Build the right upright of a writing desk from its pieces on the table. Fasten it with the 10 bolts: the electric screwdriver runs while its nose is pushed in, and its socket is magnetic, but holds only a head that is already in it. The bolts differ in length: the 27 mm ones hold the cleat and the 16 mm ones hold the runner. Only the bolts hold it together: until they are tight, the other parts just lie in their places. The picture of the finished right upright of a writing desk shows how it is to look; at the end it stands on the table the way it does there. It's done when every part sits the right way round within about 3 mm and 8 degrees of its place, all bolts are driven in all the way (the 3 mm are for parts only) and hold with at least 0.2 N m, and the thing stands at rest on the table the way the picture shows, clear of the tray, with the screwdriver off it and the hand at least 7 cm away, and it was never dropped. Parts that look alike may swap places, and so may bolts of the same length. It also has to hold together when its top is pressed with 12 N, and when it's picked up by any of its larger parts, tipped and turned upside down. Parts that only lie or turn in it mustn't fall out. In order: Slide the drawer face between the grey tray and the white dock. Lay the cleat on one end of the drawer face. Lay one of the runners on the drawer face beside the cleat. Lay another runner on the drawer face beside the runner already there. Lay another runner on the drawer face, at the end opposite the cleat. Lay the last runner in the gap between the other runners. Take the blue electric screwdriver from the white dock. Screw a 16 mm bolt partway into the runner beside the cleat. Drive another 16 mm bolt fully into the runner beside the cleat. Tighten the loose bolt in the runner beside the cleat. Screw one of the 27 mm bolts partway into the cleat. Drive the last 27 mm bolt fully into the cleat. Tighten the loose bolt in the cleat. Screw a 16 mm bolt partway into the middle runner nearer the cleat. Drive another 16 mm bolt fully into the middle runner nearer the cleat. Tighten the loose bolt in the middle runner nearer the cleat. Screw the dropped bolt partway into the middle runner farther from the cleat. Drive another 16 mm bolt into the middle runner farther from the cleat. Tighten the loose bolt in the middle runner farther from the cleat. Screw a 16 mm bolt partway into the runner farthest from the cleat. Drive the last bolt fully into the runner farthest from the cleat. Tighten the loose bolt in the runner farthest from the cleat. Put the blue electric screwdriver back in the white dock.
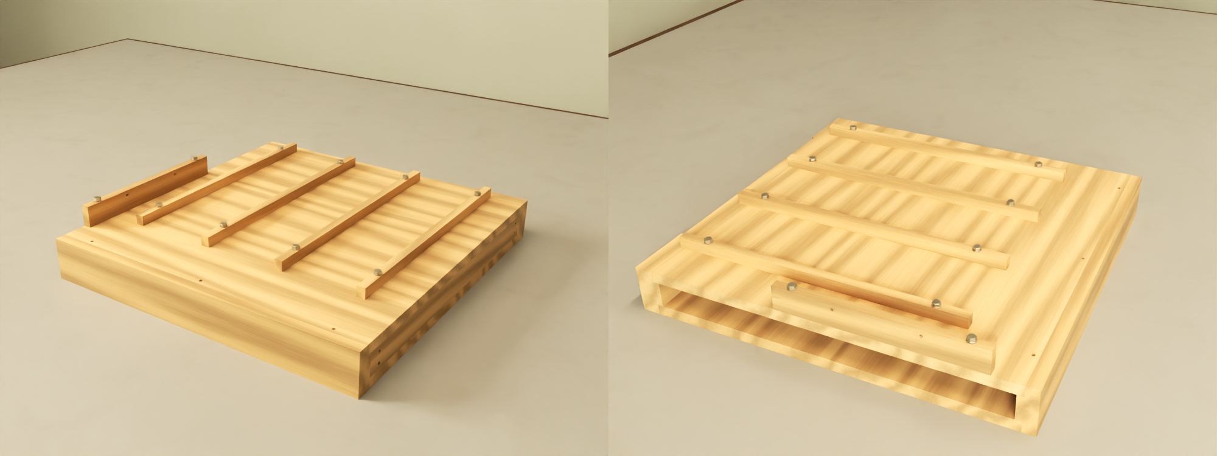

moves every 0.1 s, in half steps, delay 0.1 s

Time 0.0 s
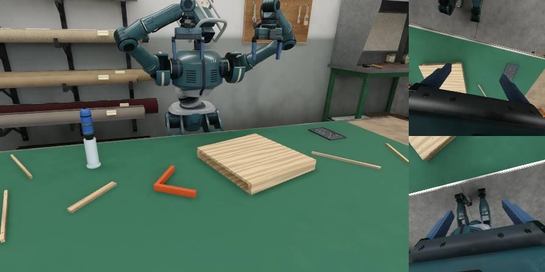C521 R483524550500600500404500474110e417503546 L570524555500600499596501527110e608502610

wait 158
R500496500 L500496500
R500484500e500484500 L500484500e500484500
R500466500e500466500 L500466500e500466500
R500452500e500450500 L500452500e501450502
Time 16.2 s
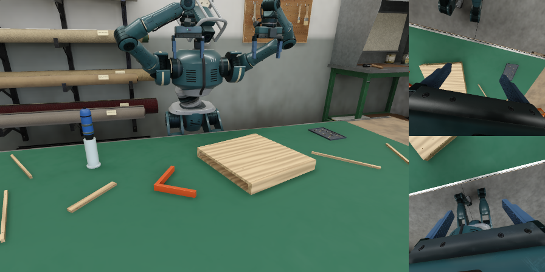C521 R483521550500600500404500473110e417502546 L570522554500600499596501527110e608501610

R500444500e499442498 L500444500e502442499
R500442500e499438498 L500440500e502438499
R500444500e498440496 L500444500e504440498
R500450500e498446495 L500452500e505446498
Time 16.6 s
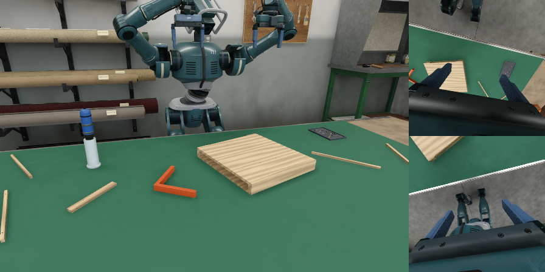C521 R483508550500600500404500474110e417488547 L571508555500600499596501527110e607487610

R500464500e499458492 L500464500e507460497
R500482500 L500482500
hold
hold
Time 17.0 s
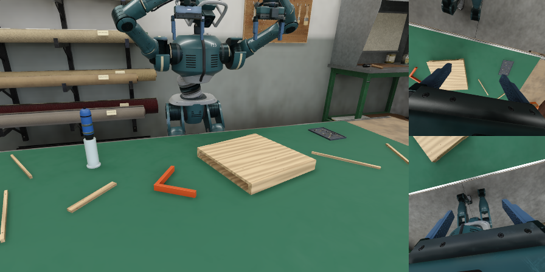C521 R483503550500600500404500473110e417483547 L570504555500600499596501527110e608482610

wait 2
L500498500
hold
B503498504
B511491515
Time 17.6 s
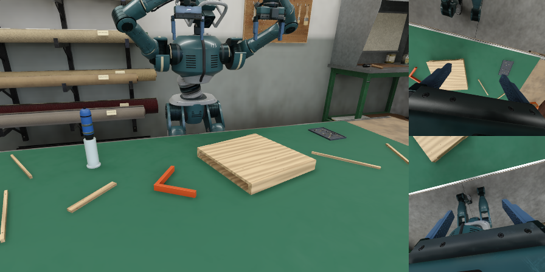C521 R483503550500600500404500473110e417483547 L571504555500600499596501527110e608482610

B522483530
B531477542
B535475547
B532476544
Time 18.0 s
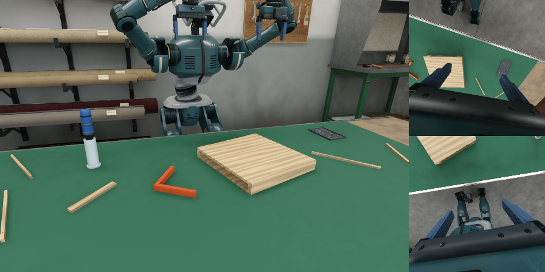C521 R487503536500600500407500463110e422483526 L574504550500600499593501538110e605482609

B524482534
B513490518
hold
hold
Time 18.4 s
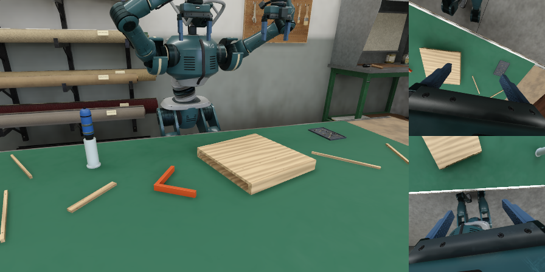C521 R491503528500600501410500457110e427483513 L577504548500600499590501544110e604482609

hold
hold
hold
hold
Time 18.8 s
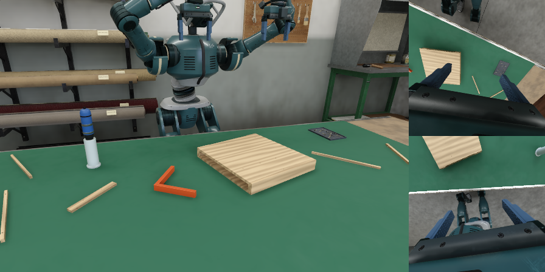C521 R491503528500600500410500457110e427483514 L577504548500600499590501544110e604482609

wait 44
R500502500500502500500 L500502500
R503510492500512500500e491496504 L497512493e499498503
R505524482501524497500e480490509 L495526485499498503500e498494505
R511544466505546496500e469488514 L490550469498498505500e497492503
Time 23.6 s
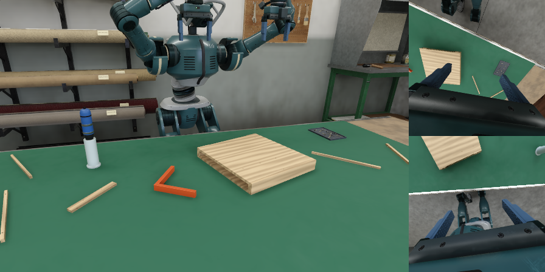C521 R491505527500600500407500462110e425482515 L576505547500600499590501544110e604482609

R516562453506566495500 L485570456494498507500
R520574443506580495500e480518494 L483584448494496507500e506520480
R521580440508586494500 L482588445495496509500
R521580440509588496500 L482590445493496510500
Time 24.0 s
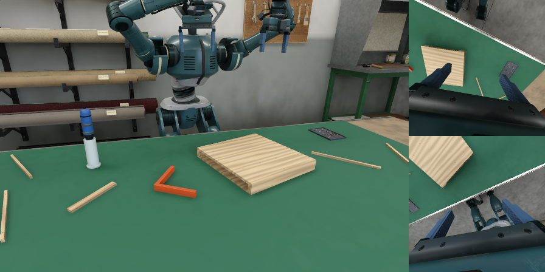C521 R494516519504600503400504502110e421484515 L574518539496600496589506545110e604484607

R521582440510588498500e497526488 L482592445493496510500
R523582439512588497500 L484592446493496510500
R523580439512586497500 L484590446495496509500
R522582437514586498500 L483590444495496509500
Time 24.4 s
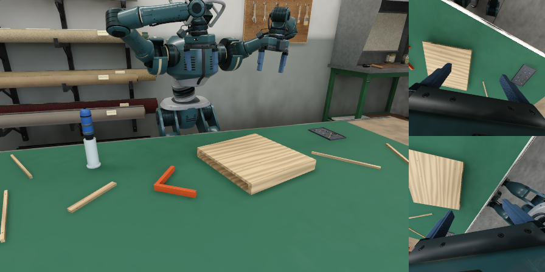C521 R500535506510599507426503568110e421491511 L569539527488599492587514548110e605494598

R523582439515586500500 L481592443493496510500
R522580442515586500500 L482590445493496510500
R520578443516586502500 L482590445495496509500
R519580441519586503500 L481590443495496509500e485542456
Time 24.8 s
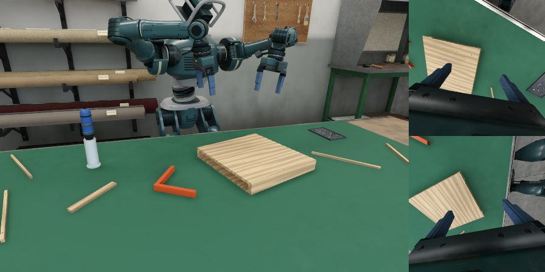C521 R505552493516598510480493598110e424498507 L565558515482598488584521550110e604503589

R521580440521584502500 L482590445493496510500
R522580442521584502500 L482586447493496508500
R523578444521584504500 L484582450494496507500
R523578444522582505500 L486562460496498506500
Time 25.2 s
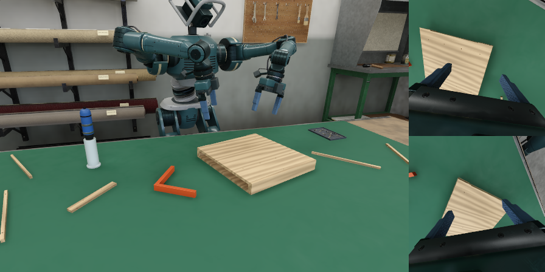C521 R509569480521597514540478589110e431507504 L561577503476596484581528551110e600513580

R521574444522578505500 L492542473
R515556456517560503500 L496518486497500503500
R509536472510538502500 L498506496
R505518487505520502500
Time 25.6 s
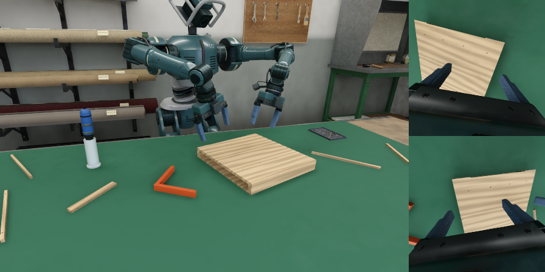C521 R513582470525595517576470558110e437513503 L560584499474595483580531551110e598517578

hold
hold
hold
hold
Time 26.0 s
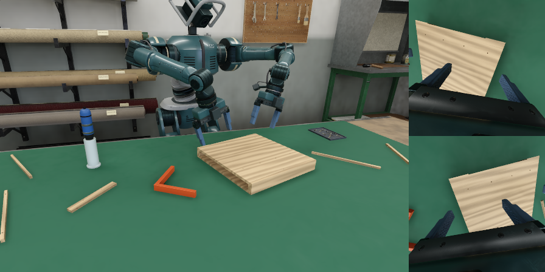C521 R513584469526595516581469551110e439515503 L560584499473595483580532551110e598517578

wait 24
R502506499 L500506500
R502514499 L499516498
R504528500 L498530496
R507540501 L496542495
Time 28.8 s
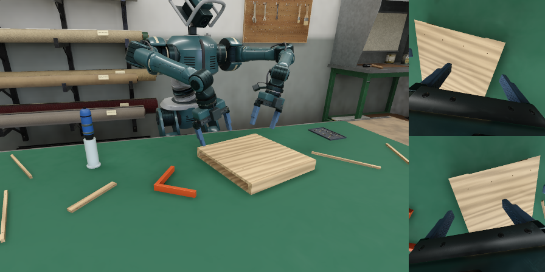C521 R513586469526595517581469551110e440517503 L560586498473595483580532551110e598519577

R508546503 L494548496
R506546504 L494546496
R506538504e509512500 L493538494
R510528507 L490530493499500498500
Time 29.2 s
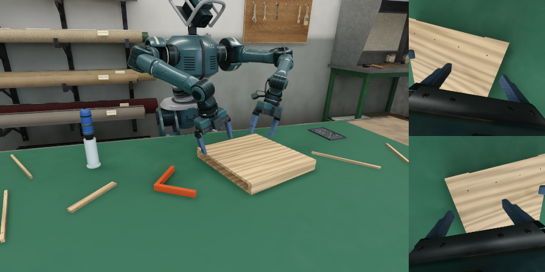C521 R515595469526595517581469550110e442521503 L558596497473595483580532551110e596524575

R512516508 L488518492
R513510509 L486510493
R515502509 L484502490
R520500511499500498500 L479498488
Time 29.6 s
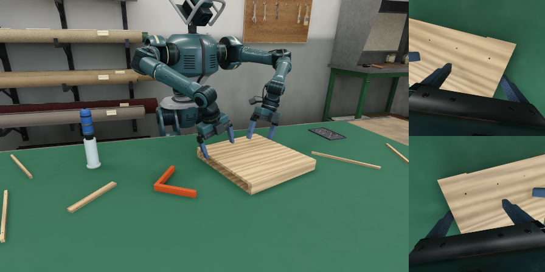C521 R517598470526595516581470551110e444522503 L557599496474595483580531551110e594525574

R524498513 L476498487
R524496515 L474496486
R524496515
hold
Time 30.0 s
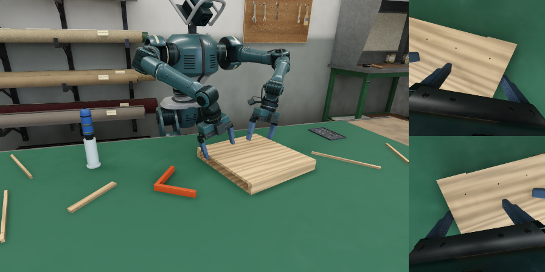C521 R517599470523596514582473551110e445521503 L557600496478596485581527552110e593524572

L474494486
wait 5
R524494515
L473492484
R527490516 L473490484
R526488519 L473486484
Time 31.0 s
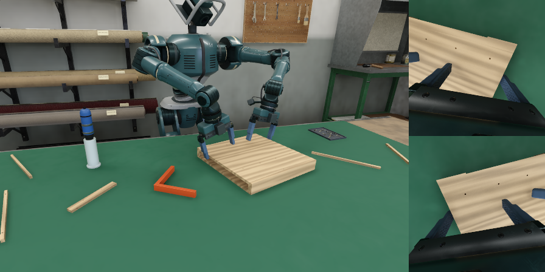C521 R517599470523596514582473551110e445521503 L557600496478597486581526553110e592524572

R526486523505500491500 L471484489
R526484532 L470482496
R523486542505502491500 L468484506492506510500
R520486554505504491500 L465486516
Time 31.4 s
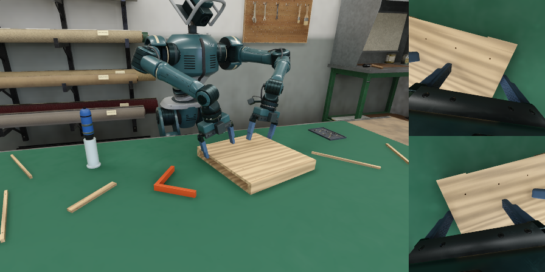C521 R517598471523596513582474550110e444520503 L557599497478597485581526552110e593523572

R518488564505504491500 L464488523493508510500
R515490568507504490500 L462488528494508511500
R516490570507504490500 L463488530494508511500
R517490571505504491500 L462490533494508511500
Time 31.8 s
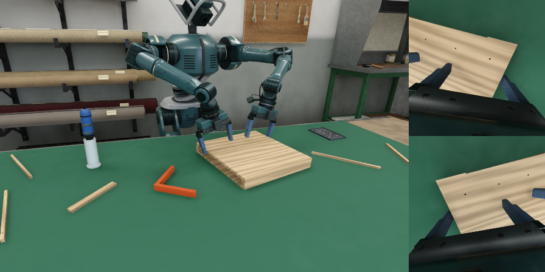C521 R515598480523596512585474546110e437516503 L556599504478596486584526548110e598522577

R517490571505506491500 L462490533494508511500
R517488571506506489500 L462490533494508511500
R518488569506506489500 L461488531494508511500
R518490569506506489500 L459488532494508511500
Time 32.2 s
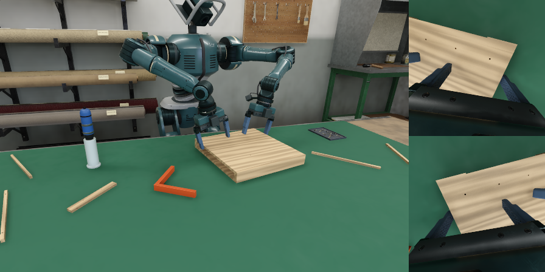C521 R513598491524597511587474542110e433512503 L555599512477597488586526544110e602521582

R518490569506506489500 L461488531494508511500
R518490569506506489500e495482502 L461488531495508513500
R519490571504506489500 L461488531495508513500
R519488571504508489500 L462488533495508513500
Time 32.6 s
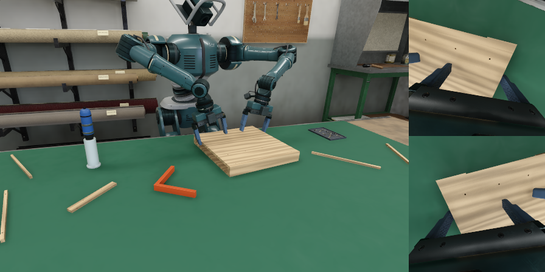C521 R511598501524597510589474538110e432508504 L554599521477597489588526540110e605520587

R521488570506506489500 L462490533494508511500
R520488568505506487500 L459490532492508512500e512496521
R519488566505506487500e494504501 L459490532493510514500
R519486566505506487500e490510498 L458490534495510513500
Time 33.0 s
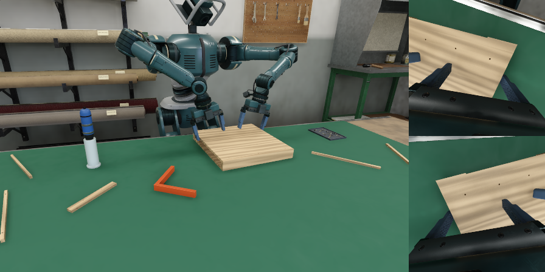C521 R509598512523597508591475533110e431505504 L553599529477597490590525535110e608518592

R520486563505506487500 L460490533495508513500
R520490563504506485500 L460492533495508513500
R521490561504506485500 L459492532496508515500
R521490556505506487500 L460492527496508515500
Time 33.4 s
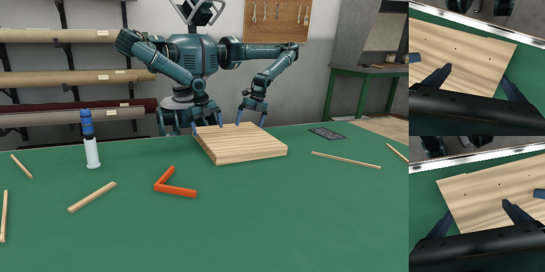C521 R507598522524597507592475529110e431505504 L552599537477597492592525530110e610517596

R522492549505504487500 L459494521
R524494539e501518497 L463496515495504513500
R528496527504502485500e496526495 L463498506
R528496518 L464498499
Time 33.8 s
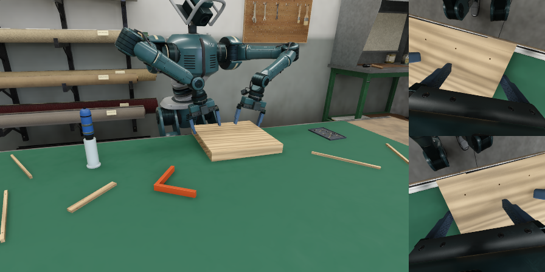C521 R506599529524597506593475526110e431507504 L551599542477597492593524528110e611517598

R528494514e497520497 L465496496494502516500
R529494511 L464496494
hold
hold
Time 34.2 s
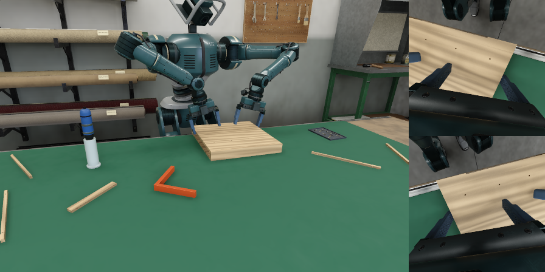C521 R506599529524597506593476526110e431508504 L551600543477597492593525527110e611517598

hold
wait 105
L467496495
R524492509 L472496495
R517492508 L479496496
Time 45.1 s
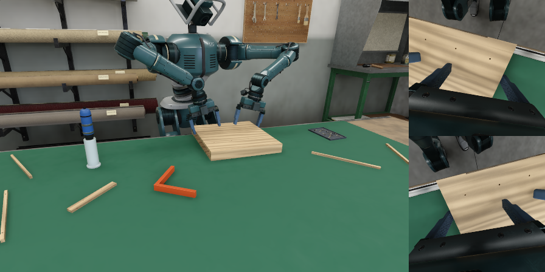C521 R506599529524597506593476526110e431508504 L551600543477597492593524527110e611517598

R504492505 L489496500
R495486502 L499490503
R484474498 L507482506
R477456493501500497500 L517462508
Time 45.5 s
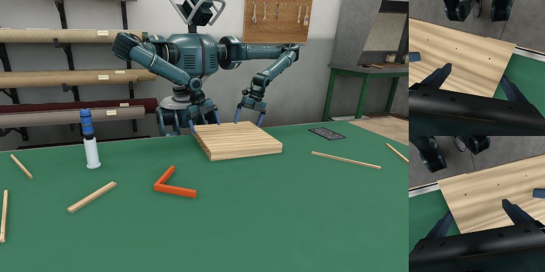C521 R505598530529596507592471526110e427509504 L551599543472596491592529526110e612518600

R475436489500498500500 L523440507
R470434478496490502460 L529426507497498508500
R462450460488478503460 L537426505494494516500
R454474437483466506460e451482522 L551432506491490524500
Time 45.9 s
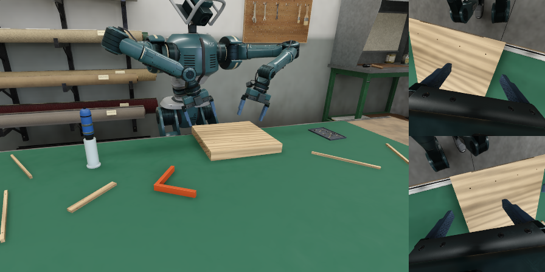C521 R499585526529596507591471531103e413502508 L556586545467594489590535527110e616514613

R448494420477458508460e451504518 L565438503487486534500
R444508411474450512460e451524513 L572444503485484540500
R442514410475448513463 L571448501484484542500
R441514408476448515500 L558458502487488534500
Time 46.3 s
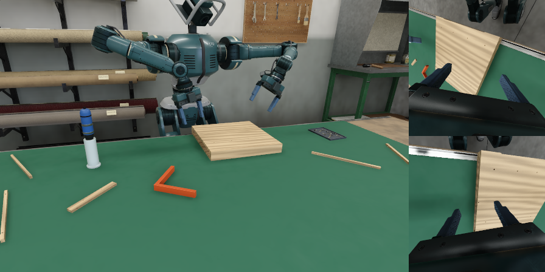C521 R488584510522598499577484561067e404505512 L570573545447582476576558531110e618518632

R441512408476448515500e468522512 L543472503492492526500
R439512409479446516500 L524484500496496515500
R438512407480446518500
R441510408480448518500
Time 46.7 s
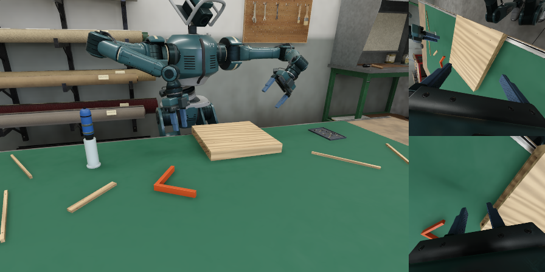C521 R475587491513599491550502587044e398508514 L577567545436570469563571531110e618520637

R440510411480448520500
R441510413483448521500e492516501
R442510410485446524500 L500500500
R441510408487446525500
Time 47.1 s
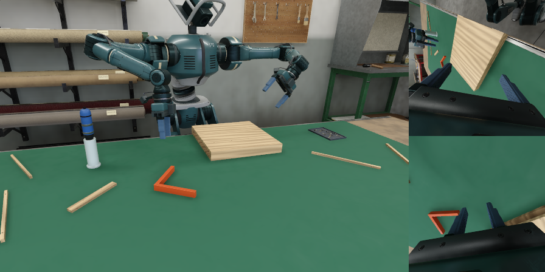C521 R464589475505598482518517597044e396510515 L577567545436570469563571531110e618520637

R441508408487446525500
R442508410487448525500
R442508410488450527500
R441506408489448529500
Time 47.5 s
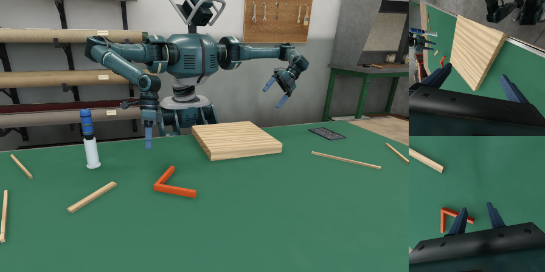C521 R451591456496596474477524594044e398512514 L577567545436570469563571531110e618519637

R442508410492448530500e518518487
R441508408494450531500
R441510408495450533500
R444508411495452533500
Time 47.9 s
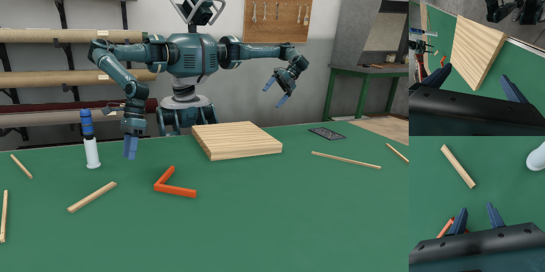C521 R436593435485592465436518575044e404516510 L577567545436571469563571531110e618519636

R443508414497454532500
R454506427497462528500
R467504447498472521500
R482502471499484512500
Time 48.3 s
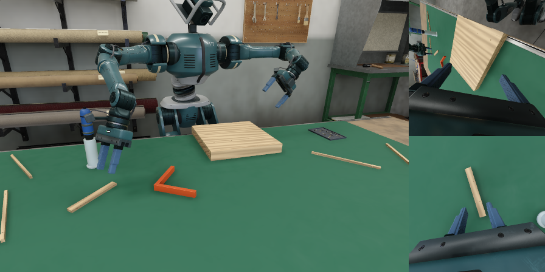C521 R426594420478588459416505554044e410520507 L577567545436571469563571531110e618519636

R494500487498494505500
hold
hold
hold
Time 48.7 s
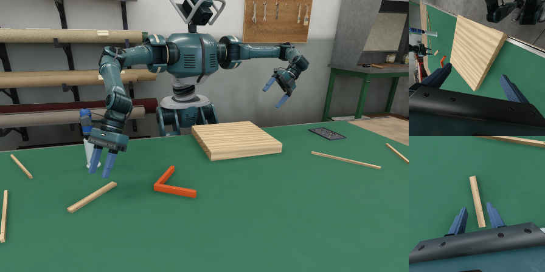C521 R423595416476587456412500548044e413521506 L577567545436570469563571531110e618519636

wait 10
R501504502
R502514505
R504526509
R507538515
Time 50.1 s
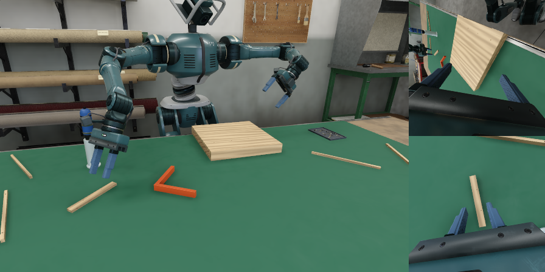C521 R424596416476587456412500548044e413522506 L577567545436570469563571531110e618519636

R507546515
R505544511
R504536505
R503522501
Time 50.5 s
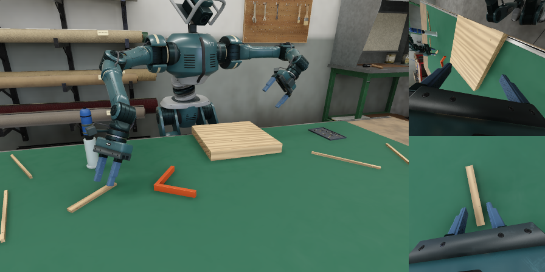C521 R425605419476587456412500548044e414526506 L577567545436570469563571531110e618519636

R500512500
R500504500
R500502500
hold
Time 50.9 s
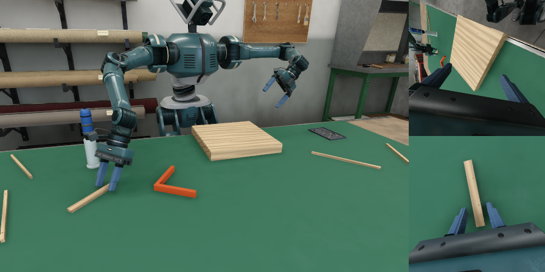C521 R425608419476587456412500548044e415527506 L577567545436570469563571531110e618519636

R500500500500500500460
R500500500500500500460
R500500500500500500462
hold
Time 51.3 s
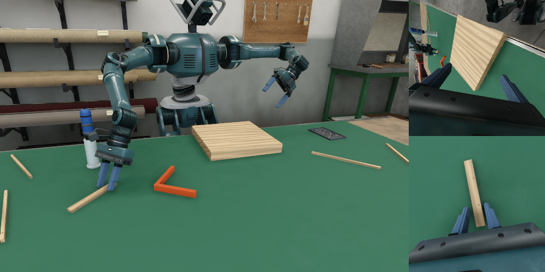C521 R425608419476587456412500548024e415527506 L577567545436570469563571531110e618519636

hold
hold
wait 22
R500498500
R500492500
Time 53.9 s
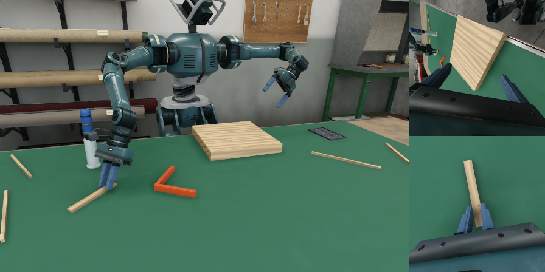C521 R425607419476587456412500548019e415527506 L577567545436570469563571531110e618519636

R500480500
R499458498
R500438500
R502420504502498499500
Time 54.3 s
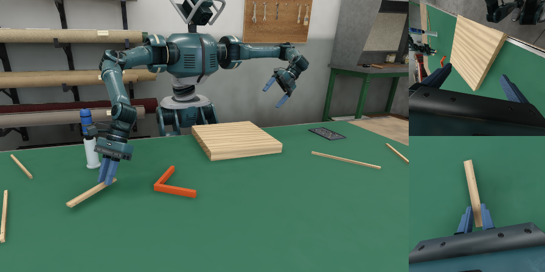C521 R425601419476587456412500548019e413524506 L577567545436570469563571531110e618519636

R506414508504496498500
R522426525508492494500
R540444545514486492500e470462516
R556462565518480487500
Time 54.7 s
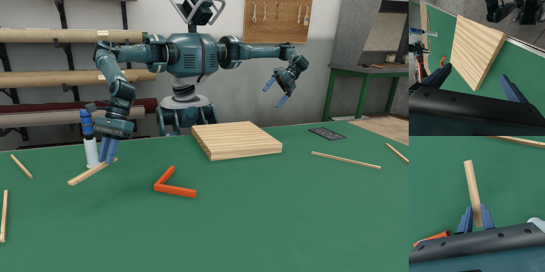C521 R430584424482590459410501543019e406514509 L577567545436570469563571531110e618519636

R565474580523474483500
R569482585524472480500
R572482586524470480500
R573484588524470480500
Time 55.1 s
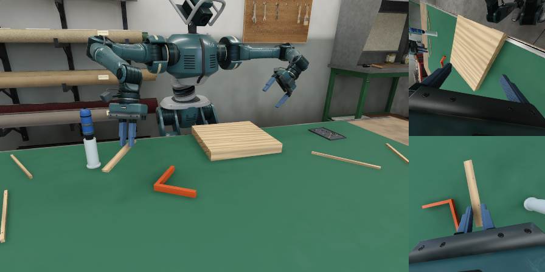C521 R442580439498595470404507528019e400512513 L577567545436570469563571531110e618519636

R573484588521470479500e480494514
R572484586521470478500
R572486586518472477500
R574486590517472475500
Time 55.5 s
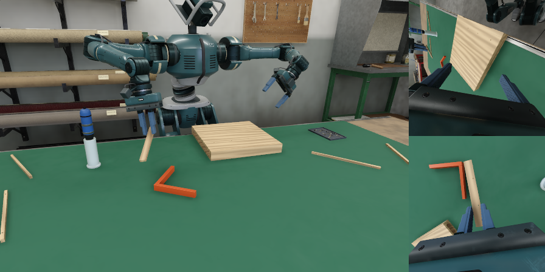C521 R457576456517597486402519508019e395511516 L577567545436570469563571531110e618520637

R572488590517470475500
R573486588516470473500
R572488586514472474500e496504502
R571490584514472472500
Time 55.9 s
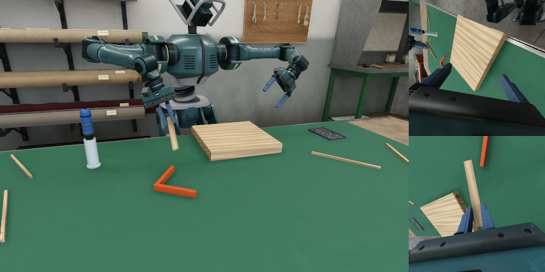C521 R474573477538592504408538490019e392513517 L577567545436570469563571531110e618519637

R572490586514472472500
R570490587511474471500
R570486587510474469500
R567486584510476469500e506512495
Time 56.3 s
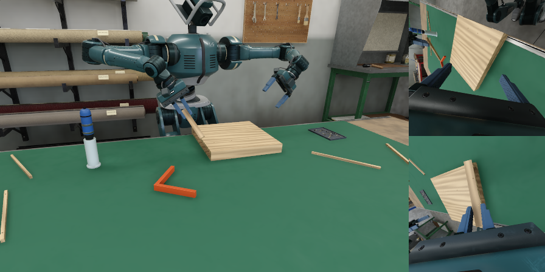C521 R489571494554582519421557476019e393515517 L577567545436570469563571531110e618519636

R561488578509478472500
R547490560505484478500
R531492539504488485500
R515496519
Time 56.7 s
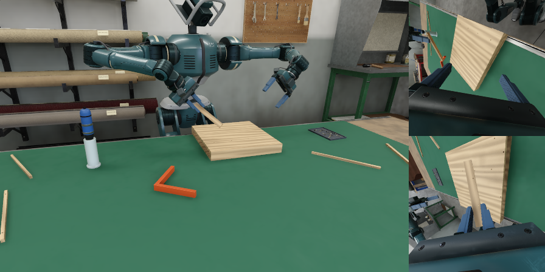C521 R498569506563572529434569471019e394517516 L577567545436570469563571531110e618520637

R507500506501498497500
hold
hold
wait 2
B499497501
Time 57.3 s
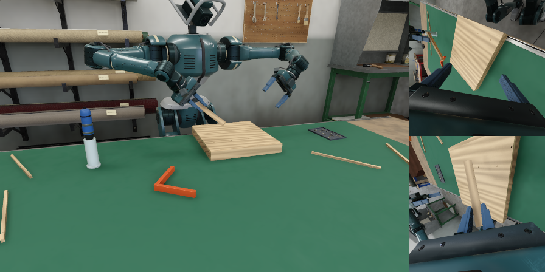C521 R500568508564571531436571470019e395518515 L577567545436570469563571531110e618520637

B498492504
B496486508
B495480511
B493475513
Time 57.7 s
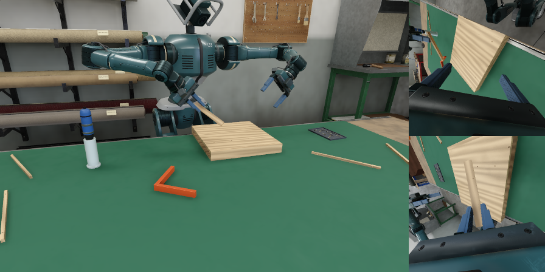C521 R497569507563571532437571469019e393518514 L575567546437570468563571532110e615520637

B492471515
B491467517
B491464519
B491463519
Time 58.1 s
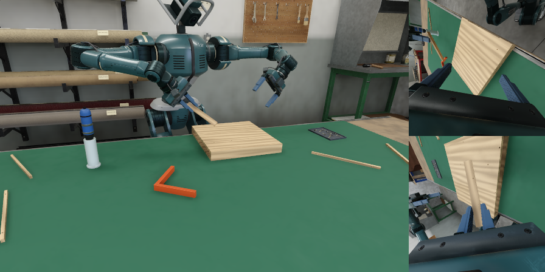C521 R488568505561571535438571466019e383518505 L563567548439570464561571535110e597520642

B491463520
B491463520
B491464519
B491467517
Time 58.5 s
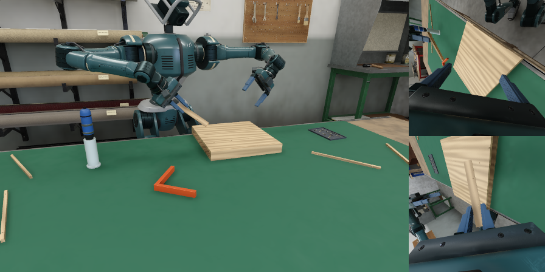C521 R480568503559571538440571462019e376518499 L553567549440570461559571538110e584520644

B492470516
B493474514
R500500500 B494478511
B496484509
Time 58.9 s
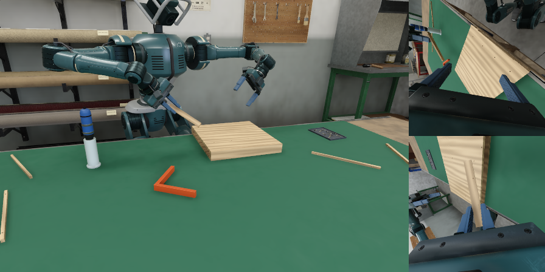C521 R472569500558571541442571460019e367518490 L543567550442571459557571541110e567520646

B497489506
hold
hold
hold
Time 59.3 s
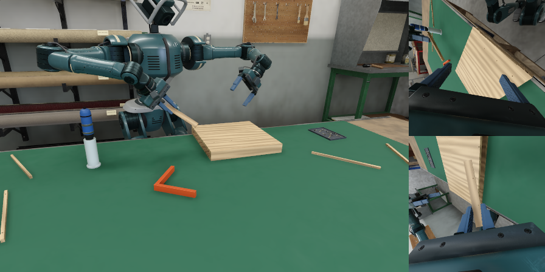C521 R470568499557571542443571459019e366518488 L540567550443571458557571541110e564520647

hold
hold
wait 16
R500498500503502501500 L500500500500500500460
R504494500510510508500 L500500500500500500460
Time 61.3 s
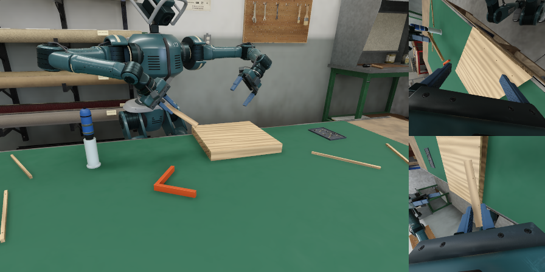C521 R470568499557571542442571459019e366518488 L541567550443570458557571541110e564520647

R512486501521520517500 L500500500500500500460
R521478502536534530500 L500500500500500500460
R525472502549546541500 L500500500500500500460
R529470502555552550500e549470487 L500500500500500500460
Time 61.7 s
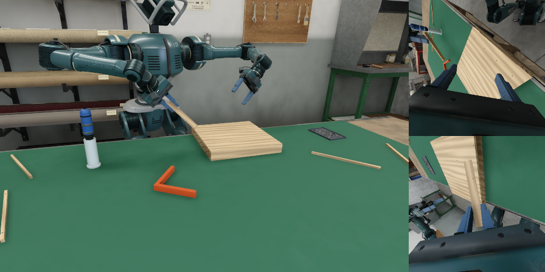C521 R473565500554571545426566485019e372515486 L540567550443571458557571541078e564520647

R530470504556556551500 L500500500500500500460
R532476503555556554500 L500500500500500500461
R531484501554556557500e557470494
R531490501551556560500
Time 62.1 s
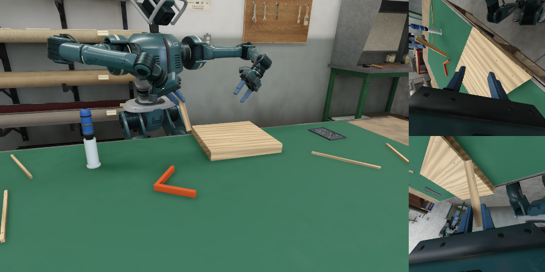C521 R480559501547569555412529539019e383509484 L540567550443571458557571542042e564520647

R529494502548556562500 L497500499
R529502502547554564500 L487496491
R531508501547554564500 L473494479
R533514500543554566500e567486503 L450488463
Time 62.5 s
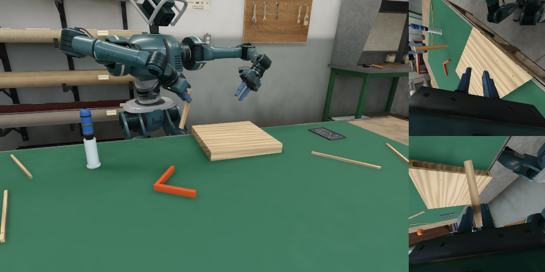C521 R486558501538568562435472571019e396505484 L539567548443571458557571542025e565520645

R531518501542554569500 L431484450
R529518502538554570500 L421480441
R528520503537552571500 L420480440
R529520502536552574500 L418482440e505480429
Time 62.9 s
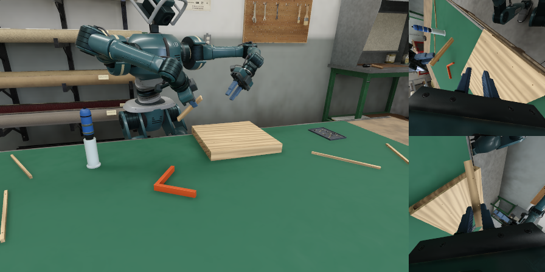C521 R493561501531566569489431571019e410504485 L525563538443571458557571542025e567517633

R529522502533550573500e568520513 L422490445
R528526509528542566500 L434504451e499486435
R526532519520534554500e545536508 L443520458
R523540531513522534500 L453532464e496500447
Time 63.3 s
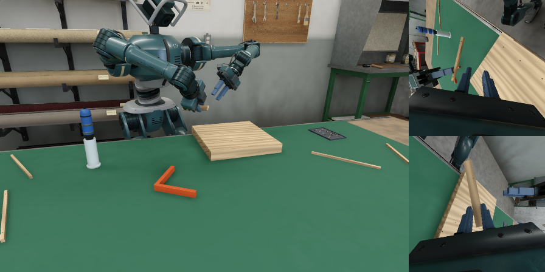C521 R499566502523562575541424551019e420507487 L511562528443571458557571542025e567515622

R515548537505510515500 L462542473
R511536534502504504500 L474530481
R506526524 L484522490
R502512510500500500500 L493510494
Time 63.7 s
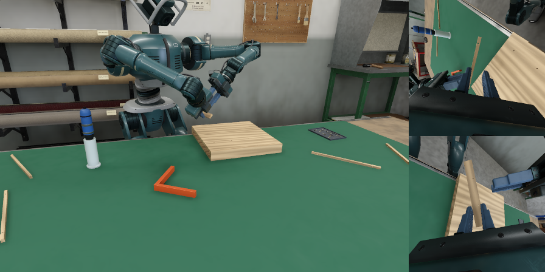C521 R503575509521561576558429541019e425512488 L502569522443571458557571542025e565516611

hold
hold
hold
hold
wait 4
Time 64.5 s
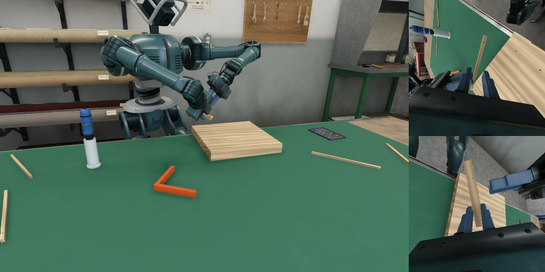C521 R503576510521562576557429541019e425513488 L501570522443571458557571542025e565516611

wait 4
L497502499
L494506496
L488516492
L483522488
L480526485500498500500
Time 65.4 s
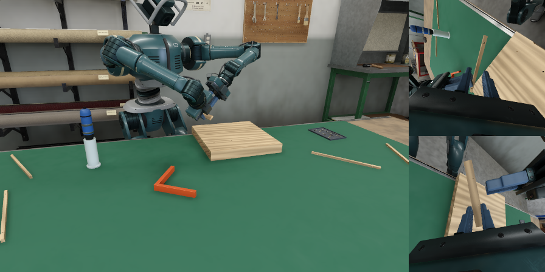C521 R503576510521562576557429541019e425513488 L500572520443571458557571542025e565517610

L479526483
L481524487
L485518491
L491510495
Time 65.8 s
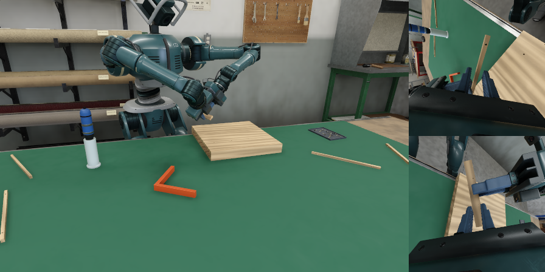C521 R503576510521562576557429541019e425513488 L496577517443571458557571542025e564519604

hold
hold
L500498500500500500474
hold
L500500500
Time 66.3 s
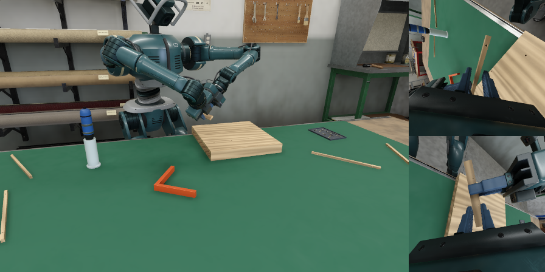C521 R503576510521562576557429541019e425513488 L495578517443571458557571542024e563519603

hold
hold
hold
hold
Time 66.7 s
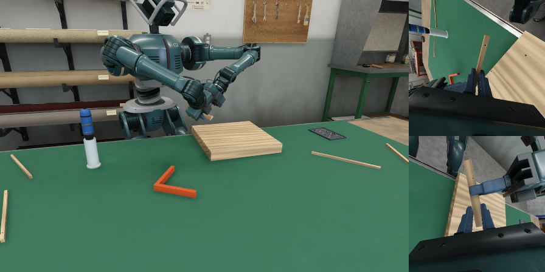C521 R503576510521562576557429541019e425513488 L495578517443571458557571542006e563519603

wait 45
R501500502501500502517
hold
hold
hold
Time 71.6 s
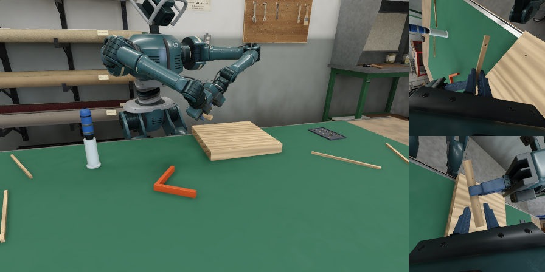C521 R503576510520562576558430541036e425513488 L495578517443570458557571542006e563519603

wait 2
R499500498
R498498496
R497494493
R495484480
R491472465
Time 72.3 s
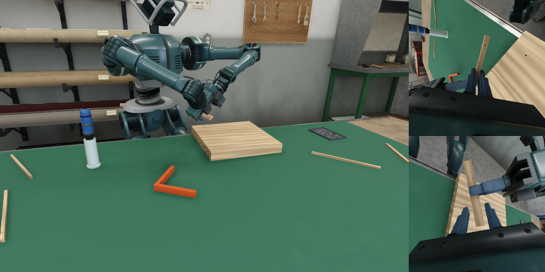C521 R503575509520561576558430541036e425512488 L495578517443571458557571542006e563519603

R488460449
R483450438
R477444429501502502500 L502500499499500498500
R469444426498506505500 L502500495502502495500
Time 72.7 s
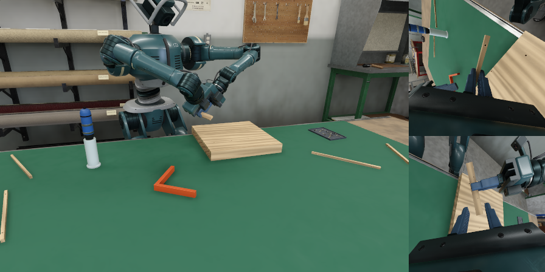C521 R500566498521562576558430541036e423510487 L495578517443571458557571542006e563519603

R452454432496516515500 L503502483506506484500
R434468437494526525500e441472485 L505506472511510471500e475456439
R419480442494534531500 L509508461517516459500
R411484444493538534500e414474489 L512508453520520452500
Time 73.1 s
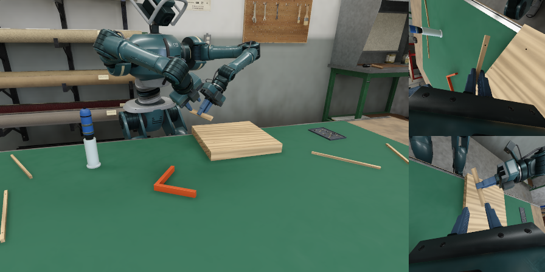C521 R488557484523567571572439534036e412504485 L496579513452580464568560542006e558512592

R409486445491542535500e409482493 L514510450523522450500
R411484444492544532500 L514508450524522452500
R412484446494544531500e419486501 L513508452525522454500
R409486445492546532500 L513510457524520456500
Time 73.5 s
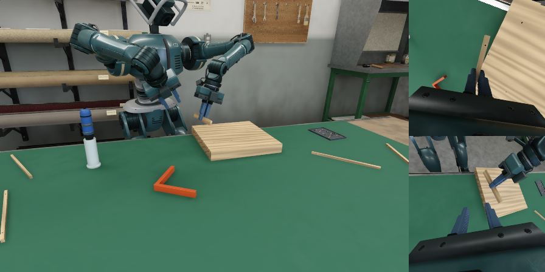C521 R469554472526576560591460511036e394501485 L499581503479597485590525536006e542506572

R409492445492552532500e420496508 L511522466518516468500
R409496445492560532500 L507534477512510479500
R409500440493568534500e422508516 L506536489507506490500
R411500439492572532500 L500528496
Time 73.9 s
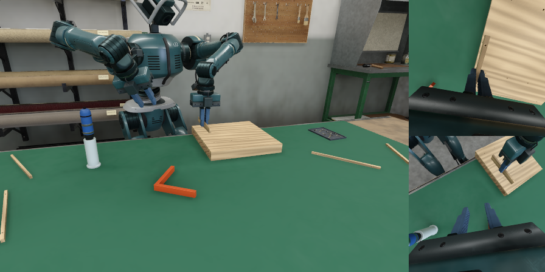C521 R450553460529585545595481474036e377500487 L501587497499600499596501528006e531509562

R409502440493576529500e428514520 L500516500
R407502441494580525500
R407506439494582520500
R409504440494582516500e439522525
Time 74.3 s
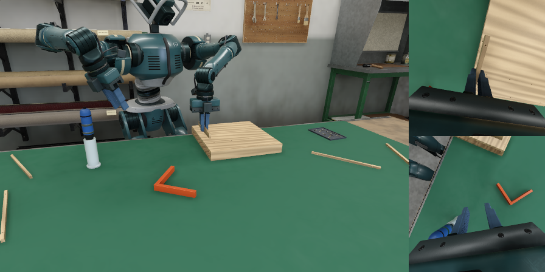C521 R433553449531592526573495432036e366502491 L501589496499600499596501527006e531510562

R408500438494582511500
R405500440494582507500 L500500500
R406504442495580504500
R407512441496578500494
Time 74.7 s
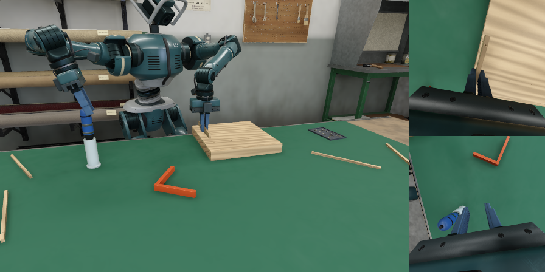C521 R410554435532595501516496401036e351508498 L501589496499600499596501527006e531510562

R414526445497568497500
R420540449496558495500
R423552451495550494500
R426556452495546494500
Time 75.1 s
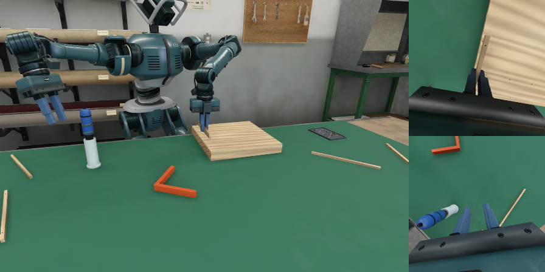C521 R394559425530594486474494404030e346512501 L501589496499600499596501527006e531510562

R424560453496544491500
R424558453496542491500
R422558454495542489500
R423558456496544486500
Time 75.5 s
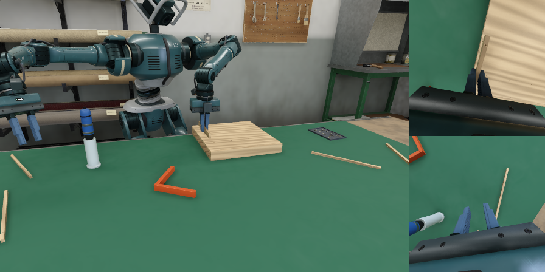C521 R378571415529592473444494417030e343516503 L501589496499600499596501527006e531510562

R426558457496542486500
R433552458496538486500
R448540467496530491500
R465526476498520495500
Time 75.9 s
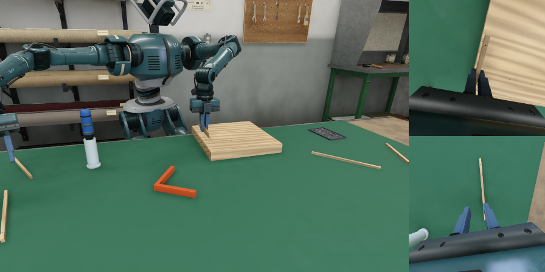C521 R361584405528588461420499440030e346519500 L501589496499600499596501527006e531510562

R484512490498510496500
hold
hold
hold
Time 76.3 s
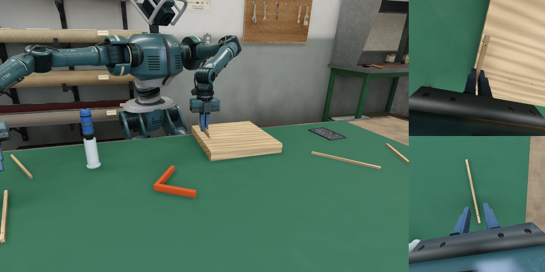C521 R358586404528587458416501446030e347520500 L501589496499600499596501527006e531510562

hold
hold
R500500500
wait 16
R499506503 L500502500
R499520507 L500508500
R498542516 L500518500
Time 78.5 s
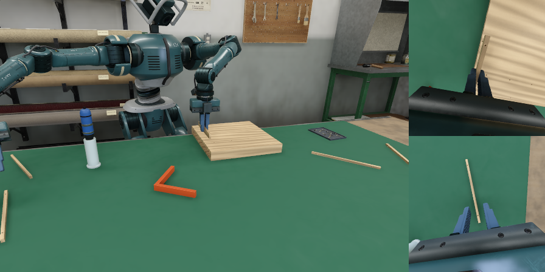C521 R358588404528587458416501446030e347521500 L501590496499600499596501528006e531510562

R496564526 L500530500499500498500
R493576529 L499536503
R495570522 L499534503
R497556512 L501530502
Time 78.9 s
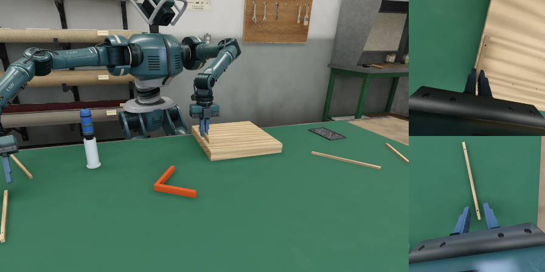C521 R357602409528587458416501446030e345524501 L501597497500600499596500527006e530514561

R500538504 L500522500e494506496
R501522502 L500514500
R500508500 L500508500
hold
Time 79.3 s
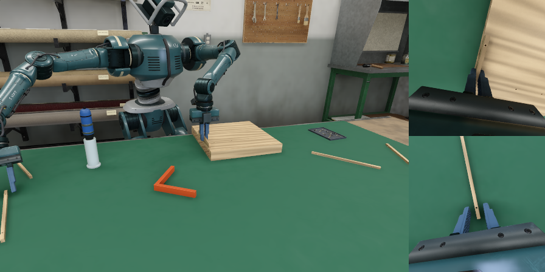C521 R357608410528587458416501446030e346526500 L501600497500600499596500528006e529515560

hold
R502502499500498500470
hold
hold
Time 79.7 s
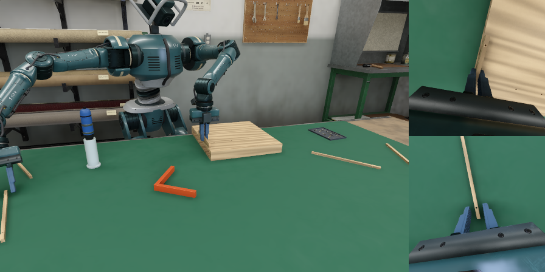C521 R357608410528587459417501445019e347526500 L501600497500600498596500528006e529515560

hold
hold
hold
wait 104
L500506500500500500515
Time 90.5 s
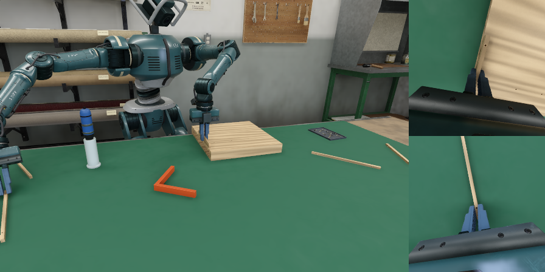C521 R357608410528587459417501445007e347526500 L501600497500600498596500528006e529515560

L500506500500500500514
hold
hold
hold
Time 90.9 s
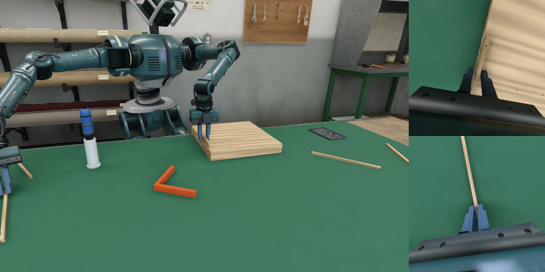C521 R357608410528587459417501445007e347526500 L501600497500600498596500528020e529515560

R500494500
R500486500
R500470500
R500450500 L500500500
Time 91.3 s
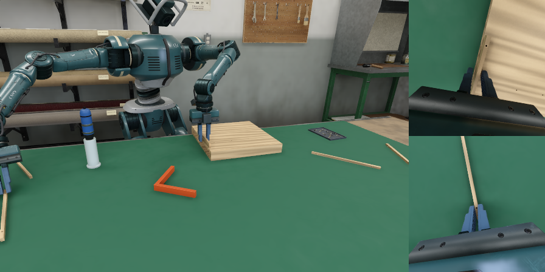C521 R357606410528587459417501445007e346526500 L501600497500600498596500528020e529515560

R500430500 L500492500
R502416504499496503500 L501480502
R514412516495486509500 L501462502
R530416528491474513500 L502446504
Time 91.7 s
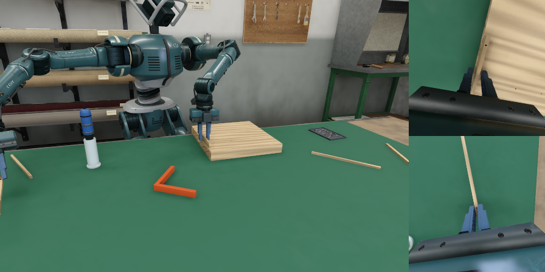C521 R357591410527587459418499443007e339522507 L501598497500600498596500528020e530513561

R545424541487462519500 L508438514497496503500
R555432550485452524500 L519440529493494510500
R561432553484446527500 L535452548490492518500
R564432554482446528500 L546466563487488524500
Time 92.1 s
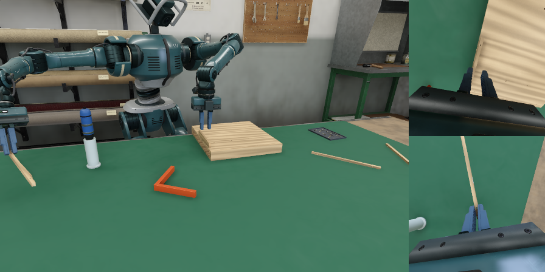C521 R367575419526587458439481423007e332524516 L504585501496600495595506530020e540505570

R562434555484446527500 L552476571486486526500e593486607
R563436557484446527500 L554476575484486527500
R565436556484444527500 L554476575485488529500
R563438557485446529500 L554478575486488528500
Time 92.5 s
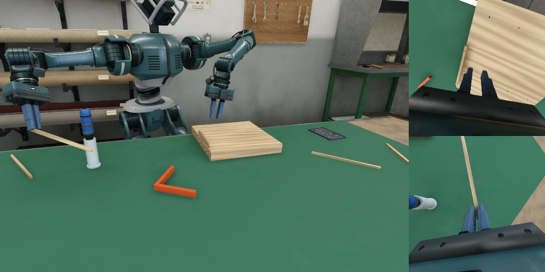C521 R379562429526587457473464411007e330524519 L513580514481597484590524537020e554503587

R563434557485446529500 L555476574486488528500
R563434557484446527500 L555476574487488530500
R563440557485444529500 L556476576487488530500e522530631
R566450558485444529500 L556476576487488530500
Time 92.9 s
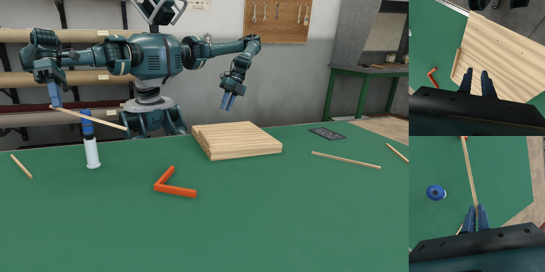C521 R394547442524587456522451416007e331523517 L526574531461587471577549541020e566511622

R570466563485442529500 L554474572489488529500
R573482568484440532500 L554476570492490530500
R576494571482438532500 L543482557492492526500
R579500572483436534500 L532486541495494518500
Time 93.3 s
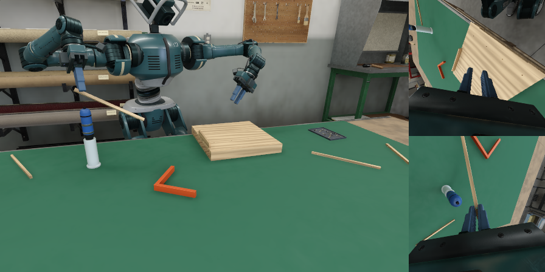C521 R409540456523587456565453441007e335520512 L537569546446574460562567542020e565517643

R578500570484436533500 L516492521497498508500
R577500568484438533500 L506498508499500503500
R578500570484438532500e549462454
R579500572484436533500 L500500500
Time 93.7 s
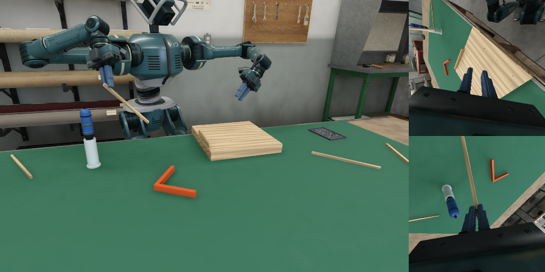C521 R424540469522587455591465477007e341516506 L540567550443570457557571541020e564518647

R579500574484436533500e573448452
R579502574484436533500
R576496571483438534500
R576498571484438533500
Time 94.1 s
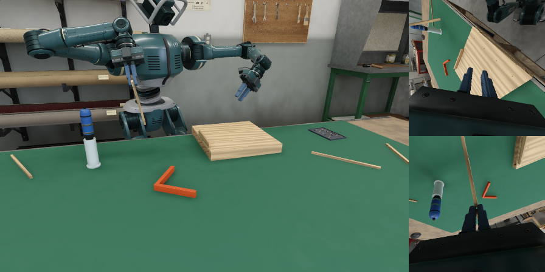C521 R442540486521587455595493530007e361503493 L540567550443570458557571541020e564518647

R578502570484436533500e612444471
R579502572485436535500
R579500572485436535500
R579500572487438534500
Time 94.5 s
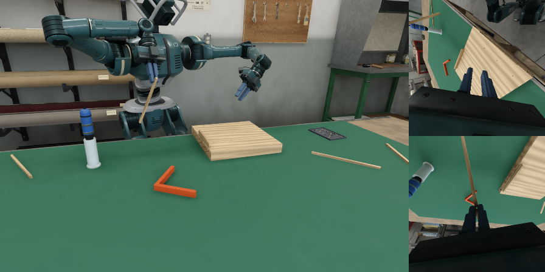C521 R457540499520587454575517564007e379494489 L540567550443570458557571541020e564518647

R579500572486436533500
R579500572486436533500e619464525
R577500573487438534500
R576500571485438535500
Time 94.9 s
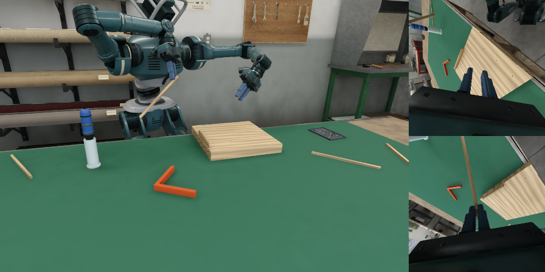C521 R475541516519587454526541588007e412485493 L540567550443571458557571541020e564518647

R574504567485436535500
R567512562485434535500
R556532551487428539500
R541556536486424542500
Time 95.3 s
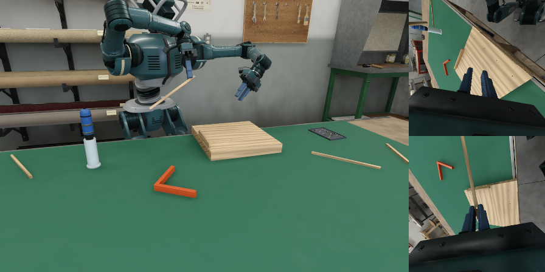C521 R490543530517586453472550582007e432484501 L540567550443571458557571541020e564518647

R526576523485420544500
R518584516483418545500
R516586515484418547500
R515586513484418547500
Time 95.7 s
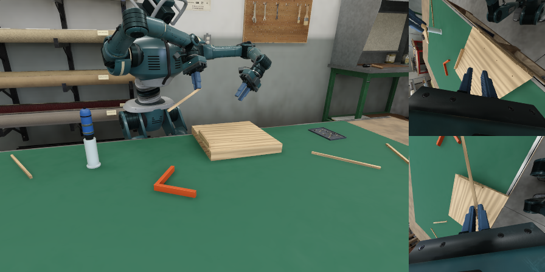C521 R495558535516587453419539545007e442492504 L540567550443571458557571541020e564518647

R515588513486418546500
R512586512488422545500
R509582511489436538500
R508576507492456526500
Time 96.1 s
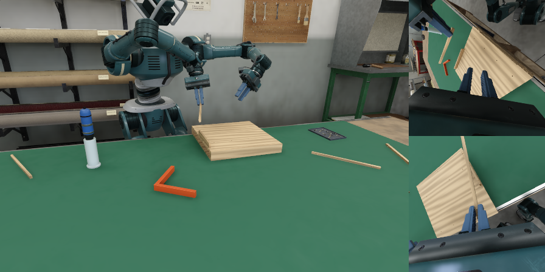C521 R497576537514587452401510489007e451500508 L540567550443571458557571541020e564518647

R504560505495476513500
R501540502498490505500
R501522502
hold
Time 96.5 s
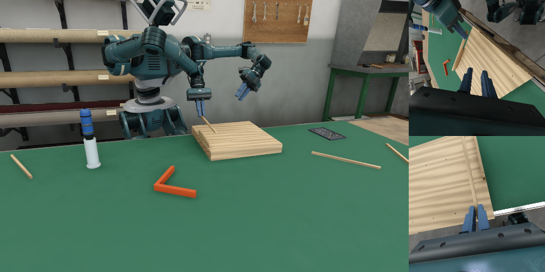C521 R498588538514587452404500473007e454505510 L540567550443570458557571541020e564518647

hold
hold
hold
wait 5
R500504500
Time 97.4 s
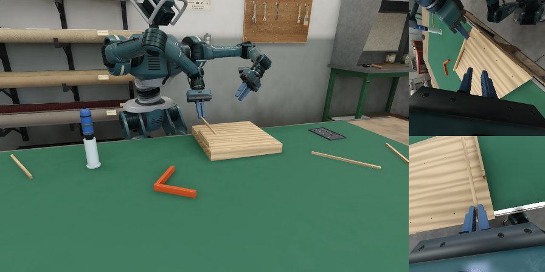C521 R498588538514587452404500473007e454505510 L540567550443570458557571541020e564518647

R499510498
R499522498
R499532498
R498536501503500501500
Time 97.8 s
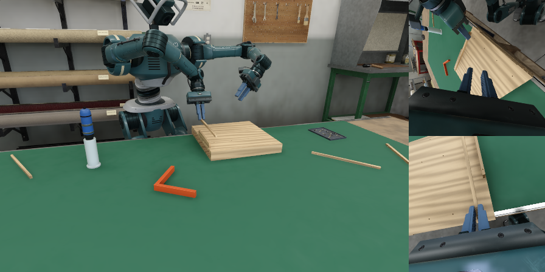C521 R498592538513587452404500473007e455507510 L540567550443570458557571541020e564518647

R497534499
R499524498
R500518500
R501512502
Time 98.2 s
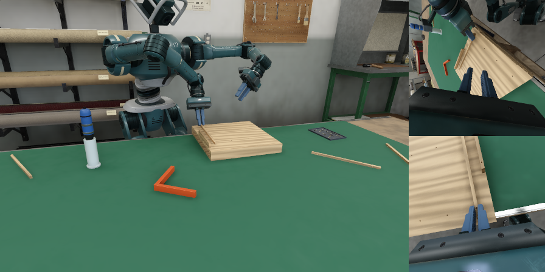C521 R498597537513587453404500473007e455510510 L540567550443570458557571541020e564518647

R499508503
hold
R498506501
hold
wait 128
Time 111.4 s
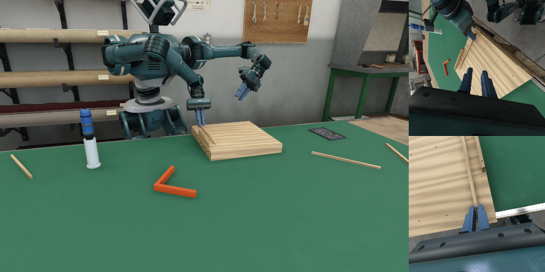C521 R498598537514587452404500473007e456511510 L540567550443570458557571541020e564518647

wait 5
R500506500500500500514
R500506500500500500513
hold
hold
hold
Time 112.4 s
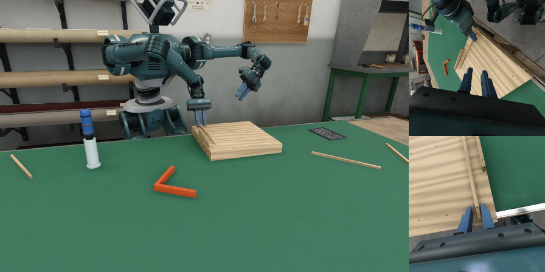C521 R498599538514587452404501473020e456511511 L540567550443570458557571541020e564518647

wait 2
R497502499
R497496499
R497482499
R499464498
R498446496502502499500e483460492
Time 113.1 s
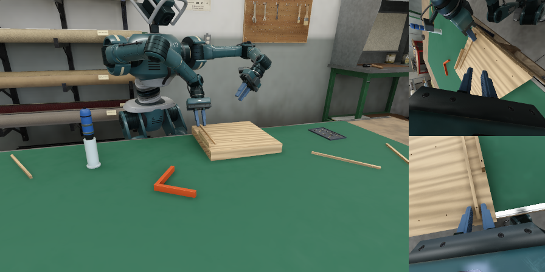C521 R498596537514587452404500473020e455509510 L540567550443570458557571541020e564518647

R492436488503504497500 Le500496500
R479440468507510492500
R465452448511516486500
R453468429514522483500
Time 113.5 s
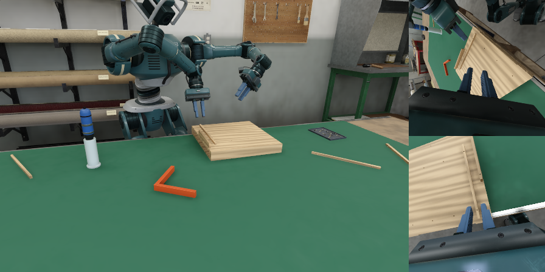C521 R496585535515588454403504477020e449501506 L540567550443570457557571541020e564517647

R446476419518526481500
R442480416518528481500
R442482416518528481500
R441482417519528483500
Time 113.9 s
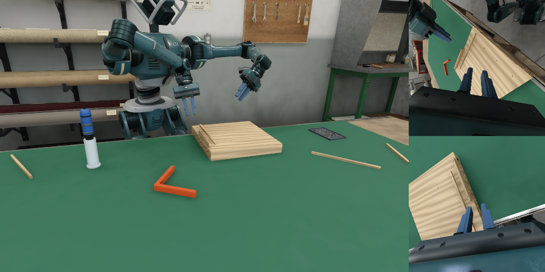C521 R485579519519590462402519495020e427498492 L540567550443570458557571541020e564517647

R442480416519528483500
R442478416521528484500
R443478418521530484500
R443480418521530484500
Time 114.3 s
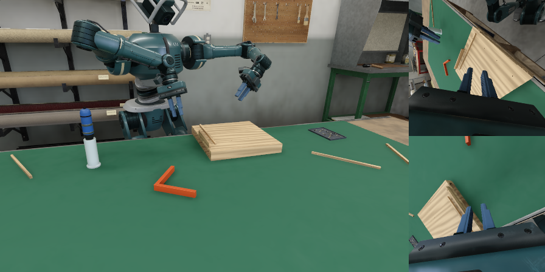C521 R471575500525593472407531521020e390501485 L540567550443570458557571541020e564517647

R441480417520530486500
R441480417520528486500
R440478415523528487500
R441480417523528487500e424518530
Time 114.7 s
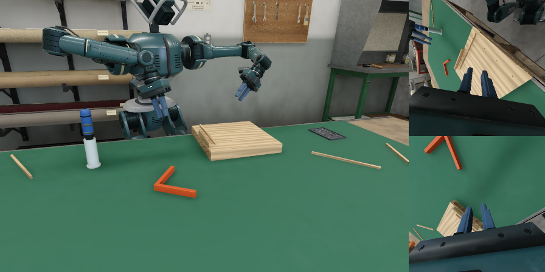C521 R460571485529593479417536542020e371506487 L540567550443570458557571541020e564517647

R441480417522530490500
R437484423523532492500
R428486427524534496500
R420494435525536497500
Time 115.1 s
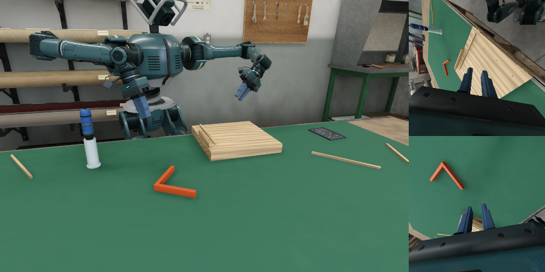C521 R446566466533594489433532567020e355511495 L540567550443570458557571541020e564518647

R415498442524536500500
R411500444525536502500
R412500446526538504500
R412500446524538505500e489500509
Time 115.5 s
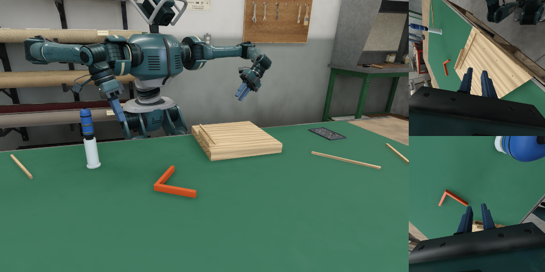C521 R428565454532595498454518587020e349514498 L540567550443570458557571541020e564518647

R411500448525538506500 Le500494500
R410502451523538507500
R407510459521538512510
R403522474519540518500
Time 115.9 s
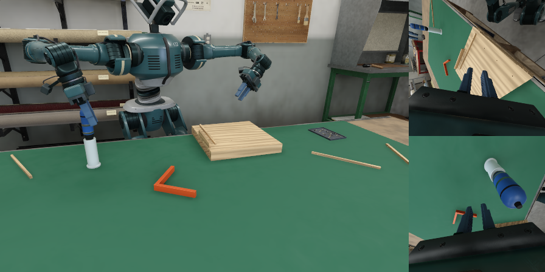C521 R409566444529596507479500598020e348513499 L540567550443570458557571541020e564517647

R399526491517542523500
R396530503515544528500
R392532509511544530500
R390534510508544532500
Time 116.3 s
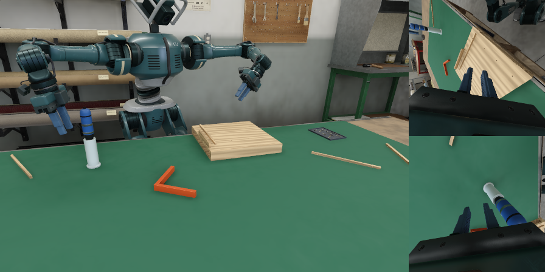C521 R388571442515598512511487598030e344516503 L540567550443570458557571541020e564517647

R390534510508544532500
R390534508506544532500
R391534507504544533500
R396532508501542532500
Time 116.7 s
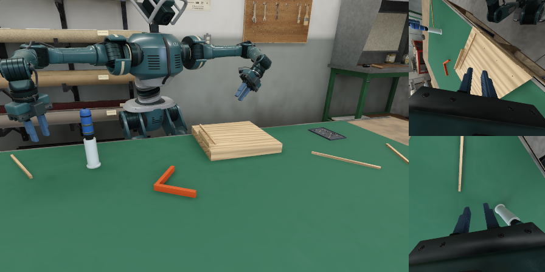C521 R365578444497599515545488589030e340519506 L540567550443570458557571541020e564517647

R405530508500538529500
R426522507497530523500
R452514506498520516500
R477506502
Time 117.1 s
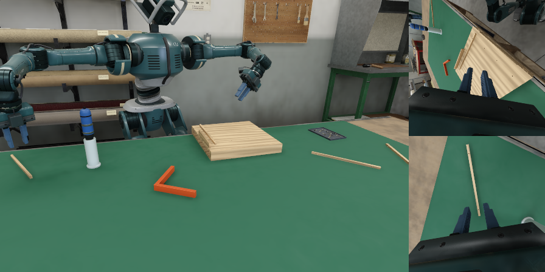C521 R348584446483597517567499574030e338520508 L540567550443570458557571541020e564517647

hold
hold
hold
hold
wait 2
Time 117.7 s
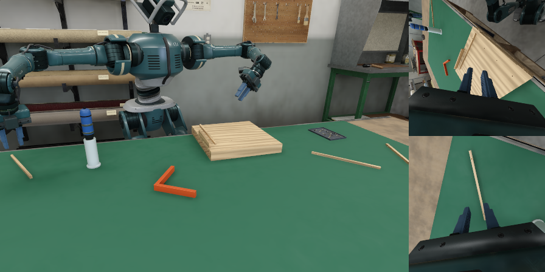C521 R346584446481597518568500573030e338520508 L540567550443570458557571541020e564517647

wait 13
R499506503
R496520506
R493540514
R490562522
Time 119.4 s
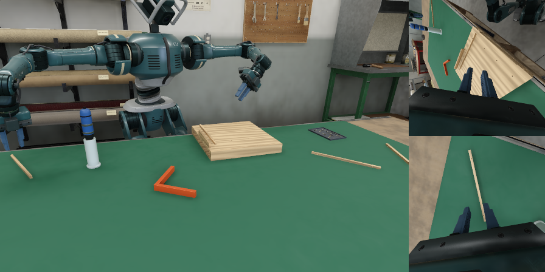C521 R345589447481597518568500573030e337521509 L540567550443570458557571541020e564517647

R489574525
R488574523
R492564517
R495548509
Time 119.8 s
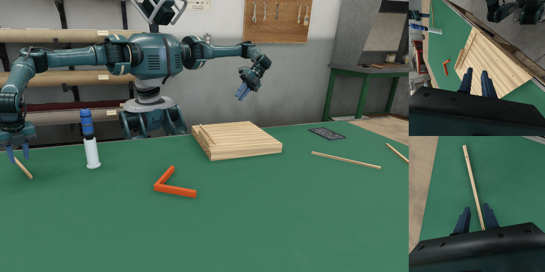C521 R343603452481597518568500573030e337522510 L540567550443570458557571541020e564517647

R499532503
R500518500
R499510498
hold
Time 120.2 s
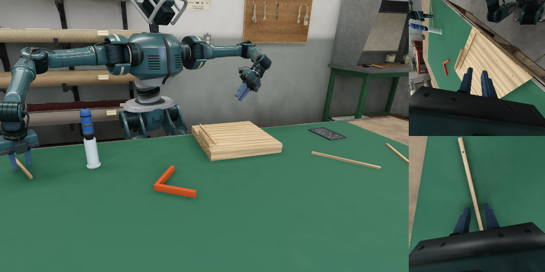C521 R343608452481597518568500573030e338522508 L540567550443570458557571541020e564517647

hold
hold
R500500500500500500470
hold
hold
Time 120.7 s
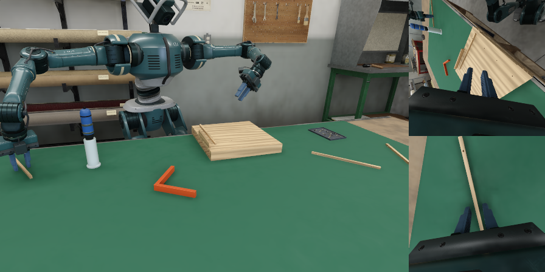C521 R343608452481597518568500573022e338522508 L540567550443570458557571541020e564517647

hold
hold
hold
hold
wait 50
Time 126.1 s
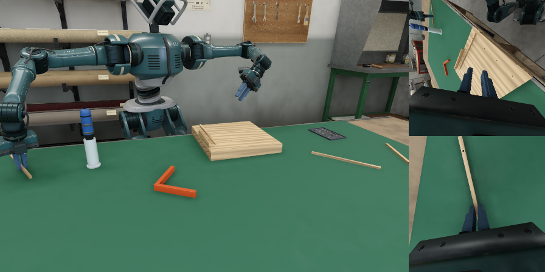C521 R343608452481597518568500573006e338522508 L540567550443570458557571541020e564517647

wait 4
R500496500
R500488500
R500474500
R500452500
R501432502
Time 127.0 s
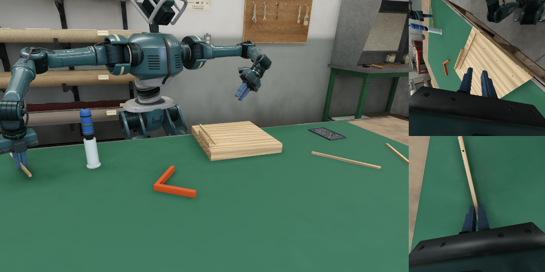C521 R343604452482597517568500573006e336522510 L540567550443570458557571541020e564517647

R502418505501496497500
R512416517502490495500
R530430537506480489500
R551448558507470481500
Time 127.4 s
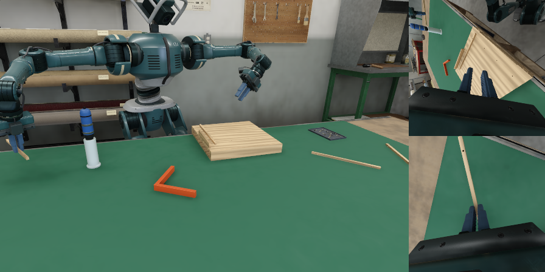C521 R344590454483597517566499575006e333523515 L540567550443570458557571541020e564517647

R564462574508460474500e470522551
R573470583507456473500
R575474584507454471500
R575474584507454471500e481520546
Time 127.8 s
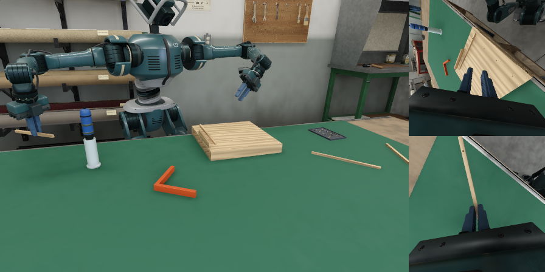C521 R358580470495598517539486591006e326527528 L540567550443570458557571541020e564518647

R575474584504454470500
R576474586501454469500e486508542
R575474584499454470500
R575472584499454470500
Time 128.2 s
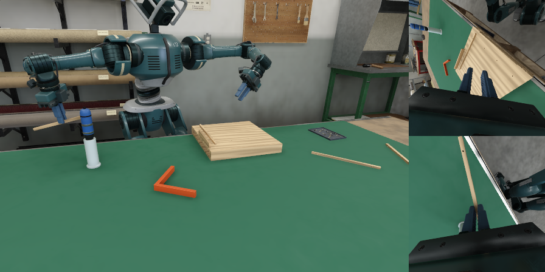C521 R371575485508598518509481598006e323530535 L540567550443570458557571541020e564518647

R577474584497454469500e494520531
R581478577492450468500
R586482560487442471500
R592488539480432476500e510500465
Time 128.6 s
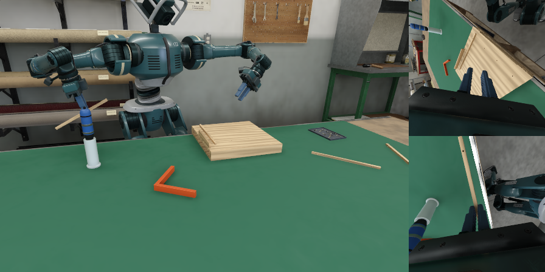C521 R386570501521596519472487595006e322533541 L540567550443570458557571541020e564517647

R602494513473422479500
R609498494468414482500
R611500487465410485500
R610504485464410488500
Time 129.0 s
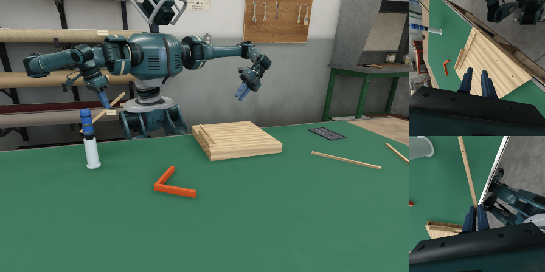C521 R409568504525596514422512561006e328526522 L540567550443571458557571541020e564517647

R610506485463410491500
R612508485464408492500
R612508486465408496500
R614508486463408497500e613448414
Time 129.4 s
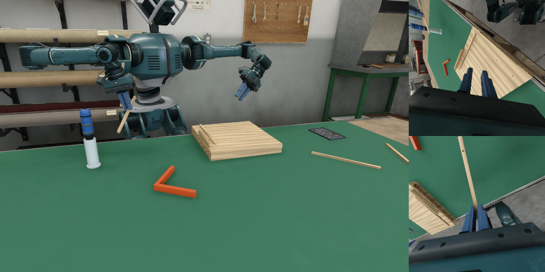C521 R431569501525597504403525496006e346516501 L540567550443571458557571541020e564517647

R614506486464408499500
R611502483465410500500
R610502485467410504500
R597502487469420505500e609474468
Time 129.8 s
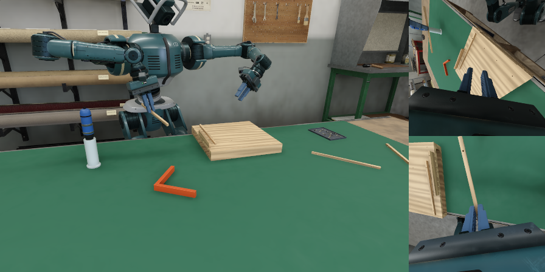C521 R451570497524597497422517440006e365509490 L540567550443571458557571541020e564517647

R575502490476440504500
R548500494484462503500
R523500498492480501500
hold
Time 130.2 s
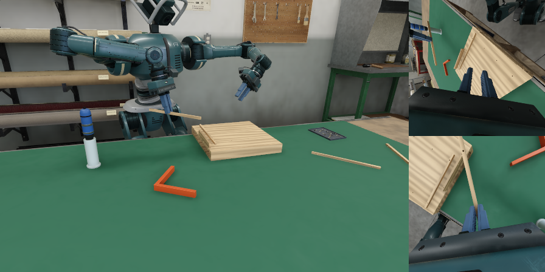C521 R468570495523597490458500409006e383505485 L540567550443570458557571541020e564518647

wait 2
R500502500
hold
B500501499
B500504497
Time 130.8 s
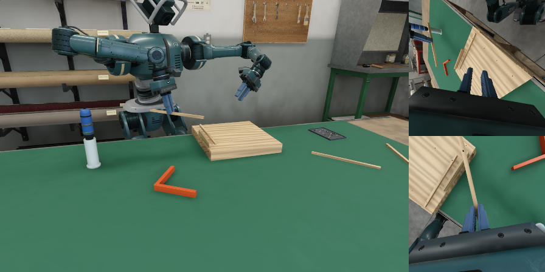C521 R468570495523597490459500409006e383505485 L540567550443570458557571541020e564518647

B499507494
B499509492
B499511490
B499514487
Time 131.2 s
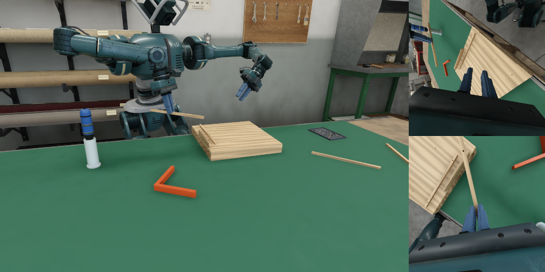C521 R468570496523597489458500409006e383505487 L541567550442570458558571540020e567518646

B499517485
B499519483
B499521482
B498523479
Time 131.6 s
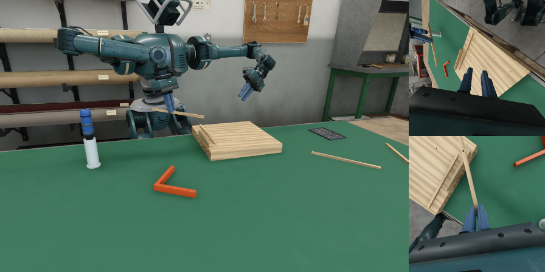C521 R469570499522597488454500411006e384505494 L544567550441570461559571538020e574518645

B498526477
B498528475
B498530474
B498531473
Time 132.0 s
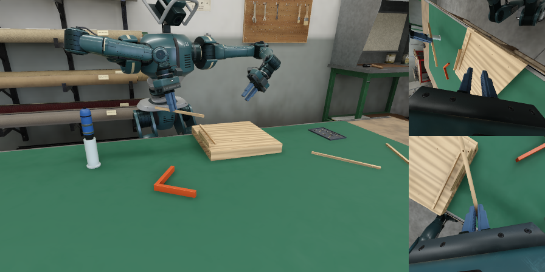C521 R471570504522597487447500415006e385505507 L549567549438570465562571534020e587518642

B498533471
B498534469
B498536468
B498537467
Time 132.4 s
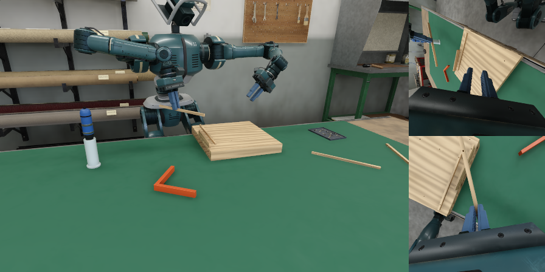C521 R472570509520597485441500419006e387505517 L554567548436570470564571529020e598518638

B498539466
B498540465
B498540464
B498541463
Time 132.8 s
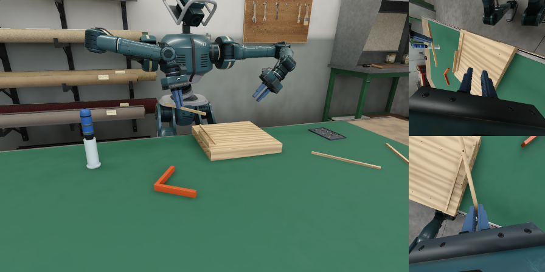C521 R476570516519597483433500425006e392505532 L561567547433570477567571522020e613518632

B498541463
B498541463
B498542463
B498542463
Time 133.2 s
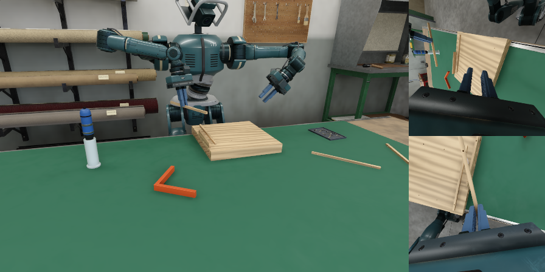C521 R480570523517597481426500433006e398505547 L568567544431570484569571515020e629518623

B498542463
B498542463
B498541464
B497540464
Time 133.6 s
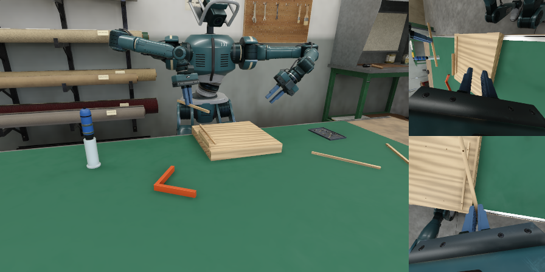C521 R485570530515597479418500442006e409505566 L576567540429570493570571507020e647518610

B497540464
B498539465
B498538467
B498536468
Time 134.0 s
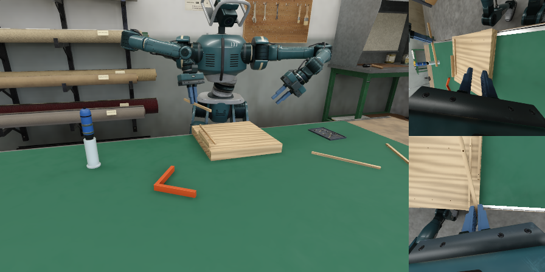C521 R490570535513597478413500450006e415505576 L581567537429570499570571500020e657518602

B498535469
B498534470
B498532472
B498530473
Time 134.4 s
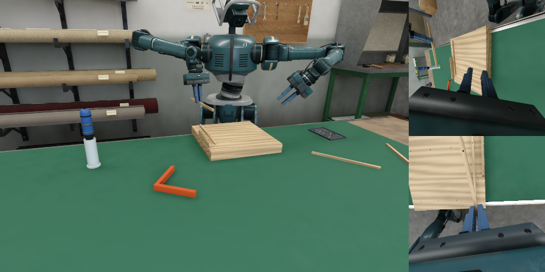C521 R495570539511597477409500458006e425505587 L586567533429570505570571494020e668518591

B499528474
B499526476
B498524479
B498522481
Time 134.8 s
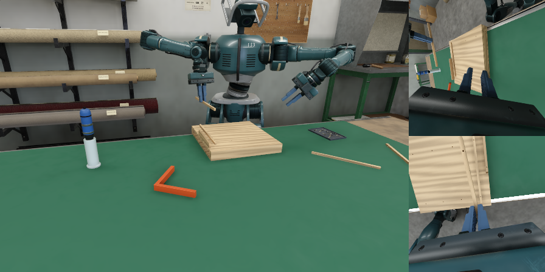C521 R500570542509597476406500466006e435505597 L590567529430570511569571488020e677518579

B498520483
B499518484
B499515486
B499512489
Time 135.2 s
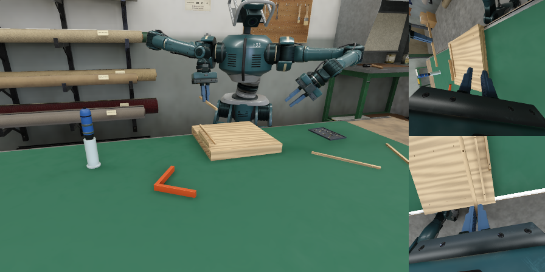C521 R503570544507597476404500471006e440505602 L592567527431570515569571485020e681518572

B499510491
B500508493
B500505495
hold
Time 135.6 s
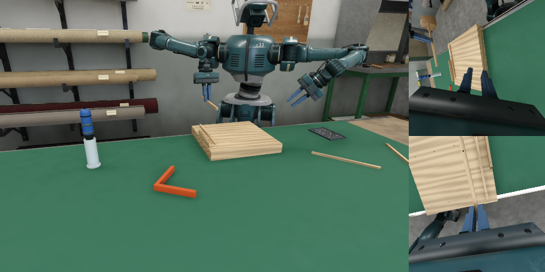C521 R505570545507597476404500473006e443505604 L593567525431570516568571483020e683518569

hold
hold
hold
hold
hold
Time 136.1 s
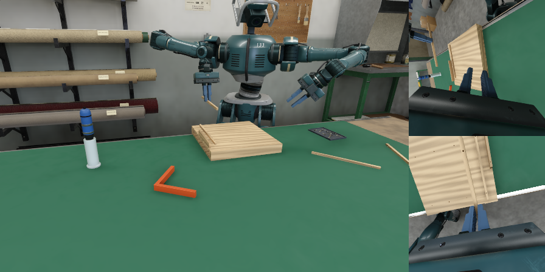C521 R505570545507597476404500473006e443505604 L593567525431570517568571483020e683518569

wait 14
R505502496 L504502494503498497510
R513508485 L514506483507490490500
R527518468 L527512463511480482500
R542528448 L542522443519468469500
R554536434 L555528427523458459500
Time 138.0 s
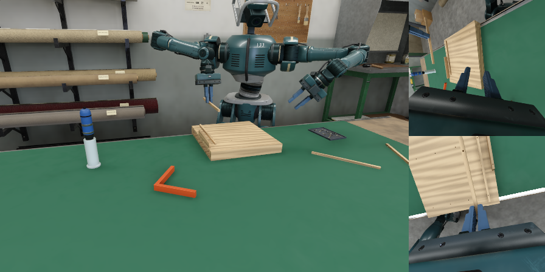C521 R509573541507597476404500473006e448506596 L597569520436576514576565494030e681516566

R556542431 L561532417522452457500
R551544438 L563530412520448456500e459476457
R537548455 L564530414517444455500
R521548473 L564530414512442455500
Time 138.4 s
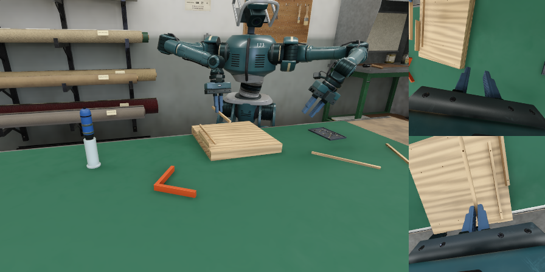C521 R518580529507597476404500473006e457509586 L608575505455589510587541527030e675513560

R508538488 L566530413509440456500
R503524497 L566530413505440458500
R500510500499500498500 L563528417500442461500
L554524430498450466500
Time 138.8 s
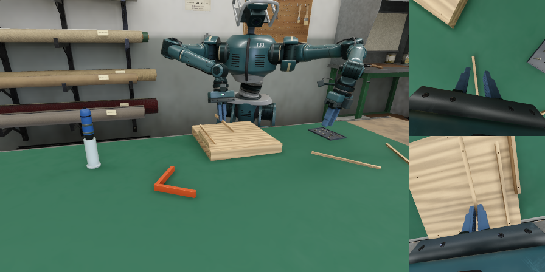C521 R521588525507597476404500473006e460514582 L622581486482598504575512565030e664511550

L538518448496464476500
R500500500 L523512468498478486500
L511506486498490495500
L503502497
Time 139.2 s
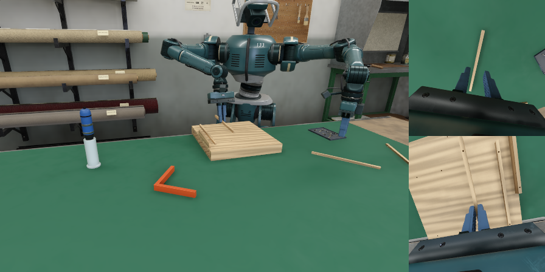C521 R521589525507597475404501473006e460514582 L631585475500600500555500583030e653512544

hold
hold
hold
hold
hold
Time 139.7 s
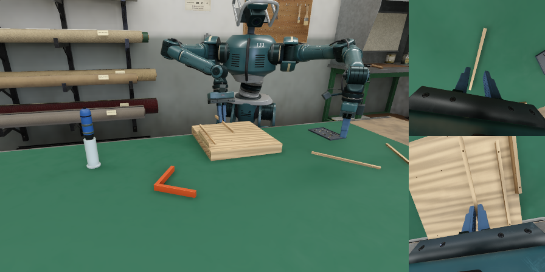C521 R521589525507597475404501473006e460514582 L631585474500600499555501584030e654512544

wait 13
R500502500 L498502501
R500506500 L495514504e495498498
R500516500e505500496 L488530508
R499526503 L476552515e496514495
R499534503 L470570520500500500500
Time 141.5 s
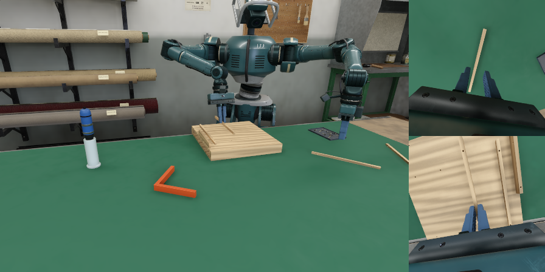C521 R521590525507597475404501473006e460515582 L629589475500600499555501584030e653512544

R500540504 L470582522
R500528500 L474568516
R501522502501500502500 L483556512
R500516500 L492540506
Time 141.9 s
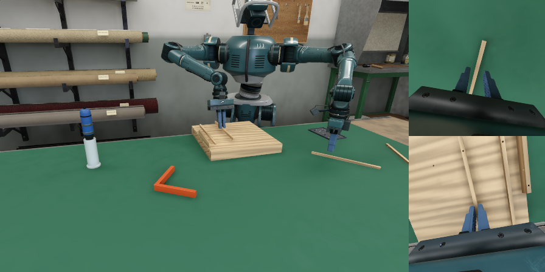C521 R521597526507597476404501473006e461518581 L623603479500600499555501584030e652518543

R500510500 L498526501
R500506500 L500514500
hold
L500502500
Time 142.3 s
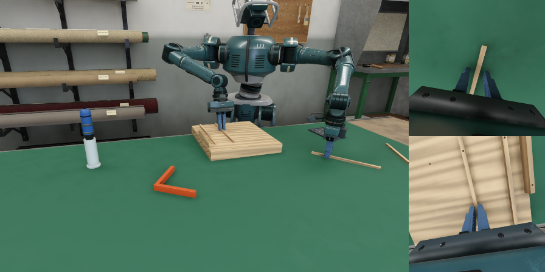C521 R521599525507597476404500473006e461519581 L623609480500600499555501584030e650521542

L500502500500500500470
hold
L500500500
hold
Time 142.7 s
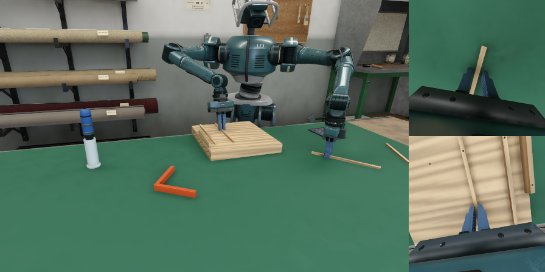C521 R521599525507597476404500473006e461519581 L622610480500600499555501584014e650521542

hold
hold
hold
hold
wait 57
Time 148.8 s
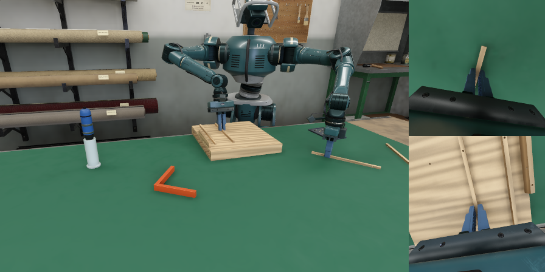C521 R521599525507597476404500473006e461519581 L622609480500600499555501584008e650521542

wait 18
R500506500500500500514
L500494500
R500504500 L500484500
L500464500e513492505
L500444500
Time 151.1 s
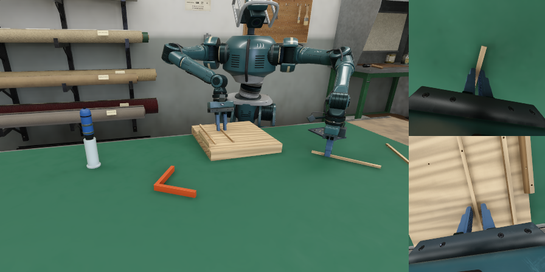C521 R521599525506597475404500473020e461519581 L622608480500600499555501584008e651520543

R501502502 L496424502500502500500
R501500502 L492414506501504502500
R501490502 L474424525503512507500
R500476500 L455442547504522514500
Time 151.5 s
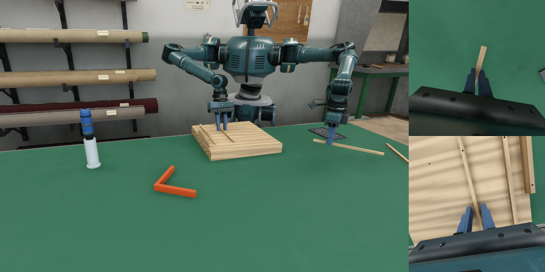C521 R521599526507597476404500473020e461519581 L621591481499600499557502582008e656513546

R499454498 L437462564502530519500
R500440500 L427474571502536523500
R500442500 L422480575503540525500
R500454500 L419480578501540526500
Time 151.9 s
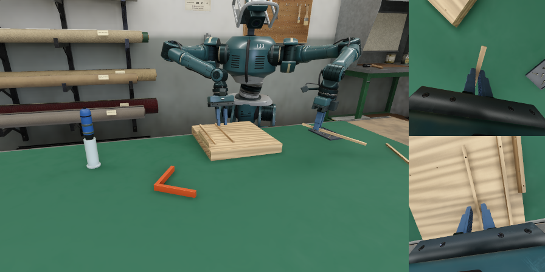C521 R521591526507597476404500473020e460516582 L610584493487599501571508570008e662511549

R501472502501500497500 L417480579497538528500e523500516
R502486504501500497506 L419482578495538528500
R505486520503506488500 L420482580495538528500
R509476540504514474500 L422484579493538529500
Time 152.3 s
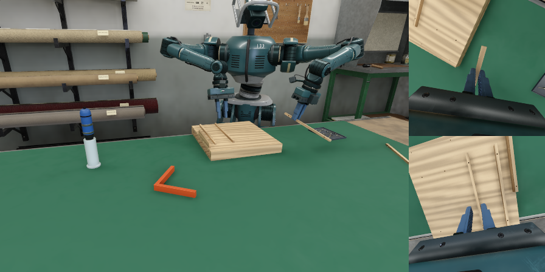C521 R521584526508597476404501473022e459512583 L593580509470595506585524547008e667511553

R515460561506522460500 L420482580492536530500
R518448578510526449500e433506574 L419482578489536529500e503506501
R519442586515528445500 L419482578489534529500
R520440588518526443500 L421482577487534530500
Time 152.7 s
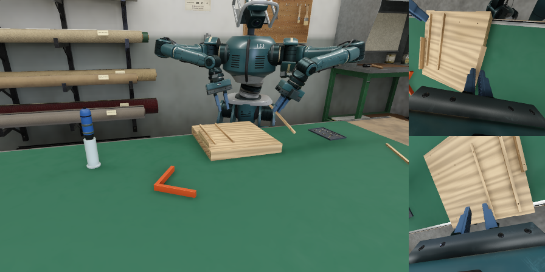C521 R524575540533592477406532490026e445514598 L575575528451587511587546519008e668514554

R522442587521524444500 L419482578485532531500
R522446582523522448500 L419480578484532532500e483508486
R527466565520518458500 L423486572484528527500
R533492540515510471500 L431496560487522524500
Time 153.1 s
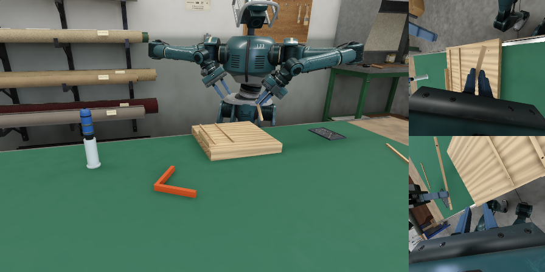C521 R529564557562576481424564512026e436518615 L558571545437576515576565493008e665515551

R540518515508504483500 L440514542492514517500
R541534499e513508466 L450528525495506509500
R534536493 L462532513
R525528493500500500500 L476524506
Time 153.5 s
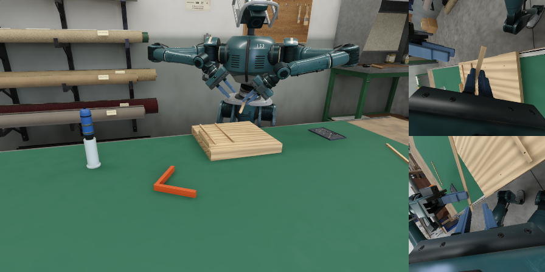C521 R536567560569571483432571517026e437521612 L547574553431570517568571484008e658517546

R514516498 L488516503500500500500
R506504499
hold
hold
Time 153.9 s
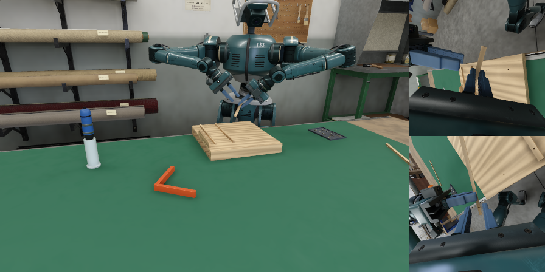C521 R540570560569571483432571518026e439521608 L543577554431570517568571483008e654518544

hold
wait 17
L505494498
L515484495
L533466490
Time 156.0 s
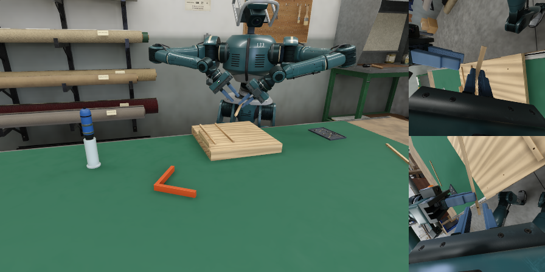C521 R540570560569571483432571517026e439521608 L544576553431570517568571483008e655518544

L552448485
L563436485502500499500
L568430485504498498500
L557440481514488496500
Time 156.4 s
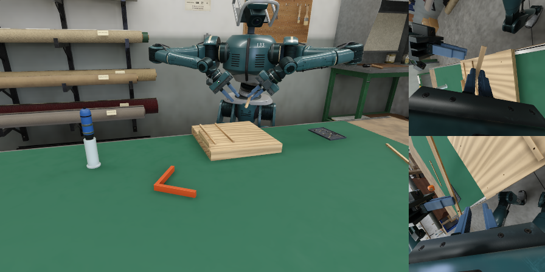C521 R540570560569571483432571517026e439521608 L557563550431570517568571484008e669515554

L540456477527472492500
L521476473545454488500e509482511
L504490470557440485500
L494496468565434484500
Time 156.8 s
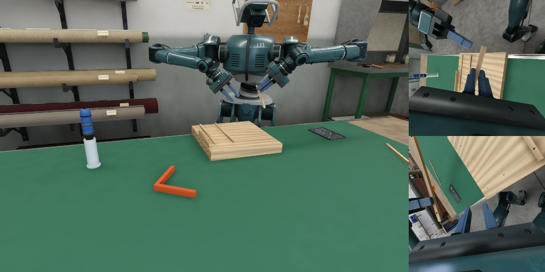C521 R540570560569571482432571517026e439521608 L562557544431571517572564526008e672512557

L491500467567432483500
L491500467568430485500e482478489
L492500468567428483500
R500500500 L492498468567430483500
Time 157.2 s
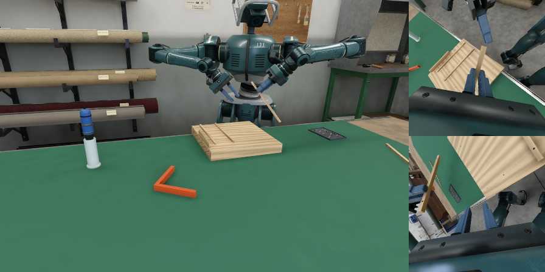C521 R540570560569571483432571517026e439521608 L560557537432571517550529581008e668508555

L492500468567430483500
L492500468567430483500
L492498468565430484500
L492500468567430483500e476474491
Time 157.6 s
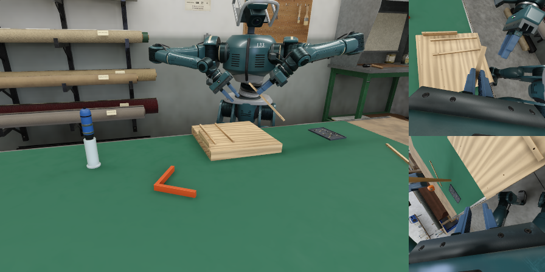C521 R540570559569571483432571517026e439521608 L559557530432571517504480598008e664504552

L492502468568430485500
L492500468567430483500
L492500468567430483500
L490502469565432484500e469472490
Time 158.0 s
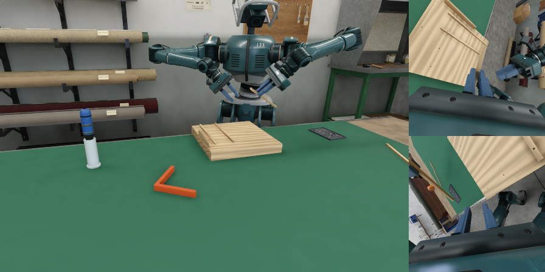C521 R540570560569571483432571517026e439522608 L557557524432571518456441567008e659499550

L489506472561436485500
R498500496 L480514480549448487500
R497500488 L466530493533466491500
R493500475 L451546504518482496500
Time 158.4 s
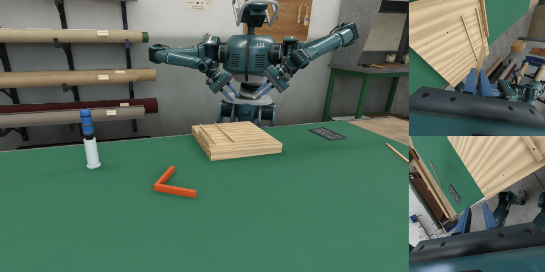C521 R540570559569571483432571517026e439522608 L553560520432571518432430522008e652496547

R489500461 L445558510
R488500453 L442560513
R488500449 L442558513
R489502457 L452548511
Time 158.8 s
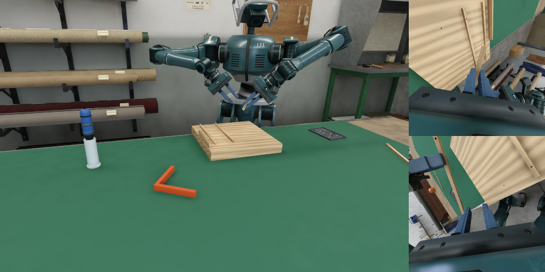C521 R537570550569571483432571517026e441523605 L541573522432571519432429518008e641501542

R492502468 L467536509
R496500482 L482520504
L492508501
hold
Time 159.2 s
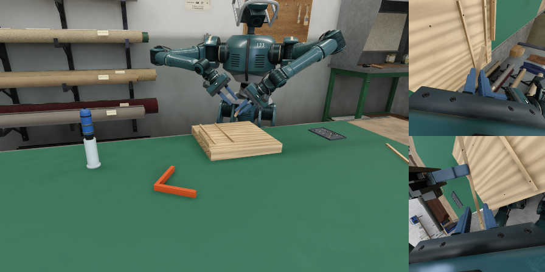C521 R536571545569571483432571517026e442524603 L536578523432571518432429518008e636504540

hold
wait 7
L500500500502500499500
hold
R500502500
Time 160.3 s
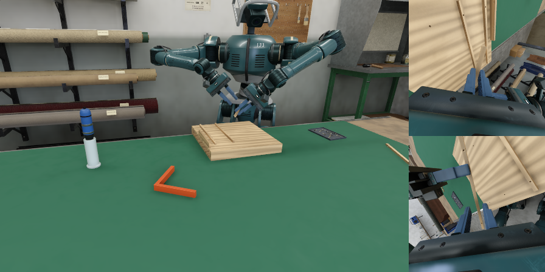C521 R536571545569571483432571517026e442524603 L536578523432571519431429517008e636504540

R504506498
R509512496
R517518494
R523524492e514502478
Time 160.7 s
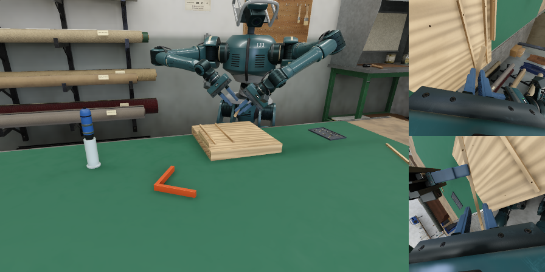C521 R538573544569571483432571517026e443525601 L536578523432571519431429517008e636504540

R524526494502502499500
R522522495
R515518495
R509508496
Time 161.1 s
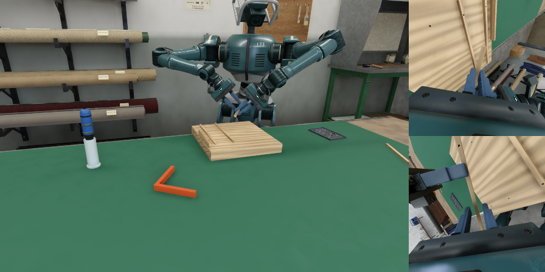C521 R542577543569570483432571519026e446526597 L536578523432571519431429517008e636504539

R504504498
hold
hold
R500500500500500500474
hold
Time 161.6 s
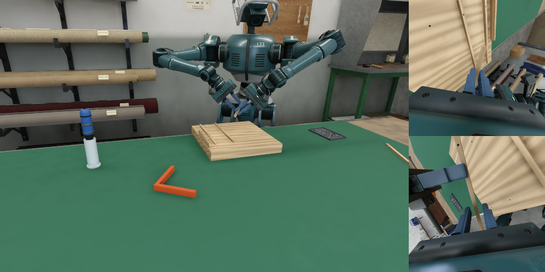C521 R543578543569570482432571519026e446526597 L536578523432571519431429517008e636504539

hold
hold
hold
hold
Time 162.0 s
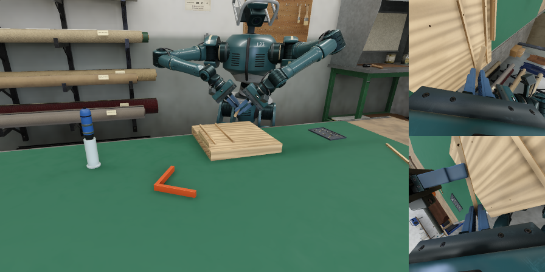C521 R543578543569570482432571518006e446526597 L536578523432571519431429517008e636504539

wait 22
L500500500500500500518
hold
hold
hold
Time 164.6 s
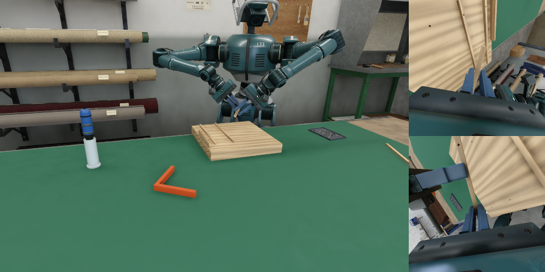C521 R543578543569570482432571519006e446526597 L536578523432571519431429517023e636503539

hold
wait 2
L502498499
L504496500
L513486499
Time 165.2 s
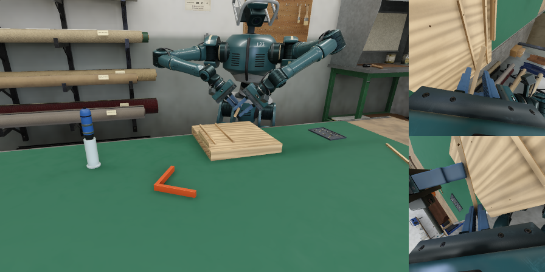C521 R543578543569570482432571519006e446526597 L537578523432571519431429517026e636503539

L524476496
L540460491
L551448488
R502500499499498503500 L563440485500498500500
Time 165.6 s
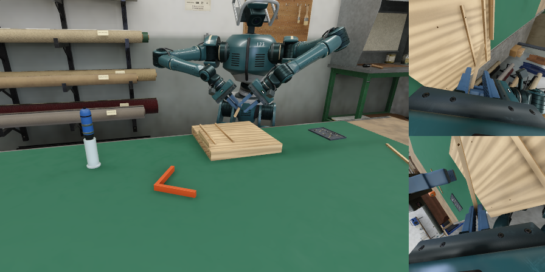C521 R543578543569570482432571519006e446526597 L544570522432571519431429517026e644499543

R502500499498498505500 L571438483504496498504
R509502496498494514500 L580452483510486493500
R518506492495486528500 L587474483518474487500e560496536
R527510488495478542500 L597496480527462481500e565516537
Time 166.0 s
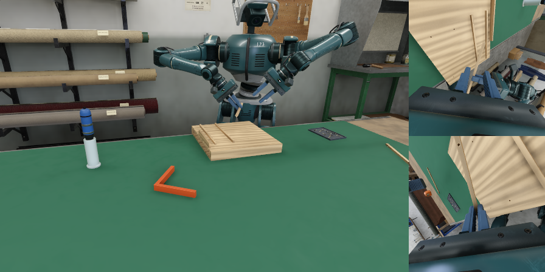C521 R545578542562577485424564513006e450523592 L561560518433573516427432505030e657496550

R534512483494474551500e583444421 L601512481530454480500e567528536
R536510484496470554500 L604518482531448477500e563530537
R535510484498468554500 L604522483532446479500e559532537
R533512485502468552500 L606522483532444479500e556538541
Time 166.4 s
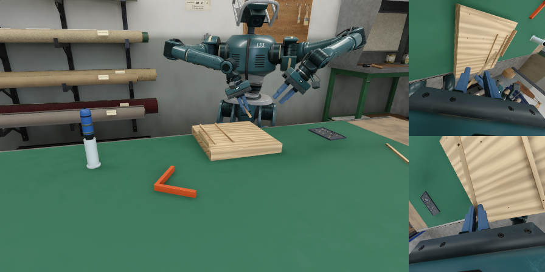C521 R551581538532595493405531494006e469513576 L582563514440579510423447464030e670502558

R532508483505468550500 L608522482530442480500
R527518488506472541500 L606522483527442481500e545528541
R520530491504480529500 L604520483525442482500
R511536495503490516500 L605522485525440482500
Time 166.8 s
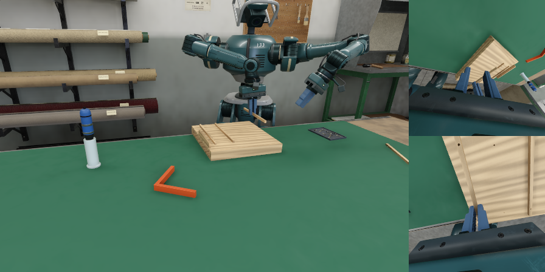C521 R557584535503600500403503475006e490509567 L605568510448585503441467426030e680508567

R504534498501496506500 L604522483524440485500e531528539
R502520499 L605520485522438486500
R500510500 L604520483520438486500
R500500500500500500500 L604516482518438487500
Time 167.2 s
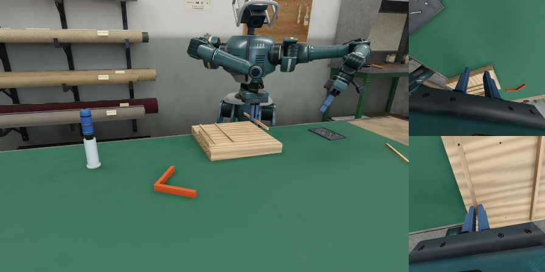C521 R558589535500600500404500474006e493512566 L627572507457590496478485404030e686513575

L604520482517438488500
L604522483515436489500
L606522483514434492500
L606520483512436492500
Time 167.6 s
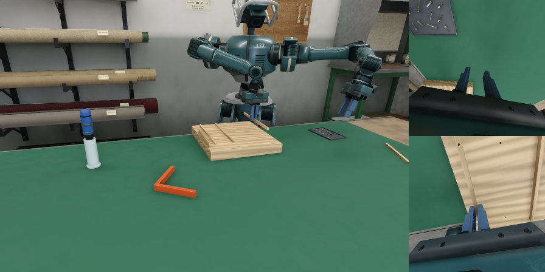C521 R558589535500600500404500474006e493512566 L646576504466594490517496402030e689515579

L606520483510436493500
L606520483508434494500
L606520483506434495500
L604520483505434496500
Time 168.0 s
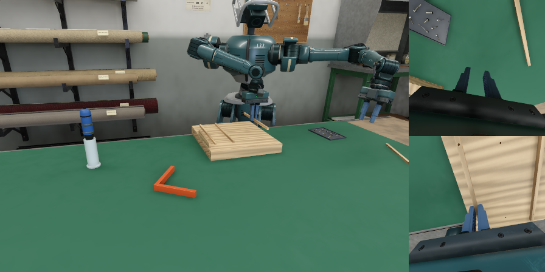C521 R558589535500600500404500474006e493512566 L671580499478596483565501424030e691518583

L606520483503434497500
L604518482501436497500
L602516482499436498500
L584512486497448499500
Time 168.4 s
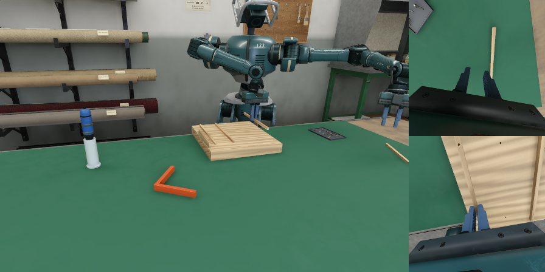C521 R558589535500600500404500474006e493512566 L690584496487597477590501456030e691519583

L559508491497464499500
L532504494499480498500
hold
hold
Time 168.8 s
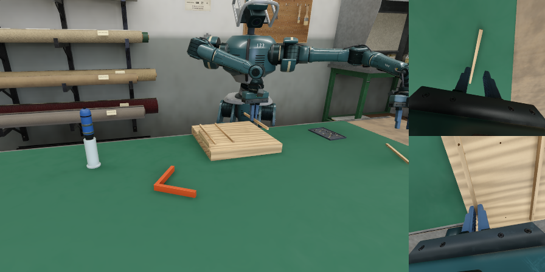C521 R557589535500600500404500474006e493512566 L701585494494596474598501479030e690519581

hold
hold
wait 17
R500504500 L500506500
R500510500 L499518503500498500500
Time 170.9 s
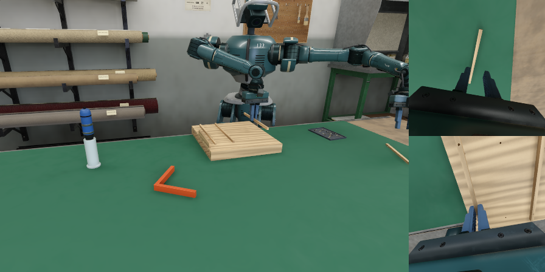C521 R558589535500600500404500474006e493513566 L701586494494596474598500479030e690519581

R500518500 L498538505
R500528500 L496560511500498500500
R500536500 L492574510500498500500
R500536500 L492576510500498500500
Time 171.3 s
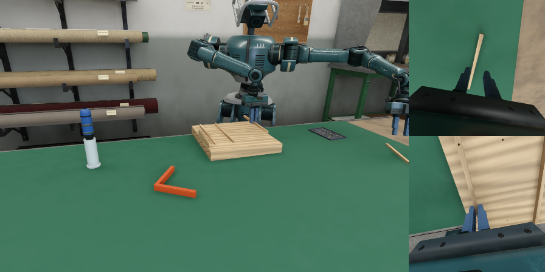C521 R557595535500600501404500474006e494516566 L700597496494596474598500480030e690521580

R501528502 L494564507
R501520502 L498548505500498500500
R500514500 L498530501
R500508500 L500518500
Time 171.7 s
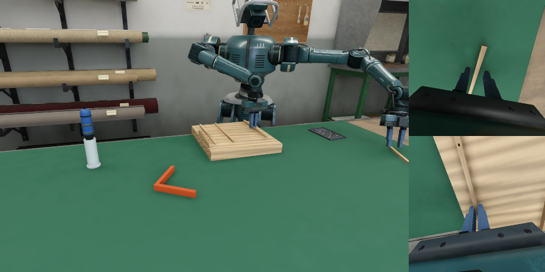C521 R558600535500600501404500474006e494518566 L699607497495596474598500481030e689522578

R500504500 L502510499
hold
hold
L500500500500500500470
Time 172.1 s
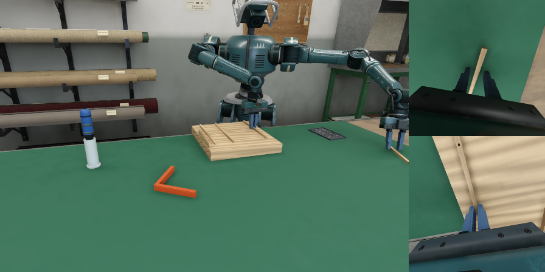C521 R558600535500600501404500474006e494518566 L699609497495596474598500481030e688523577

hold
hold
hold
hold
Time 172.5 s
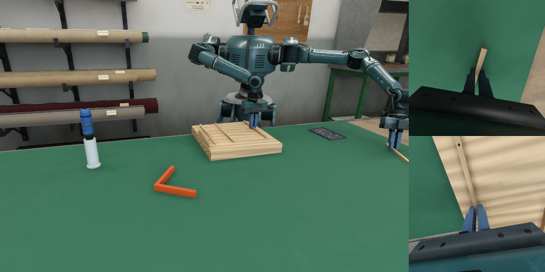C521 R558600535500600501404500474006e494519566 L699609497495596474598500481008e688523577

hold
hold
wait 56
R500504500500500500515
R500504500500500500514 L500494500
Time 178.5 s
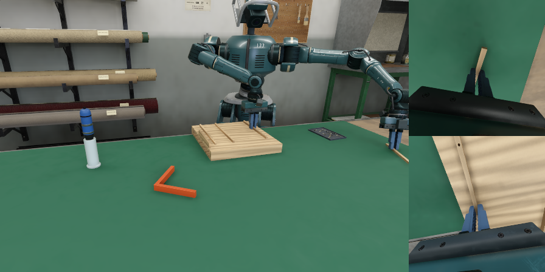C521 R558600535500600501404500473011e495519566 L699609497495596474598500481008e688523577

L500484500
L499462498
L497442499
R495502498 L494426501500504500500
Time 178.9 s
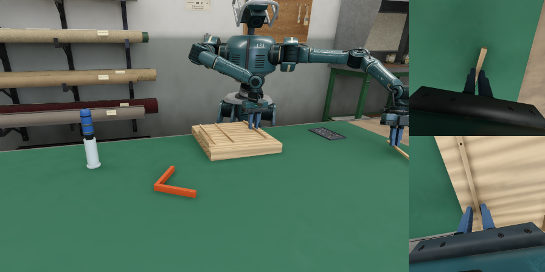C521 R558600536500600500404501473020e495519566 L699602497495596474598500481008e690522580

R495500498 L487418501500508500500
R497490497 L462430504501520502500
R499474498 L434452510501536502500
R500454500 L410472514501550502500
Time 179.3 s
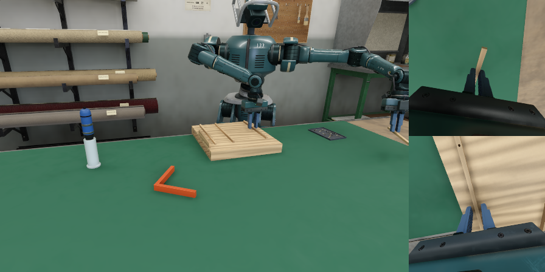C521 R558597535500600500404500474020e494517566 L692587498490596475595501467008e692521585

R500440500 L394482517501558502500
R500442500e497462503 L387488516500562504500
R499454498 L385490517498564505500
R500476500 L387490518494562507500
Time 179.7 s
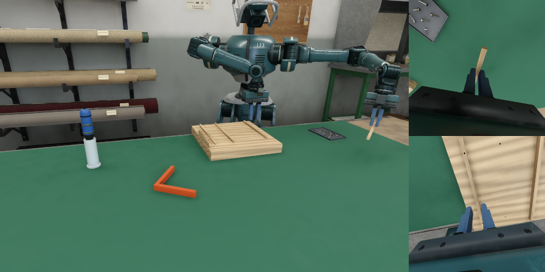C521 R558586535500600500404500474020e493510567 L669584502479596481572502430008e692520585

R500492500 L388490520493562508500
L387488518491562509500
L389486517491560509500
L389486517489560509500
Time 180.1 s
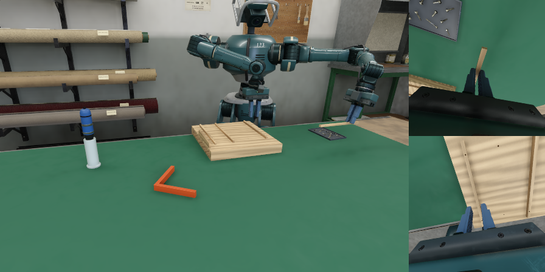C521 R558585535500600500404500474020e493510567 L646582506467594487535499406008e691519582

L389486517487560510500
L390486519483560512500
R496498502500500500506 L388486520482560513500e483488466
R484490509503500492500 L388488520482558513500
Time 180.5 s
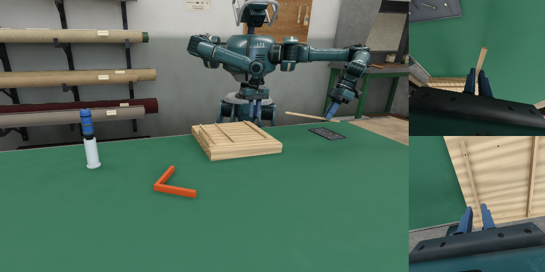C521 R557585535500600501404500473025e493509567 L623579510456590494492489401008e687518576

R470482516504502480500 L387486518480556514500
R450472525507504471500 L389486517478556514500
R433458532507504462500 L387484518476556515500e467492456
R427450537509504456500 L388484520475554518500
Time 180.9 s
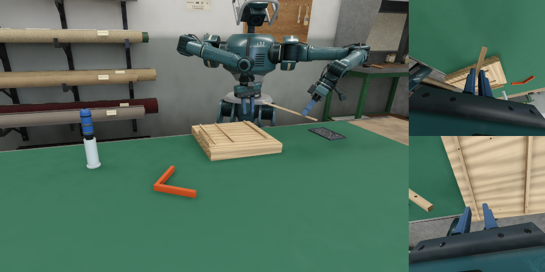C521 R548579540519598504405520476026e473510574 L600576514446584501455472415008e681516566

R426448540511506456500e371524585 L388482520473554519500
R425446538512506455500 L388484520471554519500
R425450538512504455500 L389486517471552519500
R427454537511504457500 L389486517470548520500
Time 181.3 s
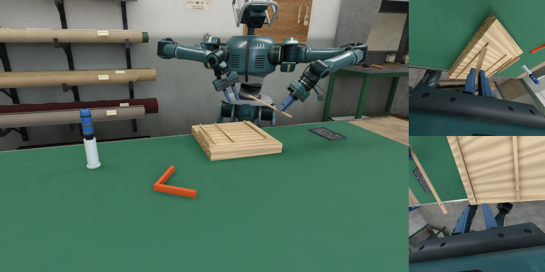C521 R535570547546588509414547481026e454514587 L579573517438578507435453441008e675516559

R435458536510502460500e437526588 L389484517468546521500
R459476530510502469500 L396490518470542520500
R488500523508502479500 L405498514473536519500
R518524516504500489500 L422516511482524513500
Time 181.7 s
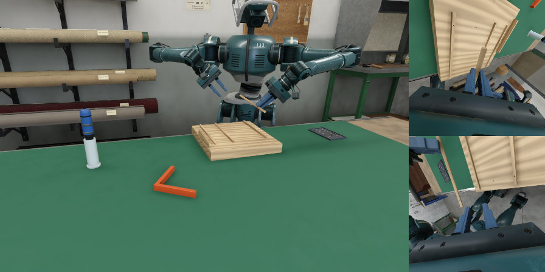C521 R524563555568572513429570487026e440522607 L554571522429570513429432479008e660520547

R535536510 L439530510490512507500
R536534508 L458530508
R527524506 L473524503
R512514503 L487512501
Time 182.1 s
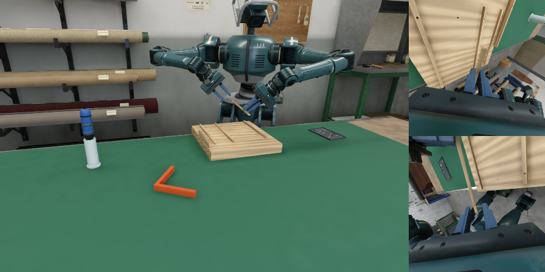C521 R530569556569571513431571487026e441524605 L545576523428568514431429487008e654523544

L495506502
hold
hold
hold
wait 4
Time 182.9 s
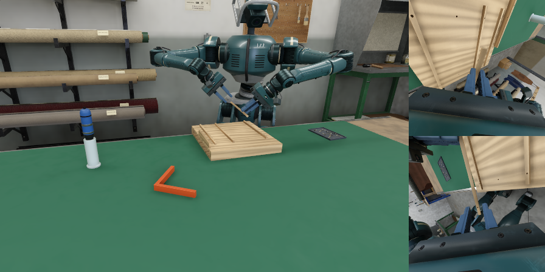C521 R531570557569571513430571487026e441525604 L543577523428568514431429486008e652524543

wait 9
R503500497
R505500487
R507502471
R511502451502500499500
R516504442
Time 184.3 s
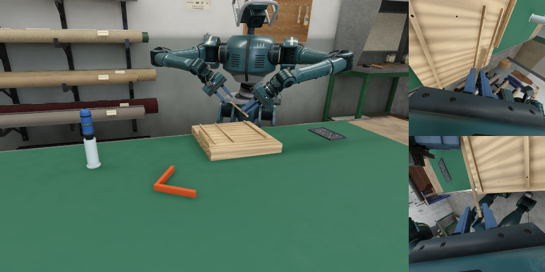C521 R532571553569571513430571487026e444526599 L543577523428568514431429486008e652524543

R521510449
R525516462e528502465
R527522481
R524524496
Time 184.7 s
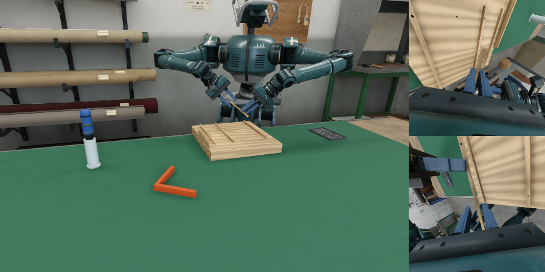C521 R535572544570570514431571488026e449527593 L543577523428568514431429486008e652523543

R520524504
R514514502
R507508501
hold
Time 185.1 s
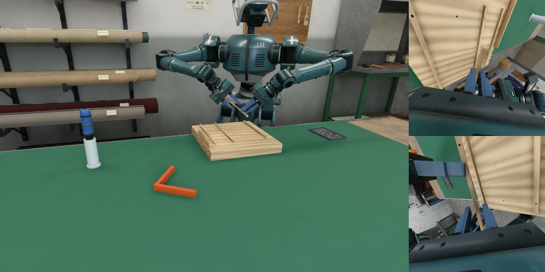C521 R540577543570570514431571488026e451529590 L543577523428568514431429486008e652523543

hold
R500500500500500500474
hold
hold
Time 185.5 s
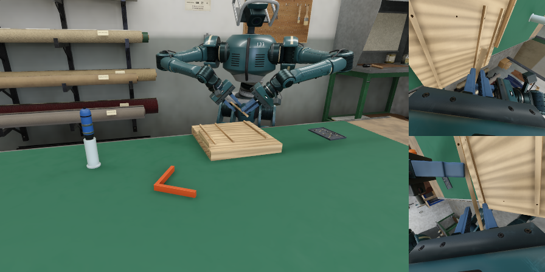C521 R540577543570570514431571488017e451529590 L543577523428568514431429486008e652523543

hold
hold
hold
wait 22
L500500500500500500518
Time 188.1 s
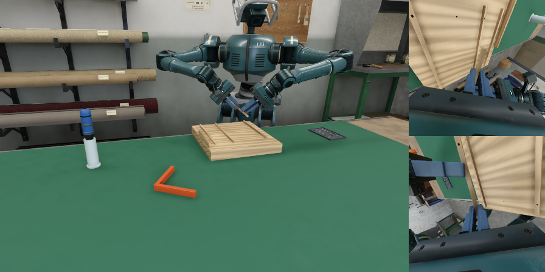C521 R540577543570570514431571488006e451529590 L543577523428568514431429486008e652523543

hold
hold
hold
hold
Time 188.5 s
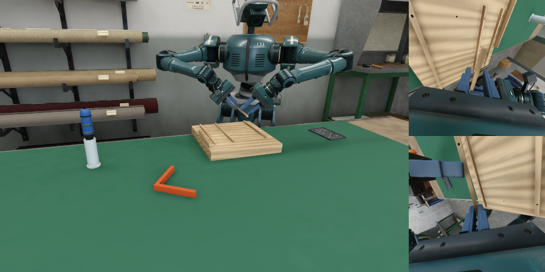C521 R540577543570570514431571488006e451529590 L543577523428568514431429486026e652523543

hold
L502498499
L505496498
L514488496
L526476495
L541460493
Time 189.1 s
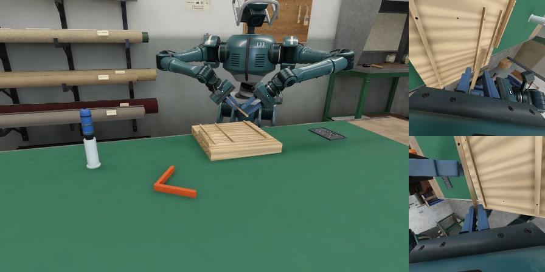C521 R540577543570570514431571488006e451529590 L545575523428568514430429486026e653523544

L555446490
L565438488497504499500
R500500500499500503500 L569440488493510499500
R500502496498498510500 L563454493479522496500
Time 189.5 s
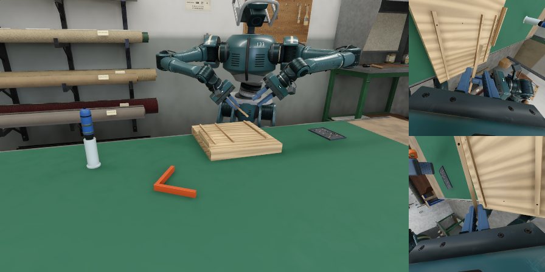C521 R540577543570570514431571488006e451529590 L557564521429569514430429488026e662519548

R501506488494498520500 L552478498462538493500
R502510479491496533500 L540496502448554493500
R501512473489496544500 L534508502440564490500
R501512469486496552500 L532514503440570490500
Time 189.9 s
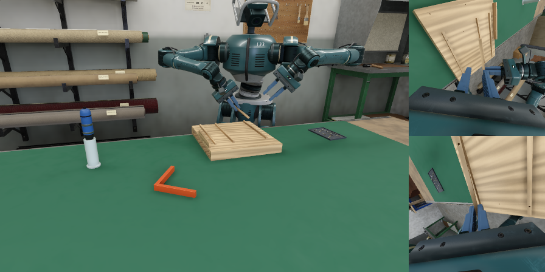C521 R540579540556582512420557483006e455524586 L568560520436575513430435530026e668518553

R499512468485496553500e566436452 L532512503442572489500
R499512468486494552500 L532512503444576488500e501492502
R497512469488494551500 L532510503446578487500
R498518472489496544500 L532512503450580486500
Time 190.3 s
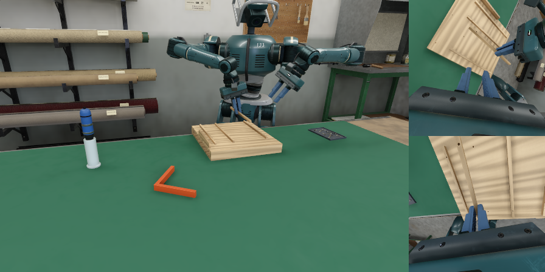C521 R540582533517599504405517475006e472511574 L575563521450586509463469588026e669517553

R500530480492496532500 L532512503454582486500
R500536489496498520500 L532512503458584486500
R498534496 L532510503460586485500
R499522498 L532510503462586484500e500492500
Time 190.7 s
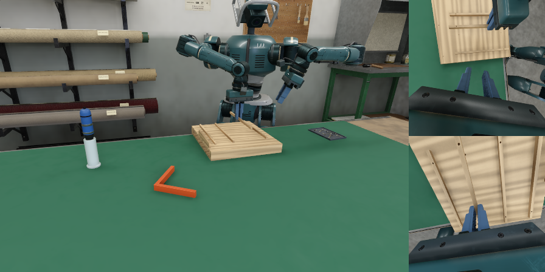C521 R539588530500600500404500474006e481510570 L582565521464593507520500598026e669517553

R500512500 L533510505467586484500
L535510504470588483500
L534510502473590484500
L532508503477590484500
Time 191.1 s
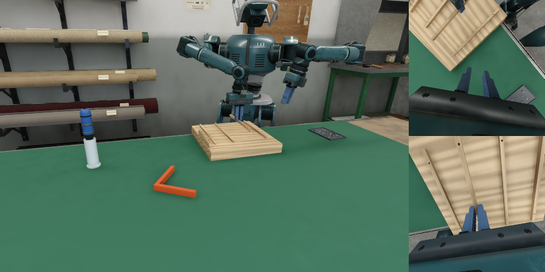C521 R539589530500600500404500474006e481511570 L589567522478598503575515565026e669516554

L533510505481592482500e497492499
L532510503485590481500
L532508503486590480500
L528506503490578483500
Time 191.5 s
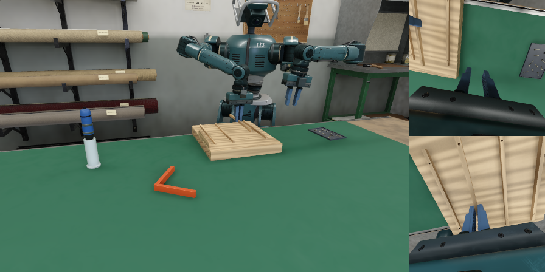C521 R539589530500600500403500474006e481511570 L596569523493600501600507505026e668515553

L521504502494558487500
L512504501499534492500
L504502500500514496500
hold
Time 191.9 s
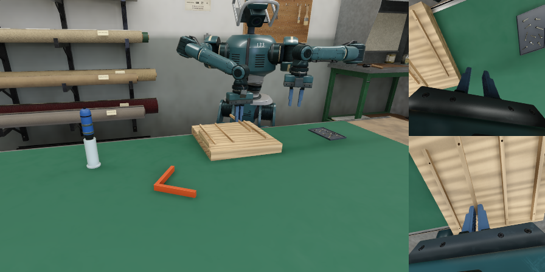C521 R539589530500600500404500474006e481511570 L599570524499600499597501476026e668515553

L500500500500500500500
L500500500
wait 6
R500504500
R500510500
R501522502
R501532502
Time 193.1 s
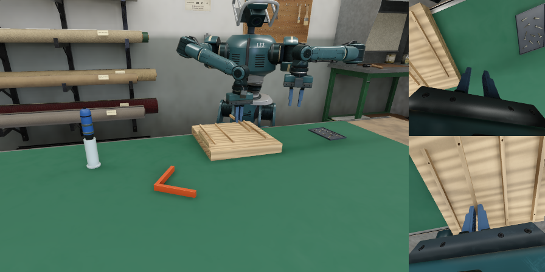C521 R539590530500600500404500474006e481512570 L599570524499600499597501476026e668515553

R501536502500498500500
R498534501
R498526501
R501518502
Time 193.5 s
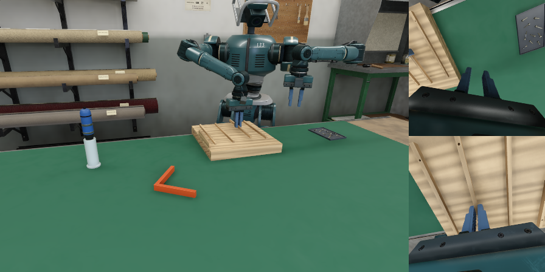C521 R539598530500600501404500473006e482516569 L599570524499600499597501476026e668515553

R500510500
R500506500
R500506500
hold
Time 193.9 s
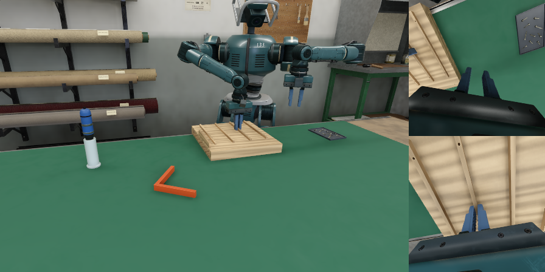C521 R539599530500600500404500473006e482517569 L599570524499600499597501476026e668515553

hold
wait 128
R500506500500500500514
hold
hold
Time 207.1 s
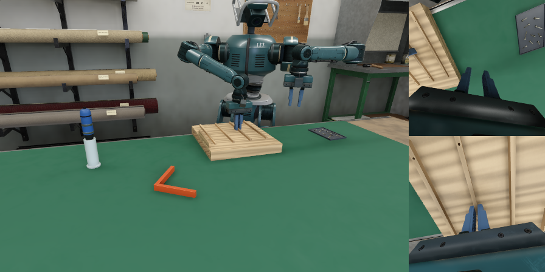C521 R539600530500600500404500473015e482517569 L599570524499600499597501476026e668515553

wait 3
R497502499
R497500499
R497496499
R497484499
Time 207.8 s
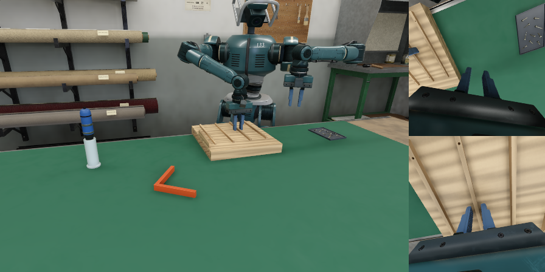C521 R539599530500600500404500473020e482517569 L599570524499600499597501476026e668515553

R500466500
R501446502
R501440502
R500446500e500466504
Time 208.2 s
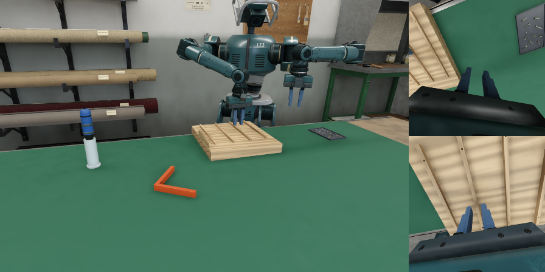C521 R539592531500600500404500473020e481514570 L599570524499600499597501476026e668515553

R502464499
R500482500
R500494500
hold
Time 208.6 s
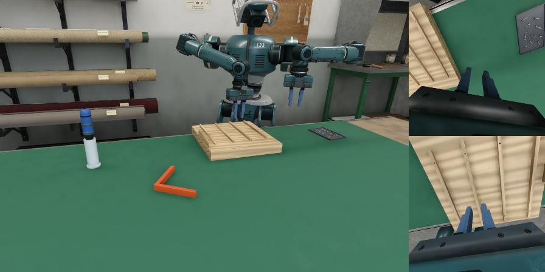C521 R539585530500600500404500473020e480508571 L599570524499600499597501476026e668516553

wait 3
B500499501
B501496502
B503492504
B505489506
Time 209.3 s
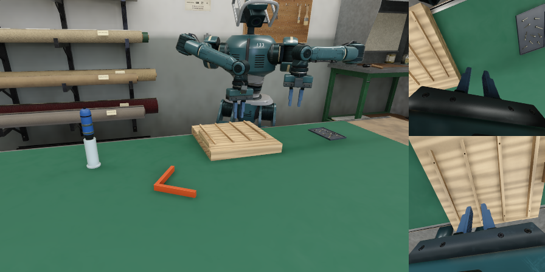C521 R538585530500600500404500472020e479508570 L598570524499600499597501476026e667516554

B506485508
B507482509
B508479511
B509476513
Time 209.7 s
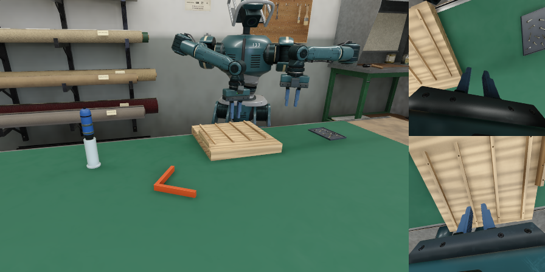C521 R534585528500600500405500470020e473508567 L593570524499600499598501479026e662516555

B510473515
B511470516
B512468517
B513466518
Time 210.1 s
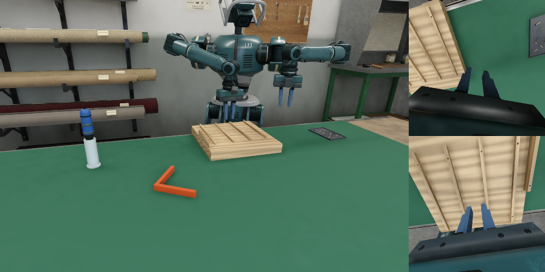C521 R526585525500600500406500466020e464508561 L586570523499600499599501483026e653516558

B514464519
B515462520
B515461521
B515460522
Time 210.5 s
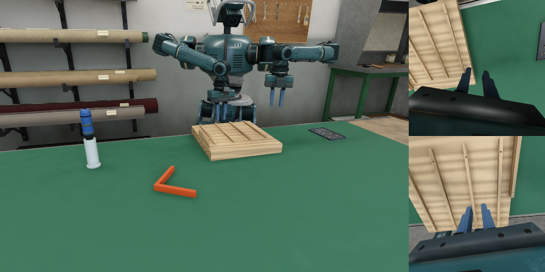C521 R516585521500600500408500460020e452508553 L576570522499600499599501489026e640516561

B515460522
B516460522
B516460521
B516460521
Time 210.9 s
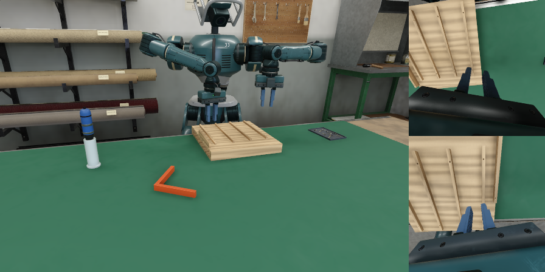C521 R506585516500600500411500454020e440508544 L566570521499600499600501495026e628516564

B515460521
B514462520
B514464520
B514466519
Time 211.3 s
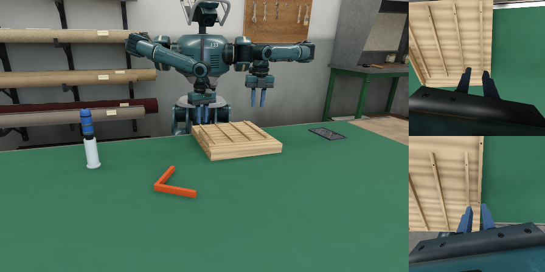C521 R496585510500600500414500449020e429508534 L555570519499600499600501501026e615516565

B513467518
B511469516
B510472515
B510475513
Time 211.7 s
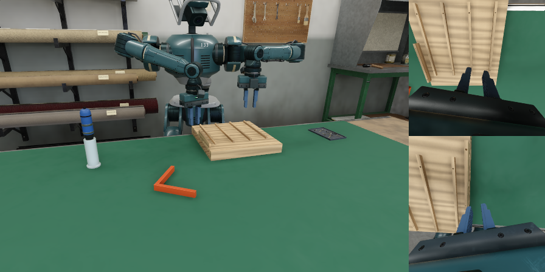C521 R489585505500600500416500445020e420508526 L548570517500600499600501506026e605516566

L502500499 B509478512
B507481510
B506484508
B504488506
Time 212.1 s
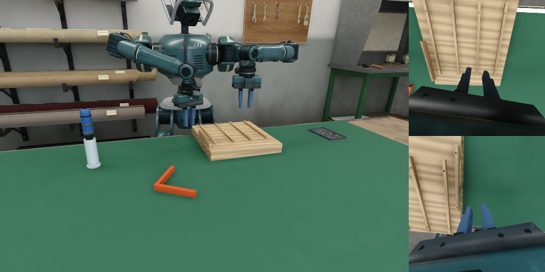C521 R484585502500600500418500443020e415508520 L543570515500600499600501509026e598516566

B503491505
B502495503
hold
hold
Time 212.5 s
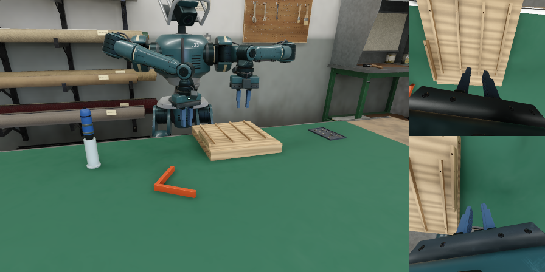C521 R483585501500600500419500442020e414508519 L541570515500600499599501510026e596516566

hold
hold
hold
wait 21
R497498499500500500540
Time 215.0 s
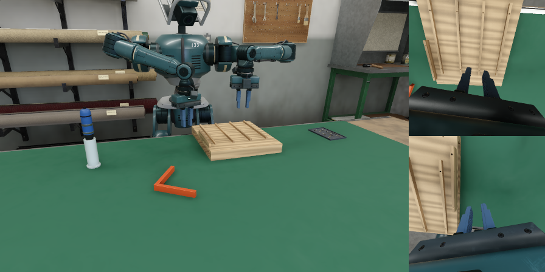C521 R483585501500600500419500442020e414508519 L541570515499600499599501510026e596516566

R489492494500504500540
R474484486500510500539
R451472474500518500500
R433462464500522500500
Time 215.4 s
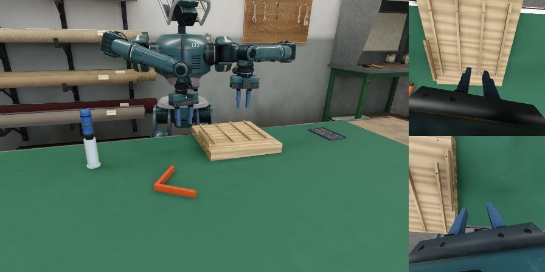C521 R479583499500600500416500446048e411508519 L541570515499600499599501510026e596516566

R424454458500526500500
R422454458500526500500
R418452456500528500500
R419452457500528500500
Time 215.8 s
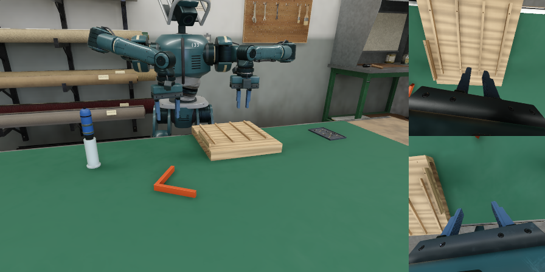C521 R461572489500600500407500464064e395503523 L541570515499600499599501510026e596516566

R419450457500528500500e453476521
R420452459501528502500
R419452457501528502500
R418454456501528502500
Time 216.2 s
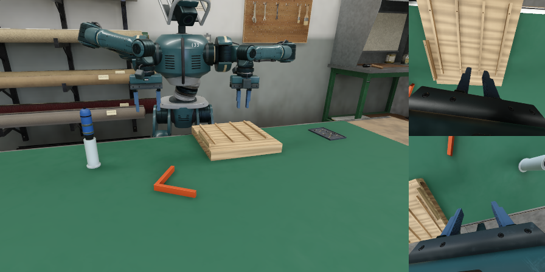C521 R444562481500600500401500484064e386499527 L541570515499600499599501510026e596516566

R421454457500528500500
R420454455500526500500
R418460456500522500500
R416468455500518500500
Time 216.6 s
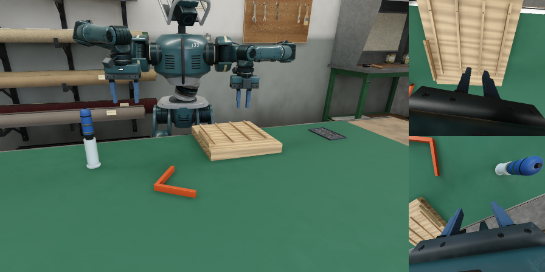C521 R427553472501600501400501503064e381498530 L541570515499600499599501510026e596516566

R413478454498512501500e490496507
R411488453
R413494454
R419498457
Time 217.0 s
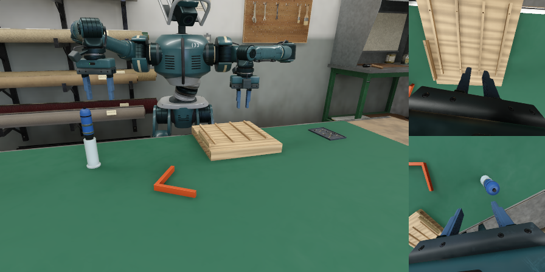C521 R409549462501600500400501508064e379498531 L541570515499600499599501510026e596516566

R439498466501500502500
R462500480
R484498490
hold
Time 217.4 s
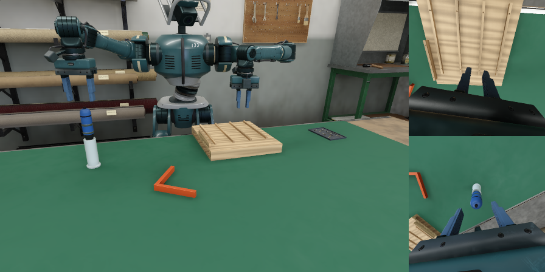C521 R400549458501600501400500508064e380500530 L541570514499600499599501510026e596516566

R500500500
hold
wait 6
R503508501
R504520505
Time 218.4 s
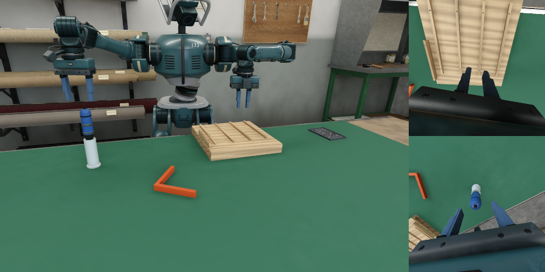C521 R400549458500600500400500508064e380500529 L541570515499600499599501510026e596516566

R505540506
R506558508
R505570506
R502572504
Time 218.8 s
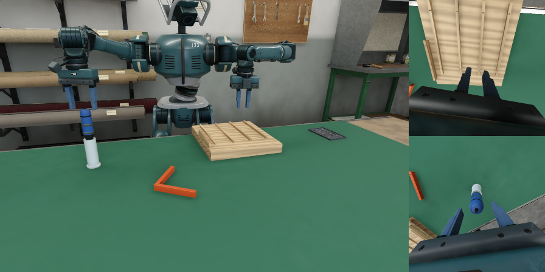C521 R401560459500600501400500508064e378504530 L541570515499600499599501510026e596516566

R500564500
R500556500e497516497
R500540500
R500526500
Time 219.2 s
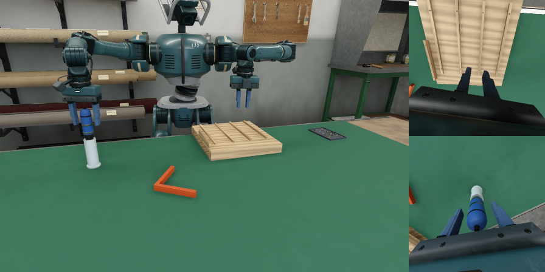C521 R401571459500600501400500508064e377508529 L541570514500600499599501510026e596515566

R500514500
hold
R500500500500500500460
R500500500500500500460
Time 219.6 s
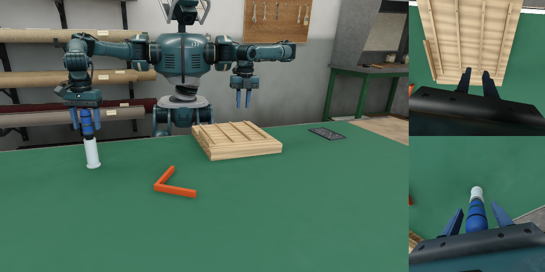C521 R401574459500600501400500508064e377509529 L541570515499600499599501510026e596515566

R500500500500500500460
R500500500500500500460
R500500500500500500460
R500500500500500500465
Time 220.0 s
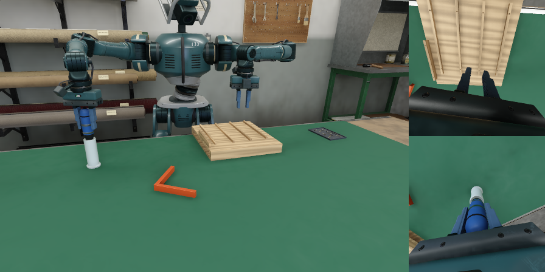C521 R401574459500600501400500508035e377509529 L541570515499600499599501510026e596515566

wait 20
R500494500
R500486500
R501466502
R501448502
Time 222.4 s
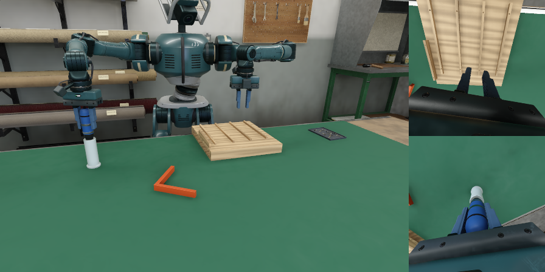C521 R401572459500600501400500508035e377508529 L541570514500600499599501510026e596515566

R501430502
R502418499
R502410499
R503410501
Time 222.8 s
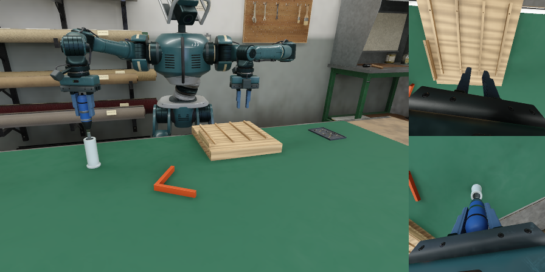C521 R401558459500600501400500508035e378502530 L541570514500600499599501510026e596515566

R508416507
R516428517500498500500
R537452538500496500500
R556474560500494500500e474474525
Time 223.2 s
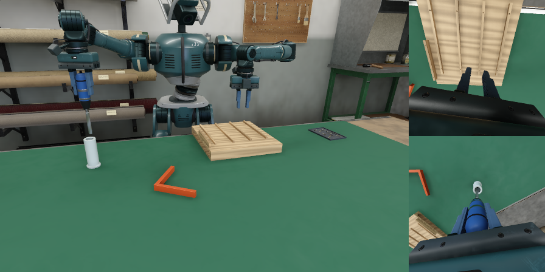C521 R403543461500600501400500508035e379497531 L541570514500600499599501510026e596515566

R567490575500492500500
R570496582500492500500
R573500583500492500500
R575500584502490499500
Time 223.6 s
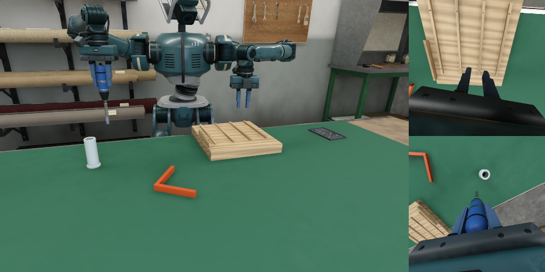C521 R418540477500600500400500502035e373493537 L541570514499600499599501510026e596515566

R576500582501490497500e501486508
R578498581501492497500
R573498579502492499500
R570498576500492500500
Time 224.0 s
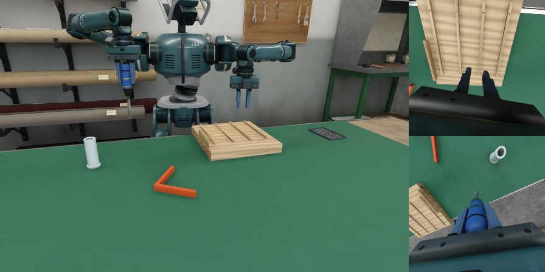C521 R431540492500600500400500496035e373490538 L541570515500600499599501510026e596515566

R556500560500494500500
R539498542502496499500
R519498522502498499500
hold
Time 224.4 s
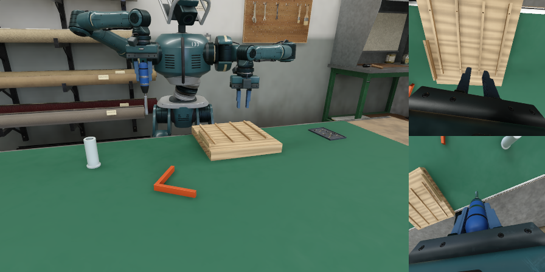C521 R443540504500600500400500491035e376488537 L541570515499600499599501510026e596515566

hold
hold
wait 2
B500502501
B499507504
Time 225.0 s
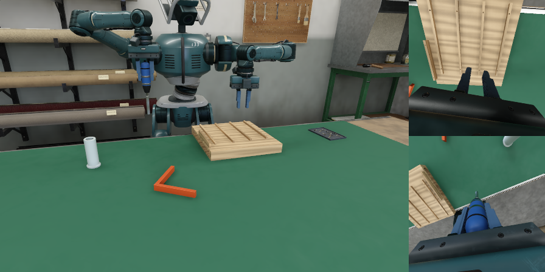C521 R444540505500600500400500491035e377488537 L541570515500600499599501510026e597515566

R502498499 B499513507
B498519511
B498525514
B497529516
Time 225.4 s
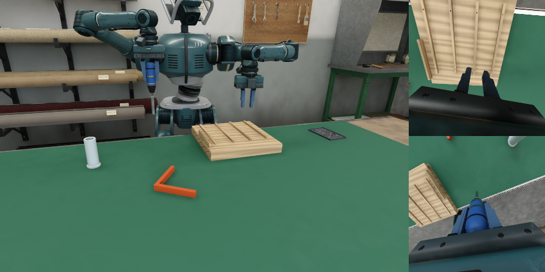C521 R450540505500600500401500489035e382488536 L548570517500600499599500512026e602515569

B496533518
B496535519
B496537520
B496537521
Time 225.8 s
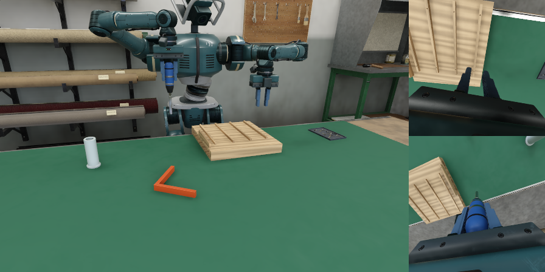C521 R472540508500600500401500484035e404488534 L568570525500600499598501518026e621515581

B496537521
B496535520
B497532518
B497529516
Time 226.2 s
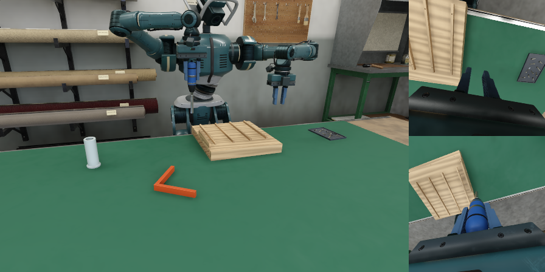C521 R493540511500600500403500478035e424488533 L588570534500600499597501523026e637515593

B497525513
B498519511
B499513508
B499508505
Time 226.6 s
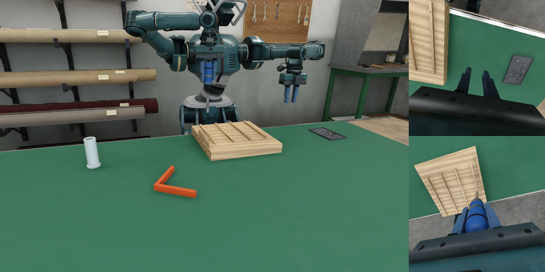C521 R506540514500600500403500474035e435488533 L601570540499600499596501527026e646515601

hold
hold
hold
hold
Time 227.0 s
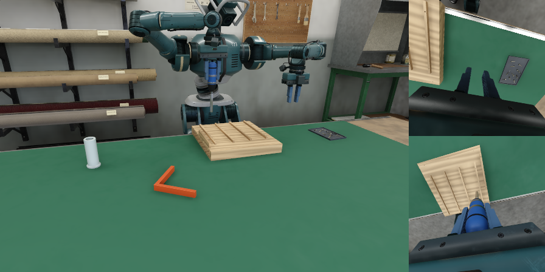C521 R508540515500600500404500474035e436488534 L602570541500600499596501528026e647515602

hold
hold
hold
hold
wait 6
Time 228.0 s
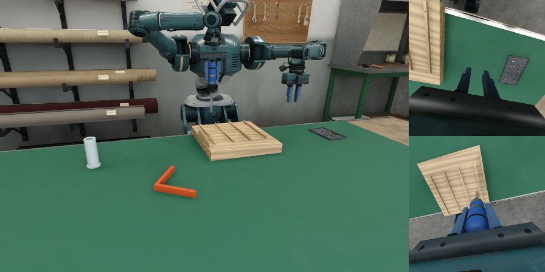C521 R508540514500600500404500474035e436488534 L602570541500600499596501528026e647515602

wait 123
L505502502500496500488
L516508506500488500500
L535516510500476500500
L558528516500462500500
L573536520500452500500
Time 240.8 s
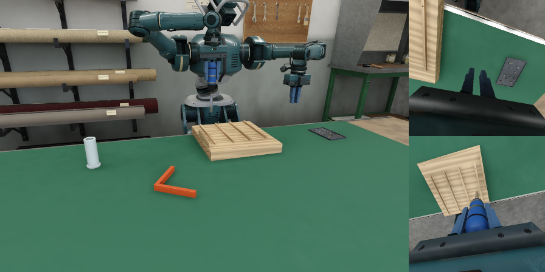C521 R508540514500600500404500474035e436488534 L607572542500600499592501539014e649517607

L582542522500444500500
L586542525500442500500
L588542524500440500500
L586542525500442500500
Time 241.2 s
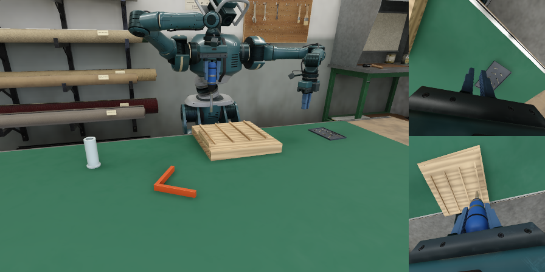C521 R508540514500600500404500474035e436488534 L622580546500600499573501568014e651520616

L586540525499442498500
L585540523499442498500
L585542523500442500500
L577544520500448500500
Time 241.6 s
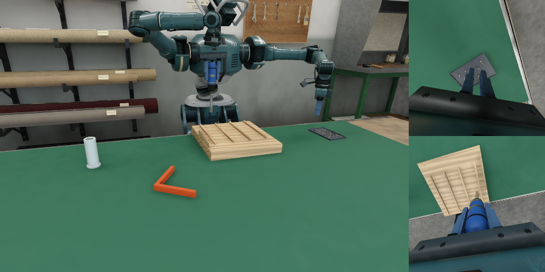C521 R508540514500600500404500474035e436488534 L642589551500600499533501594014e652522626

L563544518500456500500
L543540511499470498500
L522530505499484498500
L508520503
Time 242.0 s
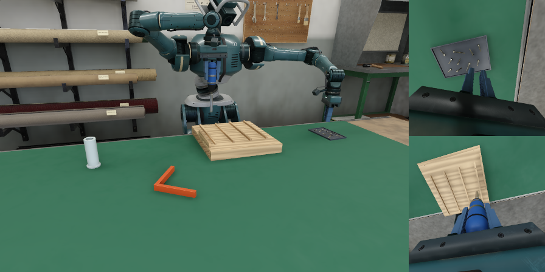C521 R508540514500600500404500474035e436488534 L653597554500600499507501600014e652524628

hold
hold
hold
hold
hold
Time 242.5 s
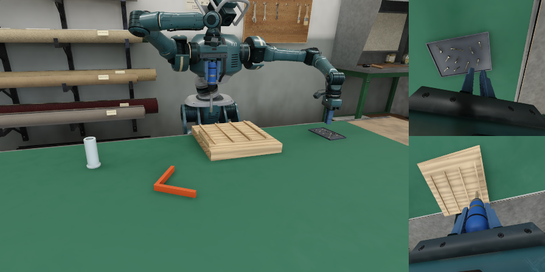C521 R508540514500600500404500474035e436488534 L654600554501600499505501600014e652524627

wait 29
L500504500500500500503
L497510499e499494494
Re500500500 L496520500500500500495
L494530501500498500500e500502491
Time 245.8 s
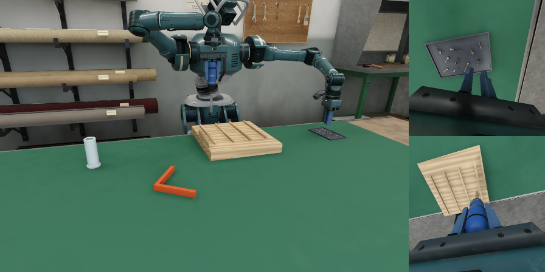C521 R508540514500600500404500474035e436487533 L654602554501600499505501600017e652524627

L494536501
L495528498
L496526502
L498516501
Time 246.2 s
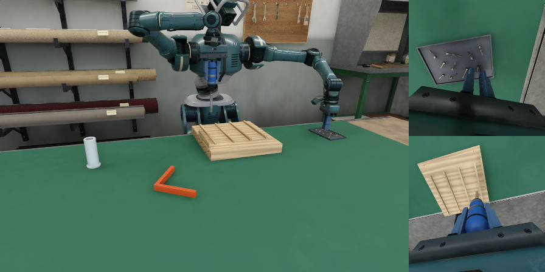C521 R508540514500600500404500474035e436488534 L653608554501600500504500600012e652525625

L500508500
hold
L500502500
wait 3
L500502500500500500488
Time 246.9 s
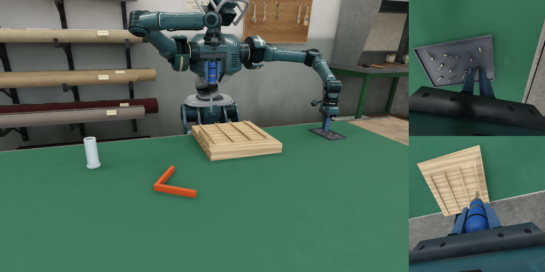C521 R508540514500600500404500474035e436488534 L653609554501600499504501600012e652526625

hold
hold
hold
hold
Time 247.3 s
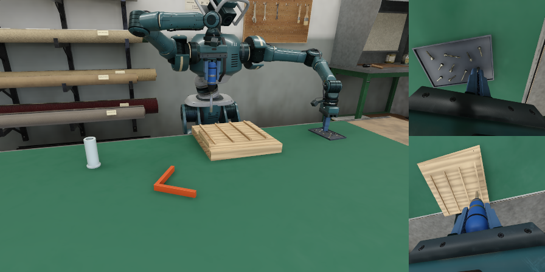C521 R508540514500600500404500474035e436488534 L653609554501600500504500600002e652526625

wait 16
L500500500
L500494500
L500482500
L500462500
L499444498499500503500
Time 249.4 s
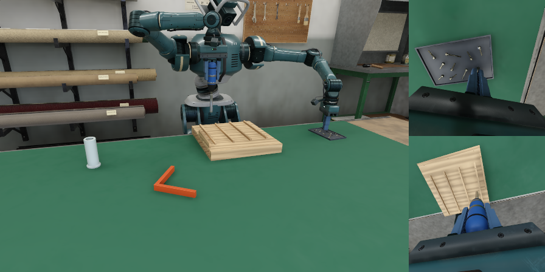C521 R508540514500600500404500474035e436488534 L653605554501600499504501600002e652525626

L489432496499498507500
L472430491498496514500
L444448484494494527500
L420468475490492540500
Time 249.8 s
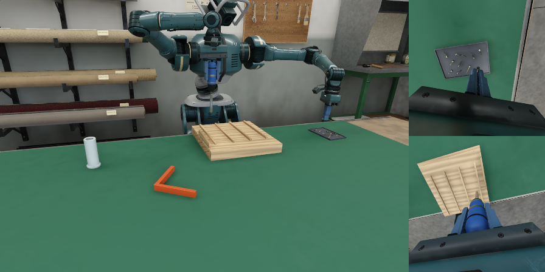C521 R508540514500600500404500474035e436488534 L649593553494600497502503600002e652523628

L403482469489490549500
L396486468489488553500
L395486466489488553500
R503498501 L395486466490490555500
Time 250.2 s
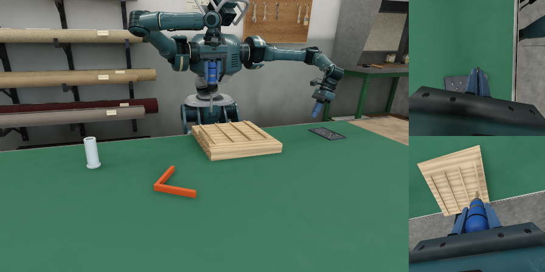C521 R508540514500600500404500474035e436488534 L628589547461591489492509599002e652523627

R515500504 L397484466490490555500e498510481
R534502507 L397484466492490554500
R559502513 L399482467492492554500
R581504518 L397482467492492556500
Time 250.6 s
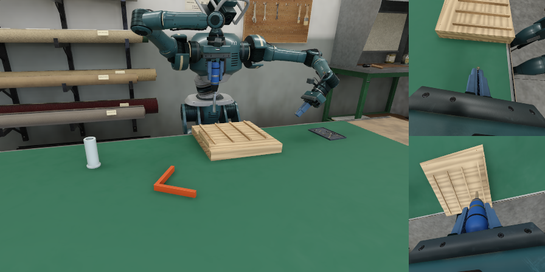C521 R512541515500600500404500474035e439487532 L607585540431569480482510598002e652526624

R594504523 L400480468495492557500
R597506524 L400482468494494555500e491540465
R599506525e593494497 L403482469495496553500
R598506524 L409486469495496548500
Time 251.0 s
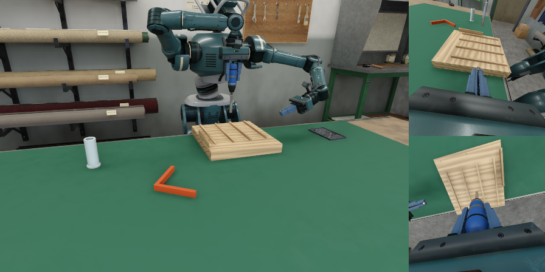C521 R532542520500600501404500474035e456486529 L586581533410536475475505597002e650533618

R592506520 L420496473497496537500
R583512519 L429512479497498523500
R569514517 L437524482499500512500
R558516516 L450530486
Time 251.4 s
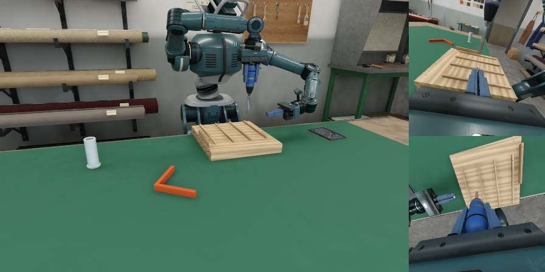C521 R551544524500600501404500474035e474486529 L569581528405514473473500596002e646544610

R540512510 L465524490
R525506506e526500508 L476516495
R512502503 L488508497
hold
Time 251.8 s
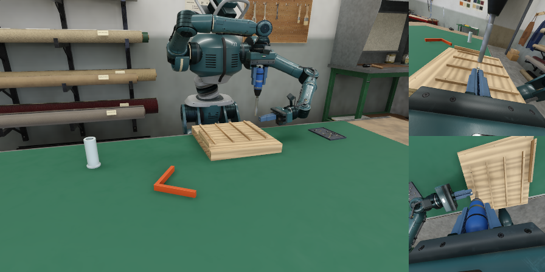C521 R558547526500600500404500474035e484488530 L562585526405513473473500596002e643549605

R500498500
hold
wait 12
R505498502
R510496502
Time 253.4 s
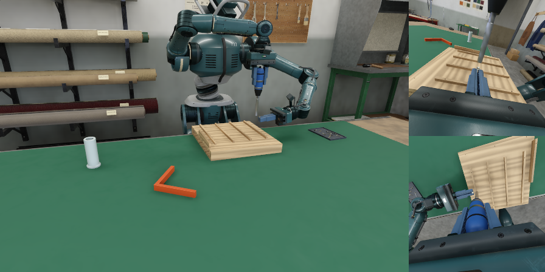C521 R558547526500600500404500474035e484488531 L562585526405513473473500596002e643549605

R515496504
R518496505
R515500504
R508500503497500499500
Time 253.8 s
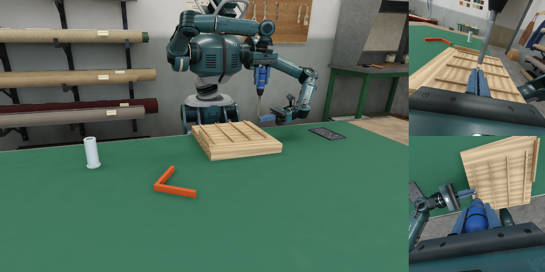C521 R562547527500600500404500473035e488488532 L562585526405513473473500596002e643549605

R503502501
R500502500500508500500
R499502498500528500500
R500502500500544500500
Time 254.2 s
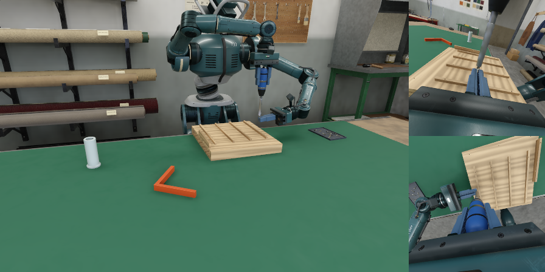C521 R562547527500600500403500478035e488488532 L562585526405513473473500596002e643549605

R500502500500552500500
R500502500500552500500
R500502500500552500500e503486507
R500502500500552500500
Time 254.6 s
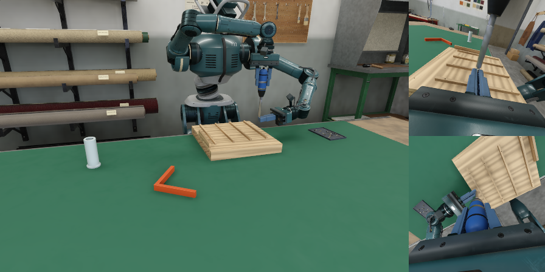C521 R562548527500600500401500515035e488486533 L562586526405514473473500596002e643549605

R500504500500552500500
R500504500500552500500
R500504500500552500500
R500506500498546501500 L500494500
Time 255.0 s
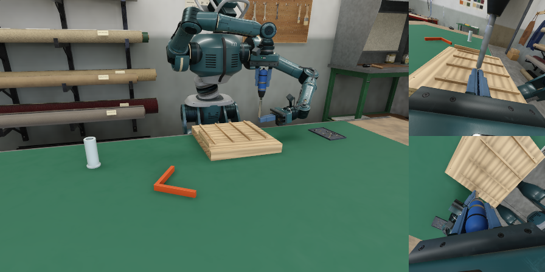C521 R563548527500600500413500550035e489484534 L562586526405514473473500596001e643549605

R500512500500526500500
R498514501
hold
R497506499
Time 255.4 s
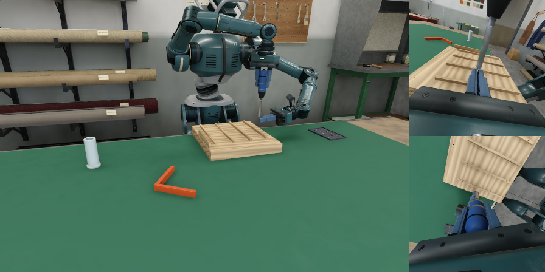C521 R563550527500600500423500564035e489484534 L562586526405514473473500596002e643549605

R498502501
R498498501
hold
hold
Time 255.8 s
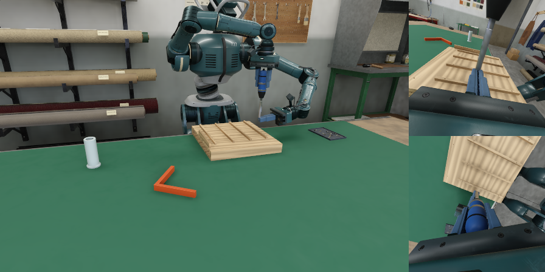C521 R563549527501600500423500564035e489484534 L562585526405514473473500596001e643549605

hold
hold
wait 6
L500498500500500500514
L500498500500500500513
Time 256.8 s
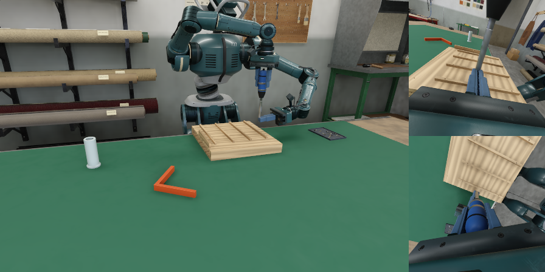C521 R563549527501600500423500563035e489484534 L562586526405514473473500596003e643549605

hold
hold
L501502502
hold
L505502502
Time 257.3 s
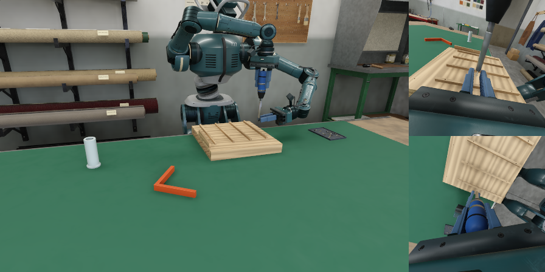C521 R563550527500600500423500563035e489484534 L562585526405514473473500596014e643549605

R502494499 L515500504
L530498508e510484513
R500494500 L546496514503500497500
R497496499 L561498518506498489500
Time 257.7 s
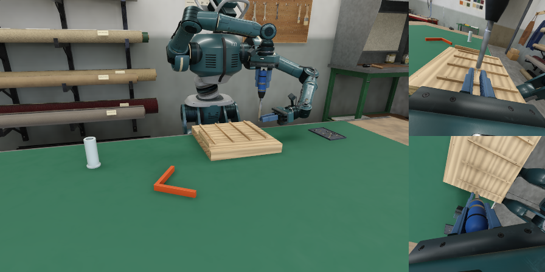C521 R563549527500600500423500563035e489484534 L565585527405514473473500596014e644548606

R494496496500496500500 L571506525512498477500
R481496487500488500500 L579510528517498466500
R458496471500476500500e460496490 L584514530520498458500
R436498456500466500500 L587516531522496453500
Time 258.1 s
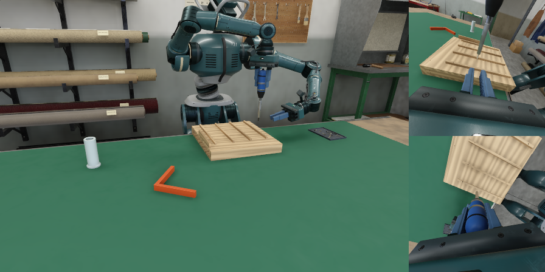C521 R560549525500600500419500559035e485484533 L582586532410534474471496596014e649536615

R419496447500456500500 L586516534523496450500
R413496443500452500500 L587516533523496450500
R411498439500450500500 L592516533522494451500
R416500439500450500500 L593514535522494451500
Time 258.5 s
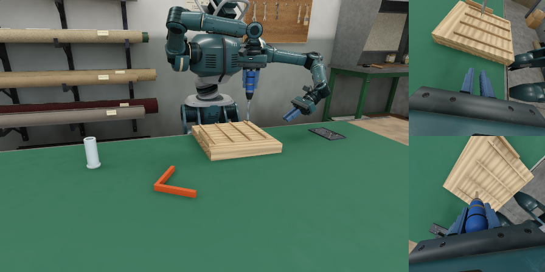C521 R543549514500600500405500531035e468486528 L600590539429567479465492594014e652527622

R416500439498450501500e429514493 L593512535522494451500e503470521
R416500439498452501500 L593512535519492450500
R416498439500452500500 L593510537519492450500
R421502441501456502500 L594510539519492450500
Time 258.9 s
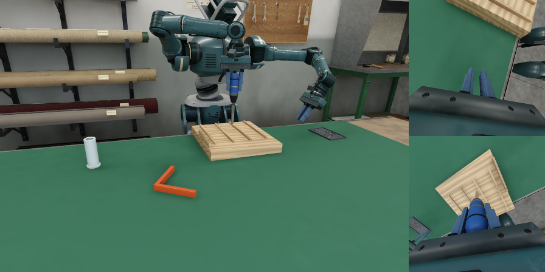C521 R525549501501600499400501496035e453490527 L620593546458590487458493590014e652522626

R433504449501464502500 L593508537519492450500
R449508464500476500500 L587510533516492453500
R469508479 L573516526513494461500
R484506490 L550522519509496472500
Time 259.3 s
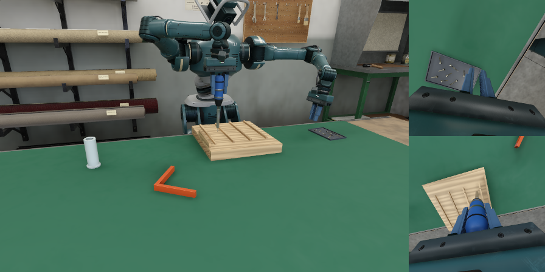C521 R512551492501600500404501474035e446494527 L639595553491599497450498587014e652521628

L525524513506498484500
L509518505
R501498502
L500502500
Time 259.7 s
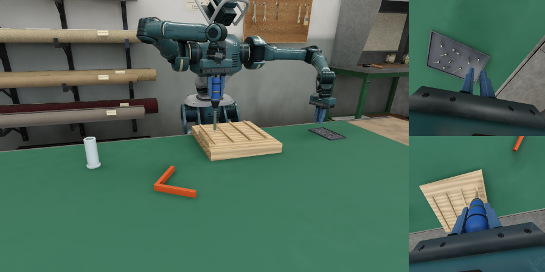C521 R511551491501600500404501474035e445495527 L644599555500600500449500586014e652522627

hold
hold
hold
hold
hold
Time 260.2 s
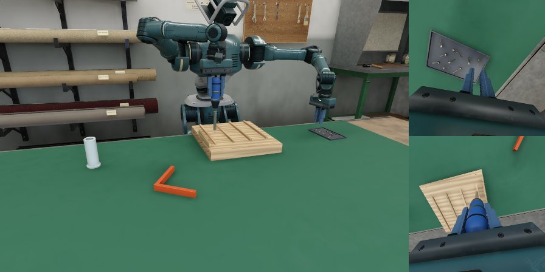C521 R511551491501600500404501474035e445495527 L644599555500600500449500586014e652522627

hold
hold
hold
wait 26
L500500500499500498497
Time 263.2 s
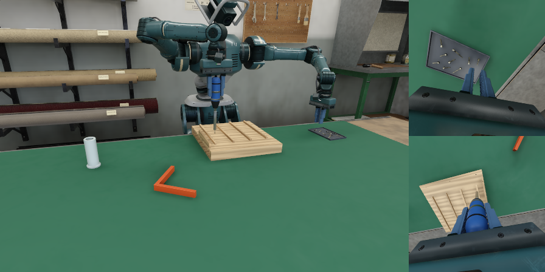C521 R511551491501600500404501474035e445495527 L644599555500600500449500586014e652522627

R501502502e503494503 L500504500499500498507
R499508503 L497512499e499496494
R497516503 L497524497500502500500
R495522504 L494536496
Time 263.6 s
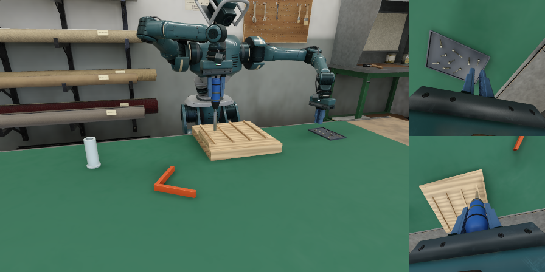C521 R511553491501600500404501474035e445493527 L644601555501600500449501586011e652521626

R494528507 L493540499
R496520506 L495530498
R497512503 L497520499500502500500
R499508503 L499512498
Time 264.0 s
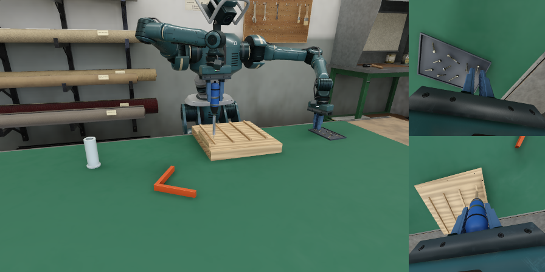C521 R510558493501600500404501474035e444495527 L642608555501600500450501587011e652523624

R499504503 L500506500
R499502503 L500502500
R500502500
hold
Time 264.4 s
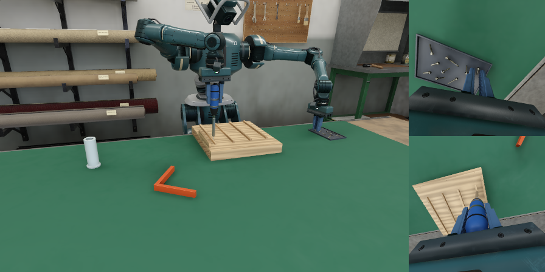C521 R510559493501600500404501474035e444496527 L642609554501600500451501587011e652523623

hold
hold
hold
hold
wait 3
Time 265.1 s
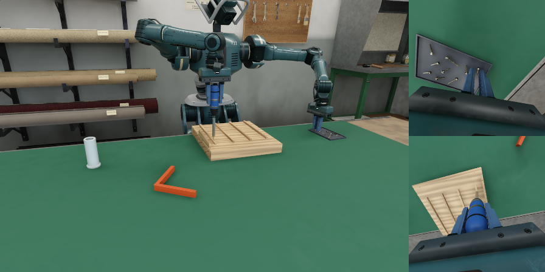C521 R510559493500600500404500474035e444496527 L642609554501600500451501587011e652523623

L501502502500500500489
hold
hold
hold
hold
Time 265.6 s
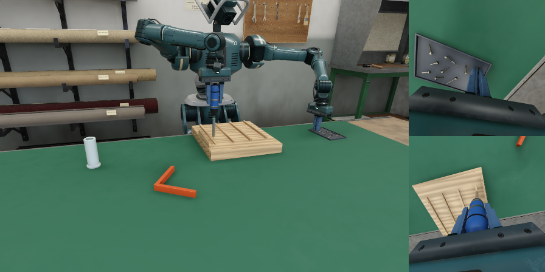C521 R510559493501600500404501474035e444496527 L642609555501600500451500587001e652523624

R500496500
R502494499
R501496497
R501500497
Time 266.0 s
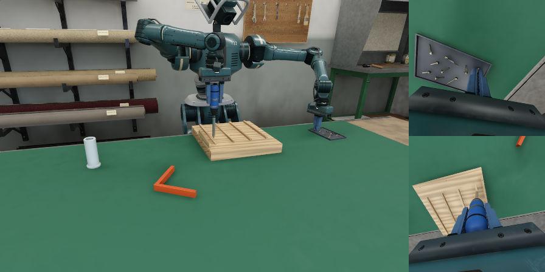C521 R510559493501600500404501474035e444496527 L642609555501600500451500587002e652523624

R501502497
R502502499
R502500499 L499500498
R501500497 L499498498
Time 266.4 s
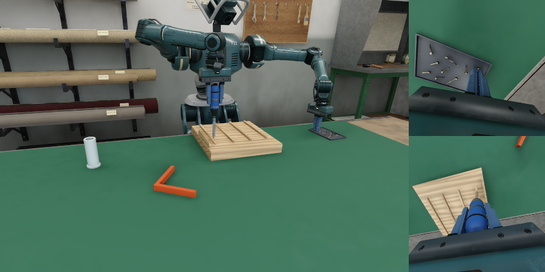C521 R510559492500600500404500474035e444496527 L642609555501600500451501587002e652523623

L501484497
R501498497 L502468499
R500498500498500501500 L501446502
R499498503 L501430502
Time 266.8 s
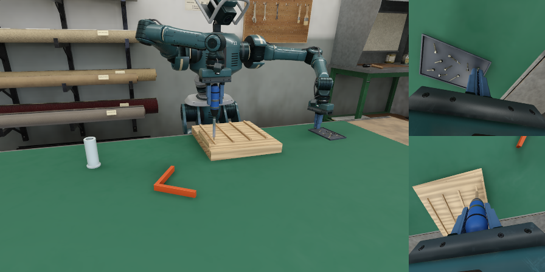C521 R510560492500600500404500474035e445496527 L643603554501600500451501587002e652522625

L500432500
L499450498
L499472498
hold
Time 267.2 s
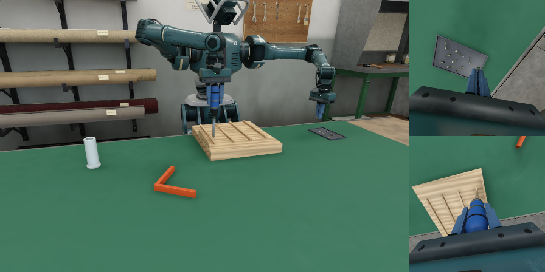C521 R510560492500600499404500474035e444496527 L643592554501600500451501587002e652520628

hold
L500500500
hold
hold
hold
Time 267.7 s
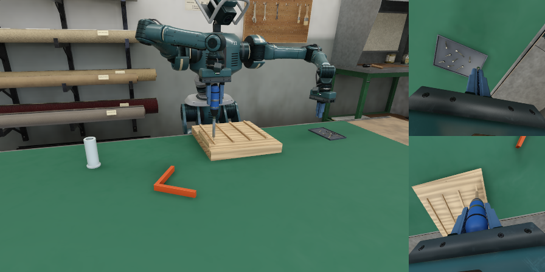C521 R510560492500600499404500474035e444496527 L643592554501600500451501587002e652520628

hold
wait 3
R501500502 L493500499498500505500
R500502500 L480498494497502512500
R500504500 L458496486493504523500
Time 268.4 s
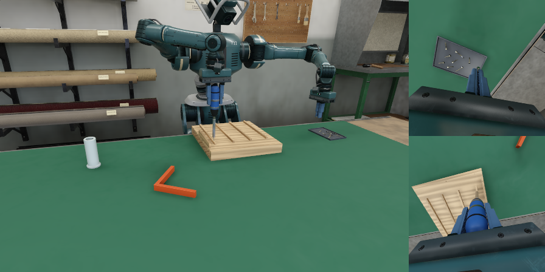C521 R510560492500600499404500474035e444496527 L641592554497600499451500587002e652520628

R502504499 L435494477488506536500
R503504501 L419492471485508544500
R503502501 L413488467483508549500
R503502501 L410486466482508552500
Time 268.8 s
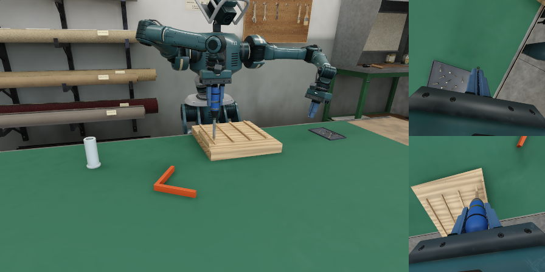C521 R511561492500600499404500474035e445497526 L625590548468594491457494590002e652521627

R500502500 L412484465481508550500
R500502500 L410482466481508550500e499508483
L411482468481506550500
L413484469478506549500
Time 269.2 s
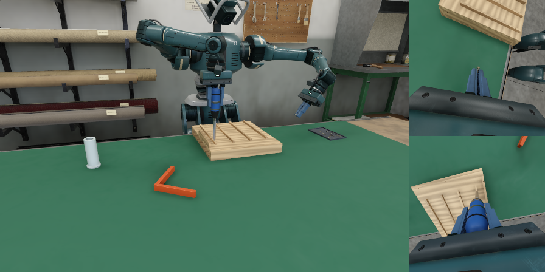C521 R511562492500600499404500474035e445497526 L606586541436575482464492593002e652524623

L416484470478506549500
L418480469478504549500
L420480468478504549500
L419480471478504547500
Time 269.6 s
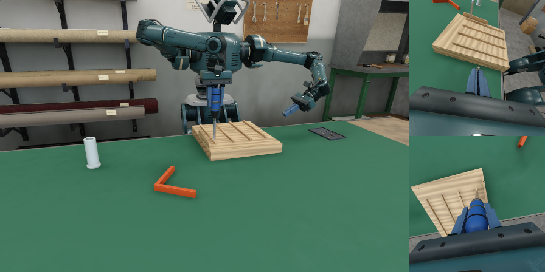C521 R511562492500600499404500474035e445497526 L591582536416549476469494595002e651529620

L423480471479502545500e485548467
L436482476482500539500
L457486482486500528500
L476492491492500517500
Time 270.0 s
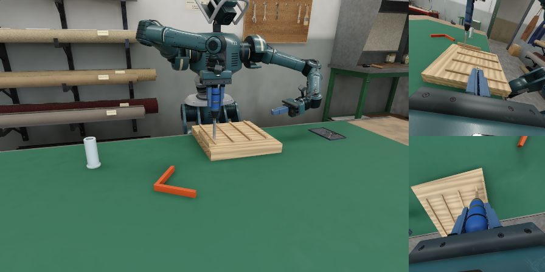C521 R511562492500600499404500474035e445497526 L575578530405516473472499596002e647541612

hold
hold
L500500500
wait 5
R500500500
R501496502
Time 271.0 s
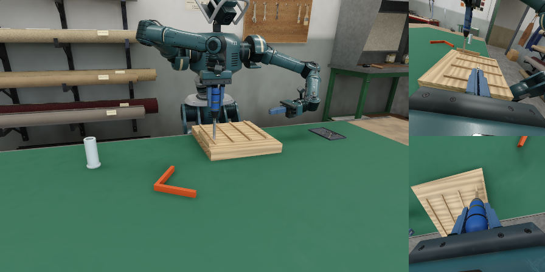C521 R511562492500600499404500474035e445497526 L574578530405514472472499596002e647542612

hold
R501498502
R501500502
R499500503
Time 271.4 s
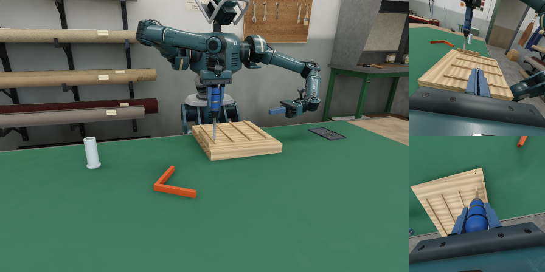C521 R511562492500600499404500474035e445497526 L574578530405514472472499596002e647542612

hold
R499500503
hold
R499500503
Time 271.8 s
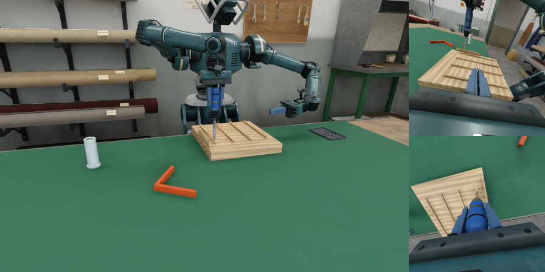C521 R511562493500600499404500474035e444497527 L574578530405514472472499596002e647542612

hold
R500500500
R501502497
hold
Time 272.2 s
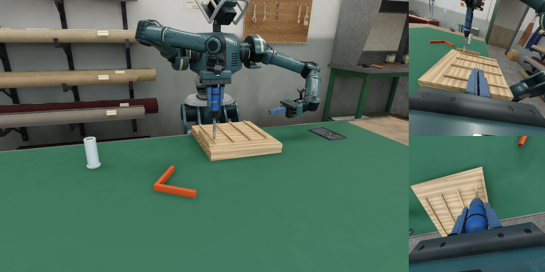C521 R511562493500600499404500474035e444497526 L574578530405514472472499596002e647542612

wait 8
R500504500
R500506500
R500508500
R499510498
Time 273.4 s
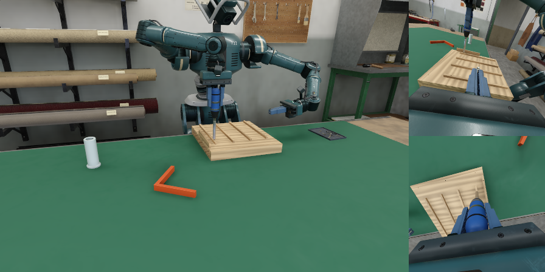C521 R511562493500600500404500474035e445497526 L574578530405514472472499596002e647542612

hold
hold
hold
R500508500
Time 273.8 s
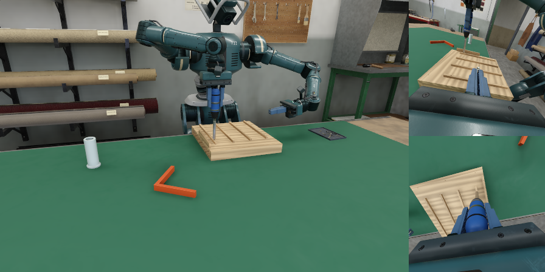C521 R511562493500600500404500474035e445497526 L574578530405514472472499596002e647542612

hold
hold
hold
hold
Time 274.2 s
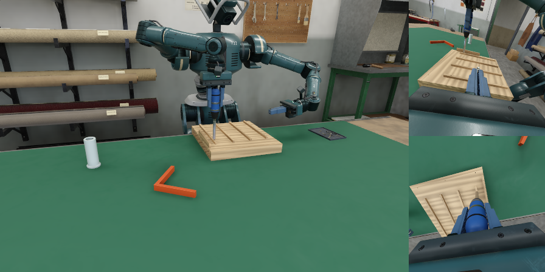C521 R511563493500600499404500474035e445497526 L574578530405514472472499596002e647542612

hold
R499508498
hold
hold
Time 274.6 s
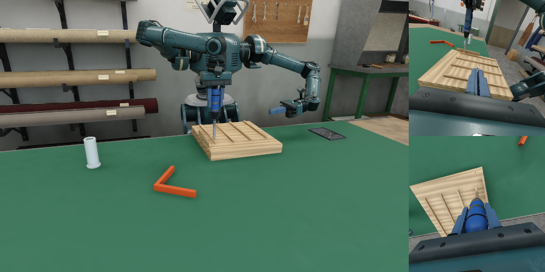C521 R511563493500600500404500474035e445497526 L574578530405514472472499596002e647542612

R500502500
R498498501
R498498501
hold
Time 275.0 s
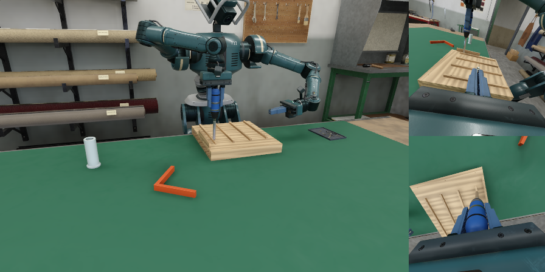C521 R511562493500600500404500474035e445497526 L574578530405514472472499596002e647542612

hold
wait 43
R499500498 L499500498
R499496498 L494504496
R500490500 L485510496
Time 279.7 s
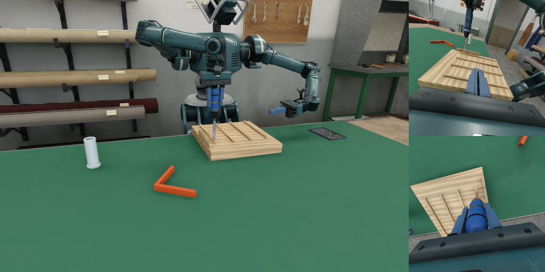C521 R511562493501600500404500474035e444497526 L574578529405514472472499596002e647542612

R500474500 L473518493
R503456503 L465522490
R519448513 L460524490
R537450529 L460526490
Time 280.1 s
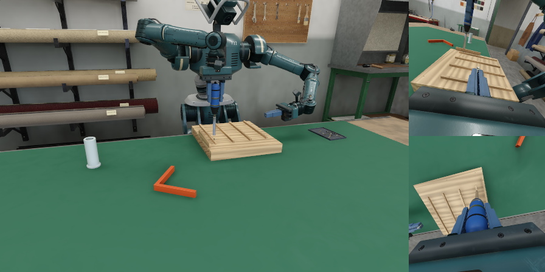C521 R512555494500600499404500474035e445494527 L567582527405514473472499596002e644546608

R560458545e540470502 L467520491
R577468558 L480514494
R586474564
R586476564 L498502501
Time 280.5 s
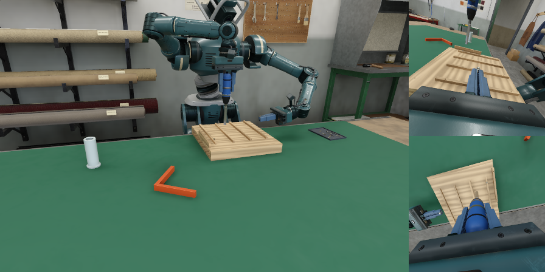C521 R524549503500600499404500474035e452490527 L562585526405513473472499596002e642548605

R586478564e573476506
R585478562 L500500500
R582484560
R578492555
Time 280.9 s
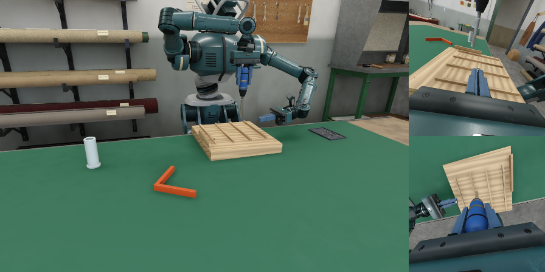C521 R544544518500600499404500474035e471485529 L562585526405514472472499596002e642548605

R569502546
R558510535500498500500
R542512525e542500510
R528508514
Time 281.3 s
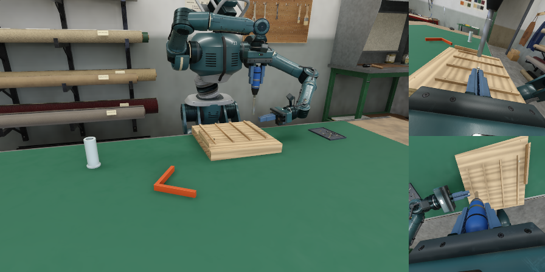C521 R557546525500600500404499473035e483486530 L562585526405514472472499596002e642548605

R514502507
hold
hold
hold
hold
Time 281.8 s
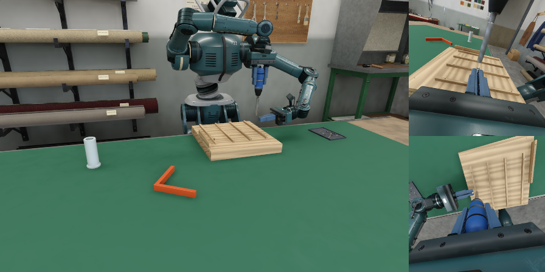C521 R559547526500600499404500473035e485486531 L562585526405514472472499596002e642548605

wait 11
R504498500
R512496501
R518496505
R518496505
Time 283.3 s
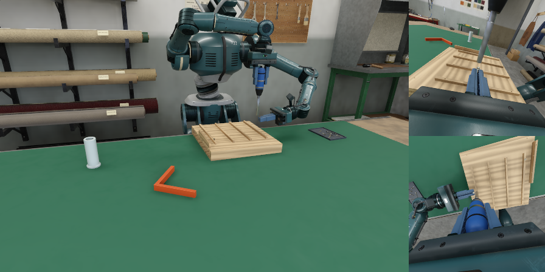C521 R560546526500600499404500473035e485486531 L562585526405514472472499596002e642548605

R515498504502502499500
R510500502
R504502500500500500500
R500504500500508500500
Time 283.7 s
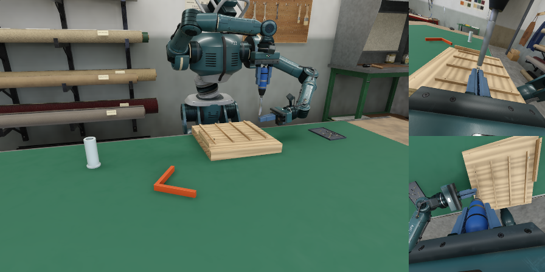C521 R563547527500600500404500474035e488486532 L562585526405514472472499596002e642548605

R498504501500530500500
R498502501500546500500
R500500500500552500500
R500502500500552500500
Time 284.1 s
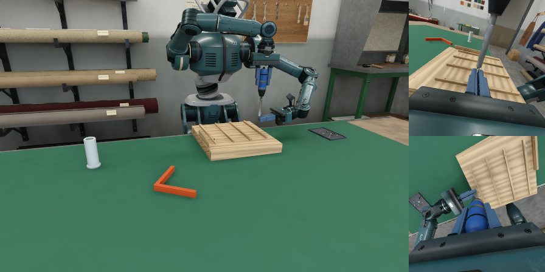C521 R563548527500600500400500501035e489486532 L562585526405514472472499596002e642548605

R500502500500554500500e504486509
R500502500500552500500
R500502500500552500500
R500502500500552500500
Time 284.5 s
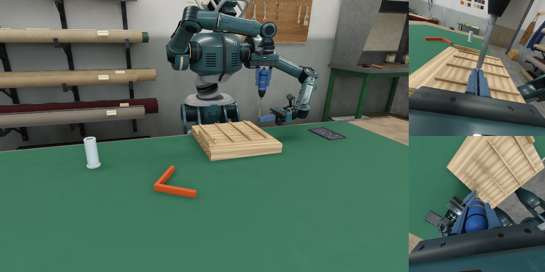C521 R563548527500600501406500534035e489484533 L562586526405514472472499596002e642549605

R498504501500554500500 L500496500498502501500
R498506501498544501500
R500512500
R500512500501506502500
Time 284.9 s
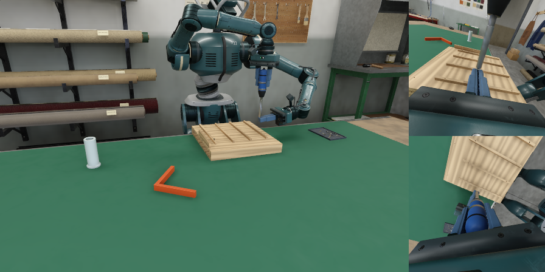C521 R563549527500600500423500563035e489482535 L562586526405514473473500596001e642548605

hold
hold
R498502501
R498498501
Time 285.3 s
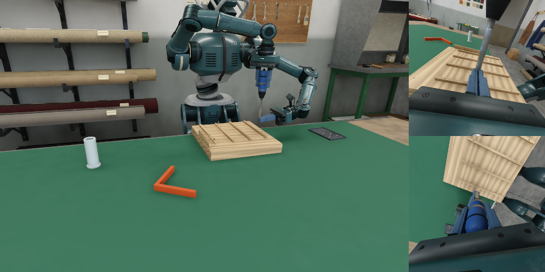C521 R563549527500600501423500564035e490482534 L562586526405514473473500596001e642548605

hold
L500498500
hold
hold
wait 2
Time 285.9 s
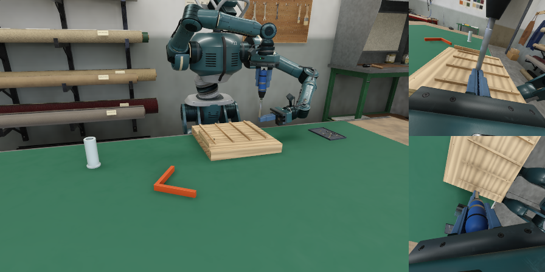C521 R563549527500600500423500564035e489482534 L562585526405514473473500596001e642548605

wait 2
L500498500500500500514
L500498500500500500513
R500500500500500500500
hold
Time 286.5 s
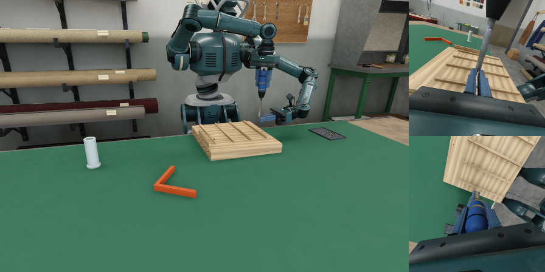C521 R563549527500600501423499564035e490482534 L562585526405514473473500596014e642548605

hold
hold
L503502501
L510502502e503492501
R500496500 L519500507
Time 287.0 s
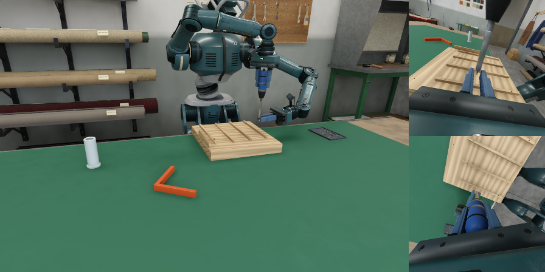C521 R563549527500600501423500564035e490482534 L562585526405514473473500596014e642548605

R500494500 L535496510502498499500
R498494501 L550496513505498498500
R495494502500498500500 L562500516517498490500
R486498504500494500500 L568506515530496480500
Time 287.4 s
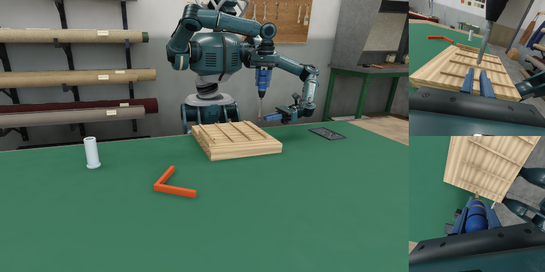C521 R563549527500600501423500563035e489482534 L571585528405516473472497596014e644545608

R461498507500482500500 L573510515540492473500
R432496509500470500500e434484490 L577512516547486468500
R408496511500460500500 L579514515549482467500
R398498513500454500500 L579514515548480465500e511444510
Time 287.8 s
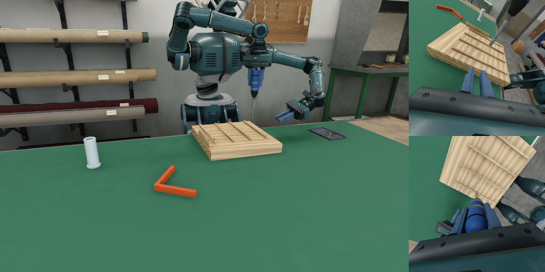C521 R550549529500600500412500547035e477480532 L588588532415546475460474588014e650532614

R394498513501452502500 L581514514548478465500
R394498513501452502500 L581512514545476464500
R393498516501452502500 L584514515543472463500
R393498516501452502500e391514512 L584512517540470462500
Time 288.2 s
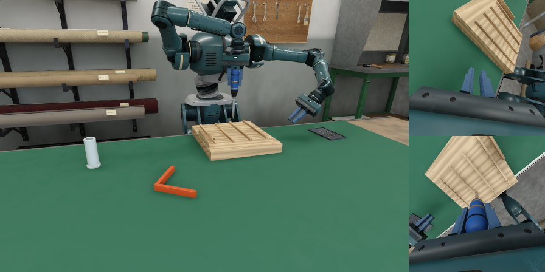C521 R528549532500600500401500514035e454480531 L605591535434573481438461568014e651523615

R393498516501450502500 L584512517537466461500
R395500515501452502500 L584510517535464462500
R407502513500460500500e404524526 L584508517533464461500e500470496
R420508512500470500500 L586508516529462458500
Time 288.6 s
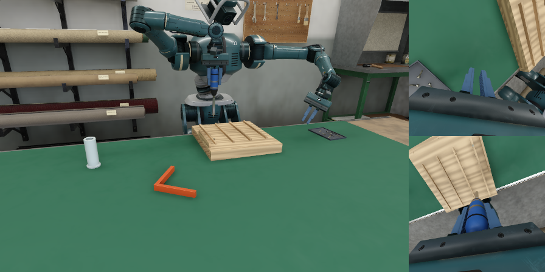C521 R509549535500600500401500484035e437484534 L621593538457590488417466543014e651519616

R444510508501482502500 L586506516525460458500
R469510503 L584508517523460459500
R487506501 L575514515518466463500
L558520511513472470500
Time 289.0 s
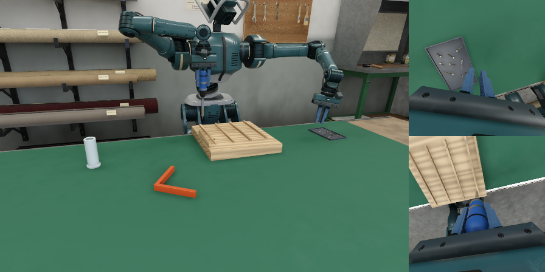C521 R498551536500600500404500473035e425489539 L641595541491600498401491510014e651515614

R500498500500500500500 L534522507507482481500
R500498500 L515522504502492490500
L503516503
hold
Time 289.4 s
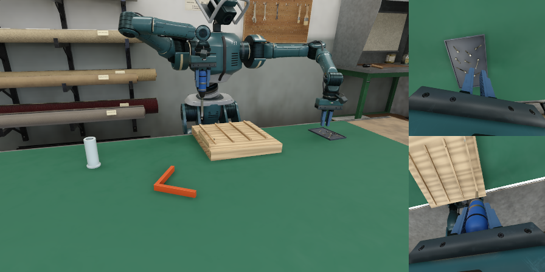C521 R498551536500600500404500473035e424489539 L646599542500600500400500502014e651515613

hold
hold
hold
hold
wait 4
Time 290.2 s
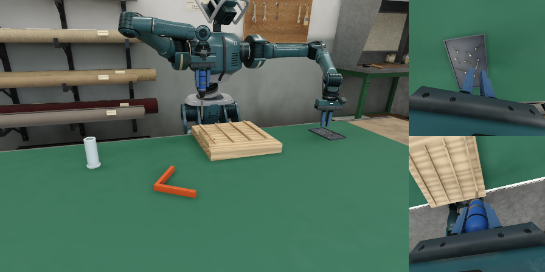C521 R498551536500600500404500473035e424489539 L646600542500600500400500502014e651515613

hold
hold
hold
hold
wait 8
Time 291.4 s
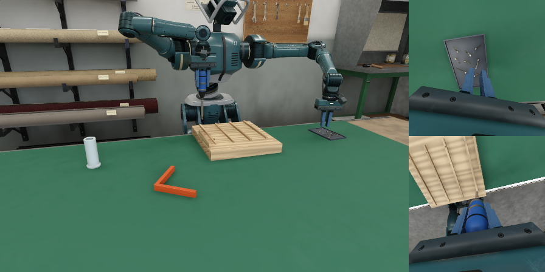C521 R498551536500600500404500473035e424489539 L646600542500600500400500502014e651515613

hold
hold
hold
hold
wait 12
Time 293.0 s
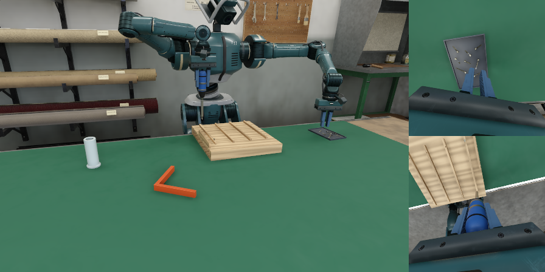C521 R498551536500600500404500473035e424489539 L646600542500600500400500502014e651515613

hold
hold
L501502497502500499496
R500504500 L500508496
R499512503 L499516492
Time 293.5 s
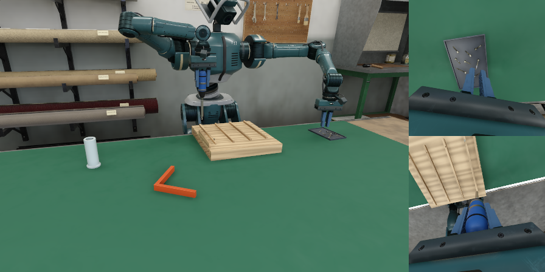C521 R498551536500600500404500473035e424489539 L646600542500600501400500502010e650515612

R498520505 L501526487e494502476
R498524505 L499534483
R497524503e501504497 L497532484
R499518503 L498526490500502500500
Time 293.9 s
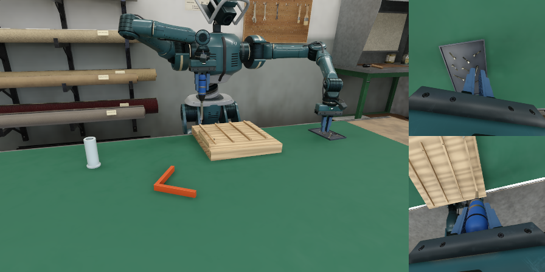C521 R498556537500600500404500473035e424491538 L646606539500600501400500502010e649516608

R499510503 L501518497
R501504502 L501510502
R501500502 L501502506
R501500502 L500500511
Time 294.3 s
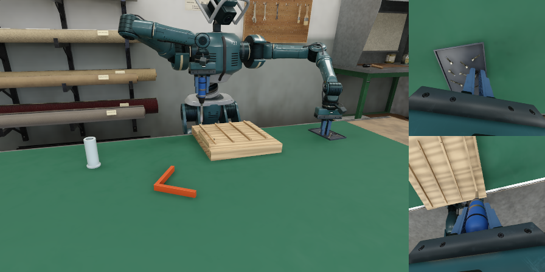C521 R498559537500600500404500473035e425491538 L646609539500600501400500503010e649517605

R501502502 L500502511
R500504500 L500504509
R498502501
R499500503
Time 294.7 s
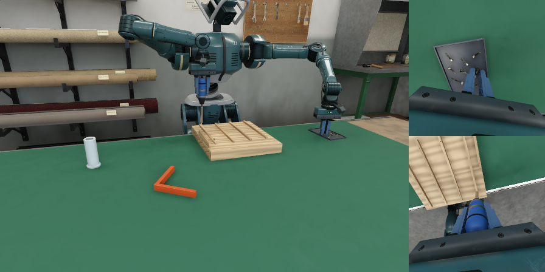C521 R498559537500600500404500473035e425491537 L646609540500600501400500503010e649517607

R500500504 L501502502
R500500504
hold
R499500503
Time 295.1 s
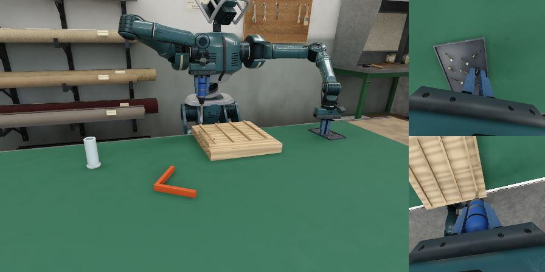C521 R498559538500600500404500473035e425491537 L646609540500600501400500503010e649517607

R500500500
R501502497
hold
hold
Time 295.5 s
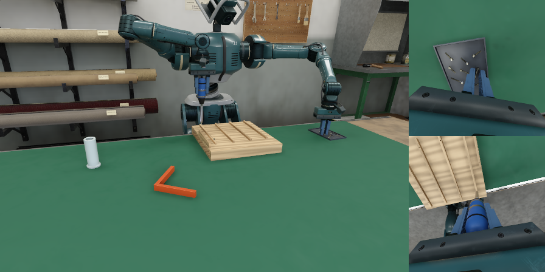C521 R498559538500600500404500473035e425491537 L646609541500600501400500503010e649517607

hold
hold
hold
hold
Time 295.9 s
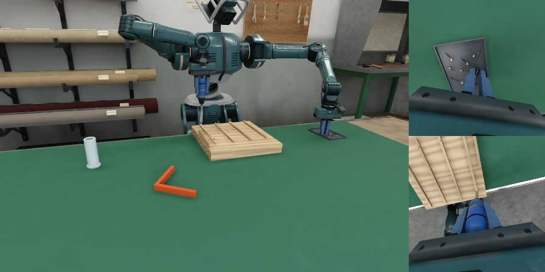C521 R498559538500600500404500473035e425491537 L646609541500600501400500503010e649517607

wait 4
R499500498
R500498500 L501502502
R501496502
R501498502
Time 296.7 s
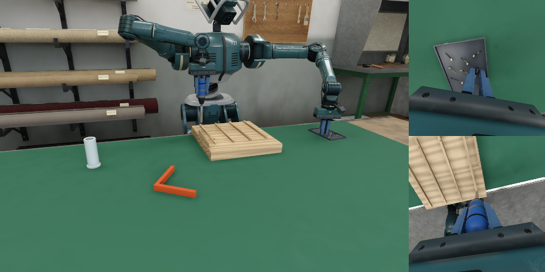C521 R498559538500600500404500473035e424491537 L646609541500600501400500503010e649517607

R500500500 L502502504500500500490
hold
R501500497
R503500497
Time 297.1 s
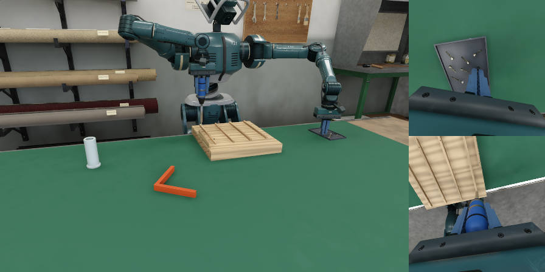C521 R498559538500600500404500473035e424492537 L646609541500600501400500503002e649517607

R503500497
hold
R501500497
R500500500
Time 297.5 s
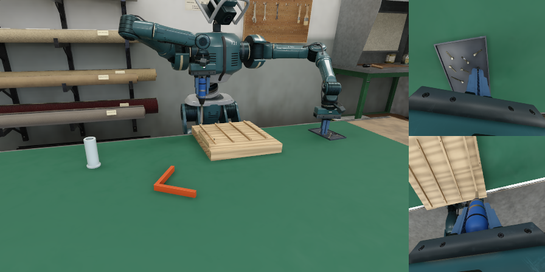C521 R498560537500600500404500473035e425492537 L646609541500600501400500503002e649517608

R498498501
R499498503 L499498498
L499492498
L499474498
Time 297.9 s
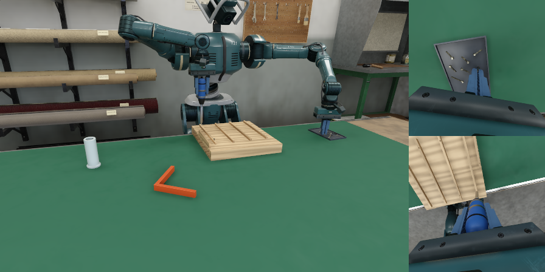C521 R498560538500600500404500473035e425492537 L646609541500600501400500503002e649517608

L499456498
R500498500 L499438498
L500432500
L500442500
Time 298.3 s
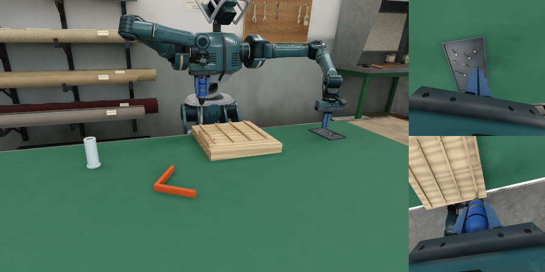C521 R498560538500600500404500473035e425492537 L646597541500600501400500503002e650514611

L501460502
L500480500
hold
hold
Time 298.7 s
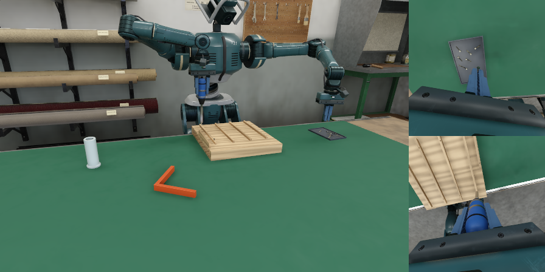C521 R498560538500600500404500473035e425492537 L646592541500600501400500503002e650512613

hold
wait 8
R500500500 L491498500498504505500
R500502500 L479498496497510512500
R498504501 L459496492491520524500
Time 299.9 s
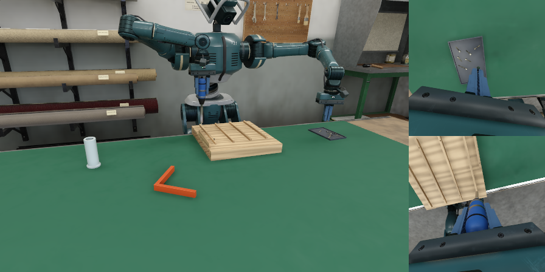C521 R498560538500600500404500473035e425492537 L645592541498600500400498505002e650513613

R497504499 L438496489486528533500
R497504499 L424492486481536540500
L419490486478538543500
R500502500 L417490487473538543500
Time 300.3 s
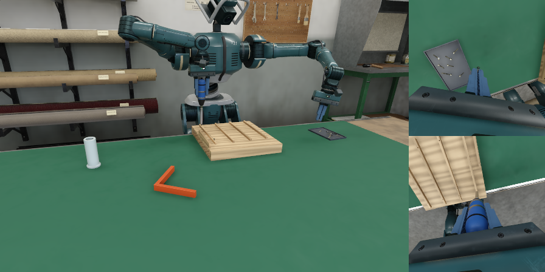C521 R497561537500600500404500473035e424493537 L631590538474596493407476528002e651516615

R500502500 L417490487469536543500
R500502500 L419488486466536542500e500518504
L420486488464534541500
L419486486461532540500
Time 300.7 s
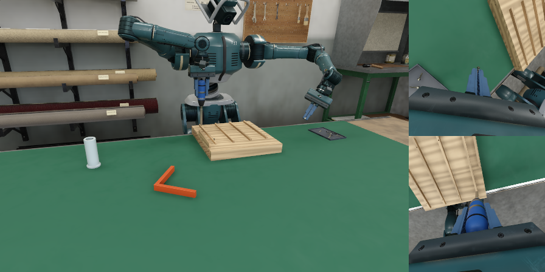C521 R497562537500600500404500473035e425492537 L614588536443581484428461557002e651520616

L420486488458528539500
L422484487456526538500
L422482487454524538500
L424482486453520537500
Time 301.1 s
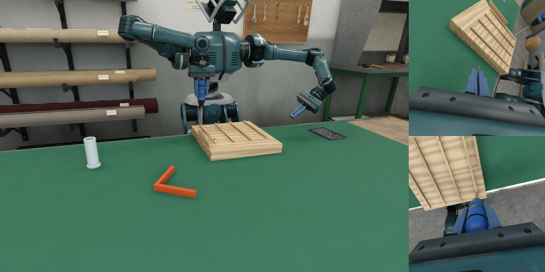C521 R497562537500600500404500473035e424492537 L599585533423560478449464578002e651525616

L425482485450518536500e493542484
Re500502504 L427482489449514534500
L431482487451510533500
L443484491460506527500
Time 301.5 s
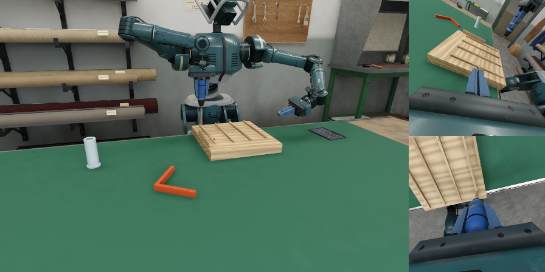C521 R497562537500600500404500473035e424493537 L583581531408529474468483593002e649534613

L463492495471504519500
L479494498485502511500
hold
L497500499498500501500
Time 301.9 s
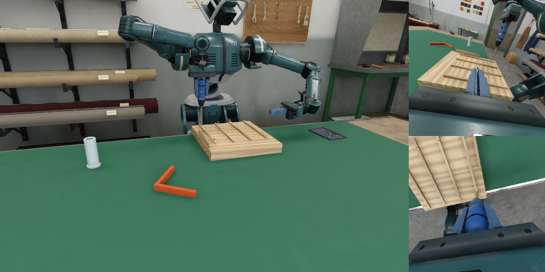C521 R497562537500600500404500473035e424492537 L574578530404508473473499596002e646542610

hold
hold
hold
hold
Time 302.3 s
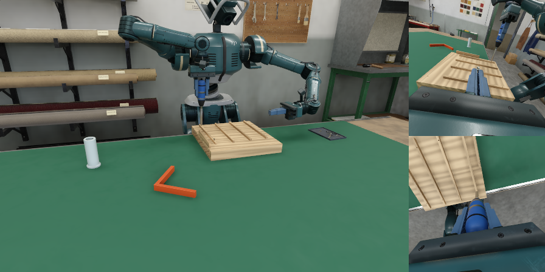C521 R497562537500600500404500473035e424492537 L574578529404508473473500596002e646542610

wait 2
R501498502
R501496502
R503496501
R503498501
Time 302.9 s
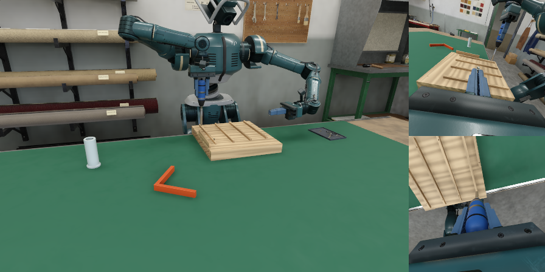C521 R498561538500600500404500473035e425492537 L574578529404508473473500596002e646542610

R503500501
R502502499
R503500501
hold
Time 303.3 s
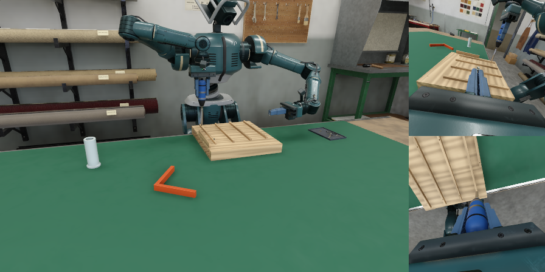C521 R498562538500600500404500473035e425492537 L574578529404508473473500596002e646542610

R503500501
hold
hold
R498500501
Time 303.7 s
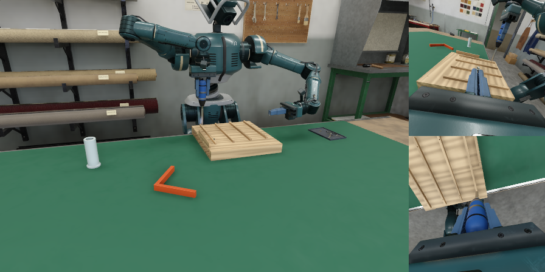C521 R498562538499600500404499473035e426492537 L574578529404508473473500596002e646542610

hold
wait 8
R500502500
R500504500
R500506500
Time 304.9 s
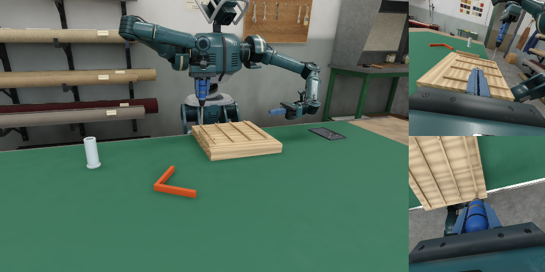C521 R498562538500600500404500473035e425492537 L574578529404508473473500596002e646542610

R500508500
R500508500
hold
hold
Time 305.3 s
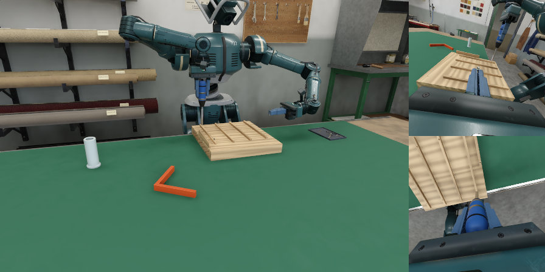C521 R498562538500600500404500473035e425493537 L574578529404508473473500596002e646542610

hold
R500506500
hold
hold
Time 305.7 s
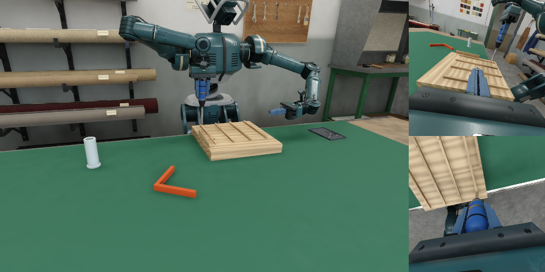C521 R498562538499600500404499473035e425493537 L574578529404508473473500596002e646542610

hold
R500504500
R500500500
R500498500
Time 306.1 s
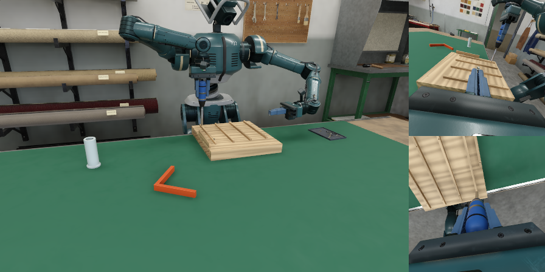C521 R498562538499600500404499473035e425493537 L574578529404508473473500596002e646542610

hold
hold
hold
hold
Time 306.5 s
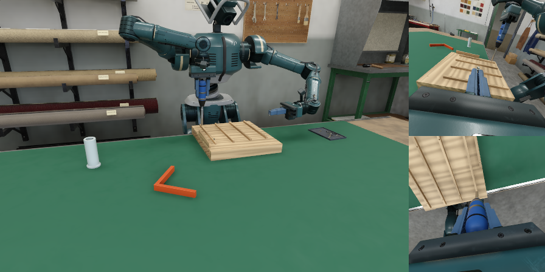C521 R498562538499600500404500473035e425492537 L574578529404508473473500596002e646542610

hold
R500504500
R498508501
R498510501
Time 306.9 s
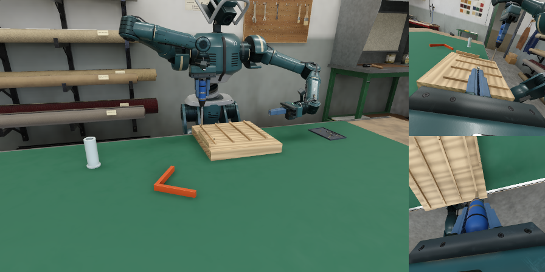C521 R498562538500600500404500473035e425493537 L574578529404508473473500596002e646542610

hold
R500506500 L500500500
hold
hold
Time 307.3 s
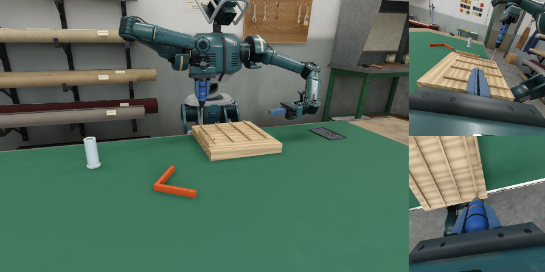C521 R498563538500600500404500473035e425493537 L574578529404508473473500596002e646542610

R500506500
hold
hold
R500506500
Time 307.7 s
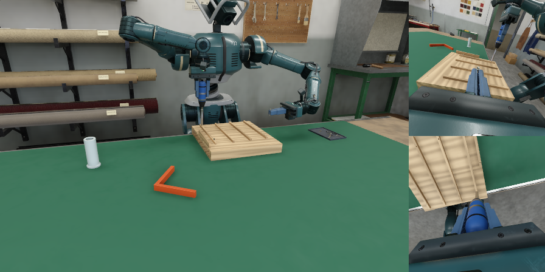C521 R498563538500600500404500473035e425493536 L574578529404508473473500596002e646542610

hold
hold
R500506500
hold
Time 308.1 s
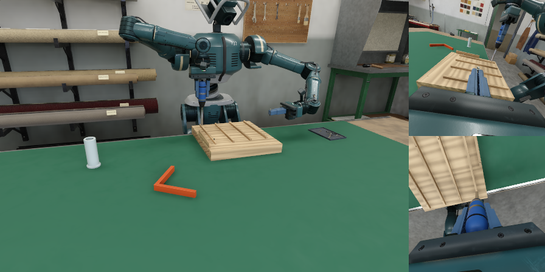C521 R498563538500600500404500473035e425493536 L574578529404508473473500596002e646542610

hold
R500506500
hold
hold
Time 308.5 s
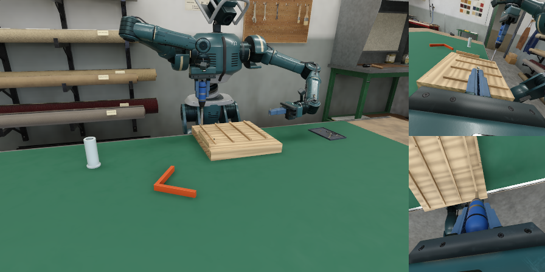C521 R498563538500600500404500473035e425493536 L574578529404508473473500596002e646542610

R498506501
hold
R500506500
hold
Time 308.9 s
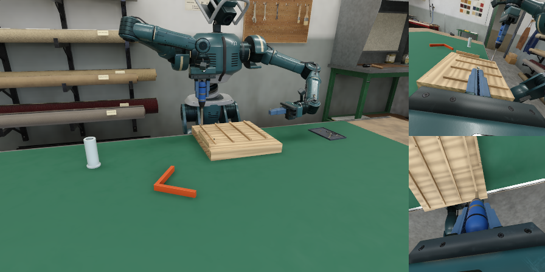C521 R498563538500600500404500473035e425493536 L574578529404508473473500596002e646542610

R500506500
hold
hold
R500506500
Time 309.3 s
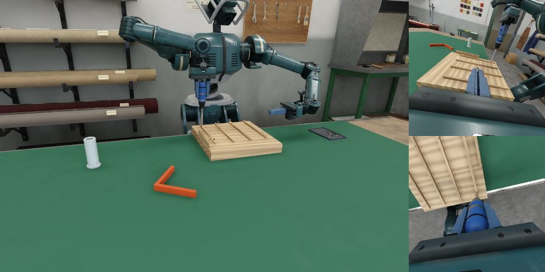C521 R498564538500600500404500473035e425493536 L574578529404508473473500596002e646542610

hold
R500506500
hold
hold
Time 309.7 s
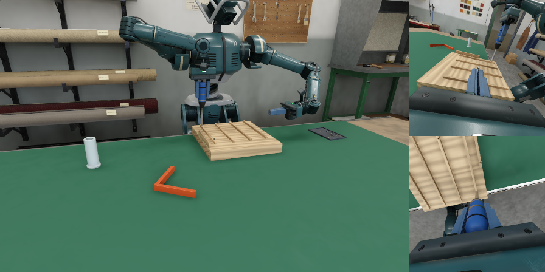C521 R498564538500600500404500473035e425493536 L574578529404508473473500596002e646542610

R498506501
hold
R500506500
R500506500
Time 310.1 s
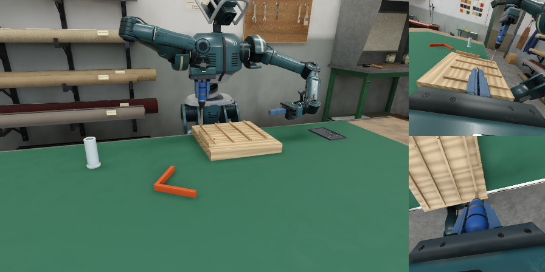C521 R498564538500600500404500473035e425493536 L574578529404508473473500596002e646542610

hold
hold
hold
R500506500
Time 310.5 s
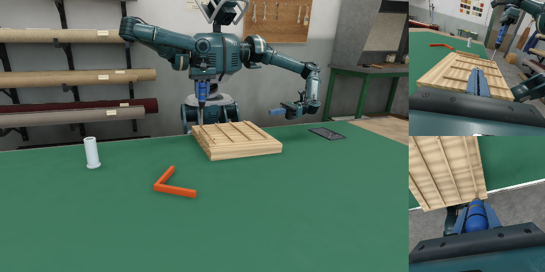C521 R498564538500600500404500473035e425493536 L574578529404508473473500596002e646542610

hold
hold
hold
hold
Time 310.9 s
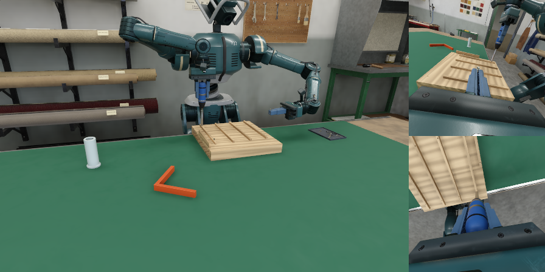C521 R498564538500600500404500473035e425493536 L574578530404508473473500596002e646542610

hold
hold
hold
R498504501
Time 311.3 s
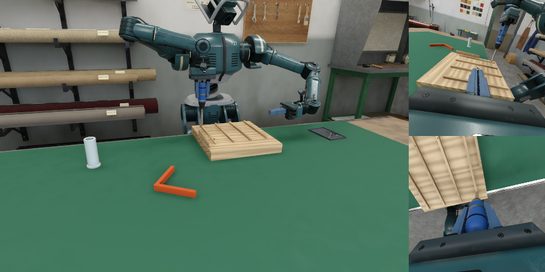C521 R498564538500600500404500473035e425493536 L574578529404508473473500596002e646542610

R498498501
R500488500
R500474500
R503460488
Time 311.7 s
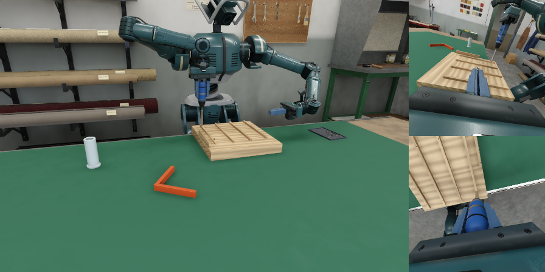C521 R498562538500600500404500473035e425493537 L574578529404508473473499596002e646542610

R509454467e504480505
R517466442
R524480417
R530490401e537502479
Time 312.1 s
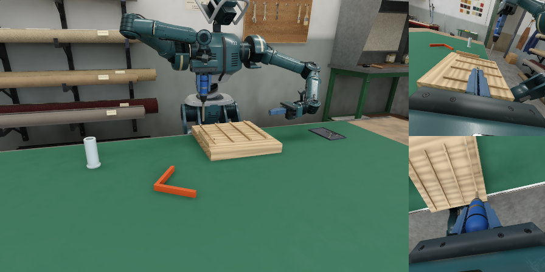C521 R501555527500600501404500473035e428491536 L574578529404508473472500596002e646542610

R530494396
R531496398
R532494396e552504474
R531498403
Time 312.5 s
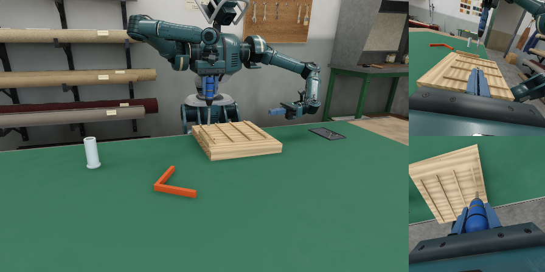C521 R507554505500600501404500473035e438492530 L574578529404508473472500596002e646542610

R526502416
R518508439499500498500
R510510465
R504508485
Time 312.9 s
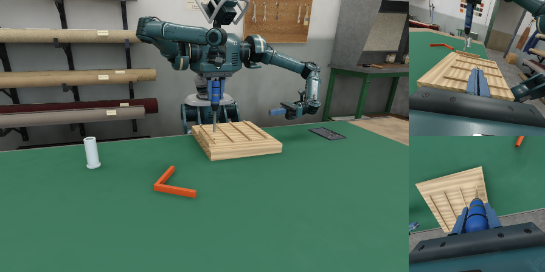C521 R511556492500600501404501473035e446495527 L574578529404508473473500596002e646542610

hold
hold
hold
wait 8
R499504503
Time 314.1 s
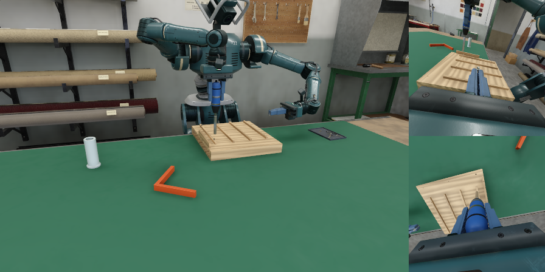C521 R511556491500600501404501473035e446495527 L574578529404508473473500596002e646542610

R498510505
R497518508
R499520507
R500514504
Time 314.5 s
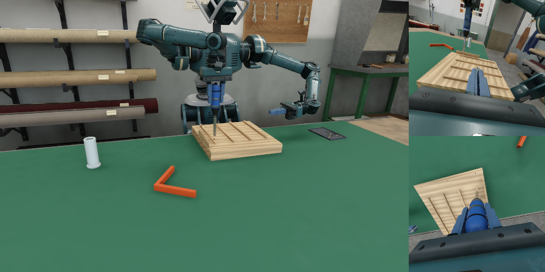C521 R511560492500600501404501473035e445496526 L574578529404508473473500596002e646542610

R499506503
hold
R500502500
R500502500
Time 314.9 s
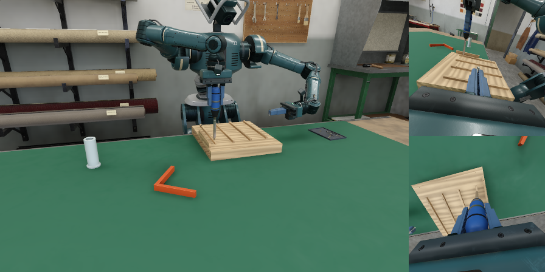C521 R511561493500600501404501473035e445497526 L574578529404508473473500596002e646542610

R498504501
R498502501
R499500498
R497500499
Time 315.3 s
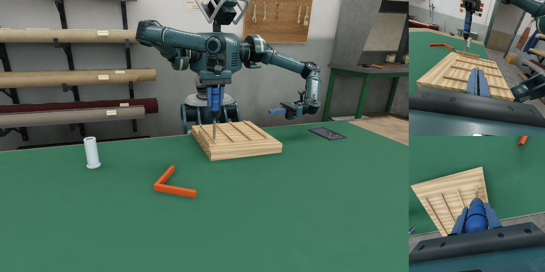C521 R511562493500600501404501473035e445497526 L574578529404508473473500596002e646542610

Re499494503
R496500500
R497500499
R500500500
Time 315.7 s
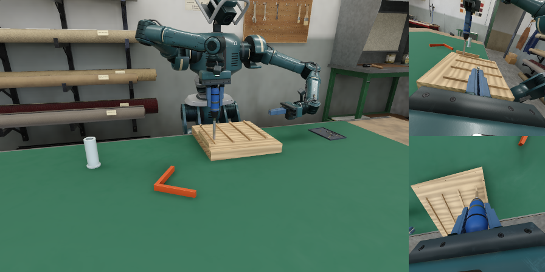C521 R510562493501600501404501473035e444497527 L574578529404508473473500596002e646542610

R503502501
R503506501
R500510500
R500512500
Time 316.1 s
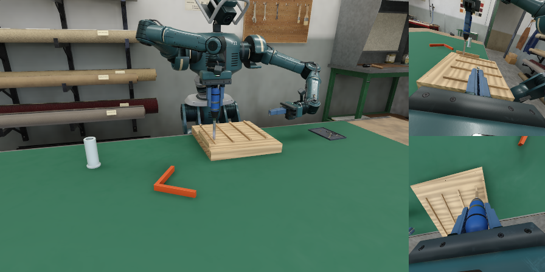C521 R511562493500600500404500473035e445497526 L574578530404508473473500596002e646542610

R500512500
hold
hold
hold
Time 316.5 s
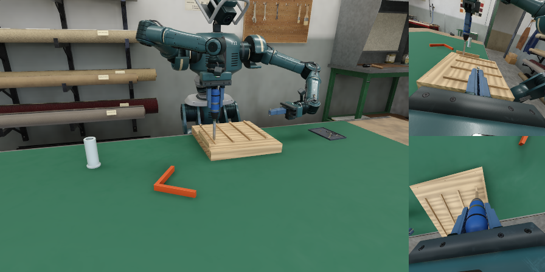C521 R511563493500600500404500473035e445497526 L574578530404508473473500596002e646542610

hold
hold
hold
hold
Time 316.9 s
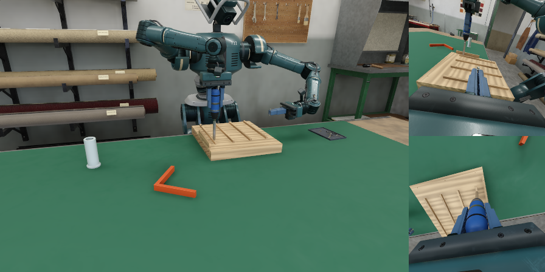C521 R511563493500600501404500473035e445497526 L574578530404508473473500596002e646542610

hold
hold
R500508500
hold
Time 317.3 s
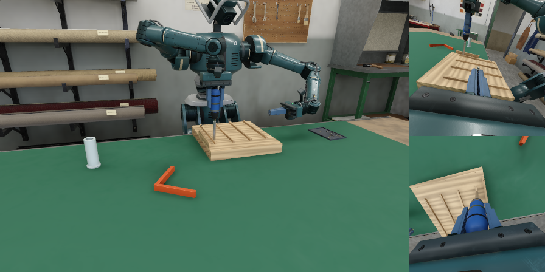C521 R511563493500600501404500473035e445497526 L574578530404508473473500596002e646542610

R500508500
hold
hold
R500508500
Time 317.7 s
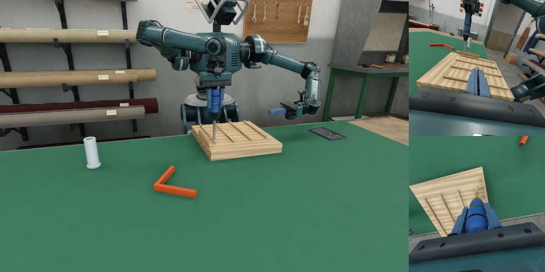C521 R511563493500600501404500473035e445497526 L574578530404508473473500596002e646542610

hold
R500508500
hold
R500510500
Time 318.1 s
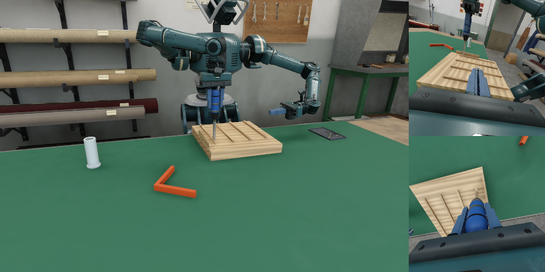C521 R511563493500600501404500473035e445497526 L574578530404508473473500596002e646542610

hold
hold
hold
hold
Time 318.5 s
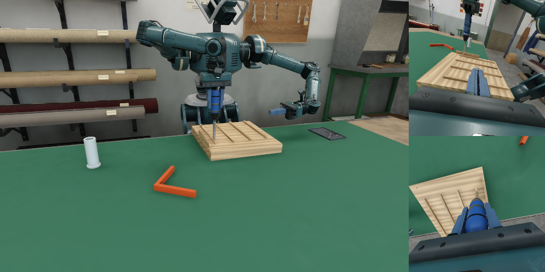C521 R511563493500600501404500473035e445497526 L574578530404508473473500596002e646542610

hold
R500508500
R500510500
hold
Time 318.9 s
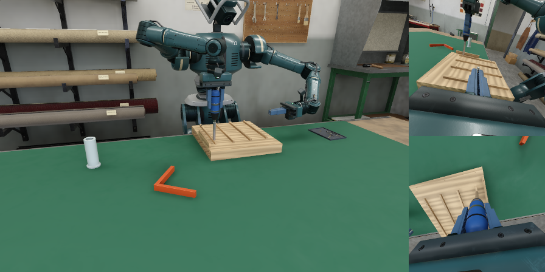C521 R511564493500600501404500473035e445497526 L574578530404508473473500596002e646542610

hold
hold
hold
hold
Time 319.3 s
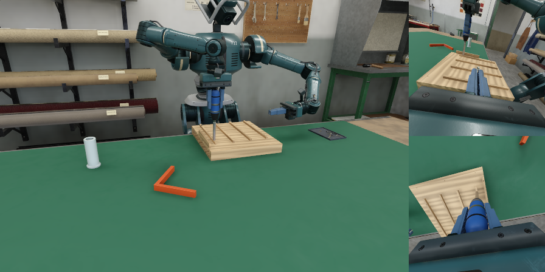C521 R511564493500600501404500473035e445498526 L574578530404508473473500596002e646542610

hold
hold
hold
hold
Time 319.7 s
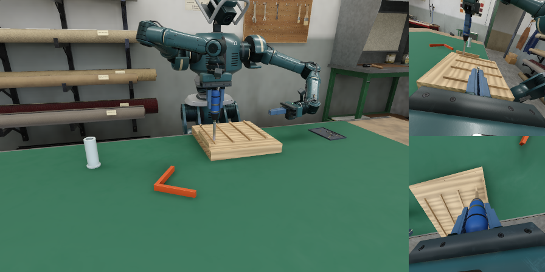C521 R511564493500600500404500473035e445498526 L574578530404508473473500596002e646542610

hold
hold
hold
hold
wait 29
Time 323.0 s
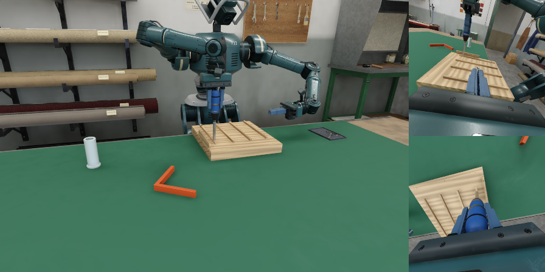C521 R511564493500600500404500473035e445498526 L574578530404508473473500596002e646542610

hold
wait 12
R500506500 L497504499
R500500500 L489506496
R500488500 L479514492
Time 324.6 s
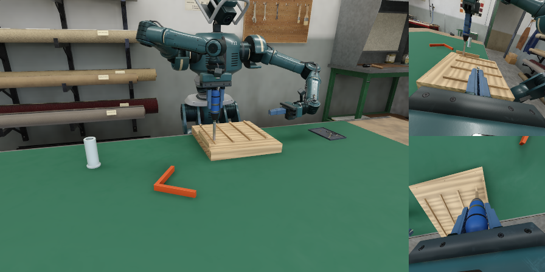C521 R511564493500600500404500473035e445498526 L574578529404508473473500596002e646542610

R501472502 L467520491
R511454510 L460524490
R530442524 L458524490
R552450538 L465522490
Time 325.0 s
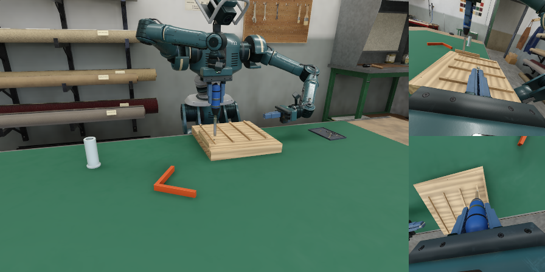C521 R512557494501600501404501473035e445496527 L567582527404508473473500596002e644545607

R571462551e549468502 L476516491
R581468562 L489508494
R585470567 L496502500
R584470565
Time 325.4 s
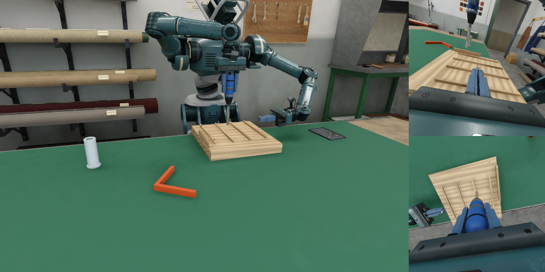C521 R529549507500600500404500473035e458488527 L562585526404508473473500596002e642549604

R585472562
R582476560e572478514 L500500500
R578484557
R572494548
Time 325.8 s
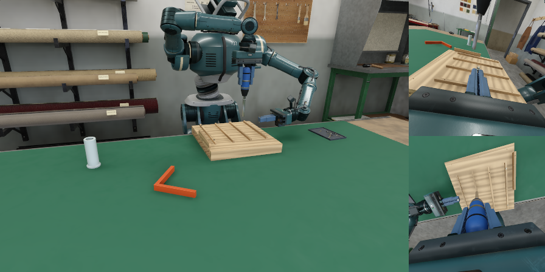C521 R546544519500600501404500473035e473485529 L562585526404508473473499596002e642549604

R564508539
R550514528
R534512517498500501500
R519504509
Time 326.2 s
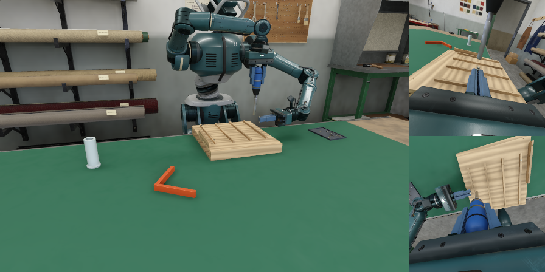C521 R557547525500600500404500473035e483486531 L562585526404508473473500596002e642549604

hold
hold
hold
hold
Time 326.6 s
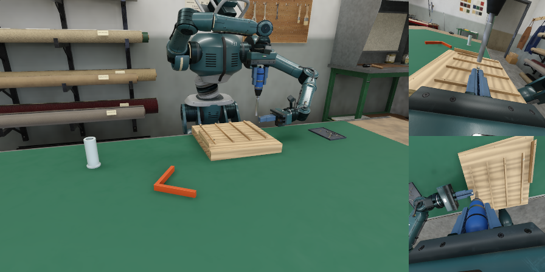C521 R558547526500600500404500473035e484486531 L562585526404508473473500596002e642549604

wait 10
R501498502
R505498502
R511498504
R518498505
R520498504
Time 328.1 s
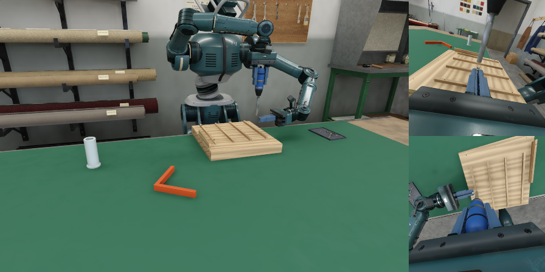C521 R560547526500600500404500473035e486486532 L562585526404508473473500596002e642549604

R515498504
R508500503499500498500
R504502500
R502502499500508500500
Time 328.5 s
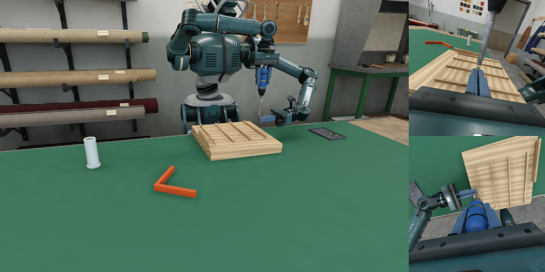C521 R563547527500600500404500473035e488487532 L562585526404508473473500596002e642549604

R500502500500528500500
R499502503500544500500e501486506
R498502501500552500500 L500498500
R500500500500554500500
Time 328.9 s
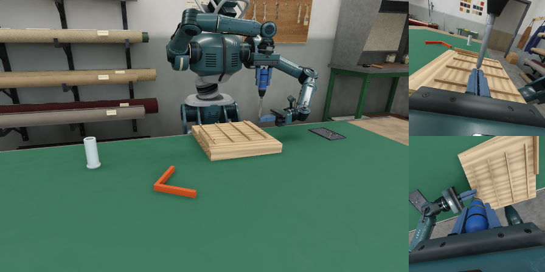C521 R563548527500600500400500490035e489486532 L562585526404508473472500596002e642549604

R500504500500552500500
R500504500500552500500
R500504500500552500500
R498504501500554500500
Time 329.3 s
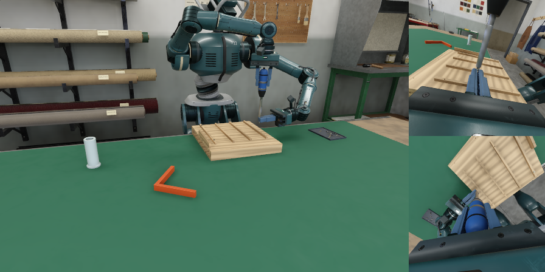C521 R563548527500600500406500533035e489483534 L562585526404508473472499596000e642549604

R498504501500552500500e502486510
R499506503500544500500
R501508502500526500500
R500512500
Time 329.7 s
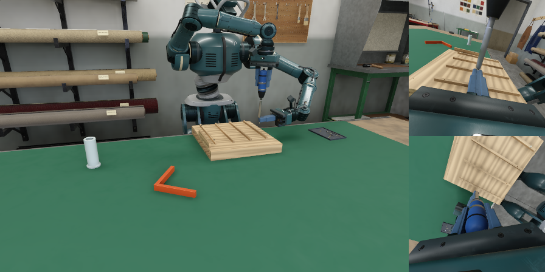C521 R563549527500600500422500563035e490481535 L562586526404509473472499596000e642549604

hold
R498504501
R498498501
R498498501
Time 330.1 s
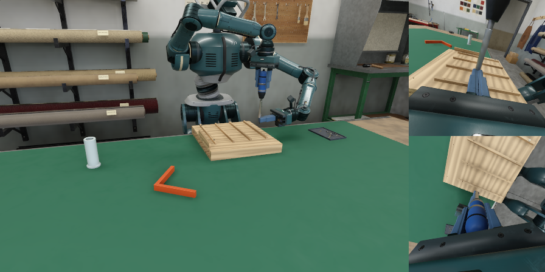C521 R563550527500600500423500564035e490481535 L562586526404509473473499596000e642549604

R500500500
hold
hold
hold
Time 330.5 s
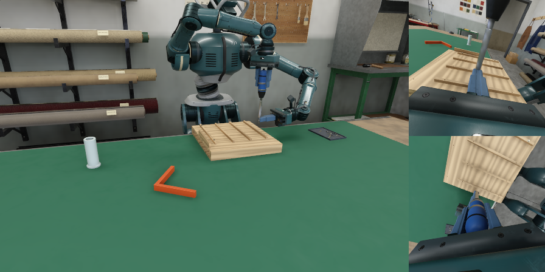C521 R563549527500600500423500564035e490481535 L562585526404509473473500596000e642549604

hold
hold
hold
hold
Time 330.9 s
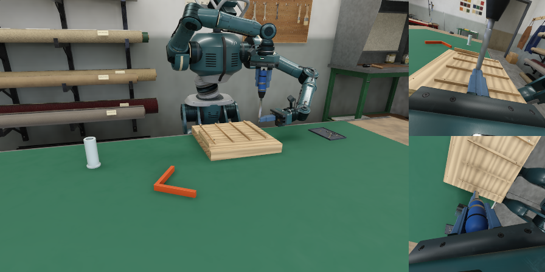C521 R563549527500600500423500564035e490481535 L562585526404508473473500596000e642549604

L500498500500500500514
hold
hold
hold
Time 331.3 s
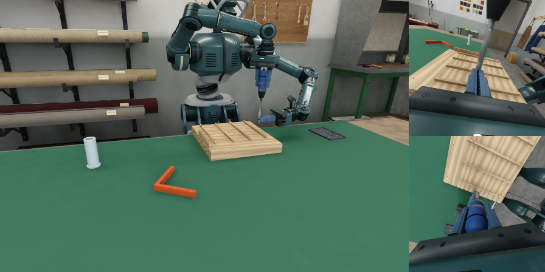C521 R563549528500600500423500564035e490481535 L562585526404509473472500596008e642548604

hold
hold
hold
R499500498 L506498504
R499498498 L519498509
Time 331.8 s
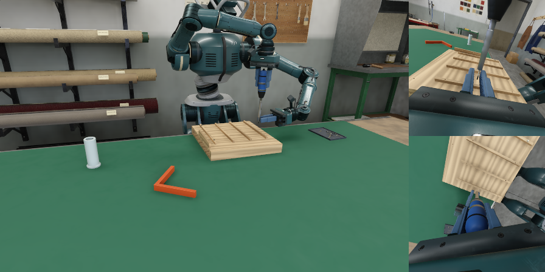C521 R563549528500600501423499564035e490482535 L563585526404509473473500596014e642548604

L539498513499500498500
L558502516499500494500
R499494498500498500500 L574504517500502480500e522460525
R493494494500496500500 L586510520500502465500
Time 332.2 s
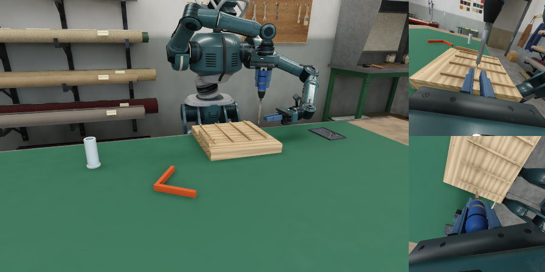C521 R563549527500600500423500563035e490481535 L574585529405514473473502596014e645544609

R478494479500488500500 L593512522498504452500
R457494463500478500500 L598516522498506446500
R437492447500468500500 L599516521499508445500
R424490438500462500500 L602516522499510444500
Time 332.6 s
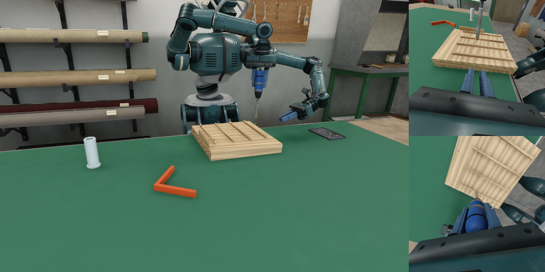C521 R557549522500600500416500554035e485482533 L591588533413543475478511597014e649535614

R420490435500460500500e427506480 L603516524501512445500e508456518
R419490431500460500500 L605514523501512445500
R419490431500458500500 L605512523501514445500
R419490431500458500500 L605512523504514446500
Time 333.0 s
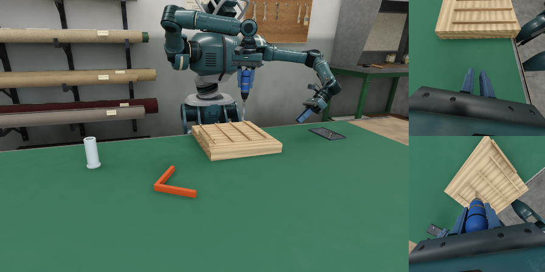C521 R539547508500600500404501528035e470484529 L613591537435573481492518598014e651526618

R419490431500458500500 L607512524506516445500
R419492431500458500500e446514498 L610510525508516444500
R420492435500460500500 L608508526508518446500
R420490435498460501500 L608506526511518447500e501482497
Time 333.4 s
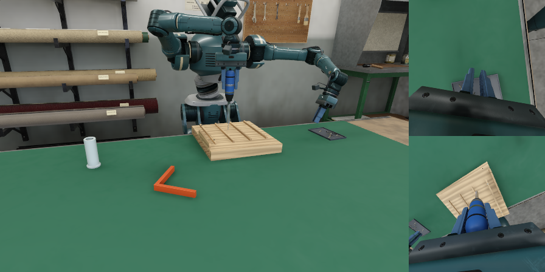C521 R522546494501600500400501498035e457488527 L635594542467594490509514599014e652522621

R426496439499464503500 L598512524511518451500
R437502447499472503500 L583518518509516461500
R457508463500482500500 L556524512507510473500
R475508478 L527522507
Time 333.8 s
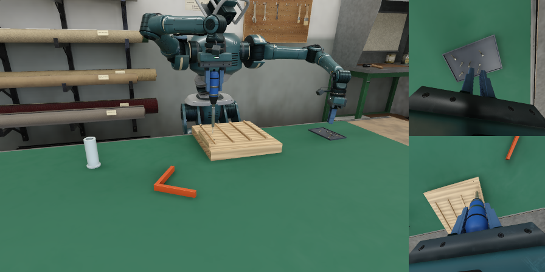C521 R507546481500600500403500474035e448492527 L656598547498600499523501597014e652520620

R489506490 L507516501502502495500
hold
R500498500
hold
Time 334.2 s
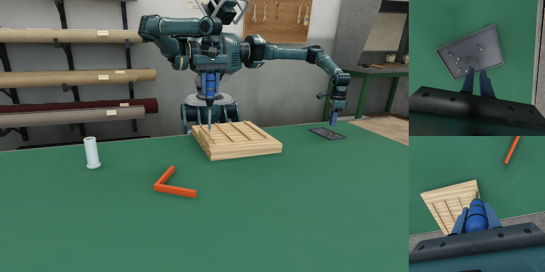C521 R505547480500600500404500473035e447492527 L657600547501600500524500597014e652521619

hold
hold
hold
hold
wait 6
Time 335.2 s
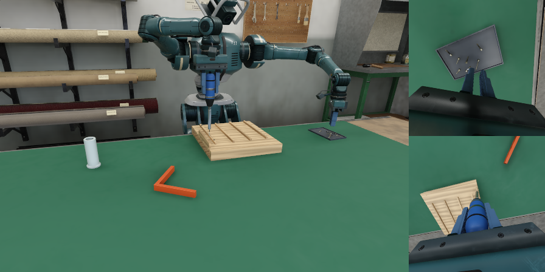C521 R505547480500600500404500473035e447492527 L657600547501600500524500597014e652521619

hold
hold
hold
hold
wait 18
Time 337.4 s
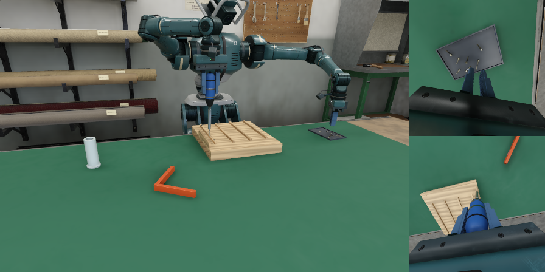C521 R505547480500600500404500473035e447492527 L657600547501600500524500597014e652521619

hold
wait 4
R498500501 L500502500500500500496
R500506504 L501508502
R499516507 L499518503
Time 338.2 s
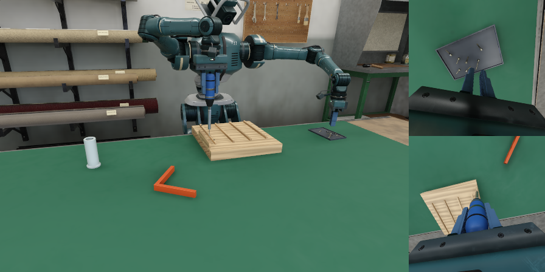C521 R505547480501600500404500473035e447492527 L657600547501600500524500597014e652521619

R498524510 L495530504500500500505
R498526510 L494536505498498501500
R499518507 L495534504
R499508503 L498526501
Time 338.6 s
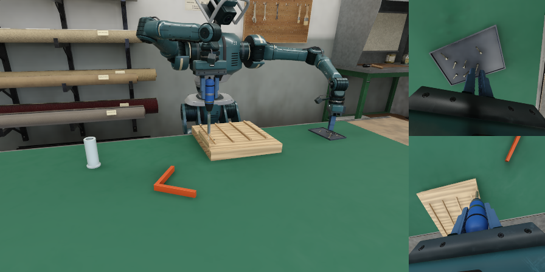C521 R505553482500600500404500473035e445494527 L656607548500600499523501597009e651523618

R500502500 L498518501
R500502500 L500510500
R500502500 L500504500
R500504500
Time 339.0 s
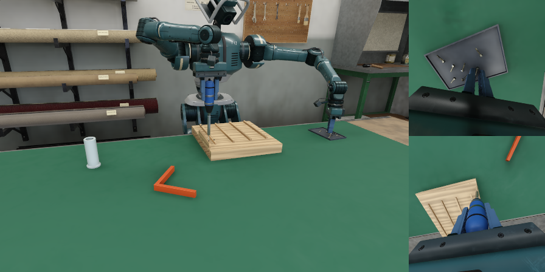C521 R505553482501600500404500473035e445495527 L656609548500600499523501597009e651524617

R502502499
R504500498
R503500497
R502500495
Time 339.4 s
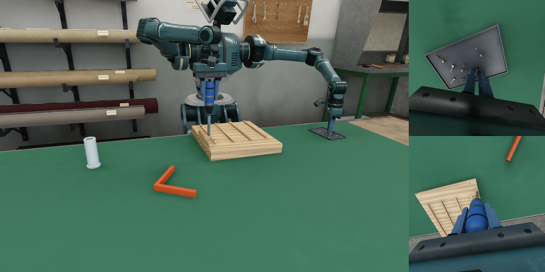C521 R505554481500600500404500473035e445495527 L656609548500600499523501597009e651524617

hold
R501502497
R500502500
R501504502
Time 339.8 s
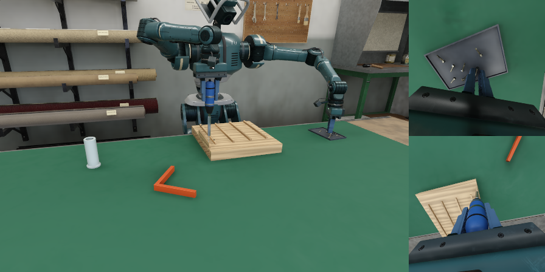C521 R505554481500600500404500473035e446495526 L656609548500600499523501597009e651524617

hold
hold
hold
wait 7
L500502500500500500491
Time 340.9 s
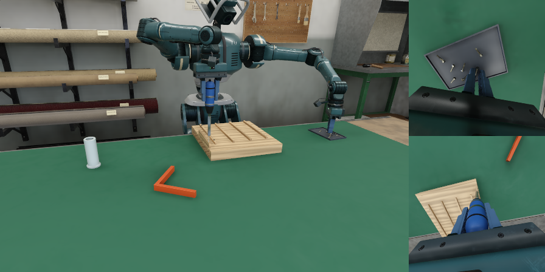C521 R505554481500600500404500473035e446495527 L656609548500600499523501597009e651524617

hold
hold
hold
R500502500
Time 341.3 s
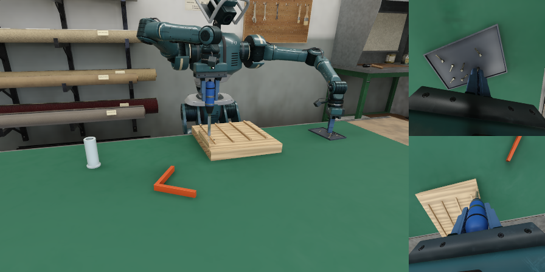C521 R505554481500600500404500473035e446495527 L656609548501600499523501597001e651524617

R499498498
R498494496
R500496496
R502498499
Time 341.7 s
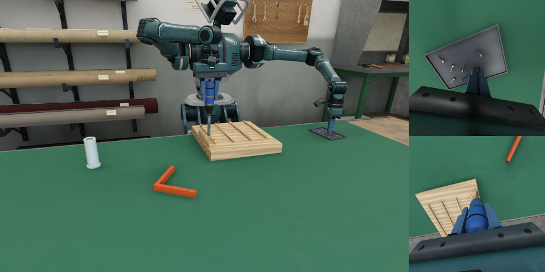C521 R505553481500600500404500474035e446495527 L656609548501600499523501597002e651524617

R501500502
R499500503
R497500503
L500496500
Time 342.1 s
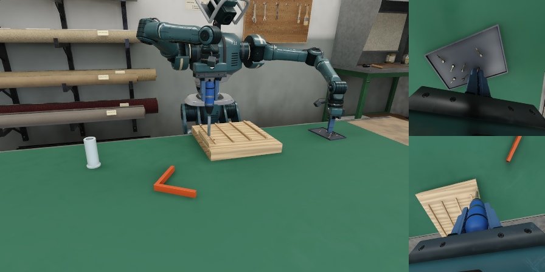C521 R505554481501600500404500473035e445495527 L656609548501600499523501597002e651524617

R500500504 L500484500
L502466499
R498500501 L502442499
R498502496 L501428502
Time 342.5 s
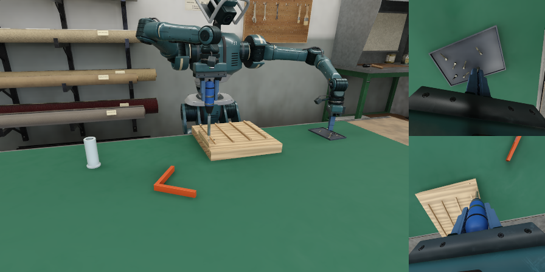C521 R505554482501600499404500473035e445495527 L656603548500600499523501597002e652522619

L500434500
L500454500
L500476500
L500492500
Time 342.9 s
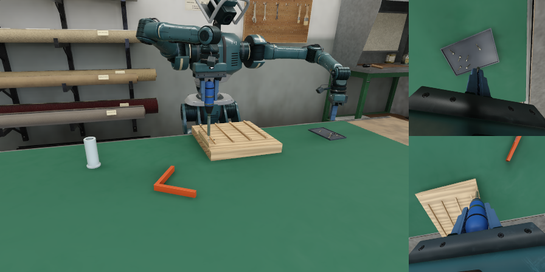C521 R505554481501600500404501473035e445495527 L656592548500600499523501597002e652520622

hold
hold
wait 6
R502500499 L495500498499500503500
R503496497 L480498494498496510500
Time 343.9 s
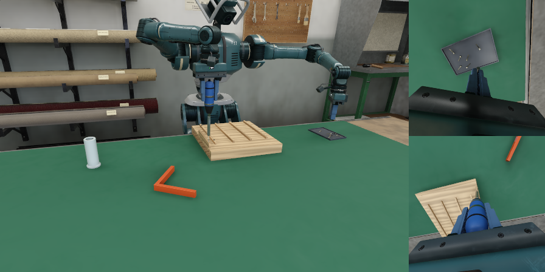C521 R505554481500600500404500473035e445495527 L656592548500600499523501597002e652520622

R505494496 L457498489496492520500
R504496498e505492502 L428496482491488535500e500498500
R503498501 L407492478490486546500
R502500504 L397488476491484552500
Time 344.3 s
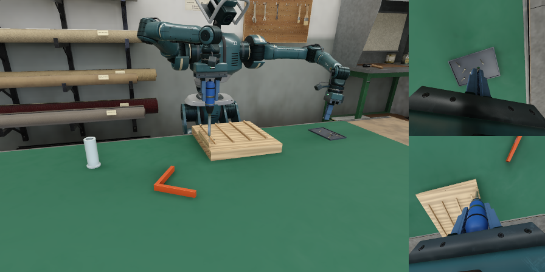C521 R505554481500600500404500473035e446495527 L642591545478597493515510598002e652520622

R499500503 L393488476492482554500
L394486475492482556500
R497500503 L397484476492484556500
L396484474495484557500
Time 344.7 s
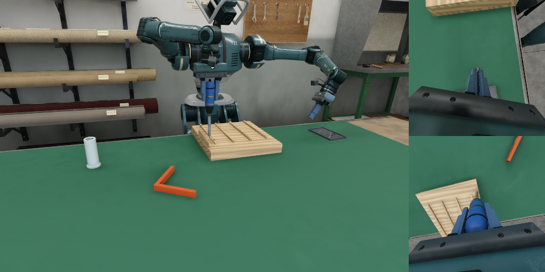C521 R505554481501600500404500473035e446495527 L623588540448584485499517599002e652522621

L397484476497486556500e498518486
R500500500 L397484476498488558500
R501500497 L397482476498488558500
L398480478500490557500
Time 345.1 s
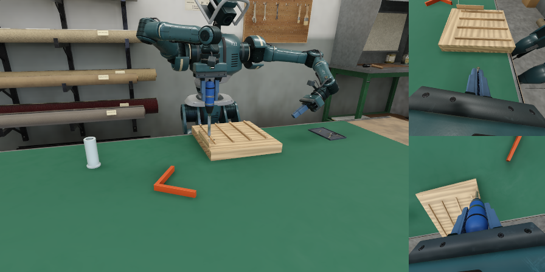C521 R505554481501600500404501473035e446495527 L598584535418553477481514597002e651528618

L401480479501492556500
L407480478501494556500
R500500500 L418482480503496549500
L441486485501496537500
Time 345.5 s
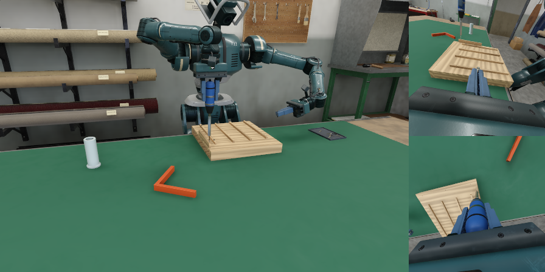C521 R505554481501600500404500473035e446495527 L581580531406521474474504596002e649536613

L464492492501498522500
L484496498
L496498500499500503500
hold
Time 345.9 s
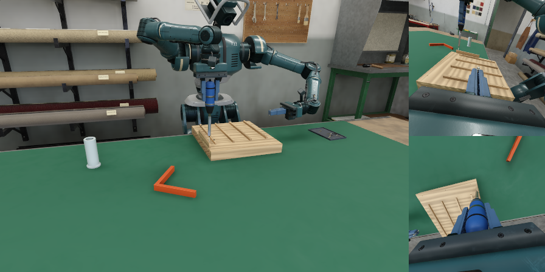C521 R505554481501600500404500473035e446495527 L574578529404509473473500596002e647542610

hold
hold
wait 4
R496496502
R495494502
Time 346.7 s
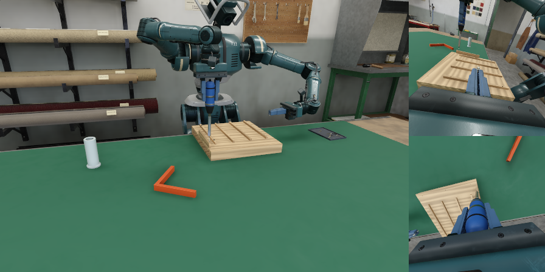C521 R505554481501600500404500473035e446495527 L574578529404508473473500596002e647542610

R496496502
R500500500 L500500500
R504500498
R503500497
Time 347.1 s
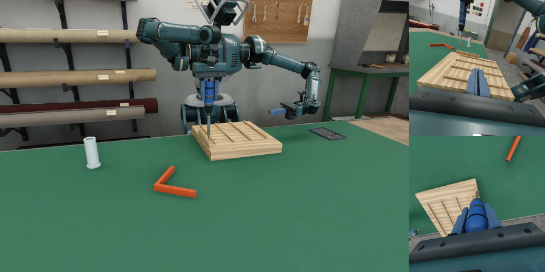C521 R505554481500600500404500473035e445495527 L574578529404508473473500596002e647542610

R501500497
R498498496
hold
R501498497
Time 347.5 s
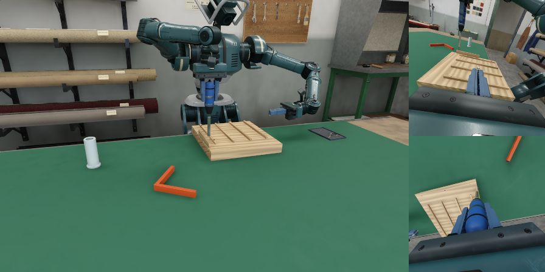C521 R505554481500600500404500474035e446495527 L574578529404508473473500596002e647542610

R501498502
R500498504
hold
hold
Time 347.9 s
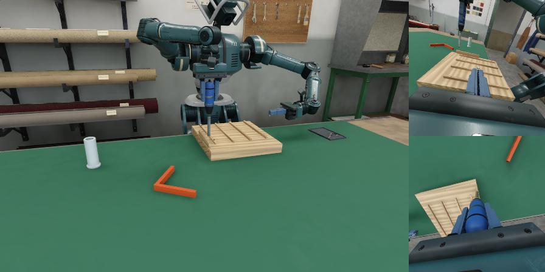C521 R505554481500600500404500473035e446495527 L574578529404508473473500596002e647542610

hold
hold
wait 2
R500500500
R500502500
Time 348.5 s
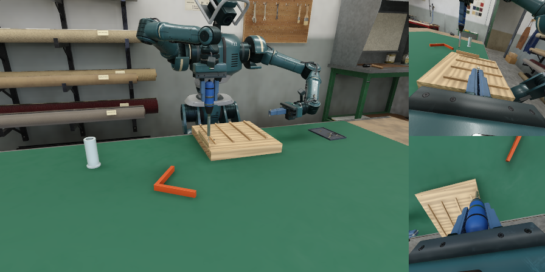C521 R505554481500600500404500473035e446495527 L574578529404508473473500596002e647542610

hold
hold
hold
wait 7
R501500502
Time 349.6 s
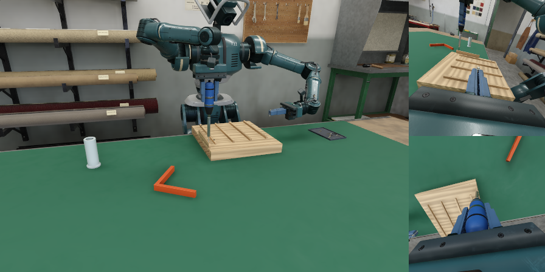C521 R505555481500600500404500473035e446495527 L574578529404508473473500596002e647542610

R501502502
R501508502
R500512500
R499512498
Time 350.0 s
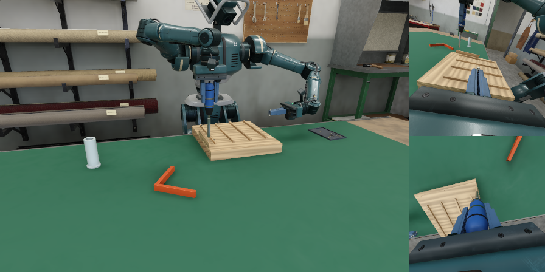C521 R505556481501600500404500473035e445496527 L574578529404508473473500596002e647542610

R499510498
R499506498
R501502497
R501502497
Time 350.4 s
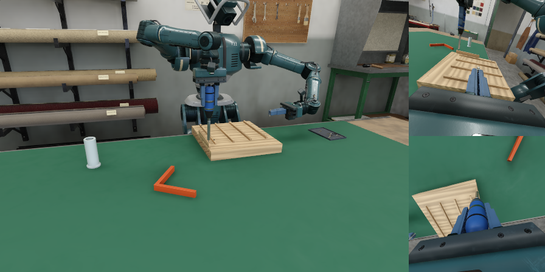C521 R505558481500600500404500474035e446497526 L574578529404508473473500596002e647542610

R500504500
hold
hold
R500500500
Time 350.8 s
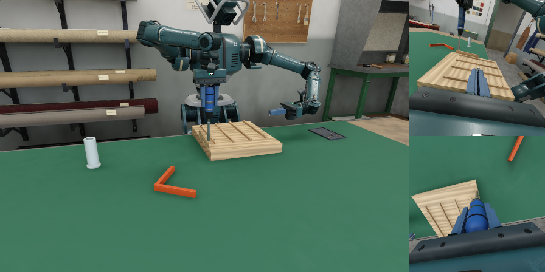C521 R505559481501600500404500473035e446497526 L574578529404508473473500596002e647542610

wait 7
R501496502
R499494503
R501496502
R501500502
R499502503
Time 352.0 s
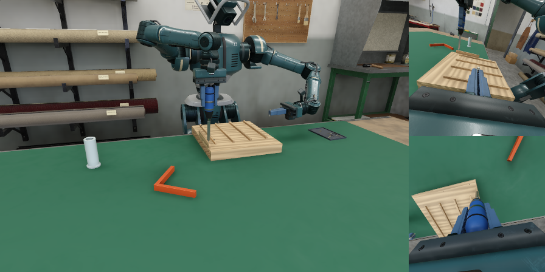C521 R505559481500600500404500473035e446497526 L574578529404508473473500596002e647542610

hold
R499500503
hold
R499500503
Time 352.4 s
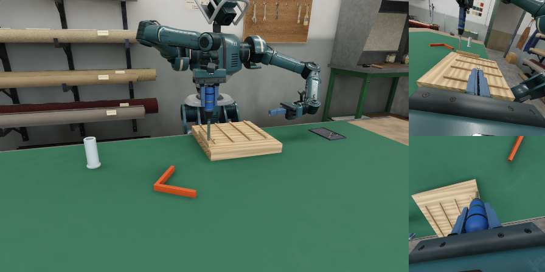C521 R505559481501600500404500473035e445497526 L574578529404508473473500596002e647542610

hold
R500502500
R501502497
hold
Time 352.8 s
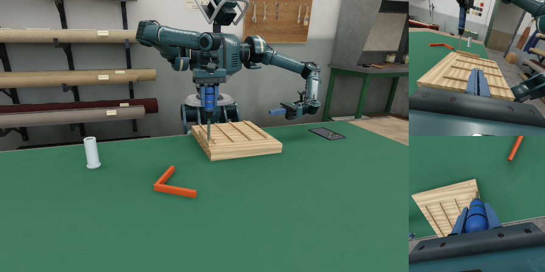C521 R505559481501600500404500473035e445497526 L574578529404508473473500596002e647542610

hold
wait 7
R500500500
R498496501
R498494501
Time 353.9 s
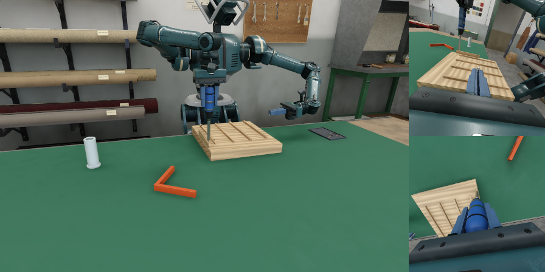C521 R505559481500600500404500473035e445497526 L574578529404508473473500596002e647542610

R500496500e502492499
R502498499
R502500499
R501500497
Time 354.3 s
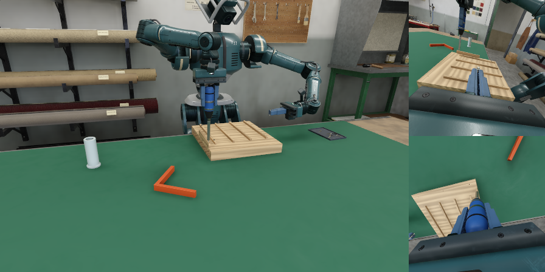C521 R505559481500600500404500473035e445496526 L574578529404508473472500596002e646541610

hold
R501498497
R501498497
R502500499
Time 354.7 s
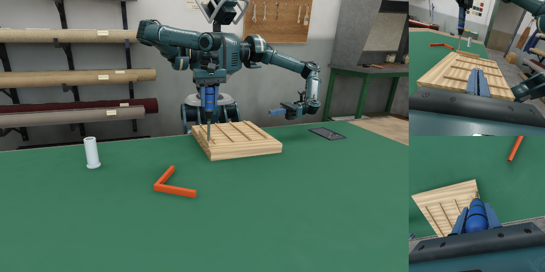C521 R505559481500600500404500473035e446497526 L574578529404508473473500596002e646542610

R501500502
R499500503
hold
hold
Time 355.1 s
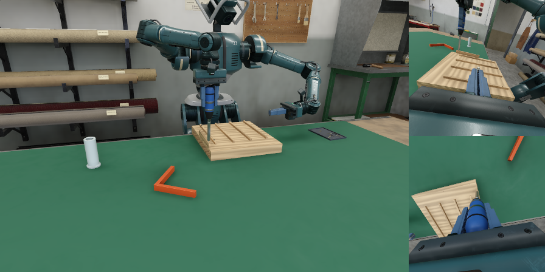C521 R505559481501600500404500473035e446497526 L574578529404508473473500596002e646542610

hold
hold
hold
hold
hold
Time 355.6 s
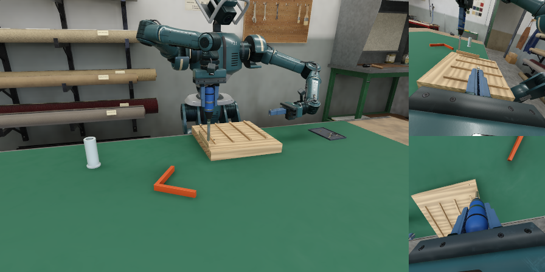C521 R505559481500600500404500473035e446497526 L574578529404508473473500596002e646542610

hold
R500502500
R500504500
R498508501
R498510501
hold
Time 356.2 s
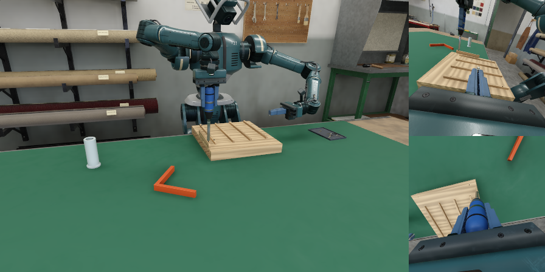C521 R505559481500600500404500473035e445497526 L574578529404508473473500596002e646542610

R500508500
hold
hold
hold
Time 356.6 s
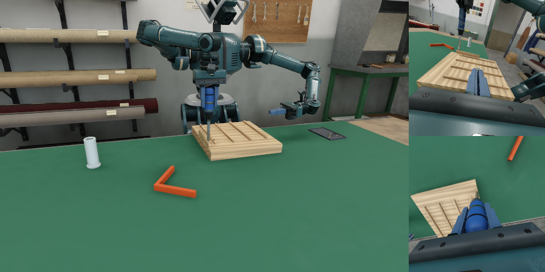C521 R505559481500600500404500473035e445497526 L574578529404508473473500596002e646542610

hold
hold
R500508500
hold
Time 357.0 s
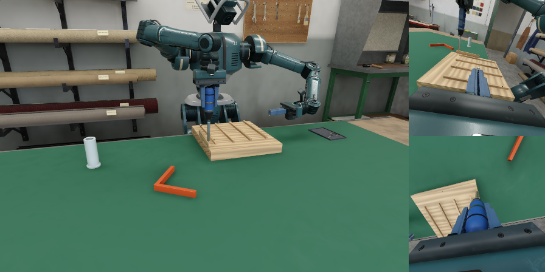C521 R505560481500600500404500473035e445497526 L574578529404508473473500596002e646542610

hold
R500508500
hold
hold
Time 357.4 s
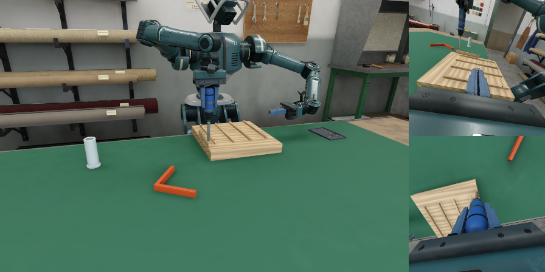C521 R505560481500600500404500473035e445497526 L574578529404508473473500596002e646542610

R499502498
R499498498
hold
hold
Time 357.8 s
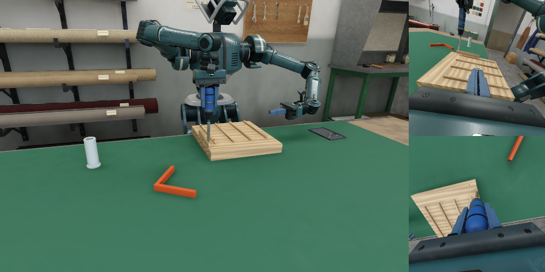C521 R505559481500600500404500473035e445497526 L574578529404508473473500596002e646542610

hold
hold
hold
hold
R500500500
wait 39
R500498500 L496502500
R500494500 L490506498
R500482500 L480512494
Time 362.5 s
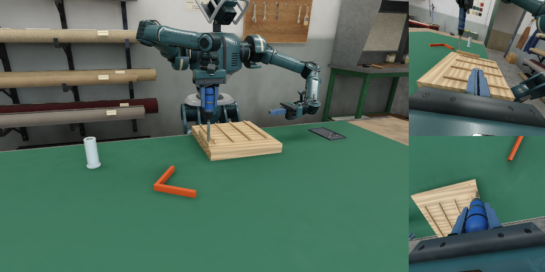C521 R505559481500600500404500473035e445497526 L574578529404508473472500596002e646542610

R500464500 L467518491
R510452508 L460522490
R526452523 L458526490
R548462542 L465522490
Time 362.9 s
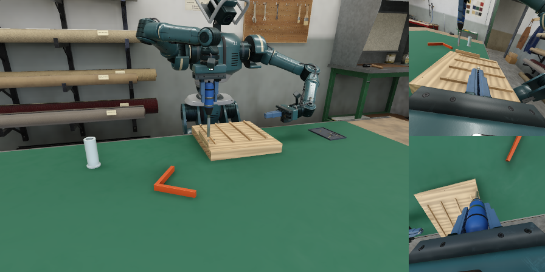C521 R506553482501600500404500474035e446494527 L567583527404508473473500596002e643546605

R564472559e530474504 L475516494
R575482569 L487510495e497502488
R581484573
R581484573
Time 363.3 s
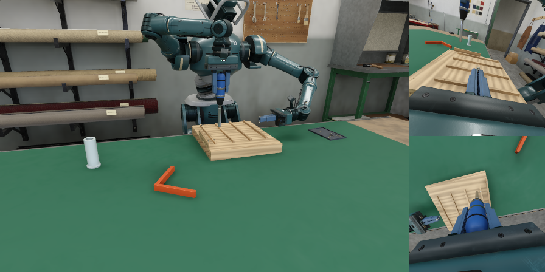C521 R520548494500600500404500473035e454489527 L562586526404508473473500596002e642548603

R581484573e558476502
R580484571
R582486570
R581490569
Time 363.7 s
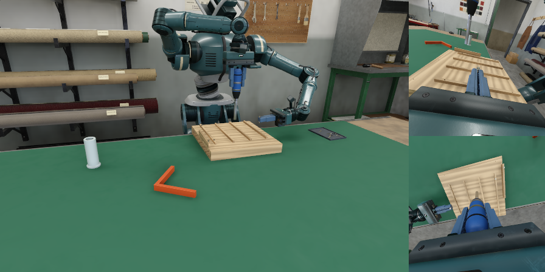C521 R537545509500600500404500473035e466485528 L562586526404508473473500596002e642547603

R577494564e570488514
R569502556
R560510545
R548512533
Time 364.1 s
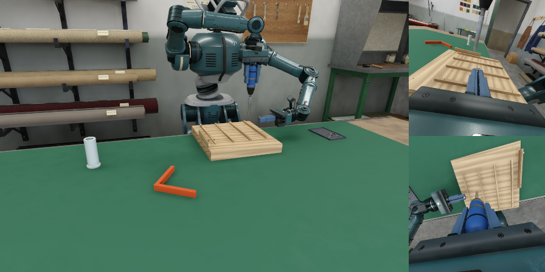C521 R551544521500600500404500473035e477484530 L562586526404508473473500596002e642547603

R534510522
R518506511
R507502506
hold
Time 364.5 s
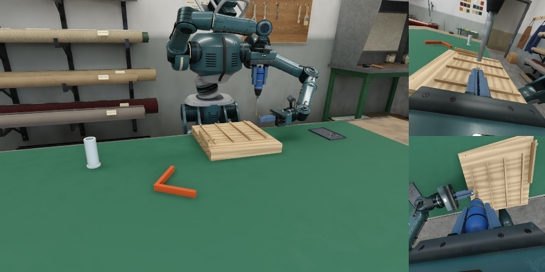C521 R559547526500600500404500474035e484485531 L562586526404508473473500596002e642547603

R500498500
hold
hold
hold
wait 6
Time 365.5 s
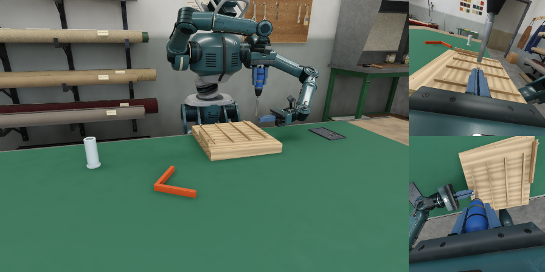C521 R559547526500600500404500473035e484485531 L562586526404508473473500596002e642547603

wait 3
R503498501
R508496503
R515496504501500502500
R520498506
R518500505
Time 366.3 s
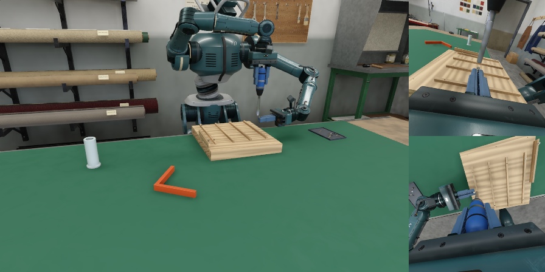C521 R561547526500600500404500473035e487485532 L562586526404508473473500596002e642547603

R510500502
R503500501 L498498501
R501502502500502500500
R500502500500520500500
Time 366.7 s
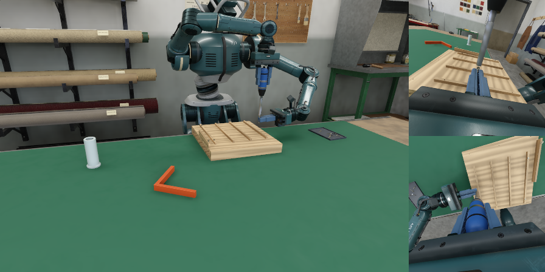C521 R563547527500600500403500474035e489486532 L562585526404508473473500596002e642547603

R500504500500540500500e500488504
R500502500500552500500
R498502501500554500500
R500502500500554500500
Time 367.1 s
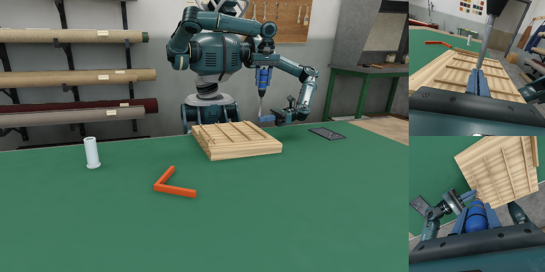C521 R563548527500600501400500507035e489484533 L562585526404508473473500596002e642547603

R500502500500552500500
R500502500500552500500
R498504501500552500500e502486510
R500504500500552500500
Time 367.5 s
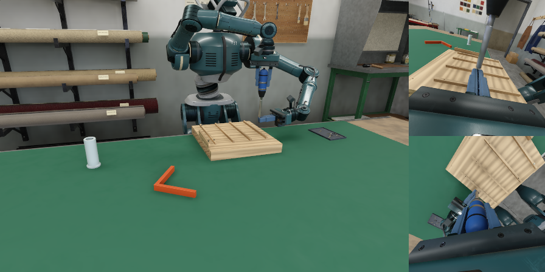C521 R563548527500600501408500539035e489483534 L562586526404509473473500596001e642547603

R501506502500550500500
R500506500500532500500
R498508501
R498508501
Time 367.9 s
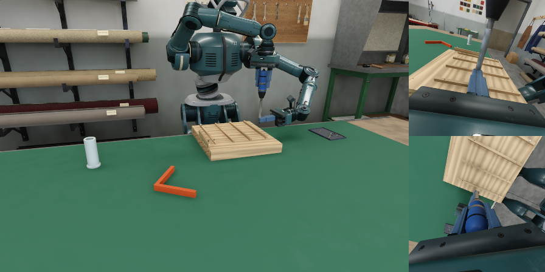C521 R563550527500600501423500564035e490481536 L562586526404509473473500596000e642547603

hold
R500500500
R500496500
hold
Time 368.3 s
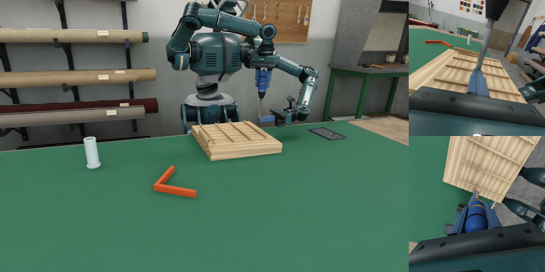C521 R563549527500600501423500564035e490481536 L562586526404509473472500596000e642547603

hold
hold
hold
hold
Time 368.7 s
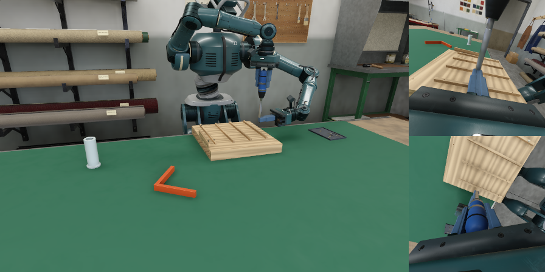C521 R563549527500600501423500564035e490481536 L562586526404509473472500596000e642547603

hold
hold
R500500500500500500500 L500498500
hold
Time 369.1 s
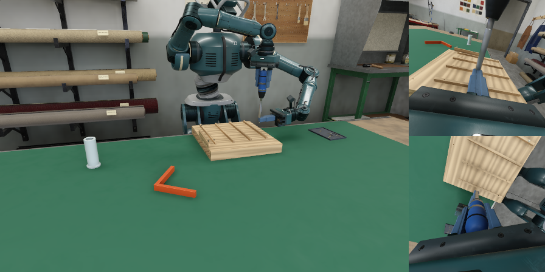C521 R563549527500600501423500563035e490481536 L562586526404509473473500596000e642547603

hold
hold
hold
L500500500501500502514
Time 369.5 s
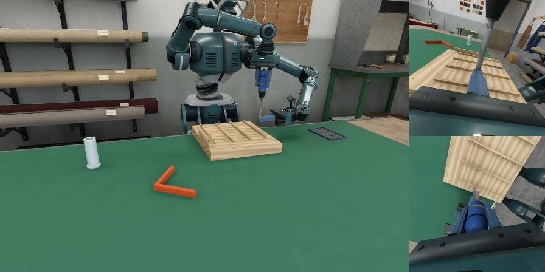C521 R563549527500600500423500563035e490480536 L562586526404509473473500596000e642547603

hold
hold
hold
hold
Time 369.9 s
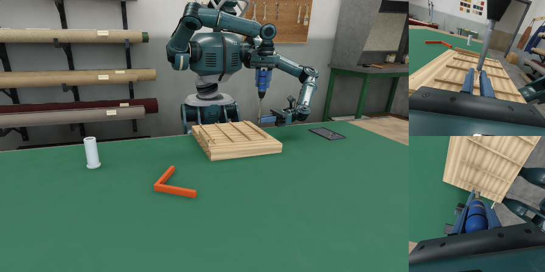C521 R563550527500600501423500563035e490481536 L562585526404508473473499596014e642547603

hold
L501500502
hold
L507500501
R500496500 L518498505
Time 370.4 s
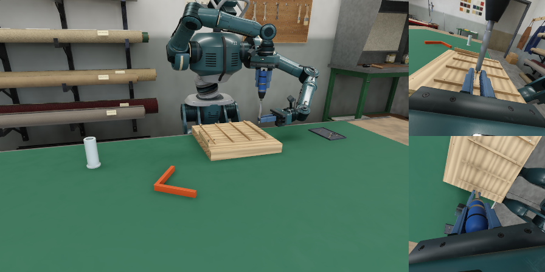C521 R563550527500600500423500563035e490481536 L562585526404508473473499596014e642547603

R500494500 L533498509502500499500
L545498512508500499500
R493494499500498500500 L554500513524496496500
R486496498500494500500 L555504515546494495500
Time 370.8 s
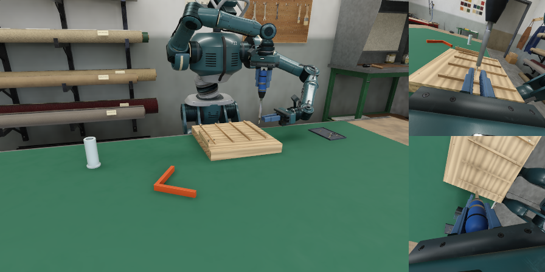C521 R563549527500600500423500563035e489480536 L570585528404510473472495596014e645544607

R465494491500486500500 L551506516563490493500
R436492485500472500500 L549508515575486490500
R410490477500462500500e413492482 L548508513579480491500
R398490474500456500500 L548510513579476491500e512444508
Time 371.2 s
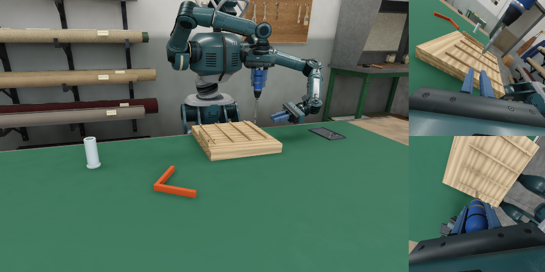C521 R553548525500600500414500552035e477479533 L581587531408528474463455581014e649534610

R395490471501454502500 L550510514578470489500
R393490472501452502500 L552510514577466487500
R393492472500452500500 L552510514576462488500
R393492472500452500500e396514508 L554510513574458489500
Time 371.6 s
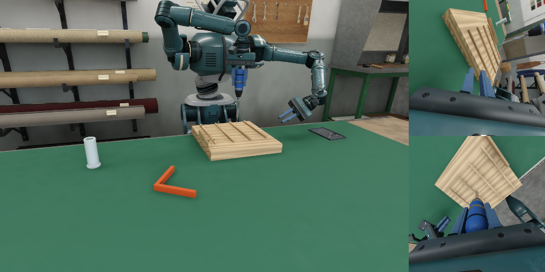C521 R531547519500600500402500520035e455481531 L591589534417550476445425537014e650523612

R394490473501452502500 L552508514571456488500
R396490474501452502500 L550508514569452487500e503474512
R403492476500458500500 L552506514564448486500
R414500480500468500500 L553508515561444484500e503488516
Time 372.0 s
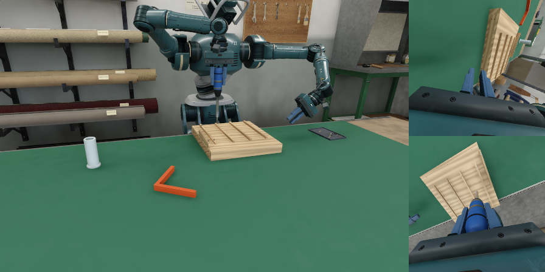C521 R509545513501600501401501486035e435486534 L602591537430568480435427478014e651517615

R434504486501478502500e449516519 L555508515558440483500e503494516
R460508490 L555508515556438483500
R482504495 L555506515552436483500e501492506
L555506515548432480500
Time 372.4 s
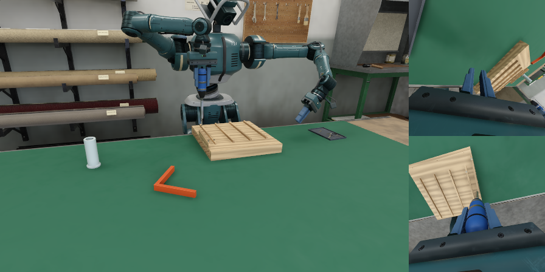C521 R497546511500600501404500473035e428489537 L614593540447583485449454427014e651515617

L553506515545430478500e501496506
L555506515540428477500
L555506515536426477500
L554504513531426477500e500498500
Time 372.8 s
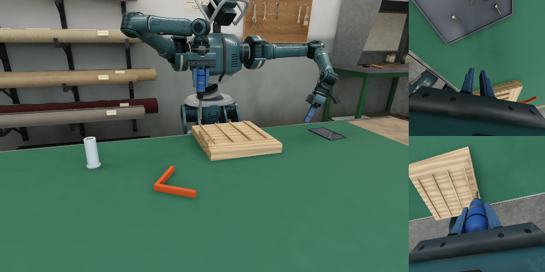C521 R497547511500600501404500474035e427489537 L624594543464593490483483403014e651514618

L555504515528426474500
L556504516523424474500
L550506513517428475500
L541516512512440477500e499506494
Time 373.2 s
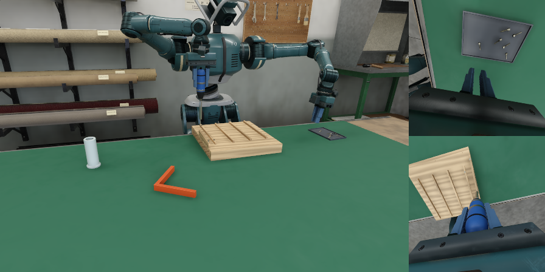C521 R497547511500600501404500474035e427489537 L636595546486599496534501406014e651513618

L528522509508460483500
L515522504505478491500
L504516500
hold
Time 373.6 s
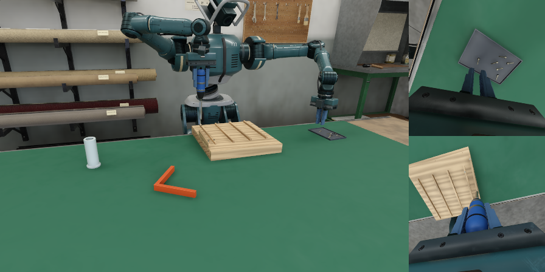C521 R497547511500600501404500474035e428489537 L642599548499600500562501422014e651515616

hold
hold
hold
hold
hold
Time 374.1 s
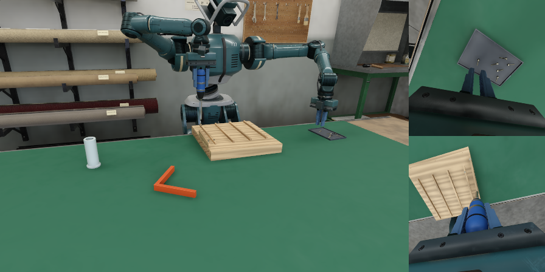C521 R497547511500600501404500474035e428489537 L642600548499600500562501422014e651515616

hold
hold
hold
hold
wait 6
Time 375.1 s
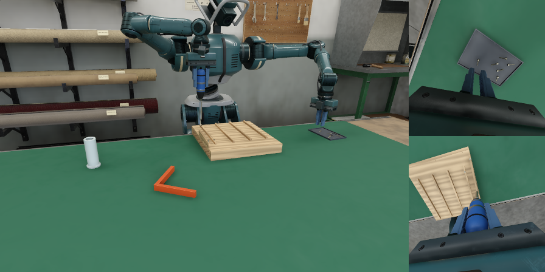C521 R497547511500600501404500474035e428489537 L642600548499600500562501422014e651515616

hold
hold
hold
hold
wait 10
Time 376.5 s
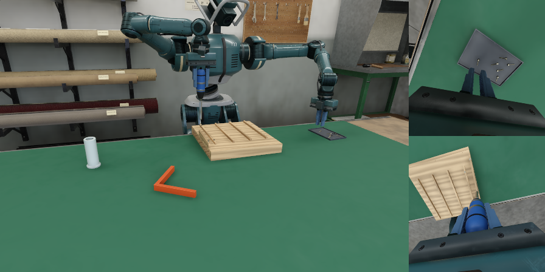C521 R497547511500600501404500474035e428489537 L642600548499600500562501422014e651515616

hold
hold
hold
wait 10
R500500500 L501502502500500500503
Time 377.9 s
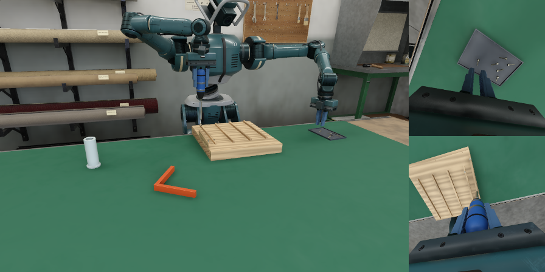C521 R497547511500600501404500474035e428489537 L642600548499600500562501422014e651515616

R500508500 L503508501
R499516503 L503516503500498500495
R500524504 L503528503e500520500
R500524504e498508496 L504536505
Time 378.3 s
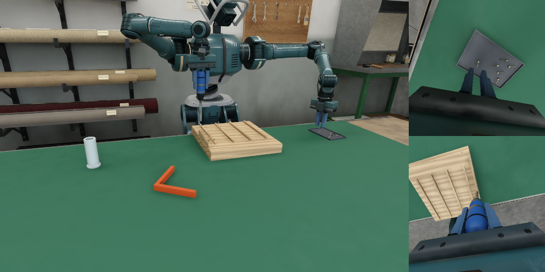C521 R497550511500600501404500474035e427491537 L643603548499600500563501422012e651516616

R501516502 L503534503e500518496
R500506500e499494498 L503524501
L502520504
R500500500 L499508498
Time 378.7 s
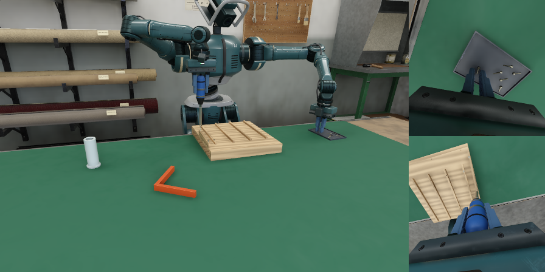C521 R497553511500600501404500474035e427492537 L644609549499600500563501422012e651518615

R498504501
R500504500 L500502500
R501502502
R500500504
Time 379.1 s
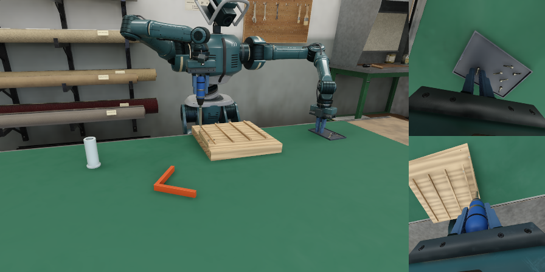C521 R497554511500600501404500474035e427492537 L644609549499600500563500422012e651518614

R500500504
R500500504
hold
hold
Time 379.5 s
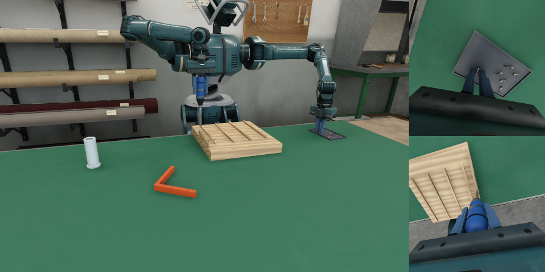C521 R497554512500600501404500474035e427492537 L644609549499600500563500422012e651518614

hold
R501498497
hold
R501498497
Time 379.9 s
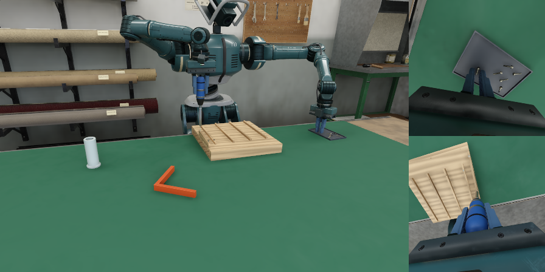C521 R497554512500600501404500474035e427492537 L644609549499600500563500422012e651518614

hold
hold
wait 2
L500502500500500500488
hold
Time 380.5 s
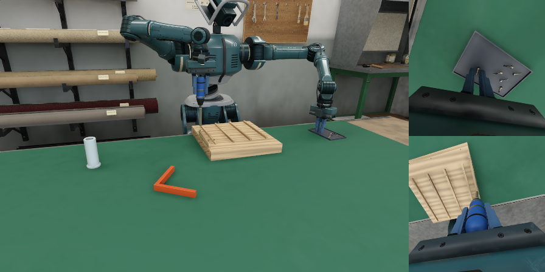C521 R497554512500600501404500474035e427492537 L644609549499600500563500422012e651518614

hold
hold
R500500500
hold
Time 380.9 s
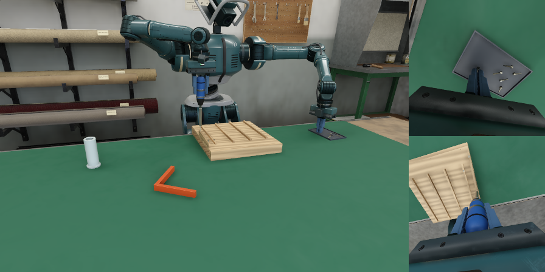C521 R497554512500600501404500474035e427492537 L644609549499600500563500422002e651518614

R500502500
hold
hold
hold
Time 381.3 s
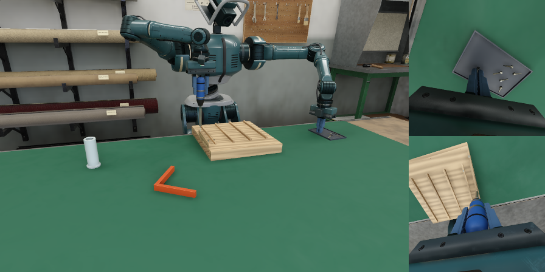C521 R497555512500600501404500474035e427492536 L644609549499600500563500422002e651518614

hold
L500500500
L500494500
L500478500
L500460500
L500438500
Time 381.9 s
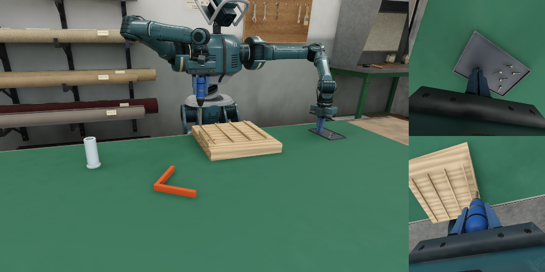C521 R497555512500600501404500474035e427492536 L644606549499600500563500422002e651517616

L500428500
L499438503
L499458503
L500480500
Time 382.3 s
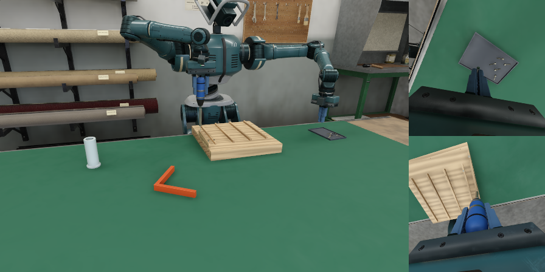C521 R497555512500600501404500474035e427492536 L643593549499600500563500422002e652515620

hold
hold
hold
hold
hold
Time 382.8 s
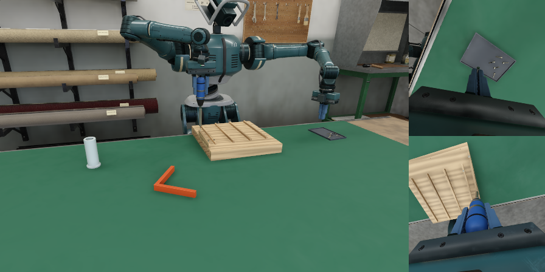C521 R497555512500600501404500474035e427492536 L643592549499600500563500422002e652514620

hold
hold
hold
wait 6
R500500500 L495500498497510503500
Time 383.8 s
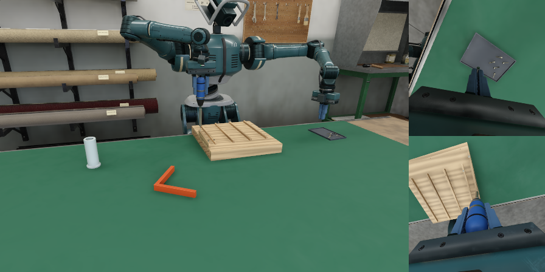C521 R497555512500600501404500474035e427492536 L643592549499600500563500422002e652514620

R500504500 L485498496495522509500
R500510500 L470498492492542517500
R500512500 L455496488488560521500
R500512500 L450494486483572525500
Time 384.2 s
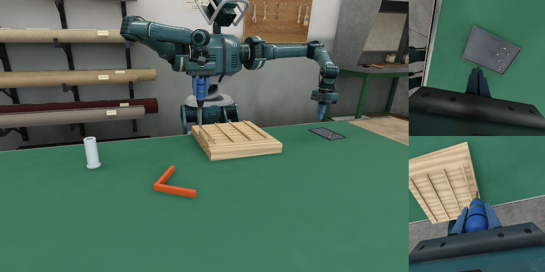C521 R497556512500600501404500474035e427493536 L639592547490599497545501411002e652515621

R501510502 L447492485477576526500
L448492486474574525500
R500502500 L443492486470574525500
R500502500 L443492486464574523500
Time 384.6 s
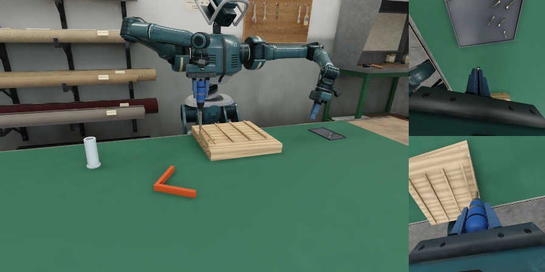C521 R497558512500600501404500474035e427494536 L626590544467594491487486402002e652518621

R500504500 L445492485459572521500
L447492485456570520500
L449490484454568519500e499508494
L447490485449566519500
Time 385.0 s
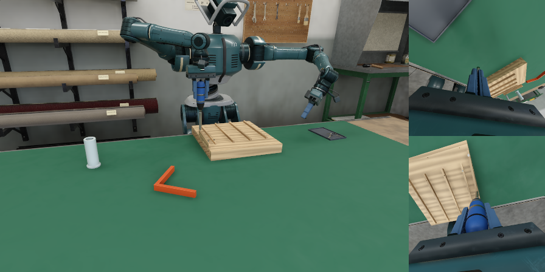C521 R497559512500600501404500474035e427494536 L616589541450585486451458424002e652520622

L448490486447564518500
L448492486443560515500
L449490484439558515500
L448488486436554514500
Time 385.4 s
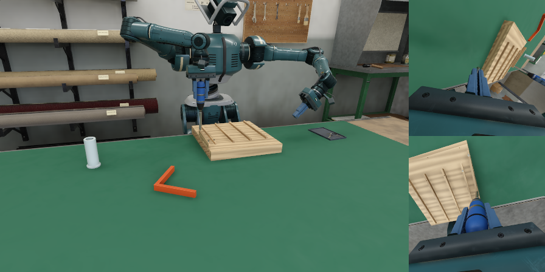C521 R497559512500600501404500474035e427494536 L605586538433572481433430473002e652523620

L449488488434550514500
L449488488431546512500
L450488486426544511500
L450488486426540511500
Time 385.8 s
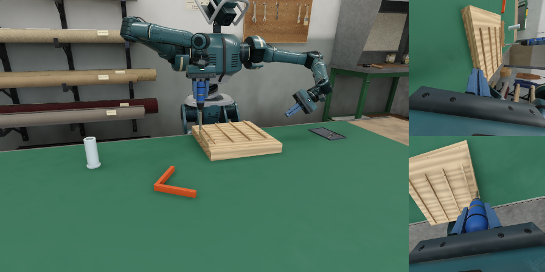C521 R497559512500600501404500474035e427494536 L593583534418552477443427539002e651530618

L450488486424536510500
L450486486421530509500e492532486
L452486487421526509500
L455486488421522509500
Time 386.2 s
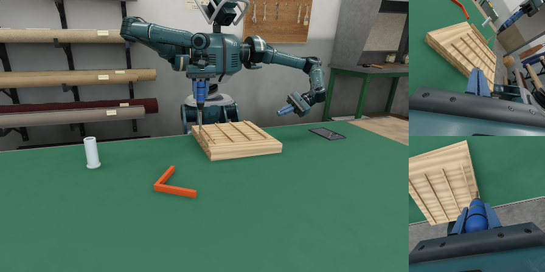C521 R497559512500600501404500474035e427494536 L583580532410534474460453579002e650535616

L456490489425520508500
L465492490439512506500
L475494494459508506500
L488496497479504503500
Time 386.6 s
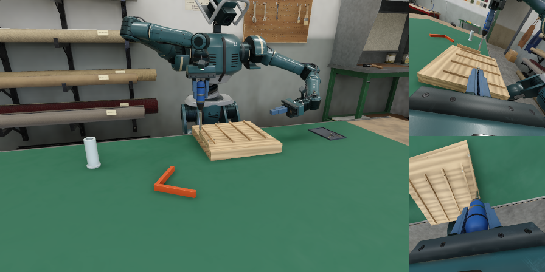C521 R497559512500600501404500474035e427493536 L575578530405516473471494596002e647544614

hold
hold
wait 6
R498498501
R497496499
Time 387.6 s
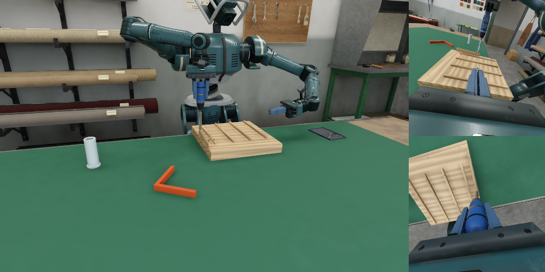C521 R497559512500600501404500474035e427493536 L574578529405513473473499596002e646546613

hold
R499498498
R500500500
R499500498
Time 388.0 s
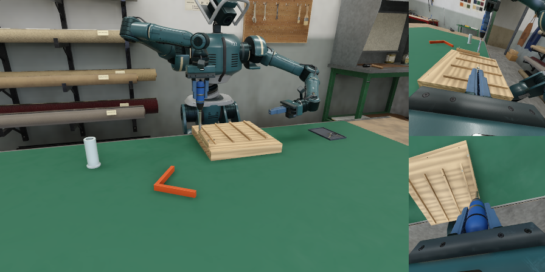C521 R496559512500600501404500474035e427494536 L574578529405513473473499596002e646546613

R497500499
hold
R497500499
R497500499
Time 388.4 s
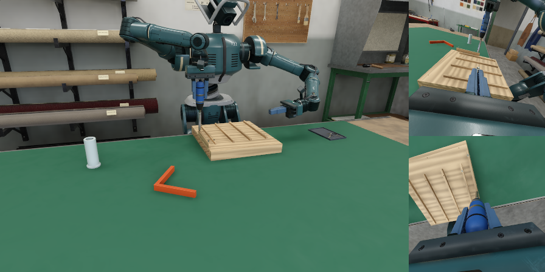C521 R496559511500600501404500474035e426494536 L574578529405513473473499596002e646546613

hold
R501502502
R503502501
R503502501
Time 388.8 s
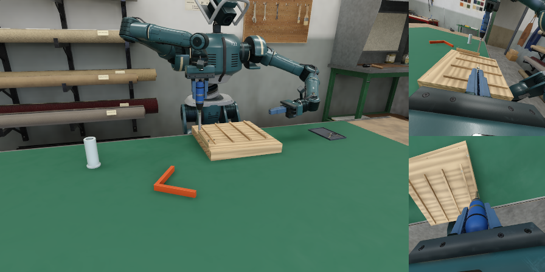C521 R496559512500600501404500474035e426494536 L574578529405513473473499596002e646546613

L500500500
hold
hold
hold
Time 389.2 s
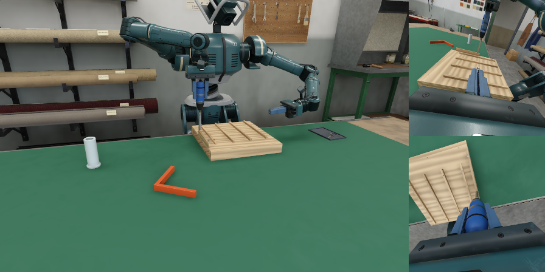C521 R496559511500600501404500474035e427494536 L574578529405513473473499596002e646546613

hold
hold
hold
hold
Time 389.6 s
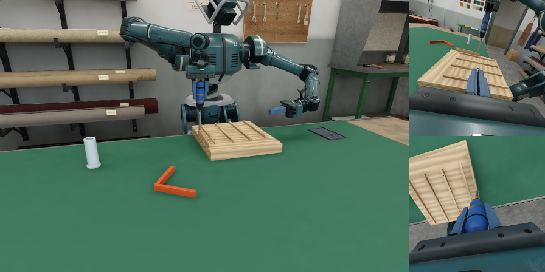C521 R496559512500600501404500474035e427494536 L574578529405513473473499596002e646546613

R500506500
R500508500
R500508500
R500508500
hold
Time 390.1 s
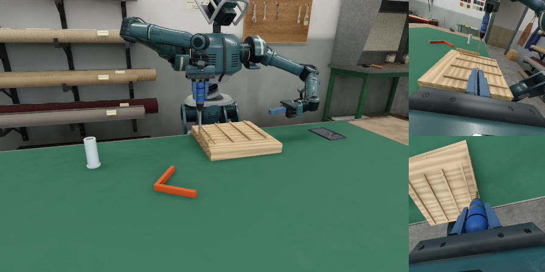C521 R496559512500600501404500474035e427494536 L574578530405513473473499596002e646546613

hold
hold
hold
hold
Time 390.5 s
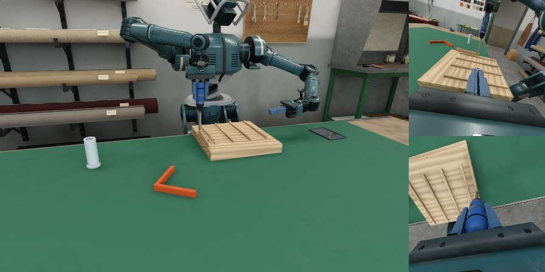C521 R496560512500600501404500474035e427494535 L574578530405513473473499596002e646546613

hold
hold
hold
R498500501
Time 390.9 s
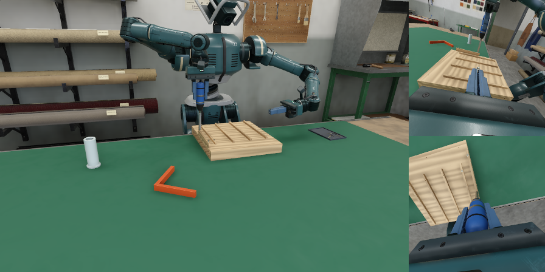C521 R496560512500600501404500474035e427494535 L574578530405513473473499596002e646546613

R498498501
hold
hold
hold
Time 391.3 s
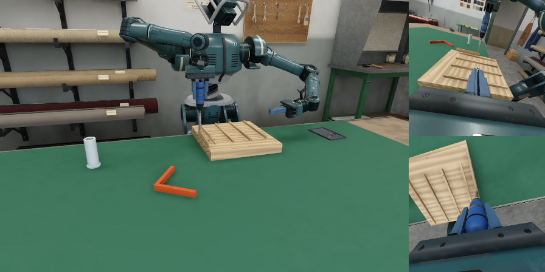C521 R496559512500600501404500474035e426494536 L574578529405513473473499596002e646546613

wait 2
R500504500
R500508500
R500510500
hold
R500508500
hold
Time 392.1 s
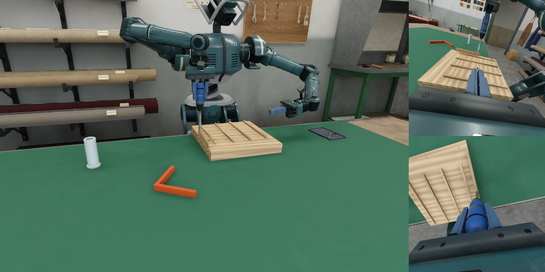C521 R496560512500600500404500474035e426494536 L574577530405513473473499596002e646546613

hold
hold
hold
hold
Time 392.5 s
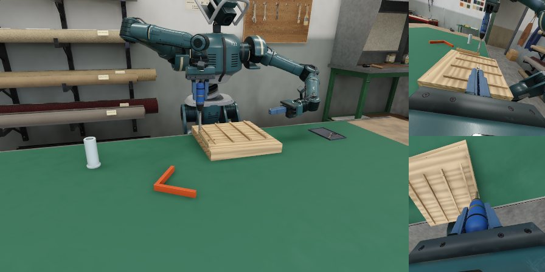C521 R496560512500600501404500474035e426494535 L574578530405513473473499596002e646546613

hold
R499508498
hold
hold
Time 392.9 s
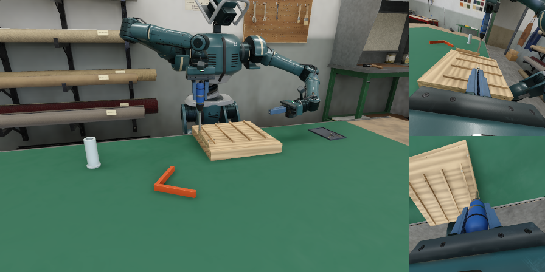C521 R496560512500600501404500474035e426495535 L574578530405513473473499596002e646546613

R500506500
hold
hold
hold
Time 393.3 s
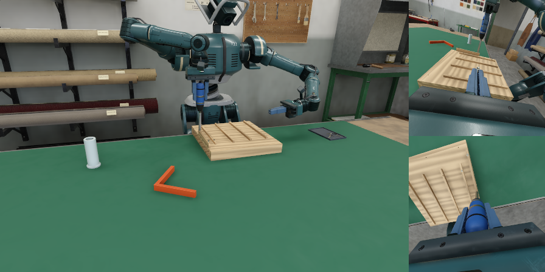C521 R496560512500600501404500474035e427495535 L574578530405513473473499596002e646546613

R500508500
hold
hold
hold
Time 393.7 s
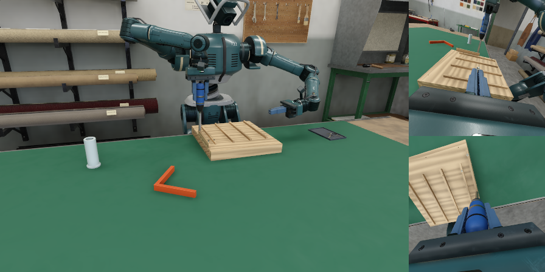C521 R496561512500600501404500474035e427495535 L574578530405513473473499596002e646546613

hold
R499508498
hold
hold
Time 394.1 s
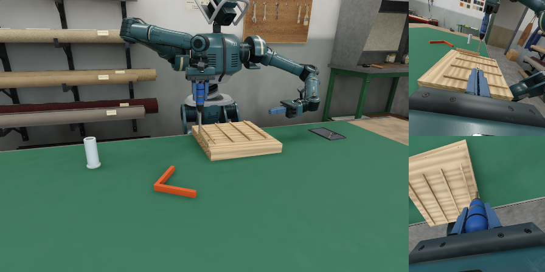C521 R496561512500600501404500474035e427495535 L574578530405513473473499596002e646546613

hold
hold
hold
hold
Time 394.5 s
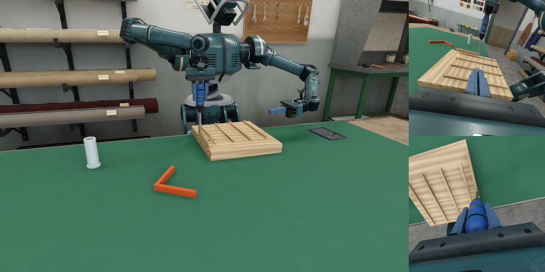C521 R496561511500600501404500474035e427495535 L574578530405513473473499596002e646546613

hold
R500508500
hold
hold
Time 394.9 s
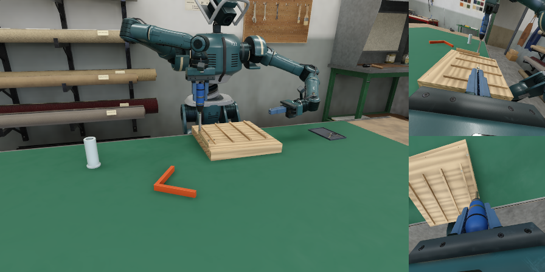C521 R496561512500600501404500474035e427495535 L574578530405513473473499596002e646546613

hold
hold
hold
hold
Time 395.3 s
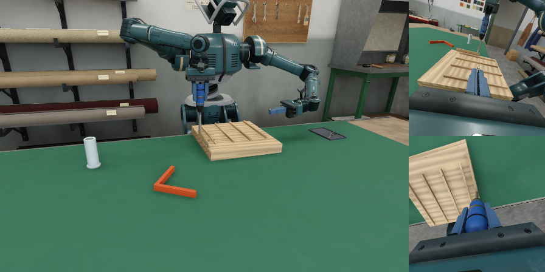C521 R496561512500600501404500474035e427495535 L574578530405513473473499596002e646546613

hold
hold
hold
hold
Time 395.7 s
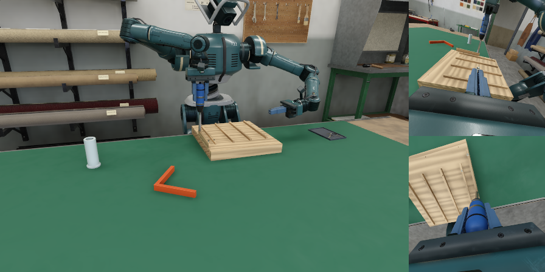C521 R496561512500600501404500474035e427495535 L574577530405513473473499596002e646546613

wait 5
R500502500
R500494500
R499480498
R500468496
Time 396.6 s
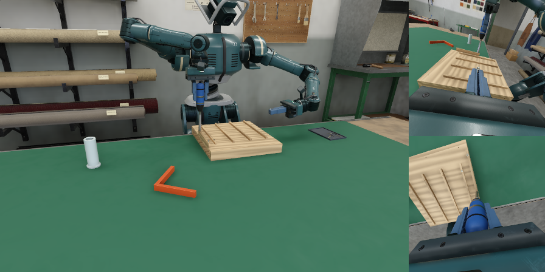C521 R496561512500600501404500474035e427495535 L574578529405513473473499596002e646546613

R505454482
R512456464
R520466434497498499500e536486488
R523478415
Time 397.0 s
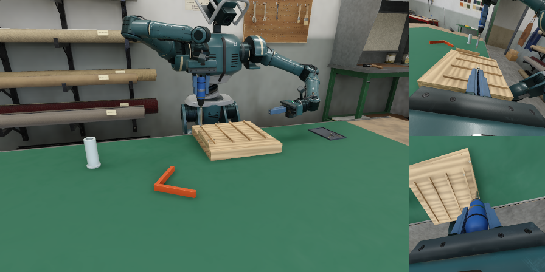C521 R498552506500600501404500474035e428493535 L574577529405513473473499596002e646546613

R525486405
R528488406
R525496419
R520502434e552506483
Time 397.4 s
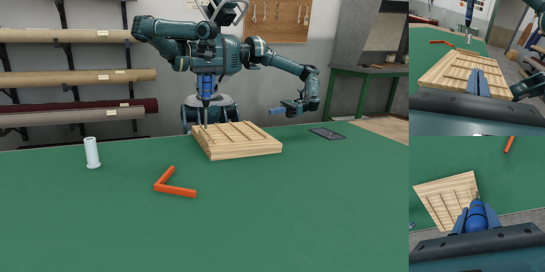C521 R503550485500600501404500473035e443493529 L574578529405513473473499596002e646546613

R512506459 Le502494499
R506506480
hold
hold
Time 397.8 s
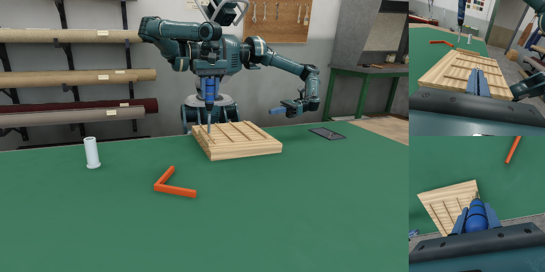C521 R505551479500600500404500473035e447494527 L574577529405513473473499596002e646546613

hold
R500498500
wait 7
R501502502
R499508503
R498516505
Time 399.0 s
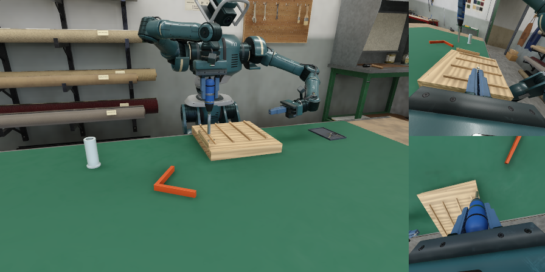C521 R505552479500600500404500473035e447494527 L574578529405513473473499596002e646546613

R499522507
R499522507
R500520504
R499512503
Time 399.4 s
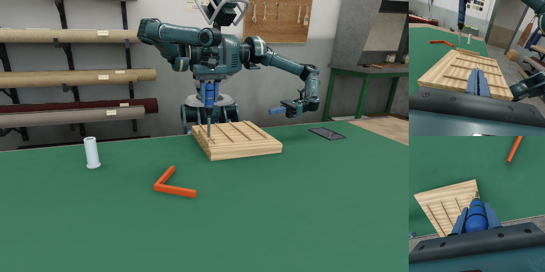C521 R505557481500600500404500473035e446496527 L574578529405513473473499596002e646546613

R501504502
R501500502
R503502501
R501504502
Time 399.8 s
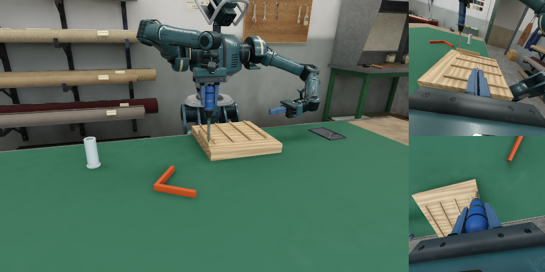C521 R505558481500600500404500473035e446497527 L574578529405513473473499596002e646546613

hold
R497502499
hold
hold
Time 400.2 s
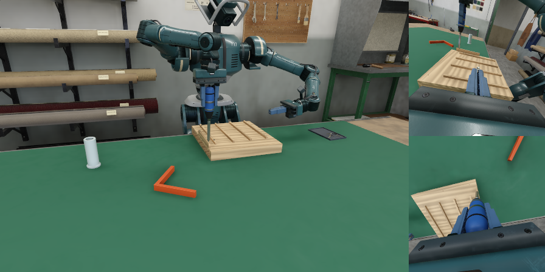C521 R505559481500600500404500473035e446497527 L574578529405513473473499596002e646546613

R498500501
hold
R497500499
R499502498
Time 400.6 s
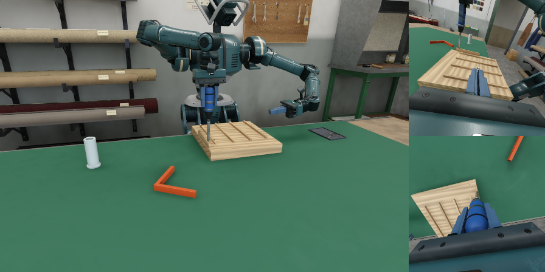C521 R505559481501600500404500473035e445497527 L574578529405513473473499596002e646546613

R500502500
R503506501
R500510500
R500512500
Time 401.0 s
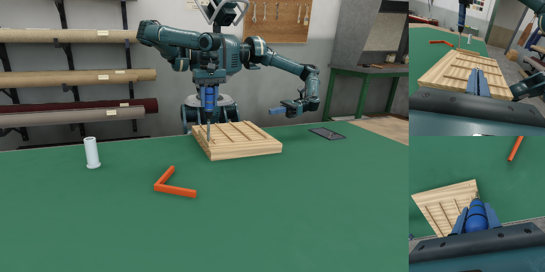C521 R505559481500600500404500473035e446497527 L574578530405513473473499596002e646546613

R500512500
R500510500
hold
hold
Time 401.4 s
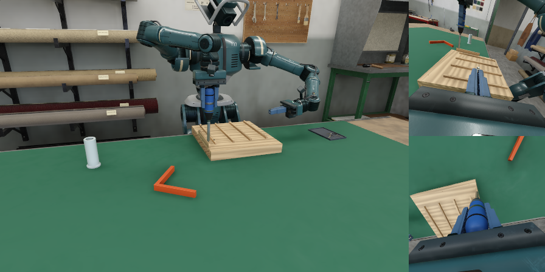C521 R505560481500600500404500473035e446498526 L574578530405513473473499596002e646546613

hold
hold
hold
hold
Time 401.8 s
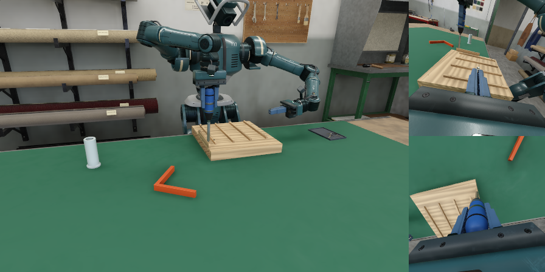C521 R505560481500600500404500473035e446498526 L574578530405513473473499596002e646546613

hold
hold
R500508500
hold
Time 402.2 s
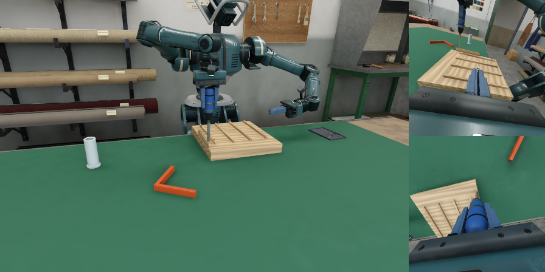C521 R505560481500600500404500473035e446498526 L574578530405513473473499596002e646546613

hold
hold
R500508500
hold
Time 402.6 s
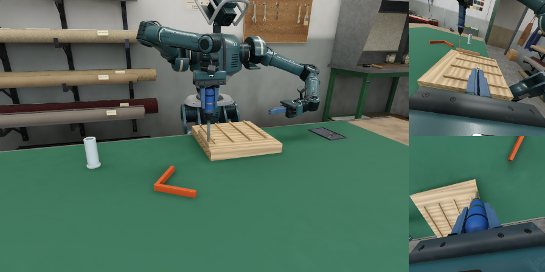C521 R505560481500600500404500473035e446498526 L574578530405513473473499596002e646546613

hold
R500508500
hold
hold
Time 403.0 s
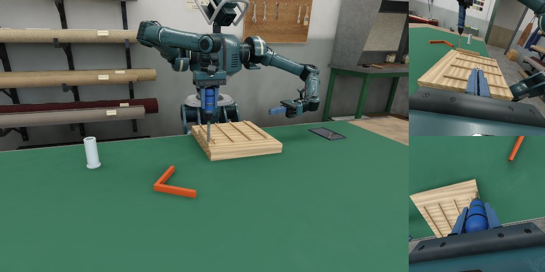C521 R505561481500600500404500473035e446498526 L574578530405513473473499596002e646546613

R500508500
hold
hold
R499508498
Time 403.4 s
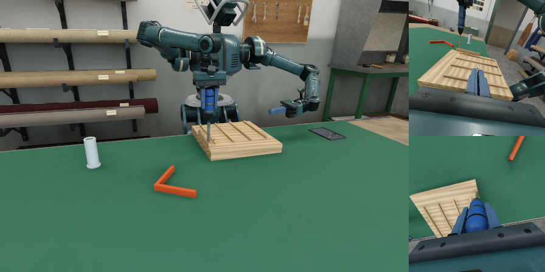C521 R505561481500600500404500473035e446498526 L574578530405513473473499596002e646546613

hold
R500508500
R500508500
R500508500
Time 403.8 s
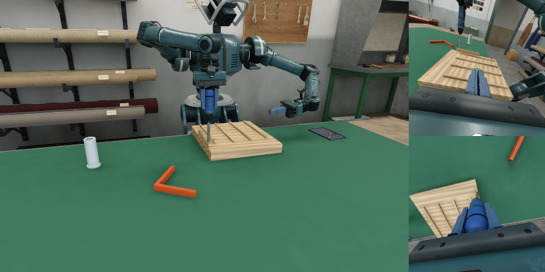C521 R505561481500600500404500473035e446498526 L574577530405513473473499596002e646546613

hold
hold
R500508500
hold
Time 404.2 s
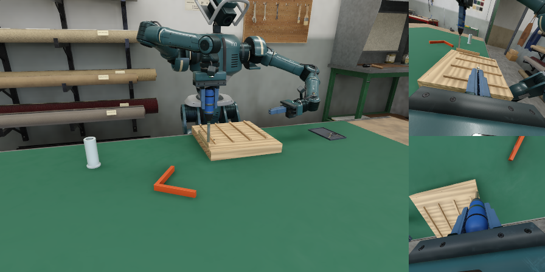C521 R505561481500600500404500473035e446498526 L574578530405513473473499596002e646546613

R500508500
hold
R500508500
hold
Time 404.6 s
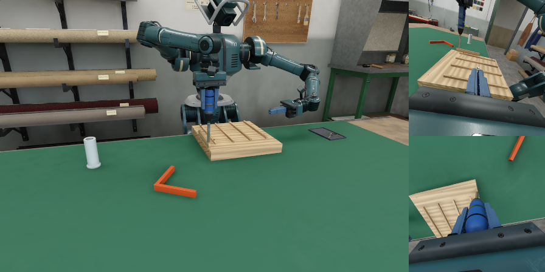C521 R505561481500600500404500473035e446498526 L574577530405513473473499596002e646546613

hold
hold
hold
hold
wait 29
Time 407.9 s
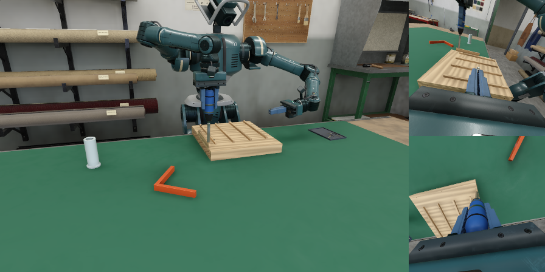C521 R505561481500600500404500473035e446498526 L574577530405513473473499596002e646546613

hold
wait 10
R500506500 L497502499
R500502500 L492506497
R500494500 L484512494
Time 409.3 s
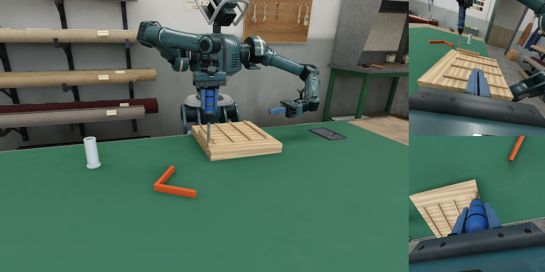C521 R505561481500600500404500473035e446498526 L573578529405513473473499596002e646546613

R500478500 L472520491
R505464506 L463524491
R520448520 L458526490
R540452535 L463524491
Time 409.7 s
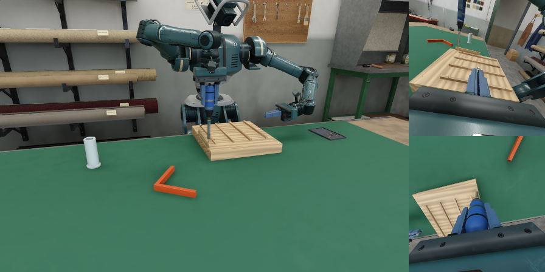C521 R506555483500600500404500473035e446495527 L566582527405513473473499596002e644550609

R560464550e528470505 L472520491
R573474564 L482512495
R581478573
R581480573
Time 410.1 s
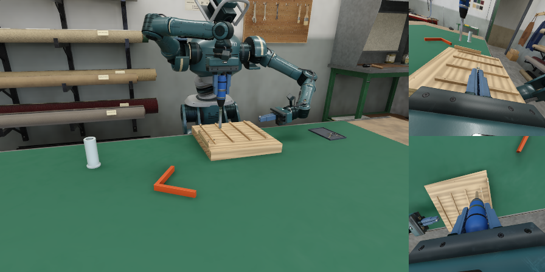C521 R518549493500600500404500473035e451491527 L562585526405513473473499596002e642552607

R581482573e553476507 L500500500
R580482571
R581482573
R579484572
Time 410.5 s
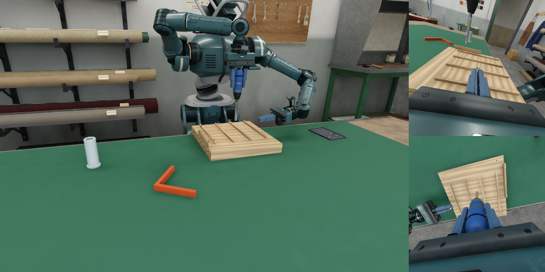C521 R538545510500600500404500473035e466486529 L562585526405513473473499596002e642552607

R576488567e565484512
R570494558
R565504547
R553514535
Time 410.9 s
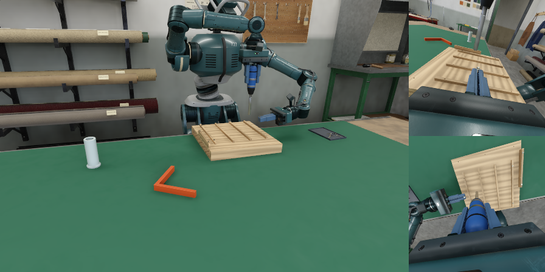C521 R551544521500600500404500473035e476484531 L562585526405513473473499596002e642552607

R539514522
R524506513
R510502507
hold
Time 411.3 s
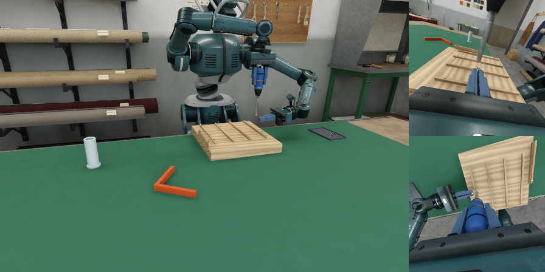C521 R558547525500600500404500473035e484485532 L562585526405513473473499596002e642552607

hold
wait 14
R503496503
R508496503
R513496505
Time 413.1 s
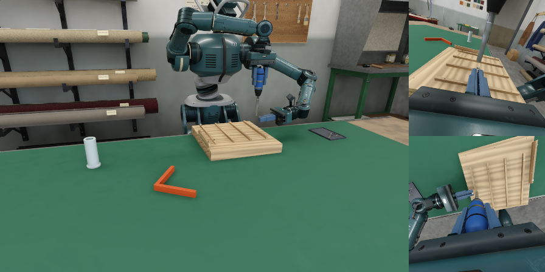C521 R559547526500600500404500473035e485485532 L562585526405513473473499596002e642552607

R518496505
R518498505
R513500505
R505500502500502500500
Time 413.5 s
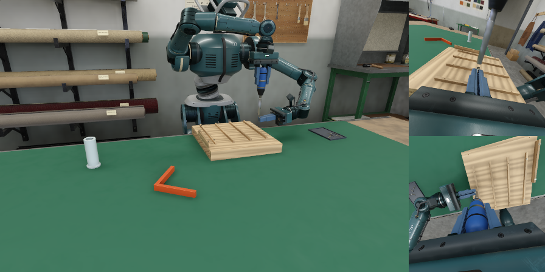C521 R562547527500600500404500473035e488486533 L562585526405513473473499596002e642552607

R501502502 L500498500
R500502500500518500500e500492504
R500504500500538500500
R500502500500550500500
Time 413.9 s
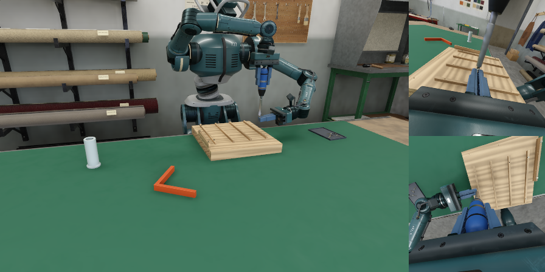C521 R563547527500600500402500482035e489485533 L562585526405513473473499596002e642552607

R498502501500552500500
R500502500500552500500
R500502500500554500500e502486510
R500504500500554500500
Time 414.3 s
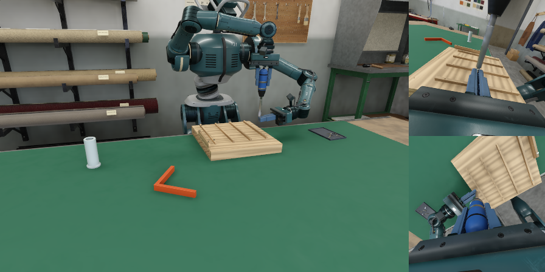C521 R563548527500600500402500519035e489483535 L562586526405514473473499596002e642552607

R498504501500552500500
R498504501500552500500
R500506500500552500500
R501508502498534501500
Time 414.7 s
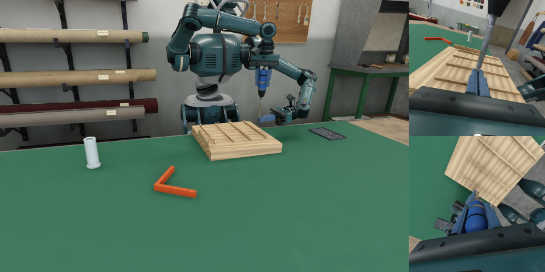C521 R563548527500600500414500551035e489481536 L562586526405514473473499596001e642552607

R501512502498514501500
R498512501
R497510499500500500500
R497504499
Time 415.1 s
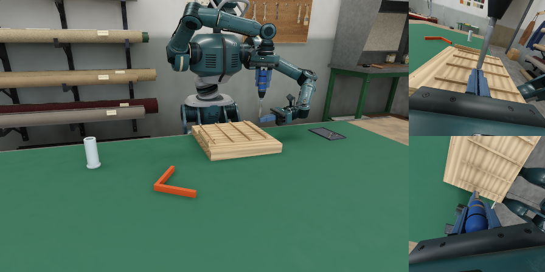C521 R563550527501600500423501564035e490481536 L562586526405514473473499596002e642552606

R498498501 L500496500
hold
hold
hold
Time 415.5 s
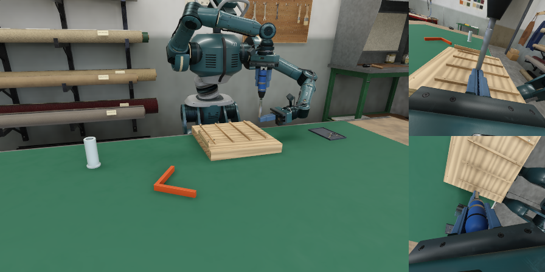C521 R563549527501600500423501564035e490480536 L562585526405514473473499596001e642552606

R500502500
hold
hold
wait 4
L500498500500500500515
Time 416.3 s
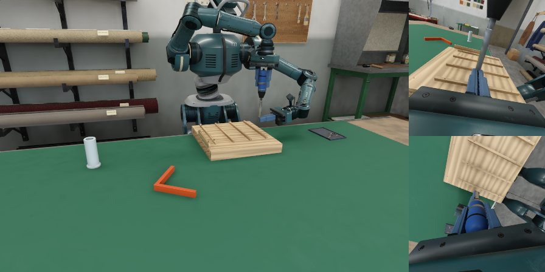C521 R563549527500600500423500564035e490480536 L562585526405514473473499596001e642552606

L500498500500500500513
hold
hold
L501502502
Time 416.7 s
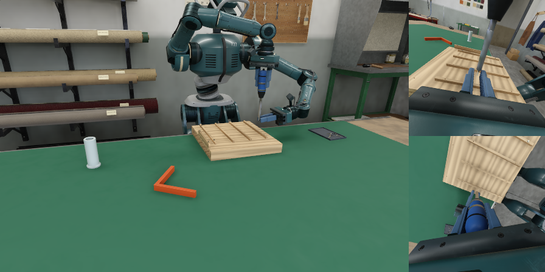C521 R563550527500600500423500564035e490481536 L562585526405514473473499596014e642552606

hold
L503502501
R500496500 L512500503
R500494500 L523498507
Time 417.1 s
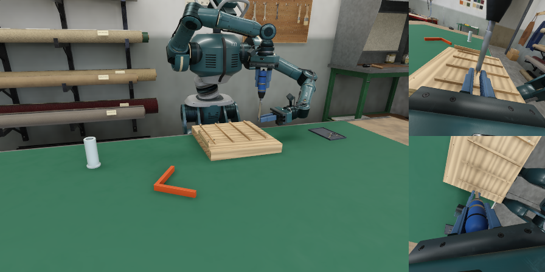C521 R563550527500600500423500564035e490481536 L562585526405514473473499596014e642552607

L541496512504498498500
R500494500 L555498515514498496500
R496496495500496500500 L566500514532494492500
R488496488500490500500 L570506514551490488500
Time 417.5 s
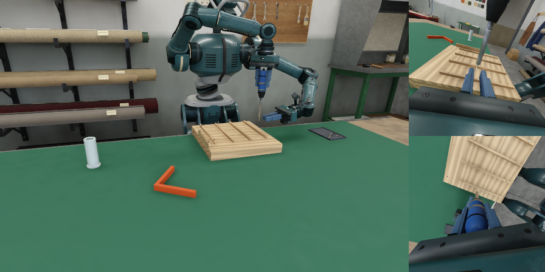C521 R563549527500600500423500564035e489480536 L572585529405517473472493596014e645547611

R469498470500472500500e470502487 L572510514567482483500
R447498451500452500500 L569512513572478480500
R430498433502438499500 L571512512572474479500
R422498425502430499500 L571514512572470479500e512446508
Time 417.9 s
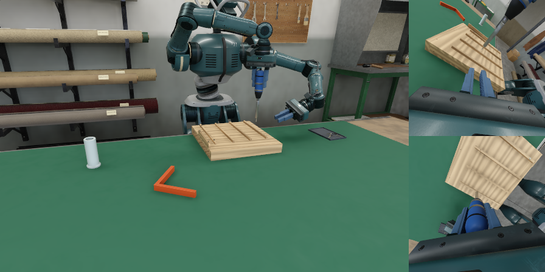C521 R555549520500600500409500542035e480483532 L587587531413541475456456578014e649536615

R420498424500428500500 L574514513569464478500
R421498426498428501500e435520483 L574510513566458477500
R426502434498436501500 L575510515564454476500
R437508443501450502500 L574510513560452477500
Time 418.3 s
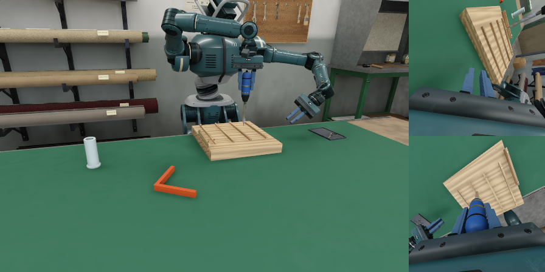C521 R540549506501600500400501499035e469487528 L600590533426563479435437542014e651528616

R455512459500468500500 L576510514557448476500
R473510475500486500500 L576510514554444473500
R489504490 L576508514549440471500
L576508514544438471500
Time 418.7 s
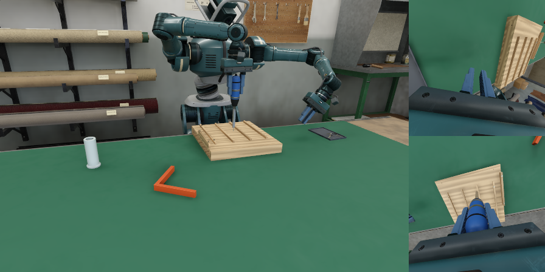C521 R530551496501600500404501474035e461491527 L616592536445582485418444489014e651523617

L578508513541436468500
R501498502 L576508514536434468500e498476490
L575506515531432466500
L577506516526432466500
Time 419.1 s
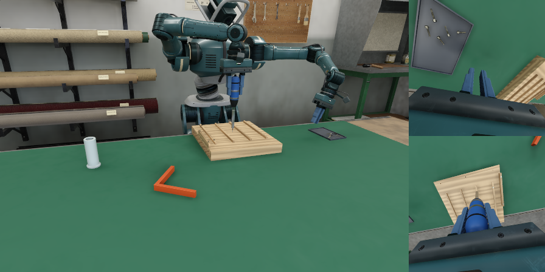C521 R529551496500600501404500474035e461490526 L635594540474596493429476434014e651517616

L570510514521438469500
L558518511514448472500
L537522505509464481500
L519524503504482489500
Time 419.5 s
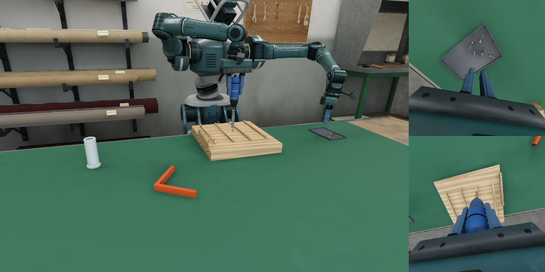C521 R529551496500600501403500474035e461490526 L648596542495600499456497410014e651516614

L507516501
hold
L500500500500500500500
hold
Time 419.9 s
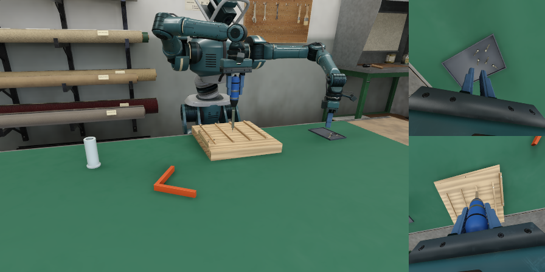C521 R529551496500600501403500474035e461490526 L650600542499600501464500407014e651517613

hold
hold
hold
hold
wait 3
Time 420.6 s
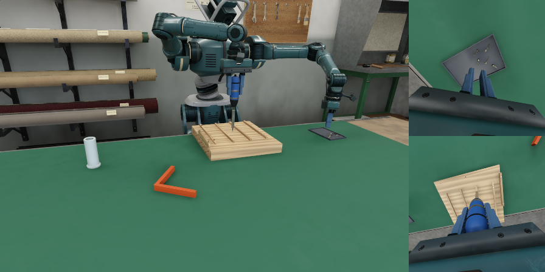C521 R529551496500600501403500474035e461490526 L650600542499600501464500407014e651517613

hold
hold
hold
hold
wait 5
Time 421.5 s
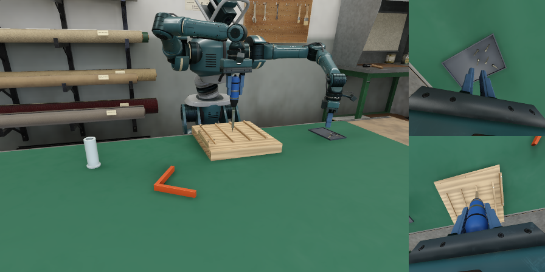C521 R529551496500600501403500474035e461490526 L650600542499600501464500407014e651517613

hold
hold
hold
hold
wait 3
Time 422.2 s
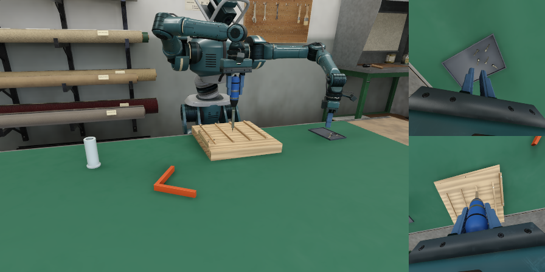C521 R529551496500600501403500474035e461490526 L650600542499600501464500407014e651517613

hold
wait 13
L500502500500500500496
R499502503 L500506500500498500500
R498508505 L502514499
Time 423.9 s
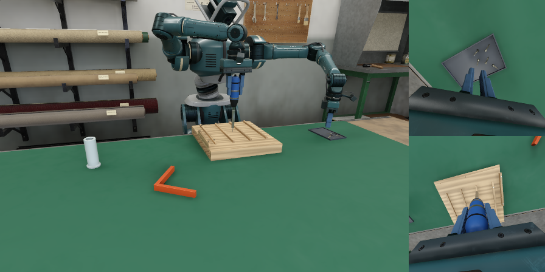C521 R529551496500600501403500474035e461490526 L650600542499600501464500407010e651517613

R497518508 L504526500500496500500
R497524508 L506536499500496500500
R497524508 L506536499
R498520505 L504530500500498500500
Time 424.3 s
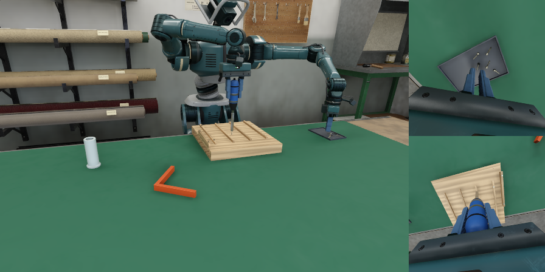C521 R529556498500600500403500474035e460492526 L651607542499600501466501406010e650519610

R500512504 L502520499
R501506502 L502510499
R500500500 L500504500
hold
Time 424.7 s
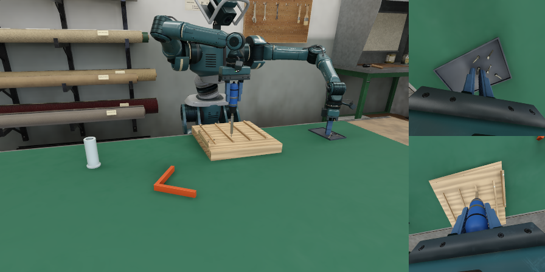C521 R529558498500600501403500474035e460493525 L651609542499600501467500406010e650520609

R499502498
R501504497
hold
R502500499
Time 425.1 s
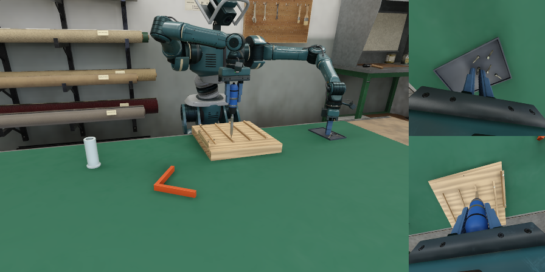C521 R529559498500600501403500474035e460493525 L651609542499600501467500406010e650520609

R501500497
hold
R501500497
hold
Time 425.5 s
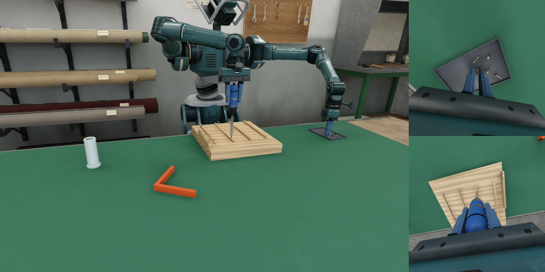C521 R529559497500600501403501474035e460494525 L651609542499600501467500406010e650520610

hold
R499500503
hold
hold
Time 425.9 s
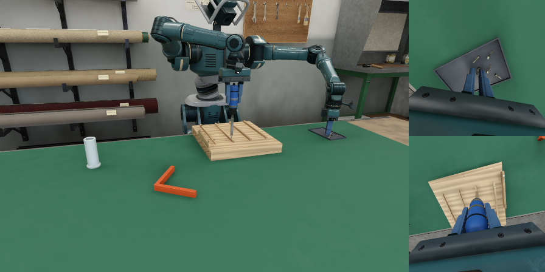C521 R529560498500600500404500474035e460494525 L651609542499600501467500406010e650520610

hold
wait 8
L500502500500500500490
hold
hold
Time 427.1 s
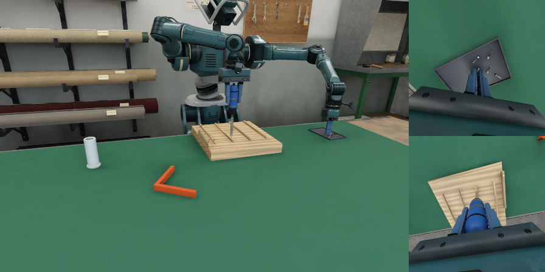C521 R529560498500600501403500474035e460494525 L651609542499600501467500406002e650520610

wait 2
R502500499
R502502499
R502504499
R502504499
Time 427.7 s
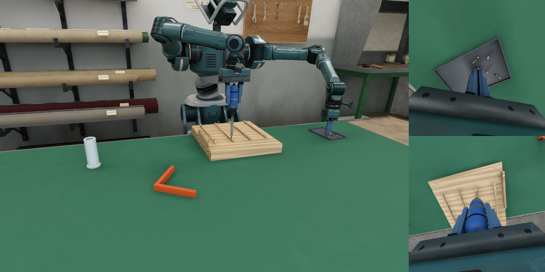C521 R529560498500600501403500474035e460494525 L651609542499600501467500406002e650520609

R501502497
R499502498
R500502500 L500500500
R500504500 L501492502
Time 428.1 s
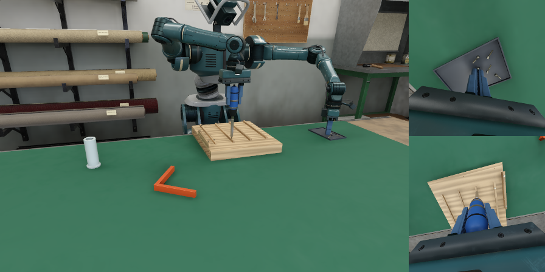C521 R529561497500600501404500474035e461494525 L651609542499600501467500406002e650520609

L501476502
L500456500
L500436500e503474516
L500430500
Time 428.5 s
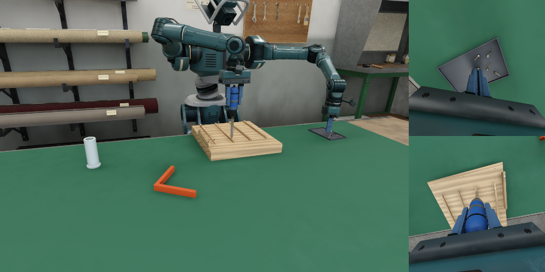C521 R529562497500600501403500474035e461495525 L652605542499600501467500406002e650519611

L498440501
L498462501
L500484500
R500500500
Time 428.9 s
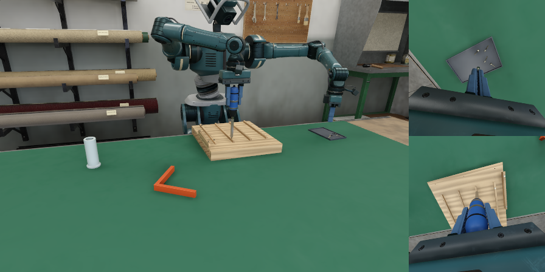C521 R529562497500600500403500474035e461494525 L651592542499600501467500406002e651515614

hold
L500500500
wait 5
L497500499498502501500
R501496502 L489498496498510505500
R501494502 L476498495495522513500
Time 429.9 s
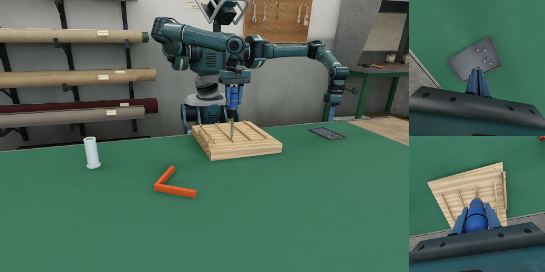C521 R529562497500600500403500474035e461494525 L651592542499600500465500406002e651515614

R501496502 L456496491490538522500
R501500502 L442494489486552526500
R499502503 L433494488480562529500
L429492488475564531500
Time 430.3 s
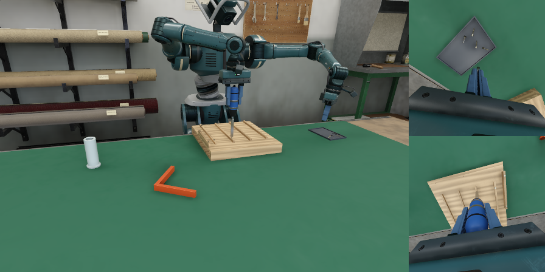C521 R529562498500600500404500474035e460494525 L640591540480598495436482425002e651516616

R499500503 L427490489471564533500
R502498504 L429490488468562530500
R500498504 L429490488462560528500
L429488488458558528500
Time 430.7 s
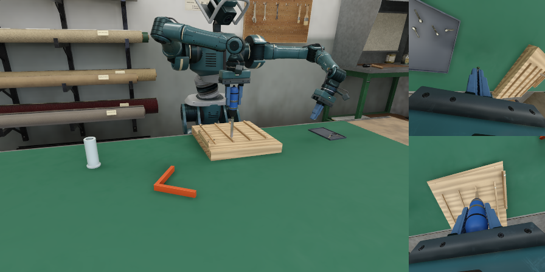C521 R529562498500600500403500474035e460494525 L626589538458590489419457460002e651519617

R499500498 L430488490455556527500
L431488489452552524500
L431488487447550524500e499516498
R500500500 L431486489445548523500
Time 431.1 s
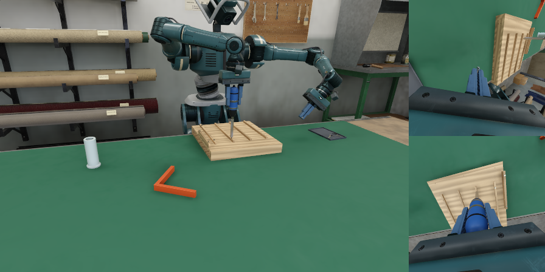C521 R529562498500600500403500474035e460494525 L609586535434573481425436517002e651524618

L430486490442544522500
L431486489439540521500
L431486489437536520500
L431486489432534520500
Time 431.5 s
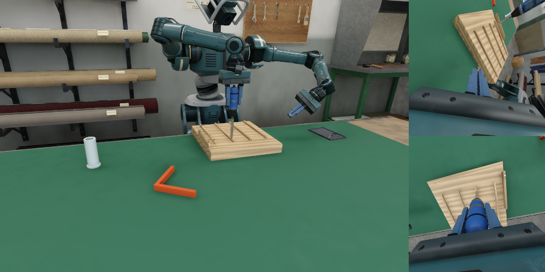C521 R529562498500600500403500474035e460494525 L594583532418552476446444563002e651530617

L431486489430530521500
L434486490432526520500
L439486490431520518500
L443486491435514516500
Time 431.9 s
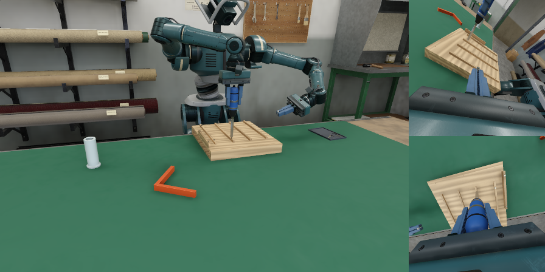C521 R529562498500600500403500474035e460494525 L582580531408530474466472590002e649536615

L457488493450510512500
L473492494468506508500
L488498499485502505500
hold
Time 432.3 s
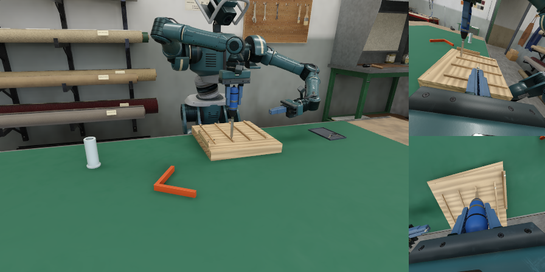C521 R529562498500600500403500474035e460494525 L574578529405513473472499596002e646545613

L500500500
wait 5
R500502500
R500504500
R500506500
R500508500
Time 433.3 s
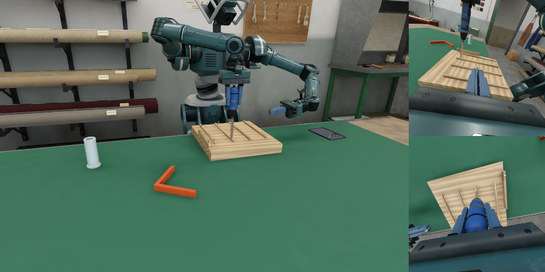C521 R529562498500600500403500474035e460494525 L574578529405513473472499596002e646545613

R500510500
hold
hold
hold
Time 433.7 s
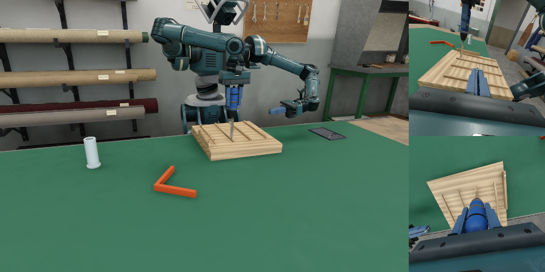C521 R529562498500600500403500474035e460495525 L574578529405513473472499596002e646545613

hold
hold
hold
hold
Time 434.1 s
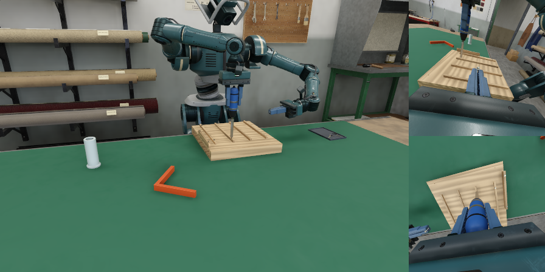C521 R529562498500600500403500474035e460495525 L574578529405513473472499596002e646545613

hold
hold
R500508500
hold
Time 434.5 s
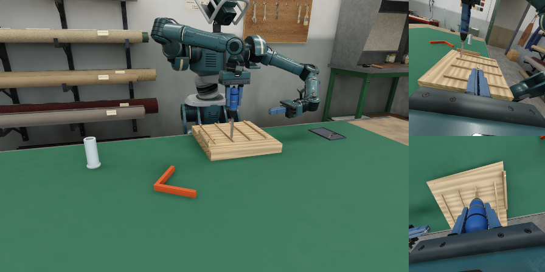C521 R529562498500600500403500474035e460495525 L574578529405513473472499596002e646545613

R500506500
R500502500
R500498500
hold
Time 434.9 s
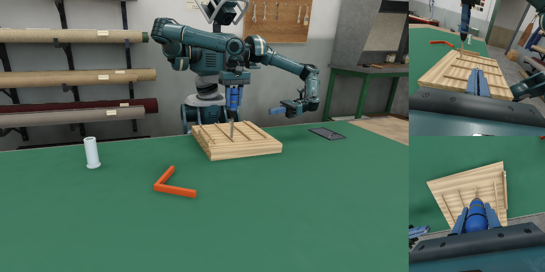C521 R529562498500600500403500474035e460495525 L574578529405513473472499596002e646545613

R500500500
hold
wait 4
R500496500 L495504498
R500492500 L488508497e498498490
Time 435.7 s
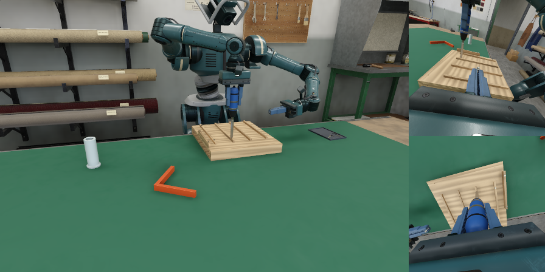C521 R529562498500600500403500474035e460495525 L574578529405513472472499596002e646545613

R500480500 L475516494
R501464502 L465522491499500498500
R509452511 L461528491
R520448524 L460528490
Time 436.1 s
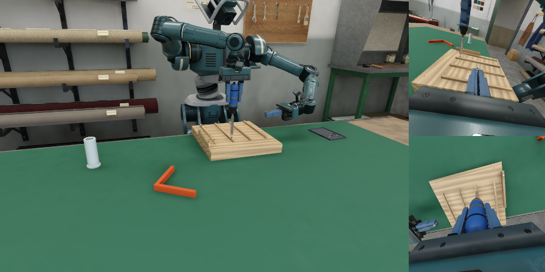C521 R529556499500600501403501474035e460492525 L567582528405514473472500596002e644548609

R539452542 L467522491
R552458558e538468511 L478514495
R561464567498498501500 L490508498
R564466570
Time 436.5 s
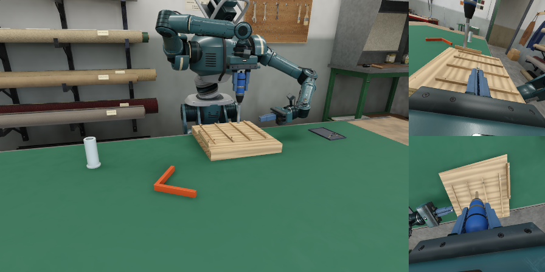C521 R538548507500600500404500474035e465488527 L562585526405514473472500596002e642550607

R563476566
R562486560
R557498549
R553508540e550498513
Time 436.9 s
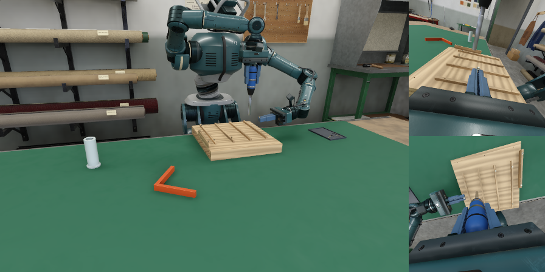C521 R552545521500600500404500473035e478484530 L562586526405514473472500596002e642550606

R541512528
R528510518
R512504508
R503500503
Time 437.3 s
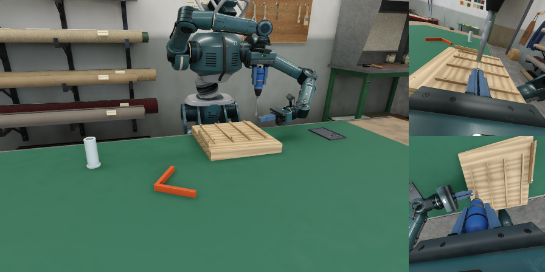C521 R559547526500600500404500473035e485484532 L562585526405514473472500596002e642551606

hold
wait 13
R503498501
R506498504
R513498505
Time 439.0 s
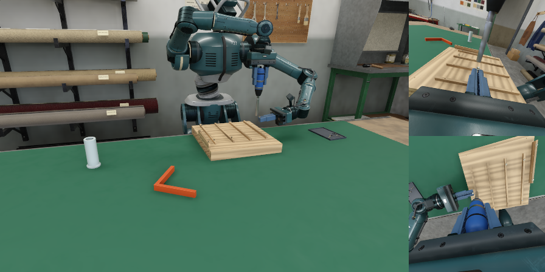C521 R559547526500600500404500473035e485484532 L562586526405514473472500596002e642551606

R519496507
R519496507
R513498505
R505500502
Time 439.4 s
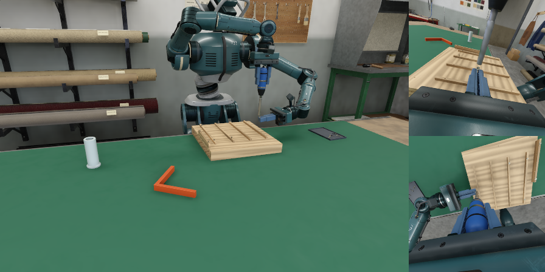C521 R562547527500600500404500473035e489485533 L562586526405514473472500596002e642551606

R503502501 L500498500
R500502500500516500500
R498502501500536500500
R498502501500550500500
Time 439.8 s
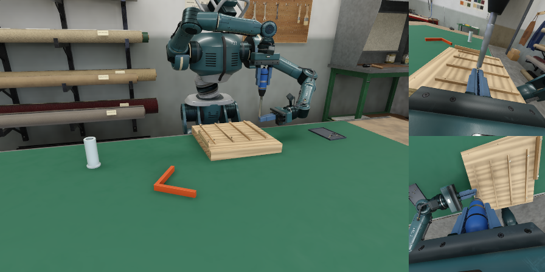C521 R563547527500600500401500485035e489485533 L562585526405514473472500596002e642550606

R500502500500554500500e501486508
R500502500500552500500
R500502500500552500500
R500502500500552500500
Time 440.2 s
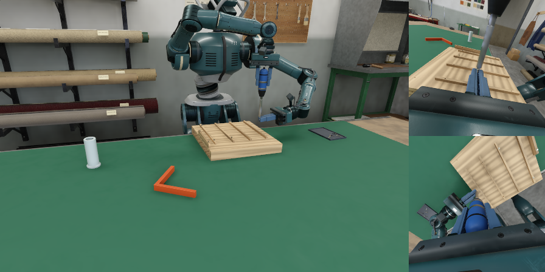C521 R563548527500600500402500518035e489483534 L562585526405514473472500596002e642550606

R500504500500552500500
R500504500500552500500e502486510
R498506501500552500500
R498508501498538501500
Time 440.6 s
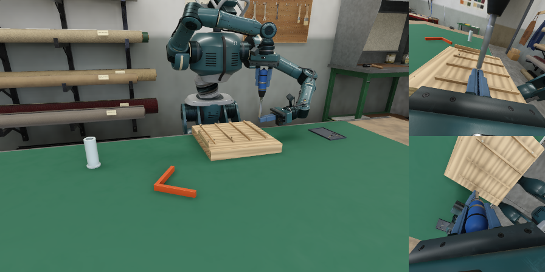C521 R563549527500600500418500557035e490480536 L562586526405514473472500596001e642550606

R498512501
R498512501 L499496498
R498508501500500500500
R498504501
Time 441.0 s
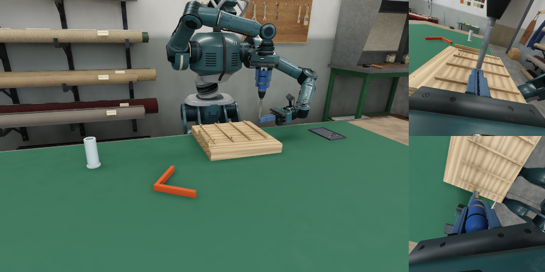C521 R563550528500600500423500564035e490480536 L562586526405515473472500596002e642550606

R500500500
R500498500
hold
hold
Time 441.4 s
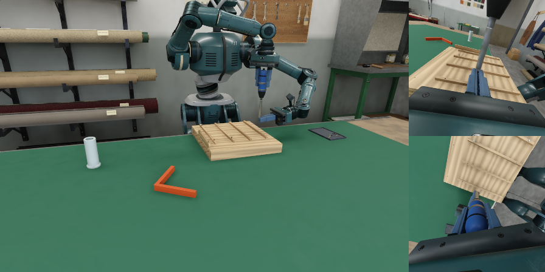C521 R563549527500600500423500564035e490479536 L562586526405514473472500596002e642550606

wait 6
L500498500501500502515
L500498500501500502512
hold
hold
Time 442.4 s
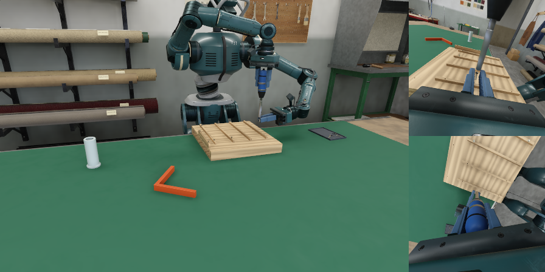C521 R563549528500600500423500564035e490480536 L562585526405514473472499596014e642550606

hold
L501502502
L503502501
L511500504
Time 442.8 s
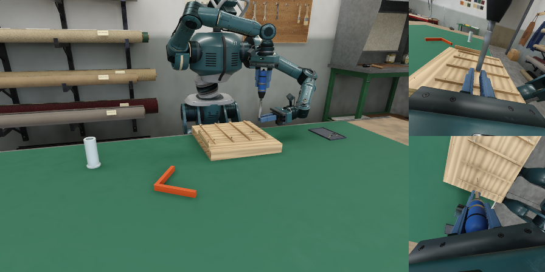C521 R563550528500600500423500564035e490480536 L562585526405514473472499596014e642550606

R501496502 L523498507
R501494502 L541496512504500498500
L557496514511498495500
R496496500500498500500 L567500516528496489500
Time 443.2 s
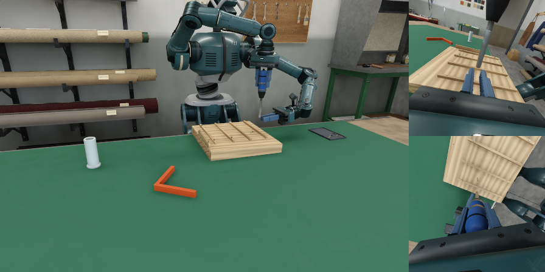C521 R563549528500600500423500564035e490480536 L567585527405514473472498596014e643549608

R488496503500492500500 L571508516544492485500
R467496510500480500500 L576510514555486482500
R447496518500466500500 L578512513563482478500
R422496522500452500500 L580514512564476476500
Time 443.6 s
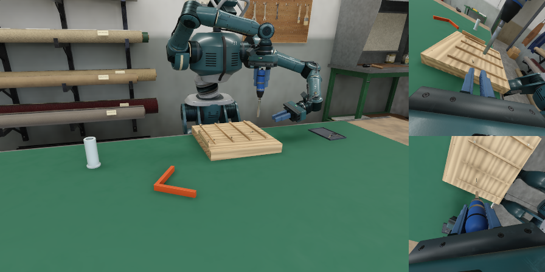C521 R560549529500600500419500558035e487479535 L582586530409531474465475590014e648540613

R407496527501440502500e412490489 L583514513563472474500
R401498529501436502500 L584512515561468475500e511452510
R402498531501436502500 L584510515561464475500
R402500531501438502500 L584510515556462474500
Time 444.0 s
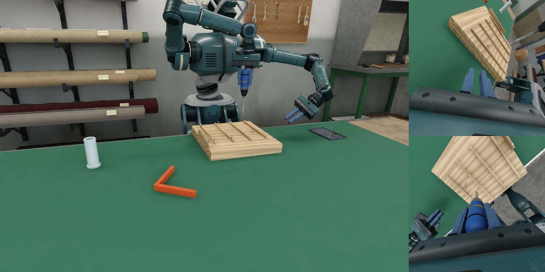C521 R540549535501600500401501517035e464478533 L601590533424561478440446559014e651528616

R407500531501440502500e408506500 L584512515553458472500
R418504526500452500500 L586512516550454471500
R435508521500466500500 L584510515546452470500
R457512513501482502500 L584510517543450469500
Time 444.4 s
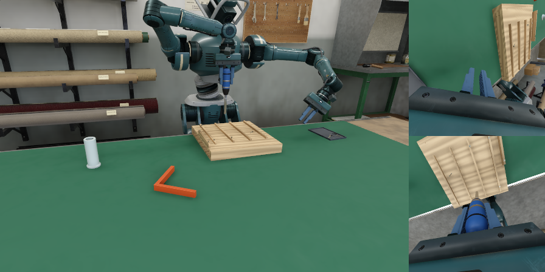C521 R521550540501600499402501479035e447480533 L619592537444581484417446515014e651522617

R476508506 L584508515539448469500
R490504502 L588508515535444466500
R498500501500500500500 L586508516531444466500
R500498500 L584506515528442465500
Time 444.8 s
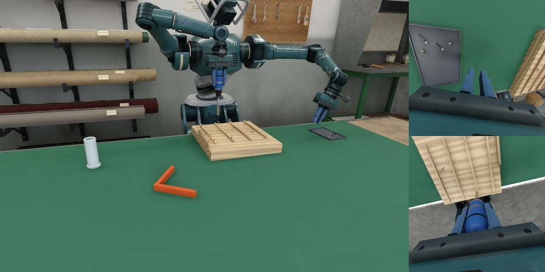C521 R517551542500600500404500474035e444481534 L635594539466594490410465475014e652519617

L583504513524444465500
L574512513516450468500
L556520512511460475500
L534524507506476484500e497496488
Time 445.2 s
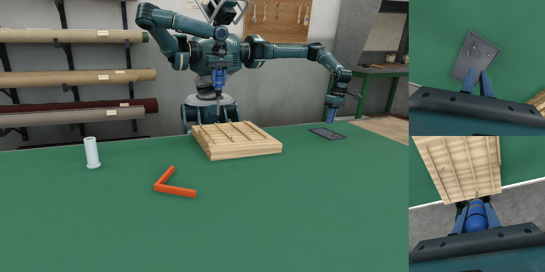C521 R517551542500600500404500473035e444481533 L652596542492600498422492438014e651517616

L514520502503490492500
hold
L500504500
hold
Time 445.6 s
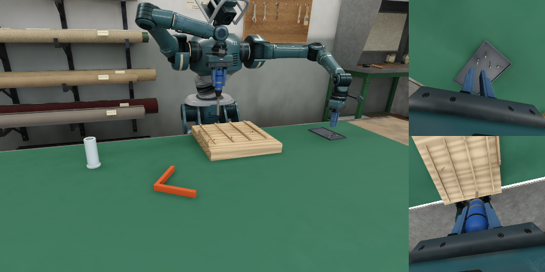C521 R517551542500600500404500473035e444481533 L657600543499600501430500429014e651517614

hold
L500500500
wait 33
R500500500 L500502500500500500496
R500504500 L502508499
R499512503 L503518497
R498520505 L504530494
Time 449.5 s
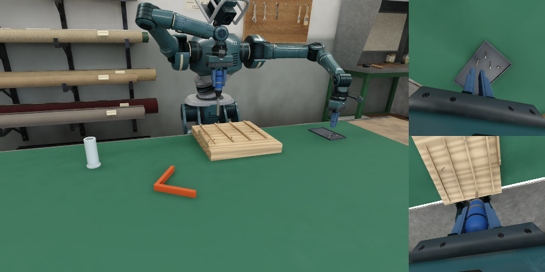C521 R517552541500600500404500473035e444482533 L657601543499600501429500429010e651518613

R498524505e505504496 L504538494500502500500
R497524503 L503534497
R497518503 L502526499
R499510503 L502516499
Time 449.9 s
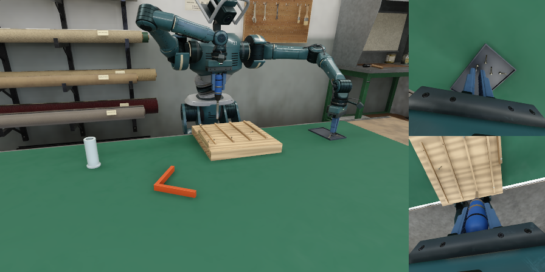C521 R516557542500600500404500473035e445483532 L658608542499600501429500430010e650520610

L499508498
R500500500 L499504498
R500502500
R500504500
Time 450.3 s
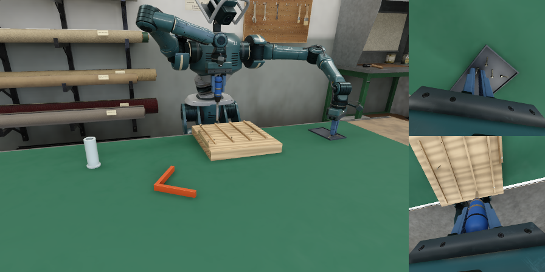C521 R516558543500600500404500473035e445483532 L658609542499600501429500430010e650520609

R500504500
R499502503
hold
R501498502
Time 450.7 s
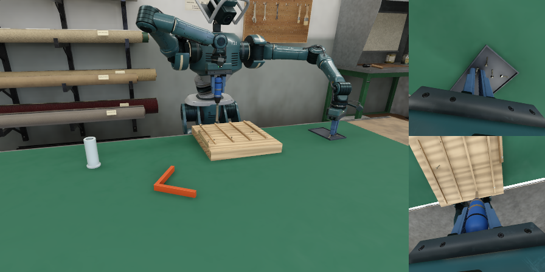C521 R516559543500600500404500473035e445484532 L658609542499600501429500430010e650520609

R501498502
hold
hold
hold
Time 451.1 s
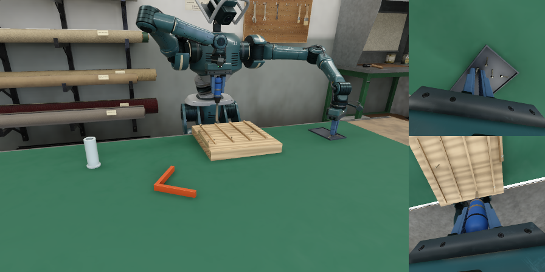C521 R516559543500600500404500473035e445484532 L658609542499600501429500430010e650520609

R501498497
hold
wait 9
L500502500500500500490
hold
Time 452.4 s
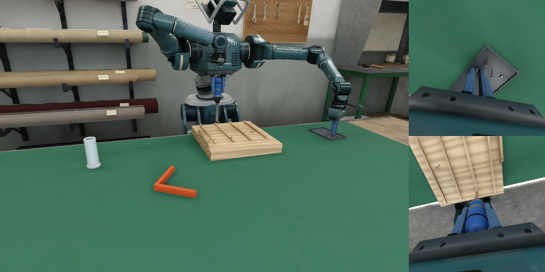C521 R516559543500600500404500473035e445484532 L658609542500600501429500430007e650520609

hold
hold
R500500500
R500502500
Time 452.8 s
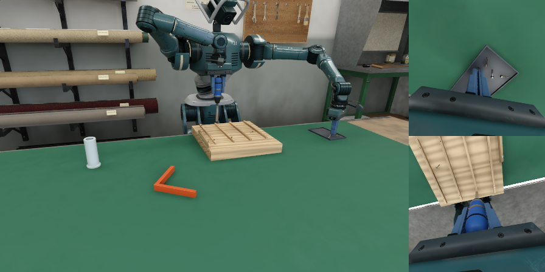C521 R516559543500600500404500473035e445484532 L658609542500600501429500430001e650520609

R499504498
R499506498
R499506498
hold
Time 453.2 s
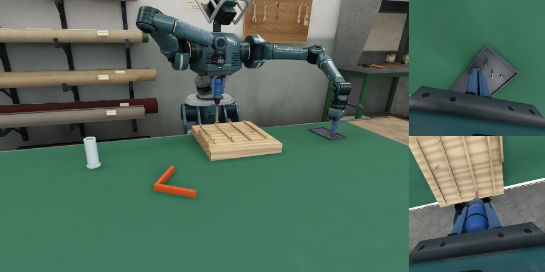C521 R516561543500600500404500473035e445484531 L658609542500600501429500430002e650520609

R498500501
R498502501 L500500500
R500504500 L500490500
L500476500
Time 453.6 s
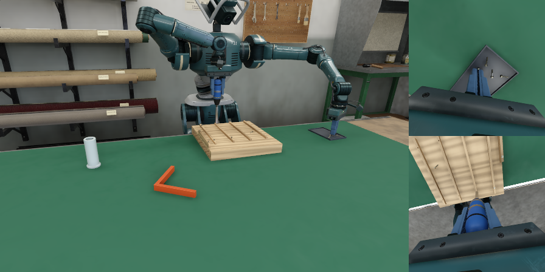C521 R515562543500600500404500473035e445485531 L658609542499600501429500430002e650520610

L501454502
L501432502
L500430500
L500444500
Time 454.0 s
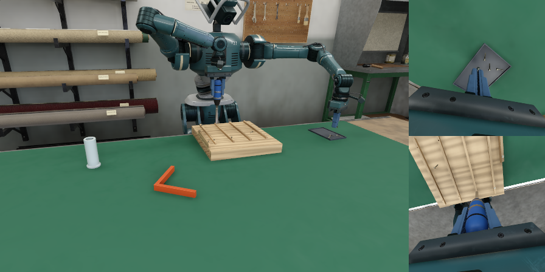C521 R516562543500600500404500473035e445485531 L658597542500600500429500430002e651517613

L500466500
hold
L500498500
hold
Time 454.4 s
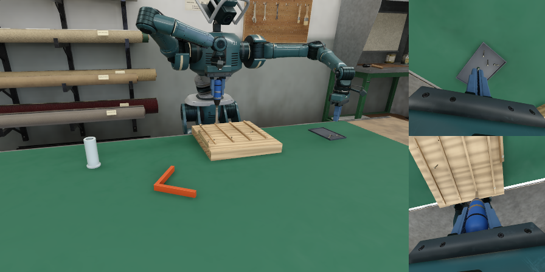C521 R516562543500600500404500473035e445485531 L658592542499600501429500430002e651515614

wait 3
L496500500499502503500
L486498498496510506500
R500500500 L470496496493522514500
L446494492489538525500
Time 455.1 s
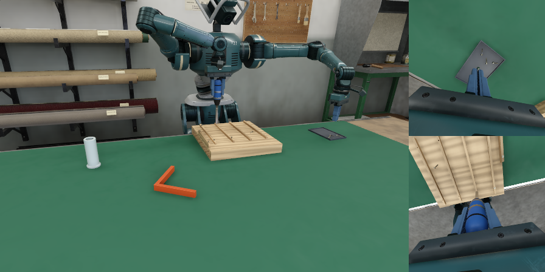C521 R516562543500600500404500473035e445485531 L655592542495600499424495435002e651516615

L427494489484548532500
L417494487478556534500
L415492488474556534500
L413490487469556534500e500508504
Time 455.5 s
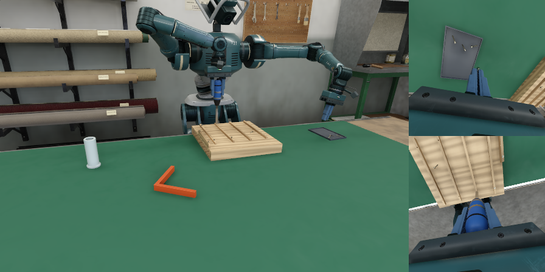C521 R516562543500600500404500473035e445485531 L641591539473596492411472465002e651517617

L413488487465556534500
L415488486462554533500
L415490488459550532500
L415486488454548530500
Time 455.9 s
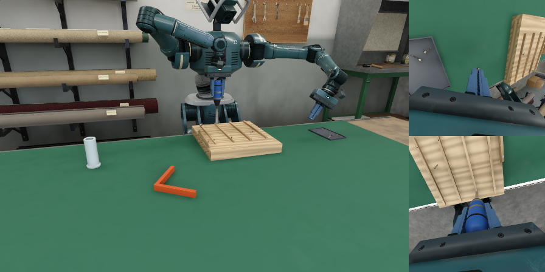C521 R516562543500600500404500473035e445484531 L620588536444582485417446516002e651521618

L417484487450546529500
L419484486447542528500
L417484487444538527500
L419484486442536526500
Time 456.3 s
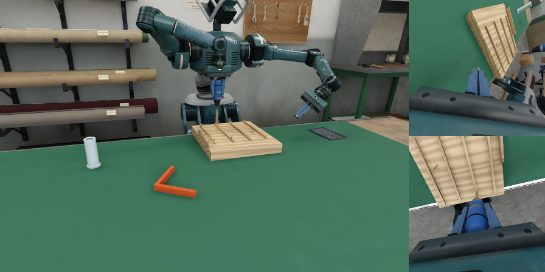C521 R516562543500600500404500473035e445484531 L602584533424561478440446559002e651527617

L420484488439532525500e494532487
L420484488435528525500
L421484490435524525500
L425484490436518524500
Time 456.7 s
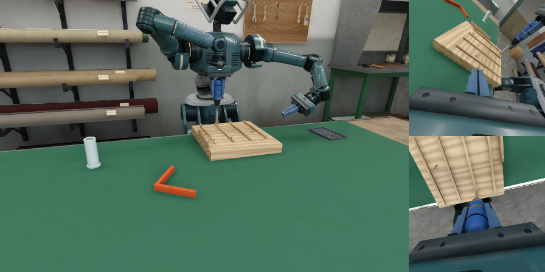C521 R516562543500600500404500473035e445485531 L585580531410534474464472589002e649535615

L434486490444514521500
L451488494456508515500
L469492494471504509500
L486496498486502504500
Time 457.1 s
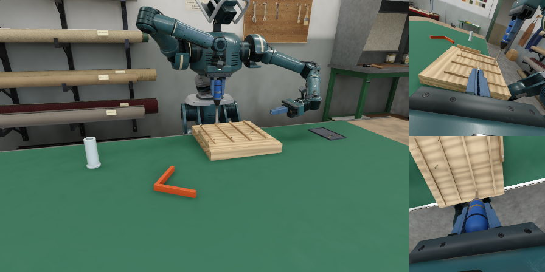C521 R516562543500600500404500473035e445485531 L575578530405515473472496596002e647542613

hold
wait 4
R500500500
hold
hold
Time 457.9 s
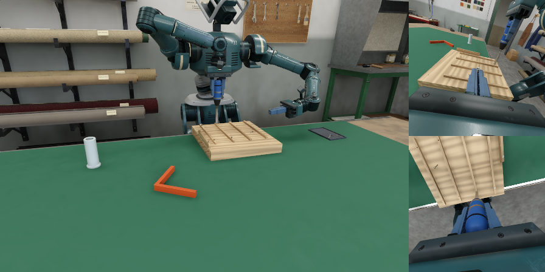C521 R516562543500600500404500473035e445485531 L574578529405513473473499596002e646543612

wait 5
R500500500
R500502500
hold
hold
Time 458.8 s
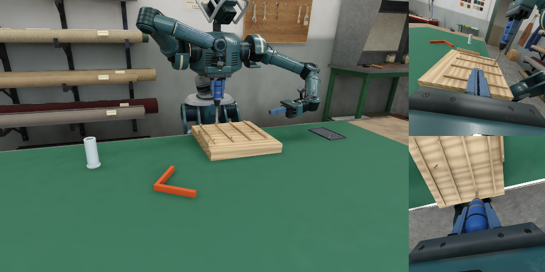C521 R516563543500600500404500473035e445485531 L574578529405514473473499596002e646543612

hold
hold
hold
hold
hold
R500500500
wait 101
R500494500 L493504499
R500488500 L486508498
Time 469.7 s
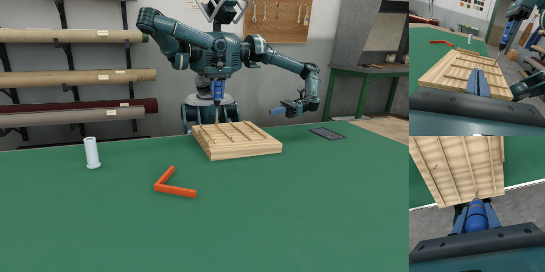C521 R516563543500600500404500473035e445485530 L574578529405514473473499596002e646543612

R502474499 L475516494
R504462498 L465524490e492514477
R518452492e509478511 L459528488
R536448484 L459524488
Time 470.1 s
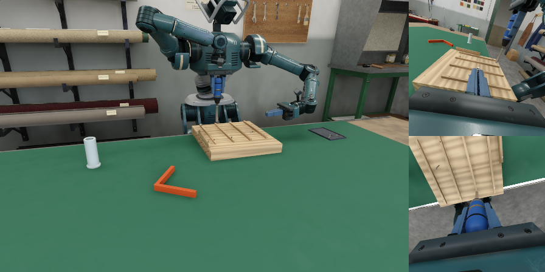C521 R516558542500600500404500474035e445483532 L568582528405513473473499596002e644547608

R566450470 L468520492
R583462460 L480516494
R594468455e585494494 L491508495
R596470454
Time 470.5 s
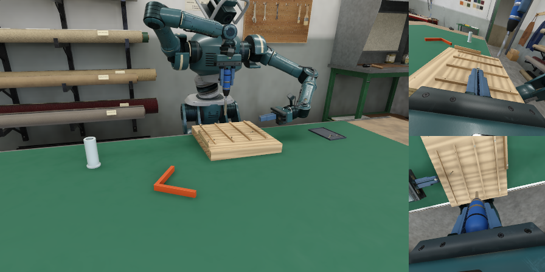C521 R530548536500600500404500473035e459480531 L562585526405513473473499596002e642549605

R593474458
R587484465
R577500476
R568510485
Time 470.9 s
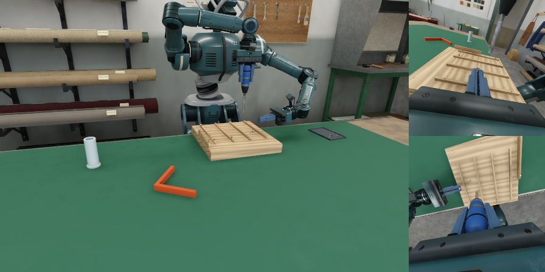C521 R549544527500600500404500473035e477482531 L562585526405514473472499596002e642549605

R551512490e550510508
R533508496
R516502497
hold
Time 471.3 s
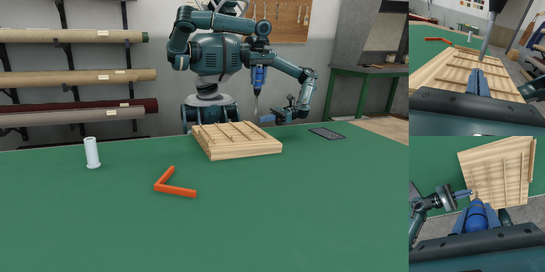C521 R558546526500600500404500473035e484484532 L562586526405513473473499596002e642550605

hold
R498500501
hold
hold
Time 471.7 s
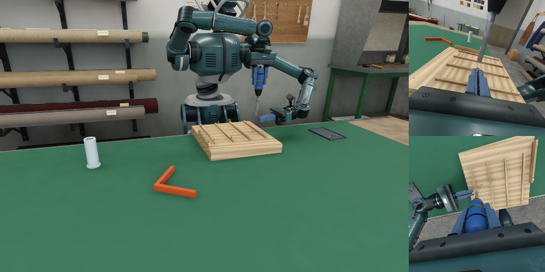C521 R559547526500600500404500473035e484484532 L562585526405514473473499596002e642549605

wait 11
R503498501
R507496501
R512496503
R518496505
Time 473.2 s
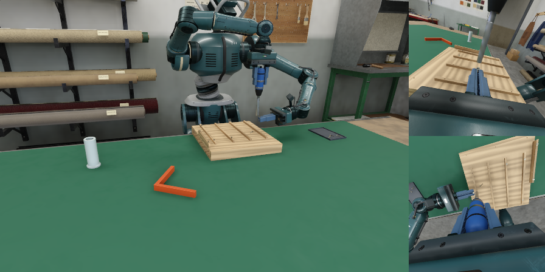C521 R559547526500600500404500473035e485484532 L562585526405514473473499596002e642549605

R516498506
R513500505
hold
R503502501 L500498500
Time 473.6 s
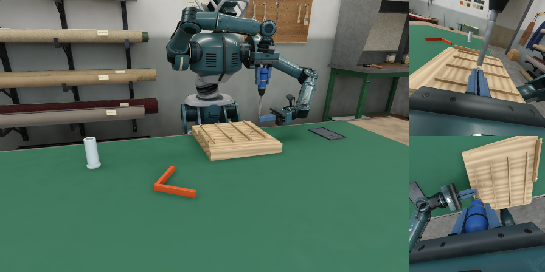C521 R563547527500600500404500473035e488485533 L562585526405513473473499596002e642549605

R500502500500514500500
R500504500500534500500
R500502500500548500500
R500502500500552500500
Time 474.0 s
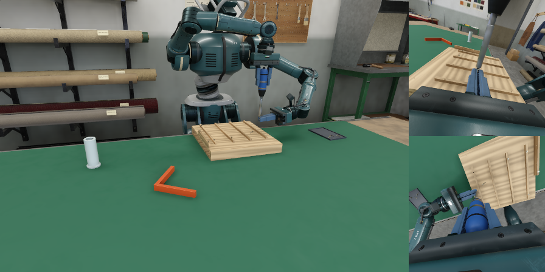C521 R563548527500600500400500493035e489484533 L562585526405513473473499596002e642549605

R500502500500552500500e503484507
R500502500500552500500
R498502501500554500500
R498504501500554500500
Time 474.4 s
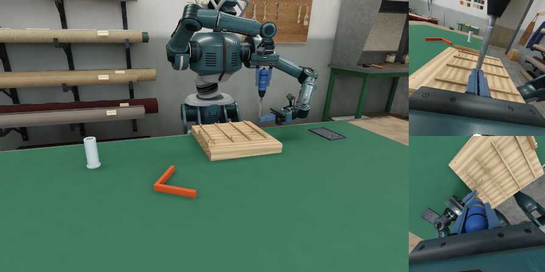C521 R563548527500600500405500532035e489482534 L562586526405514473472499596002e642549605

R500504500498552501500 L500498500498500501500
R500504500498552501500
R501506502500540500500
R498510501
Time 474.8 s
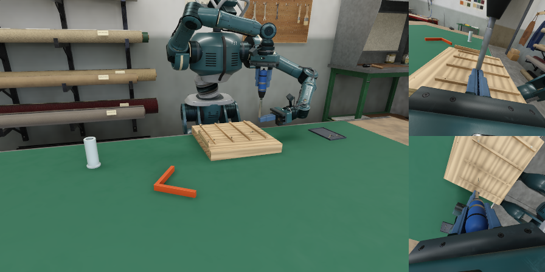C521 R563549527500600500422500562035e490480536 L562586526405514473472500596001e642549605

R498510501
hold
R500502500
R500500500
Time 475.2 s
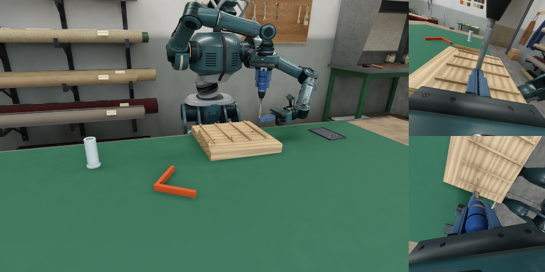C521 R563550527501600500423500564035e490480536 L562586526405514473472500596001e642549605

R500498500
hold
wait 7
R498500501
R498496501
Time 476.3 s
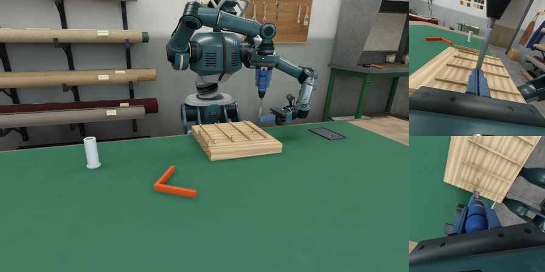C521 R563549527500600500423500564035e490480536 L562586526405514473472500596001e642549605

R500492500
R500492500e503492507
R501492502
R501492502
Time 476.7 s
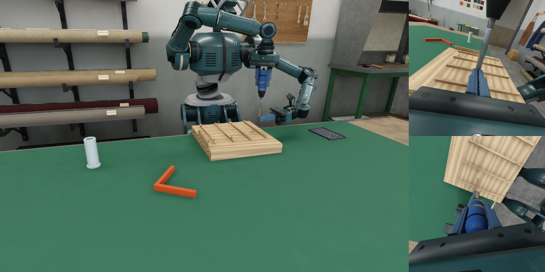C521 R563548527500600500423500563035e490479536 L562585526405513473473500596001e642549605

hold
R500496500500490500500
R500498500500468500500
R500500500500452500500
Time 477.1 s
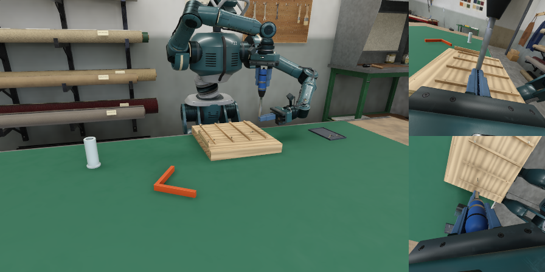C521 R563548527500600499419501559035e490480536 L562585526405513473473500596001e642549605

R500500500500448500500
R500500500500448500500
R500500500500448500500
R500500500500448500500
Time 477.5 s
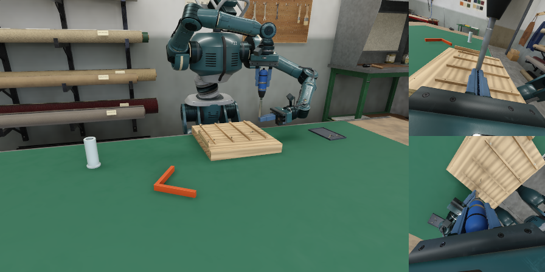C521 R563549527500600500403500525035e489483534 L562585526405513473472500596001e642549605

R500500500500446500500
R500502500500446500500e498508496
R500502500500448500500
R498504501500458500500
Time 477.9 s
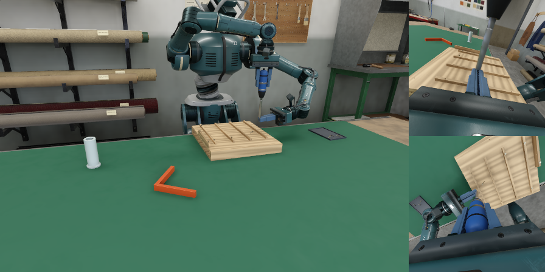C521 R563549527500600500401500487035e489485533 L562586526405514473472500596002e642550605

R498510501
R498512501
R500510500
R500504500
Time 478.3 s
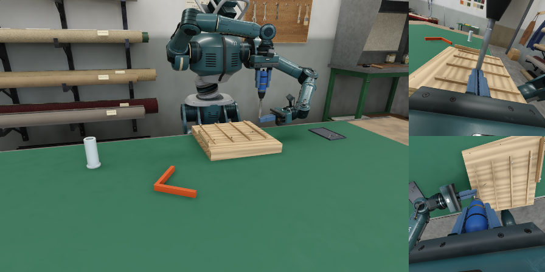C521 R562550527501600500404501473035e488486532 L562586526405514473472499596001e642549605

R500498500
R498496501
hold
hold
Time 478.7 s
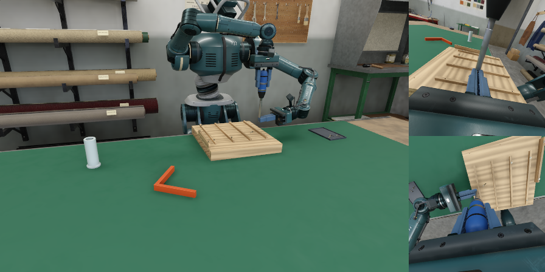C521 R562549527501600500404501473035e488486532 L562586526405514473473500596002e642549605

hold
R501502502
hold
hold
hold
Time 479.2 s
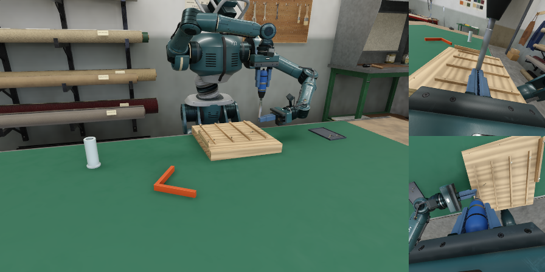C521 R562549527500600500404500474035e488486532 L562586526405514473473500596002e642549605

hold
hold
R500502500
hold
L500498500500500500514
L500498500500500500512
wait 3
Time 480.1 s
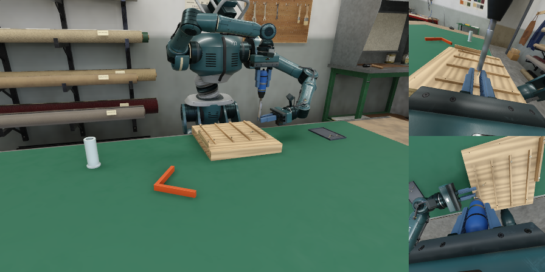C521 R562550527500600501403500474035e488486532 L562585526405514473473500596014e642549605

L501502502
L508502503
L519498507
R500494500 L533496509497500499500
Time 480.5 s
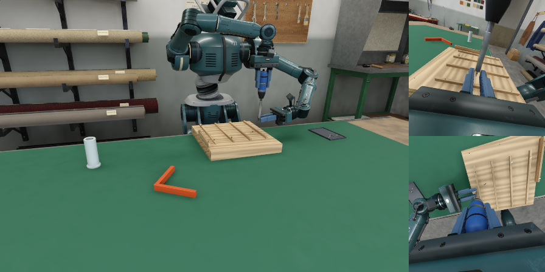C521 R562550527500600500403500474035e488486532 L563585526405514473473500596014e643549606

L543494513495502494500
R498494501 L545496512485504482500
R495496502 L535498509472508467500
R482496508 L525500506462514454500
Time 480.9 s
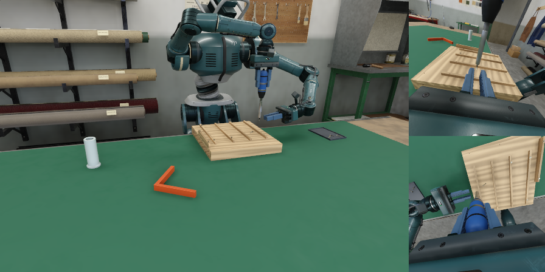C521 R562549527500600500403500474035e488486532 L571584529406520473475509596014e646544610

R460496514 L518502505456520447500
R437496520 L517502503455524444500e512456497
R417498525 L516502502457528443500
R405498528e411478497 L519502503459532444500
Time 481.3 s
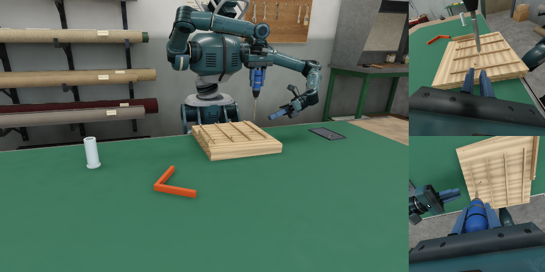C521 R555549530501600500404501474035e481484531 L575585530413543476495541591014e648538610

R399498530 L520504504462538445500
R399496530 L520502504465542446500
R404498530 L520500504467544447500
R411500527e416494514 L520500504470548448500
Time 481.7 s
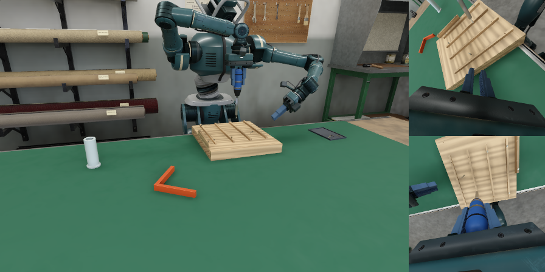C521 R532549536501600500404501474035e456480531 L579586531432571481543559568014e648530607

R423506524 L522500505474552448500
R442508517 L522498505480554450500
R466510511 L522498505482556451500
R483506506 L522498505488558453500e487472462
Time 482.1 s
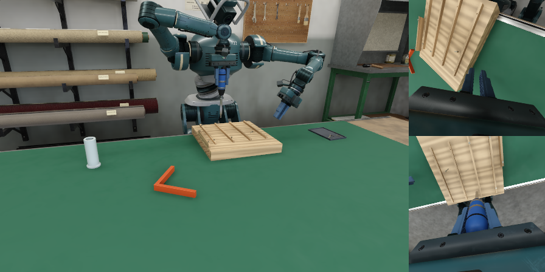C521 R519550541501600500404501474035e446480533 L583586532453587487578549539014e647526603

R495502502 L524496505493560455500
L523494503495560456500
L522496505498560457500
L518496505503554463500
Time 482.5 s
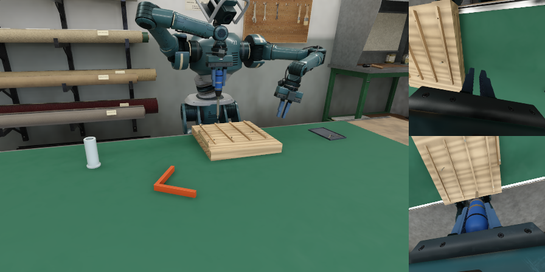C521 R517551542500600500403500474035e444480533 L589585533479598494598520497014e644521595

R500498500500498500500 L514494502504540474500
L510496502503524483500
hold
hold
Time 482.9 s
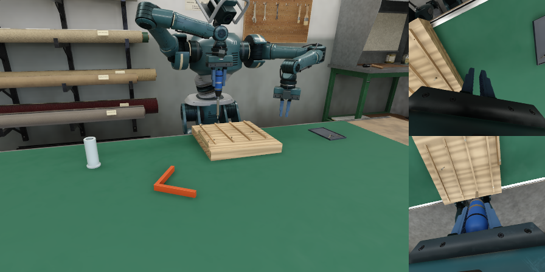C521 R517551542500600500404500473035e444481533 L592584534499600499595501468014e641518590

hold
hold
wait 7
R498506501
R499514503
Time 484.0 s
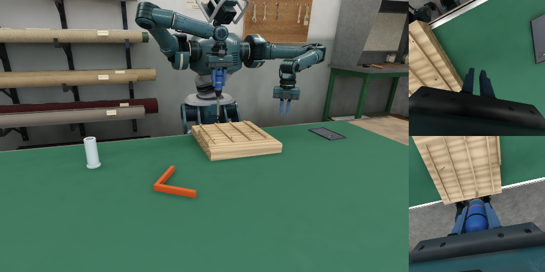C521 R517552542500600500404500473035e444481533 L592584534499600499594500467014e641518589

R498524505
R498530505
R497526503
R498514501
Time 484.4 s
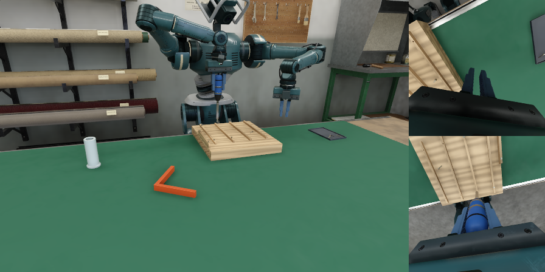C521 R516558542500600500404500473035e445483532 L592584534499600499594500467014e641518589

R498504501
R500502500
R501502502
R501502502
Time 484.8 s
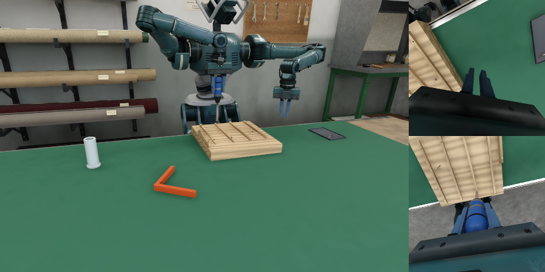C521 R516559543500600500404500473035e445484531 L592584534500600499594500467014e641518589

R498502501
R498500501
R499500503
hold
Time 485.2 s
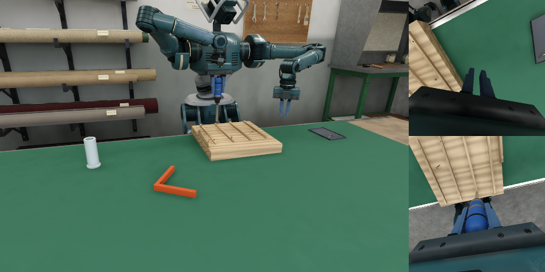C521 R516559543500600500404500473035e445484531 L592584534500600499594500467014e641518589

R500498504
hold
R500498500
R501500497
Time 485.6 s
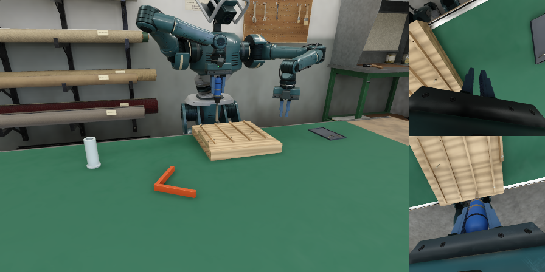C521 R516559543500600500404500473035e445484531 L592584534500600499594500467014e641518589

R501500497
hold
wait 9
R500500500
hold
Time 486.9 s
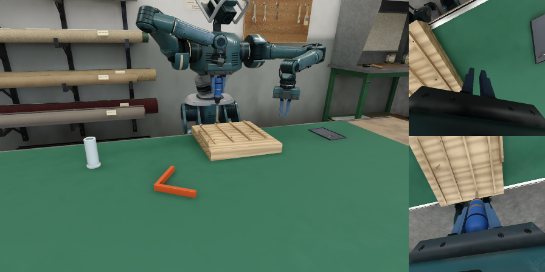C521 R516560543500600500404500473035e445484531 L592584534500600499594500467014e641518589

R497504499
R497506499
hold
R500502500
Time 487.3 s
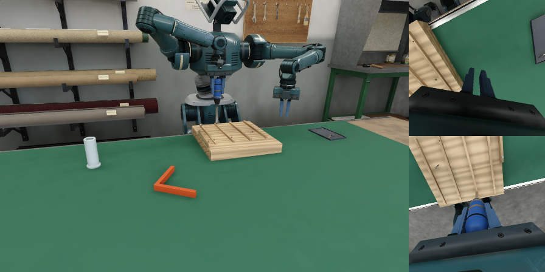C521 R516561543500600500404500473035e445485531 L592584534500600499594500467014e641518589

R500502500
R500504500e502496504
hold
L500500500
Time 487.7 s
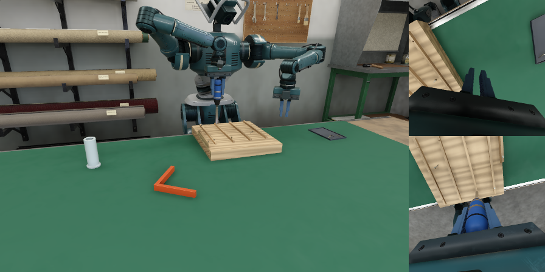C521 R516562543500600500404500473035e445485531 L592585534500600499594500467014e641518589

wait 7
R500498500
R500496500
R501496502
R503498501
R503500501
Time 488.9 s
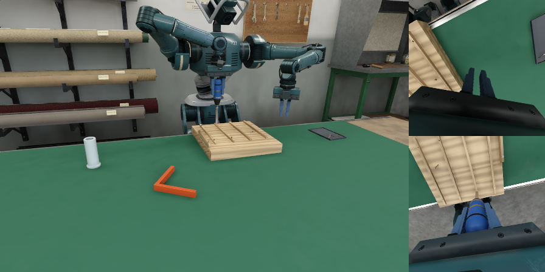C521 R516561543500600500404500473035e445484531 L592585534500600499594500467014e641519589

hold
R503500501
hold
R504500500
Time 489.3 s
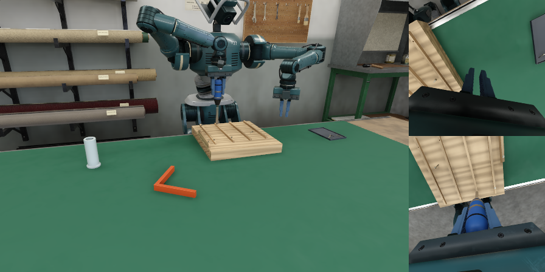C521 R516562543500600500404500473035e446484531 L592585534500600499594500467014e641519589

hold
hold
R498500501
hold
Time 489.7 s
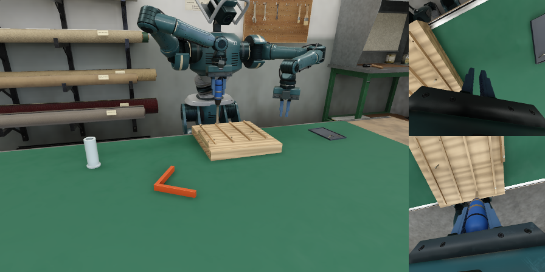C521 R516562543500600500404500473035e446484531 L592585534500600499594500467014e641519589

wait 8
R500502500
R500504500
R498506501
R498508501
hold
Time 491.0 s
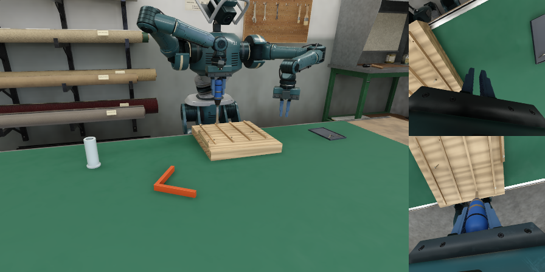C521 R516562543500600500404500473035e446484531 L592584534500600499594500467014e641519589

R499506498
hold
R500506500
R500506500
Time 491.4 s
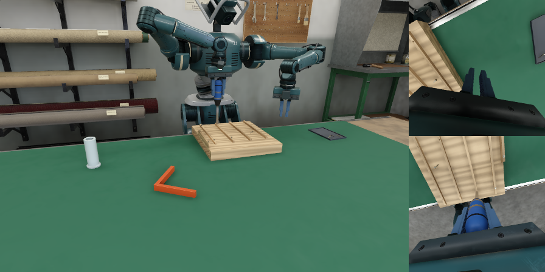C521 R516562543500600500404500473035e446485531 L592585534500600499594500467014e641519589

hold
R500506500
hold
R500504500
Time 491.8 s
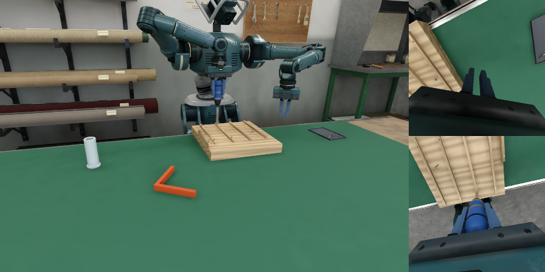C521 R516562543500600500404500473035e446485531 L592585534500600499594500467014e641519589

R500500500
R500498500
hold
hold
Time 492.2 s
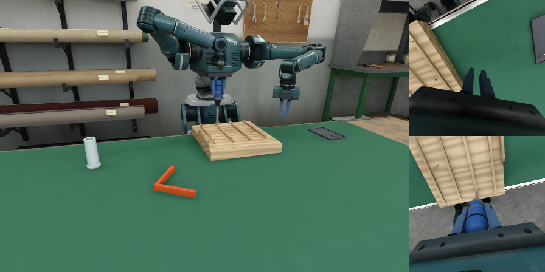C521 R516562543500600500404500473035e446485531 L592585534500600499594500467014e641519589

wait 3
R500504500
R500508500
R500510500
hold
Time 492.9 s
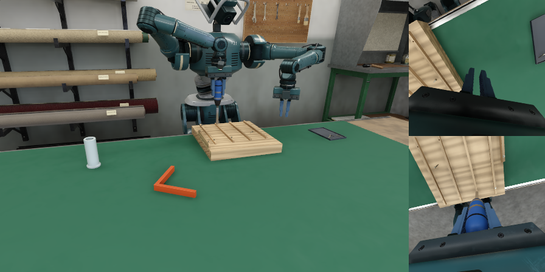C521 R516563543500600500404500473035e446485531 L592584534500600499594500467014e641519589

hold
hold
R500506500
hold
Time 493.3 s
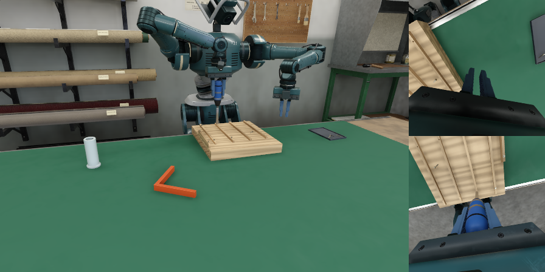C521 R516563543500600500404500473035e446485531 L592584534500600499594500467014e641519589

hold
R500506500
hold
R500508500
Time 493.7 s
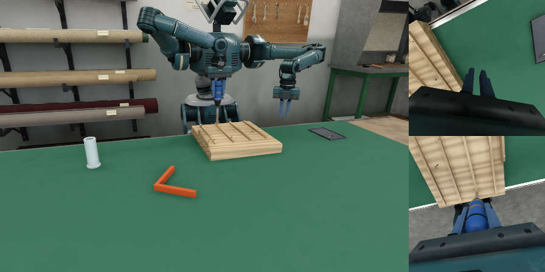C521 R516563543500600500404500473035e446485531 L592584534500600499594500467014e641519589

hold
hold
hold
hold
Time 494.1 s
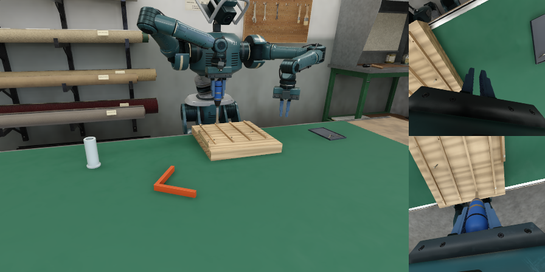C521 R516563543500600500404500473035e446485531 L592584534500600499594500467014e641519589

hold
R500506500
hold
hold
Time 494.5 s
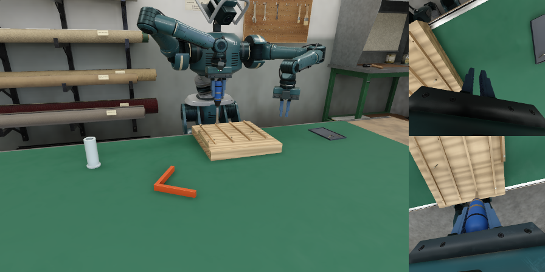C521 R516563543500600500404500473035e446485531 L592584534500600499594500467014e641519589

R500506500
hold
hold
R500506500
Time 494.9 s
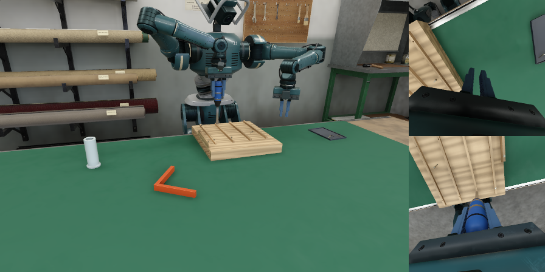C521 R516563543500600500404500473035e446485531 L592584534500600499594500467014e641519589

hold
hold
R500506500
hold
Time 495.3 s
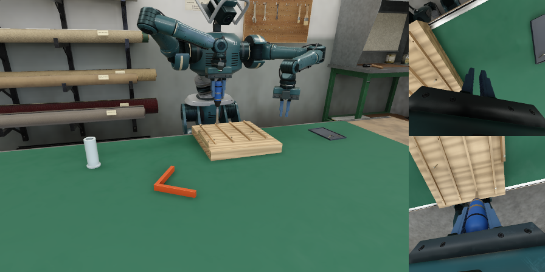C521 R516563543500600500404500473035e446485531 L592584534500600499594500467014e641519589

R500508500
hold
hold
hold
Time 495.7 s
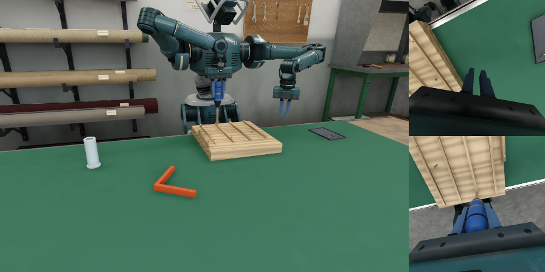C521 R516564543500600500404500473035e446485530 L592584534500600499594500467014e641519589

hold
hold
R500506500
hold
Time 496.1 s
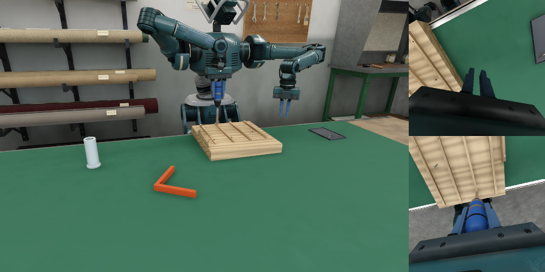C521 R516564543500600500404500473035e446485530 L592584534500600499594500467014e641519589

hold
R500506500
hold
hold
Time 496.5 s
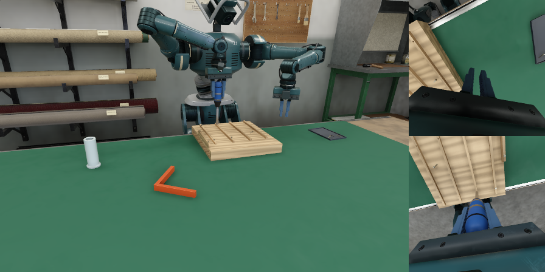C521 R516564543500600500404500473035e446486530 L592584534500600499594500467014e641519589

hold
hold
hold
hold
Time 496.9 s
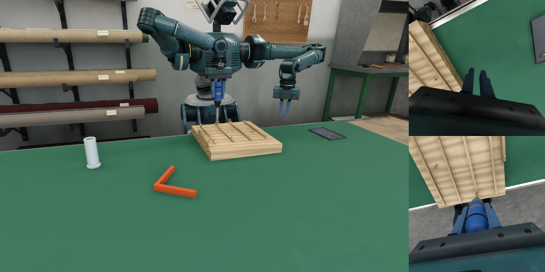C521 R516564543500600500404500473035e446486530 L592584534500600499594500467014e641519589

hold
hold
R500504500
R500500500
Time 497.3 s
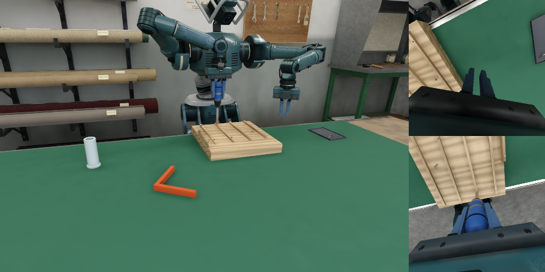C521 R516564543500600500404500473035e446486530 L592584534500600499594500467014e641519589

R500490500
R499476498
R502464490
R508456474
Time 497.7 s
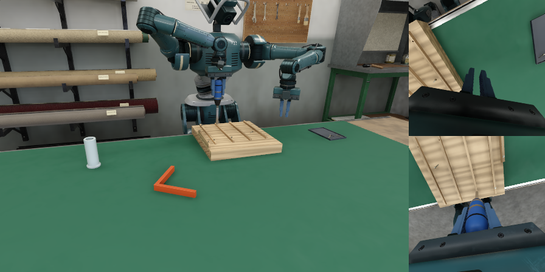C521 R516561543500600500404500473035e446485531 L592585534499600499594500467014e641519589

R517460451e502490505
R524474423 Le500492500
R530488405
R528496397
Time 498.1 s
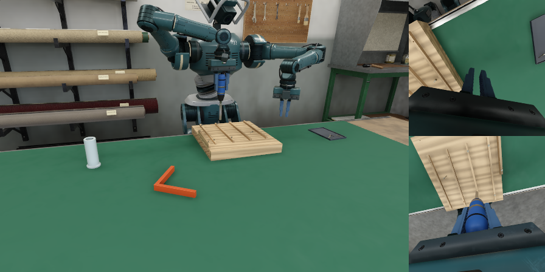C521 R520554531500600500404500473035e446483531 L592584534500600499594500467014e641518589

R529498395
R530496396
R530498401
R526502411497502499500
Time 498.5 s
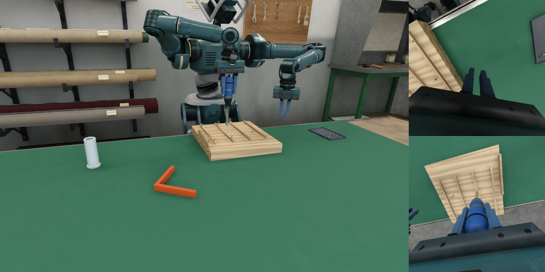C521 R526554509500600501404500473035e453488527 L592584534500600499594500467014e641518589

R520506432e540516495
R513508461 Le500500500
R507506481
hold
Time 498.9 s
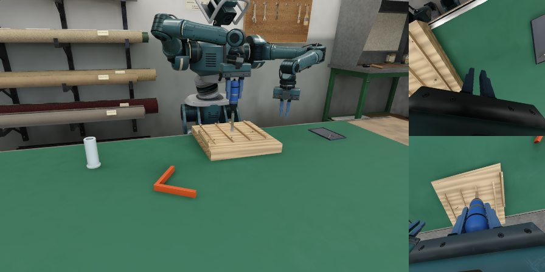C521 R529555496501600500403500474035e461491526 L592584534500600499594500467014e641517589

R500502500
hold
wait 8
R499502503
R498510505
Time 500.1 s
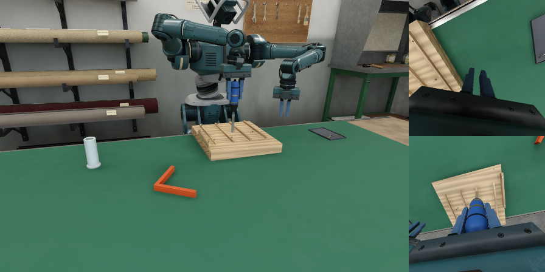C521 R529556496501600500403500474035e461491525 L592585534500600499594500467014e641518589

R499518507
R499520507
R499516507
R500508504
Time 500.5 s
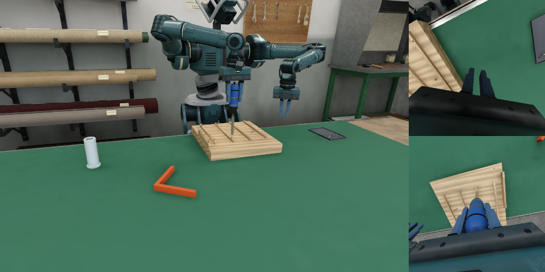C521 R529560498501600500403500474035e460493525 L592585534499600499594500467014e641518589

R501504502
R501504502
hold
R498502501
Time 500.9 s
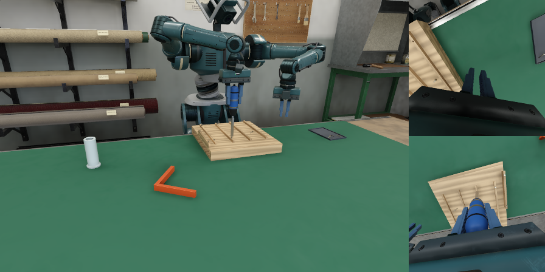C521 R529561498501600500403500474035e460493525 L592585534499600499594500467014e641518589

R499502498
R499502498
R499500498
R498500501
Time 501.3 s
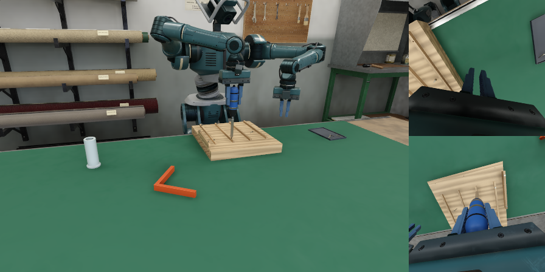C521 R529562498501600500403500474035e460493525 L592584534500600499594500467014e641518589

R496500500
hold
R499500498
R502502499
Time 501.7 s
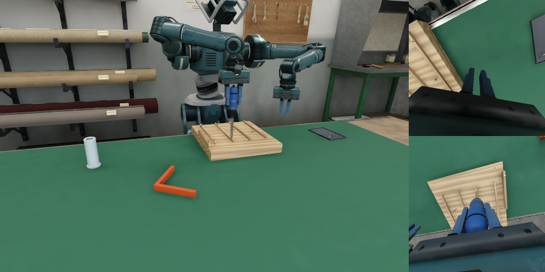C521 R528562498501600500403501474035e459493525 L592585534499600499594500467014e641518589

R503504501
R501508502
R500512500
R500512500
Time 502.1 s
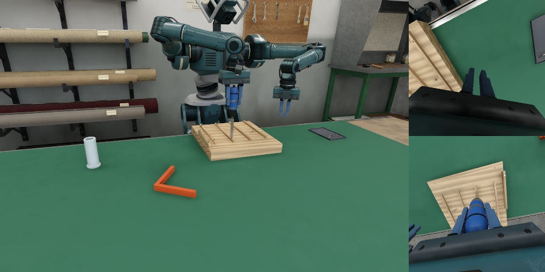C521 R529562498501600499403500474035e460494525 L592584534500600499594500467014e641518589

R500510500
R500508500
R500508500
hold
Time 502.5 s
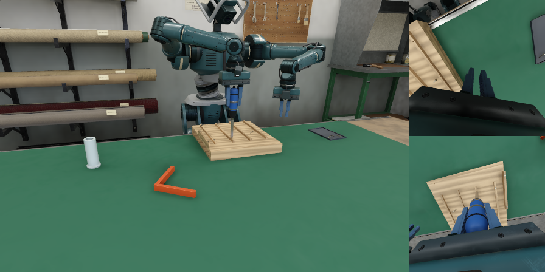C521 R529563498501600500403500474035e460494525 L592584534500600499594500467014e641518589

hold
hold
hold
hold
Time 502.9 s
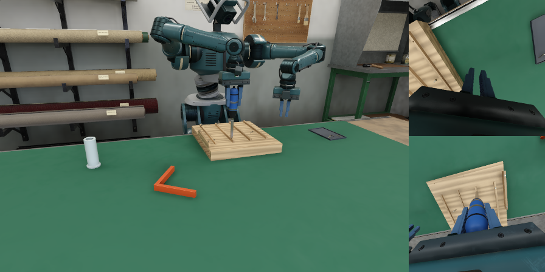C521 R529563498501600500403500474035e460494524 L592584534500600499594500467014e641518589

hold
hold
R500508500
hold
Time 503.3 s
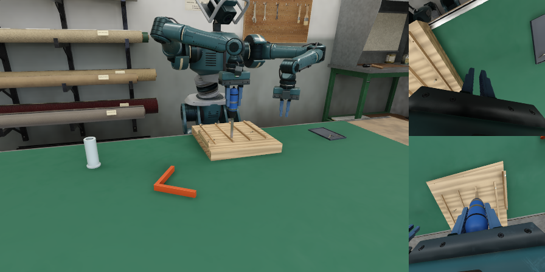C521 R529563498501600500403500474035e460494524 L592584534500600499594500467014e641518589

hold
hold
R500508500
hold
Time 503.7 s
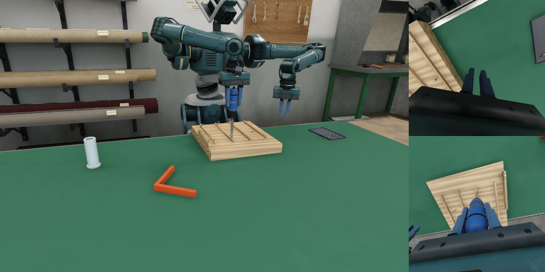C521 R529563498501600500403500474035e460494524 L592584534500600499594500467014e641518589

hold
hold
R500508500
hold
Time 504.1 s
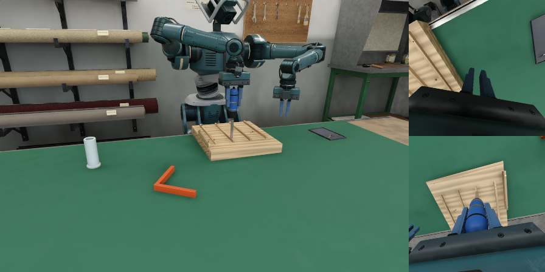C521 R529563498501600500403500474035e460494524 L592584534500600499594500467014e641518589

hold
R500508500
hold
hold
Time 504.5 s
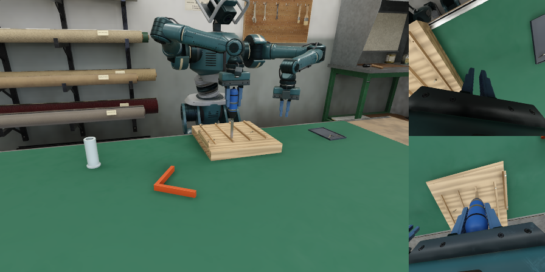C521 R529563498501600500403500474035e460494524 L592584534500600499594500467014e641518589

R500508500
hold
R500508500
hold
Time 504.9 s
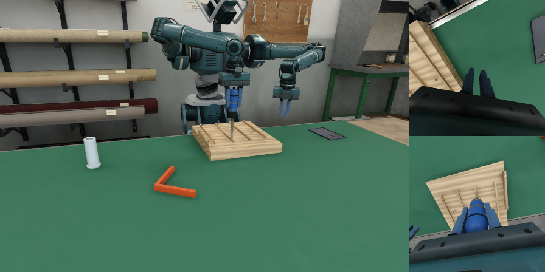C521 R529564498501600500403500474035e460494524 L592584534500600499594500467014e641518589

R500508500
hold
R500508500
hold
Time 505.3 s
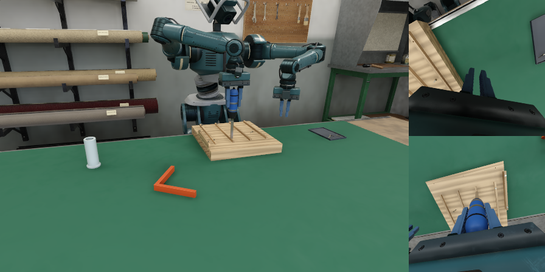C521 R529564498500600500404500473035e460495524 L592584534500600499594500467014e641518589

hold
hold
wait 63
R500502500
R500492500
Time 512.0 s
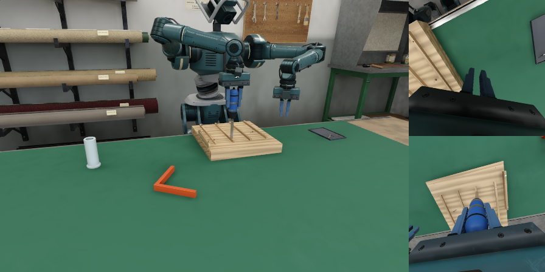C521 R529564498501600500403500474035e460494524 L592584534500600499594500467014e641518589

R498476501
R489460505 L497500499
R471444509 L493498499500502500500
R448444515 L481500493500506500500
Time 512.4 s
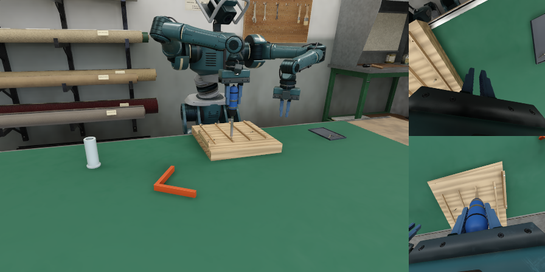C521 R527558499501600500403500474035e457491526 L592585534499600499594500467014e641518589

R427452518501498502500 L455504483500514500500
R421464520e426482527 L429506473500522500500
R437476515 L408506467500528500500
R458484510 L400506464500532500500e434502427
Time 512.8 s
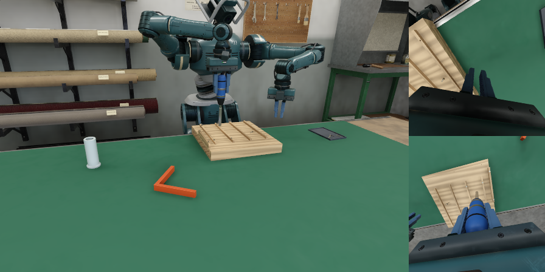C521 R515550502500600500404500473035e446488529 L583585530499600500591500458014e636518582

L397506461500532500500
L398512463498530501500
R500502500 L409518469498528501500
R500498500 L429518475498522501500
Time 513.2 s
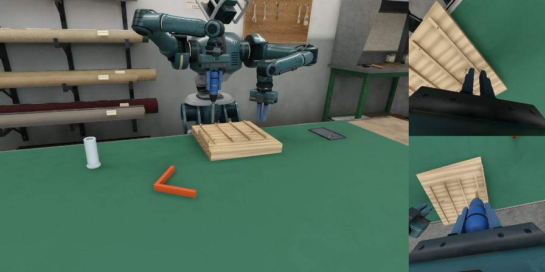C521 R509548503500600500404500473035e441487531 L562587523500600500579500439014e621520567

L460518485500512500500
L483516492
L497510497498502501500
hold
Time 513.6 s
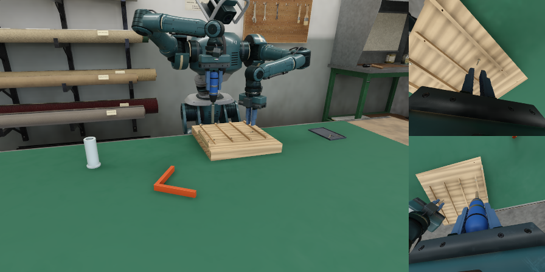C521 R509548503500600500404500473035e441487531 L552591519499600500573500431014e612522561

L501500502
hold
hold
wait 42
L500500500500500500503
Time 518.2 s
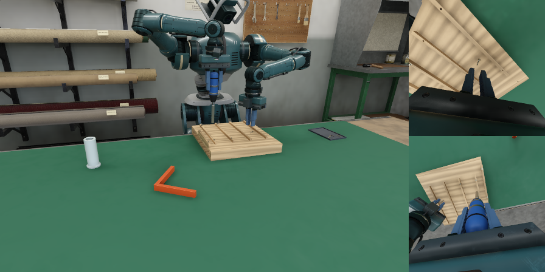C521 R509548503500600500404500473035e441487531 L552591519499600499572500431014e613522562

L501504502
L501512502500500500495
L504524505
L505534506501502502500
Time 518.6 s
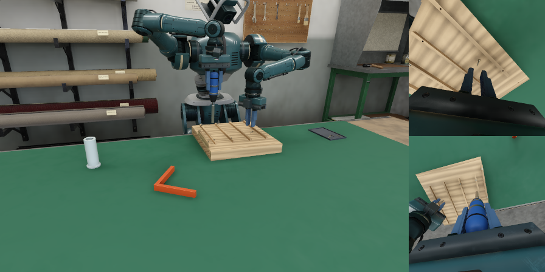C521 R509548503500600500404500473035e441487531 L552592519499600499572500431016e613523562

L505536506
L504530505
L501522502
L502514499
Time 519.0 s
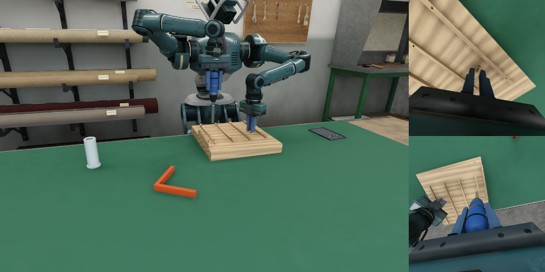C521 R509548503500600500404500473035e441487531 L553599521498600500571501430012e613526562

L500506500
hold
hold
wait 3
L501502502500500500488
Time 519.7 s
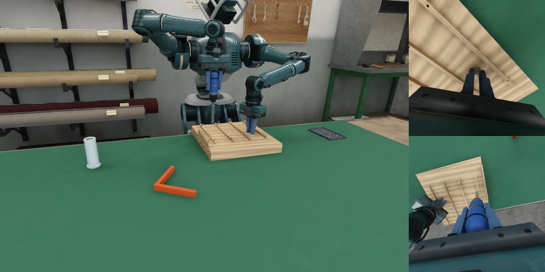C521 R509548503500600500404500473035e441487531 L553600520498600500572501430012e613527563

hold
hold
hold
hold
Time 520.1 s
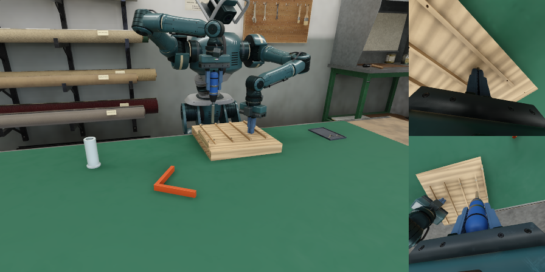C521 R509548503500600500404500473035e441487531 L553600521499600499572501430001e613527563

hold
hold
hold
hold
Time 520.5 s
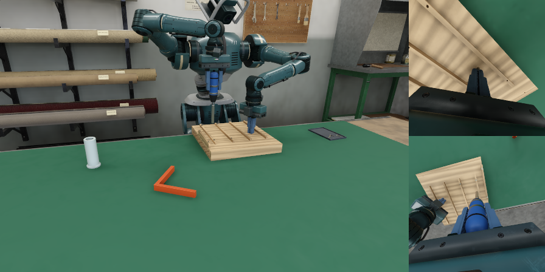C521 R509548503500600500404500473035e441487531 L553600521499600499572501430001e613527563

hold
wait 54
L500498500
L500490500
L500468500
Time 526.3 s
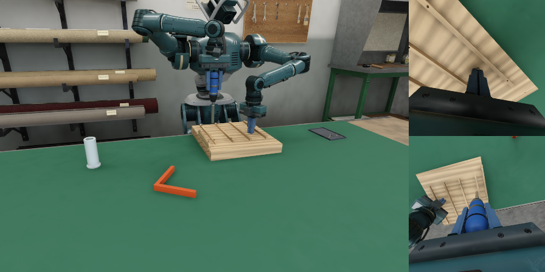C521 R509548503500600500404500473035e441487531 L553600521498600500572501430002e614527563

L500446500
L500432500499494503500
L503430501499486507500
L508448503498470516500
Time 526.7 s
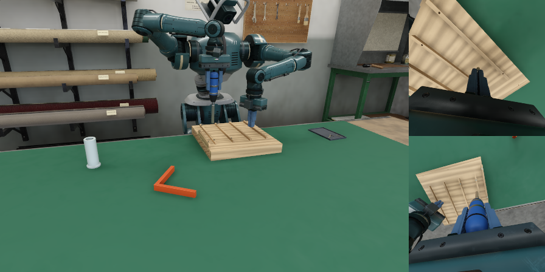C521 R509548503500600500404500473035e441487531 L553589521497600499573501432002e616521564

L511472506499452527500
L515490509500440535500
L517498508502434539500
L517500508507434541500
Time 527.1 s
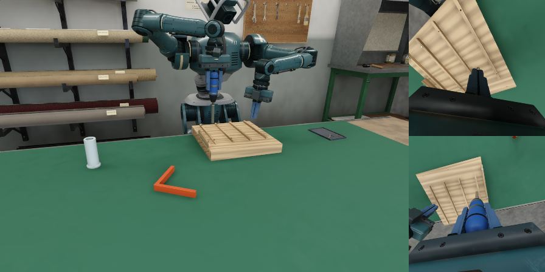C521 R509548503500600500404500473035e441487531 L555583522482598495589515457002e624522570

L517498508513434543500
L519496509516436545500
L518498511519438546500e545524565
L520498511523440547500
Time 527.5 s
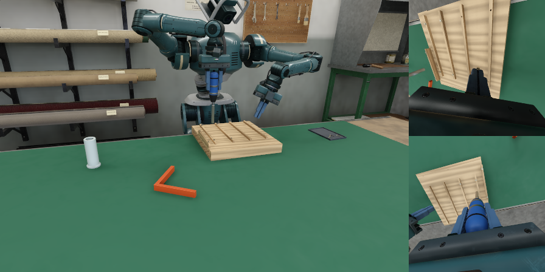C521 R509548503500600500404500473035e441487531 L558583523457589488590544503002e636529582

L518496510528442547500
L519496509533446549500
L519496509536450550500
R510496507 L521496508538454551500
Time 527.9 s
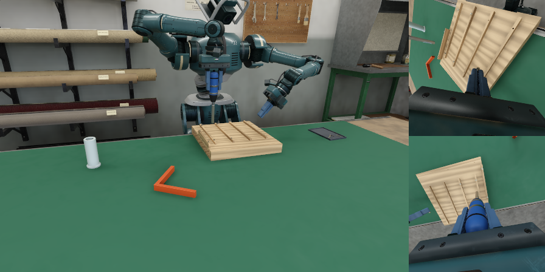C521 R509548503500600500404500473035e441487531 L563581525433571481555565552002e644535598

R524494513 L519494509540456550500
R551492525 L520494511543460551500
R574488537 L520494511546464554500
R588486544e571480492 L520494511549470555500
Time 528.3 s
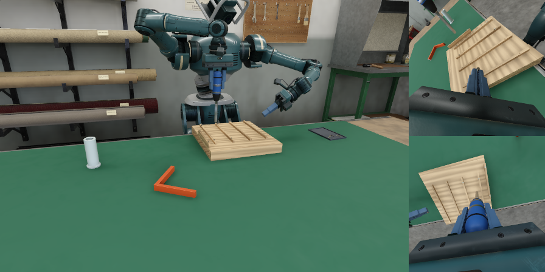C521 R517547507500600500404500473035e448486530 L567580527417550476511556582002e646541608

R593486546 L523494512551472554500
R595486545 L520494511550478552500
R595488545e583486504 L518496510549482550500
R589490541 L502504504538488540500
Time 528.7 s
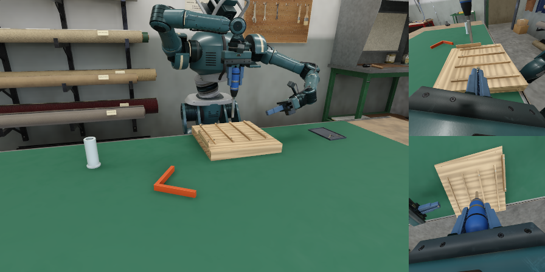C521 R536545516499600500404499473035e466482529 L572579529407525474479520596002e645545613

R582496540 L481514497526494528500
R571506531 L464524492513498514500
R563512527 L455530488
R546512519 L460528490
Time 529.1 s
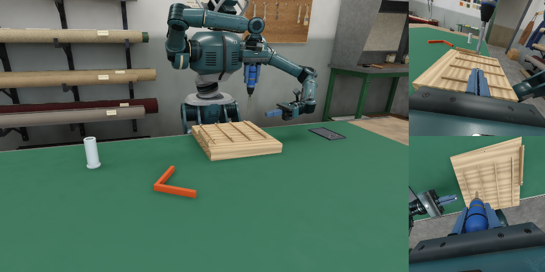C521 R551545523499600500404499473035e478482530 L569581528405513473473500596002e643550611

R533508514499500498500e530502508 L471520493e492510482
R516504506 L487510495
L495502498500500500500
hold
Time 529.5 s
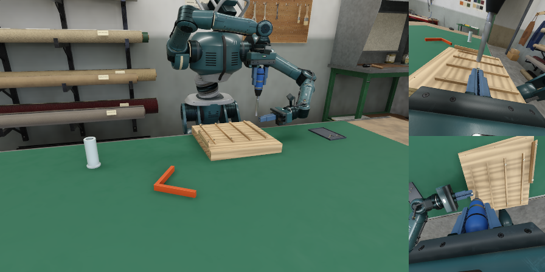C521 R559547526500600500404500473035e485483532 L562585526405513473473500596002e641553607

hold
hold
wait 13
R503498503
R508496503
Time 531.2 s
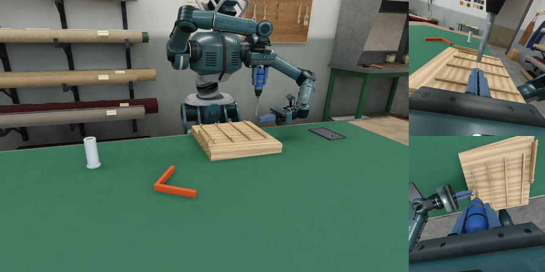C521 R558547526500600500404500473035e485483532 L562585526405513473472500596002e641553608

R515496504
R519496507
R516498506
R511500504
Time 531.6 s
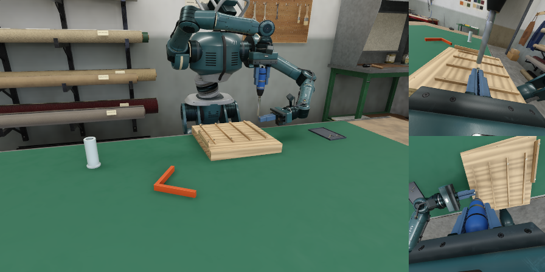C521 R562547527500600500404500473035e488484532 L562585526405513473472500596002e641553608

R505502502
R503502501500502500500 L500498500
R500502500500520500500
R498502501500540500500
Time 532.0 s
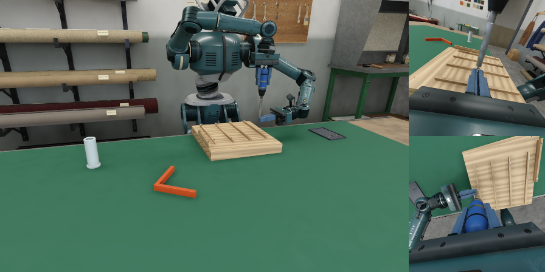C521 R563547527500600500404500474035e489484533 L562585526405513473473500596002e641553608

R498502501500550500500
R500502500500552500500e501486508
R500502500500552500500
R500502500500552500500
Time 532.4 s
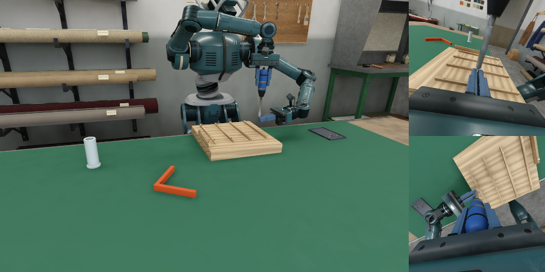C521 R563548527500600500401500511035e489482534 L562585526405514473472500596002e641552608

R500504500500554500500
R500504500500552500500
R500504500500552500500
R500504500500550500500e505486511
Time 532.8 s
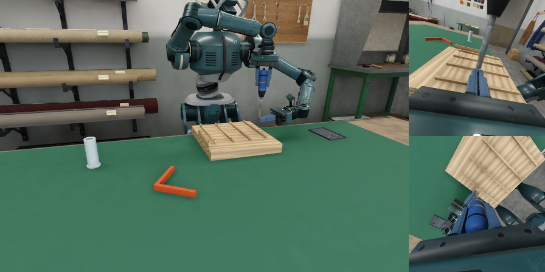C521 R563549527500600500410500543035e490481535 L562586526405514473472500596001e641552608

R500508500498534501500
R500512500
hold
hold
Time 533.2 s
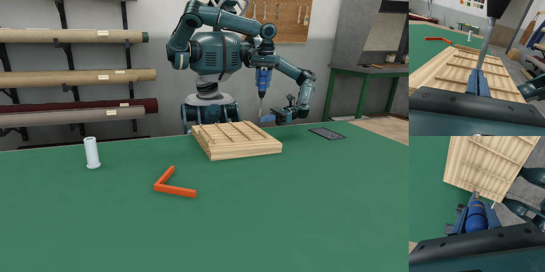C521 R563550528500600500423500564035e491479536 L562586526405514473472500596002e641552607

R498502501
R498498501
hold
hold
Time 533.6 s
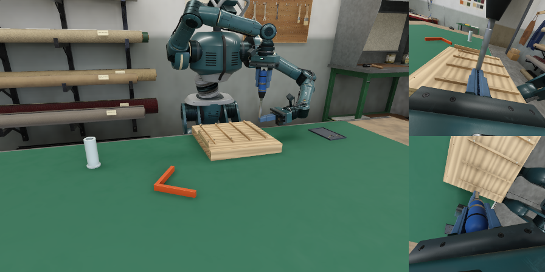C521 R563549528500600500423500564035e490479536 L562585526405514473473500596002e641552607

hold
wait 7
L500498500501500502515
L500498500501500502512
hold
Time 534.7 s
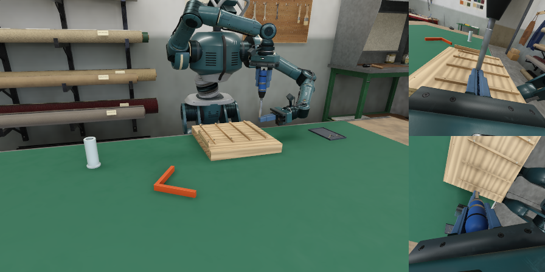C521 R563549528500600500423500564035e490479536 L562586526405514473472499596010e641552607

hold
hold
hold
hold
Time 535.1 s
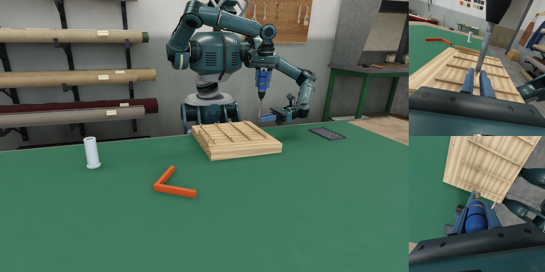C521 R563550528500600500423500563035e491479536 L562585526405513473473499596014e641552607

R500496500 L508500503
L520498506
R500494500 L537498509504498498500
R500494500 L549496511510498498500
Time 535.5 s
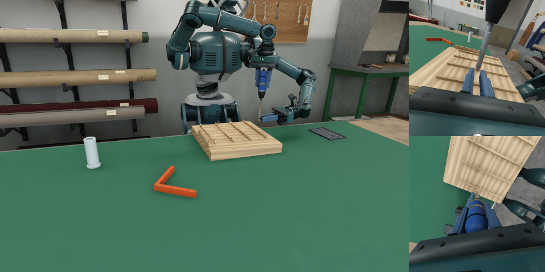C521 R563550528500600500423500563035e491479536 L566585527405514472472498596014e642551609

L555498510528496498500
R499496498500498500500 L553502507551492497500
R492496486500484500500 L554508502567486494500
R483496472500464500500 L551508501575480492500
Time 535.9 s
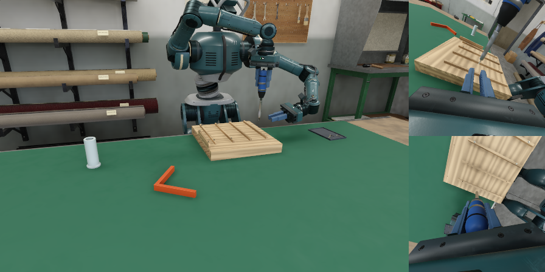C521 R562549527500600500420500560035e490479536 L578586528407525473466469589014e646544612

R473498455502444499500 L550510499582474492500
R464500440502426499500 L552510498582470492500
R458500431500418500500 L554512498579466491500e510450493
R457500429500416500500 L554510498576462490500
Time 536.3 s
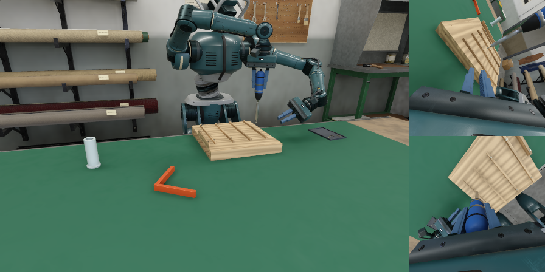C521 R555549515500600500401500515035e483484530 L589588528415546476448431550014e648534611

R463502438500428500500 L555508499574458489500
R469508446500446500500 L555510499574454489500
R478508462498468501500e489510494 L555508499572450489500
R487508477498486501500 L555508499567448487500
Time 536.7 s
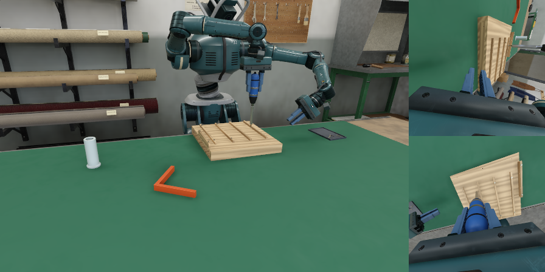C521 R549550504500600501403500477035e478489527 L599590528425563479436423498014e649528610

R493504490 L555508499564444486500
L555508499561440485500
L555508501559436484500
L555506501554434484500e495464485
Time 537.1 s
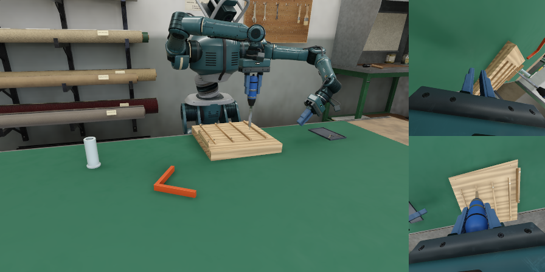C521 R547552502500600500403500474035e477489527 L612592528442580484445448435014e649520608

Re500498500 L555506501551432481500
R500498500 L555506499546430481500e493466479
L555508501544426480500
L557500496538424478500
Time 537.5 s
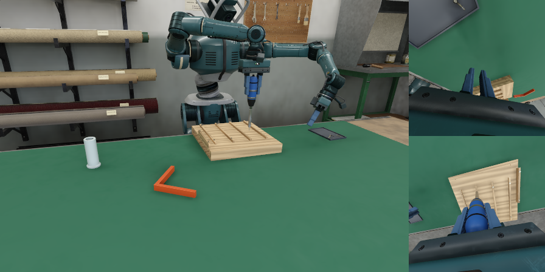C521 R547551502500600500403500474035e478489527 L624593528461591489483481403014e648513604

R498498501500498500500 L558506502534424478500e493490485
R500498500 L557506500530422478500e495500489
L558506502527420477500
L556502499522420475500e494498483
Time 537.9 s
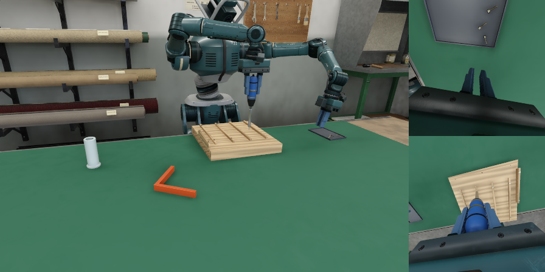C521 R547552502500600500404500473035e477490527 L635595529478597494529500404014e647512602

L552508498517428475500
L544518500512440479500
L529522500509458485500
L514522502503478492500
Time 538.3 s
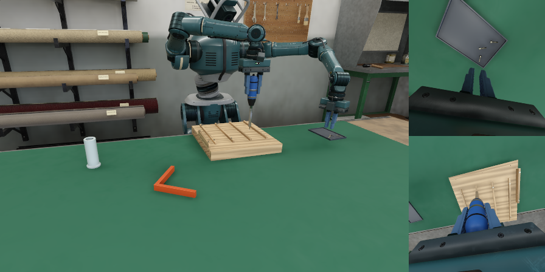C521 R547552502500600500404500473035e478490527 L645598528497600500572502431014e645511597

L504516500
hold
L500500500500500500500
hold
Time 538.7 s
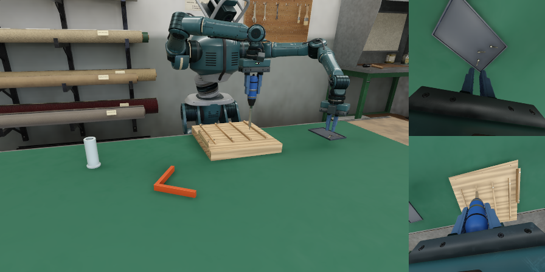C521 R547552502500600500404500473035e478490527 L646600529499600499574501433014e645512596

L498500501
hold
hold
hold
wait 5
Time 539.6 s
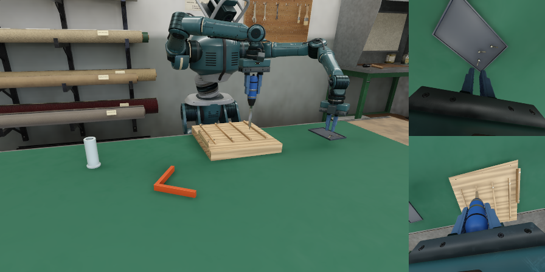C521 R547551502500600500404500473035e478490527 L646600529499600500574501433014e645512597

hold
hold
hold
hold
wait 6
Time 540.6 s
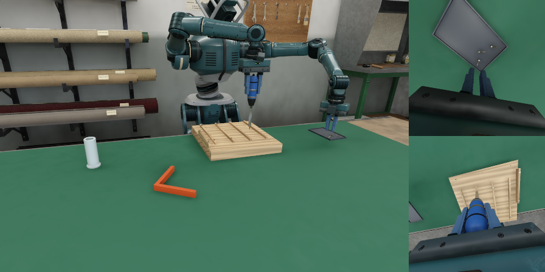C521 R547551502500600500404500473035e478490527 L646600529499600500574501433014e645512597

hold
hold
hold
hold
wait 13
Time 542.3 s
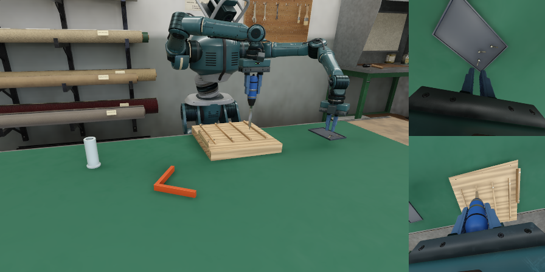C521 R547551502500600500404500473035e478490527 L646600529499600500574501433014e645512597

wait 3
R501500502 L501502502500500500496
R499504503 L503510503500502500500
R498512505 L507520506500504500500
R499520507 L509530511500508500500
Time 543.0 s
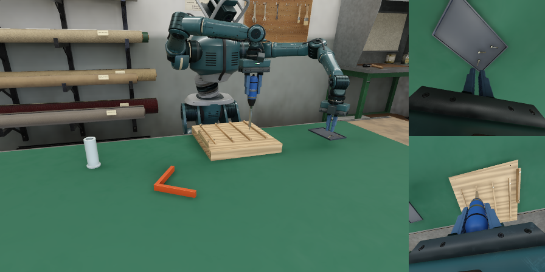C521 R547552502500600500404500473035e477490527 L646600529499600500574501433009e645512597

R499524507 L510536513500508500500
R499522507 L509534509500506500500
R498516505 L506524504
R499508503 L503512501
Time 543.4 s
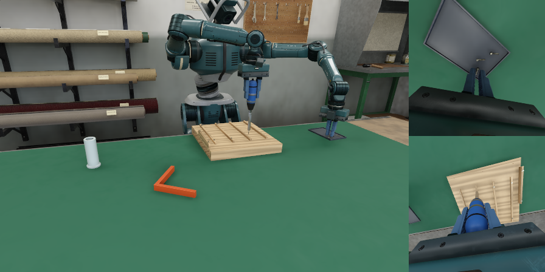C521 R547557503500600500404500473035e477491526 L648607531498600500571501429009e645516597

R500504500 L500506500
hold
R500498500
L500500500500502500490
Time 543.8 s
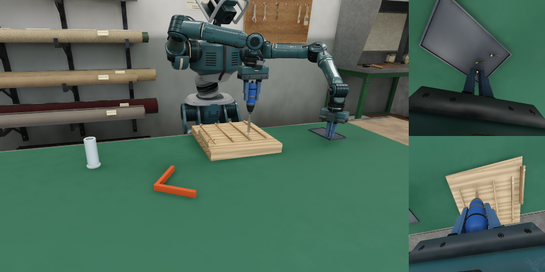C521 R547558503500600500404500473035e477492526 L648609531498600500571501429009e645517596

hold
R500498500
hold
R500500500
R500502500
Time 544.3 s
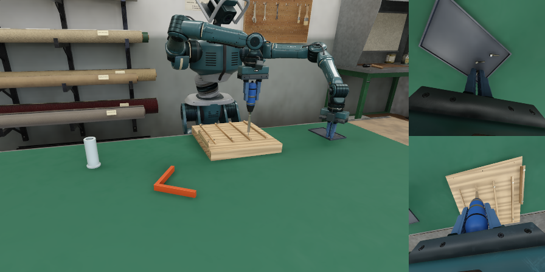C521 R547558503500600500404500473035e477492526 L648609531498600500570501428006e645517596

R500504500
R499502498
R501500497
hold
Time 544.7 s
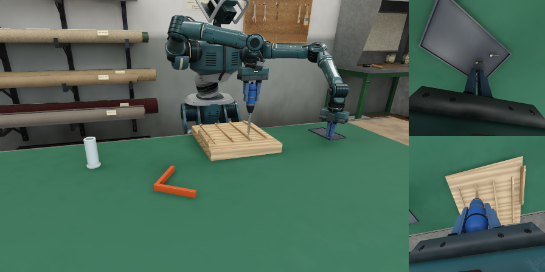C521 R547559503500600500404500473035e477493526 L648609531498600500570501428006e645517596

R501498497
hold
hold
R501500502
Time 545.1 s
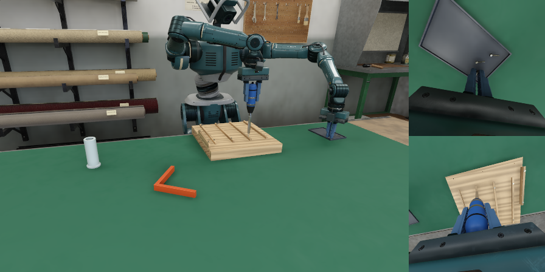C521 R547559503500600500404500473035e477493526 L648609531498600500570501428006e645517596

hold
R499502503 L501500502
L503498503
L506498504
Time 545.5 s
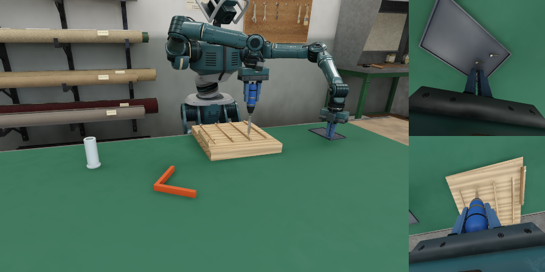C521 R547560503500600500404500473035e477493526 L648609531498600500570501428006e645517597

R500496500 L508500503
L507500501
L505500502499498498514
L503500501499500498505
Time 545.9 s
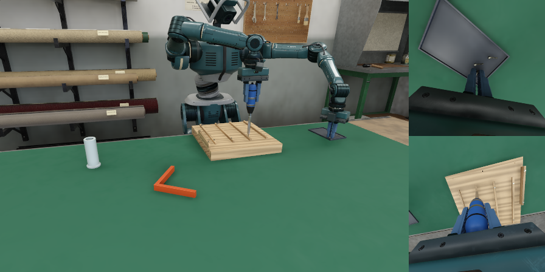C521 R547560503500600500404500473035e477493526 L650609532498600500570501429006e645517597

L500500500500500500500
hold
hold
hold
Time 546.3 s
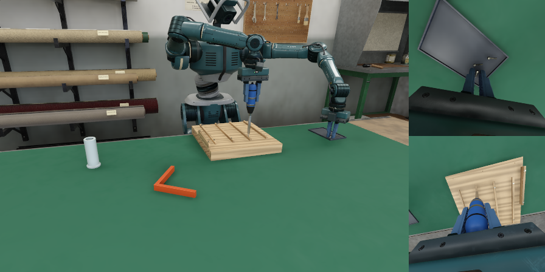C521 R547560503500600500404500473035e477493526 L650609532499600500570501429011e645517597

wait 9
L497498499
L496498495
L493500494
L493502494
L496502495
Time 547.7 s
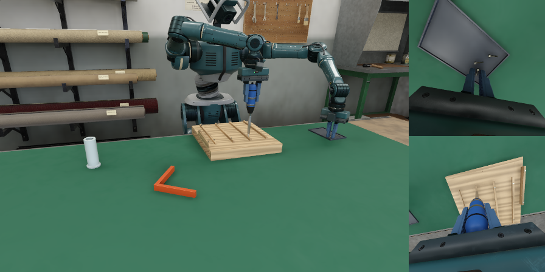C521 R547560503500600500404500473035e477493526 L649609531499600500570501429011e645517596

L498502496
hold
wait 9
L500502500500500500489
hold
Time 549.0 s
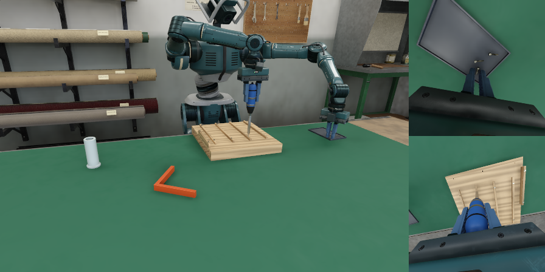C521 R547560503500600500404500473035e477493526 L648609530499600500570500429011e645517596

hold
hold
hold
hold
R500500500
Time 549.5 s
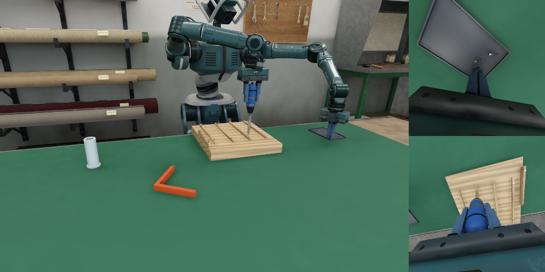C521 R547560503500600500404500473035e477493526 L648609530499600500570500429002e645517595

R500504500
R501506497
R501504497
R501502497
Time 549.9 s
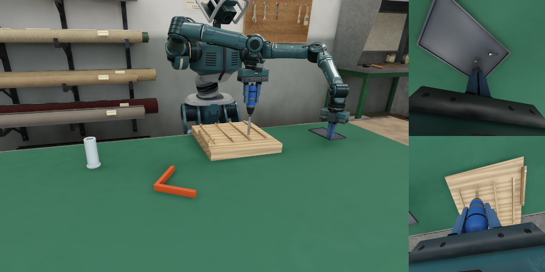C521 R547561503500600500404500473035e477494525 L648609530499600500570500429002e645517595

R500502500
R500502500 L501500502
R500502500 L501488502
L500472500
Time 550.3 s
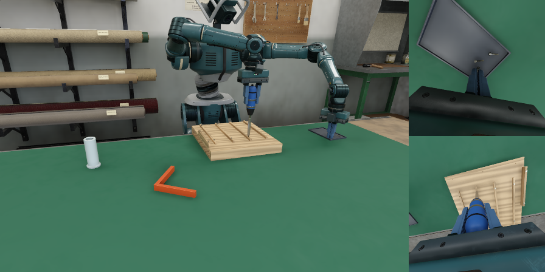C521 R547562503500600500404500473035e477494525 L648609530499600500570501429002e645517596

L499450498
L500432500
L500430500
L500444500
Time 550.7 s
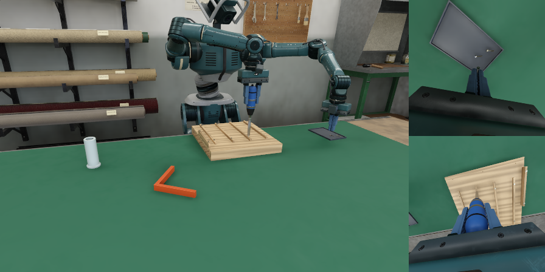C521 R547562503500600500404500473035e477494525 L648596530499600499570500429002e646511600

L500466500
hold
hold
hold
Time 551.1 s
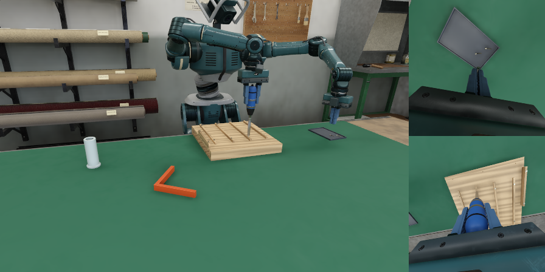C521 R547562503500600500404500473035e477494525 L648592530499600500570500429002e646510601

L500500500
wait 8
R500498500 L493500499499510503500
R501494502 L484500498497522508500
L469498499492542517500
R501498502 L456496500488560521500
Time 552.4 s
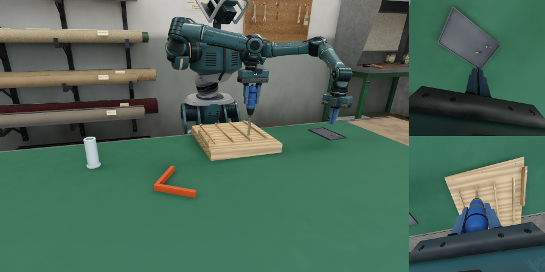C521 R547561503500600500404500473035e477494525 L647592530497600499565502424002e647510601

L445494501483572525500
R499502503 L441494500478578525500
L442492498472578526500
R500500504 L442492498470578525500
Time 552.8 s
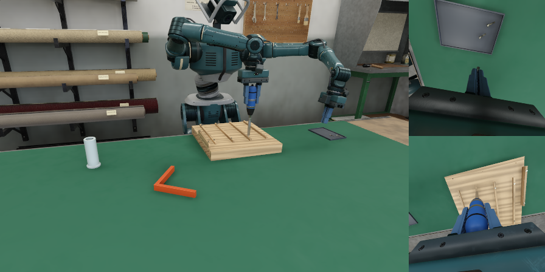C521 R547562503500600500404500473035e477494525 L635591530476597493515497401002e649514606

L442492498464576523500
R499498503 L443492500461574520500
R498500501 L443490500456570520500
R499502498 L443490500452570520500
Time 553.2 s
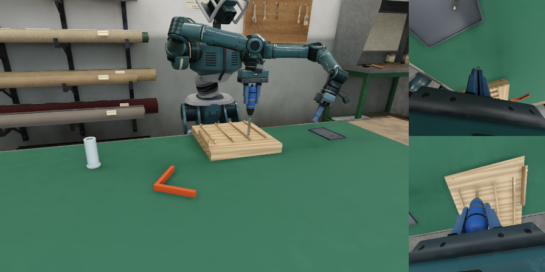C521 R547562503500600499404500473035e477494525 L623589529455589488465470411002e650519609

R501502497 L441490500449568519500e503516512
Re503496501 L443490500446564516500
L445488499441562516500
L445488499439560515500
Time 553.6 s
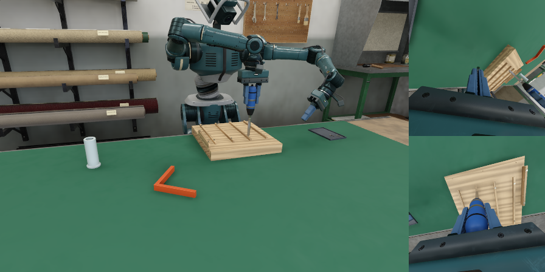C521 R547562503500600500404500473035e477493525 L611586529437576482437438453002e650522611

L445492501436556514500
L445490499433552513500
L445488501429548512500
L445488499426544511500
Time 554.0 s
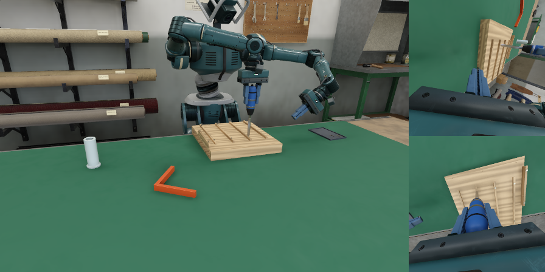C521 R547562503500600500404500473035e477493525 L599584529423560478437423513002e650528613

L447488500424540510500
L445488501424538510500
L445488501421534509500
L445488501421528509500
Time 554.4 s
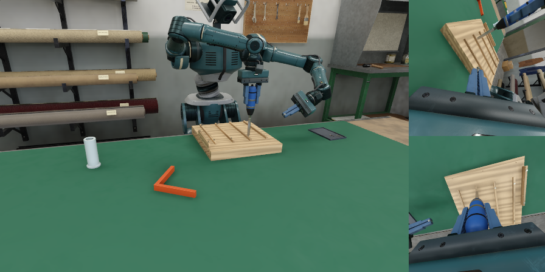C521 R547562503500600500404500473035e477493525 L589582529413542475452437561002e649534614

L447488500418524508500
L452488502422518507500
L461490502437514507500
L474494501456508505500
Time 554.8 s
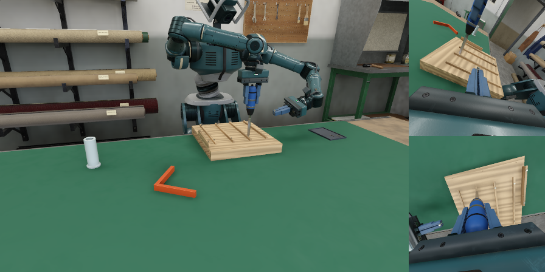C521 R547562503500600500404500473035e477493525 L577578529406519472469486594002e646545614

L487498499475504503500
hold
hold
hold
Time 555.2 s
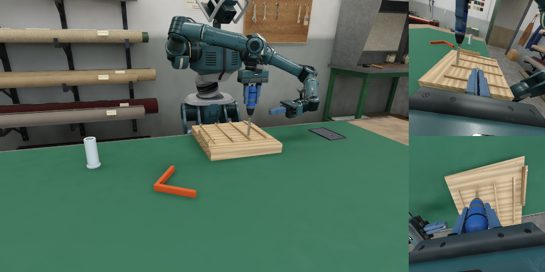C521 R547562503500600500404500473035e477493525 L574578530405513472472500596002e645548614

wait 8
R500506500
R500508500
R500508500
R500508500
hold
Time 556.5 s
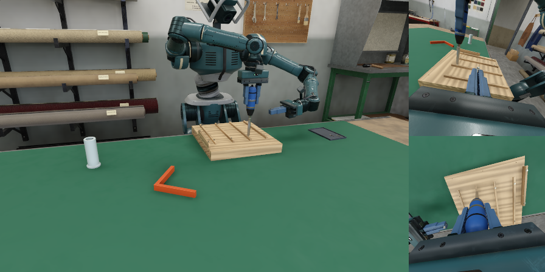C521 R547562503500600500404500473035e477494525 L574578530405513472472500596002e645548614

hold
hold
hold
hold
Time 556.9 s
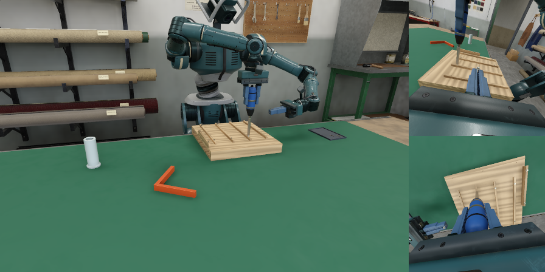C521 R547562503500600500404500473035e477494525 L574578530405513472472500596002e645548614

R499508498
hold
hold
hold
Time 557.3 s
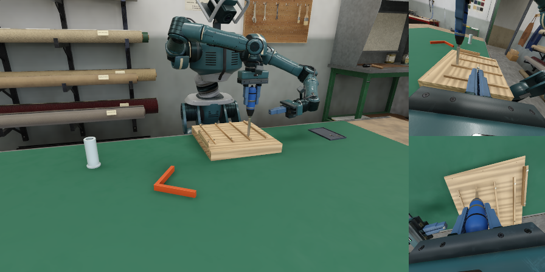C521 R547563503500600500404500473035e477494525 L574578530405513472472500596002e645548614

hold
R500506500
R500504500
R500498500
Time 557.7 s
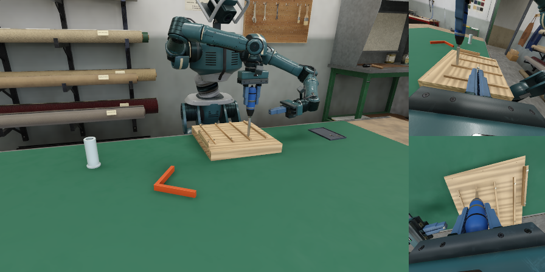C521 R547563503500600500404500473035e477494525 L574578530405513472472500596002e645548614

R500496500
hold
hold
hold
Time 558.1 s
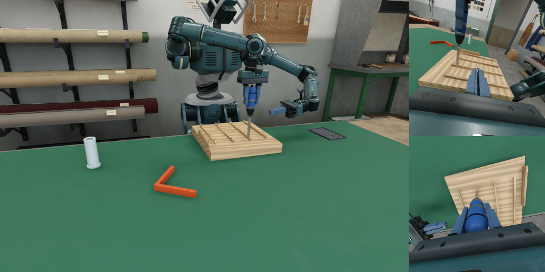C521 R547562503500600500404500473035e477494525 L574578529405513472472500596002e645548614

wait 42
R500498500 L497502499
R500494500 L492504497
R502488499 L483510497
R502474499 L471518493
R502458504 L461524491
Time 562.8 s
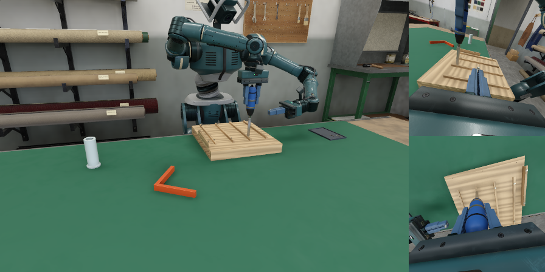C521 R547561503500600500404500473035e477493526 L572579529405513473472500596002e644550613

R502448514 L458528490e487516475
R504444529 L463526491
R512442550 L472518491
R518450564502502499500 L484512494
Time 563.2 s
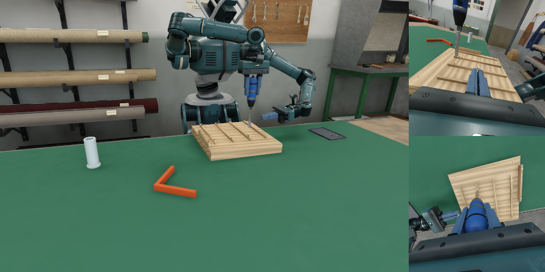C521 R548552506500600500404500473035e477489527 L564584527405513473472500596002e641552609

R524464568e513468518
R528480562 L498502501
R532498551
R534508542
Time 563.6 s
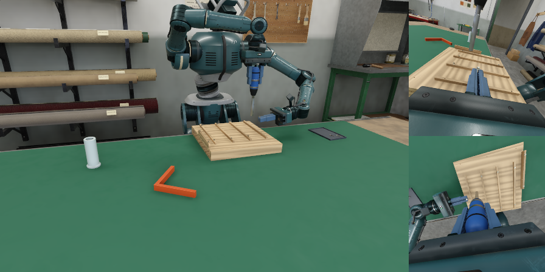C521 R553544519500600500403500474035e479483531 L562586526405513472472500596002e640554608

R526510528
R517506519
R508502507
hold
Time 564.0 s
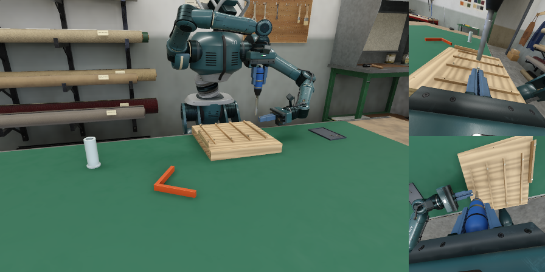C521 R558546525500600500403500474035e484483532 L562586526405513472472500596002e640554608

hold
hold
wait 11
R503498501
R505498502
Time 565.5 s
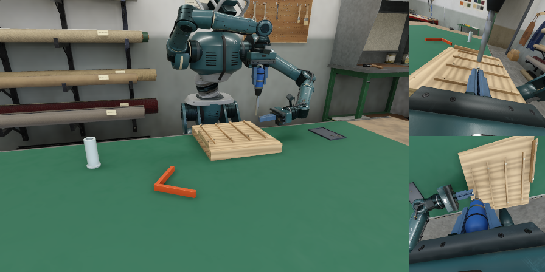C521 R558546526500600500403500474035e484483532 L562586526405513472472500596002e640554608

R511498506
R517498508
R517500508
R513500505
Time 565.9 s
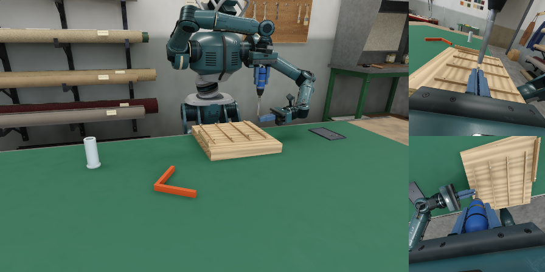C521 R561546527500600500403500474035e487483532 L562586526405513472472500596002e640554608

R508502503
L500498500
R500502500497508499500
R500502500497528499500
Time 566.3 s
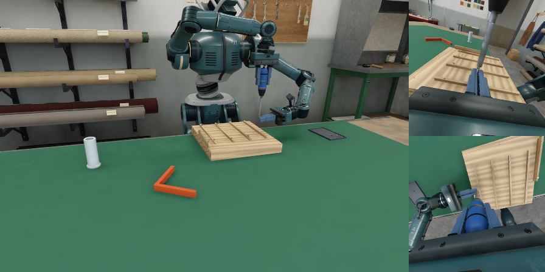C521 R563547527500600500403500474035e488484533 L562585526405513473472500596002e640554608

R500502500500546500500
R500502500502552499500e504486509
R500502500500554500500
R500502500500552500500
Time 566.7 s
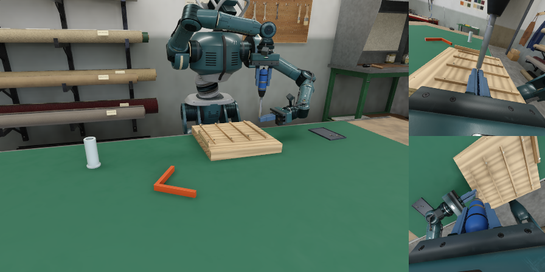C521 R563548527501600500400501506035e489482534 L562585526405513472472500596002e640553608

R500504500498552501500
R500504500500554500500
R498504501498554501500
R498506501498552501500
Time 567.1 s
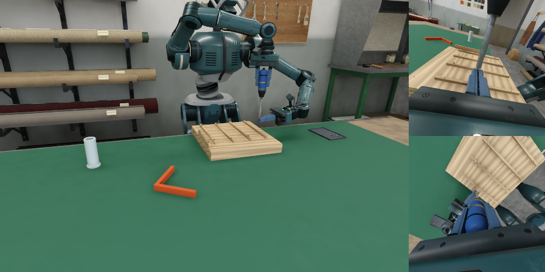C521 R563548528500600500412500548035e490479536 L562586526405514472472500596001e640553608

R498508501500542500500
R500512500500524500500
R500512500
R500510500
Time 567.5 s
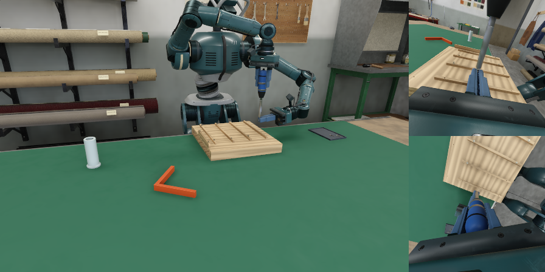C521 R563550528500600500424500564035e490479536 L562586526405514472472499596002e640553608

hold
R498502501
R498498501
hold
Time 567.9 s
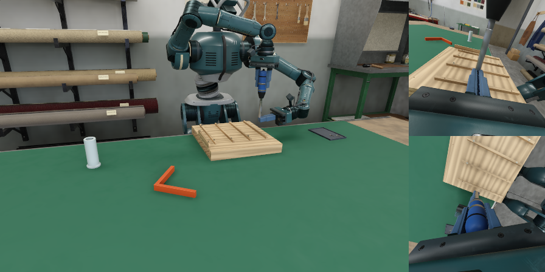C521 R563549528500600500424501564035e490479536 L562586526405514473472500596002e640553608

hold
R500502500
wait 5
L500500500500500500514
L500500500500500500512
hold
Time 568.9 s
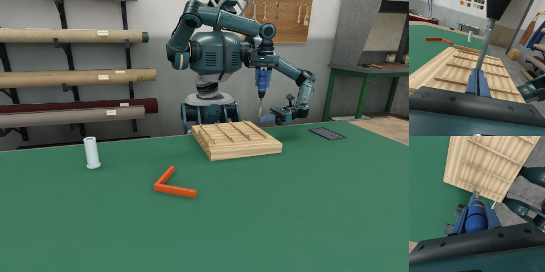C521 R563549528500600500423500564035e490479536 L562586526405514472472500596005e640553608

hold
hold
hold
L505500502
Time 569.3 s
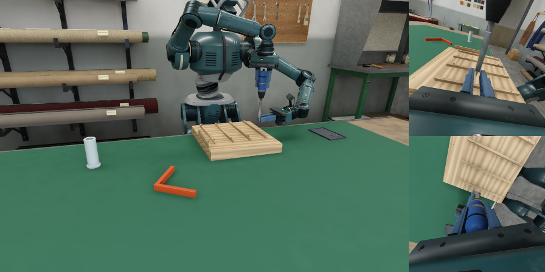C521 R563550528500600500423500564035e490479536 L562585526405514473472500596014e640553608

R500496500 L517498503
R500494500 L531498506
L547498512500502496500
R500494500 L563498513496502486500
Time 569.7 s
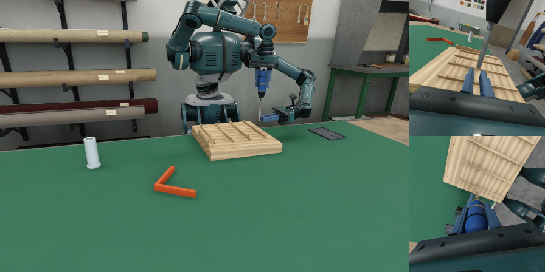C521 R563549528500600500423500564035e490479536 L567585527405514472472500596014e641553609

R498496501500498500500 L577504511493504470500
R490496507500490500500e493490503 L587510509492506458500
R475498518500472500500 L595514507490508449500
R457496531500452500500 L599514506489512446500
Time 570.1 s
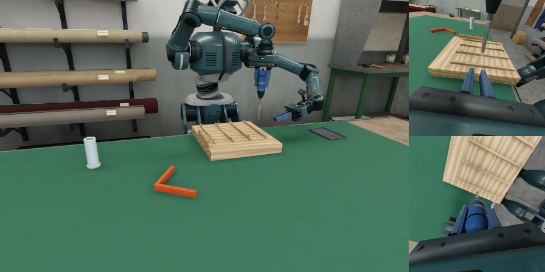C521 R561549529500600500418501557035e488477536 L586587529411538475478513597014e647542614

R438496543500432500500 L601516505490514443500
R426496551500420500500 L601514505491516442500
R421496553500416500500e427494489 L602514507494518443500e509460496
R425500552501422502500 L604512506497520444500
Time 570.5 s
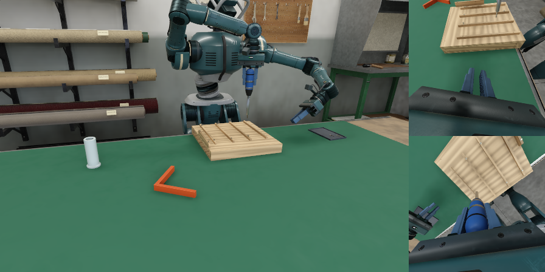C521 R546549539501600499400501506035e473476533 L607590530431569480497525597014e649534615

R437506544501440502500 L604512506498522446500
R450510536501458502500 L604514508499524445500
R470510522501480502500 L604512508502526446500
R483506512 L604510508504526446500
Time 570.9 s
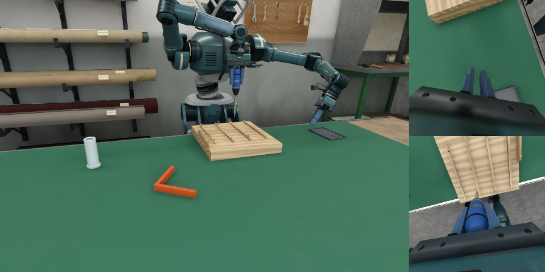C521 R536550546501600499403501474035e465477532 L626593532456589487519523595014e650530613

R493502503500500500500 L604510508505528447500
R498500501 L600510507506528451500
L584516506508524459500
L563522502508518468500
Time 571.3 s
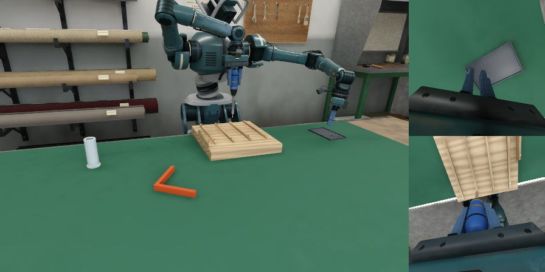C521 R535551547501600499404501474035e464477532 L650595533492600497545507589014e649528609

L536524501504510480500
L513520499
L503512501501502497500
hold
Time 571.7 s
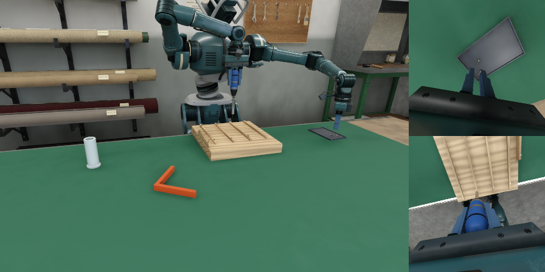C521 R535551547501600499404501474035e464477532 L655600534500600499550501587014e648529607

hold
hold
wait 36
R500500500 L500504500500500500503
R500506500 L498512501
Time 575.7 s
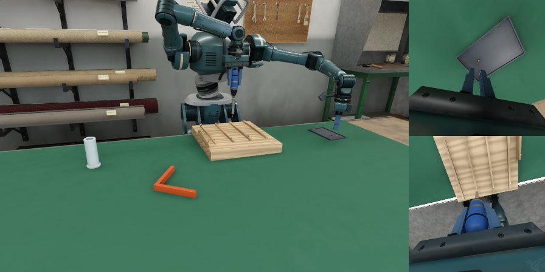C521 R535551547501600499404501474035e464477532 L655600534500600499550500587016e648529607

R499514503 L496524502500500500496
R498522505 L495534502
R498524505e505504498 L495538504
R497522503 L496532502
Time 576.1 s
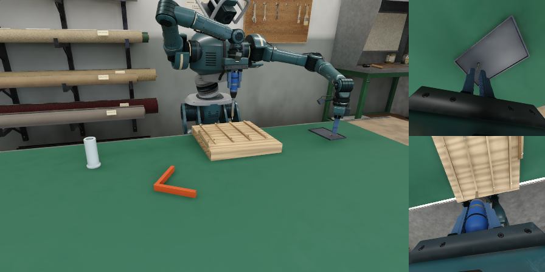C521 R534556547501600499404501474035e465478531 L654606534501600499550500587012e648531607

R499514503 L498524501
R501508502 L500514500
R500504500 Le501494497
R500502500
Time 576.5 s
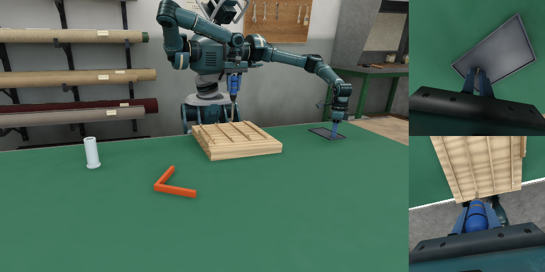C521 R534558548501600499404501474035e465479531 L654609534500600499550500587012e648531606

R500502500
R501502502
hold
R499500503
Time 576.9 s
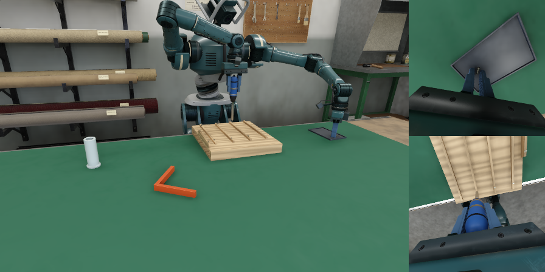C521 R534559548501600499404501474035e466480531 L654609534500600499550500587012e648531606

R499500503
hold
R501498502
R500498504
R501498502
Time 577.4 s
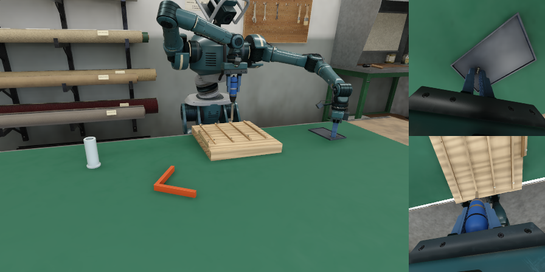C521 R534559548501600499404501474035e466480531 L654609534500600499550500587012e648531606

R502500499
R501500497
hold
hold
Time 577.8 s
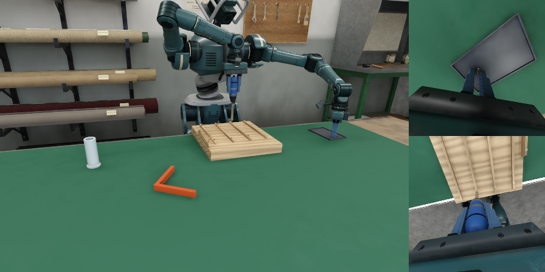C521 R534560548501600499404501474035e466480531 L654609534500600499550500587012e648531606

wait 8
L500502500500502500488
hold
L500502500500500500500
hold
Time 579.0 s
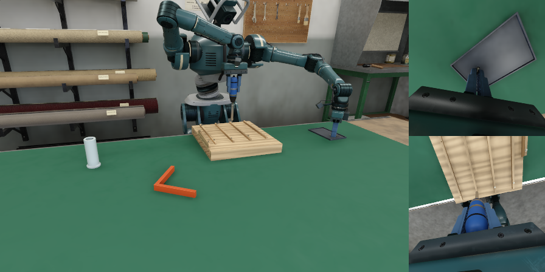C521 R534559548501600499404501474035e466480531 L654609534500600499551500586002e648531606

hold
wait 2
R500502500
R502504499
R502506499
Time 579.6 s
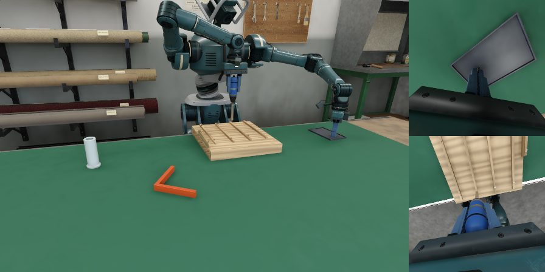C521 R534560548501600499404501474035e466480531 L654609534501600499550500586002e648531606

R502504499
R503502501
R503502501
R502504499 L500500500
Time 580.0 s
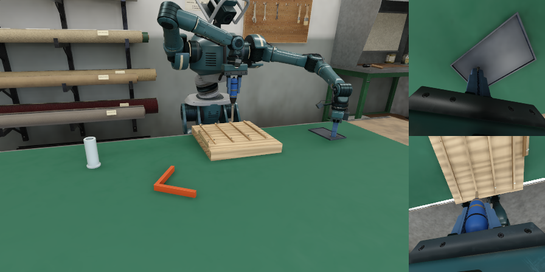C521 R535561548501600499404500474035e467481530 L654609534501600499550500586002e648531606

L500490500
R500500500 L500474500
L499452498
L498432501
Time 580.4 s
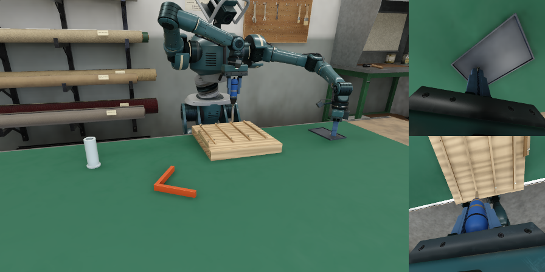C521 R535562548501600499404500474035e467481530 L654606534501600499550500586002e648529607

L498430501
L500444500
L500464500
hold
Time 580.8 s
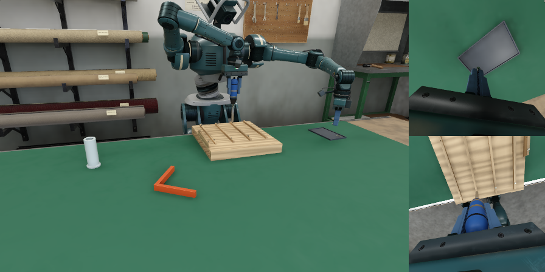C521 R535562548501600499404500474035e467481530 L654593534501600499550501586002e649525609

hold
hold
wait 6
L497500499
R500498500 L487498499499496507500
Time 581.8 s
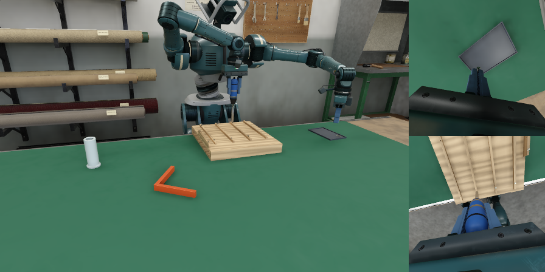C521 R535562548501600499404500474035e467481530 L654592534500600499550500586002e649525609

R497496499 L471496498496492515500
L444494497493484529500
R498498501 L416490494492476541500
R500500500 L403490494492472550500
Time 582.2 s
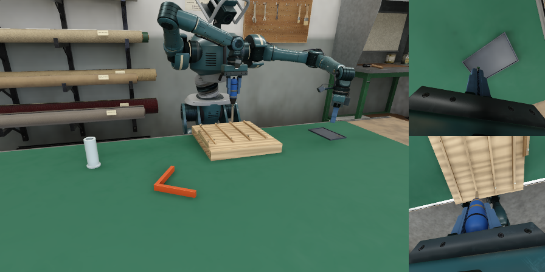C521 R534561548501600500404501474035e466481530 L645591534486599496542510590002e650526611

R499502498 L398488493493472553500
R497500499 L397486492496474554500
L397484490499476555500
R496500500 L396484492501476556500e500514511
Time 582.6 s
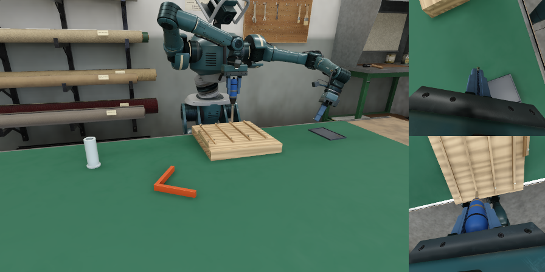C521 R534562548501600500404501474035e466481530 L624588532453587486517524595002e650530614

Re501494502 L398482493503476556500
R500500500 L399482495506478557500
R503500501 L402480496507482558500
L402482496509484558500
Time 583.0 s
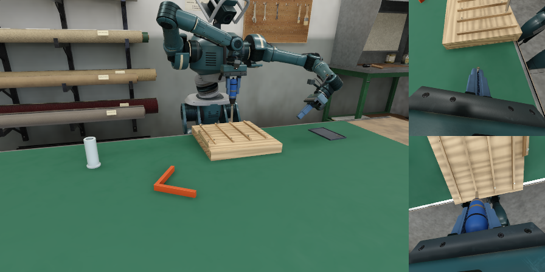C521 R534562548501600500404501474035e466480530 L602584531425563479492523597002e650533616

L403478494509486558500
L405480495510488557500
L414480495511490554500
L432484496508494542500
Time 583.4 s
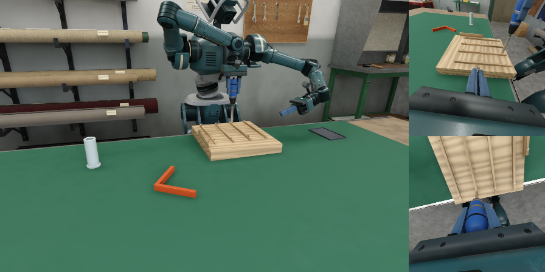C521 R534562548501600500404501474035e466480530 L582579530408529474476508597002e647542615

L453490497506496528500
L476494500502498514500
L492498501
L500500500500500500500
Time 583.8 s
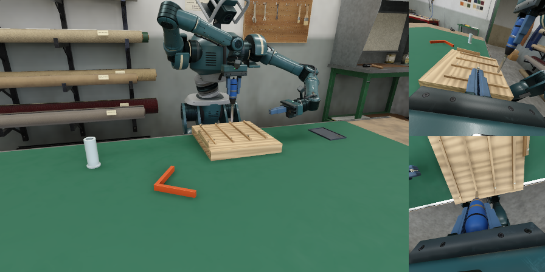C521 R534562548501600500404501474035e466480530 L574577529405514473472500596002e645547614

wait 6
R500502500
R500504500
R500506500
R500508500
R500508500
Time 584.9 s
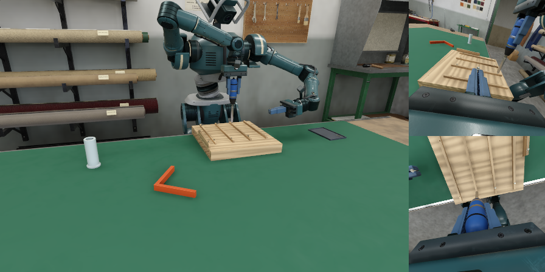C521 R534562548501600499404501474035e467480530 L574577530405514473472500596002e645547614

hold
hold
hold
R500506500
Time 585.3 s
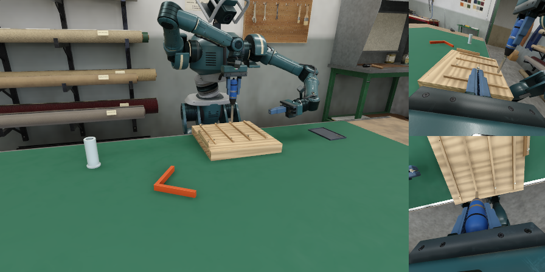C521 R534562548501600499404500474035e467481530 L574577530405514473472500596002e645547614

hold
hold
hold
R500504500
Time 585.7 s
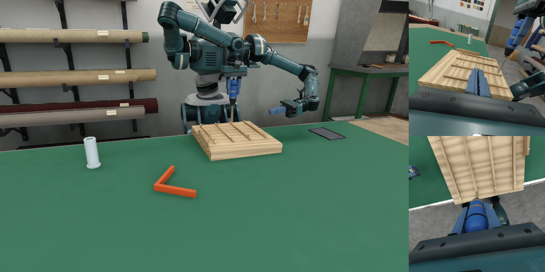C521 R534562548501600499404500474035e467481530 L574577530405514473472500596002e645547614

R500500500
R500498500
hold
hold
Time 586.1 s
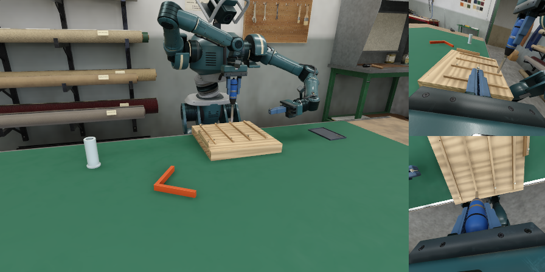C521 R534562548501600499404500474035e467480530 L574577530405514473472500596002e645547614

hold
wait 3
R500506500
R500510500
hold
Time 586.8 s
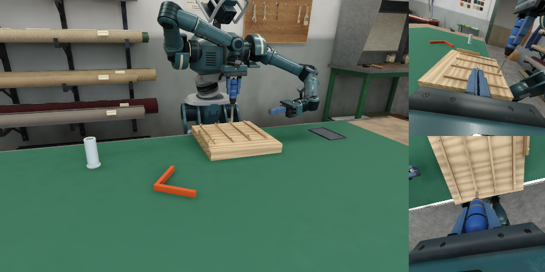C521 R534562548501600499404500474035e467481530 L574577530405514473472500596002e645547614

hold
hold
R500506500
hold
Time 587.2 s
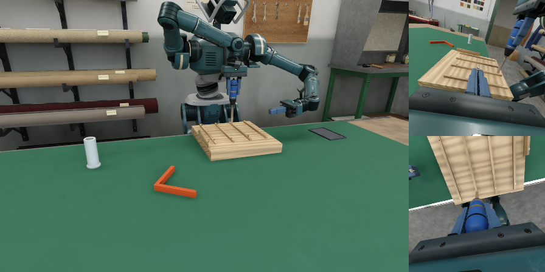C521 R534563548501600499404500474035e467481530 L574577530405514473472500596002e645547614

hold
R499506498
hold
R500506500
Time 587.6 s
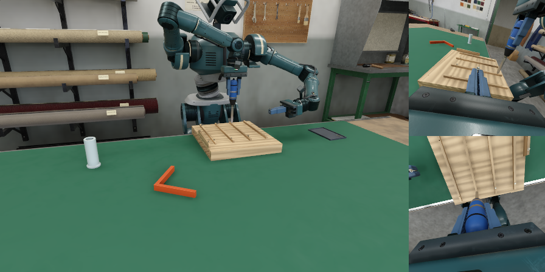C521 R534563548501600499404501474035e467481530 L574577530405514473472500596002e645547614

hold
R500506500
hold
hold
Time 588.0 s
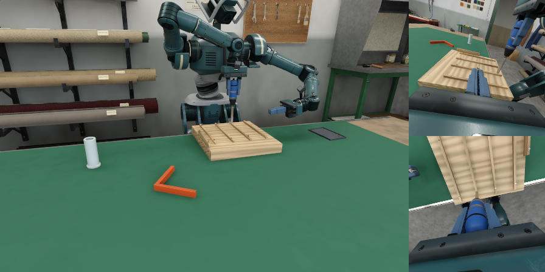C521 R534563548501600499404500474035e467481530 L574577530405514473472500596002e645547614

hold
R500506500
hold
hold
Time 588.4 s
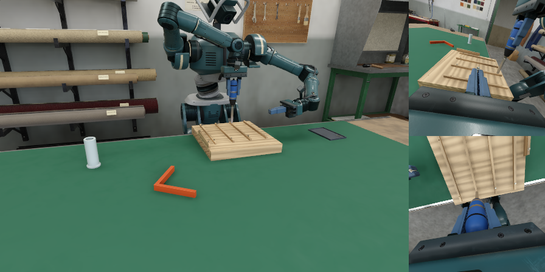C521 R534563548501600499404500474035e467481530 L574577530405514473472500596002e645547614

R500506500
hold
R499506498
hold
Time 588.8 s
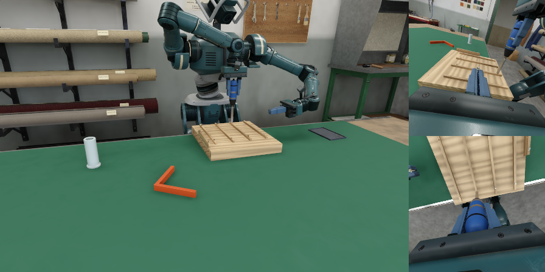C521 R534563548501600499404500474035e467481530 L574577530405514473472500596002e645547614

R500506500
R500506500
hold
hold
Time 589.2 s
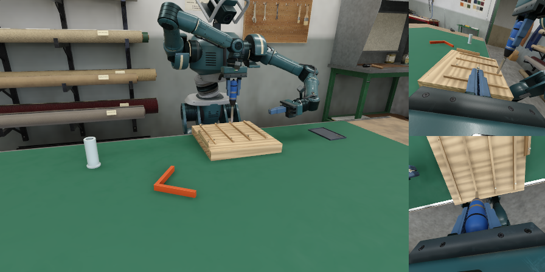C521 R534563548501600499404500474035e467481530 L574577530405514473472500596002e645547614

R500506500
hold
R500506500
hold
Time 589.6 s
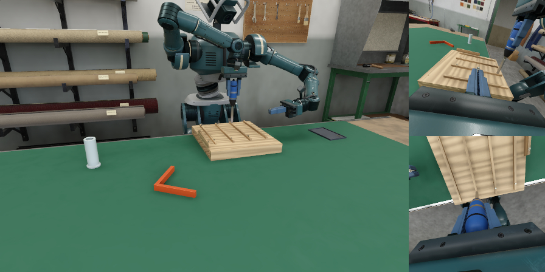C521 R534564548501600499404500474035e467481530 L574577530405514473472500596002e645547614

R500506500
R500508500
hold
hold
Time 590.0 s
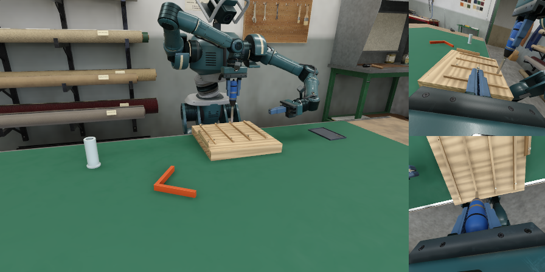C521 R534564548501600499404500474035e467481530 L574577530405514473472500596002e645547614

hold
hold
hold
hold
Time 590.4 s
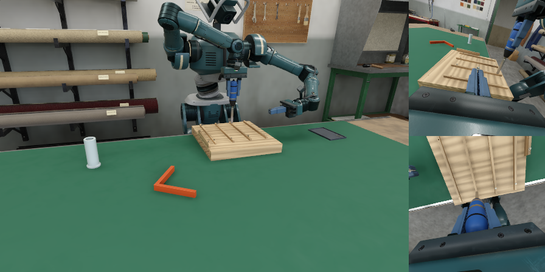C521 R534564548501600499404500473035e467481530 L574577530405514473472500596002e645547614

hold
hold
hold
hold
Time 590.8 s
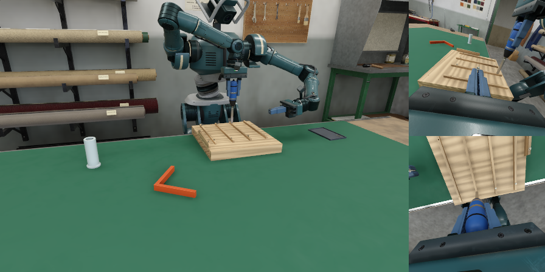C521 R534564548501600499404500474035e467481530 L574577530405514473472500596002e645547614

hold
hold
hold
hold
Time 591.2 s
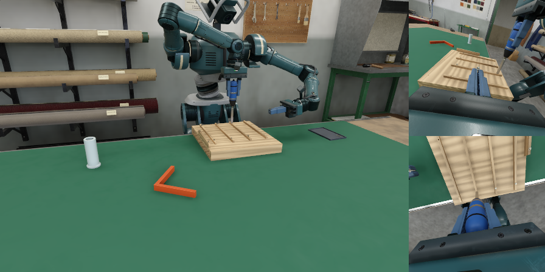C521 R534564548501600499404500474035e467481530 L574577530405514473472500596002e645547614

hold
R500500500
R500494500
R499480498
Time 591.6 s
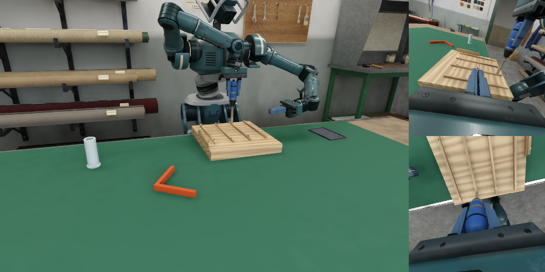C521 R534564548501600499404500474035e467481530 L574577530405514473472500596002e645547614

R500466496
R507454477
R515458456e494492505
R522472428
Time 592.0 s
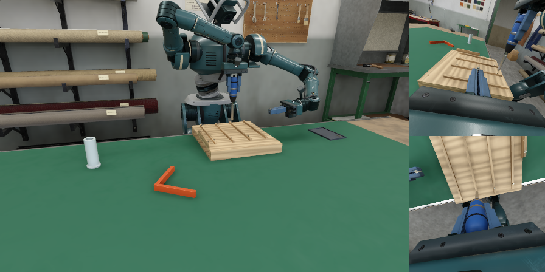C521 R535557545501600500404500474035e465480531 L574577530405514473472500596002e645547614

R527486409
R529494399500500500500e518524487
R530496396
R532496396
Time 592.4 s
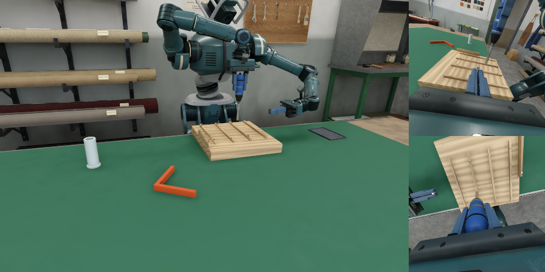C521 R540554529500600500404501474035e467483529 L574577529405514473472500596002e645547614

R532498400e538526492
R528500411500498500500 L500500500
R522504427
R513508452
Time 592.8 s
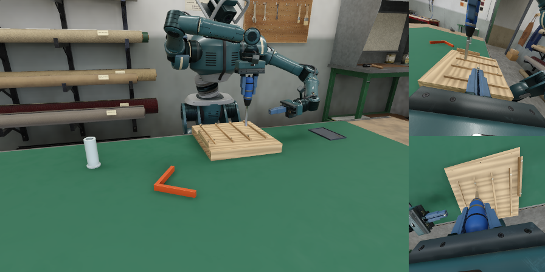C521 R546554508500600501404500473035e474489527 L574577529405514473472500596002e645547614

R509510476
R504506494
hold
hold
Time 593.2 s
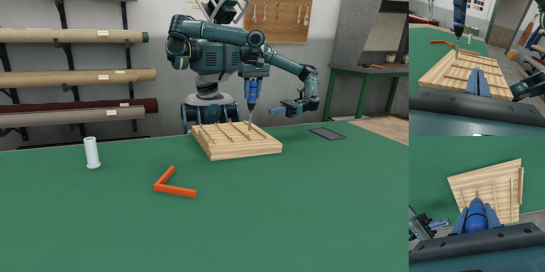C521 R547556502500600501404500473035e477492526 L574577529405514473472500596002e645547614

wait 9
R500502500
R499510503
R498516505
R499520507
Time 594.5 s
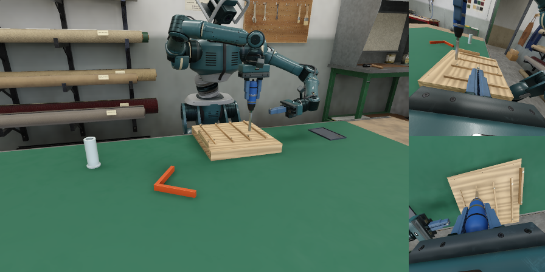C521 R547558502500600500404500473035e477493526 L574577529405514473472500596002e645547614

R500516504
R501510502
hold
R501502502
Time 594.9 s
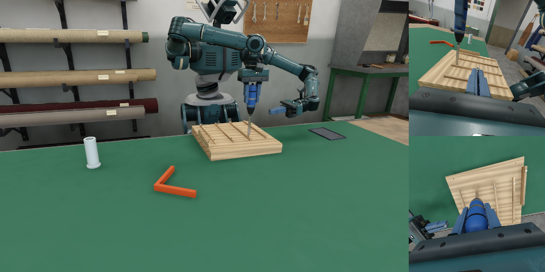C521 R547561503500600500404500473035e477494525 L574577529405514473472500596002e645547614

R501502502
R498504501
hold
R497500499
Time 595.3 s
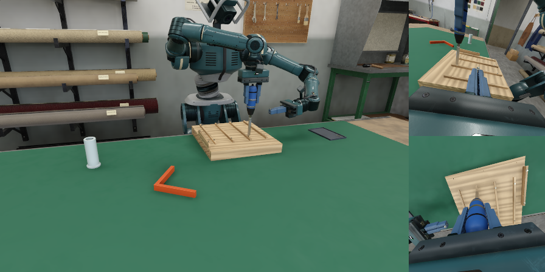C521 R547561503500600500404500473035e477494525 L574577529405514473472500596002e645547614

R497500499
hold
R497500499
R497500499
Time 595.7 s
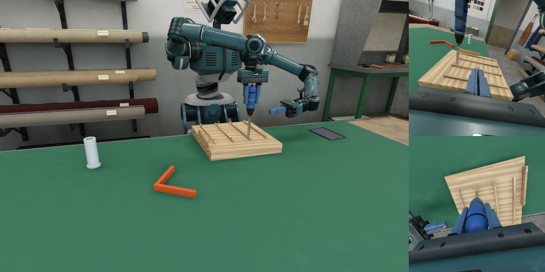C521 R547562503500600500404501473035e477494525 L574577529405514473472500596002e645547614

R499500498
R502502499
R502504499
R500508500
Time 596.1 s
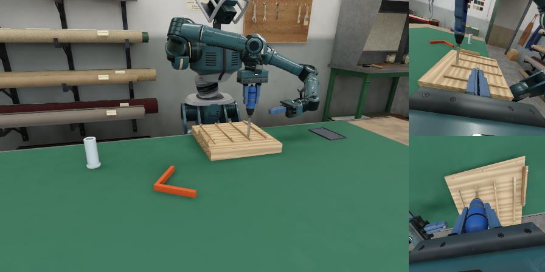C521 R547562503500600501404501473035e477495525 L574577529405514473472500596002e645547614

R500508500
R500510500
hold
R500508500
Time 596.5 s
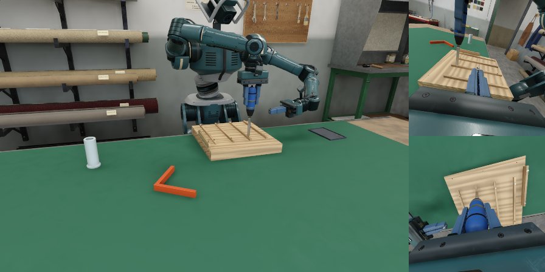C521 R547563503500600501404501473035e477495525 L574577530405514473472500596002e645547614

hold
hold
hold
hold
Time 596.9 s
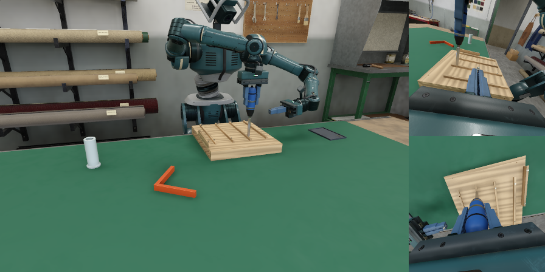C521 R547563503500600501404500473035e477495525 L574577530405514473472500596002e645547614

hold
hold
hold
R500508500
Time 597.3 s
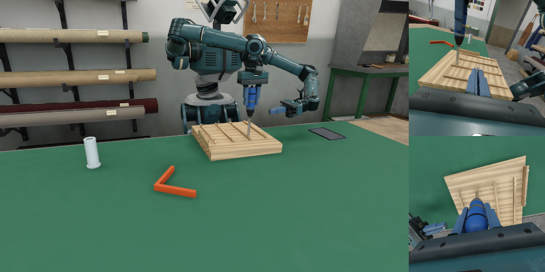C521 R547563503500600501404500473035e477495525 L574577530405514473472500596002e645547614

hold
hold
R500508500e503496501
hold
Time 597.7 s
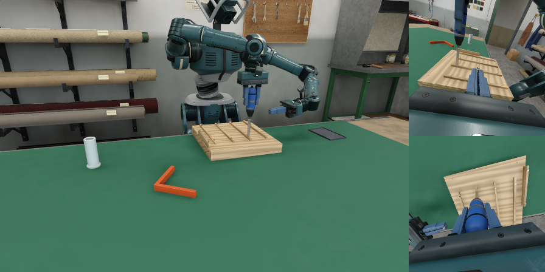C521 R547563503500600500404500473035e477495525 L574577530405514473472500596002e645547614

hold
R500508500
hold
hold
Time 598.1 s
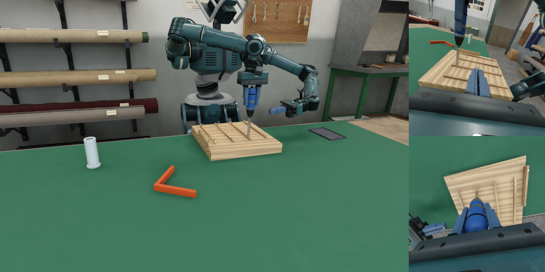C521 R547563503500600500404500473035e477494525 L574577530405514473472500596002e645546614

R500508500
hold
hold
R500508500
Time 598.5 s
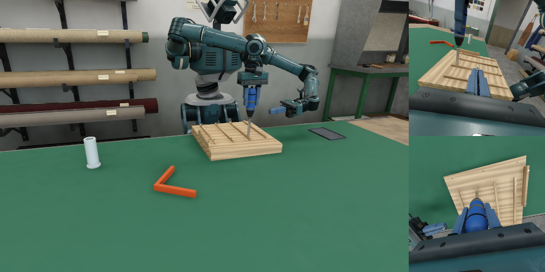C521 R547563503500600500404500473035e477494525 L574577530405514473472500596002e645546614

hold
hold
R500508500
hold
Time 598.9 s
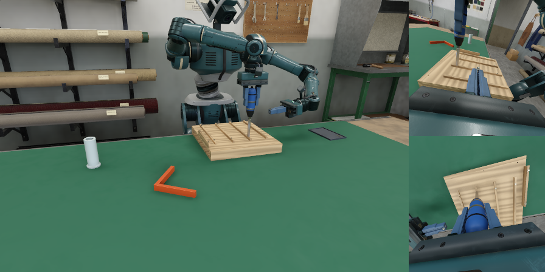C521 R547564503500600500404500473035e477494525 L574577530405514473472500596002e645546614

R500510500
hold
hold
hold
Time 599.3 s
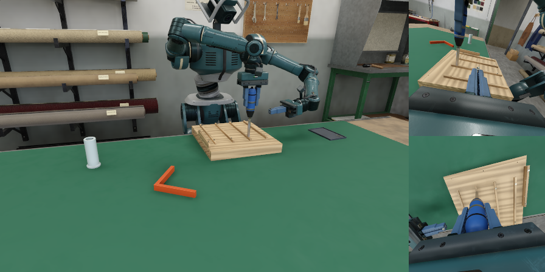C521 R547564503500600500404500473035e477495525 L574577530405514473472500596002e645546614

hold
hold
hold
hold
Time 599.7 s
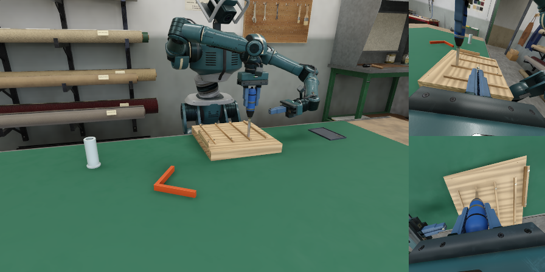C521 R547564503500600500404500473035e477495525 L574577530405514473472500596002e645546614

hold
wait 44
R500506500 L497502497
R500502500 L491506495
R500492500 L481514493
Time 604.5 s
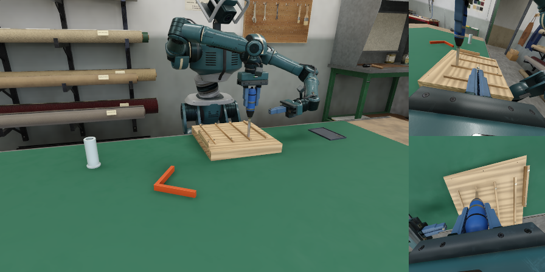C521 R547564503500600500404500473035e477495525 L574577529405514473472500596002e645547614

R500480500 L469522490
R502462505 L460528490
R504438518 L458528490
R508430538 L464524492
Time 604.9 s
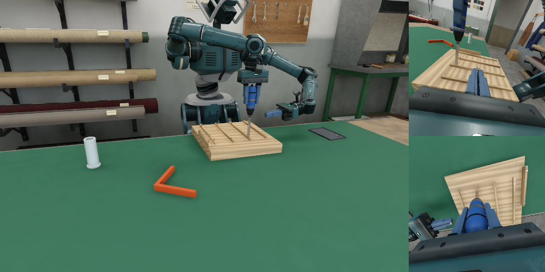C521 R547558503500600501404500473035e477491526 L567582527405514473473500596002e642551610

R512432556498502501500 L474516492
R519444566 L485510496
R526462567e515468519
R532482560
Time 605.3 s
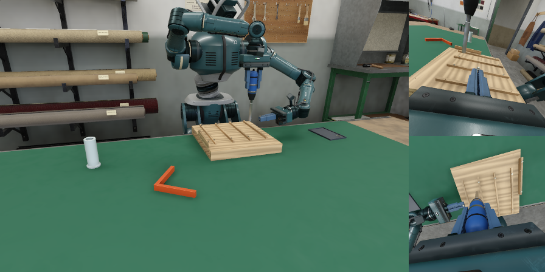C521 R550546515500600499404500474035e478483530 L562585526405514473472500596002e640553608

R536500550
R533508538
R525508526
R515504513
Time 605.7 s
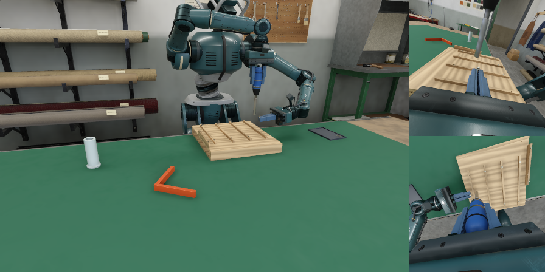C521 R557546525500600500404500474035e484483532 L562585526405514473472500596002e640553608

R505502506
hold
hold
hold
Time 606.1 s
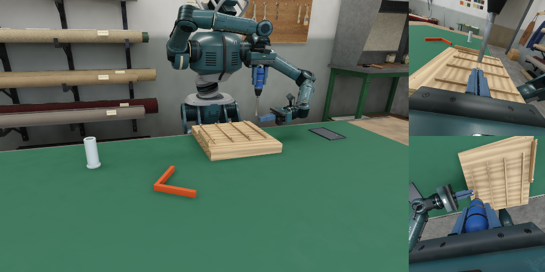C521 R558547526500600500404500474035e485483532 L562585526405514473472500596002e640553608

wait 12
R503498501
R505498502
R510498502
R515496504
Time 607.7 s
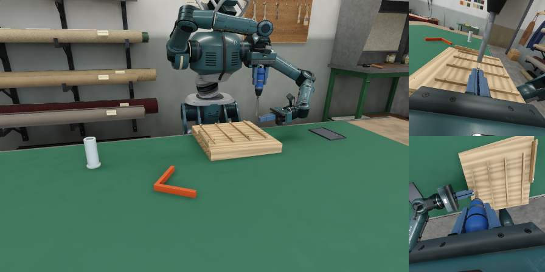C521 R559547526500600500403500474035e486483532 L562585526405514473472500596002e640553608

R519496507
R515496504
R508500503
hold
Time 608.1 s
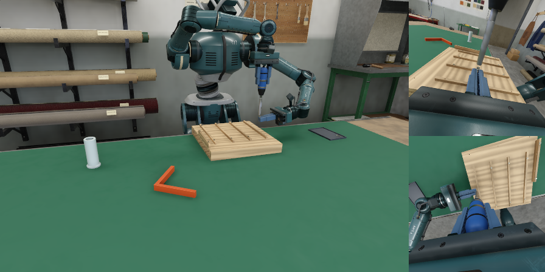C521 R562546527500600500404500474035e488484533 L562585526405514473472500596002e640553608

R503502501500506500500
R500502500500526500500e502492505
R500504500500544500500
R500502500499552498500
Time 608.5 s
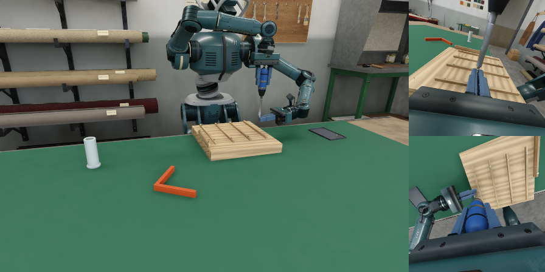C521 R563547527500600500400500490035e489483533 L562585526405514473472500596002e640553608

R500502500499552498500
R497500499500552500500
R499502498500552500500e504486509
R500502500500552500500 L500498500
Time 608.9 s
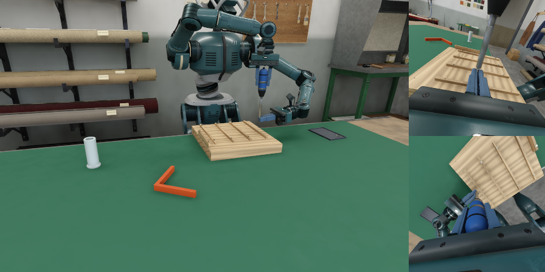C521 R563548527500600500403500523035e489482534 L562585526405514473472500596002e640553608

R500502500498552501500
R498502501498552501500
R498504501500546500500
R498508501500528500500
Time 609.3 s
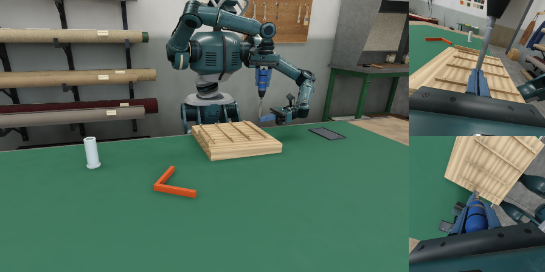C521 R563549527501600500420501561035e490479536 L562585526405514473472500596001e640553608

R500510500
hold
hold
R500500500
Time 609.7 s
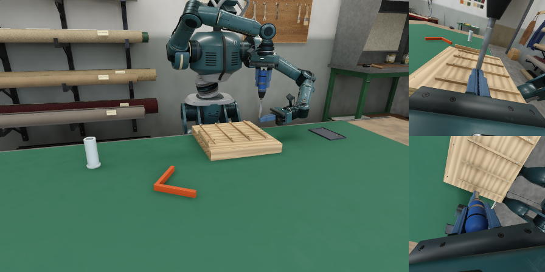C521 R563549527501600500423500564035e490479536 L562586526405514473472499596001e640553608

R500498500
hold
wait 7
R498500501
R498498501
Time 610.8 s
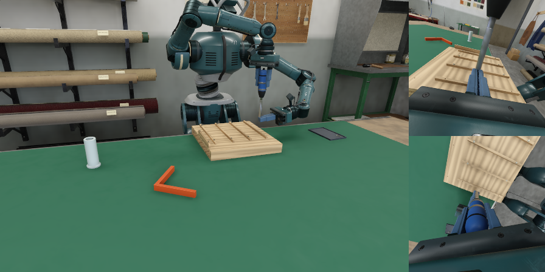C521 R563549527500600500423500564035e490478536 L562585526405514473472500596001e640553608

R500494500
R501492502
R501492502
R500492500
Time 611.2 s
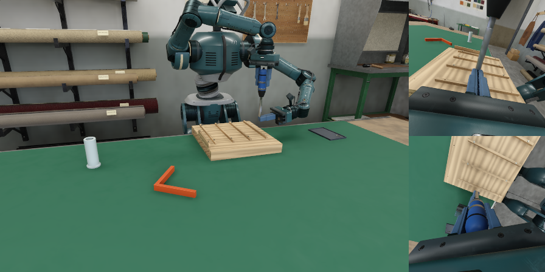C521 R563548527500600500423501564035e490478536 L562585526405513473473500596001e640553608

hold
R500496500500496500500
R500498500500478500500
R500500500501460502500e501506497
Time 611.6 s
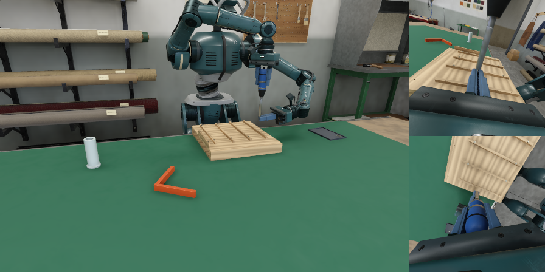C521 R563547527501600500421501562035e490479536 L562585526405513473472500596001e640553608

R500502500501450502500
R500502500500448500500
R500502500499446498500
R500504500500446500500
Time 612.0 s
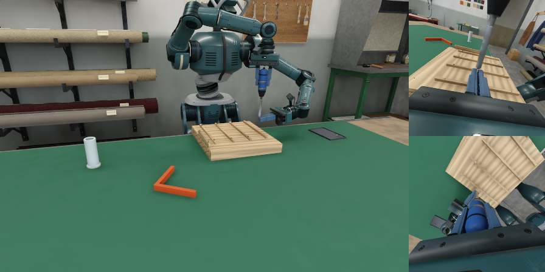C521 R563548527500600500405500530035e489481535 L562585526405514473472500596002e640553608

R500504500500448500500
R500504500500448500500
R498504501500448500500e498508495
R498506501500450500500
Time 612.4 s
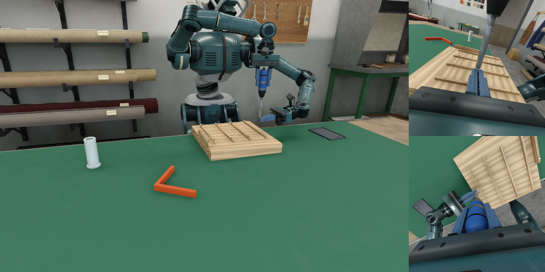C521 R563548527501600500400501492035e489483533 L562586526405514473472500596001e640553608

R498510501500468500500
R500514500
R500514500
R501510502
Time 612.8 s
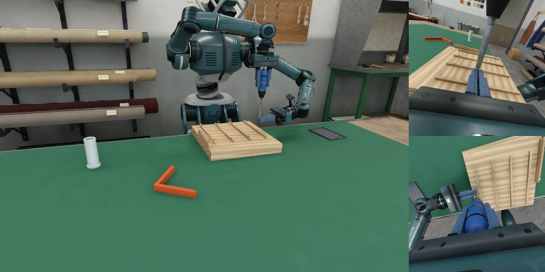C521 R563549527501600500404501473035e488485532 L562586526405515473472500596002e640553608

R501502502
R500496500
hold
hold
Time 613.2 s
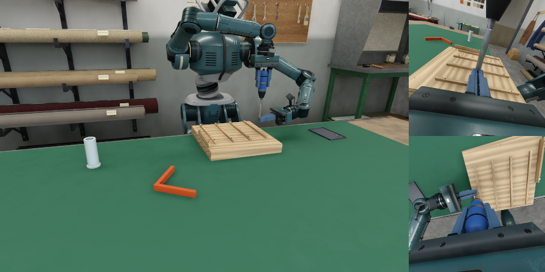C521 R563549527501600500404501473035e488484532 L562585526405514473472500596002e640553608

hold
hold
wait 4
L500500500500500500515
L500500500500500500512
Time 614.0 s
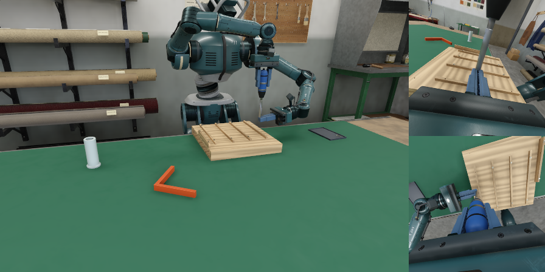C521 R563549527501600500404501474035e488485532 L562585526405514473472500596003e640553608

hold
hold
hold
hold
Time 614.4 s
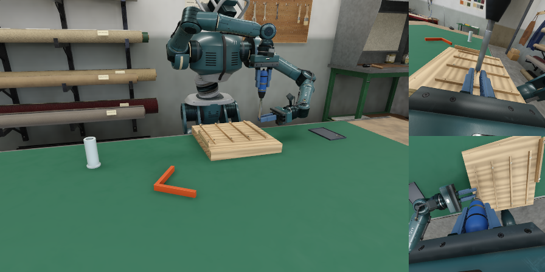C521 R563549527501600500404501474035e488485532 L562585526405514473472500596014e640553608

hold
R500496500 L511500504e505492502
R500494500 L523498507
L542496510498500496500
R501494502 L557496514497502493500
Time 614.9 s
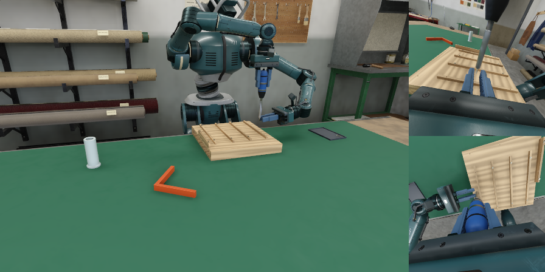C521 R563549527501600500404501474035e488485532 L567585527405515473472500596014e642551609

R500496496 L576502512493504479500
R501496487 L589508508490506463500
R504500461 L601512505487508451500
R508500435 L605516503486512445500
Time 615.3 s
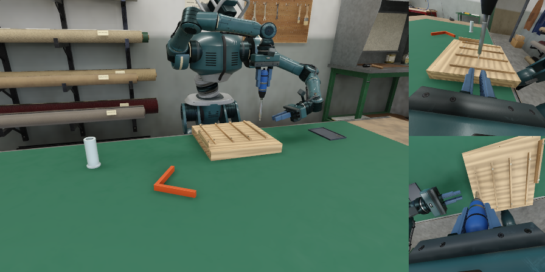C521 R563549523501600500404501474035e489486532 L585586529410535474478513597014e647543614

R511504423 L607516504485516443500e515450504
R510508425 L609514503487518442500
R508510446498500501500 L613514506487520442500
R505510467 L613516506490522443500
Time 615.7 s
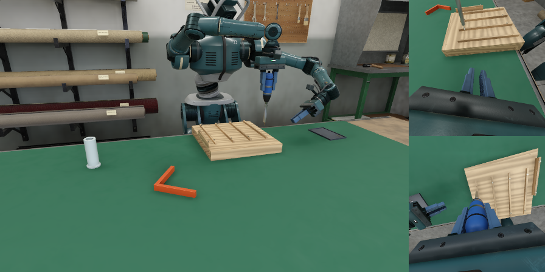C521 R565550509500600500403500474035e494491531 L607590530428566479498528596014e649534614

R504506485 L613514506492526444500
L612512504497528444500
L614512505499530444500
L614512505499530445500
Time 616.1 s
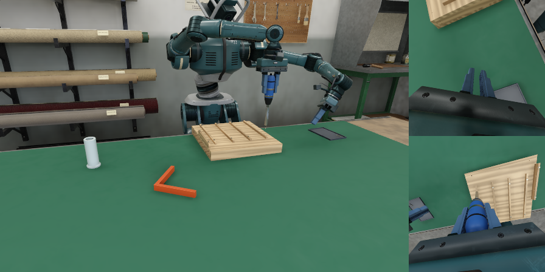C521 R565552507500600500404500474035e495492531 L631593531456589488528527592014e649530611

L613510506502532446500
L614508505505532447500e496480476
L603512504507530453500
L585520503507526462500
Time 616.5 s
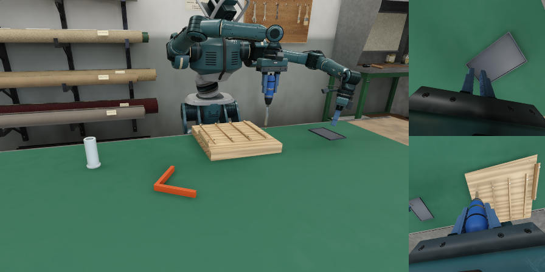C521 R565551507500600500404500474035e495492531 L653594532485599495552512584014e649528608

L554526502506518475500
L524522500503508488500
L507516501
hold
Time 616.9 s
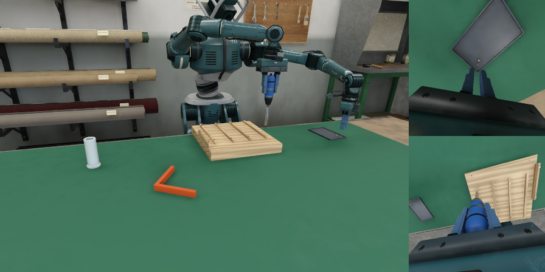C521 R565552507500600500403500474035e495492531 L663599533500600499562500579014e647528604

hold
hold
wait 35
L500500500500500500496
R498500501 L498504501
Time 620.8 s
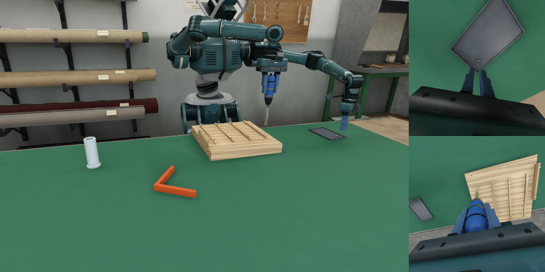C521 R565551507500600500403500474035e495492531 L663600532500600499562501579014e647528604

R499506503 L495512502
R501514506 L492524506
R500522509 L490534511
R498524510 L490536511
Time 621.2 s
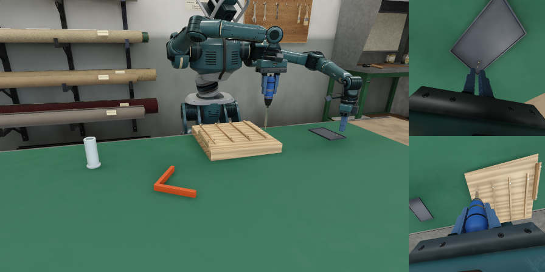C521 R565554508500600500403500474035e494493531 L661603533500600499562501579009e647529605

R498520505 L491532509
R500514504 L495522502
R501508502 L498512501
hold
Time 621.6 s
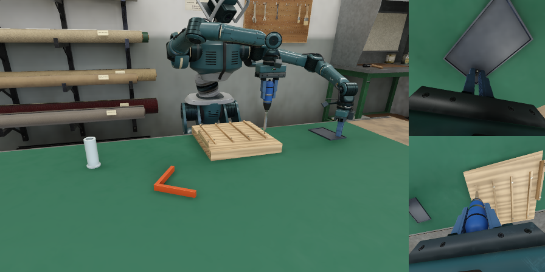C521 R565558508500600500403500474035e494494530 L660609535500600499562501579009e647531605

hold
L500500500500500500490
hold
hold
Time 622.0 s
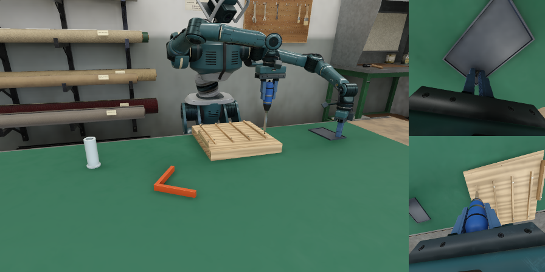C521 R565558509500600500403500474035e494494530 L660609535500600499562501579007e647531605

hold
R500500500
R500502500
R500504500
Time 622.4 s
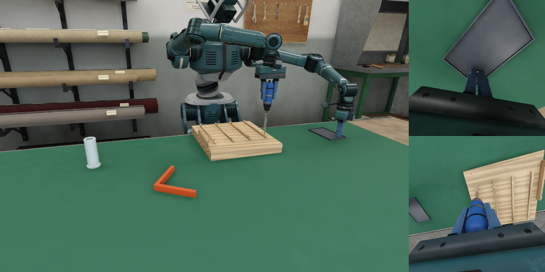C521 R565559509500600500403500474035e494495530 L660609535500600499562501579006e647531605

hold
R501500497
hold
R499498498
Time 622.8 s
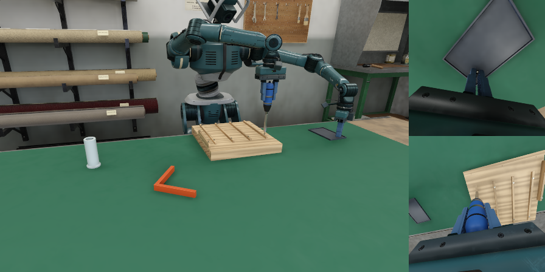C521 R565559508500600500403500474035e494495530 L660609535500600499562501579006e647531605

R499498498
hold
R500500500
R499500503
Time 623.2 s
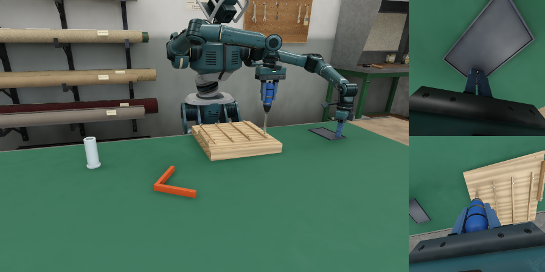C521 R565559508500600500403500474035e494495530 L660609535500600499562501579006e647531605

R499500503 L498500501
hold
L496500500
L496500500
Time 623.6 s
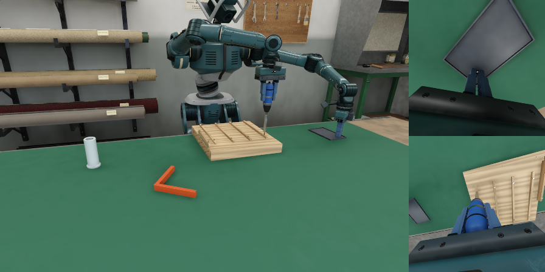C521 R565560508500600500403500474035e494495530 L660609535500600499562501579006e647531605

L496500500
L496500500500500500514
L498500501500500500505
hold
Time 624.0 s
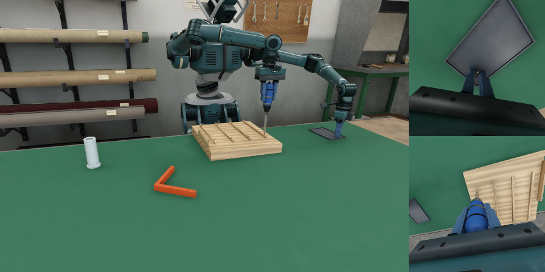C521 R565560508500600500403500474035e494495530 L659609534500600499562501579016e647531605

hold
hold
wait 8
L503498497
L506498495
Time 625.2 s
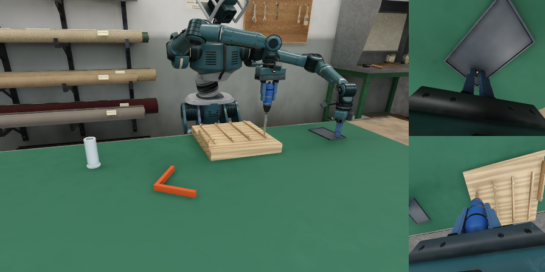C521 R565560508500600500403500474035e494495530 L659609535500600499562500579011e647531605

L506500495
L506502495
hold
L502502499
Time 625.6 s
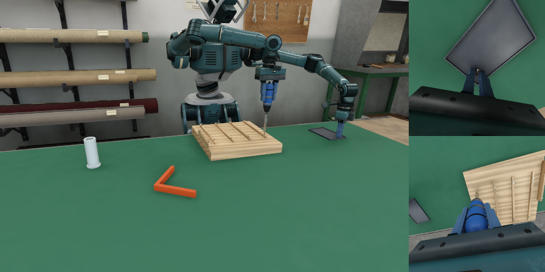C521 R565560508500600500403500474035e494495530 L660609534500600499562501579011e647531604

hold
L500502500
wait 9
L500502500500500500489
hold
hold
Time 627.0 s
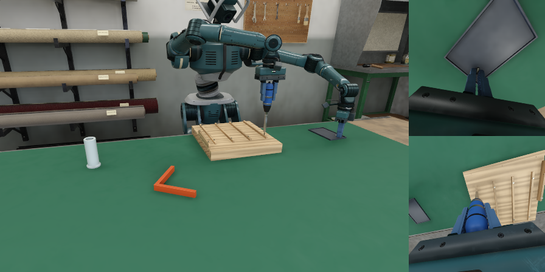C521 R565560508500600500403500474035e494495530 L660609533500600499562500579003e647531604

hold
hold
R501500502
R501502502
R501504502
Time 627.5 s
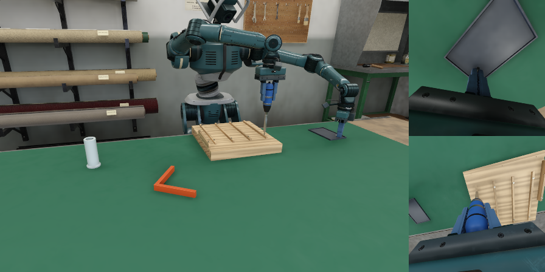C521 R565560508500600500403500474035e494495530 L660609533500600499562500579002e647531604

R501504502
hold
R498502501
R500504500 L500500500
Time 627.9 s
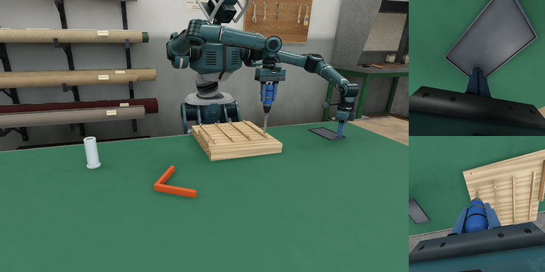C521 R565561509500600500404500474035e494496530 L660609533500600499562500579002e647531604

R500504500 L500492500
L500476500
L500454500
L500434500
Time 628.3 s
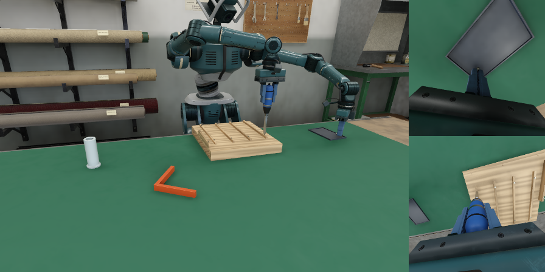C521 R565562509500600500403500474035e494496529 L660606533500600499562500579002e647531604

L500430500
L502440499
L500462500
R500500500 L500484500
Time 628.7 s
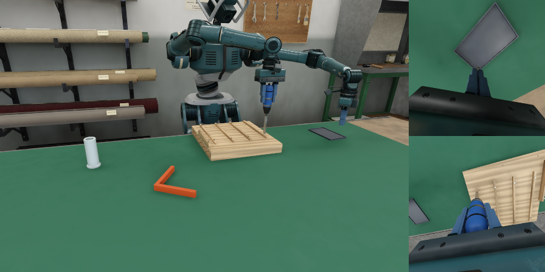C521 R565562509500600500403500474035e494496529 L660593533500600499562500579002e648526607

hold
hold
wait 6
L496498500498498501500
R500496500 L482498499497494508500
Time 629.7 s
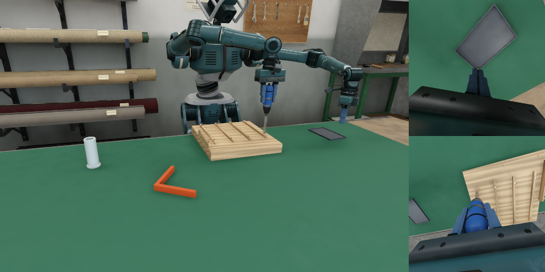C521 R565562509500600500403500474035e494496529 L660592533500600499562500579002e649525607

R499494498 L462496498495488518500
R501496497 L433494497494480531500
R502500499 L408492496493472543500
R500502500 L392490494494468551500
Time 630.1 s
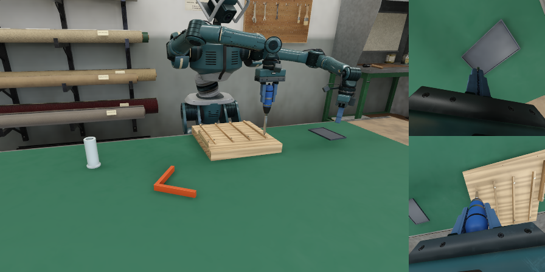C521 R565561508500600500403500474035e494496529 L650591533485599495552513585002e649526610

R498500496 L387488494496468554500
R500500496 L385484493499470555500
L385482493501470556500e501510517
L388482496504472557500
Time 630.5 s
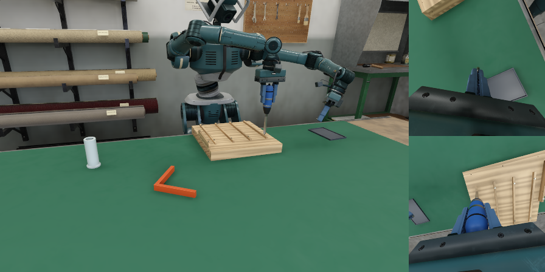C521 R565562508500600500403500474035e494496529 L626588531451586486523528593002e650529614

R499498498 L388484496507474558500
R500500500 L390482495509476559500
R498502501 L392480494511478559500
L395480495513480558500
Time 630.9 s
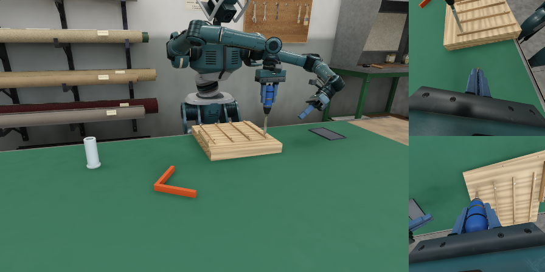C521 R565562508500600500403500474035e494496529 L603584530424561479494526596002e649534616

L395480497514484560500
R500502500 L401482499516488559500e488540492
L411484498515490552500
L431486498512492541500
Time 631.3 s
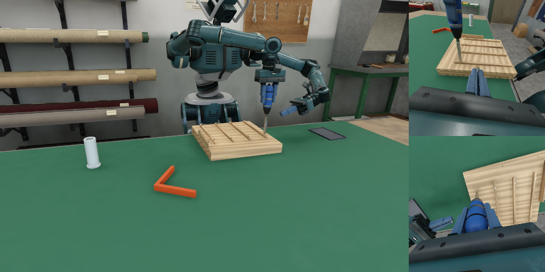C521 R565562508501600500403501474035e494496529 L585580530409532475477511597002e647540615

L455490498508496527500
L478496499
L494498501500500504500
hold
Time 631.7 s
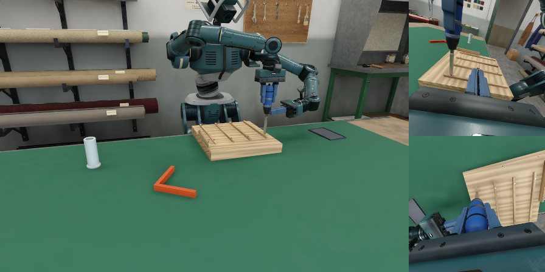C521 R565562508501600500403500474035e494496529 L574578529405514473472499596002e645546614

hold
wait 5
R500504500
R500506500
R500508500
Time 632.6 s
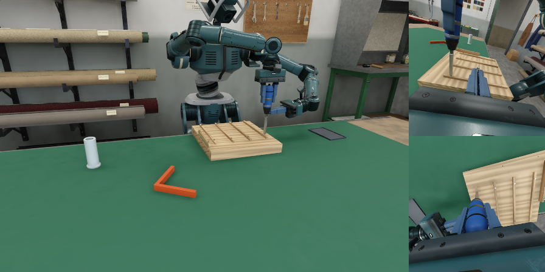C521 R565562508500600500403500474035e494496529 L574578530405513473473500596002e645546614

R500508500
R500508500
hold
hold
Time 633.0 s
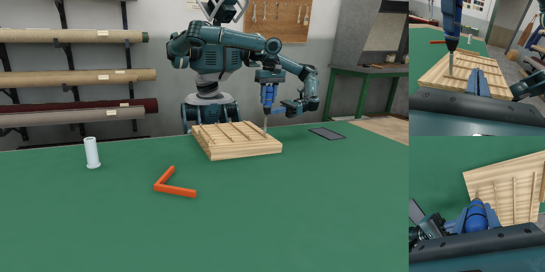C521 R565562508500600499404500474035e494497529 L574577530405513473473500596002e645546614

hold
R500508500
hold
hold
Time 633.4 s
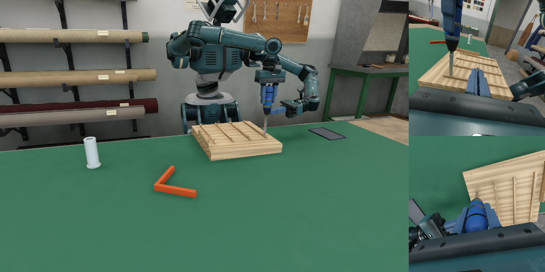C521 R565562508500600500403500474035e494497529 L574577530405513473473500596002e645546614

hold
hold
hold
R500508500
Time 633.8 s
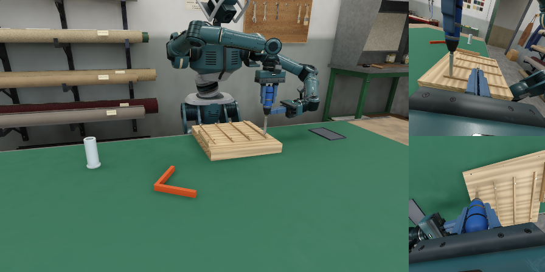C521 R565563508500600500404500474035e494497529 L574578530405513473473500596002e645546614

hold
R500504500
R500498500
R500496500
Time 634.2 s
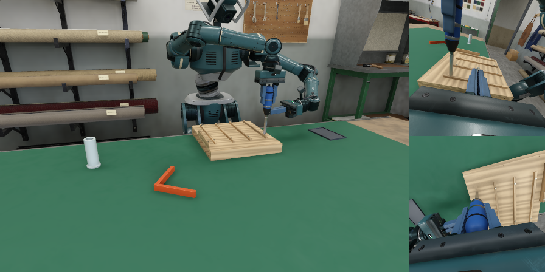C521 R565562508500600500404500474035e494497529 L574578530405513473473500596002e645546614

hold
hold
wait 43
R500498500 L499502498
R500494500 L492506497
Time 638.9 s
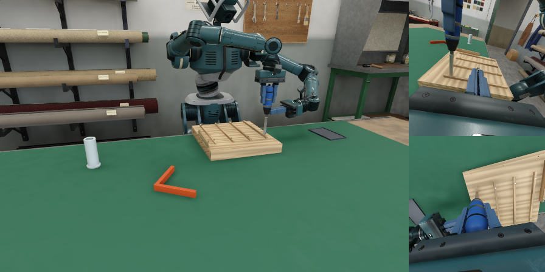C521 R565562508500600500403500474035e494497529 L574578530405513473472499596002e645546614

R500486500 L484510494
R498468501 L472518491
R495450504 L462524489
R484440514 L457528489
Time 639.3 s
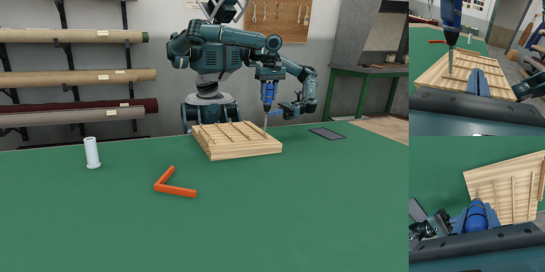C521 R565557509500600500403500474035e494494530 L569581528405513473473499596002e643549611

R473436528 L462526489
R464440542e455450503 L470520492
R465456553 L480512496
R479482556
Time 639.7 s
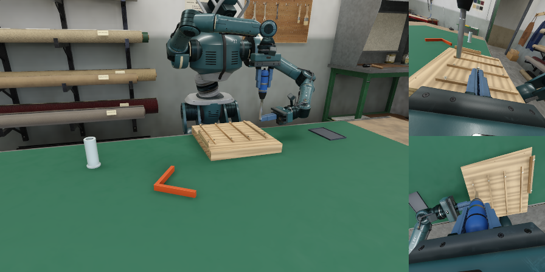C521 R559546515500600499404500474035e487487530 L563585526405513473473499596002e640553608

R493502553503498501500
R504510542
R506506528 L500500500
R503502512
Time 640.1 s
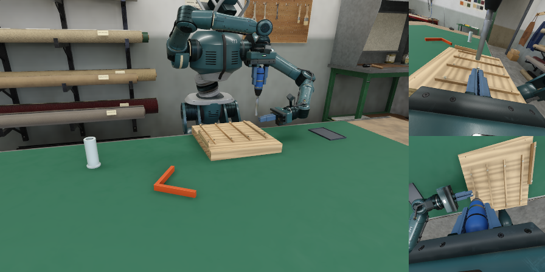C521 R558547525500600500404500473035e484484531 L562585526405513473472499596002e640553608

hold
hold
R500498500
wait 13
R503498501
R505496502
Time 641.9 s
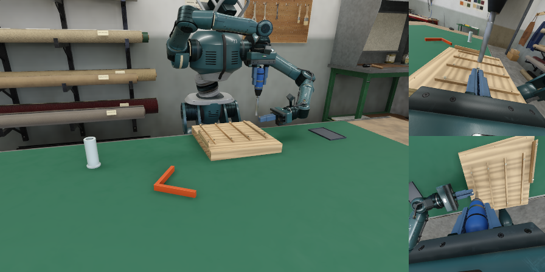C521 R558547526500600500404500473035e484484531 L562585526405513473473499596002e640553608

R511496504
R518494505
R518496505
R515498504
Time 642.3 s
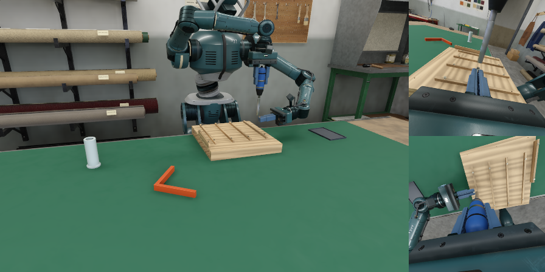C521 R561546526500600500404500473035e487484531 L562585526405513473473499596002e640553608

R508502503499500498500
L500498500
R500502500500512500500e500492504
R500502500500532500500
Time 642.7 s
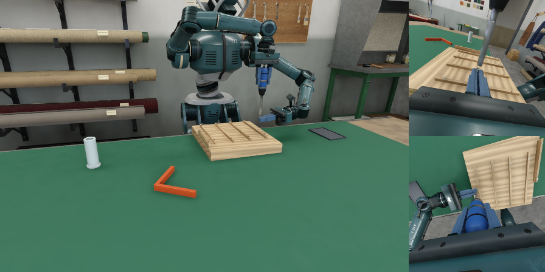C521 R563547527501600500404501473035e488484532 L562585526405513473473499596002e640553608

R500502500500548500500
R498502501500554500500
R498502501500552500500
R500502500500552500500
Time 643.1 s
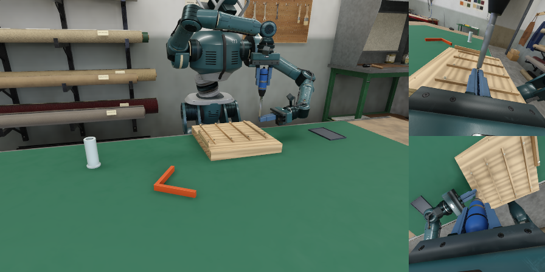C521 R563548527500600500400500507035e489482533 L562585526405513473472499596002e640553608

R500502500500552500500
R500502500500552500500e505486511
R498502501500552500500
R500502500498554501500
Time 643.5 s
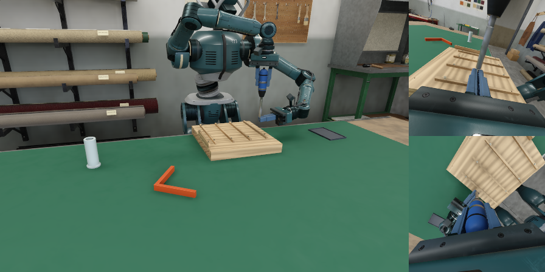C521 R563548527501600500408501539035e489480534 L562585526405513473473499596002e640553608

R500504500498542501500 L500498500
R500510500500522500500
R498510501
R498508501
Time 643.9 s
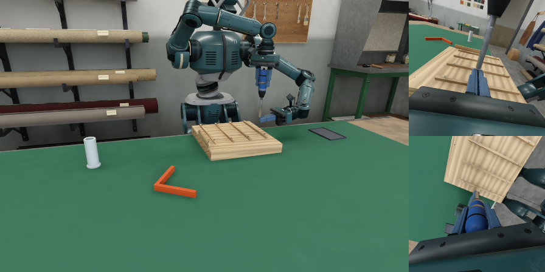C521 R563549527501600500423501564035e490479535 L562586526405514473472499596001e640553608

R498504501
R500500500
R500498500
hold
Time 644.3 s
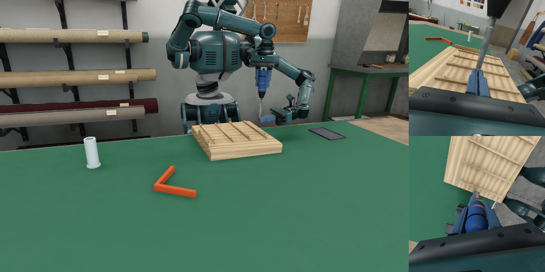C521 R563549527501600500423501564035e490479536 L562586526405514473472499596001e640553608

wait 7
R500502500
R500500500
R500496500
R500492500
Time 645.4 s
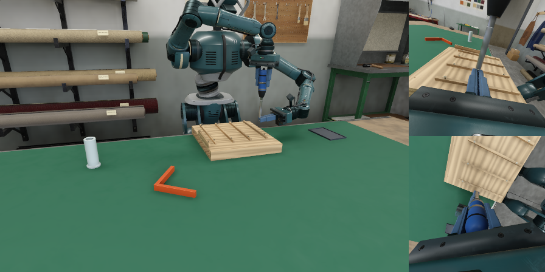C521 R563548527501600500423501564035e490478536 L562586526405514473472499596001e640553608

R500490500
hold
R500494500
hold
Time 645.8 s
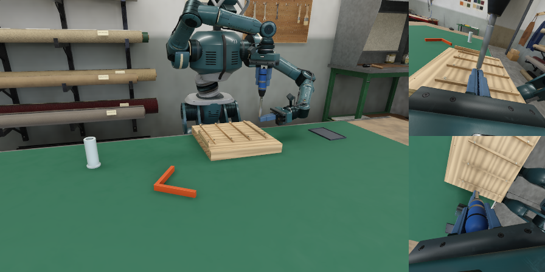C521 R563547527500600500423501564035e490478536 L562585526405513473473500596001e640553608

R500498500500484500500
R500500500500464500500
R500502500500450500500
R500504500500448500500
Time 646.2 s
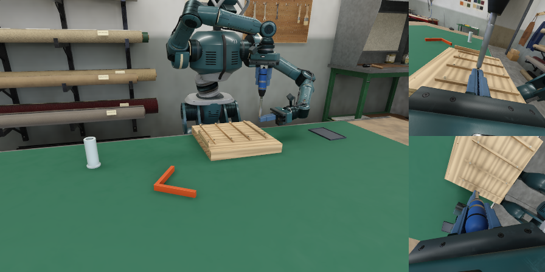C521 R563548527501600500413501550035e489480534 L562585526405513473472499596001e640553608

R500502500500448500500e500508496
R501502502500448500500
R500500500500446500500
R500500500500446500500
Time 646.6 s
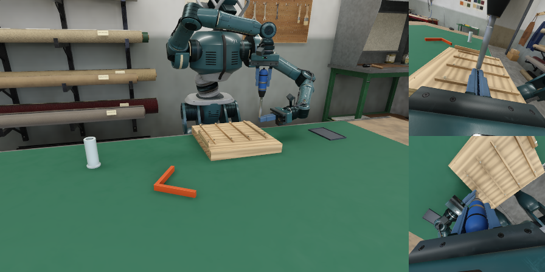C521 R563548527501600500402501519035e489481534 L562585526405513473473499596002e640553608

R500500500500448500500
R501502502500448500500
R500506500500462500500
R500512500
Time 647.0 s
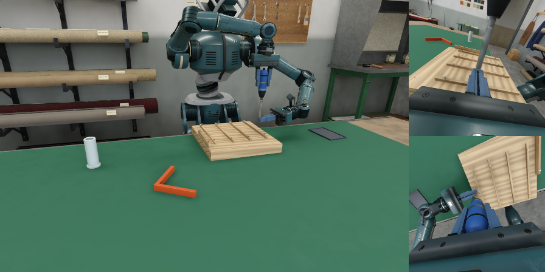C521 R563549527500600500403500477035e489485532 L562586526405514473472499596002e640553608

R498512501
hold
R498502501
R500498500
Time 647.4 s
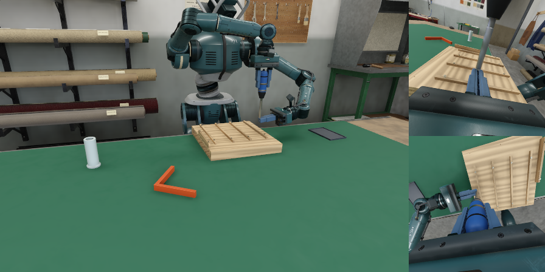C521 R563550527501600500404501473035e488485531 L562586526405514473472499596002e640553608

R500498500
hold
hold
hold
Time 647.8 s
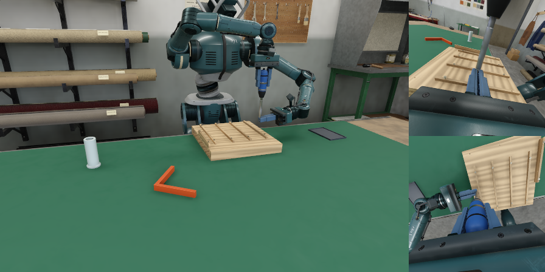C521 R563549527501600500404501473035e488485531 L562586526405514473472499596002e640553608

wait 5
R501502502
R500500500
R500496500
R500492500500500500500
R500490500
R501492502
R501494502
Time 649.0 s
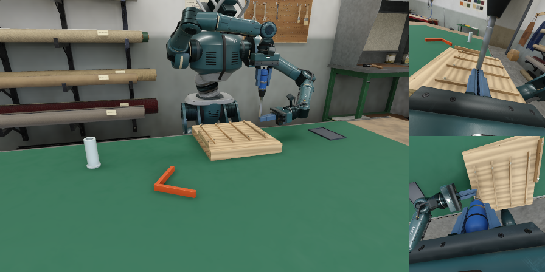C521 R563548527500600500404500473035e488485532 L562585526405513473473500596002e640553608

hold
R500498500500516500500e502490504
R500500500500536500500
R500502500500548500500
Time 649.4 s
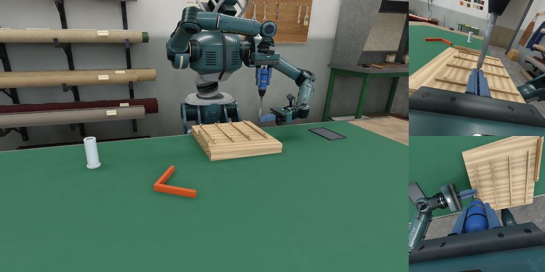C521 R563547527500600500402500481035e489483532 L562585526405513473473499596002e640553608

R498502501500552500500
R498500501500554500500
R500500500500554500500
R500502500500552500500e505486511
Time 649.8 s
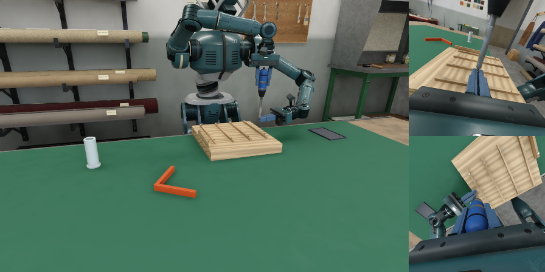C521 R563548527500600500402500519035e489482533 L562585526405513473473499596002e640553608

R499502498500552500500
R500500500500552500500
R500500500500552500500
R501504502498538501500
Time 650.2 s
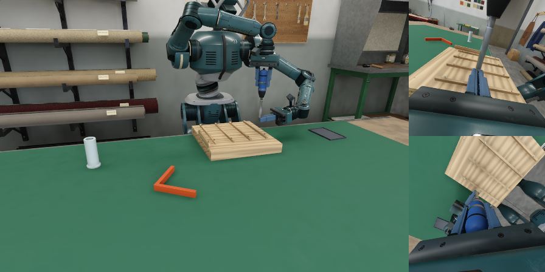C521 R563549527500600500413500550035e490480535 L562586526405514473472499596002e640553608

R498510501
R498512501
R499508498500500500500
R499502498
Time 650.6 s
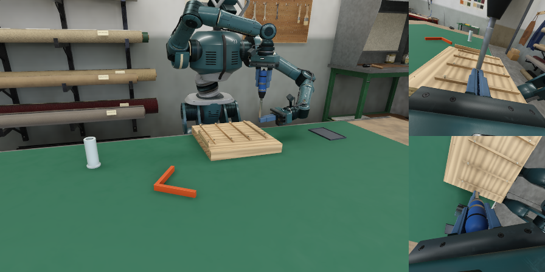C521 R563550527500600500423501564035e490479535 L562586526405514473472499596002e640553608

R500496500
hold
R498500501
hold
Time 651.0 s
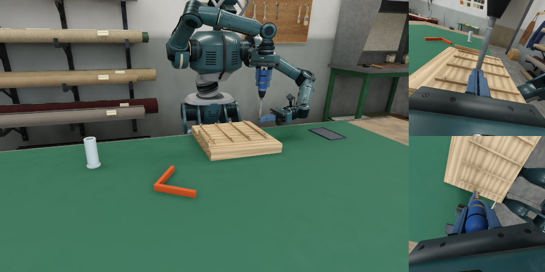C521 R563549527500600500423500564035e490479536 L562586526405514473472500596002e640553608

hold
R500502500
hold
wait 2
L500498500500500500514
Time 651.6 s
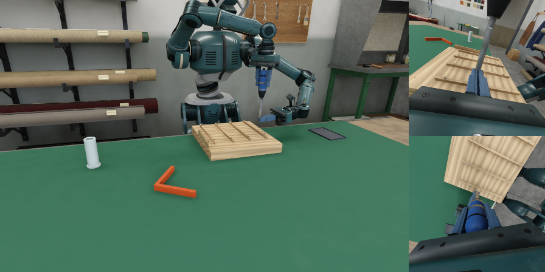C521 R563549527500600500423500564035e490479535 L562586526405514473472499596002e640553608

L500498500500500500512
hold
hold
hold
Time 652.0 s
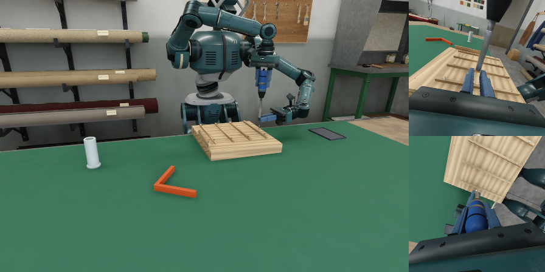C521 R563549527500600500423500563035e490479535 L562585526405514473472500596014e640553608

hold
L503502503
R500496500 L513500505
L527496507
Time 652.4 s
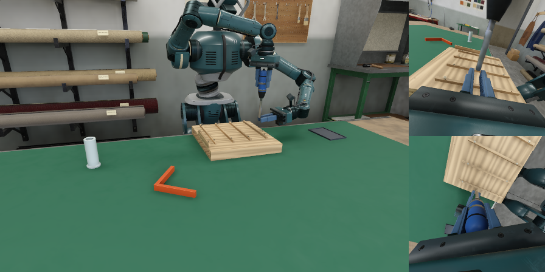C521 R563549527500600500423500563035e490479535 L563585526405514473472499596014e640553608

R500494500 L547492512
L563486518e520472526
R499494503500498500500 L574474523
R497496508500492500500 L581462525
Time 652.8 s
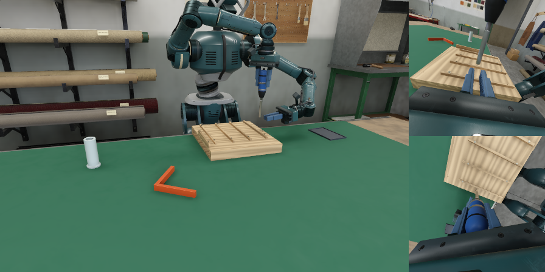C521 R563549527500600500423500563035e490479535 L573583529405514473472499596014e644548613

R491498519500476500500 L584456526
R485498535500456500500 L588452524
R479498551500434500500e479492496 L587452527
R475498562500420500500 L580456525
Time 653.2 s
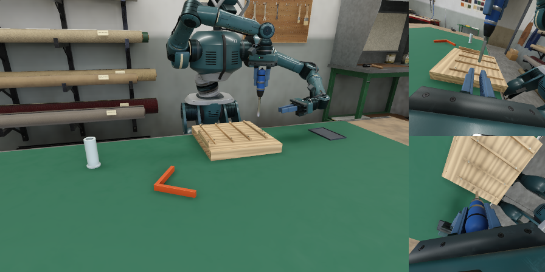C521 R561549532500600499410501544035e487478535 L591574534405514473472499596014e648540621

R474500569501414502500 L561466518
R475502566501420502500 L538480511
R478506558503438501500e489500496 L518490505
R482508548502458499500
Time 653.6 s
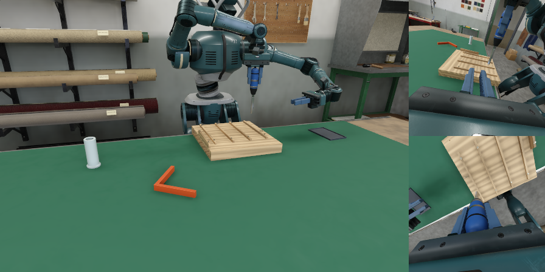C521 R556549544500600499400500493035e484478534 L602568537405514473472500596014e649537624

R486508533500480500500
R491508519500492500500
R497504508
hold
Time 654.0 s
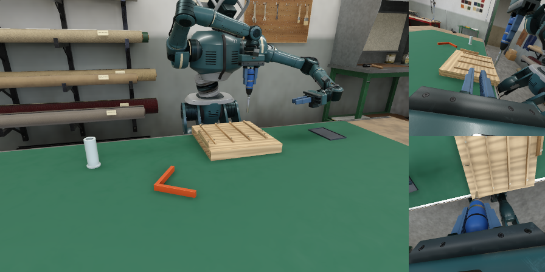C521 R553551552501600500404500473035e483478533 L603568538405514473472499596014e650537624

hold
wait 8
R500500500
R499508503
R498520505
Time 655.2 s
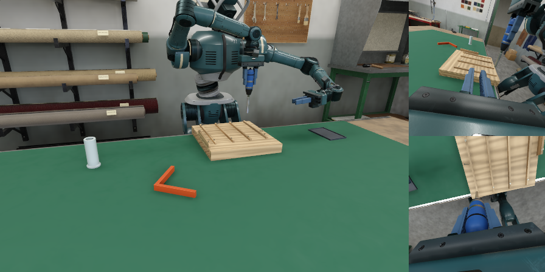C521 R553552552501600500404501473035e483478533 L603568538405514473472499596014e650537624

R498528505
R497530503
R499520503
R498510501
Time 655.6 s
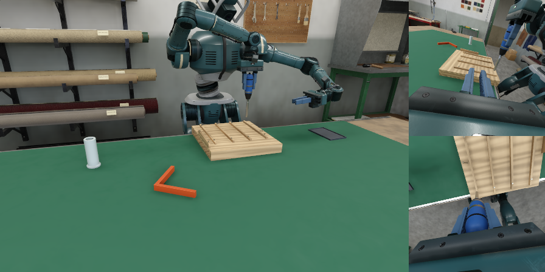C521 R553557553501600500404500473035e484480532 L603568538405514473472499596014e650537624

hold
R500500500
R500502500
R499504503
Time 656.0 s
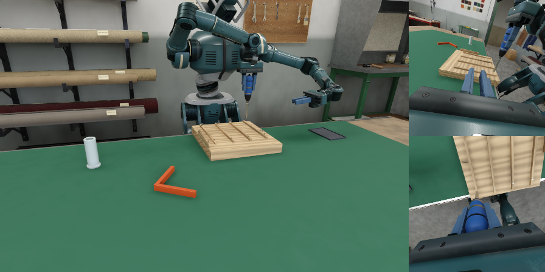C521 R553559553501600500404501473035e484481532 L603568538405514473472499596014e650537624

hold
R499498503
R499498503
hold
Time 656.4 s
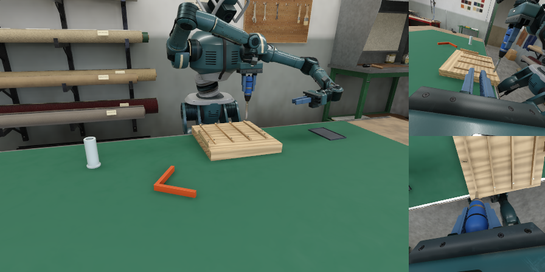C521 R552559553501600500404501473035e484481532 L603568538405514473472499596014e650537624

R499498503
hold
R500498500
R501500497
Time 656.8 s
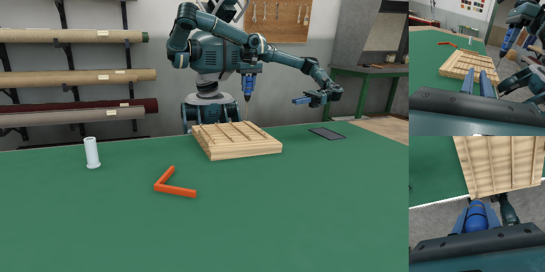C521 R552559554501600500404501473035e484481532 L603568538405514473472499596014e650537624

hold
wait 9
R500500500
R499504498
R497506499
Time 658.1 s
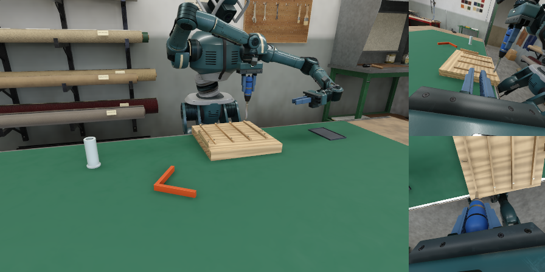C521 R552560553501600500404501473035e484481532 L603568538405514473472499596014e650537624

R497504499
R497502499
hold
R500502500
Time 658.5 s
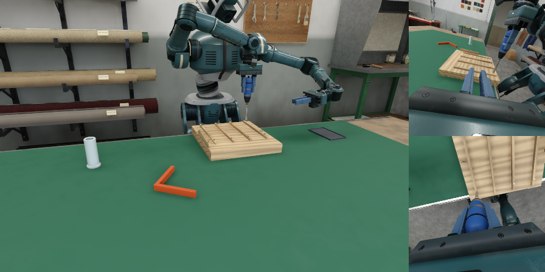C521 R552561553501600500404501473035e484482532 L603568538405514473472499596014e650537624

R500504500
hold
hold
hold
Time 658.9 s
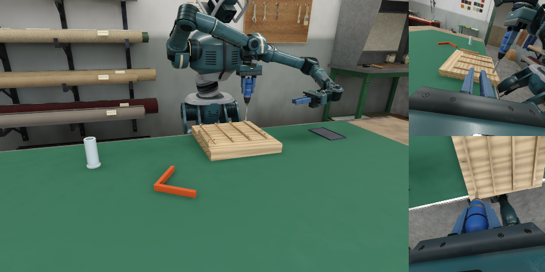C521 R552562553501600500404501473035e484482531 L603568538405514473472499596014e650537624

hold
hold
hold
R500500500
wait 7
R500500500
hold
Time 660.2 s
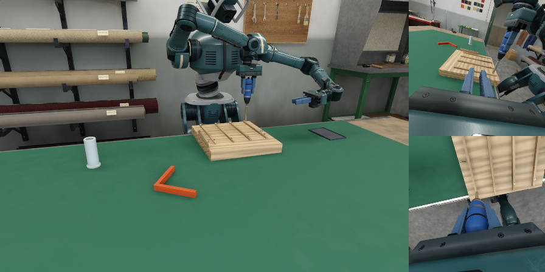C521 R552562553501600500404501473035e484482531 L603568538405514473472499596014e650537624

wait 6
R500500500
R500502500
hold
hold
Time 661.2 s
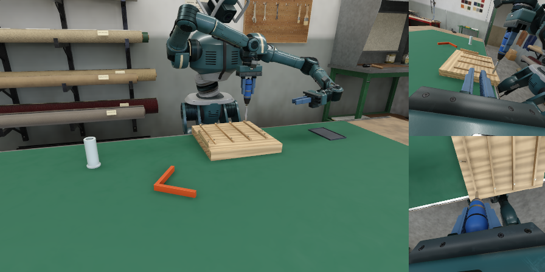C521 R552563553501600500404501473035e485483531 L603568538405514473472499596014e650537624

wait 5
R500500500
hold
hold
hold
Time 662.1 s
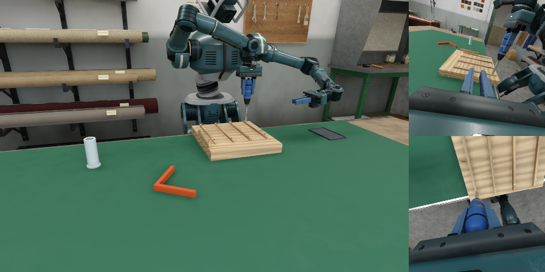C521 R552563553501600500404501473035e485483531 L603568538405514473472499596014e650537624

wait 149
R501496502 L497502497510498498500
R501490502 L491504495523496496500
R498478501 L481508493543492494500
R497468499e493482508 L474514492563486489500
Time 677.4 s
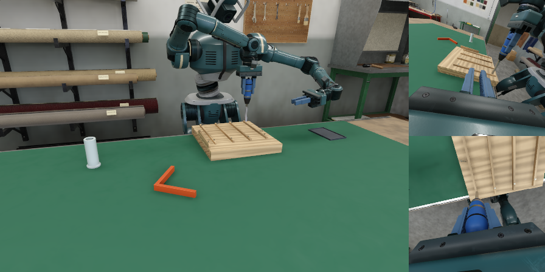C521 R552562553501600500404500473035e485483531 L602568537406518473471489595014e650536624

R490460493 L472516491575480486500
R479456483 L471514489578474484500
R458462466 L471514489578470484500
R440472450 L471514489576464483500
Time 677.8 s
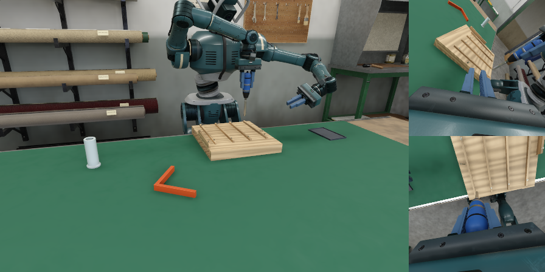C521 R547553549501600500404501473035e477479532 L595572535414545476452444567014e651531622

R432482441 L471516489573460482500e502472475
R427486436e417502496 L473516488571456483500
R425488435 L474514490569450482500
R423486436 L474514492566446481500
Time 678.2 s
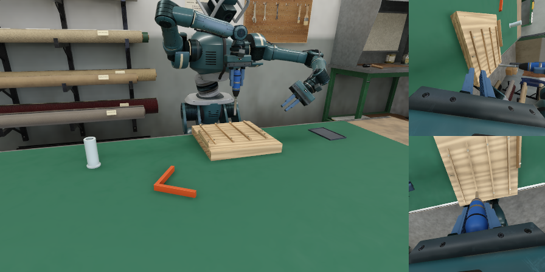C521 R534550538501600500404501473035e464479530 L590576533426564480433430522014e651527617

R426488439 L474512490561444479500
R430488442499502503500e432510509 L474514490558440478500
R446492454 L474514490554436478500
R464492468 L474512492551434477500
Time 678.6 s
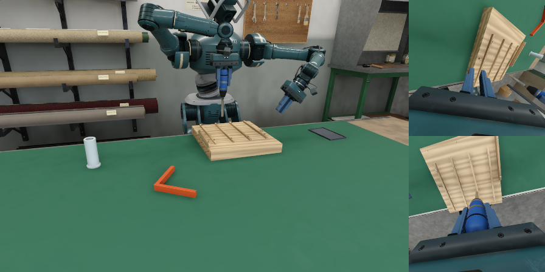C521 R519548526500600500403500474035e447482531 L585579531445582485426444464014e649522608

R482496484 L474510492546430475500e474462433
R493496494e493498503 L476510491541428475500
L475510489536426473500e463464427
Re499506503 L476514491533426472500
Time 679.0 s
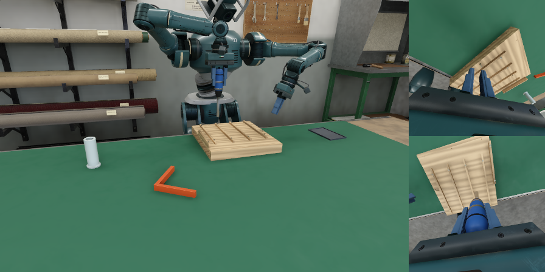C521 R516548523500600500403500474035e442482532 L579582529470595492453479414014e642514591

L475506487526426471500e449462426
L475514494522426470500
L469510490514438474500
L462520489511454480500
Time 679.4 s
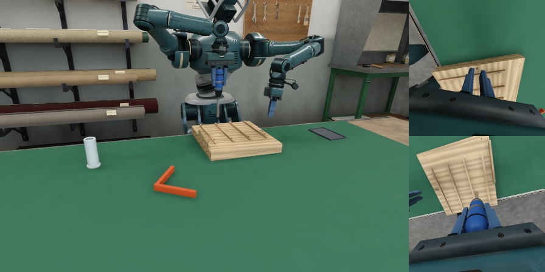C521 R516548523500600499403500474035e443482532 L574584527493600499498498400014e631508576

L454526486506474489500
L450532487502490495500
L458528490
L473518493498500501500
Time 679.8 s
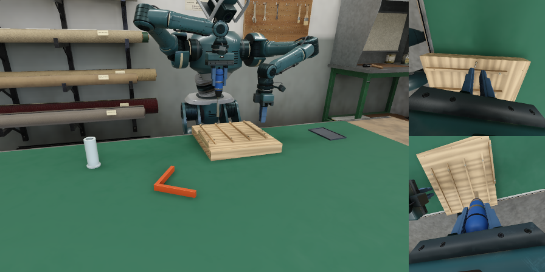C521 R516548523500600500403500474035e443482532 L564590525499600501510501401014e621511567

L487510495
hold
hold
hold
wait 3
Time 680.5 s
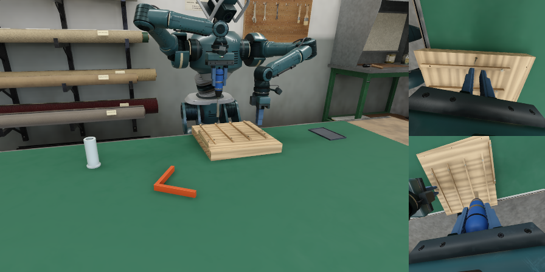C521 R516548523500600500403500474035e443482532 L563591524499600500510500401014e620512566

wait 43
L501502502500502500497
L507508506500504500507
L515516509500506500500
L519526509500508500500
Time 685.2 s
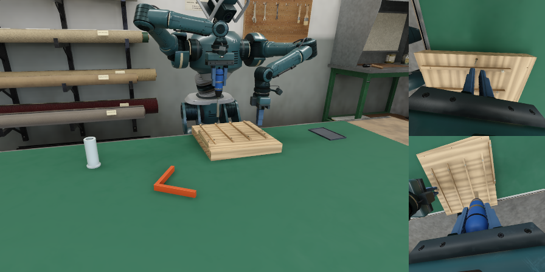C521 R516548523500600500403500474035e443482532 L563592525499600500508500400011e620512567

L519532507500508500500
L511534506500506500500
L503528503
L501520502
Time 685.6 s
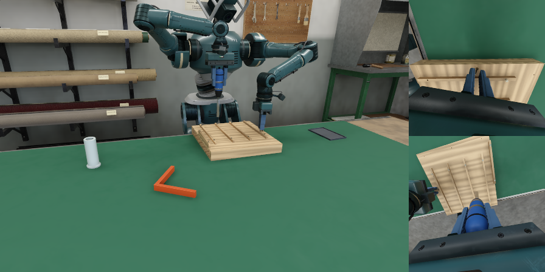C521 R516548523500600500403500474035e443482532 L567598526499600500503500400011e623515568

L500510500
hold
L500500500
L500500500500500500489
hold
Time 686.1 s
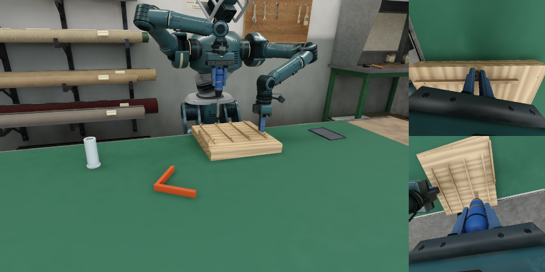C521 R516548523500600500403500474035e442482532 L567600526499600500503500400011e622517568

hold
hold
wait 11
L500500500500498500500
L501500502500496500500
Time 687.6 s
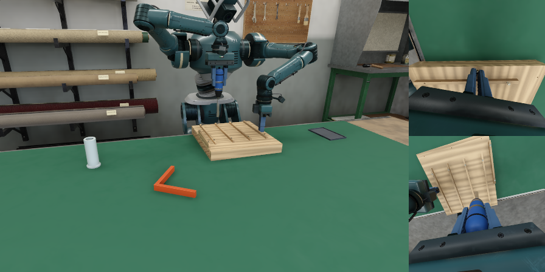C521 R516548523500600500403500474035e443482532 L567600526499600500504500400006e622517568

L503500501500490500500
L503500501500486500500
L502500499500482500500
L502500499500480500500
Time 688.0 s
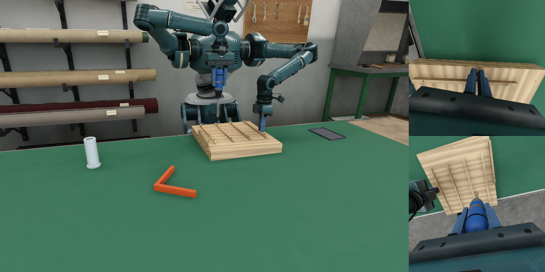C521 R516548523500600500403500474035e443482532 L567600526499600500513500401006e623517568

L503500501500480500500e500494500
L503500501500484500515
L501500502500490500505
L500500500500494500500
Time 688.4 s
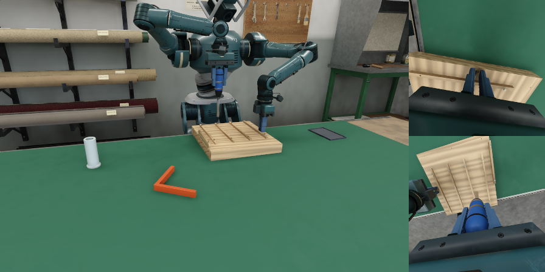C521 R516548523500600500403500474035e443482532 L567600526499600500525500403012e623516568

hold
hold
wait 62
L498500501
L494500501500502500500
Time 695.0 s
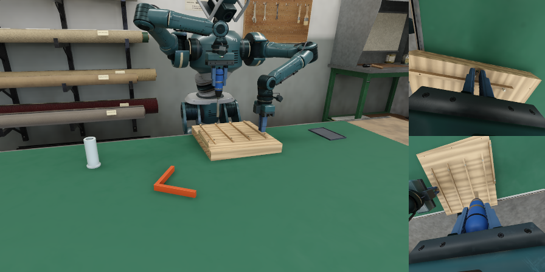C521 R516548523500600500403500474035e443482532 L567600527499600500526501403011e623516568

L490500498500504500500
L490500498500506500500
L493502499
hold
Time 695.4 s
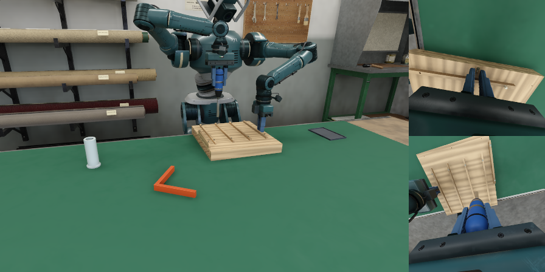C521 R516548523500600500403500474035e443482532 L566600526499600500523501403011e621516567

hold
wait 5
L500502500500500500489
hold
hold
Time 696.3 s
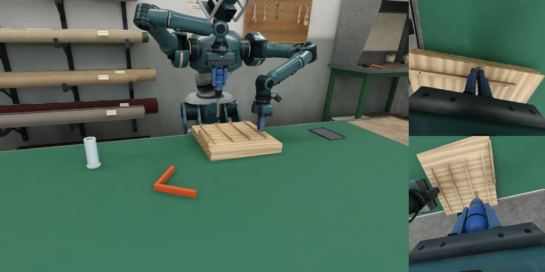C521 R516548523500600500403500474035e443482532 L565600526499600500523500403002e621516567

hold
hold
hold
hold
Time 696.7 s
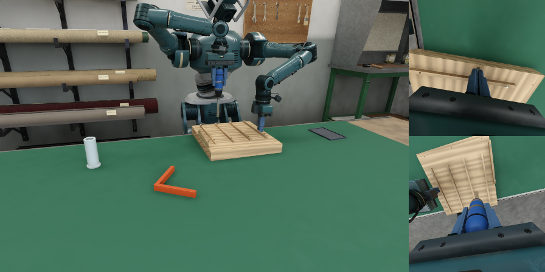C521 R516548523500600500403500474035e443482532 L565600526499600500523500403001e621516567

hold
hold
hold
hold
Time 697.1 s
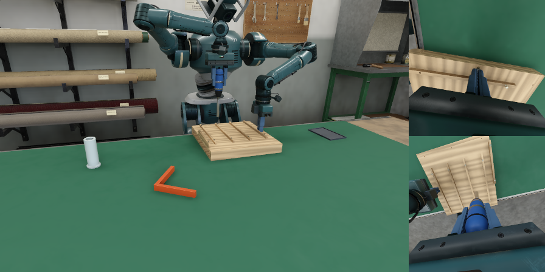C521 R516548523500600500403500474035e443482532 L565600526499600500523500403002e621516567

hold
hold
hold
hold
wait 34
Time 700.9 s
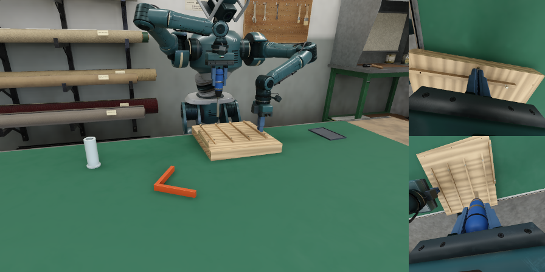C521 R516548523500600500403500474035e443482532 L565600526499600500523500403002e621516567

hold
hold
hold
hold
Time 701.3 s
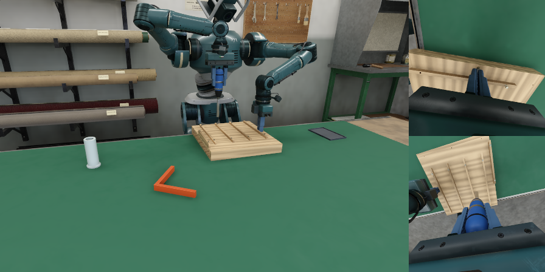C521 R516548523500600500403500474035e443482532 L565600526499600500523500403002e621516567

hold
hold
hold
hold
hold
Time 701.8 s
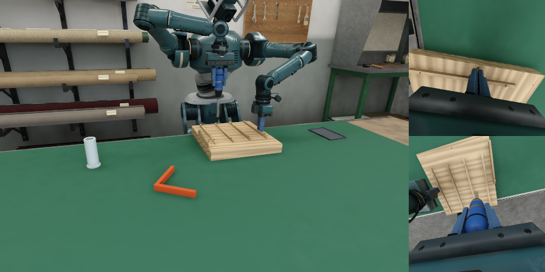C521 R516548523500600500403500474035e443482532 L565600526499600500523500403002e621516567

hold
hold
hold
hold
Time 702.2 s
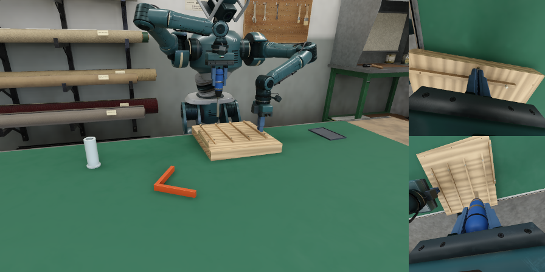C521 R516548523500600500403500474035e443482532 L565600526499600500523500403002e621516567

hold
hold
L500500500
L500494500
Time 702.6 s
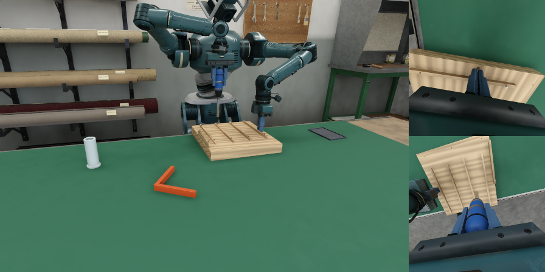C521 R516548523500600500403500474035e443482532 L565600526499600500523500403002e621516567

L501478502
L501456502
L501438502499504503500
L500430500498512505500
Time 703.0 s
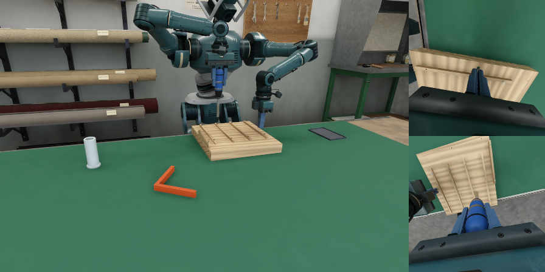C521 R516548523500600500403500474035e443482532 L565594526499600500522500403002e622514568

L502440499496526511500
L503462501491546519500
L505484502487560524500
L505494502480568529500
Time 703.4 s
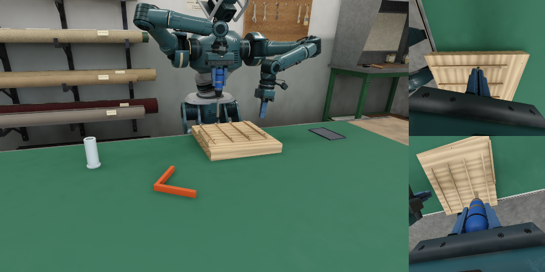C521 R516548523500600500403500474035e443482532 L566584526486599496493495400002e630511575

L505498502476572529500
L506500504470572527500
L505500502466572526500e536526552
Re498502501 L506498504461570526500
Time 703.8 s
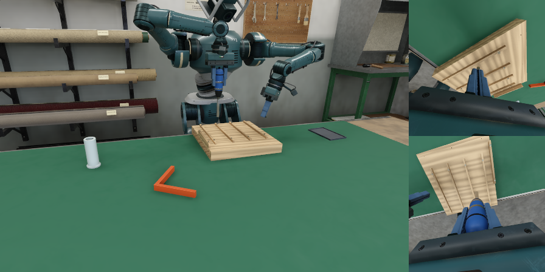C521 R516548523500600500403500474035e443481532 L567583527463592490448471420002e639517585

L508498503456568524500e530532552
L507502506453564521500
L507494501448562521500
L506498504447560519500
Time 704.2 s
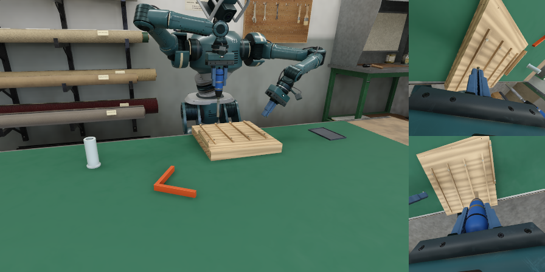C521 R516548523500600500403500474035e442482532 L568583527444582484429444458002e643522593

L508496503442558517500
L508496503438554517500
L509496505436550518500
L509494505433548517500
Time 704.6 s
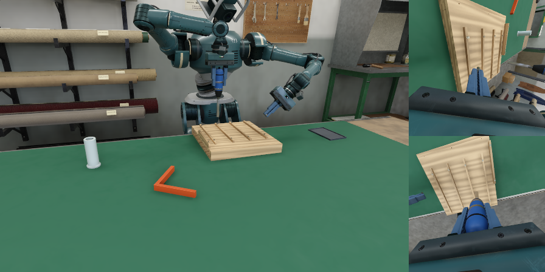C521 R516548523500600500403500474035e442482532 L569582527427565479432428515002e646530603

R507498501 L509494505430544514500
R521496502 L511494504425538514500
R545492502 L511496504423534515500
R571486501e568486491 L511494504423530515500
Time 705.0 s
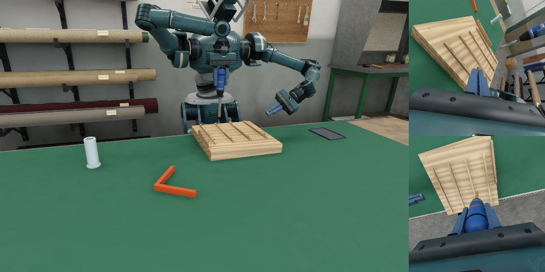C521 R518547523500600500403500474035e444482531 L571580528414544475451443566002e646540610

R591484503 L509494505423526513500
R601482505 L508496503424520512500
R600486507 L498502501434516510500
R594490508e589498503 L483512497452510506500
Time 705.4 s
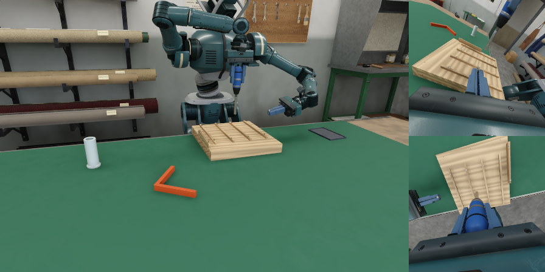C521 R540544524499600500403499474035e466480529 L573579529406519473470488595002e642552616

R585500508 L468522492471506504500
R571510507 L456528489487502501500
R558514507 L455528488
R540510506 L465522490
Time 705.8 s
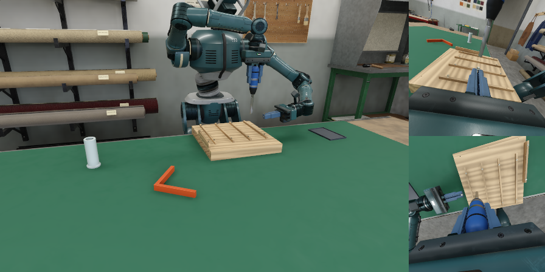C521 R554545525499600500403499474035e479481530 L566583527405513473473500596002e638557614

R521506504 L478514495
R509502500
hold
hold
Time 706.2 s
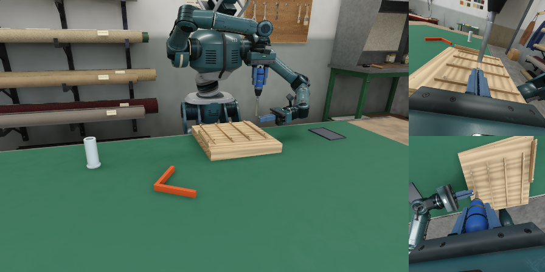C521 R559547526500600500403500474035e485483531 L562586526405514473472500596002e636560611

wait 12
R501498502
R505498502
R511498504
R518496505
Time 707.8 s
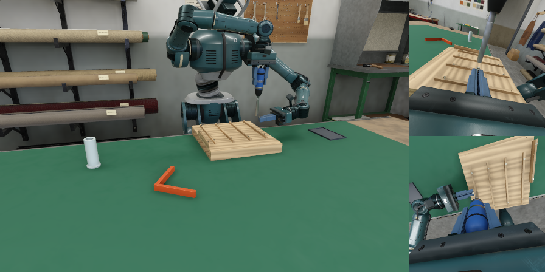C521 R559547526500600500403500474035e485483531 L562586526405514473472500596002e636560611

R519498507502498499500e517498508
R514500507
R507500501499500498500
R503500501 L500498500
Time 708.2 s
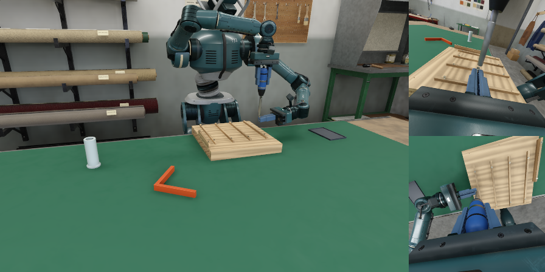C521 R562547527500600500404500473035e488483532 L562586526405514473472500596002e636560612

R500502500500510500500
R500504500500530500500
R500504500500546500500
R500502500500552500500
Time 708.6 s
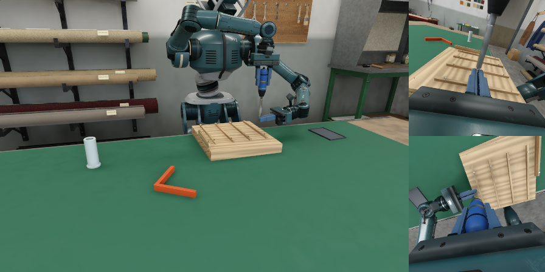C521 R563548527501600500401501487035e489483532 L562585526405514473472500596002e636560612

R500500500500552500500
R500502500500552500500
R500502500500552500500e504486509
R498504501500552500500
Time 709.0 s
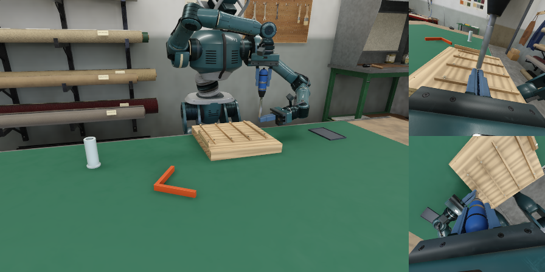C521 R563548527500600500404500529035e489481533 L562586526405514473472499596002e636560612

R498504501500554500500
R498504501500554500500
R500508500500542500500
R501512502498522501500
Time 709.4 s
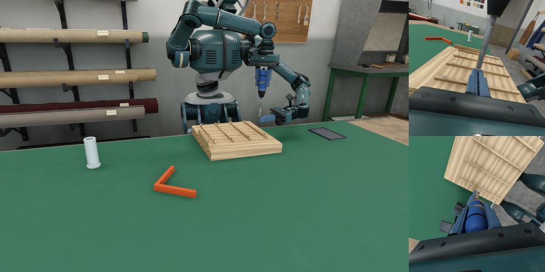C521 R563549527501600500419500559035e490479534 L562586526405514473472500596001e636560612

R501512502
R498510501500500500500
R497506499
R500500500
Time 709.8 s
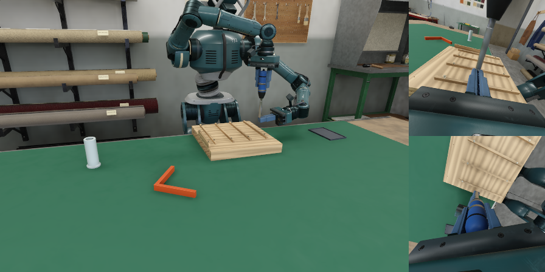C521 R563550528501600500423501564035e490479535 L562586526405515473473500596002e636560611

R500496500
hold
hold
hold
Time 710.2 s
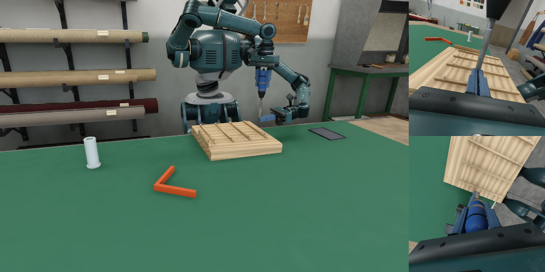C521 R563549527500600500423500564035e490479535 L562586526405514473473500596002e636560611

hold
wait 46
L500498500499500503515
L500498500500500500512
L500498500500500500500
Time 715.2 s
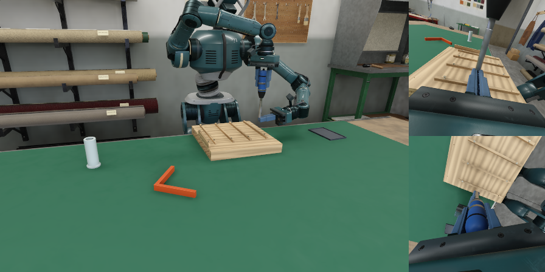C521 R563549527500600500423500564035e490479535 L562586526405513473473500596002e636560611

hold
hold
hold
hold
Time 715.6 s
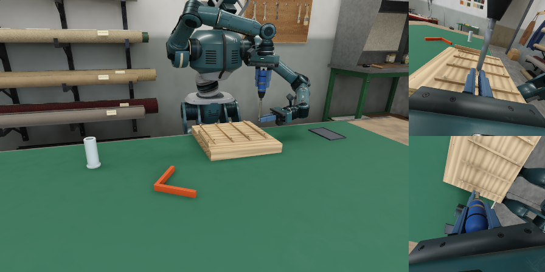C521 R563549528500600500423500564035e490479535 L562585526405514473472500596014e636560611

hold
hold
L508502503
R500496500 L520500506
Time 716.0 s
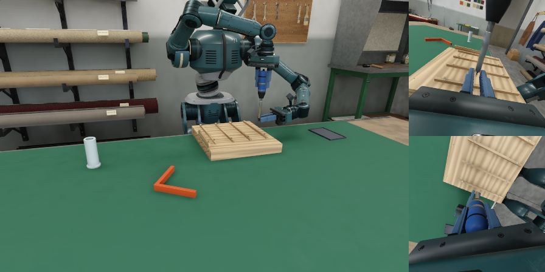C521 R563550527500600500423500564035e490479535 L562585526405514473473500596014e636560612

L539494509e515482513
R500494500 L555488515
R501494502 L570478519
R499496503500496500500 L579468524
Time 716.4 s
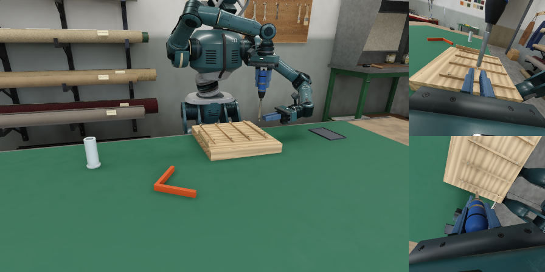C521 R563549527500600500423500564035e490479535 L569584528405514473472500596014e638557614

R495498513500484500500 L586458525
R488498527500466500500 L589456526
R483496545500444500500e482492499 L589454526
R478496558500426500500 L584454526
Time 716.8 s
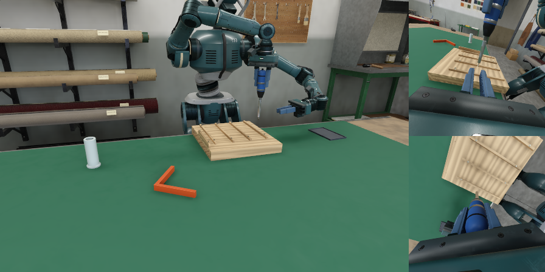C521 R561549531501600500413501550035e488478534 L589575533405514473472500596014e645548622

R473498567500416500500 L571460521
R473500567500416500500 L549474515
R475504562501428502500e488498497 L526486508
R478508554501448502500
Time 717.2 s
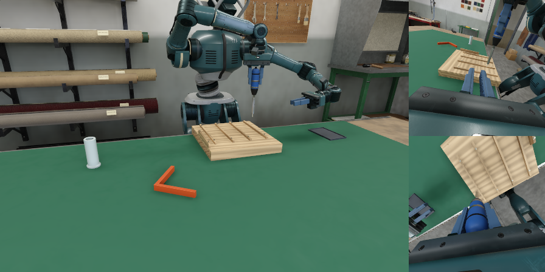C521 R557549543501600499400501500035e484478533 L602568537405514473472500596014e647544625

R485508540500470500500
R489508525500486500500
R494504511 L500500500
hold
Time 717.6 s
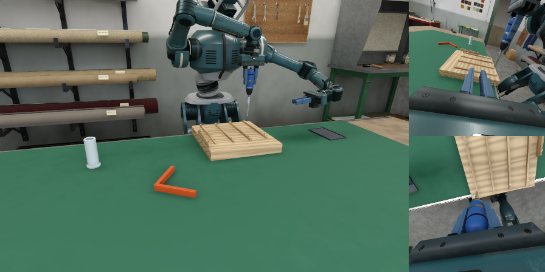C521 R553551551501600499404500473035e483477533 L603568537405514473473500596014e647543625

hold
hold
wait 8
R501504502
R499512503
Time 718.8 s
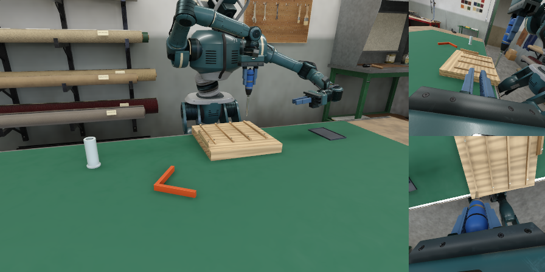C521 R553552552500600500404500473035e483478533 L603568537405514473473500596014e647543625

R500524504
R500530504
R500526504
R497514503
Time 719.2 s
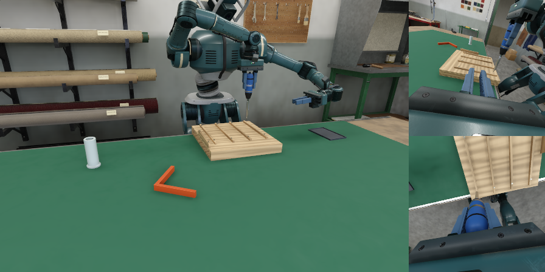C521 R553557553500600500404500473035e485480532 L603568537405514473473500596014e647543625

R498506501
hold
R500500500
R501502502
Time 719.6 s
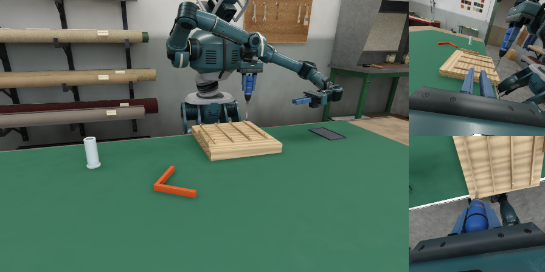C521 R553559553500600500404500473035e485480532 L603568537405514473473500596014e647543625

R499502503
hold
R499498503
hold
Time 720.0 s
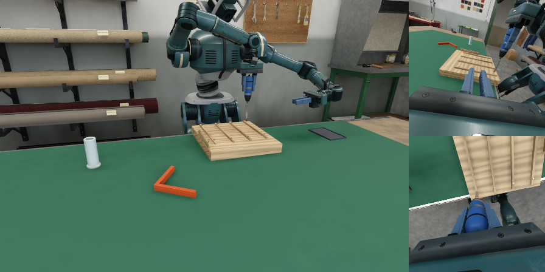C521 R552559553500600500404500473035e485481532 L603568537405514473473500596014e647543625

R499498503
R499498503
R500500500
hold
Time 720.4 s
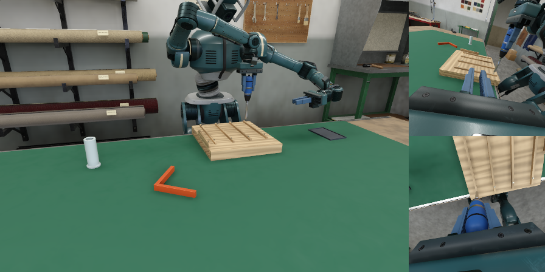C521 R552559554500600500404500473035e485480532 L603568537405514473473500596014e647543625

R501500497
hold
hold
hold
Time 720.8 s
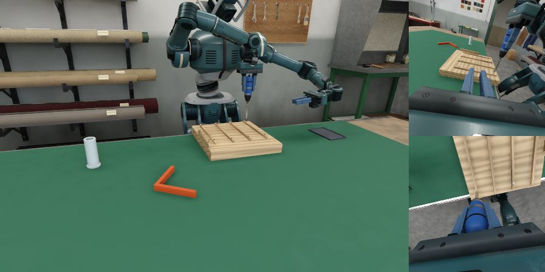C521 R552559553500600500404500473035e485481532 L603568537405514473473500596014e647543625

hold
hold
hold
hold
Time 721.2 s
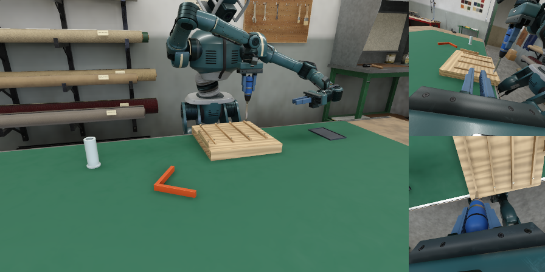C521 R552559553500600500404500473035e485481532 L603568537405514473473500596014e647543625

hold
hold
R501496502
R499494503
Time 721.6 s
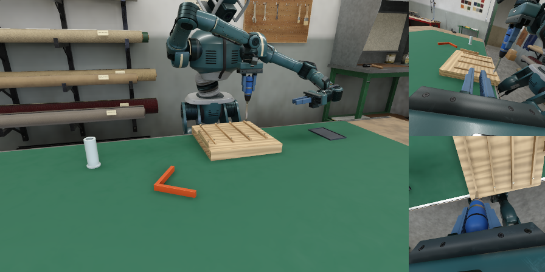C521 R552559553500600500404500473035e485481532 L603568537405514473473500596014e647543625

R501496502
R500500500
R502502499
hold
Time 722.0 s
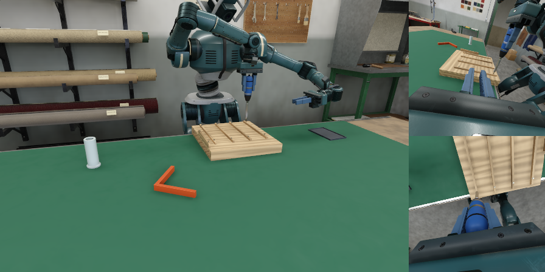C521 R553559554500600500404500473035e485481532 L603568537405514473473500596014e647543625

R501500497
R501500497
R501500497
R501500497
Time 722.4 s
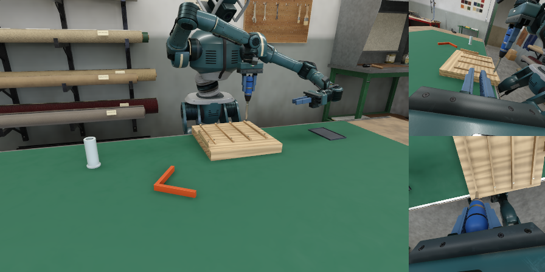C521 R553559553500600500404500473035e485481532 L603568537405514473473500596014e647543625

hold
R501500502
R499500503
hold
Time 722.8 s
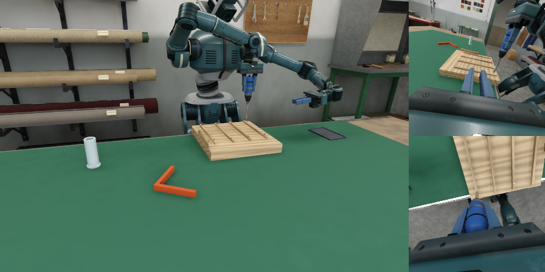C521 R553560553500600500404500473035e485481532 L603568537405514473473500596014e647543625

hold
R500498500
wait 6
R500500500
R500502500
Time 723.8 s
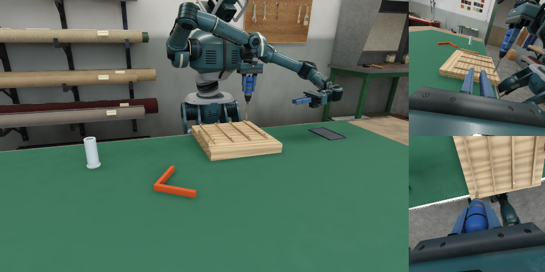C521 R553560553500600500404500473035e485481532 L603568537405514473473500596014e647543625

R497504499
R497504499
R497504499
R497502499
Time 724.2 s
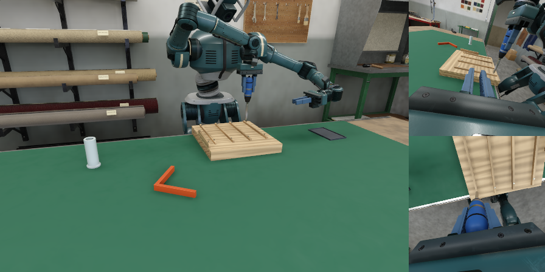C521 R552561553500600500404500473035e485482531 L603568537405514473473500596014e647543625

R497502499
R497502499
R500502500
hold
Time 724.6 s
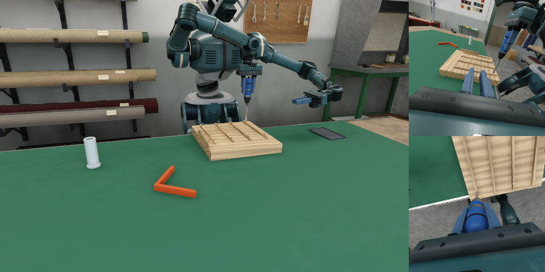C521 R552561553500600500404500473035e485482531 L603568537405514473473500596014e647543625

R500500500
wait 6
R500498500
R502496499
hold
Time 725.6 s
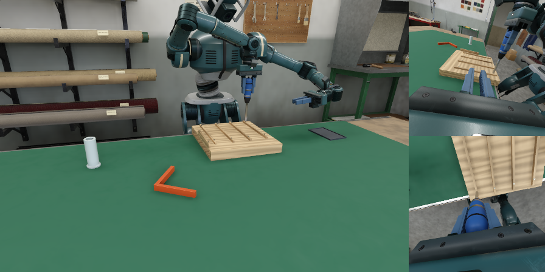C521 R552562553500600500404500473035e485482531 L603568537405514473473500596014e647543625

R503498501
R501500502
R503500501
R503500501
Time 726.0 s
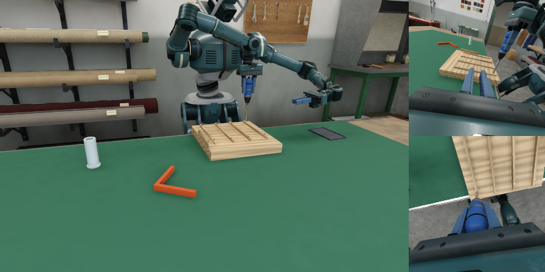C521 R552561553500600500404500473035e485482531 L603568537405514473473500596014e647543625

R503500501
R503500501
hold
hold
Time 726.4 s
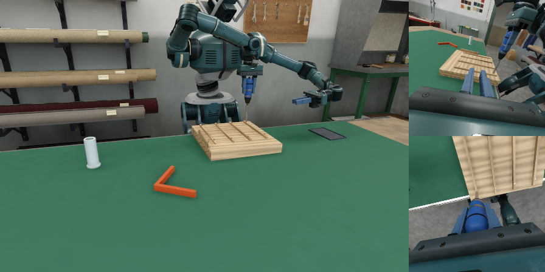C521 R553562553500600500404500473035e486482531 L603568537405514473473500596014e647543625

R499500498
R497500499e496494502
hold
hold
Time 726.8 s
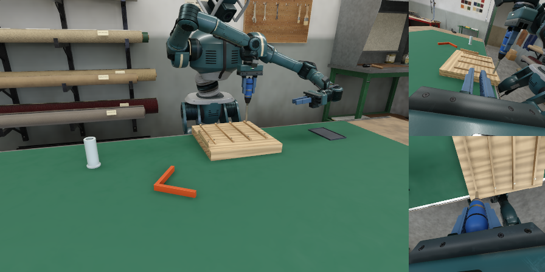C521 R553562553500600500404500473035e485481532 L603568537405514473473500596014e647543625

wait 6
R500502500
R500504500
R500506500
R500508500
R500508500
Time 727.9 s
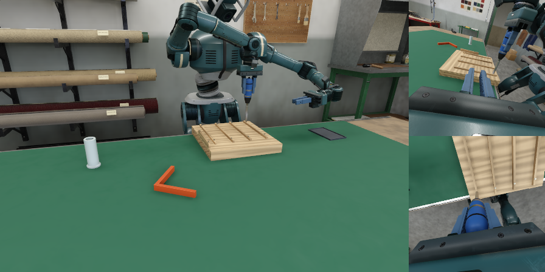C521 R553562553500600500404500473035e486481532 L603568537405514473473500596014e647543625

R500508500
hold
hold
hold
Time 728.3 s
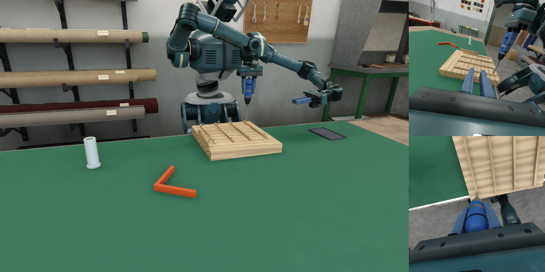C521 R553562553500600500404500473035e486482532 L603568538405514473473500596014e647543625

hold
R500506500
hold
hold
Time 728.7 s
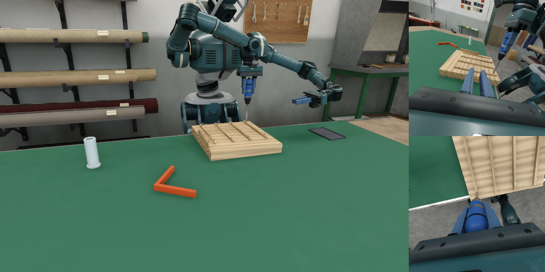C521 R553562553500600500404500473035e486482532 L603568537405514473473500596014e647543625

R500502500
R500498500
R500498500
hold
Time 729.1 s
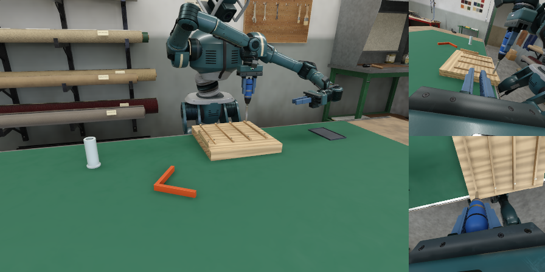C521 R553562553500600500404500473035e486482532 L603568537405514473473500596014e647543625

hold
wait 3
R500506500
R500510500
R500510500
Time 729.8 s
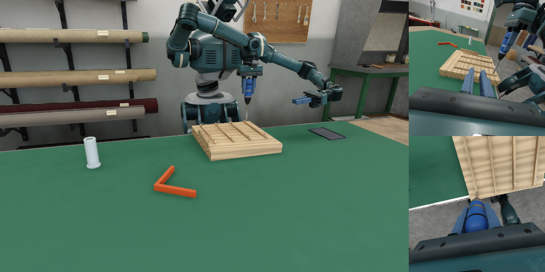C521 R553563553500600500404500473035e486482532 L603568537405514473473500596014e647543625

hold
hold
hold
R500506500
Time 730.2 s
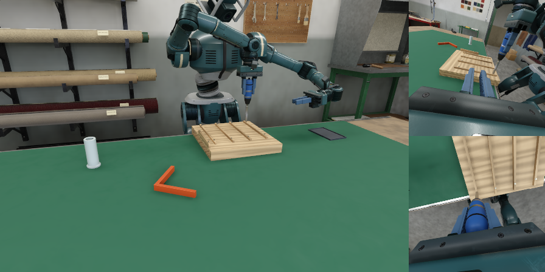C521 R553563553500600500404500473035e486482532 L603568538405514473473500596014e647543625

hold
hold
R500506500
hold
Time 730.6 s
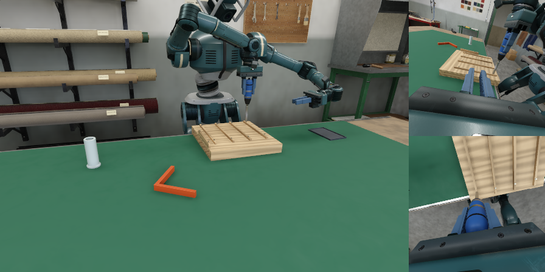C521 R553563553500600500404500473035e486482531 L603568537405514473473500596014e647543625

R500506500
hold
R500506500
hold
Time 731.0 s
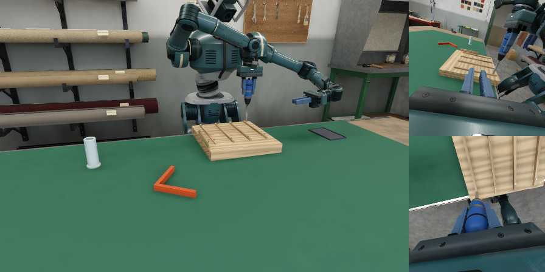C521 R553563553500600500404500473035e486482531 L603568537405514473473500596014e647543625

R500508500
hold
hold
hold
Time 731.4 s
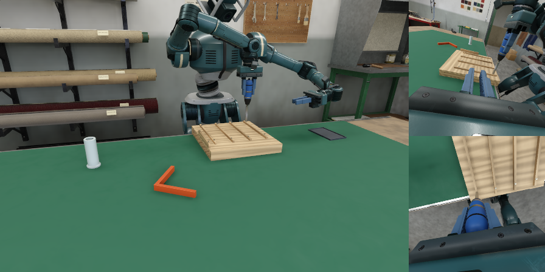C521 R553563553500600500404500473035e486482531 L603568538405514473473500596014e647543625

hold
R500506500
hold
hold
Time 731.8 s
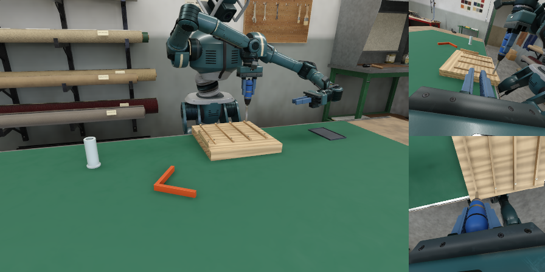C521 R553563553500600500404500473035e486482531 L603568537405514473473500596014e647543625

R500506500
hold
R500508500
hold
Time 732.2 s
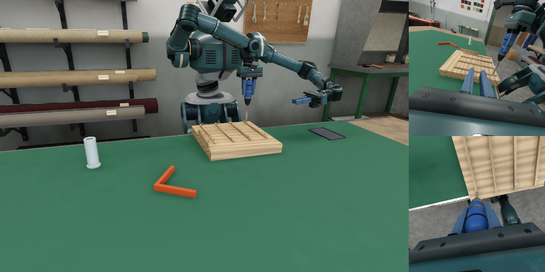C521 R553564553500600500404500473035e486482531 L603568538405514473473500596014e647543625

hold
hold
hold
hold
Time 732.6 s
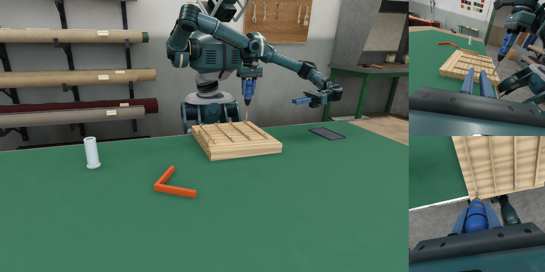C521 R553564553500600500404500473035e486482531 L603568538405514473473500596014e647543625

R498508501
hold
hold
hold
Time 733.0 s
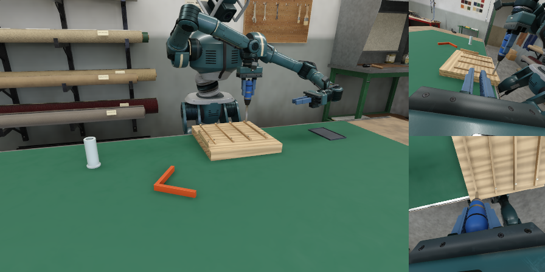C521 R552564553500600499404500473035e486482531 L603568538405514473473500596014e647543625

hold
hold
hold
hold
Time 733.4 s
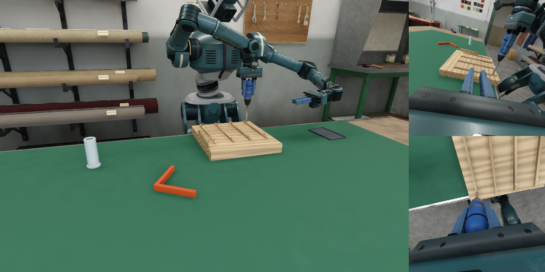C521 R552564553500600499404500473035e486483531 L603568537405514473473500596014e647543625

hold
hold
hold
hold
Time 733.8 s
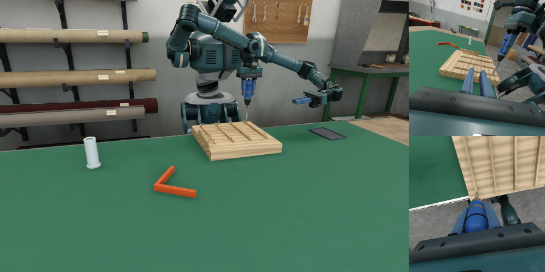C521 R552564553500600499404500473035e486482531 L603568537405514473473500596014e647543625

hold
hold
hold
R500504500
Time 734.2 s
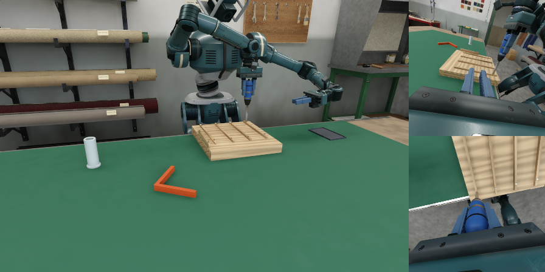C521 R552564553500600499404500473035e486482531 L603568538405514473473500596014e647543625

R500500500
R500490500
R500476500
R502464490
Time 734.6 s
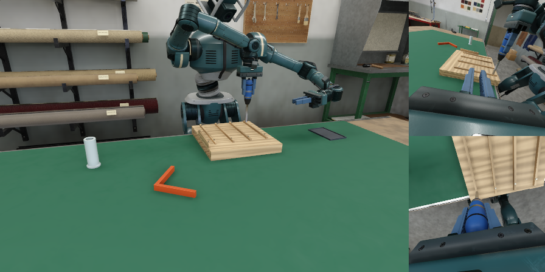C521 R552562553500600500404500473035e486482531 L603568537405514473473500596014e647543625

R507454471
R514462448
R524476421e498508495
R528488406
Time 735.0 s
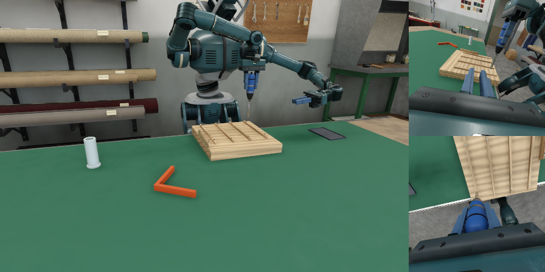C521 R554555546500600500404500473035e484481531 L603568537405514473473500596014e647543625

R529494399
R530494396
R532496396
R532498400e537528503
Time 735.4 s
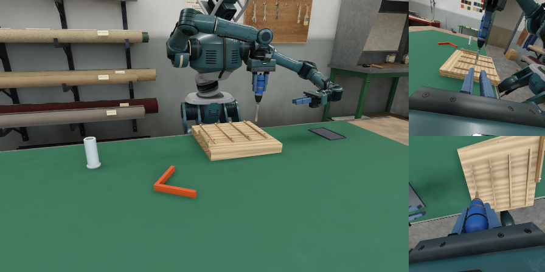C521 R560554524500600500404500473035e486486530 L603568537405514473473500596014e647543625

R528502412
R522506433
R513508461
R505508482
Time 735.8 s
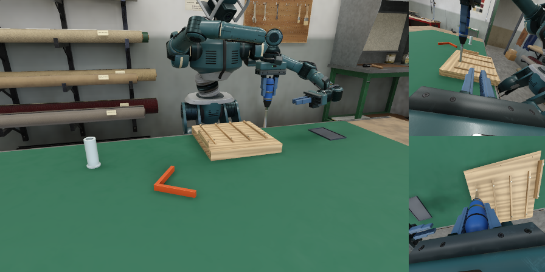C521 R566555507500600500404500473035e495493530 L603568537405514473473500596014e647543625

hold
hold
hold
hold
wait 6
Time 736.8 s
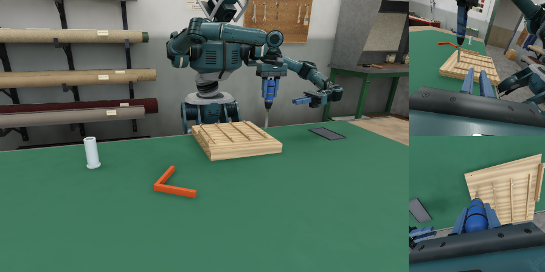C521 R566556507500600500404500473035e495494530 L603568537405514473473500596014e647543625

hold
R501502502
R500508504
R499514507
R497518508
R498518505
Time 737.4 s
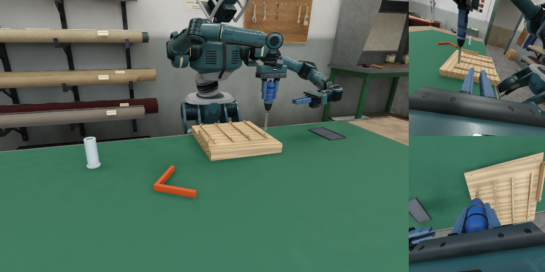C521 R566559508500600500404500473035e495495530 L603568537405514473473500596014e647543625

R500512504
R501504502
R501502502
R500502500
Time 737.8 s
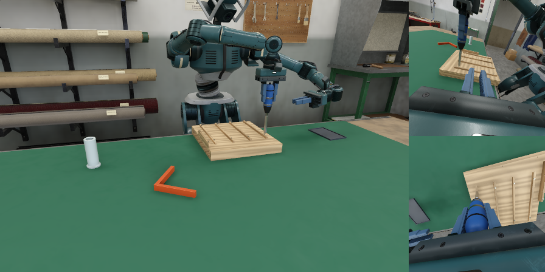C521 R566561508500600500404500473035e495496529 L603568537405514473473500596014e647543625

R500502500
R500502500
R499502498
R497500499
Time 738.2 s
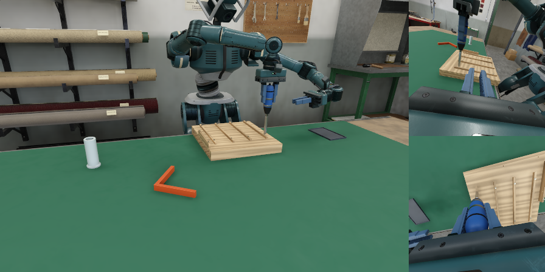C521 R566562508500600500404500473035e495496529 L603568537405514473473500596014e647543625

hold
R496500502
R496500500
R497502499
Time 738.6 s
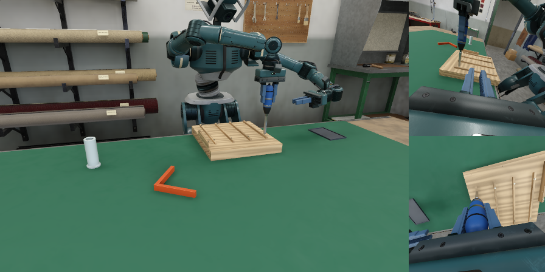C521 R565562508501600500404501473035e494496529 L603568537405514473473500596014e647543625

R502502499
R503504501
R503508501
R500510500
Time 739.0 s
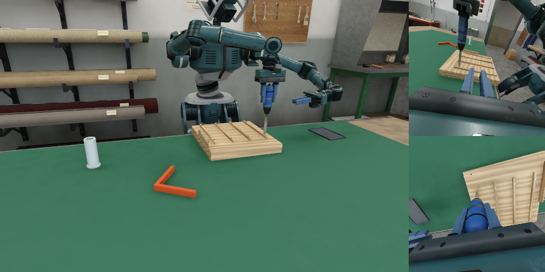C521 R565562508500600500404500473035e494496529 L603568538405514473473500596014e647543625

R500512500
R500512500
hold
hold
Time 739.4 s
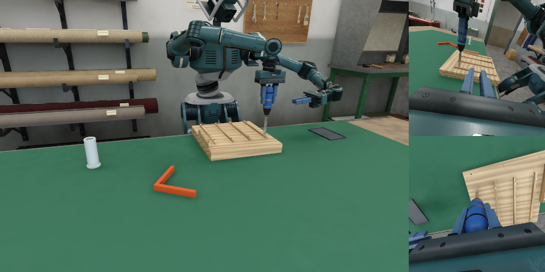C521 R565563508500600500404500473035e494497529 L603568538405514473473500596014e647543625

hold
hold
hold
hold
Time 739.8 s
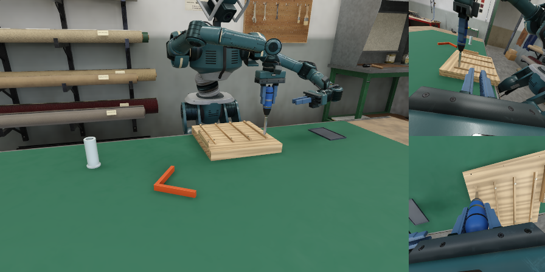C521 R565563508500600500404500473035e494497529 L603568538405514473473500596014e647543625

hold
hold
R500508500
hold
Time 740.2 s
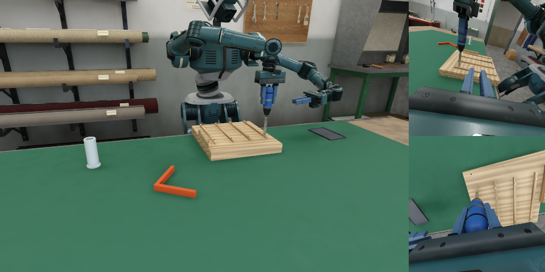C521 R565563508500600500404500473035e494497529 L603568538405514473473500596014e647543625

R500508500
hold
hold
R500508500
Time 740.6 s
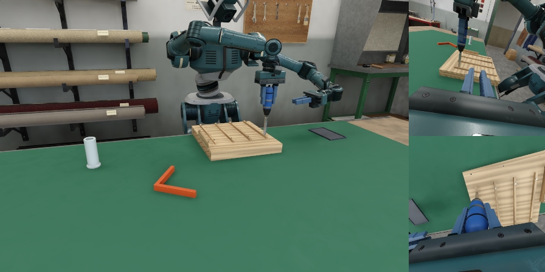C521 R565563508500600500404500473035e494497529 L603568538405514473473500596014e647543625

hold
hold
R500508500
hold
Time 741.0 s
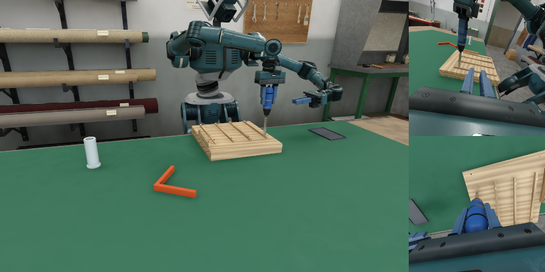C521 R565563508500600500404500473035e494497529 L603568538405514473473500596014e647543625

hold
R500508500
hold
hold
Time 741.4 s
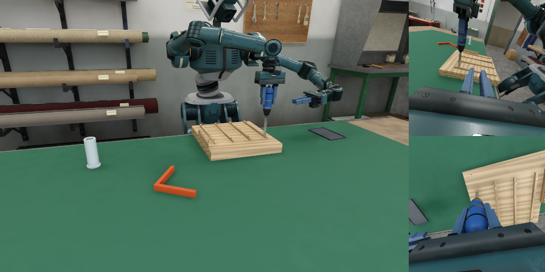C521 R565564508500600500404500473035e494497529 L603568538405514473473500596014e647543625

R500508500
hold
hold
R500508500
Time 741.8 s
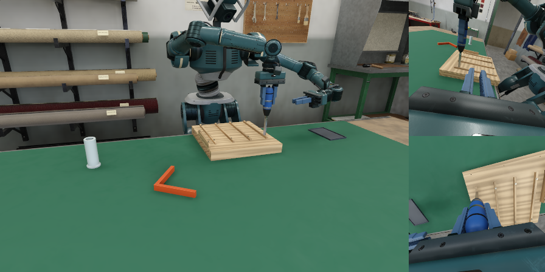C521 R565564508500600500404500473035e494497529 L603568538405514473473500596014e647543625

hold
R500510500
hold
hold
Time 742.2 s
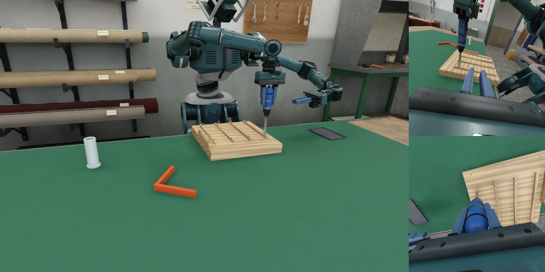C521 R565564508500600500404500473035e494497529 L603568538405514473473500596014e647543625

hold
hold
hold
hold
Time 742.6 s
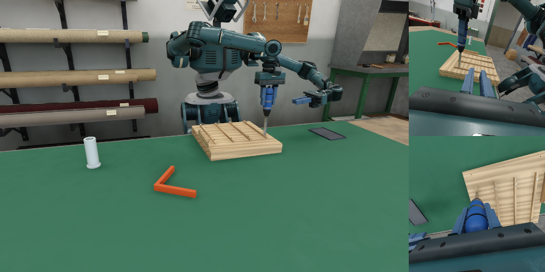C521 R565564508500600500404500473035e494497529 L603568538405514473473500596014e647543625

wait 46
R500506500
R500502500
R500490500
R500476500
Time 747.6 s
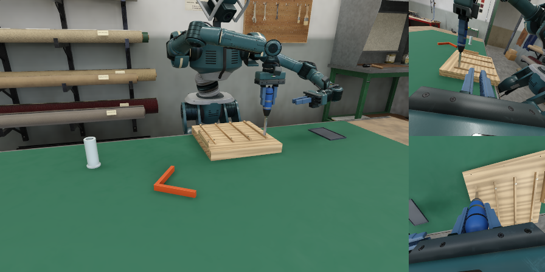C521 R565564508500600500404500473035e494497529 L603568538405514473473500596014e647543625

R500452500
R500424500
R503414501
R503412501e506458517
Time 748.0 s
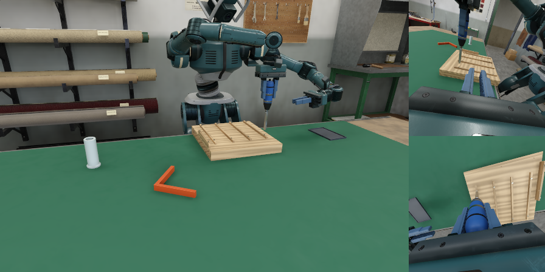C521 R565555508500600500404500473035e494493530 L603568537405514473473500596014e647543625

R501428502
R500446500
R498472501
hold
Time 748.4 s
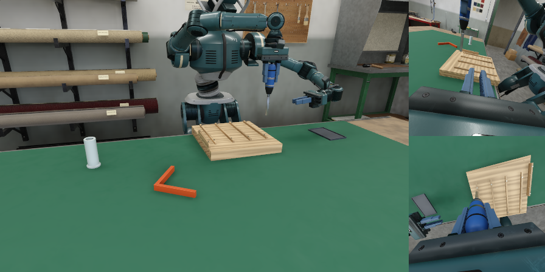C521 R565539508500600500404500473035e495486533 L603568537405514473473500596014e647543625

hold
hold
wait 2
B500497500
B500491500
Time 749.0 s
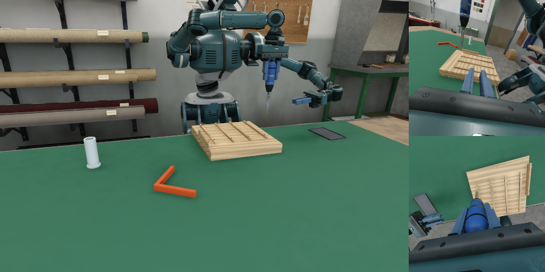C521 R565539508500600500404500473035e495486533 L603568537405514473473500596014e647543625

B500482500
B500475500
B500470499
B500468499
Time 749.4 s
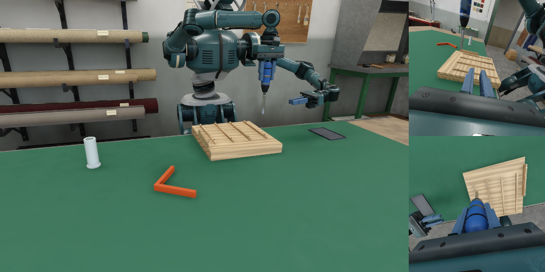C521 R558539506500600500404500473035e485486530 L596568535405514473473500596014e638543623

R500498500 B500470500
B500474500
B500480500
B500489500
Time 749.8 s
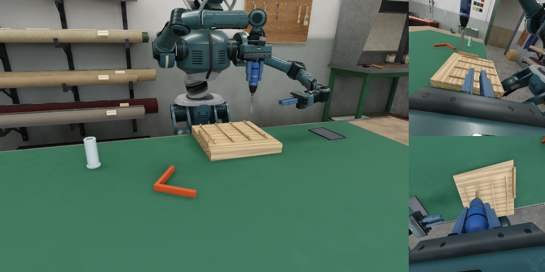C521 R547539503500600500404500474035e476486528 L585568532405514473473500596014e629543620

hold
hold
hold
hold
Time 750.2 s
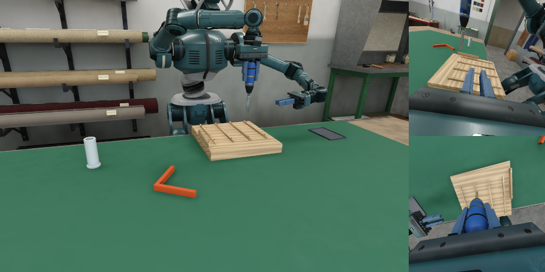C521 R545539503500600500404500473035e474486527 L582568532405514473473500596014e626543619

hold
hold
hold
hold
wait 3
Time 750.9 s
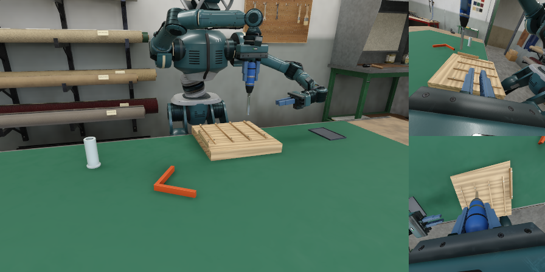C521 R544539502500600500404500474035e474486527 L582568531405514473473500596014e626543619

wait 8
R493498499500502500500
R478498495500504500500
R454498486500508500500
R428496478500512500500
R410496471500516500500
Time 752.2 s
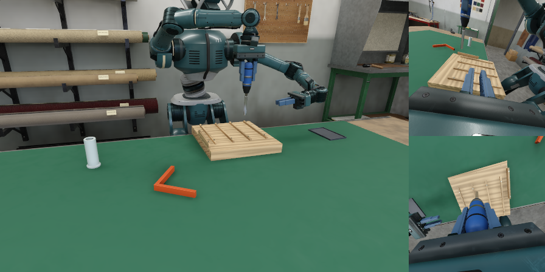C521 R538539501500600499403500477035e465485524 L582568531405514473473500596014e626543619

R401498470500518500500
R398498469500518500500
R400498468501518502500e412492496
R400498468503518501500
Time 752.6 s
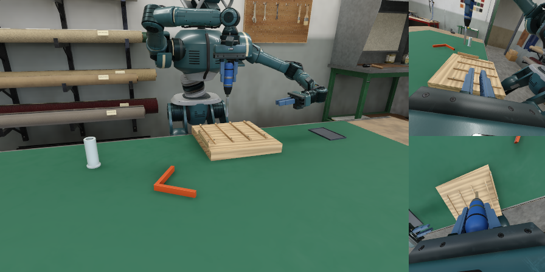C521 R520539495501600499401501488035e450484522 L582568531405514473473500596014e626543619

R401498470501518502500
R400498468500518500500e419500510
R400496468500518500500
R401496470500518500500
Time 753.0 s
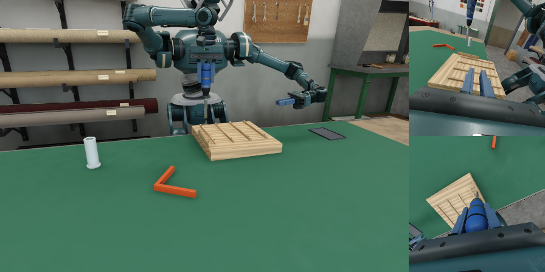C521 R497539488500600500400500503035e429484523 L582568531405514473473500596014e626544619

R401496470500518500500
R401498470501518502500
R400498468501518502500e439506521
R400498468500518500500
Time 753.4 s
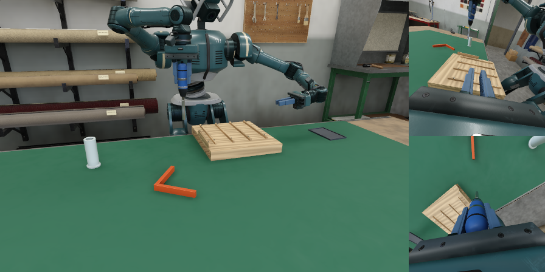C521 R476539482500600500401500516035e415486527 L582568531405514473473500596014e626543619

R398496469500520500500
R396498468500520500500
R400498468500518500500
R397498467498518501500e463508521
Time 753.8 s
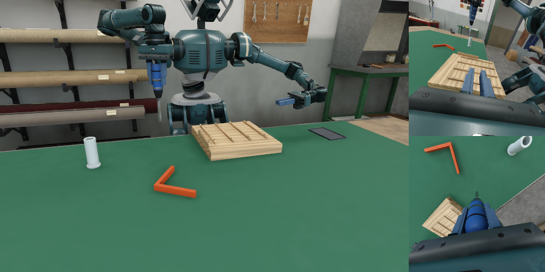C521 R454539475501600500405501530035e403489532 L582568531405514473473500596014e626543619

R401498470499518503500
R400496468501518502500
R403496469500518500500
R403498469500518500500
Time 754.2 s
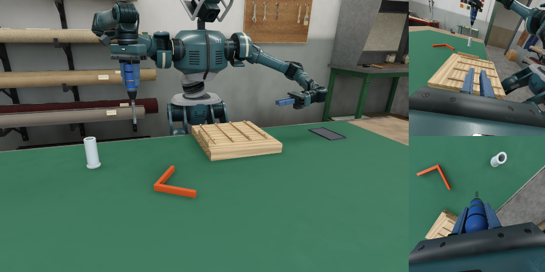C521 R434539469500600500409500542035e398491535 L582568531405514473473500596014e626544619

R406500472498514501500
R415502473498510501500
R425504475500506500500e499502498
R434506480
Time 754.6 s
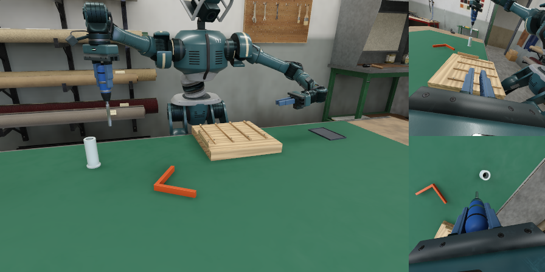C521 R415539463501600500414501550035e396493535 L582568531405514473473500596014e626543619

R439504482
R450504486
R465502491
R480500496
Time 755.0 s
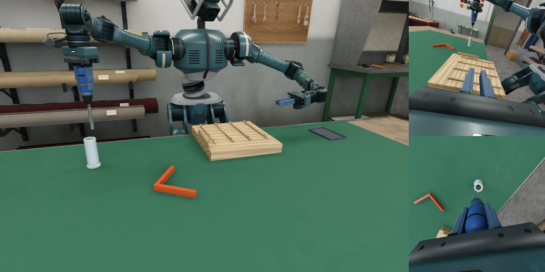C521 R403541460501600500414500551035e397495534 L582568531405514473473500596014e626543619

hold
hold
hold
hold
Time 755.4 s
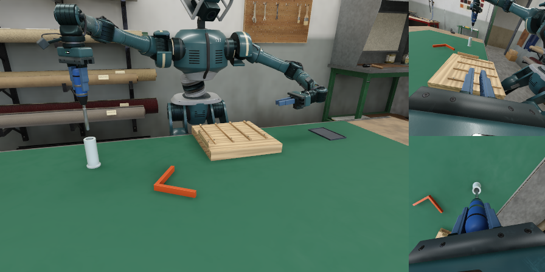C521 R401541460500600500414500551035e397495534 L582568531405514473473500596014e626543619

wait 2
R500502500
R500512500
R500528500
R502546499
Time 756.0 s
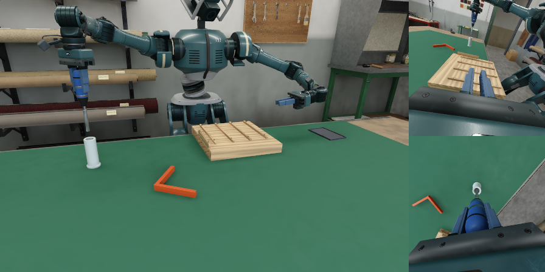C521 R401544459500600500414500551035e397496534 L582568531405514473473500596014e626543619

R502560499
R501568502
R501568502
R501568502
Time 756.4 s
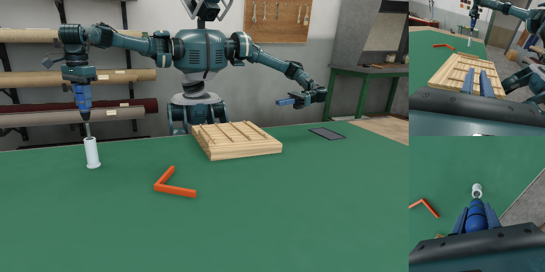C521 R401556459500600500414500551035e395500534 L582568531405514473473500596014e626543619

R500562500
R500552500
R500540500
R500530500
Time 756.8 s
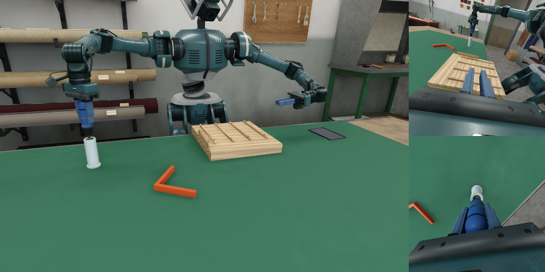C521 R401569459500600500414500551035e394505533 L582568531405514473473500596014e626543619

R500520500
R500512500
R500506500
hold
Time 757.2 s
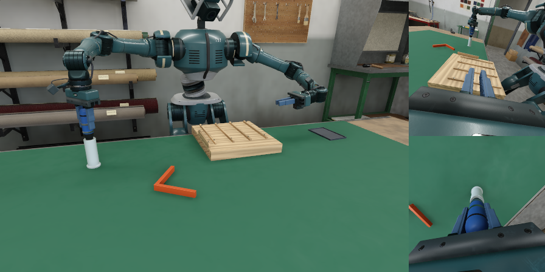C521 R401573459500600500414500551035e394507533 L582568531405514473473500596014e626543619

hold
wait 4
R500498500498500501529
hold
hold
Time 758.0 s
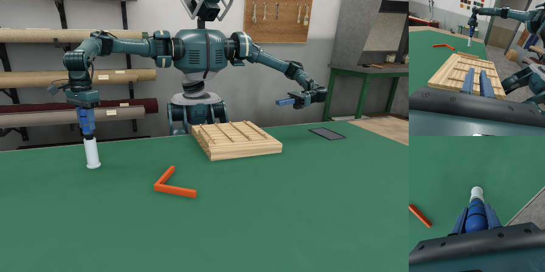C521 R401573459500600499414500551044e394507533 L582568532405514473473500596014e626543619

hold
hold
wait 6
R500496500
R500490500e504490498
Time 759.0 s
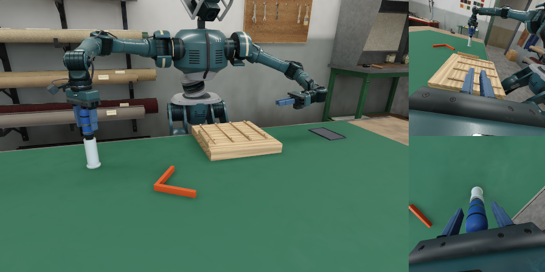C521 R401573459500600499414500551064e394507533 L582568531405514473473500596014e626543619

R502476499
R502460499
R502440499
R499428498
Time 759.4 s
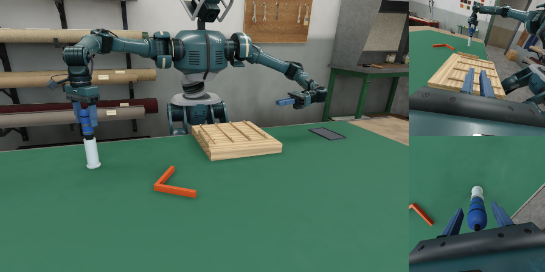C521 R401569459500600499414500551064e394505534 L582568531405514473473500596014e626544619

R500422500
R500428500
R500444500
R500464500
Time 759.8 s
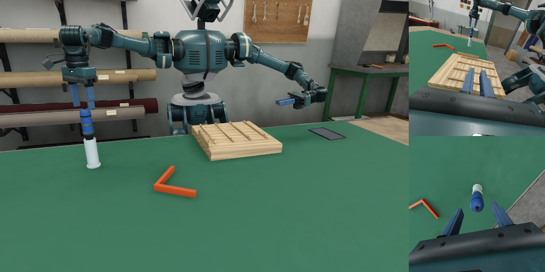C521 R401553459500600499414501551064e395500534 L582568532405514473473500596014e626544619

R500484500
hold
R500500500
hold
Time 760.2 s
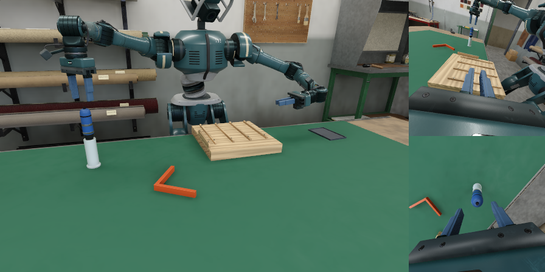C521 R401549459500600499414500551064e396498534 L582568532405514473473500596014e626544619

hold
hold
hold
hold
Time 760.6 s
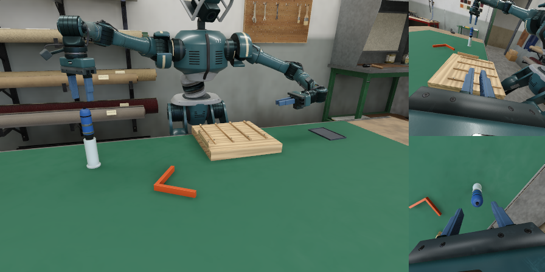C521 R401549459500600499414500551064e396498534 L582568532405514473473500596014e626544619

hold
hold
hold
hold
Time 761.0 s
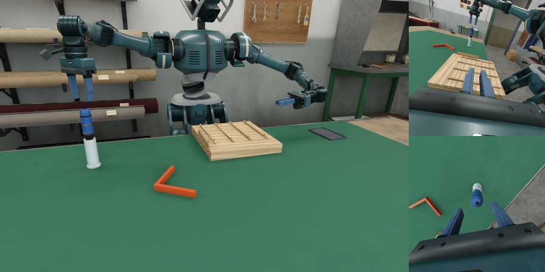C521 R401549459500600499414500551064e396498534 L582568532405514473473500596014e626544619

done
